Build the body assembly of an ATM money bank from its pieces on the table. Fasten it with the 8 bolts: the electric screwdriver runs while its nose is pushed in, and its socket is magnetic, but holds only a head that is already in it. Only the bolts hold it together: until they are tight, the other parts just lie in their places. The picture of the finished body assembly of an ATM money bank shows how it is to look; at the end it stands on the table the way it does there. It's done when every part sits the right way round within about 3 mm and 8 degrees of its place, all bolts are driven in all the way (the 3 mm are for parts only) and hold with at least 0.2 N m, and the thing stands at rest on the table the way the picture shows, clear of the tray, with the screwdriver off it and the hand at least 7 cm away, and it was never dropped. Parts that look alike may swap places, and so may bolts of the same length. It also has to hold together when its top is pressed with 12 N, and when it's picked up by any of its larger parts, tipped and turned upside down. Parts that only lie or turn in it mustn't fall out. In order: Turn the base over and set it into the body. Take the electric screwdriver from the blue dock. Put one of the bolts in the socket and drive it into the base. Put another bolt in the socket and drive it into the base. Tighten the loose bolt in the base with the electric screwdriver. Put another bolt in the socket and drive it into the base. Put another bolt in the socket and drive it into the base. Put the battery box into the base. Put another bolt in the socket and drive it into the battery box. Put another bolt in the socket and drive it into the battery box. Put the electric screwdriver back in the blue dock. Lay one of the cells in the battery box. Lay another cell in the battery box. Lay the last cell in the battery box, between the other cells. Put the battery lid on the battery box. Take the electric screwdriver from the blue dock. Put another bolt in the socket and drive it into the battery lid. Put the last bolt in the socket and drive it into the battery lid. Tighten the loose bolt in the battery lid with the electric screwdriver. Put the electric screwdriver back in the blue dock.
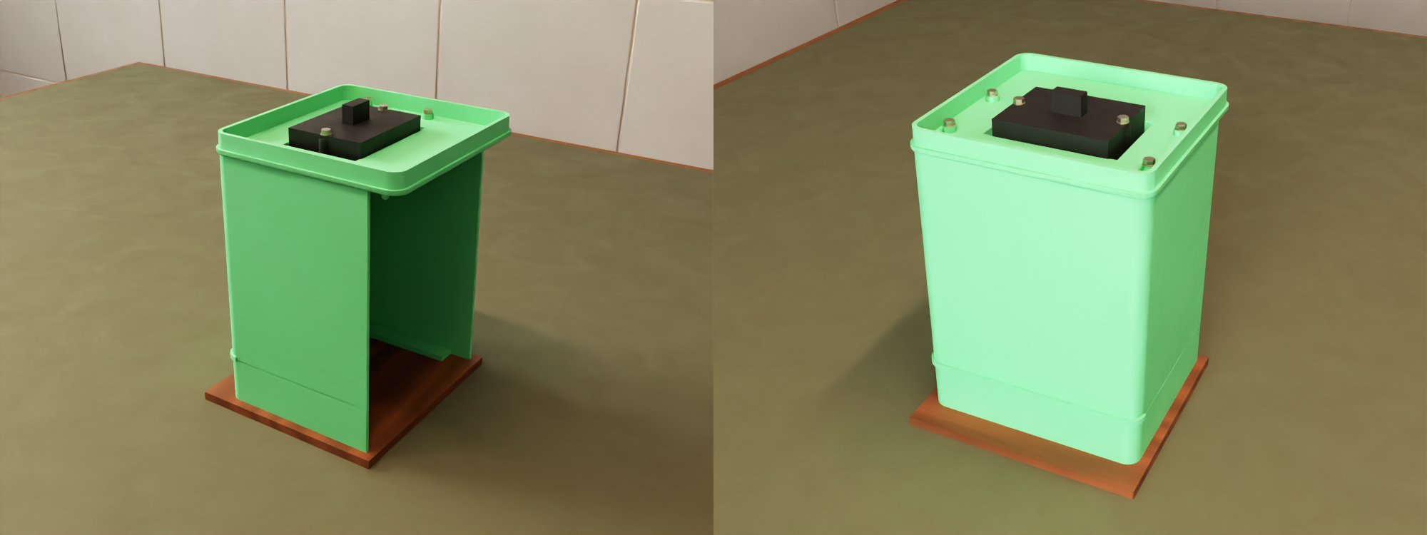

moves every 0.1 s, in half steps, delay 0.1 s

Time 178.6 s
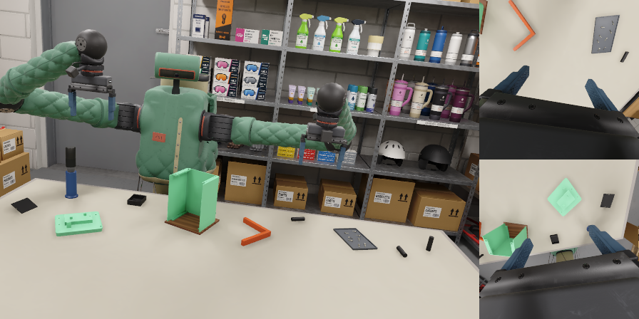C517 R393564544500600500400500509110e294564600 L575584538500600500600500491110e616582644

R497498504 L498496502
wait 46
R498496502 L497494504
R498490502 L497488504
R500480502e507488493 L497480504e495484491
R499470504 L500470502e497472491
R497462504 L499460504e497462491
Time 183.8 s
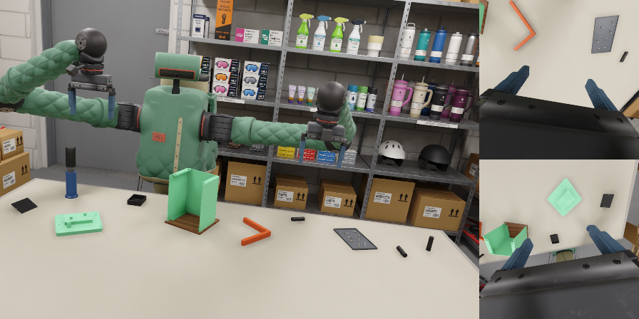C517 R393563544500600500400500509110e294563600 L575582538500600500600500491110e616581644

R497456504 L497456504e495458491
R498448502e509458491 L498446502e496450489
R498438502e509446493 L498436502e494442487
R497432504e505438493 L498432502e496434489
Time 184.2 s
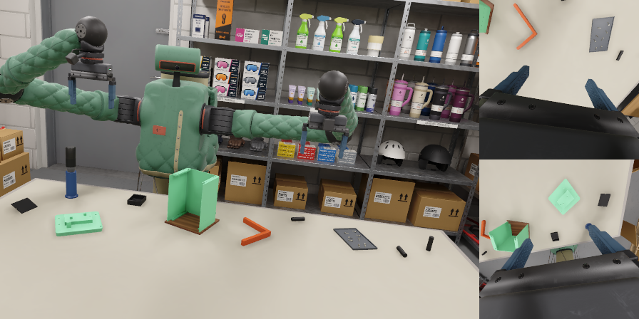C517 R393554544500600500400500509110e294554600 L575573538500600500600500491110e616571644

R497430504e506436491 L497428504e498430489
R498424502e506430489 L497422504e498426488
R498420502e504426486 L497418504e498424488
R499420504e503424484 L498418502e500420486
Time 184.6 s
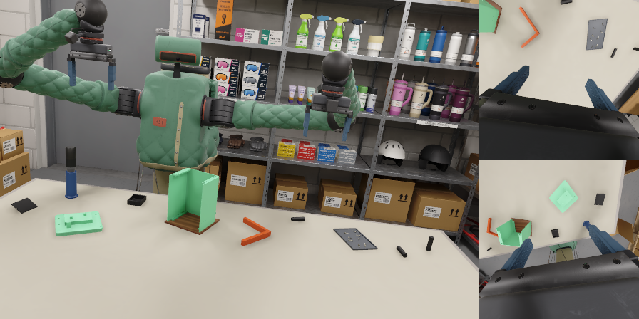C517 R393539544500600500400500509110e294539601 L575559538500600500600500491110e615557645

R497420504e499424482 L498418502e500420486
R497420504e498424477 L498420502e502420486
R497424504e496426475 L497422504e505424485
R497430504e494430473 L497428504e506428485
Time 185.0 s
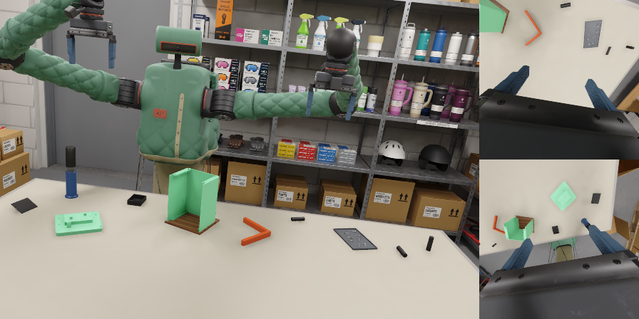C517 R393523544500600500400500509110e295523603 L575542538500600500600500491110e615541645

R498436502e493434470 L498434502e509434483
R498442502e491440468 L498440502e511440483
R498448502e489446466 L498448502e511446483
R497456504e489454466 L497454504e511454483
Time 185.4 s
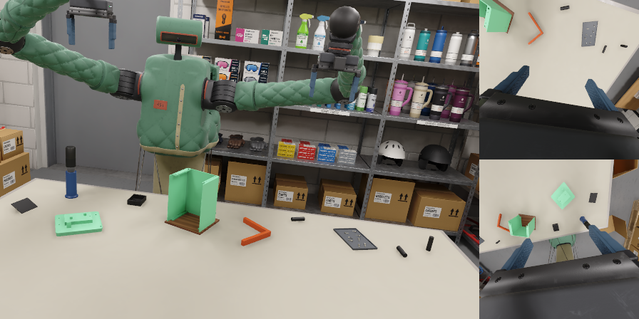C517 R393509544500600500400500509110e296510604 L575529538500600500600500491110e614528645

R497466504e489462466 L497464504e511464482
R497474504e489472466 L497474504e511474482
R497486504e491484468 L497486504e509484483
Re495492471 L498492502e507492483
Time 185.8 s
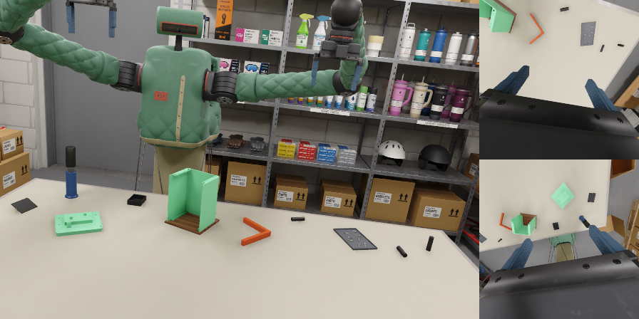C517 R393502544500600499400500509110e295503603 L575521538500600500600500491110e614520645

Re496498475
Re502500478 Le502498486
hold
hold
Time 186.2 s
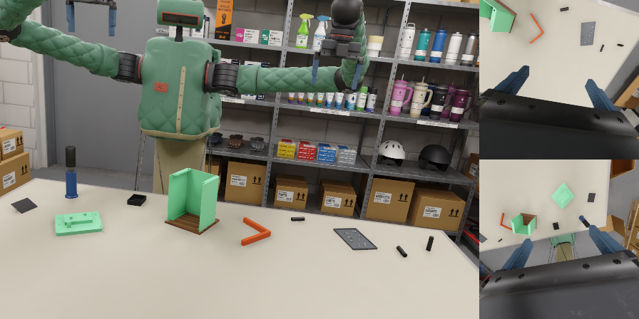C517 R393502544500600500400500509110e294501601 L575520537500600500600500491110e616518645

hold
hold
hold
hold
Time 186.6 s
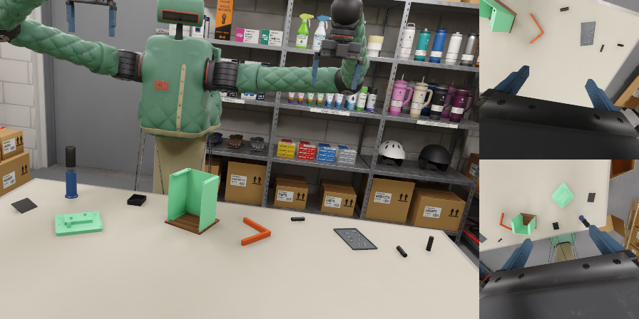C517 R393502544500600500400500509110e294501601 L575521538500600500600500491110e616519645

hold
hold
hold
hold
hold
hold
hold
hold
hold
hold
hold
hold
hold
hold
hold
hold
hold
hold
hold
hold
hold
hold
hold
hold
hold
hold
hold
hold
hold
hold
L497496504
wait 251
B500501500
B500506500
R500496502 B500514500
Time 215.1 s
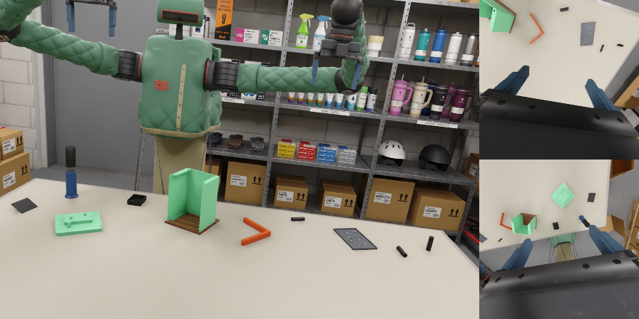C517 R393502544500600500400500509110e294501601 L575521538500600500600500491110e616519645

B500522500
B500530500
B500537499
B500542499
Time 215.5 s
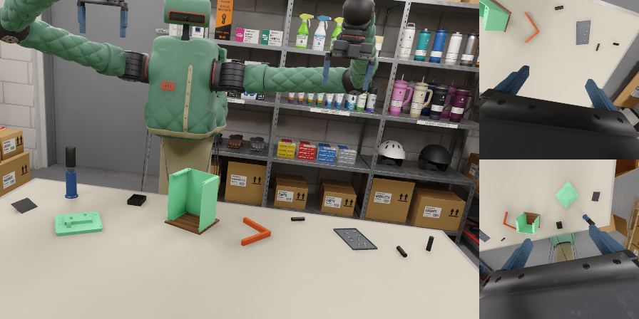C517 R403501543500600500400500509110e303501600 L586521537500600500600500491110e625520644

R497498504 B501547500
B501549500
B500550500
B500549500
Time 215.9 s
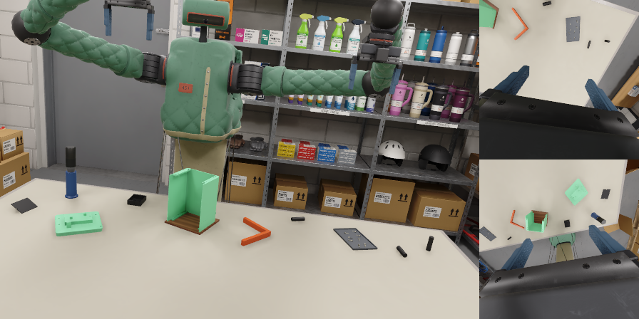C517 R423502541500600500400500509110e322501598 L605521534500600500600500491110e644519642

B500547500
B500542500
B500536500
B500529500
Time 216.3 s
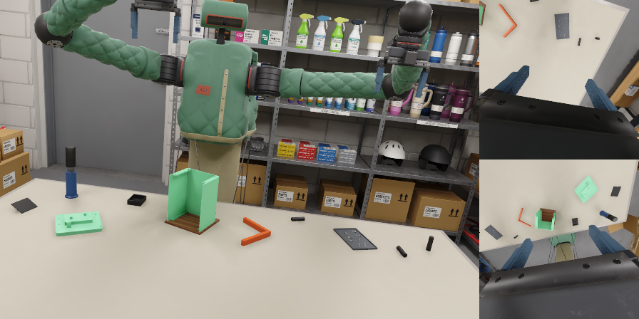C517 R442501540500600500400500509110e340501597 L624521533500600500600500491110e663519640

B500521500
B500512500
hold
hold
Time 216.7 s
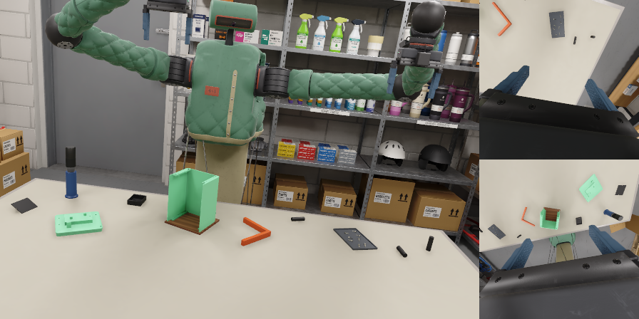C517 R449502539500600500400500509110e349502597 L631521532500600500600500491110e672519639

hold
hold
hold
hold
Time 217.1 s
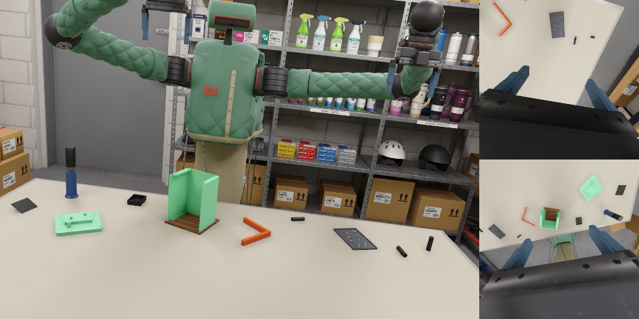C517 R448502539500600500400500509110e350501596 L631521532500600500600500491110e672519639

hold
hold
hold
hold
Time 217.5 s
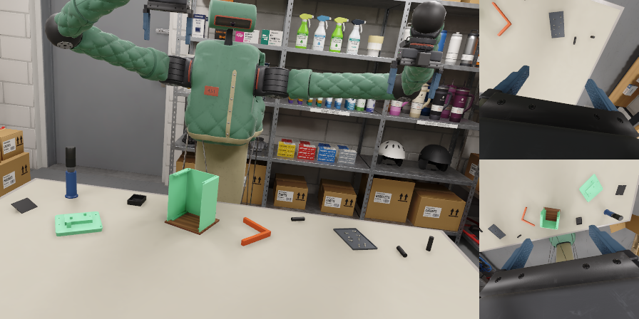C517 R449502539500600500400500509110e350501596 L631521532500600500600500491110e672519639

hold
hold
L500498502
L496496499496500499500
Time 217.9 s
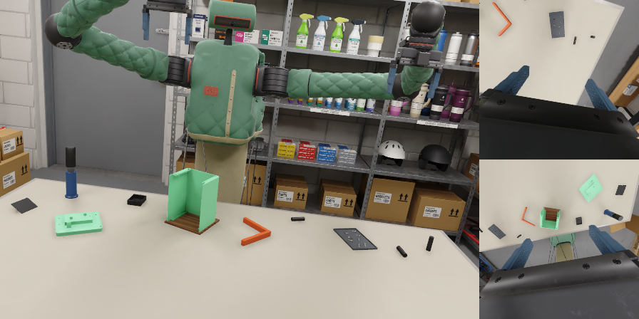C517 R449502539500600500400500509110e350501596 L631521532500600500600500491110e672519639

L493494495494502499500
L489492490490502500500
L488492486488504500500
L486492484486504500500
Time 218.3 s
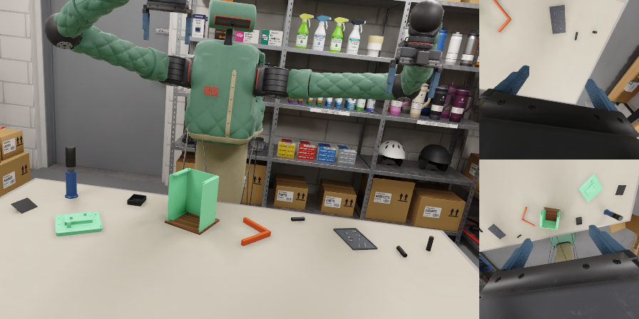C517 R449502539500600500400500509110e350501596 L630520530500600494599499490110e672519639

L483490479482504499500
L481488477478506499500
L478484472476508498500
L476480470474508498500
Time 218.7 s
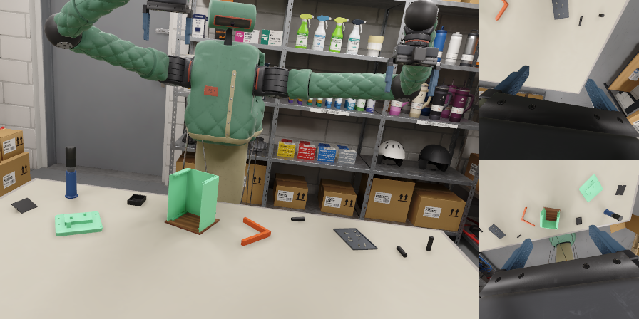C517 R449502539500600500400500509110e350501596 L627519525500598481599497486110e672520639

L473476467470510499500
L471472465468512499500
L469466463464512496500
L465460462462514496500
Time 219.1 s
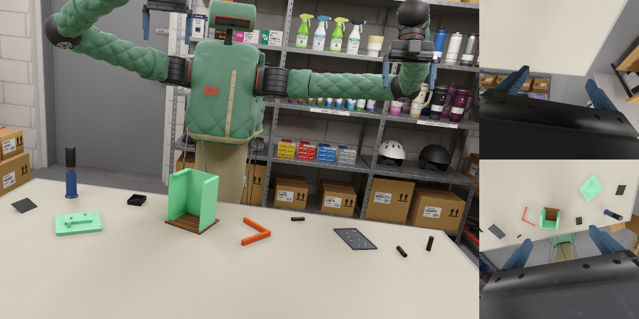C517 R449502539500600500400500509110e350501596 L622515517499592461598492479110e672520640

L463454464460516496500
L459448465458518495500e498498498
L457440467455518493500
L458434469451518490500
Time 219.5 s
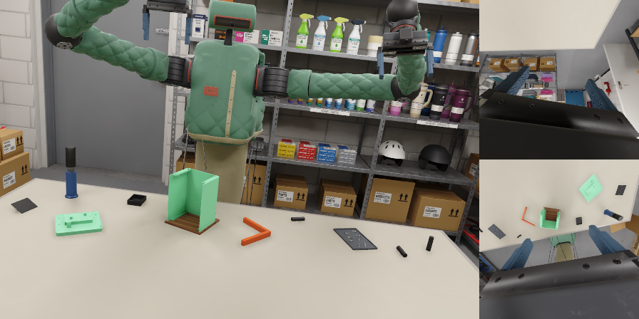C517 R449502539500600500400500509110e350501596 L614505509496577436594481472110e673520640

L460430469448520486500
L468428473447522479500
L479428477446520473500
L491430480443518465500
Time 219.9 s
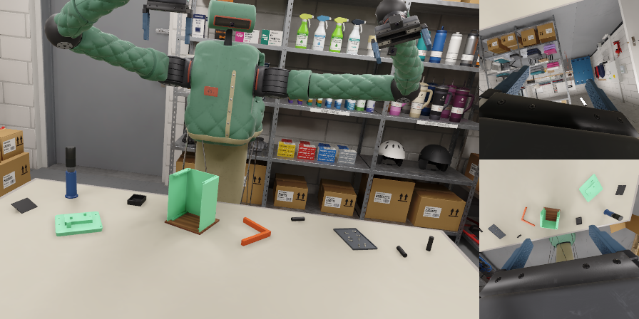C517 R449502539500600500400500509110e350502596 L607491502493549413586458470110e674521642

L506440485446514459500
L516448488449510451500
L519458493454506448500
L518464499454504444500
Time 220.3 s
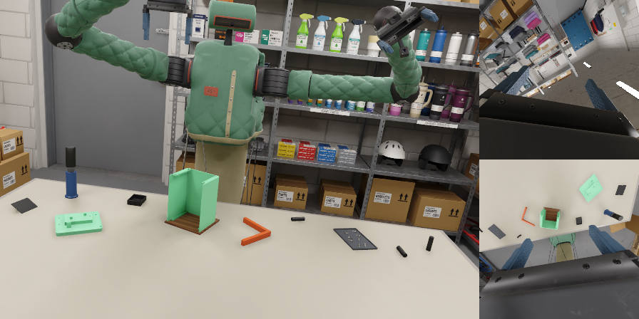C517 R449501539500600500400500509110e350502596 L609480498494516401564425484110e675524646

L515470506457504441500
L506474511459504437500
L499476518460504435500
L488478524460506433500
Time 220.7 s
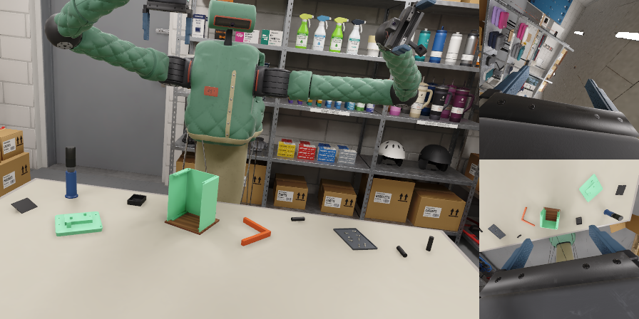C517 R449502539500600500400500509110e350502596 L612474499492488401525404510110e678527652

L479480533461506429500
L469484540463506427500
L462488547463508425500
L457492552463510423500
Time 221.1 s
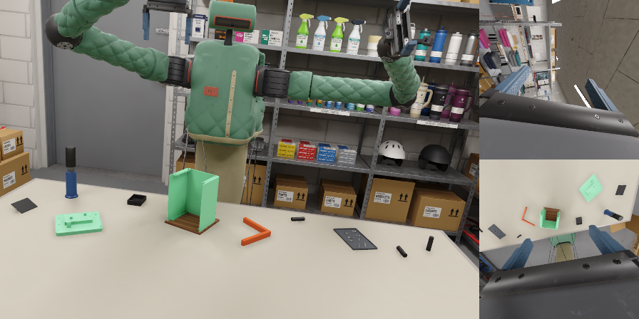C517 R449502539500600500400500509110e350502596 L607471506476469408476410536110e680530659

L453500555463510423500
L453510557465510424500
L454522558468510420500
L459530554470510420500
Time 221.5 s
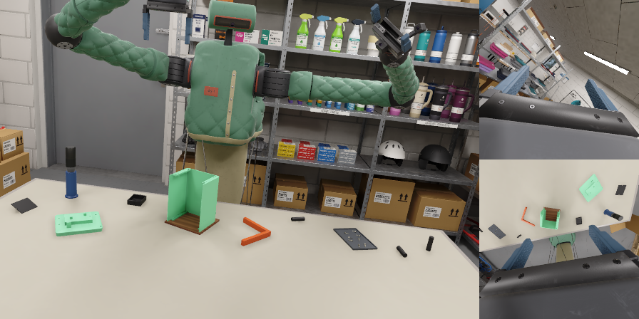C517 R449502539500600500400500509110e350502596 L598474517451468419438448558110e681531666

L464544551473508417500
L469558546477508417500
L471572544479510416500
L469586540483512416500
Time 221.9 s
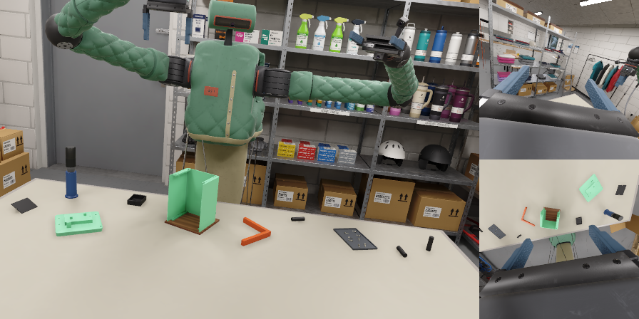C517 R449502539500600500400500509110e350502596 L591485527433488427426503567110e682531673

L464602537487516415500
L454608533492522420500
L442610531498528425500
L434608534503534432500
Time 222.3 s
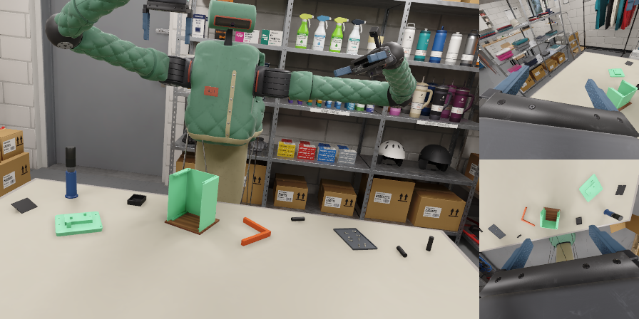C517 R449501539500600500400500509110e350502596 L583508534427525436452548573110e683531675

L429604539506538436500
L430596544507538442500
L432592548509540445500e482490424
L442582550508540449500
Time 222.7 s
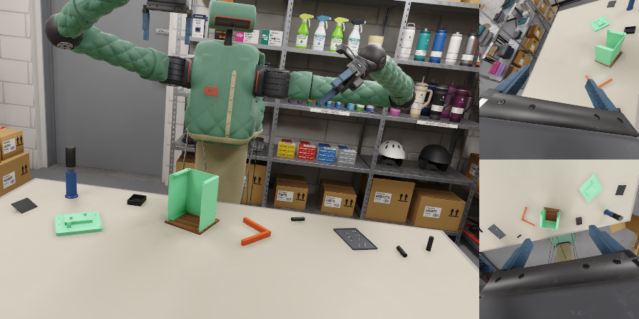C517 R449502539500600500400500509110e350502596 L569530542432559457498557582110e681531664

L452570549507538453500
L460568548507536453500e477492428
L471558544507536457500
L477548541507534459500
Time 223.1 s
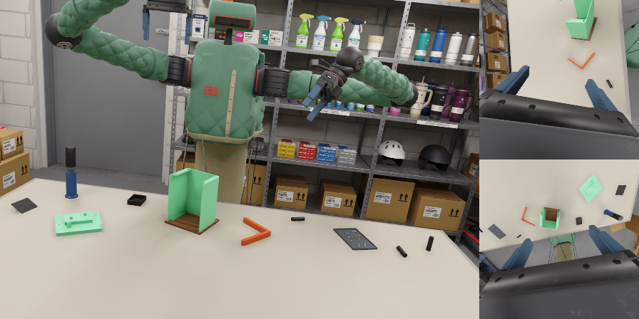C517 R449502539500600500400500509110e350501596 L560546551448582477539546580110e677529651

L484542540506532460500e475486437
L490534535506528462500
L495528534505526466500
L497524530505524468500
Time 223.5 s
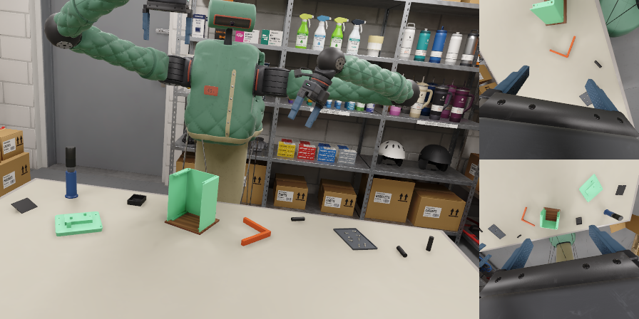C517 R449502539500600500400500509110e350501596 L557555558469595491566528569110e673526640

L500518524504522472500e479488456
L501512522504520474500
L501510520503518478500
L501506516503516480500
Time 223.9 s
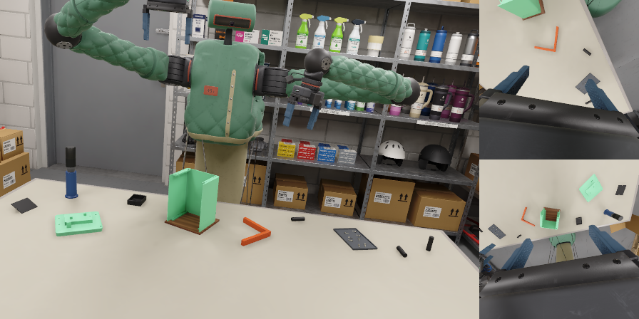C517 R449502539500600500400500509110e350501596 L558559563487599497580512558110e670524633

L502504514502512484500
L500502512502510486500
L500500510502508490500
L499498506501504494500
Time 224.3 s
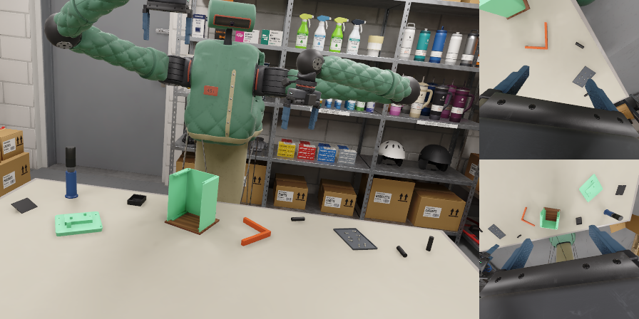C517 R449502539500600500400500509110e350501596 L558561566498600500586502551110e668523629

L499498504501502496500
hold
hold
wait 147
R495502503500500500466
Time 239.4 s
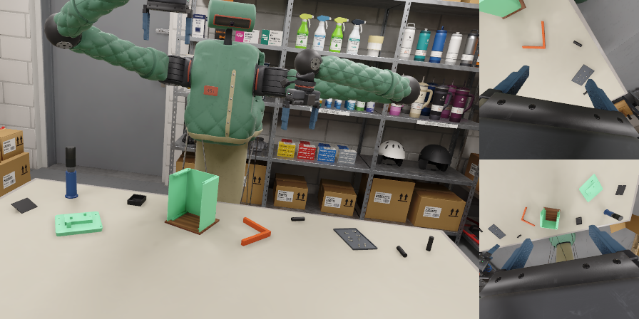C517 R449502539500600500400500509110e350501596 L559561566500600500587500550110e667523627

R487520504500502500500e491500509
R475542504500506500500e472490524 Le495496493
R463566504500510500500e457478542
R455580505498514500500e451470551
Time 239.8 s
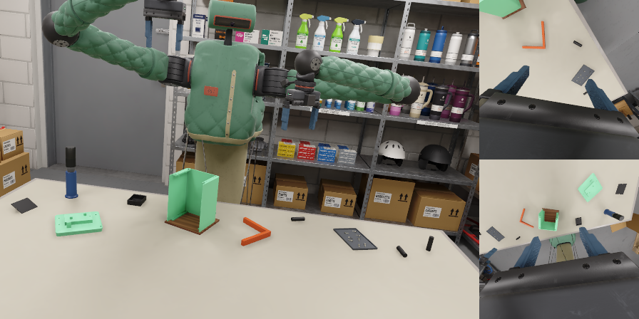C517 R446508539500600500401500512076e346500599 L559561566500600500587500550110e667523627

R449592502498516500500e453476551
R447592500500518498500e460504536
R450592498500520498500
R452592498500522500500
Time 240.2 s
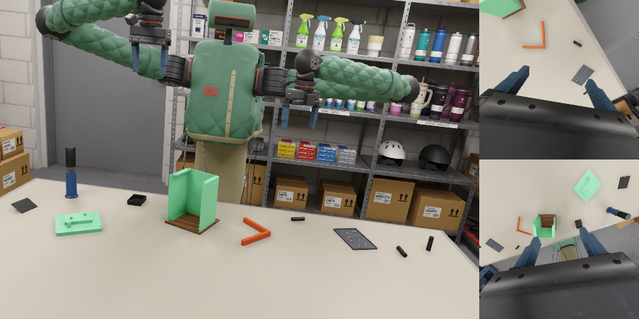C517 R435528539500600500403500524076e336495611 L559561566500600500587500550110e667522628

R455592501500522500500e472548514
R455596505500524500500
R453594505498526500500
R448592506498526500500e471546520
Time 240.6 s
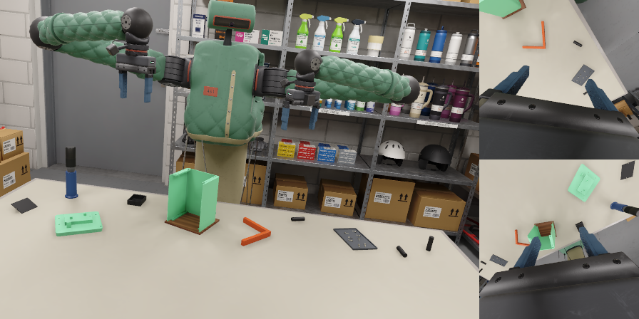C517 R426549539500600500409500540076e328505616 L559561566500600500587500550110e667522628

R447592504500526500500
R449592502500526500500
R449594500500526500500e477562515
R451588500500526500500
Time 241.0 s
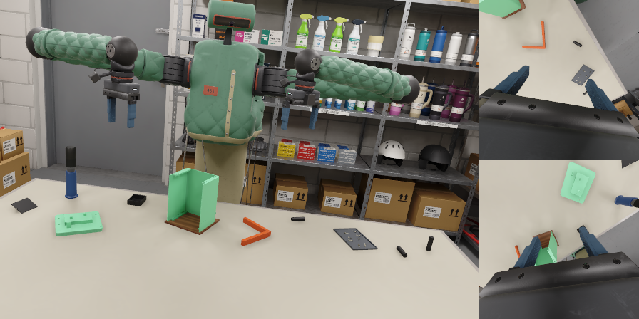C517 R415569539499600500418500557076e321515621 L559561566500600500587500550110e667522628

R453588503500526500500
R453590503498526500500
R453592505498526500500
R451596504500524500500e487538516
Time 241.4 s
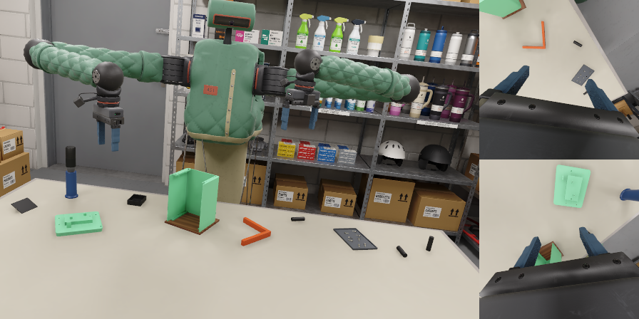C517 R405588539499600500430500572076e316525627 L559561566500600500587500550110e667522628

R451594504500524500500
R453592505498524500500
R453592505498522500500
R453594503500518500500e497536506
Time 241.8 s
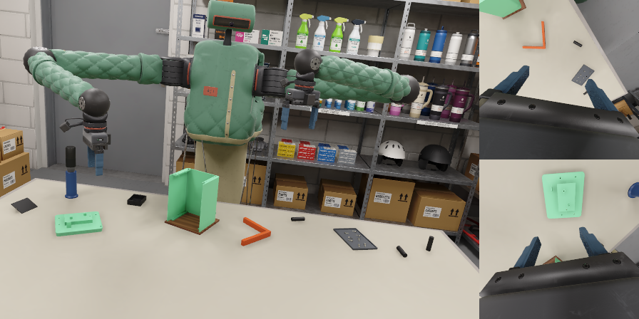C517 R395609539500600500444500583076e312533632 L558561566500600500587500550110e667522628

R453598501500518500500
R460596500498516500500
R465596501500514500500
R472586500500510500500e510532487
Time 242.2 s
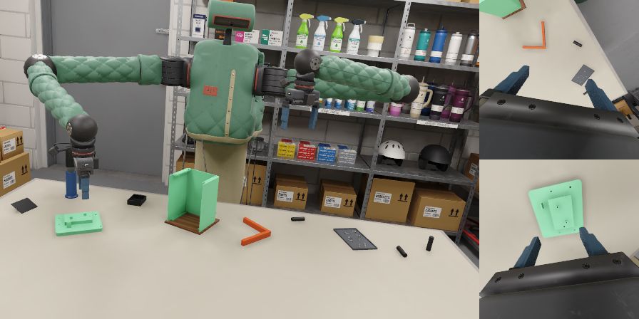C517 R386630539500600500455500589076e310541635 L558561566500600500587500550110e667522628

R482566499
R492540501498502502500
R496518501
hold
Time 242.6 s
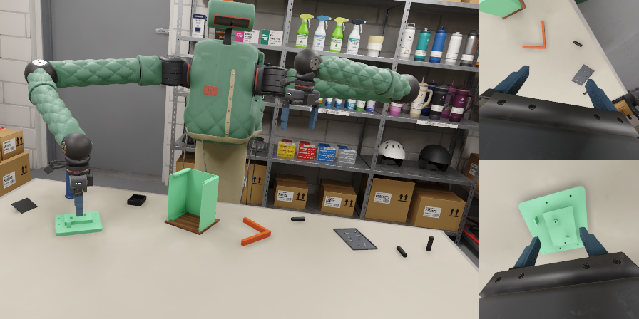C517 R383643539499600500458500591076e311546634 L558561566500600500587499550110e667522628

hold
hold
hold
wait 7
R500502502500500500497
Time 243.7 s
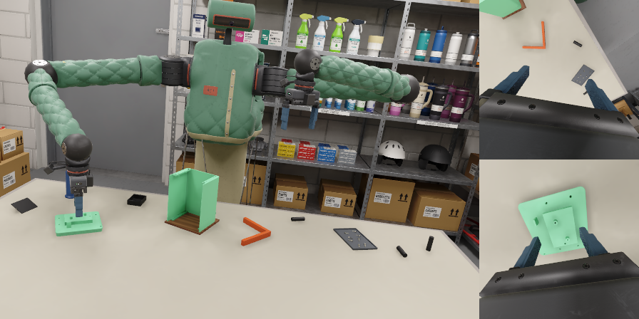C517 R382643539499600500458500591076e311546635 L558561566500600500587500550110e667522628

R497514506500498498507
R494526509
R493532509500498500514
R495530505
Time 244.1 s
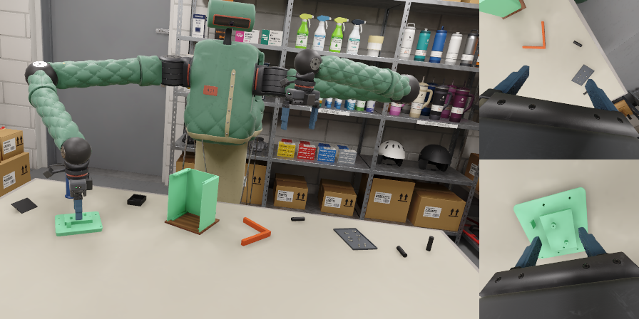C517 R382647540500600500458500591083e311547635 L558561566500600500587500550110e667522628

R499520504500500500486
R500512502
hold
hold
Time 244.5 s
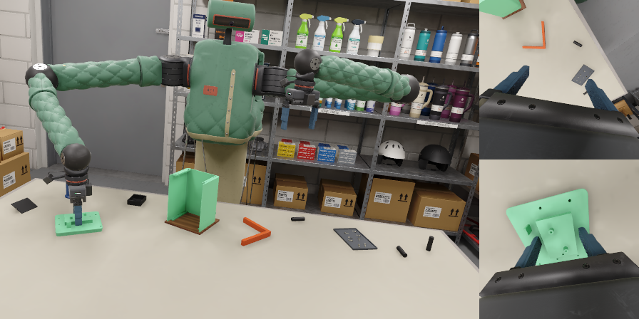C517 R381652540500600500457500590073e311549635 L558561566500600500587500550110e667522628

R500496502498500500475
hold
hold
hold
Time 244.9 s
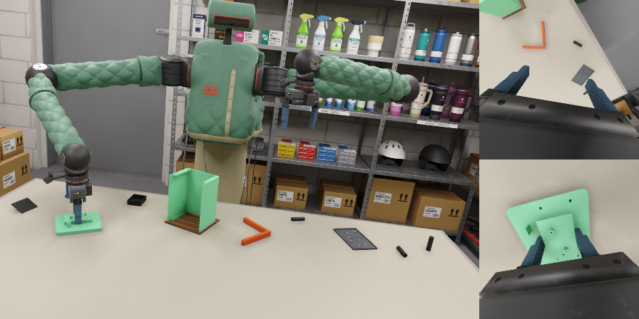C517 R381651540500600500457500590058e311549635 L558561566500600500587500550110e667522628

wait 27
L500498502500500500460
R502482502 L484502498499502504460
R506460503 L461510490500504510460
R520434499499502494500 L434522480501506522460
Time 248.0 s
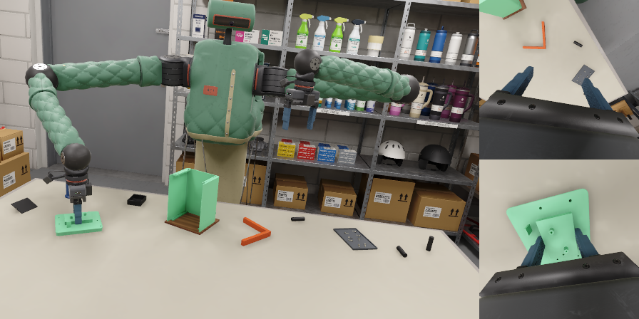C517 R381651540500600500457500590058e311549635 L557561565499600500587500549085e667522627

R541416496501506484500e499478496 L413532472501510533460
R559410495501512470500 L400536468499512544475e476528458
R572412495500516460500e497494506 L397536470500514551500
R580412494500520449500 L395532469497516558500
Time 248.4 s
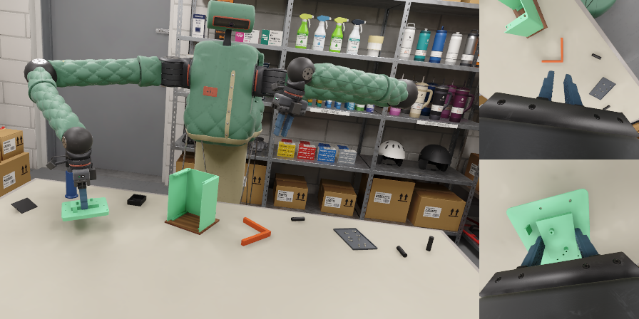C517 R389636539511599499462505592058e310544637 L540568560478598502588519544020e662527620

R583418499503524442500 L394534469496516562500e482560473
R588410496506524436500e494520511 L392526465494514566500
R590414494508524434500 L394528467492514566500e475572468
R594418497511522431500 L394532465489514567500
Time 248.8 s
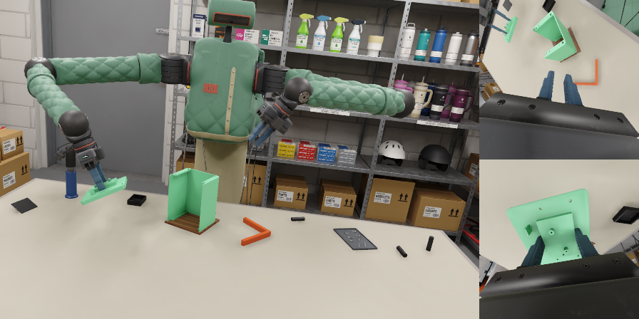C517 R406617538547588496481515597058e307544641 L518574553440580505577555533020e659536614

R590410494513520431500e506540499 L398518464487510567500e461590464
R584414495515518433500 L404522469488508563500e455600465
R576420496516514440500 L414520470489504555500
R571424497515510444500 L417518473490504549500
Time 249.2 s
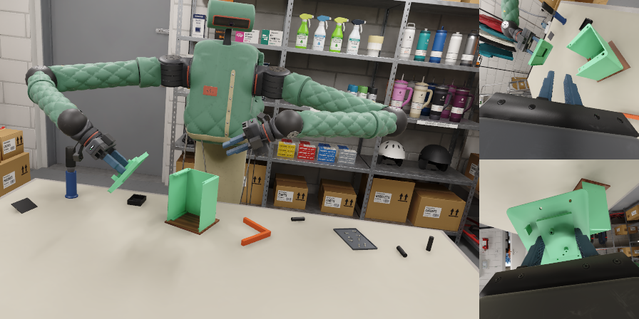C517 R425600537582557493502509600058e307553643 L497581545411545507546586522020e652554608

R575416498515510442500 L409520472490502549500
R577412498517508444500 L405518473491502547500e407654475
R575416498516504450500 L406516481492500541500
R567424498512502459500e534552465 L415510489493498531500e398638492
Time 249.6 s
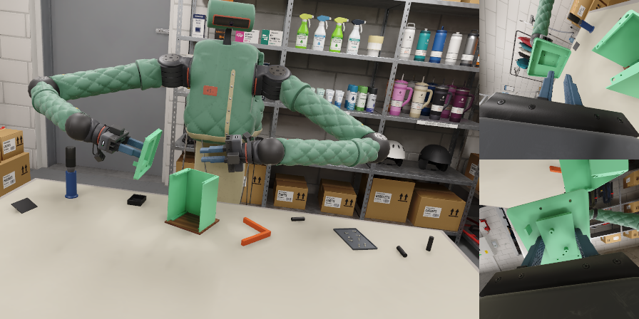C517 R440584536597522492509495599058e310563641 L478585539401514508515598515020e638582603

R549442500506502473500 L436504496496498515500e418602495
R534460503504502485500 L457498503
R517480505503500492500 L481494503
R508490503
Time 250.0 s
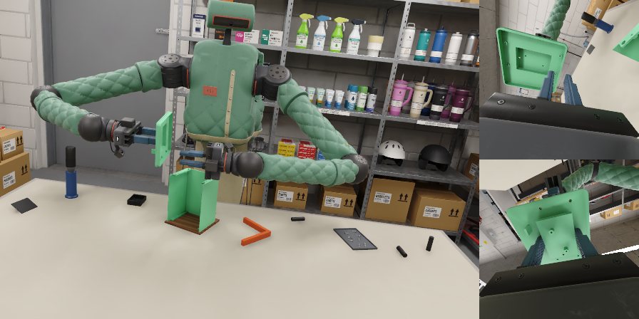C517 R450572535600502491509486599058e314570637 L464587537400501508502599512020e624600601

hold
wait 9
L502496502
hold
hold
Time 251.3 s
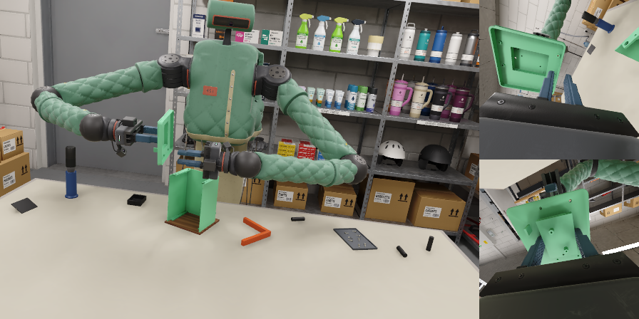C517 R451571535600500492508486599058e315571637 L463587537400501507502599512020e623601601

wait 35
L500496502
L487496504500500502500
L471496506500502502500
L462498508
L465496507
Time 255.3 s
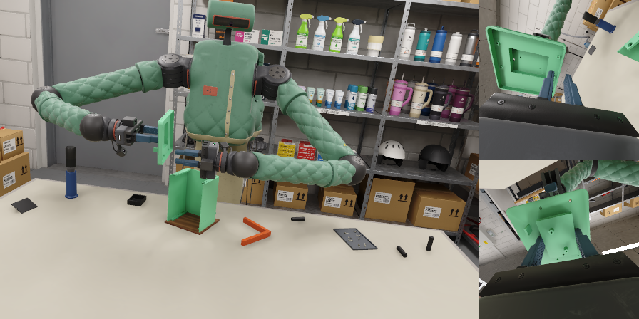C517 R451571535600501492508486599058e315571637 L460587537400500508501599512020e620602599

L475498506
L483498505
hold
L500496502
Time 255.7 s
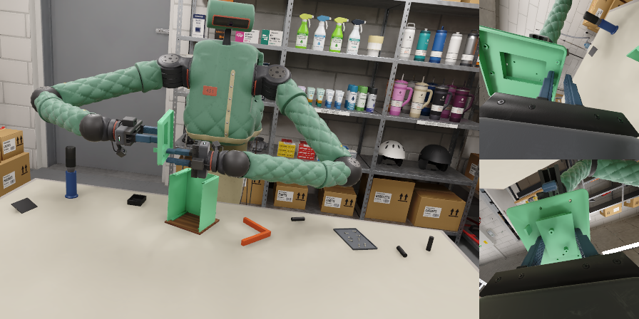C517 R451571535600500492508486599058e315571637 L453587538400500508501599512020e616602597

L502496502502500500480
hold
hold
hold
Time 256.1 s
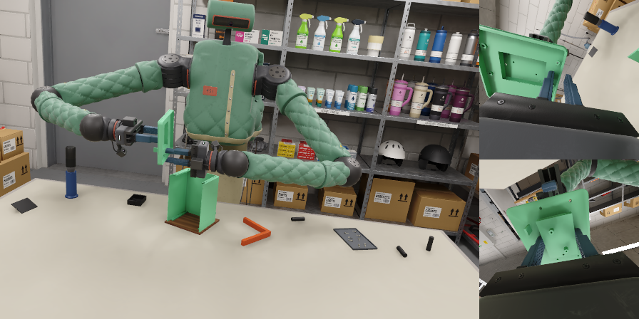C517 R451571535600500492508486599058e315571637 L453587538400500508501599513017e616602597

hold
hold
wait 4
R502498502498500500515
hold
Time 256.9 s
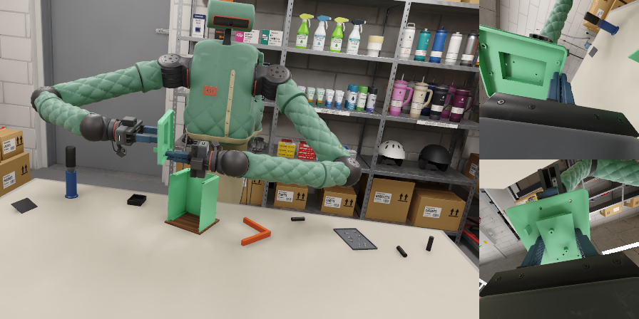C517 R451571535600500492508486599058e315571637 L453587538400500508501599513002e616603597

hold
hold
hold
hold
hold
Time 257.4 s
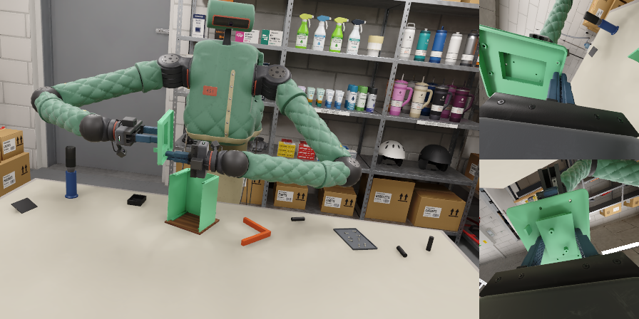C517 R451571535600500492508486599058e315571637 L453587538400500508501599513002e616602597

hold
hold
R504496503
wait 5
R500498502
R483496503
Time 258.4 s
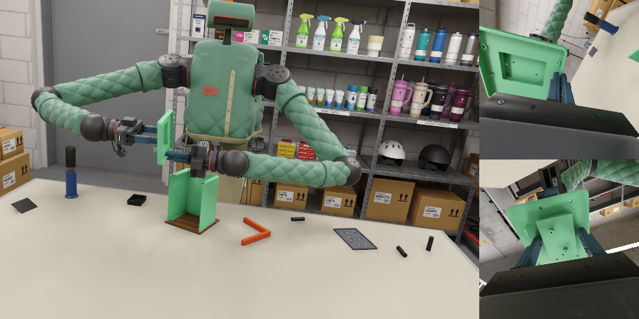C517 R451571535600500492508486599073e315571637 L453587538400500508501599513002e616602596

R461496506 L504494503
R438496508 L509480507
R423500510500500502491 L518464513496500497500
R436502520495502507500e476480535 L533474521488502476500e535434483
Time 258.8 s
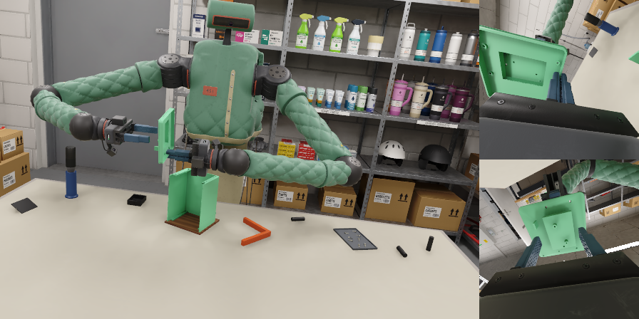C517 R441571536600500492508486599073e312570642 L454585539400500508501599513002e617602596

R451508531490502513500 L548494528478504450500e550400476
R453514543482504525500 L556512527472506435500e538408476
R441522553474504536500 L557520523471508429500e514424474
R426524561464502547500 L552522518471512427500
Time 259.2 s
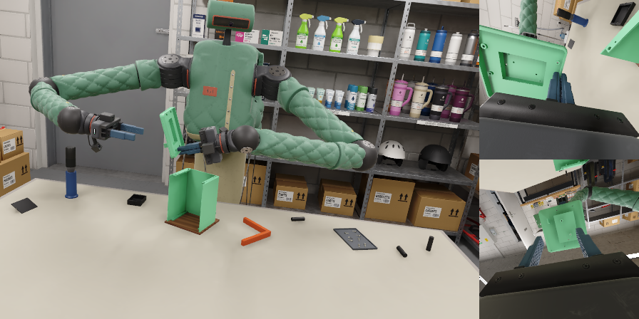C517 R428574543598513488512498599064e305564652 L463585544407537508537593497002e626584593

R421528565461500555500 L548522518473514427500
R421530563460496561500 L550522518473518425500
R426528561462492563500 L551520520477520426500
R426526559463486565500 L557520521482522424500
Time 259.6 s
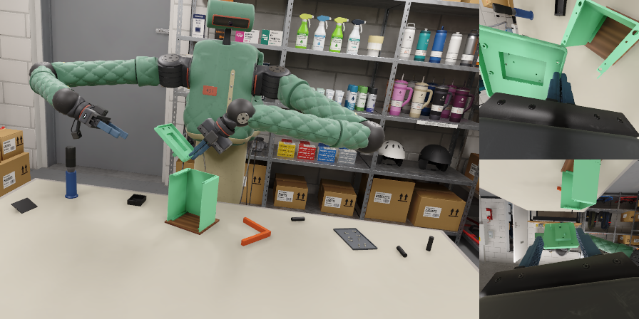C517 R412581556587546481505529595064e297550671 L474590547440580505577559475002e626565586

R428524558468482564500 L559522523485524427500
R430524556470480564500 L563526526487524429500
R434524556474476565500 L561530526492522438500
R430524558477472567500 L547532522496514459500
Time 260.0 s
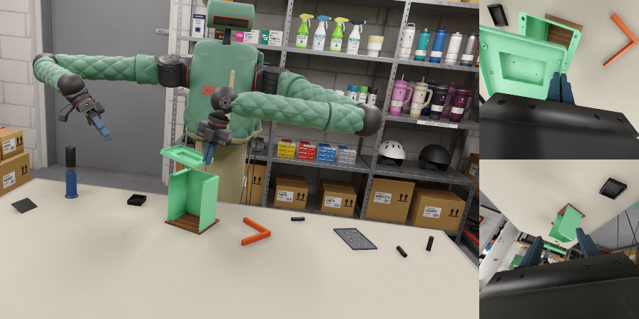C517 R396586568562575476476548584064e293541685 L486596552487599500590512457002e618548577

R424522559481470568500 L530532515
R422520561487470567500 L513522510
R417522564491468567500
R412524567496468564500
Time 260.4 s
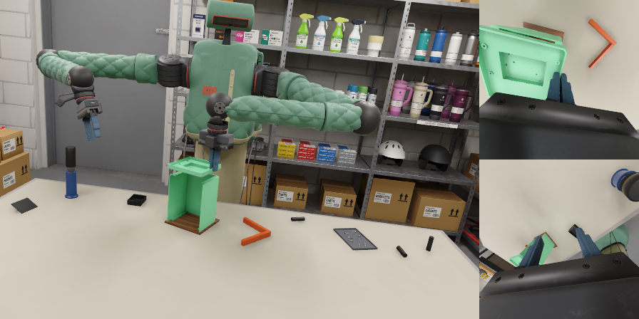C517 R379592580525593474437536569064e292537695 L491601554500600500588500453002e615546575

R414526568501470557500
R419524562504474549500
R429522556504478539500
R453522539504488523500
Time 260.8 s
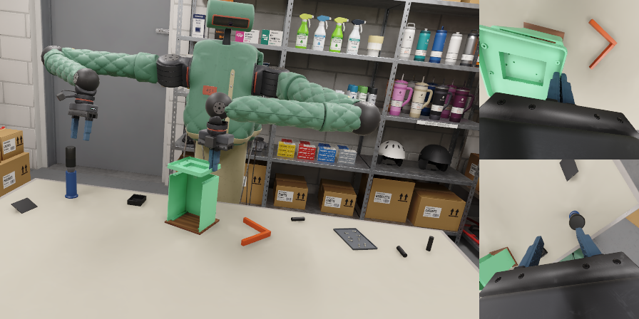C517 R361597593493597476416507553064e292534707 L491601554500600500588500453002e615547575

R476522527502496510500
R490516513
hold
hold
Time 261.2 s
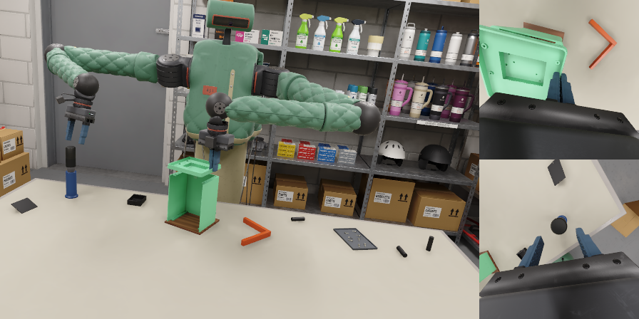C517 R356601597487596477414500550064e292532713 L491601554500600500588500453002e615547575

hold
hold
hold
R502496502
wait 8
L502500502
L501506506498498500500e492500497
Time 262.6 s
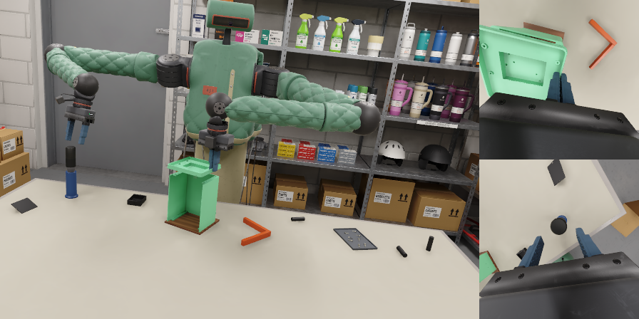C517 R356601597487596477414501550064e292532713 L491602554500600500588500453002e615547575

Re500510490 L498514510
L498520510e492510497
Re500514490 L501524506
L502516502
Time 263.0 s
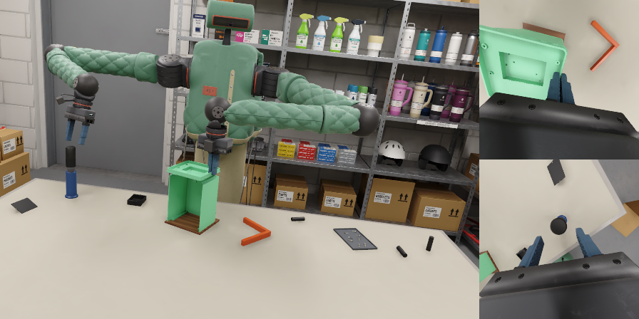C517 R356601597487596477414501550064e292532713 L490605555500600499589499454002e615548575

L502518502
L500502500
L502500502
hold
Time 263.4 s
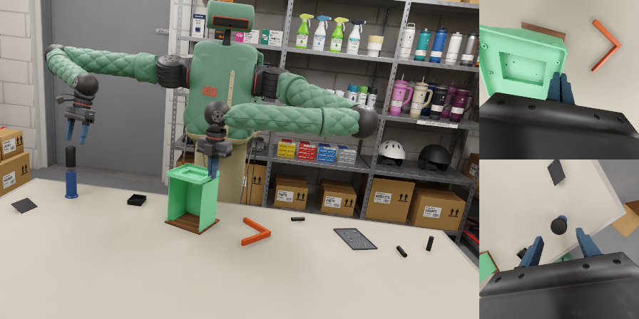C517 R356601597487596477414501550064e292533713 L490608555500600499589499454002e615550575

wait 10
L502500500
L502504500
L502508500
L502508500
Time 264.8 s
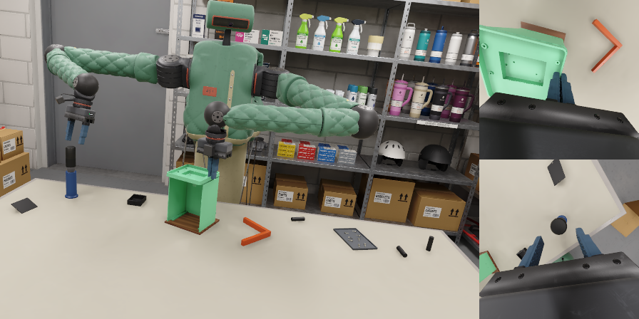C517 R356601597487596477414501550064e292533713 L490609555500600499589499454002e615550575

L502506500
L502496502
hold
hold
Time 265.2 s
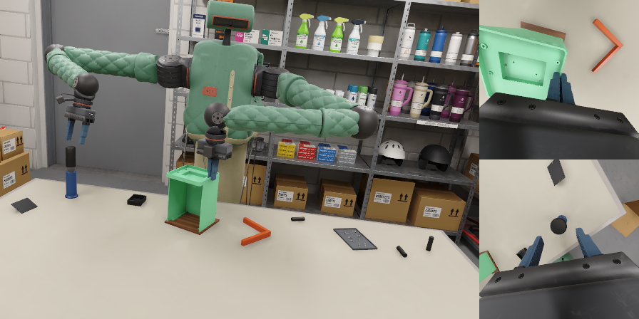C517 R356601597487596477414501550064e292533713 L490610555500600499589500454002e615551575

hold
hold
hold
hold
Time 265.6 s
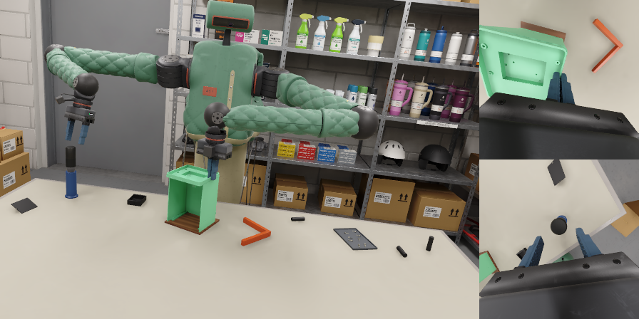C517 R356601597487596477414501550064e292533713 L490610555500600499589499454002e615551575

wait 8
L504496501
L504492501
L502492502
hold
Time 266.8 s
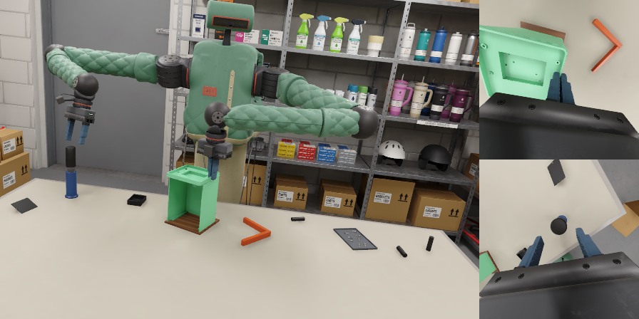C517 R356601597487596477414501550064e292533713 L490609555500600499589499454002e615550575

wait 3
L502498502
L504502503500498502500
L503506505
L504508503
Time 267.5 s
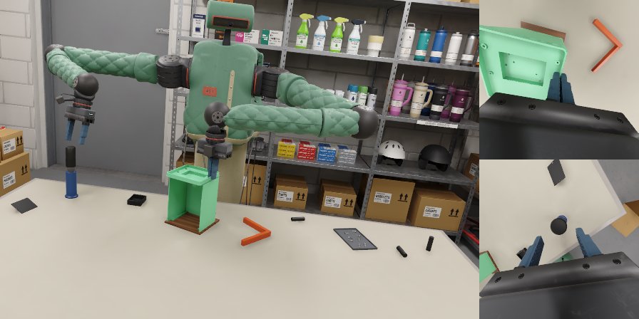C517 R356601597487596477414501550064e292533713 L490609555500600499589500454002e615551575

L502496502
hold
hold
L504498503
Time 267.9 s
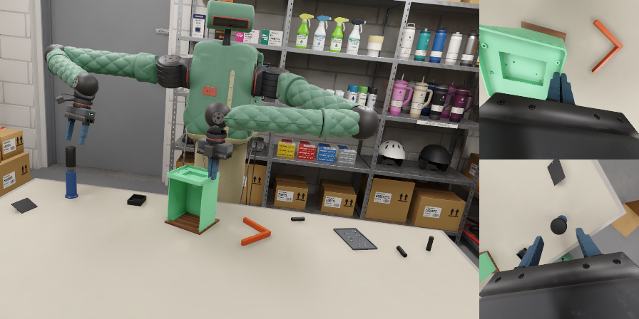C517 R356601597487596477414501550064e292533713 L490610555500600499589500455002e615551575

hold
hold
hold
hold
hold
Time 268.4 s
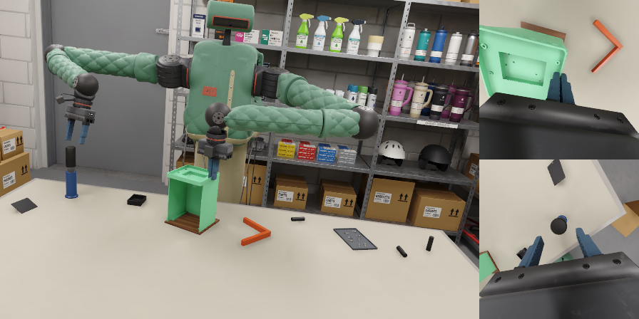C517 R356601597487596477414501550064e292533713 L491610555500600499589500455002e615551575

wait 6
L502498502500500500514
L502498502500500500511
hold
hold
hold
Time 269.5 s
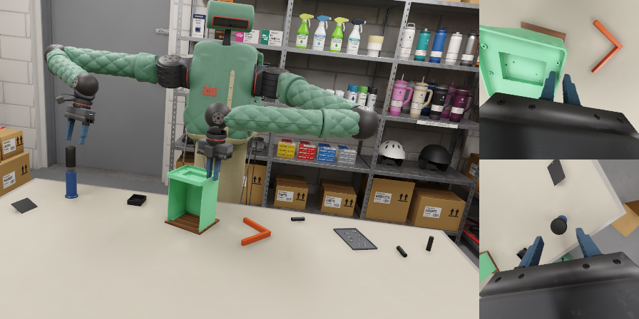C517 R356601597487596477414501550064e292533713 L491610555500600499589500455013e615551575

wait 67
L502494502
L502484502
L502472502
L502462502
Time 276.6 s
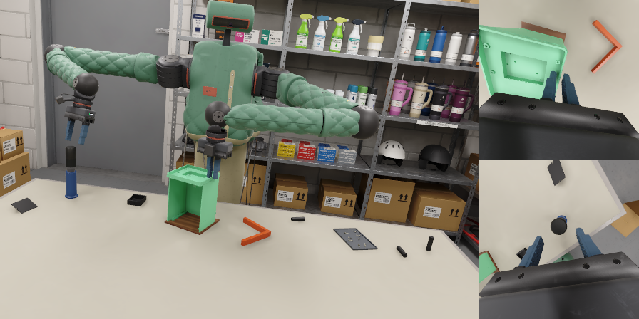C517 R356601597487596477414501550064e292533713 L491608555500600499589500455013e615550575

L508460501500500500496
L528472500500496500500
L553486500500492500500
L579488500500486500500
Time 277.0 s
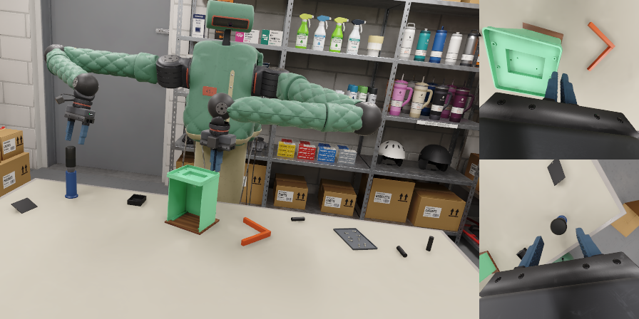C517 R356601597487596477414501550064e292532713 L494602555500600499590500456007e617547576

L595486501500480500500
L601486500500474500500
L605488500500470500500e577488563
Re500506488 L603486502500470500500
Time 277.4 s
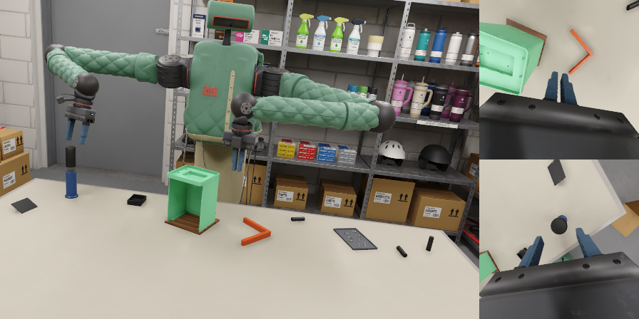C517 R356601597487596477414501550064e292533713 L513599555500600499596500471007e633546587

L605486502500468500500e572488568
L607488501500466500500
L610484497500462500500
L611496501502460500500
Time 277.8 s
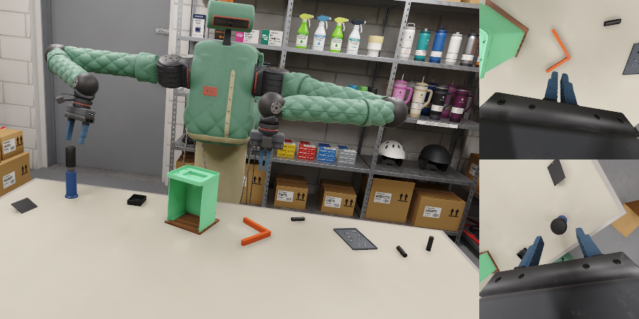C517 R356601597487596477414501550064e292532714 L535597555500600499600500495007e650543603

L609504503500460500500
L605514504500460498500
L603522504500460498500e545496572
L599534501500458500500
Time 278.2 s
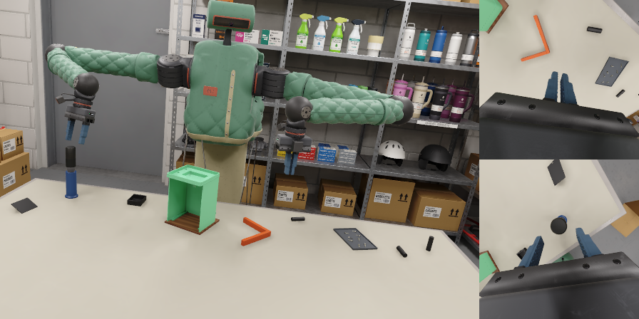C517 R356601597487596477414501550064e292532713 L558599555500600499597500524007e663542620

L593542500500458500500
L593548502500460500500
L593552502500460500500
L593552500500460500500
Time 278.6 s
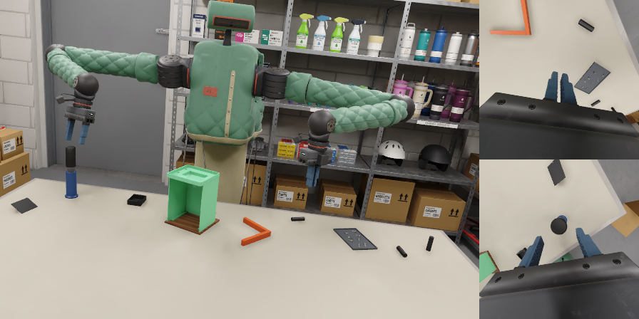C517 R356601597487596477414501550064e292533713 L578608555500600499585500552007e672543636

L593550500500462500500
L589548500500464500500
L589548498500464498500
L590548496500466498500
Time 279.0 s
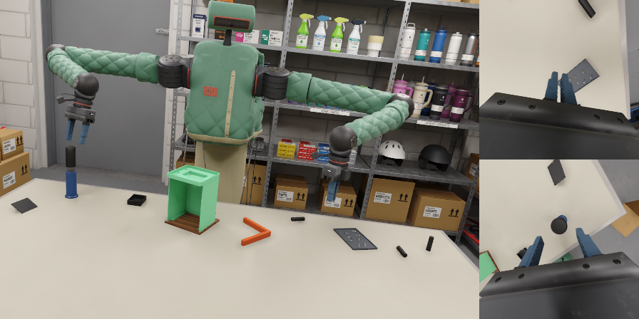C517 R356601597487596477414500550064e292533713 L597620555500600500568500574007e676543649

L587552498498468500500
L585558499498472500500
L579566502500474500500e504498513
L563574500500478500500
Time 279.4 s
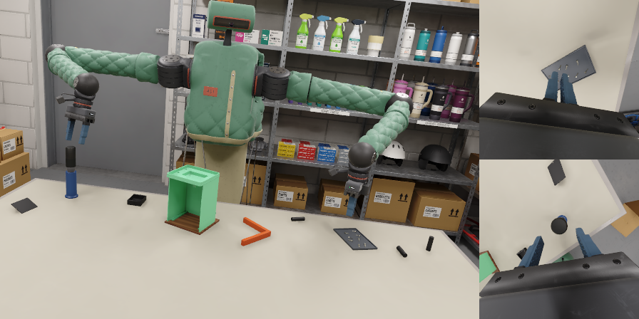C517 R356601597487596477414500550064e292533713 L615632554500600500549500587007e679543657

L543572499498484498500
L522560503498490498500
L506536501
L500516502500500500500
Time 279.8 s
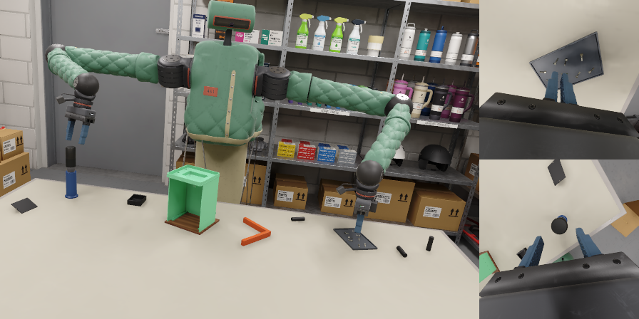C517 R356601597487596477414500550064e292533713 L623646554501600500540500592007e679544657

hold
hold
hold
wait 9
R496508499
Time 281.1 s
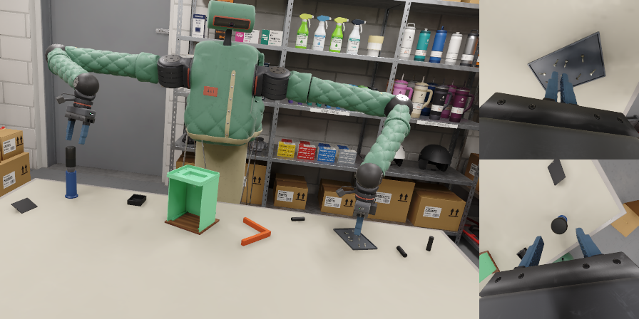C517 R356601597487596477414500550064e292533713 L623647554501600500540500592007e679544656

R492526497
R490540496 L500498502
R491550494
R491552493
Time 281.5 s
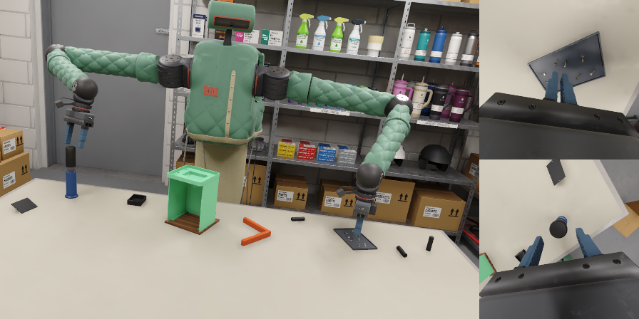C517 R355606596487596477414500550064e292533712 L623647554501600500540500592007e679544656

R492554489
R494548489
R495542491
R495530495
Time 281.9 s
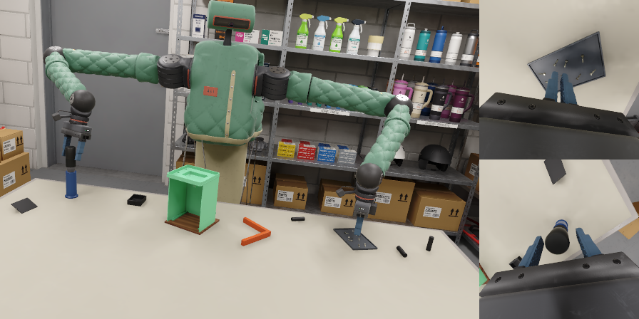C517 R354618594487596477414500551064e292536708 L623647554501600500540500592007e679544656

R496522497
R496512499
R498504500
hold
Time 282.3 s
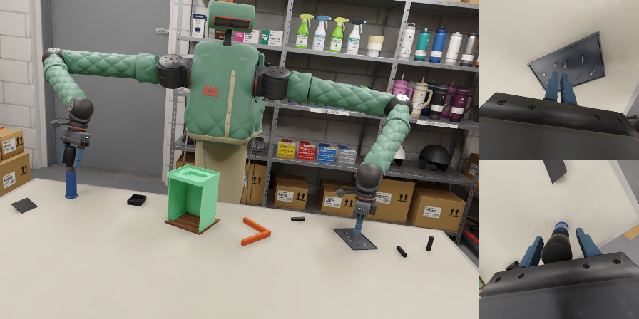C517 R353623593487596477414500550064e292537707 L623647554501600500540500592007e679544656

R500498502500500500460
R500498502500500500460
R500498502500500500460
R500498502500500500460
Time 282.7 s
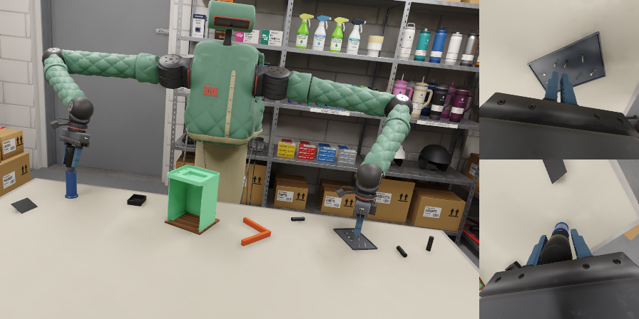C517 R353623593487596477414500550036e292537706 L623647554501600500540500592007e679544656

R500498502500500500490
R500498502500500500490
R500498502500500500490
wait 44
R500490502
R500478502
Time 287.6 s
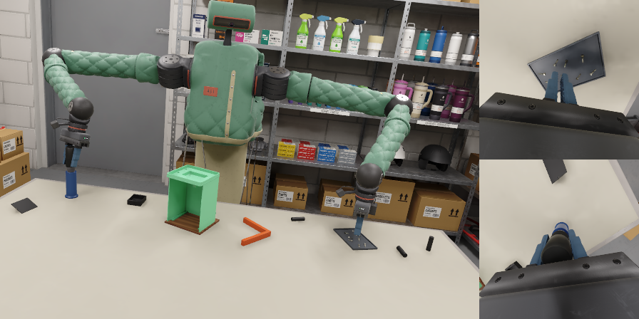C517 R353623593487596477414500550035e292537706 L623647554501600500540500592007e679544656

R502460502
R501446504
R501430504
R502420502
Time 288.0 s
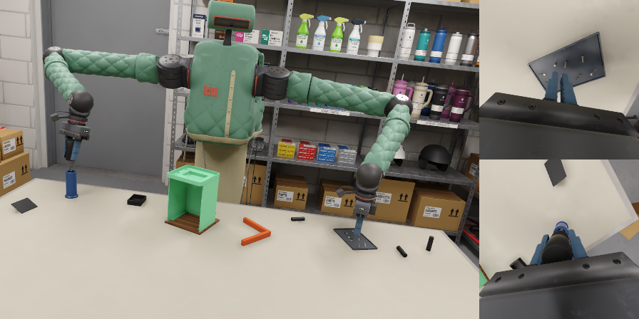C517 R353615593487596477414500551035e292536708 L623647554501600500540500592007e679544656

R500414500
R500414500
R513430496
R532456489
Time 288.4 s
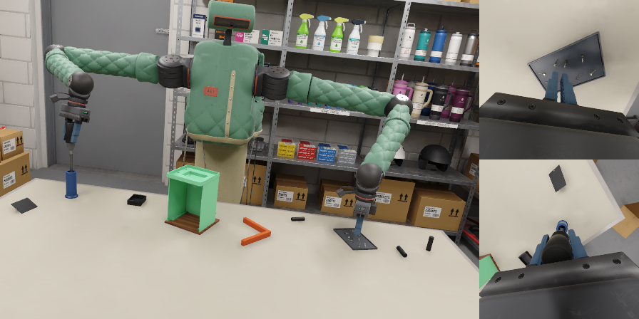C517 R353598592487596477414500550035e292533711 L623647554501600500540500592007e679544656

R555468482
R576464478
R587458475e504530395
R591456472
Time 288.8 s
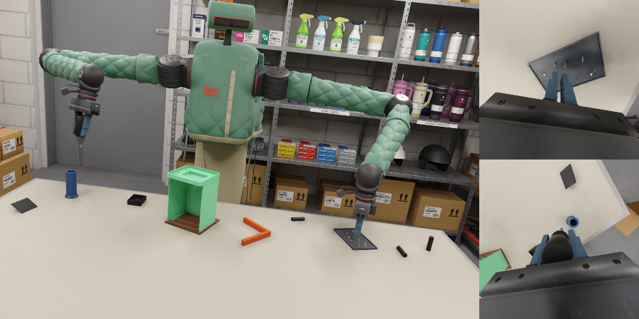C517 R366591588487596477414500550035e292537700 L623647554501600500540499592007e679545656

R595454472e515526377
R597458473
R593460472
R593460472e535516370
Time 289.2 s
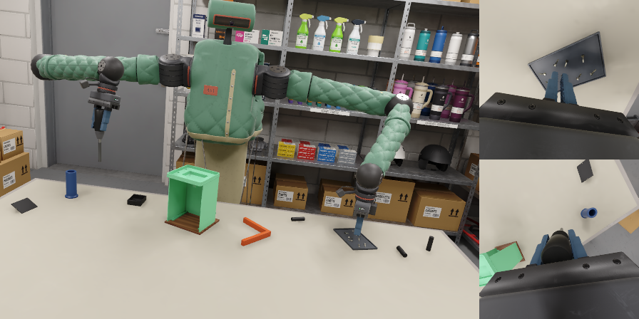C517 R386582582487596477414500550035e295542676 L623647554501600500540500592007e679544656

R593458472
R598456471
R600458469
R596460469
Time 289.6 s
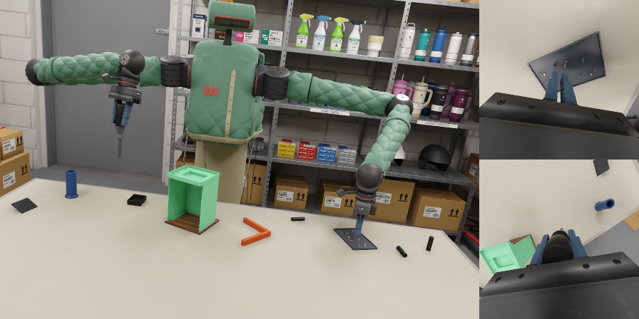C517 R407574575487596477414500550035e303545649 L623647554501600500540500592007e679544657

R592458470e567492383
R593454472e568464391
R589454474e564426405 Le497508491
R593456474e564398415
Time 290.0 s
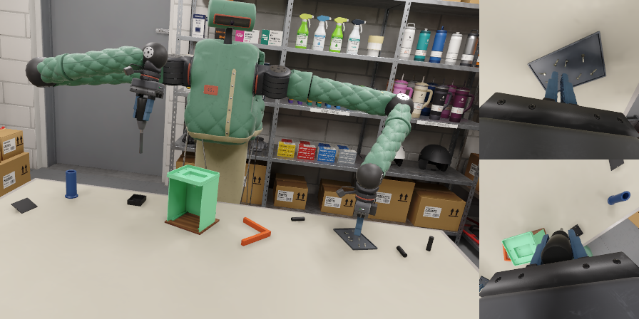C517 R427566568486596477414500550035e317542625 L623647554501600500540500592007e679543656

R591458474e569414422 Le497514491
R591452472e577416425
R592460470500498498500e580426430
R592474470
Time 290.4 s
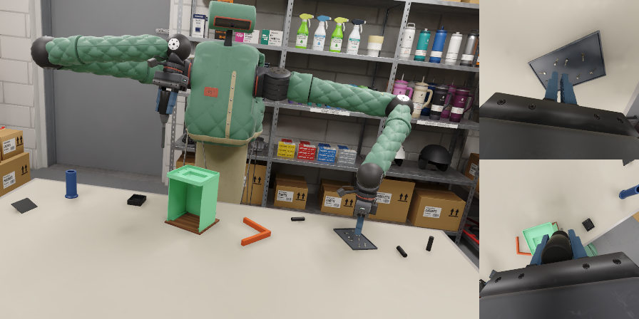C517 R447557562486596477414500550035e331522608 L623647554501600500540500592007e679544657

R594474468
R592478470498500500500e591472433
R596482471e594442444
R600484471e599446447
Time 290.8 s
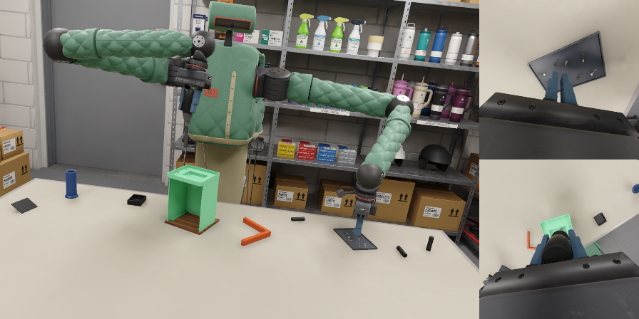C517 R467553555487596477413500550035e349514594 L623647554501600500540500592007e679544657

R597488473
R591494476
R570498479
R549500485
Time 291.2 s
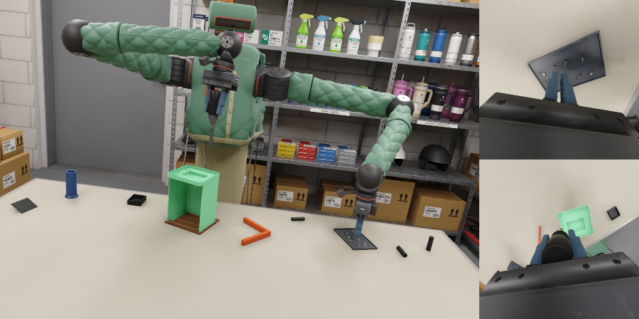C517 R488552549486596477413500550035e369506584 L623648554501600500540500592007e679544657

R525498494
R508494499
hold
R497496504
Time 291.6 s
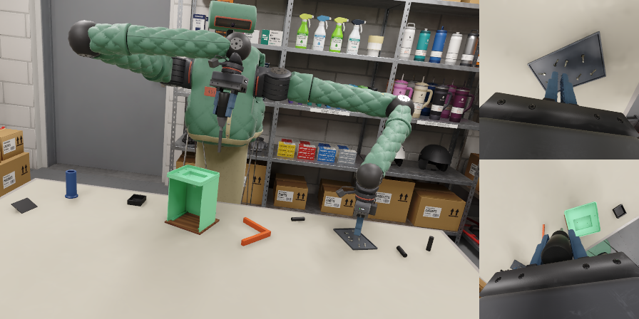C517 R493552547487596477413500550035e376506581 L623647554501600500540500592007e679544657

hold
hold
hold
hold
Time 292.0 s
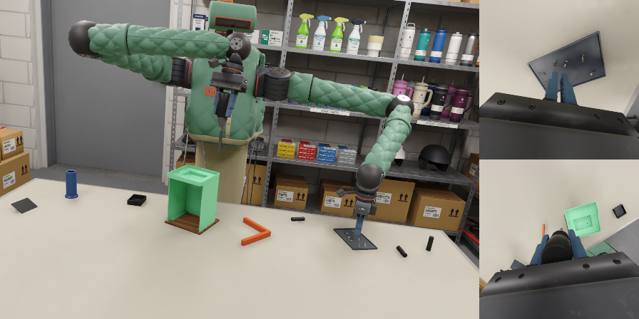C517 R493553547487596477413500550035e376506581 L623648554501600500540500592007e679544657

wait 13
L497498504
L494506511
L491514519
L489516520
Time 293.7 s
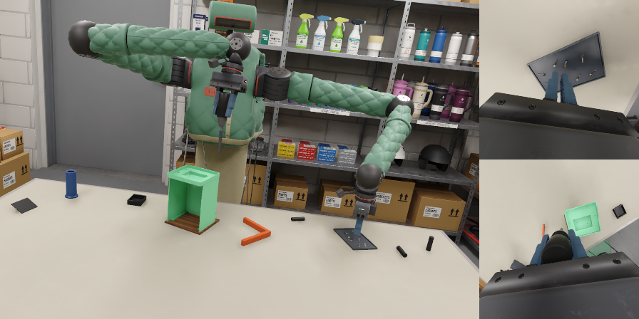C517 R493553547487596477413500550035e376506581 L623648555501600500540500592007e679544657

L491512517
L494506509
hold
hold
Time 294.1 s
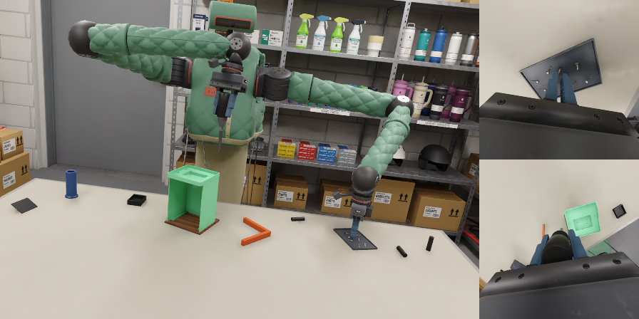C517 R493553547487596477413500550035e376506581 L621652558501600500540500592007e679544658

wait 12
L498498502
L498502502
L498504502
L498506502
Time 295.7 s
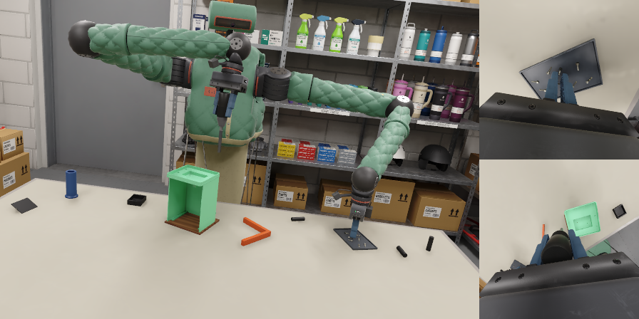C517 R493553547487596477413500550035e376506581 L621652558501600500540500592007e679545657

L500506502
L500508502
L500508502
L498508502
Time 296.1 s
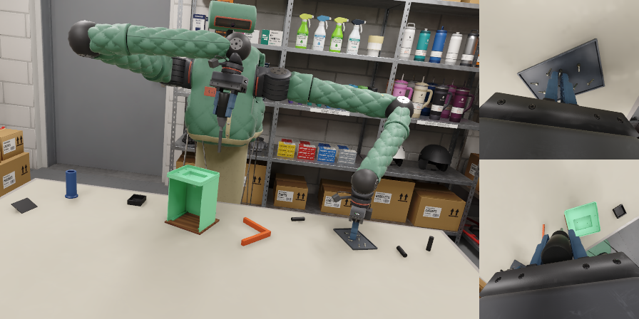C517 R493553547487596477413500550035e376506581 L621654558501600500540500592007e679545657

L498496502
hold
hold
hold
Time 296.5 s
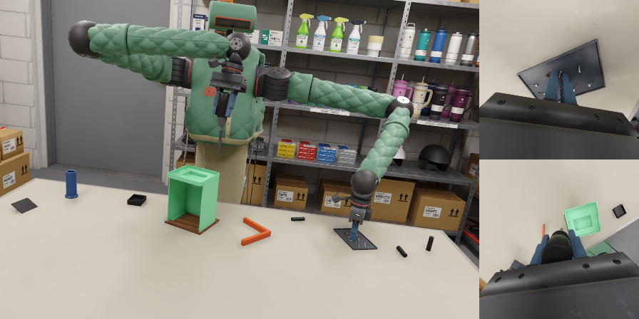C517 R493553547487596477413500550035e376506581 L621655558501600500540500592007e679546656

hold
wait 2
L498496502500500500497
hold
hold
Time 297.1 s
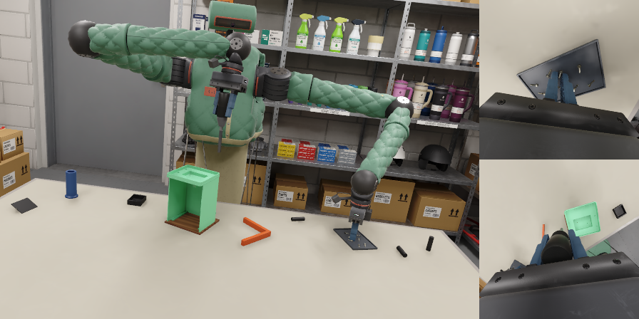C517 R493553547487596477413500550035e376506581 L621655557501600500540500592003e679546656

hold
hold
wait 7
R502496502 L498482502
R508496503 L494460501500500502500
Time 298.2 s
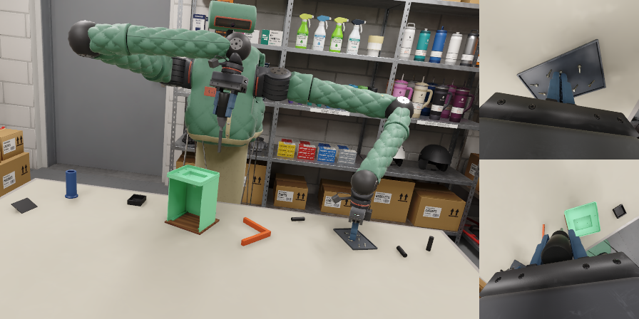C517 R493553547487596477413500550035e376506581 L621655557501600500540500592002e679546656

R514496504 L476438498503500509500
R514494502 L448426494507500517500
R512494500 L421426490512500524500
R510496500 L403438489515500531500
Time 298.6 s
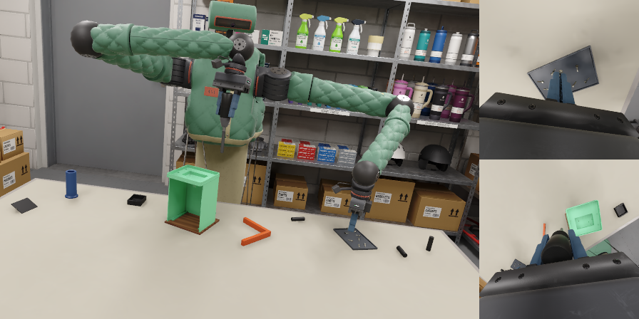C517 R496553547487596477413500550035e378506580 L616644557495600502540500592002e679544657

R512498500 L393450487517502535500
R516496502 L387452484518502539500
R518496503 L389454485518500541500e476516435
R520496503 L387452484519500546500
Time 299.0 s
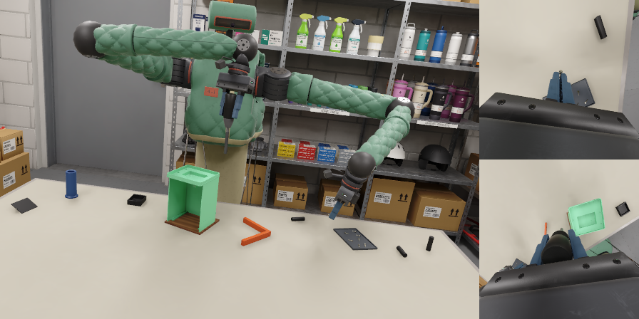C517 R499553546487596477413500550035e381506579 L595633554471595514541499591002e676546648

R520498503 L387450484521500548500
R520500503 L389450485523500548500
R520500501 L391450487521500548500
R520500501 L387446486521500550500e464536436
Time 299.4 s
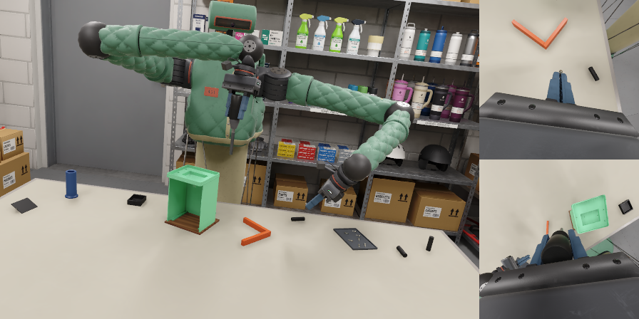C517 R503553546487596477413500550035e386506577 L572623550442577527542499591002e671550637

R516500501 L389446487521500550500
R510502502 L393446487521500548500
R506504503 L395448487521500546500
R504504503 L395448486519500546500e451552440
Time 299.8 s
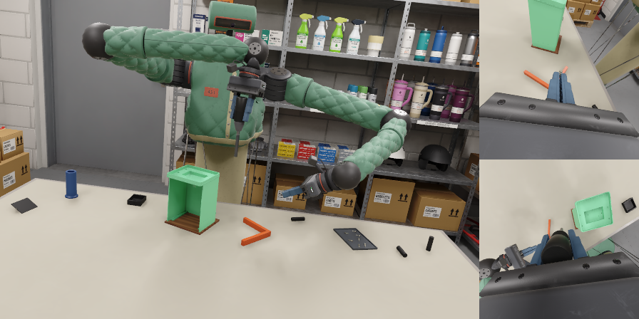C517 R507555545487596477413500550035e389506576 L549613546420548537542500591002e665557626

R502504502 L397452488518498541500
R499506504 L394454493516498537500
R499508504 L396462506513500532500e449556451
R499506504 L402472519512500528500
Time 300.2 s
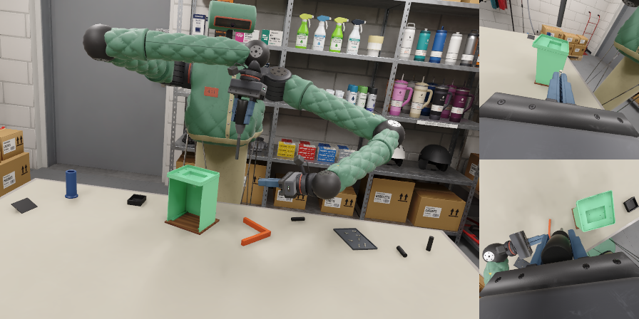C517 R508557545487596477413500550035e390507575 L527602543410517541542500591002e655567616

R499502504 L417480525509500520500
L443490525504500511500
L469494517
hold
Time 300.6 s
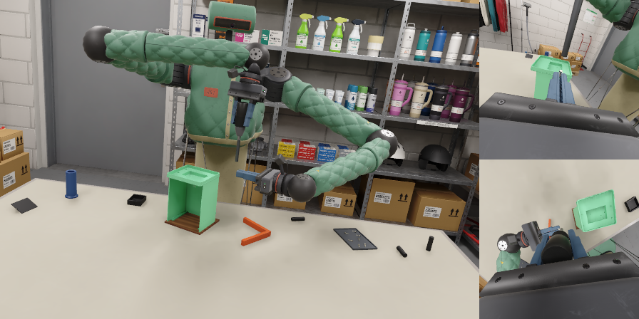C517 R508558545487596477413500550035e390508575 L510599547409501542542501591002e649575610

R500496502
L498498502
hold
hold
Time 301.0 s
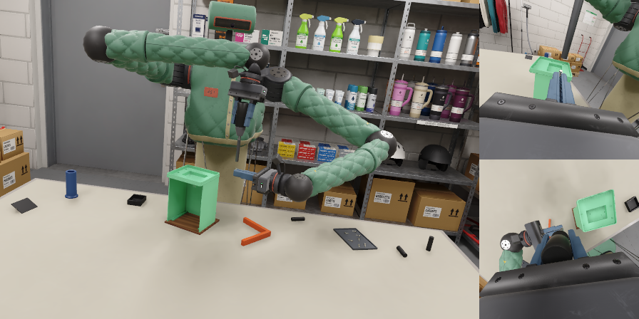C517 R508559545487596477413500550035e390508575 L509599548409500542542501591002e649576610

hold
hold
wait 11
R497506504
R497522504
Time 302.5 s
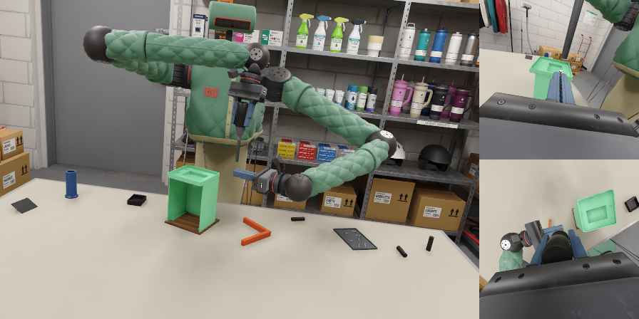C517 R508559545487596477413500550035e390508575 L509599548409500542542501591002e649576610

R499526504
R499518504
R499508504
R499506504
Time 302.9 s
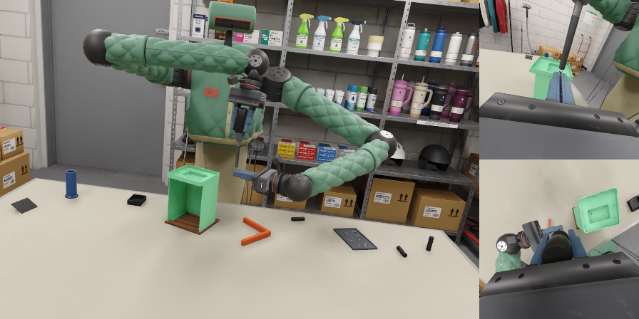C517 R508564545487596477413500550035e390511574 L509599548409500542542501591002e649576610

R497504504
R497506504 L497494504
R497508504
R497510504
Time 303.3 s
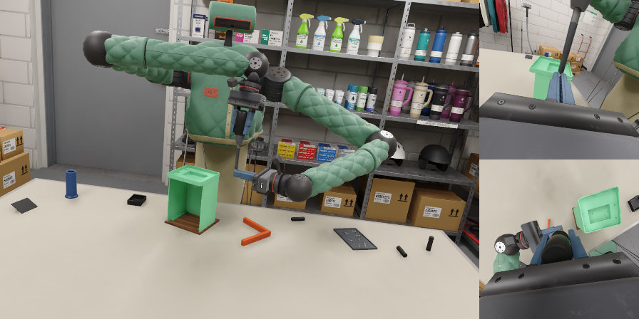C517 R508565546487596477413500550035e390512574 L509599548409501542542501591002e649576610

R497508504
hold
hold
R495502503
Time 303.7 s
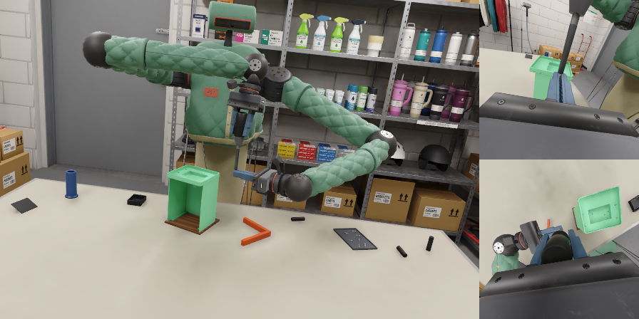C517 R508567546487596477413500550035e390512574 L509599548409501542542501591003e649575610

hold
hold
hold
R497504504
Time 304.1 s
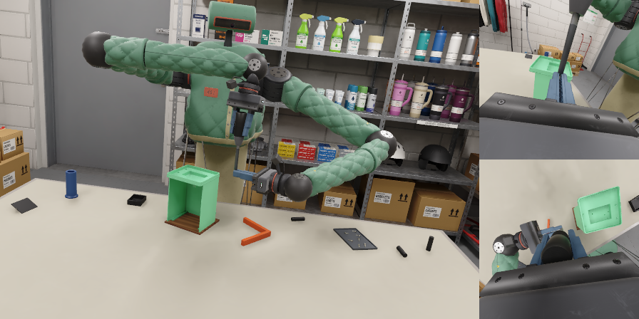C517 R508566546487596477413500550035e390513574 L509599548409501542542501591003e649575610

hold
R498502500
hold
R500502500
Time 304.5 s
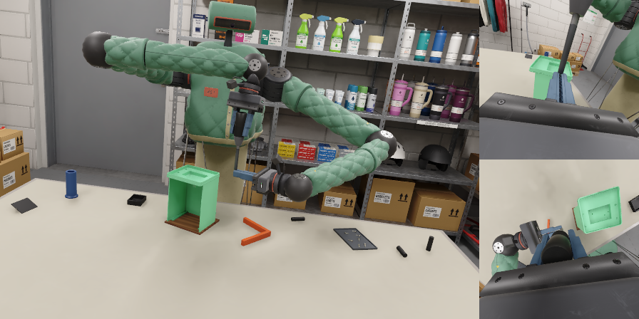C517 R508567546487596476413500550035e390512574 L509599548409501542542501591003e649575610

hold
hold
R497500504
R495492503
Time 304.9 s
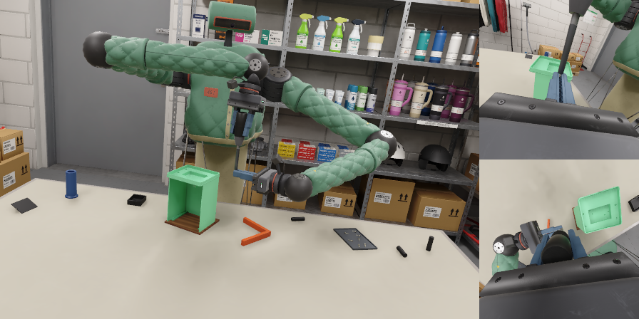C517 R508566546487596477413500550035e390512574 L509599548409501542542501591003e649575610

R495490503
hold
hold
hold
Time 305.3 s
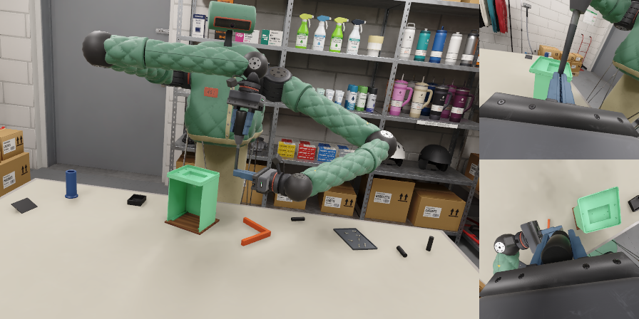C517 R508565546487596477413500550035e390512574 L509599548409501542542501591002e649575610

hold
L498496502500500500496
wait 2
L499496504500500502509
L500496502500498502490
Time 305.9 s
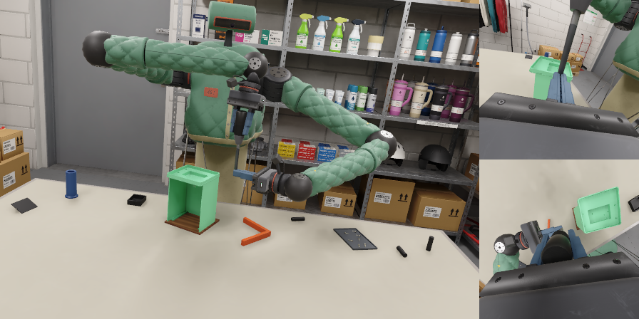C517 R508565546487596477413500550035e390512574 L509599548409501542542501591001e649575610

hold
L498496502500500500509
hold
L497496504500500500490
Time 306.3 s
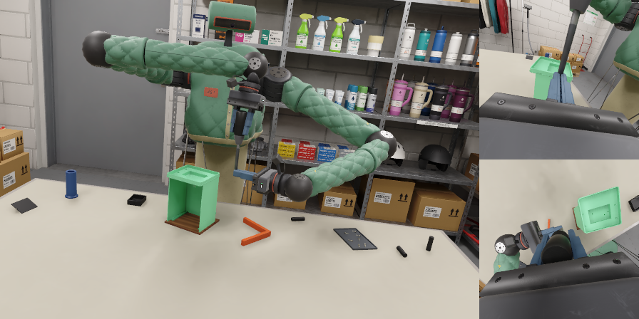C517 R508565546487596477413500550035e390512574 L509599548409500542542501591001e649576610

L500496502500500500509
hold
hold
hold
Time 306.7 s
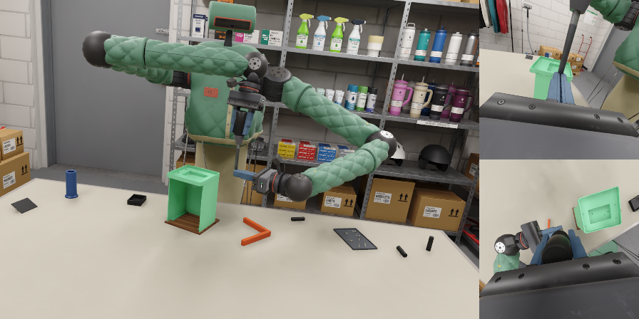C517 R508566546487596477413501550035e390512574 L509599548409501542542501591001e649576610

L497496504500500500509
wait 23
R500496502 L500496502500500500515
L500496502500500500511e491500491
R500494502
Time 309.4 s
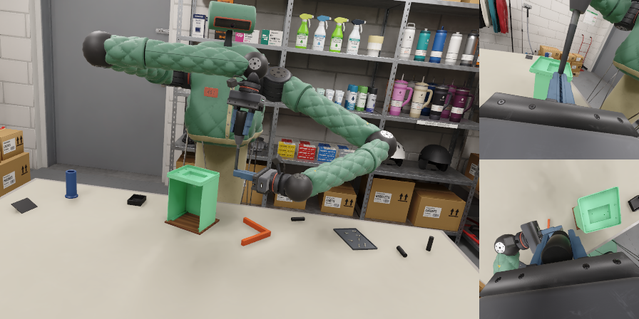C517 R508566546487596477413500550035e390512574 L509599548409501542542501591012e649576611

hold
R497494504
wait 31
R497492504
R497476504
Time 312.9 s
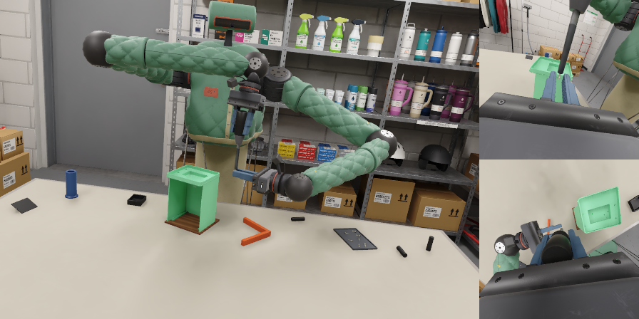C517 R508565546487596477413500550035e390512574 L509599548409500542542501591013e649575610

R489460506
R462468512
R432488518 L500496502
R414510519 L519500495501500496500
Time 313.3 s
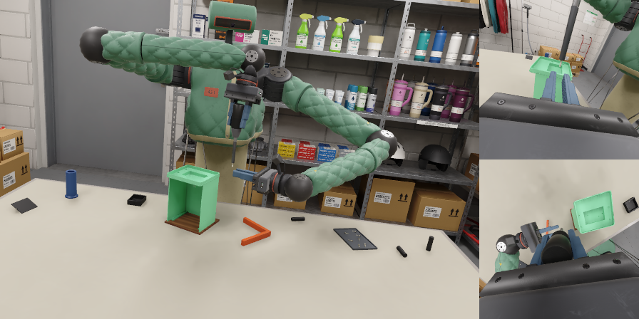C517 R503560547487596477413500550035e387509576 L509599548409500542542501591013e649575610

R412522519 L544504489500500490500
R427536515e438528521 L574512491497500481500
R448544510 L595518499496500473500
R473540506 L604526508495498467500
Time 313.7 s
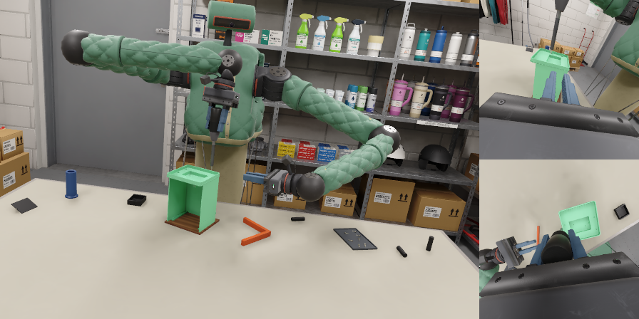C517 R487567550487596477413500550035e371513581 L520601546410510542542498591013e653571614

R489532504 L604534520494498461497e542448539
R497514504 L601538526493496456509
L601540528493496452497
L603540528494494448500
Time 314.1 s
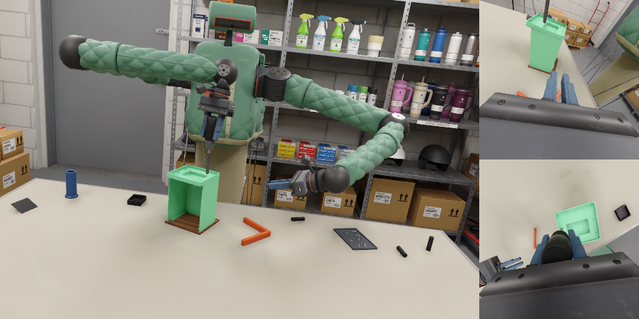C517 R485573550487596477413500550035e367517582 L542609550415536538537490592010e663559624

L601540528492494448500
L605542529490492448500
L603542528490490448496e525464546
L605540527488488448509
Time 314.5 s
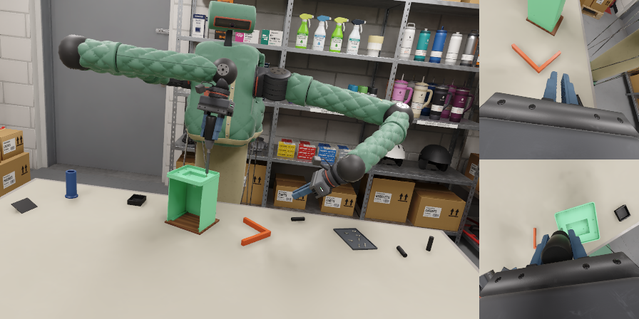C517 R484573550487596477413500550035e367517583 L564618555432567531527483595008e671550637

R498496502 L605538525488488448500
L605538525488488449500
L604536522486488449500
L601532524485488453500
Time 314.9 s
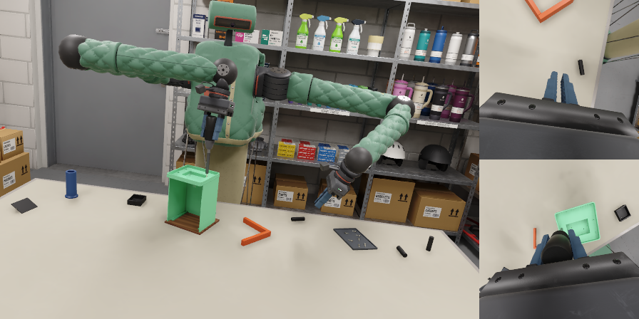C517 R484573550487596477413500550035e367517583 L587627560459589519512485598009e677544650

L601532526484488457500
L601538526486488461500
L595548525487488466500
L582562521489490470500
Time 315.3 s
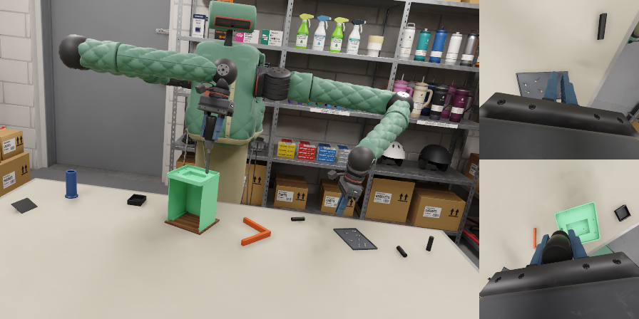C517 R484573550487596477413500550035e367517583 L609635565487599506499494600009e680541662

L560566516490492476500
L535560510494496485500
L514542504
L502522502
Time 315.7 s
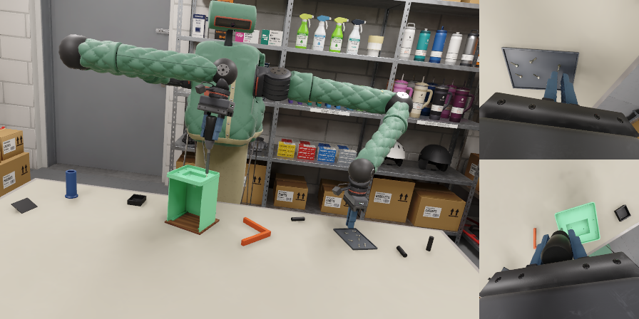C517 R484573550487596477413500550035e367517583 L620649568500600500494500600009e681541666

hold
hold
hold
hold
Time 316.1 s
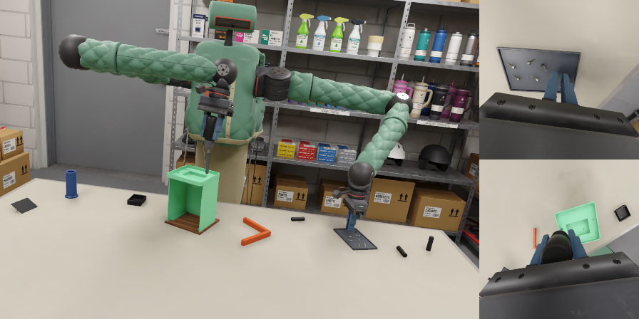C517 R484573550487596477413500550035e367517583 L620651568501600500494500600009e681542665

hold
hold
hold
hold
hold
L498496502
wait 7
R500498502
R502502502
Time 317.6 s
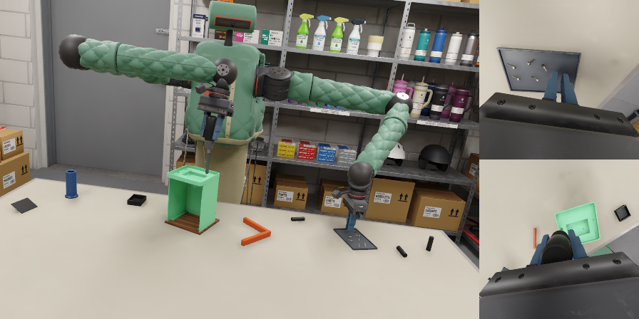C517 R484573550487596477413500550035e367517583 L620651568500600500494500600009e681542665

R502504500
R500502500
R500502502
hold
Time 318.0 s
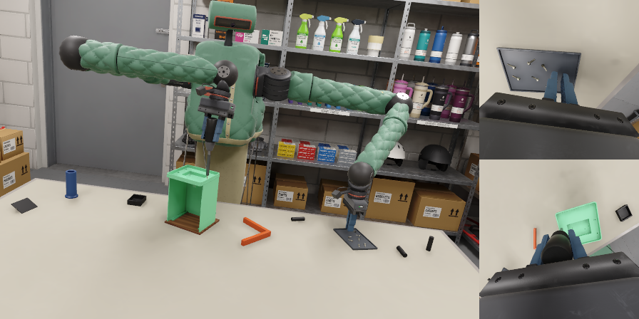C517 R485574549487596477413500550035e367518582 L620651568500600500494500600009e681542665

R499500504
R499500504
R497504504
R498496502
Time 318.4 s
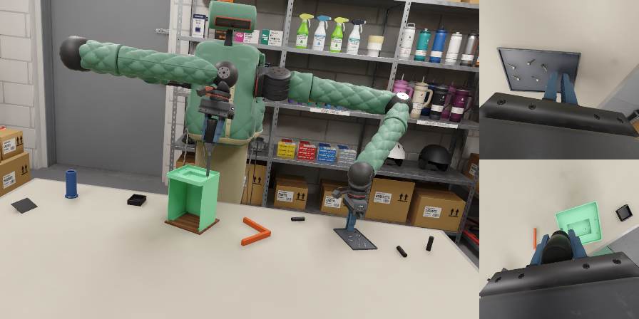C517 R485575550487596477413500550035e368518582 L620651568500600500494500600009e681542665

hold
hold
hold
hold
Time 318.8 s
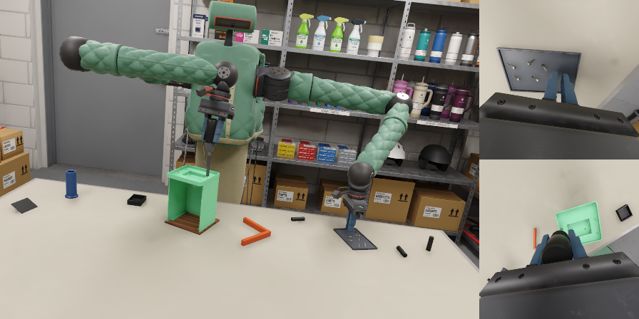C517 R485575549487596477413500550035e368518582 L620651568500600500494500600009e681542665

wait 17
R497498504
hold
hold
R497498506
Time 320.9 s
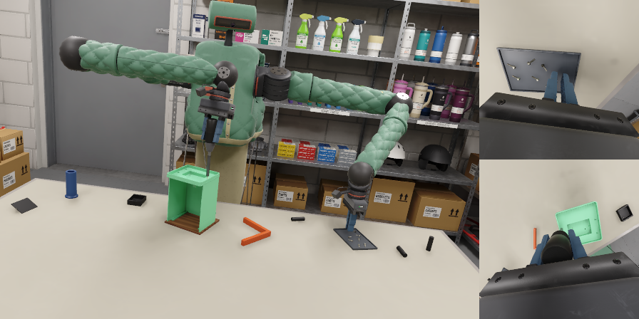C517 R485575550487596477413500550035e367519582 L620651568500600500494500600009e681542665

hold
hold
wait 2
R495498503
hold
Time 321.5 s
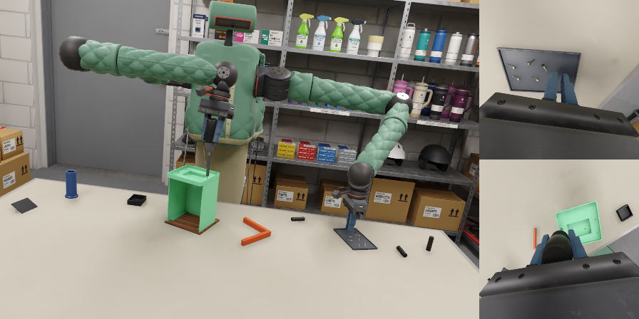C517 R485575550487596476413500550035e367518582 L620651568500600500494500600009e681542665

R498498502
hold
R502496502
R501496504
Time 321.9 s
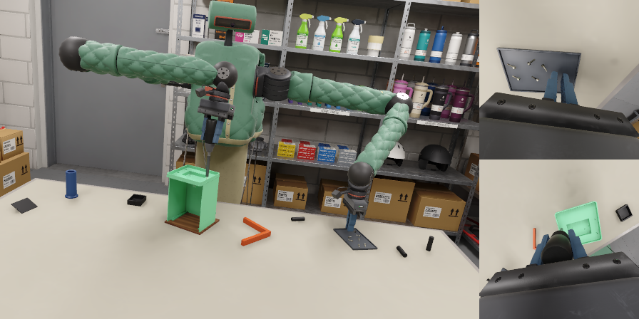C517 R485575550487596477413500550035e367519582 L620651568500600500494500600009e681542665

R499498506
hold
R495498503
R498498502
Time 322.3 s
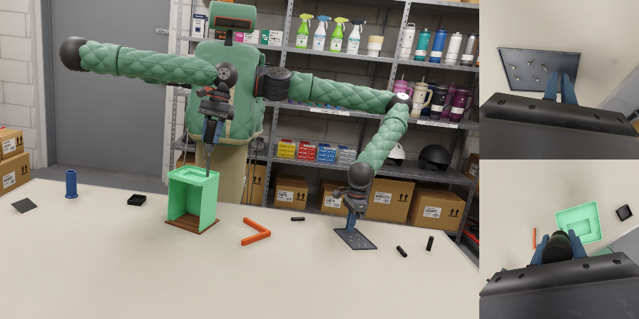C517 R485576550487596477413500550035e368519582 L620651568500600500494500600009e681542665

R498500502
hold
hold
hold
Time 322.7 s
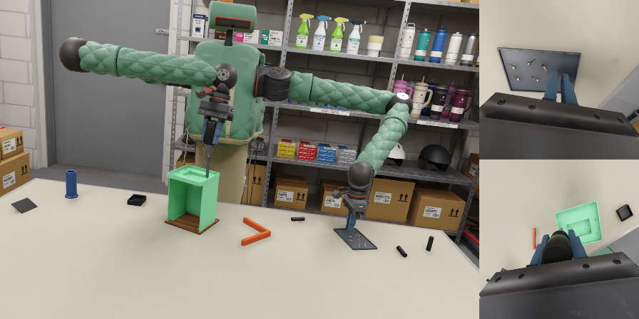C517 R485576550487596477413500550035e367519582 L620651568500600500494500600009e681542665

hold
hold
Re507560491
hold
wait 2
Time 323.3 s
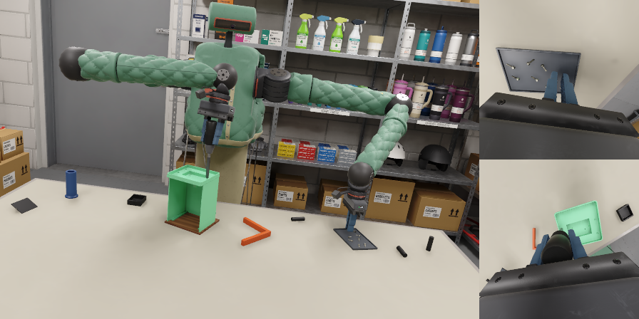C517 R485576550487596477413500550035e367527582 L620651568500600500494500600009e681544666

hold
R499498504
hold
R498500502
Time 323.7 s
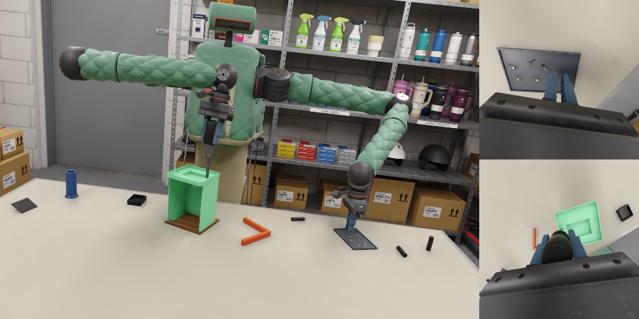C517 R485577550487596477413500550035e367526582 L620651568500600500494500600009e681543666

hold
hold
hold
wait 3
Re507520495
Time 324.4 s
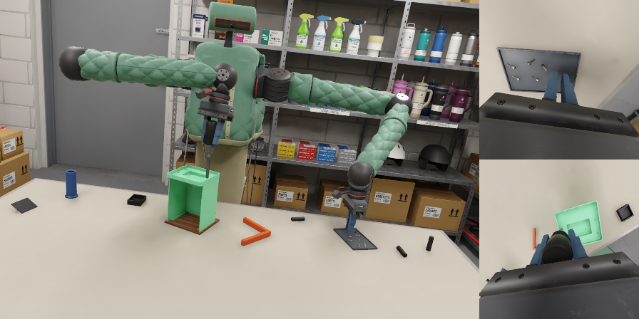C517 R485577550487596477413500550035e367527582 L620651568500600500494500600009e681543665

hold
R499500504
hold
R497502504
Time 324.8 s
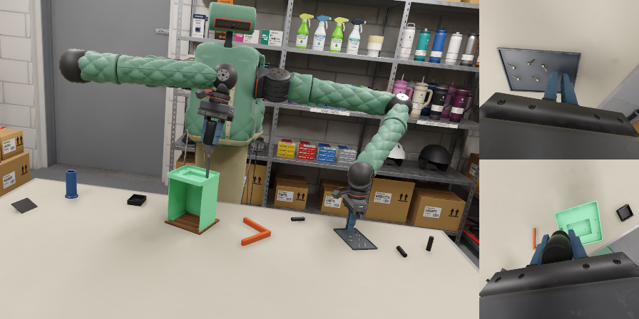C517 R485577550487596477413500550035e367528581 L620651568500600500494500600009e681543666

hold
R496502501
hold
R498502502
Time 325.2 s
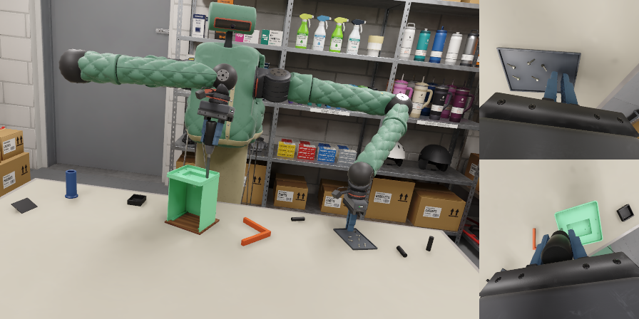C517 R485577550487596477413500550035e367529581 L620651568500600500494500600009e681543666

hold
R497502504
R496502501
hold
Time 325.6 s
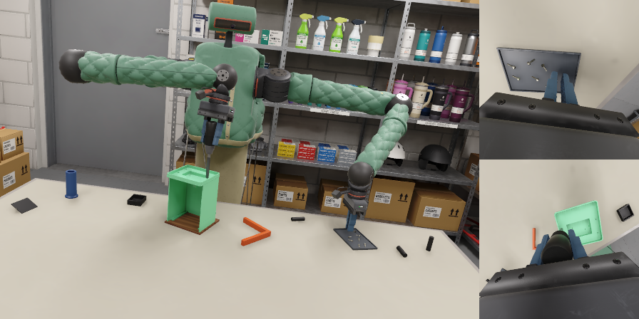C517 R485577550487596477413500550035e367529581 L620651568500600500494500600009e681543665

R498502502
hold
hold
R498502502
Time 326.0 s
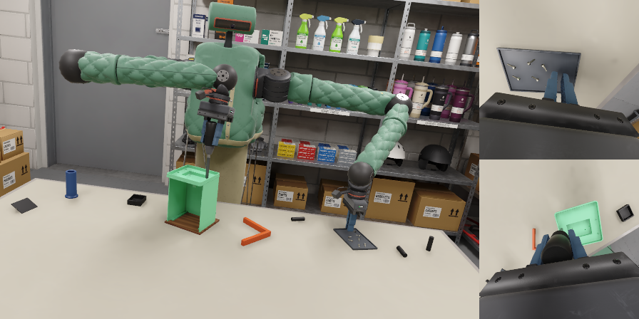C517 R485578550487596477413500550035e367529581 L620651568500600500494500600009e681543665

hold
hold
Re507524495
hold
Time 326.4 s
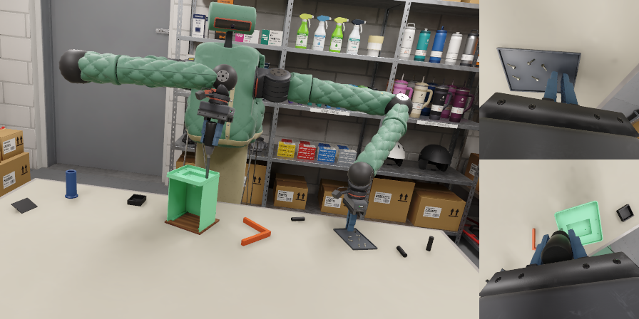C517 R485578550487596477413500550035e367529581 L620651568500600500494500600009e681543665

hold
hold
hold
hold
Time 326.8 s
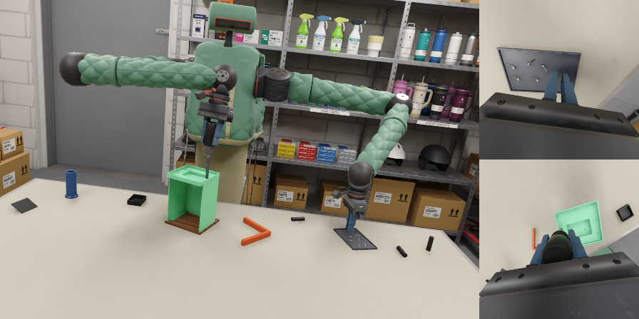C517 R485578550487596477413500550035e367531581 L620651568500600500494500600009e681543665

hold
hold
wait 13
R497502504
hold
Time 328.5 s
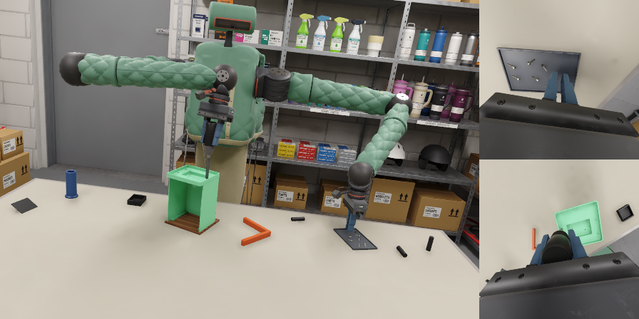C517 R485578550487596477413500550035e367531581 L620651568500600500494500600009e681543665

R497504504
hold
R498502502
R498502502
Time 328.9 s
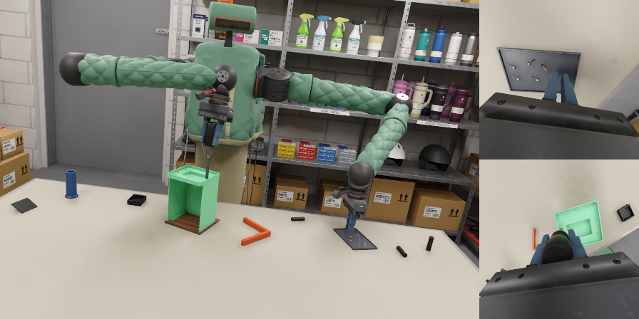C517 R485578550487596477413500550035e367531581 L620651568500600500494500600009e681543665

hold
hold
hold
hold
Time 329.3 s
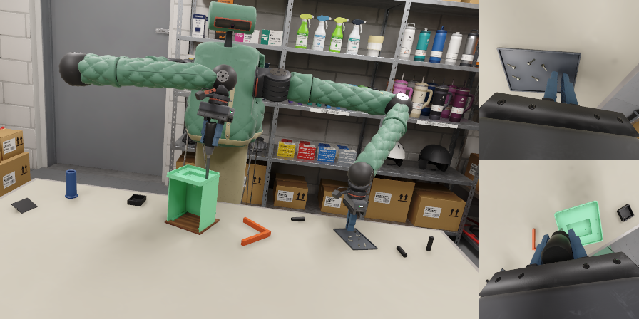C517 R485578550487596477413500550035e367531581 L620651568500600500494500600009e681543665

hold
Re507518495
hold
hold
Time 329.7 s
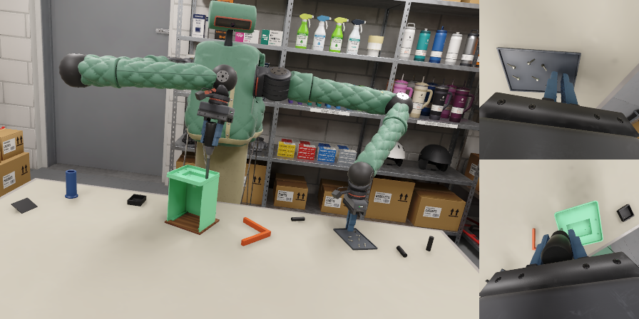C517 R485578550487596477413500550035e367532581 L620650568500600500494500600009e681542665

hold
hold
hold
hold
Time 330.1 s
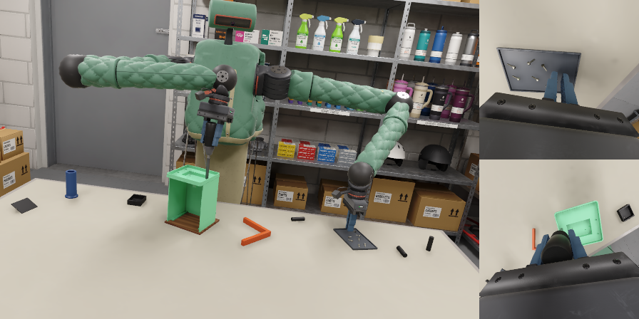C517 R485578550487596477413500550035e367533581 L620651568501600500494500600009e681541664

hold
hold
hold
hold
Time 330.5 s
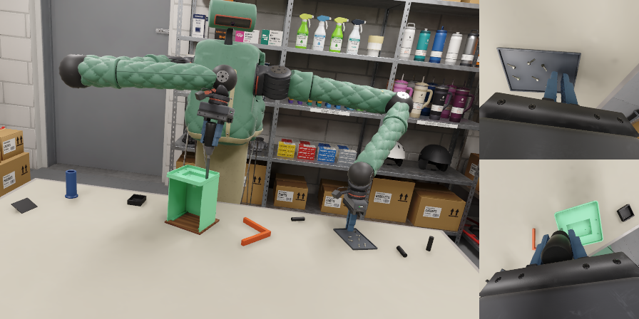C517 R485578550487596477413500550035e367533581 L620651568500600500494500600009e681541665

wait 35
L498496498500488500500
L500494490500464500500
L499494484500440500500
L499494482500426500500
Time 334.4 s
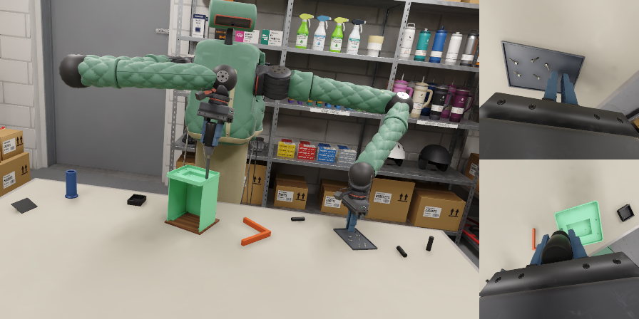C517 R485578550487596477413500550035e367533581 L620650566500600500477500597009e681542664

L501496482500426500500
L501496482500438500500
L498496488500456498500
L499496494500478498500
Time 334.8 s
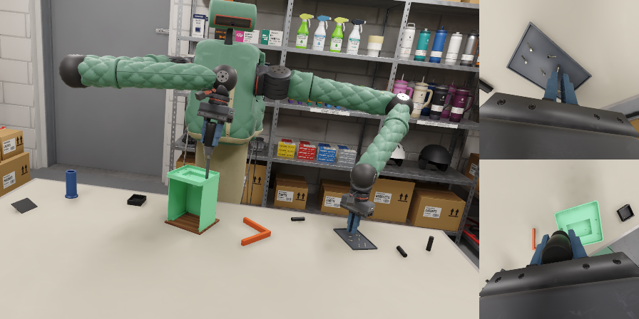C517 R485578550487596477413500550035e367533581 L620650562500600501434499575009e680543661

hold
L500498502
hold
hold
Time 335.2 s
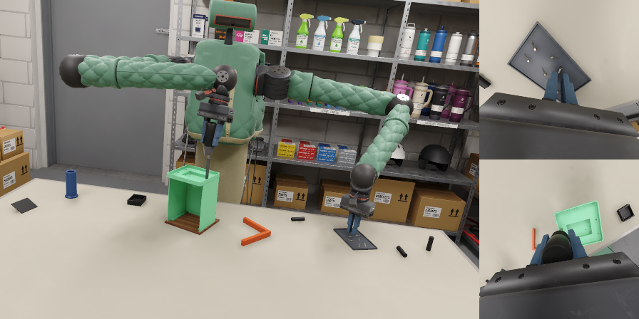C517 R485578550487596477413500550035e367533581 L620650561500600501429500571009e680543660

hold
L498496502
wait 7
L500498502498502500500
L500502502
L500506502500504500500
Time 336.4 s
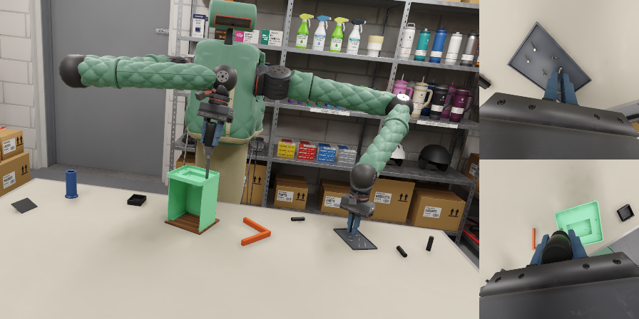C517 R485578550487596477413500550035e367533581 L620651561500600500430500572009e680543660

L498508502500506500500
L500508502500506500500
L500508502500504500500
L500506502
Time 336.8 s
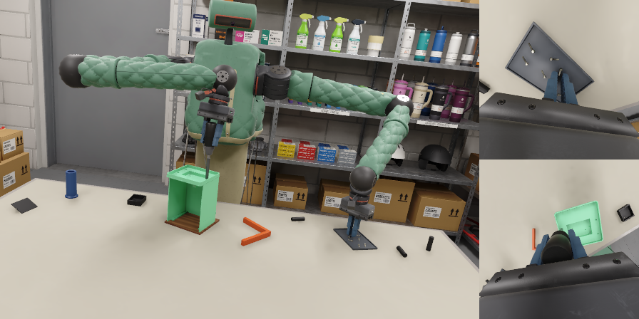C517 R485578550487596477413500550035e367533581 L620653561500600501433500574009e679544660

L498506502500502500500
L498506502
L498506502
R498496502 L498496502
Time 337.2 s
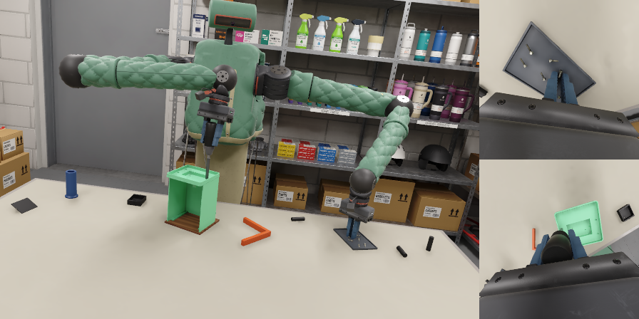C517 R485578550487596477413500550035e367533581 L620655561500600501434500575009e679545659

hold
hold
hold
R497498504
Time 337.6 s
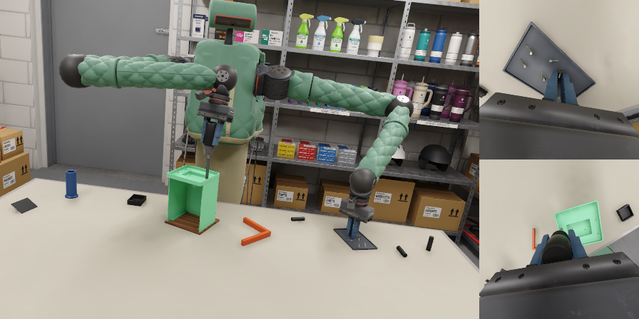C517 R485578550487596477413500550035e367532581 L620655561500600501434500575009e679545659

hold
hold
L500496502500500500497
hold
hold
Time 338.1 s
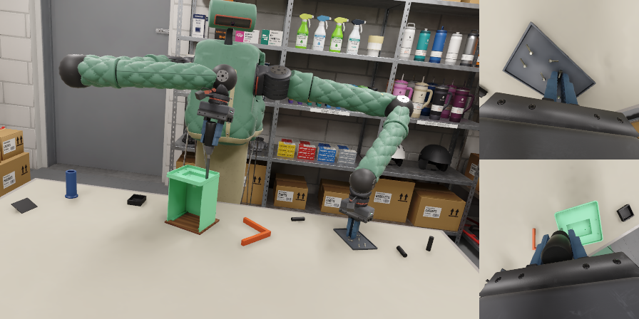C517 R485578550487596477413500550035e367532581 L620655561500600501434500575009e679545659

hold
L498496502498500500497
hold
hold
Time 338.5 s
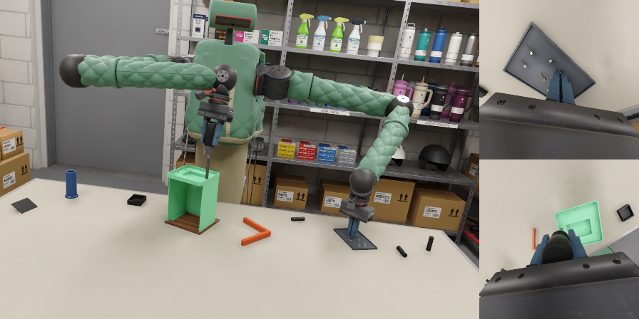C517 R485578550487596477413500550035e367532581 L620655561500600500434500575002e679544659

L500498502500500500509
hold
hold
hold
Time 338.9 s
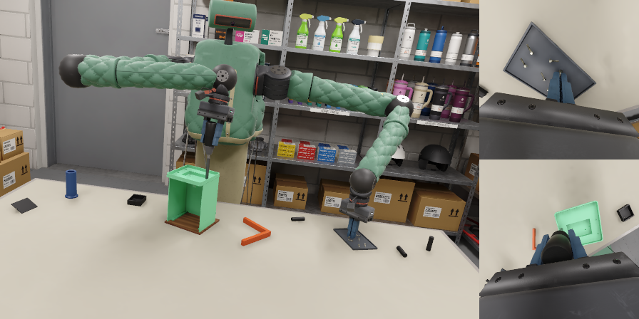C517 R485578550487596477413500550035e367532581 L620655561500600500434500575002e679544659

hold
L498496502500500500509
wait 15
L497480504
L493456503
L474438498504506501500
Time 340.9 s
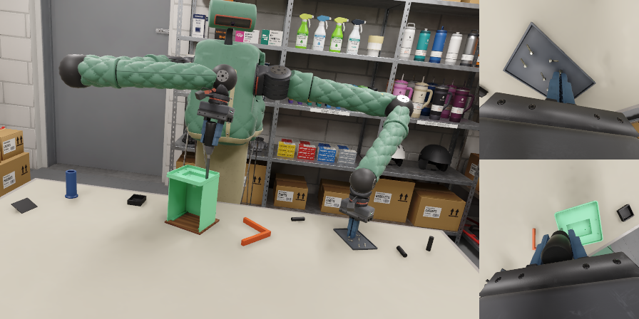C517 R485578550487596477413500550035e367532581 L620654561500600500434500575003e679544660

L451430490508514503500
L428438483511522506500
L410448478513526506500
L401462474513528508500
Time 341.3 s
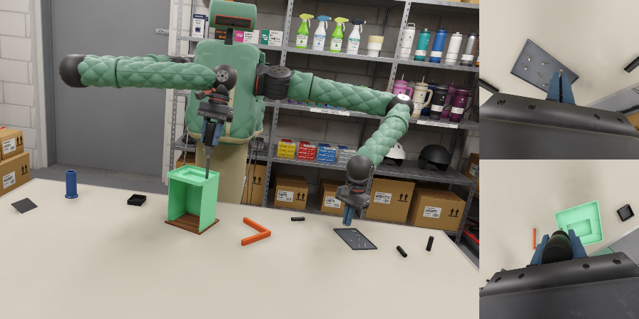C517 R485578550487596477413500550035e367533581 L611641559498600505441495581003e679544656

L399466474515530510500e466524410
L399464476514532512500
L396462478514534514500
L398462478516536517500
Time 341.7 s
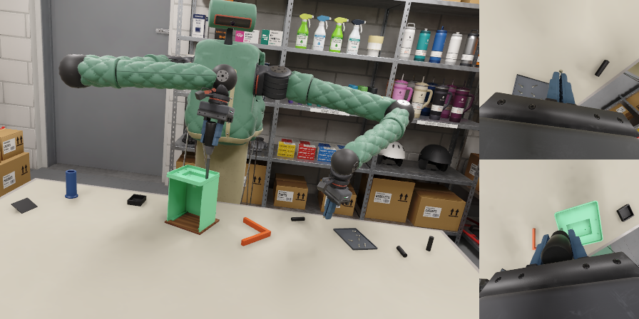C517 R485578550487596477413500550035e367532581 L590633553493598516461482590003e672548639

L396458478515538519500e448520405
L396460478515536521500
L397460476515538523500
L398462478514538525500
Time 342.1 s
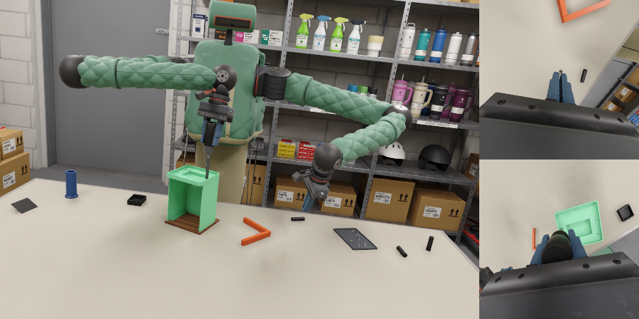C517 R485578550487596477413500550035e367533581 L569626548486595530489469594003e663552622

L402464479514538527500
L402466479512538528500e430522420
L400466478512536528500
L397462476511536530500
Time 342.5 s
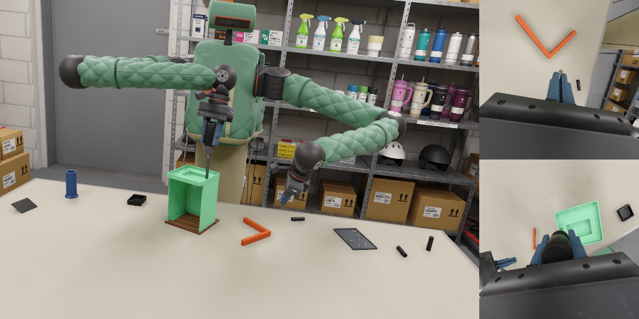C517 R485578550487596477413500550035e367533581 L548619543480587544522460589003e651556606

L399464476511534532500
L397458476511534534500
L396458480509532534500e410524431
L394456479509530534500
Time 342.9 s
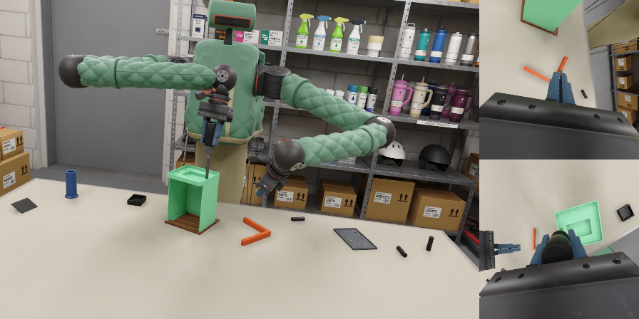C517 R485578550487596477413500550035e368532581 L527611537473578557553462576003e635561592

L398458478507526533500
L400462476507524533500
L403460475507524533500
L398460480505522531500e397522449
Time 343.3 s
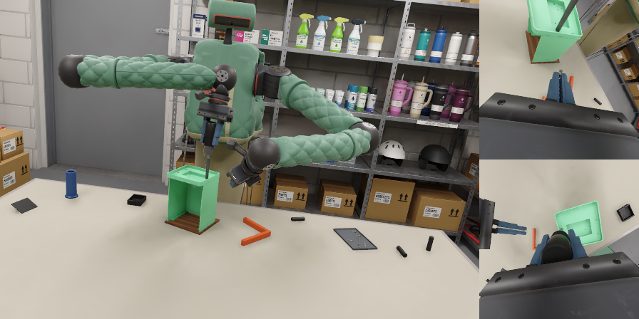C517 R485578550487596477413500550035e368532581 L506603532468567567575474561003e617565580

L396464492506518529500
L407474524504516527500
L419488562504514527500
L436502587502510523500e477544506
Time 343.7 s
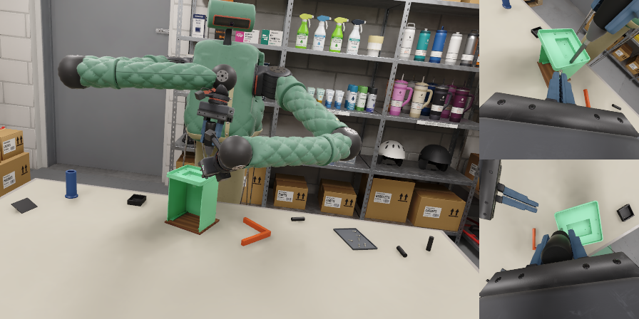C517 R485578550487597477413500550035e368532581 L485596530465556575587490548003e600570572

L451514593503508517500
L460526587502504511500
L466540572
L476538547
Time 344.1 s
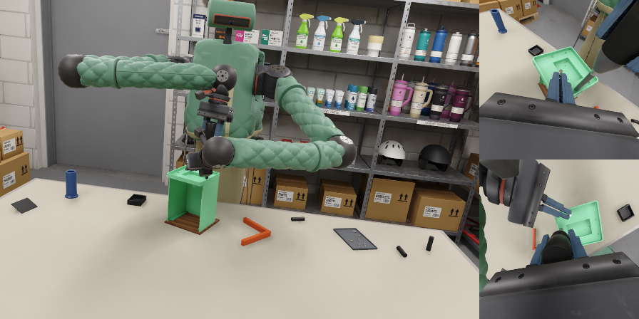C517 R485578550487596477413500550035e368532581 L474599548463551578591501542003e599579575

L485532528
L494522513
L499516506e490506496
L499508504
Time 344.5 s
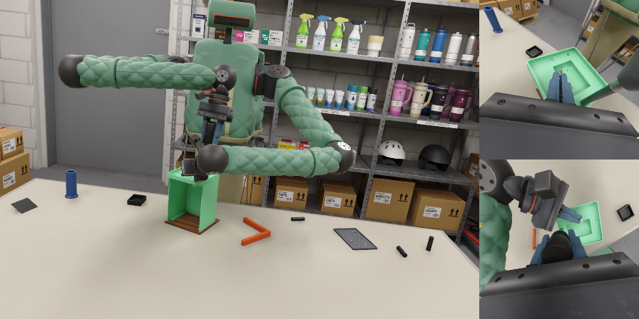C517 R485578550487596477413500550035e368532581 L470607555463550578591501542003e599584577

L500502502
hold
hold
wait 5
R500492502
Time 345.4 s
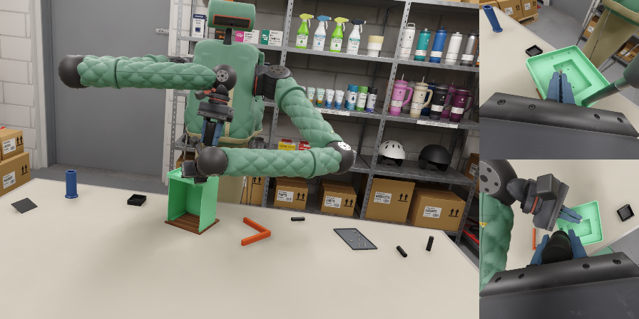C517 R485578550487596477413500550035e368532581 L470608555463550578591501543003e599584577

R500484502
R500468502e502478500
R499452504e500448502 Le488502496
R506446503e506440501 L499496504
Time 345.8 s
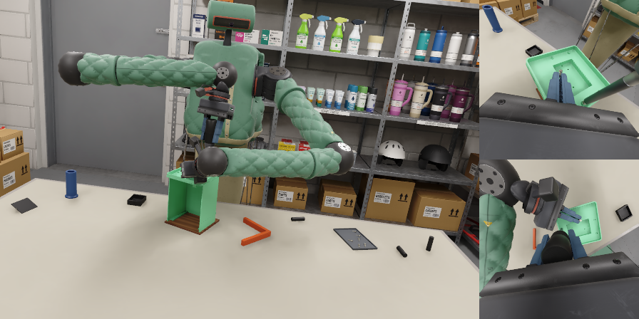C517 R485575550487596477413500550035e368530581 L470608555463549578591501542003e599584577

R516444501 L499488504
R528456500 L502480500
R537456496 L506460491
R545462495 L521458483503490505500
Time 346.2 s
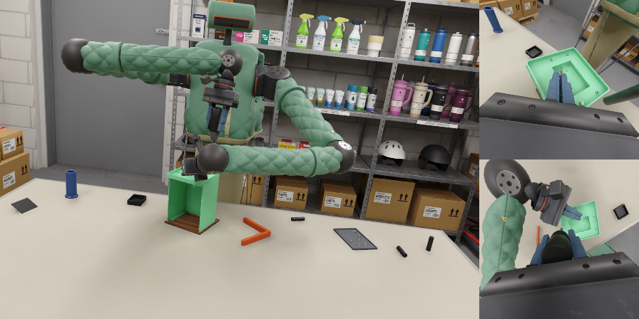C517 R489564549487596477413500550035e371519580 L471605555463550578590501543003e600583576

R553466496e551458484 L544460477510476512500
R555470497e553444488 L566470480519464519500
R554470494 L579480488524454526500
R545480495 L584492495526450528500
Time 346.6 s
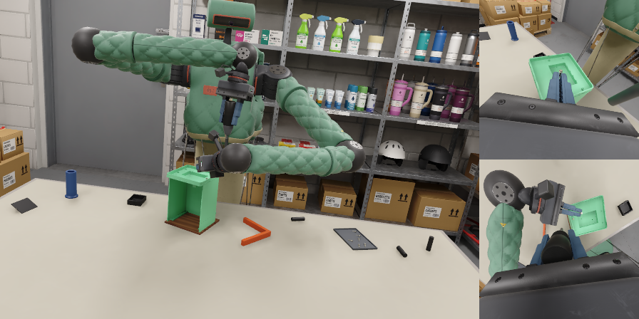C517 R500558548487596477413500550035e382509577 L481598550444539573580505559003e611583583

R535486495 L586496495528448529500e605546606
R523494497 L584500495528452529500
R512502500 L580500496526460526500
R504504501 L569504497521468521500
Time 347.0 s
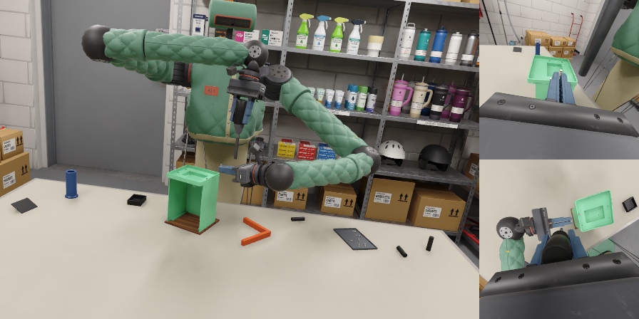C517 R507557546487596477413500550035e389508575 L499597549416512553554504584003e634591604

L547506499512480512500
L524506502507490507500
Le499504504
L500500502
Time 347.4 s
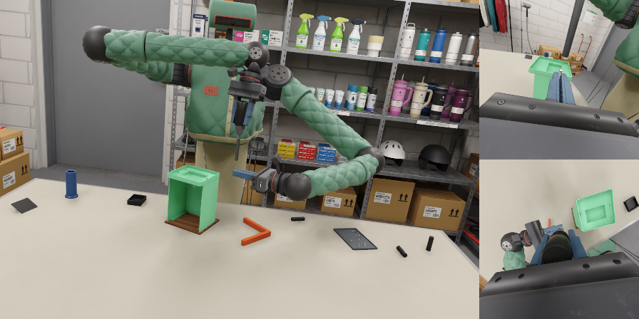C517 R508558546487596477413500550035e390508575 L508599548409500542542501591003e644595618

R499496504
hold
hold
hold
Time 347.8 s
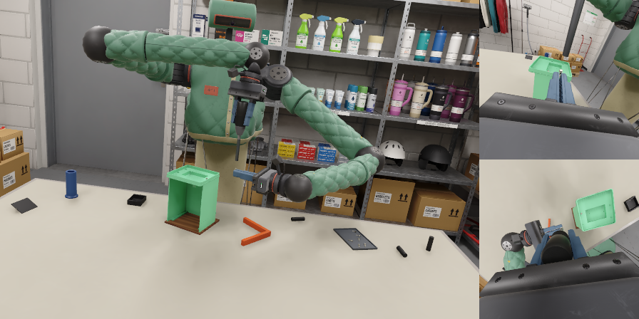C517 R508558546487596477413500550035e390508575 L509599548409500542542501591003e644594618

hold
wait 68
R498502502
R498518502
R498530502
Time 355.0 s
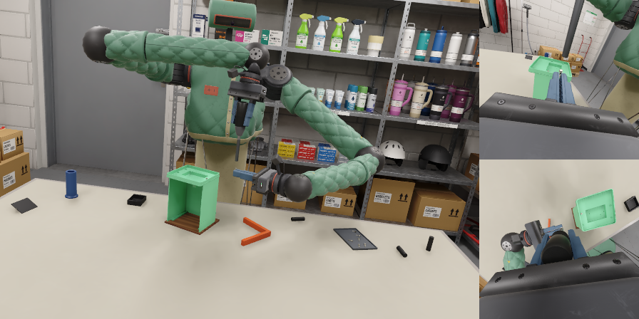C517 R508559546487596477413500550035e390509575 L509599548409500542542501591003e644594618

R500526502
R500514502 L498496502
R499508504
R497508506
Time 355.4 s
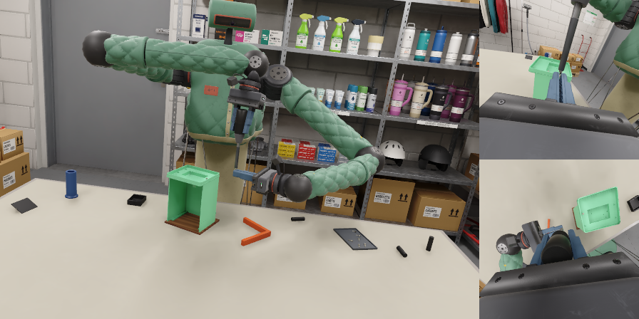C517 R508564546487596477413500550035e390512574 L508599548409500542542501591003e644594618

R497510504
R498510502
R498510502
R495510503
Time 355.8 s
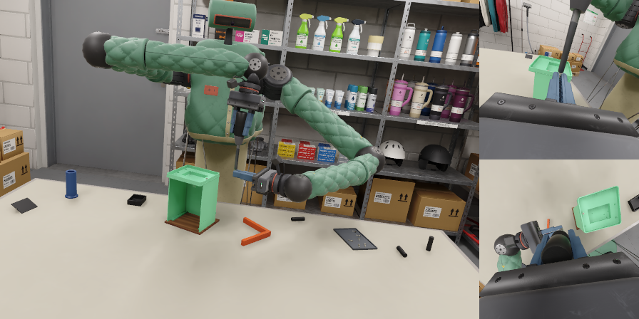C517 R508566546487596477413500550035e390513574 L508600548409501542542501591003e644594618

hold
L497492504500500502509
hold
R496502501
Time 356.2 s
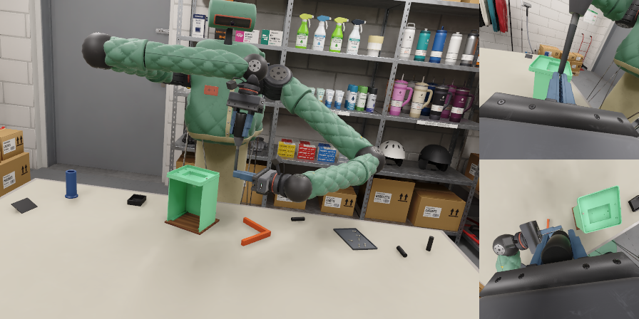C517 R508567546487596477413500550035e390513574 L508600548409501542542501591003e644594618

hold
hold
R497504504
R497494504500500500500 L497496504500500500500
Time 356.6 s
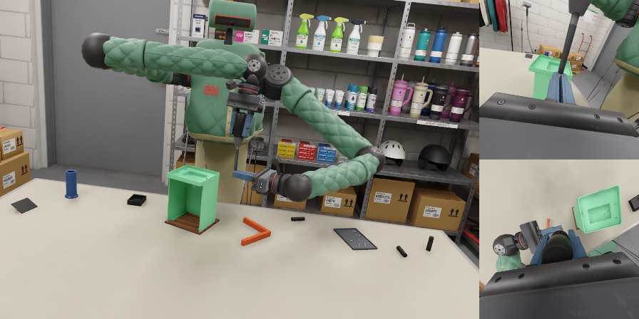C517 R508567546487597477413500550035e389513574 L508600548409501542542501591003e644594618

hold
hold
hold
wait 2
L500494502
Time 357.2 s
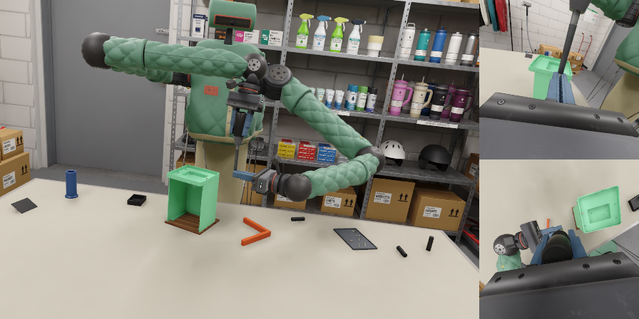C517 R508566546487597477413500550035e389513574 L508600548409502542542501591003e644594618

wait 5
L498496502500500502514
L498496502500500502510
R497496504
hold
hold
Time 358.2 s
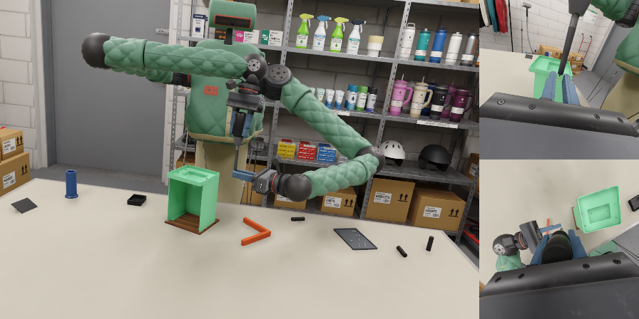C517 R508567546487597477413500550035e389513574 L508599548409501542542502591013e644594618

hold
hold
R498494502
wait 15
R497482504
R495462505
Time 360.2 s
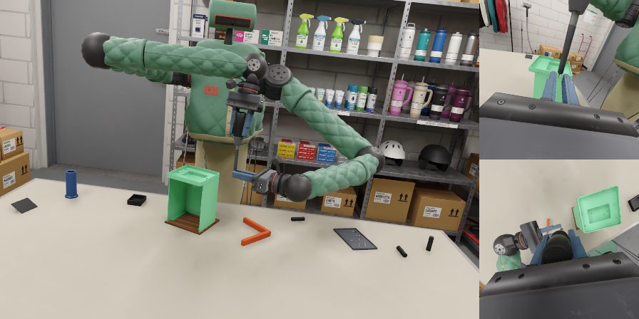C517 R507566546487597477413500550035e389513574 L508600548409501542542501591013e644594618

R477456517
R447472538
R423490555 L508498499498500498500
R410502559 L530500491493500495500
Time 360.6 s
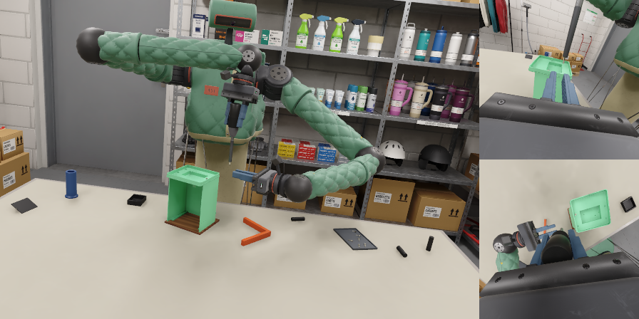C517 R500560551487596477413500550035e384510576 L509600548409501542542502591013e644594618

R410508557 L559506485483500491500
R410510557 L587514485474502488500
R412508559 L602524494466504485500e537460522
R412504559 L605530504458506481500
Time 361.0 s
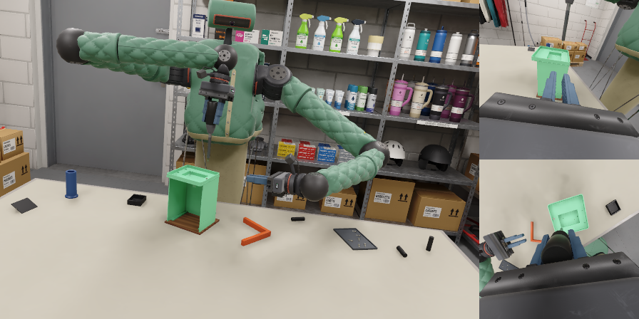C517 R482563563487596477413501549035e366512584 L523602545410514541543512590013e649589621

R416510558 L604534510453508478497
R425526551500502500500e430522544 L605538515449512474509
R448538536 L605538515450516472500e537452532
R473540516 L609540513448520470500
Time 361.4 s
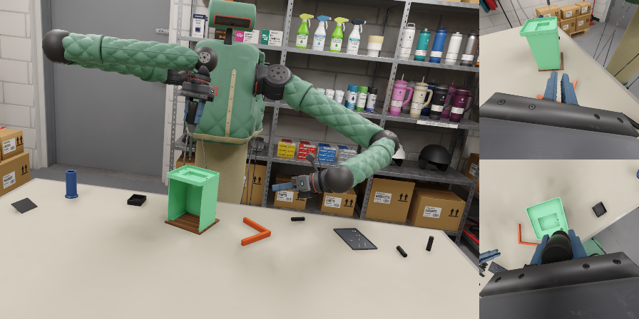C517 R465567574487596477413501550035e348515594 L546611547417542538553533578009e660579630

R493526503 L610540511448524470497
R500512500 L612542512448528468497
L614540512449530466500
L607536513453532464500
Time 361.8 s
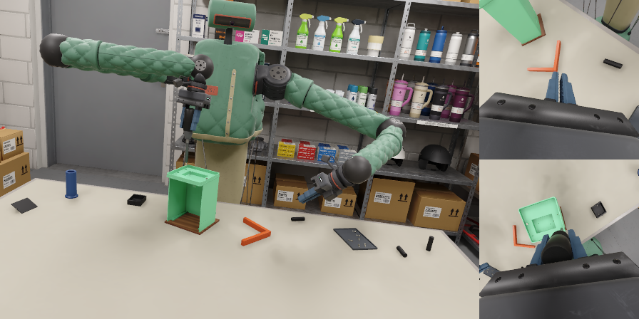C517 R464573574487596477414500550035e346518596 L570620549436571529573544552007e669568640

L609534513455534463500
L611534513459536463500
L613536514463538464500
L614536512469538463500
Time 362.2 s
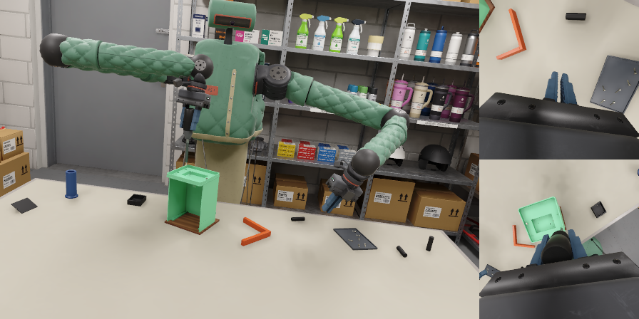C517 R464573574487596477414500550035e345518596 L593628552463592516592534518007e675558650

L612536511473534463500
L606538511477530468500
L595550511480528471500
L575564510486524473500
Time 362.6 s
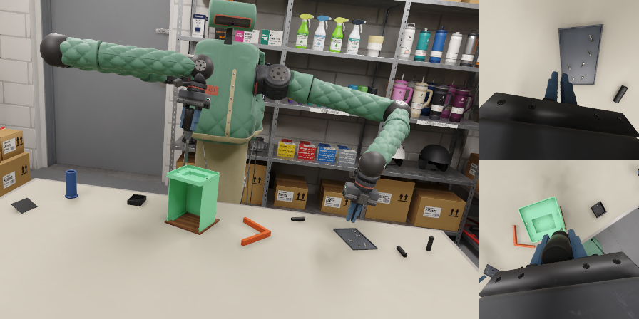C517 R464573574487596477413500550035e345518596 L617637554489599504599511489007e679550659

L549564508491518480500
L523554506
L506532503498502498500
hold
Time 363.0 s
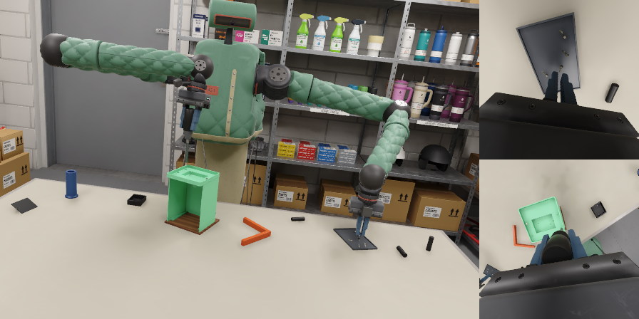C517 R464573574487596477414500550035e345518596 L626649555500600499598500479007e679550661

L497498504
hold
L498496502
hold
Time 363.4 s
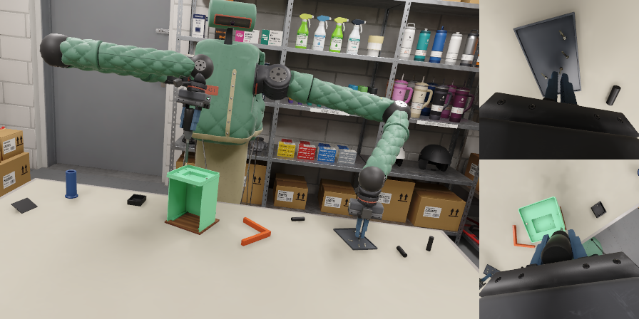C517 R464573574487596477413500550035e345518596 L626650555500600499598500479007e679551661

hold
hold
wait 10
R500498500
R501500496
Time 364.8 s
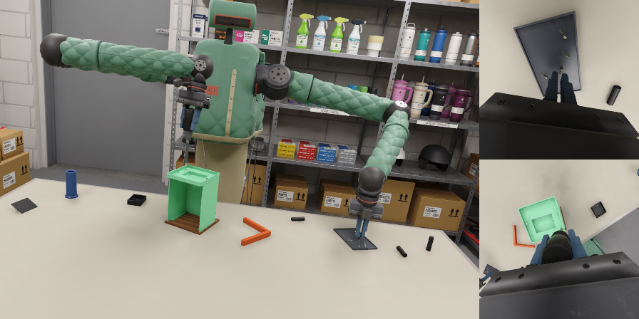C517 R464573574487596477414500550035e345518596 L626650555500600499598500479007e679551661

R498500498
R498498500
hold
hold
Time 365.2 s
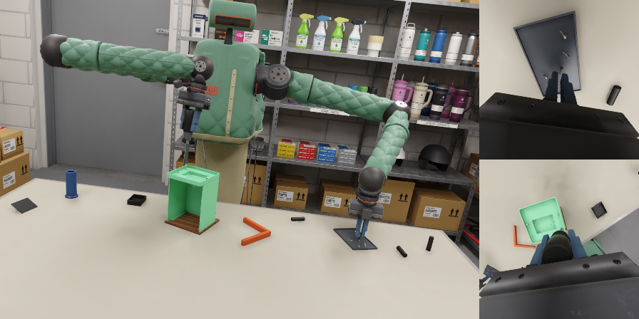C517 R464573573487596477414500550035e345519596 L626650555500600499598500479007e679551661

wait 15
R497498504
R497500504
R497502504
R499502504
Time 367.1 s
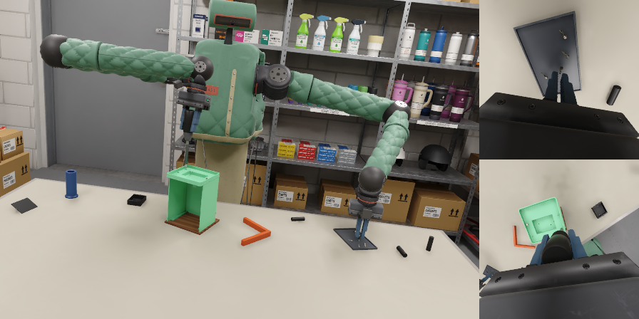C517 R464574573487596477414500550035e345519596 L626650555500600499598500479007e679551661

R499502504
R500502502
R498502502
R498500502
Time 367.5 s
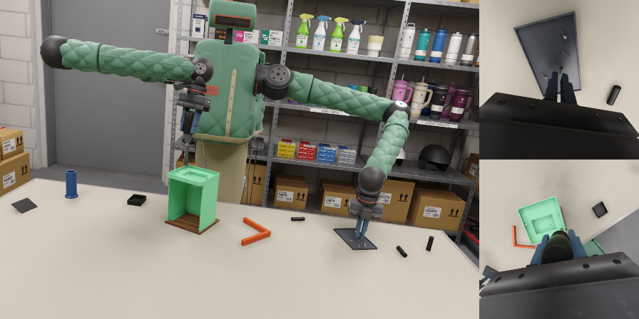C517 R464575573487596477414500550035e346520595 L626650555500600499598500479007e679551661

R497502504
R499504504
R500506502
R498504502
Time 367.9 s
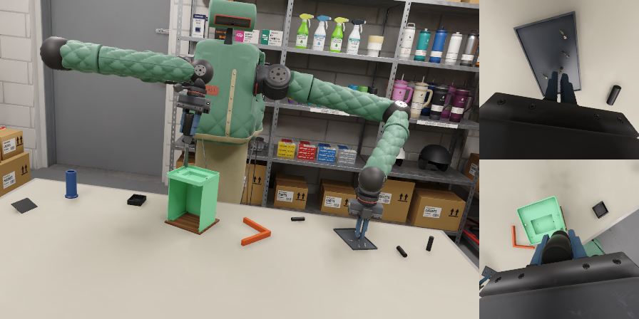C517 R464577573487596477414500550035e345521595 L626650555500600499598500479007e679551661

R497496504
R498496502
hold
hold
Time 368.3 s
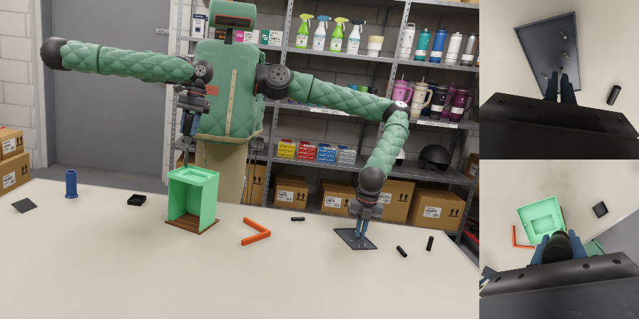C517 R464577573487597477413500550035e345521595 L626650555500600499598500479007e679551661

hold
hold
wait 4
R498500502
R499502504
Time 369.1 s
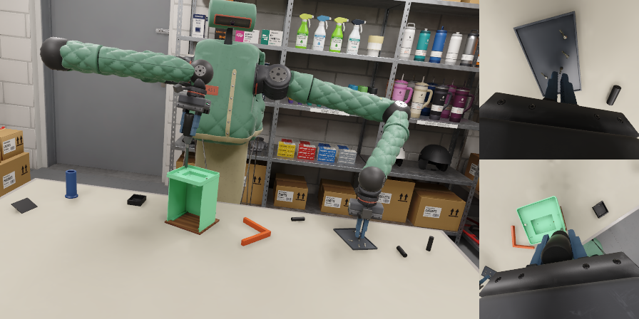C517 R464577573487597478414500550035e346521595 L626650555500600499598500479007e679551661

hold
R500502502
hold
R500504502
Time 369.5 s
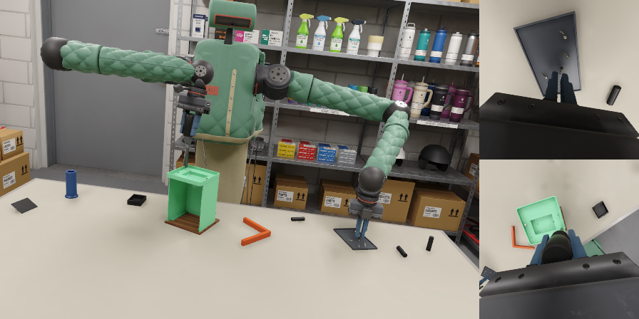C517 R464577573487596477414500550035e346521595 L626650555500600499598500479007e679551661

hold
R497502504
hold
R498502502
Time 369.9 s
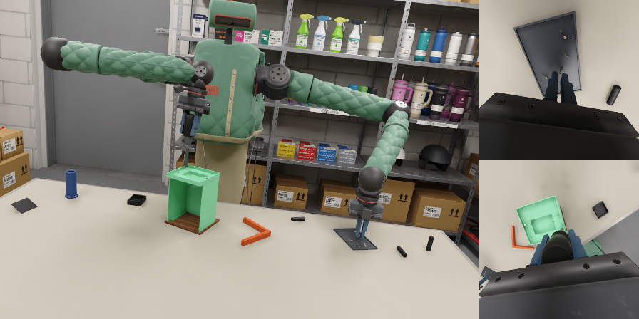C517 R464577574487596477414500550035e346521595 L626650555500600499598500479007e679551661

R498504502
hold
hold
hold
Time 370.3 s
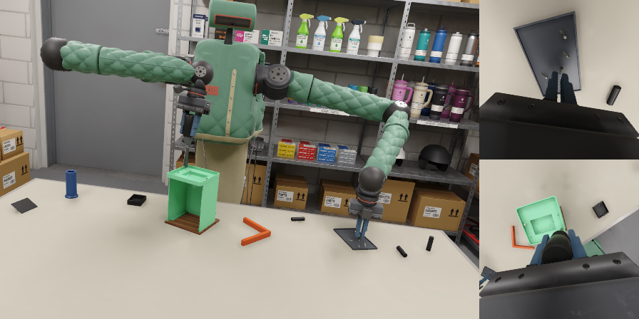C517 R464578574487596477414500550035e346522595 L626650555500600499598500479007e679551661

hold
hold
Re506566491
hold
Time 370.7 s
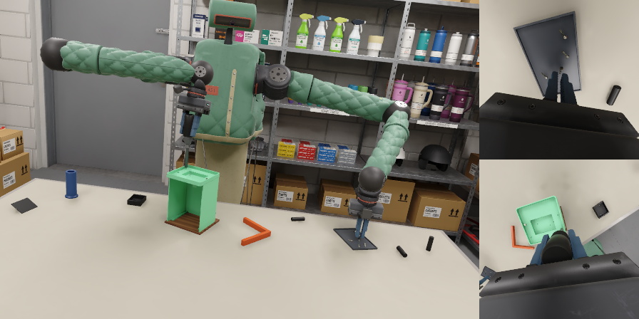C517 R464578574487596477413500550035e346522595 L626650555500600499598500479007e679551661

R498506502
hold
hold
hold
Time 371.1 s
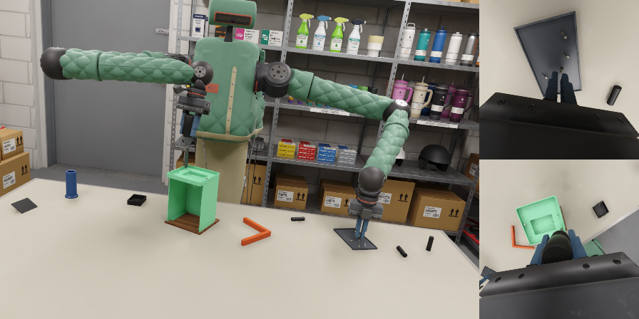C517 R464578573487597477414500550035e346529594 L626650555500600499598500479007e679550661

hold
R498504502
hold
hold
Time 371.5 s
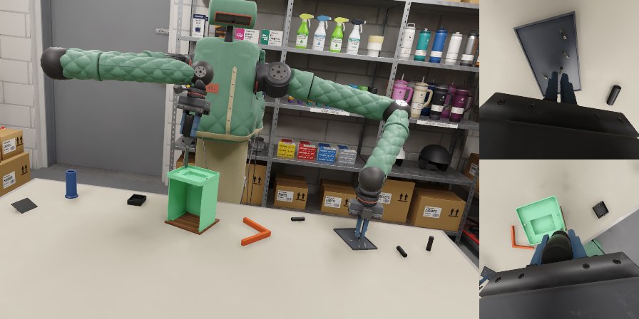C517 R464578573487597477413500550035e346529594 L626650555500600499598500479007e679550661

hold
R500504502
hold
hold
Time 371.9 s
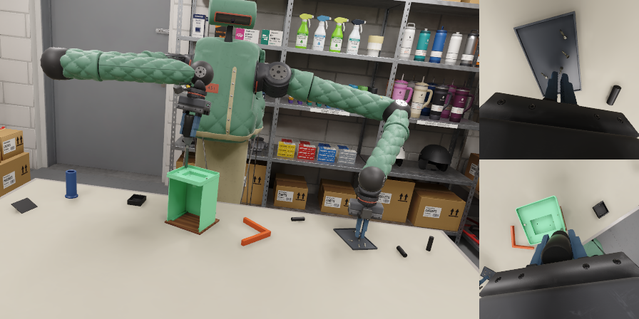C517 R464578573487596477413500550035e346529594 L626650555500600499598500479007e679550661

hold
R497504504
hold
R499504504
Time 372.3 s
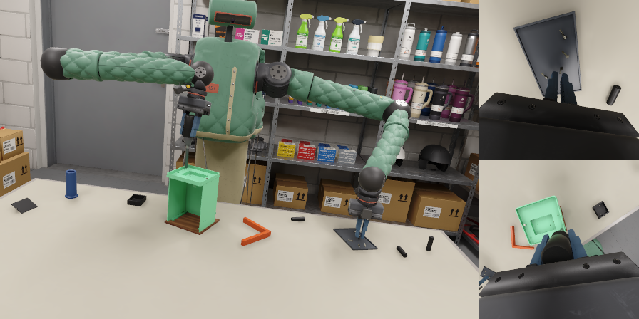C517 R464578574487596477413500550035e346529594 L626650555500600499598500479007e679550661

hold
hold
R497504504
hold
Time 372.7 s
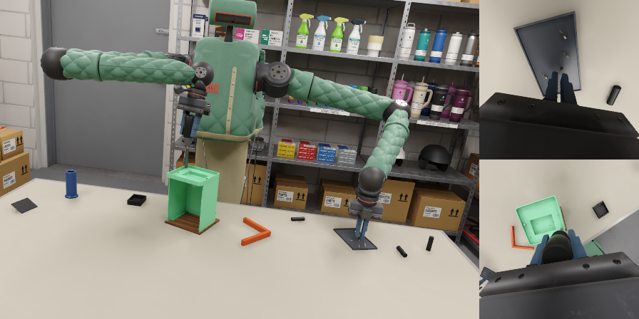C517 R464578574486596477413500550035e346529594 L626650555500600499598500479007e679550661

R498502502
hold
R500504500
hold
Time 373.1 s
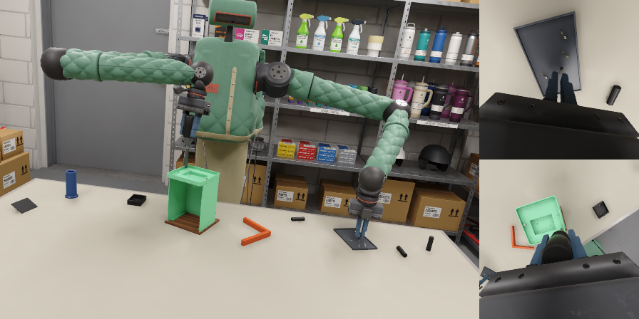C517 R464578574487596477413500550035e346530594 L626650555500600499598500479007e679550661

R501504504
hold
R499504504
R497504504
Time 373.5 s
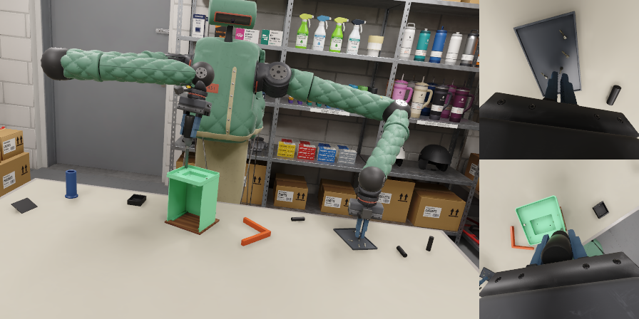C517 R464579574486596477414500550035e346529594 L626650555500600499598500479007e679550661

hold
hold
R500502502
hold
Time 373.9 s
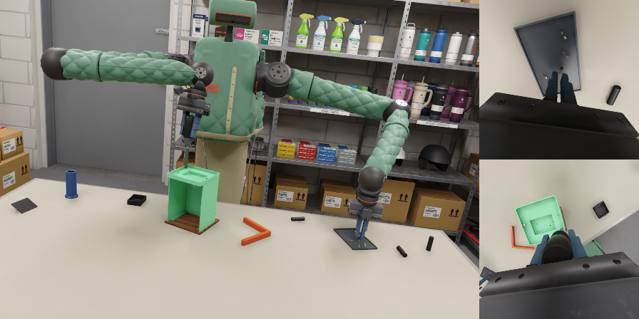C517 R464579574487596477413500550035e346530594 L626650555500600499598500479007e679550661

hold
hold
Re505560497
hold
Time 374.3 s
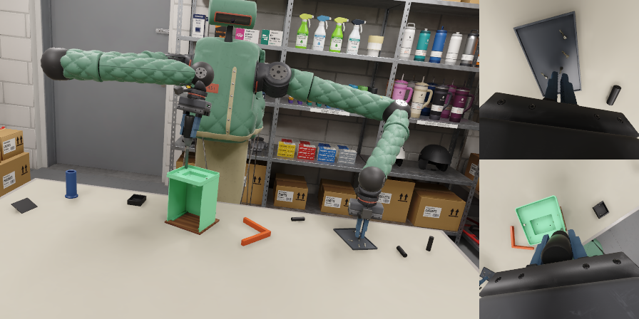C517 R464578574486596477413500550035e346530594 L626650555500600499598500479007e679550661

R498506502
hold
hold
hold
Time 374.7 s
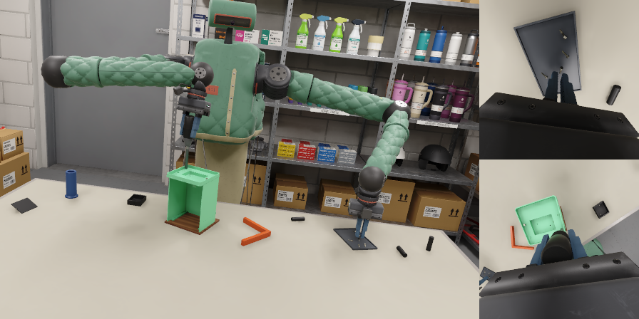C517 R464579574487596477413500550035e346536594 L626650555500600499598500479007e679551661

hold
hold
hold
hold
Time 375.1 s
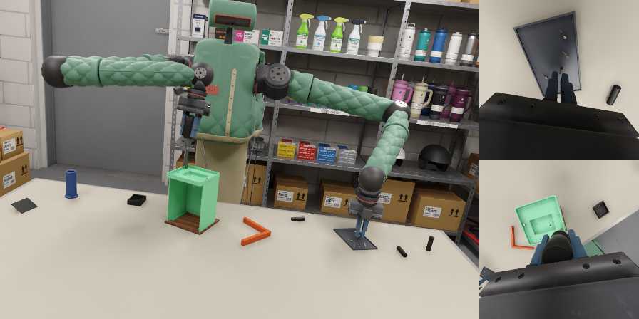C517 R464579574487596477413500550035e346536594 L626650555500600499598500479007e679551661

R499504504
hold
hold
hold
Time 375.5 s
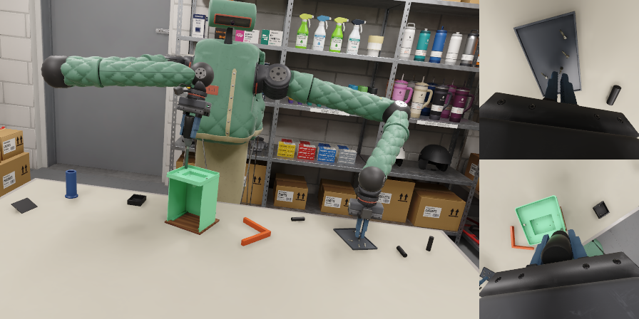C517 R464579574486596477413500550035e346536594 L626650555500600499598500479007e679551661

hold
hold
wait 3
Re504530499
hold
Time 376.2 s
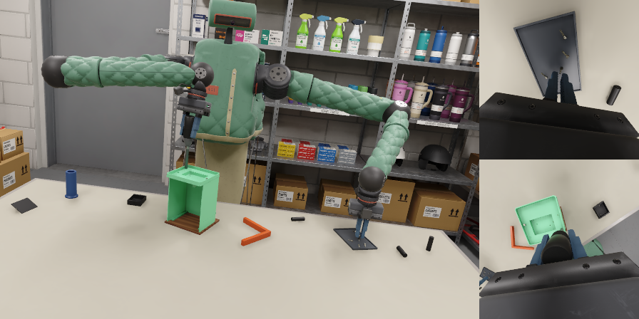C517 R464579574486596477413500550035e346536594 L626650555500600499598500479007e679551661

hold
hold
hold
hold
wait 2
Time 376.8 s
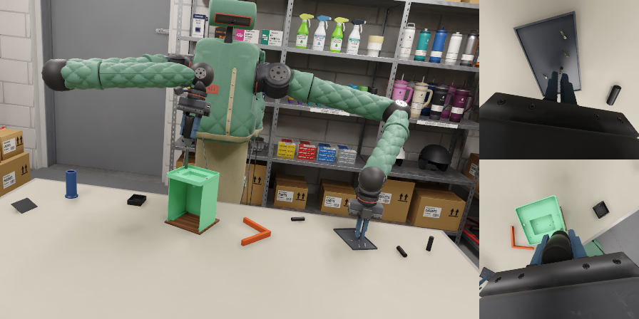C517 R464579574486596477414500550035e347539594 L626650555500600499598500479007e679550661

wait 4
L500500502
L500504500500502500500
L500508500
L500508500500502500500
L500506500
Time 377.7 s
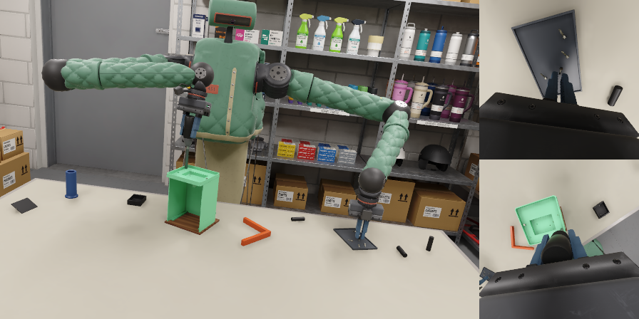C517 R464579574486596477414500550035e347539594 L626652555500600499597500478007e679551660

L500506500500502498500
L498508502
L498508502
L500508502
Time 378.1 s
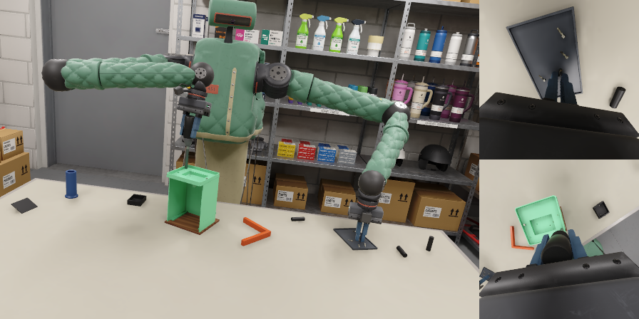C517 R464579574486596477414500550035e347539594 L627654554501600500597499477007e678552660

L499506504
L498496502
hold
hold
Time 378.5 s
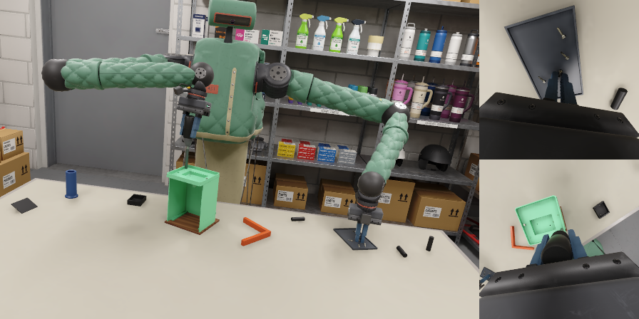C517 R464579574487596477414500550035e347539594 L626655554501600500597499477007e678553659

hold
hold
hold
hold
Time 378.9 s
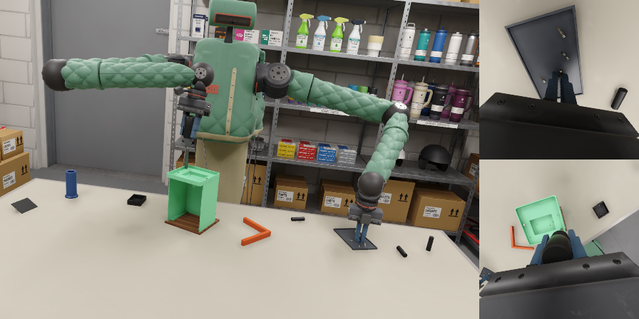C517 R464579574486596477414500550035e347539594 L626655554501600500597499477007e678553659

L500496502500500500497
hold
hold
hold
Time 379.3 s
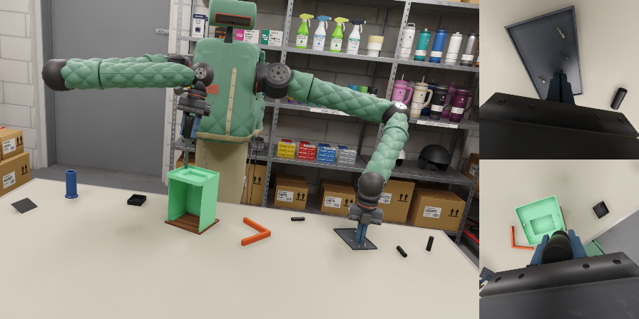C517 R464579574486596477414500550035e347539594 L627655554501600500597499477002e678553660

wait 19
L498494502
L496476501
L492452501
L470436497504498503500
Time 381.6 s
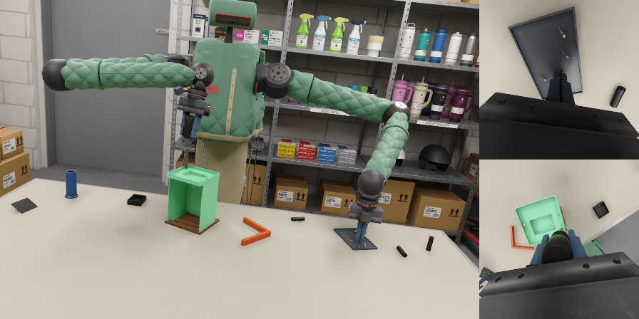C517 R464579574486596477414500550035e347539594 L626652554501600500597499476002e678552660

L442432493509494506500
L417442487513492506500
L404454481514490504500
L396462480515490504500
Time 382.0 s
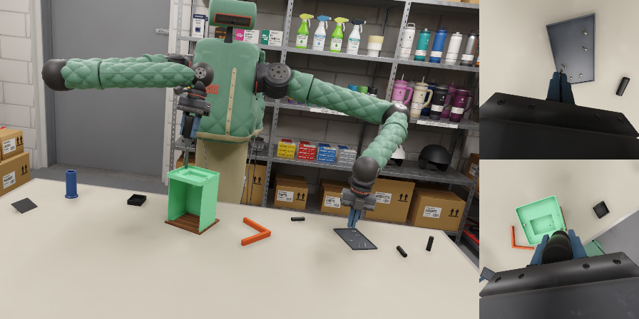C517 R464579574487596477414500550035e347539594 L613639552497600506598504481002e677554656

L396464482517490507500
L396464482517488507500
L398464482517488505500
L395462483519486505500
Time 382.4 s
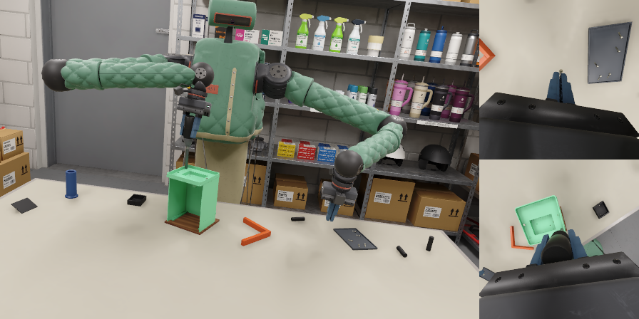C517 R464579574486596477414500550035e347539594 L592632547492598518599510490002e670565642

L395462484521486507500e441544414
L395462484521486507500
L393462483523486506500
L396462482524488504500
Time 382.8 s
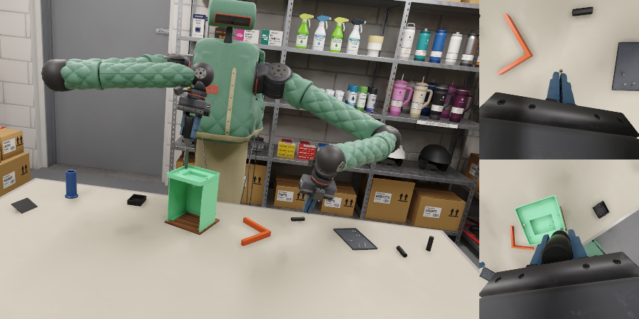C517 R464579574487596477414500550035e347539594 L569625543485594531599515502002e659573626

L394462479524488504500
L396460480524486504500e429504414
L396460480526486504500e431490414
L396458478526486504500e428478416
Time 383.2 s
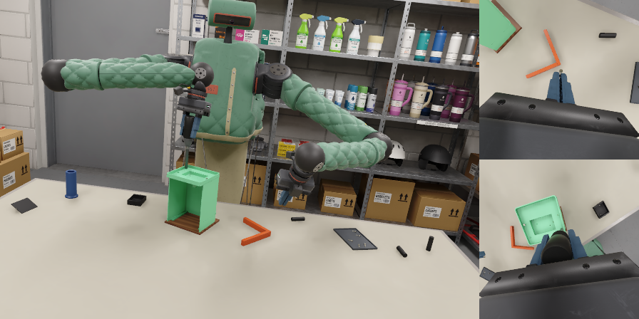C517 R464579574487596477413500550035e347539594 L548617538479586546598516515002e645578609

L394460481526488504500e421488421
L394458481524488502500
L396464482524488502500e418488428
L396460482522490501500
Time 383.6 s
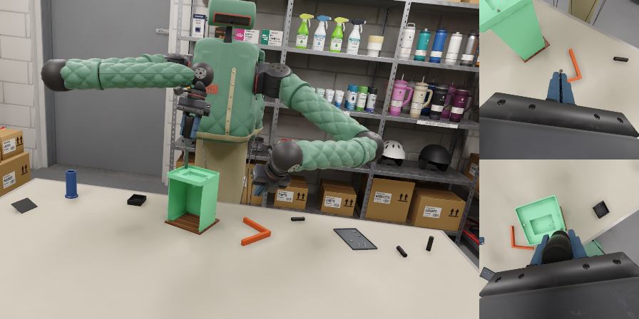C517 R464579574487596477413500550035e347539594 L525610534473576559596514526002e630575593

L398456482522490499500e411490435
L397462484522490499500
L398458482520490501500
L392460489520492501500
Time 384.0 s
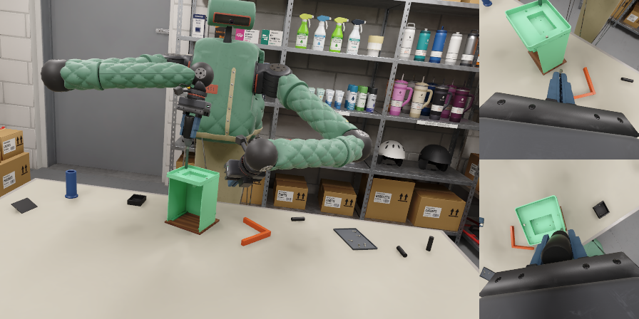C517 R464579574487596477413500550035e347539593 L504602529468565569593509535002e614572581

L397466500520494499500
L404478529518494499500e429512473
L419490562514494500500
L438502587512494500500
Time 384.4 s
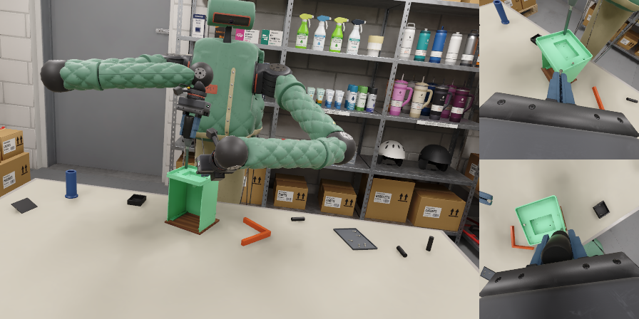C517 R464579574487596477413500550035e347539593 L483596532465555576592503540002e598574573

L452514596510496500500
L466528586506498501500
L473540569
L480540548
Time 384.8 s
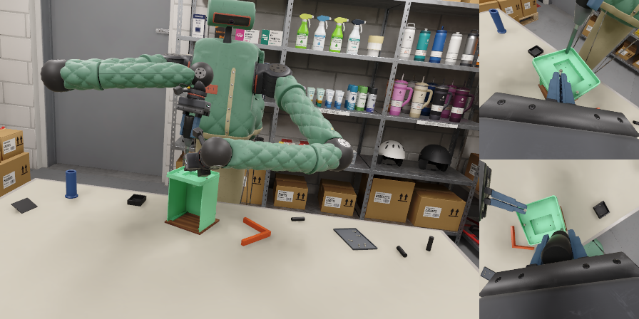C517 R464579574487596476413501550035e347539594 L473600550464551578591500542002e598581576

L488530526e491516505
L496522514
L499516506
L499508504
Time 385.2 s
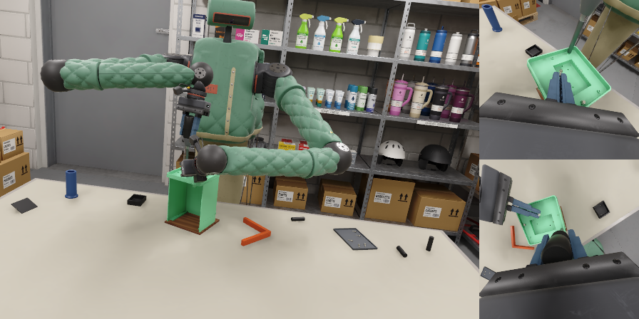C517 R464579574487596477413501550035e347539594 L470607555464551578591500542002e598585578

hold
hold
hold
hold
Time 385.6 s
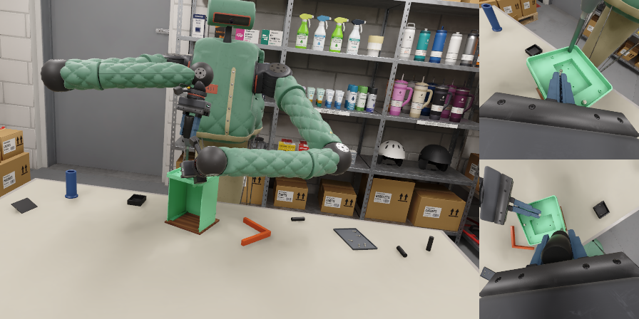C517 R464579574487596477413500550035e347539593 L470608555463550578591501542002e598585578

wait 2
R500498502
R500486502e496470501
R500468500e496432501 Le490504496
R505448495e500408502
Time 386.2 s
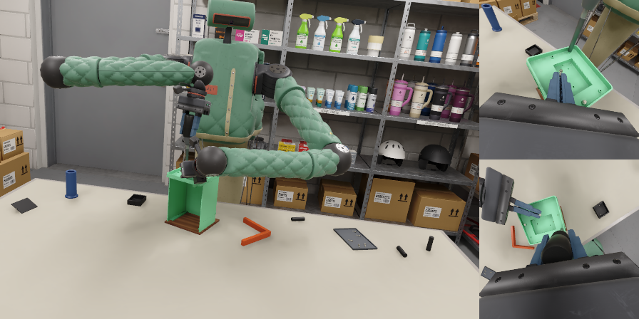C517 R464578574487597477413500550035e347536594 L470608555463550578591501542002e598586578

R517438480
R539462458e541468474
R559480434
R568492426
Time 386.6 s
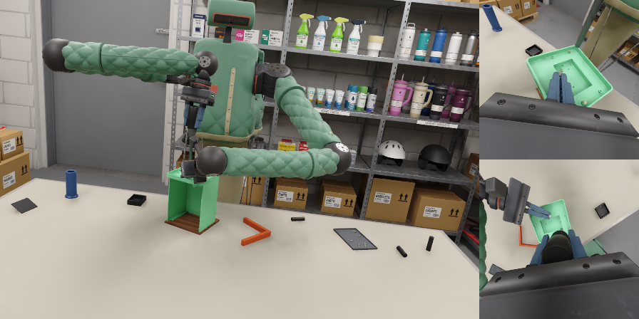C517 R469569567487597477414500550035e351522591 L470608555463550578591500542002e598586578

R566500429
R563504435
R548514451
R526524476500500500500
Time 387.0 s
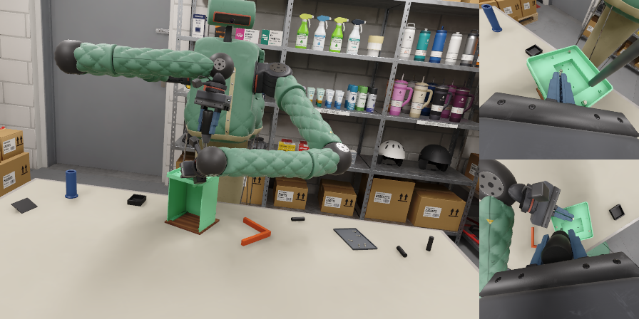C517 R483570552487597478414500550035e364521583 L470608555463550578591501542002e598585578

R507524497
R499512506
R497502504
hold
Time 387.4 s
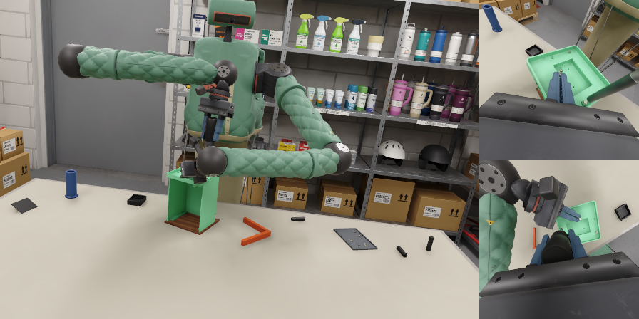C517 R485574550487597478414500550035e368524581 L470608555463550578591501542002e598585578

R500496502
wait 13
R500498502
R500502500
R500506500
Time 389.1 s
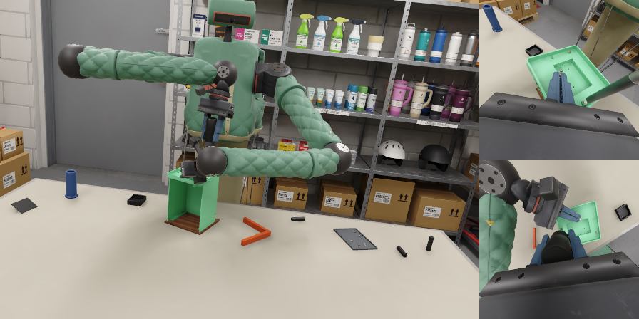C517 R485575550487597478414500550035e368524581 L470608555463550578591501542002e598585578

R500506502
R498508502
R498508502
R498508502
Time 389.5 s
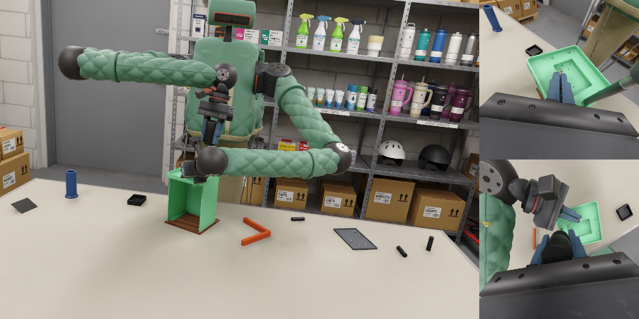C517 R485577549487597478414500550035e368525581 L470608555463550578591501542002e598585578

R500508500
R500496502 L500498502500500500500
hold
hold
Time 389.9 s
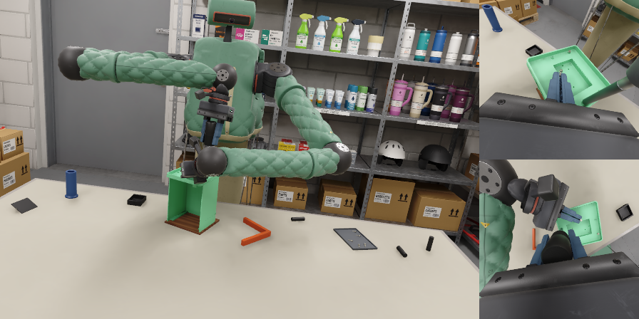C517 R485577549487597478414500550035e368526581 L470608555463550578591501542002e598585578

hold
hold
hold
hold
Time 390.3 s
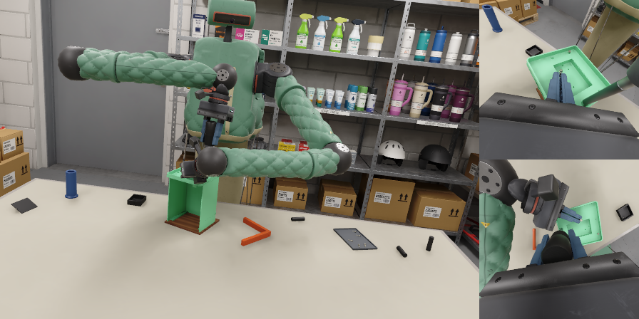C517 R485577549487597478414500550035e368525581 L470608555463550578591501542002e598585578

hold
hold
hold
hold
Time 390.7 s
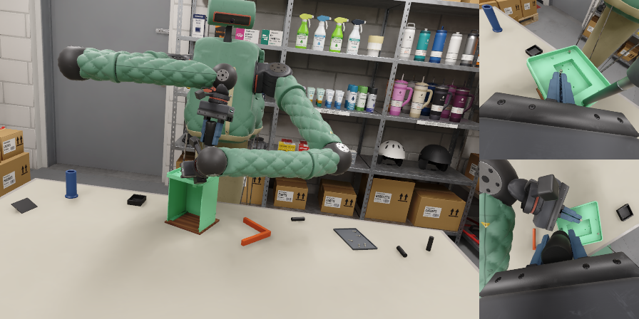C517 R485577549487597478414500550035e368525581 L470608555463550578591501542002e598585578

hold
hold
hold
hold
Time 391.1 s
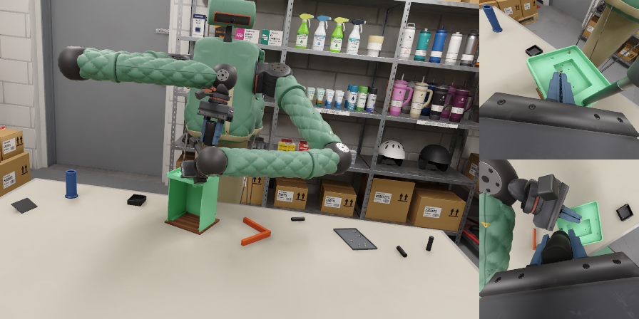C517 R485577549487597478414500550035e368525581 L470608555463550578591501542002e598585578

hold
hold
hold
hold
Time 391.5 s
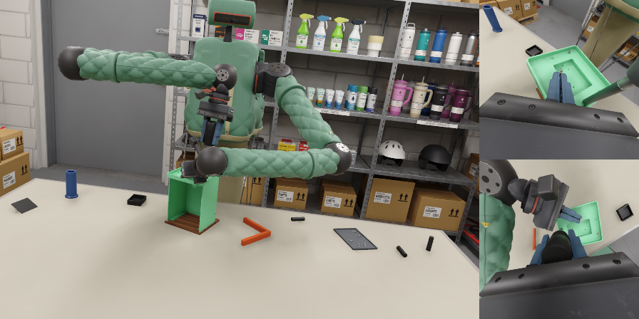C517 R485577549487597478414500550035e368525581 L470608555463550578591501542002e598585578

hold
R499500504
R499502504
hold
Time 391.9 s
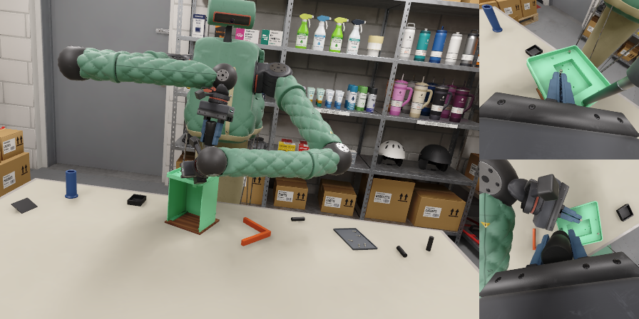C517 R485577549487597477414500550035e368525581 L470608555463550578591501542002e598585578

R499502504
R499504504
hold
hold
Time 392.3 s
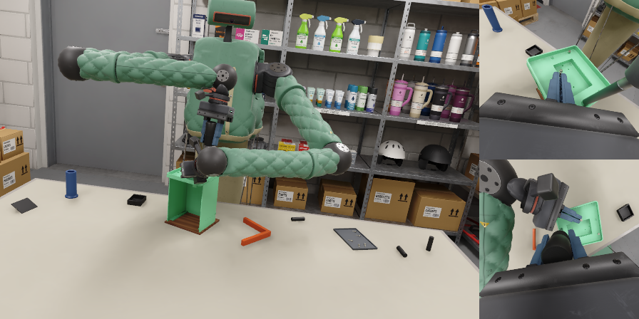C517 R485578550487596477414500550035e368526581 L470608555463550578591501542002e598585578

hold
hold
R498502502
hold
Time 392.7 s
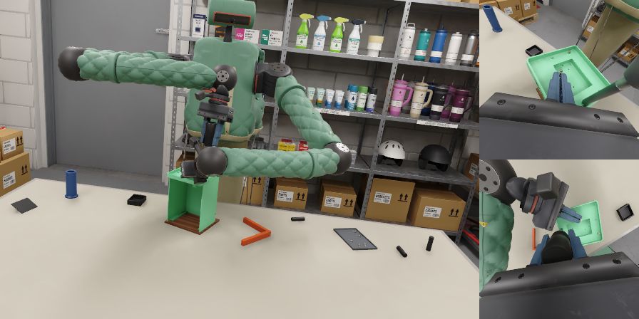C517 R485578550487597478414500550035e368526581 L470608555463550578591501542002e598585578

R500502502
R500502502
R500504502
hold
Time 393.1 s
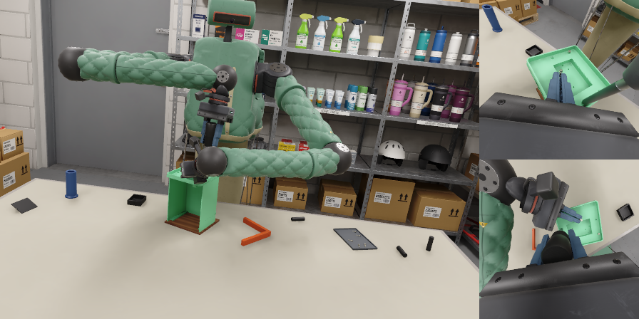C517 R485578549487597478414500550035e368526581 L470608555463550578591501542002e598585578

hold
hold
hold
hold
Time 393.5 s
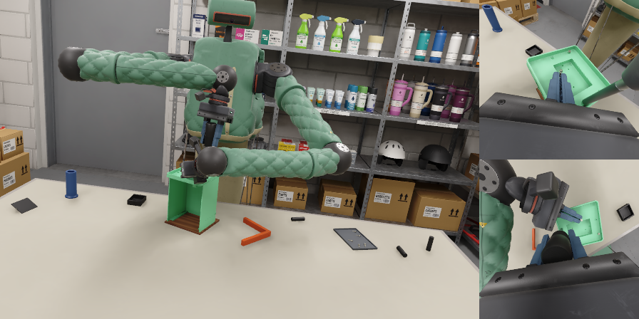C517 R485578549487597478414500550035e368526581 L470608555463550578591501542002e598585578

R500504502
hold
hold
hold
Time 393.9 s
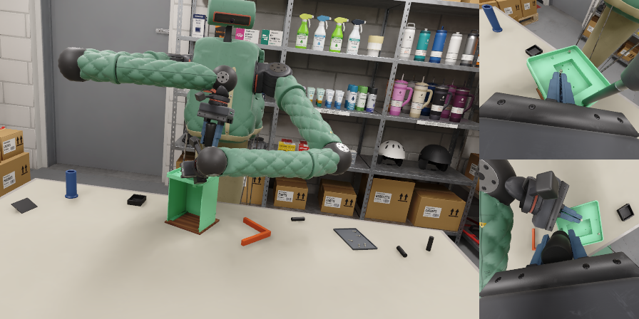C517 R485579549487597478414500550035e368526581 L470608555463550578591501542002e598585578

hold
hold
hold
R497504504
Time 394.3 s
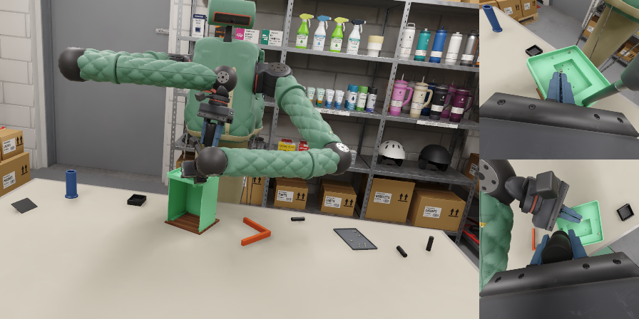C517 R485579549487597478414500550035e368526581 L470608555463550578591501542002e598585578

hold
hold
R500502502
hold
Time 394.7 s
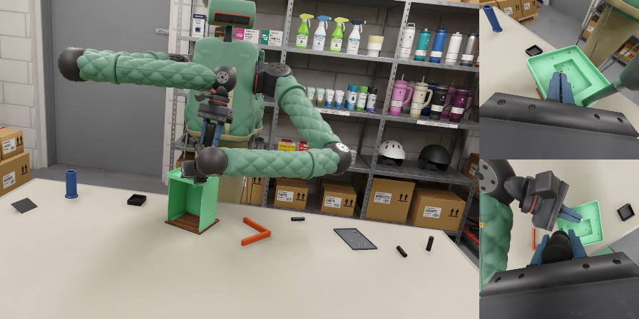C517 R485579550487597477414500550035e368526581 L470608555463550578591501542002e598585578

hold
hold
R500504502
hold
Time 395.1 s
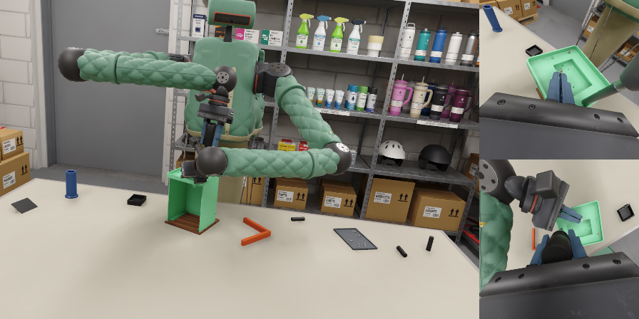C517 R485579550487597477413500549035e368526581 L470608555463550578591501542002e598585578

hold
hold
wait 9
Re500554500
hold
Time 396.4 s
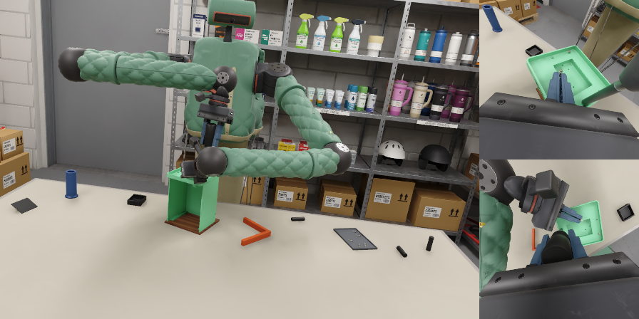C517 R485579550487597478414500550035e368527581 L470608555463550578591501542002e598585578

hold
R498502502
hold
R500496502
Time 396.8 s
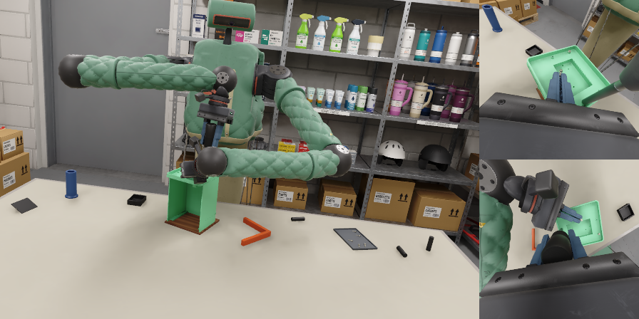C517 R485579549487597478414500550035e368532581 L470608555463550578591501542002e598587578

R500486502
R500470502
R500452502e500468502
R506440503e506438501 L500492502e490500496
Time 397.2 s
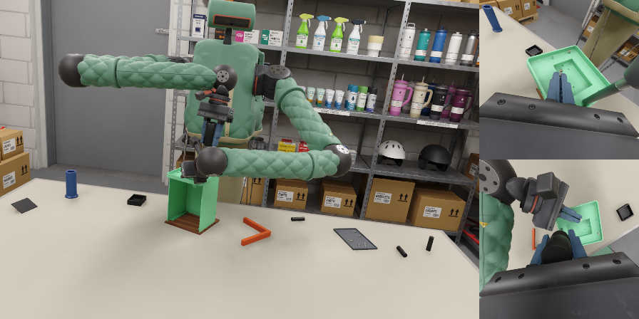C517 R485577549487597478414500550035e368531581 L470608555463550578591501542002e598587578

R516442502e515442496 L500484502
R529442498 L503470496
R537458498 L507466491500498500500
R546460493 L523456479505486507500
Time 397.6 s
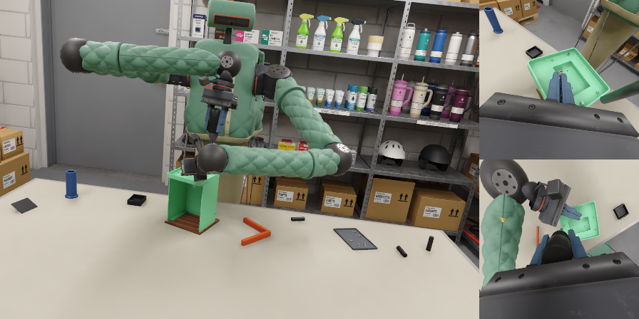C517 R488566549487597478414500550035e371519580 L470605554463550578591501542002e598585577

R554466492498498498500 L546462475512474514500
R559470495 L570476481519462521500
R556470495 L582486493524452526500
R545476495 L587494498528448529500e614546601
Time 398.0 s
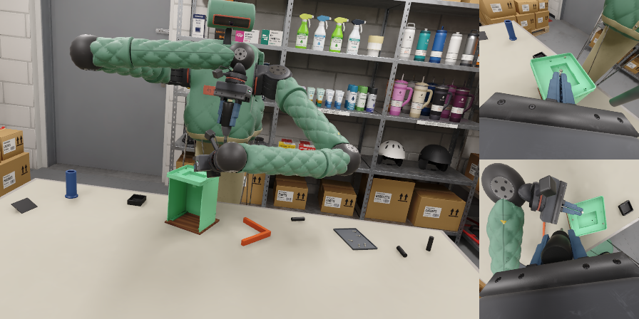C517 R499559547488597477413501550035e382515576 L479598550446540574582505557002e610587584

R535486497 L586494495528448529500
R521496497 L584496493528452527500
R512504500 L578498496525462524500
L563502498519472519500
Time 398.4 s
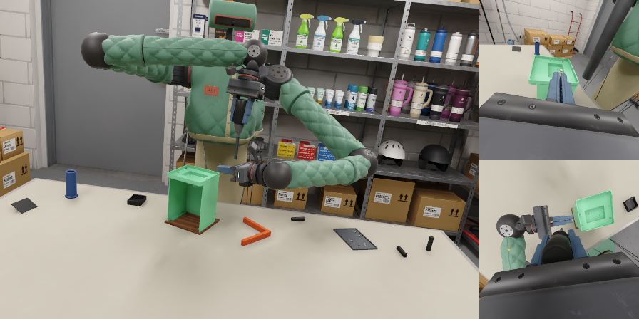C517 R507557546488597477413501550035e389513574 L498597548417514554555505583002e634595606

R500500502 L542508501512482512500
L520506501505492507500
L506502501
hold
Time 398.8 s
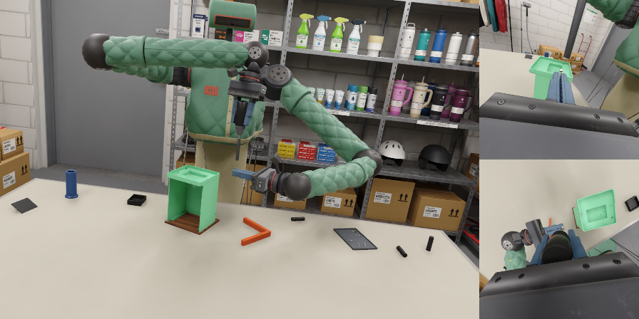C517 R508558546488597477413501550035e390514574 L508599548409501542542501591002e642598618

hold
hold
hold
hold
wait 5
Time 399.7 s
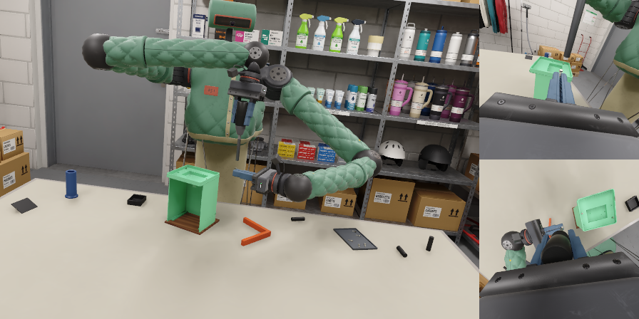C517 R508558546488597477413501550035e390514574 L508599548409500542542501591002e642598619

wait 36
R497498504
R495512503
R491526503
R494526501
R498518502
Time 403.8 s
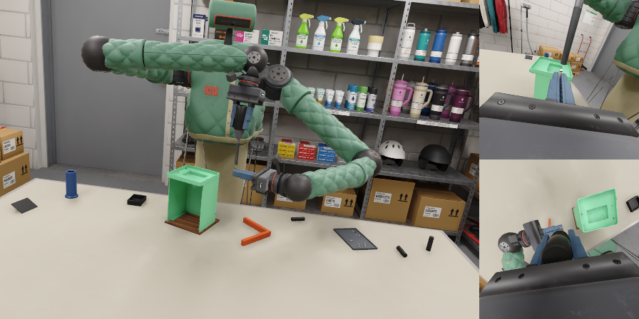C517 R507562546488597477413501550035e389516574 L508599548409500542542501591002e642598619

R499512504
R499508504 L499496504
R497508504
R498510502
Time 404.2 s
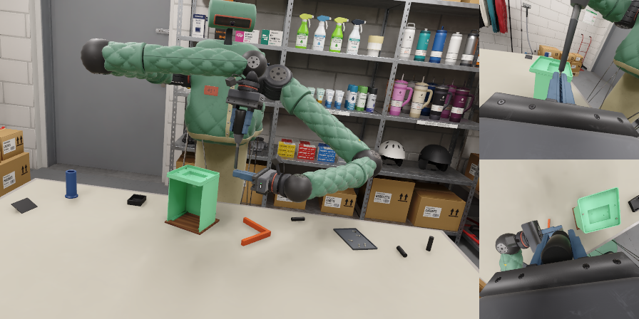C517 R507565546488597477413501550035e389518573 L508599548409501542542501591002e642598619

R498512502
R498512502
R497510504
hold
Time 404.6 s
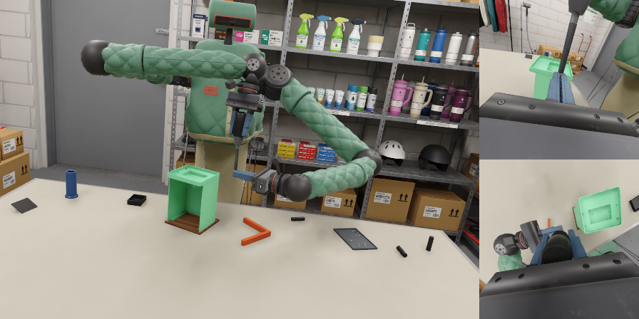C517 R507567545488597477413501549035e389519573 L508599548409501542542501591002e642598619

R495504503
hold
R493504503 L498492502502498502500
hold
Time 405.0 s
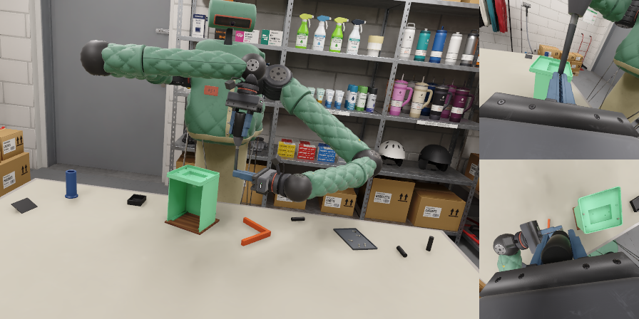C517 R507567546488596477413501549035e389519573 L508599548409501542542501591003e642598619

R497504504
hold
R500504502
R498504500
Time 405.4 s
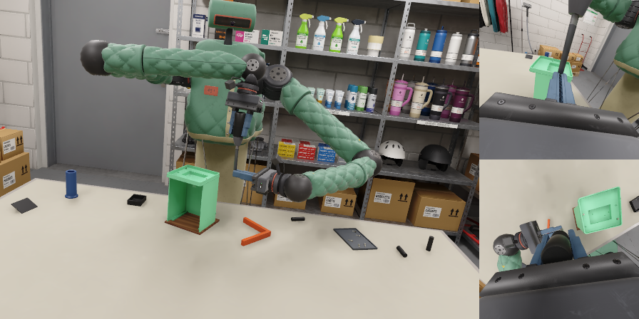C517 R507567546488596476413501549035e389519573 L508599548409501542542501591003e642598619

hold
R498504500
R498502502
L497492504
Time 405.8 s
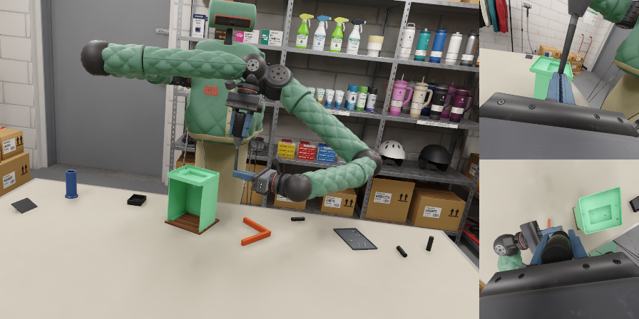C517 R507567545488597478413501549035e389519573 L508599548409501542542501591003e642598619

R497496504
R495492503
R495494503
hold
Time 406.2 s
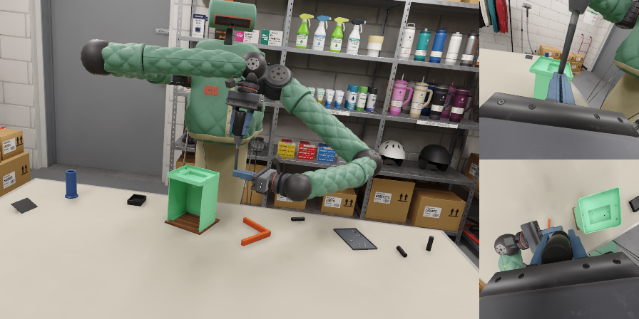C517 R507566545488597477413501549035e389518573 L508599548409501542542501591002e642598619

R498498502
hold
hold
hold
hold
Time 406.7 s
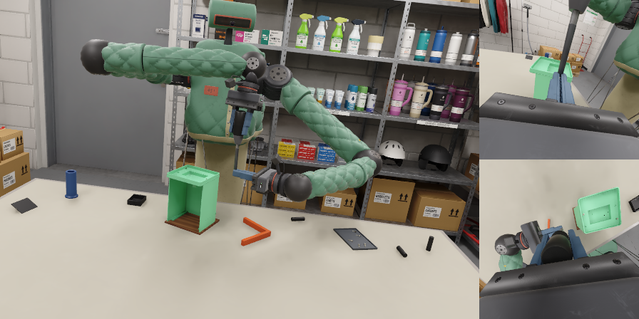C517 R507566545488597477413501549035e389518573 L508599548409500542542501591002e642598619

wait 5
L498496502500500500511
hold
R497496504
hold
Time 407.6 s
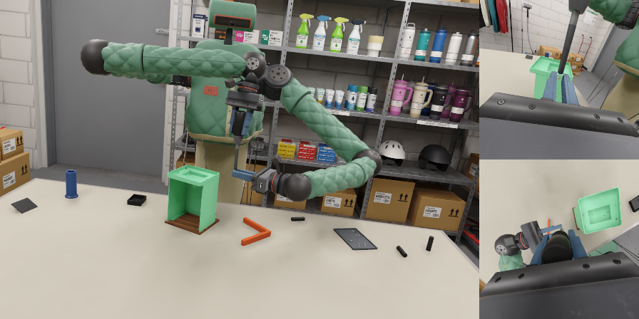C517 R507566545488597477413501550035e389518573 L508599548409501542542501591013e642598619

L499498504
hold
hold
hold
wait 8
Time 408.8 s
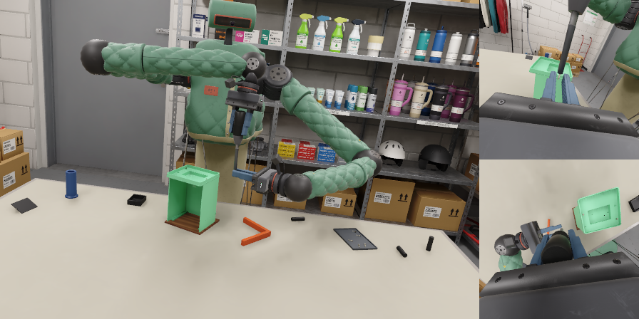C517 R507566545488597477413501550035e389518574 L508599548409500542542501591013e642598619

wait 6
R497488504
R497468504
R488460512
R466472533
R445492552 L506498499500500498500
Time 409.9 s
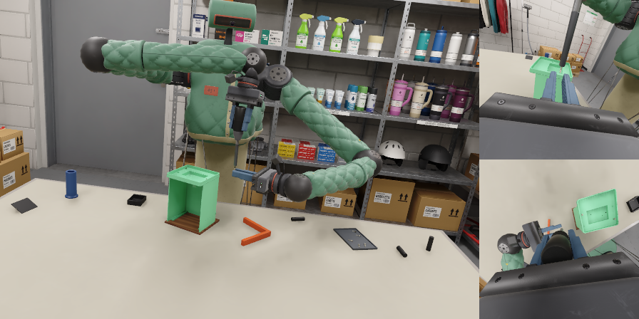C517 R506561546488597477413501550035e388516574 L508599548409500542542501591013e642598619

R432510558500500502500 L526498492505500493500
R435526555e444516520 L552504488513500482500e520464499
R450540545 L580512490523498469500
R468546533 L596520497531496456500
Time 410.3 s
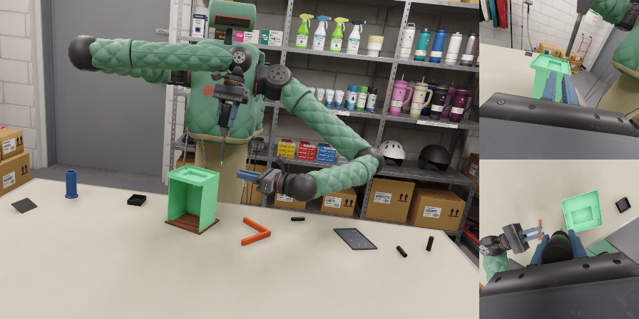C517 R494564557487596476413501549035e376517578 L514599546409504542542494591013e646594620

R485542520 L604530508539492447500
R497524508500502500500 L596532517541488444497
R499510504 L596534523542482440509
L588532522542478440497
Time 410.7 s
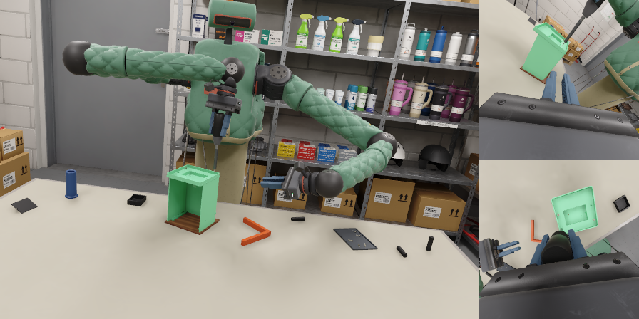C517 R490572561487596477413500550035e372522579 L535605547412525540527457586009e658578626

L584530521540474437500
L582532521540470439497
L580530521538466441506e526446526
L582530521536462441500
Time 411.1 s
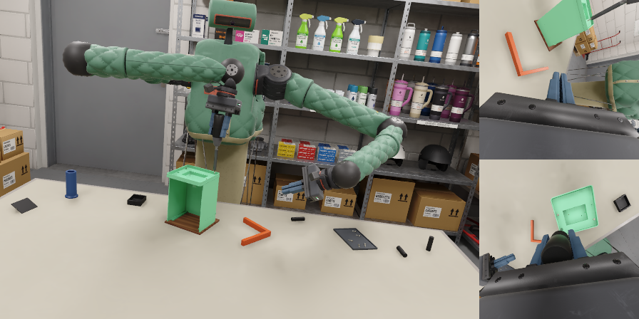C517 R490573561487596477414500550035e372522580 L553613551421550536487430570002e667564635

L580526519531458442500
L580526519529454446500
L582526517527450446500
L582528519525448447500
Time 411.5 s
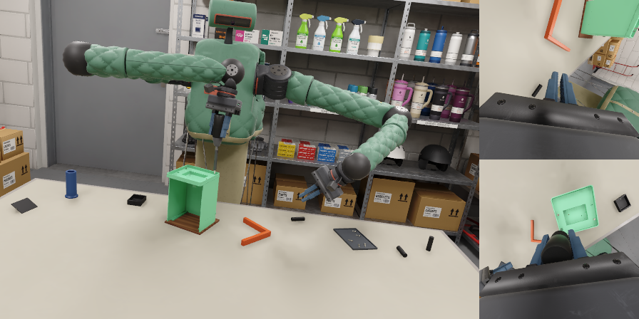C517 R490573561487596477414500550035e372522580 L571620554437572528440431540007e673553643

L586528520520444449500
L586526520516442452500
L588524518514440452500
L590524520509438453500
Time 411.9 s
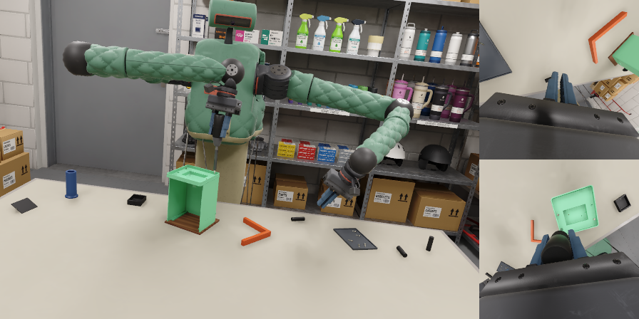C517 R490573561487596477414500550035e372522580 L589626558456588519410456500007e677547653

L594524521505436456500
L602528522501434458500
L598532521498440463500
L588544520495444467500
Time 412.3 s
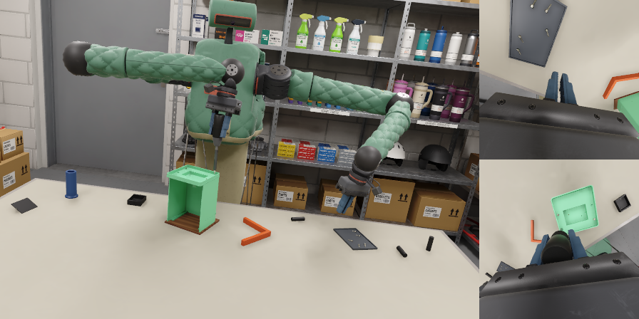C517 R490573561487596477414500550035e371522580 L609632562480598509412486455007e680541663

L572562517492450472500
L547566511493464481500
L527558506496480489500
L508538503499494496500
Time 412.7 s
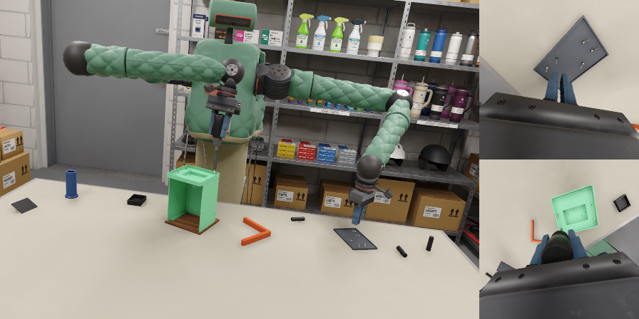C517 R490573561487596477414500550035e371522580 L625645565498600501431499427007e681540668

L499514504
hold
hold
L498496502
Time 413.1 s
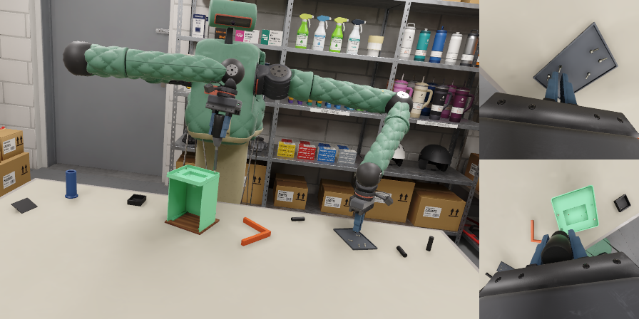C517 R490573561487596477414500550035e371522580 L626650565500600500433500426007e681541667

hold
hold
hold
hold
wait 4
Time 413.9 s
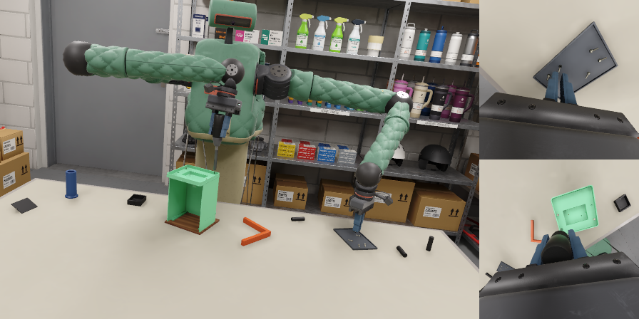C517 R490573561487596477414500550035e371522580 L626650565500600500433500426007e681541667

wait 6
R497498504
R498500502
R496500501
R496500501
R497502504
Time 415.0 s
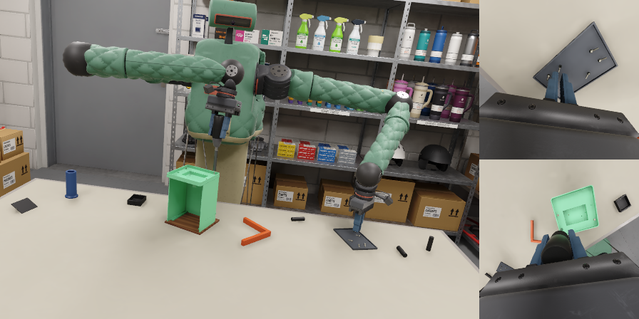C517 R490574560487596477414500550035e371522580 L626650565500600500433500426007e681541667

R499502504
R499500504
R497500504
R497502504
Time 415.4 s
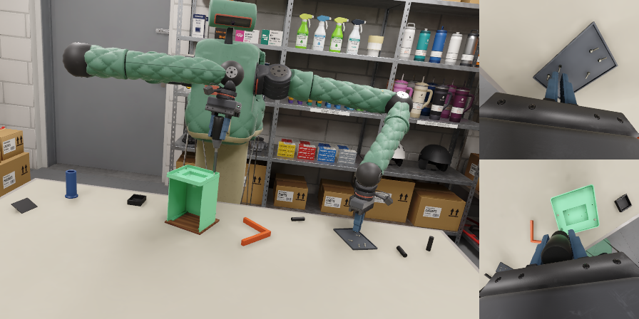C517 R490575561487596477414500550035e371523580 L626650565500600500433500426007e681541667

R497502504
R497496504
hold
hold
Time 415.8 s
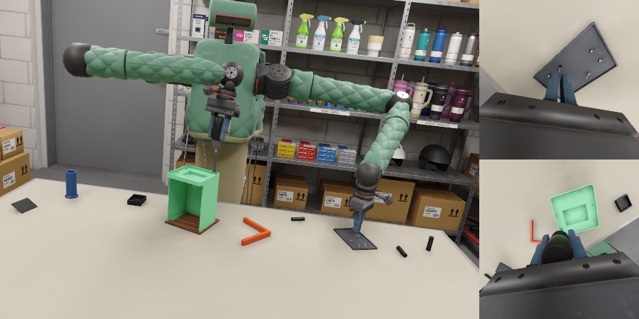C517 R490575561487596477414500550035e371523580 L626650565500600500433500426007e681541667

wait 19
R500496502
hold
R500498502
R498498502
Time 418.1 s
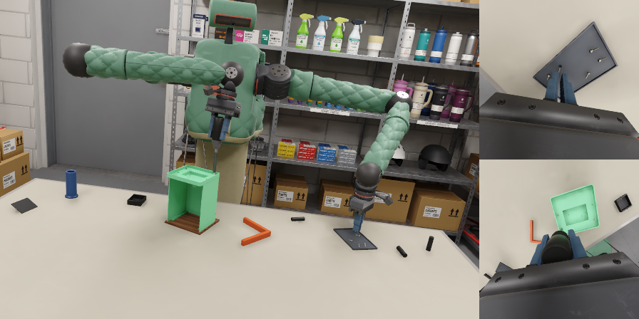C517 R490575561487596477414500550035e371523580 L626650565500600500433500426007e681541667

hold
R498498502
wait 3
R498498502
hold
R498498500
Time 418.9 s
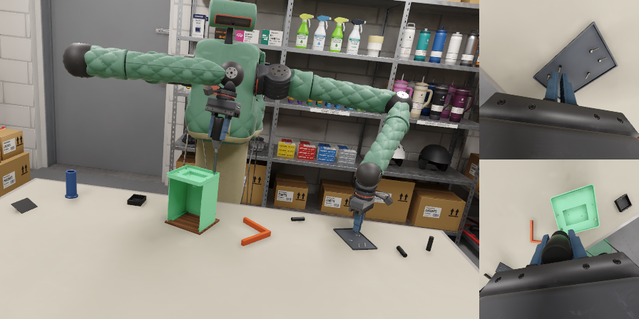C517 R490575560487596477414500550035e371523580 L626650565500600500433500426007e681541667

hold
R500496502
hold
R499496504
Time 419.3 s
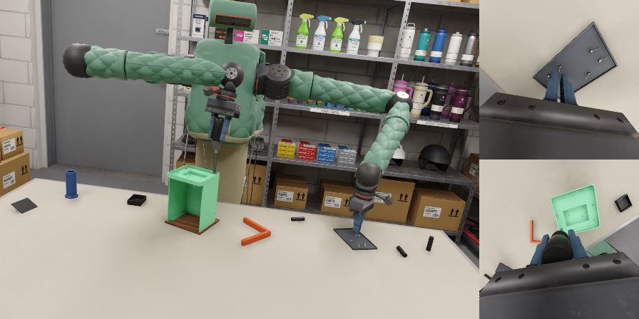C517 R490575560487596477414500550035e371523580 L626650565500600500433500426007e681541667

R499498504
R499500504
R497500504
hold
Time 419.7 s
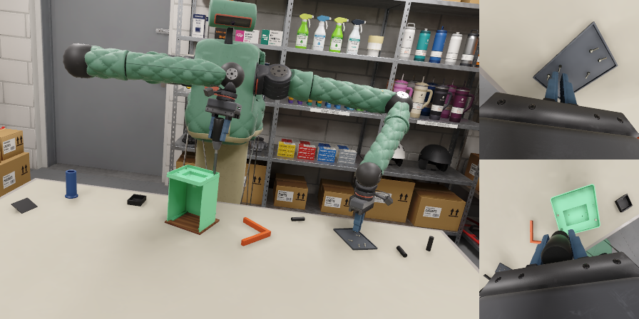C517 R490576560486596477414500550035e372524579 L626650565500600500433500426007e681541667

R498498502
hold
hold
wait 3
Re509538495
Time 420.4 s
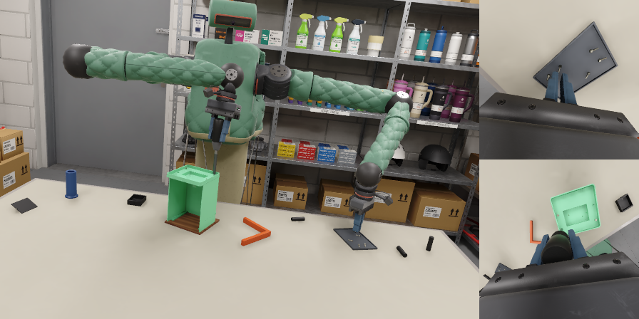C517 R490576560487596477414500550035e371524579 L626650565500600500433500426007e681541667

hold
hold
hold
R497498504
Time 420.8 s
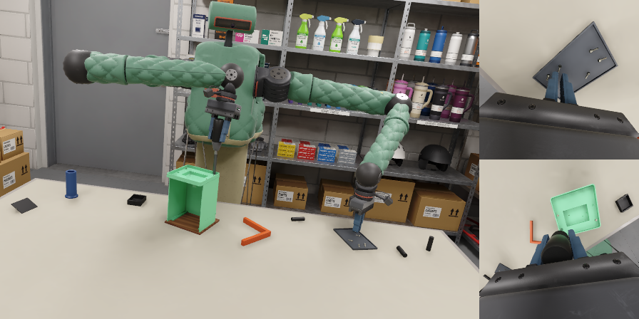C517 R490576560487596477414500550035e372528579 L626650565500600500433500426007e681543668

R497500504
hold
R500498502
R500498502
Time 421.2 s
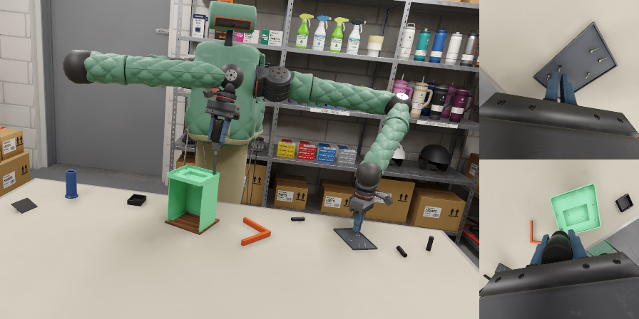C517 R490577560487596477414500550035e371529579 L626650565500600500433500426007e681543667

hold
hold
hold
hold
Re507514497
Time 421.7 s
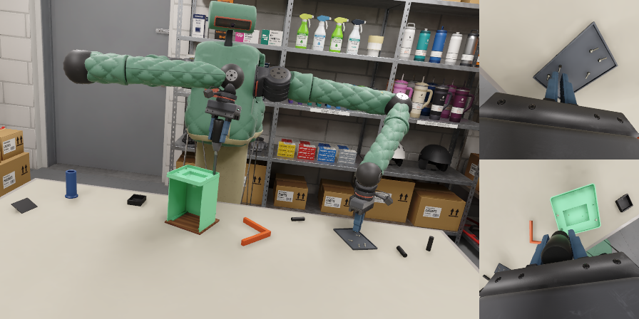C517 R490577560486596477414500550035e372529579 L626650565500600500433500426007e681543667

hold
hold
hold
R497500504
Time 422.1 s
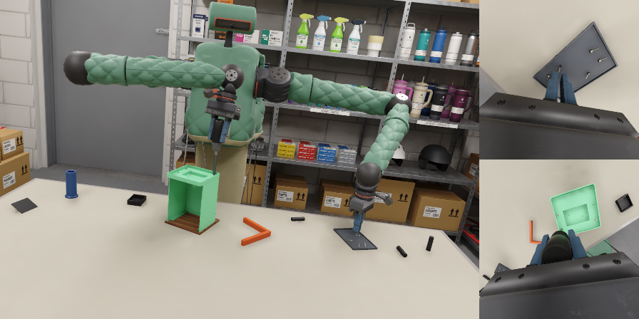C517 R490577560486596477414500550035e372530579 L626650565500600500433500426007e681544668

R498502502
R500502502
R500502502
R499504504
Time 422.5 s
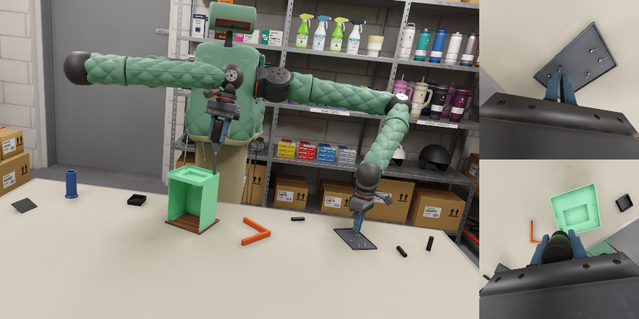C517 R490577560486596477414500550035e372530579 L626650565500600500433500426007e681544668

hold
R497502504
hold
R498502502
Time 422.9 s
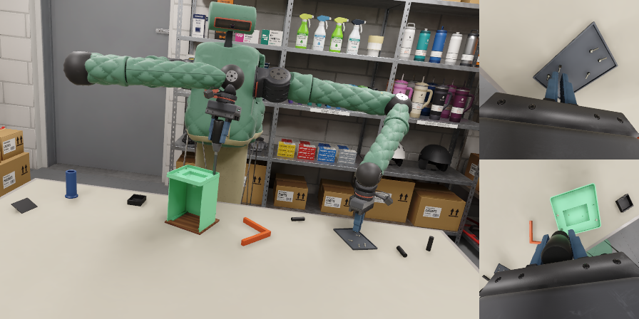C517 R490578560486596477414500550035e372530579 L626650565500600500433500426007e681544668

R498504502
hold
hold
hold
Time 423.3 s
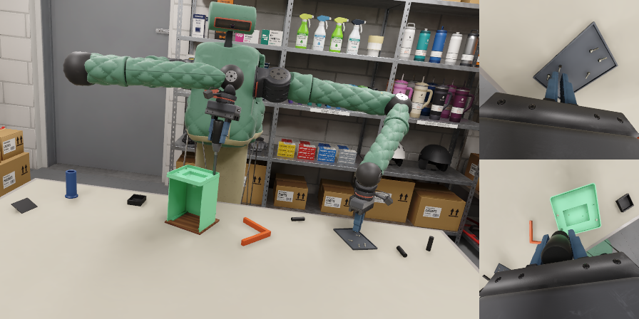C517 R490578560487596477414500550035e372530579 L626650565500600500433500426007e681544668

hold
hold
hold
hold
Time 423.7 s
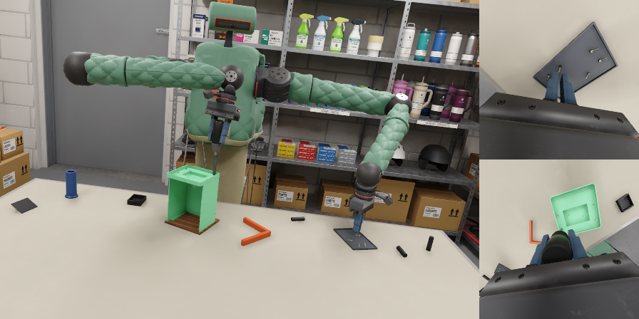C517 R490578560487596477414500550035e372530579 L626650565500600500433500426007e681544668

hold
Re507522495
hold
R498504502
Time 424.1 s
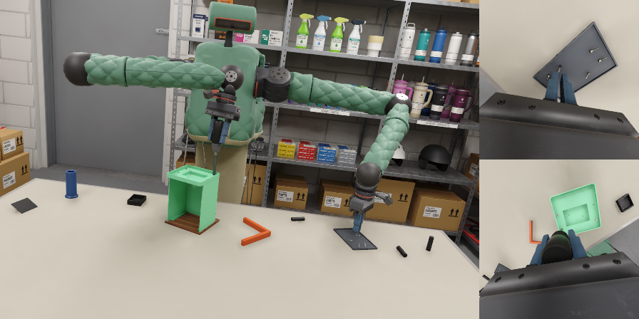C517 R490578560487596477414500550035e372531579 L626650565500600500433500426007e681543667

hold
R500502502
hold
hold
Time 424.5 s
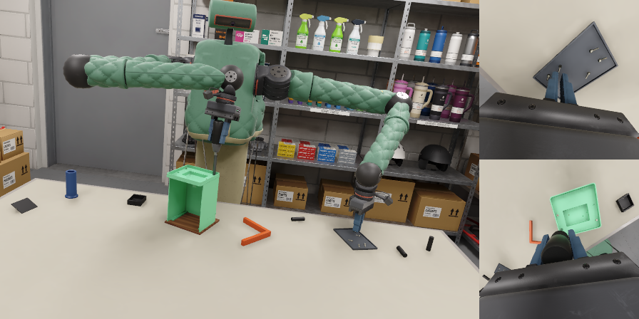C517 R490578560487596477414500550035e372532579 L626650565500600500433500426007e681542667

R497504504
hold
R498502502
hold
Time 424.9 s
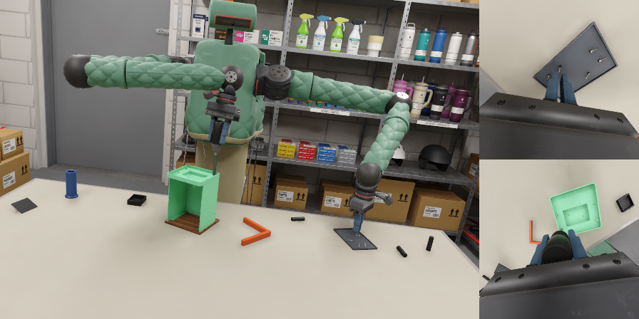C517 R490578560487596477414500550035e372532579 L626650565500600500433500426007e681542667

R500504502
hold
hold
hold
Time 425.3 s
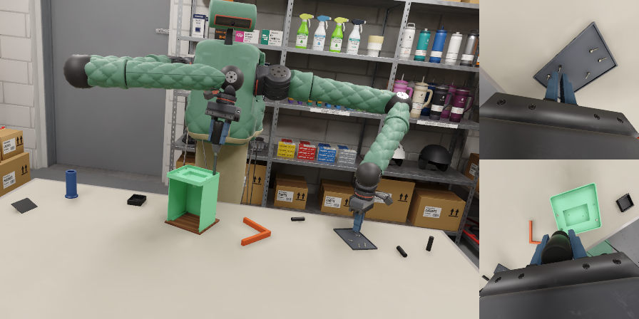C517 R490578560486596477414500550035e372532579 L626650565500600500433500426007e681542667

hold
hold
hold
R498504502
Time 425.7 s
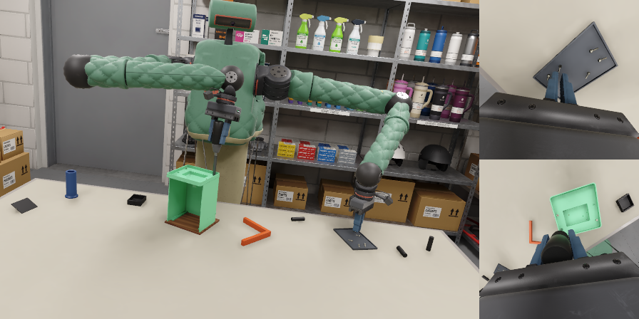C517 R490578560486596477414500550035e372532579 L626650565500600500433500426007e681542667

hold
hold
hold
hold
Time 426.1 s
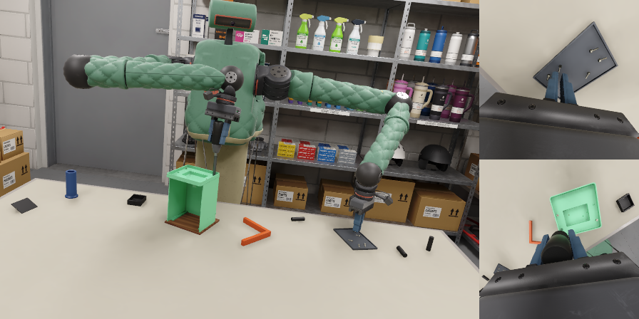C517 R490579560487596477414500550035e372532579 L626650565500600500433500426007e681542667

hold
hold
hold
R499504504
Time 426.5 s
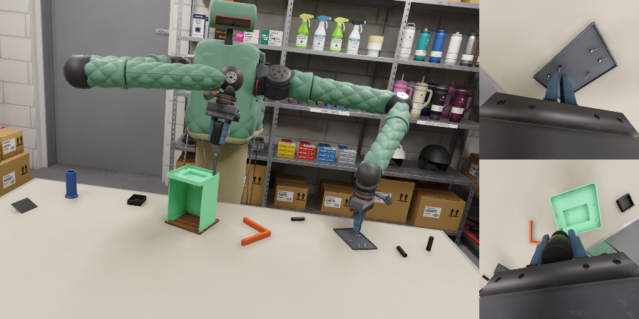C517 R490579560487596477414500550035e372533579 L626650565500600500433500426007e681542667

hold
hold
R498502502
R498504502
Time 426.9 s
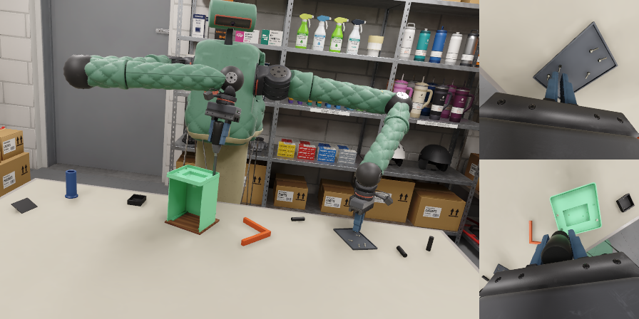C517 R490579560486596477414500550035e372532579 L626650565500600500433500426007e681542667

hold
hold
hold
hold
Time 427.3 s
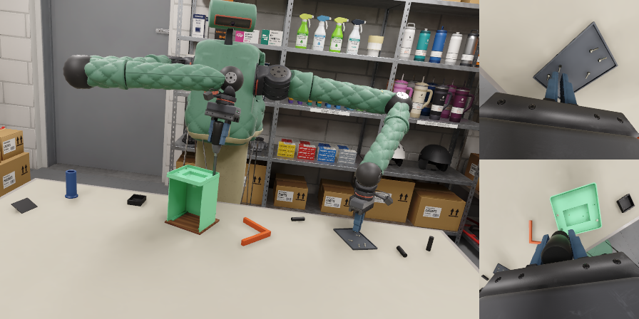C517 R490579560487596477413500550035e372533579 L626650565500600500433500426007e681542667

hold
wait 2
Re507520497
hold
hold
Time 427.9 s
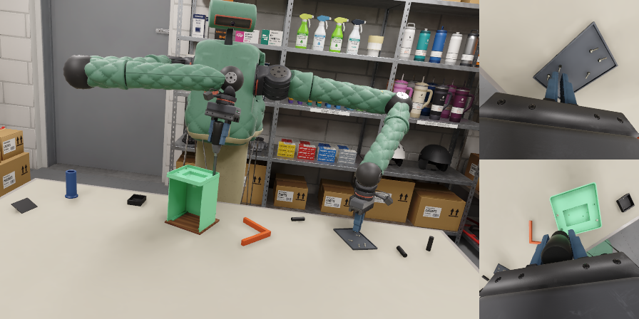C517 R490579560487596477414500550035e372533579 L626650565500600500433500426007e681542667

hold
hold
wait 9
L500500502
L502504500
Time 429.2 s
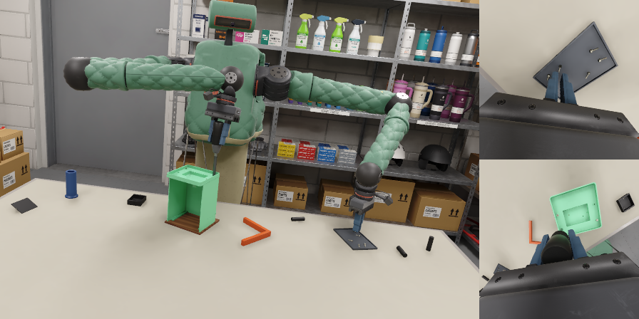C517 R490579560487596477414500550035e372534579 L626650565500600500433500426007e681542667

L502506500
L502506500
L502508502
L500508502
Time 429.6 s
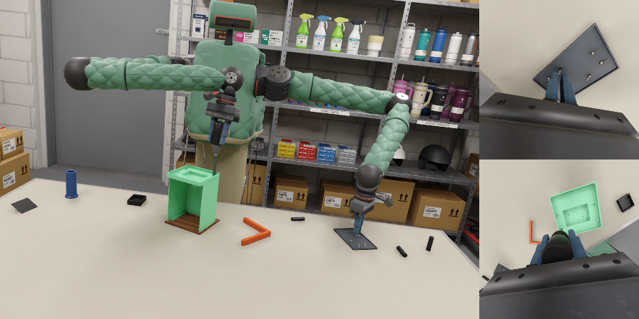C517 R490579560487596477414500550035e372534579 L627652565500600500433500426007e681543667

L498508502
L498506502
L498506502
L498506502
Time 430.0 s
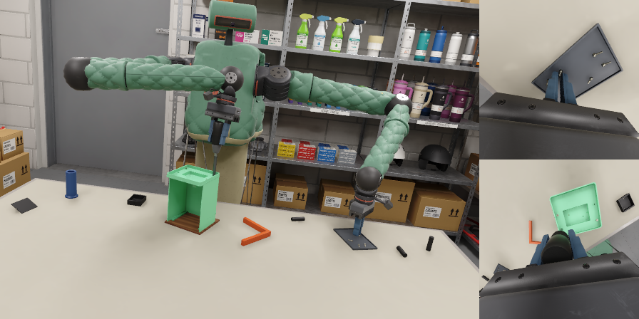C517 R490579560487596477414500550035e372534579 L627654565500600500433500426007e681544666

L498504502
L498496502
hold
hold
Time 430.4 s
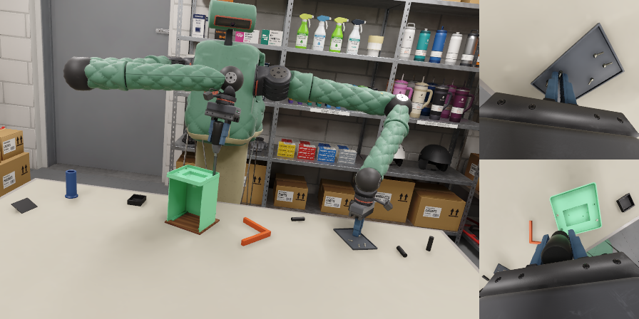C517 R490579560487596477414500550035e372534579 L627655565500600500433500426007e681544666

hold
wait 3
L500496502500500500497
hold
hold
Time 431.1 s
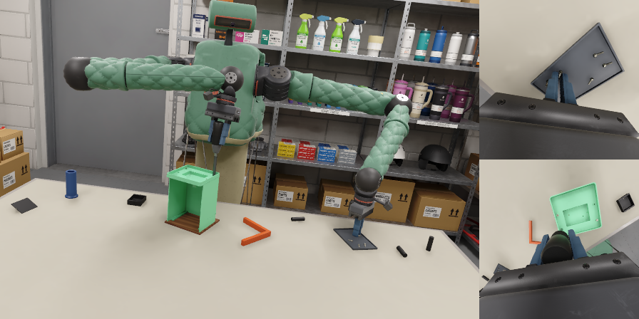C517 R490579560487596477414500550035e372534579 L627655565500600500433500426003e681544666

hold
hold
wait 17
L495478503500502500500
L491454503500504500500
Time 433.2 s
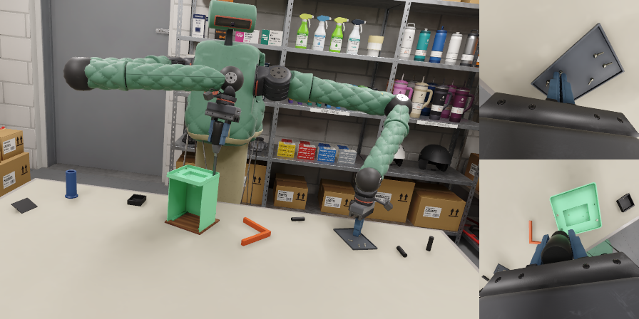C517 R490579560487596477414500550035e372534579 L627655565499600500433500426002e681544666

L472434496502514502500
L447428488505526507500
L422436480506538513500
L406448477508544515500
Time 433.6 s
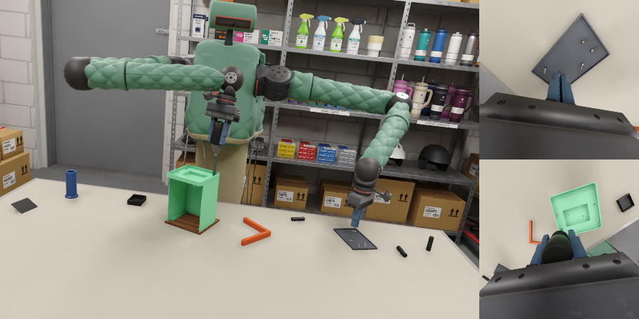C517 R490579560487596477414500550035e372534579 L621643564497600502426499433002e681543666

L398458476505548517500
L394460477505554519500
L392460479503558523500
L394460479502560525500e471532427
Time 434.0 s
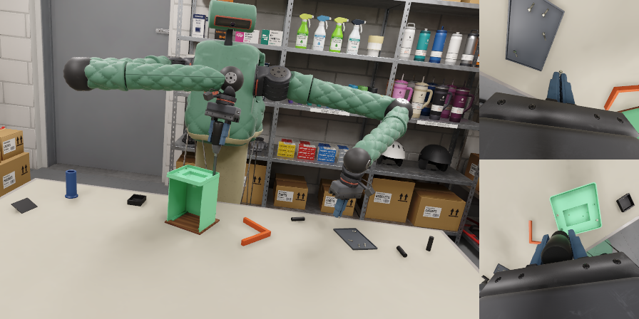C517 R490579560487596477414500550035e372534579 L601634558487599509407491463002e678549655

L392458479500562528500
L392460477497564530500
L392462479495566534500
L394458477492566535500
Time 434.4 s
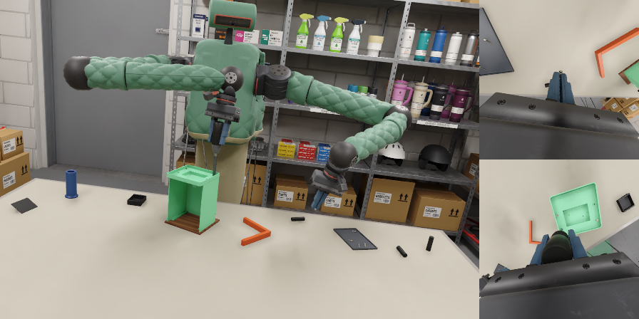C517 R490579560487596477414500550035e372534579 L578626554474595518404472507002e672555641

L394458477490566539500e455534424
L392458477488566541500
L392458477483564542500
L396458478481562544500
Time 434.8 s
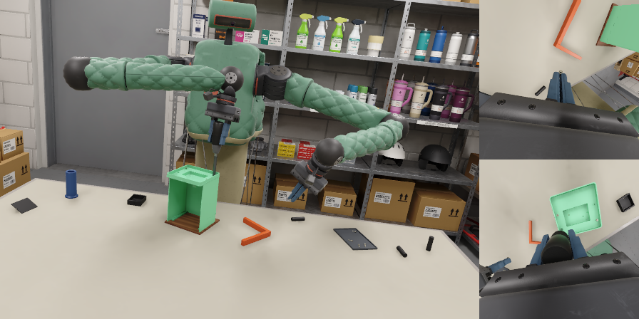C517 R490579560487596477414500550035e372534579 L556618548460587528430451552002e663561626

L396458480479560545500
L398458478479556545500
L396458478477552545500e434544433
L393456475474550547500
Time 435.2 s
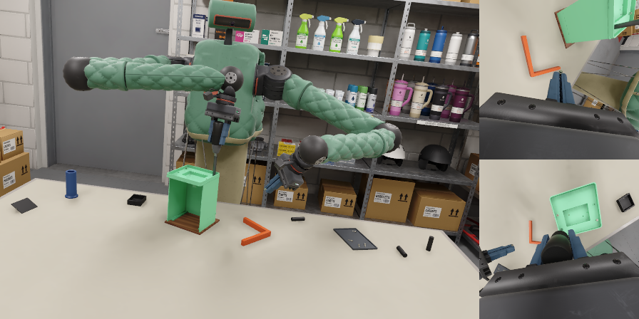C517 R490579560487596477414500550035e372534579 L534609543448577537477446581002e652570613

R498504502 L395456475475544545500
L396456478475542545500
L397460484475538543500
L396466492475534541500
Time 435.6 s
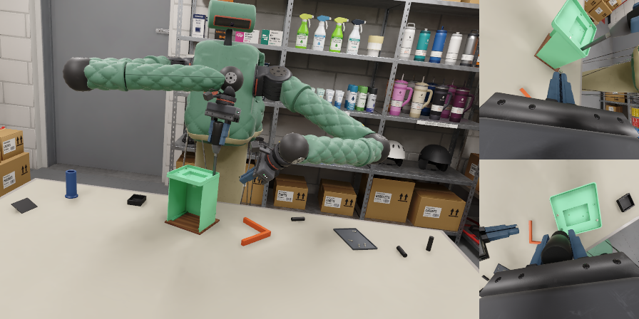C517 R490579560487596477414500550035e372534579 L512601538438565544523462590002e637579600

L393474511476530539500e425546462
L400488533478524535500
L403502550481520529500
L410512557484516524500
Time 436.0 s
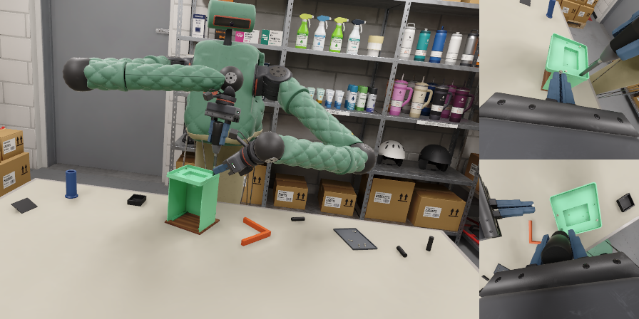C517 R490579560487596477414500550035e372534579 L490596539432555548551488585002e623588593

L418526556490510515500
L434538546497502506500
L454538533
L470532522
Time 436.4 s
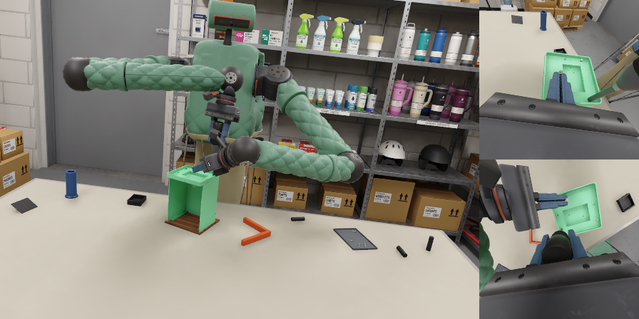C517 R490579560487596477414500550035e372534579 L474602550430551550558501581002e615597592

R500502502 L484522510
L491516507
L495508503
R498504502
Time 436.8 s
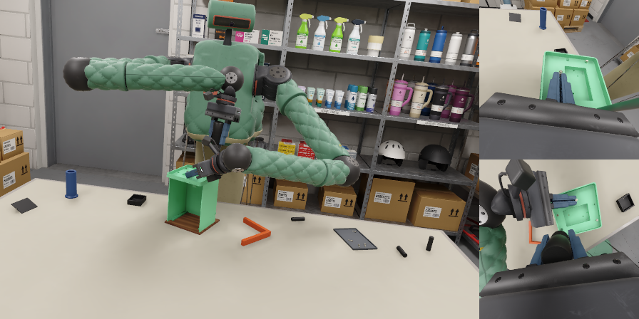C517 R490579560486596477414500550035e373534578 L470607553429550550558500582002e613601593

hold
hold
hold
L498500502
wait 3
R498496502
R500486502e498482502
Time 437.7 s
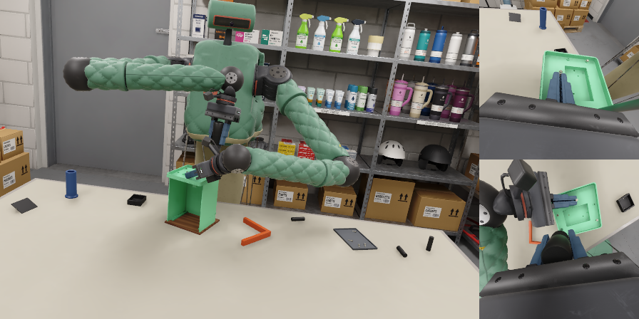C517 R490579560486596477414500550035e373534579 L470608553429550550558500582002e612601593

R500472502e498452502 Le495498495
R500454502e497446504
R502442498 L497496504
R509450495e510462500 L497490506
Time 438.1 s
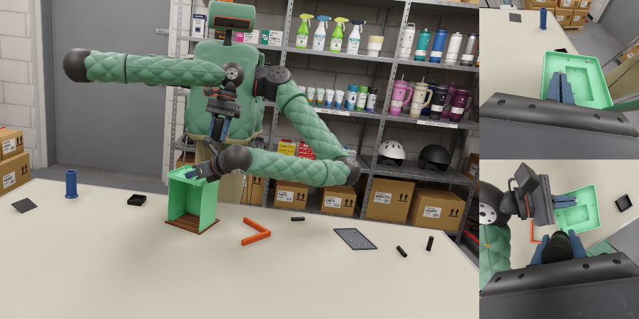C517 R490574560487596477414500550035e373525579 L469607552429550550558500582002e613600593

R516450490e518440499 L502476502
R518454487e520444499 L509464497
R525460482 L528458490501498506500
R532470475 L549460485508494515500
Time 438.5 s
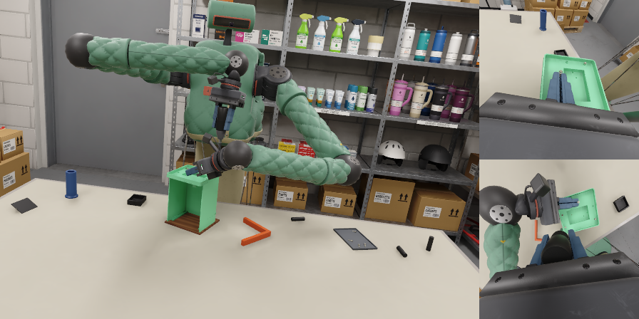C517 R493565558487596477414500550035e376513579 L470604552429550550558500582002e614599592

R535474471 L571468485512490524500
R535474471 L584484491517488531500
R532474475 L590492496521488534500
R532474475 L589496498523486536500e548542580
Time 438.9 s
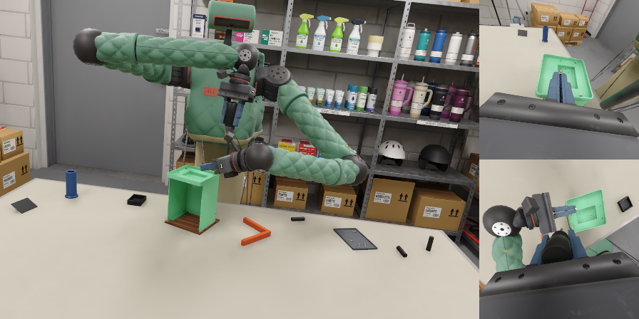C517 R501560551487596477414500550035e383510577 L484598549420535548552502585002e624602602

R527482480 L583496499519488533500
R519492485498498500500 L580500496516490529500
R510500489 L563504496513494522500
R505504495 L541508498508496513500
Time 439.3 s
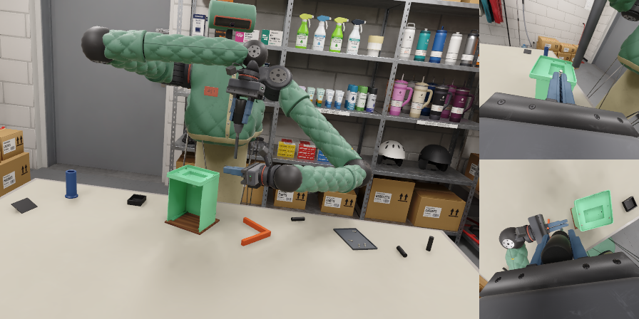C517 R507557546487596477413500550035e389509575 L503597548410508544544502590002e634609618

R502504498 L520508501503498507500
L508502501
R500496502
hold
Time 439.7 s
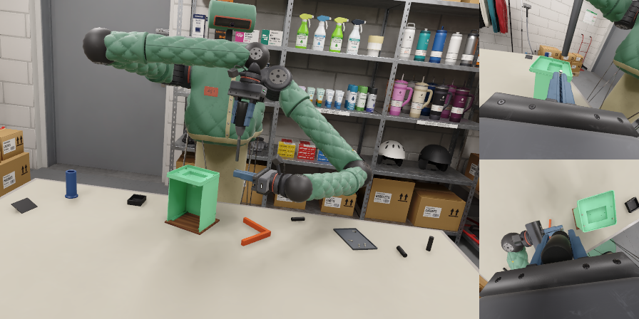C517 R508558545487596476413500550035e390510575 L509599548409501542542501591002e636611623

hold
hold
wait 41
R497498504
R499512504
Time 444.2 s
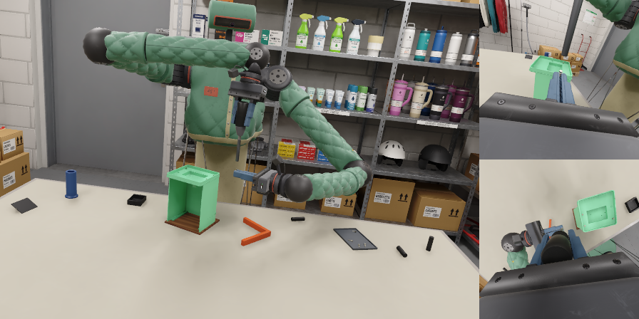C517 R508558545487596476413500550035e391510575 L509599548409501542542501591002e636611623

R501528506
R501528506
R499520504
R500510502
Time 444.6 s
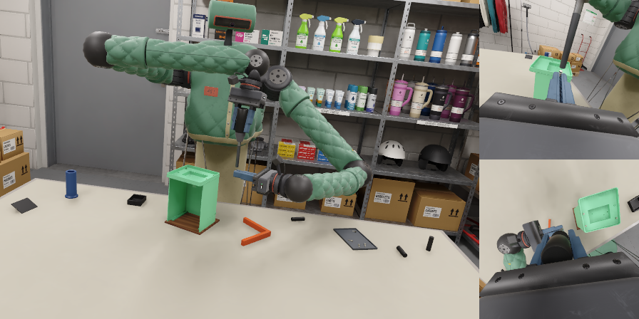C517 R509564545487596476413500550035e391512574 L509599548409501542542501591002e636611623

R499508504
R497506504
R497510504
R495512503 L498492502
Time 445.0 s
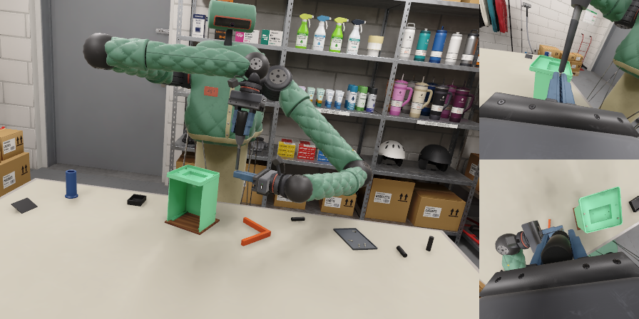C517 R509566545487596476413500550035e391514574 L509600548409501542542501591002e636611623

R495514503
hold
R497506506 L497490504502500502500
hold
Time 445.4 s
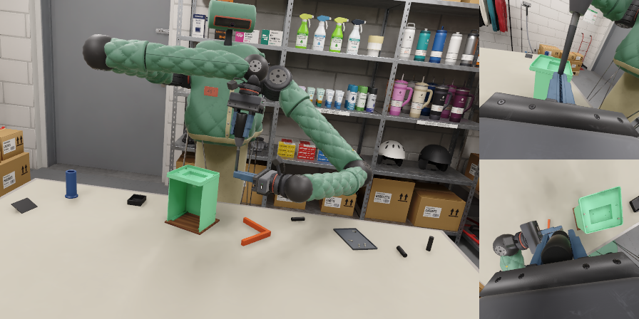C517 R508567546487596476413500549035e391514574 L509600548409502542542501591002e636611623

R497502504
L498492502
R495502503 L498492502500500502509
R497504504
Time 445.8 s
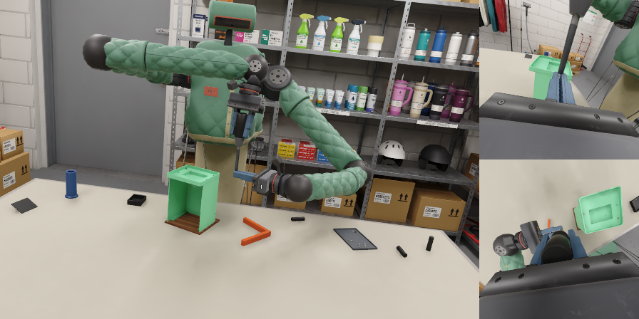C517 R508567546487596476413500549035e390514574 L509600548409501542542501591003e636611623

hold
hold
R498504500
R498504500 L498494502
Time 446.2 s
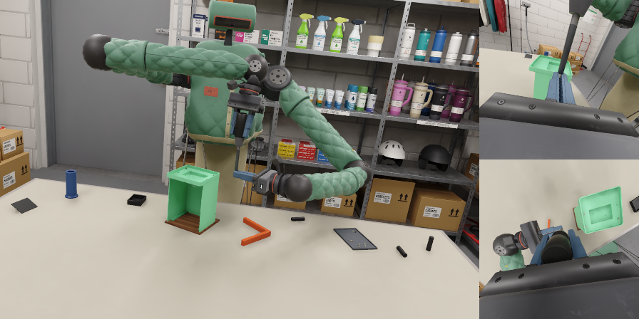C517 R508567546487596476413500549035e390514574 L509600548410501543543501590003e636611623

hold
R497496504500500500500 L497496504500500500500
hold
hold
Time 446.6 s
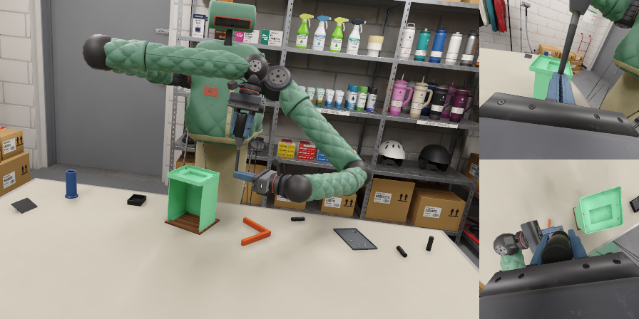C517 R508567545487596476413500549035e391514574 L509600548410501543543501590003e636611623

L500496502
hold
hold
L498494502
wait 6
R497498504 L500496502500500500514
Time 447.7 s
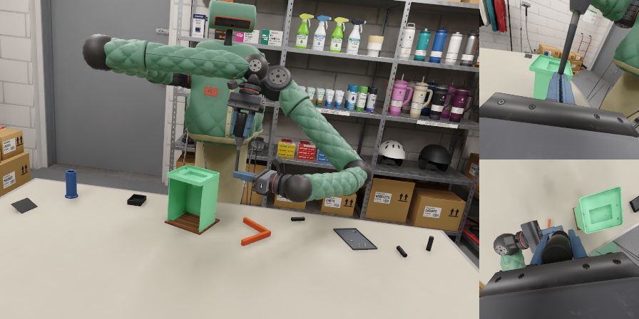C517 R508567545487596476413500549035e390514574 L509600548410502543543501590003e636611623

R497496504 L500496502500500500510
R497494504
L497496504
hold
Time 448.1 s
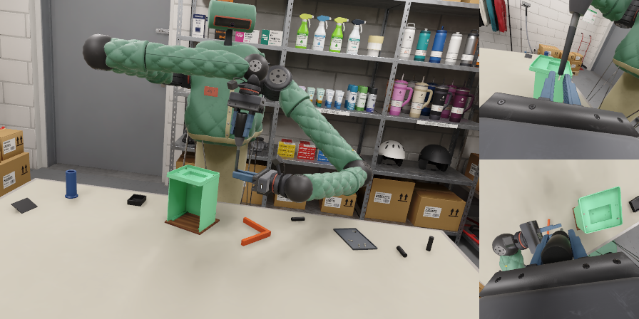C517 R508567546487596477413500549035e391514574 L509600548410502543543501590013e636611623

R497494504
hold
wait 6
R497482504
R495462505
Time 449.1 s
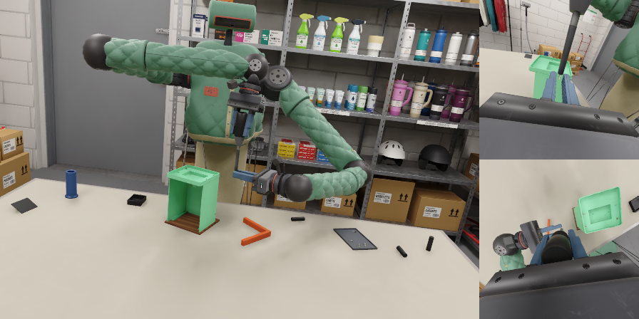C517 R508567546487596477413500549035e390514574 L509600548410501543543501590013e636611623

R472460512
R435476524
R408494534
R399500537
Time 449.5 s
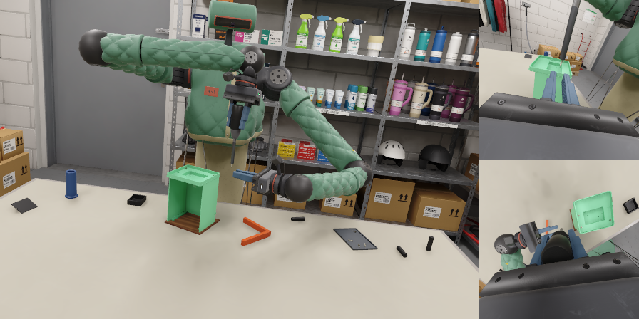C517 R502561548487596476413500549035e384512576 L509600548410501543543501590013e636611623

R399506537 L498498502
R401510537500502500500
R401512537
R401510537
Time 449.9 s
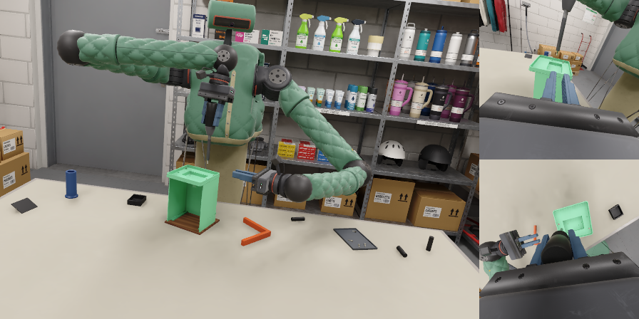C517 R481563555487596476413501549035e364514585 L509600548410501543543501590013e636611623

R406514534e417518552
R416526529
R442532521
R474536512
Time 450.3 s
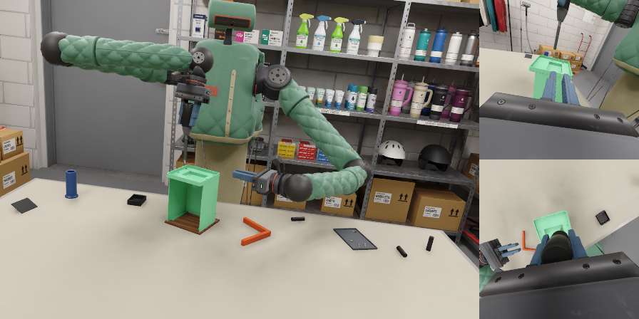C517 R462567562487596476413501550035e345517596 L509599548410501543543501590013e636610623

R493524503
R500510502
hold
hold
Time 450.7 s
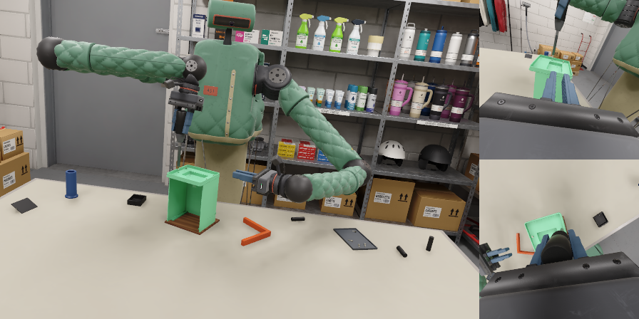C517 R459573563487596477413500550035e342521598 L509600548410501543543501590013e636611623

hold
hold
hold
hold
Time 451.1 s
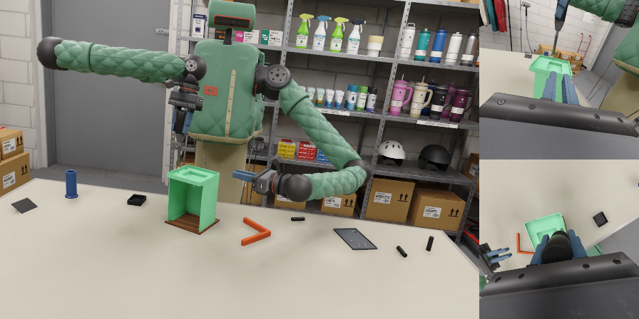C517 R458573563487596476413500550035e342521598 L509600548410501543543501590013e636611623

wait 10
R499496504
R501498504
R501500504
R500502502
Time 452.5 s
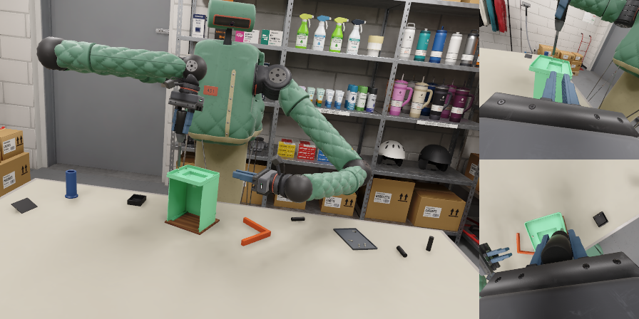C517 R459573563487596476413500550035e342521598 L509600548410501543543501590013e636611623

R498502502
R498500502
R499500504
R499502504
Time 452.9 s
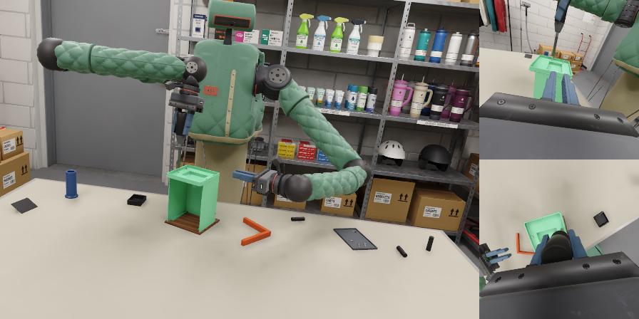C517 R459575563487596476413500550035e342522598 L509600548410501543543501590013e636611623

R500502502
R498504502
R497496504
hold
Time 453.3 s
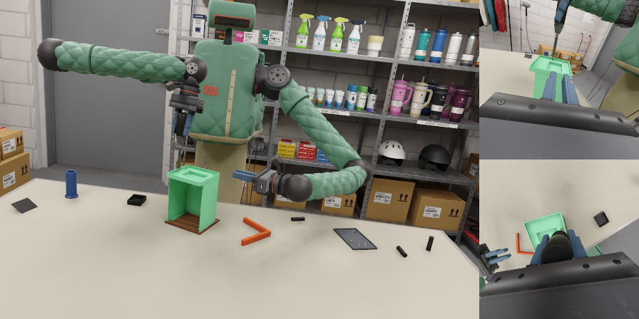C517 R459575563487596476413500550035e343522597 L509600548410501543543501590013e636611623

hold
hold
hold
hold
hold
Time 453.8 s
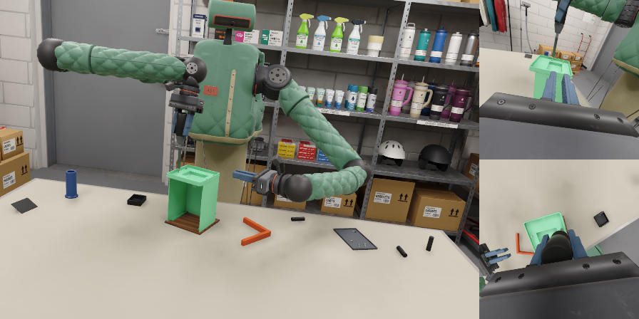C517 R459575563487596476413500550035e342522598 L509600548410501543543501590013e636611623

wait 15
R498498502
hold
R498500502
hold
R497498504
hold
R496498501
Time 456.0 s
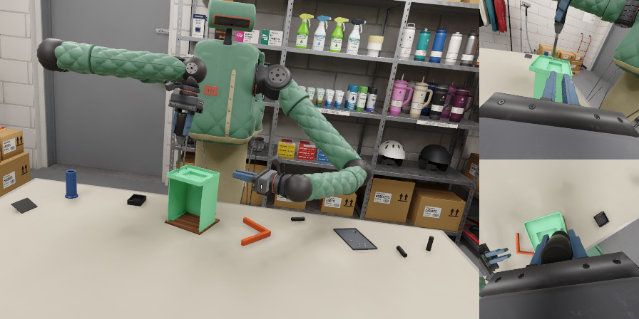C517 R459575563487596476413501550035e342522598 L509600548410501543543501590013e636611623

hold
R498498502
R500496502
R502496502
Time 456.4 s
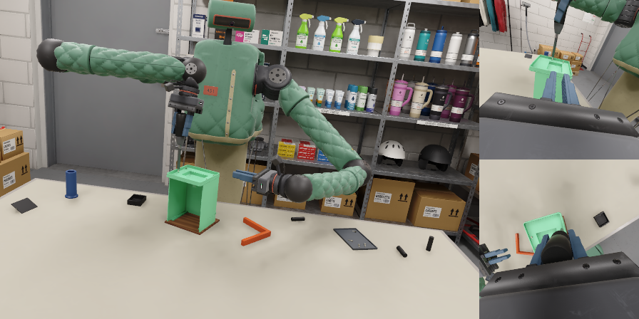C517 R459576563487596477413500550035e342523598 L509600548410501543543501590013e636611623

R501498504
hold
R497500504
hold
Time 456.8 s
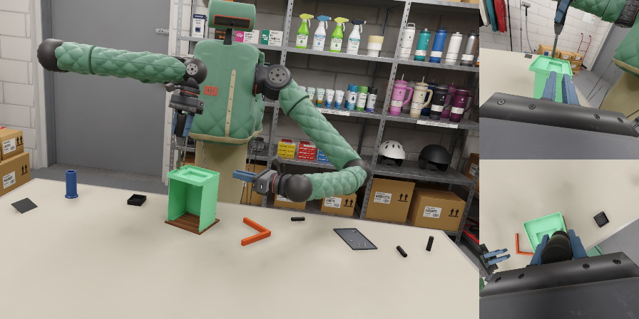C517 R459576563486596476413500550035e343523597 L509600548410501543543501590013e636611623

R497500504
hold
R498498502
hold
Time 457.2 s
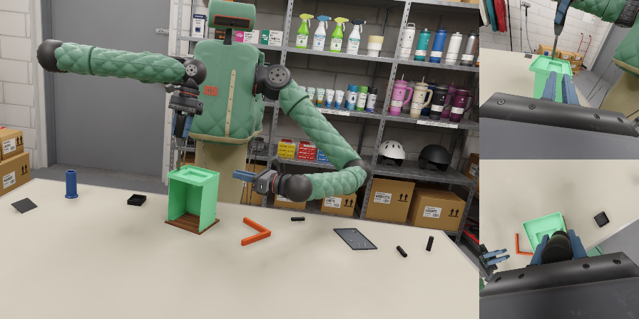C517 R459577563487596476413500550035e342523598 L509600548410501543543501590013e636611623

hold
R499496504
hold
Re506584491
hold
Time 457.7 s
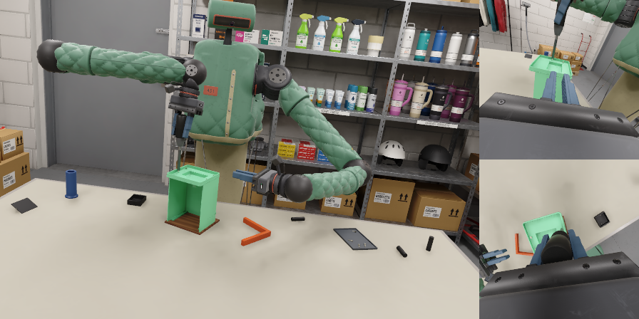C517 R459577563487596476413500550035e342523598 L509600548410501543543501590013e636611623

hold
R500496502
R500500502
R500502502
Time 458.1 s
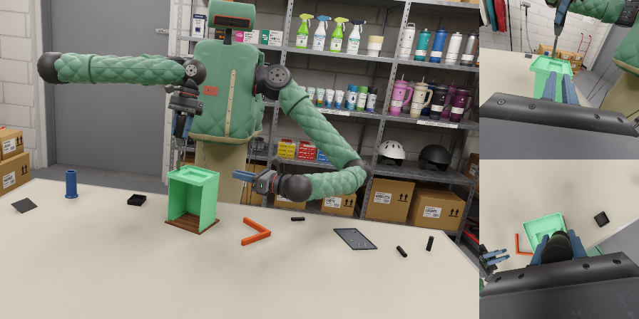C517 R459577563487596477413500550035e343533597 L509600548410501543543501590013e636611623

R500504502
hold
R497504504
hold
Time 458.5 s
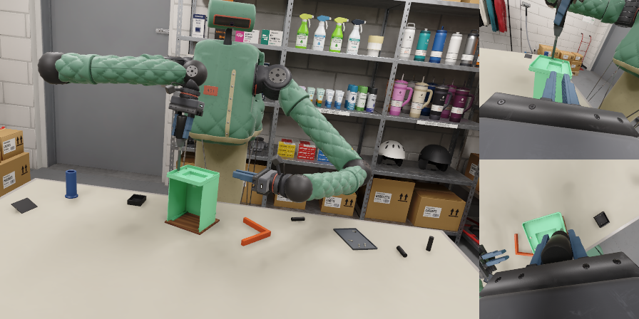C517 R459577563486596477413500550035e343533597 L509600548410501543543501590013e636611623

hold
R498502502
R498504502
hold
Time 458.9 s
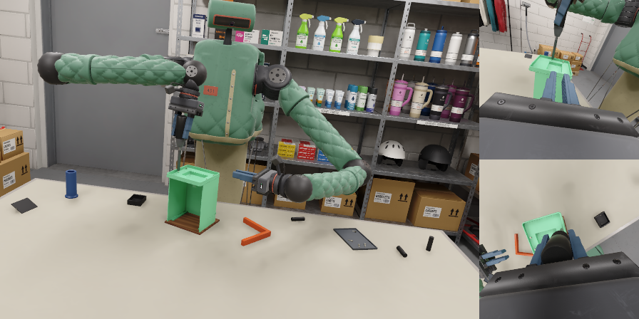C517 R459578563487596476413500550035e343534597 L509600548410501543543501590013e636611623

hold
hold
hold
hold
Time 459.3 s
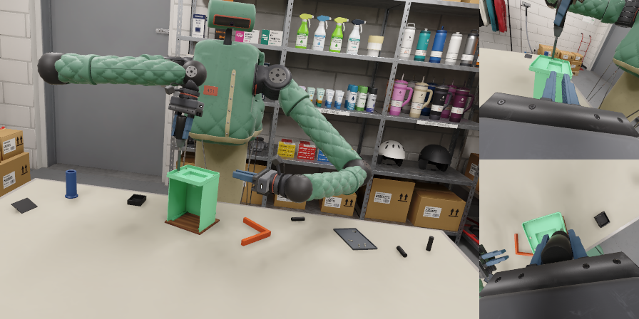C517 R459578563487596476413500550035e343534597 L509600548410501543543501590013e636611623

hold
hold
hold
Re505548497
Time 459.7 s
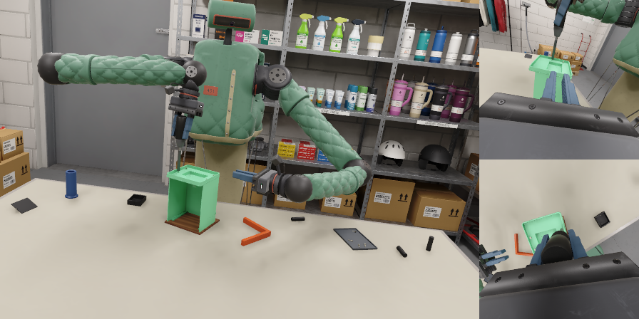C517 R459578563487596476413500550035e343534597 L509600548410501543543501590013e636611623

hold
hold
hold
R499504504
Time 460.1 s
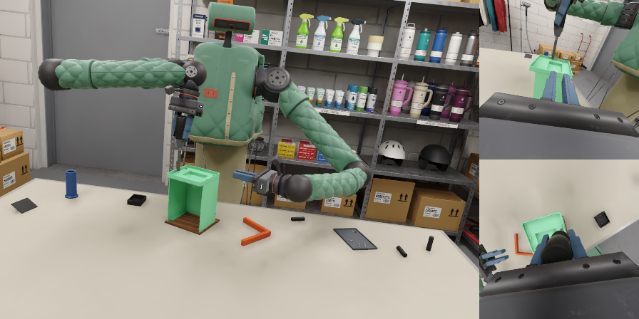C517 R459578563487596477413500550035e343539596 L509600547410501543543501590013e636612623

hold
R498504502
hold
R498504502
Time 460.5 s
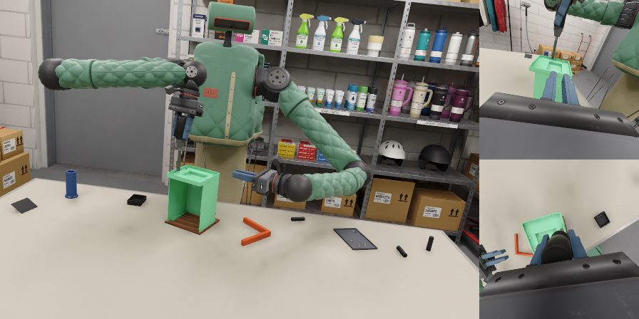C517 R459578563486596476413500550035e343539596 L509600548410501543543501590013e636612623

hold
hold
hold
R498504502
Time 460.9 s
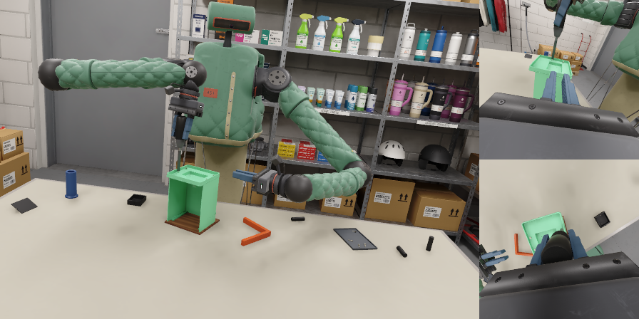C517 R459578563487596476413500550035e343539596 L509600548410501543543501590013e636612623

hold
hold
hold
R500504502
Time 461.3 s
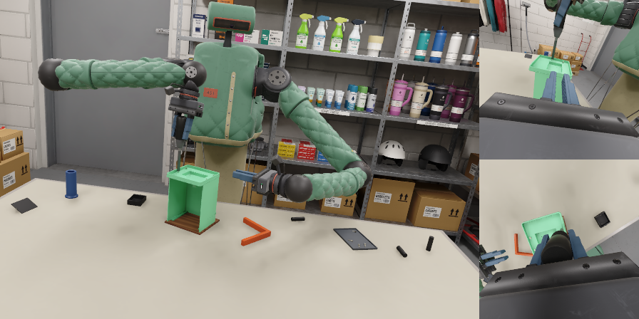C517 R459578563487596477413500550035e343539597 L509600548410501543543501590013e636612623

hold
hold
hold
R498504502
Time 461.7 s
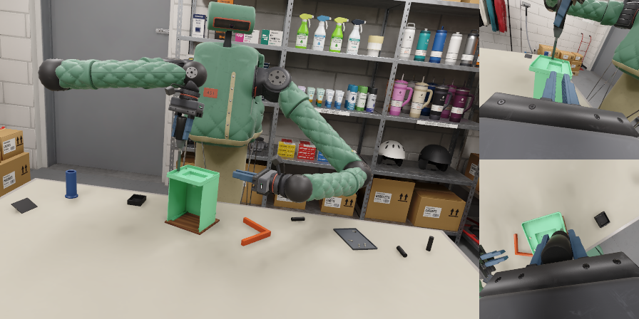C517 R459578563486596477413500550035e343539596 L509600548410501543543501590013e636612623

hold
hold
hold
hold
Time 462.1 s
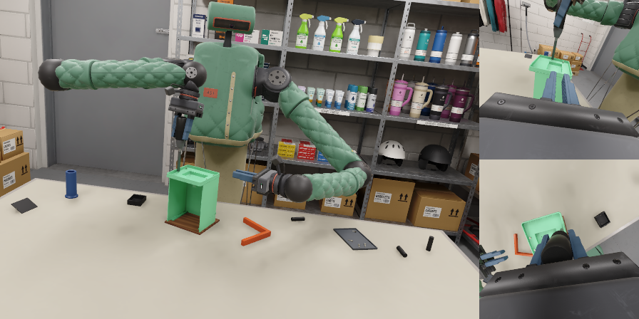C517 R459579563486596477413500550035e343539596 L509600548410501543543501590013e636612623

hold
R498504502
hold
hold
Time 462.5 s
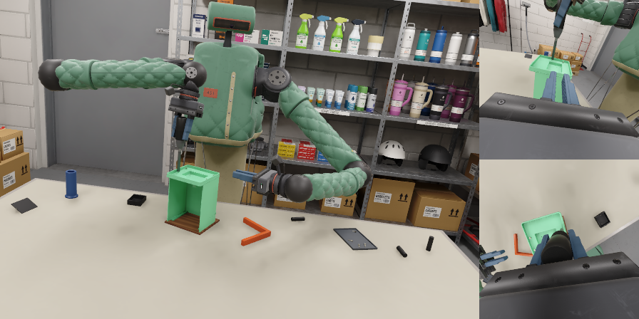C517 R459579563486596477413500550035e343539596 L509600548410501543543501590013e636612623

hold
hold
hold
R498504502
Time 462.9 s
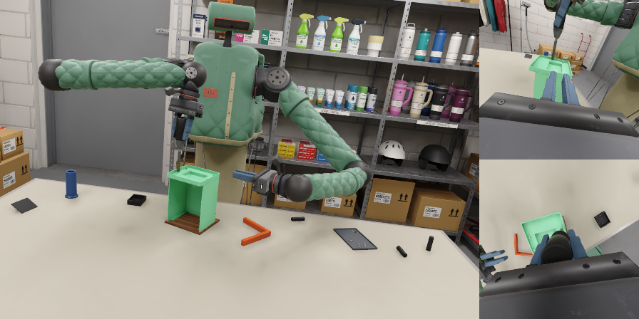C517 R459579563487596477413500550035e343539596 L509600548410501543543501590013e636612623

hold
hold
hold
hold
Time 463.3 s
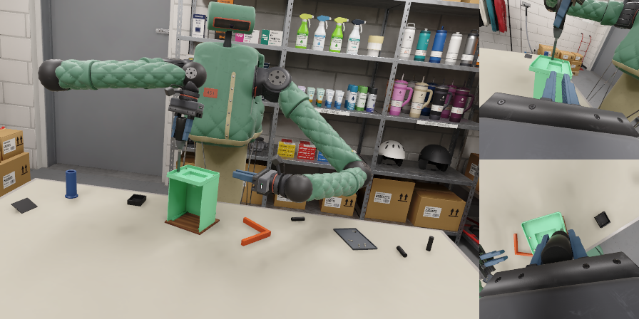C517 R459579563487596477413500549035e343539597 L509600548410501543543501590013e636612623

R500504502500502500500
hold
hold
hold
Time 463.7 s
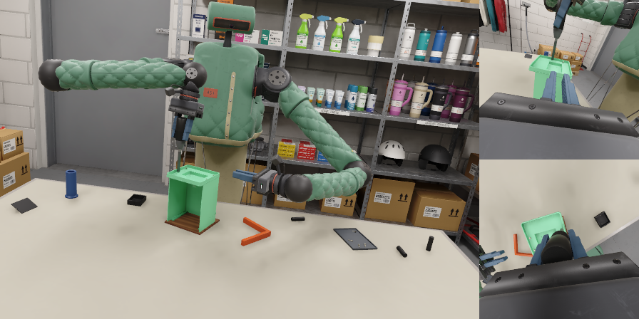C517 R459579563486596477413500550035e344539596 L509600548410501543543501590013e636612623

hold
hold
hold
Re506570499
hold
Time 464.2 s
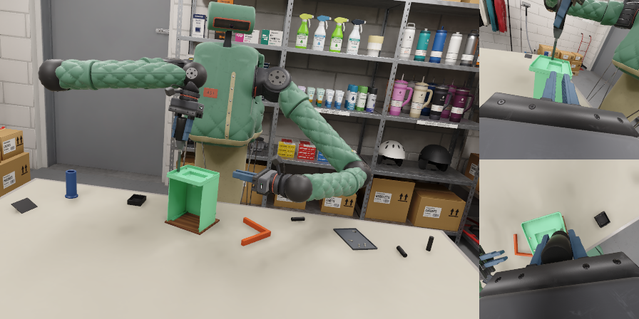C517 R459579563486596477413500550035e343539596 L509600548410501543543501590013e636612623

hold
R498502502
hold
hold
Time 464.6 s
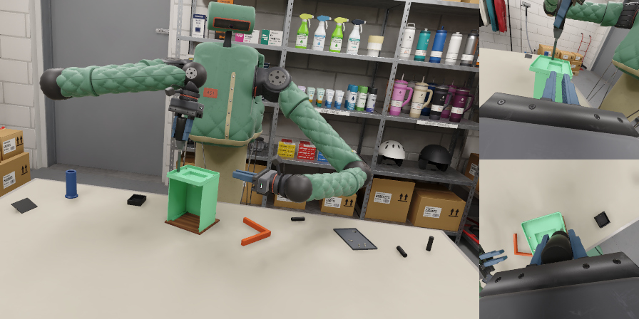C517 R459579563486596477413500550035e344547596 L509600548410501543543501590013e636612623

hold
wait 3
R497504504
hold
hold
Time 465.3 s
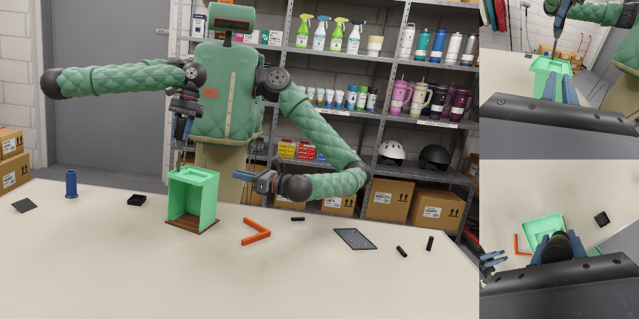C517 R459579563486596477413500550035e344547596 L509600548410501543543501590013e636612623

R498504502
hold
hold
L495496503500500498497
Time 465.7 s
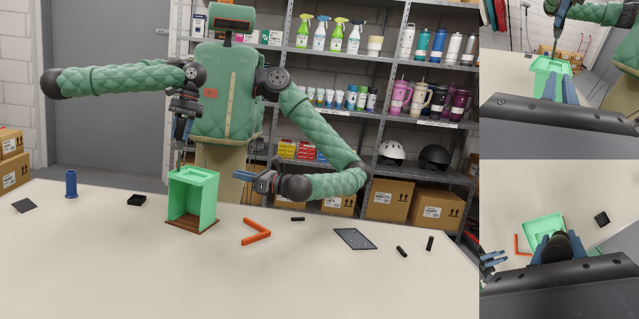C517 R459579563486596477413500550035e344547596 L509600548410501543543501590013e636612623

L479496505495498491509
L460494510491496480500
L437494514486490461497
L425496515480486444500
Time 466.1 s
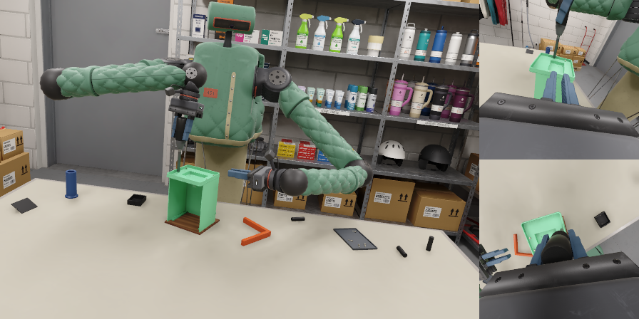C517 R459579563486596477413500550035e344547596 L503599549409512541541500591012e636610620

L421494516478484436500
L423494514476482435497e466438418
L417496513480484448500e441470422
L408502516487488466500
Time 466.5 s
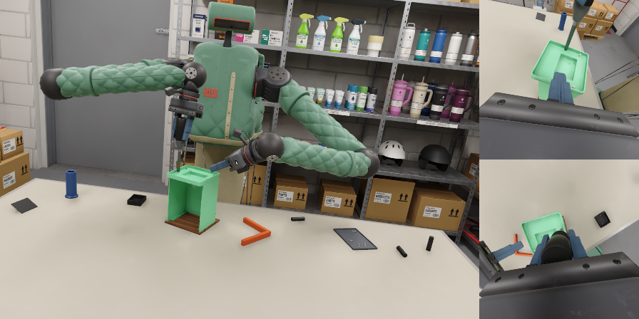C517 R459579563487596477413500550035e344547596 L487599552421556525530499595000e635595607

L418518518493494483500
L436534518
L462536512
L478524509500500500500
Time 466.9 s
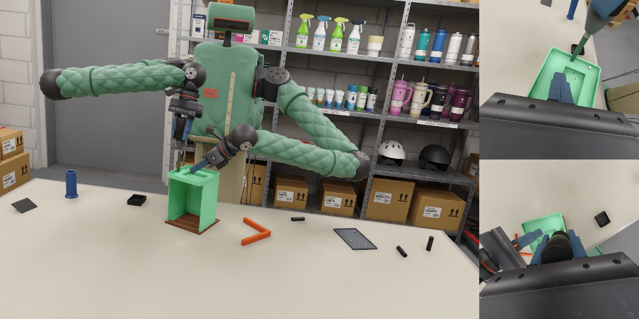C517 R459579563487596477413500550035e345547596 L471604555427565520526500596000e624596596

L489516504
L495514505
L497510504
hold
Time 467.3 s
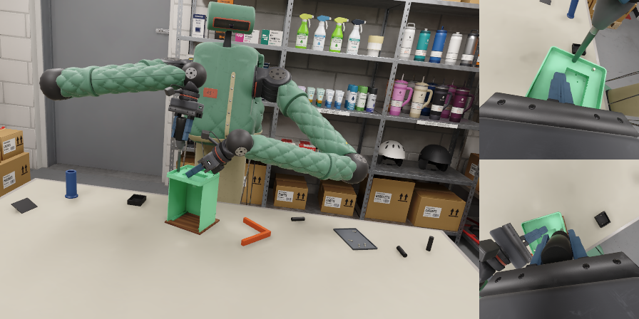C517 R459579563487596477413500550035e344547596 L469608555426565520526500596000e621598596

hold
hold
hold
hold
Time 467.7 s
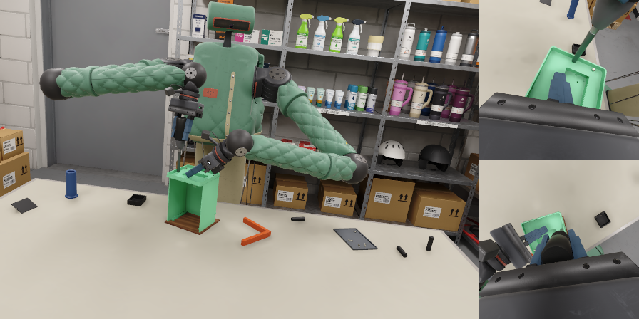C517 R459579563487596477413500550035e344547596 L469608555426565520526501596000e621598596

hold
hold
hold
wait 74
Le500482490
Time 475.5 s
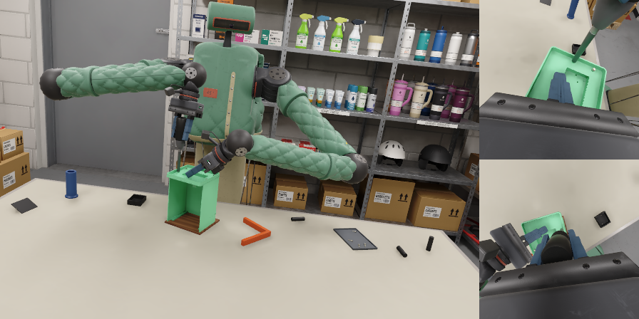C517 R459579563487596477413500550035e344547596 L469608555426565520526501596000e621598596

Le509460481
Le512450478
Le509450479
Le507450481
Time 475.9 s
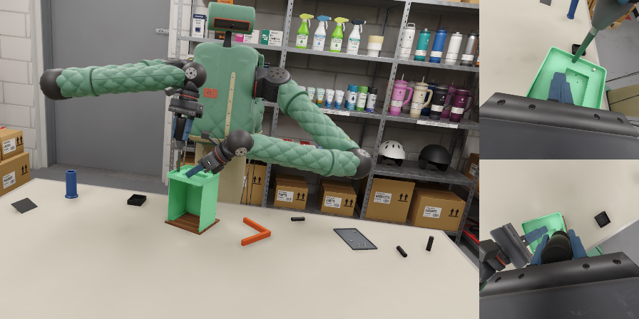C517 R459579563487596477413500550035e344547596 L469608555426565520526501596000e624591594

Le505450481
hold
Le495486491
hold
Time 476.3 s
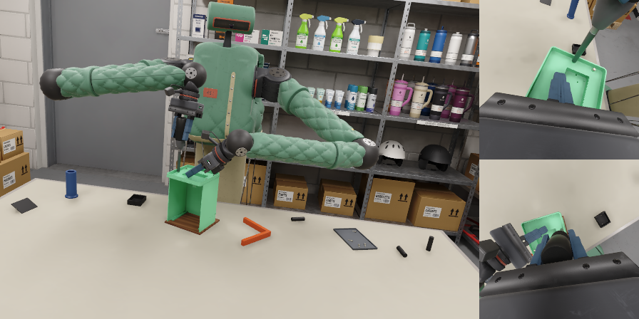C517 R459579563487596477413500550035e344547596 L469608555426565520526501596000e626582591

hold
hold
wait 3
R498496502e498494502 L500506502
R497486504e496478501 L500508502
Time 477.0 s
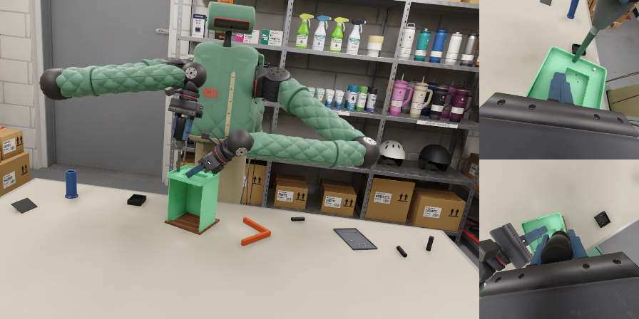C517 R459579563487596477413500550035e344547596 L469608555426565520526501596000e626580591

R497474504e496456501 L502510502
R500460502e496436499 Le492512497
R500444502e496410501
R495442503e493406509 L499508504e491512494
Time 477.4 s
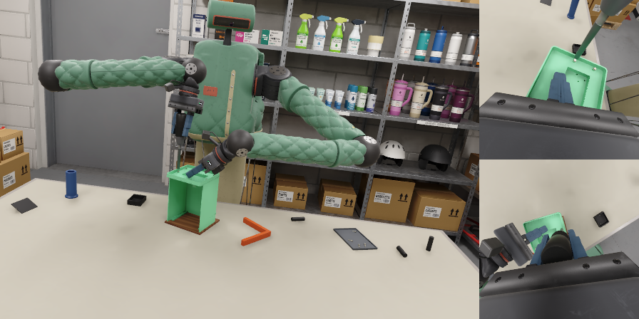C517 R459574563487596477413500550035e344537596 L469608555426564520526501596000e627580591

R479448505e480424523 L502494502
R458478512 L508476501
R431486513 L525456494
R412488517 L548446489
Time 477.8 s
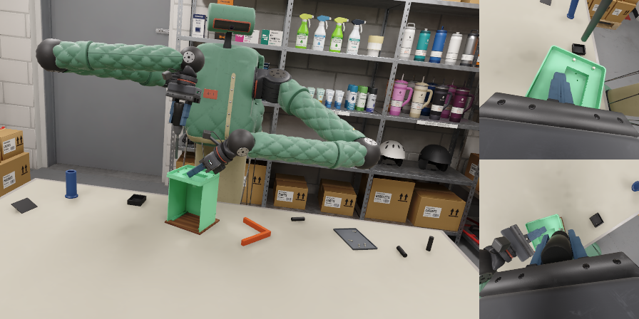C517 R455566563487596477413500550035e339523601 L471607555426565520526500596000e627581591

R401490523e423510577 L569458489e540472527
R399488525 L579470486
R399486523 L583480485
R398490520 L581486486500500500540
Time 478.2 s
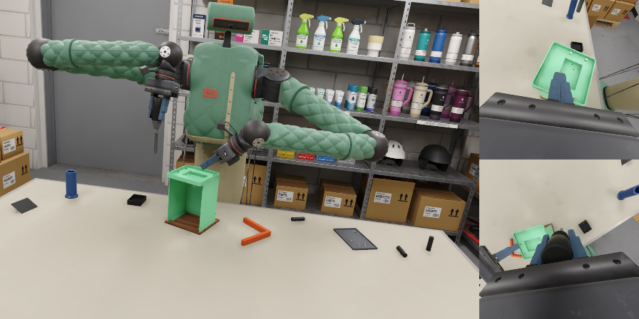C517 R435564567487596476413501550035e323524617 L483597552427565520526501596000e637574596

R396490518e436510597 L541484498498502498540
R396490518 L492484515495506495540e488492486
R392488519 L448482532487510494540
R391488521 L426476543481514491530
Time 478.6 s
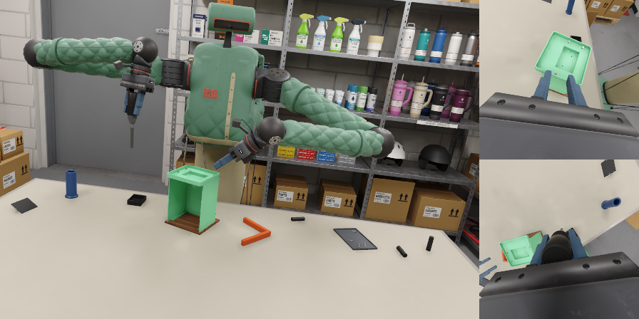C517 R413563571487596477413500550035e308526640 L492595551428566520528502596040e642572600

R391488523 L417480552478518488500
R395484522 L417482552476522488500
R398484520 L419488554474526486500e418482430
R400486517 L421490552472528485500
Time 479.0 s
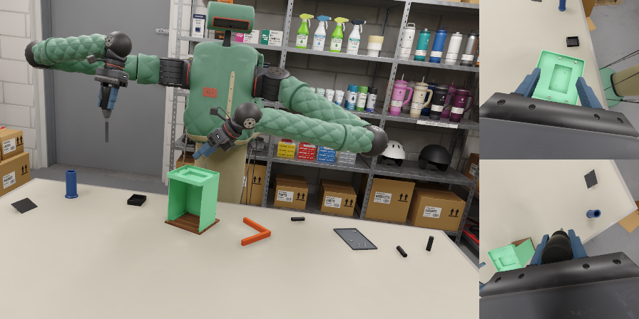C517 R390561575487596477413501550035e298528663 L476591561435574517540514590070e630569589

R400488515 L421492550470530485500
R400490517 L419498552470534483500
R402492519 L419502550473536482500
R400494521 L417508550473536480500e374466436
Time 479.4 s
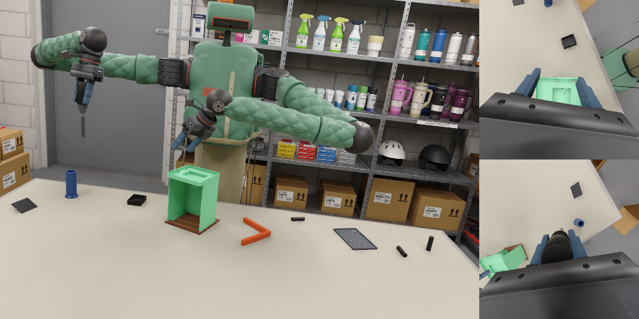C517 R368560578487596477413501550035e293531684 L458590571448584514561526575070e611564575

R402496521 L420520548473538480500
R412496519 L426534547475538480500
R431494513 L434550544479540478500
R454494511 L441562539481540479500
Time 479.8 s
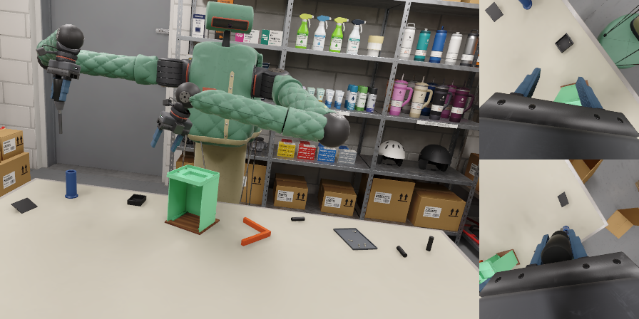C517 R347560582487596477413501550035e292533701 L441595581465593509583527550070e585557563

R477494506 L450574533483540479500
L457582528483538481500
R504494503 L462586524487536482500
L463588527489536482500
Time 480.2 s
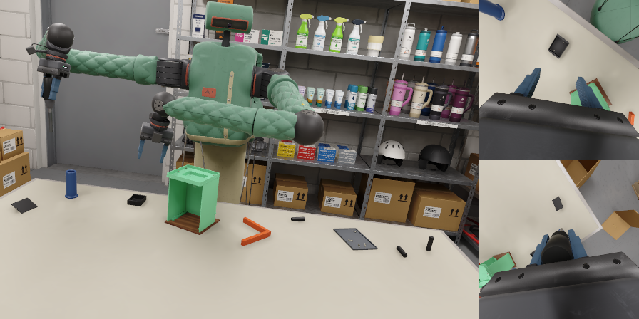C517 R340560583487596477413500550035e292534706 L429611588482598504596517521070e563557559

L466588523491532482500
L468590521493528483500
L473586518494524487500
L481580515496518489500
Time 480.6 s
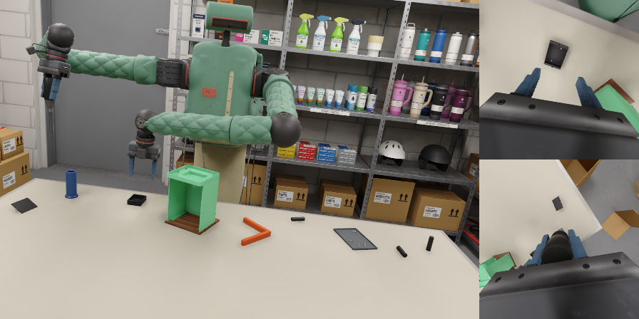C517 R340560583487596477413500550035e292534706 L421630592496600501600504496070e545561559

L490564511497510493500
L495546507
L499522504
L500508502
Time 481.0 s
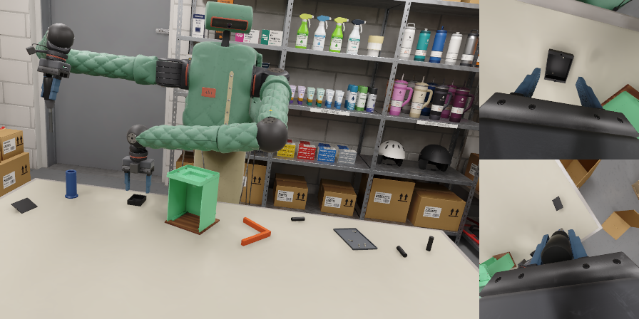C517 R340560583487596477413500550035e292533706 L418645594501600499599499487070e537567561

R502494502
hold
L502496502
hold
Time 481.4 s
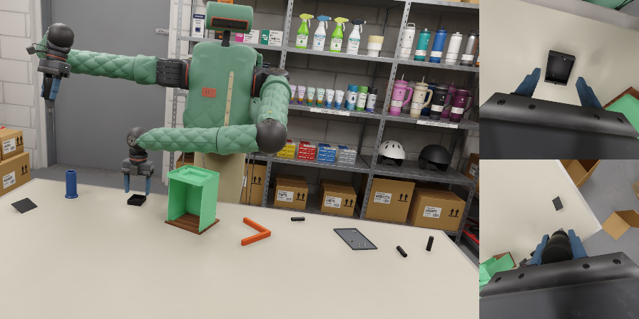C517 R340560583487596477413500550035e292534706 L418646594501600499599499487070e537568561

hold
hold
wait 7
Le490490498
L502496502500502500500e483464493
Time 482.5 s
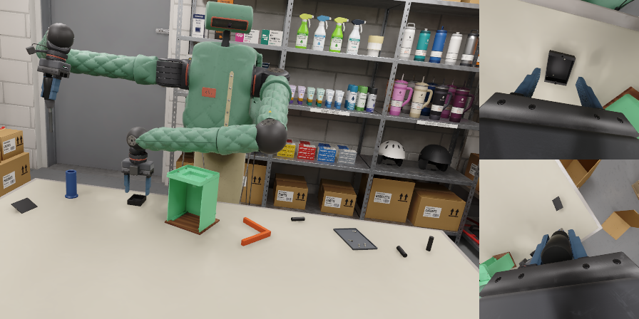C517 R340560583487596477413500550035e292534706 L418646594501600499599499487070e537567561

L502496502e477446490
Le475440492
Le475438494
Le474446496
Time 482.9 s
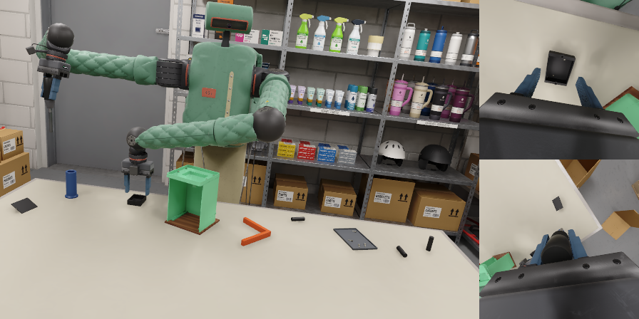C517 R340560583487596477413500550035e292534706 L418646594501600499599499487070e534557559

hold
hold
hold
hold
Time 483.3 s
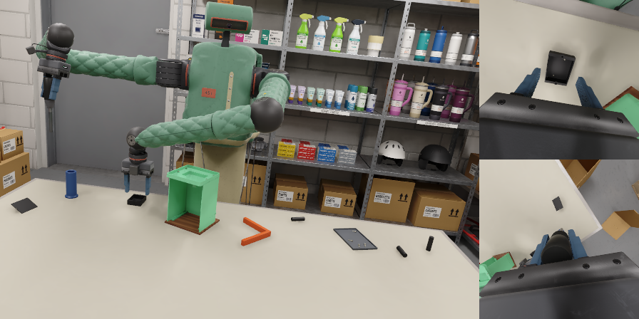C517 R340560583487596477413500550035e292534706 L418646594501600499599499487070e531549558

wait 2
L502498502500500500496
L501510504500498502500
L499524506502498502500
L499528504
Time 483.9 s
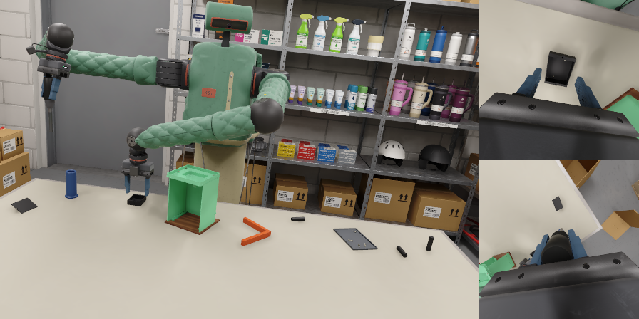C517 R340560583487596477413500550035e292534706 L418648595500600499599500487066e531550558

L499520504
L502510502
hold
hold
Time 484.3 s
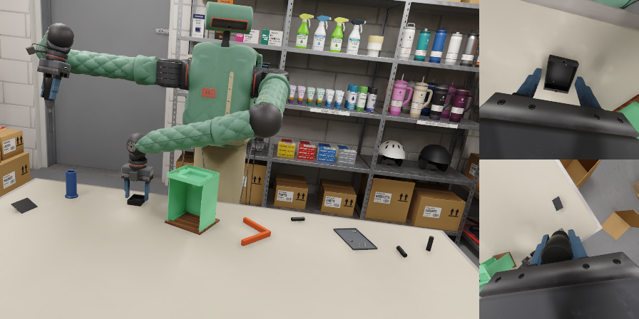C517 R340560583487596477413500550035e292534706 L417652595500600500599500487066e531554559

L502498502500500500478
hold
hold
hold
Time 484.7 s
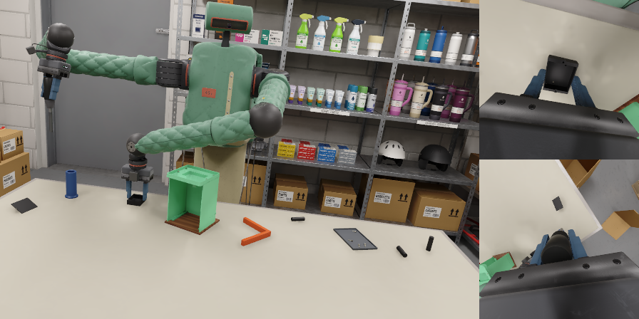C517 R340560583487596477413500550035e292534706 L417652595500600500599500487051e531554559

hold
hold
L502496500500500500490
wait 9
L502496502
L504480503
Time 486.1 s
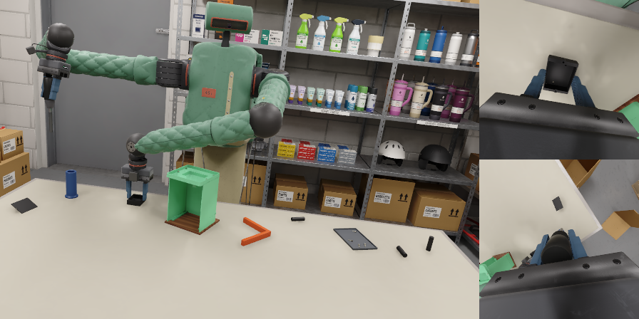C517 R340560583487596477413500550035e292534706 L417652595500600500599500487051e531554559

L508458499
L517434495498492500500e513462494
L526418490500484500500
L533410485500474500500
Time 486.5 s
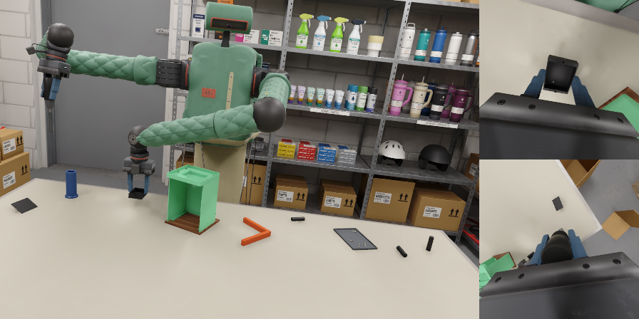C517 R340560583487596477413500550035e292534706 L420642594500600499600500491051e533549558

L538412480500468500500
L544410479500464500500
L546412477500460500500
L548412477500458500500e551450500
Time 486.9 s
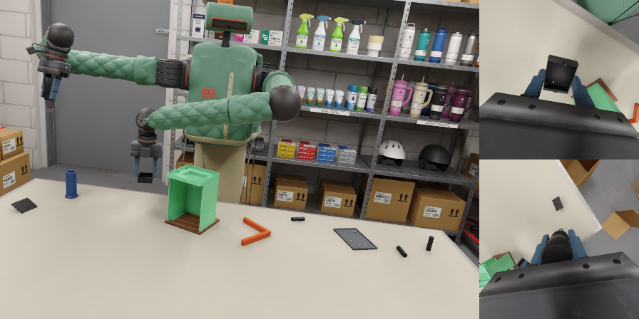C517 R340560583487596477413500550035e292534706 L427624589500600499599500515051e544538557

Re501498496 L546410475500454500500
L549408473500452500500
L553418472500452498500
L560418465500454498500e563452510
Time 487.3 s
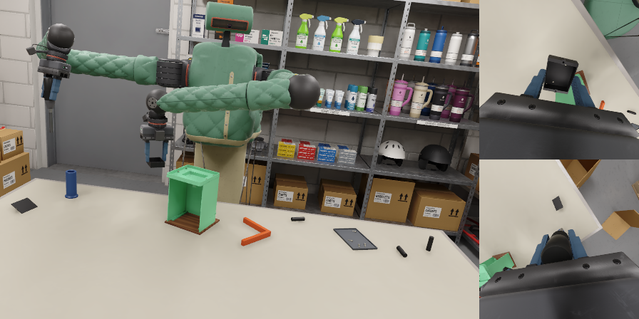C517 R340560583487596477413500550035e292534706 L437605584500600499588501547051e557528557

L569430460500454500500
L580448458500456500500
L586468455500456500500
L587492451500460500500e580498519
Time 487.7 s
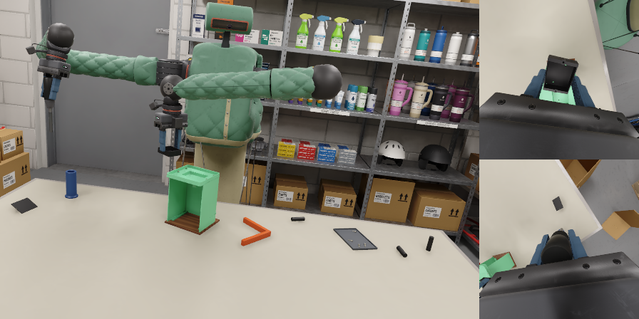C517 R340560583487596477413500550035e292534706 L452593575500600499568500573051e574519560

L585510451500466500500
L580524454500472498500
L571532463500478498500
L553532474500486500500
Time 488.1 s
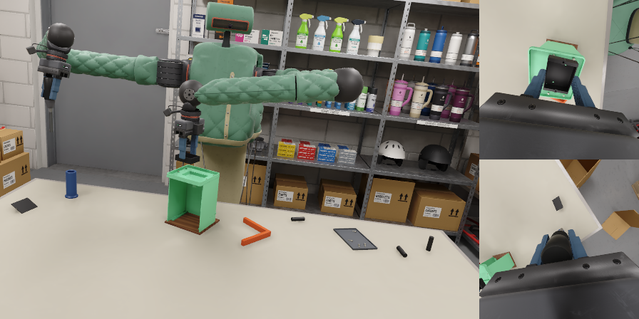C517 R340560583487596477413500550035e292534706 L469596565501600500549500587051e592520565

L530530489
L512520498
hold
hold
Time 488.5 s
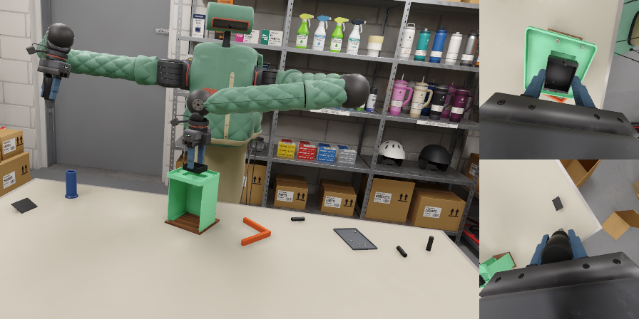C517 R340560583487596477413500550035e292534706 L474602562500600500545500589051e599524567

hold
L504496503
hold
hold
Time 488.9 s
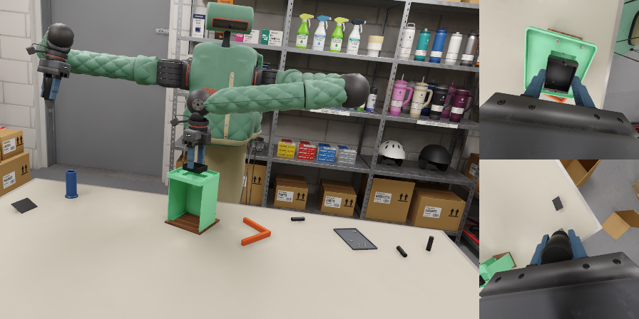C517 R340560583487596477413500550035e292534706 L474602562500600500545500589051e599524567

hold
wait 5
L502500502
L503508505509500495500
L505516505520502491500e474512488
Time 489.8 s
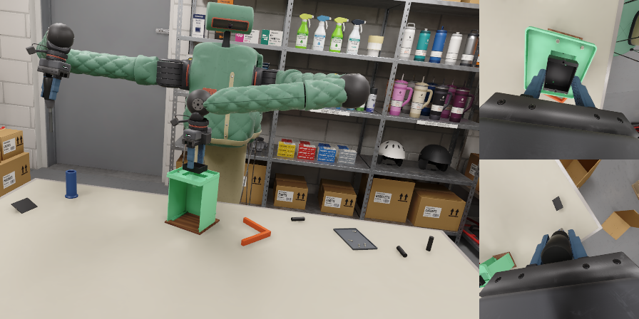C517 R340560583487596477413500550035e292534706 L474602562500600500545500589051e599524567

L506520503517502493500
L504518501509500495500
L502514500
L498502498
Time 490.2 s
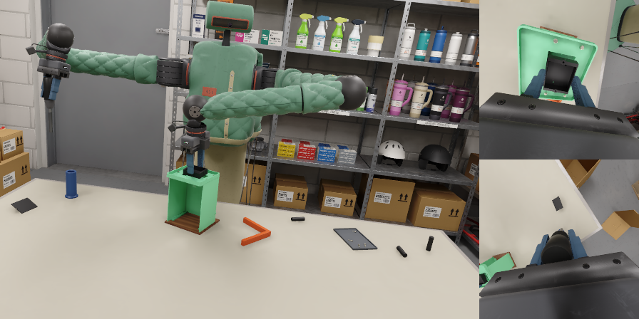C517 R340560583487596477413500550035e292533706 L475606562506599511545488588051e596526566

hold
L500496500
hold
hold
hold
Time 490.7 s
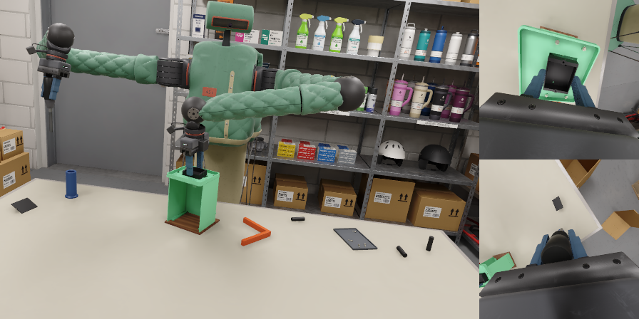C517 R340560583487596477413500550035e292533706 L474607562506599511545488588051e595526565

hold
L502498502495500503500
L502500502491500507500
L502500502489500506500
L504500503489500506500
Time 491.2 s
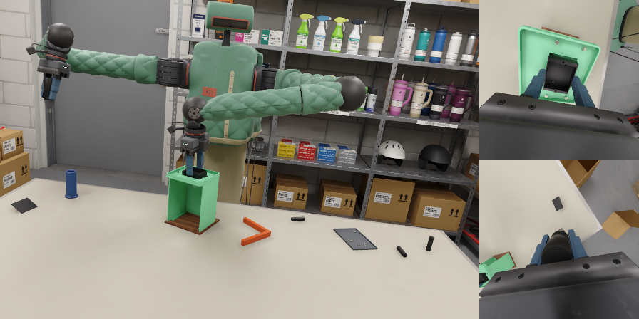C517 R340560583487596477413500550035e292533706 L474607562504600508546491589051e596526566

L502500502489500504500
L504500503491500505500
L502500502
L502502500
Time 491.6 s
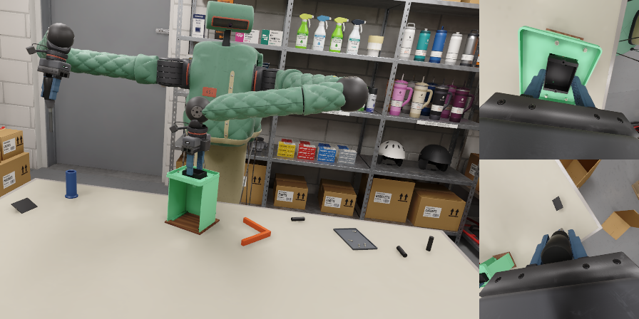C517 R340560583487596477413500550035e292533706 L474607562501600501546499589051e598526566

L502504502
L503506505
L504506503
L502508502
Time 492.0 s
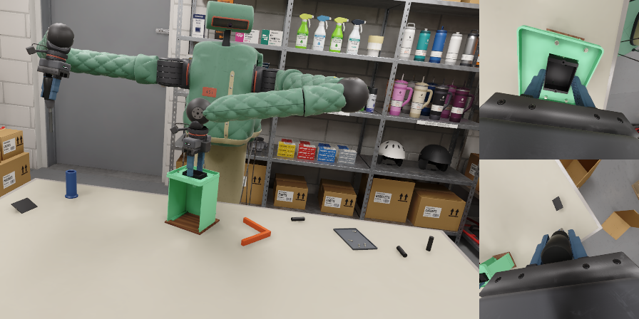C517 R340560583487596477413500550035e292533706 L474609562500600500546500589051e598527567

L502508502
L502498502
hold
hold
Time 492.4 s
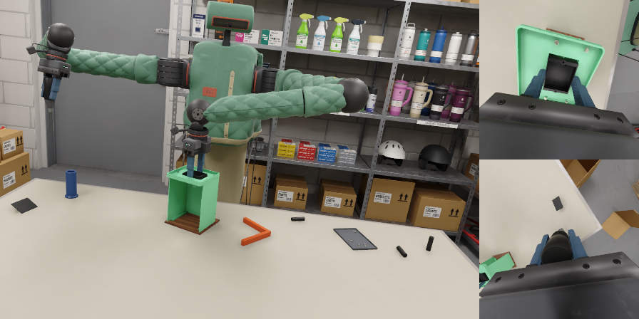C517 R340560583487596477413500550035e292533706 L475609562500600500546500589051e599528566

hold
hold
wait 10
L500498502500500500514
L500498502500500500510
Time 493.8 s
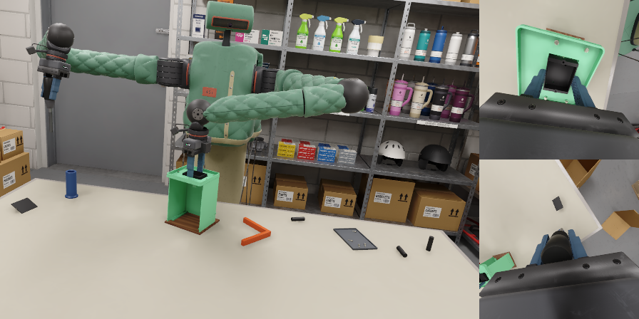C517 R340560583487596477413500550035e292533706 L475609562500600500546500589051e599528567

hold
hold
hold
hold
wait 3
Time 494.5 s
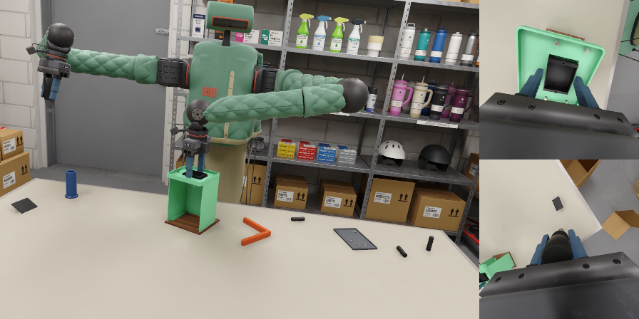C517 R340560583487596477413500550035e292533706 L474609562500600500546500589061e598528566

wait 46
R516494499 L504490503
R539494494 L504480503
R567494486 L504468501
R586492479 L502460500500500500460
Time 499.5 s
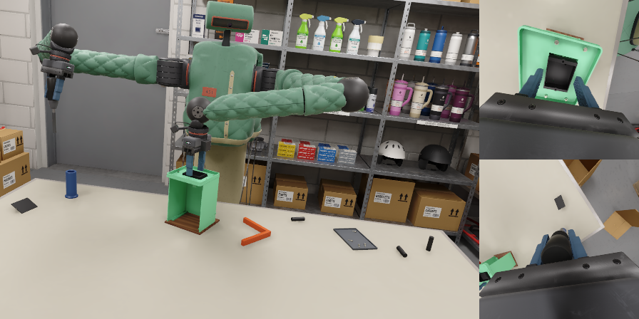C517 R345560582487596477413500550035e292533704 L474607562500600500546500589061e599527567

R599490475 L510454502500498500460
R603490478 L521452505500494500460
R606490480 L547458507500484500475
R610488481e519488392 L577468510500476500500e566484533
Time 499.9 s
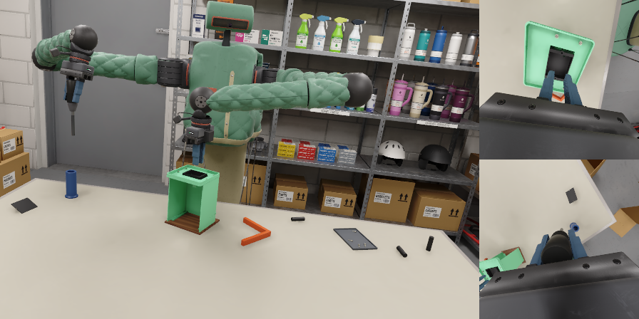C517 R365559576487596477414500550035e293532686 L477598562500600500543500590009e601523568

R611488479 L603482512500468500500
R611488479 L614492510500464500500
R611492479 L612500508500460500500
R611492477e543490383 L610506509500456498500e588508560
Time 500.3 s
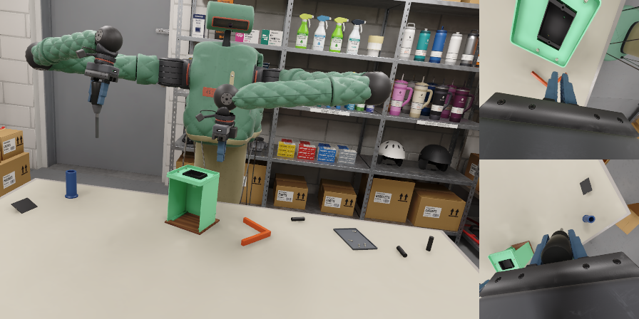C517 R388558572486596477414500550035e298530664 L498595564500600500520500598007e620521578

R609494479 L610512509500454498500
R606492480 L610516509500452500500
R606492480 L608524511500448500500e582522574
R607490478 L605532512500446500500
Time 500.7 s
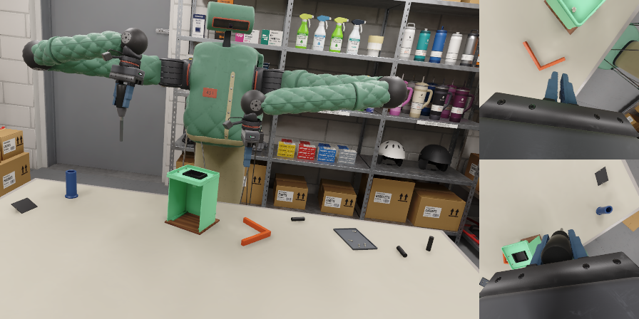C517 R410557567487596477414500550035e307527641 L521599565500600500486500599007e640523593

R607488476e571486394 L602536510500446498500
R609488477 L606538510500444498500e567526577
R609488477 L604536508500442500500
R607488478e582460414 L601534512500442500500
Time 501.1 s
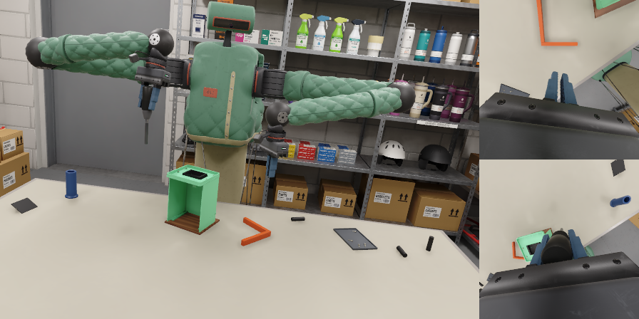C517 R433555561486596477414500550035e322523619 L543606567500600501448500585007e657528611

R606496480e586464418 L601536512500442500500e552526583
R603490476 L600528510500444498500
R601490475 L600526510500444498500
R601494477 L603536512500442498500
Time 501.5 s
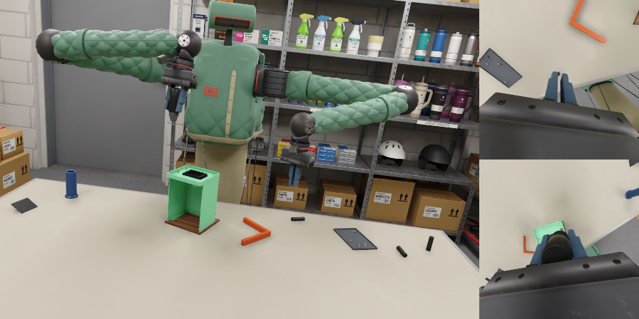C517 R456555556486596477413500550035e339515601 L565614569500600501417499556007e669532631

R602490480e597488434 L602534510498444500500
R604490480e602478441 L603538512498446500500
R602492482e599452453 L601538512500448498500e523510572
R592490482e591454462 L600536510500450498500
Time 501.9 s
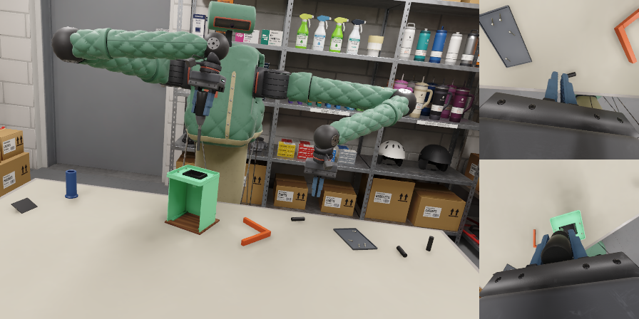C517 R478554551486596477414499550035e360512588 L587623570499600500402499519007e678537651

R575488485 L600536508500452498500
R550496492 L596538509500456500500
R525496494 L594536509498460500500
R506496499 L593542511498462498500
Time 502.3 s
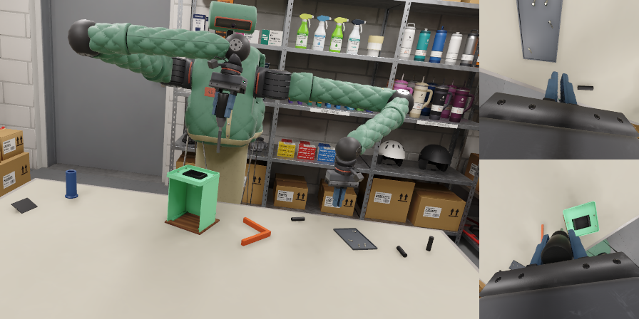C517 R493553548486596477413500550035e375505581 L608631572499600501401499485007e681538666

L582552509500466498500
L566568506500470500500
R500496502 L542566503498480500500
L520552503
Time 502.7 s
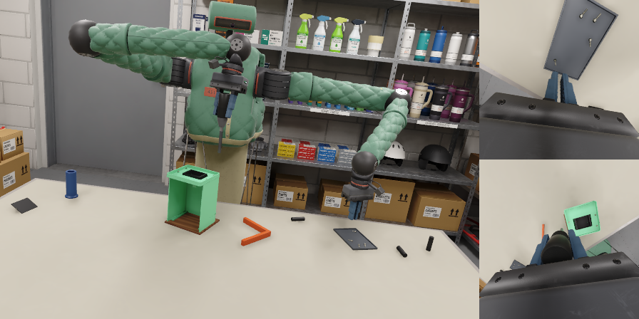C517 R493553547487596477413500550035e376505581 L625644573499600501408500462007e683539674

L506530503500498498500
hold
hold
hold
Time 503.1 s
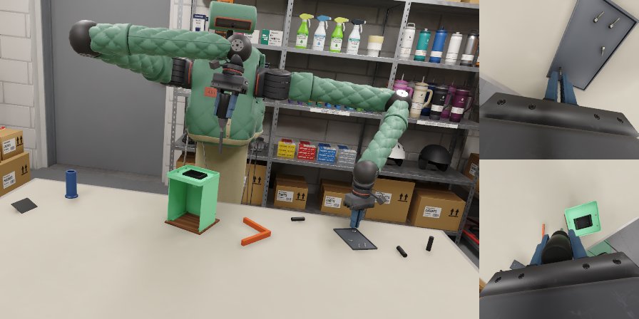C517 R494554547487596477413500550035e376505581 L626650573500600501408501460007e682540673

hold
hold
hold
hold
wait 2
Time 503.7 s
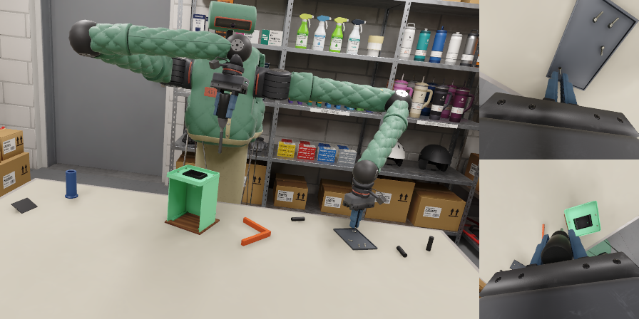C517 R494554547487596477413500550035e376505581 L626650573500600501408500460007e682540673

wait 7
L498498502
L495504503
L495508503
L497508504498500500500
L497508504
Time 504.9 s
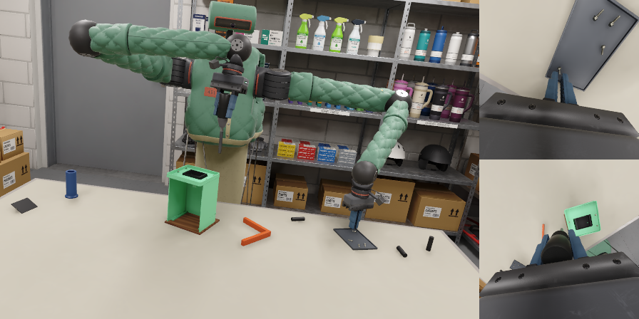C517 R493553547487596477413500550035e376505581 L626651573500600501408500460007e682540672

L497508504
L497506504
L497506504
L498508502
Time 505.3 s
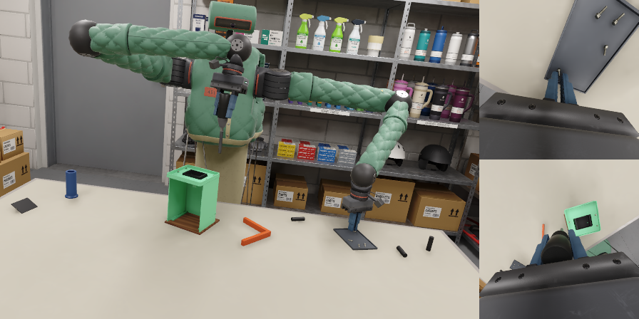C517 R494553547487596477413500550035e376505581 L625654574500600500408500460007e682540671

L500508502
L498496502
L500496502
hold
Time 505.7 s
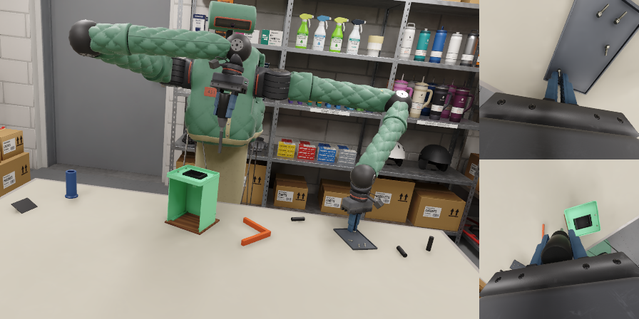C517 R493553547487596477413500550035e376505581 L625655574500600500408500460007e682540671

hold
hold
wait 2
L500496502500500500497
hold
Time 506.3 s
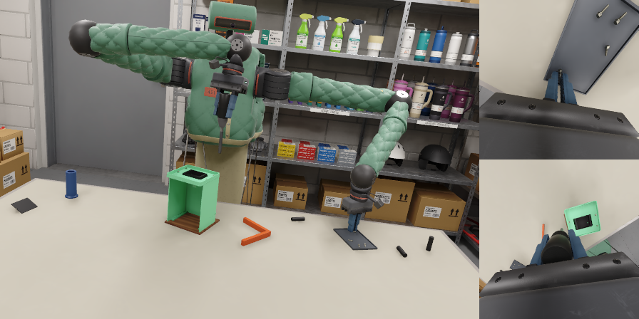C517 R493553547487596477413500550035e376505581 L625655574500600500408500460007e682540671

hold
hold
hold
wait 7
R502496502 L496476501500502502500
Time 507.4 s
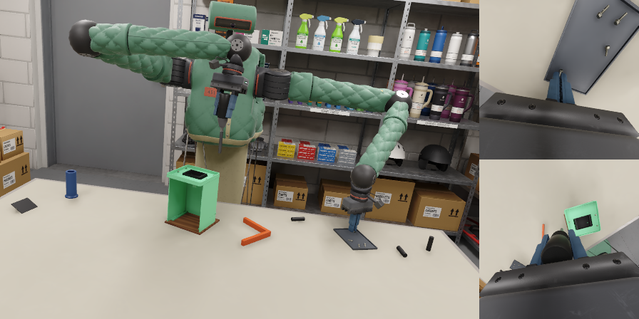C517 R493553547487596477413500550035e376505581 L626655574500600500408500460002e682540671

R508496503 L492452501500504502500
R510494504 L468432495503516509500
R510494502 L439426486507530517500
R510494500 L417434477508542526500
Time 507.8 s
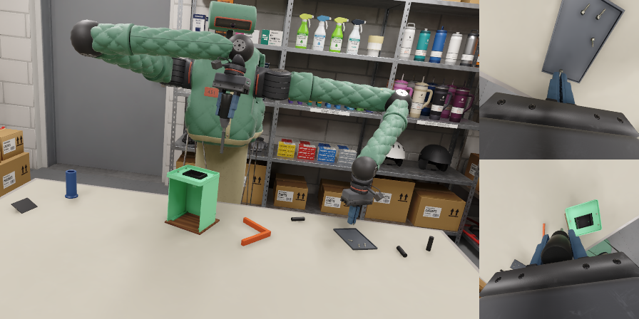C517 R495553547486596477413500550035e378505580 L621645573495600502405496468002e682539673

R510496500 L403448471507550533500
R510496500 L398456468504554539500
R512496502 L394458469501560545500
R514496504 L393460471498560548500e479504418
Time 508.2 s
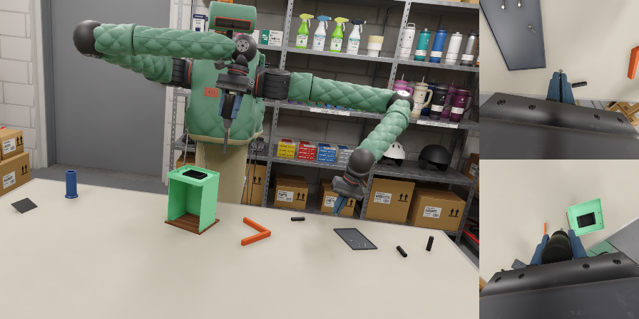C517 R498554546487596477413500550035e380505579 L601634566473596512404473503002e681540663

R515496504 L393458471494560552500
R516496502 L395456473488558553500
R516500502 L400456476483556556500
R518498503 L403454475478554559500e471516427
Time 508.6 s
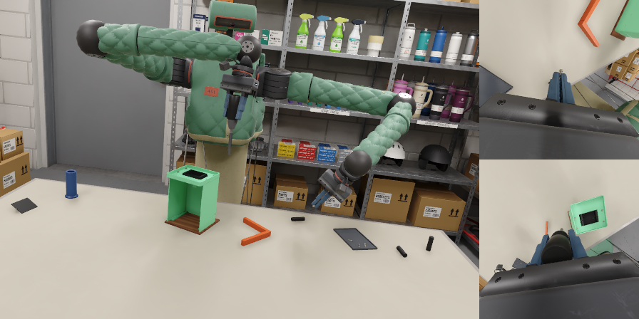C517 R502554547486596477413500550035e383505578 L579626560448582524430443544002e677541649

R518498501 L407456475477548559500
R516498501 L407454475472544560500
R516498501 L406454477470540562500
R512500502 L403452475468536564500
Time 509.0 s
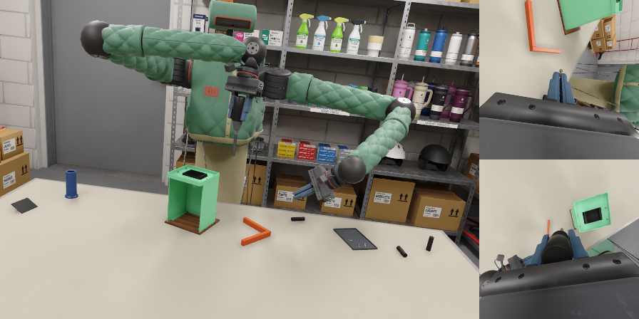C517 R506555546486596477413500550035e387505577 L560617554427560534479434572002e671545636

R506502503 L403454471465532565500e457548428
R499504504 L401456470463526565500
R499502504 L395454469461522565500
R500502502 L397456476462516561500
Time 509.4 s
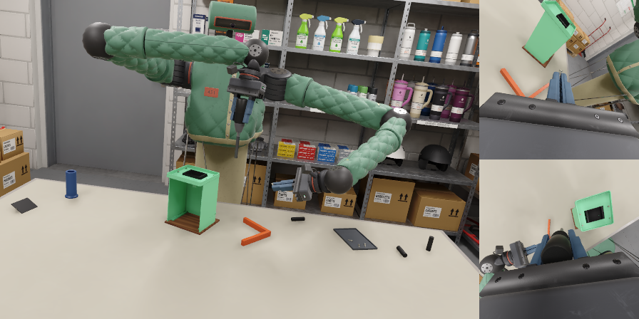C517 R507556546487596477413500550035e389506576 L539608548414531540524456586002e663554623

R502504502 L395460484465510557500e443568440
R501504504 L399468496470506550500
R501502504 L399476510473504542500
L420486518483500528500
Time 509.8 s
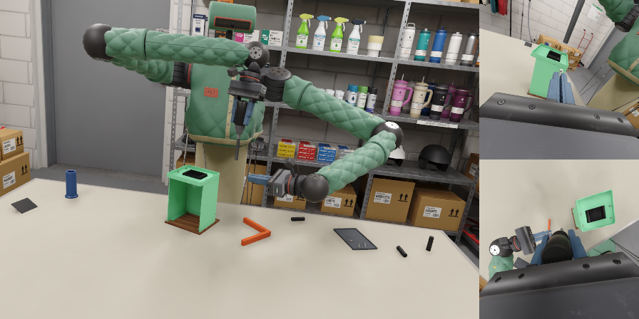C517 R508558546487596477413500550035e390507576 L518600545410506543542492590002e653567612

L446492520492498515500
L473494514
hold
R498496502
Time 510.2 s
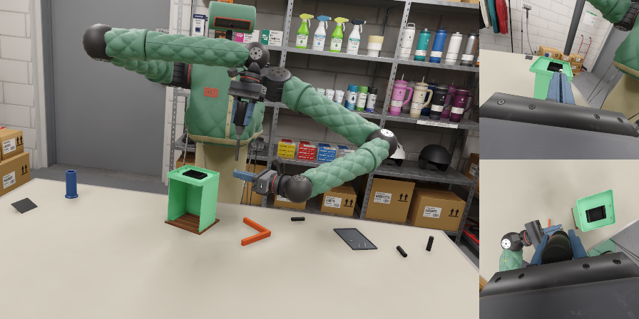C517 R508558546487596477413500550035e390507575 L508599548409500542542501591002e649574610

hold
hold
hold
hold
hold
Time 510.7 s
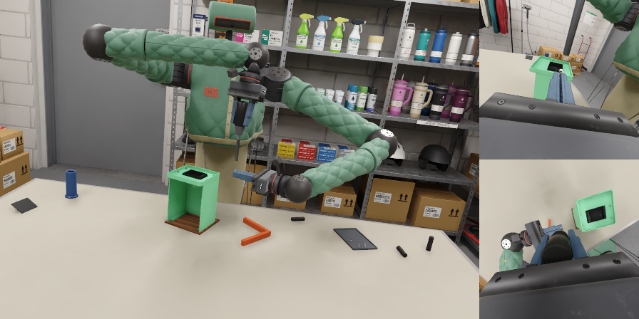C517 R508558546487596477413500550035e390507575 L508599548409500542542501591002e648574609

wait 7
R499498504
R502514502
R502528500
R500528500
R498518502
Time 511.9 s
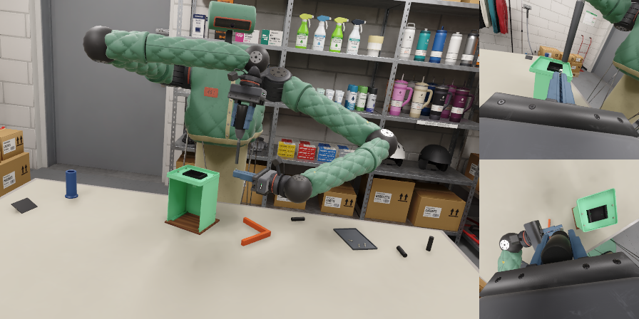C517 R508562546486596477413500550035e391509575 L508599548409500542542501591002e649574609

R497510504
R499506504
R499506504
R498508502
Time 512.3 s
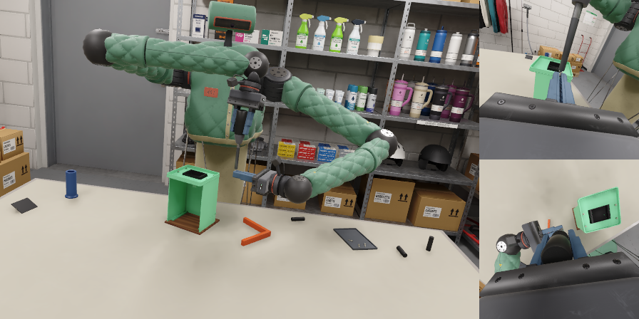C517 R508565545486596477413500550035e391511575 L508600548409500542542501591002e649574610

R498510502 L498492502
R498512502
R497512504
R497510504
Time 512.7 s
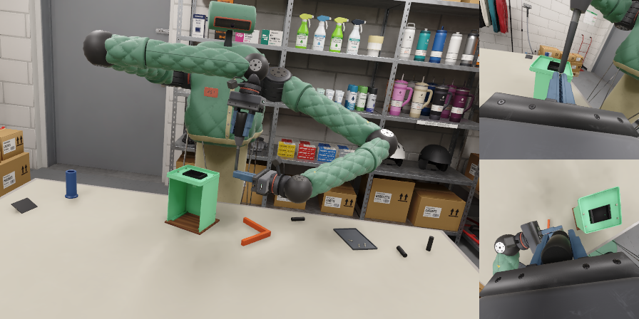C517 R508567545486596477413500550035e391512574 L509600548409501542542501591002e649574609

R497508506
hold
hold
R498504502
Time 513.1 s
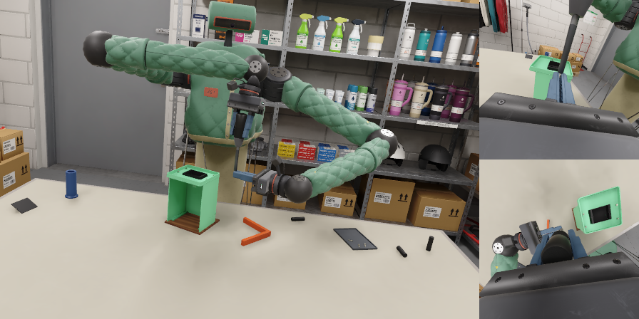C517 R508568546486596477413499550035e391512574 L509600548409501542542501591002e649574609

L496492501500500502500
R497504504
hold
R499504504
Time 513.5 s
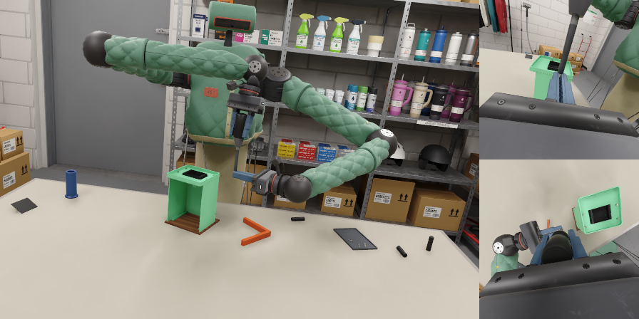C517 R508568546486596476413500550035e390512574 L508600547409501542542501591003e648574609

R500504502
hold
R498504500
hold
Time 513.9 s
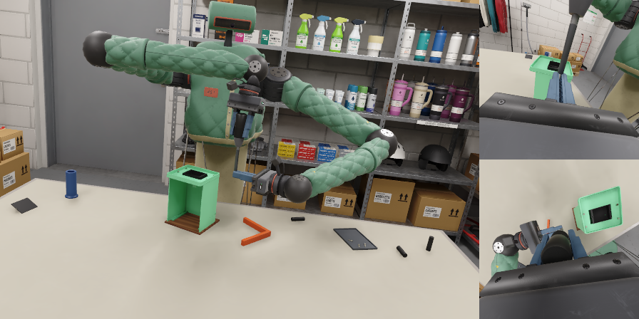C517 R508568546486596477413500550035e390512574 L508600547409501542542501591003e648574609

R497504504
hold
R497496504
R497490504
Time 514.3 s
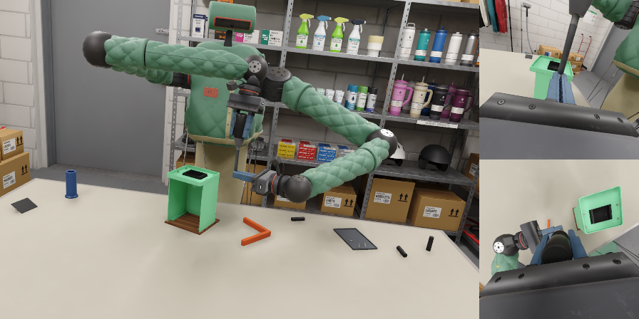C517 R508568545487596477413500550036e390512574 L508600548409501542542501591003e648574609

hold
hold
hold
hold
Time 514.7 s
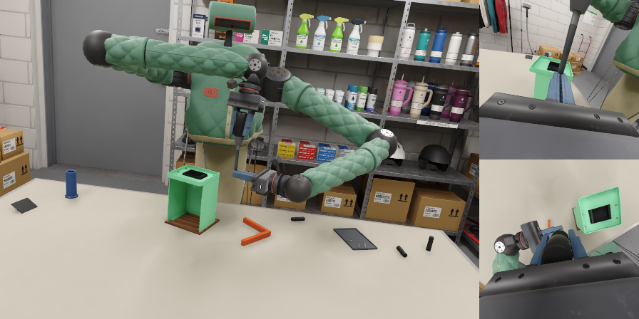C517 R508566546486596476413500550036e390511574 L508600548409500542542501591002e648574609

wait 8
L499496504500500500511
R499496504
hold
L498496502
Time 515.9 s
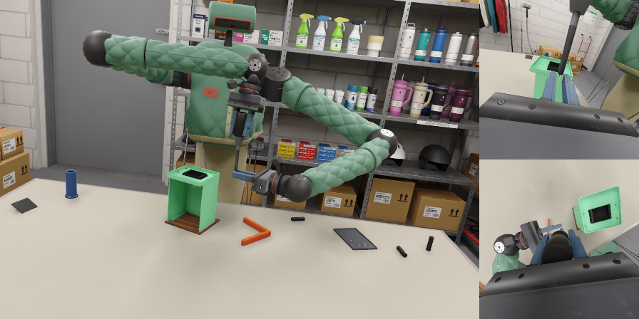C517 R508567546487596477413500550036e390512574 L508599548409500542542501591013e649574609

R498494502 Le492502489
hold
hold
hold
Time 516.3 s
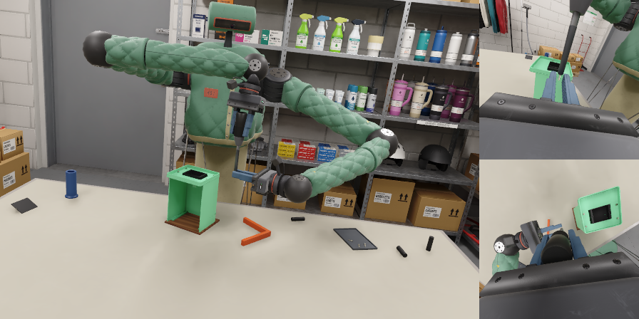C517 R508567545487596477413500550036e390512574 L508599548409500542542501591013e649573609

hold
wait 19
R497480504
R493458505
R467458515
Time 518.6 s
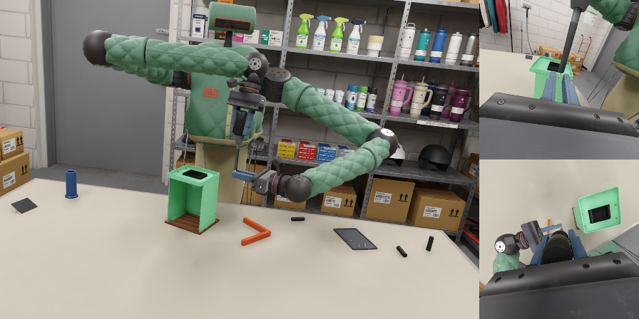C517 R508565545487596477413500550036e390511575 L508599547409500542542501591013e649573609

R429480527e438496521
R401504535 L510498500503500496500
R395514536 L530500492508500489500
R404524533 L559508487516498476500
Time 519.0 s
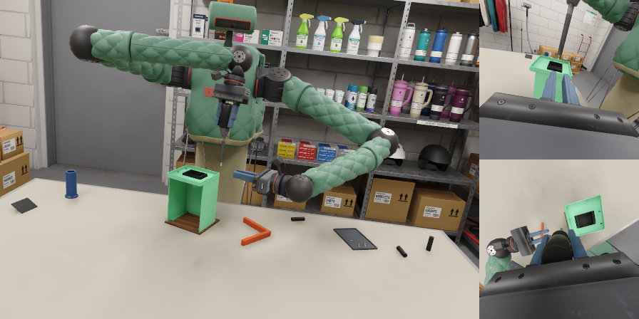C517 R493562551487596476413501550036e377509579 L510599547409501542542499591013e649573609

R416532531 L587520487526496462500
R444538524 L602528496534494451500e533440521
R474538512 L601532504537490443497
R491526503 L596532509540484438509
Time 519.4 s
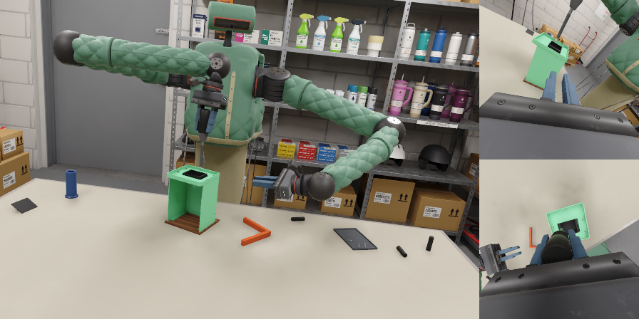C517 R478570556487596477413500550036e361514586 L529604545411519541534469589013e656563615

R498510502 L589534514540480438497
L587534514539476435500
L579532514536472437500e519452521
L577530512534466439504
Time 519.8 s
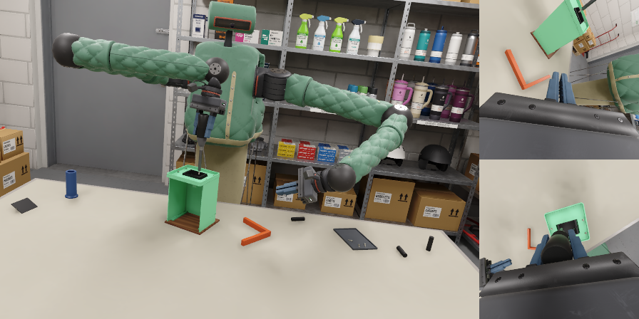C517 R477573556486596477413500550036e360517587 L547612547420547537499436577004e664551623

L583532511534460439500
L585532511532458440500
L585530511527454442500
L583530511523450443500
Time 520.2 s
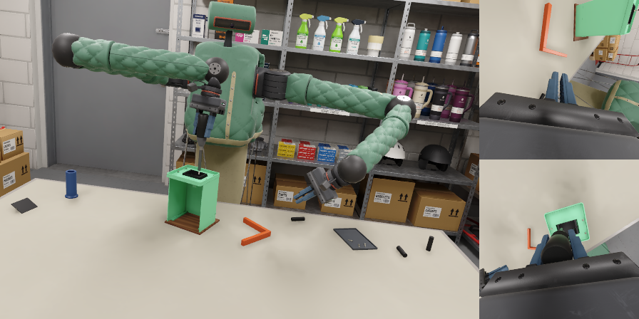C517 R477573556487596477413500550036e360517587 L565620549436571530449432552006e669542631

L579532512521448447500e511480522
L581530511516446448500
L587528512512442447500
L591528512508438451500
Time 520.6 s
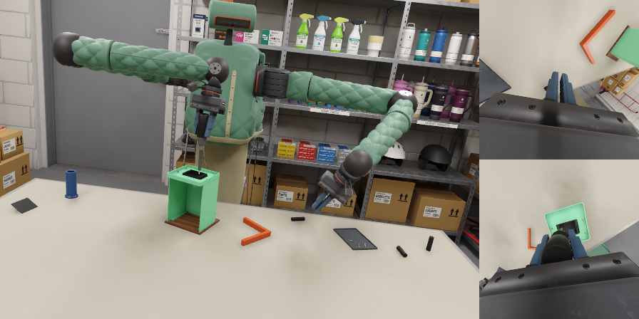C517 R477573556487596477413500550036e360516586 L583627551457588520413454516006e673538640

L593528513504438452500
L597534515501436456500
L601542516497436457500
L589552514493444465500
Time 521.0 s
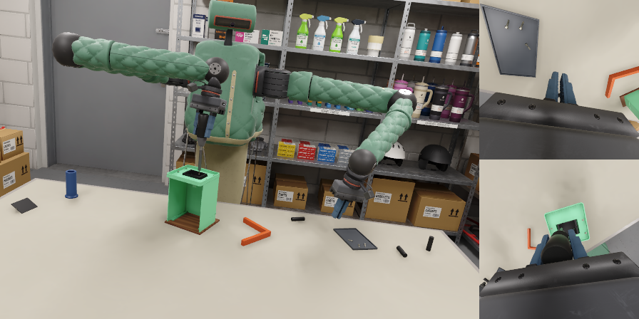C517 R478573556487596477413500550036e360516586 L603634553482598508405484472006e677537649

L569564511492452470500
L544562505493468481500
L520550503496484489500
L504528503e492502472
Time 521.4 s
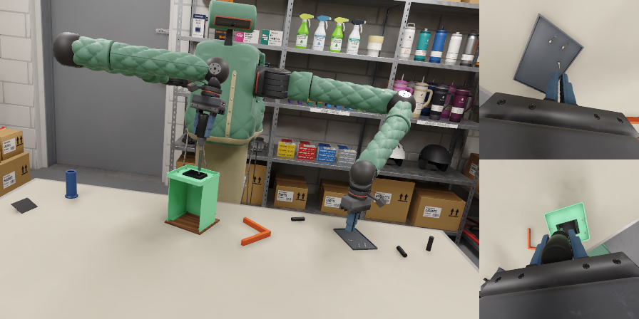C517 R477573556487596477413500550036e360516587 L617647555498600500416499446006e678539653

hold
hold
L499496504
hold
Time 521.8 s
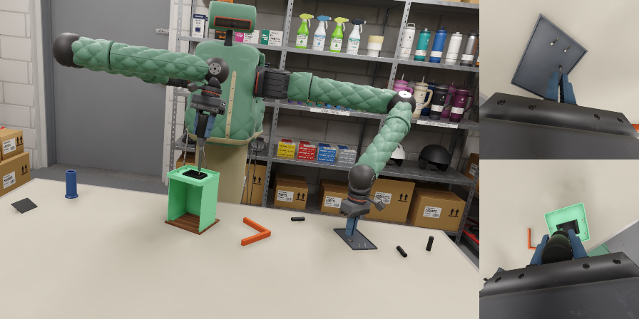C517 R477573556487596477413500550036e360516587 L617650555499600500417499445006e678539652

hold
hold
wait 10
R497496504
R497508504
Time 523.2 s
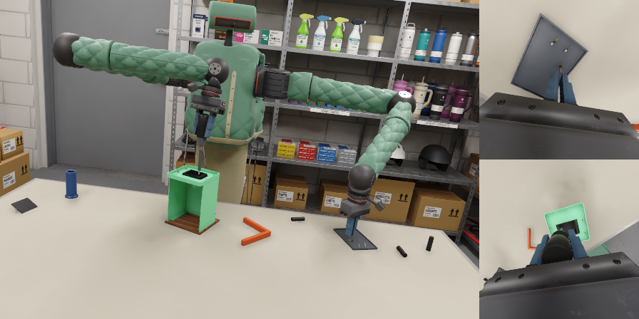C517 R477573556487596477413500550036e360516587 L617650555499600500416499445006e678539652

R499520504
R500518502
R500506502
hold
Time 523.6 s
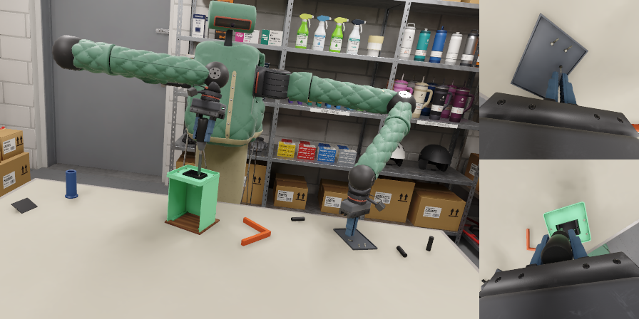C517 R478577556486596477413500550036e360518586 L617650555499600500416499445006e678539652

hold
R497494504
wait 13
R499498504
R499500504
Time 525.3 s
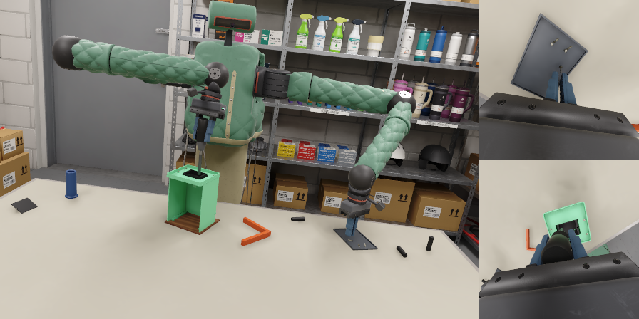C517 R478577556487596477413500550036e360519586 L617650555499600500416499445006e678539652

R499502504
hold
R499500504
R497500504
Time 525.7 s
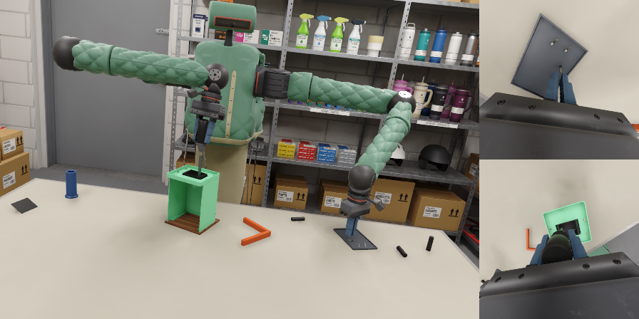C517 R478578556487596477413500550036e360519586 L617650555499600500416499445006e678539652

R498502502
R498502502
R497496504
hold
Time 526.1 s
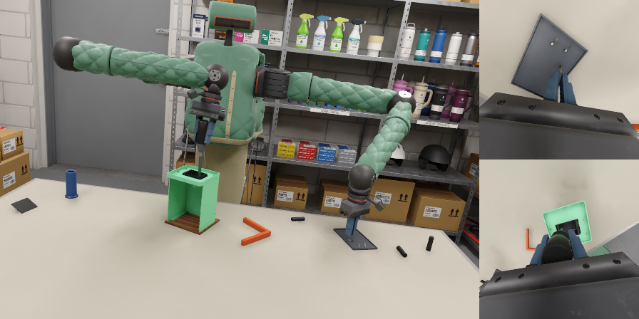C517 R478578556487596477413500550036e360520586 L617650555499600500416499445006e678539652

R498496502
hold
hold
hold
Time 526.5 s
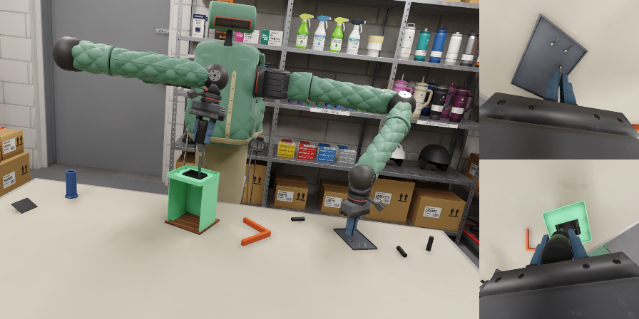C517 R478578556487596477413500550036e360519586 L617650555499600500416499445006e678539652

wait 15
R500498502
hold
R498500502
R498500500
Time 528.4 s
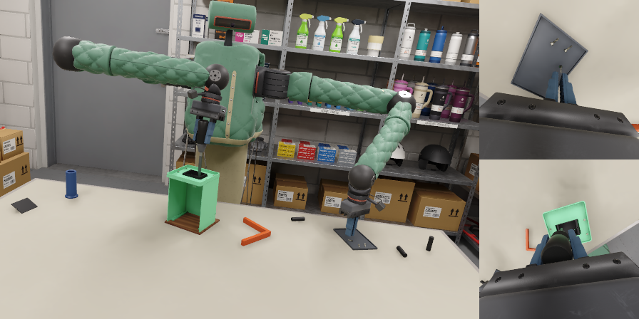C517 R478578556486596477413500550036e360519586 L617650555499600500416499445006e678539652

R498498502
hold
R498498502
hold
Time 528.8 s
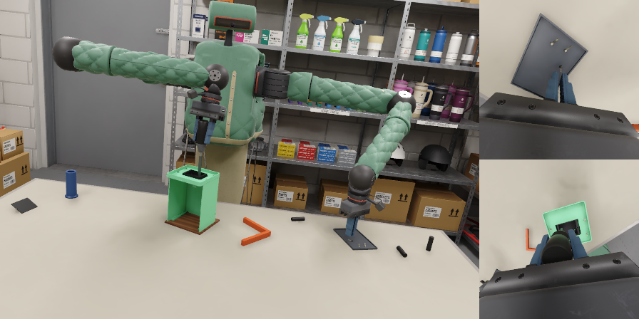C517 R478578556486596477413500550036e360520586 L617650555499600500416499445006e678539652

hold
R500496502
R500496502
R499498504
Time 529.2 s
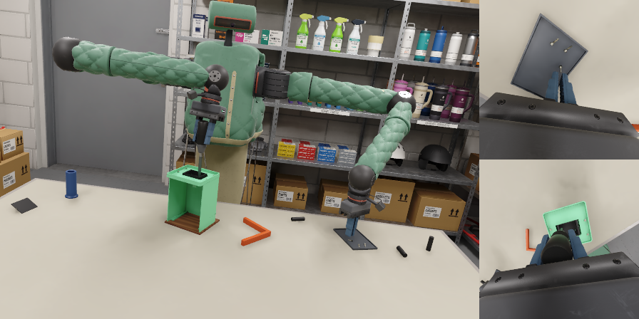C517 R478579556487596477413500550036e360520586 L617650555499600500416499445006e678539652

hold
R497498504
R497498504
R497500504
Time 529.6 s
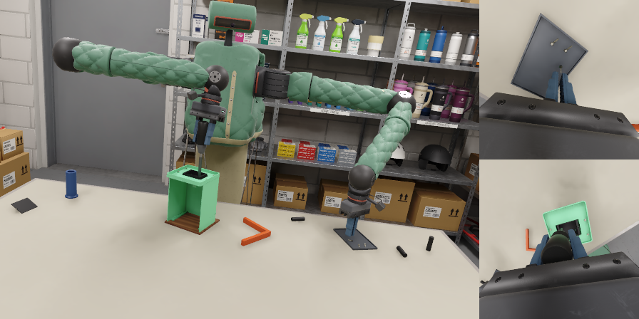C517 R478579556487596477413500550036e360520586 L617650555499600500416499445006e678539652

hold
R498498502
hold
hold
hold
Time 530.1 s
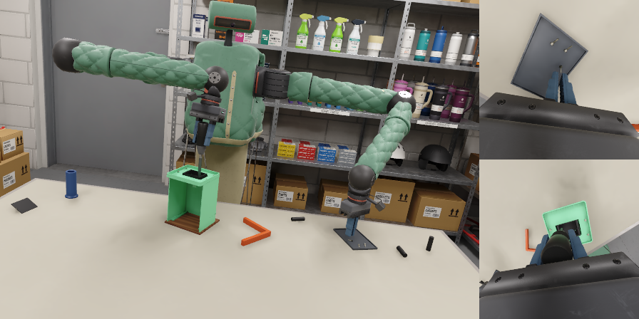C517 R478580556487596477413500550036e360521586 L617650555499600500416499445006e678539652

hold
Re506568491
hold
hold
R500496502
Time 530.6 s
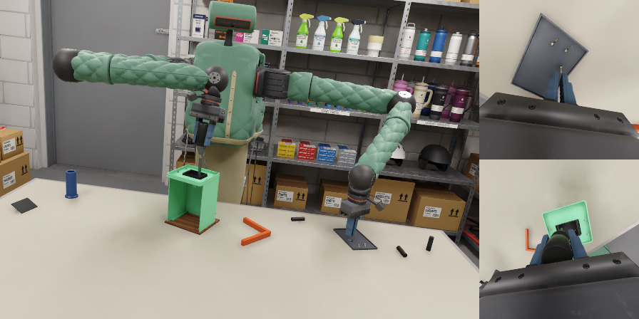C517 R478580556487596477413500550036e360529585 L617650555499600500416499445006e678539652

R499500504
R499502504
R500504502
R498506502
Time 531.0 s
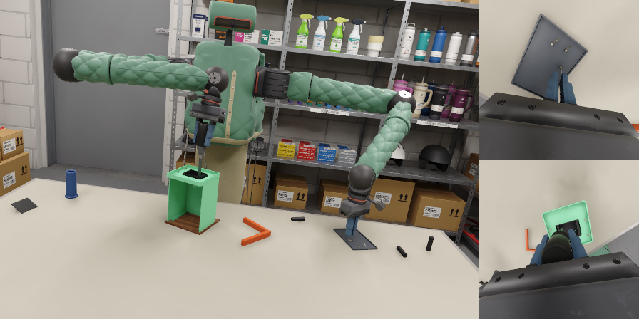C517 R478580556486596477413500550036e360529585 L617650555499600500416499445006e678539652

R498504502
hold
R497502504
R497504504
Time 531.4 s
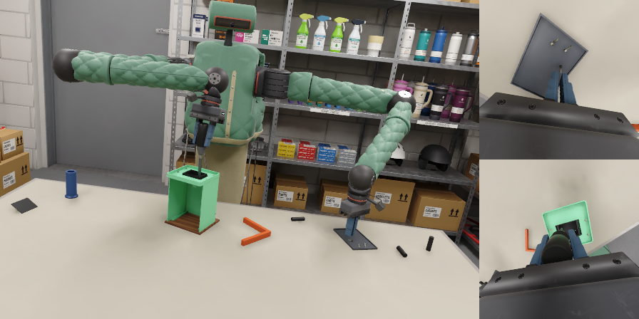C517 R478581556486596477413500550036e360529585 L617650555499600500416499445006e678539652

hold
hold
R498502502
R498504502
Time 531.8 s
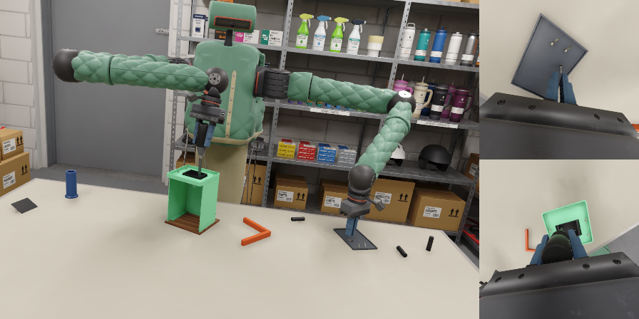C517 R478581556486596477413500550036e360529585 L617650555499600500416499445006e678539652

hold
hold
hold
hold
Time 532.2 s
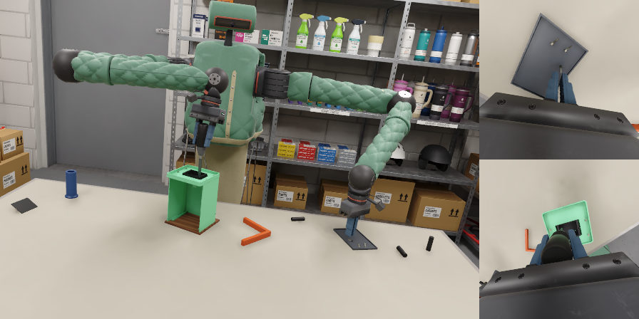C517 R478581556487596477413500550036e360529585 L617650555499600500416499445006e678539652

hold
hold
Re507538495
hold
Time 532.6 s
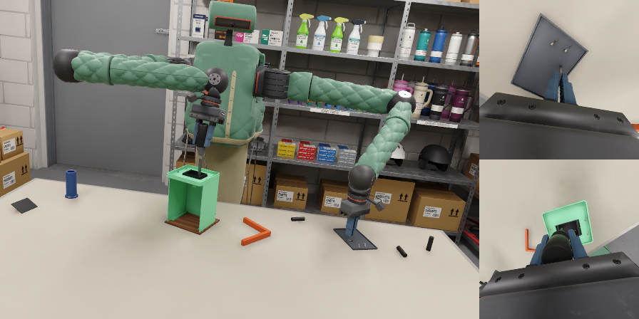C517 R478581556487596477413500550036e360529585 L617650555499600500416499445006e678539652

R498506502
hold
hold
hold
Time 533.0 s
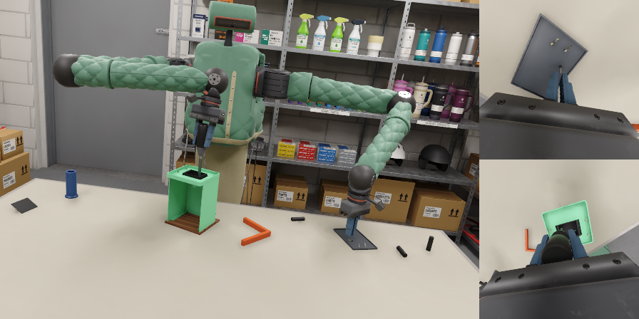C517 R478581556487596477413500550036e360533585 L617650555499600500416499445006e678539652

hold
hold
R498504502
hold
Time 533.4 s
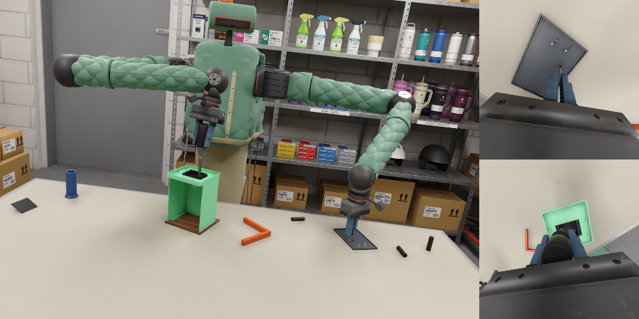C517 R478581556486596477413500550036e360533585 L617650555499600500416499445006e678539652

hold
R498504502
hold
hold
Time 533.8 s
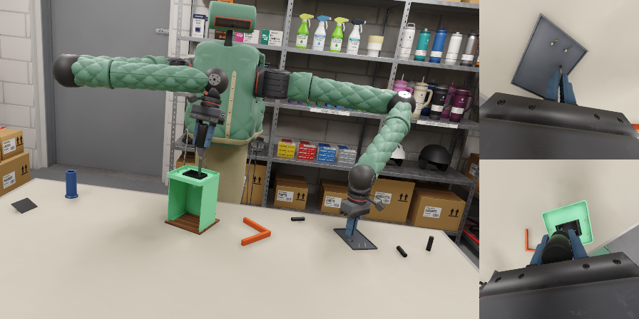C517 R478582556486596477413500550036e360533585 L617650555499600500416499445006e678539652

R497504504
hold
hold
R498504502
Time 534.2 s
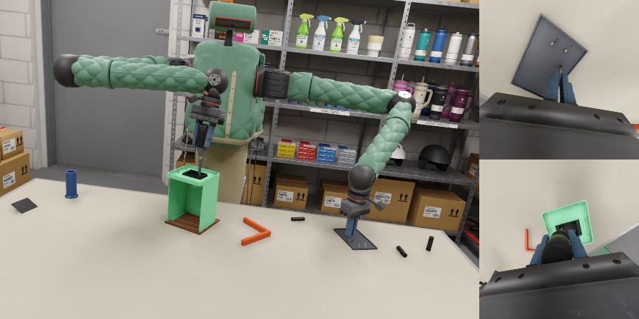C517 R478582556487596477413500550036e360533585 L617650555499600500416499445006e678539652

hold
hold
R498504502
hold
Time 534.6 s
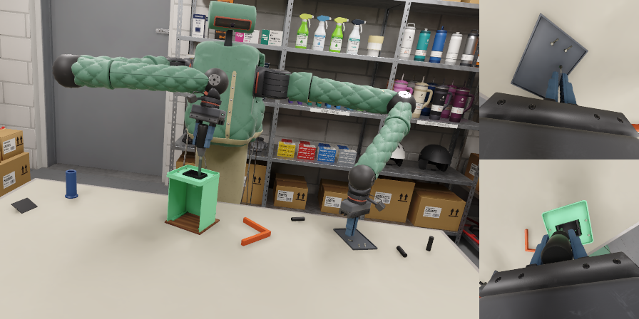C517 R478582556487596477413500550036e360533585 L617650555499600500416499445006e678539652

hold
hold
R498506502
hold
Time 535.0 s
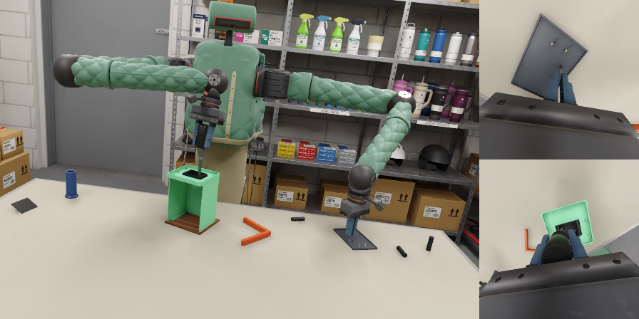C517 R478582556487596477413500550036e360533585 L617650555499600500416499445006e678539652

R497504504
hold
hold
R498504502
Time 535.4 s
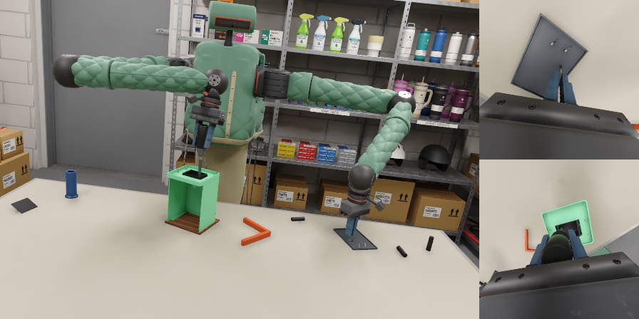C517 R478582556487596477413500550036e360534585 L617650555499600500416499445006e678539652

hold
hold
hold
hold
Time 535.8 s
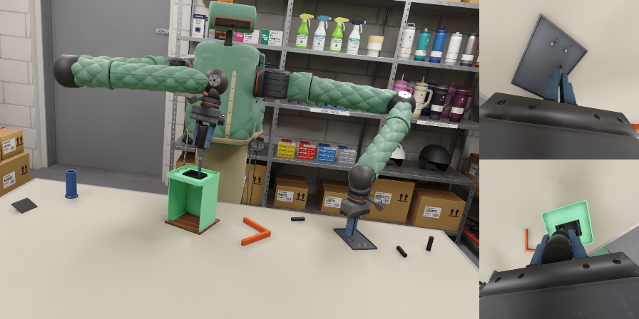C517 R478582556487596477413500549036e360534585 L617650555499600500416499445006e678539652

hold
hold
hold
Re507546497
Le496500485
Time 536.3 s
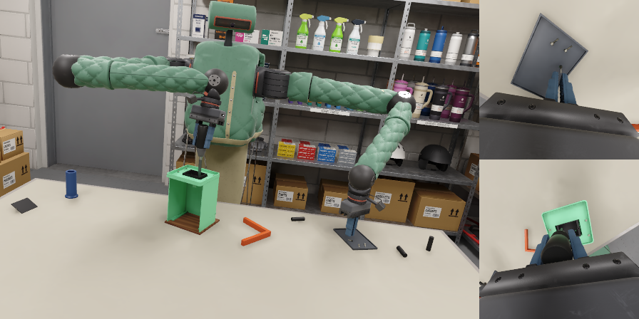C517 R478582556487596477413500550036e360534585 L617650555499600500416499445006e678539652

R498506502e507522497
Le497512491
hold
hold
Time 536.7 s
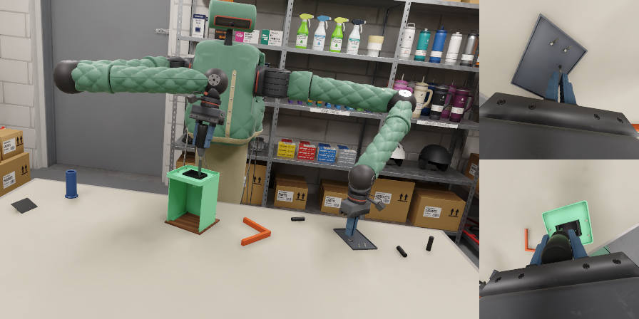C517 R478582556487596477413500549036e360538585 L617650555499600500416499445006e678538651

hold
hold
hold
hold
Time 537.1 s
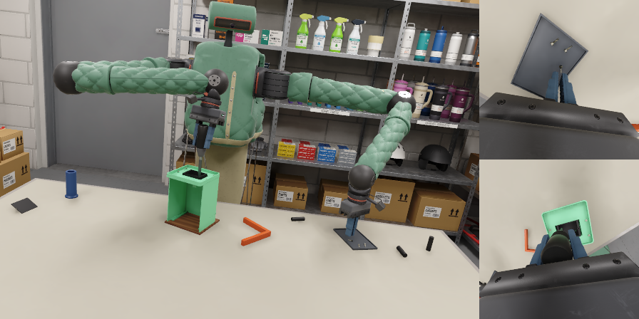C517 R478582556486596477413500550036e361539585 L617650555499600500416499445006e678539652

hold
L500498500500498500506
L502500498500494500500
L503502496500488500500
L505502495500486500500
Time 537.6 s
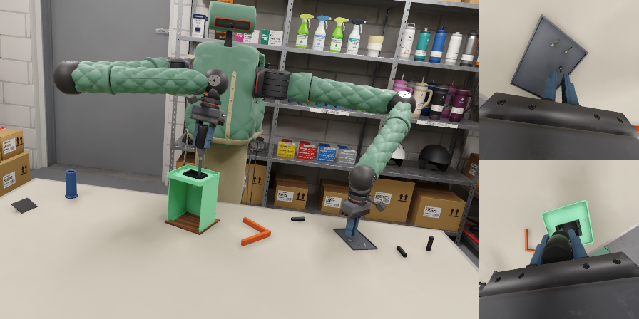C517 R478582556486596477413500550036e361539585 L617650554499600500418499442012e678539652

L505502495500484500500
L505502495500482500500
L503502494500482498500
L503502494500482498500
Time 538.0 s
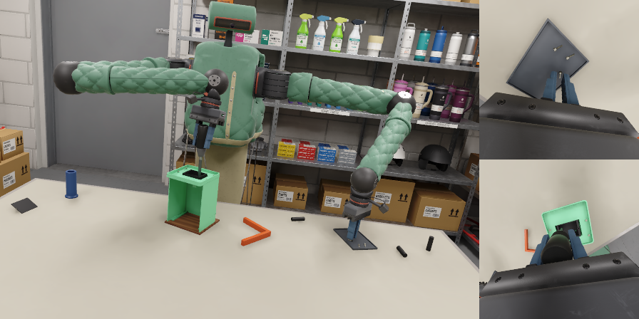C517 R478582556486596477413500550036e361539585 L619652553499600500426499433012e677540651

L503502496500484500500
L502504498500486500500
L500506500498490500500
L500508502
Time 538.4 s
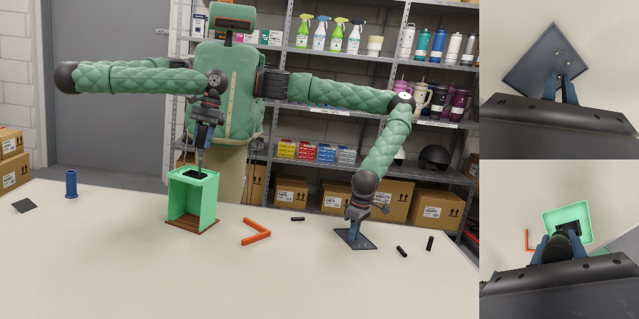C517 R478582556486596477413500550036e361539585 L619653552500600500434500425012e677540649

L499508504
L497506504
L498504502
L498496502
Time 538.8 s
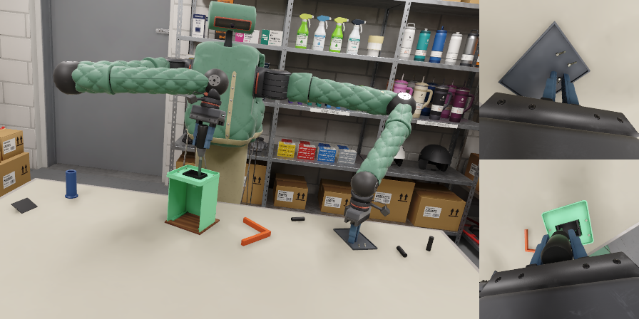C517 R478582556486596477413500550036e361539585 L619655552500600499435499424012e677541649

hold
hold
hold
hold
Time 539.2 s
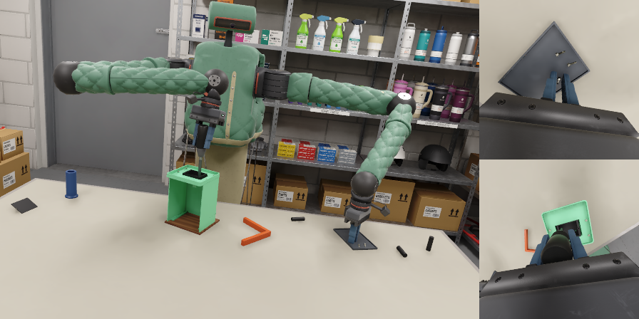C517 R478582556486596477413500550036e361539585 L619655552500600500435499424012e677541649

hold
L498496502500500500497
hold
hold
L500496502500500500497
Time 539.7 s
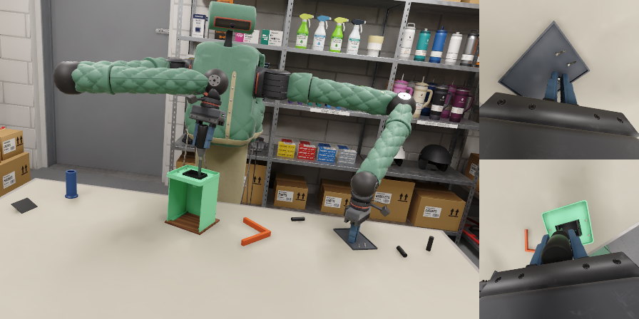C517 R478582556486596477413500550036e361539585 L619655552500600500435499424008e677541649

hold
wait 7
L499496504
L509490506
L517486505
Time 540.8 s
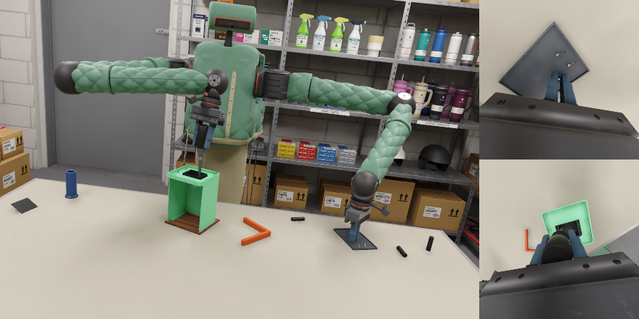C517 R478582556486596477413500550036e361539585 L619655552499600500435499424006e677541649

L514494504
L506504503500500500506
L500506502
R498506502
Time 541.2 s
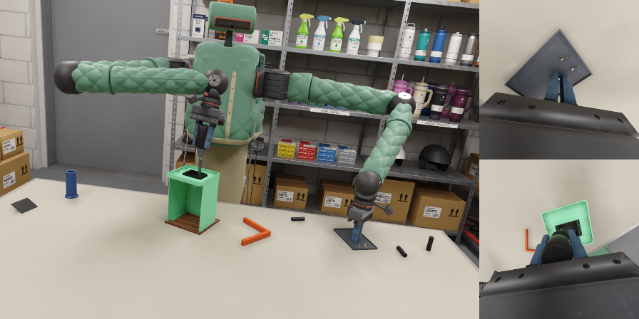C517 R478582556486596477413500550036e361539585 L622654552499600500435499424006e677541651

hold
hold
R498502502
L498494502500500500497
R498504502 L495480503
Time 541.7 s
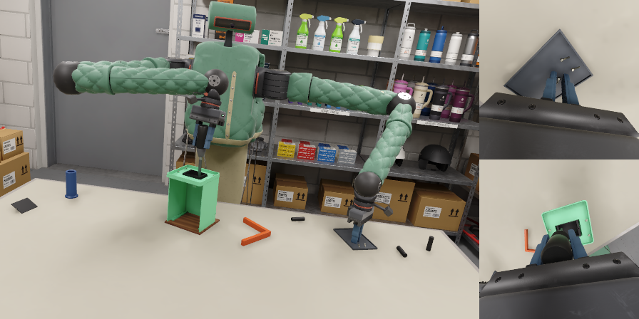C517 R478582556486596477413500550036e361539585 L622655552499600500435499424012e677541651

L491470507
L486474512
L484486514500500498500
L488492510
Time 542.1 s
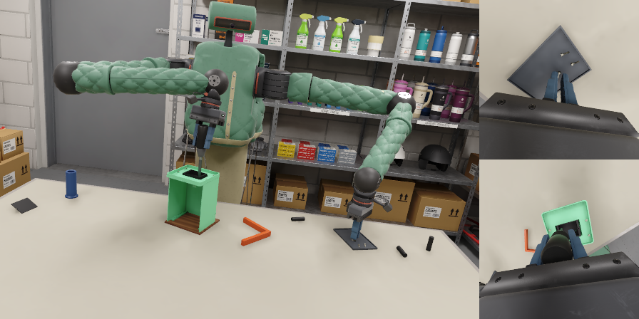C517 R478582556486596477413500550036e361539585 L621651553499600500435499424008e678540653

hold
hold
hold
hold
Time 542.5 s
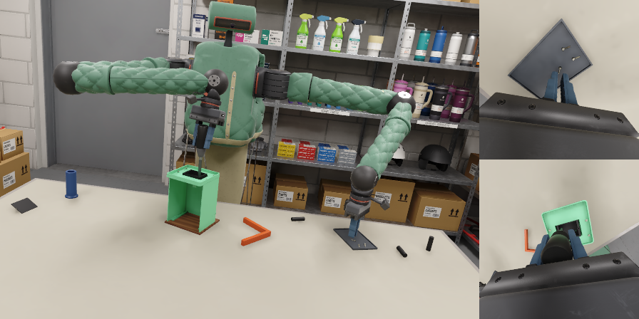C517 R478582556486596477413500550036e361539585 L619650554500600500435500424008e678540653

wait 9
L498500502
L498504502
L499506504
L499508504
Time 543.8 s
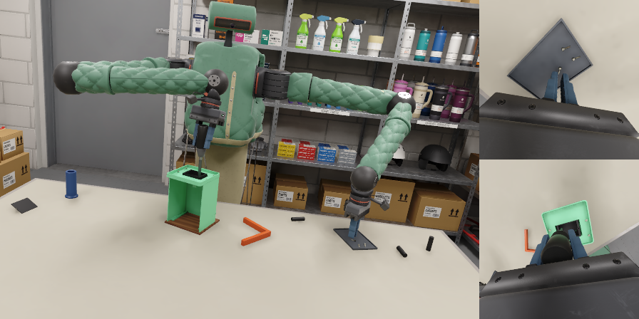C517 R478582556486596477413500550036e361539585 L619651554500600500435500424008e678540652

L500508502
L498506500
L498506500
L498506502
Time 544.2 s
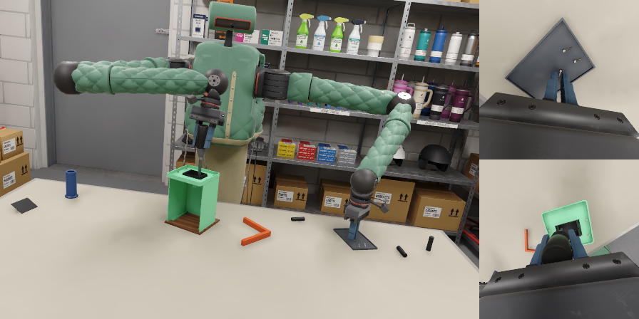C517 R478582556486596477413500550036e361539585 L620653554500600500435500424008e678541652

L500506502
L500506502
L500506502
L500496502
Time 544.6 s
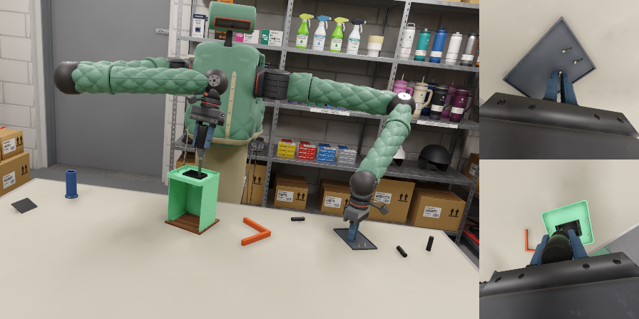C517 R478582556487596477413500550036e361539585 L619655554500600500435500424008e677541651

hold
hold
hold
R497504504
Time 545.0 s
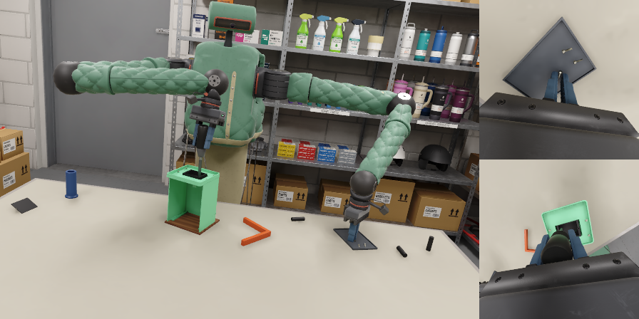C517 R478582556486596477413500550036e361539585 L620655554500600500435500424008e677541651

hold
L498496502500500500497
hold
hold
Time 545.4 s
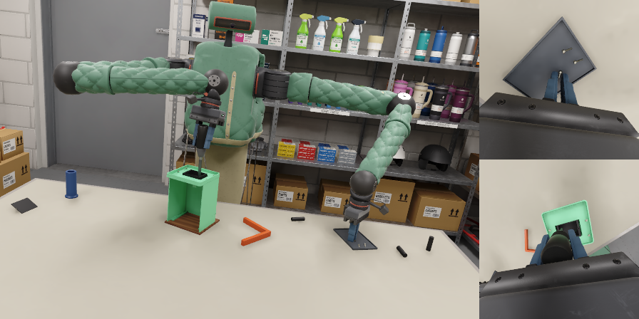C517 R478582556486596477413500550036e360539585 L620655554500600500435500424008e677541651

hold
hold
hold
L500496502500500500496
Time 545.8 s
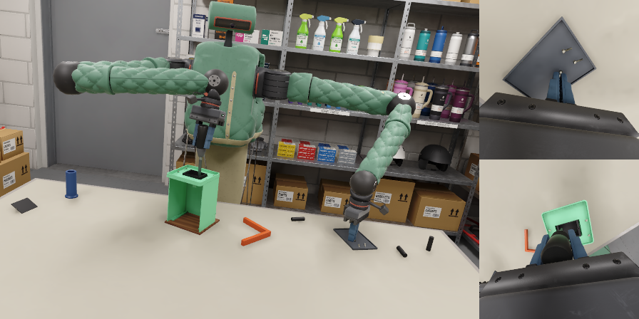C517 R478582556486596477413500550036e361539585 L619655554500600500435500424002e677541651

hold
hold
L498498502500500500509
hold
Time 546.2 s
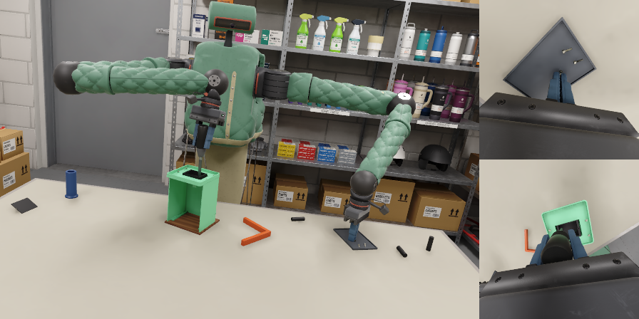C517 R478582556486596477413500550036e361539585 L620655554500600500435500424002e677541651

hold
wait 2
L500496502500500500509
hold
hold
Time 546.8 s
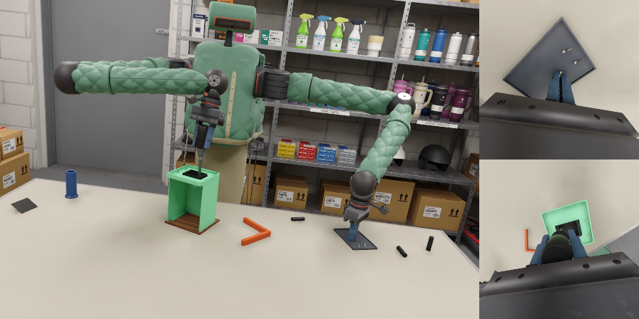C517 R478582556486596477413500550036e361539585 L620655554500600500435500424002e677541651

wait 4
L498488502
L495470503
L483448503499506504500
L461432506501520508500
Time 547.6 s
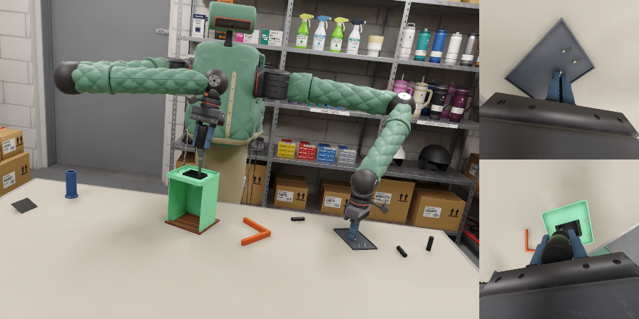C517 R478582556486596477413500550036e361539585 L619652554500600500435500424003e678541652

L438428506502534514500
L416434507503544519500
L404446503501548522500
L394452504500554526500e486492457
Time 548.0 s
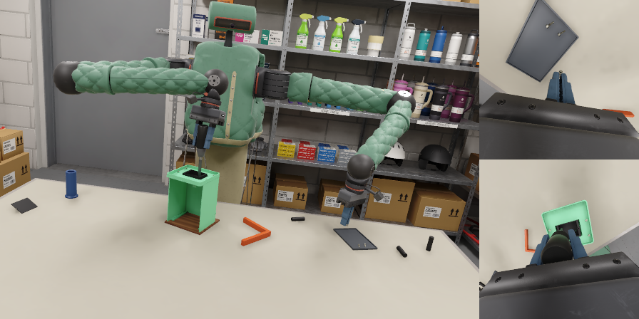C517 R478582556487596476413500550036e360539585 L608639555491600502420494440003e678539653

L396454506497556530500
L394454508493558533500
L395454510488562535500
L397452508484564536500e486498459
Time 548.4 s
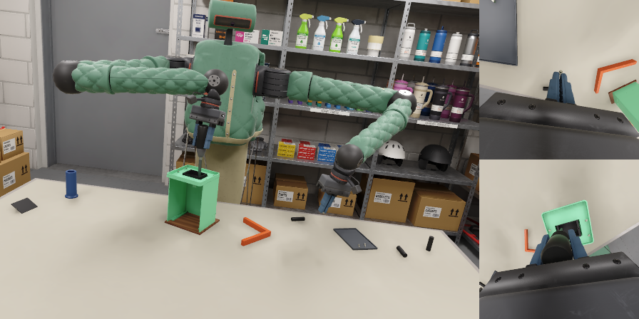C517 R478583556487596477413500550036e361539585 L586629556472596508406475477003e676538647

L399452508480564537500
L400452506478562539500
L404452507475558541500
L404454507471558542500
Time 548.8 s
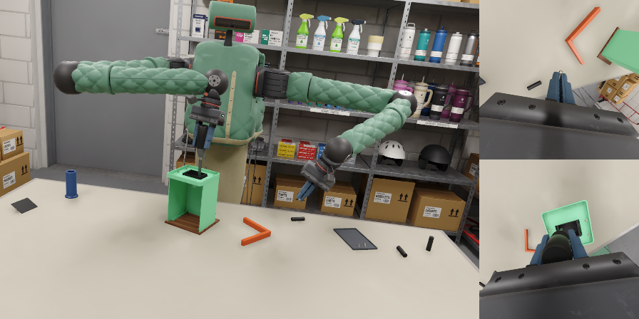C517 R478582556486596477413500550036e361539585 L565620558453587513416451524003e674538640

L401452509467556543500e481512456
L402452507465552543500
L398450506461550542500
L396448506459548544500
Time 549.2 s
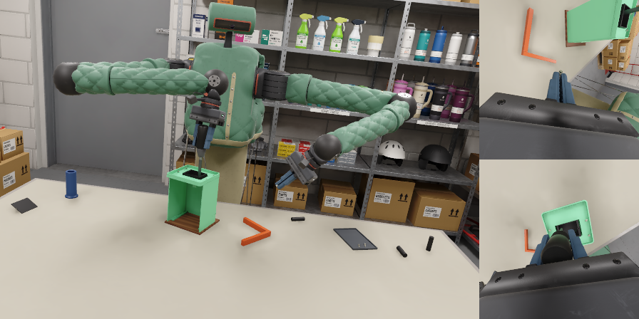C517 R478583556486596477413500550036e361540585 L544610559435574518452441565003e670541633

L398448506459544544500
L402450507457538542500e469530451
L397454510457534542500
L397462514459528540500
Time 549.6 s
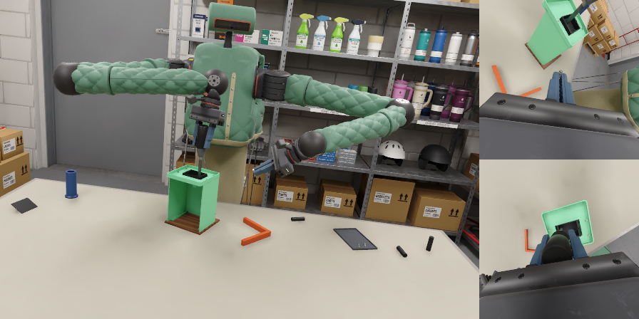C517 R478582556487596477413500550036e361540585 L523600560421557522494457590003e665546624

L394474518462524537500
L393484522462520533500e452554444
L395498526469516528500
L396512528477512521500
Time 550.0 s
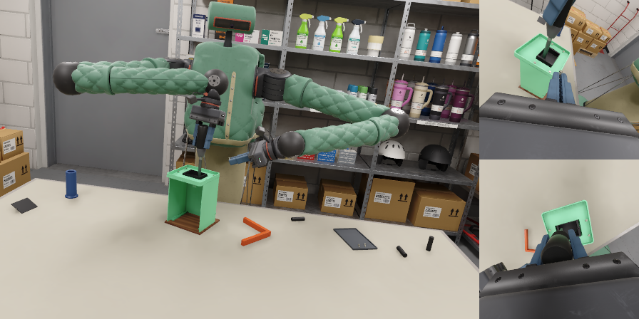C517 R478582556486596477413500550036e361539585 L501594563412541523520487597003e657555614

L405524526486506512500
L424538522493502505500e449540453
L449542516498500502500
L472532510
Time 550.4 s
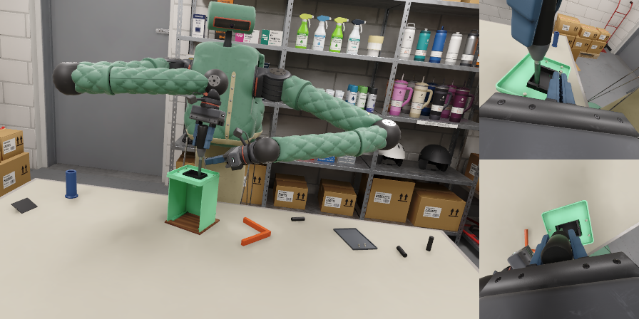C517 R478582556487596477413500550036e361539584 L482600568409535525526501596003e647565603

L485520506
L493514503
L495512503
hold
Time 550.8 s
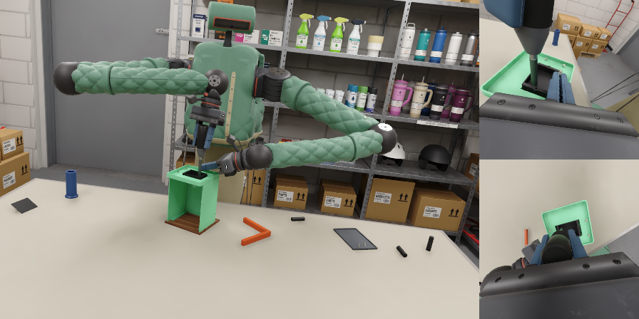C517 R478582556486596477413500550036e361539584 L478605569409534524526501596003e644568601

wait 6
L498500502
hold
L498502502
hold
hold
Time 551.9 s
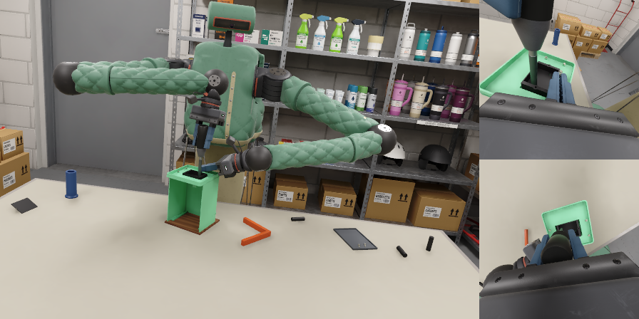C517 R478582556486596477413500550036e361539584 L478606569409534524526501596003e643569601

hold
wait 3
Le493526505
hold
R498496502
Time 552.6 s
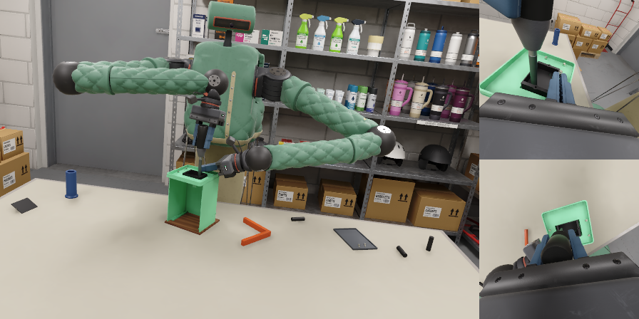C517 R478582556486596477413500550036e361539584 L478606569409534524526501596003e643570602

R498484502e498482500
R498470502e498454500
R500452502e500446500 Le495504495
R502430502 L497496504
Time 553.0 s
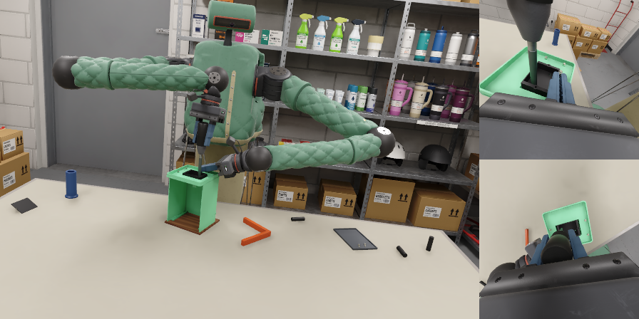C517 R478578556487596477413500550036e361534585 L478606569409534525526501596002e643571603

R504418503 L499488504
R526416492e530428491 L506470501
R560442481e560424477 L517454497500502500500
R585458473 L539456482503504509500
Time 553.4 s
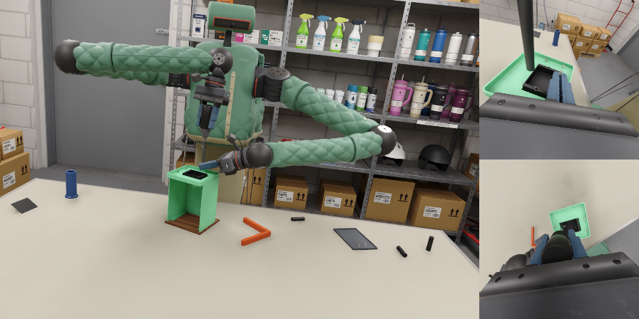C517 R482564554487596477413500550036e363521584 L479602569409535524526501597003e644570603

R594464468 L563468461505508517500
R590468470 L579482446508514526500
R579470472 L582494442511516530500
R557482483498500498500 L576502443511516530500e491552517
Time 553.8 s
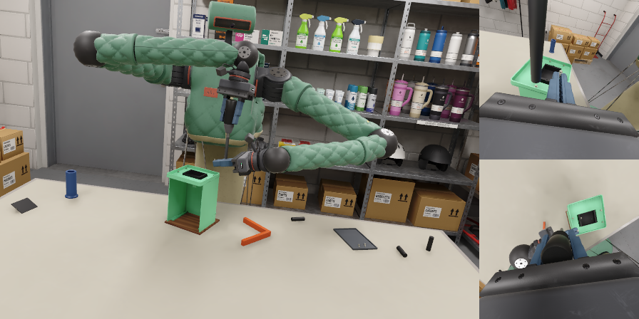C517 R501557547486596477414499550036e382513577 L493597560408521532533501594003e649574609

R531500493 L569502446510514526500
R512508500 L555504456507510519500
L537510471504506513500
L518508487501504506500
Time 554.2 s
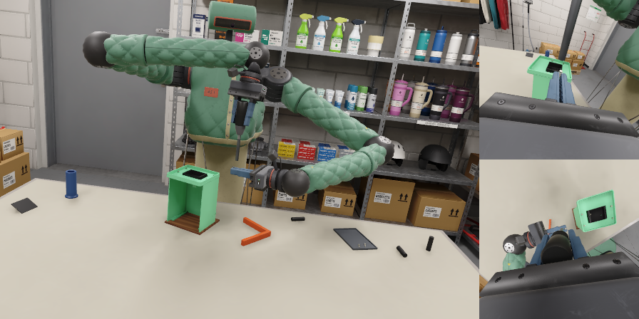C517 R508558545487596477414500550036e390512574 L507598549409503541541501591003e648582613

L507504495
hold
L497498504500500500500
hold
hold
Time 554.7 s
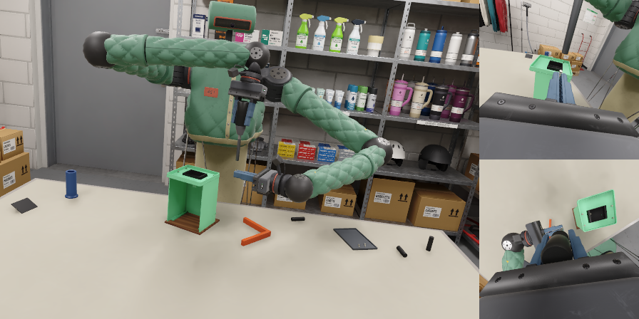C517 R508558545487596477413500550036e391512574 L509600548409501542542501591003e647583613

hold
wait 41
R497500504
R499516504
R501532506
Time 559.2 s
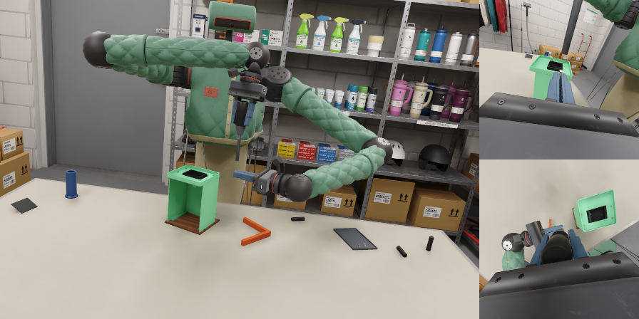C517 R508558545487596477413500550036e390513574 L509600548409501542542501591003e647583613

R501532506
R499524504
R497512504
R497508504
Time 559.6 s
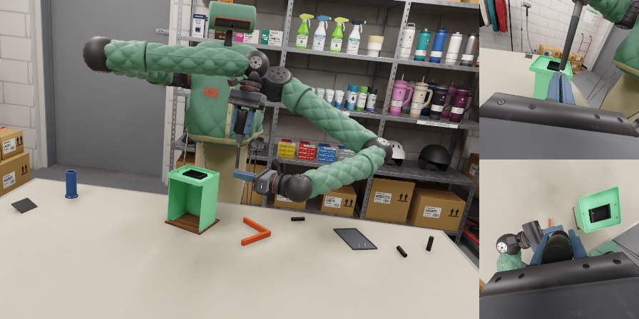C517 R509565545487596477414500550036e391516573 L509600548409501542542501591003e647583613

R497506504
R497508504
R498510502
R498512502
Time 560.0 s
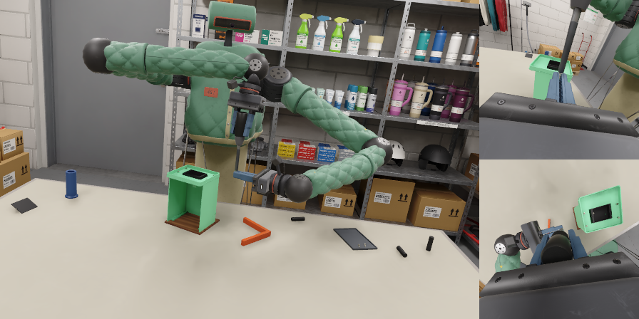C517 R509567546487596477414500550036e391517573 L509600548409502542542501591003e647583613

R497510504
hold
R495506503 L498488502
R495506503
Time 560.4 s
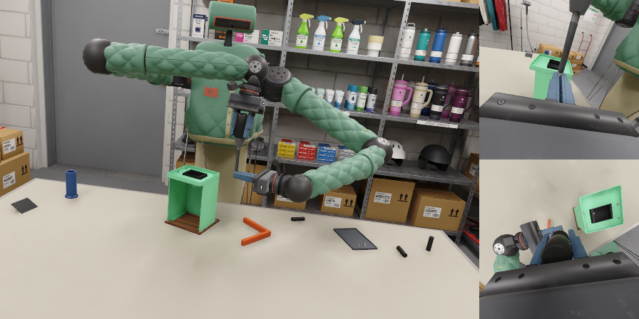C517 R508568546487596476413500550036e390518573 L509600548409502542542501591002e647583613

hold
R497506506
hold
R499504504
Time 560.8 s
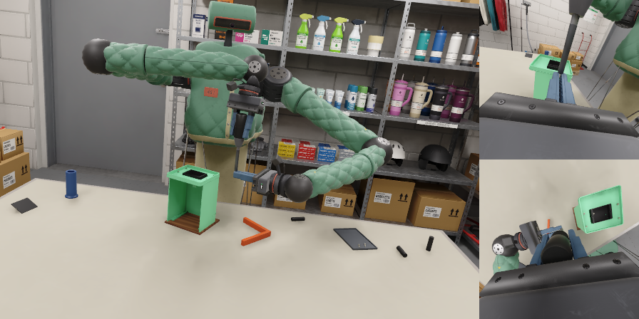C517 R508568546487596476413501550036e390518573 L509600548409502542542501591003e647583613

hold
R500504500
hold
R497496504498500500490 L498496502500500500500
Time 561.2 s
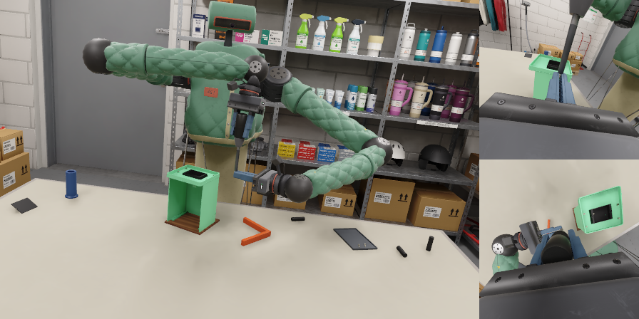C517 R508568546487596477413500550036e390518573 L509600548410502543543501590003e647583613

R497494506500500500490 L497496504
R497498504500500500490
hold
hold
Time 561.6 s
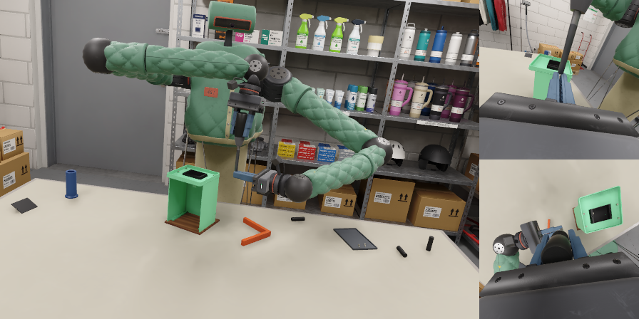C517 R508567546487596476413500550036e391517573 L509600548410502543543501590002e647583613

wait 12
L500496502500500500515
R497498504 L500494502500500500511
R497496504 L498494502
hold
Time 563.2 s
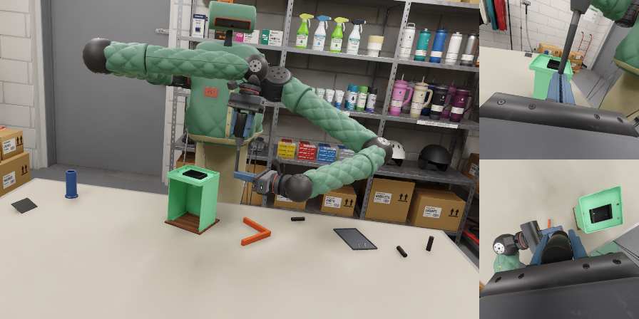C517 R508567546487596476413501550036e390517573 L509600548410503543543501590002e647583613

hold
R498496502
hold
hold
hold
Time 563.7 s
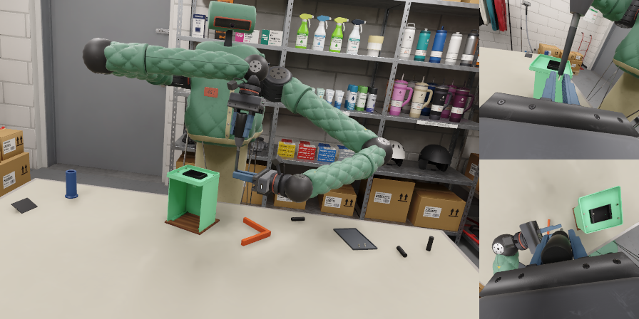C517 R508567546486596476413500550036e391517573 L509600548410502543543501590013e647583613

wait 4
R497494504
R495476503
R491456507
R464460521
R431478538
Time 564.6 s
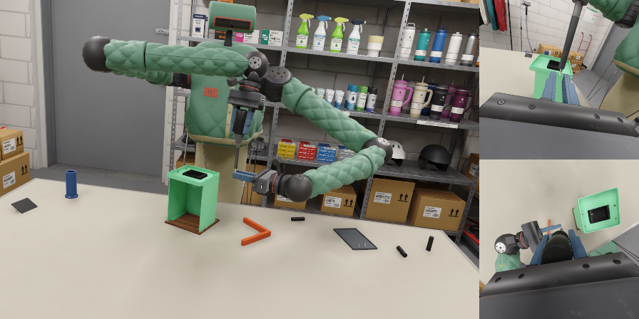C517 R508563546486596476413500550036e390515574 L509600548410502543543501590013e647583613

R408498544
R400508547
R402514545502502500500
R404516546
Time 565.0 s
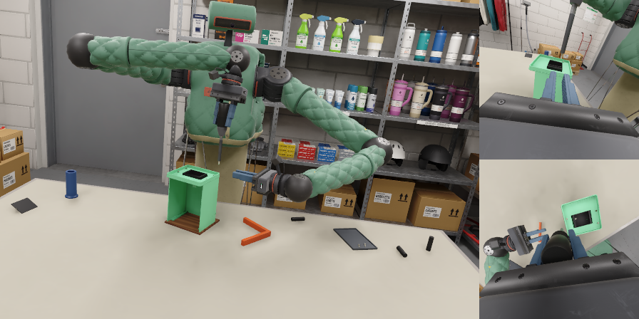C517 R491562554487596476413501550036e373516580 L509600548410502543543501590013e647583613

R412522543 L502498502
R423530539
R449536526
R480536513
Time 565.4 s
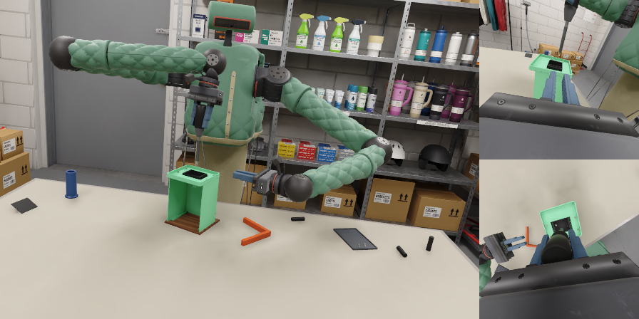C517 R473568562487596476414500550036e355520589 L509600548410502543543501590013e648583613

R497522506
R500506502
R499496504500500498500
hold
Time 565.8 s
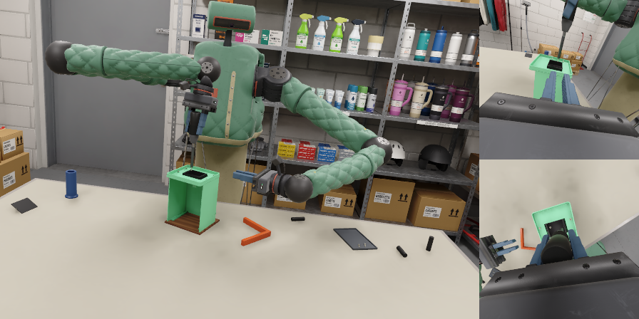C517 R470573564486596477414500550036e353523590 L509600548410502543543501590013e647583613

hold
R498496502
hold
hold
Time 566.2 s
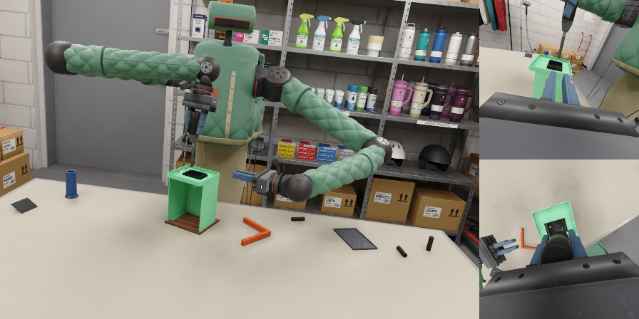C517 R470573564487596477414501550036e352523590 L509600548410502543543501590013e647583613

hold
hold
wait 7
R497500504
R495512507
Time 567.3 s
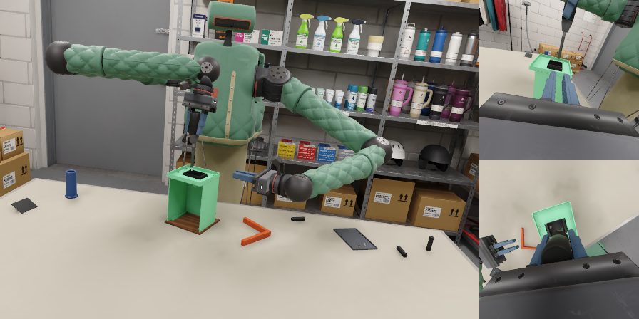C517 R470573564487596477414501550036e352524590 L509600548410502543543501590013e647583613

R494518509
R495510505
R498500502
hold
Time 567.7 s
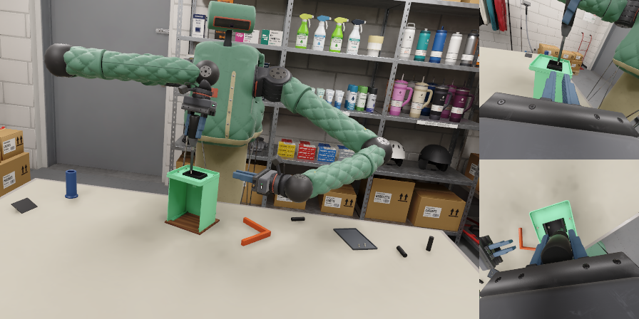C517 R469577565487596477414500550036e352526591 L509600548410502543543501590013e647583613

R499496504
hold
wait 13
R498498502
R498500502
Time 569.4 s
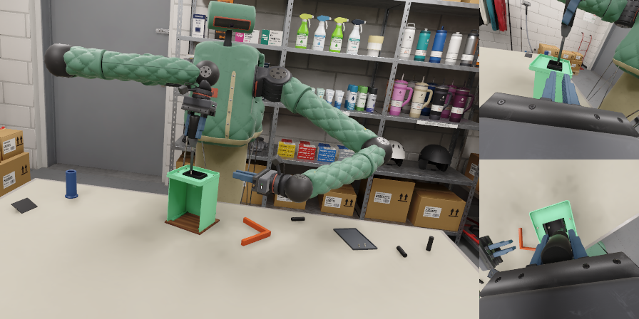C517 R470577565487596477414501550036e352526591 L509600548410502543543501590013e647583613

R498500502e502502498
R498500502
R497500504
R499502504
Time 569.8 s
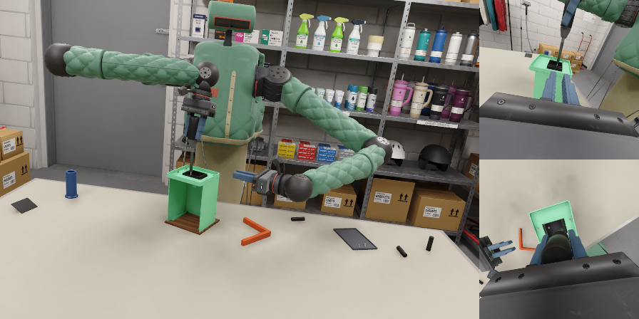C517 R469578564487596477414500550036e352525591 L509600548410502543543501590013e647583613

R499502504
R499502504
R497502504
R497504504
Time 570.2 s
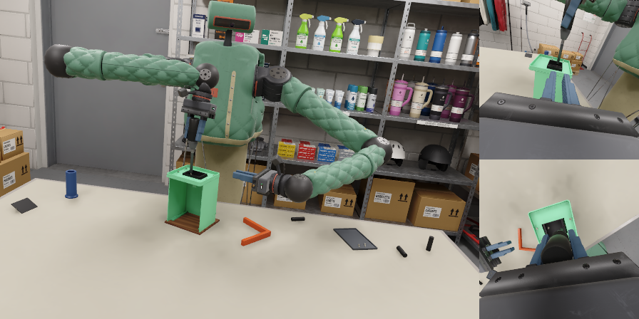C517 R470579564487596477414501550036e352526591 L509600548410502543543501590013e647583613

R497506504
R497506504
hold
R497496504
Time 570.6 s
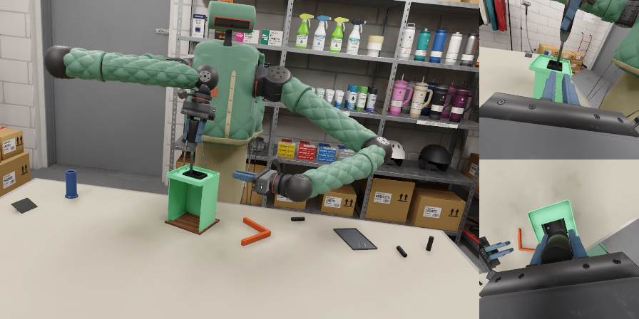C517 R469581565487596476414501550036e351527591 L509600548410502543543501590013e647583613

hold
hold
hold
hold
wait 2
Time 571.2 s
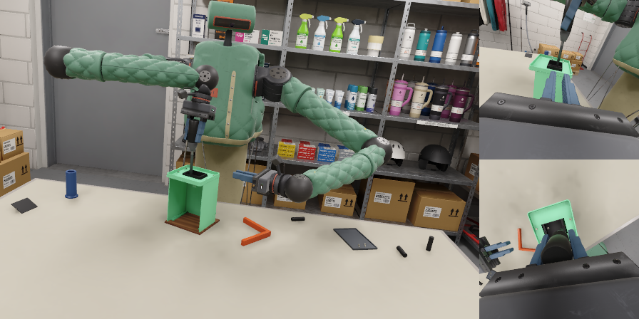C517 R469580564487596476414501550036e351527591 L509600548410502543543501590013e647583613

hold
hold
R500500502
R500502502
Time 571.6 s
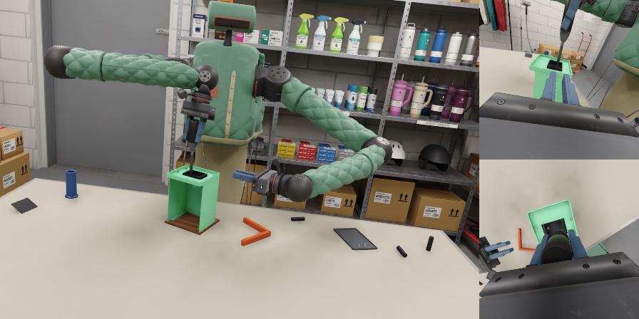C517 R469580565487596476414501550036e351527591 L509600548410502543543501590013e647583613

hold
R499502504
R499504504502500500500
hold
R497502504
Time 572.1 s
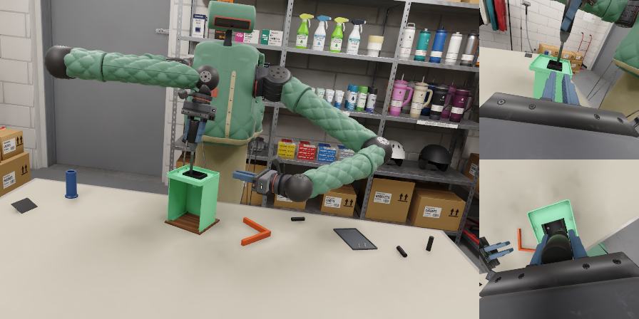C517 R470581565487596476414500550036e352527590 L509600548410502543543501590013e647583613

hold
R495504503
hold
R497502504
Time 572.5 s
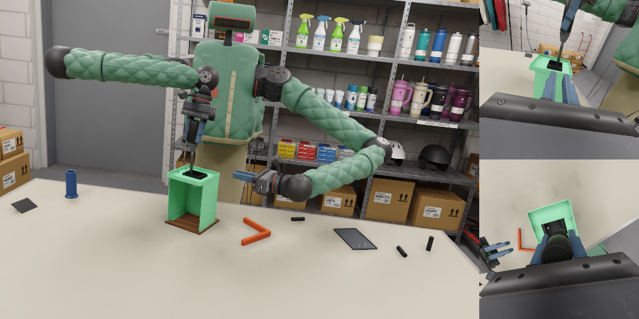C517 R470581564487596476414501550036e352527590 L509600548410502543543501590013e647583613

hold
R497504504
R497504504
hold
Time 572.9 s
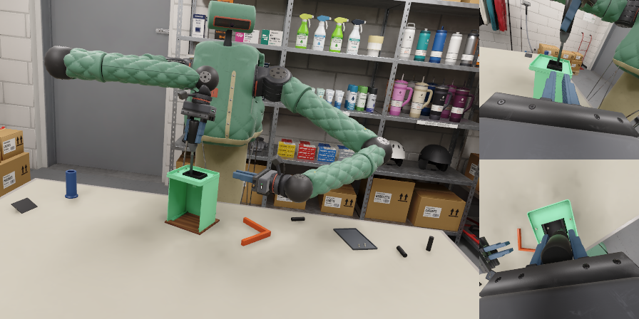C517 R470581564487596476414501550036e352527590 L509600548410502543543501590013e647583613

hold
hold
hold
Re505558495
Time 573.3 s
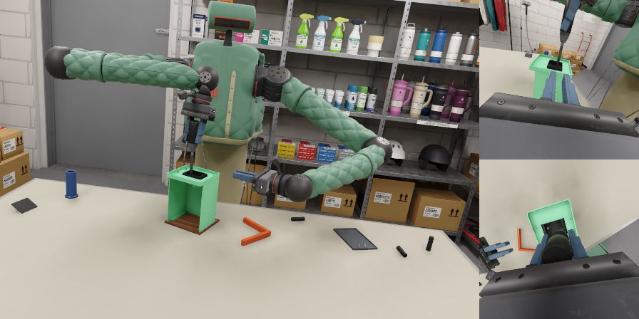C517 R470581564487596476414501550036e352528590 L509600548410502543543501590013e647583613

hold
R497506504
hold
hold
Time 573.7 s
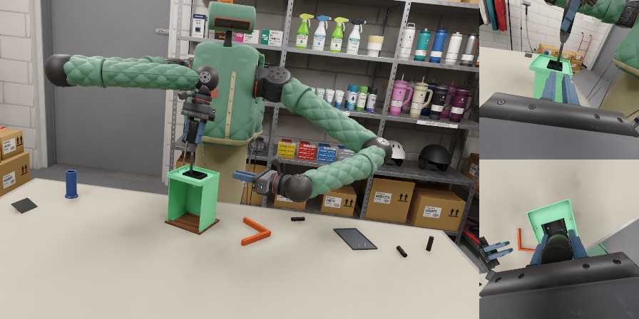C517 R469581564487596477414501550036e352534590 L509600548410502543543501590013e647583613

hold
hold
hold
R497504504
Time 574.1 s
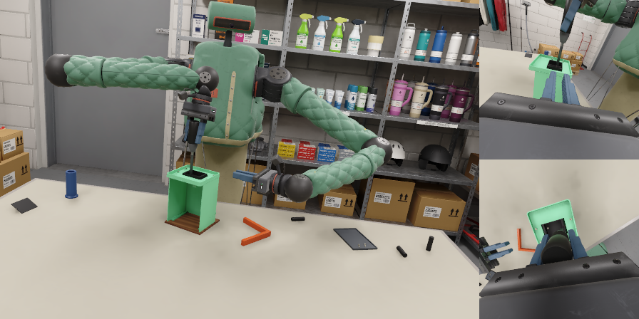C517 R470581565487596476414501550036e352534590 L509600548410502543543501590013e647583613

hold
R497504504
hold
hold
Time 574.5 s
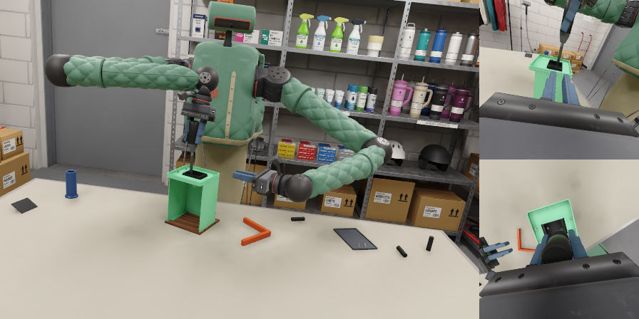C517 R470582564487596476414501550036e352534590 L509600548410502543543501590013e647584613

hold
R497504504
hold
hold
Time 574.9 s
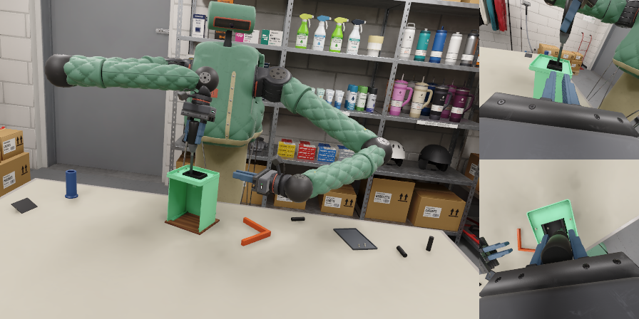C517 R470582564487596476414501550036e352534590 L509600548410502543543501590013e647584613

R497504504
hold
hold
R497504504
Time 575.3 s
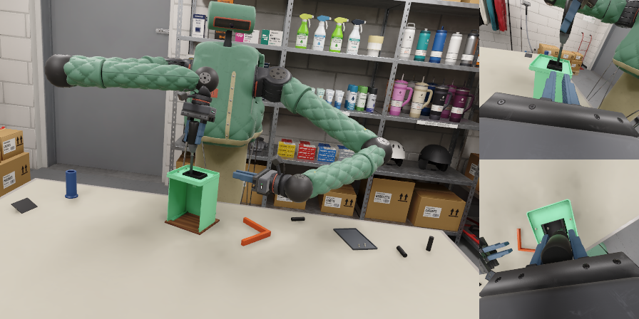C517 R470582564487596476414501550036e352534590 L509600548410502543543501590013e647583613

hold
hold
R497504504
hold
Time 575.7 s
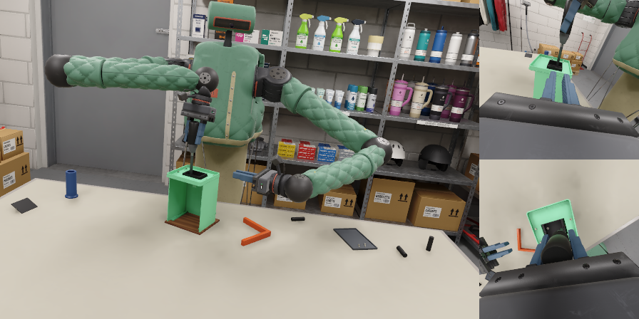C517 R470582564487596476414501550036e352534590 L509600548410502543543501590013e647584613

hold
hold
hold
hold
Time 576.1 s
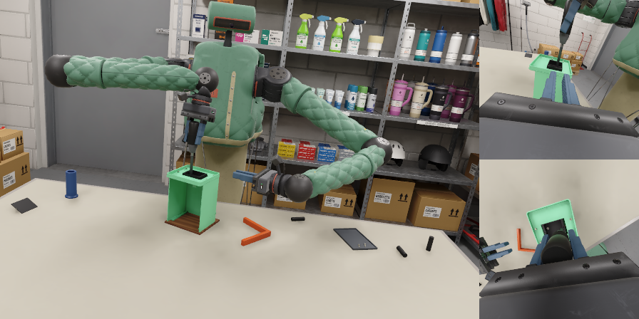C517 R469582564487596476414501550036e352534590 L509600548410502543543501590013e647584613

hold
Re507554497
R497504504
hold
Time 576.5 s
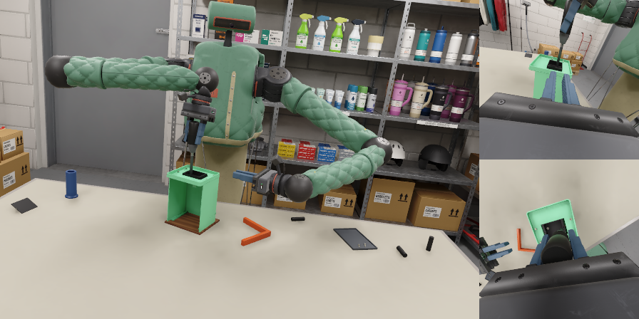C517 R470582564487596476414501550036e352538590 L509600548410502543543501590013e647583613

hold
hold
hold
R497504504
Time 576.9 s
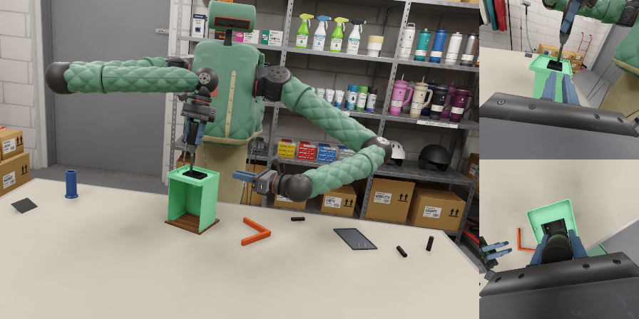C517 R469582564487596476413501550036e352540590 L509600548410502543543501590013e647583613

hold
hold
R497504504
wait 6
Re504520499
hold
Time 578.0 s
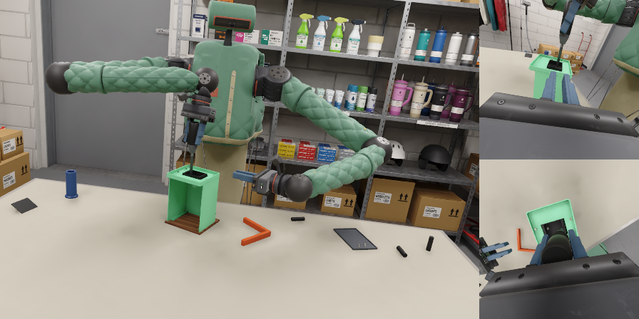C517 R470582564487596477414501550036e352540590 L509600548410502543543501590013e647583613

hold
hold
hold
hold
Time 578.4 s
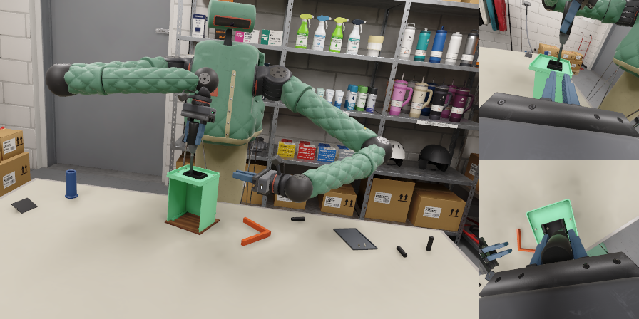C517 R469582564487596476414501550036e352542590 L509600548410502543543501590013e647583613

hold
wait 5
L498496502500500500497
L485496504497498493509
L465494507495496483500
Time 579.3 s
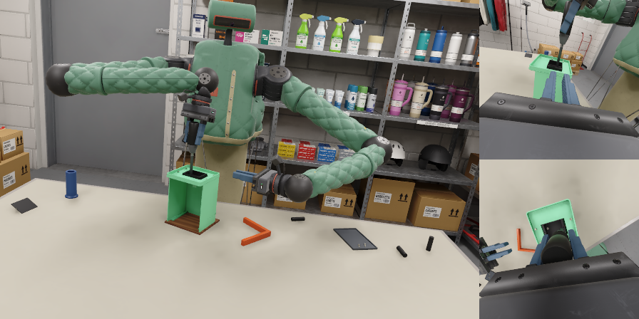C517 R469582564487596477414501550036e352542590 L509600548410502543543501590013e647583613

L440494509489492468497
L422496510482488449497e480454448
L415496511477486438500e467454438
L418496509476484435497e454464434
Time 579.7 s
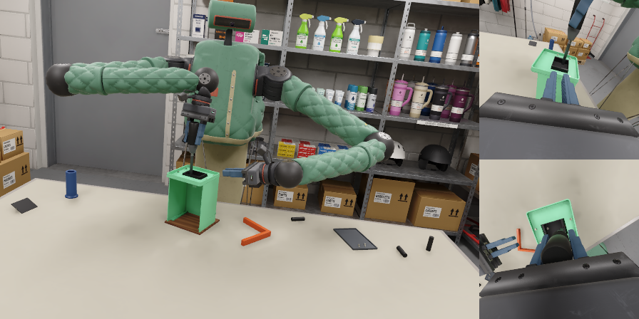C517 R470582564487596477414501550036e352542590 L498600549411526537538499593005e645576607

L416496507478484444497e440470430
L409502510484486461500
L415516513491492478500
L433530514
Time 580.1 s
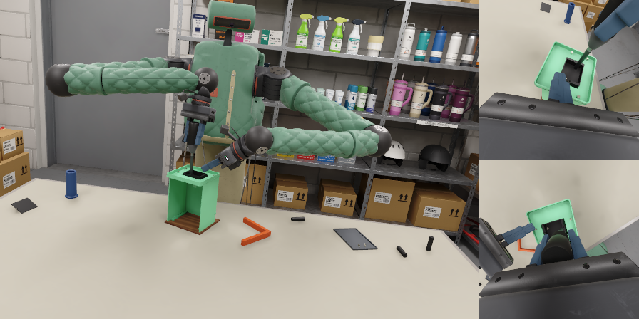C517 R469582565487596476414501550036e352542590 L480600551425562522527500596001e635568593

L456534511498500498497
L474530510
L487520506
L495514503
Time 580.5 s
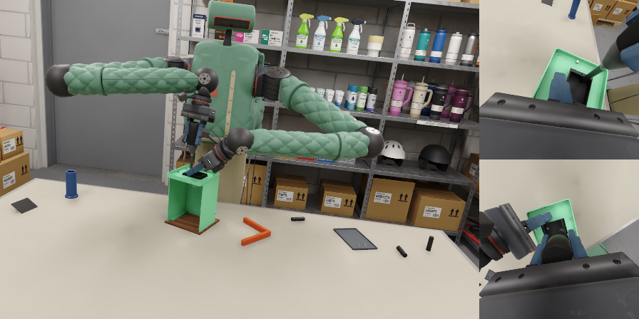C517 R469582564487596477414501550036e353542590 L469607552427565520527500596000e627571588

L498508502
hold
L497508504
hold
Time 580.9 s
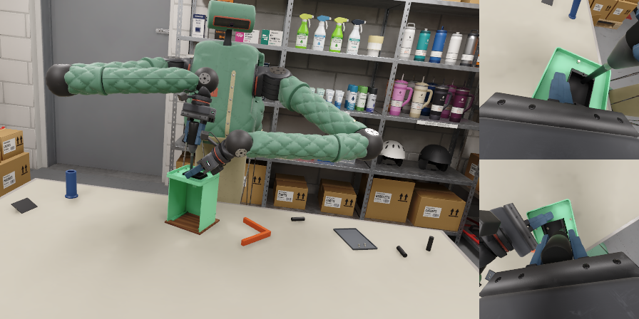C517 R469582565487596476414501550036e352542590 L469608553426565520526501596000e626572588

hold
hold
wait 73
R497500504e500498500
R497488504e500480498
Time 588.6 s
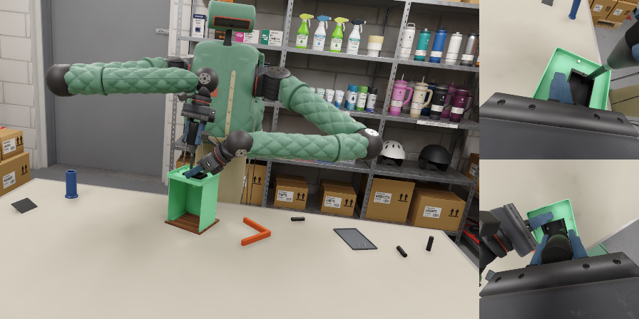C517 R469582565487596476414501550036e353542590 L469608553426565520526501596000e626572588

R500472502e500454498 Le493504495
R500454502e500420500
R499430504e499398504
R501426506
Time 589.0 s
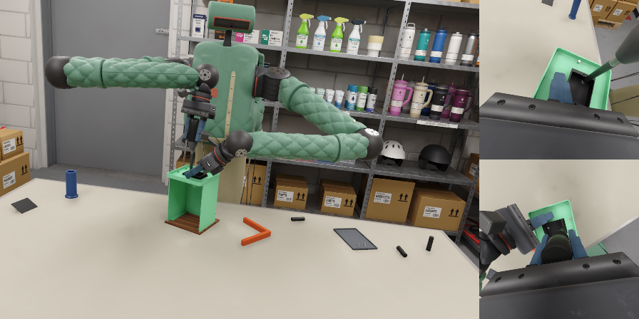C517 R469578564487596477414500550036e352532590 L468608552426565520526501596000e626571587

R493430507 L499502504
R472454510e475480518 L502484502
R445478516 L514464498
R419484524 L537446494
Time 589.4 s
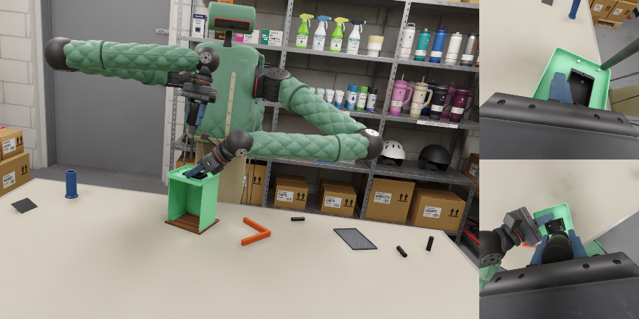C517 R468565565487596477414500550036e350520592 L469607553427565520527500596000e627571587

R404482530 L560448491
R398480531 L572458491
R396484528e412508585 L581472488
R395486526 L585482487
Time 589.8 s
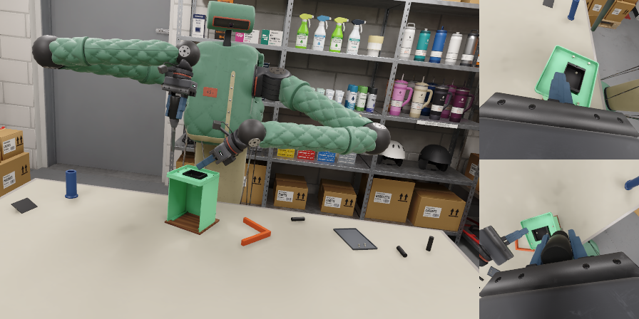C517 R449562570487596477414500550036e334520606 L480597550427565519526501596000e635566592

R397486524 L579488488502500498532
R399490523 L568500492505498497500
R397496522e432516601 L566508494509494495500e528492527
R401504525 L577514498513492492500
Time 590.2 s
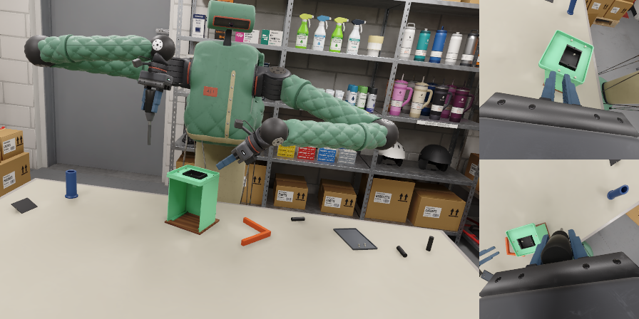C517 R427560575487596477414500550036e316522627 L497595548427566520526499597025e645563602

R401512527 L596516497518490491500
R403518527 L604516496522490487500
R405528526500500502500e455524608 L606520496525488486500e531484537
R407536522 L604522498525486484500
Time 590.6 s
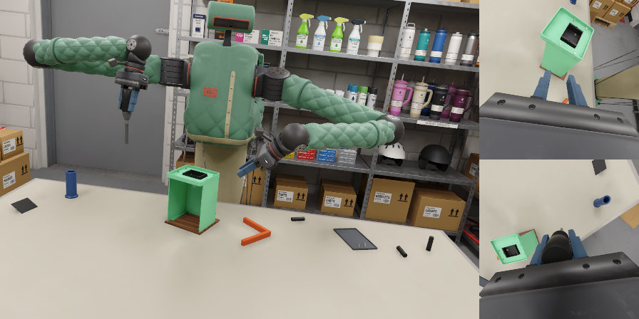C517 R406563580487597477414500550036e303527651 L515599547430568523518485597032e654560611

R410544520 L606524498527484482500
R411548522 L603524500527484482500
R413548523 L605524500527482480500
R415548523 L605522500530482478500e519482523
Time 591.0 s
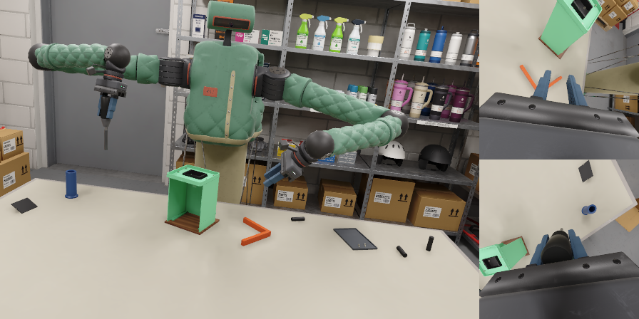C517 R386573584487596477413500550036e295532674 L537604546436571529504465594032e661556621

R415548525 L609524499530480476500
R413548525 L610522497528478474500
R415546523 L610520497529478472500
R424544520 L606518498529478472500
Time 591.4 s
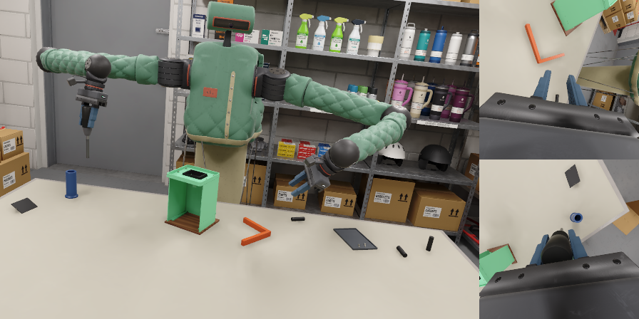C517 R368584589487596477414500550036e292535697 L560609546443574535483447583032e666552628

R434544518 L610518497529476472500e505488509
R457536514 L606518498527478472500
R474524510 L609518499527476470500
R491510505 L607520501525476468500
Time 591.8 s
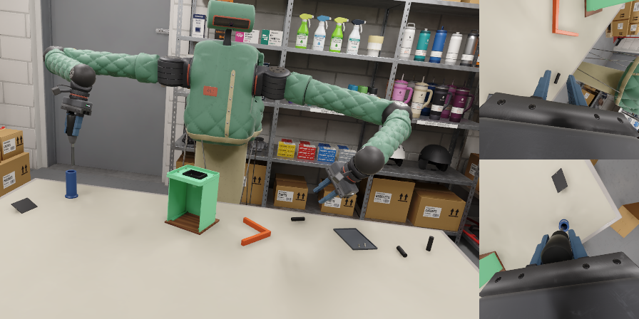C517 R354594592487596477414500550036e292534710 L583613545451576542459437566032e669549632

R500498502 L608518499525476468500
L603516500523476467500
L604516498521476467500e499492494
L604512496519476467500
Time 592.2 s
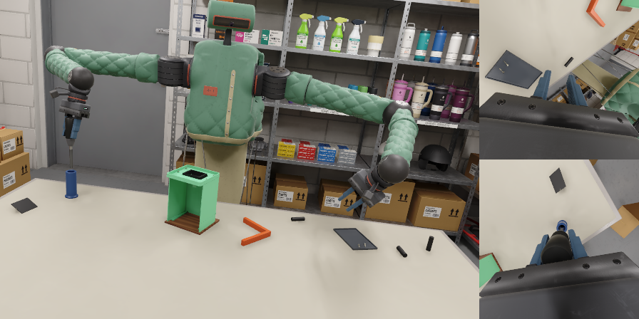C517 R353596593486596477414500550036e292534711 L605617544460578549434439544032e670549635

R499496504500498500500 L606512494519476467500
R500494502 L604516496517476468500
R500496502500500500500 L606522498515476468500
L611520501515478468500
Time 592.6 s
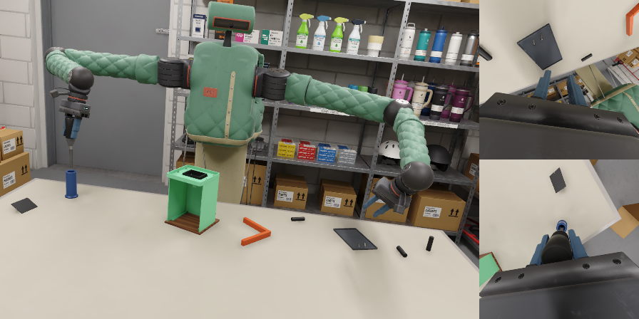C517 R353595593487596477413500550036e292536712 L627621543469579553415452522032e670547635

L609518501515480468500
L609518503513480470500e489500480
L607518501511480471500
L606518498508482473500
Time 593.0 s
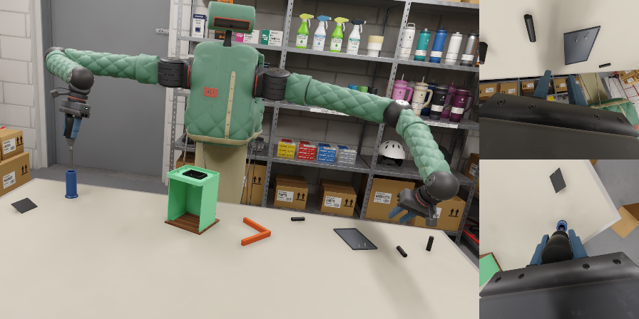C517 R353595593486596477413500550036e292535711 L651626543477578558405470503032e670548634

L606522496508484473500
L604522496506486475500
L604526498506488477500
L593532498505490481500
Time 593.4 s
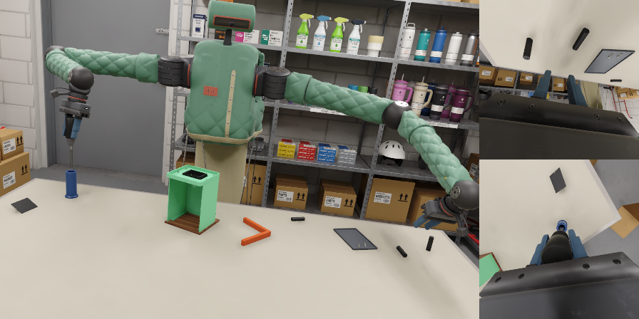C517 R353595593486596477413500550036e292534711 L674630542484578560401489488032e668549630

L571536499502494486500
L541538498501498492500
L514530500
L502516500
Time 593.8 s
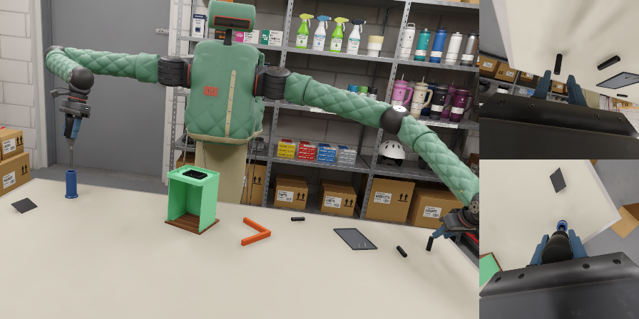C517 R353595593486596477413500550036e292534711 L689638542488578562402499482032e664553624

hold
hold
hold
hold
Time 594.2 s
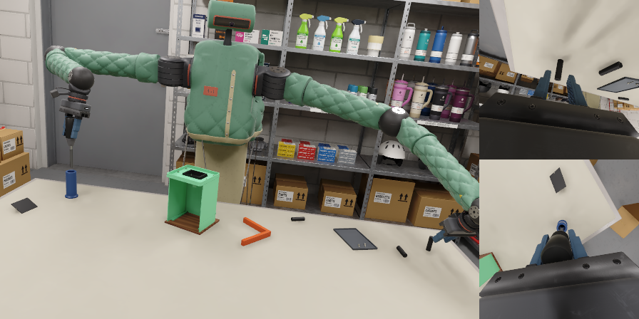C517 R353595593486596477413500550036e292534712 L690640542489578562401499483032e663554623

hold
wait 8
R497502504
R497514504
R495526503
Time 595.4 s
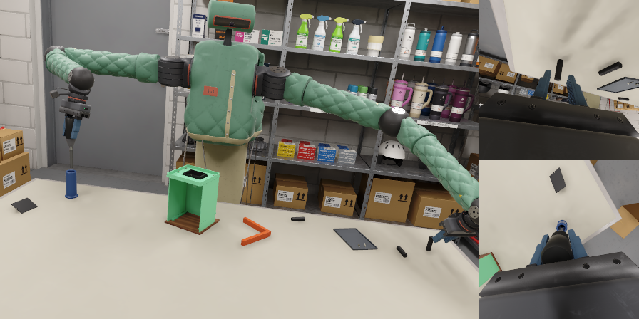C517 R353596593486596477413500550036e292534712 L690640542489578562401499483032e663554623

R497534504
R497538504
R495542503
R495548503
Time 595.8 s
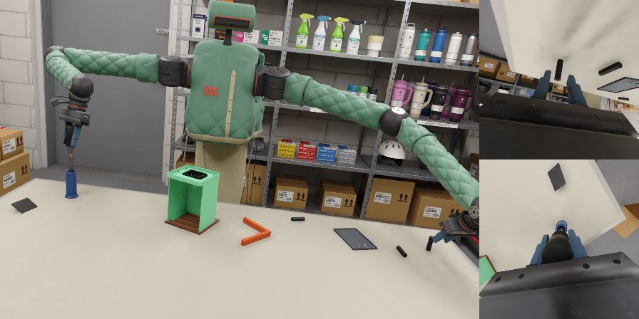C517 R353604593486596477413500550036e292535711 L690640542489578562401499483032e663554623

R498554502
R500556502
R502546502
R501532504
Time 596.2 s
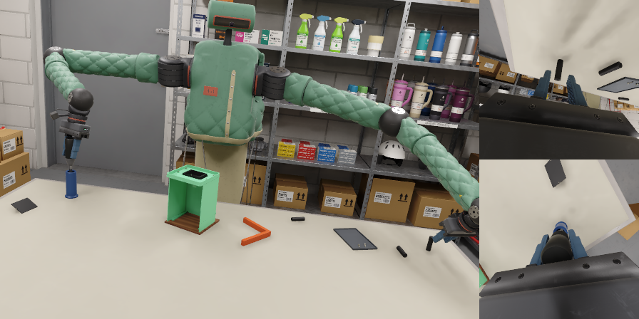C517 R353616593486596477413500550036e292536709 L690640542489578562401499483032e663554623

R499512504
R499500504
hold
hold
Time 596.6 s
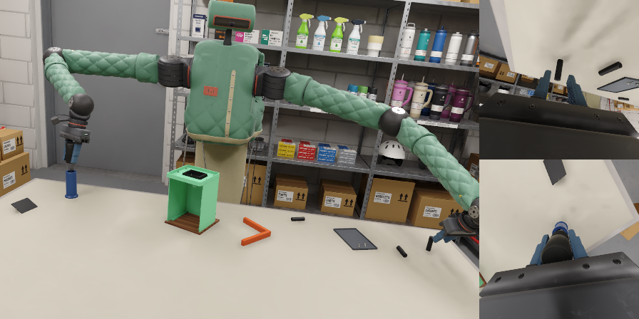C517 R353620593486596477413500550036e292536708 L690640542489578562401499483032e663554623

hold
R498500502
R498504502
R498506500
R498506500
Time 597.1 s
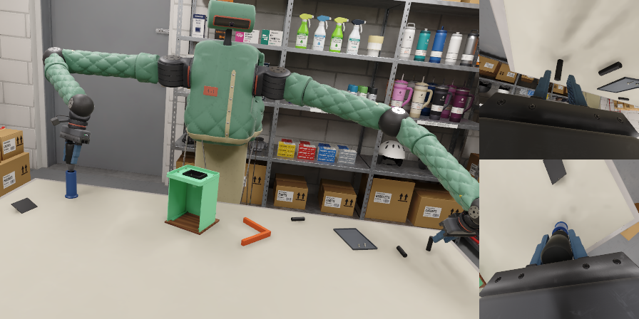C517 R353621593486596477413500550036e292537708 L690640542489578562401499483032e663554623

R498508502
R498508502
R498506502
R498506502
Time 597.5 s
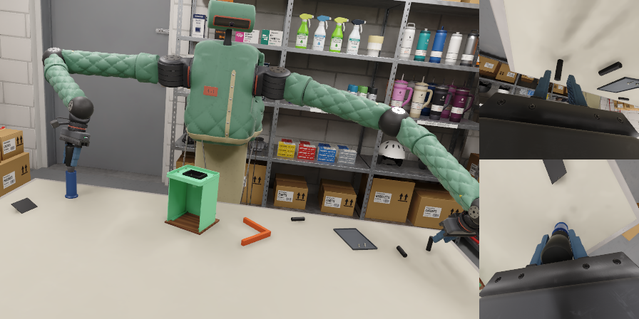C517 R353623593486596477413500550036e292537707 L690640542489578562401499483032e663554623

R498506502
R498496502
hold
hold
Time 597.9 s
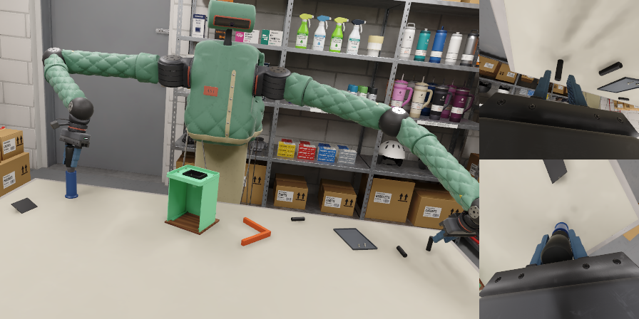C517 R353623592487596477413500550036e292537707 L690641542489578562401499483032e663554623

hold
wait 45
R497498504498500500526
hold
hold
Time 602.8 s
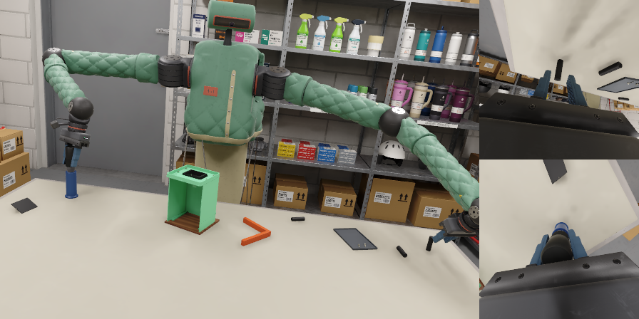C517 R353623592487596477413500550036e292537707 L690641542489578562401499483032e663554623

hold
R500498502
R501484506 L494504511
R502466511 L492514523
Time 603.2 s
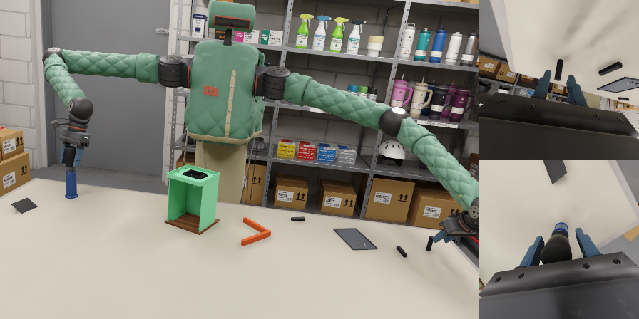C517 R353623593487596476413500550062e292537707 L690640542489578562401499483032e663554623

R505442517 L491522531
R509424522 L493524531
R509416522 L494524527
R509420522 L494522523
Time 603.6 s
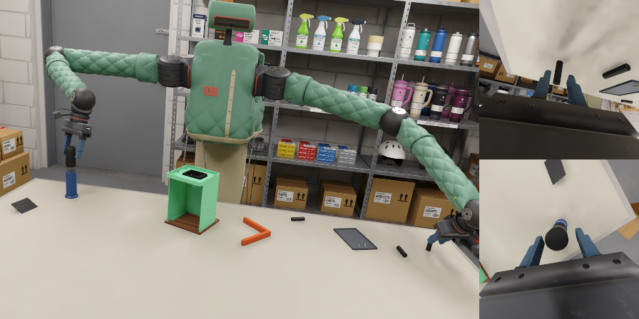C517 R354612595487596476413500550062e292535712 L688645547489578562401499483032e665555627

R504448513 L494516515
R501478506 L496512514
hold
L499498504
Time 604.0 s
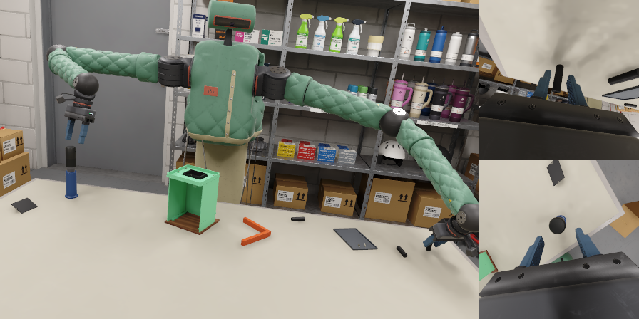C517 R356601598487596476413500550062e293534715 L688650550489578562401499483032e667556629

hold
hold
hold
hold
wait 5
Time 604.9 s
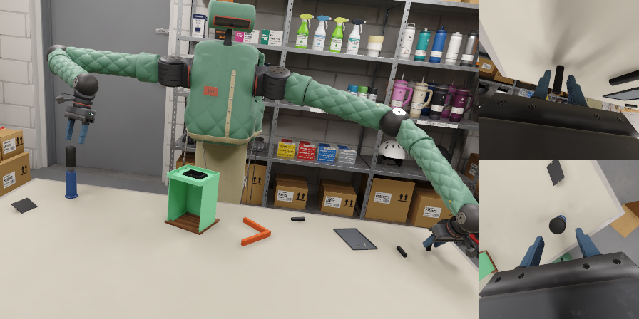C517 R355601598487596476413500550062e293534715 L688650551489578562401499483032e667556630

hold
L497496504500500500496
hold
L498496502500500500496
hold
L500496502500500500496
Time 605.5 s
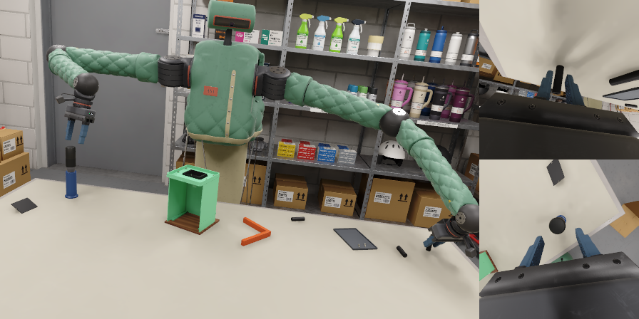C517 R355601598487596476413500550062e293534715 L688650551489578562401499483025e667556630

hold
L498496502500500500496
hold
L498494502498500500496
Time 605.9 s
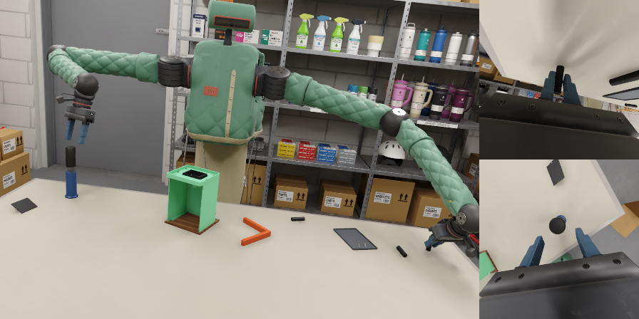C517 R355601598487596476413500550062e293534715 L688650551488578562401499483017e666556629

hold
L499496504500500500496
hold
hold
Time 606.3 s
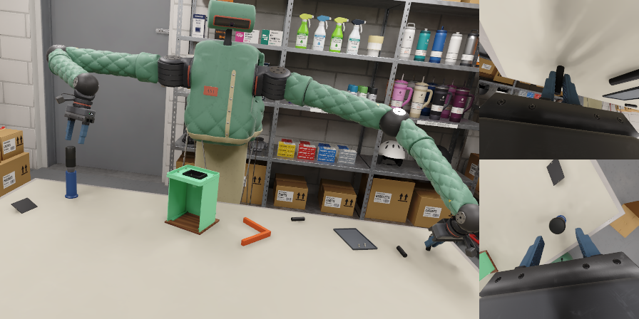C517 R355601598487596476413500550062e293534715 L688650551488578562401499483015e667556630

hold
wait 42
L496488501
L490468500
L476450498497502504500
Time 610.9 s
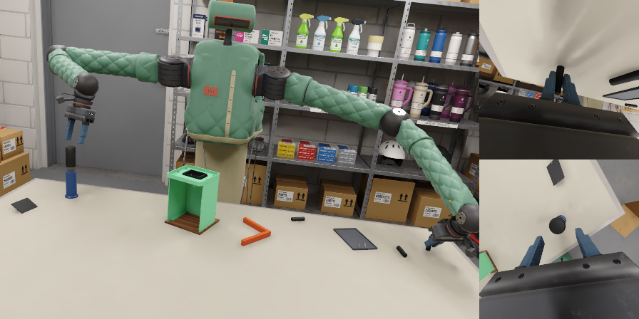C517 R355601598487596477413500550062e293534715 L688650551488578562401499483015e667556630

L442448493489508517500
L407458483481516531500
L390476479475522545500
L383492473468526552500
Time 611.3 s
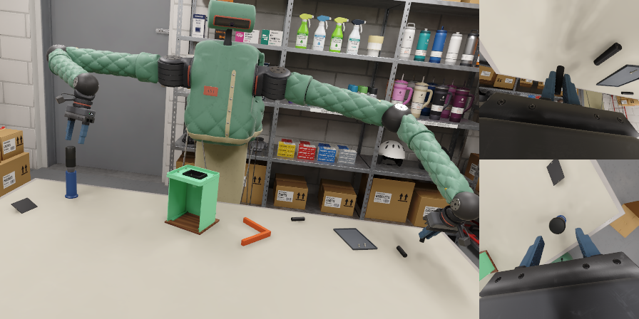C517 R355601598487596476413500550062e293533715 L677641549484580557401487490015e670552635

L384502476459530552500
L382502477453532553500e509500522
L386500478449534553500
L390498479444534550500
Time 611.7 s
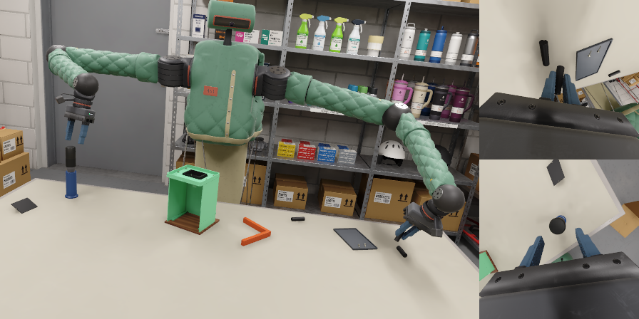C517 R355601598487596477413500550062e293533715 L652641543464584540414454520015e673551641

L388500478438534547500
R498498502 L391498475437532543500
L393500475436532536500
L389500474432530532500
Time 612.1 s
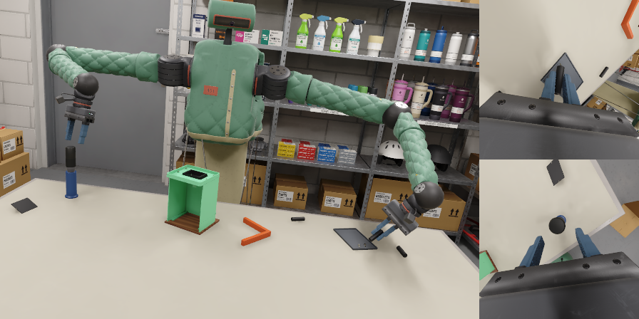C517 R355601598487596476413500550062e293533715 L630641539444581517441446561015e675552647

L383498471429528527500e501512504
L385500472432524522500
L387506472439520517500
L394514477448514512500
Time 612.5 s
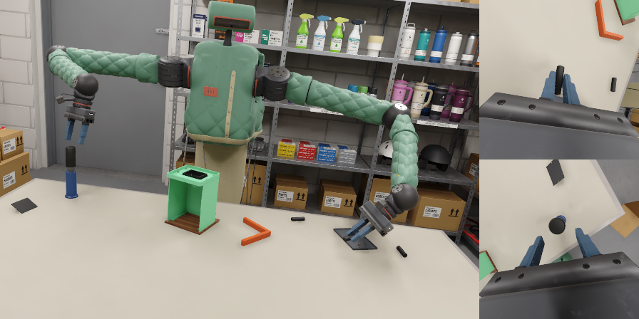C517 R355601598487596477413500550062e293534715 L606642533430571493466475591015e675554649

L416530483464510509500
L441538491479506505500
L468536495489502502500
L488528500
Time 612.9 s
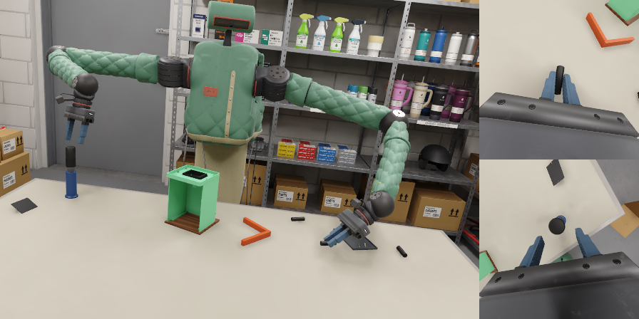C517 R355601598487596476413500550062e293534715 L588647529424562481475499597015e673561646

hold
L500502502
hold
hold
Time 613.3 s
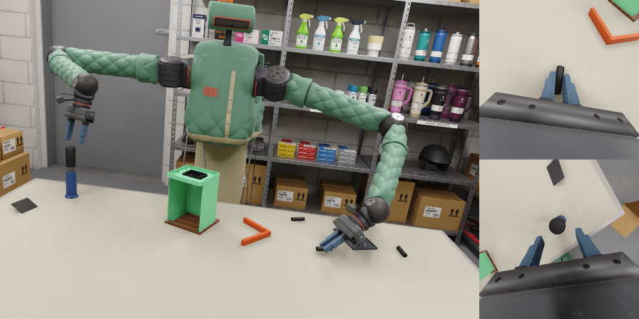C517 R355601598487596476413500550062e293534715 L587651529424562480474501597015e672563645

hold
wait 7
L498500502
L498504502
L498508502
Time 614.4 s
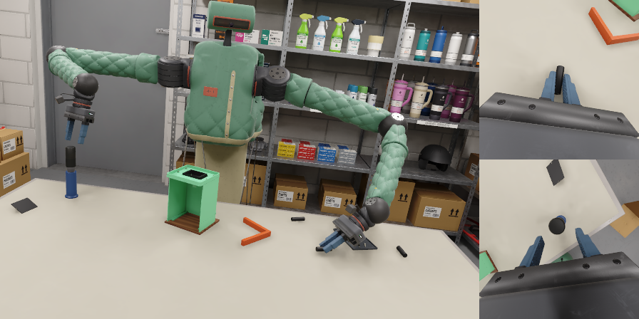C517 R355601598487596476413500550062e293534715 L587652529424562480474501597015e672563645

L498510502
L498510502
L500510502
L500496502
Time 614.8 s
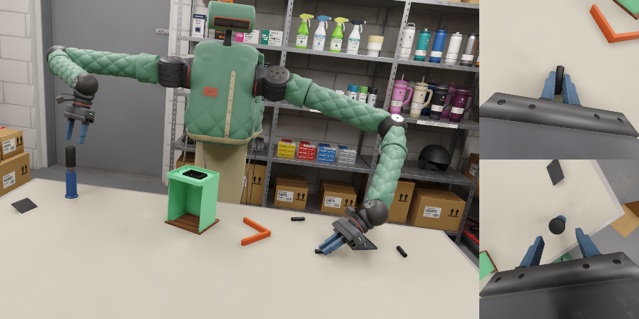C517 R355601598487596476413500550062e293534715 L586653529424562480474501597015e672564644

hold
hold
hold
hold
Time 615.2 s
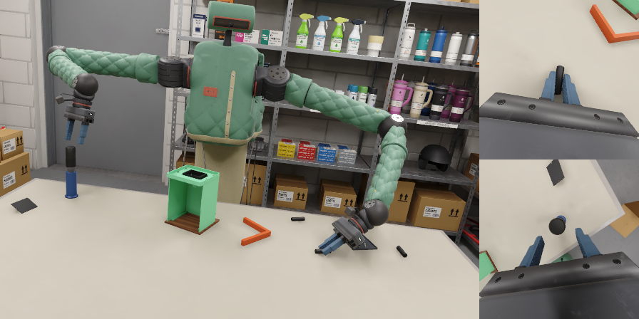C517 R355601598487596477413500550062e293534715 L586653528424562480474500597015e672564644

hold
L500498502500500500517
hold
hold
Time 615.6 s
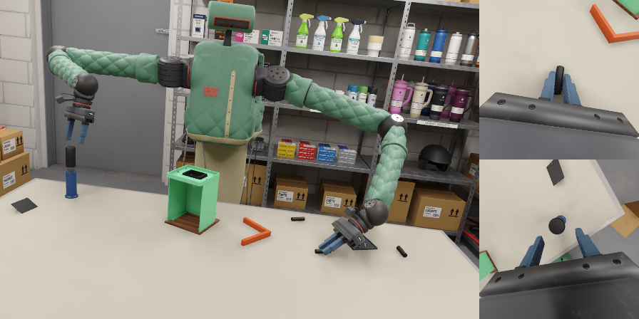C517 R355601598487596476413500550062e293534715 L586653529424562480474500597027e672564644

hold
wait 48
L500496502
L500486502
L500474502
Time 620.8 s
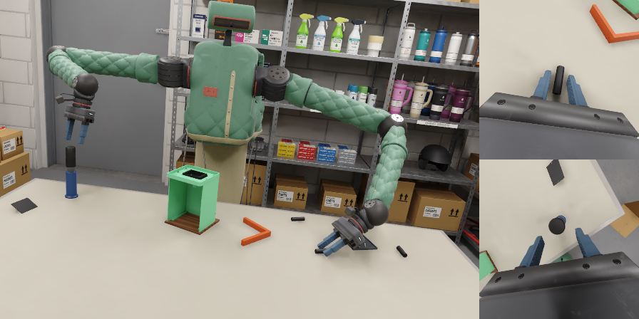C517 R355601598487596476413500550062e293534715 L586653529424562480474500597032e672564644

L500462500
L498456500498502498540
L498466500492510489500
L500484502483520479500
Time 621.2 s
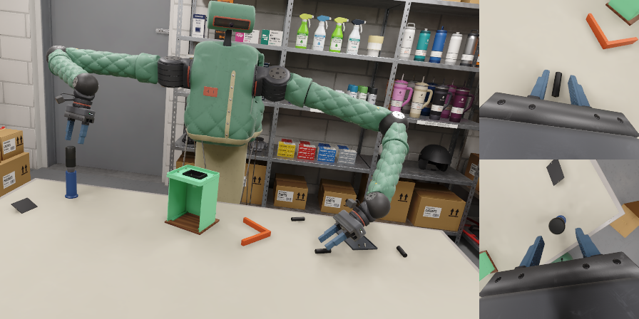C517 R355601598487596476413500550062e293534715 L586646528425563480476502597049e673561646

L500492502473532465500
L499496504470542457500
L499494504469550453500
L503496505471554453500
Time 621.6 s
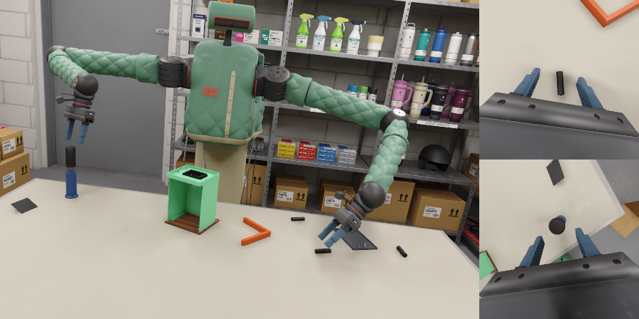C517 R355601598487596477413500550062e293534715 L586645529439578484505523597072e673559644

L503494505475556454500
L504494503479558454500e484494459
L504494503483562455500
L506492503487564455500
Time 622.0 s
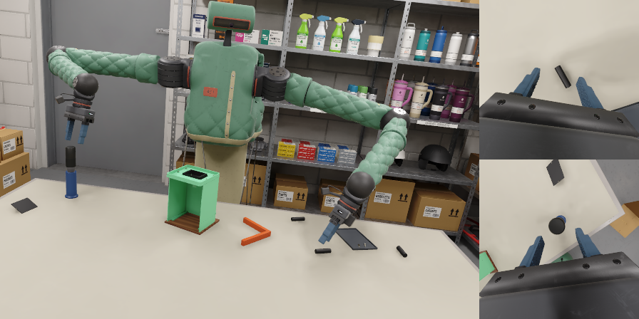C517 R355601598487596476413500550062e293534715 L587645529462592490552530580072e671557639

L503492505493566456500
L501490504497566457500
L500490502502562462500
L496490499505554468500
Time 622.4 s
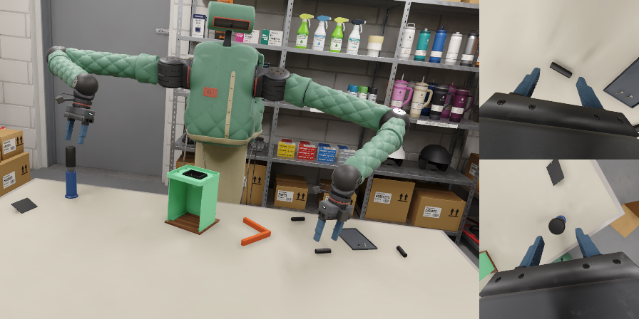C517 R355601598487596477413500550062e293535715 L588643529489599497589511544072e667557630

L494506499503534480500
L492520499501512492500
L496518501
hold
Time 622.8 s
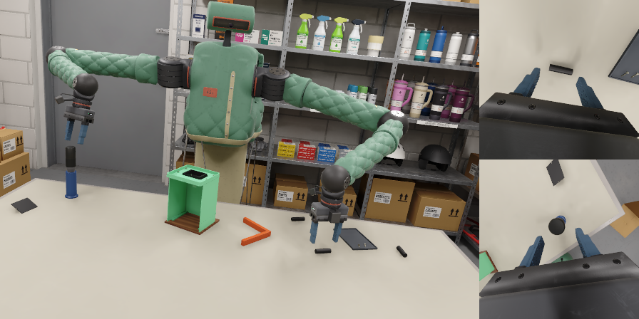C517 R355601598487596477413500550062e293535715 L587645529501600500597499525072e663558624

L502498502
hold
hold
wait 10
L502504502
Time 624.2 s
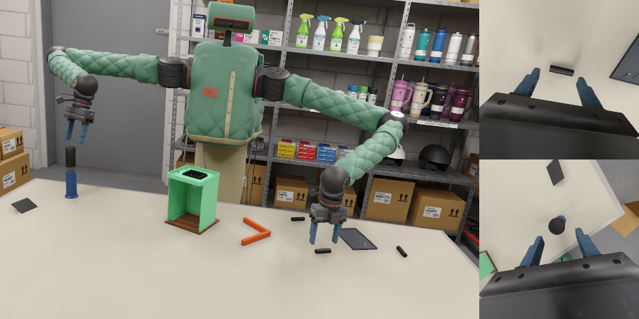C517 R355601598487596476413500550062e293535715 L587646529501600500597499525072e663558623

L505520507496500499500
L507532509494502499500
L507530507e495506495
L504520503
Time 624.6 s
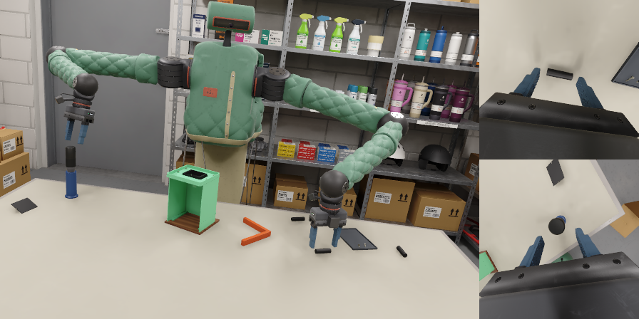C517 R355601598487596476413500550062e293535715 L587651530501600498597500525072e663559625

hold
L500502502
hold
hold
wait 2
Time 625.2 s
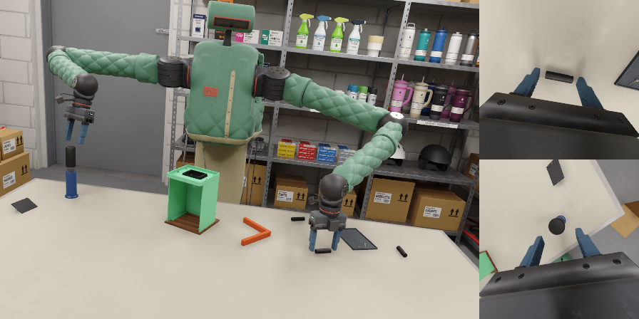C517 R355601598487596476413500550062e293534715 L588653530501600498597500525072e663560624

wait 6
L500498502500500500474
hold
hold
hold
hold
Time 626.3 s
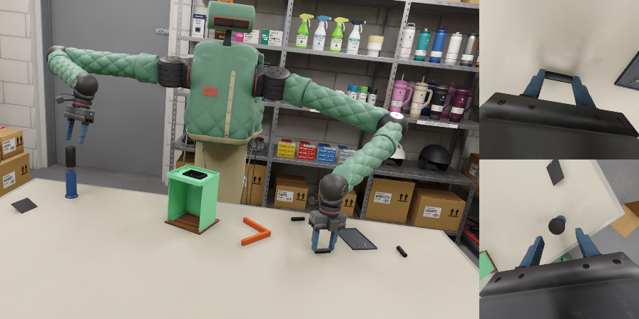C517 R355601598487596476413500550062e293534715 L587653530501600498597500525053e663560624

hold
L502496502500500500492
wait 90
R506494499500500498460 L500492502
R522482489501504494460 L496474501
R542468476502508490460 L488452502500496500500
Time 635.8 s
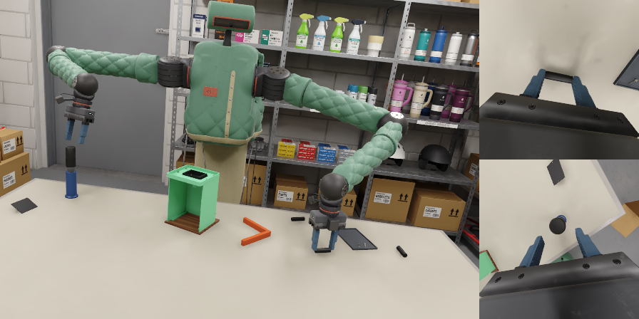C517 R356601598488597477413501550062e293534715 L587652530501600498597500525053e663559624

R561454461503514482460 L470432509500484500500
R577448451504518474464 L451422517500472502500
R585452447507522467500 L438420521501462504500
R592464446508526463500 L430424523501456504500
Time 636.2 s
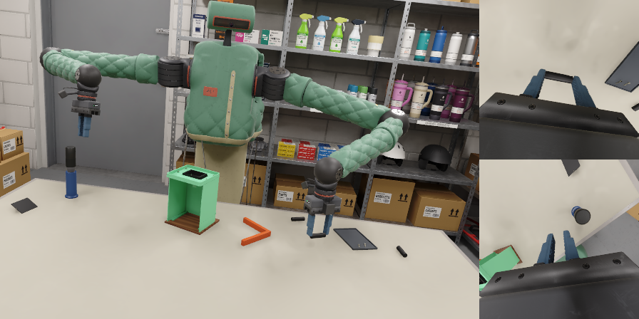C517 R369592589500598480420512559007e292536702 L580638532501600497592500538053e663557624

R597478446510528461500 L425428527501450504500
R597490448514528462500 L425432529503446505500e481492467
R600496443519530458500e516514395 L424430531503440505500
R601498439521530459500 L423428528503438505500
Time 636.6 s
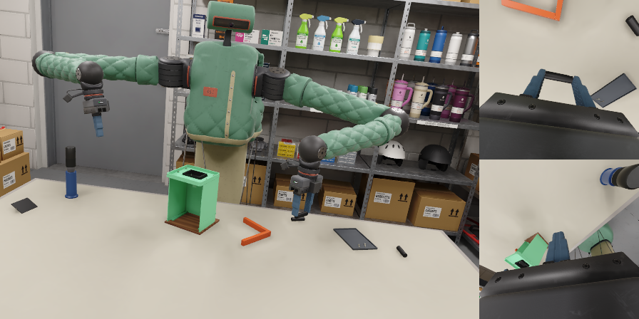C517 R389588577523596487440525576000e294539682 L564623537498600499572502569053e661555620

R601498439523530459500 L423428528505434505500
R602504443525528459500 L423428526505432505500
R600510445526528462500 L421432528505432505500
R597514450526526464500e534534412 L419438528505432505500
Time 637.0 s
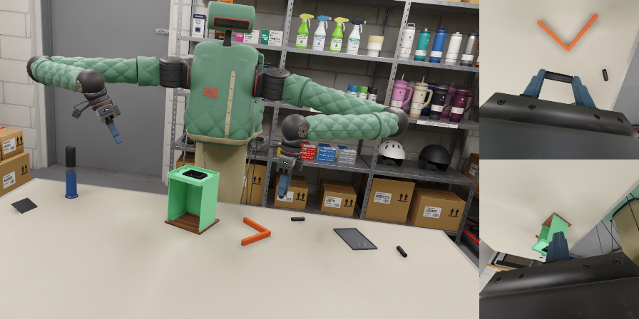C517 R410589564548587496465524591000e298543662 L547609542496600500531501595053e656553612

R602522457528522466500 L412446529507430505500e452496442
R607524466527520468500 L408454530508430503500
R610518481525518471500 L406466532508430503500
R612514495522514477500 L401474535508432503500
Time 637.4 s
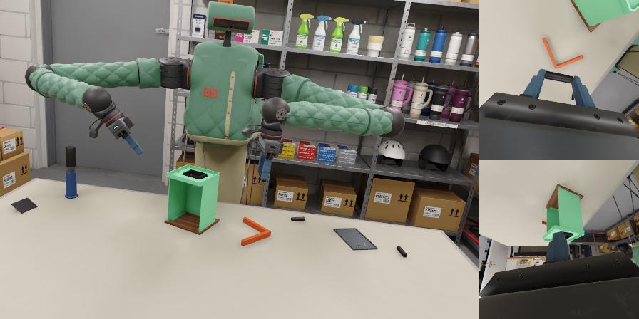C517 R432594555568573504484510598000e305550646 L528599548493600502481497598053e648552602

R608514507517510484500e543534434 L401482535508436503500
R603524512510506487500 L401488535508438503500
R585536513505504493500 L399494535508442503500
R565544512 L397498534508446501500
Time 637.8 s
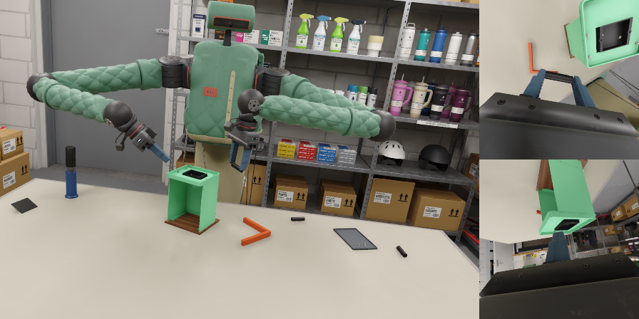C517 R454599556576565507491500600000e313557633 L507596554490599503439491579053e635554590

R540532506 L396498532508450501500
R519524505 L400502533506456501500
R508518503 L408508532504464503500e420518455
R506512503e508506489 L423514528504474503500
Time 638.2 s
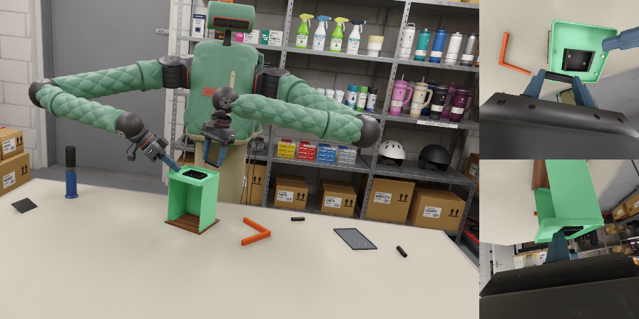C517 R461606557576564507492499600000e318562628 L486596561488599504416487553053e618558578

R504504503 L450520521502486502500
L478522513
L495514507
L502502502500500500500
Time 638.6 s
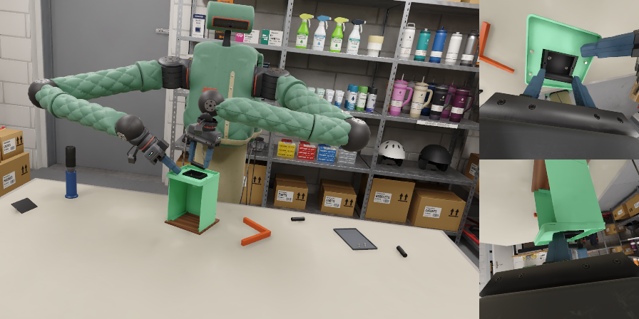C517 R462607557576565507492499600000e318562627 L476601564487599504412486545053e608561573

hold
hold
hold
L502498502
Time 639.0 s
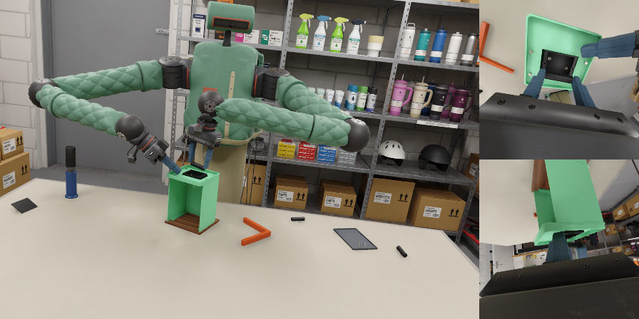C517 R461607557576565507492499600000e318562627 L476601564487599504412486545053e608562573

hold
hold
hold
R502498502
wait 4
R502500500
R502504500
R502506502
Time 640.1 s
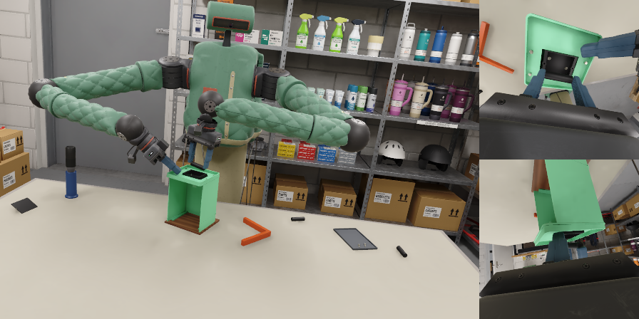C517 R461607557576565507492499600000e318562627 L476601564487599504412486545053e608562573

R504504503
R504502503
hold
R502502502
hold
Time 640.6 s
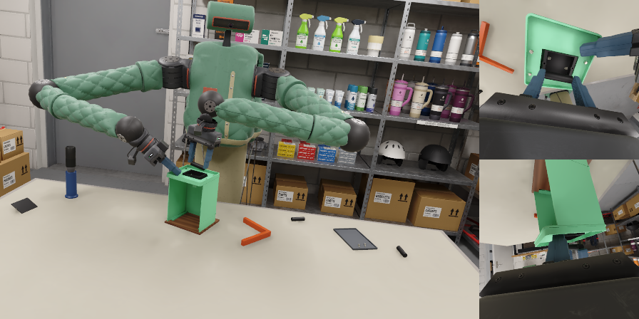C517 R462608557576564507492500600000e318563627 L476601564487599504412486545053e608562573

Re510532500
R502504502 L502500502
L501508504500502500500
R502506502 L501516506
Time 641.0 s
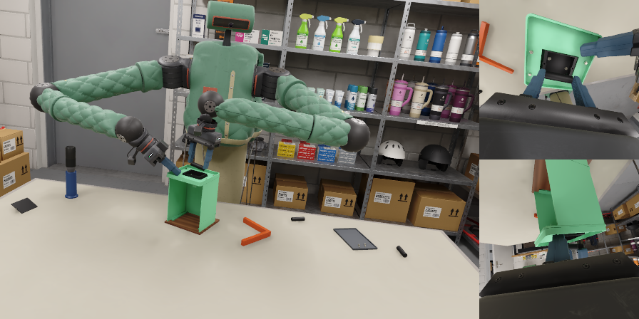C517 R461608557576564507492500600000e319566628 L476602564487599504412486545053e608561573

R504506503 L503516505
L504510503
L502504502
hold
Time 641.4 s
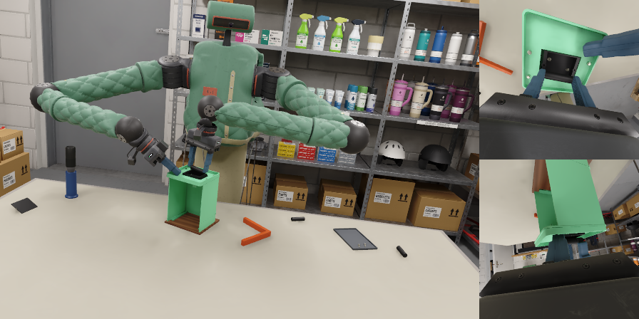C517 R461608557577564507492500600000e319566628 L476605565487599505412486546053e608563574

hold
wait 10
L504496499
hold
L504498499498500498500
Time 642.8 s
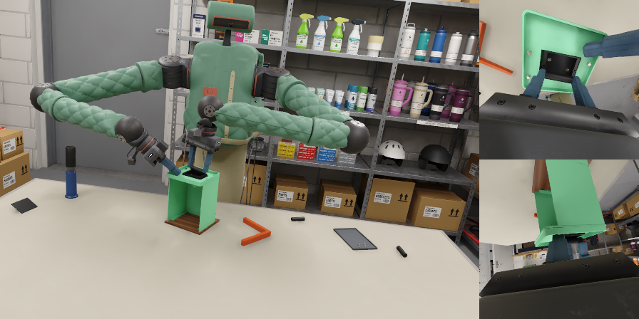C517 R461608557577564507492500600000e319566628 L476605564487599504412486546053e608564574

L504500501497500495500
L502500500495500493500
L502500502495500491500
L502502502495500491500
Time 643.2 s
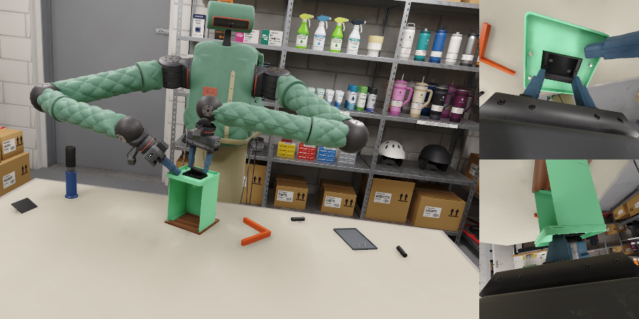C517 R461608557577564506492500600000e319566628 L476605564491600502412491546053e607563573

L502502502495500491500
L502502502497500493500
L502504502497500493500
L503506505
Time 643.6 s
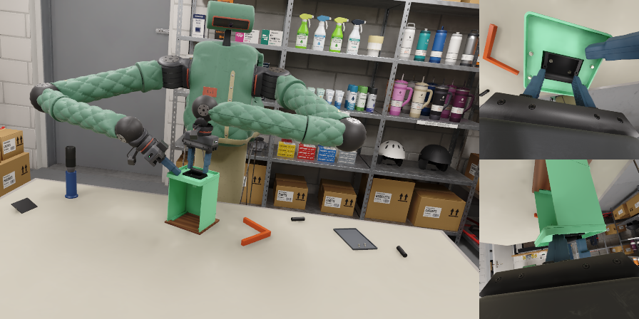C517 R461608557577564507492500600000e319566628 L476606564496600499411497546053e604561571

L501504504499500496500
L502502502
hold
L502498502
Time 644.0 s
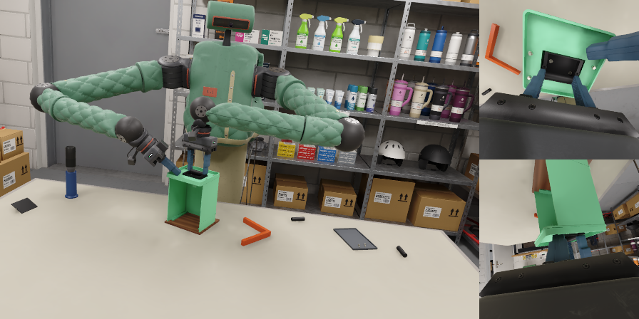C517 R461608557577564507492500600000e319566628 L476608564499600499411500546053e602561571

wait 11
L502498502500500500514
L502498502500500500508
hold
hold
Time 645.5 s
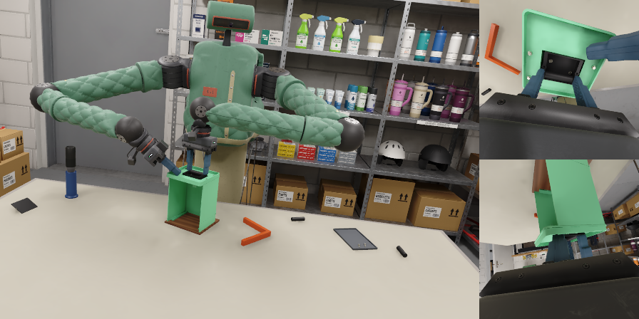C517 R461608557577564506492500600000e319566628 L476608565499600499411500546061e602561571

hold
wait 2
L502492502511500496500
L504488503522500489500
L502488502529500484500
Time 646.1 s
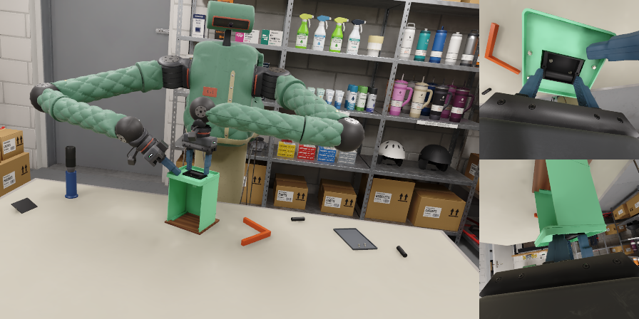C517 R461608557577564506492500600000e319566628 L476608565500600501411500546061e602561570

L501492504531500485500
L499494504520500491500
L502496502507500497500
hold
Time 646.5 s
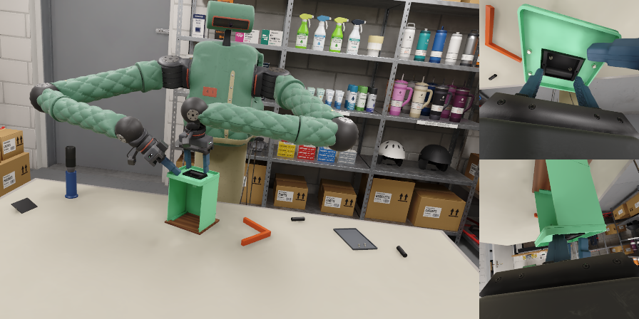C517 R461608557577564507492500600000e319566628 L476606565510598520411499546061e596561568

hold
hold
hold
hold
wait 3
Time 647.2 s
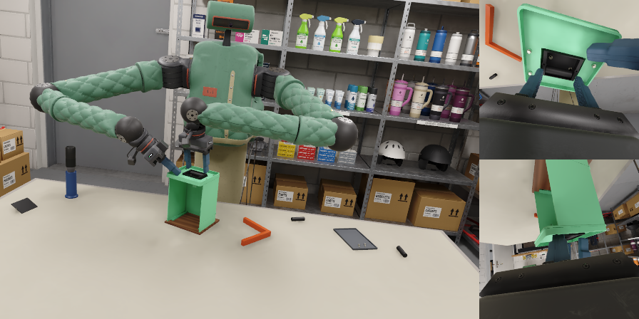C517 R461608557577564507492500600000e319566628 L476606565510597520411499546061e596561568

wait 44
L504492503e497488495
L504484503e497470493
L502474502e497456491
L504468503500500500511
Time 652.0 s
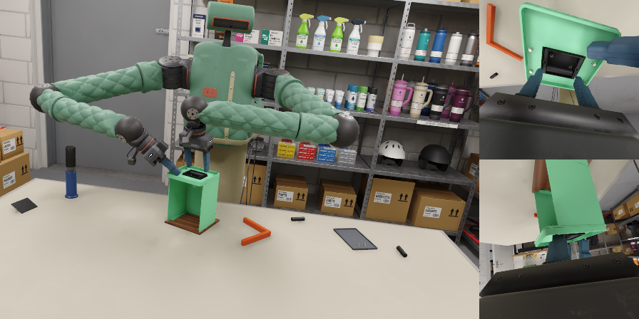C517 R461608557577564507492500600000e318567628 L476604565510597520411500546061e596557567

L513464506500508502500
L529460507501516504500
L558470515501528506500
L583482523500540510500
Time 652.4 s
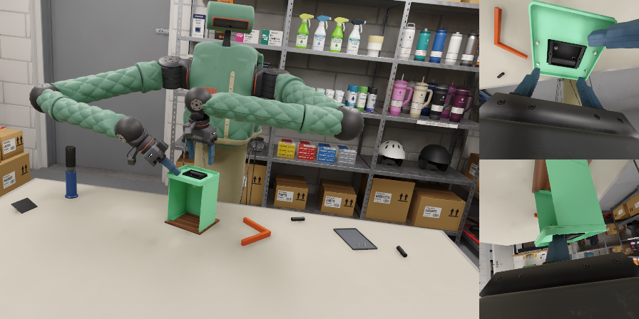C517 R461608557577564507492500600000e319567628 L480597566510598520415498553072e599551567

L599498526500550512500e594500547
R503504505 L603512524500556512500
L602524522500562512500
R502506502 L604534522500568512500
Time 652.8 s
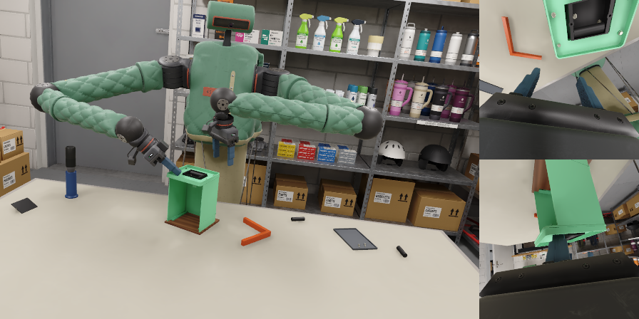C517 R462608557576564506492500600000e319566628 L500598571508598516441492581072e618550577

R502506502 L598538521500572512500
L590542520500574512500
L590548518498576512500e583508578
L591550516498576512500
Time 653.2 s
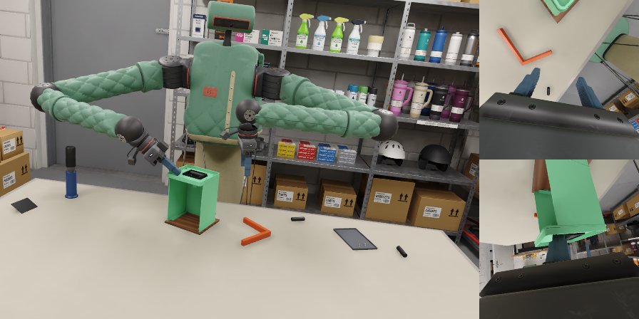C517 R462608557577564506492500600000e318566628 L521607575506599512492489599072e638554593

L590550518498576510500
L586548522496574510500
R500508502 L590550522496576510500
L592550521497574508500
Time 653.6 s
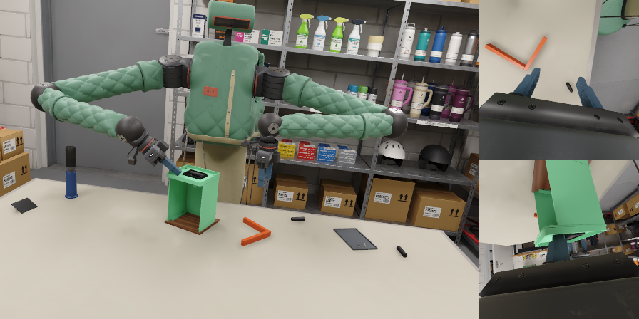C517 R462608557577564507492500600000e319566628 L540618579504600507546492588072e655554611

R499506504 L588546520495568505500
L586546522495564505500
L586550522495560503500
L584552521495554503500
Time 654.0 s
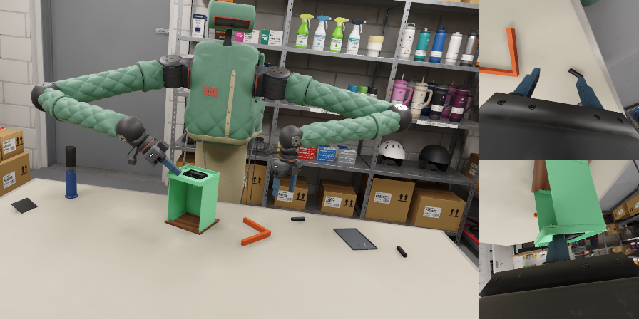C517 R462608557576564506492500600000e319566628 L559629583501600503583497556072e669552633

L578560518496546501500
L562564516498534502500
L539556512498518500500
L517540507
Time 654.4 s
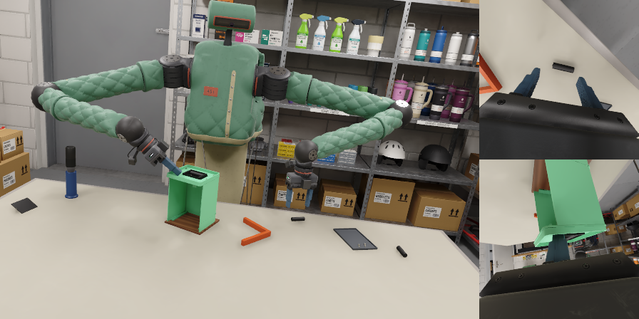C517 R462608557576564506492500600000e319566628 L575642587500600500596500529072e676549649

L502520502e496504485
R498506502500500502500 L498504502500500500500
hold
hold
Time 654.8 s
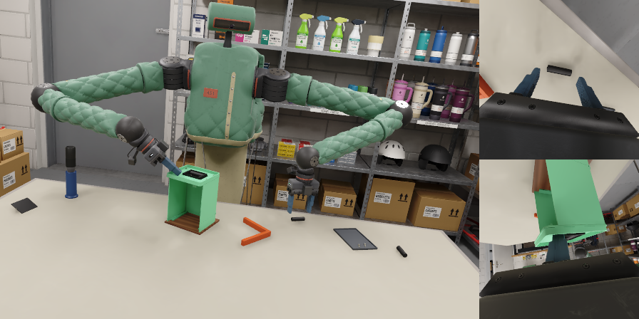C517 R462608557576564506492500600000e318567628 L576646587500600500596500528072e676550650

hold
hold
hold
R499504504
R499506504
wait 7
L498500502500500500460
L499506504500500500460
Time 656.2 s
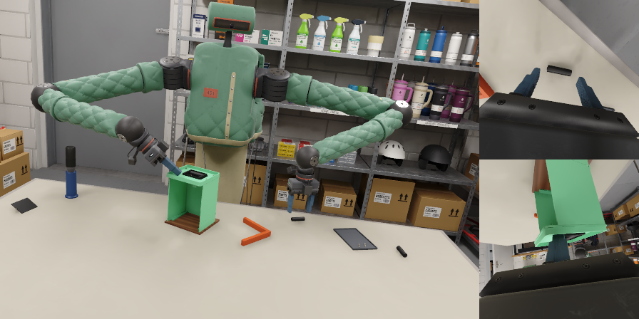C517 R462608557576564506492500600000e319567628 L576646587500600500596500528072e676550650

L499514506500500500460
L499516506500500500466
L500514502
L500506500
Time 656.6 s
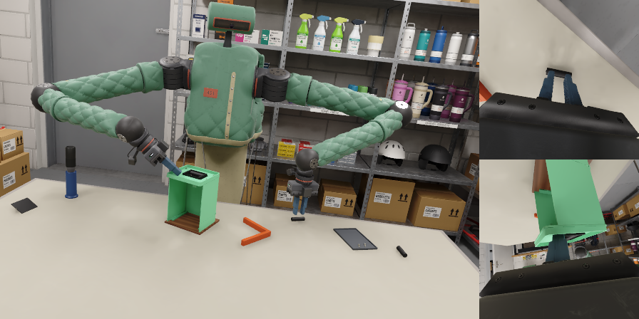C517 R462608557576564506492500600000e319567628 L576649588500600500596500528014e676550649

hold
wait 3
L498500502
L498504502
L498508502
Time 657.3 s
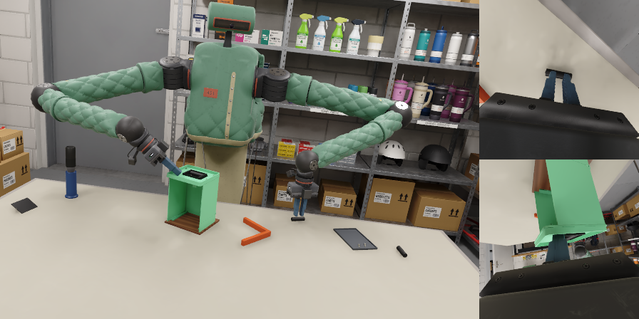C517 R462608557576564506492500600000e319567628 L576650588500600500596500528014e676551649

L498508502
L497508504
L498496502
hold
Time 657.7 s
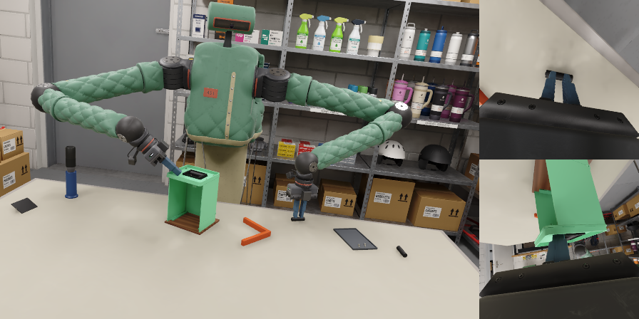C517 R462608557576564506492500600000e319567628 L576652588500600500596500528014e676551649

L500498502
hold
hold
hold
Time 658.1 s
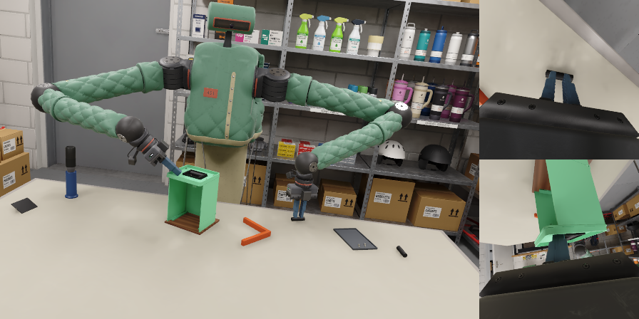C517 R462608557576564506492500600000e319567628 L576652588500600500596500528014e676551649

hold
L498498498
L501498492
L502500488
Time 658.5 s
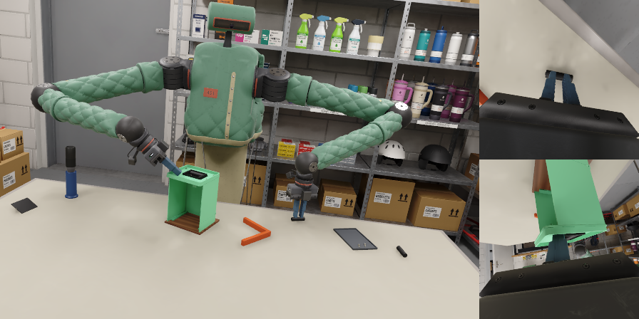C517 R462608557576564506492500600000e319567628 L576652588500600500596500528014e676551649

L502500486
L502500486
hold
hold
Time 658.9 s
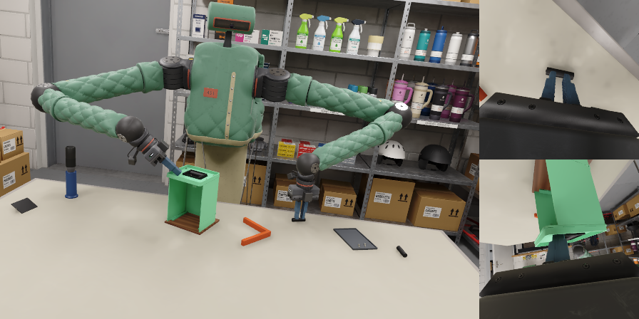C517 R462608557576564506492500600000e319567628 L576652585500600500596500528014e675552648

L500496502
L498490502500500500540
L497484504500500500540
L497478506498498500540
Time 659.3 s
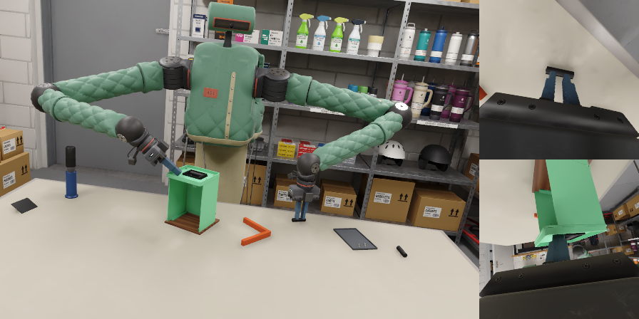C517 R462608557576564506492500600000e319567628 L577651584500600500596500528014e675552648

L496476510498498498540
L496478510500500498532
hold
hold
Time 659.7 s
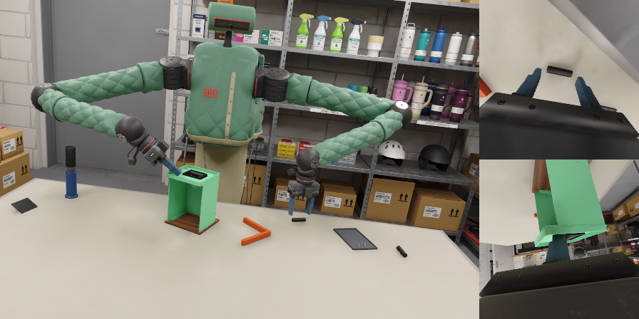C517 R462608557576564506492500600000e318567628 L576647586501600500596499529072e676550649

L498498502
hold
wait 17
L498502502486500496500
L499510504465500490500
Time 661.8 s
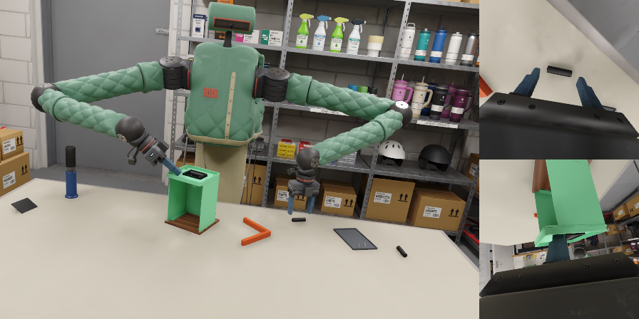C517 R462608557576564506492500600000e319567628 L576647586501600500596499529072e676550649

L499512506450500484500
R499504504 L499510504444500481500
L498508502446500483500
R500506502 L498510502454500487500
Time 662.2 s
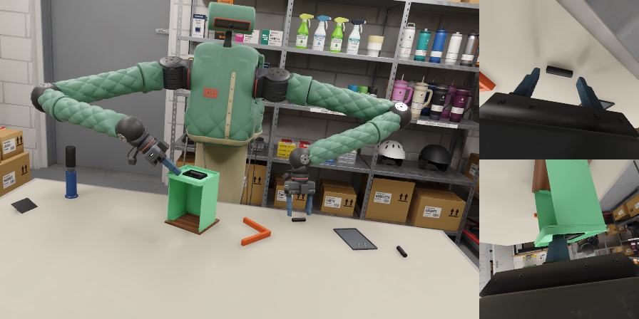C517 R462608557576564506492500600000e318567628 L576650586511595470596498529072e677552652

L498512502469500491500
L498512500
L500508500
hold
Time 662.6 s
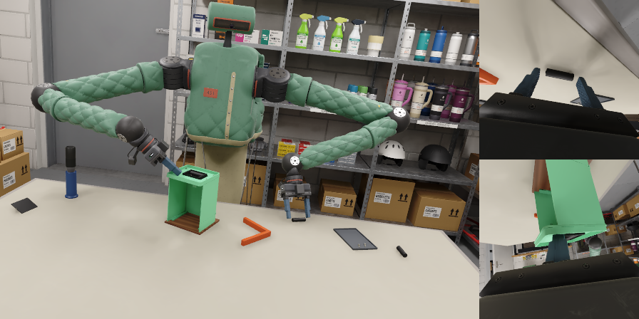C517 R462608557576564506492500600000e319567628 L576653586517585449596499529072e676557652

hold
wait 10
L498496502500500500474
hold
hold
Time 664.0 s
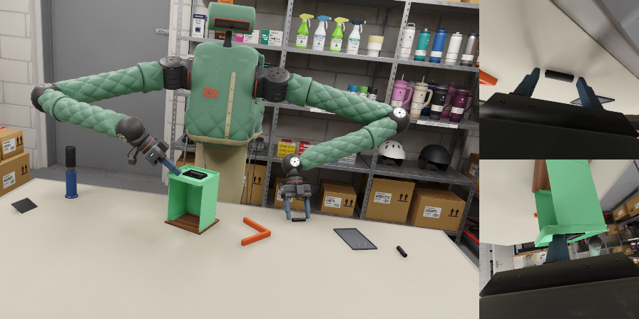C517 R462608557576564506492500600000e319567628 L576653586517585449596499529072e676557652

hold
hold
hold
L500498502500500500492
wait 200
L498494500
R497500504 L497482495
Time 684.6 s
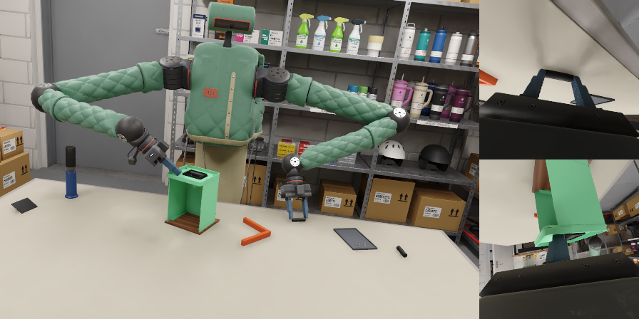C517 R462608557576564506492500600000e319567628 L576653586517585449596499529053e676557652

R495492503 L496466489506502501500
R492478501 L493454483517506505500
R482462499 L488446476529510507500
R460452498 L487442470537512508500e494472473
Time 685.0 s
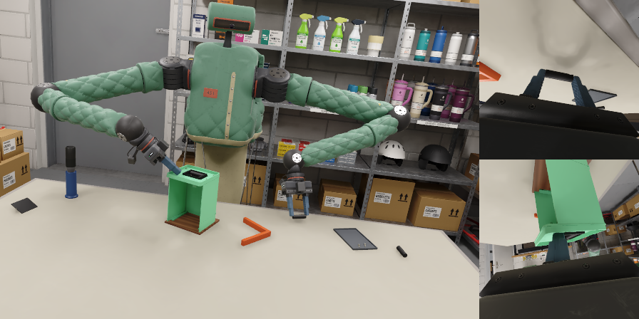C517 R461607557576565507492500600000e318566628 L576648583514588454596499527053e677554652

R438454498 L485440467539514510500
R423466498 L487440466537512510500
R417476499 L489440470531510507500
R417482501 L486442484518506503500
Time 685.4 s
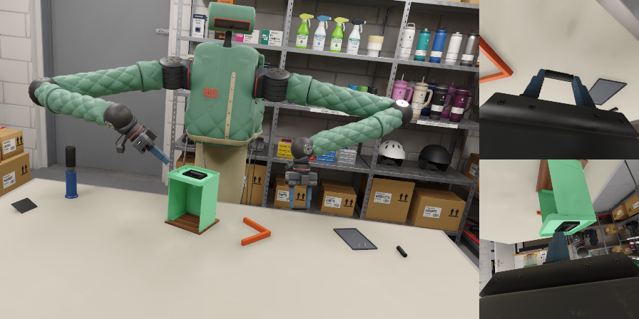C517 R450598556576565506492500600000e313562635 L573636576505597478598499518053e676549648

R428484505500502500500e475484541 L479440493508504501500
R473490516498510498500 L454436495504506501500
R519494523497524495500 L429432491504510501500
R550500532493542491500 L413436488506514501500e456500404
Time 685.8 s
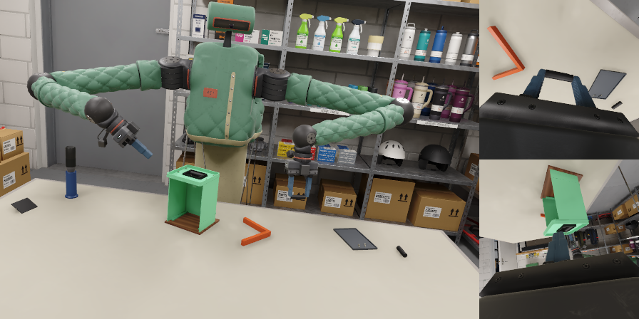C517 R437595557576564504495500600000e307558645 L568623573502599487599499514053e674547642

R558496533492554487500e483482528 L411442486506516501500
R548494530492548485500 L429456491506514501500e458498421
R537494524492538485500 L446468496506512503500
R531492523494534487500 L452472494504510503500
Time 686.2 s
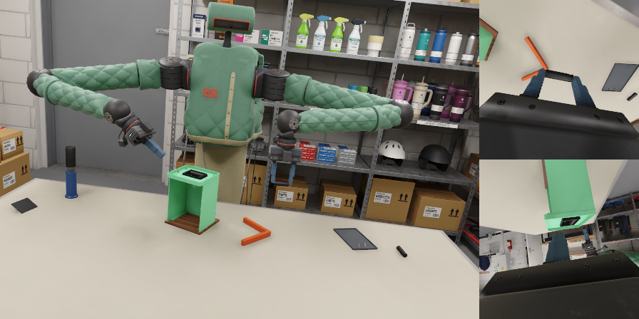C517 R447596562578558476527504596000e304555651 L551612571501600491600499503053e666547625

R529498523494532487500e503538507 L454478495504510501500
R529494521494530487500 L452474495504510501500e464498446
R531494521494530485500 L452474495504512503500
R533490523495530483500e516578501 L452474495504512503500
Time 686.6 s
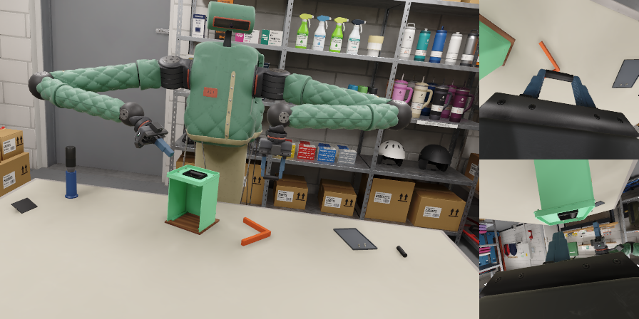C517 R454595567575549456549504587000e304560654 L541607569499600494600501496053e659546615

R532496525494530485500e521582495 L454480497504512503500e461500449
R545498525494526487500 L440474493506514503500
R564506528494520487500e551606470 L417466489508520503500
R566526516495512491500e562614469 L399474488510524504500
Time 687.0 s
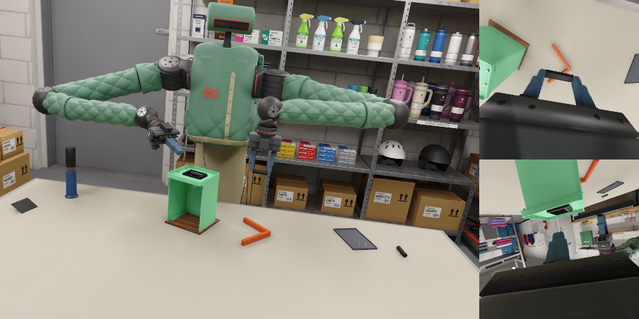C517 R461594572569540439566501575000e308577653 L530601567497600497599503486053e652545605

R554536494e559610483 L391478483509524506500
R531536485e547586497 L389484483507524507500
R518528491 L389492487507522507500
R509518497e519536507 L389494487505520505500
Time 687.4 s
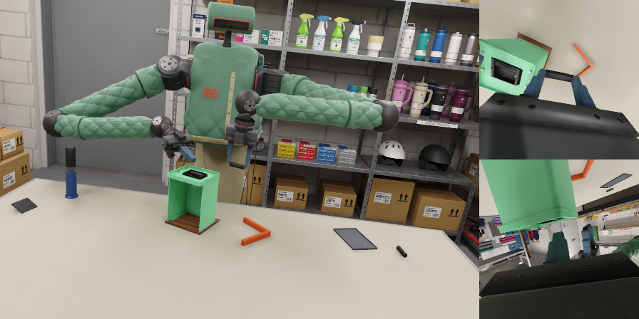C517 R472601572567536435570499571000e319599650 L508597563494600505595507470053e634545587

R504512501 L392494481505518505500
R502508502e511522510 L398498482505516507500
R502504502500502500500 L401504484503514507500
L425514488501508504500
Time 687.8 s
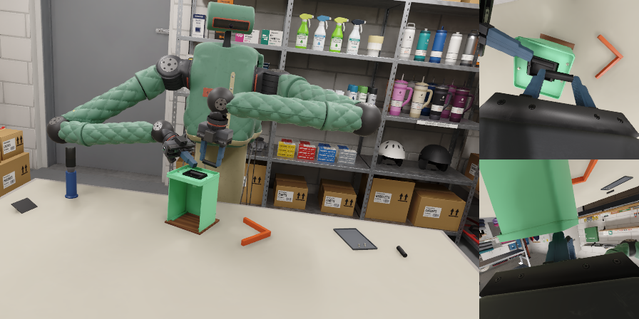C517 R473605571567536435570500571000e322605652 L485597559491599511590513457053e613547574

L456522495e453514478
R504496503e499494494 L482520499
L496508501e488508496
hold
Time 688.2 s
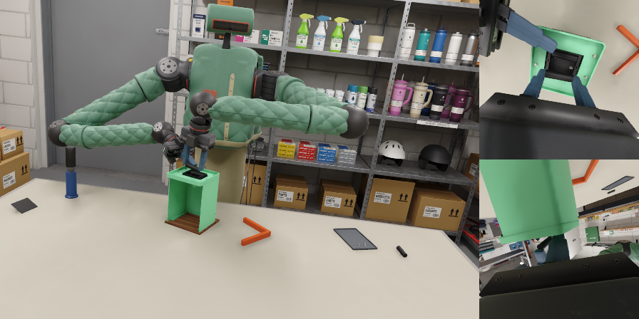C517 R473605571566536434571499571000e322607652 L473601558490599512588514454053e603549569

hold
hold
hold
hold
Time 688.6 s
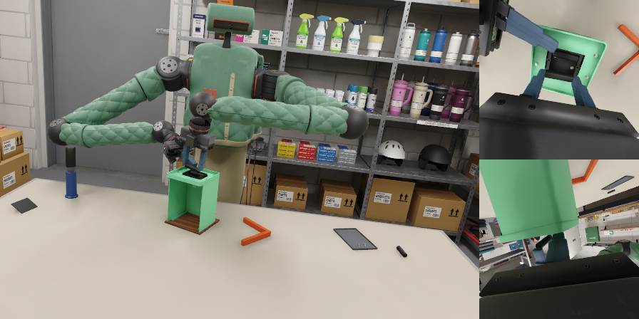C517 R473605571566536434571500571000e322606652 L473601558490599512588514454053e603550569

hold
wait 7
R502502502
R502504502
R504506503
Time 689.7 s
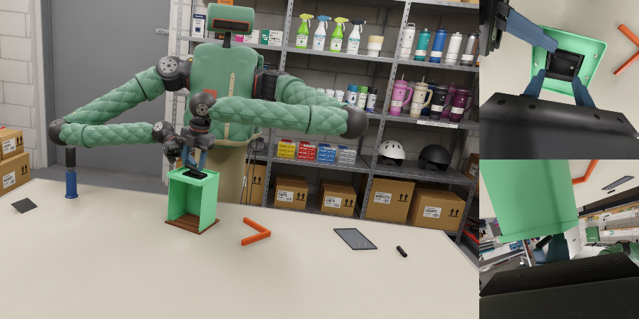C517 R473605571566536434571499571000e322606652 L473601557490599512588514454053e603550569

hold
R502500502
hold
hold
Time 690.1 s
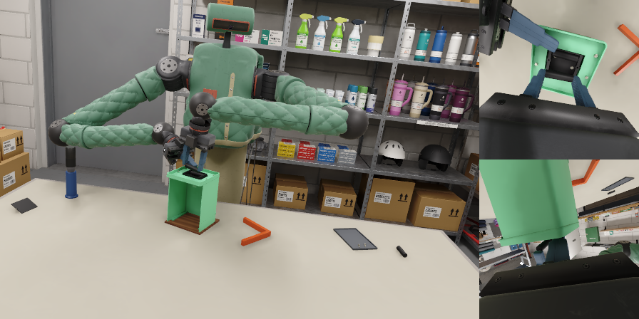C517 R473606571566536434571499571000e322607653 L473601558490599512588515454053e603550569

hold
R504498501
R504502501
R502504502
R502506502
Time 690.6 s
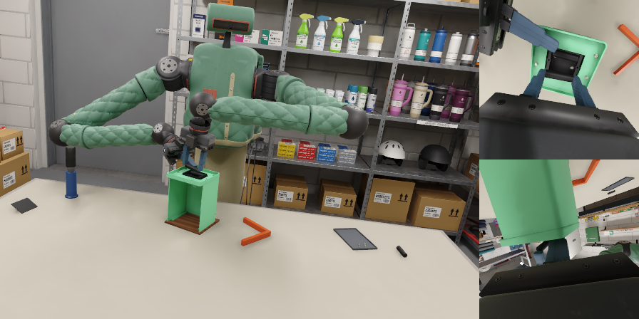C517 R474607571566536434571500571000e323607653 L473601558490599512588515454053e603550569

R502506502
hold
hold
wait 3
R502506502 L502498502
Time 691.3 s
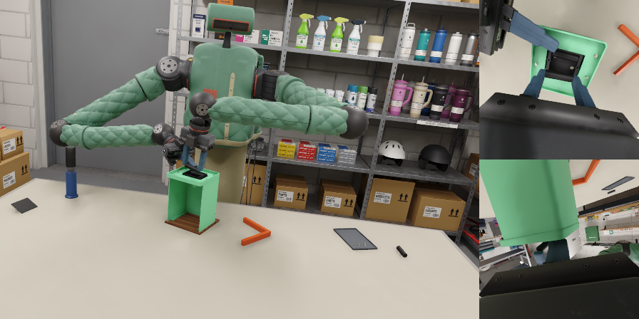C517 R474607571566535434571500571000e323608654 L473601558490599512588515454053e603550569

L504506503500502498500
L503514505
L503518505
L501516504
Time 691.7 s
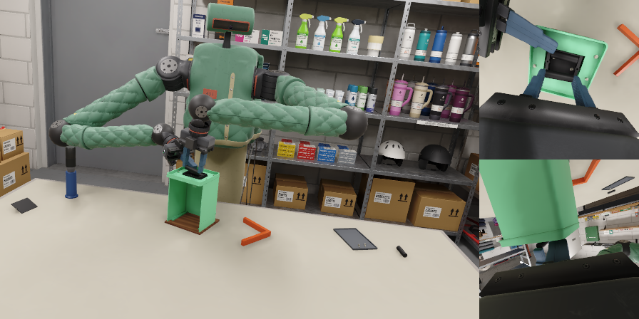C517 R474607571566535434571500571000e323608654 L473604558491599512587514454053e602551568

L501508504
L502500502
hold
hold
hold
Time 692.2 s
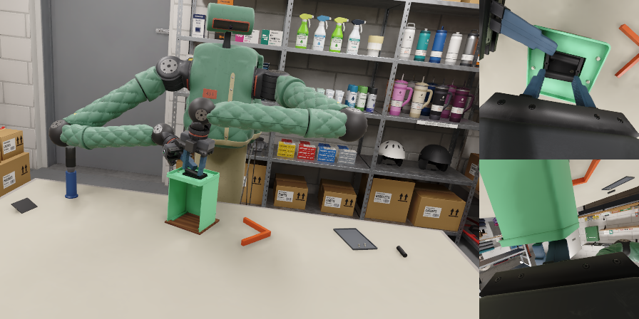C517 R474607571566535434571500571000e323608654 L473606558491599512588514454053e602552569

hold
hold
hold
L502498502
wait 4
L504498501
L506498501498500500500
L506500501496500497500
L504500501497500495500
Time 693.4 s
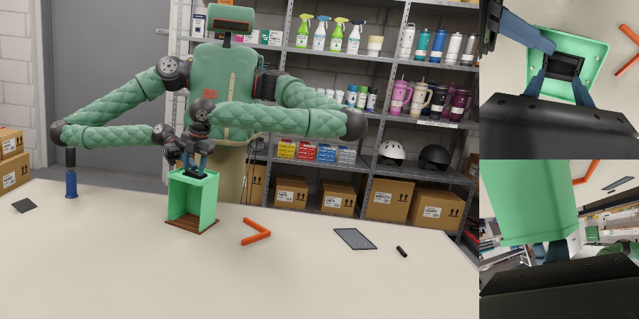C517 R474607571566535434571500571000e323608654 L474606558491599512588513454053e603552569

L502502500497500493500
L502502502497500493500
L502502502495500491500
L504502503495500491500
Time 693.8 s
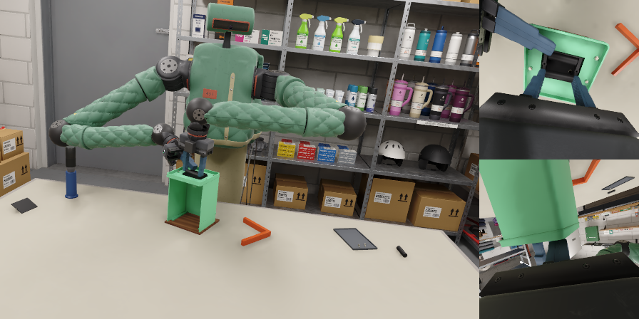C517 R474607571566535434571500571000e323608654 L474607558496599509588508453053e601551568

L502502502495500491500
L502502502497500493500
L502502502497500495500
L502502502497500495500
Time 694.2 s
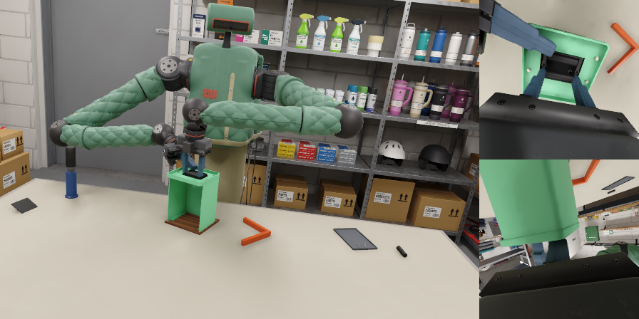C517 R474607571567535434571500571000e323608654 L473608558502600507588502453053e598549566

hold
hold
L502500500
hold
hold
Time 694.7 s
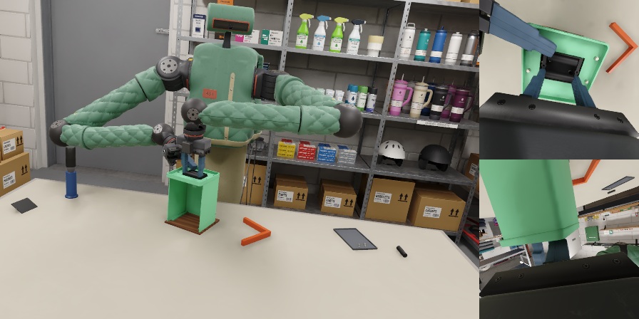C517 R474607571566535434571500571000e323608654 L473608558503600506588500453053e597549566

L502500502500500500500
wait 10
L502498500
L500498500
hold
hold
hold
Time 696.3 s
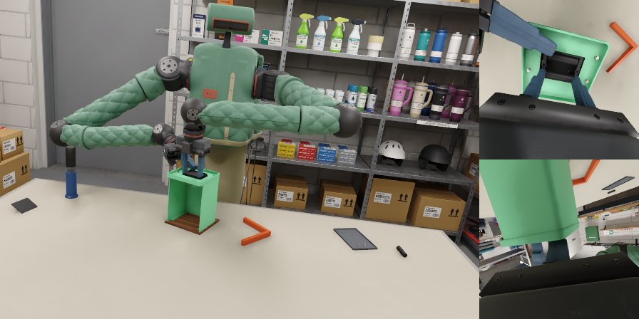C517 R474607571566535434571500571000e323608654 L473608558503600506588500453053e596549566

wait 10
L502498502500500500515
L502498502500500500508
hold
hold
hold
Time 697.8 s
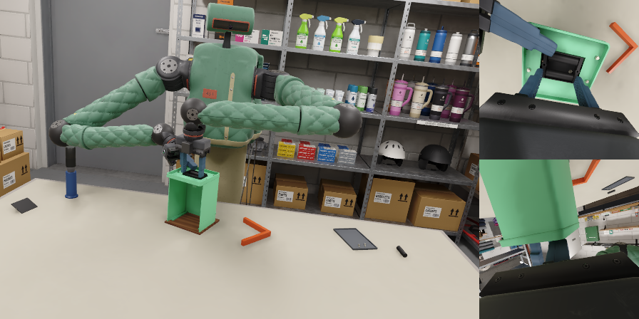C517 R474607571566535434571500571000e323608654 L473608558503600506588500453061e596549566

hold
L502498500498500502500
L502494500489500506500
L504488503476500512500
L505486505467500517500
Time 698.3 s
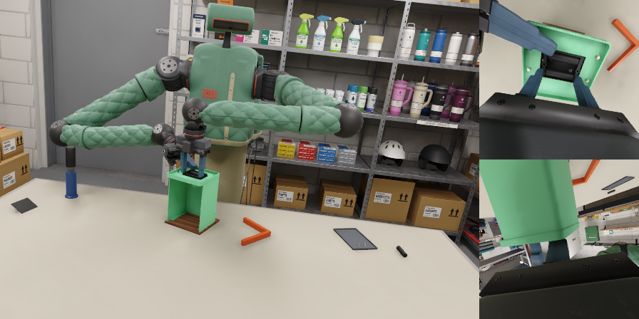C517 R474607571567535434571500571000e323608654 L473608558501600500588500453061e597549566

L503490507463500518500
L503494505473500514500
hold
hold
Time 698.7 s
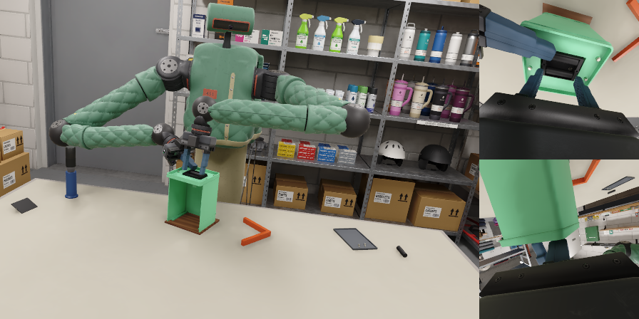C517 R474607571566535434571500571000e323608654 L474606558490597479588499453061e604548569

hold
hold
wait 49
L502494502
L502488502
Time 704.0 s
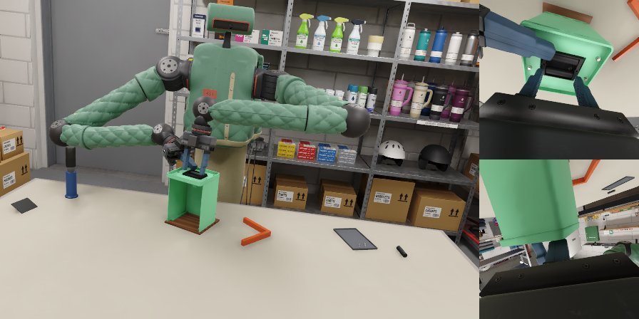C517 R474607571566535434571500571000e323608654 L474606558490597479588499453061e604549569

L502478502
L502470502
L508466501500498500511
L522464499500494500500
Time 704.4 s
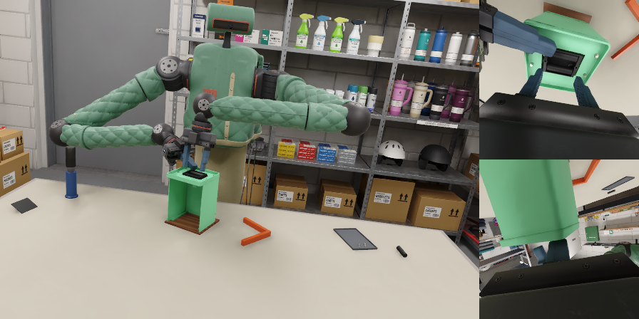C517 R474607571566535434571500571000e323608654 L473603558490597479588499453061e604547569

L549468496502490502500
L578476494504486503500
L599484491504480503500e588494548
L607492491506476503500
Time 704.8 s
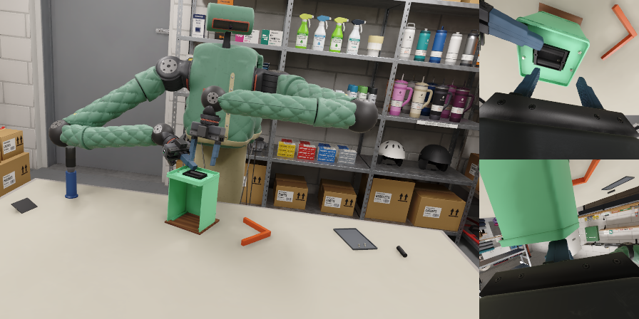C517 R474607571567535434571500571000e323608654 L483596557490597480591501459072e614544574

L607496490506474503500
L605502490506472503500
L605506490506470503500
L603508490506468503500e577502567
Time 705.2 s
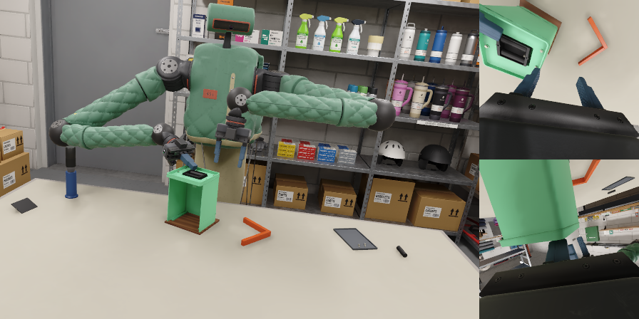C517 R474607571566535434571500571000e322608654 L505596555492598482597504477072e633544587

L601510491506468503500
L603512492506466503500
L604518492508464503500
L604526494508462503500e559506574
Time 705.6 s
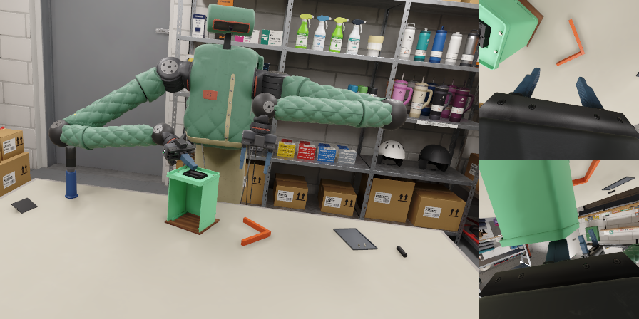C517 R474607571566535434571500571000e322608653 L527599553493598484600507501072e650544602

Re502494498 L602530494506462503500
L600530493506462503500e546502566
R502508502e501506492 L600532493506462503500
L599522487506460501500e537500560
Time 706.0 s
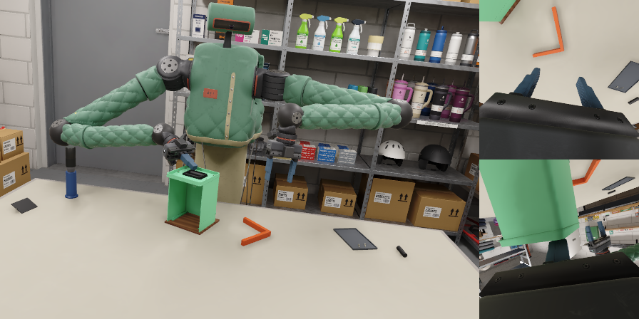C517 R474607571566535434571500571000e322608654 L549605552494599488595509529072e662545619

L603522490506460501500
R502506502 L603530492506460501500
R502506502 L605526490506460501500
L603528488506460501500
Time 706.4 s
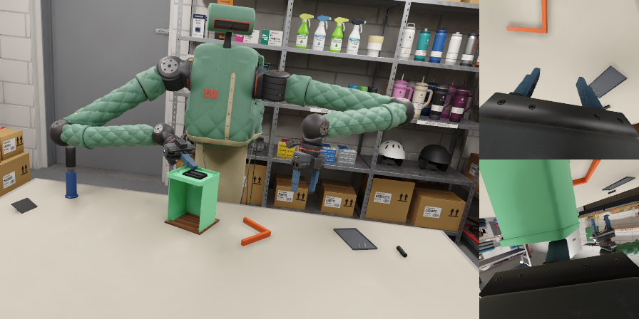C517 R474607571566535434571500571000e322608654 L570611549496599490582509556072e670545633

L601528490506460501500
L599526491504460501500
L599528491504462499500
L599530489504462499500e510494526
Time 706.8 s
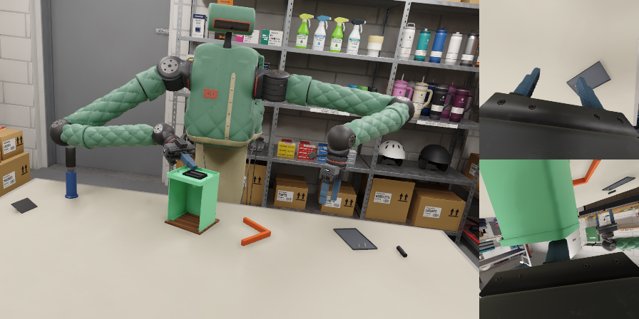C517 R474607571566535434571500571000e322608654 L592617546497600494563507578072e675545645

L597528487504464499500
L599526487504466499500
L601530492504466499500
L598530493502468498500
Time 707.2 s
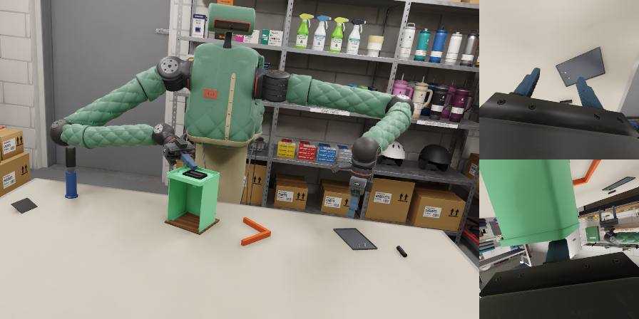C517 R474607571566535433571500570000e322608654 L614624544499600497540503592072e678544652

L601530492502470498500
L599528489502472498500
L597528491502474498500
L596530493502476498500
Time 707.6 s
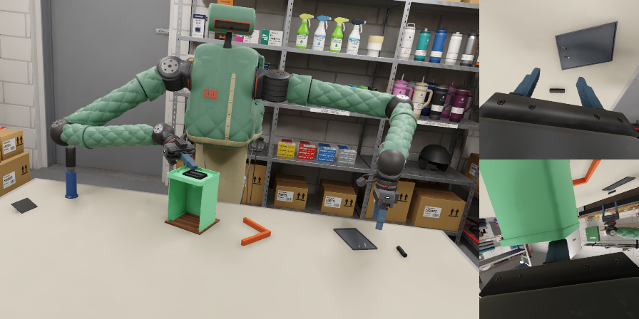C517 R474607571566535433571500570000e322608654 L635631541499600499518501598072e679544656

L592536496500478498500
L580540494500482498500
L561542497500488498500
L533538497e493506479
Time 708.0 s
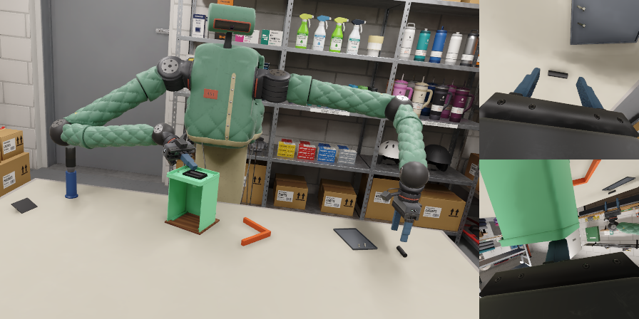C517 R474607571566535433571500570000e322608654 L654640540500600501502499600072e679545657

L512526500
hold
L499500504
hold
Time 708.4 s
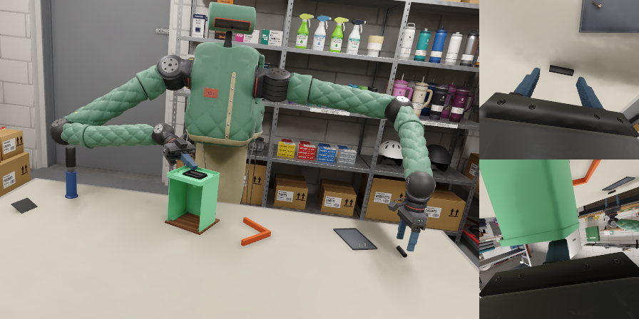C517 R474607571566535434571500571000e322607655 L659646539500600501500499600072e678546656

hold
hold
hold
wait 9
L498502502500498512500
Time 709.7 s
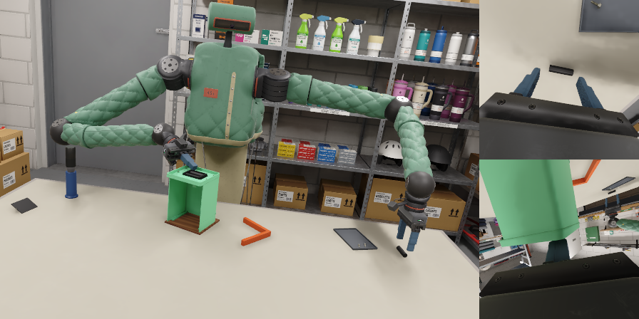C517 R474607571566535434571500571000e322607654 L659646539501600501500499600072e679546656

L499512506499498532500
L501520506499498546500
L501520506498498548500
L498516502498498536500
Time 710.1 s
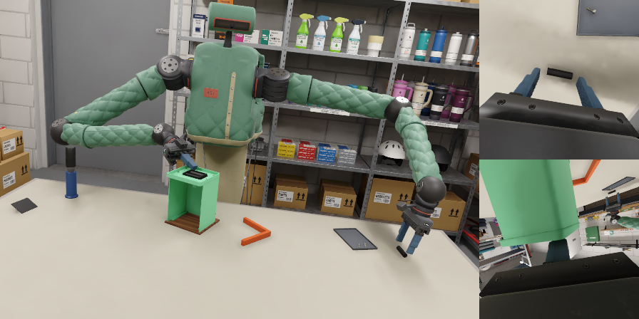C517 R474607571566535434571500571000e322607654 L659649540477597500499499600072e679547657

L498514502
L495508503499500504500
L497502504
hold
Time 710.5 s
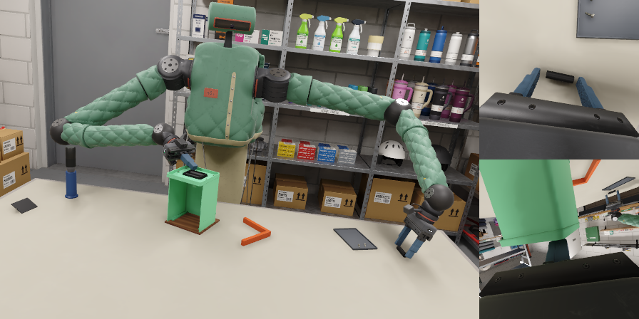C517 R474607571566535434571500571000e322607655 L659653540465594500498500600072e678548655

hold
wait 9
L498496502500500500474
hold
hold
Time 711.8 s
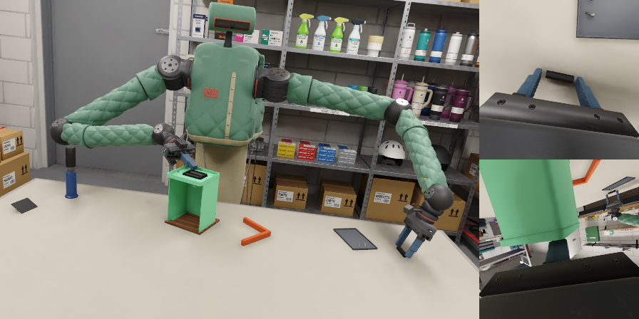C517 R474607571566535434571500571000e322607654 L659653540465594500498500600055e678548655

hold
hold
L500496502500500500492
hold
hold
L498496502
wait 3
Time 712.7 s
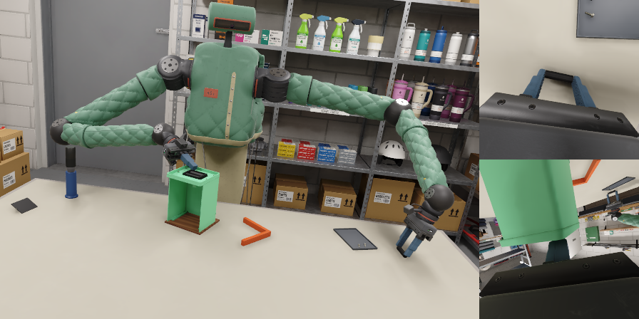C517 R474607571566535434571500571000e322607654 L659653540465594500498500600053e678548655

hold
hold
hold
hold
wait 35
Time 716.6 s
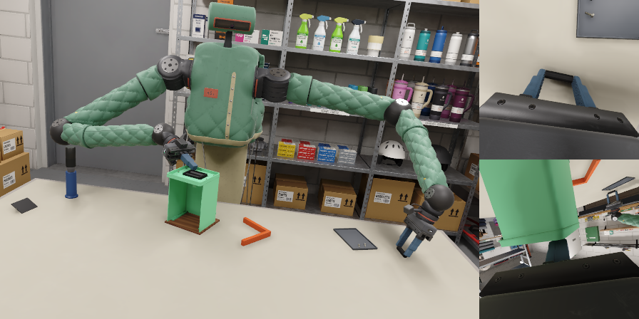C517 R474607571566535434571500571000e322607654 L659653540465594500498500600053e678548655

hold
L495480503
L489458504
L468440507498506498500
L442430511496512497500
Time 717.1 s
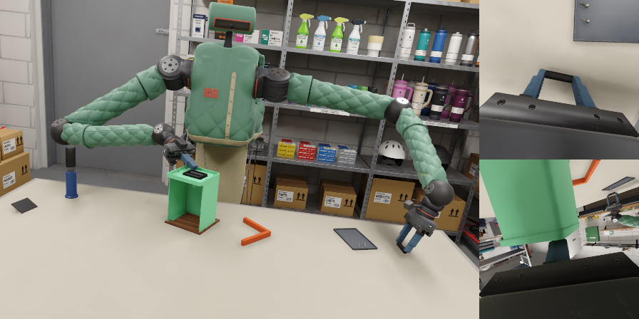C517 R474607571566535434571500571000e322607655 L658647541466594500499500600053e679547657

L421428512493518495500
L415434511493520495500
L407440510493522495500
L407442510493524495500
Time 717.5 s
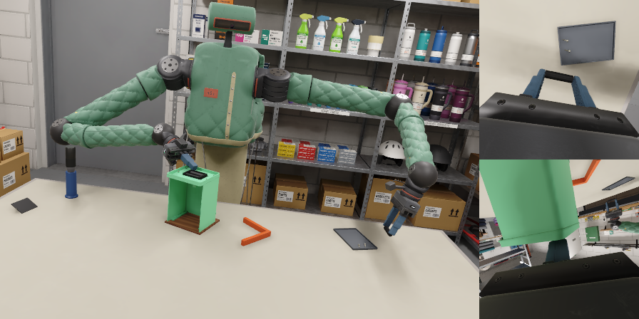C517 R474607571566535434571500571000e322607654 L641634543469595499512504599053e680544661

L409444510493528495500
L409444510493528495500
L407442514491530493500
L404442515491532493500
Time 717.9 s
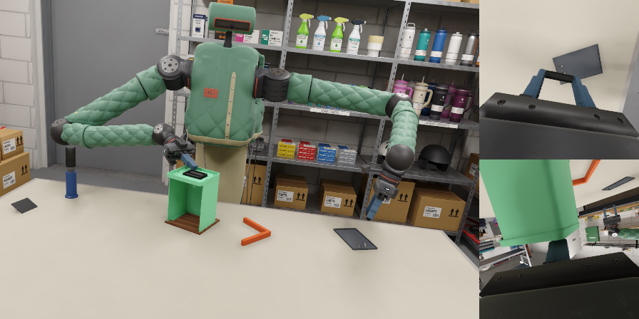C517 R474607571566535434571500571000e322607654 L623623544474596500531509595053e680543661

L407440514491534491500e491498464
L411442510493534491500
L411440510493536491500
L409444512493536491500
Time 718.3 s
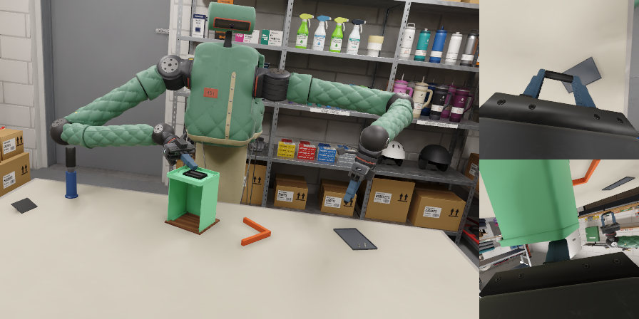C517 R474607571566535434571500571000e322607654 L604611547480598499554512583053e679542656

L409440510493538491500e481498440
L409442512495538491500
L407446514495538491500
L402454517495538491500
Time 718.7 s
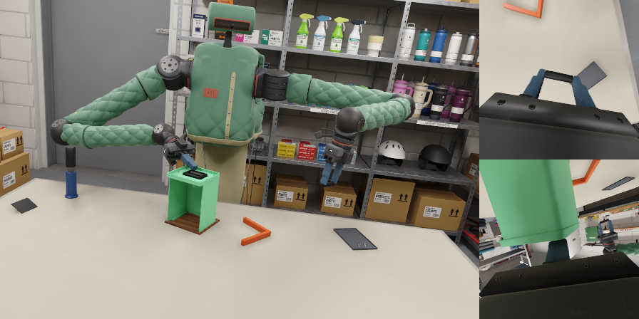C517 R474607571566535434571500571000e322607654 L585599549487599499576511565053e676542646

L402458515495538491500e464498419
L401462515496540489500
L401472515498538490500
R500506502 L397482514498538489500
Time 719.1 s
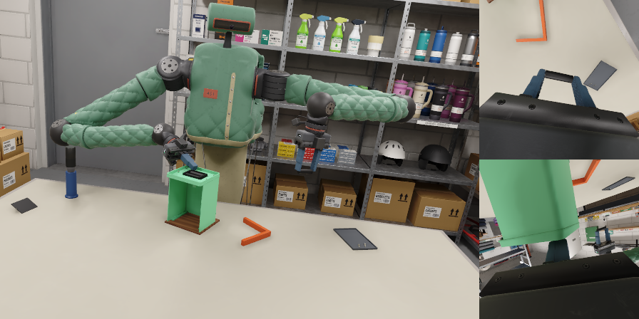C517 R474607571566535434571500571000e322608654 L565592552494600499591506540053e669541631

L395492514499538492500e438500403
L392500517499538492500
L394502518499536492500
L394504516499536492500e420504404
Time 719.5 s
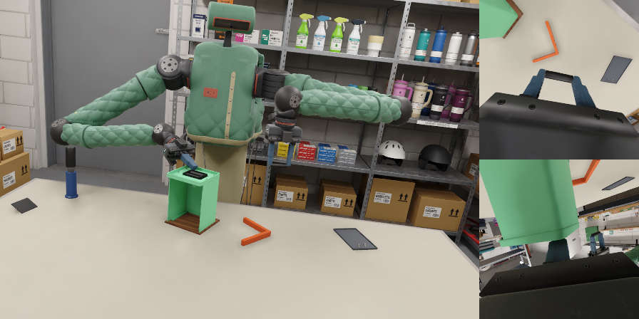C517 R474607571566535434571500571000e323607654 L543591554501600499599500514053e657541611

L393502513501536492500
L393502513502534490500
L396502516501530492500
L398506518501530492500
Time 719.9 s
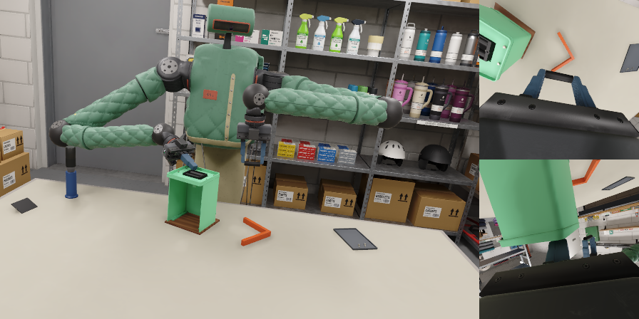C517 R474607571566535434571500571000e322608653 L520592557507600499599493489053e640542592

L396506516503530494500e398500425
L395506514503528494500
L395508512503524494500
L397510512503522494500
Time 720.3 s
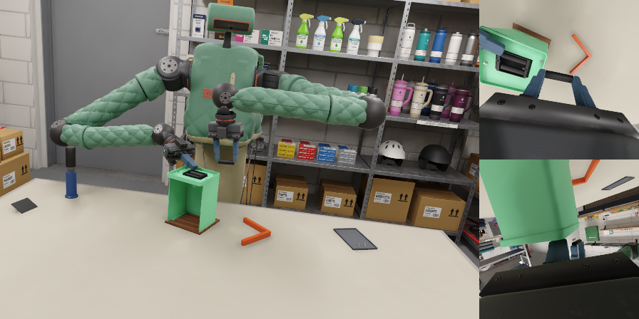C517 R474607571567535434571500571000e323608654 L498594559512599499594489468053e619541577

L401512513501520496500
L409518514501516496500
L435524512500510498500
L467526507
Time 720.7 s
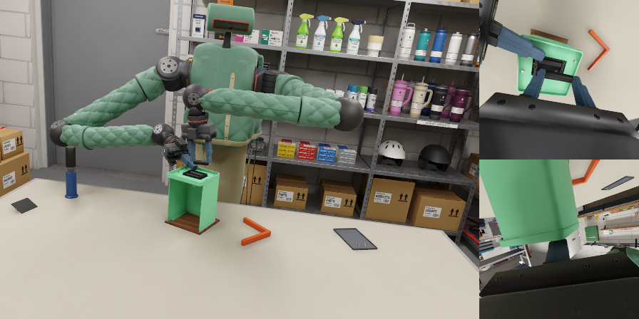C517 R474607571567534434570500571000e323608654 L478598562516599499589485456053e597543566

L491520505
L499508504
L502498502
hold
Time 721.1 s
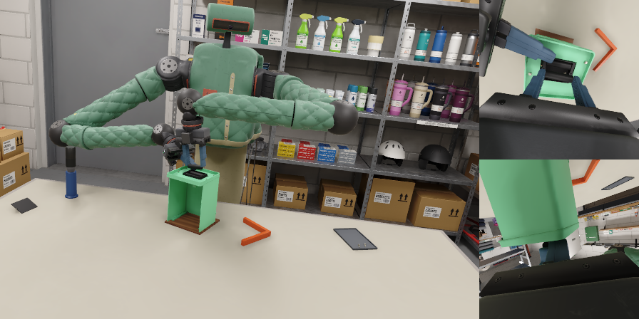C517 R474607571567535434570500571000e323608654 L475601562515599499588486455053e592546564

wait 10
L504506503
L506514501500502500500
L506520501
L504518501
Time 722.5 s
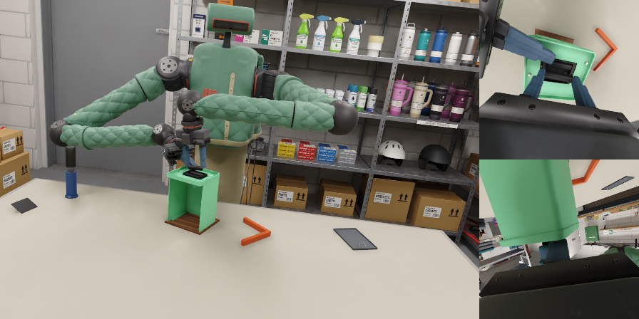C517 R474607571567534434570500571000e323608654 L475603562515599499588486455053e592547564

L504512503
hold
L502498502
hold
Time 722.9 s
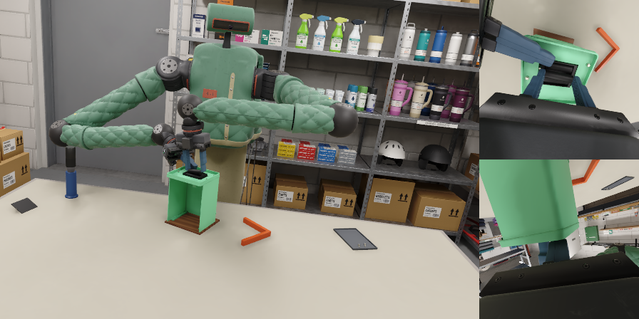C517 R474607571567535434570500571000e323608654 L475606562515599498588486454053e592548564

hold
hold
hold
hold
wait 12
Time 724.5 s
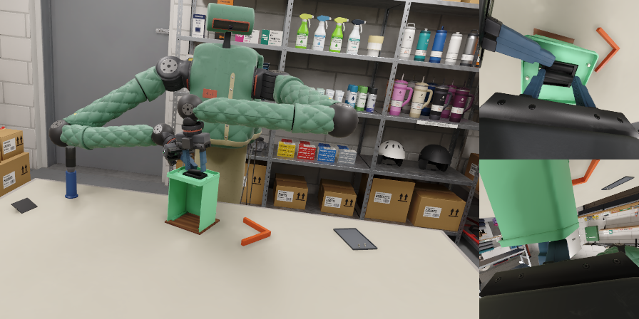C517 R474607571567535434570500571000e323608654 L475606562515599498588486454053e592548564

hold
hold
hold
hold
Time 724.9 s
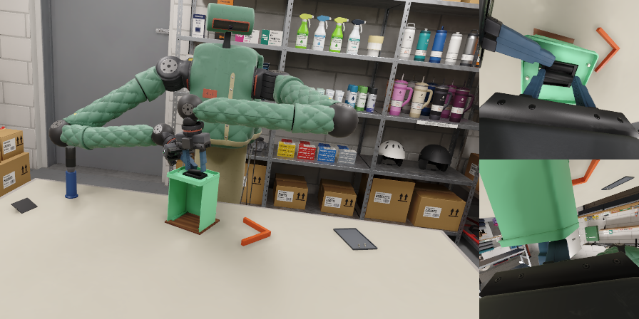C517 R474607571567535434570500571000e323608654 L475606562515599498588486454053e592548564

hold
hold
hold
hold
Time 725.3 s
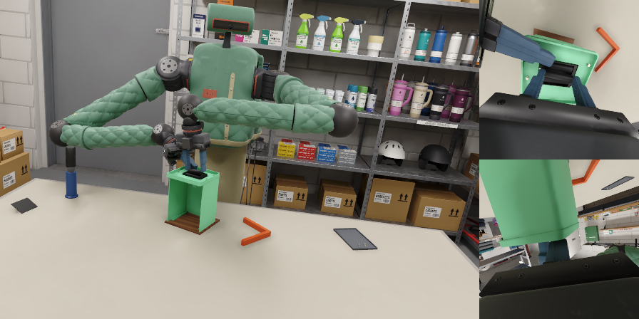C517 R474607571567535434570500571000e323608654 L475606562515599498588486454053e592548564

hold
hold
hold
hold
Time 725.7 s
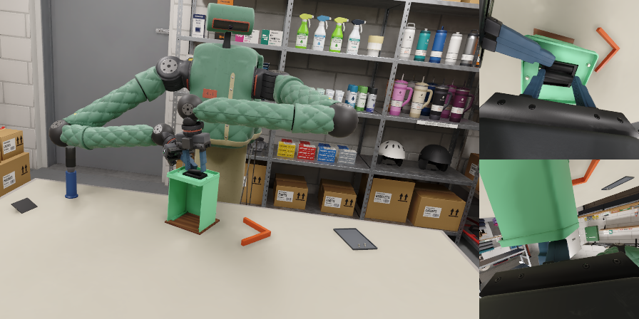C517 R474607571567535434570500571000e323608654 L475606562515599498588486454053e592548564

hold
hold
hold
hold
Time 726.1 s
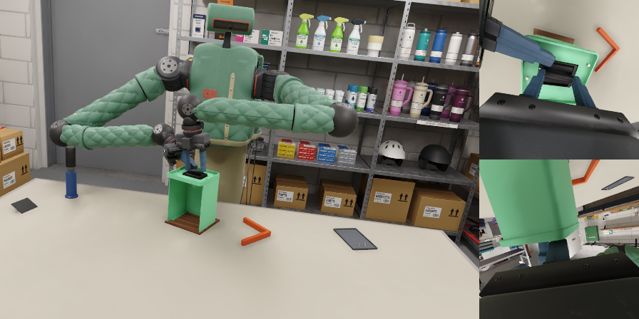C517 R474607571567535434570500571000e323608654 L475606562515599498588486454053e592548564

hold
hold
hold
hold
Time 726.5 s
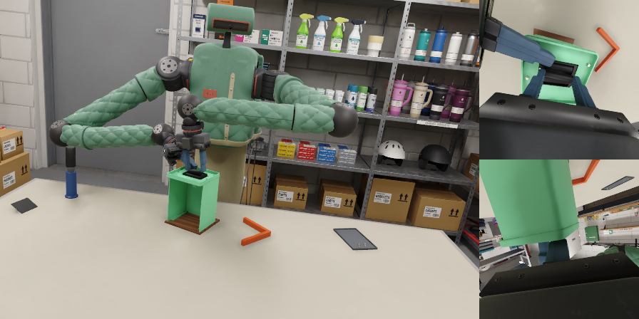C517 R474607571567535434570500571000e323608654 L475606562515599498588486454053e592548564

hold
hold
hold
hold
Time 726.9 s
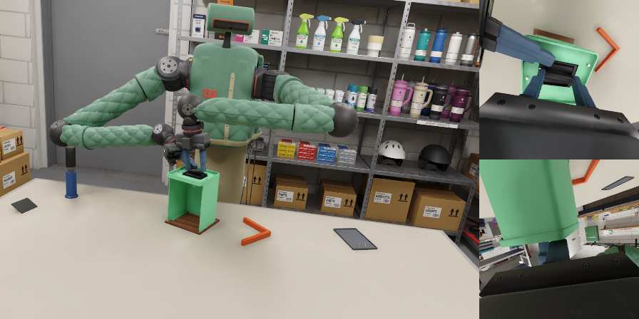C517 R474607571567535434570500571000e323608654 L475606562515599498588486454053e592548564

hold
hold
hold
hold
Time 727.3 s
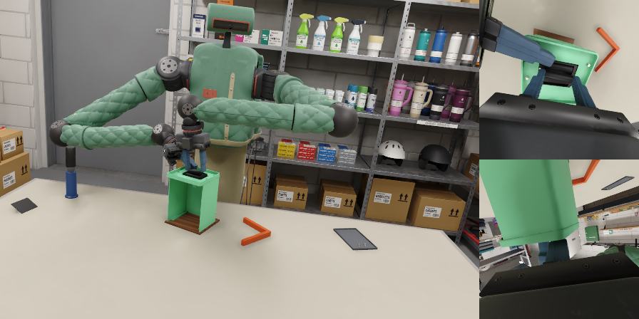C517 R474607571567535434570500571000e323608654 L475606562515599498588486454053e592548564

hold
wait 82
R502504502 L502492502
R500500502e502504498 L502484502
R500490502504500503500e507506497 L502470500
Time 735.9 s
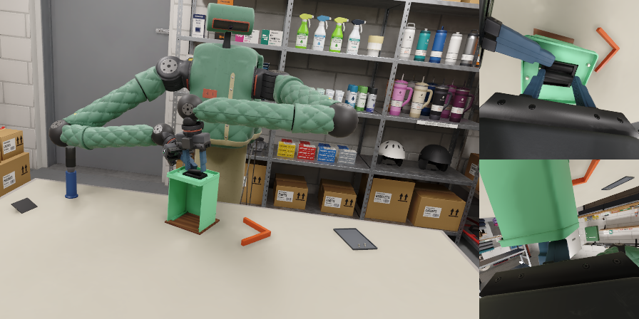C517 R474607571567535434570500571000e323608654 L475605562515599498588486454053e592548564

R500478502507500507500e506498485 L502454500
R495466503512502512500 L512450502500496500500
R489462504521504520500 L534462505500492500500
R485466506525504524500 L562480508498482502500
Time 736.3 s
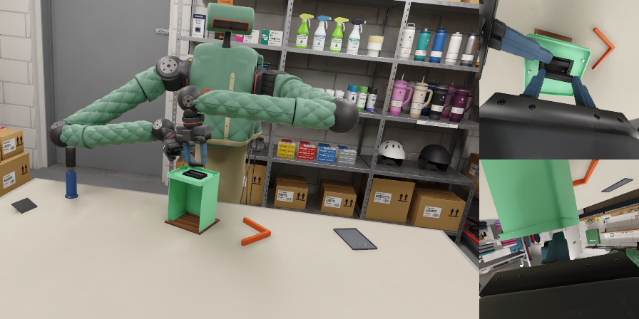C517 R473603571565541436571499571000e324607651 L476598562515599499588486455053e593544564

R489472506521504520500 L588486508497472504500e585496536
R491478505514502512500 L604488508495462505500
L608490509495454507500
R497496504502500502500 L608492509495448507500
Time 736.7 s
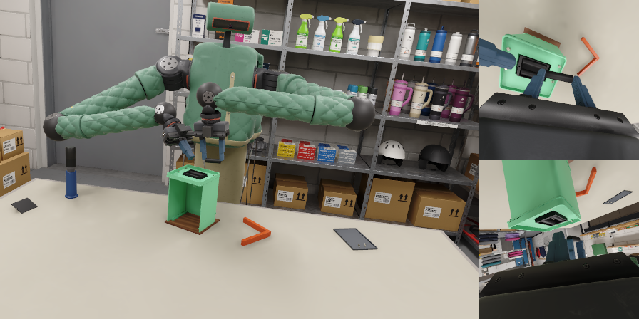C517 R470597572557558441573498569000e323597641 L492594563513599499595487473053e610542572

L604492508495444507500
L604494508497442506500
L608496509497442506500e600500583
L606498509497446508500
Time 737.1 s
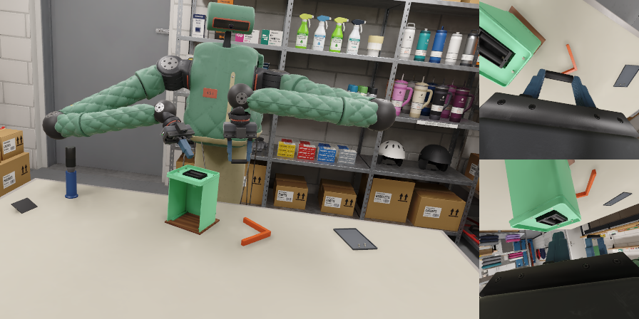C517 R469597572556559442573499569000e323596641 L515593565508600500599492514053e634543587

L610498509499446508500
L606498511499452506500
L600496510499460504500
L582496507500470502500
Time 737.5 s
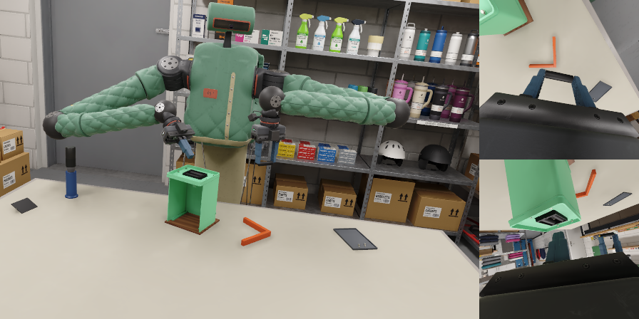C517 R470597572556559442573499569000e323597640 L537593566502600500586498550053e655543608

L560496505500480502500
L534498503500488500500
L514496502
hold
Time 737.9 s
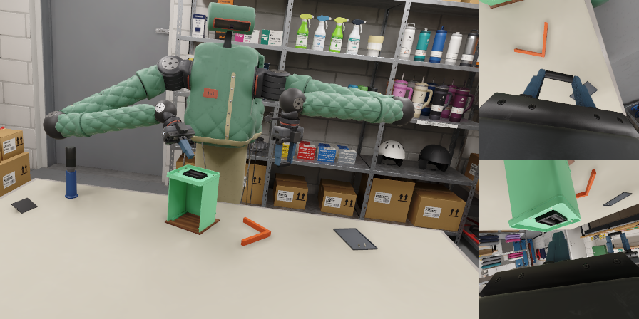C517 R470597572556559442573499569000e323597641 L551593567500600500577500564053e664543622

hold
hold
hold
Re496484487
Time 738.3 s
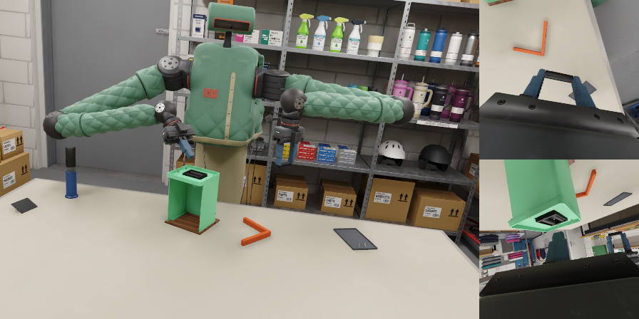C517 R470597572556559442573499569000e323597640 L552593567501600500577499564053e664543622

R500498502e489462482 Le497496493
Re485450479
Re487446482
Re486450484
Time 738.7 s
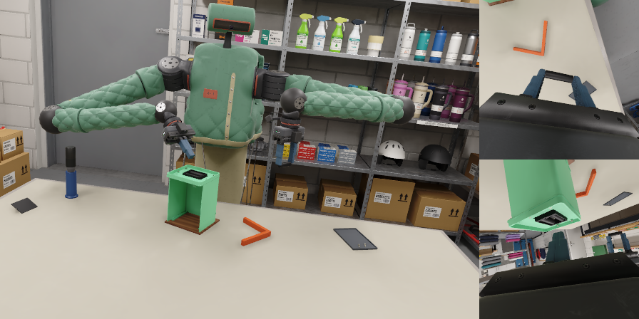C517 R470597572556559442573499569000e321590638 L552593567501600500577499564053e664542622

Re489448482
Re491448482
Re492450485
Re492450485
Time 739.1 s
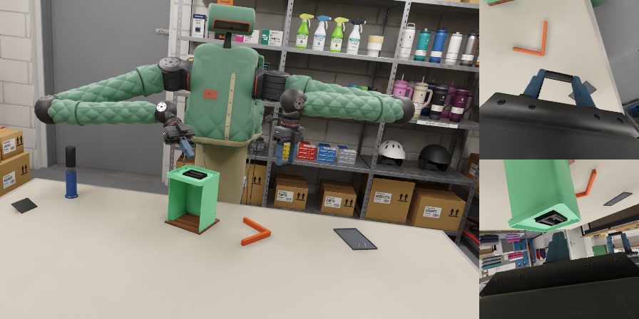C517 R470597572556559441573499568000e318580634 L552593567501600500577499564053e664542622

Re495450483
Re495452483
Re497452483
Re498452486
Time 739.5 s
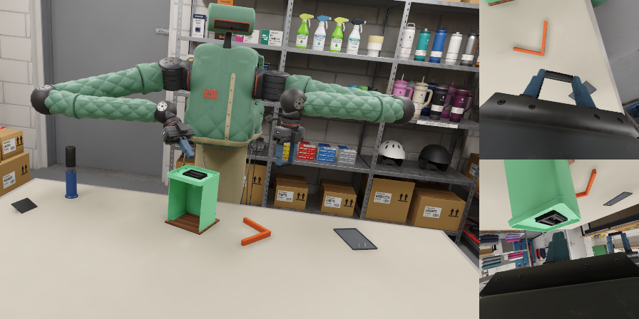C517 R470597572556559441573499568000e317569632 L552593567501600500577499564053e664542622

Re499452484
Re500462488
hold
hold
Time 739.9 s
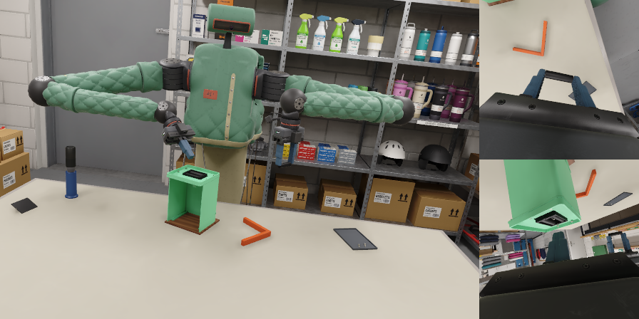C517 R470597572556559442573499569000e316561629 L552593567501600500577499564053e664542622

hold
hold
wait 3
R500498502506502499500
R502500498520508499500
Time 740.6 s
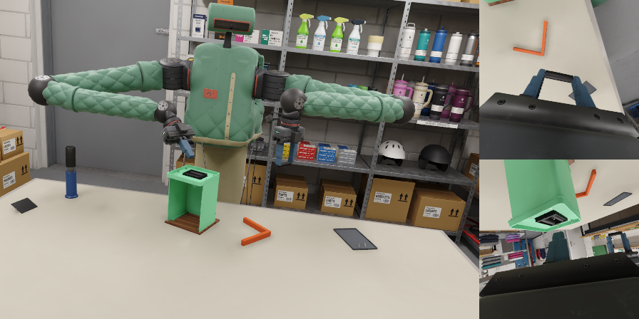C517 R470597572556559442573498568000e316560629 L552593567501600500577499564053e664542622

R507502495537516498540
R509504493551524498540e530472450 L500498502
R507506495559530499540
R507504497561534501540e540470441
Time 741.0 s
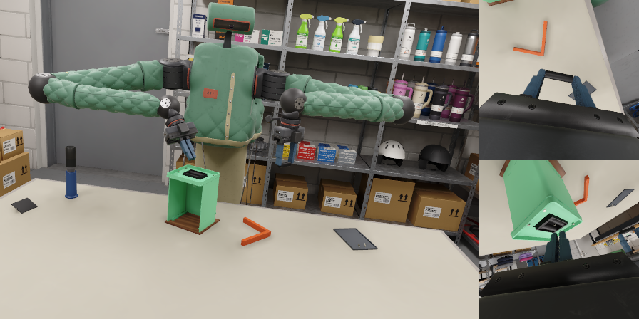C517 R471598570550573454581479555015e320556622 L552593567501600500577499564053e664541622

R506504499562538504536
R506502499562540508500
R504500501561542514500e554480442
R504504503556544517500
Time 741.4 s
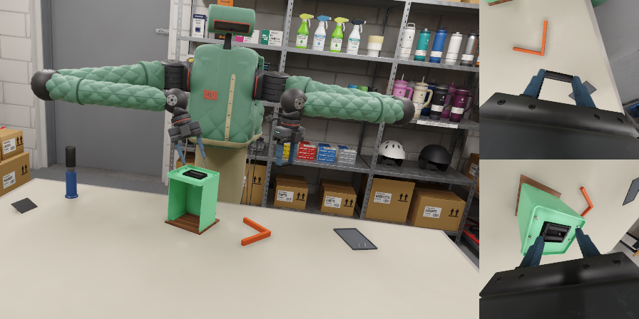C517 R473599569538590479592465516061e328551611 L552593567501600500577499564053e664543622

R504504501553546521500
R504506501553548525500e564488441
R507502495546546528500
R509506491540542529500
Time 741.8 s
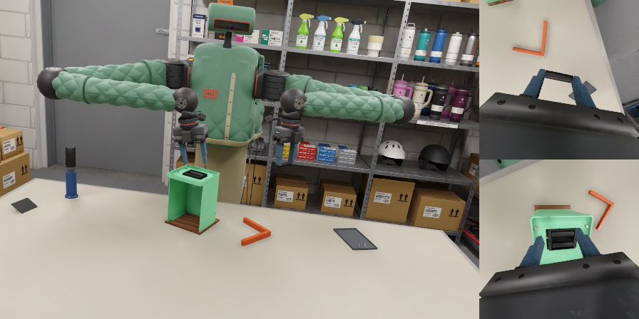C517 R474600569520598507595482473061e340547600 L552593567501600500577499564053e664542622

R511512492529532523500
R509520493515516510500
R505522495
hold
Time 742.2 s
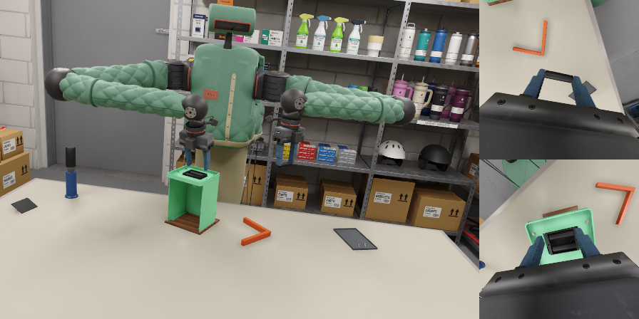C517 R477604566510597522589501454061e350546592 L552593567501600500577499564053e664542622

hold
hold
R500498502
hold
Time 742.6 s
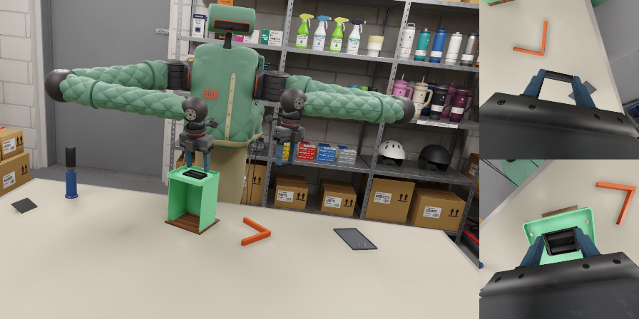C517 R477605566510597521589501454061e351547591 L552593567501600500577499564053e664542622

hold
hold
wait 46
R499498504502500498465
R501500508509498495500
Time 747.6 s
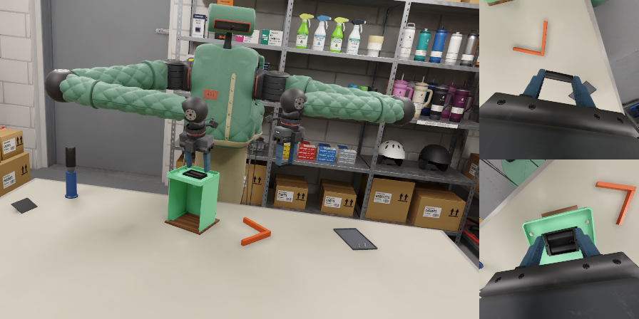C517 R477605566510597521589500454061e351547591 L552593567501600500577499564053e664542622

R501502508511498494500
hold
hold
hold
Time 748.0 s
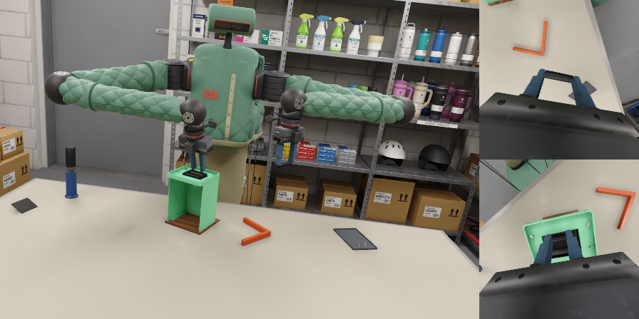C517 R477606567513595527589500455026e350550592 L552593567501600500577499564053e664542622

hold
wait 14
R497502504
R497506504
R498508502
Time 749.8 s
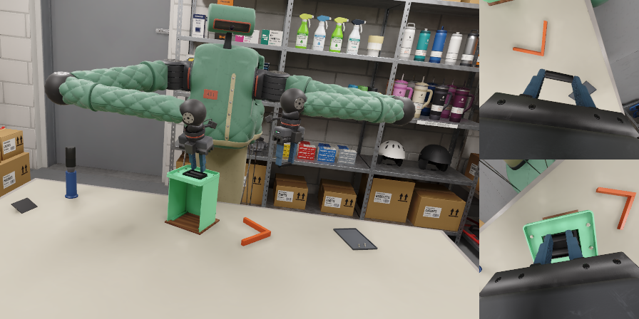C517 R477606567513595527589500455026e350550592 L552593567501600500577499564053e664542622

R500508502
R500508502
R498498502
hold
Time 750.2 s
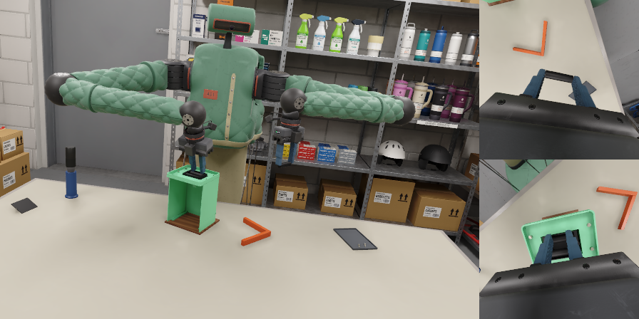C517 R477608567513595527589500455026e350551592 L552593567501600500577499564053e664542622

hold
hold
hold
R499498504
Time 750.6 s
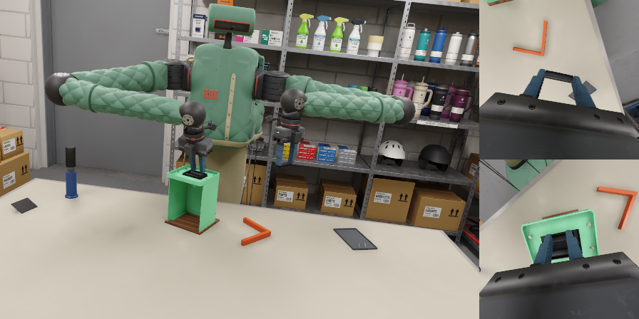C517 R477608567513595527589500455026e350551592 L552593567501600500577499564053e664542622

hold
hold
R499498504
hold
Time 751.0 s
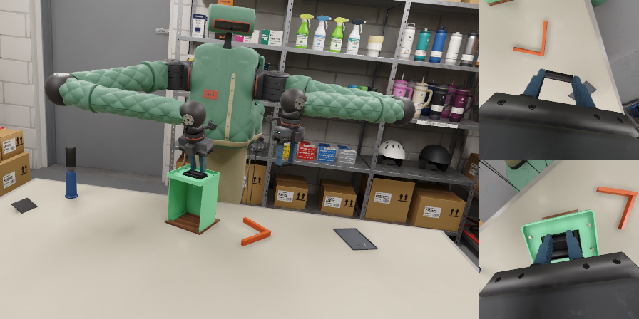C517 R477608567513595527589500455026e350551592 L552593567501600500577499564053e664542622

R499500506
R499500506
R499500506
hold
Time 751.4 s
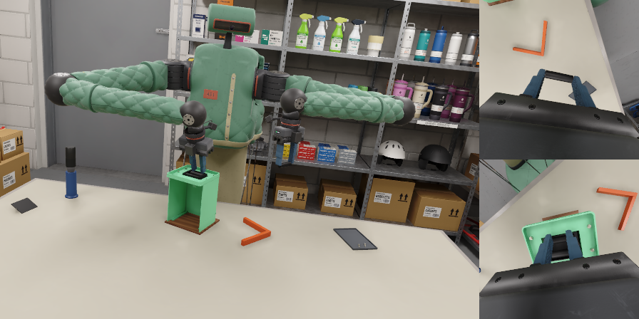C517 R478608568513595527589500455026e350551592 L552593567501600500577499564053e664542622

R499500504
hold
hold
R498498502
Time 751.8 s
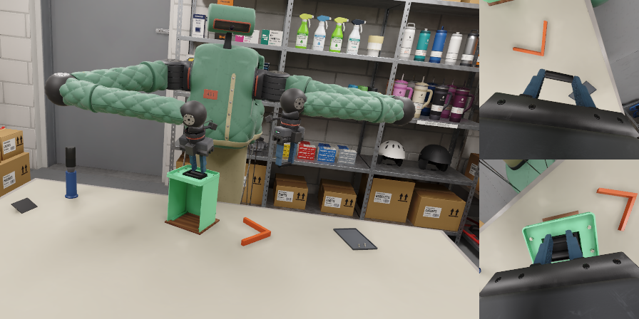C517 R478607568513595527589500455026e350551592 L552593567501600500577499564053e664542622

hold
R500496502
hold
R499494504
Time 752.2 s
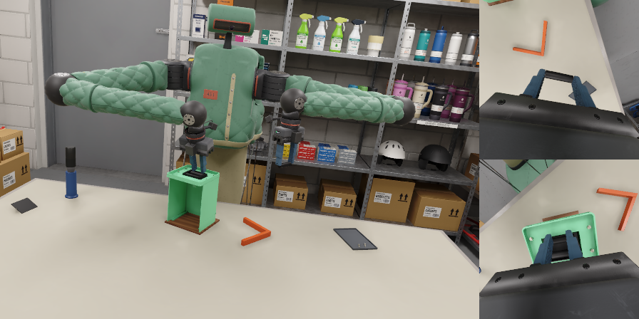C517 R478607568513595527589500455026e350551592 L552593567501600500577499564053e664542622

R497490504
R496488499498500502535
R493488493491502505500
R494488489489502504500
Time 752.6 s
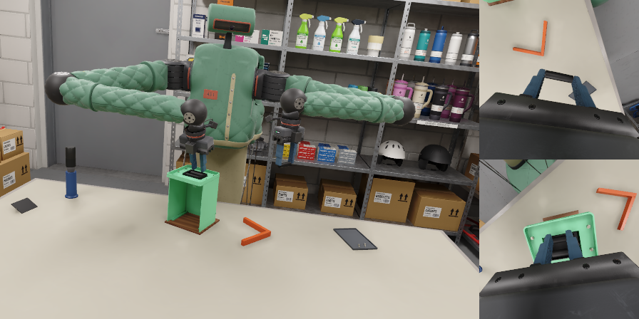C517 R478606567512596526589501455030e350550592 L552593567501600500577499564053e664542622

R495492493493502503500
R496496499498500502500
hold
hold
hold
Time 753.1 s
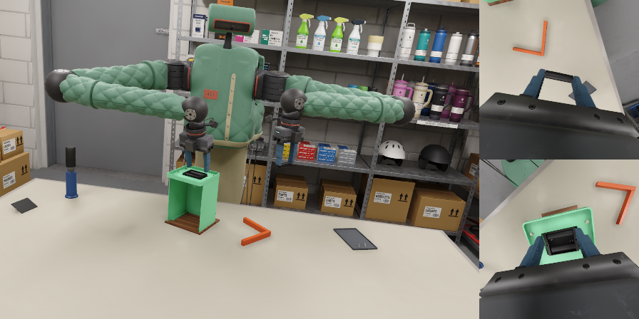C517 R477605566510597521589501454061e351548591 L552593567501600500577499564053e664542622

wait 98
R500492502
R500484502
R498474502
R495464503500500500460
R492468501495492493460 L491482503
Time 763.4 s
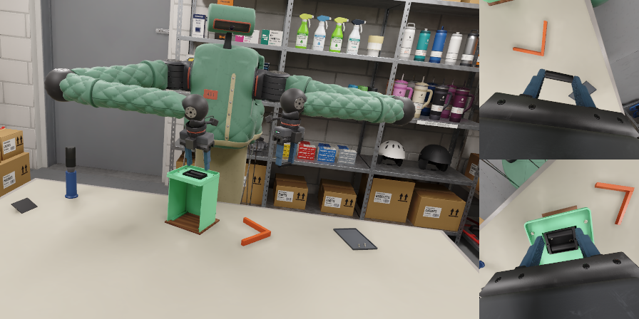C517 R477602566510597521589501454061e351546591 L552593567501600500577499564053e664542622

R488484500490480484460 L484464501
R482496499486466474460 L455462501500508498500
R480498497481456467500 L423474500501520496500
R481496495474448461500 L399490498501534496500
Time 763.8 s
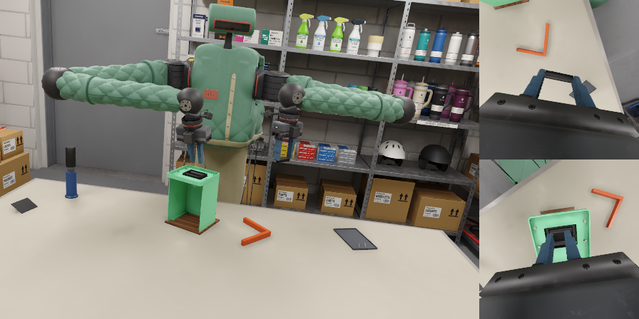C517 R475599566518597517594489467021e345547596 L548588567501600500578499563053e662541618

R483496493468446461500 L395502496501542494500e418502400
R487494494463446462500 L397510496501550494500
R488492498459448463500 L401512497501552494500
R488498500457450467500 L401516499501556494500
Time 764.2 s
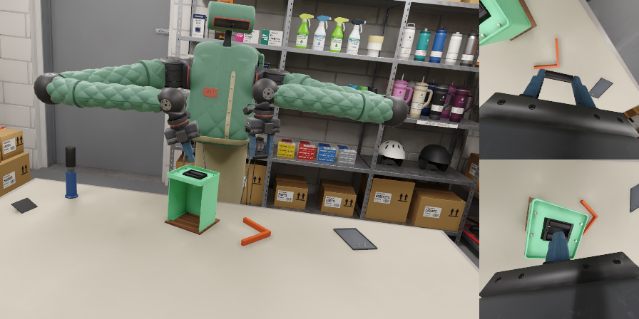C517 R471598564539592508591460509000e333554607 L527588566505600500593495538053e646541598

R487492494452452468500 L395510496503558494500e394506412
R487492492450454470500 L395510496505556493500
R485494494448454470500 L395512496505556493500
R485490494444458473500e462530559 L397510496503552494500
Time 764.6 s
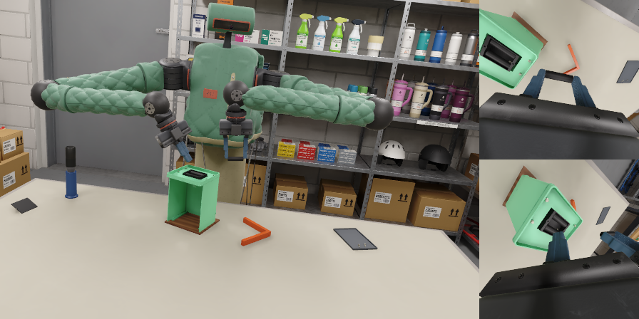C517 R469598563559581496569452554000e323563620 L506592565510599500599490497053e624542580

R484492498441460475500 L399514496505548495500e390506442
R484490498439464476500e468532560 L405518497505540495500
R483490495437468478500 L413524497503530496500e403514460
R469502493446474483500e475538557 L439534499502518498500
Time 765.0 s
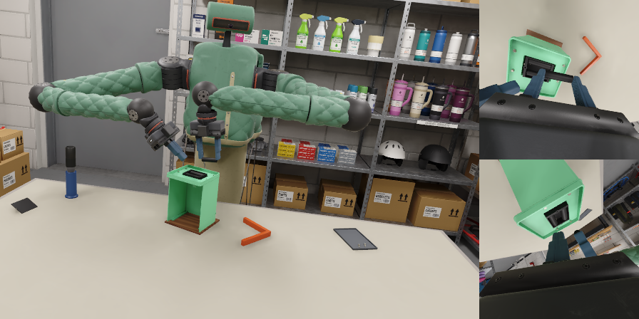C517 R464596561575564485541473587000e315567633 L484595563515599499592486463053e601543567

R452500486457482489500 L466526497500508502500e462514486
R470526485475490494500e491534533 L490526500
R507534483 L498502500e492504499
R528536490
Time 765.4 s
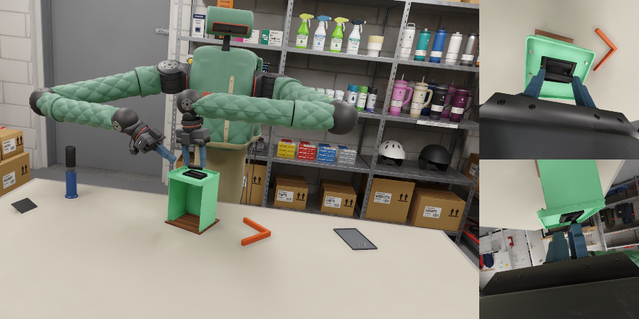C517 R457599558583551478526499596000e310574644 L475602562515599499588486455053e592546564

R522534499
R510520502
R506514503
R504510503
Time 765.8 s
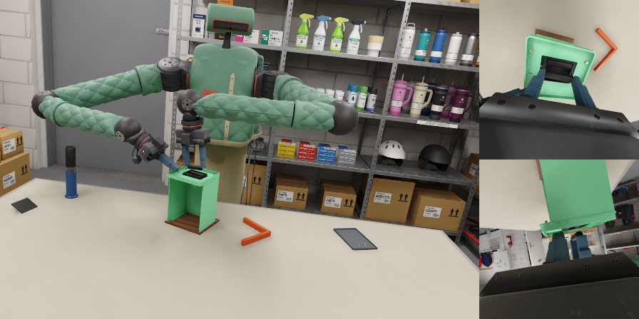C517 R460605557583551478526500597000e312576643 L475602562515599499588486455053e592546564

R504502503
hold
hold
hold
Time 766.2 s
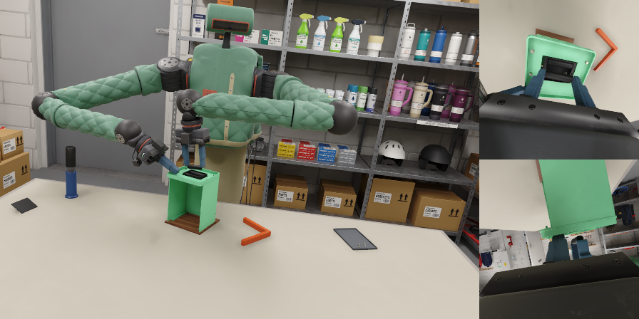C517 R460607557583550478526500597000e313577642 L474602562515599499588486455053e592546564

hold
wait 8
R504500503
R504502503
R502504502
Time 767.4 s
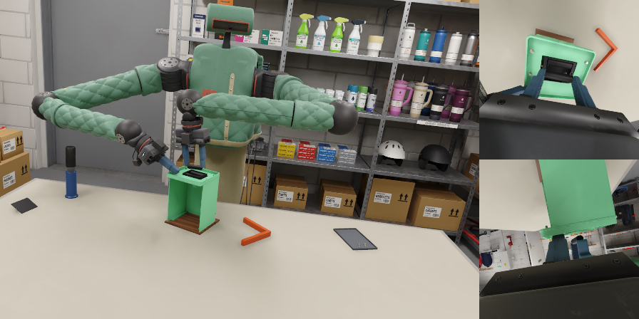C517 R461607557583551478526500597000e313577642 L475602562515599499588486455053e592546564

R502504502
R502502502
R504500503
hold
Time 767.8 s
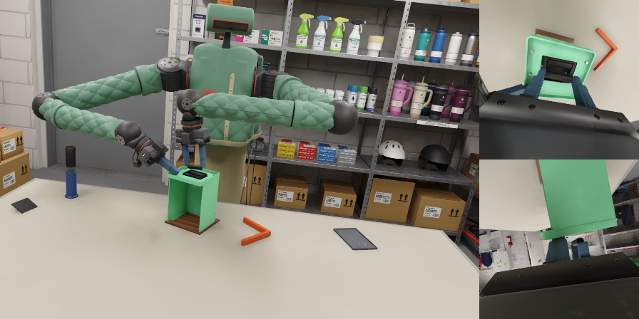C517 R461608557583550478526500597000e313578642 L475602562515599499588486455053e592546564

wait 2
R502502502e510528502
R502504502 L504506503
R504506503 L506514501
L506516501
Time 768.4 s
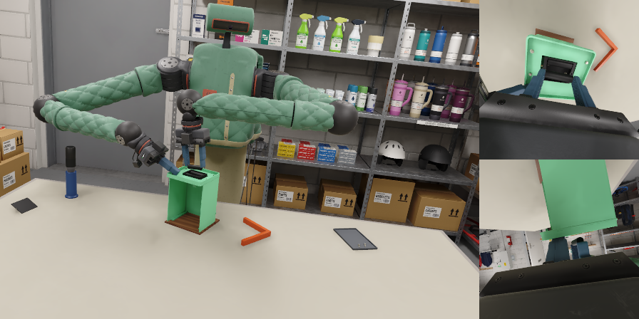C517 R461608557584550478526500597000e313580643 L475602562515599499588486455053e592546564

L504512501
L502506502
L502500502
hold
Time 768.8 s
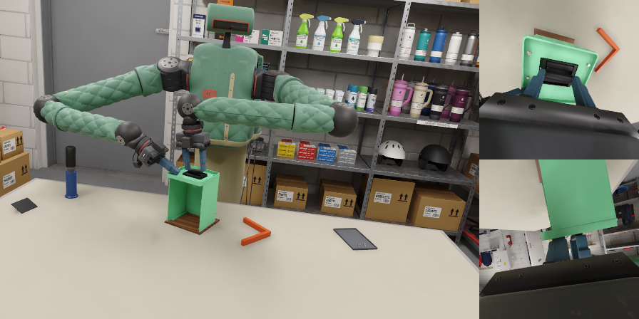C517 R461608557584550478526500597000e313581643 L475605562515599499588486455053e592548564

R502506502
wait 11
L502498502
hold
L502498502502500500500
L502500502504500503500
L502500502503500507500
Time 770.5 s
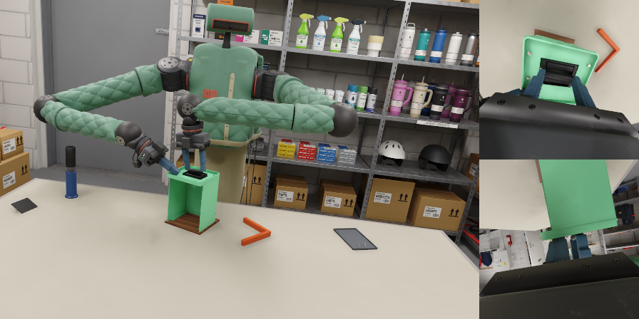C517 R461608557584550478526500597000e313581643 L475605562515599500588487455053e592548564

L502502502503500509500
L502502502503500509500
L502502500505500509500
L502502500505500509500
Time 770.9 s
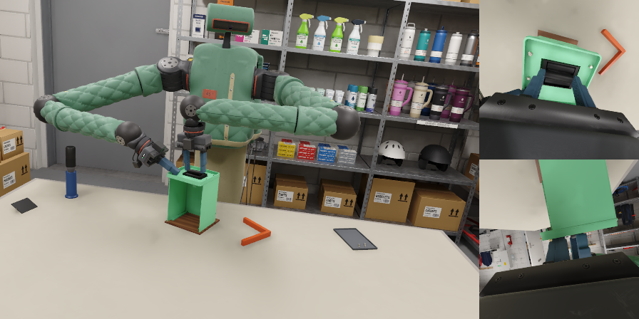C517 R461608557584550478526500597000e313581643 L475606562509600502589493455053e595550566

L502502500503500509500
L502502502503500507500
L502502502503500505500
L504502501
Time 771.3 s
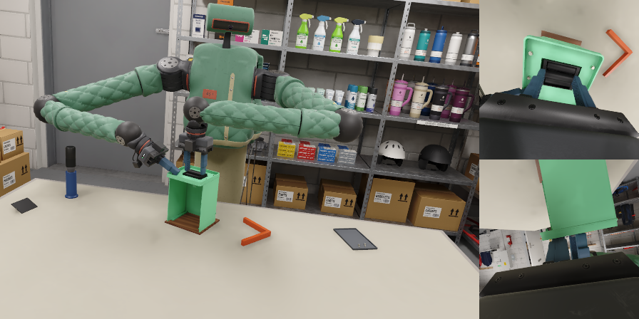C517 R461608557584550478526500597000e313581643 L475607562504600505589499455053e598553567

L504502501
hold
hold
hold
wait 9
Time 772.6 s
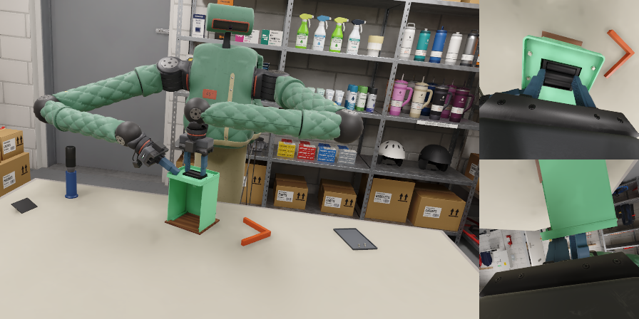C517 R461608557584550478526500597000e313581643 L475608562503600506589500455053e599554567

L504500503498500500514
L504500503498500500508
hold
hold
hold
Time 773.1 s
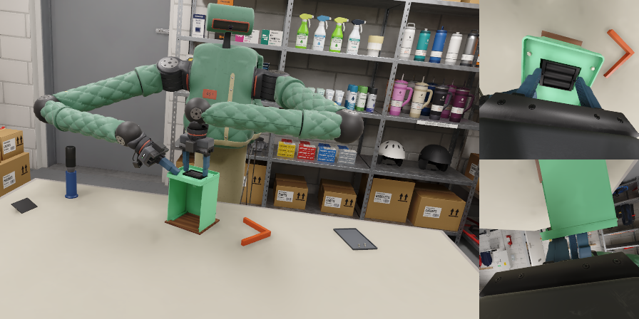C517 R461608557584550478526500597000e313581643 L475608562503600505589500455062e599554568

hold
hold
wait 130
L500498500498500502465
L495490491482500509500
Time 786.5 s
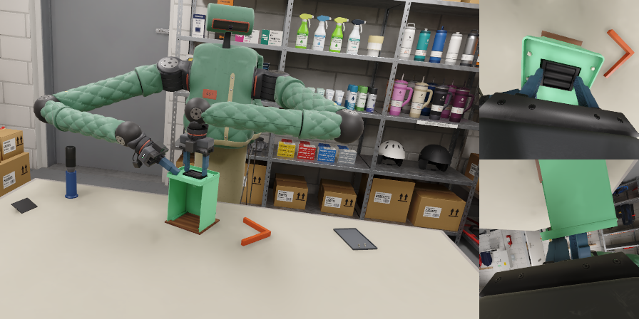C517 R461608557584550478526500597000e313581643 L475608562503600505589499455061e599554567

L491482482467500517500
L490486476456500521500
L490494476458500520500
L492500487474500512500
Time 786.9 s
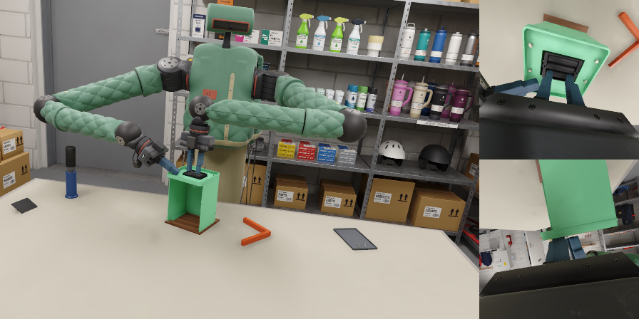C517 R461608557584550478526500597000e313581643 L473606559493599485589499455026e603553569

L497498495
L500498500498500502500
hold
R502508502 L504498503
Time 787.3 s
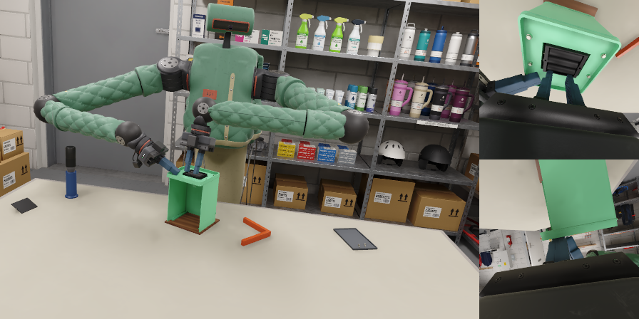C517 R461608557584550478526500597000e313581643 L472606557488596474589499455026e604554570

R502506502
hold
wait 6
L502500500
L502502500
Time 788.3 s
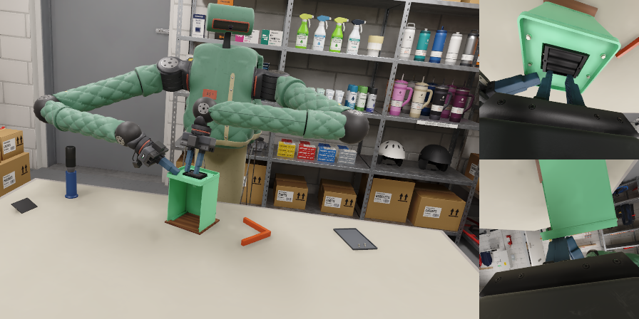C517 R461608557584550478526500597000e313581644 L472606557488596473589499455026e605554570

L504506501
L504506503
L502506502
L502504502
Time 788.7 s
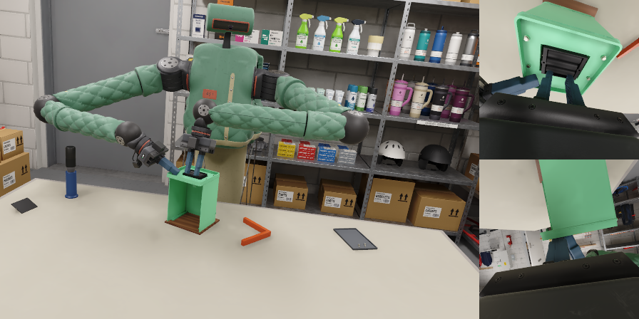C517 R461608557584550478526500597000e313581644 L473608557488596474589499455026e605555570

L502498502
hold
hold
hold
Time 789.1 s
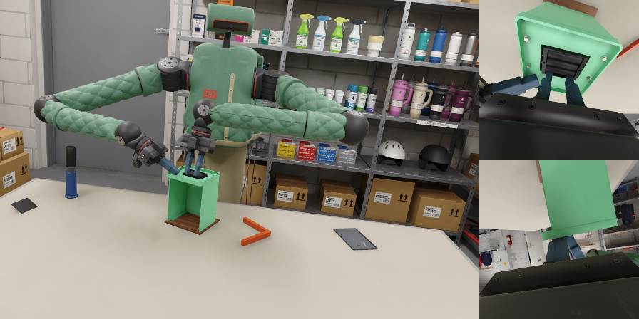C517 R461608557584550478526500597000e313581644 L472608557488596474589499455026e605555570

hold
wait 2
L502498500
hold
L502498498
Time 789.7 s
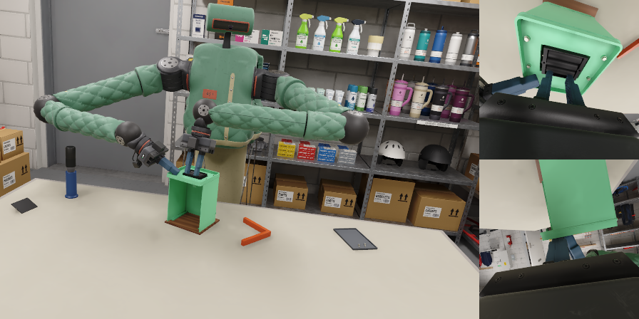C517 R461608557584550478526500597000e313581644 L472608557488596474589499455026e605555570

L500498498
hold
hold
L502496500
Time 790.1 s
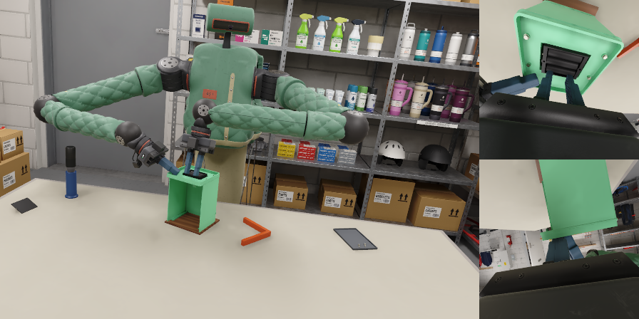C517 R461608557584550478526500597000e313581644 L472608556488596474589499455026e605555570

hold
L502496502
hold
L502496502
L502494502500500500535
L503490505
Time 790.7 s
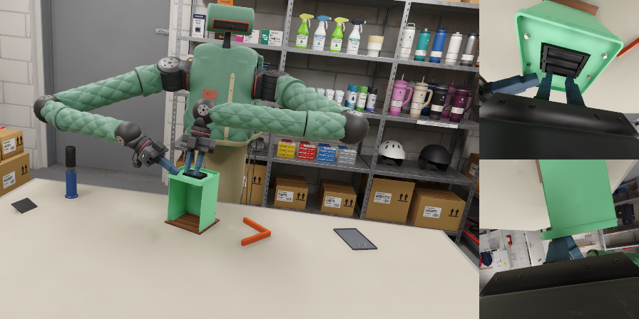C517 R461608557584550478526500597000e313581644 L472607556488596474589499455026e604554570

L505488507502500498500
L510492514518500491500
L514496525537500484500
L514500528544500481500
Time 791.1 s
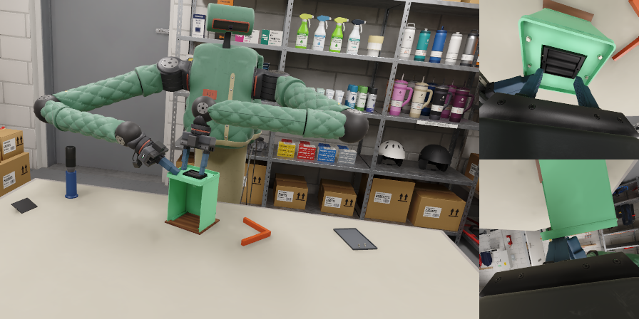C517 R461608557584550478526500597000e313581644 L473606558492598482589499455061e604553569

L514500528540500480500
L509498518524500488500
L505496507509500495500
hold
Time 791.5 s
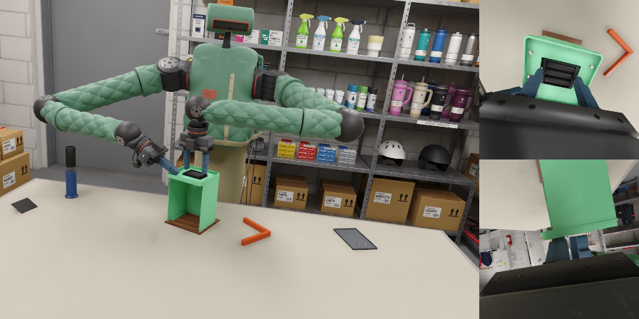C517 R460608557584550478526500597000e313581643 L475606562503600505589500455061e599553568

hold
L502498502
hold
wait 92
L502496500504500499465
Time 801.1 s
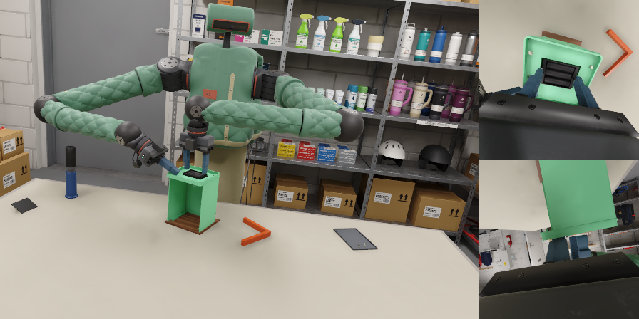C517 R461608557584550478526500597000e313581644 L475606562503600505589500455061e599553567

L499494496520500491500
L495494491529500484500
L493496491528500486500
L497500493520500491500
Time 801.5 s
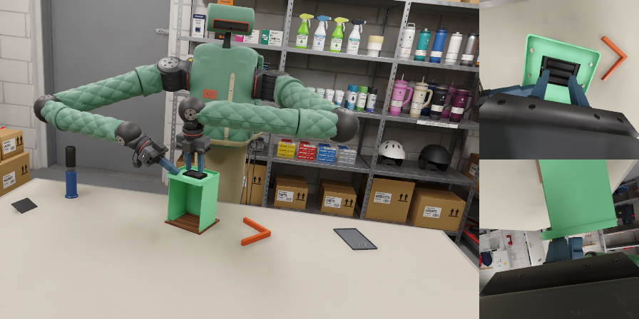C517 R461608557584550478526500597000e313581644 L474606561510598519589500454027e595553566

L500500498511500496500
hold
hold
hold
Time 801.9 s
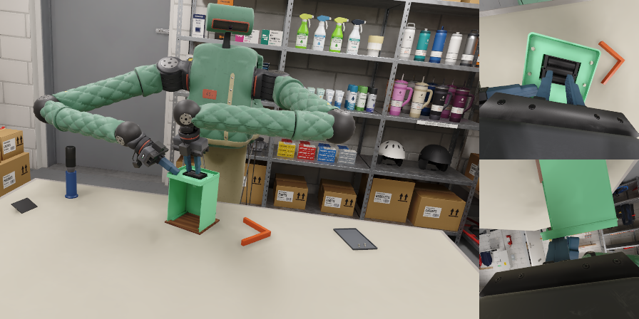C517 R461608557584550478526500597000e313581643 L474606560513596526589500454026e591554565

L502496500
hold
hold
L502498502
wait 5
L504502503
L504506503
R504504503 L504508503
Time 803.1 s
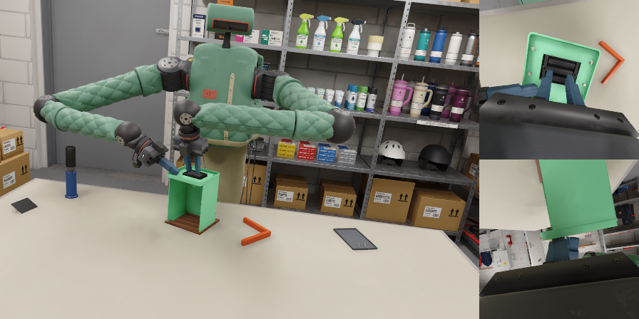C517 R461608557584550478526500597000e313581643 L474606560513596526589500454026e591554565

L503506505
R504506503 L503506505
R502506502 L502498502
hold
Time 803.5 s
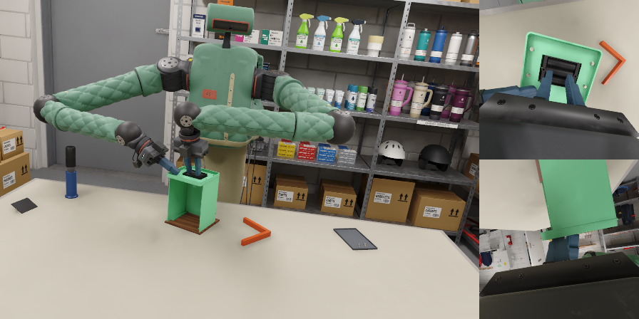C517 R461608557584550478526500597000e313581643 L474608560513596526589500454026e592555565

hold
hold
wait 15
L502500502
L504500503
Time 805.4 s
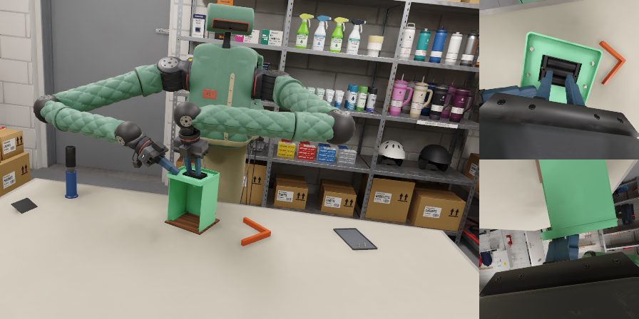C517 R461608557584550478526500597000e313581643 L474608560513596526589500454026e591555565

L503500505
L503500505
L503500505
hold
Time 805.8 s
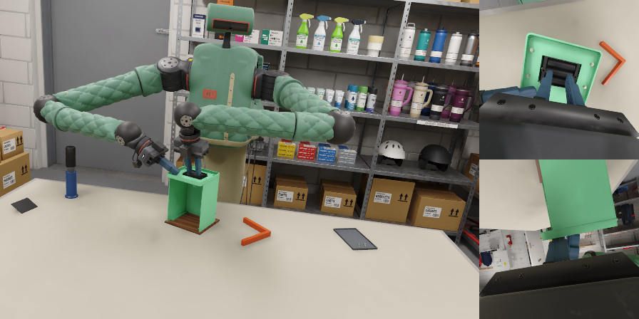C517 R461608557584550478526500597000e313581643 L474608561513596526589500454026e592555565

hold
hold
hold
Le493534503
hold
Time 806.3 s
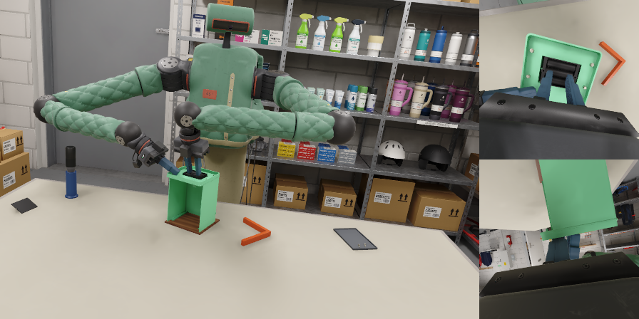C517 R461608557584550478526500597000e313581643 L475608561513596526589500454026e592555565

hold
hold
hold
hold
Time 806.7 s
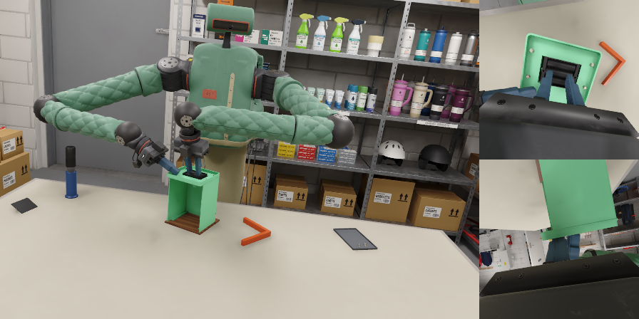C517 R461608557584550478526500597000e313581643 L475608561513596526589500454026e592558565

hold
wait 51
L502498502498500500535
L503492505496500501500
L503484505493500503500
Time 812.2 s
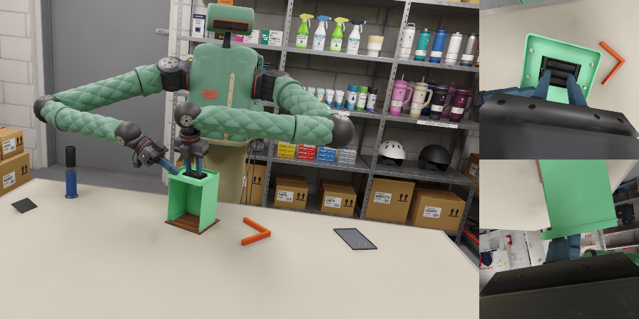C517 R461608557584550478526500597000e313581643 L475608561513596525589500454038e592558565

L507484507480500511500
L509482509463500518500
L509488509467500515500
hold
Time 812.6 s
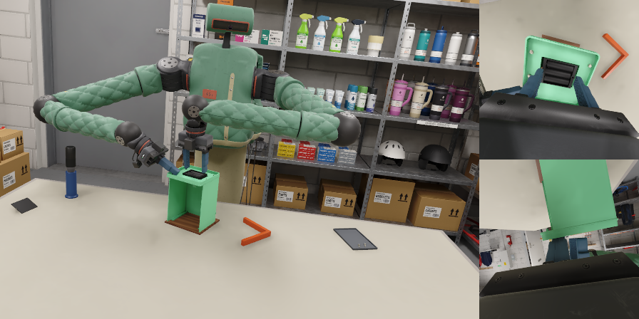C517 R461608557584550478526500597000e313581643 L476605562505600507589499454061e597556567

L500498502
hold
hold
hold
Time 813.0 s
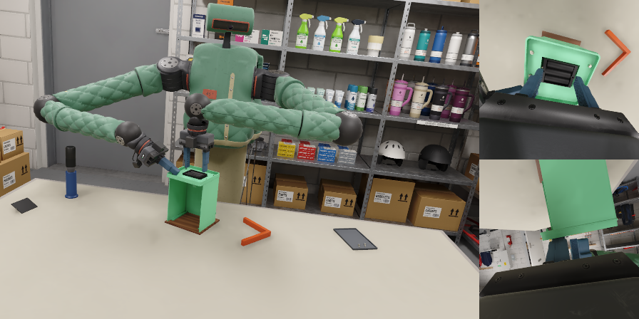C517 R460608557584550478526500597000e313581644 L475604562504600505589499455061e599556568

hold
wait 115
L502494502
R502502502 L502484502
R499494504 L502476502
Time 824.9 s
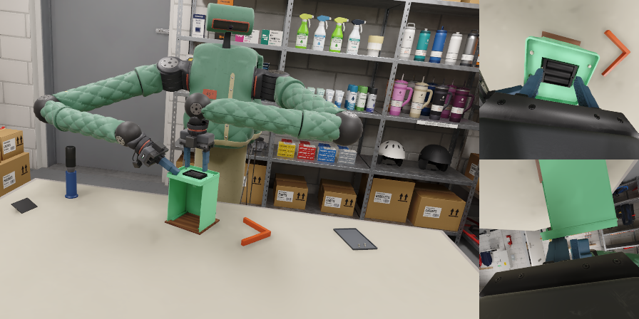C517 R461608557584550478526500597000e313581643 L476604562504600505589499455061e599556568

R495478505 L504480503
R485460508 L504490503
R465452515
R445454518
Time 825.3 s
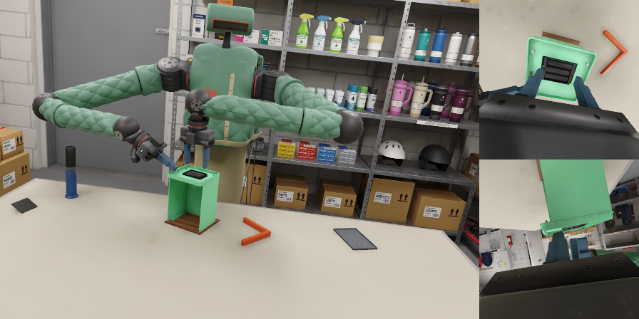C517 R458603558583550478526500597000e312578645 L476601562504600505589499454061e599554567

R430464517
R424474518
R420482518
R423488516
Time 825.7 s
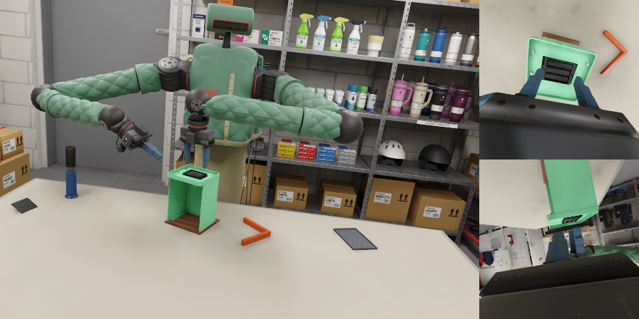C517 R442596561583551478526500596000e305572656 L476601562504600505589499455061e599554567

R436502508503498507500
R439518503506500515540
R428532497508500526540e492476511
R408544494513500534540
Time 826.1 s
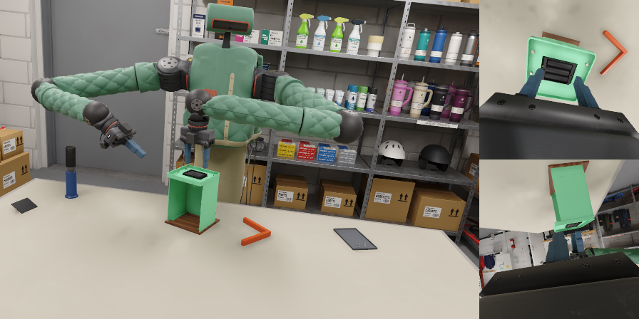C517 R428599562580557479526499597006e300566667 L476601562503600505589499455061e599554568

R400548494516500543540
R392550493517502549540
R389548495518502553528
R389548495519502558500
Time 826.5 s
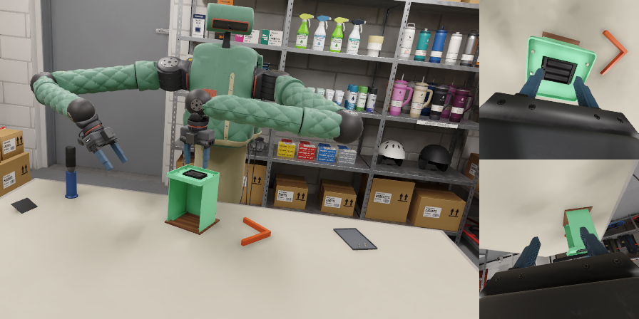C517 R405609561558580486527496596085e298560669 L476601562504600505589499455061e599554568

R386546494519502562500e508492463
R382544492518502564500
R382540492519502562500
R386538494519502562500
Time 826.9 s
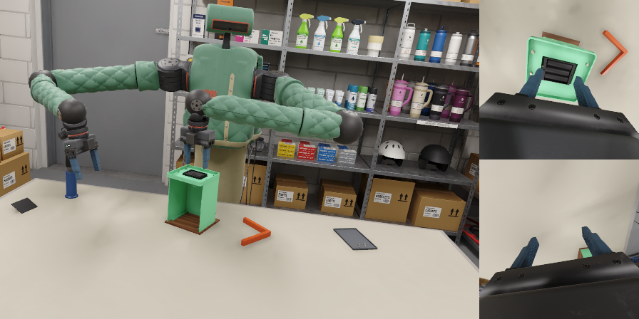C517 R381619559520598498530496595085e299558665 L476601562504600505589499455061e599554568

R383540498517502561500
R385538496513502557500
R387536496512502552500e513506466
R389538495513502549500
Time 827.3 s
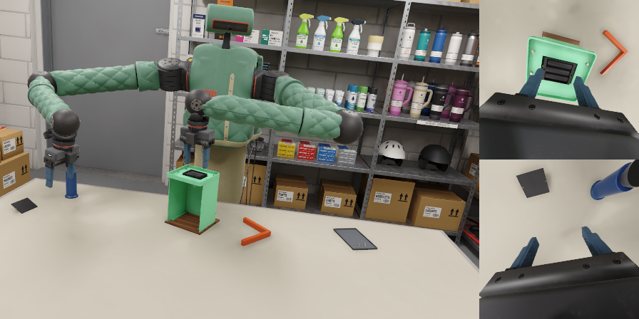C517 R356628558480597510533497594085e300559660 L476601562504600505589499455061e599554567

R404540493510500538500
R418544495508500530500
R442542497503500519500
R468532499
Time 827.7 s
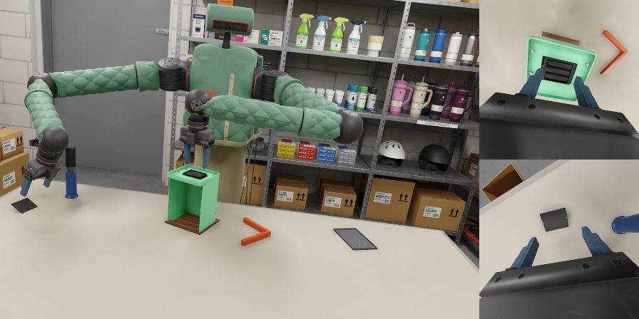C517 R337637557457589517534499594085e302560657 L476601562504600505589499455061e599554568

R490516500
hold
hold
hold
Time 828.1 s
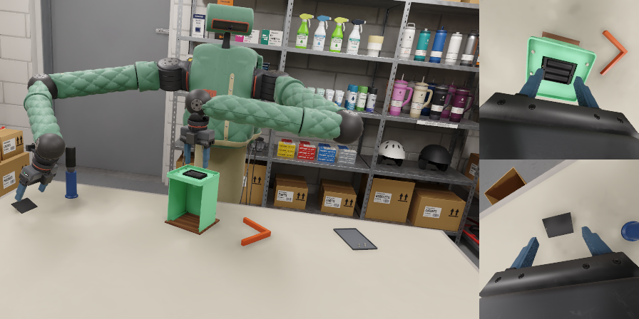C517 R334640556455588517534500594085e302561657 L476601562504600505589499455061e599554568

hold
Re506498485
Re505486481
Re503476478
Re504474476 L502498502
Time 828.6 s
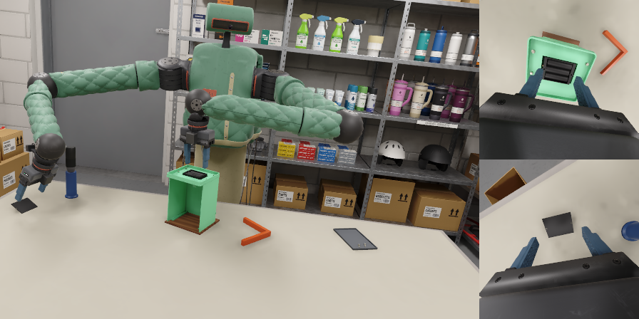C517 R334641556455588517534500594085e302559656 L476601562504600505589499455061e599554568

Re506472477
Re506474477
Re506474477
Re508474475
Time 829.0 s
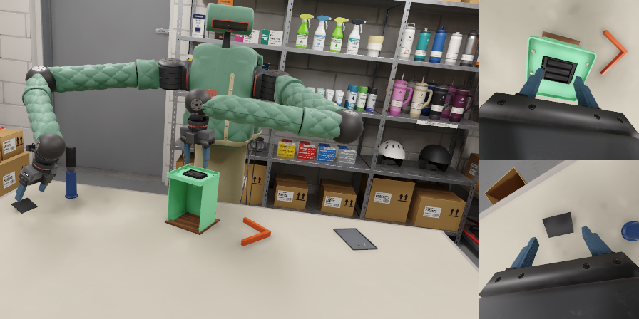C517 R334640556455588517534500594085e302552654 L476601562503600505589499455061e599554568

Re508470475 Le494506499
Re508470473
Re508474473
Re510470473 Le494502499
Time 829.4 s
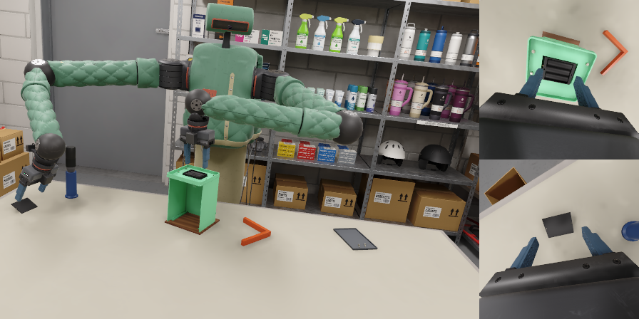C517 R334641557455588517534500594085e302546651 L476601562504600505589499455061e599555568

Re513470472
Re513466470 Le494498499
R503502505e513470470
Re513474472
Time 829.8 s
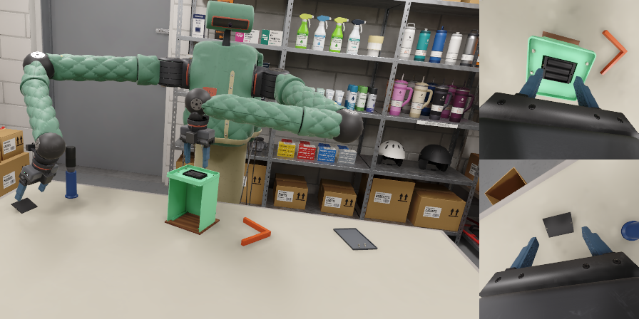C517 R334640556455588517534500594085e303538648 L476601562504600505589499455061e599554568

Re515464468 Le494504497
Re517466466
Re514478474
hold
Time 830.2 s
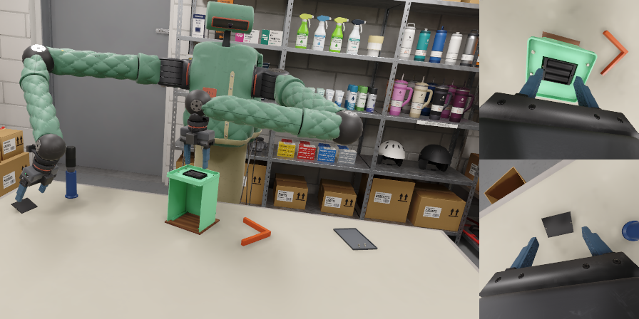C517 R334641557455588517534500594085e305531645 L476602562504600505589499455061e599556568

hold
hold
R500496502
hold
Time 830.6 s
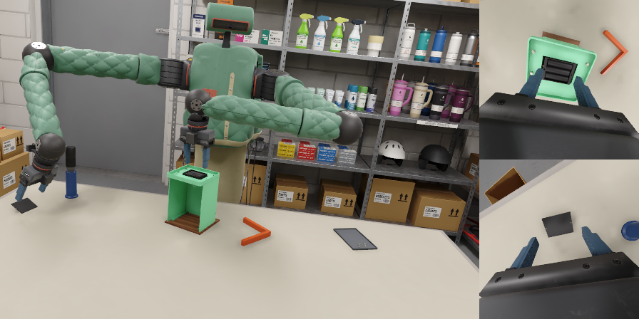C517 R334641556455588516534500594085e305529644 L476601562504600505589499455061e599555568

hold
hold
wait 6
R502498502500500500497
R493514507e503522492
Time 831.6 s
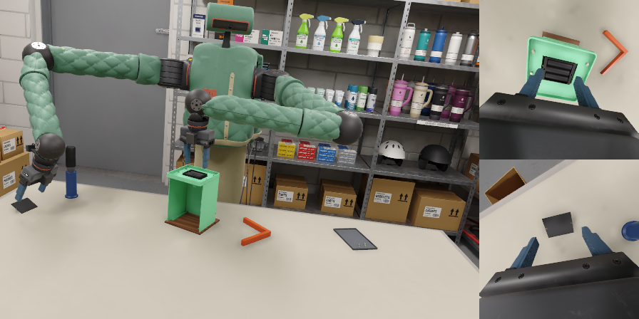C517 R334641556455588517534500594085e305529644 L476601562504600505589499455061e599555568

R484532512500500500507e498542500 Le494502497
R478544513500498500500e495552505
R476542510e498546502
R480538511
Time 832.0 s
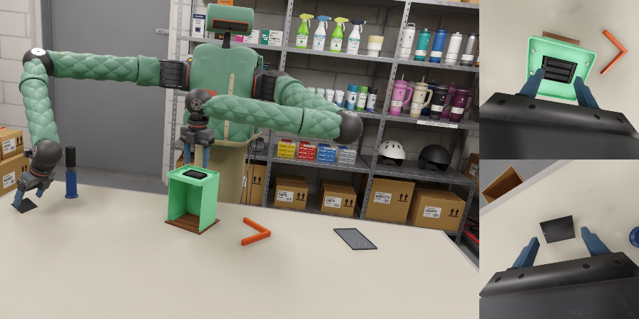C517 R330648558456588517534499594082e304535647 L476601562504600505589499455061e599555567

R489520506
R497504504
hold
hold
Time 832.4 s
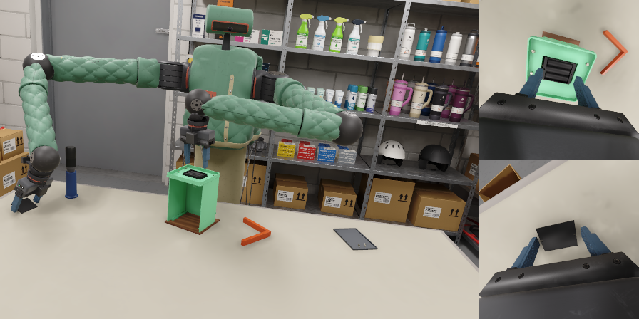C517 R328653559455588516533500594082e303539648 L476601562503600505589499455061e599555568

R502496500498500500477
hold
hold
R502496502
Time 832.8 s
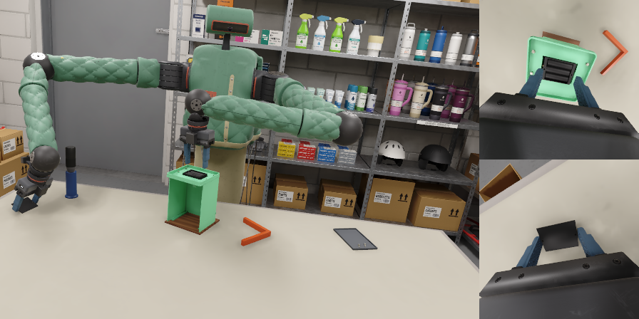C517 R328653559456588516534500594067e303539649 L476601562504600505589499455061e599556567

hold
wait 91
R502488502 L502494498499496506461
R504468503 L500484488498488516500
R516446501500500498500 L500476476500478528500
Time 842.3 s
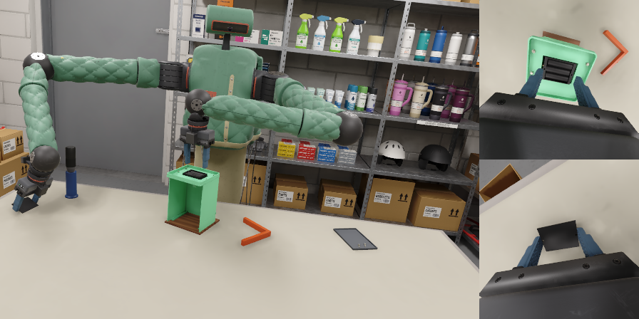C517 R328652559456588516533500594067e303539649 L476601562502600505590500455059e600556568

R540428492501502492500 L499468467501466543500
R563426486502504484500 L495466467504458553500
R580430482504506474500e512482476 L495464467507456560500
R590440484503508466500 L493466468511456560500e567564553
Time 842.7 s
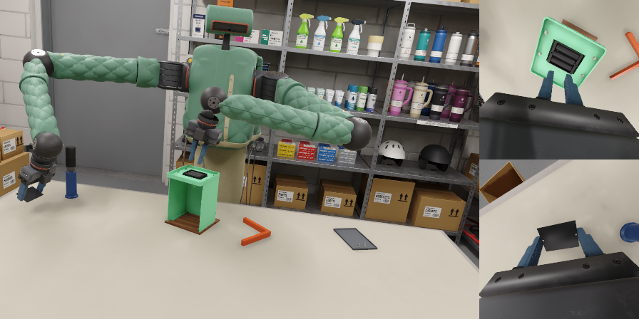C517 R335640557461591516534498594067e303536650 L475595556474596502594526477022e612562575

R594444484504508460500e510494475 L493466468515458561500
R600444483505508456500 L491460470519460562500e550562556
R603454486505510454500e512508474 L492466474525464563500
R608450483504510450500 L490466474529468563500
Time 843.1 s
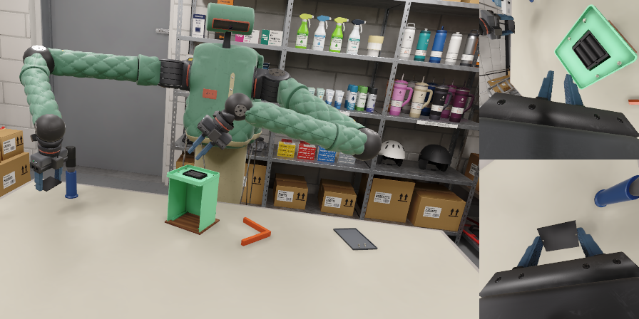C517 R354627553488597521537485592067e303533648 L473588549435576497576565508022e625573586

R609438479504512446500 L491454470530472565500
R608444483505512444500e510512475 L491458470532476566500
R609444479505512444500 L489456468536480566500
R607446476505512444500 L483454467534484564500
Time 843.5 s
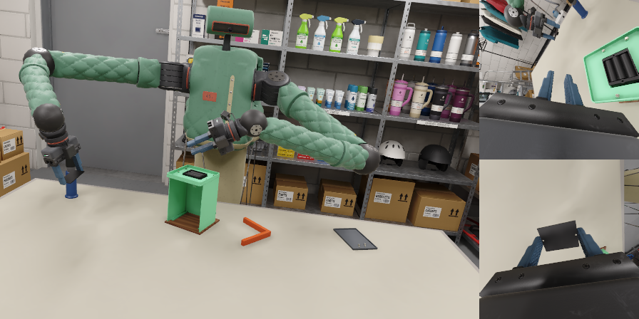C517 R377617549525594524536468588067e305535646 L470581542409541494536585537022e631590597

R605450476505512442500 L473460465533488558500
R607442474503512440500e515532470 L465462468527492547500
R605438476503514442500 L461478480514496527500
R603434478505514444500 L467490493
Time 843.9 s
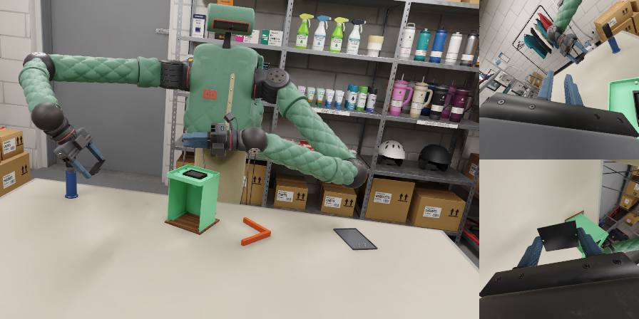C517 R398606544561575523526453584067e306539642 L465572535401505491499581559022e623607602

R600434481504512446500 L484492501500500502500
R600434479504512446500e522544465 L497494506
R601436477504512448500
R597438477504512452500
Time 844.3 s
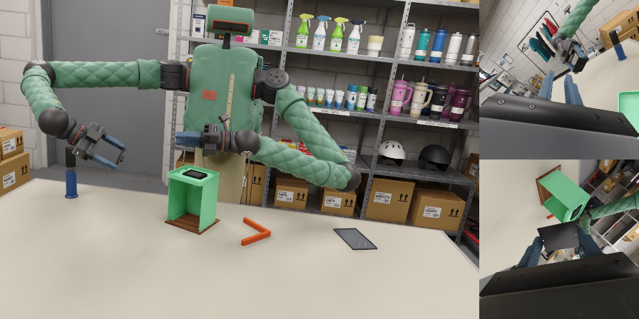C517 R419593539587546519513442581067e309546637 L461571534400501491495580560022e618610601

R595440478503510456500e529552458
R590440482502510460500
R585440487501508466500
R572442493502508472500
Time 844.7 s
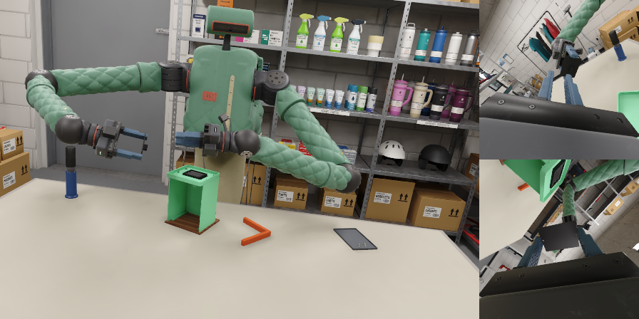C517 R439580534598516513499438579067e313555631 L460572534400501491495579561022e618611600

R555454499501506482500
R533470499502504490500e518512478
R516484501
R506494501500500498500
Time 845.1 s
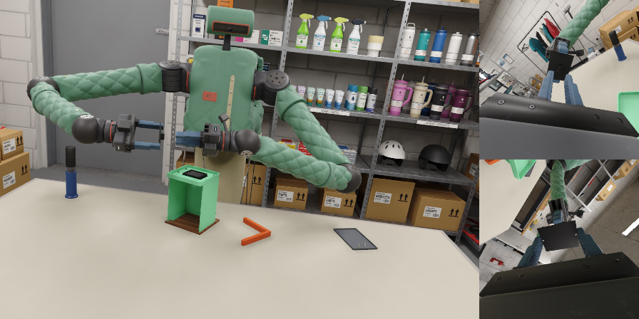C517 R450571533600501509494438578067e317560627 L460571534400501491495580560022e618610600

R502498502
hold
hold
hold
hold
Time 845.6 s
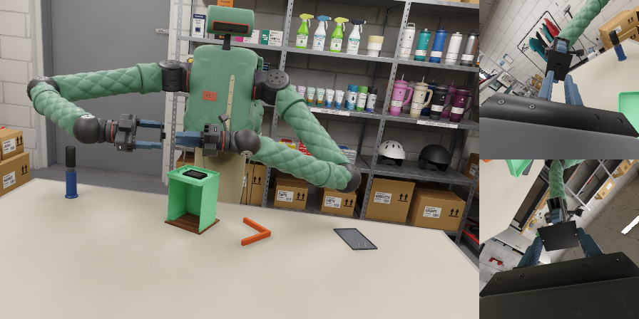C517 R450570533600501509493438578067e317560627 L460571534400501491495580560022e618610600

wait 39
L492494501500498498500
L476492500499496496500
L465490501499496496500
L462492500499496496500
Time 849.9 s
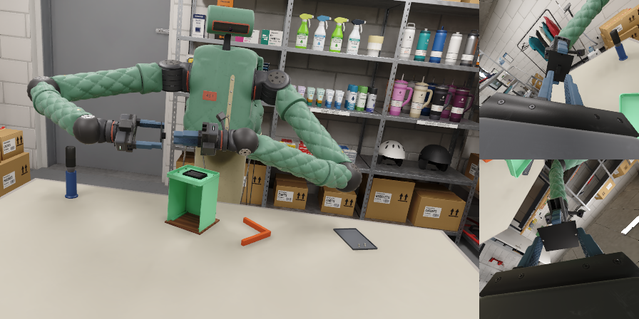C517 R450570533600501509493438578067e317560627 L458571534401503489496580560022e618608598

L468494499
L478496499
L490498500
hold
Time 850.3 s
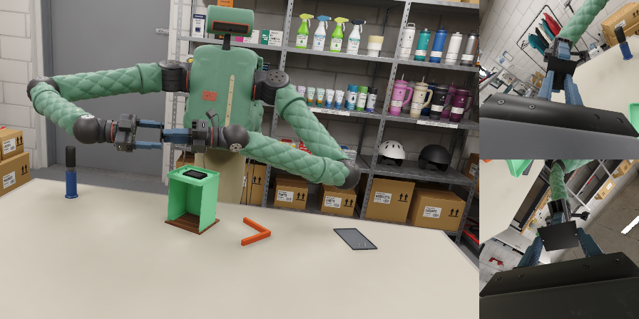C517 R450571533600500509493438578067e317560627 L451570533401504488496580560022e614604593

hold
L504496503500500500478
hold
hold
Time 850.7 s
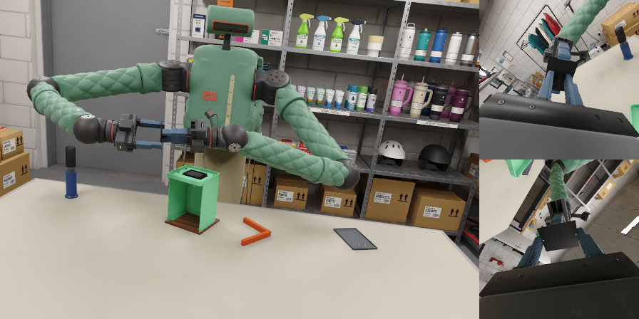C517 R450570533600501509493438578067e317560627 L450570533401504488496580560014e613604592

hold
L502496502
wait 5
R504498503500500500515
hold
hold
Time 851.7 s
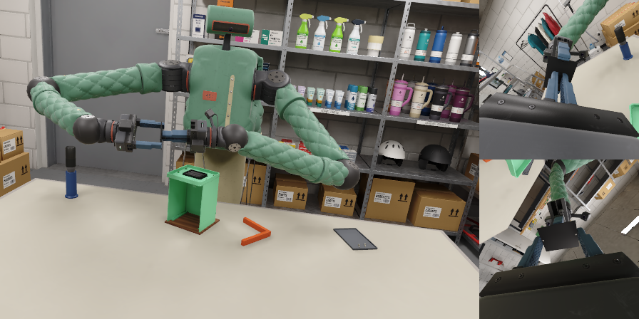C517 R450571533600500509493438578075e317560627 L450570533401505488496580560007e613604592

hold
R502496502
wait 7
R494496501
R476496500
R452496498 L505502509503500494500
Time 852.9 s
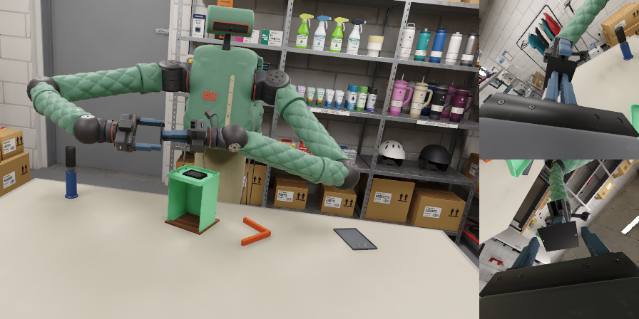C517 R450570533600500509493438578082e317560627 L450570533401504488496580560007e613604592

R430498497 L513516522507500479500
R423500502495500503482e484492526 L521530536512498461500
R436504520489500508500 L530542543519496442500
R449510539479502517500 L537548548523496429500
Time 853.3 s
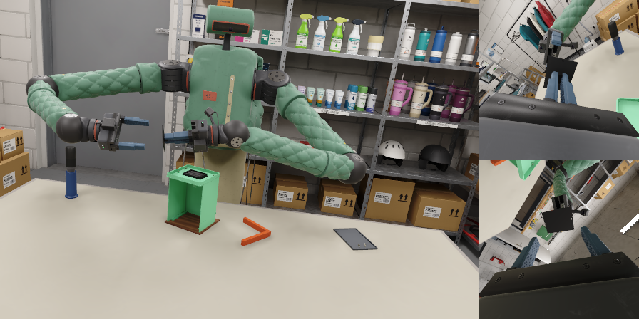C517 R436571532600501509494439579082e313559633 L452574537403519488507577564007e619594590

R445524556465502527500 L541548547524494423500
R432526562452502537500 L542542545525490421500
R423532567444498546500 L542538545523488421500
R425532567442492550500e466456576 L544538545521488420500
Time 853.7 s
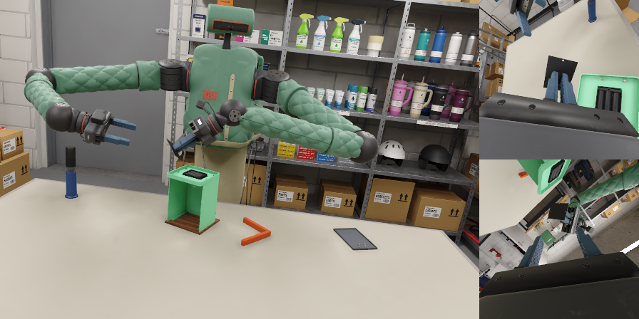C517 R423575543598521505504459591064e304553648 L460584546426567491537552576007e620571582

R427530563443488554500 L547540546519486420500
R432528560445484556500 L549540546516486422500e422422445
R434528558447478556500e482476560 L549544550514486427500
R434526558452472557500 L541544545509488441500
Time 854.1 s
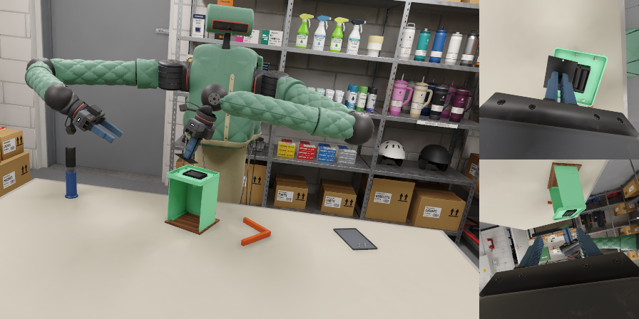C517 R408582556583556495504502600064e297545667 L469593555474596496548517586007e609553572

R432522558456468560500 L527540535505494466500
R432526558460466561500 L513534520
R428524559462462563500 L507516509
R426522561468460562500
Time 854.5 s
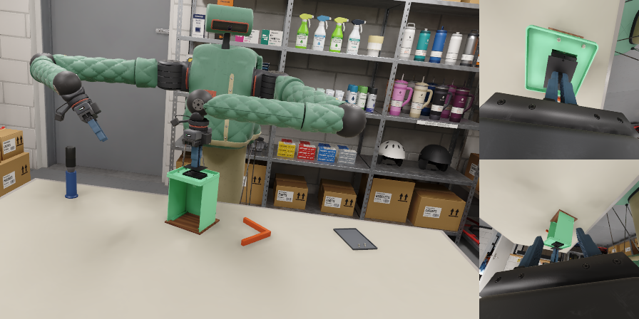C517 R393589568555582487475531592064e294540681 L475602562501600500546500589007e601549568

R421522565476458563500
R419520564482458562500
R414522568486458563500
R414522571491460559500
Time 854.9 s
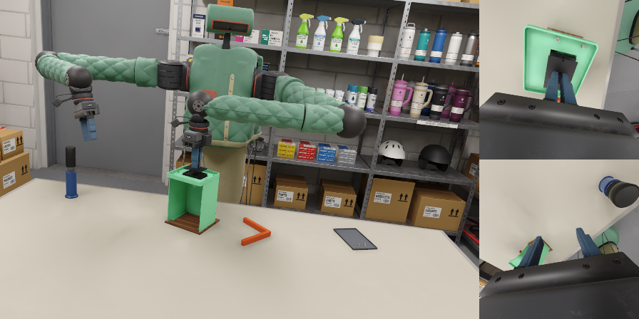C517 R376593580520596480436528572064e292539694 L475603562501600500546500589007e601549568

R420522568496466550500
R432524560500474538500e502508555
R457524540501486520500
R476520523501494508500
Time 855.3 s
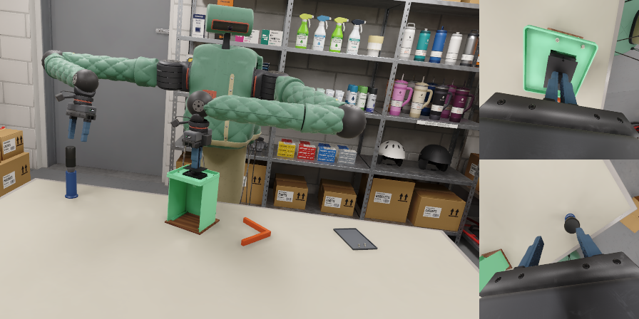C517 R359598594490597476414504552064e292539710 L475603562501600500546500589007e601550568

R493508509 L502496500
R499502504
hold
hold
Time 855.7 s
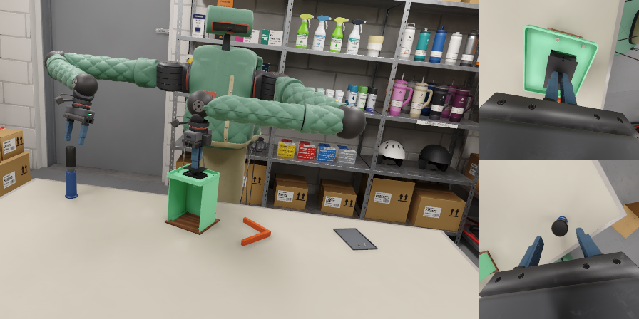C517 R356601596487596476413501549064e292540714 L475603562501600500546500589007e601550568

hold
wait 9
L502500502
L502504502
L504506503
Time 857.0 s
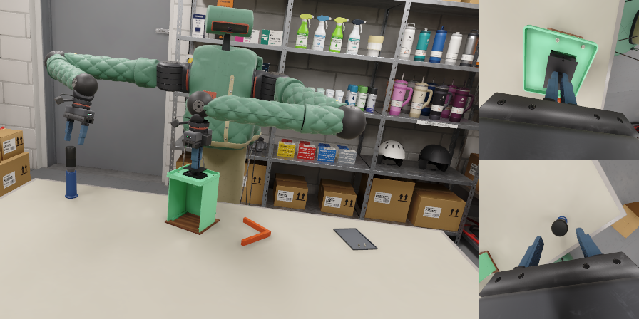C517 R356601596487596476413501549064e292540714 L475603562501600500546500589007e601550568

L504508503
L504508503
L504508503
L504508503
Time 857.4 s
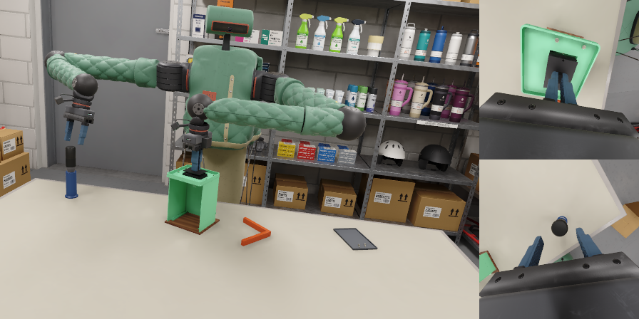C517 R356601596487596476413501549064e292540714 L475605562501600500546500589007e601551568

L501508504
L502508502
L502508502
L502498502
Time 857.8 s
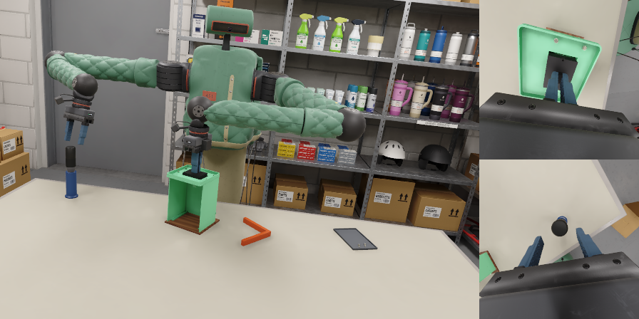C517 R356601596487596476413501549064e292539714 L475607562500600500546500589007e601552568

hold
hold
hold
hold
hold
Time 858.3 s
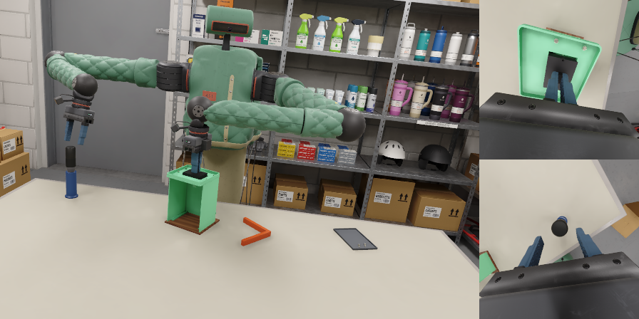C517 R356601596487596477413501549064e292540714 L475607562501600500546500589007e601553568

hold
hold
hold
hold
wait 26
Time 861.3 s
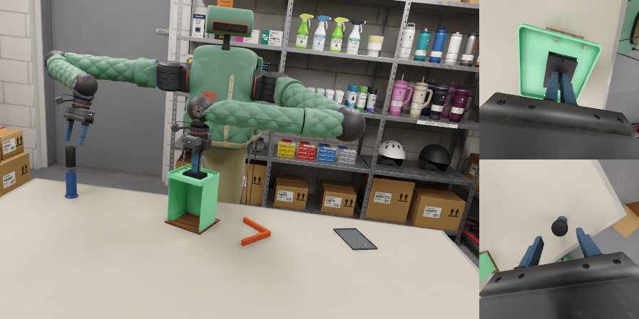C517 R356601596487596476413501549064e292540714 L475607562501600500546500589007e601552568

hold
hold
hold
hold
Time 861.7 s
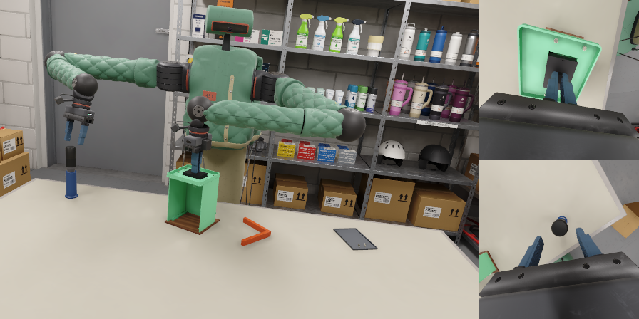C517 R356601596487596476413501549064e292540714 L475607562501600500546500589007e601552568

hold
hold
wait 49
L502498500
hold
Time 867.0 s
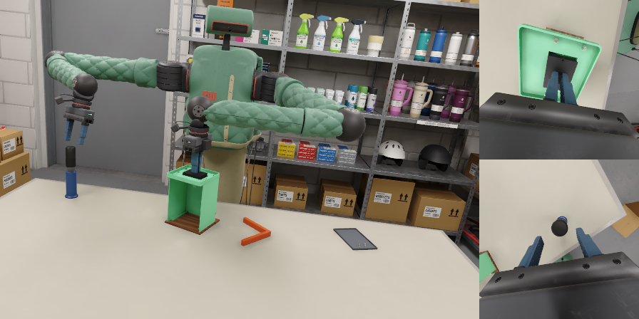C517 R356601596487596476413501549064e292540714 L475607562501600500546500589007e601552568

hold
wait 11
L502498502500500500514
hold
hold
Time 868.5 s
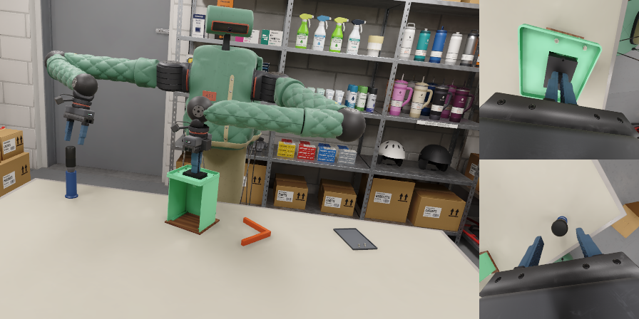C517 R356601596487596476413501549064e292540714 L475607562501600500546500589010e601552568

hold
L504496501
hold
hold
L502498502
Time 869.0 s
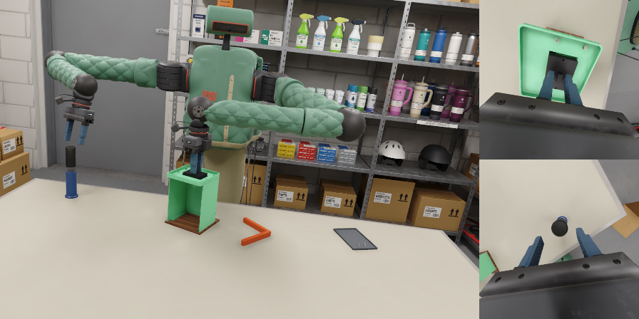C517 R356601596487596476413501549064e292540714 L475607562501600500546500589021e601552568

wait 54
L502490502
L502478502
L502466502
L504456503500500500488
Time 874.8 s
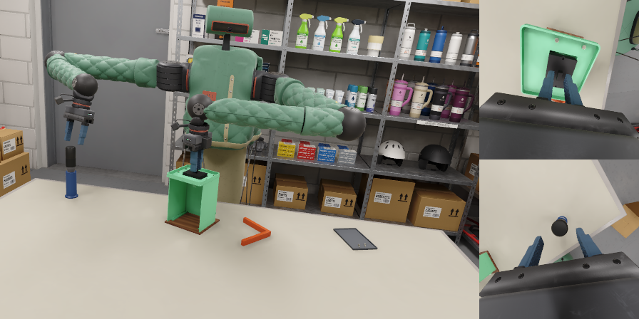C517 R356601596487596476413501549064e292540714 L475605562501600500546500589021e601552568

L514456502
L533462499500502500500
L561474496500506500500
L588484492500510500500
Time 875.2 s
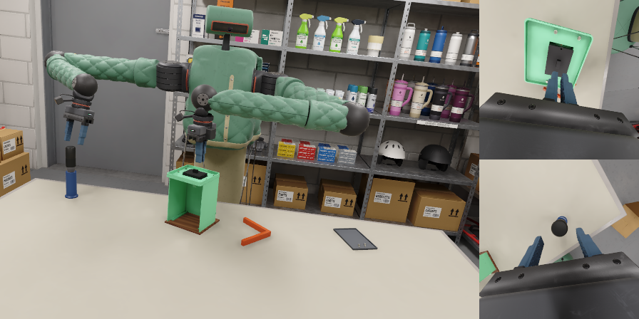C517 R355602596487596476413501549064e292540714 L479597562501600500547500588007e604548569

L607494491500514500500
L611500491500516500500e591498555
L611504491500516500500
L609506487500516500500
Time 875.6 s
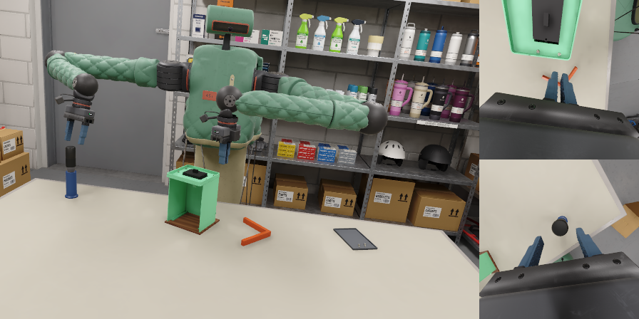C517 R356601596487596476413501549064e292539714 L501596560501600500556500583007e623547579

L609514489500518500500
L613518491500520498500
L613526491500520498500e576504573
L607530490500522500500
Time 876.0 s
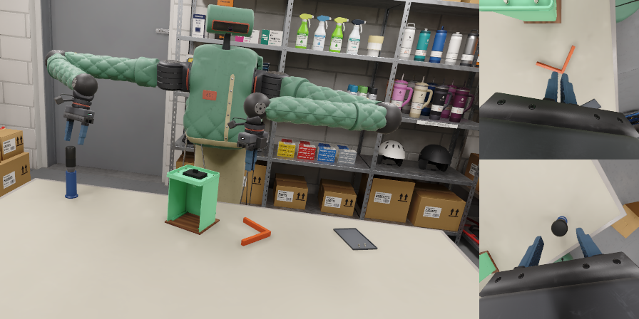C517 R355601596487596476413501549064e292539714 L524600557501600500567500575007e642547594

L605534490500522500500
L603536488500522500500
L607536487500522500500
L605534488500522500500
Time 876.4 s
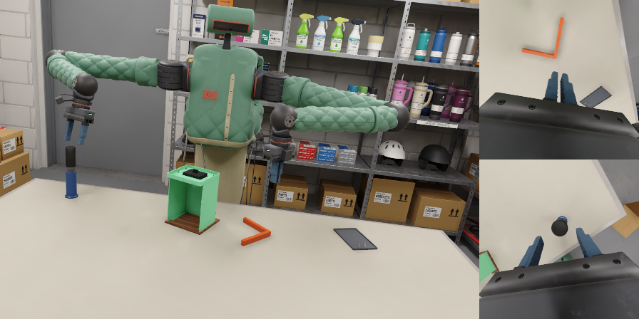C517 R356601596487596476413501549064e292539714 L546607554500600500578500563007e657548611

L607536490500522498500
L605534490498524498500e539496563
L603534490500524500500
L601534490500522500500
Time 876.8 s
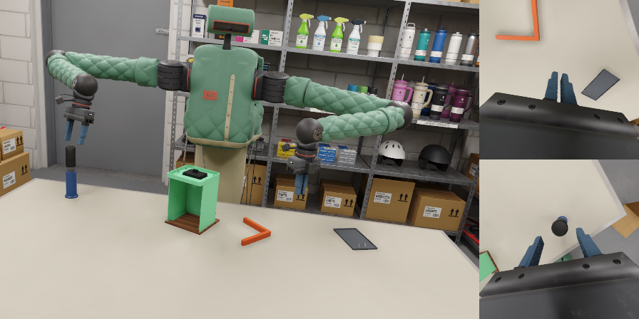C517 R356602596487596476413501549064e292539714 L569615552501600500588499548007e667548627

L599532489500520500500
L603534490500522500500
L601534490498520500500
L603538490498520500500
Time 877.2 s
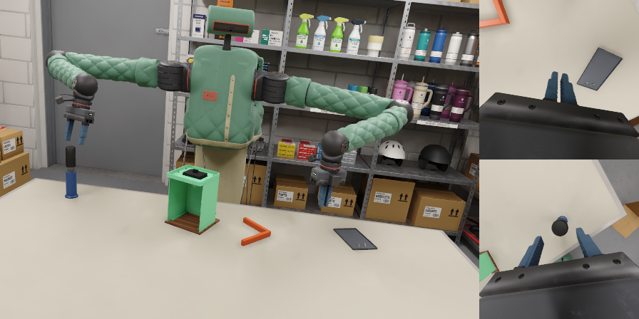C517 R356601596487596476413501549064e292540714 L590623549500600500594500534007e673548640

L603538490500518500500
L601534490500518500500e511494530
L603538490498516498500
L599544487498514498500
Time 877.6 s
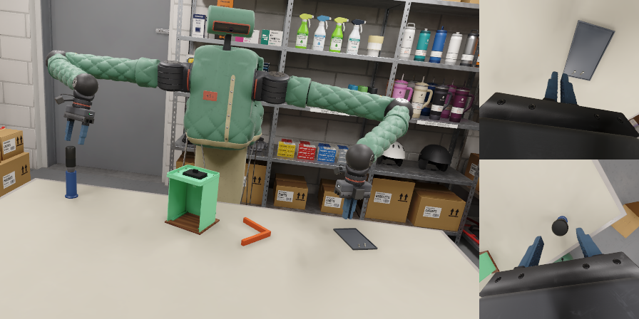C517 R356601596487596476413501549064e292540714 L612631547500600500598500521007e677548649

L584558491500512500500
L566572494500512500500
L541568496
L516552499498504500500
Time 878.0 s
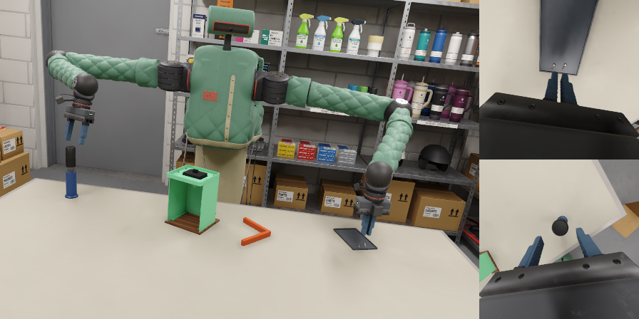C517 R356601596487596476413501549064e292540714 L628645545500600500599500512007e678549653

L502526500
L500508502
hold
hold
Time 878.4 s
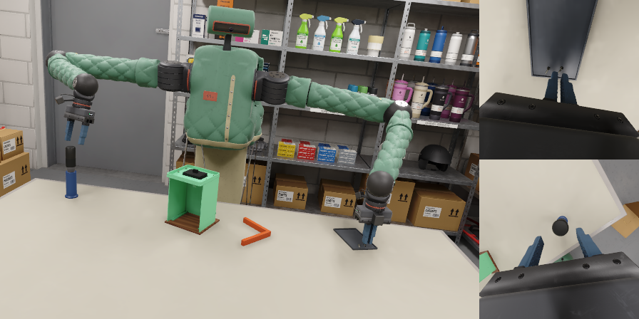C517 R356601596487596476413500549064e292540714 L629650545500600500599500511007e677550652

hold
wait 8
R500502502
R496518501
R494536501
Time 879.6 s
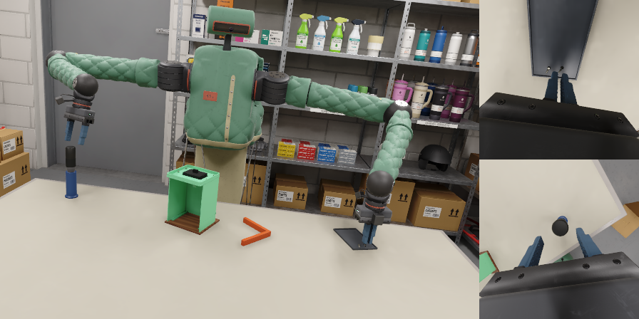C517 R356602596487596476413501549064e292540714 L629650545500600500599500511007e677550652

R492548499
R491552494500502500500
R491554491
R492552489
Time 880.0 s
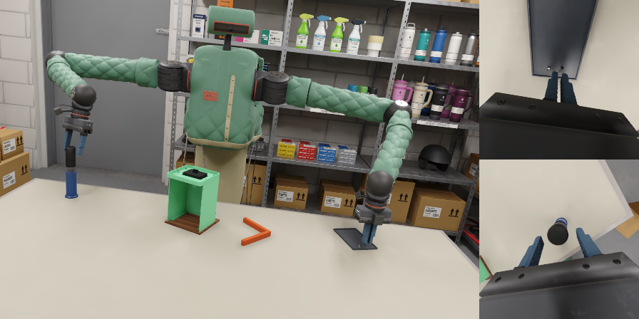C517 R354613595487596477414500550064e292540712 L629650545500600499599500511007e677550652

R493544491
R495534495
R497526495
R498516498
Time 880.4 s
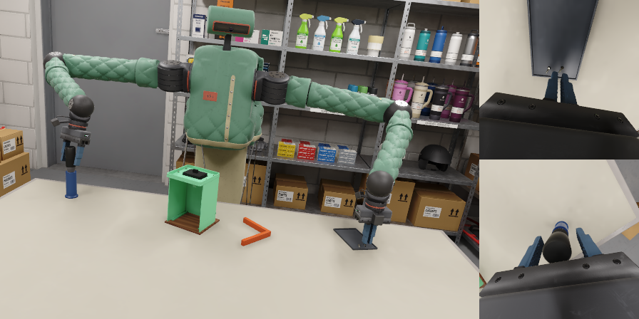C517 R353622593487596477414500550064e292542709 L629650545500600500599500511007e677550652

R498506498
hold
hold
R499498504500500500460
R499498504500500500460
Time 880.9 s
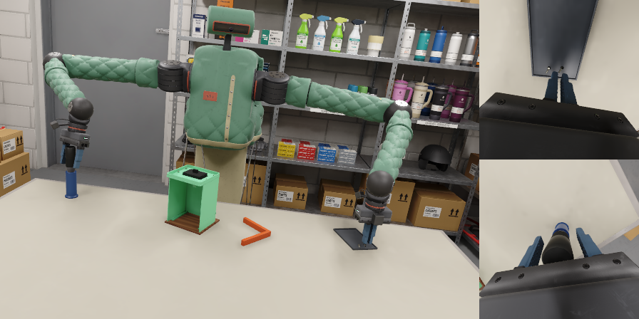C517 R353624592487596477414500550064e292542708 L629650545500600500599500511007e677550652

R500498502500500500460
R500498502500500500460
R500498502500500500464
hold
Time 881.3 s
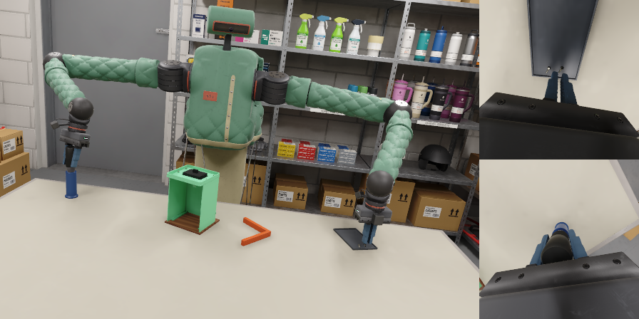C517 R353624593487596477414500550036e292542708 L629650545500600500599500511007e677550652

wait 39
R500496502
R500486502
R500472502
R499452504
R499436506
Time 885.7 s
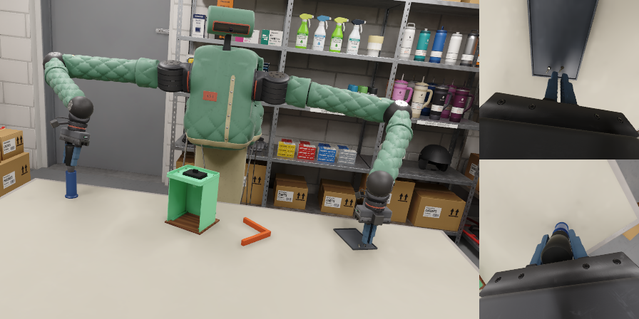C517 R353621592487596477414500550036e292542708 L629650545500600500599500511007e677550652

R499426504
R499418504
R500414502
R502416500
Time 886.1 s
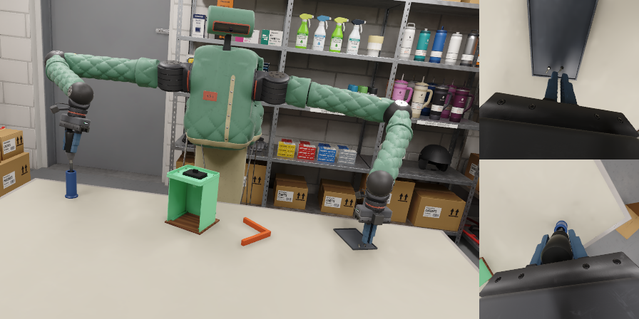C517 R353607593487596477413500550036e292540712 L629650545500600499599500511007e677550652

R519440493
R541464486
R566470478
R583464473e500504399
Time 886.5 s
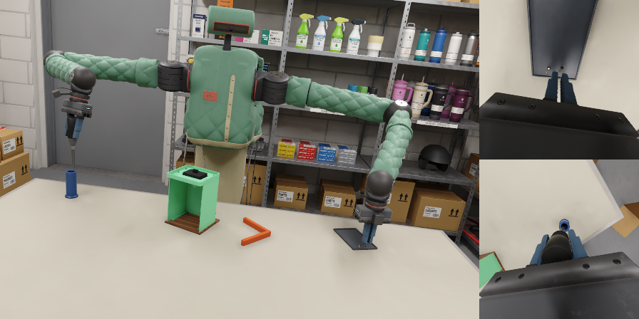C517 R357594592487596477414500550036e292540708 L629650545500600499599500511007e677550652

R594458470
R591454472e510498382
R593456472
R593456472e522492376
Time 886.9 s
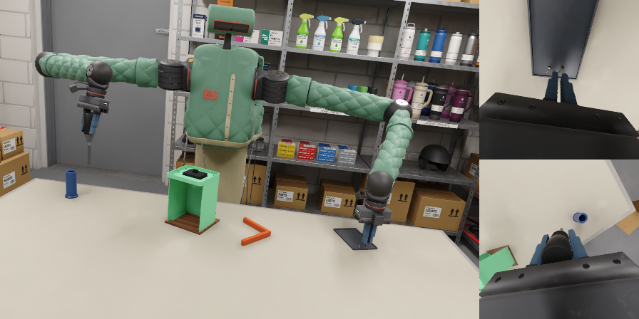C517 R375587585487596477414500550036e293540686 L629650544500600500599500511007e677549652

R595458472 Le497512491
R595456472e536486372
R598458471 Le497516491
R594452468e548472378
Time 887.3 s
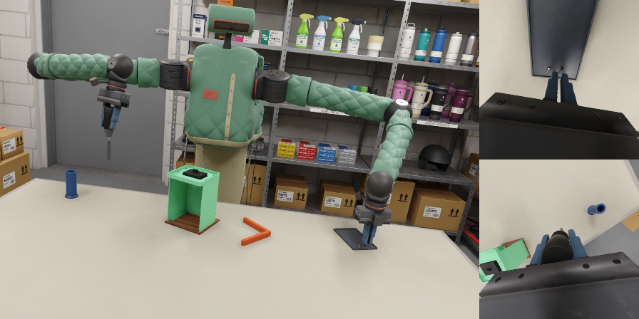C517 R395579579487597478414500550036e299540661 L629651545500600500599500511007e677549652

R592462470 Le497516491
R592454468e561470384
R591466474
R591452472
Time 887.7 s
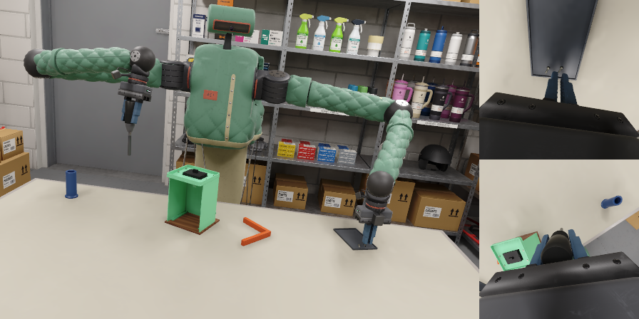C517 R416571572487597478414500550036e310535636 L629651545500600500599500511007e677550652

R591456474
R593458472
R593460474e580452413
R589464474e578434429
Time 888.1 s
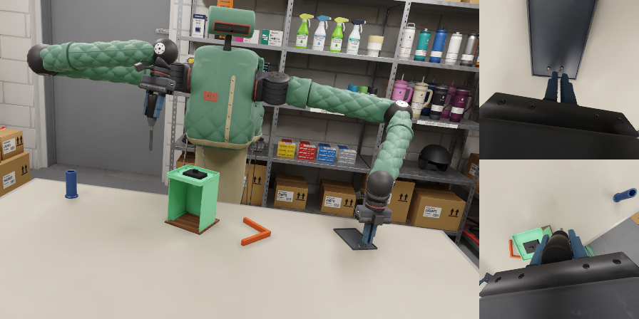C517 R436562565487597477414500550036e325529615 L629650545500600500599500511007e678550653

R593464472 Le495498483
R594470470
R598476471e592474427
R598486471e594452440
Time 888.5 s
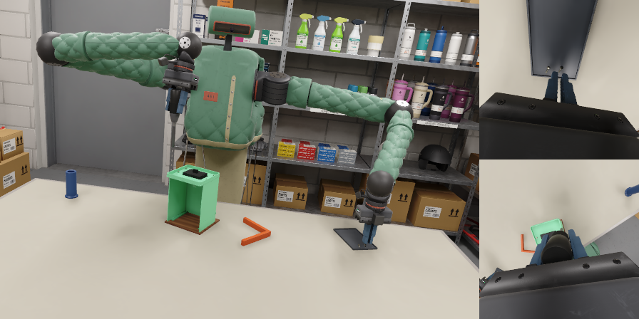C517 R456555559486596477414500550036e341517600 L630650545500600499599500511007e678549652

R600486469498498500500e598450445 L498496502
R600484469
R595490474
R587492475e592494454
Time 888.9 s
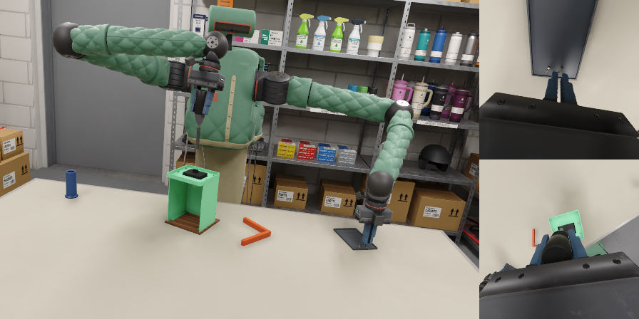C517 R477553552486596477413499550036e361508589 L629650545500600500599500511007e678549652

R566494480
R545494487
R519494497
hold
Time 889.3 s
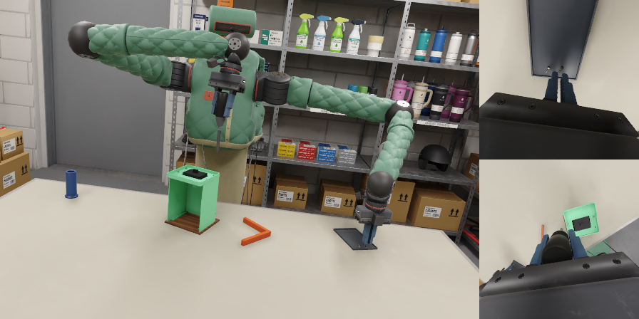C517 R493553547486596477413500550036e375506582 L629651544500600500599500511007e678549652

hold
R498496502
hold
hold
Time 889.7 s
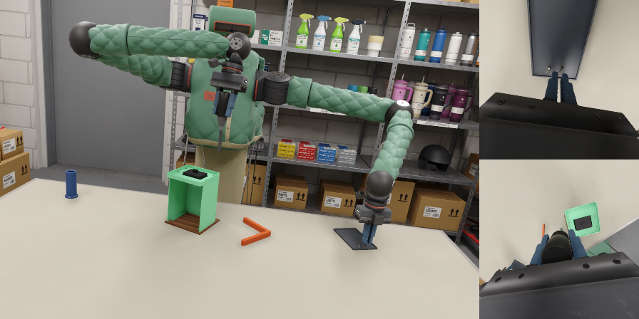C517 R493552547487596477413500550036e376506582 L629650545500600499599500511007e678549653

hold
hold
hold
hold
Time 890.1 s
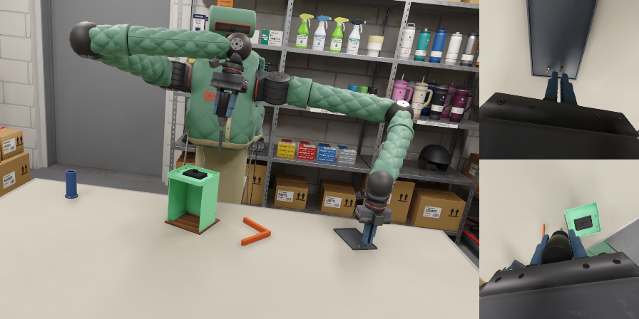C517 R493553546487596477413500550036e376507582 L629650545500600500599500511007e678549652

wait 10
L499498504500502498504
L499500508500508498500
L498502512500514500500
L500502512500518500500
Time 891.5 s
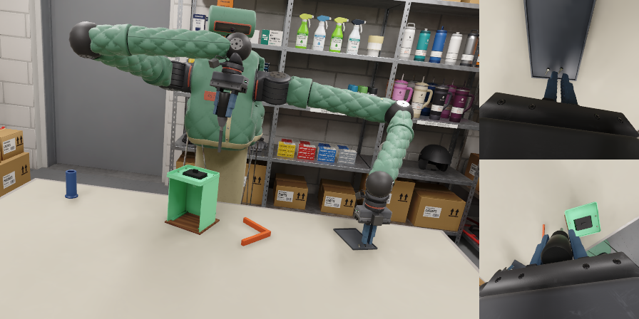C517 R493553546487596477413500550036e376507582 L629651545501600500600499507011e678549652

L500502512500518500500
L500502512500520500500
L500504512500518500500
L500506510500516500500
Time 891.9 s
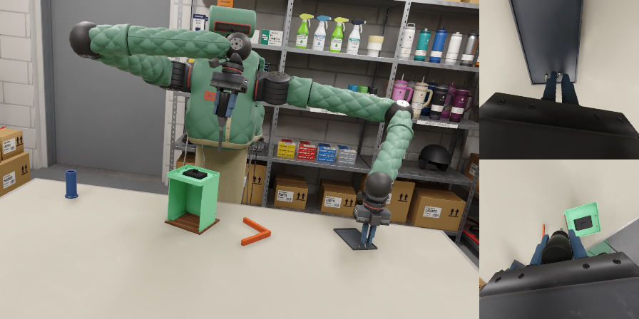C517 R493553546487596477413500550036e376507582 L630652547501600500600499493011e678549654

L499506506500512500500
L499506504
L500508502500502500500
L500508502
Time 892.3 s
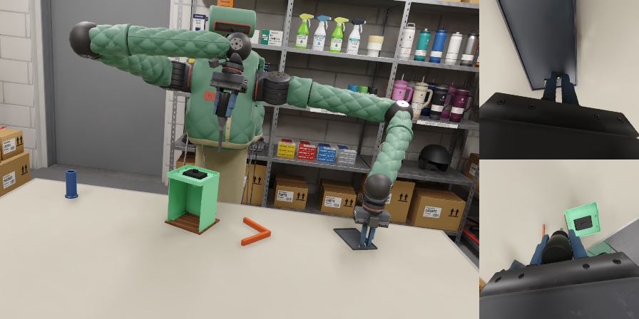C517 R493553546487596477413500550036e376507582 L630654548500600500599500486011e678549654

L498496502
hold
hold
hold
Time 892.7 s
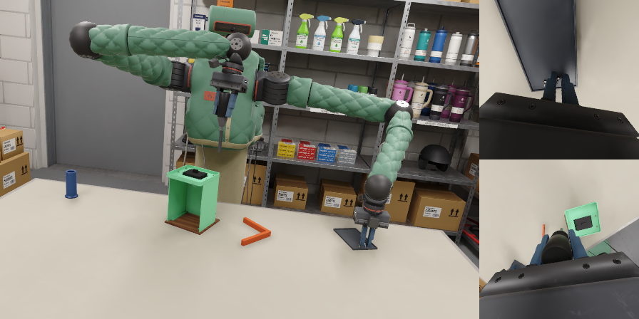C517 R493553546487596477413500550036e376507582 L630655548500600500599500486011e678550654

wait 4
L500496502500500500497
hold
hold
L498496502500500498509
hold
hold
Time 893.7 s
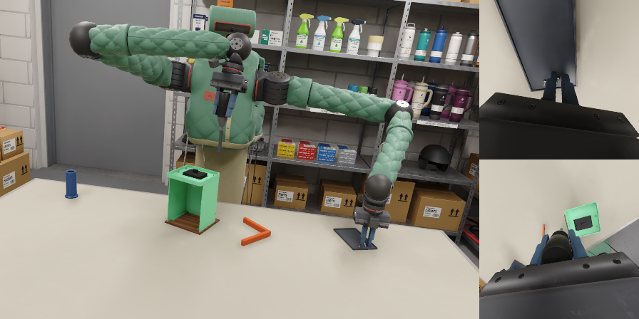C517 R493553546487596477413500550036e376507582 L630655548501600500599499486011e678550654

L500496502500500500497
hold
hold
hold
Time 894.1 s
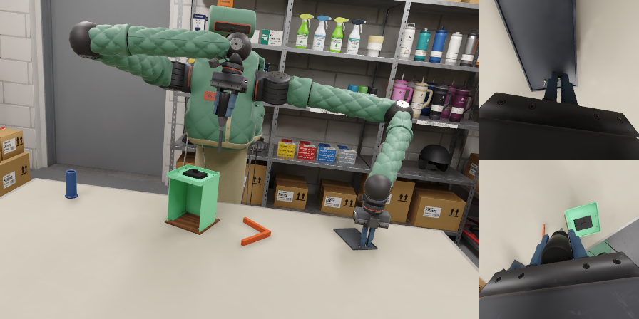C517 R493553546487596477413500550036e376507582 L630655548501600500599499486006e678550654

hold
hold
L498496502498500500496
L498496502498500500497
hold
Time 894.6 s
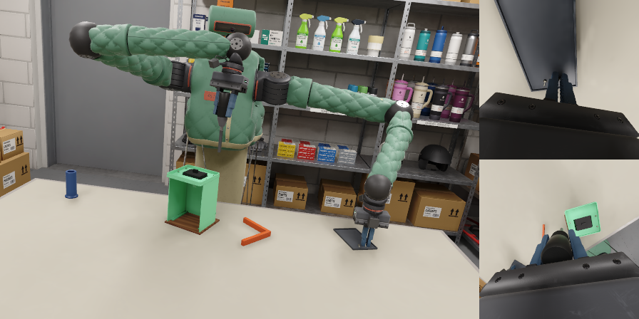C517 R493553546487596477413500550036e376507582 L630655548501600500599499486006e678550654

L498496502500500500509
hold
hold
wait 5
L497488506500492500500
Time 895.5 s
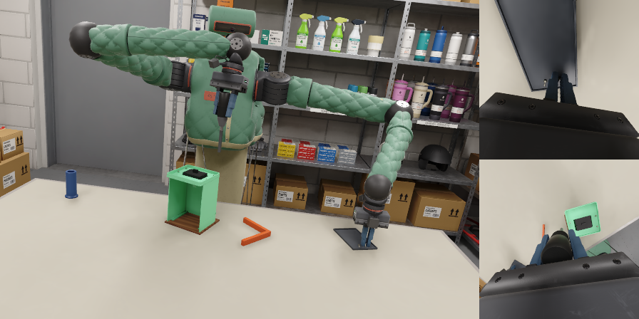C517 R493553546487596477413500550036e376507582 L630655548501600500599499486006e678550654

L497480508500484500500
L498486510500474500500
L498498512500466500500
L498506510500474500500
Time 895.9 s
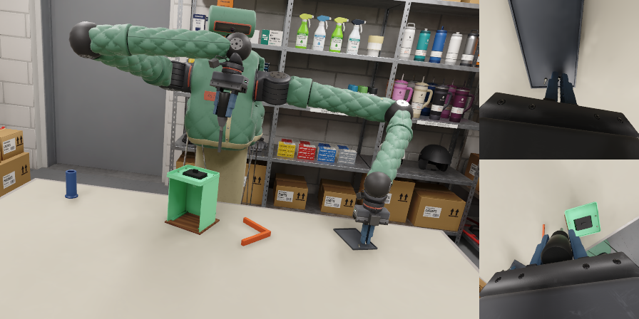C517 R493553547487596477413500550036e376507582 L630653549501600500600499500006e678549655

L497508506500488500514
L498504502500498500506
hold
hold
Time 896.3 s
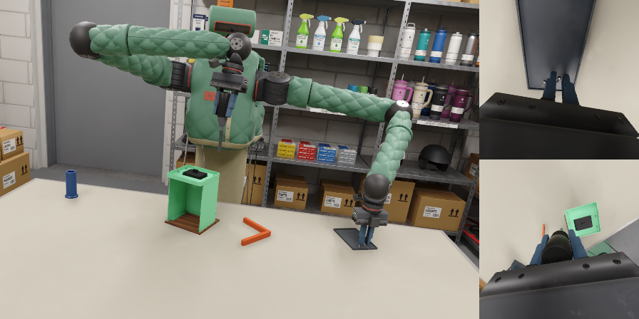C517 R493553546487596477413500550036e376507582 L629655550501600500600499509012e678550655

hold
hold
L500496502500500500497
L498486500
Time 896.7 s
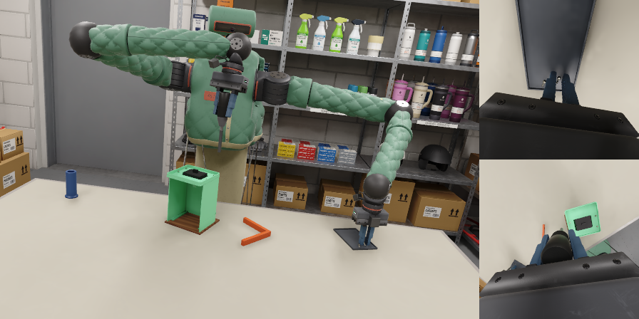C517 R493553546487596477413500550036e376507582 L629655550501600500600499509009e678550655

L499472496
L498470488
L499478482
L498488486
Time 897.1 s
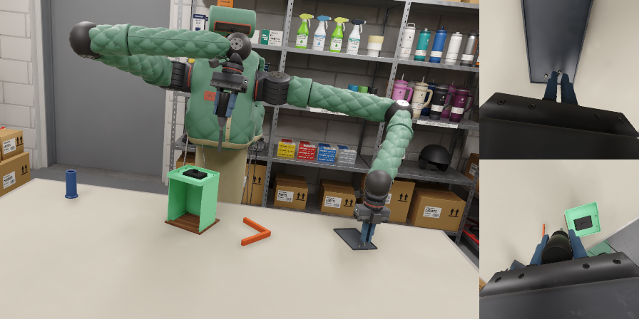C517 R493553547487596477413500550036e376507582 L629651548501600500600499509009e678549655

hold
hold
hold
hold
hold
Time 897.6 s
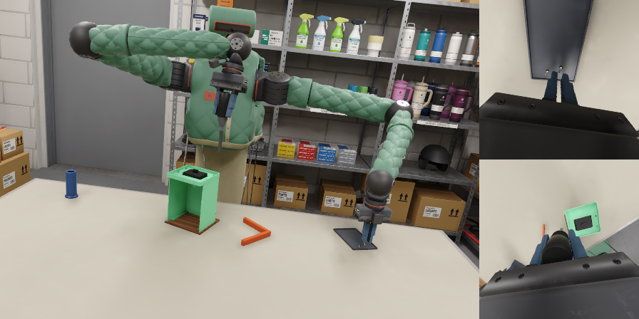C517 R493553546487596477413500550036e376507582 L630650546500600500600499509009e678549654

hold
hold
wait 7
L499500504500504500500
L499504504500506500500
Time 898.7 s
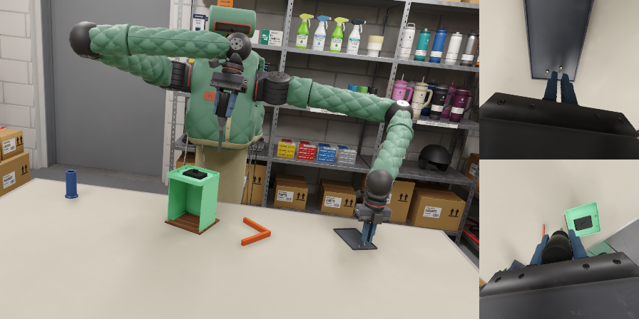C517 R493553546487596477413500550036e376507582 L630650547500600500600499508009e678549654

L497506504500508500500
L498506502498510500500
L498506502498510500500
L497506504500508500500
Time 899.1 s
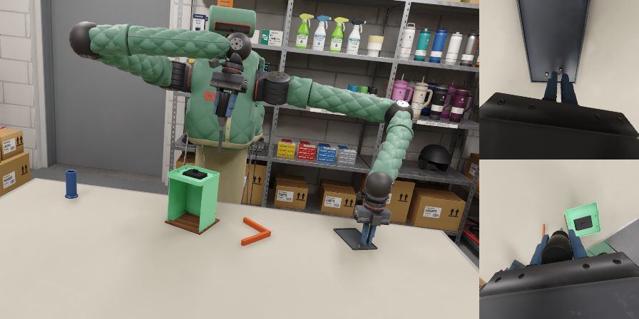C517 R493553546487596477413500550036e376507582 L630652547500600500600500502009e678550654

L497508504500506500500
L500508502
L500506502
L498506502
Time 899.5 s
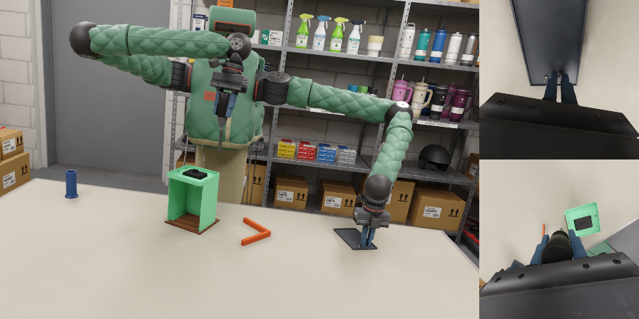C517 R493553546487596477413500550036e376507582 L630654547500600500600500499009e678550653

hold
L498496502
hold
hold
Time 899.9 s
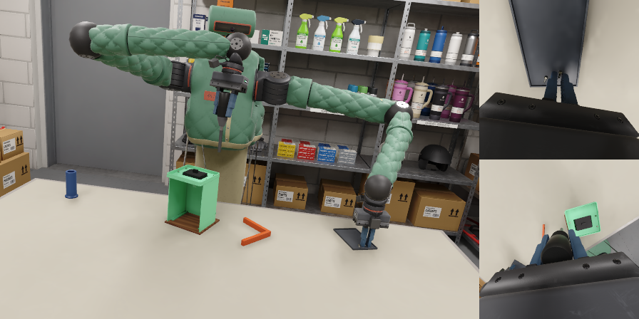C517 R493553546487596477413500550036e376507582 L629655547500600500600500499009e678550653

hold
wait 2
L500496502500500500497
hold
hold
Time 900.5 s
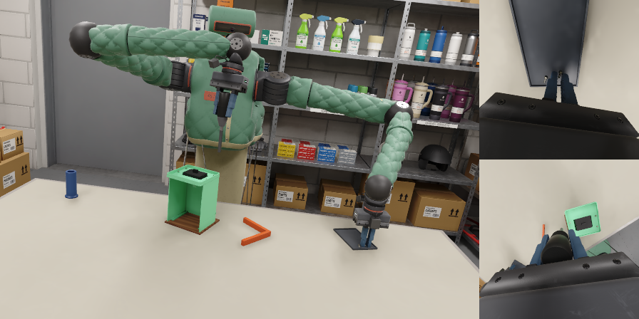C517 R493553546487596477413500550036e376507582 L630655547500600500600500499002e678550653

L498496502
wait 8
R499496504 L498490502
R506494503 L495470503
R510494502 L486448502502498502500
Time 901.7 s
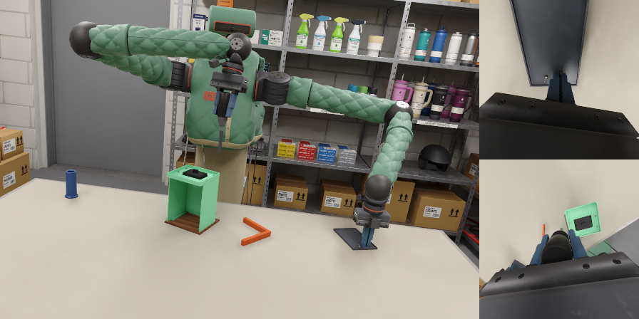C517 R494553546487596477413500550036e376507582 L629654547500600500600500499003e678550653

R512494502 L461432502506490511500
R512496502 L435428500509484520500
R510496502 L413440497512480524500
R510496502 L397450496518478527500
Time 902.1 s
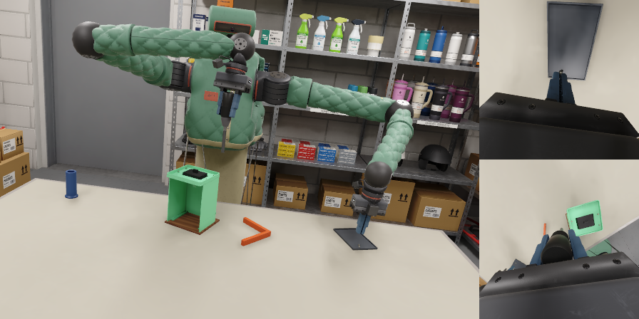C517 R496552546487596477413500550036e379506581 L620641547490599504599509507003e678549654

R510496502 L391456497522476530500
R512496502 L391456499523472532500e480510446
R516496502 L389454501527470535500
R518498503 L393452499531470535500
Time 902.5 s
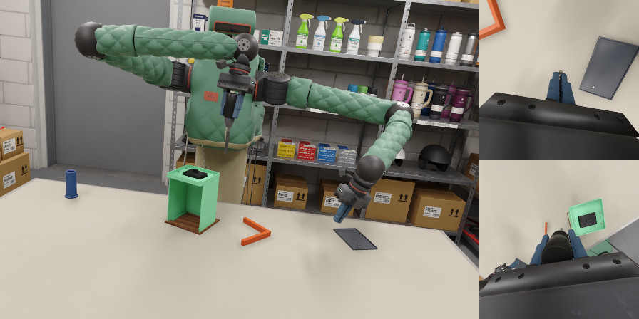C517 R499553546487596477413500550036e381506580 L597632546468593515592527528003e675550646

R518498503 L389452499535470536500
R518498503 L391454499539472536500
R518498503 L391454499541474537500
R518498501 L393454497543474535500e469524442
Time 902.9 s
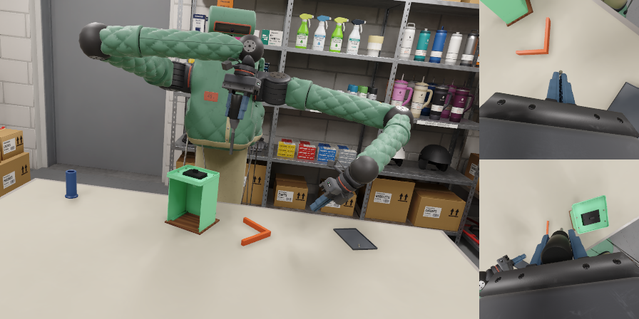C517 R503553546487596477413500550036e385506578 L575623545441576528575538554003e671553637

R516498501 L393450495543476533500
R516498502 L393446495546480531500
R510502504 L395450496546482531500
R504502503 L395452498546484530500e460536443
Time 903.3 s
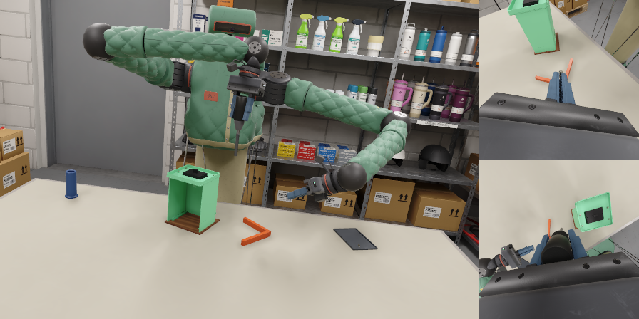C517 R507554545487596477413500550036e389506577 L553613544421549537556531577003e666558627

R499504504 L395454500542488527500
R497504504 L393452499541492525500
R499502504 L396458506539494522500
R499502504 L399464512535496522500e455540452
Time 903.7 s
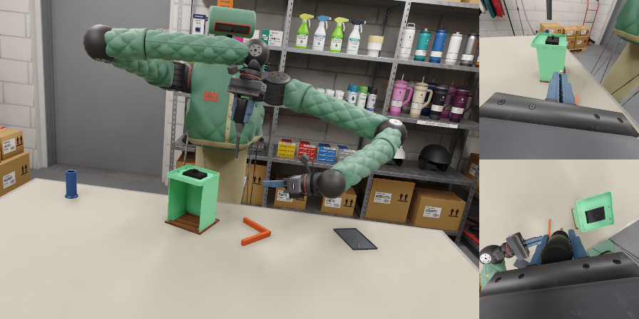C517 R507556545487596477413500550036e390507577 L531603543412521542545515588003e659564617

R501504504 L405474522529496519500
R500504502 L415482525522498514500
L438490523513498508500
L461492516506500503500
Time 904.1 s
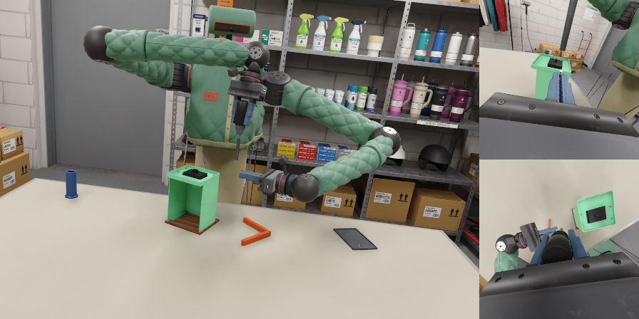C517 R508558545487596477413500550036e390508576 L512599546410502543543502590003e651572610

L480494511
L493496505
hold
hold
hold
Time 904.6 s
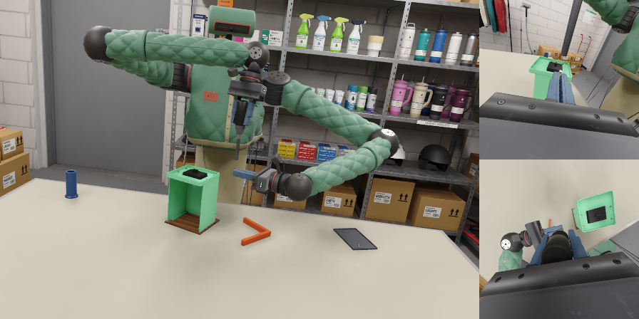C517 R508558545487596477413500550036e390508576 L509599548410501543543501590003e649573608

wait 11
R499504504
R501520506
R503530507
R501526504
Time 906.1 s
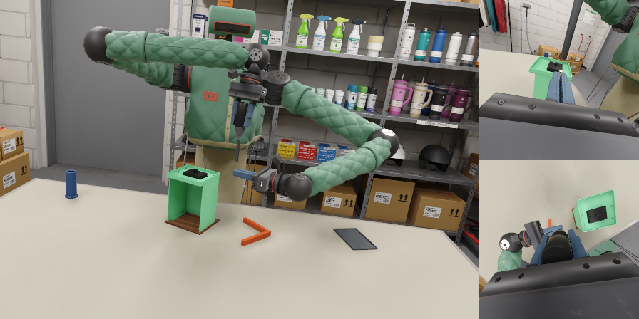C517 R508560546487596477413500550036e390509576 L509598548410501543543501590003e650573608

R498516502
R498510502
R497508504
R497508506
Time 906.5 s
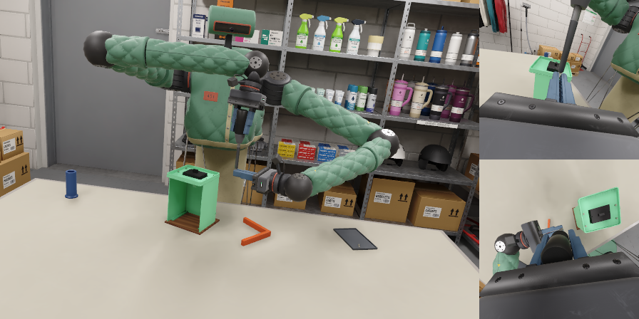C517 R508565546487596477413500550036e391512575 L509599548410501543543501590003e650573608

R497510506
R497510504
R498510502
R497508504
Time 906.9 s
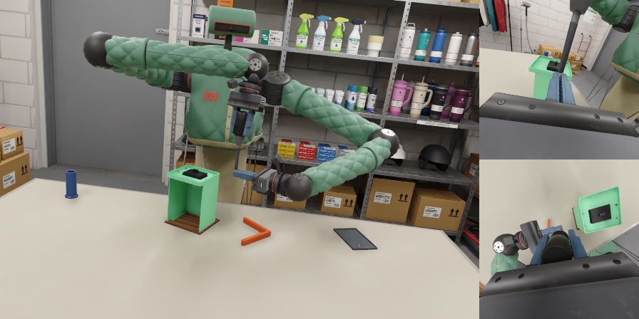C517 R508566546486596477413500550036e391513575 L509599548410502543543501590003e650573608

hold
hold
hold
R495504503
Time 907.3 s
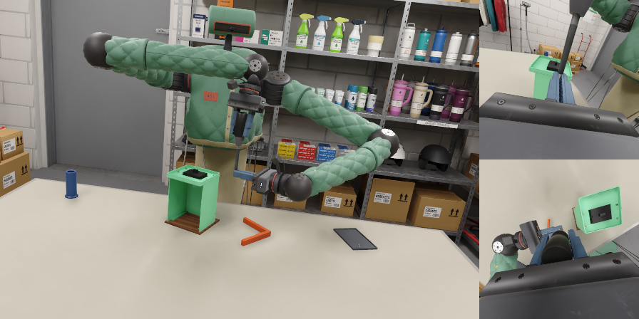C517 R508567546486596476413500550036e390513575 L509599548410502543543501590003e649573608

hold
R497504504
hold
R497496504500500500500 L499496504500500500500
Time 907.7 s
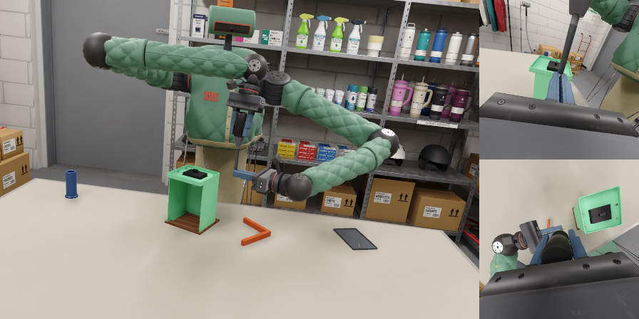C517 R508567546487596476413500550036e390513575 L509599548410502543543501590003e649573608

R497496504 L498496502
hold
hold
hold
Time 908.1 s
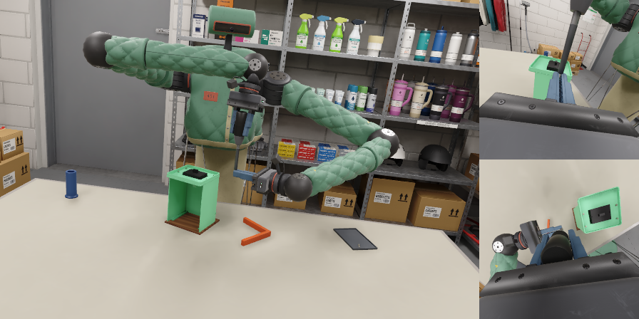C517 R508566546486596476413500550036e390513575 L509599548410502543543501590003e649573608

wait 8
L497494504500500500510
R497498504
R497496504
L500496502
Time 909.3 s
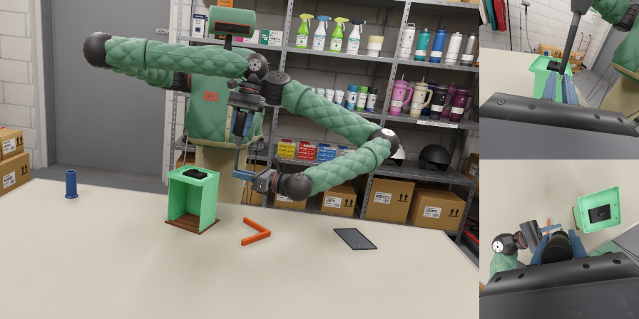C517 R508566546487596477413500550036e390513575 L509599548410502543543501590013e649573608

hold
hold
hold
hold
hold
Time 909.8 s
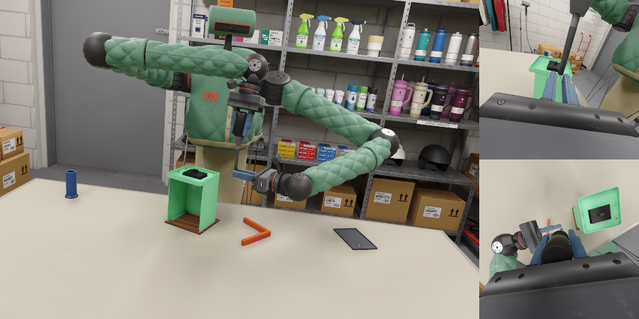C517 R508567546487596477413500550036e390513575 L509599548410502543543501590013e649573608

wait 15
R497488504
R495468503
R482456509
R452468523
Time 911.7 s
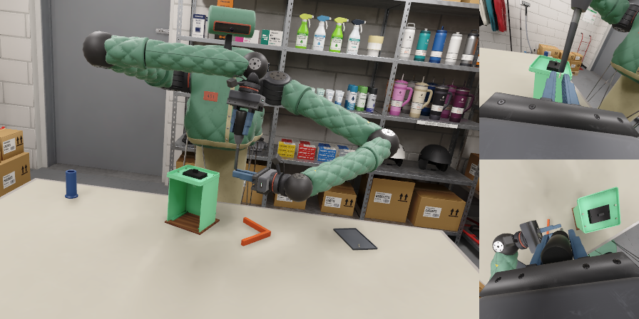C517 R508564546487596477413500549036e390512575 L509599548410502543543501590013e649573608

R421492536 L502496500498500500500
R403506539 L519498493494500497500
R401516537 L545502487489500492500
R414530533502502498500 L575512484482500487500
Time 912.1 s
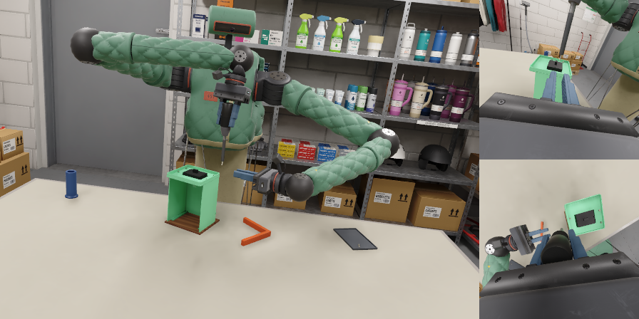C517 R494562552487596476413500549036e376511581 L510599547410503543543502590013e650573609

R435538526 L595520487474502484500e527470524
R467538515 L603530490467504479500
R491530507 L602536494461506476497
R498516502 L604542498460508471509
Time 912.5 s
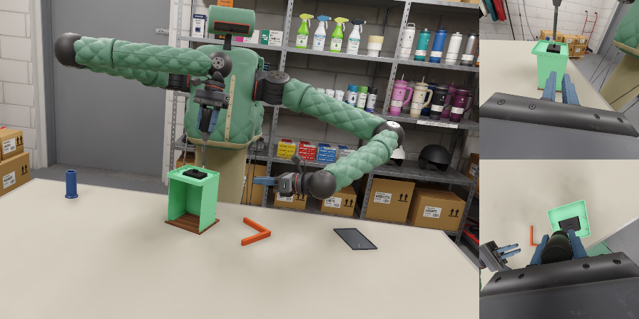C517 R480569557488597477413501550036e362517586 L529604544411521541545513588013e657566616

R498502502 L605542500456510469500e528466531
L603538504457514467497
L607538503455518465497
L607536501455520465500
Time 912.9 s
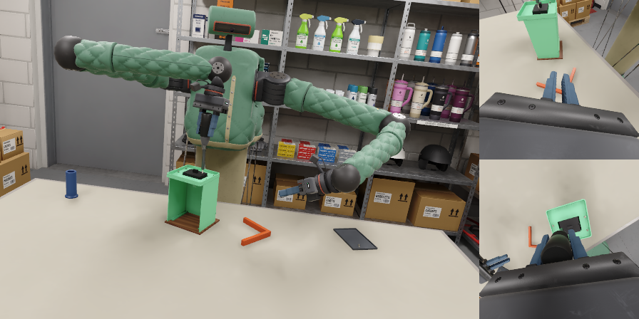C517 R480572557487597477413500550036e362519586 L552613544422551536555529578012e665559625

L610538497455522463500e518474529
L612538497458524461500
L611538499462526460500
L611542499464528460500
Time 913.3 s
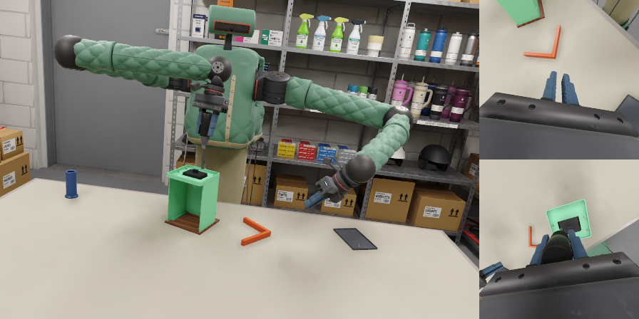C517 R480572557487597477413501550036e362518586 L575622543444579526574534558007e670552635

L612542497466528460500
L611540499469526463500
L607536501473526463500
L606538498477524464500
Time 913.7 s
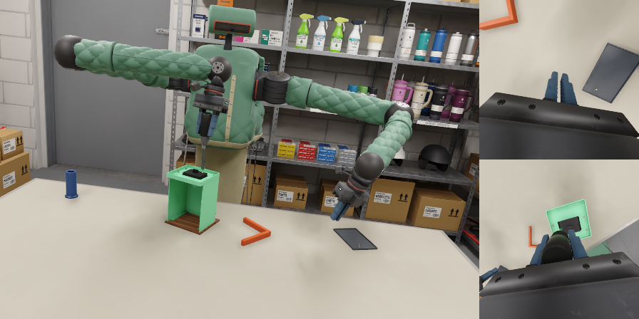C517 R480572557487597477413500550036e362518586 L599631542472595513591522535007e674550643

L598546497481522469500
L577560498486518473500e500504500
L553566500489514478500
L524556500
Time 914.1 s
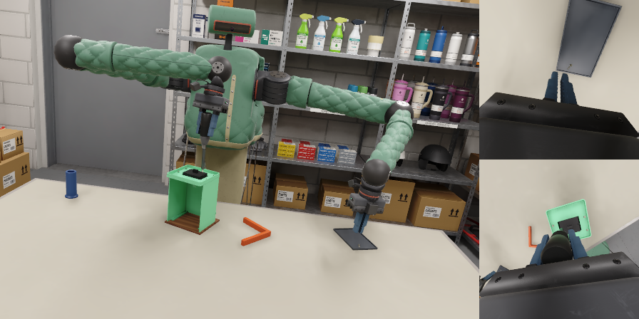C517 R480572557487597477413500550036e362518586 L620641542495600502598505517007e676549649

L506538503499502496500
L498518502
L498502502
hold
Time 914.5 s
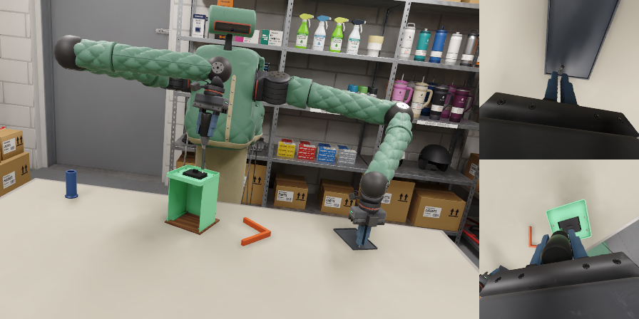C517 R480572557487597477413500550036e362518586 L623651541501600500599499514007e676551648

hold
hold
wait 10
L499496504500502500504
L499498508500506500500
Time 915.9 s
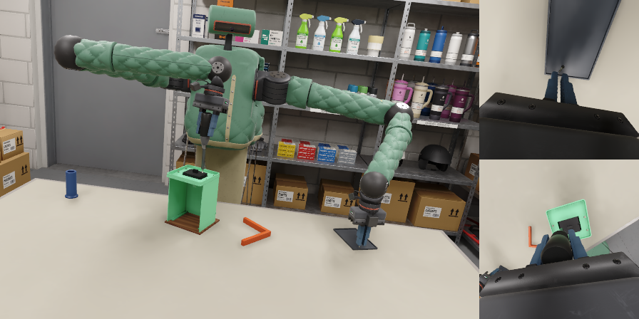C517 R480572557487597477413500550036e362518586 L623651541501600500599499514007e676551648

L498498510500510500500
L498500512500514500500
L498500514500516500500
L498500514500518500500
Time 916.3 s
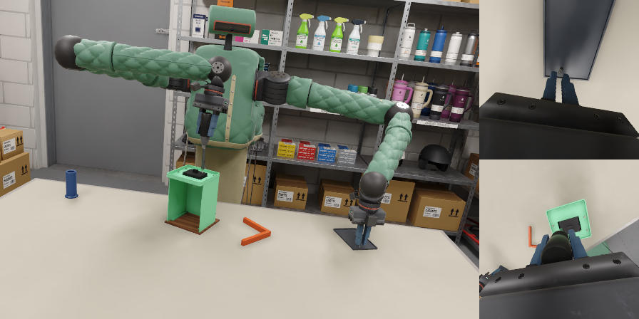C517 R480572557487597477413500550036e362518586 L623651543501600500600500507011e676551649

L498500514500518500500
L498500512500518500500
L498500512500518500500
L499502508500514500500
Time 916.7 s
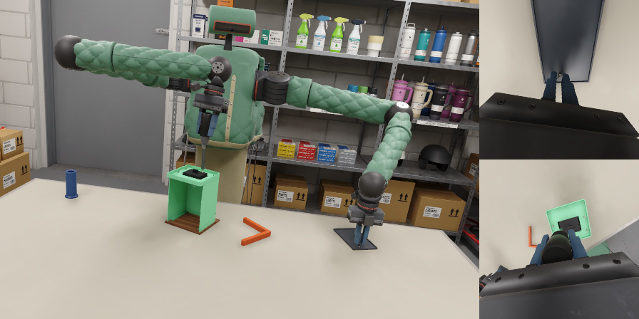C517 R480572557487597477413500550036e362518586 L623652545500600500600500494011e677551650

L499504506500512500500
L499506504
L500508502
L500508502
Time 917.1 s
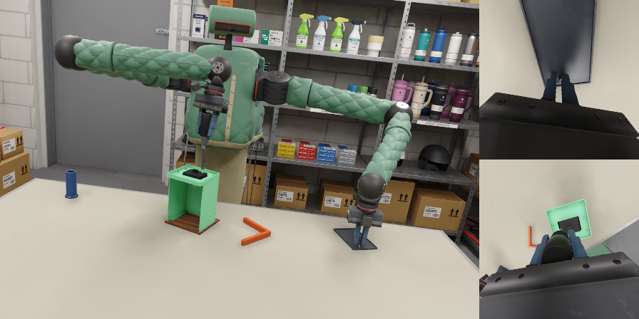C517 R480572557487597477413500550036e362518586 L623654546500600500599500485011e677551651

L498506502
L498496502
hold
hold
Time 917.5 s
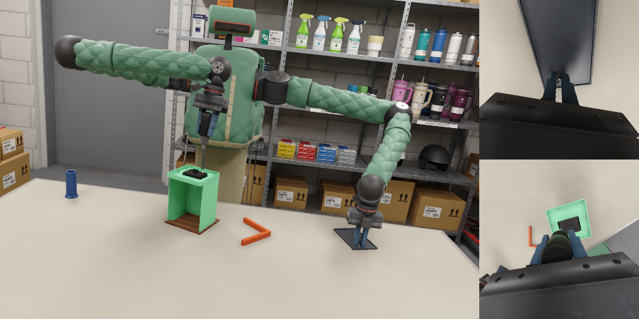C517 R480572557487597477413501550036e362518586 L623655546500600500599500486011e677551650

hold
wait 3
L499496504500500500497
hold
hold
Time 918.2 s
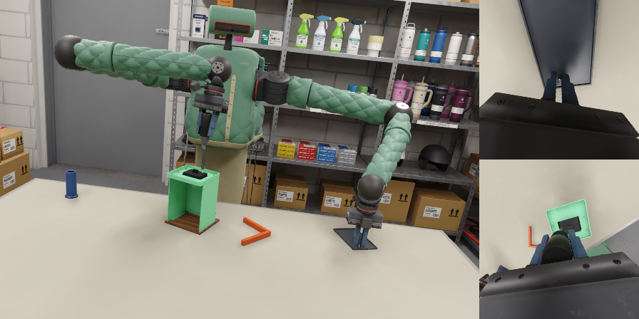C517 R480572557487597477413500550036e362518586 L623655546500600500599500486011e677551650

L498496502
L498496502498500500497
hold
hold
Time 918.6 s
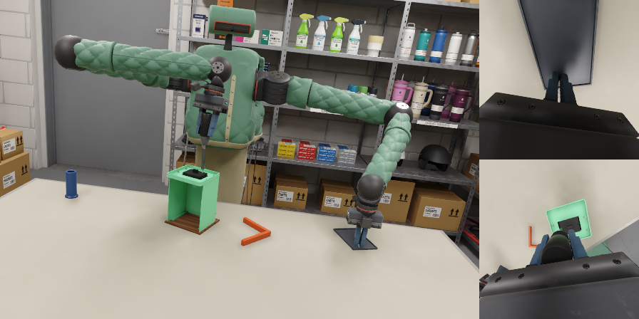C517 R480572557487597477413500550036e362518586 L623655546500600499599500486006e677551651

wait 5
L497488504500494500500
L497478508500486500500
L496484514500478500500
L493498517500474500500
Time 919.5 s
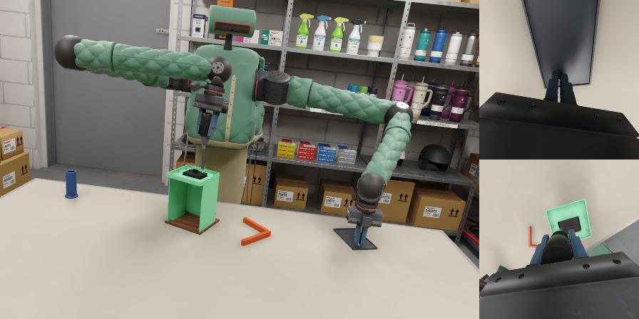C517 R480572557487597477413500550036e362518586 L623653547500600499600500490006e677551652

L494508515500480500500
L497508508500490500506
hold
L498500502
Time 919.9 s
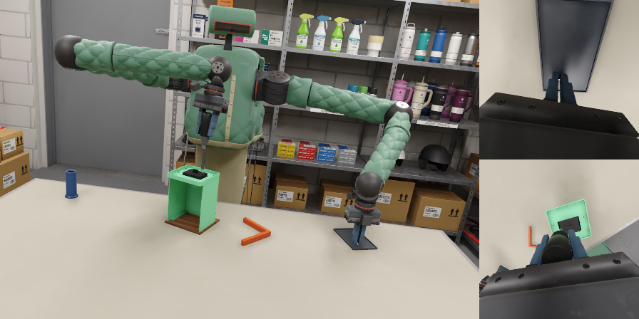C517 R480572557487597477413500550036e362518586 L622654549500600499600500504006e677551653

hold
hold
hold
L500496502500500500497
L500486500
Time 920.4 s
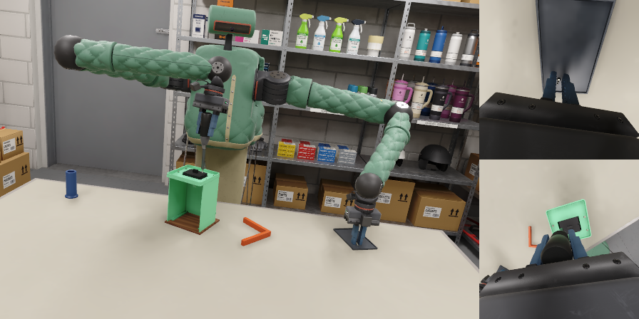C517 R480572557487597477413500550036e362518586 L622655549500600499600500504012e677551653

L501472496
L500470490
L499480484
L498490486
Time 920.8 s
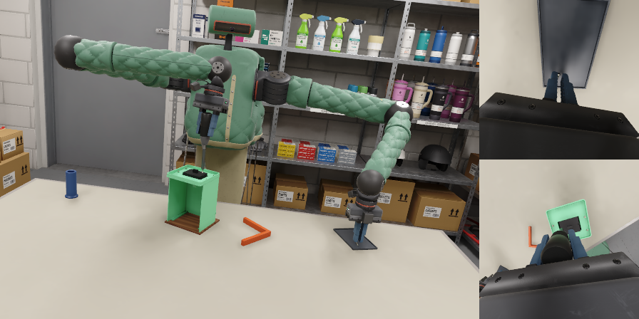C517 R480572557487597477413500550036e362518586 L623651548500600499600500504008e678550653

L499494494500500498500
hold
hold
hold
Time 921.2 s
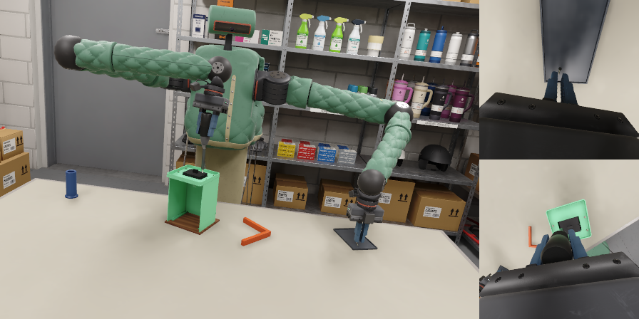C517 R480572557487597477413500550036e362518586 L623650546501600500600499504008e677551651

hold
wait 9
L500500500
L498504500
L498506500500498500500
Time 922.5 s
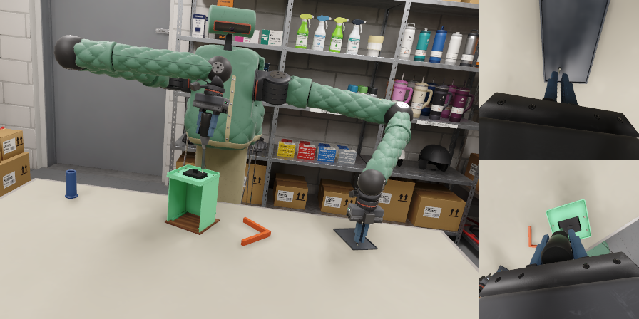C517 R480572557487597477413500550036e362518586 L623651546501600500600499504008e677551651

L498506500
L498506502
L498506502
L498506502
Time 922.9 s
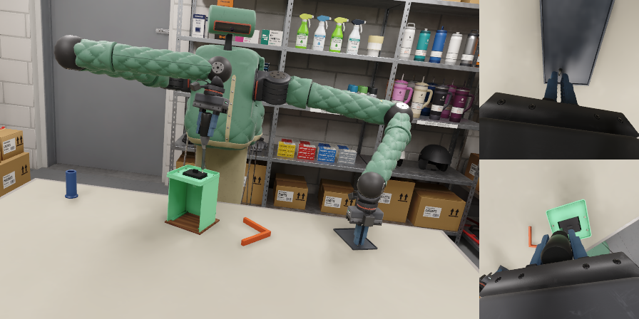C517 R480572557487597477413500550036e362518586 L623653545501600500600499505008e677551650

L498506502
L498508502
L498508502
hold
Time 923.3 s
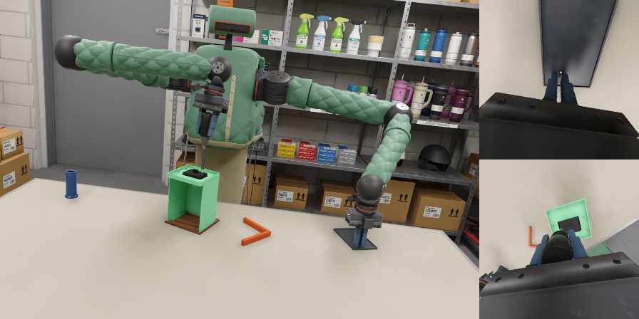C517 R480572557487597477413500550036e362518586 L623655545501600500600499505008e676552650

L498496502
hold
hold
hold
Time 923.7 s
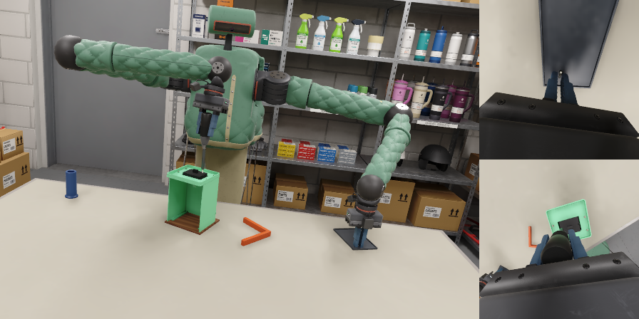C517 R480572557487597477413500550036e362518586 L623655545501600500600499505008e676552649

hold
hold
L500496502500500500497
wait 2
L498496502
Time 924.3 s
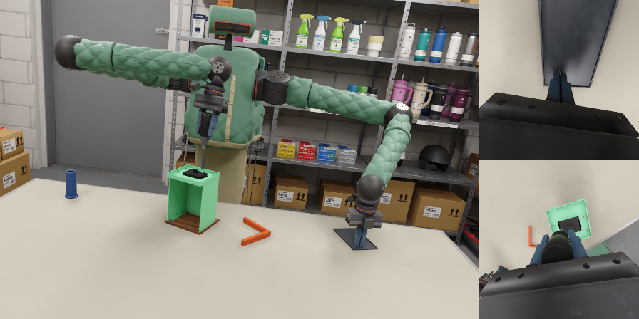C517 R480572557487597477413500550036e362518586 L623655545501600500600499505002e676552650

hold
hold
L498496502500500500496
hold
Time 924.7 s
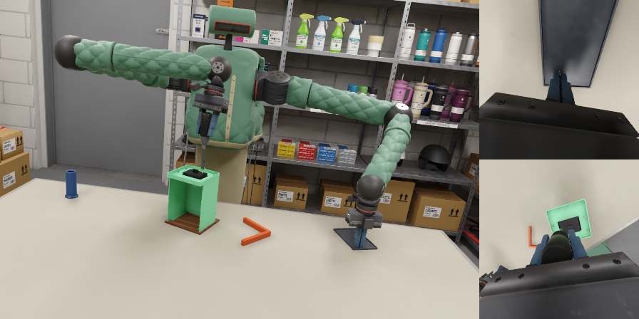C517 R480572557487597477413500550036e362518586 L623655545501600500600499505002e676552649

hold
L500496502500500500509
hold
hold
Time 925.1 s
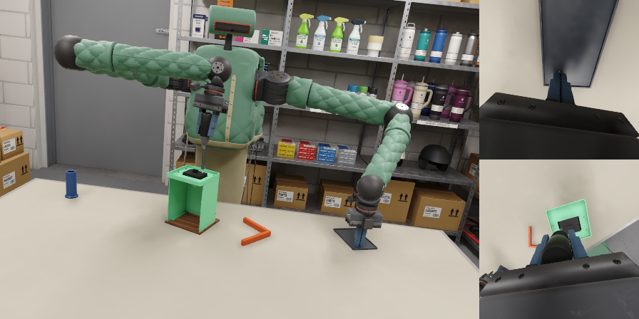C517 R480572557487597477413500550036e362518586 L623655545500600500600500505002e676552649

hold
L498496502498500500509
hold
hold
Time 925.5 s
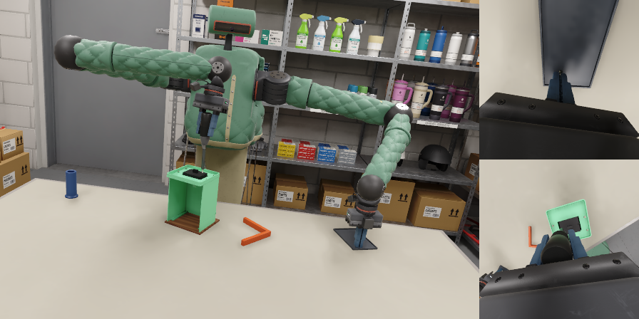C517 R480572557487597477413500550036e362518586 L623655545500600499600500505002e676552650

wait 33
L498490502
L496468501500498500500
L486446502502496502500
L461430502503492507500
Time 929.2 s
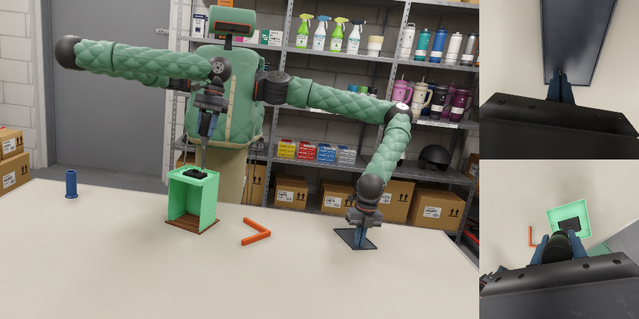C517 R480572557487597477413500550036e362518586 L622652545500600499600500506003e677552650

L437430502504486511500
L417438499506482515500
L405450501507478517500
L397454500509476520500
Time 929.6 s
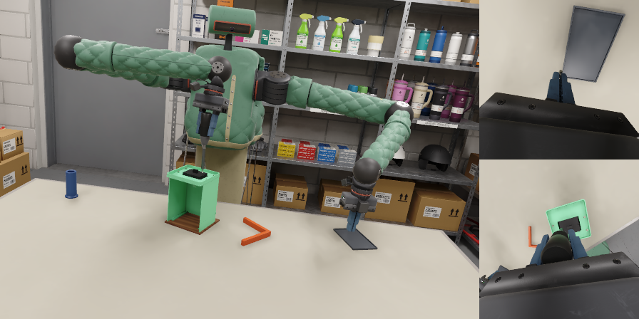C517 R480572557487597477413500550036e362518586 L610639545493600502599507515003e676550649

L395454500509474520500e481506452
L395454498511474522500
L391452497513472522500
L393454499517470523500
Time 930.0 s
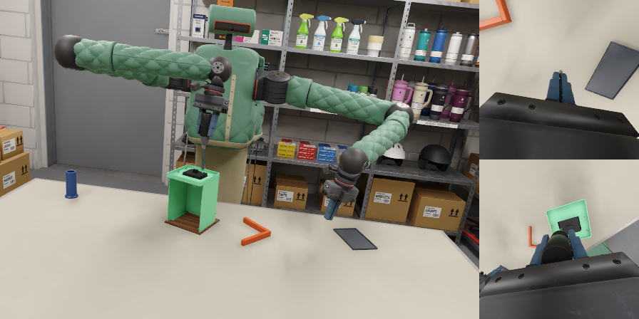C517 R480572557487597477413500550036e362518586 L589630544478597506592519534003e673551641

L393454499516470525500
L395454500518470525500e476510450
L395454500521470523500
L393450497523470524500
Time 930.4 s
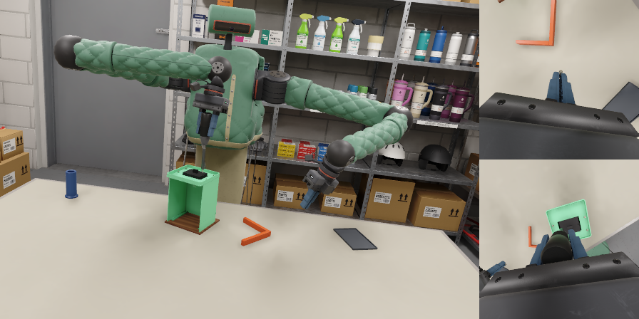C517 R480572557487597477413500550036e362518586 L566621544460591511578527556003e669553633

L391448497525470524500
L393452499525472524500
L397454500525474522500e466514448
L395450500527476522500
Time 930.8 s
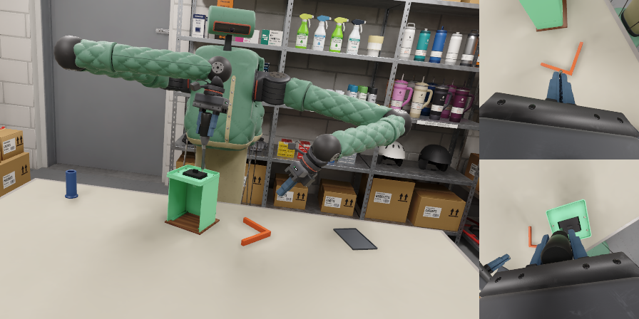C517 R480572557487597477413500550036e362518586 L544611543443581516560527575003e664556623

L395448500527476520500
L398452502525478518500
L396452504525480518500e458518447
L392460507525484518500
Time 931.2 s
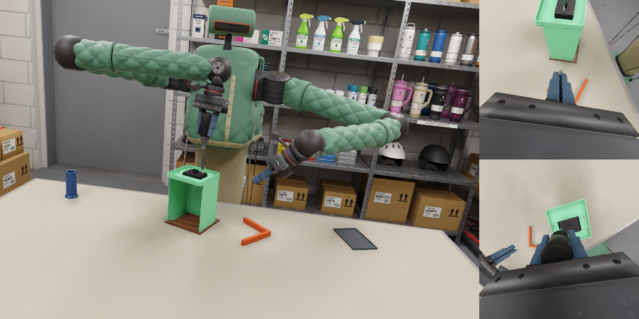C517 R480572557487597477413500550036e362518586 L523602542430568519542518589003e657558614

L391472509522486516500
L392484515520486513500e448526445
L395496522518488513500
L399508527513492510500
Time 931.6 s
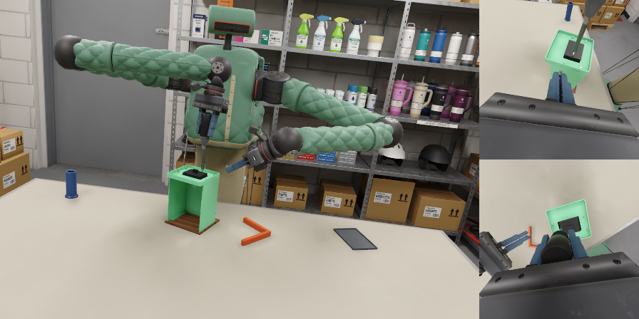C517 R480572557487597477413500550036e362518586 L500596544420556522530506595003e648562603

L403520527509496506500e441530450
L422534520
L445540516
L466534511
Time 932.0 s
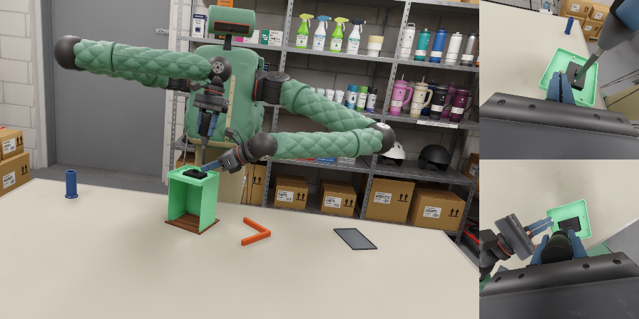C517 R480572557487597477413500550036e362518586 L480600548417551523527500596003e638567594

L483524507
L491518505
L495512503
L498506502
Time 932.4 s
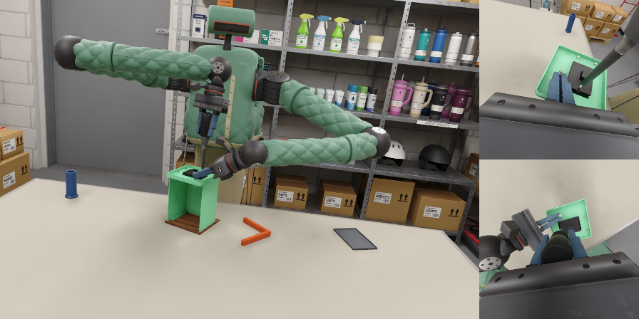C517 R480572557487597477413500550036e362518586 L475607549417551523527500596003e634570592

L498500502
L498498502500498500500
hold
hold
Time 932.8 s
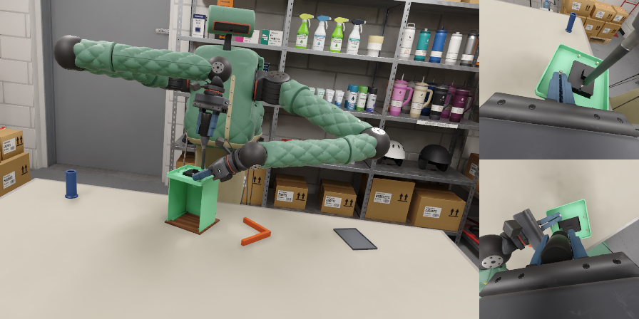C517 R480572557487597477413500550036e362518586 L475608549417550522526501597003e634571592

hold
hold
L500500502
L500502502
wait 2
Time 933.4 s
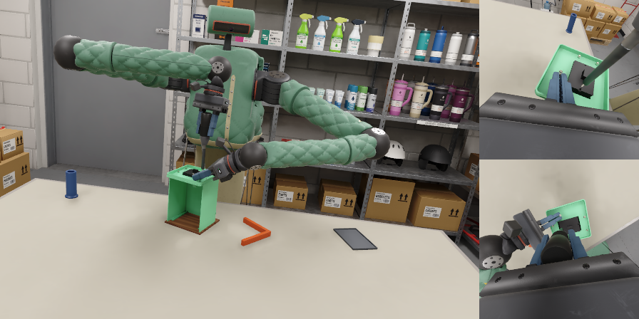C517 R480572557487597477413500550036e362518586 L475608549416550522526501597003e634571592

L498504502
hold
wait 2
Le490528500
hold
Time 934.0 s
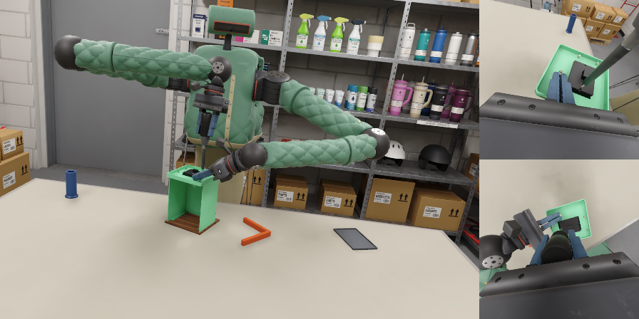C517 R480572557487597477413500550036e362518586 L475608549416550522526501597003e634571592

hold
hold
hold
hold
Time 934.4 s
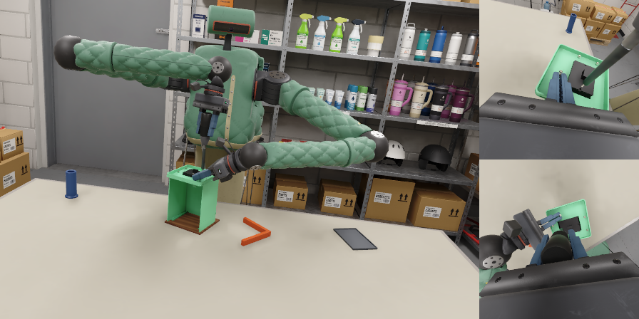C517 R480572557487597477413500550036e362518586 L475608549416550522526501597003e634574593

L500502502
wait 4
L498504502
hold
hold
hold
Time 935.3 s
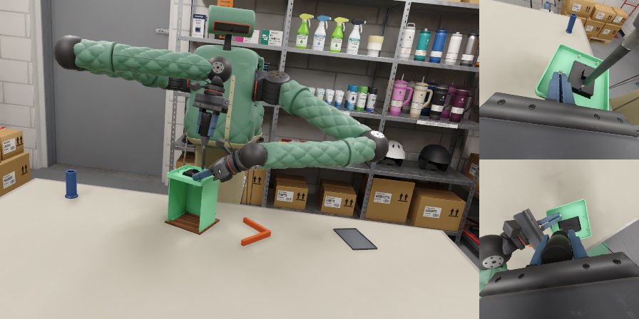C517 R480572557487597477413500550036e362518586 L475608549416550522526501597003e634574593

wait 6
R500498502
R502500500
hold
hold
hold
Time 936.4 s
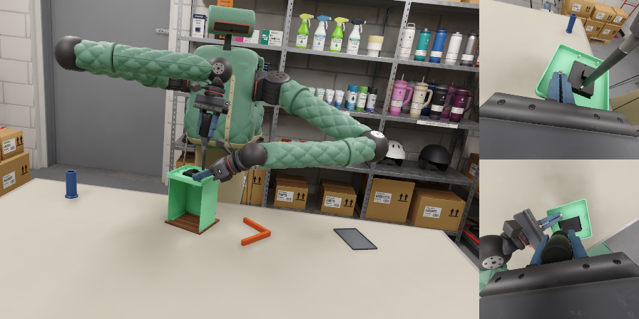C517 R480573557487597477413500550036e363519585 L475608549416550522526500597003e634574593

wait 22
R499496504
hold
R499496506
R499498504
R497500504
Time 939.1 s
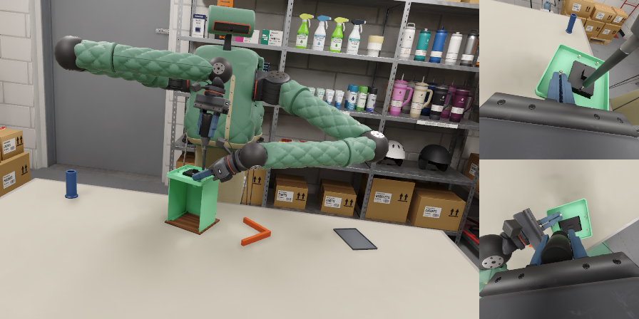C517 R481573557487597477413500550036e363519585 L475608549416550522526501597003e634574593

R498500502
R498500502
R499500504
R499500504
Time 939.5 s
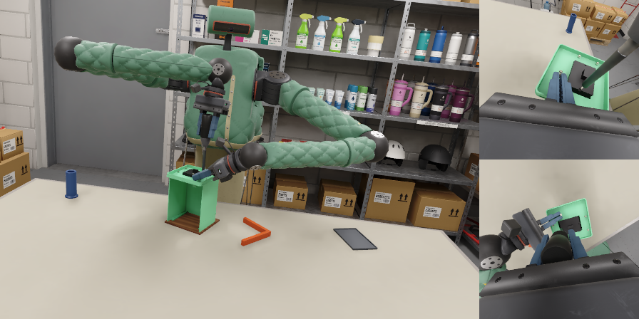C517 R481574557487597477413500550036e363519585 L475608549416550522526500597003e634574593

hold
R498500502
R498504502
R498496502
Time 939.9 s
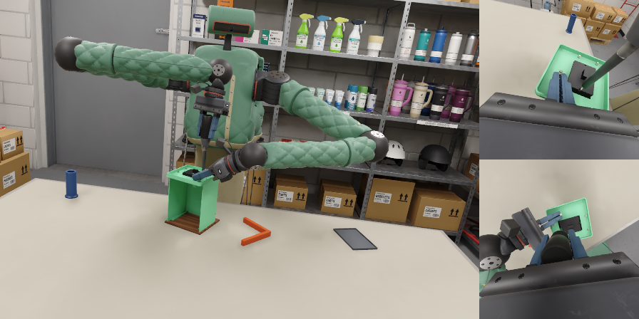C517 R481574557487597477413500550036e363519585 L475608549416550522526501597003e634574593

hold
hold
hold
hold
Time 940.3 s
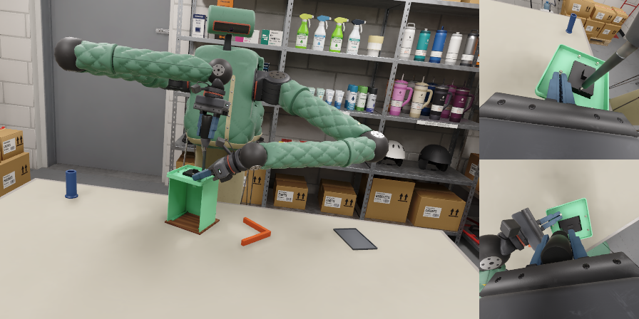C517 R481574557487597477413500550036e363519585 L475608549416550522526500597003e634574593

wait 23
R499492504
R499490504
R498488502
R498490500
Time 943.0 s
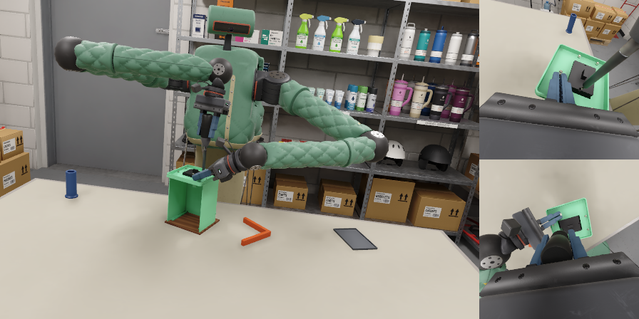C517 R481573557487597477413500550036e363519585 L475608549416550522526501597003e634574593

R500492500
hold
hold
hold
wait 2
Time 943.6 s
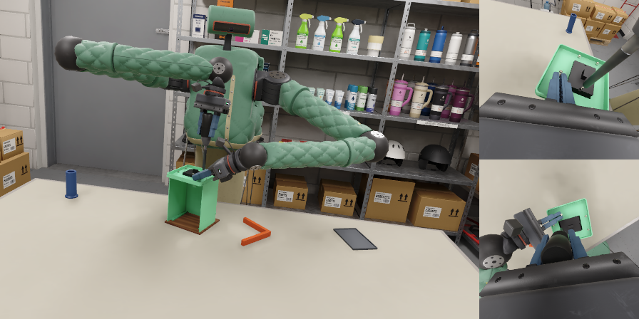C517 R481573557487597477413500550036e363519585 L475608549416550522526501597003e634574593

hold
hold
hold
hold
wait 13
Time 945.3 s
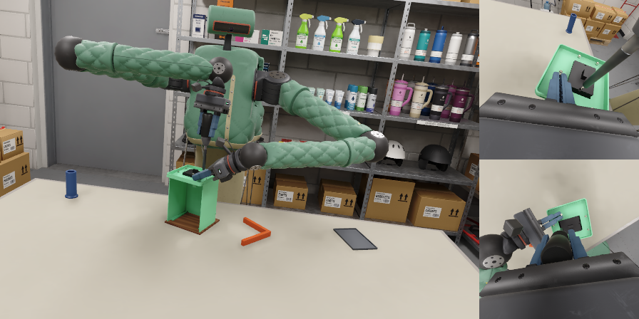C517 R481573557487597477413500550036e363519585 L475608549416550522526501597003e634574593

hold
R498496502
R496496501
R493498503
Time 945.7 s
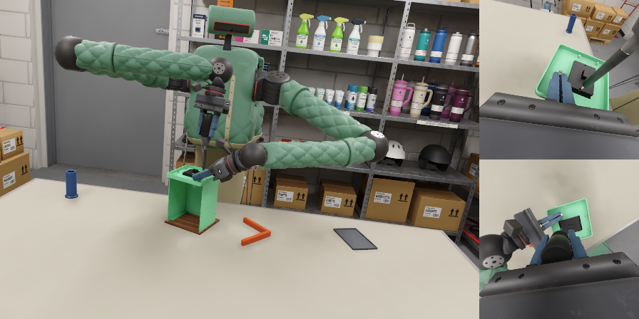C517 R481573557487597477413500550036e363519585 L475608549416550522526501597003e634574593

R495500503
hold
R500500502
hold
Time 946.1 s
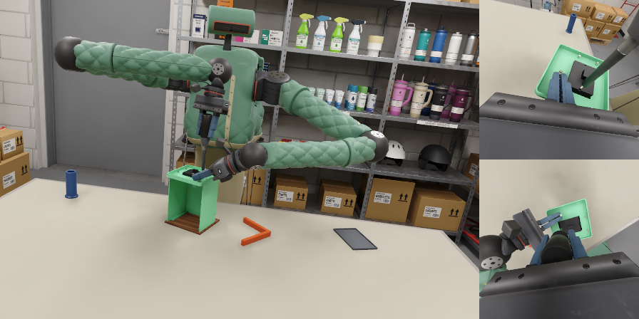C517 R480573557487597477413500550036e363519585 L475608549416550522526501597003e634574593

R497500504
R497500504
R497500504
R500500502
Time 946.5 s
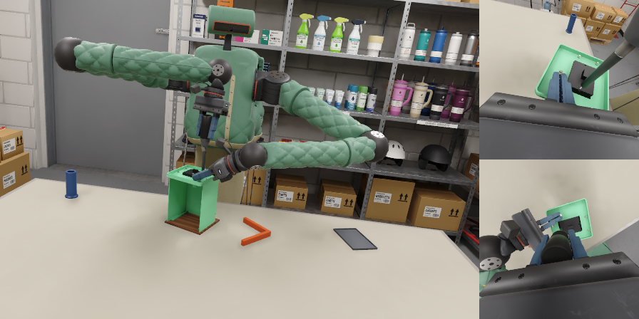C517 R480574557487597477413501550036e363519585 L475608549416550522526501597003e634574593

R500504502
R500506502
R497506504
R497504504
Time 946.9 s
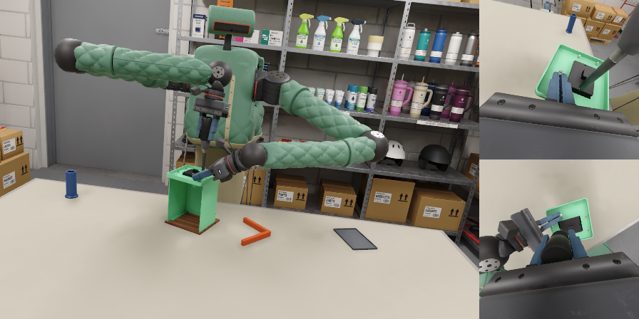C517 R481576557487597477413500550036e363520585 L475608549416550522526501597003e634574593

R498496502
hold
hold
hold
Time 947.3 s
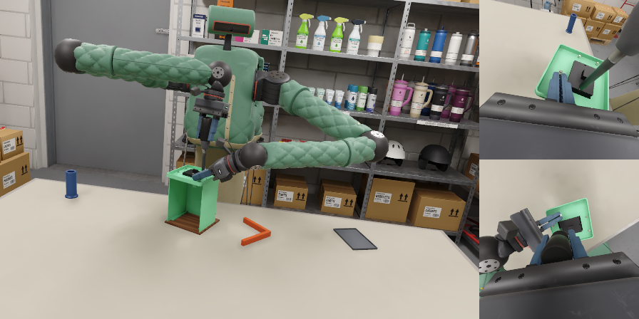C517 R480576557487597477413500550036e363521585 L475608549416550522526501597003e634574593

R499496504
hold
hold
hold
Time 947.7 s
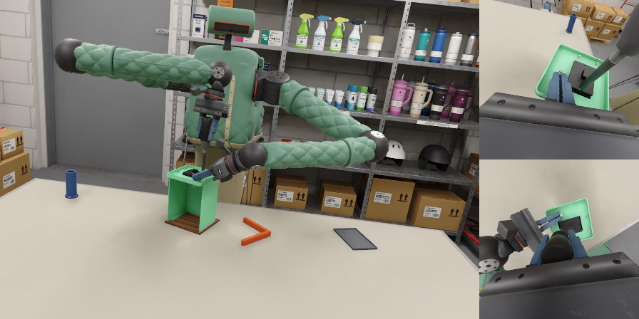C517 R481576557487596477413500550036e363521585 L475608549416550522526501597003e634574593

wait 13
R498498502
R500502502
R500504502
hold
R499504504
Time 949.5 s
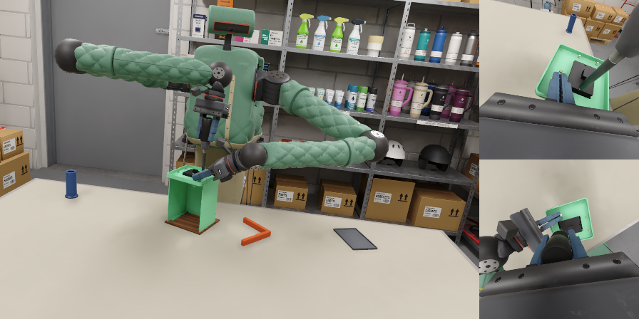C517 R481576557487596477413500550036e363521585 L475608549416550522526501597003e634574593

hold
R497502504
hold
hold
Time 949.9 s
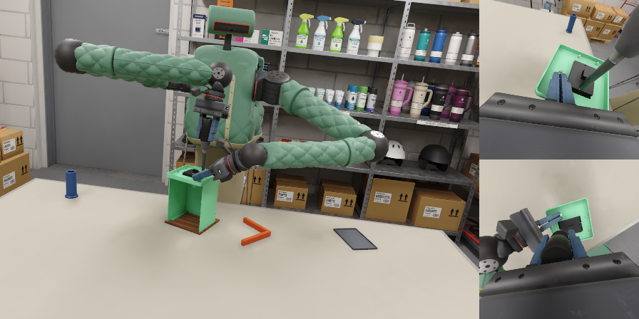C517 R481576557487596477413500550036e363521585 L475608549416550522526501597003e634574593

R498504502
hold
hold
hold
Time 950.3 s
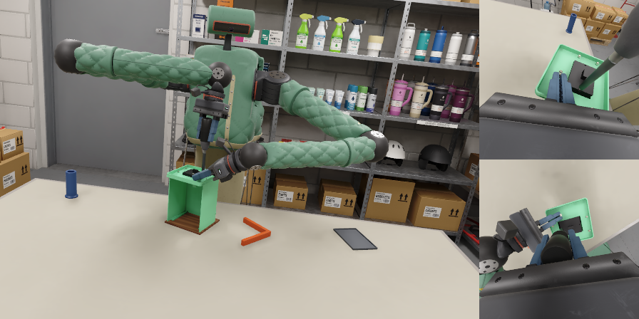C517 R480577557487596477413500550036e363521585 L475608549416550522526501597003e634574593

hold
hold
hold
Re501554492
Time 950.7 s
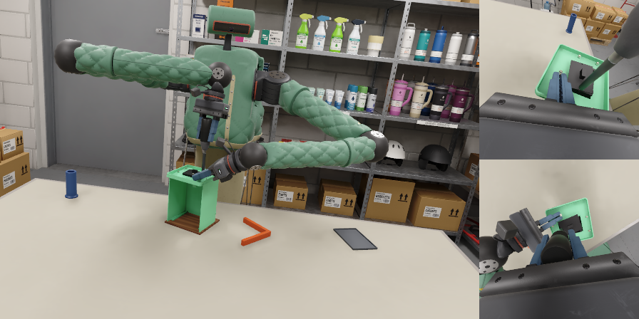C517 R480577557487596477413500550036e363521585 L475608549416550522526501597003e634574593

hold
hold
L499502504
R499502504
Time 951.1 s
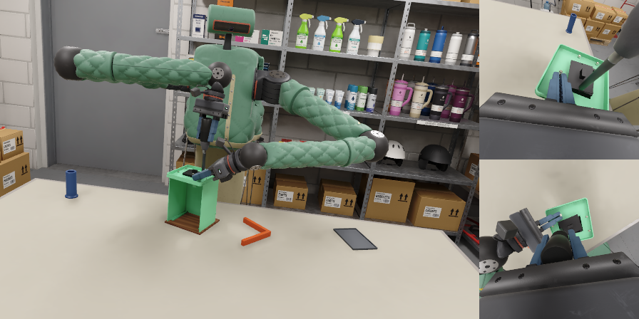C517 R480577557487597477413500550036e363527584 L475608549416550522526500597003e634574593

hold
hold
L497504504
hold
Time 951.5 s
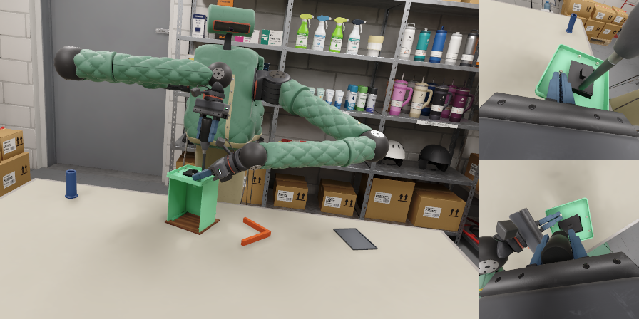C517 R481577557487596477413500550036e363527584 L475608549416550522526501597003e634574593

hold
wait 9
R499498504
R499488504
R499474504
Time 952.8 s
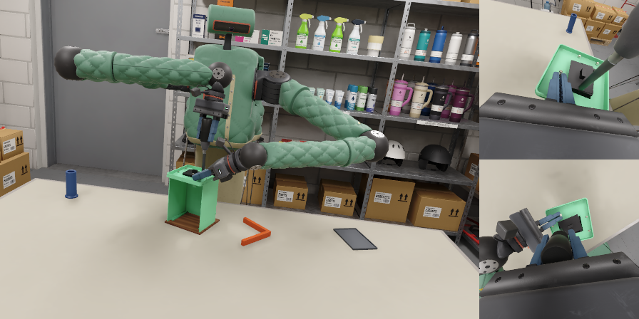C517 R481576557487596477414500550036e363526584 L475608549416550522526501597003e634574593

R499454504
R504444501 L499500504
R521448493 L499494504
R539458486 L502482502
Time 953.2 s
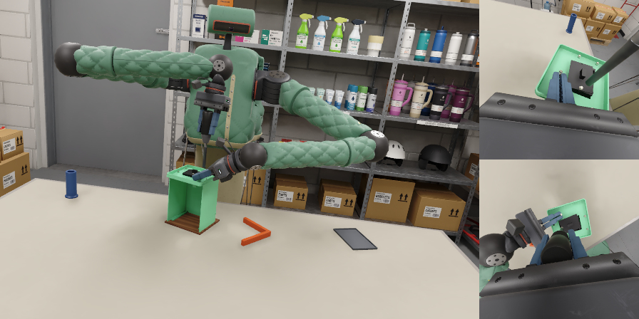C517 R481569557487597477413501550036e364523584 L475608549416550522526501597003e634574593

R549462481 L508466499500502500500
R551466482e554472480 L525458498503504507500
R556470480e557446487 L551458496507508519500
R558472479 L574464495511512532500
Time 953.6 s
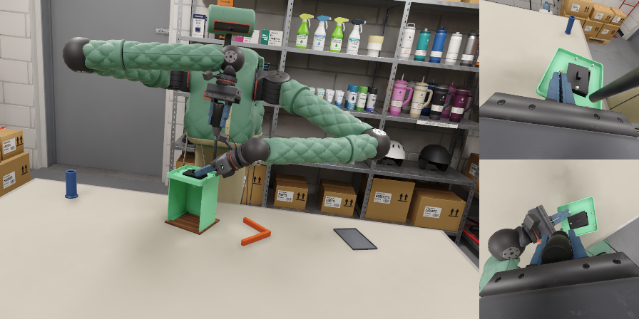C517 R491562553487597478413500550036e373517580 L478602549416549523527500596003e636572594

R556470480e557476485 L589478498515514543500
R549476481 L591488500517516549500
R537486484 L587494501515516545500
R528494486 L575498500513512536500e508552540
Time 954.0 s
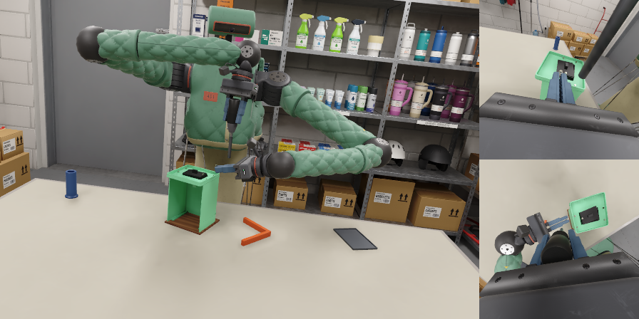C517 R503557548487597477414500550036e385509578 L496598548409522535536500593003e644585607

R515502492 L553504500510508526500
R508506499 L530506503506506515500
R502502500 L510502504
hold
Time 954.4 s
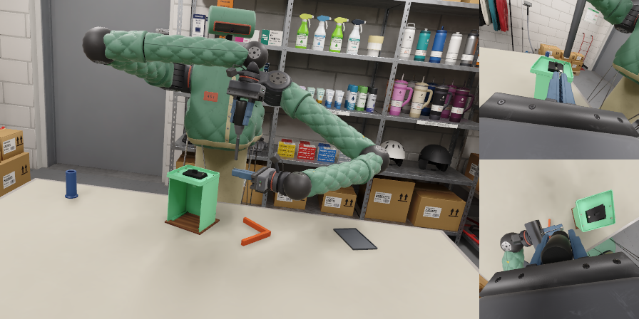C517 R507558545487597477413500550036e389509576 L508599548409502542542501591003e646592614

L498498502
R499496504
hold
hold
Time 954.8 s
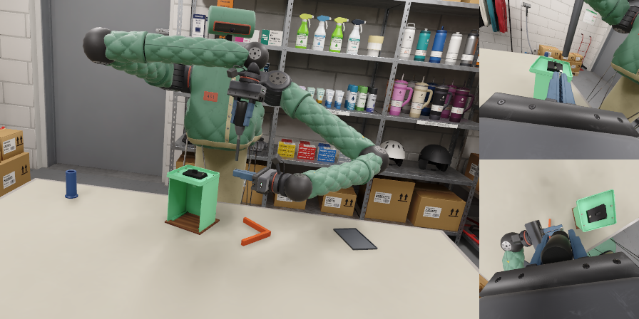C517 R508558545487597477413500550036e390509576 L509599548409501542542501591003e646592615

hold
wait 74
R497496504
R497510504
R497526504
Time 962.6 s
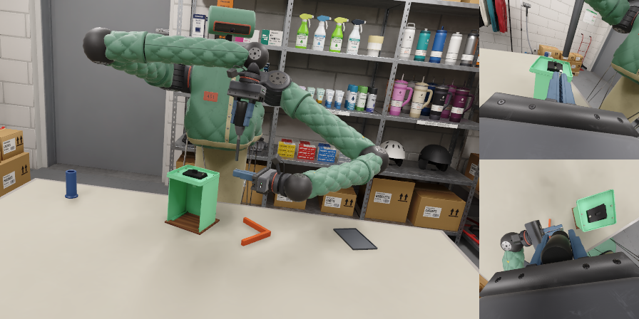C517 R508558545487597477413500550036e390509576 L508599548409501542542501591003e646592614

R499528504
R500520502
R497510504
R497506504
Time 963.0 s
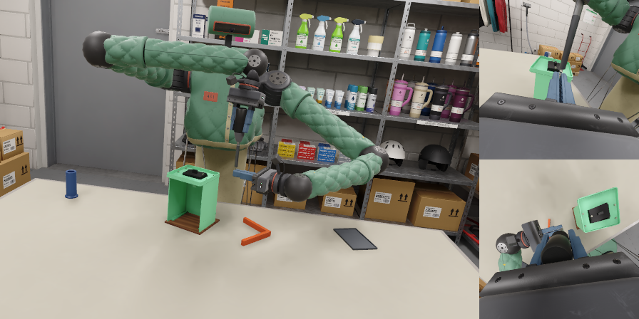C517 R508564545487597477413500550036e390513575 L508599547409501542542501591003e646592614

R497504504
R497506504
R495510503
R495510503
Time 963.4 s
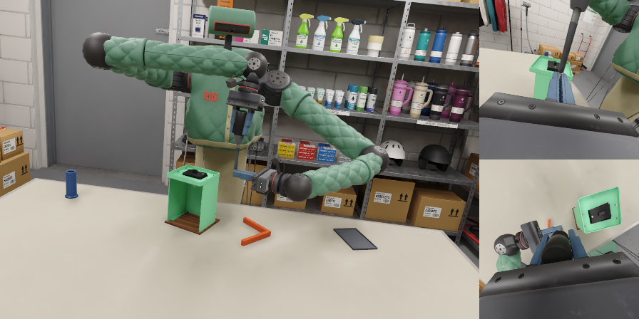C517 R508566545487596477413501550036e390514575 L508599548409502542542501591003e646592614

R495508503
R497506504
L500490502
R498502502
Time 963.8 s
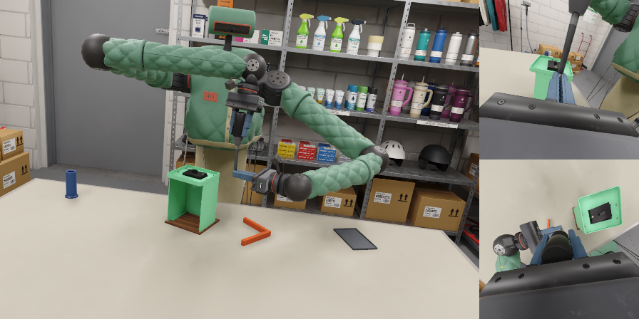C517 R507567545488597477414501550036e389514575 L508599548409502542542501591003e646592614

R495502503
hold
R497504504
R499504504
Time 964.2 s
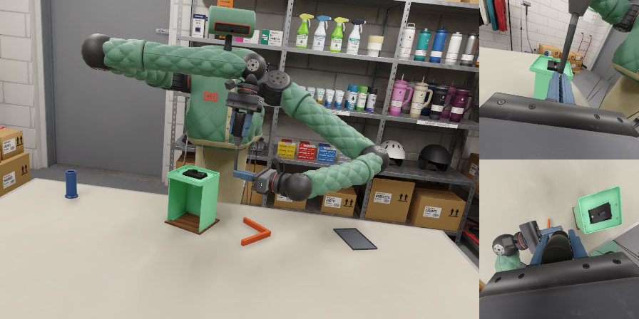C517 R507567546488597477413501550036e389514575 L508599548410502543543501590003e646592614

L500494502
R500502500
L498492502
R500502502
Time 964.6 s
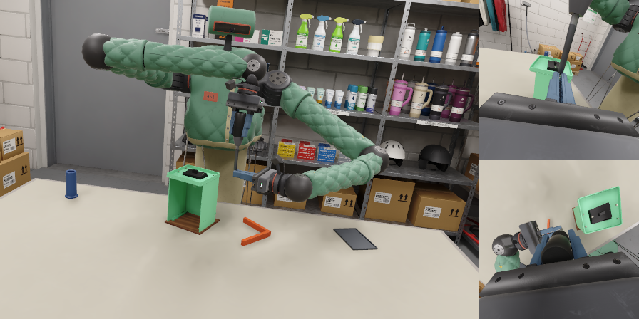C517 R507567546487596477413500550036e390514575 L509599548410501543543501590003e646592614

hold
hold
R497498504
R497492504
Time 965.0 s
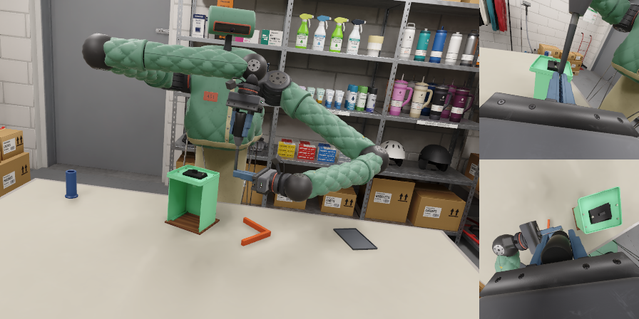C517 R508567545487596477413500550036e390514575 L509599547410502543543501590003e646592614

R497492504
hold
hold
hold
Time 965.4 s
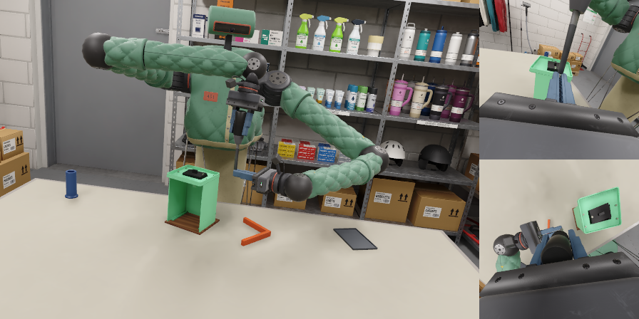C517 R507566545487596477413501550036e389514575 L509599547410502543543501590003e646592614

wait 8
L497496504500498500514
L497496504500498500510
hold
R498494502
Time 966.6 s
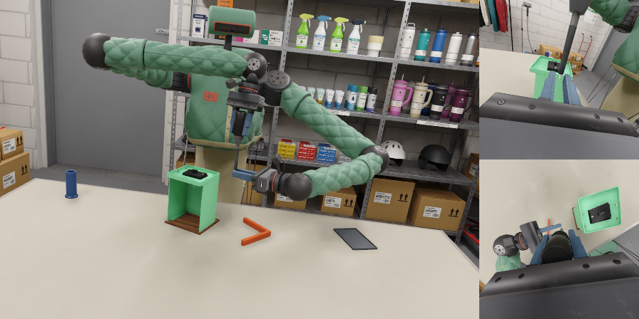C517 R508566546487597477413500550036e389514575 L508599548409502542542501591016e647592615

L498498502
hold
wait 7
R499492504
R497474504
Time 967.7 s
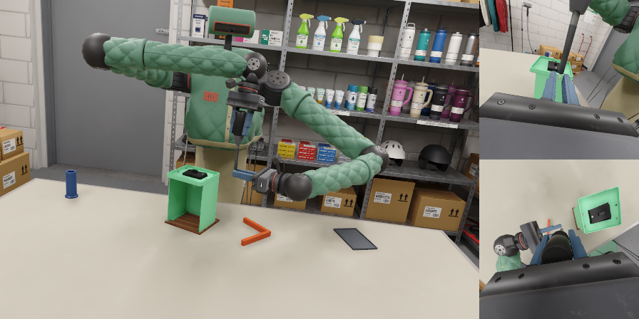C517 R507566545487597477413500550036e389514575 L508599548409501542542501591013e647592615

R491460507
R465462519
R436478532
R417494540
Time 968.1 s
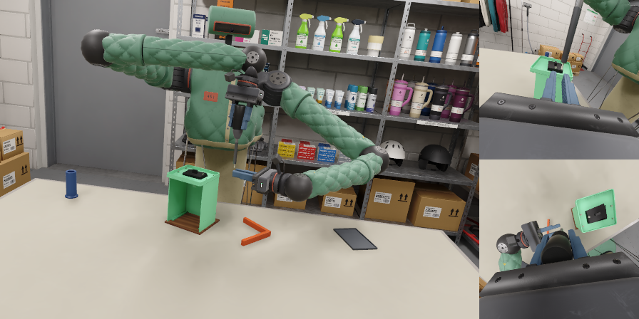C517 R505561547487597477413500550036e386511577 L509599547409501542542501591013e647592615

R408504542e420508530
R406508544
R410504543
R413506541500500502500
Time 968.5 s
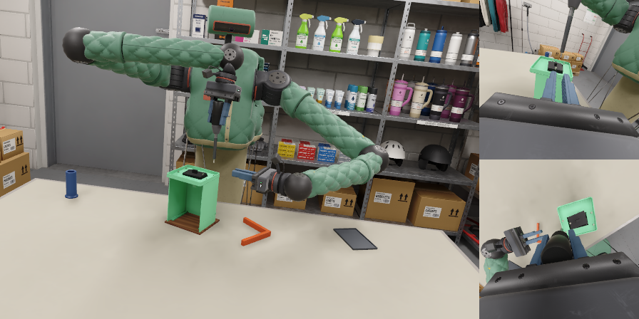C517 R487561555488596477413501550036e369511584 L508599548409501542542501591013e647592615

R417508538
R430520532
R446532524
R472534514
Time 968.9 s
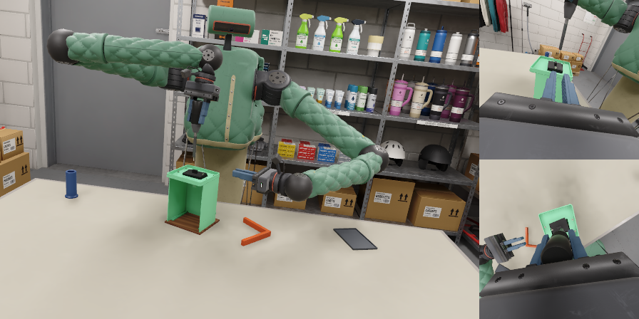C517 R470564562487596476413501550036e352515593 L508599548409501542542501591013e647592615

R491528507
R500516502
hold
hold
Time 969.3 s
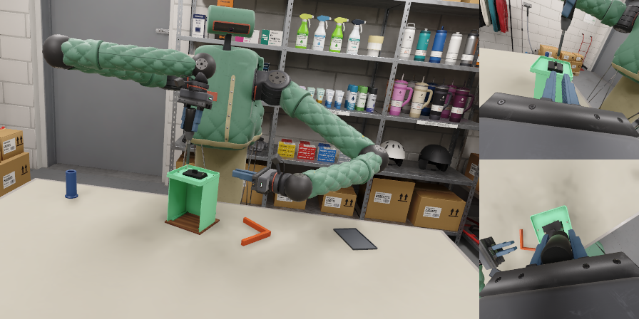C517 R466571564487596477413500550036e349519594 L508599547409501542542501591013e647592615

hold
hold
hold
hold
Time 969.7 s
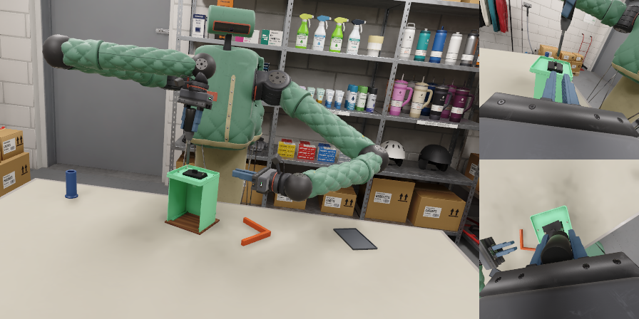C517 R466571564487596477413500550036e349519594 L508599548409501542542501591013e647592615

hold
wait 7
L495496503500500500497
L479494505497502495500
L459492506492502487500
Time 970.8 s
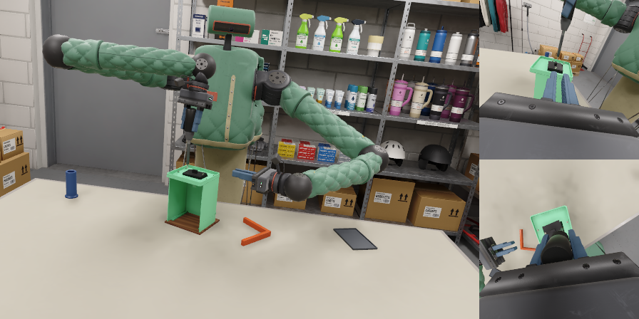C517 R466571564487596477413500550036e349519594 L508599548409502542542501591009e647592615

L432490508486502472497
L416490507482502461500e461448427
L404488507477502454497
L404490507477502452500
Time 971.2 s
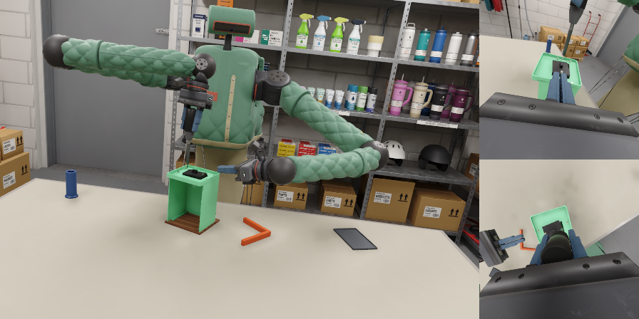C517 R466571564487596477413500550036e349519594 L493597548413525542544501590000e641586605

L399492510482502461500
L405502513488500476500
L422520518494500489500e439494450
Re502500498 L440534521497500495500
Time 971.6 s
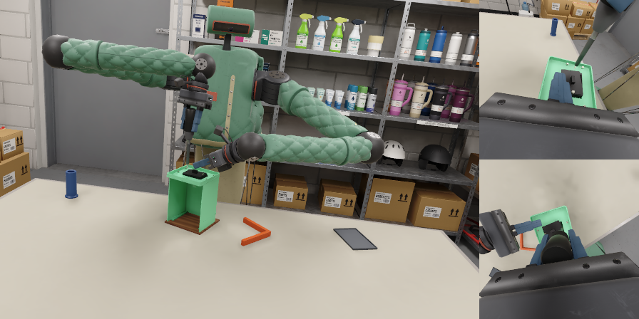C517 R466571564487596477413500550036e349519594 L473598550422549539545501589000e629575589

L463534516
L478524513
L493518507
L497514504
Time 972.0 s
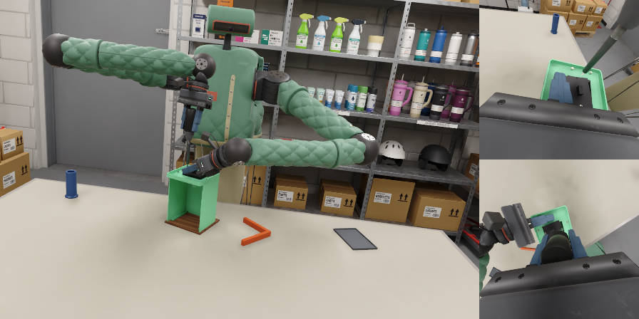C517 R466571564487596477413500550036e349518594 L466604553423550539545501589000e623576585

L499510504
L497502504
hold
hold
hold
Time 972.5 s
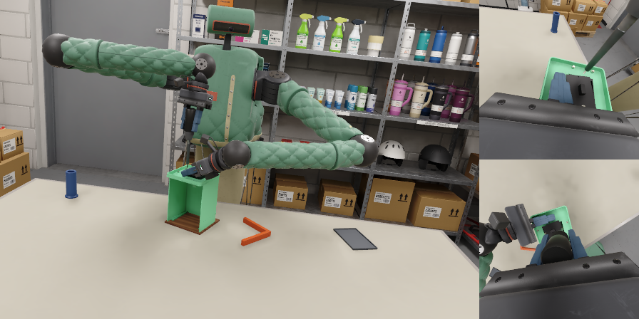C517 R466571564487596477413500550036e349518594 L466606553423550539545501589000e622577585

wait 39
L499498504
L499500506
L499500508
L499498508
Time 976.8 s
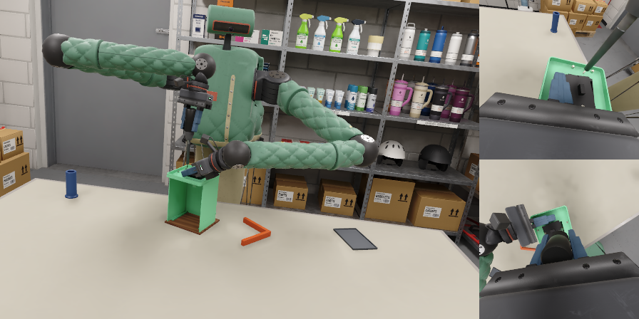C517 R466571564487596477413500550036e349518594 L466607554423550539545501589000e623577585

L501498508
L503498507
L503496507
L501496506
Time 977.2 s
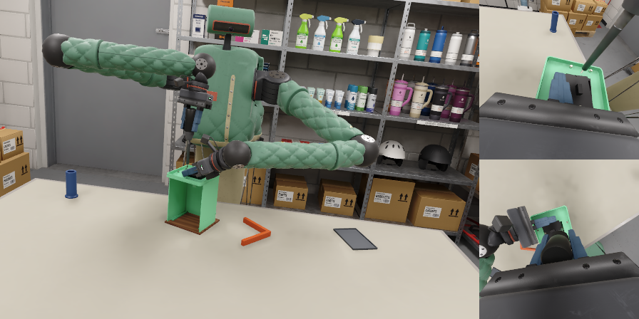C517 R466571564487596477413500550036e349518594 L466607555423550539545501589000e623577586

hold
L499498504
hold
hold
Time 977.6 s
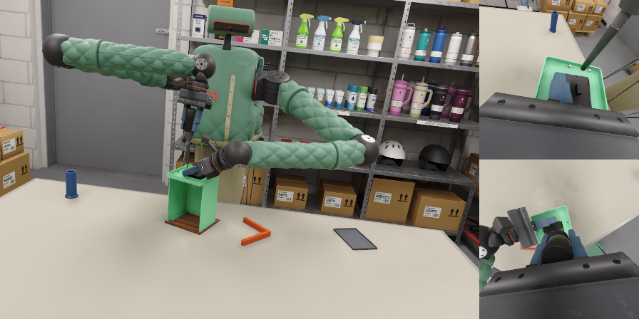C517 R466571564487596477413500550036e349518594 L466607555423550539545501589000e624577586

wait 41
L499498504
hold
L501496506
hold
hold
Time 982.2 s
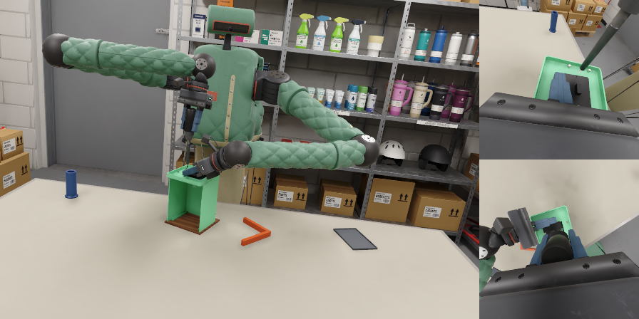C517 R466571564487596477413500550036e349518594 L466607556423550539545501589000e624577586

hold
hold
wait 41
L500496500
L506494491500498500500
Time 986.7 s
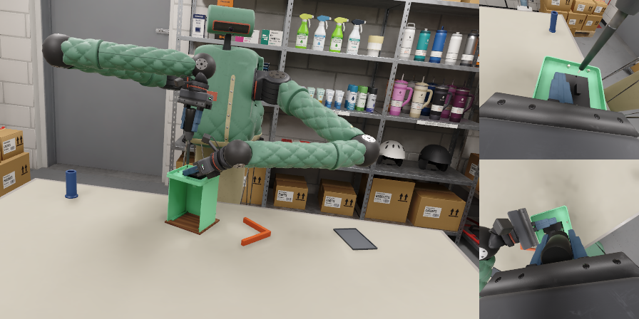C517 R466571564487596477413500550036e349518594 L467607556423550539545501589000e624577586

L511492483500494500500
L521494481500486500500
L527494484500480500500
L530496487500478500500
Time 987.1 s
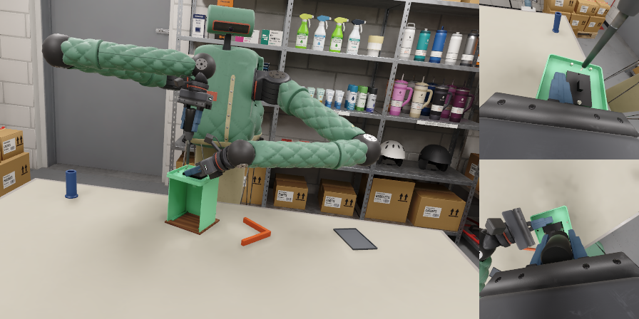C517 R466571563487596477413500550036e349518594 L469606553421550535541501591000e627576588

L528498486500480500500
L522502489500486500500
L515506494500492500500
L506508499
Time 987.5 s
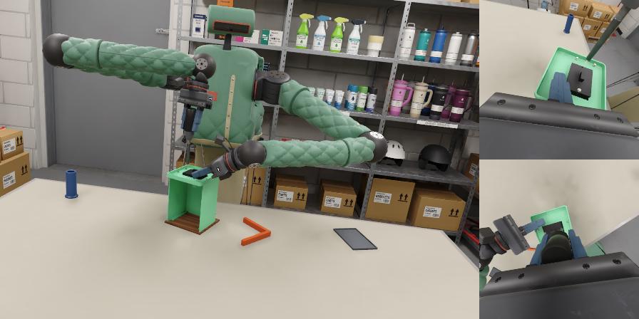C517 R466571564487596477413500550036e349518594 L475606550417550524528500596000e634575593

L500508500
hold
hold
hold
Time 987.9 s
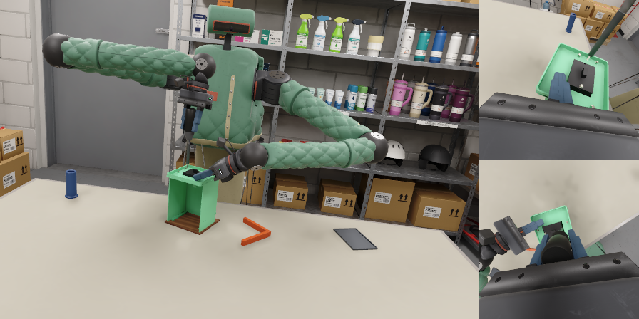C517 R466571564487596477413500550036e349518594 L476608549416550523527501596000e634575594

hold
hold
L497502504
hold
hold
L499504504
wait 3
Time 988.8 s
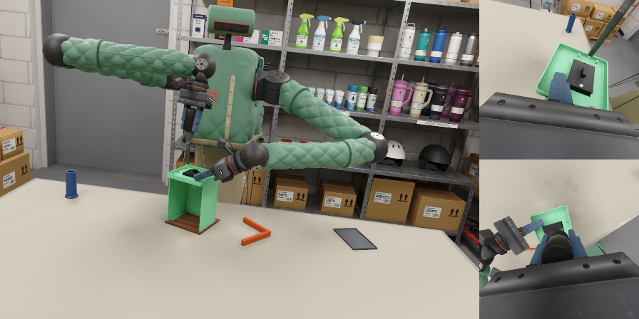C517 R466571564487596477413500550036e349518594 L476608549416550523527501596000e634576594

hold
hold
Le488526500
hold
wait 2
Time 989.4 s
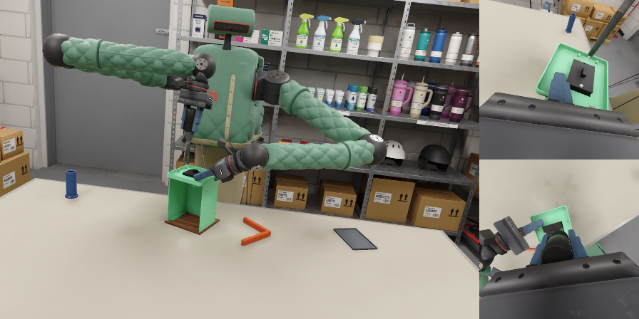C517 R466571564487596477413500550036e349518594 L476608549416550523526501596000e634578595

hold
hold
hold
L497504504
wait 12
R499496504
R501500504
R502502502
R502502502
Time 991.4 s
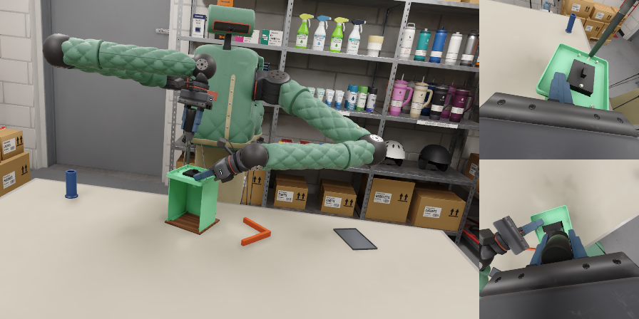C517 R466572564487596477413500550036e349518594 L476608549416550523526501596000e634578595

R500500502
hold
hold
hold
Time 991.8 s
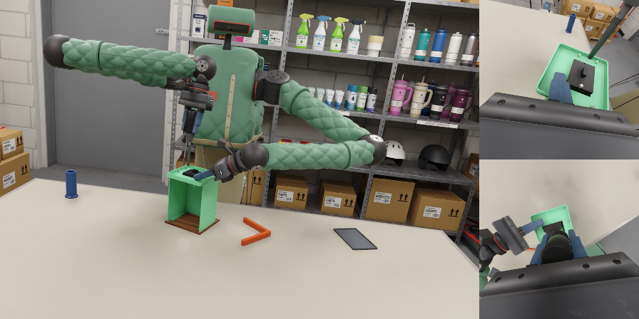C517 R467572564487596477413500550036e350519594 L476608549416550523526501596000e634578595

hold
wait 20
R500498502
hold
R498500502
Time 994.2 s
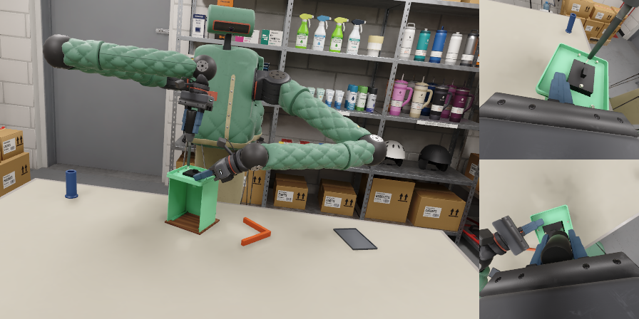C517 R467573564487596477413500550036e350519593 L476608549416550523526501596000e634578595

R498500502
R498500502
R498500502
R498500502
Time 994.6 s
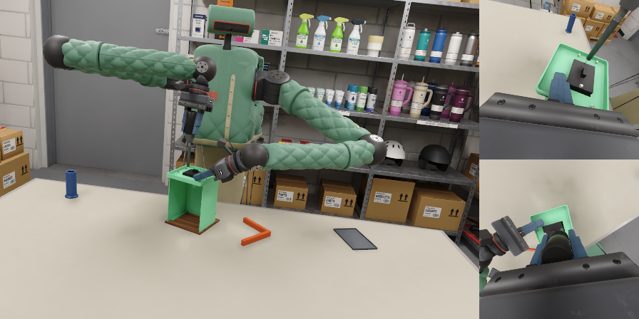C517 R467573563487596477413500550036e350519593 L476608549416550523526501596000e634578595

R499500504
R499500504
R499500504
R498496502
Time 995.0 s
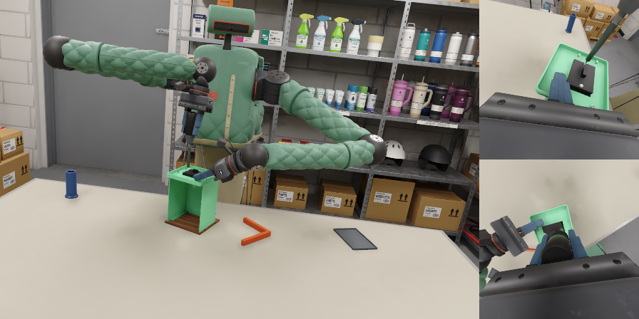C517 R467574563487596477413500550036e350520593 L476608549416550523526501596000e634578595

hold
hold
hold
hold
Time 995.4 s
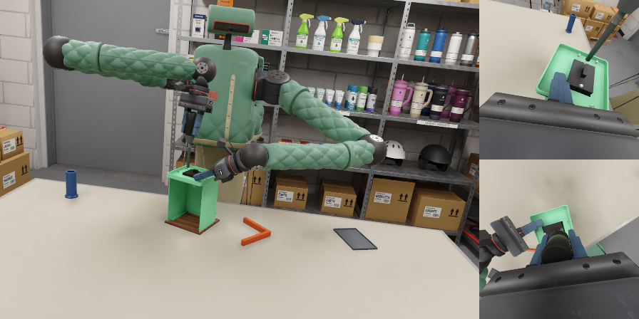C517 R467574563487596477413500550036e350520593 L476608549416550523526501596000e634578595

hold
hold
hold
hold
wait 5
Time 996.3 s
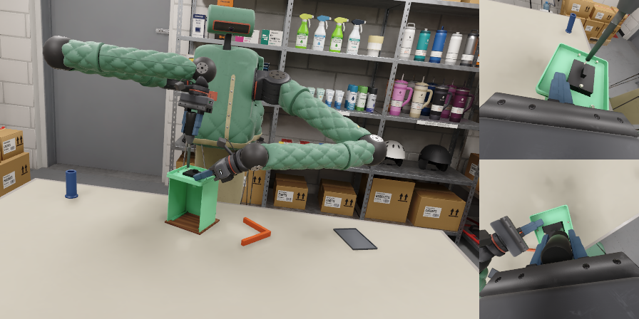C517 R467574563487596477413500550036e350520593 L476608549416550523526501596000e634578595

hold
hold
hold
hold
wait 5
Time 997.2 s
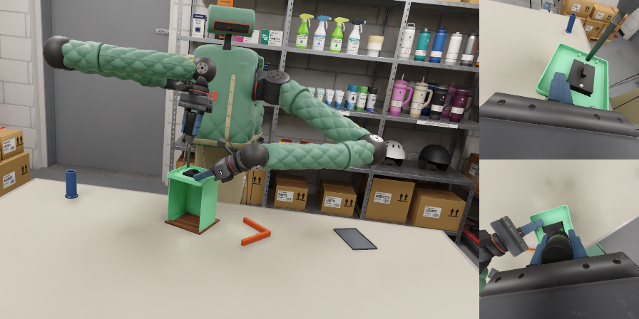C517 R467574563487596477413500550036e350520593 L476608549416550523526501596000e634578595

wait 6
R499498504
R497500504
hold
R498498502
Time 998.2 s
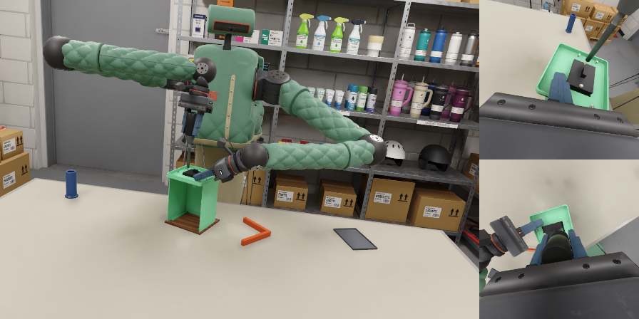C517 R467574563487596477413500550036e350520593 L476608549416550523526501596000e634578595

R500498502
R500500502
R499500504
hold
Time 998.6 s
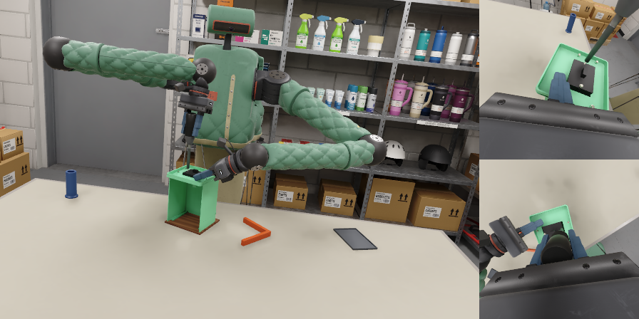C517 R467575563487596477413500550036e350520593 L476608549416550523526501596000e634578595

R497498504
R497500504
hold
hold
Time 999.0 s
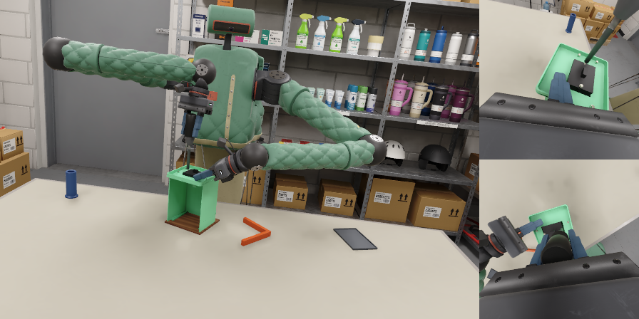C517 R467576564487596477413500550036e350521593 L476608549416550523526501596000e634578595

hold
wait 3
Re502568490
hold
hold
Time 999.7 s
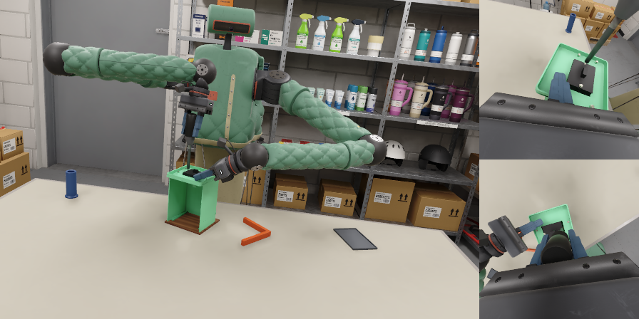C517 R467576564487596477413500550036e350525592 L476608549416550523526501596000e634578595

R498498502
hold
hold
hold
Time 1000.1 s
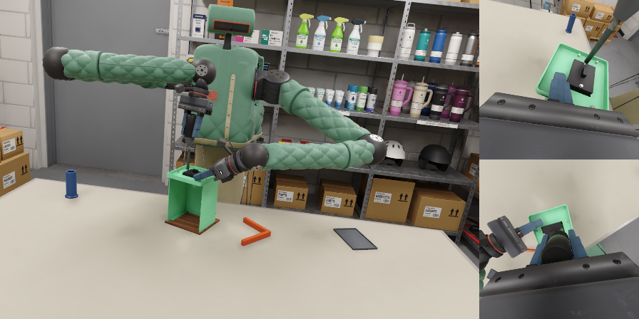C517 R467576564487596477413500550036e350529592 L476608549416550523526501596000e634578595

hold
hold
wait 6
R500500502
R500502502
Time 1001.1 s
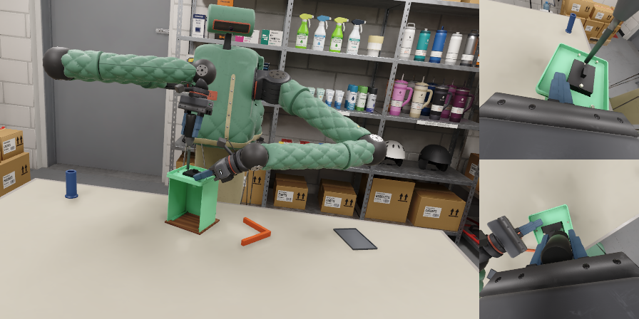C517 R467576564487596477413500550036e350528592 L476608549416550523526501596000e634578595

hold
R499502504
hold
R499504504
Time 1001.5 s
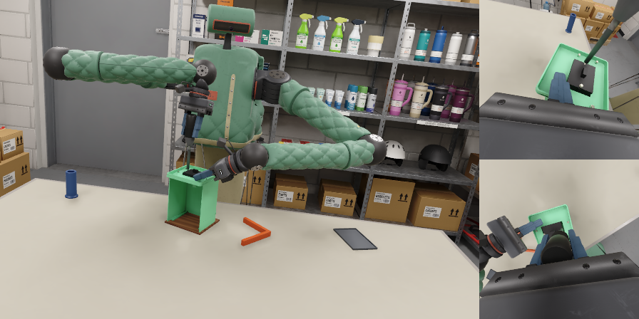C517 R467576564486596476413500550036e350529592 L476608549416550523526501596000e634578595

hold
R497502504
R497502504
R498504502
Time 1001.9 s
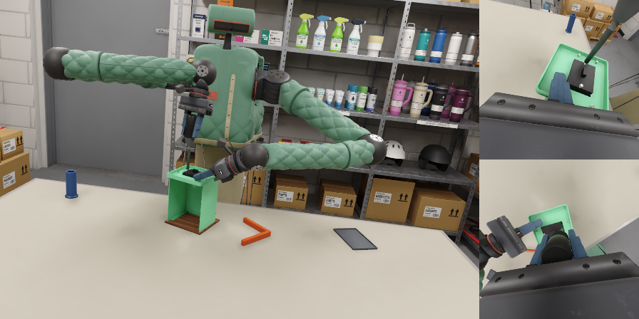C517 R467576564486596476413500550036e350529592 L476608549416550523526501596000e634578595

hold
hold
hold
hold
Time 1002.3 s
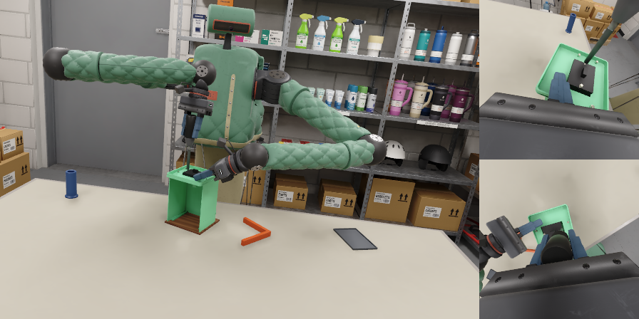C517 R467577564487596476413500550036e350529592 L476608549416550523526501596000e634578595

hold
hold
hold
hold
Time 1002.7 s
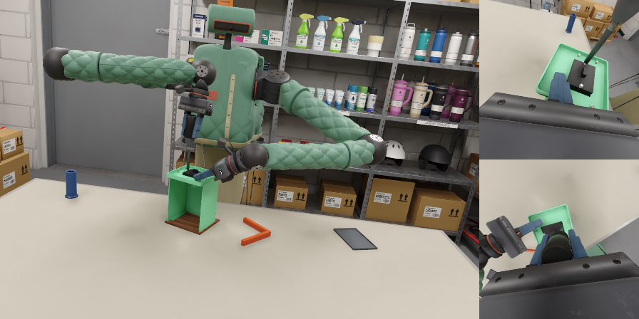C517 R467577564487596476413500550036e350529592 L476608549416550523526501596000e634578595

Re503558494
R498504502
R498506502
L497506504
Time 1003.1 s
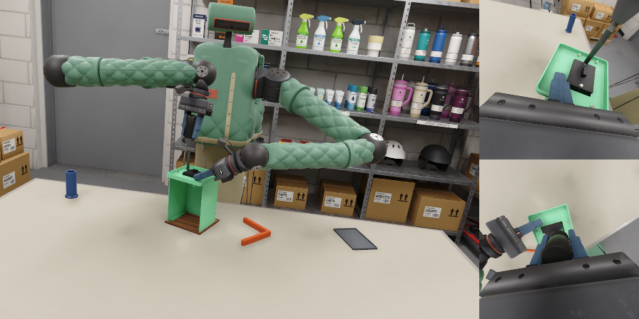C517 R467577564487596477413500550036e350535591 L476608549416550523526501596000e634577595

hold
L497504504
hold
R498504502
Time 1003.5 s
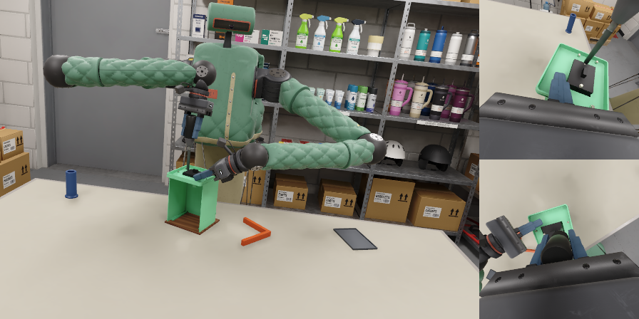C517 R467577564487596476413500550036e350535591 L476608549416549523526501596000e634577595

hold
hold
R497504504
hold
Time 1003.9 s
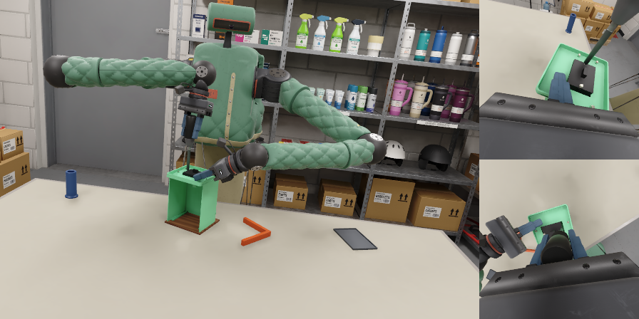C517 R467577564487596477413500550036e350535591 L476608549416550523526501596000e634577595

hold
R500504502
hold
hold
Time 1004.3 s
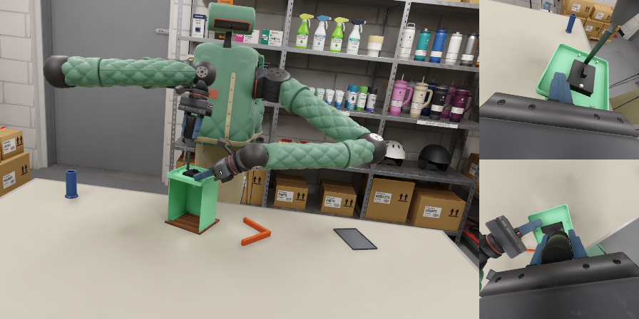C517 R467577564486596476413500550036e350535591 L476608549416550523526501596000e634577595

hold
R498504502
hold
hold
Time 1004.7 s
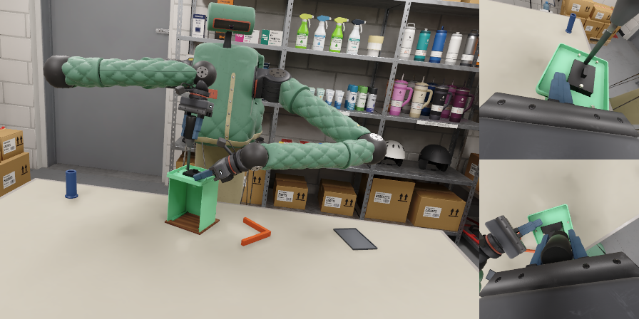C517 R467577564486596477413500550036e350535591 L476608549416550523526501596000e634577595

hold
R497504504
hold
hold
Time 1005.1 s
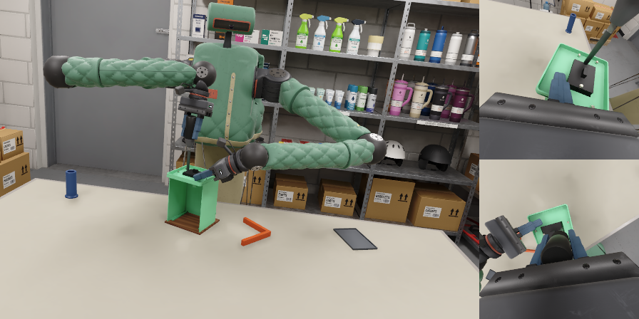C517 R467577564487596476413500550036e350535591 L476608549416550523526501596000e634577595

R498504502
hold
hold
hold
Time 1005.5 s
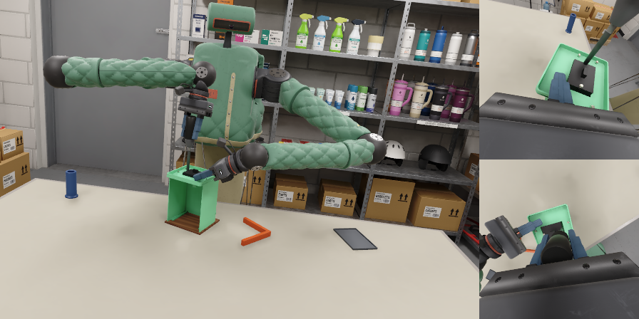C517 R467578564487596476413500550036e350536591 L476608549416550523526501596000e634577595

hold
R500504502
hold
R497504504
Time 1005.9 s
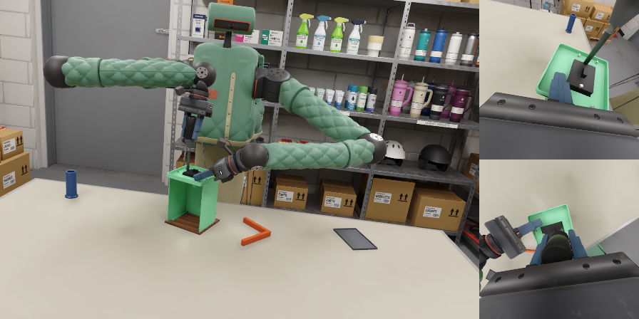C517 R467578564486596477413500550036e350536591 L476608549416550523526501596000e634577595

R497504504
hold
hold
hold
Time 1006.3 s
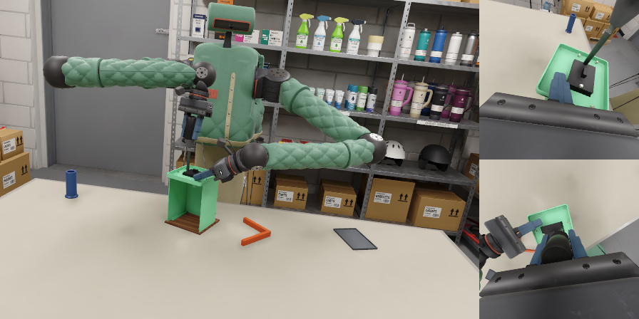C517 R467578564487596476413500550036e350536591 L476608549416550523526501596000e634577595

hold
hold
R498504502
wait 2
R498502502e505560497
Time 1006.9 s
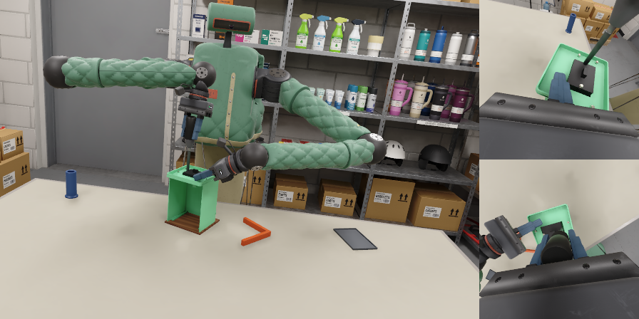C517 R467578564487596476413500550036e350536591 L476608549416550523526501596000e634577595

R497488504e502534498 Le493504495
R500476502e500474500
R513454496e509412497 L497502504e490496496
R530454491e527424486
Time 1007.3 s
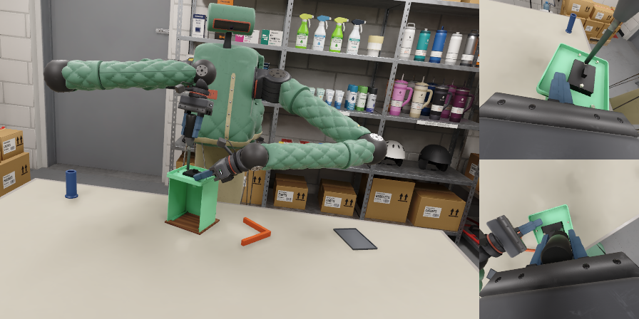C517 R467575563487596477413500550036e350537591 L476608549416550523526501596000e634576595

R552464476 L501504504
R566484466
R553510474 L500502502
R524522490
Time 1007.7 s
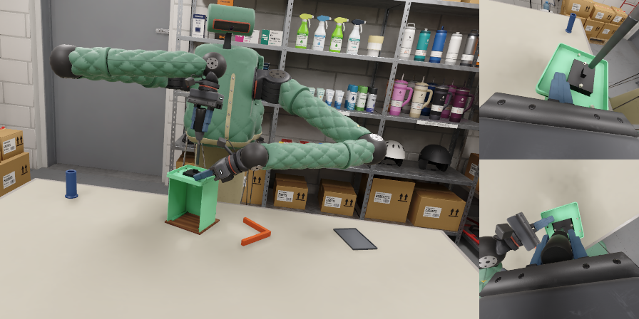C517 R477569559487596477413500550036e360526586 L476608549416550523526501596000e634578595

R502516500 L495504505
hold
hold
L499502504
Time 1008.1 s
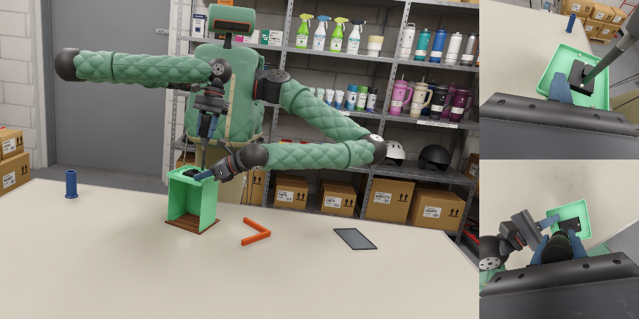C517 R480573557487596477413500550036e363528584 L476608549416550523526501596000e634577595

hold
L498504502
L497504504
hold
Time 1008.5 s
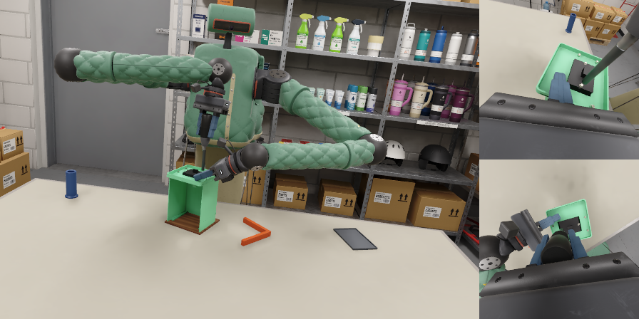C517 R480573557487596477413500550036e363528584 L476608549416550523526501596000e634577595

hold
hold
R500496502
hold
hold
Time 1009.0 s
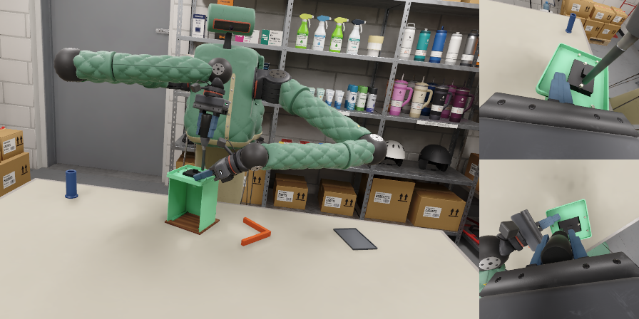C517 R480573557487596477413500550036e363528584 L476608549416550523526501596000e634577595

hold
L497504504
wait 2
R500498502
R502502502
R502506502
R502508502
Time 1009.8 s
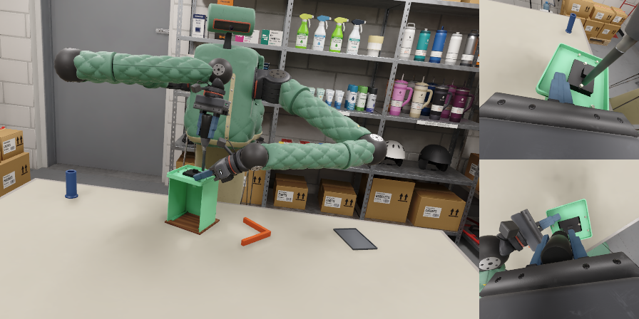C517 R480574557487596477413500550036e363528584 L476608549416550523526501596000e634577595

R502508502
R500508502
R500508500 L497502504
R498496502
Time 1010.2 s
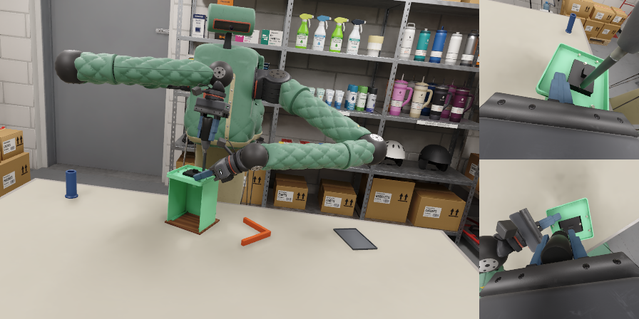C517 R481576557487596477413500550036e364529583 L476608549416550523526501596000e634577595

hold
R497496504
hold
hold
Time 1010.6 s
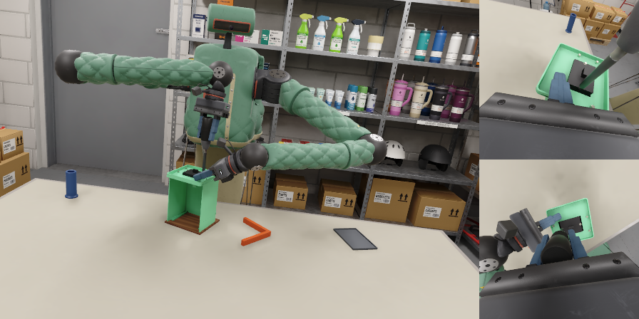C517 R481576557487596477413500550036e364529583 L476608549416550523526501596000e634577595

hold
hold
L497504504
hold
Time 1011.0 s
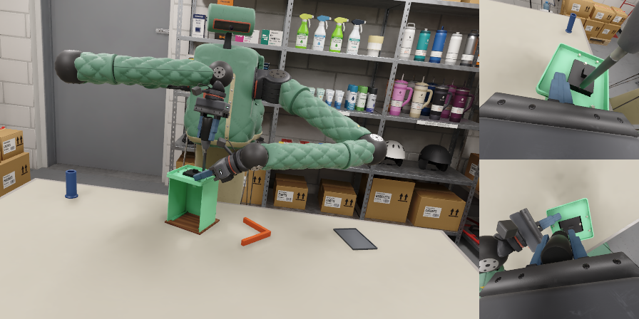C517 R481576557487596477413500550036e364529583 L476608549416550523526501596000e634577595

hold
hold
hold
hold
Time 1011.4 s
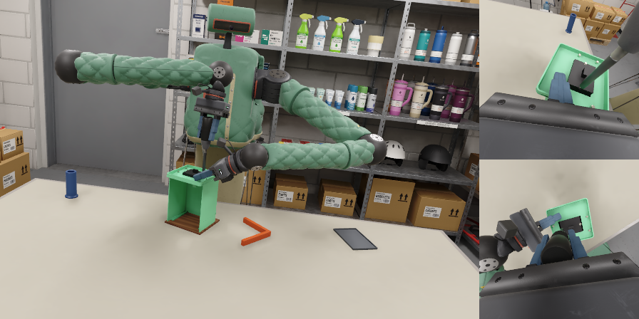C517 R481576557487596477413500550036e364529583 L476608549416550523526501596000e634577595

hold
hold
hold
hold
hold
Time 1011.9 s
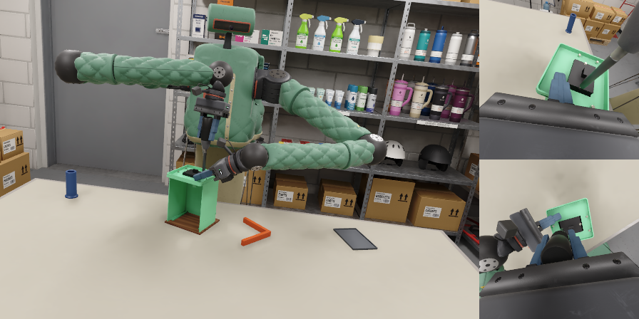C517 R481576557487596477413500550036e364529583 L476608549416550523526501596000e634578595

R500496502
R500500502
R498502502
hold
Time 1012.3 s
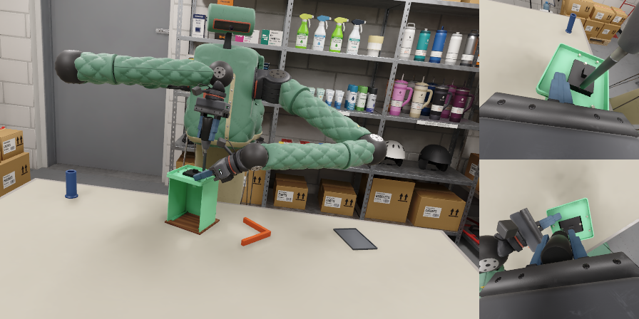C517 R481576557487596477413500550036e364529583 L476608549416550523526501596000e634578595

hold
R498504502
R495504503
hold
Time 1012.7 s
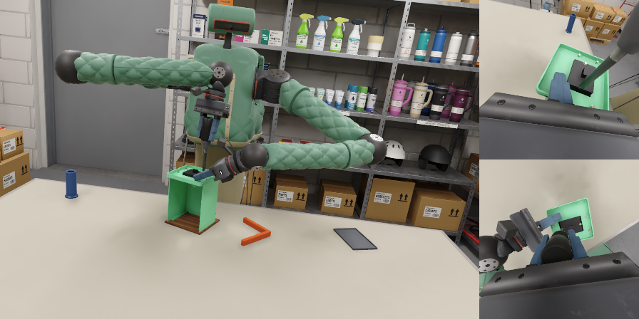C517 R481576557487596477413500550036e364530583 L476608549416550523526501596000e634578595

R498502502
hold
R499504504
R497504506502500498500
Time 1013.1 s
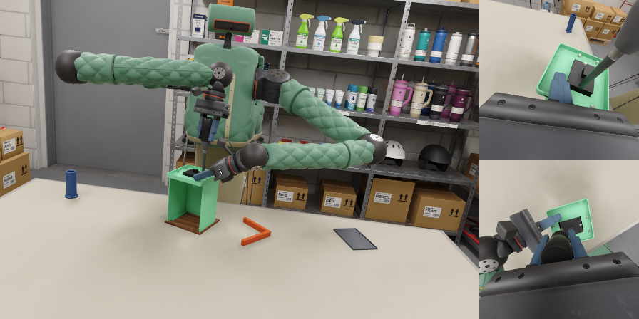C517 R481576556486596476413500550036e364529583 L476608549416550523526501596000e634578595

hold
hold
R500504502 L499502504
hold
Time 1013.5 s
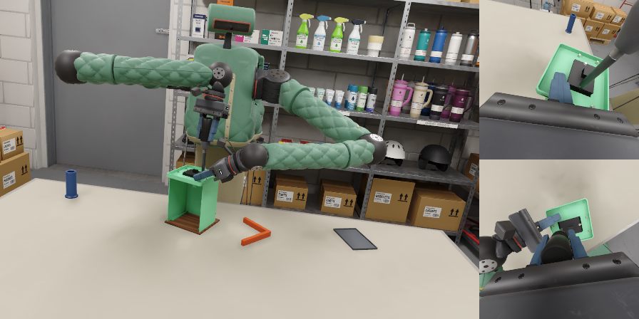C517 R481576557487596477413500550036e363530583 L476608549416550523526501596000e634578595

hold
R499502504 L497504504
hold
R500504502
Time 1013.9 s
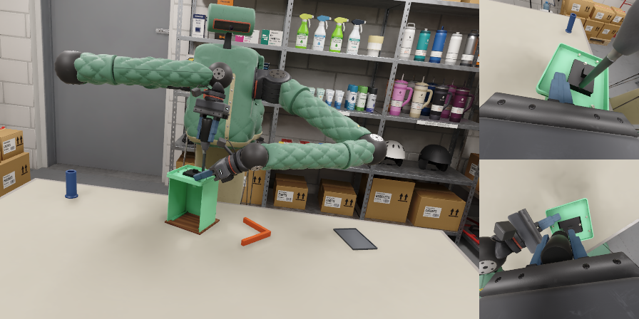C517 R481577557486596477413500550036e364530583 L476608549416550523526501596000e634577595

hold
hold
hold
hold
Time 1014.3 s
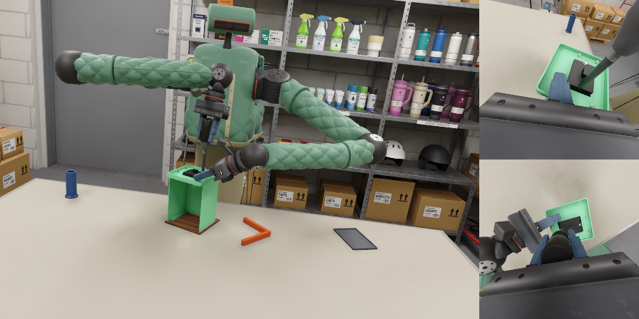C517 R481577556486596477413500550036e364530583 L476608549416550523526501596000e634578595

R499504504
hold
hold
hold
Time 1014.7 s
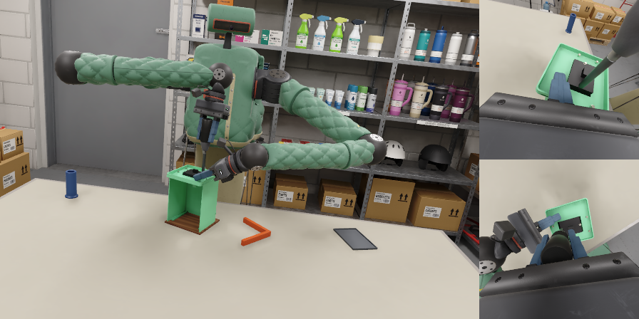C517 R481577557486596477413500550036e364530583 L476608549416550523526501596000e634578595

R500504502
hold
L497502504
hold
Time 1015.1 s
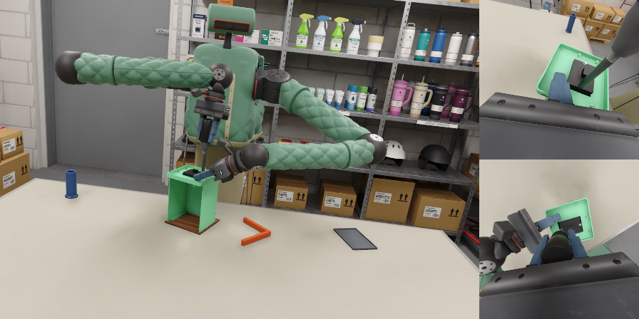C517 R481577557486596477413500550036e364530583 L476608549416550523526501596000e634578595

L497504504
R498504502
hold
hold
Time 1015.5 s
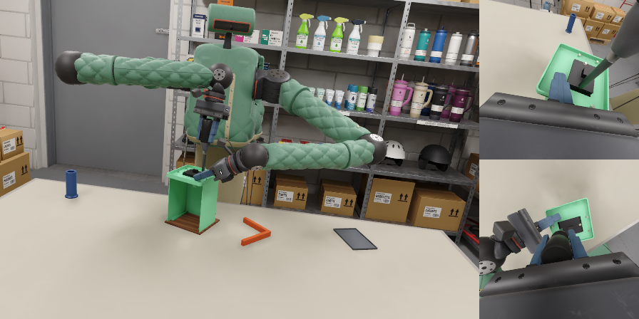C517 R481577557486596477413500550036e364530583 L476608549416550523526501596000e634578595

hold
hold
R500504502
hold
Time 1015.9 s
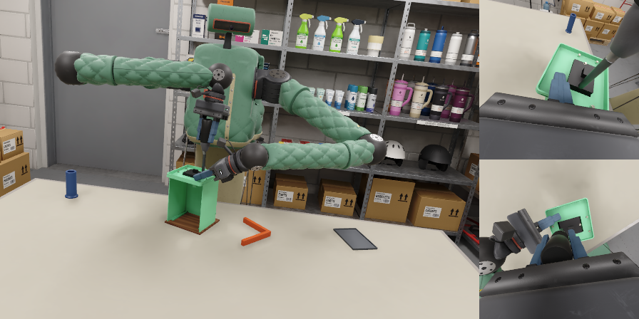C517 R481577556486596477413500550036e364530583 L476608549416550523526501596000e634578595

hold
hold
L497502504
hold
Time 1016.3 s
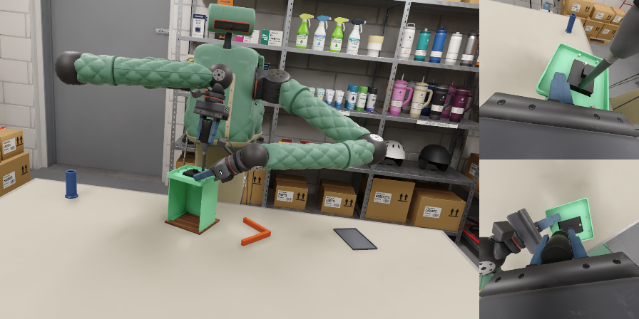C517 R481578556486596477413500550036e364530583 L476608549416550523526501596000e634578595

R499504504 L497504504
hold
hold
hold
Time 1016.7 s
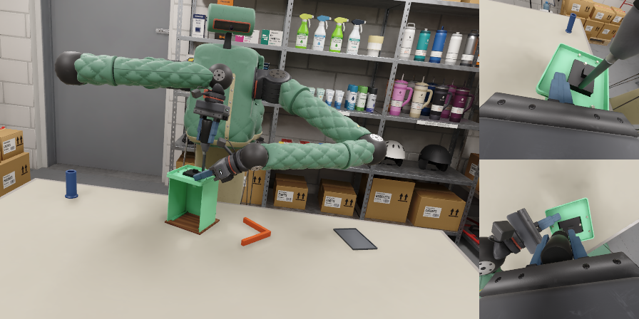C517 R481578557486596477413500550036e364530583 L476608549416550523526501596000e634578595

R500504502
hold
hold
hold
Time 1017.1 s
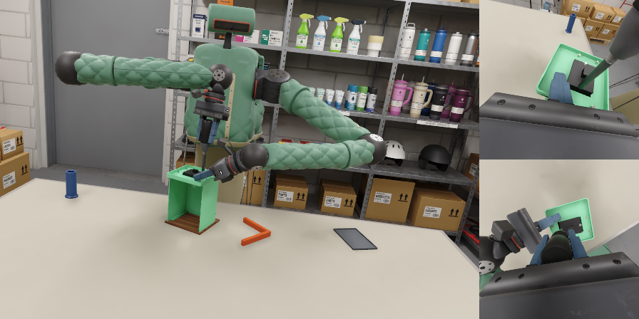C517 R481578557486596477413500550036e364531583 L476608549416550523526501596000e634578595

hold
Re503572496
hold
hold
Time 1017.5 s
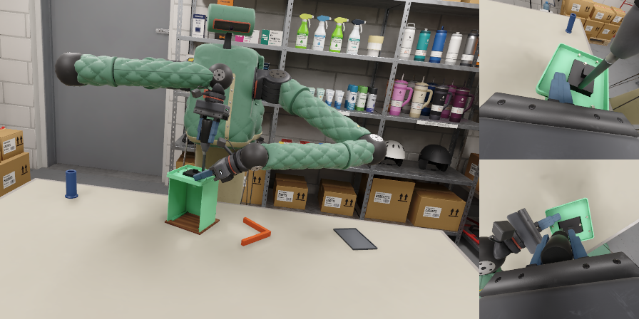C517 R481577557486596477413500550036e364535583 L476608549416550523526501596000e634578595

L497502504
hold
hold
hold
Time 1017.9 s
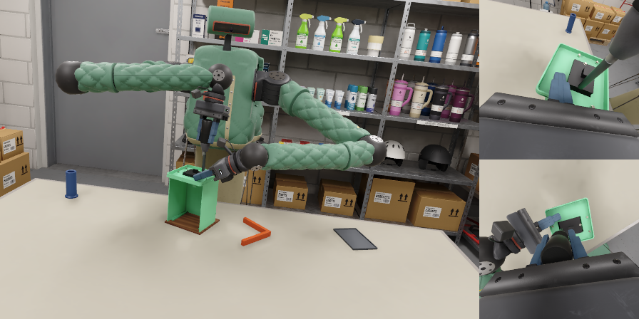C517 R481578557486596477413500550036e364538583 L476608549416550523526501596000e634579595

hold
hold
hold
hold
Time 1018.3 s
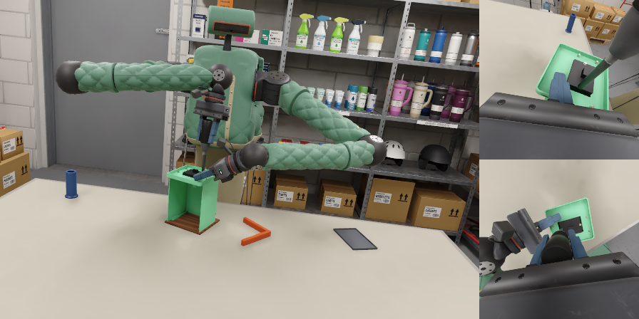C517 R481578557486596477413500550036e364538583 L476608549416550523527501596000e634579595

L498504502
hold
hold
L499504504
hold
hold
L497502504
hold
hold
L497504504
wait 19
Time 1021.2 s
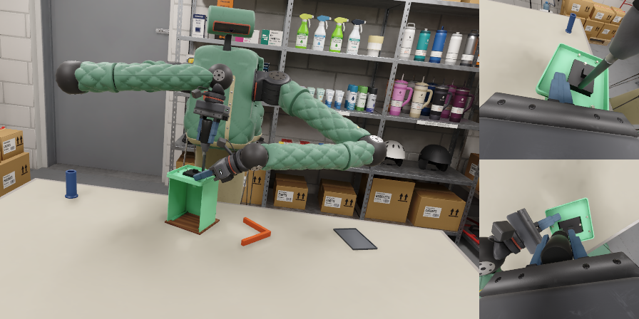C517 R481578557486596477413500550036e364538583 L476608549416550523527501596000e634579595

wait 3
R500492502e498488502
R500478502e495456503
R500454502e494420509
R497426504e496404514
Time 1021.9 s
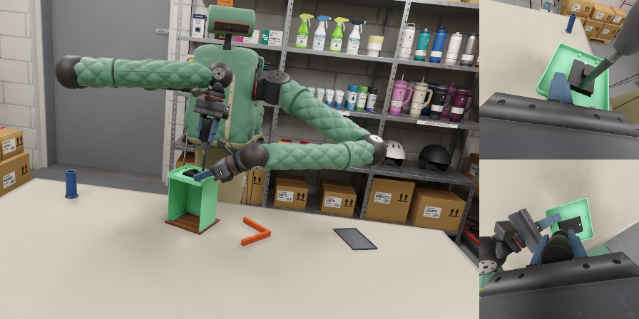C517 R481576556487596477413500550036e364534583 L476608549416550523526501596000e634578595

R489424506 L499502506
R478432509
R451460517 L500488502
R421472524 L504470501
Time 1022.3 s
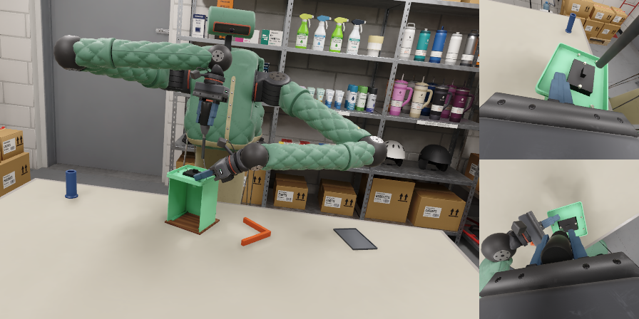C517 R478562558487596477413501550036e362518586 L476608549416550523527501596000e634579594

R404484530e417504554 L521452495
R398490533 L546444489
R400500533 L567454486
R398508532 L579470484
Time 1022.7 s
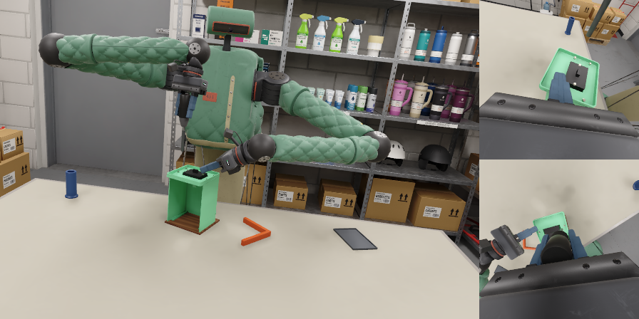C517 R458560563488596477413501550036e345518597 L483599547417550522526501596000e638575596

R396514530e413526579 L581480484e537486534
R398516529 L579486486
R402520529 L569488499495502493500
R402528529 L560496518488504486500
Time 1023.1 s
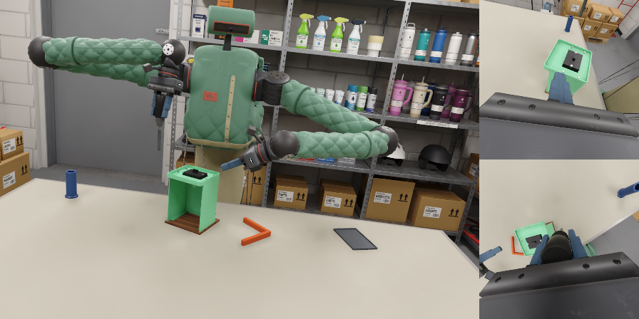C517 R437563569487596477413501550036e326522614 L500595544417551522526501596000e647571605

R404530529e433532591 L559496536476510472500
R404530531 L576498544466518456500e529442521
R402530531 L588494546460526447500
R402530531 L590494547460530443500
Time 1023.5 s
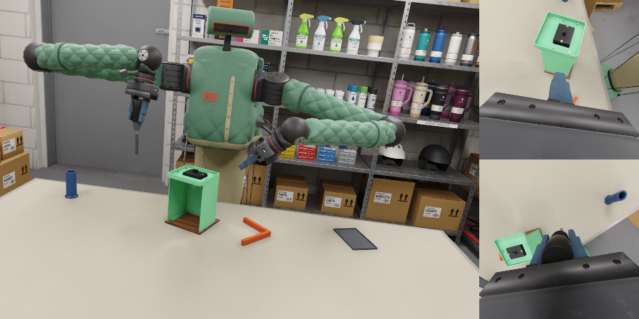C517 R417570575487596477413501550036e310528635 L515594551433572517537512592000e655562612

R400534531 L588498546463534438500
R402530529e457540609 L588492544467536438500
R400530529 L590488545471534441500e504458501
R403532527 L594490545476532444500
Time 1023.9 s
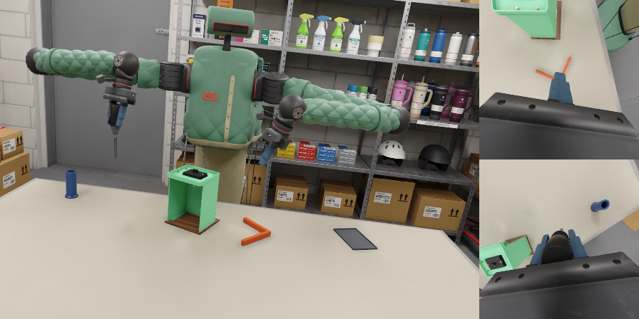C517 R395578581488596477413501550036e299535660 L534594561473596506563513576000e660551616

R407526526 L579484539485526455500
R405530527e481510606 L560492530493516470500
R405528527 L534494515498508486500
R407526528 L513496506
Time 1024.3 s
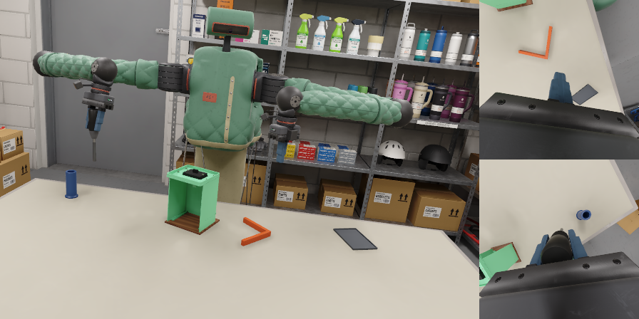C517 R375585586488596477413501550036e293539685 L548592568500600499576501565000e663545620

R410528528
R415530527
R436528522e501496559 L502498502
R459524514
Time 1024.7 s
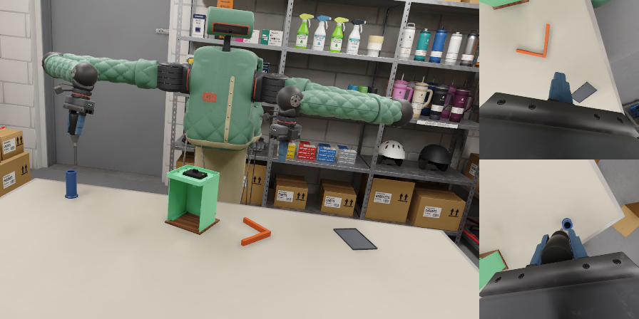C517 R356592592488596477413501550036e292541707 L549592568501600499577500564000e663544620

R483514507
hold
hold
hold
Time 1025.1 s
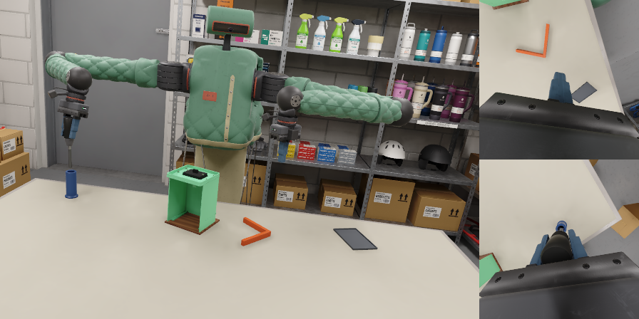C517 R352596593487596477413501550036e292540713 L549592568501600499577500564000e663544620

hold
hold
hold
hold
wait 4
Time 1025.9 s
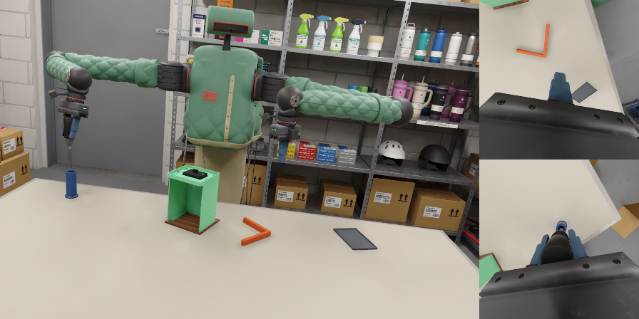C517 R352596593487596477413501550036e292540713 L549592568501600499577500564000e663544620

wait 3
R504504501
R506518501
R506530501
R506534503498500500500
R504536503
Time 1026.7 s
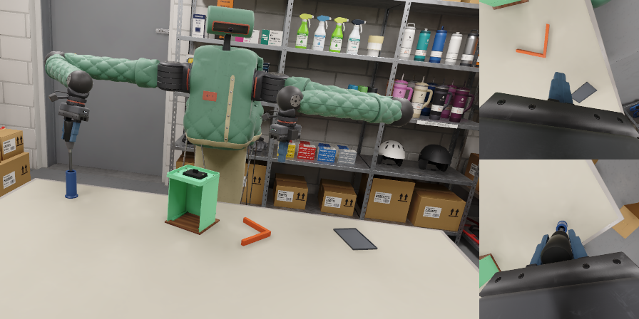C517 R352600592487596477413501550036e292540712 L549592568501600499577500564000e663544620

R504540503
R504548503
R504556503
R502550502
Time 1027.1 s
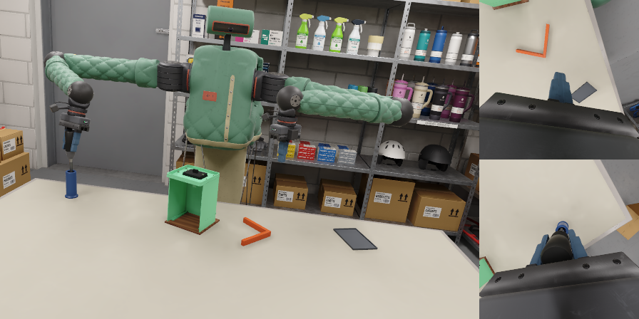C517 R353610592488596476413501550036e292541711 L549592568501600499577500564000e663544620

R502540502
R502522502
R504506503
hold
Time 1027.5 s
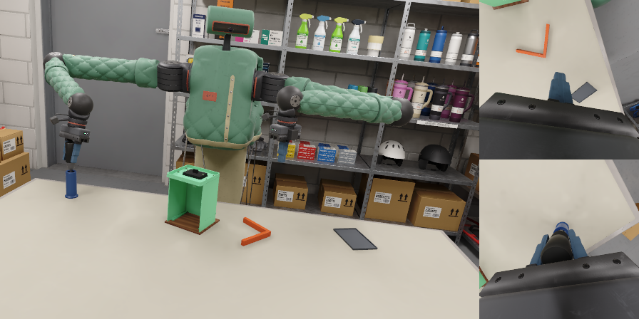C517 R353620592488596476413501550036e292542709 L549592568501600499577500564000e663544620

hold
hold
hold
R502498502
R502502502
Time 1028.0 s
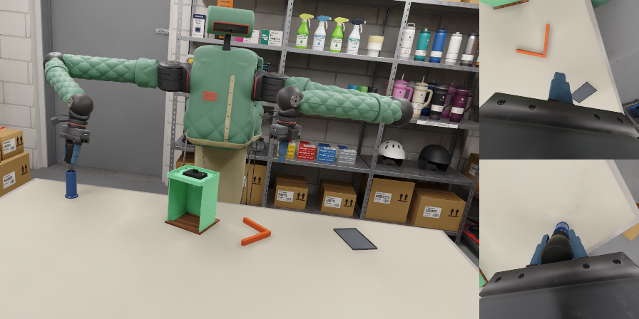C517 R353620593488596476413501550036e292542709 L549592568501600499577500564000e663544620

R502504502
R502506500
R502506500
R502506502
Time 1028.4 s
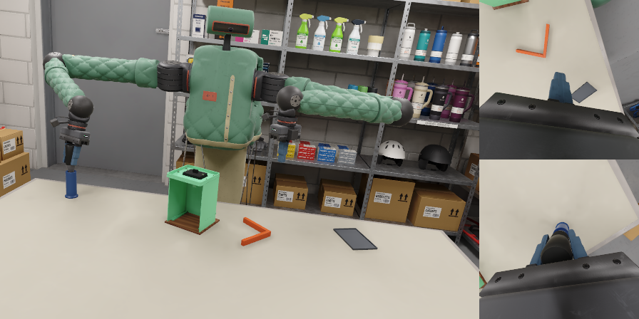C517 R353622592488596476413501550036e292542709 L549592568501600499577500564000e663544620

R501504504
R501504504
R502504502
R502506502
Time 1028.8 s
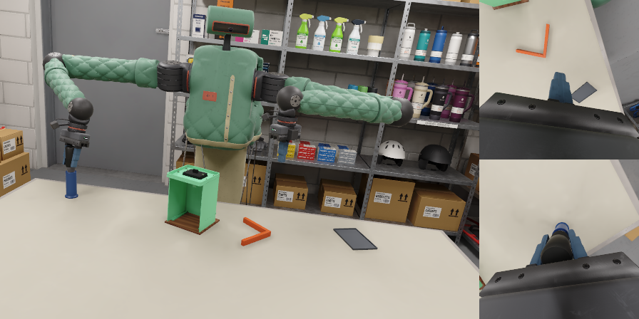C517 R353624593488596476413501550036e292542708 L549592568501600499577500564000e663544620

R502494502
hold
hold
hold
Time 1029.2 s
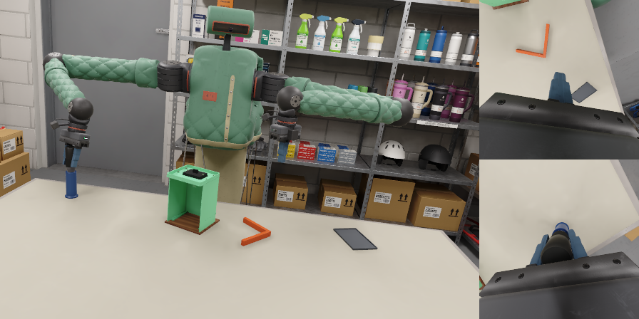C517 R353624593488596476413501550036e292542708 L549592568501600499577500564000e663544620

hold
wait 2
R502498502500500502526
hold
R502496502
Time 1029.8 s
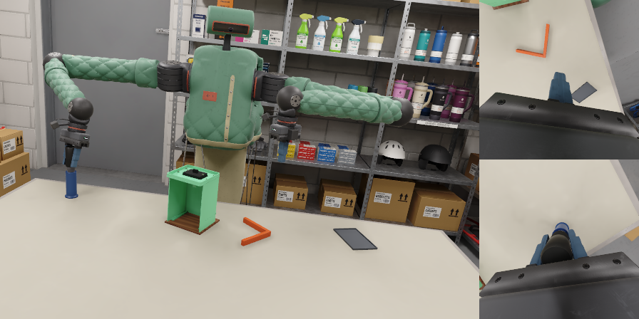C517 R353624593487596476413501550036e292542708 L549592568501600499577500564000e663544620

hold
R504488503
R505472509
R508450513
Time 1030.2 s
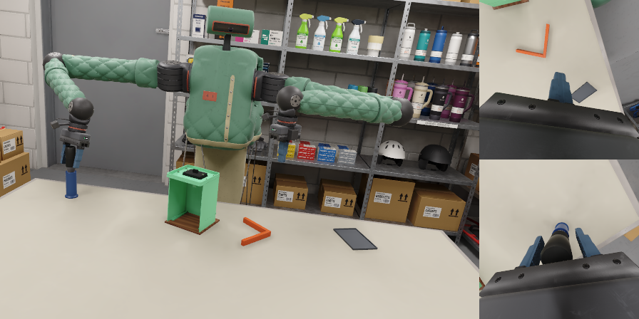C517 R353623593487596476413501550062e292542708 L549592568501600499577500564000e663544620

R511428518
R511420522
R510416524
R507434517
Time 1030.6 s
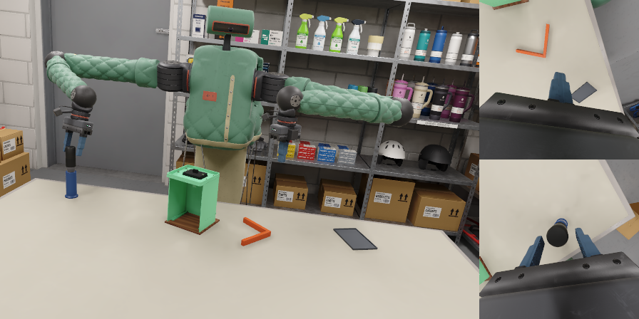C517 R354610596487596476413501550062e292540714 L549592568501600499577500564000e663544620

R505464509
hold
hold
hold
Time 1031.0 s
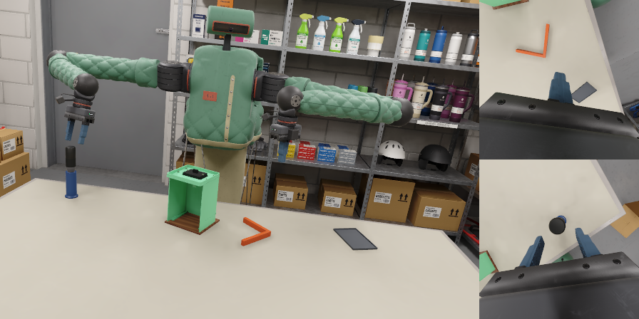C517 R355601598487596476413501550062e293539716 L549592568501600499577500564000e663544620

hold
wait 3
R502498502
hold
hold
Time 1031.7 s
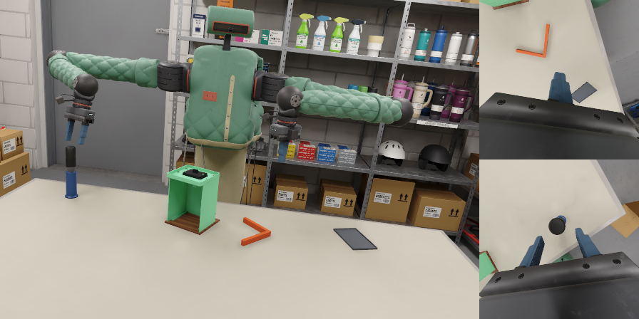C517 R355602598487596476413501550062e293539716 L549592568501600499577500564000e663544620

R502496502
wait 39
L502498502500500500540
L502498502500500500540
L502498502500500500540
L502498502500500500540
L502498502500500500537
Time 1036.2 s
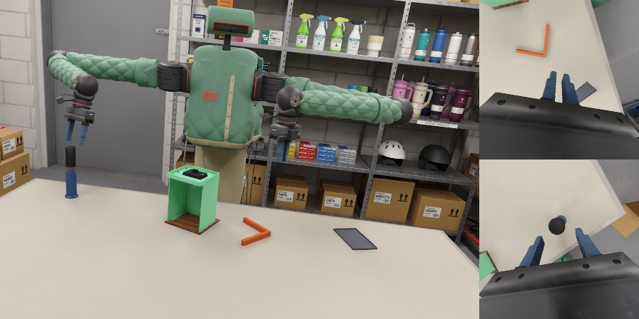C517 R355602598487596476413501550062e293539716 L549592568501600499577500564023e663544620

hold
hold
hold
hold
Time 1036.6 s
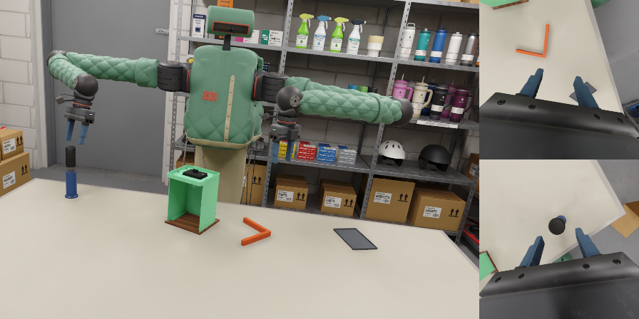C517 R355602598487596476413501550062e293539716 L549592568501600499577499564060e663544620

hold
hold
hold
hold
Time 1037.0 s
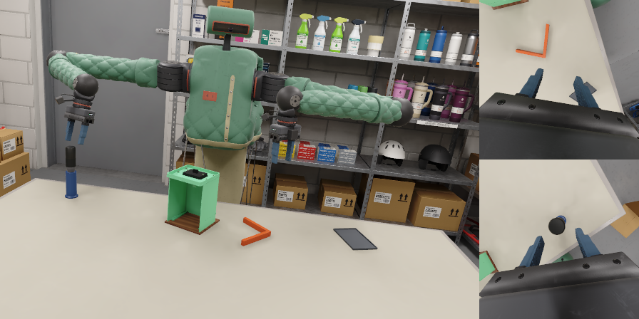C517 R355602598487596476413501550062e293539716 L549592568501600499577499564060e663544620

hold
hold
hold
hold
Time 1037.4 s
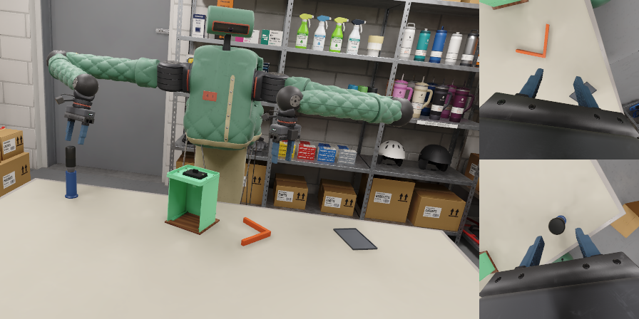C517 R355602598487596476413501550062e293539716 L549592568501600499577499564060e663544620

done
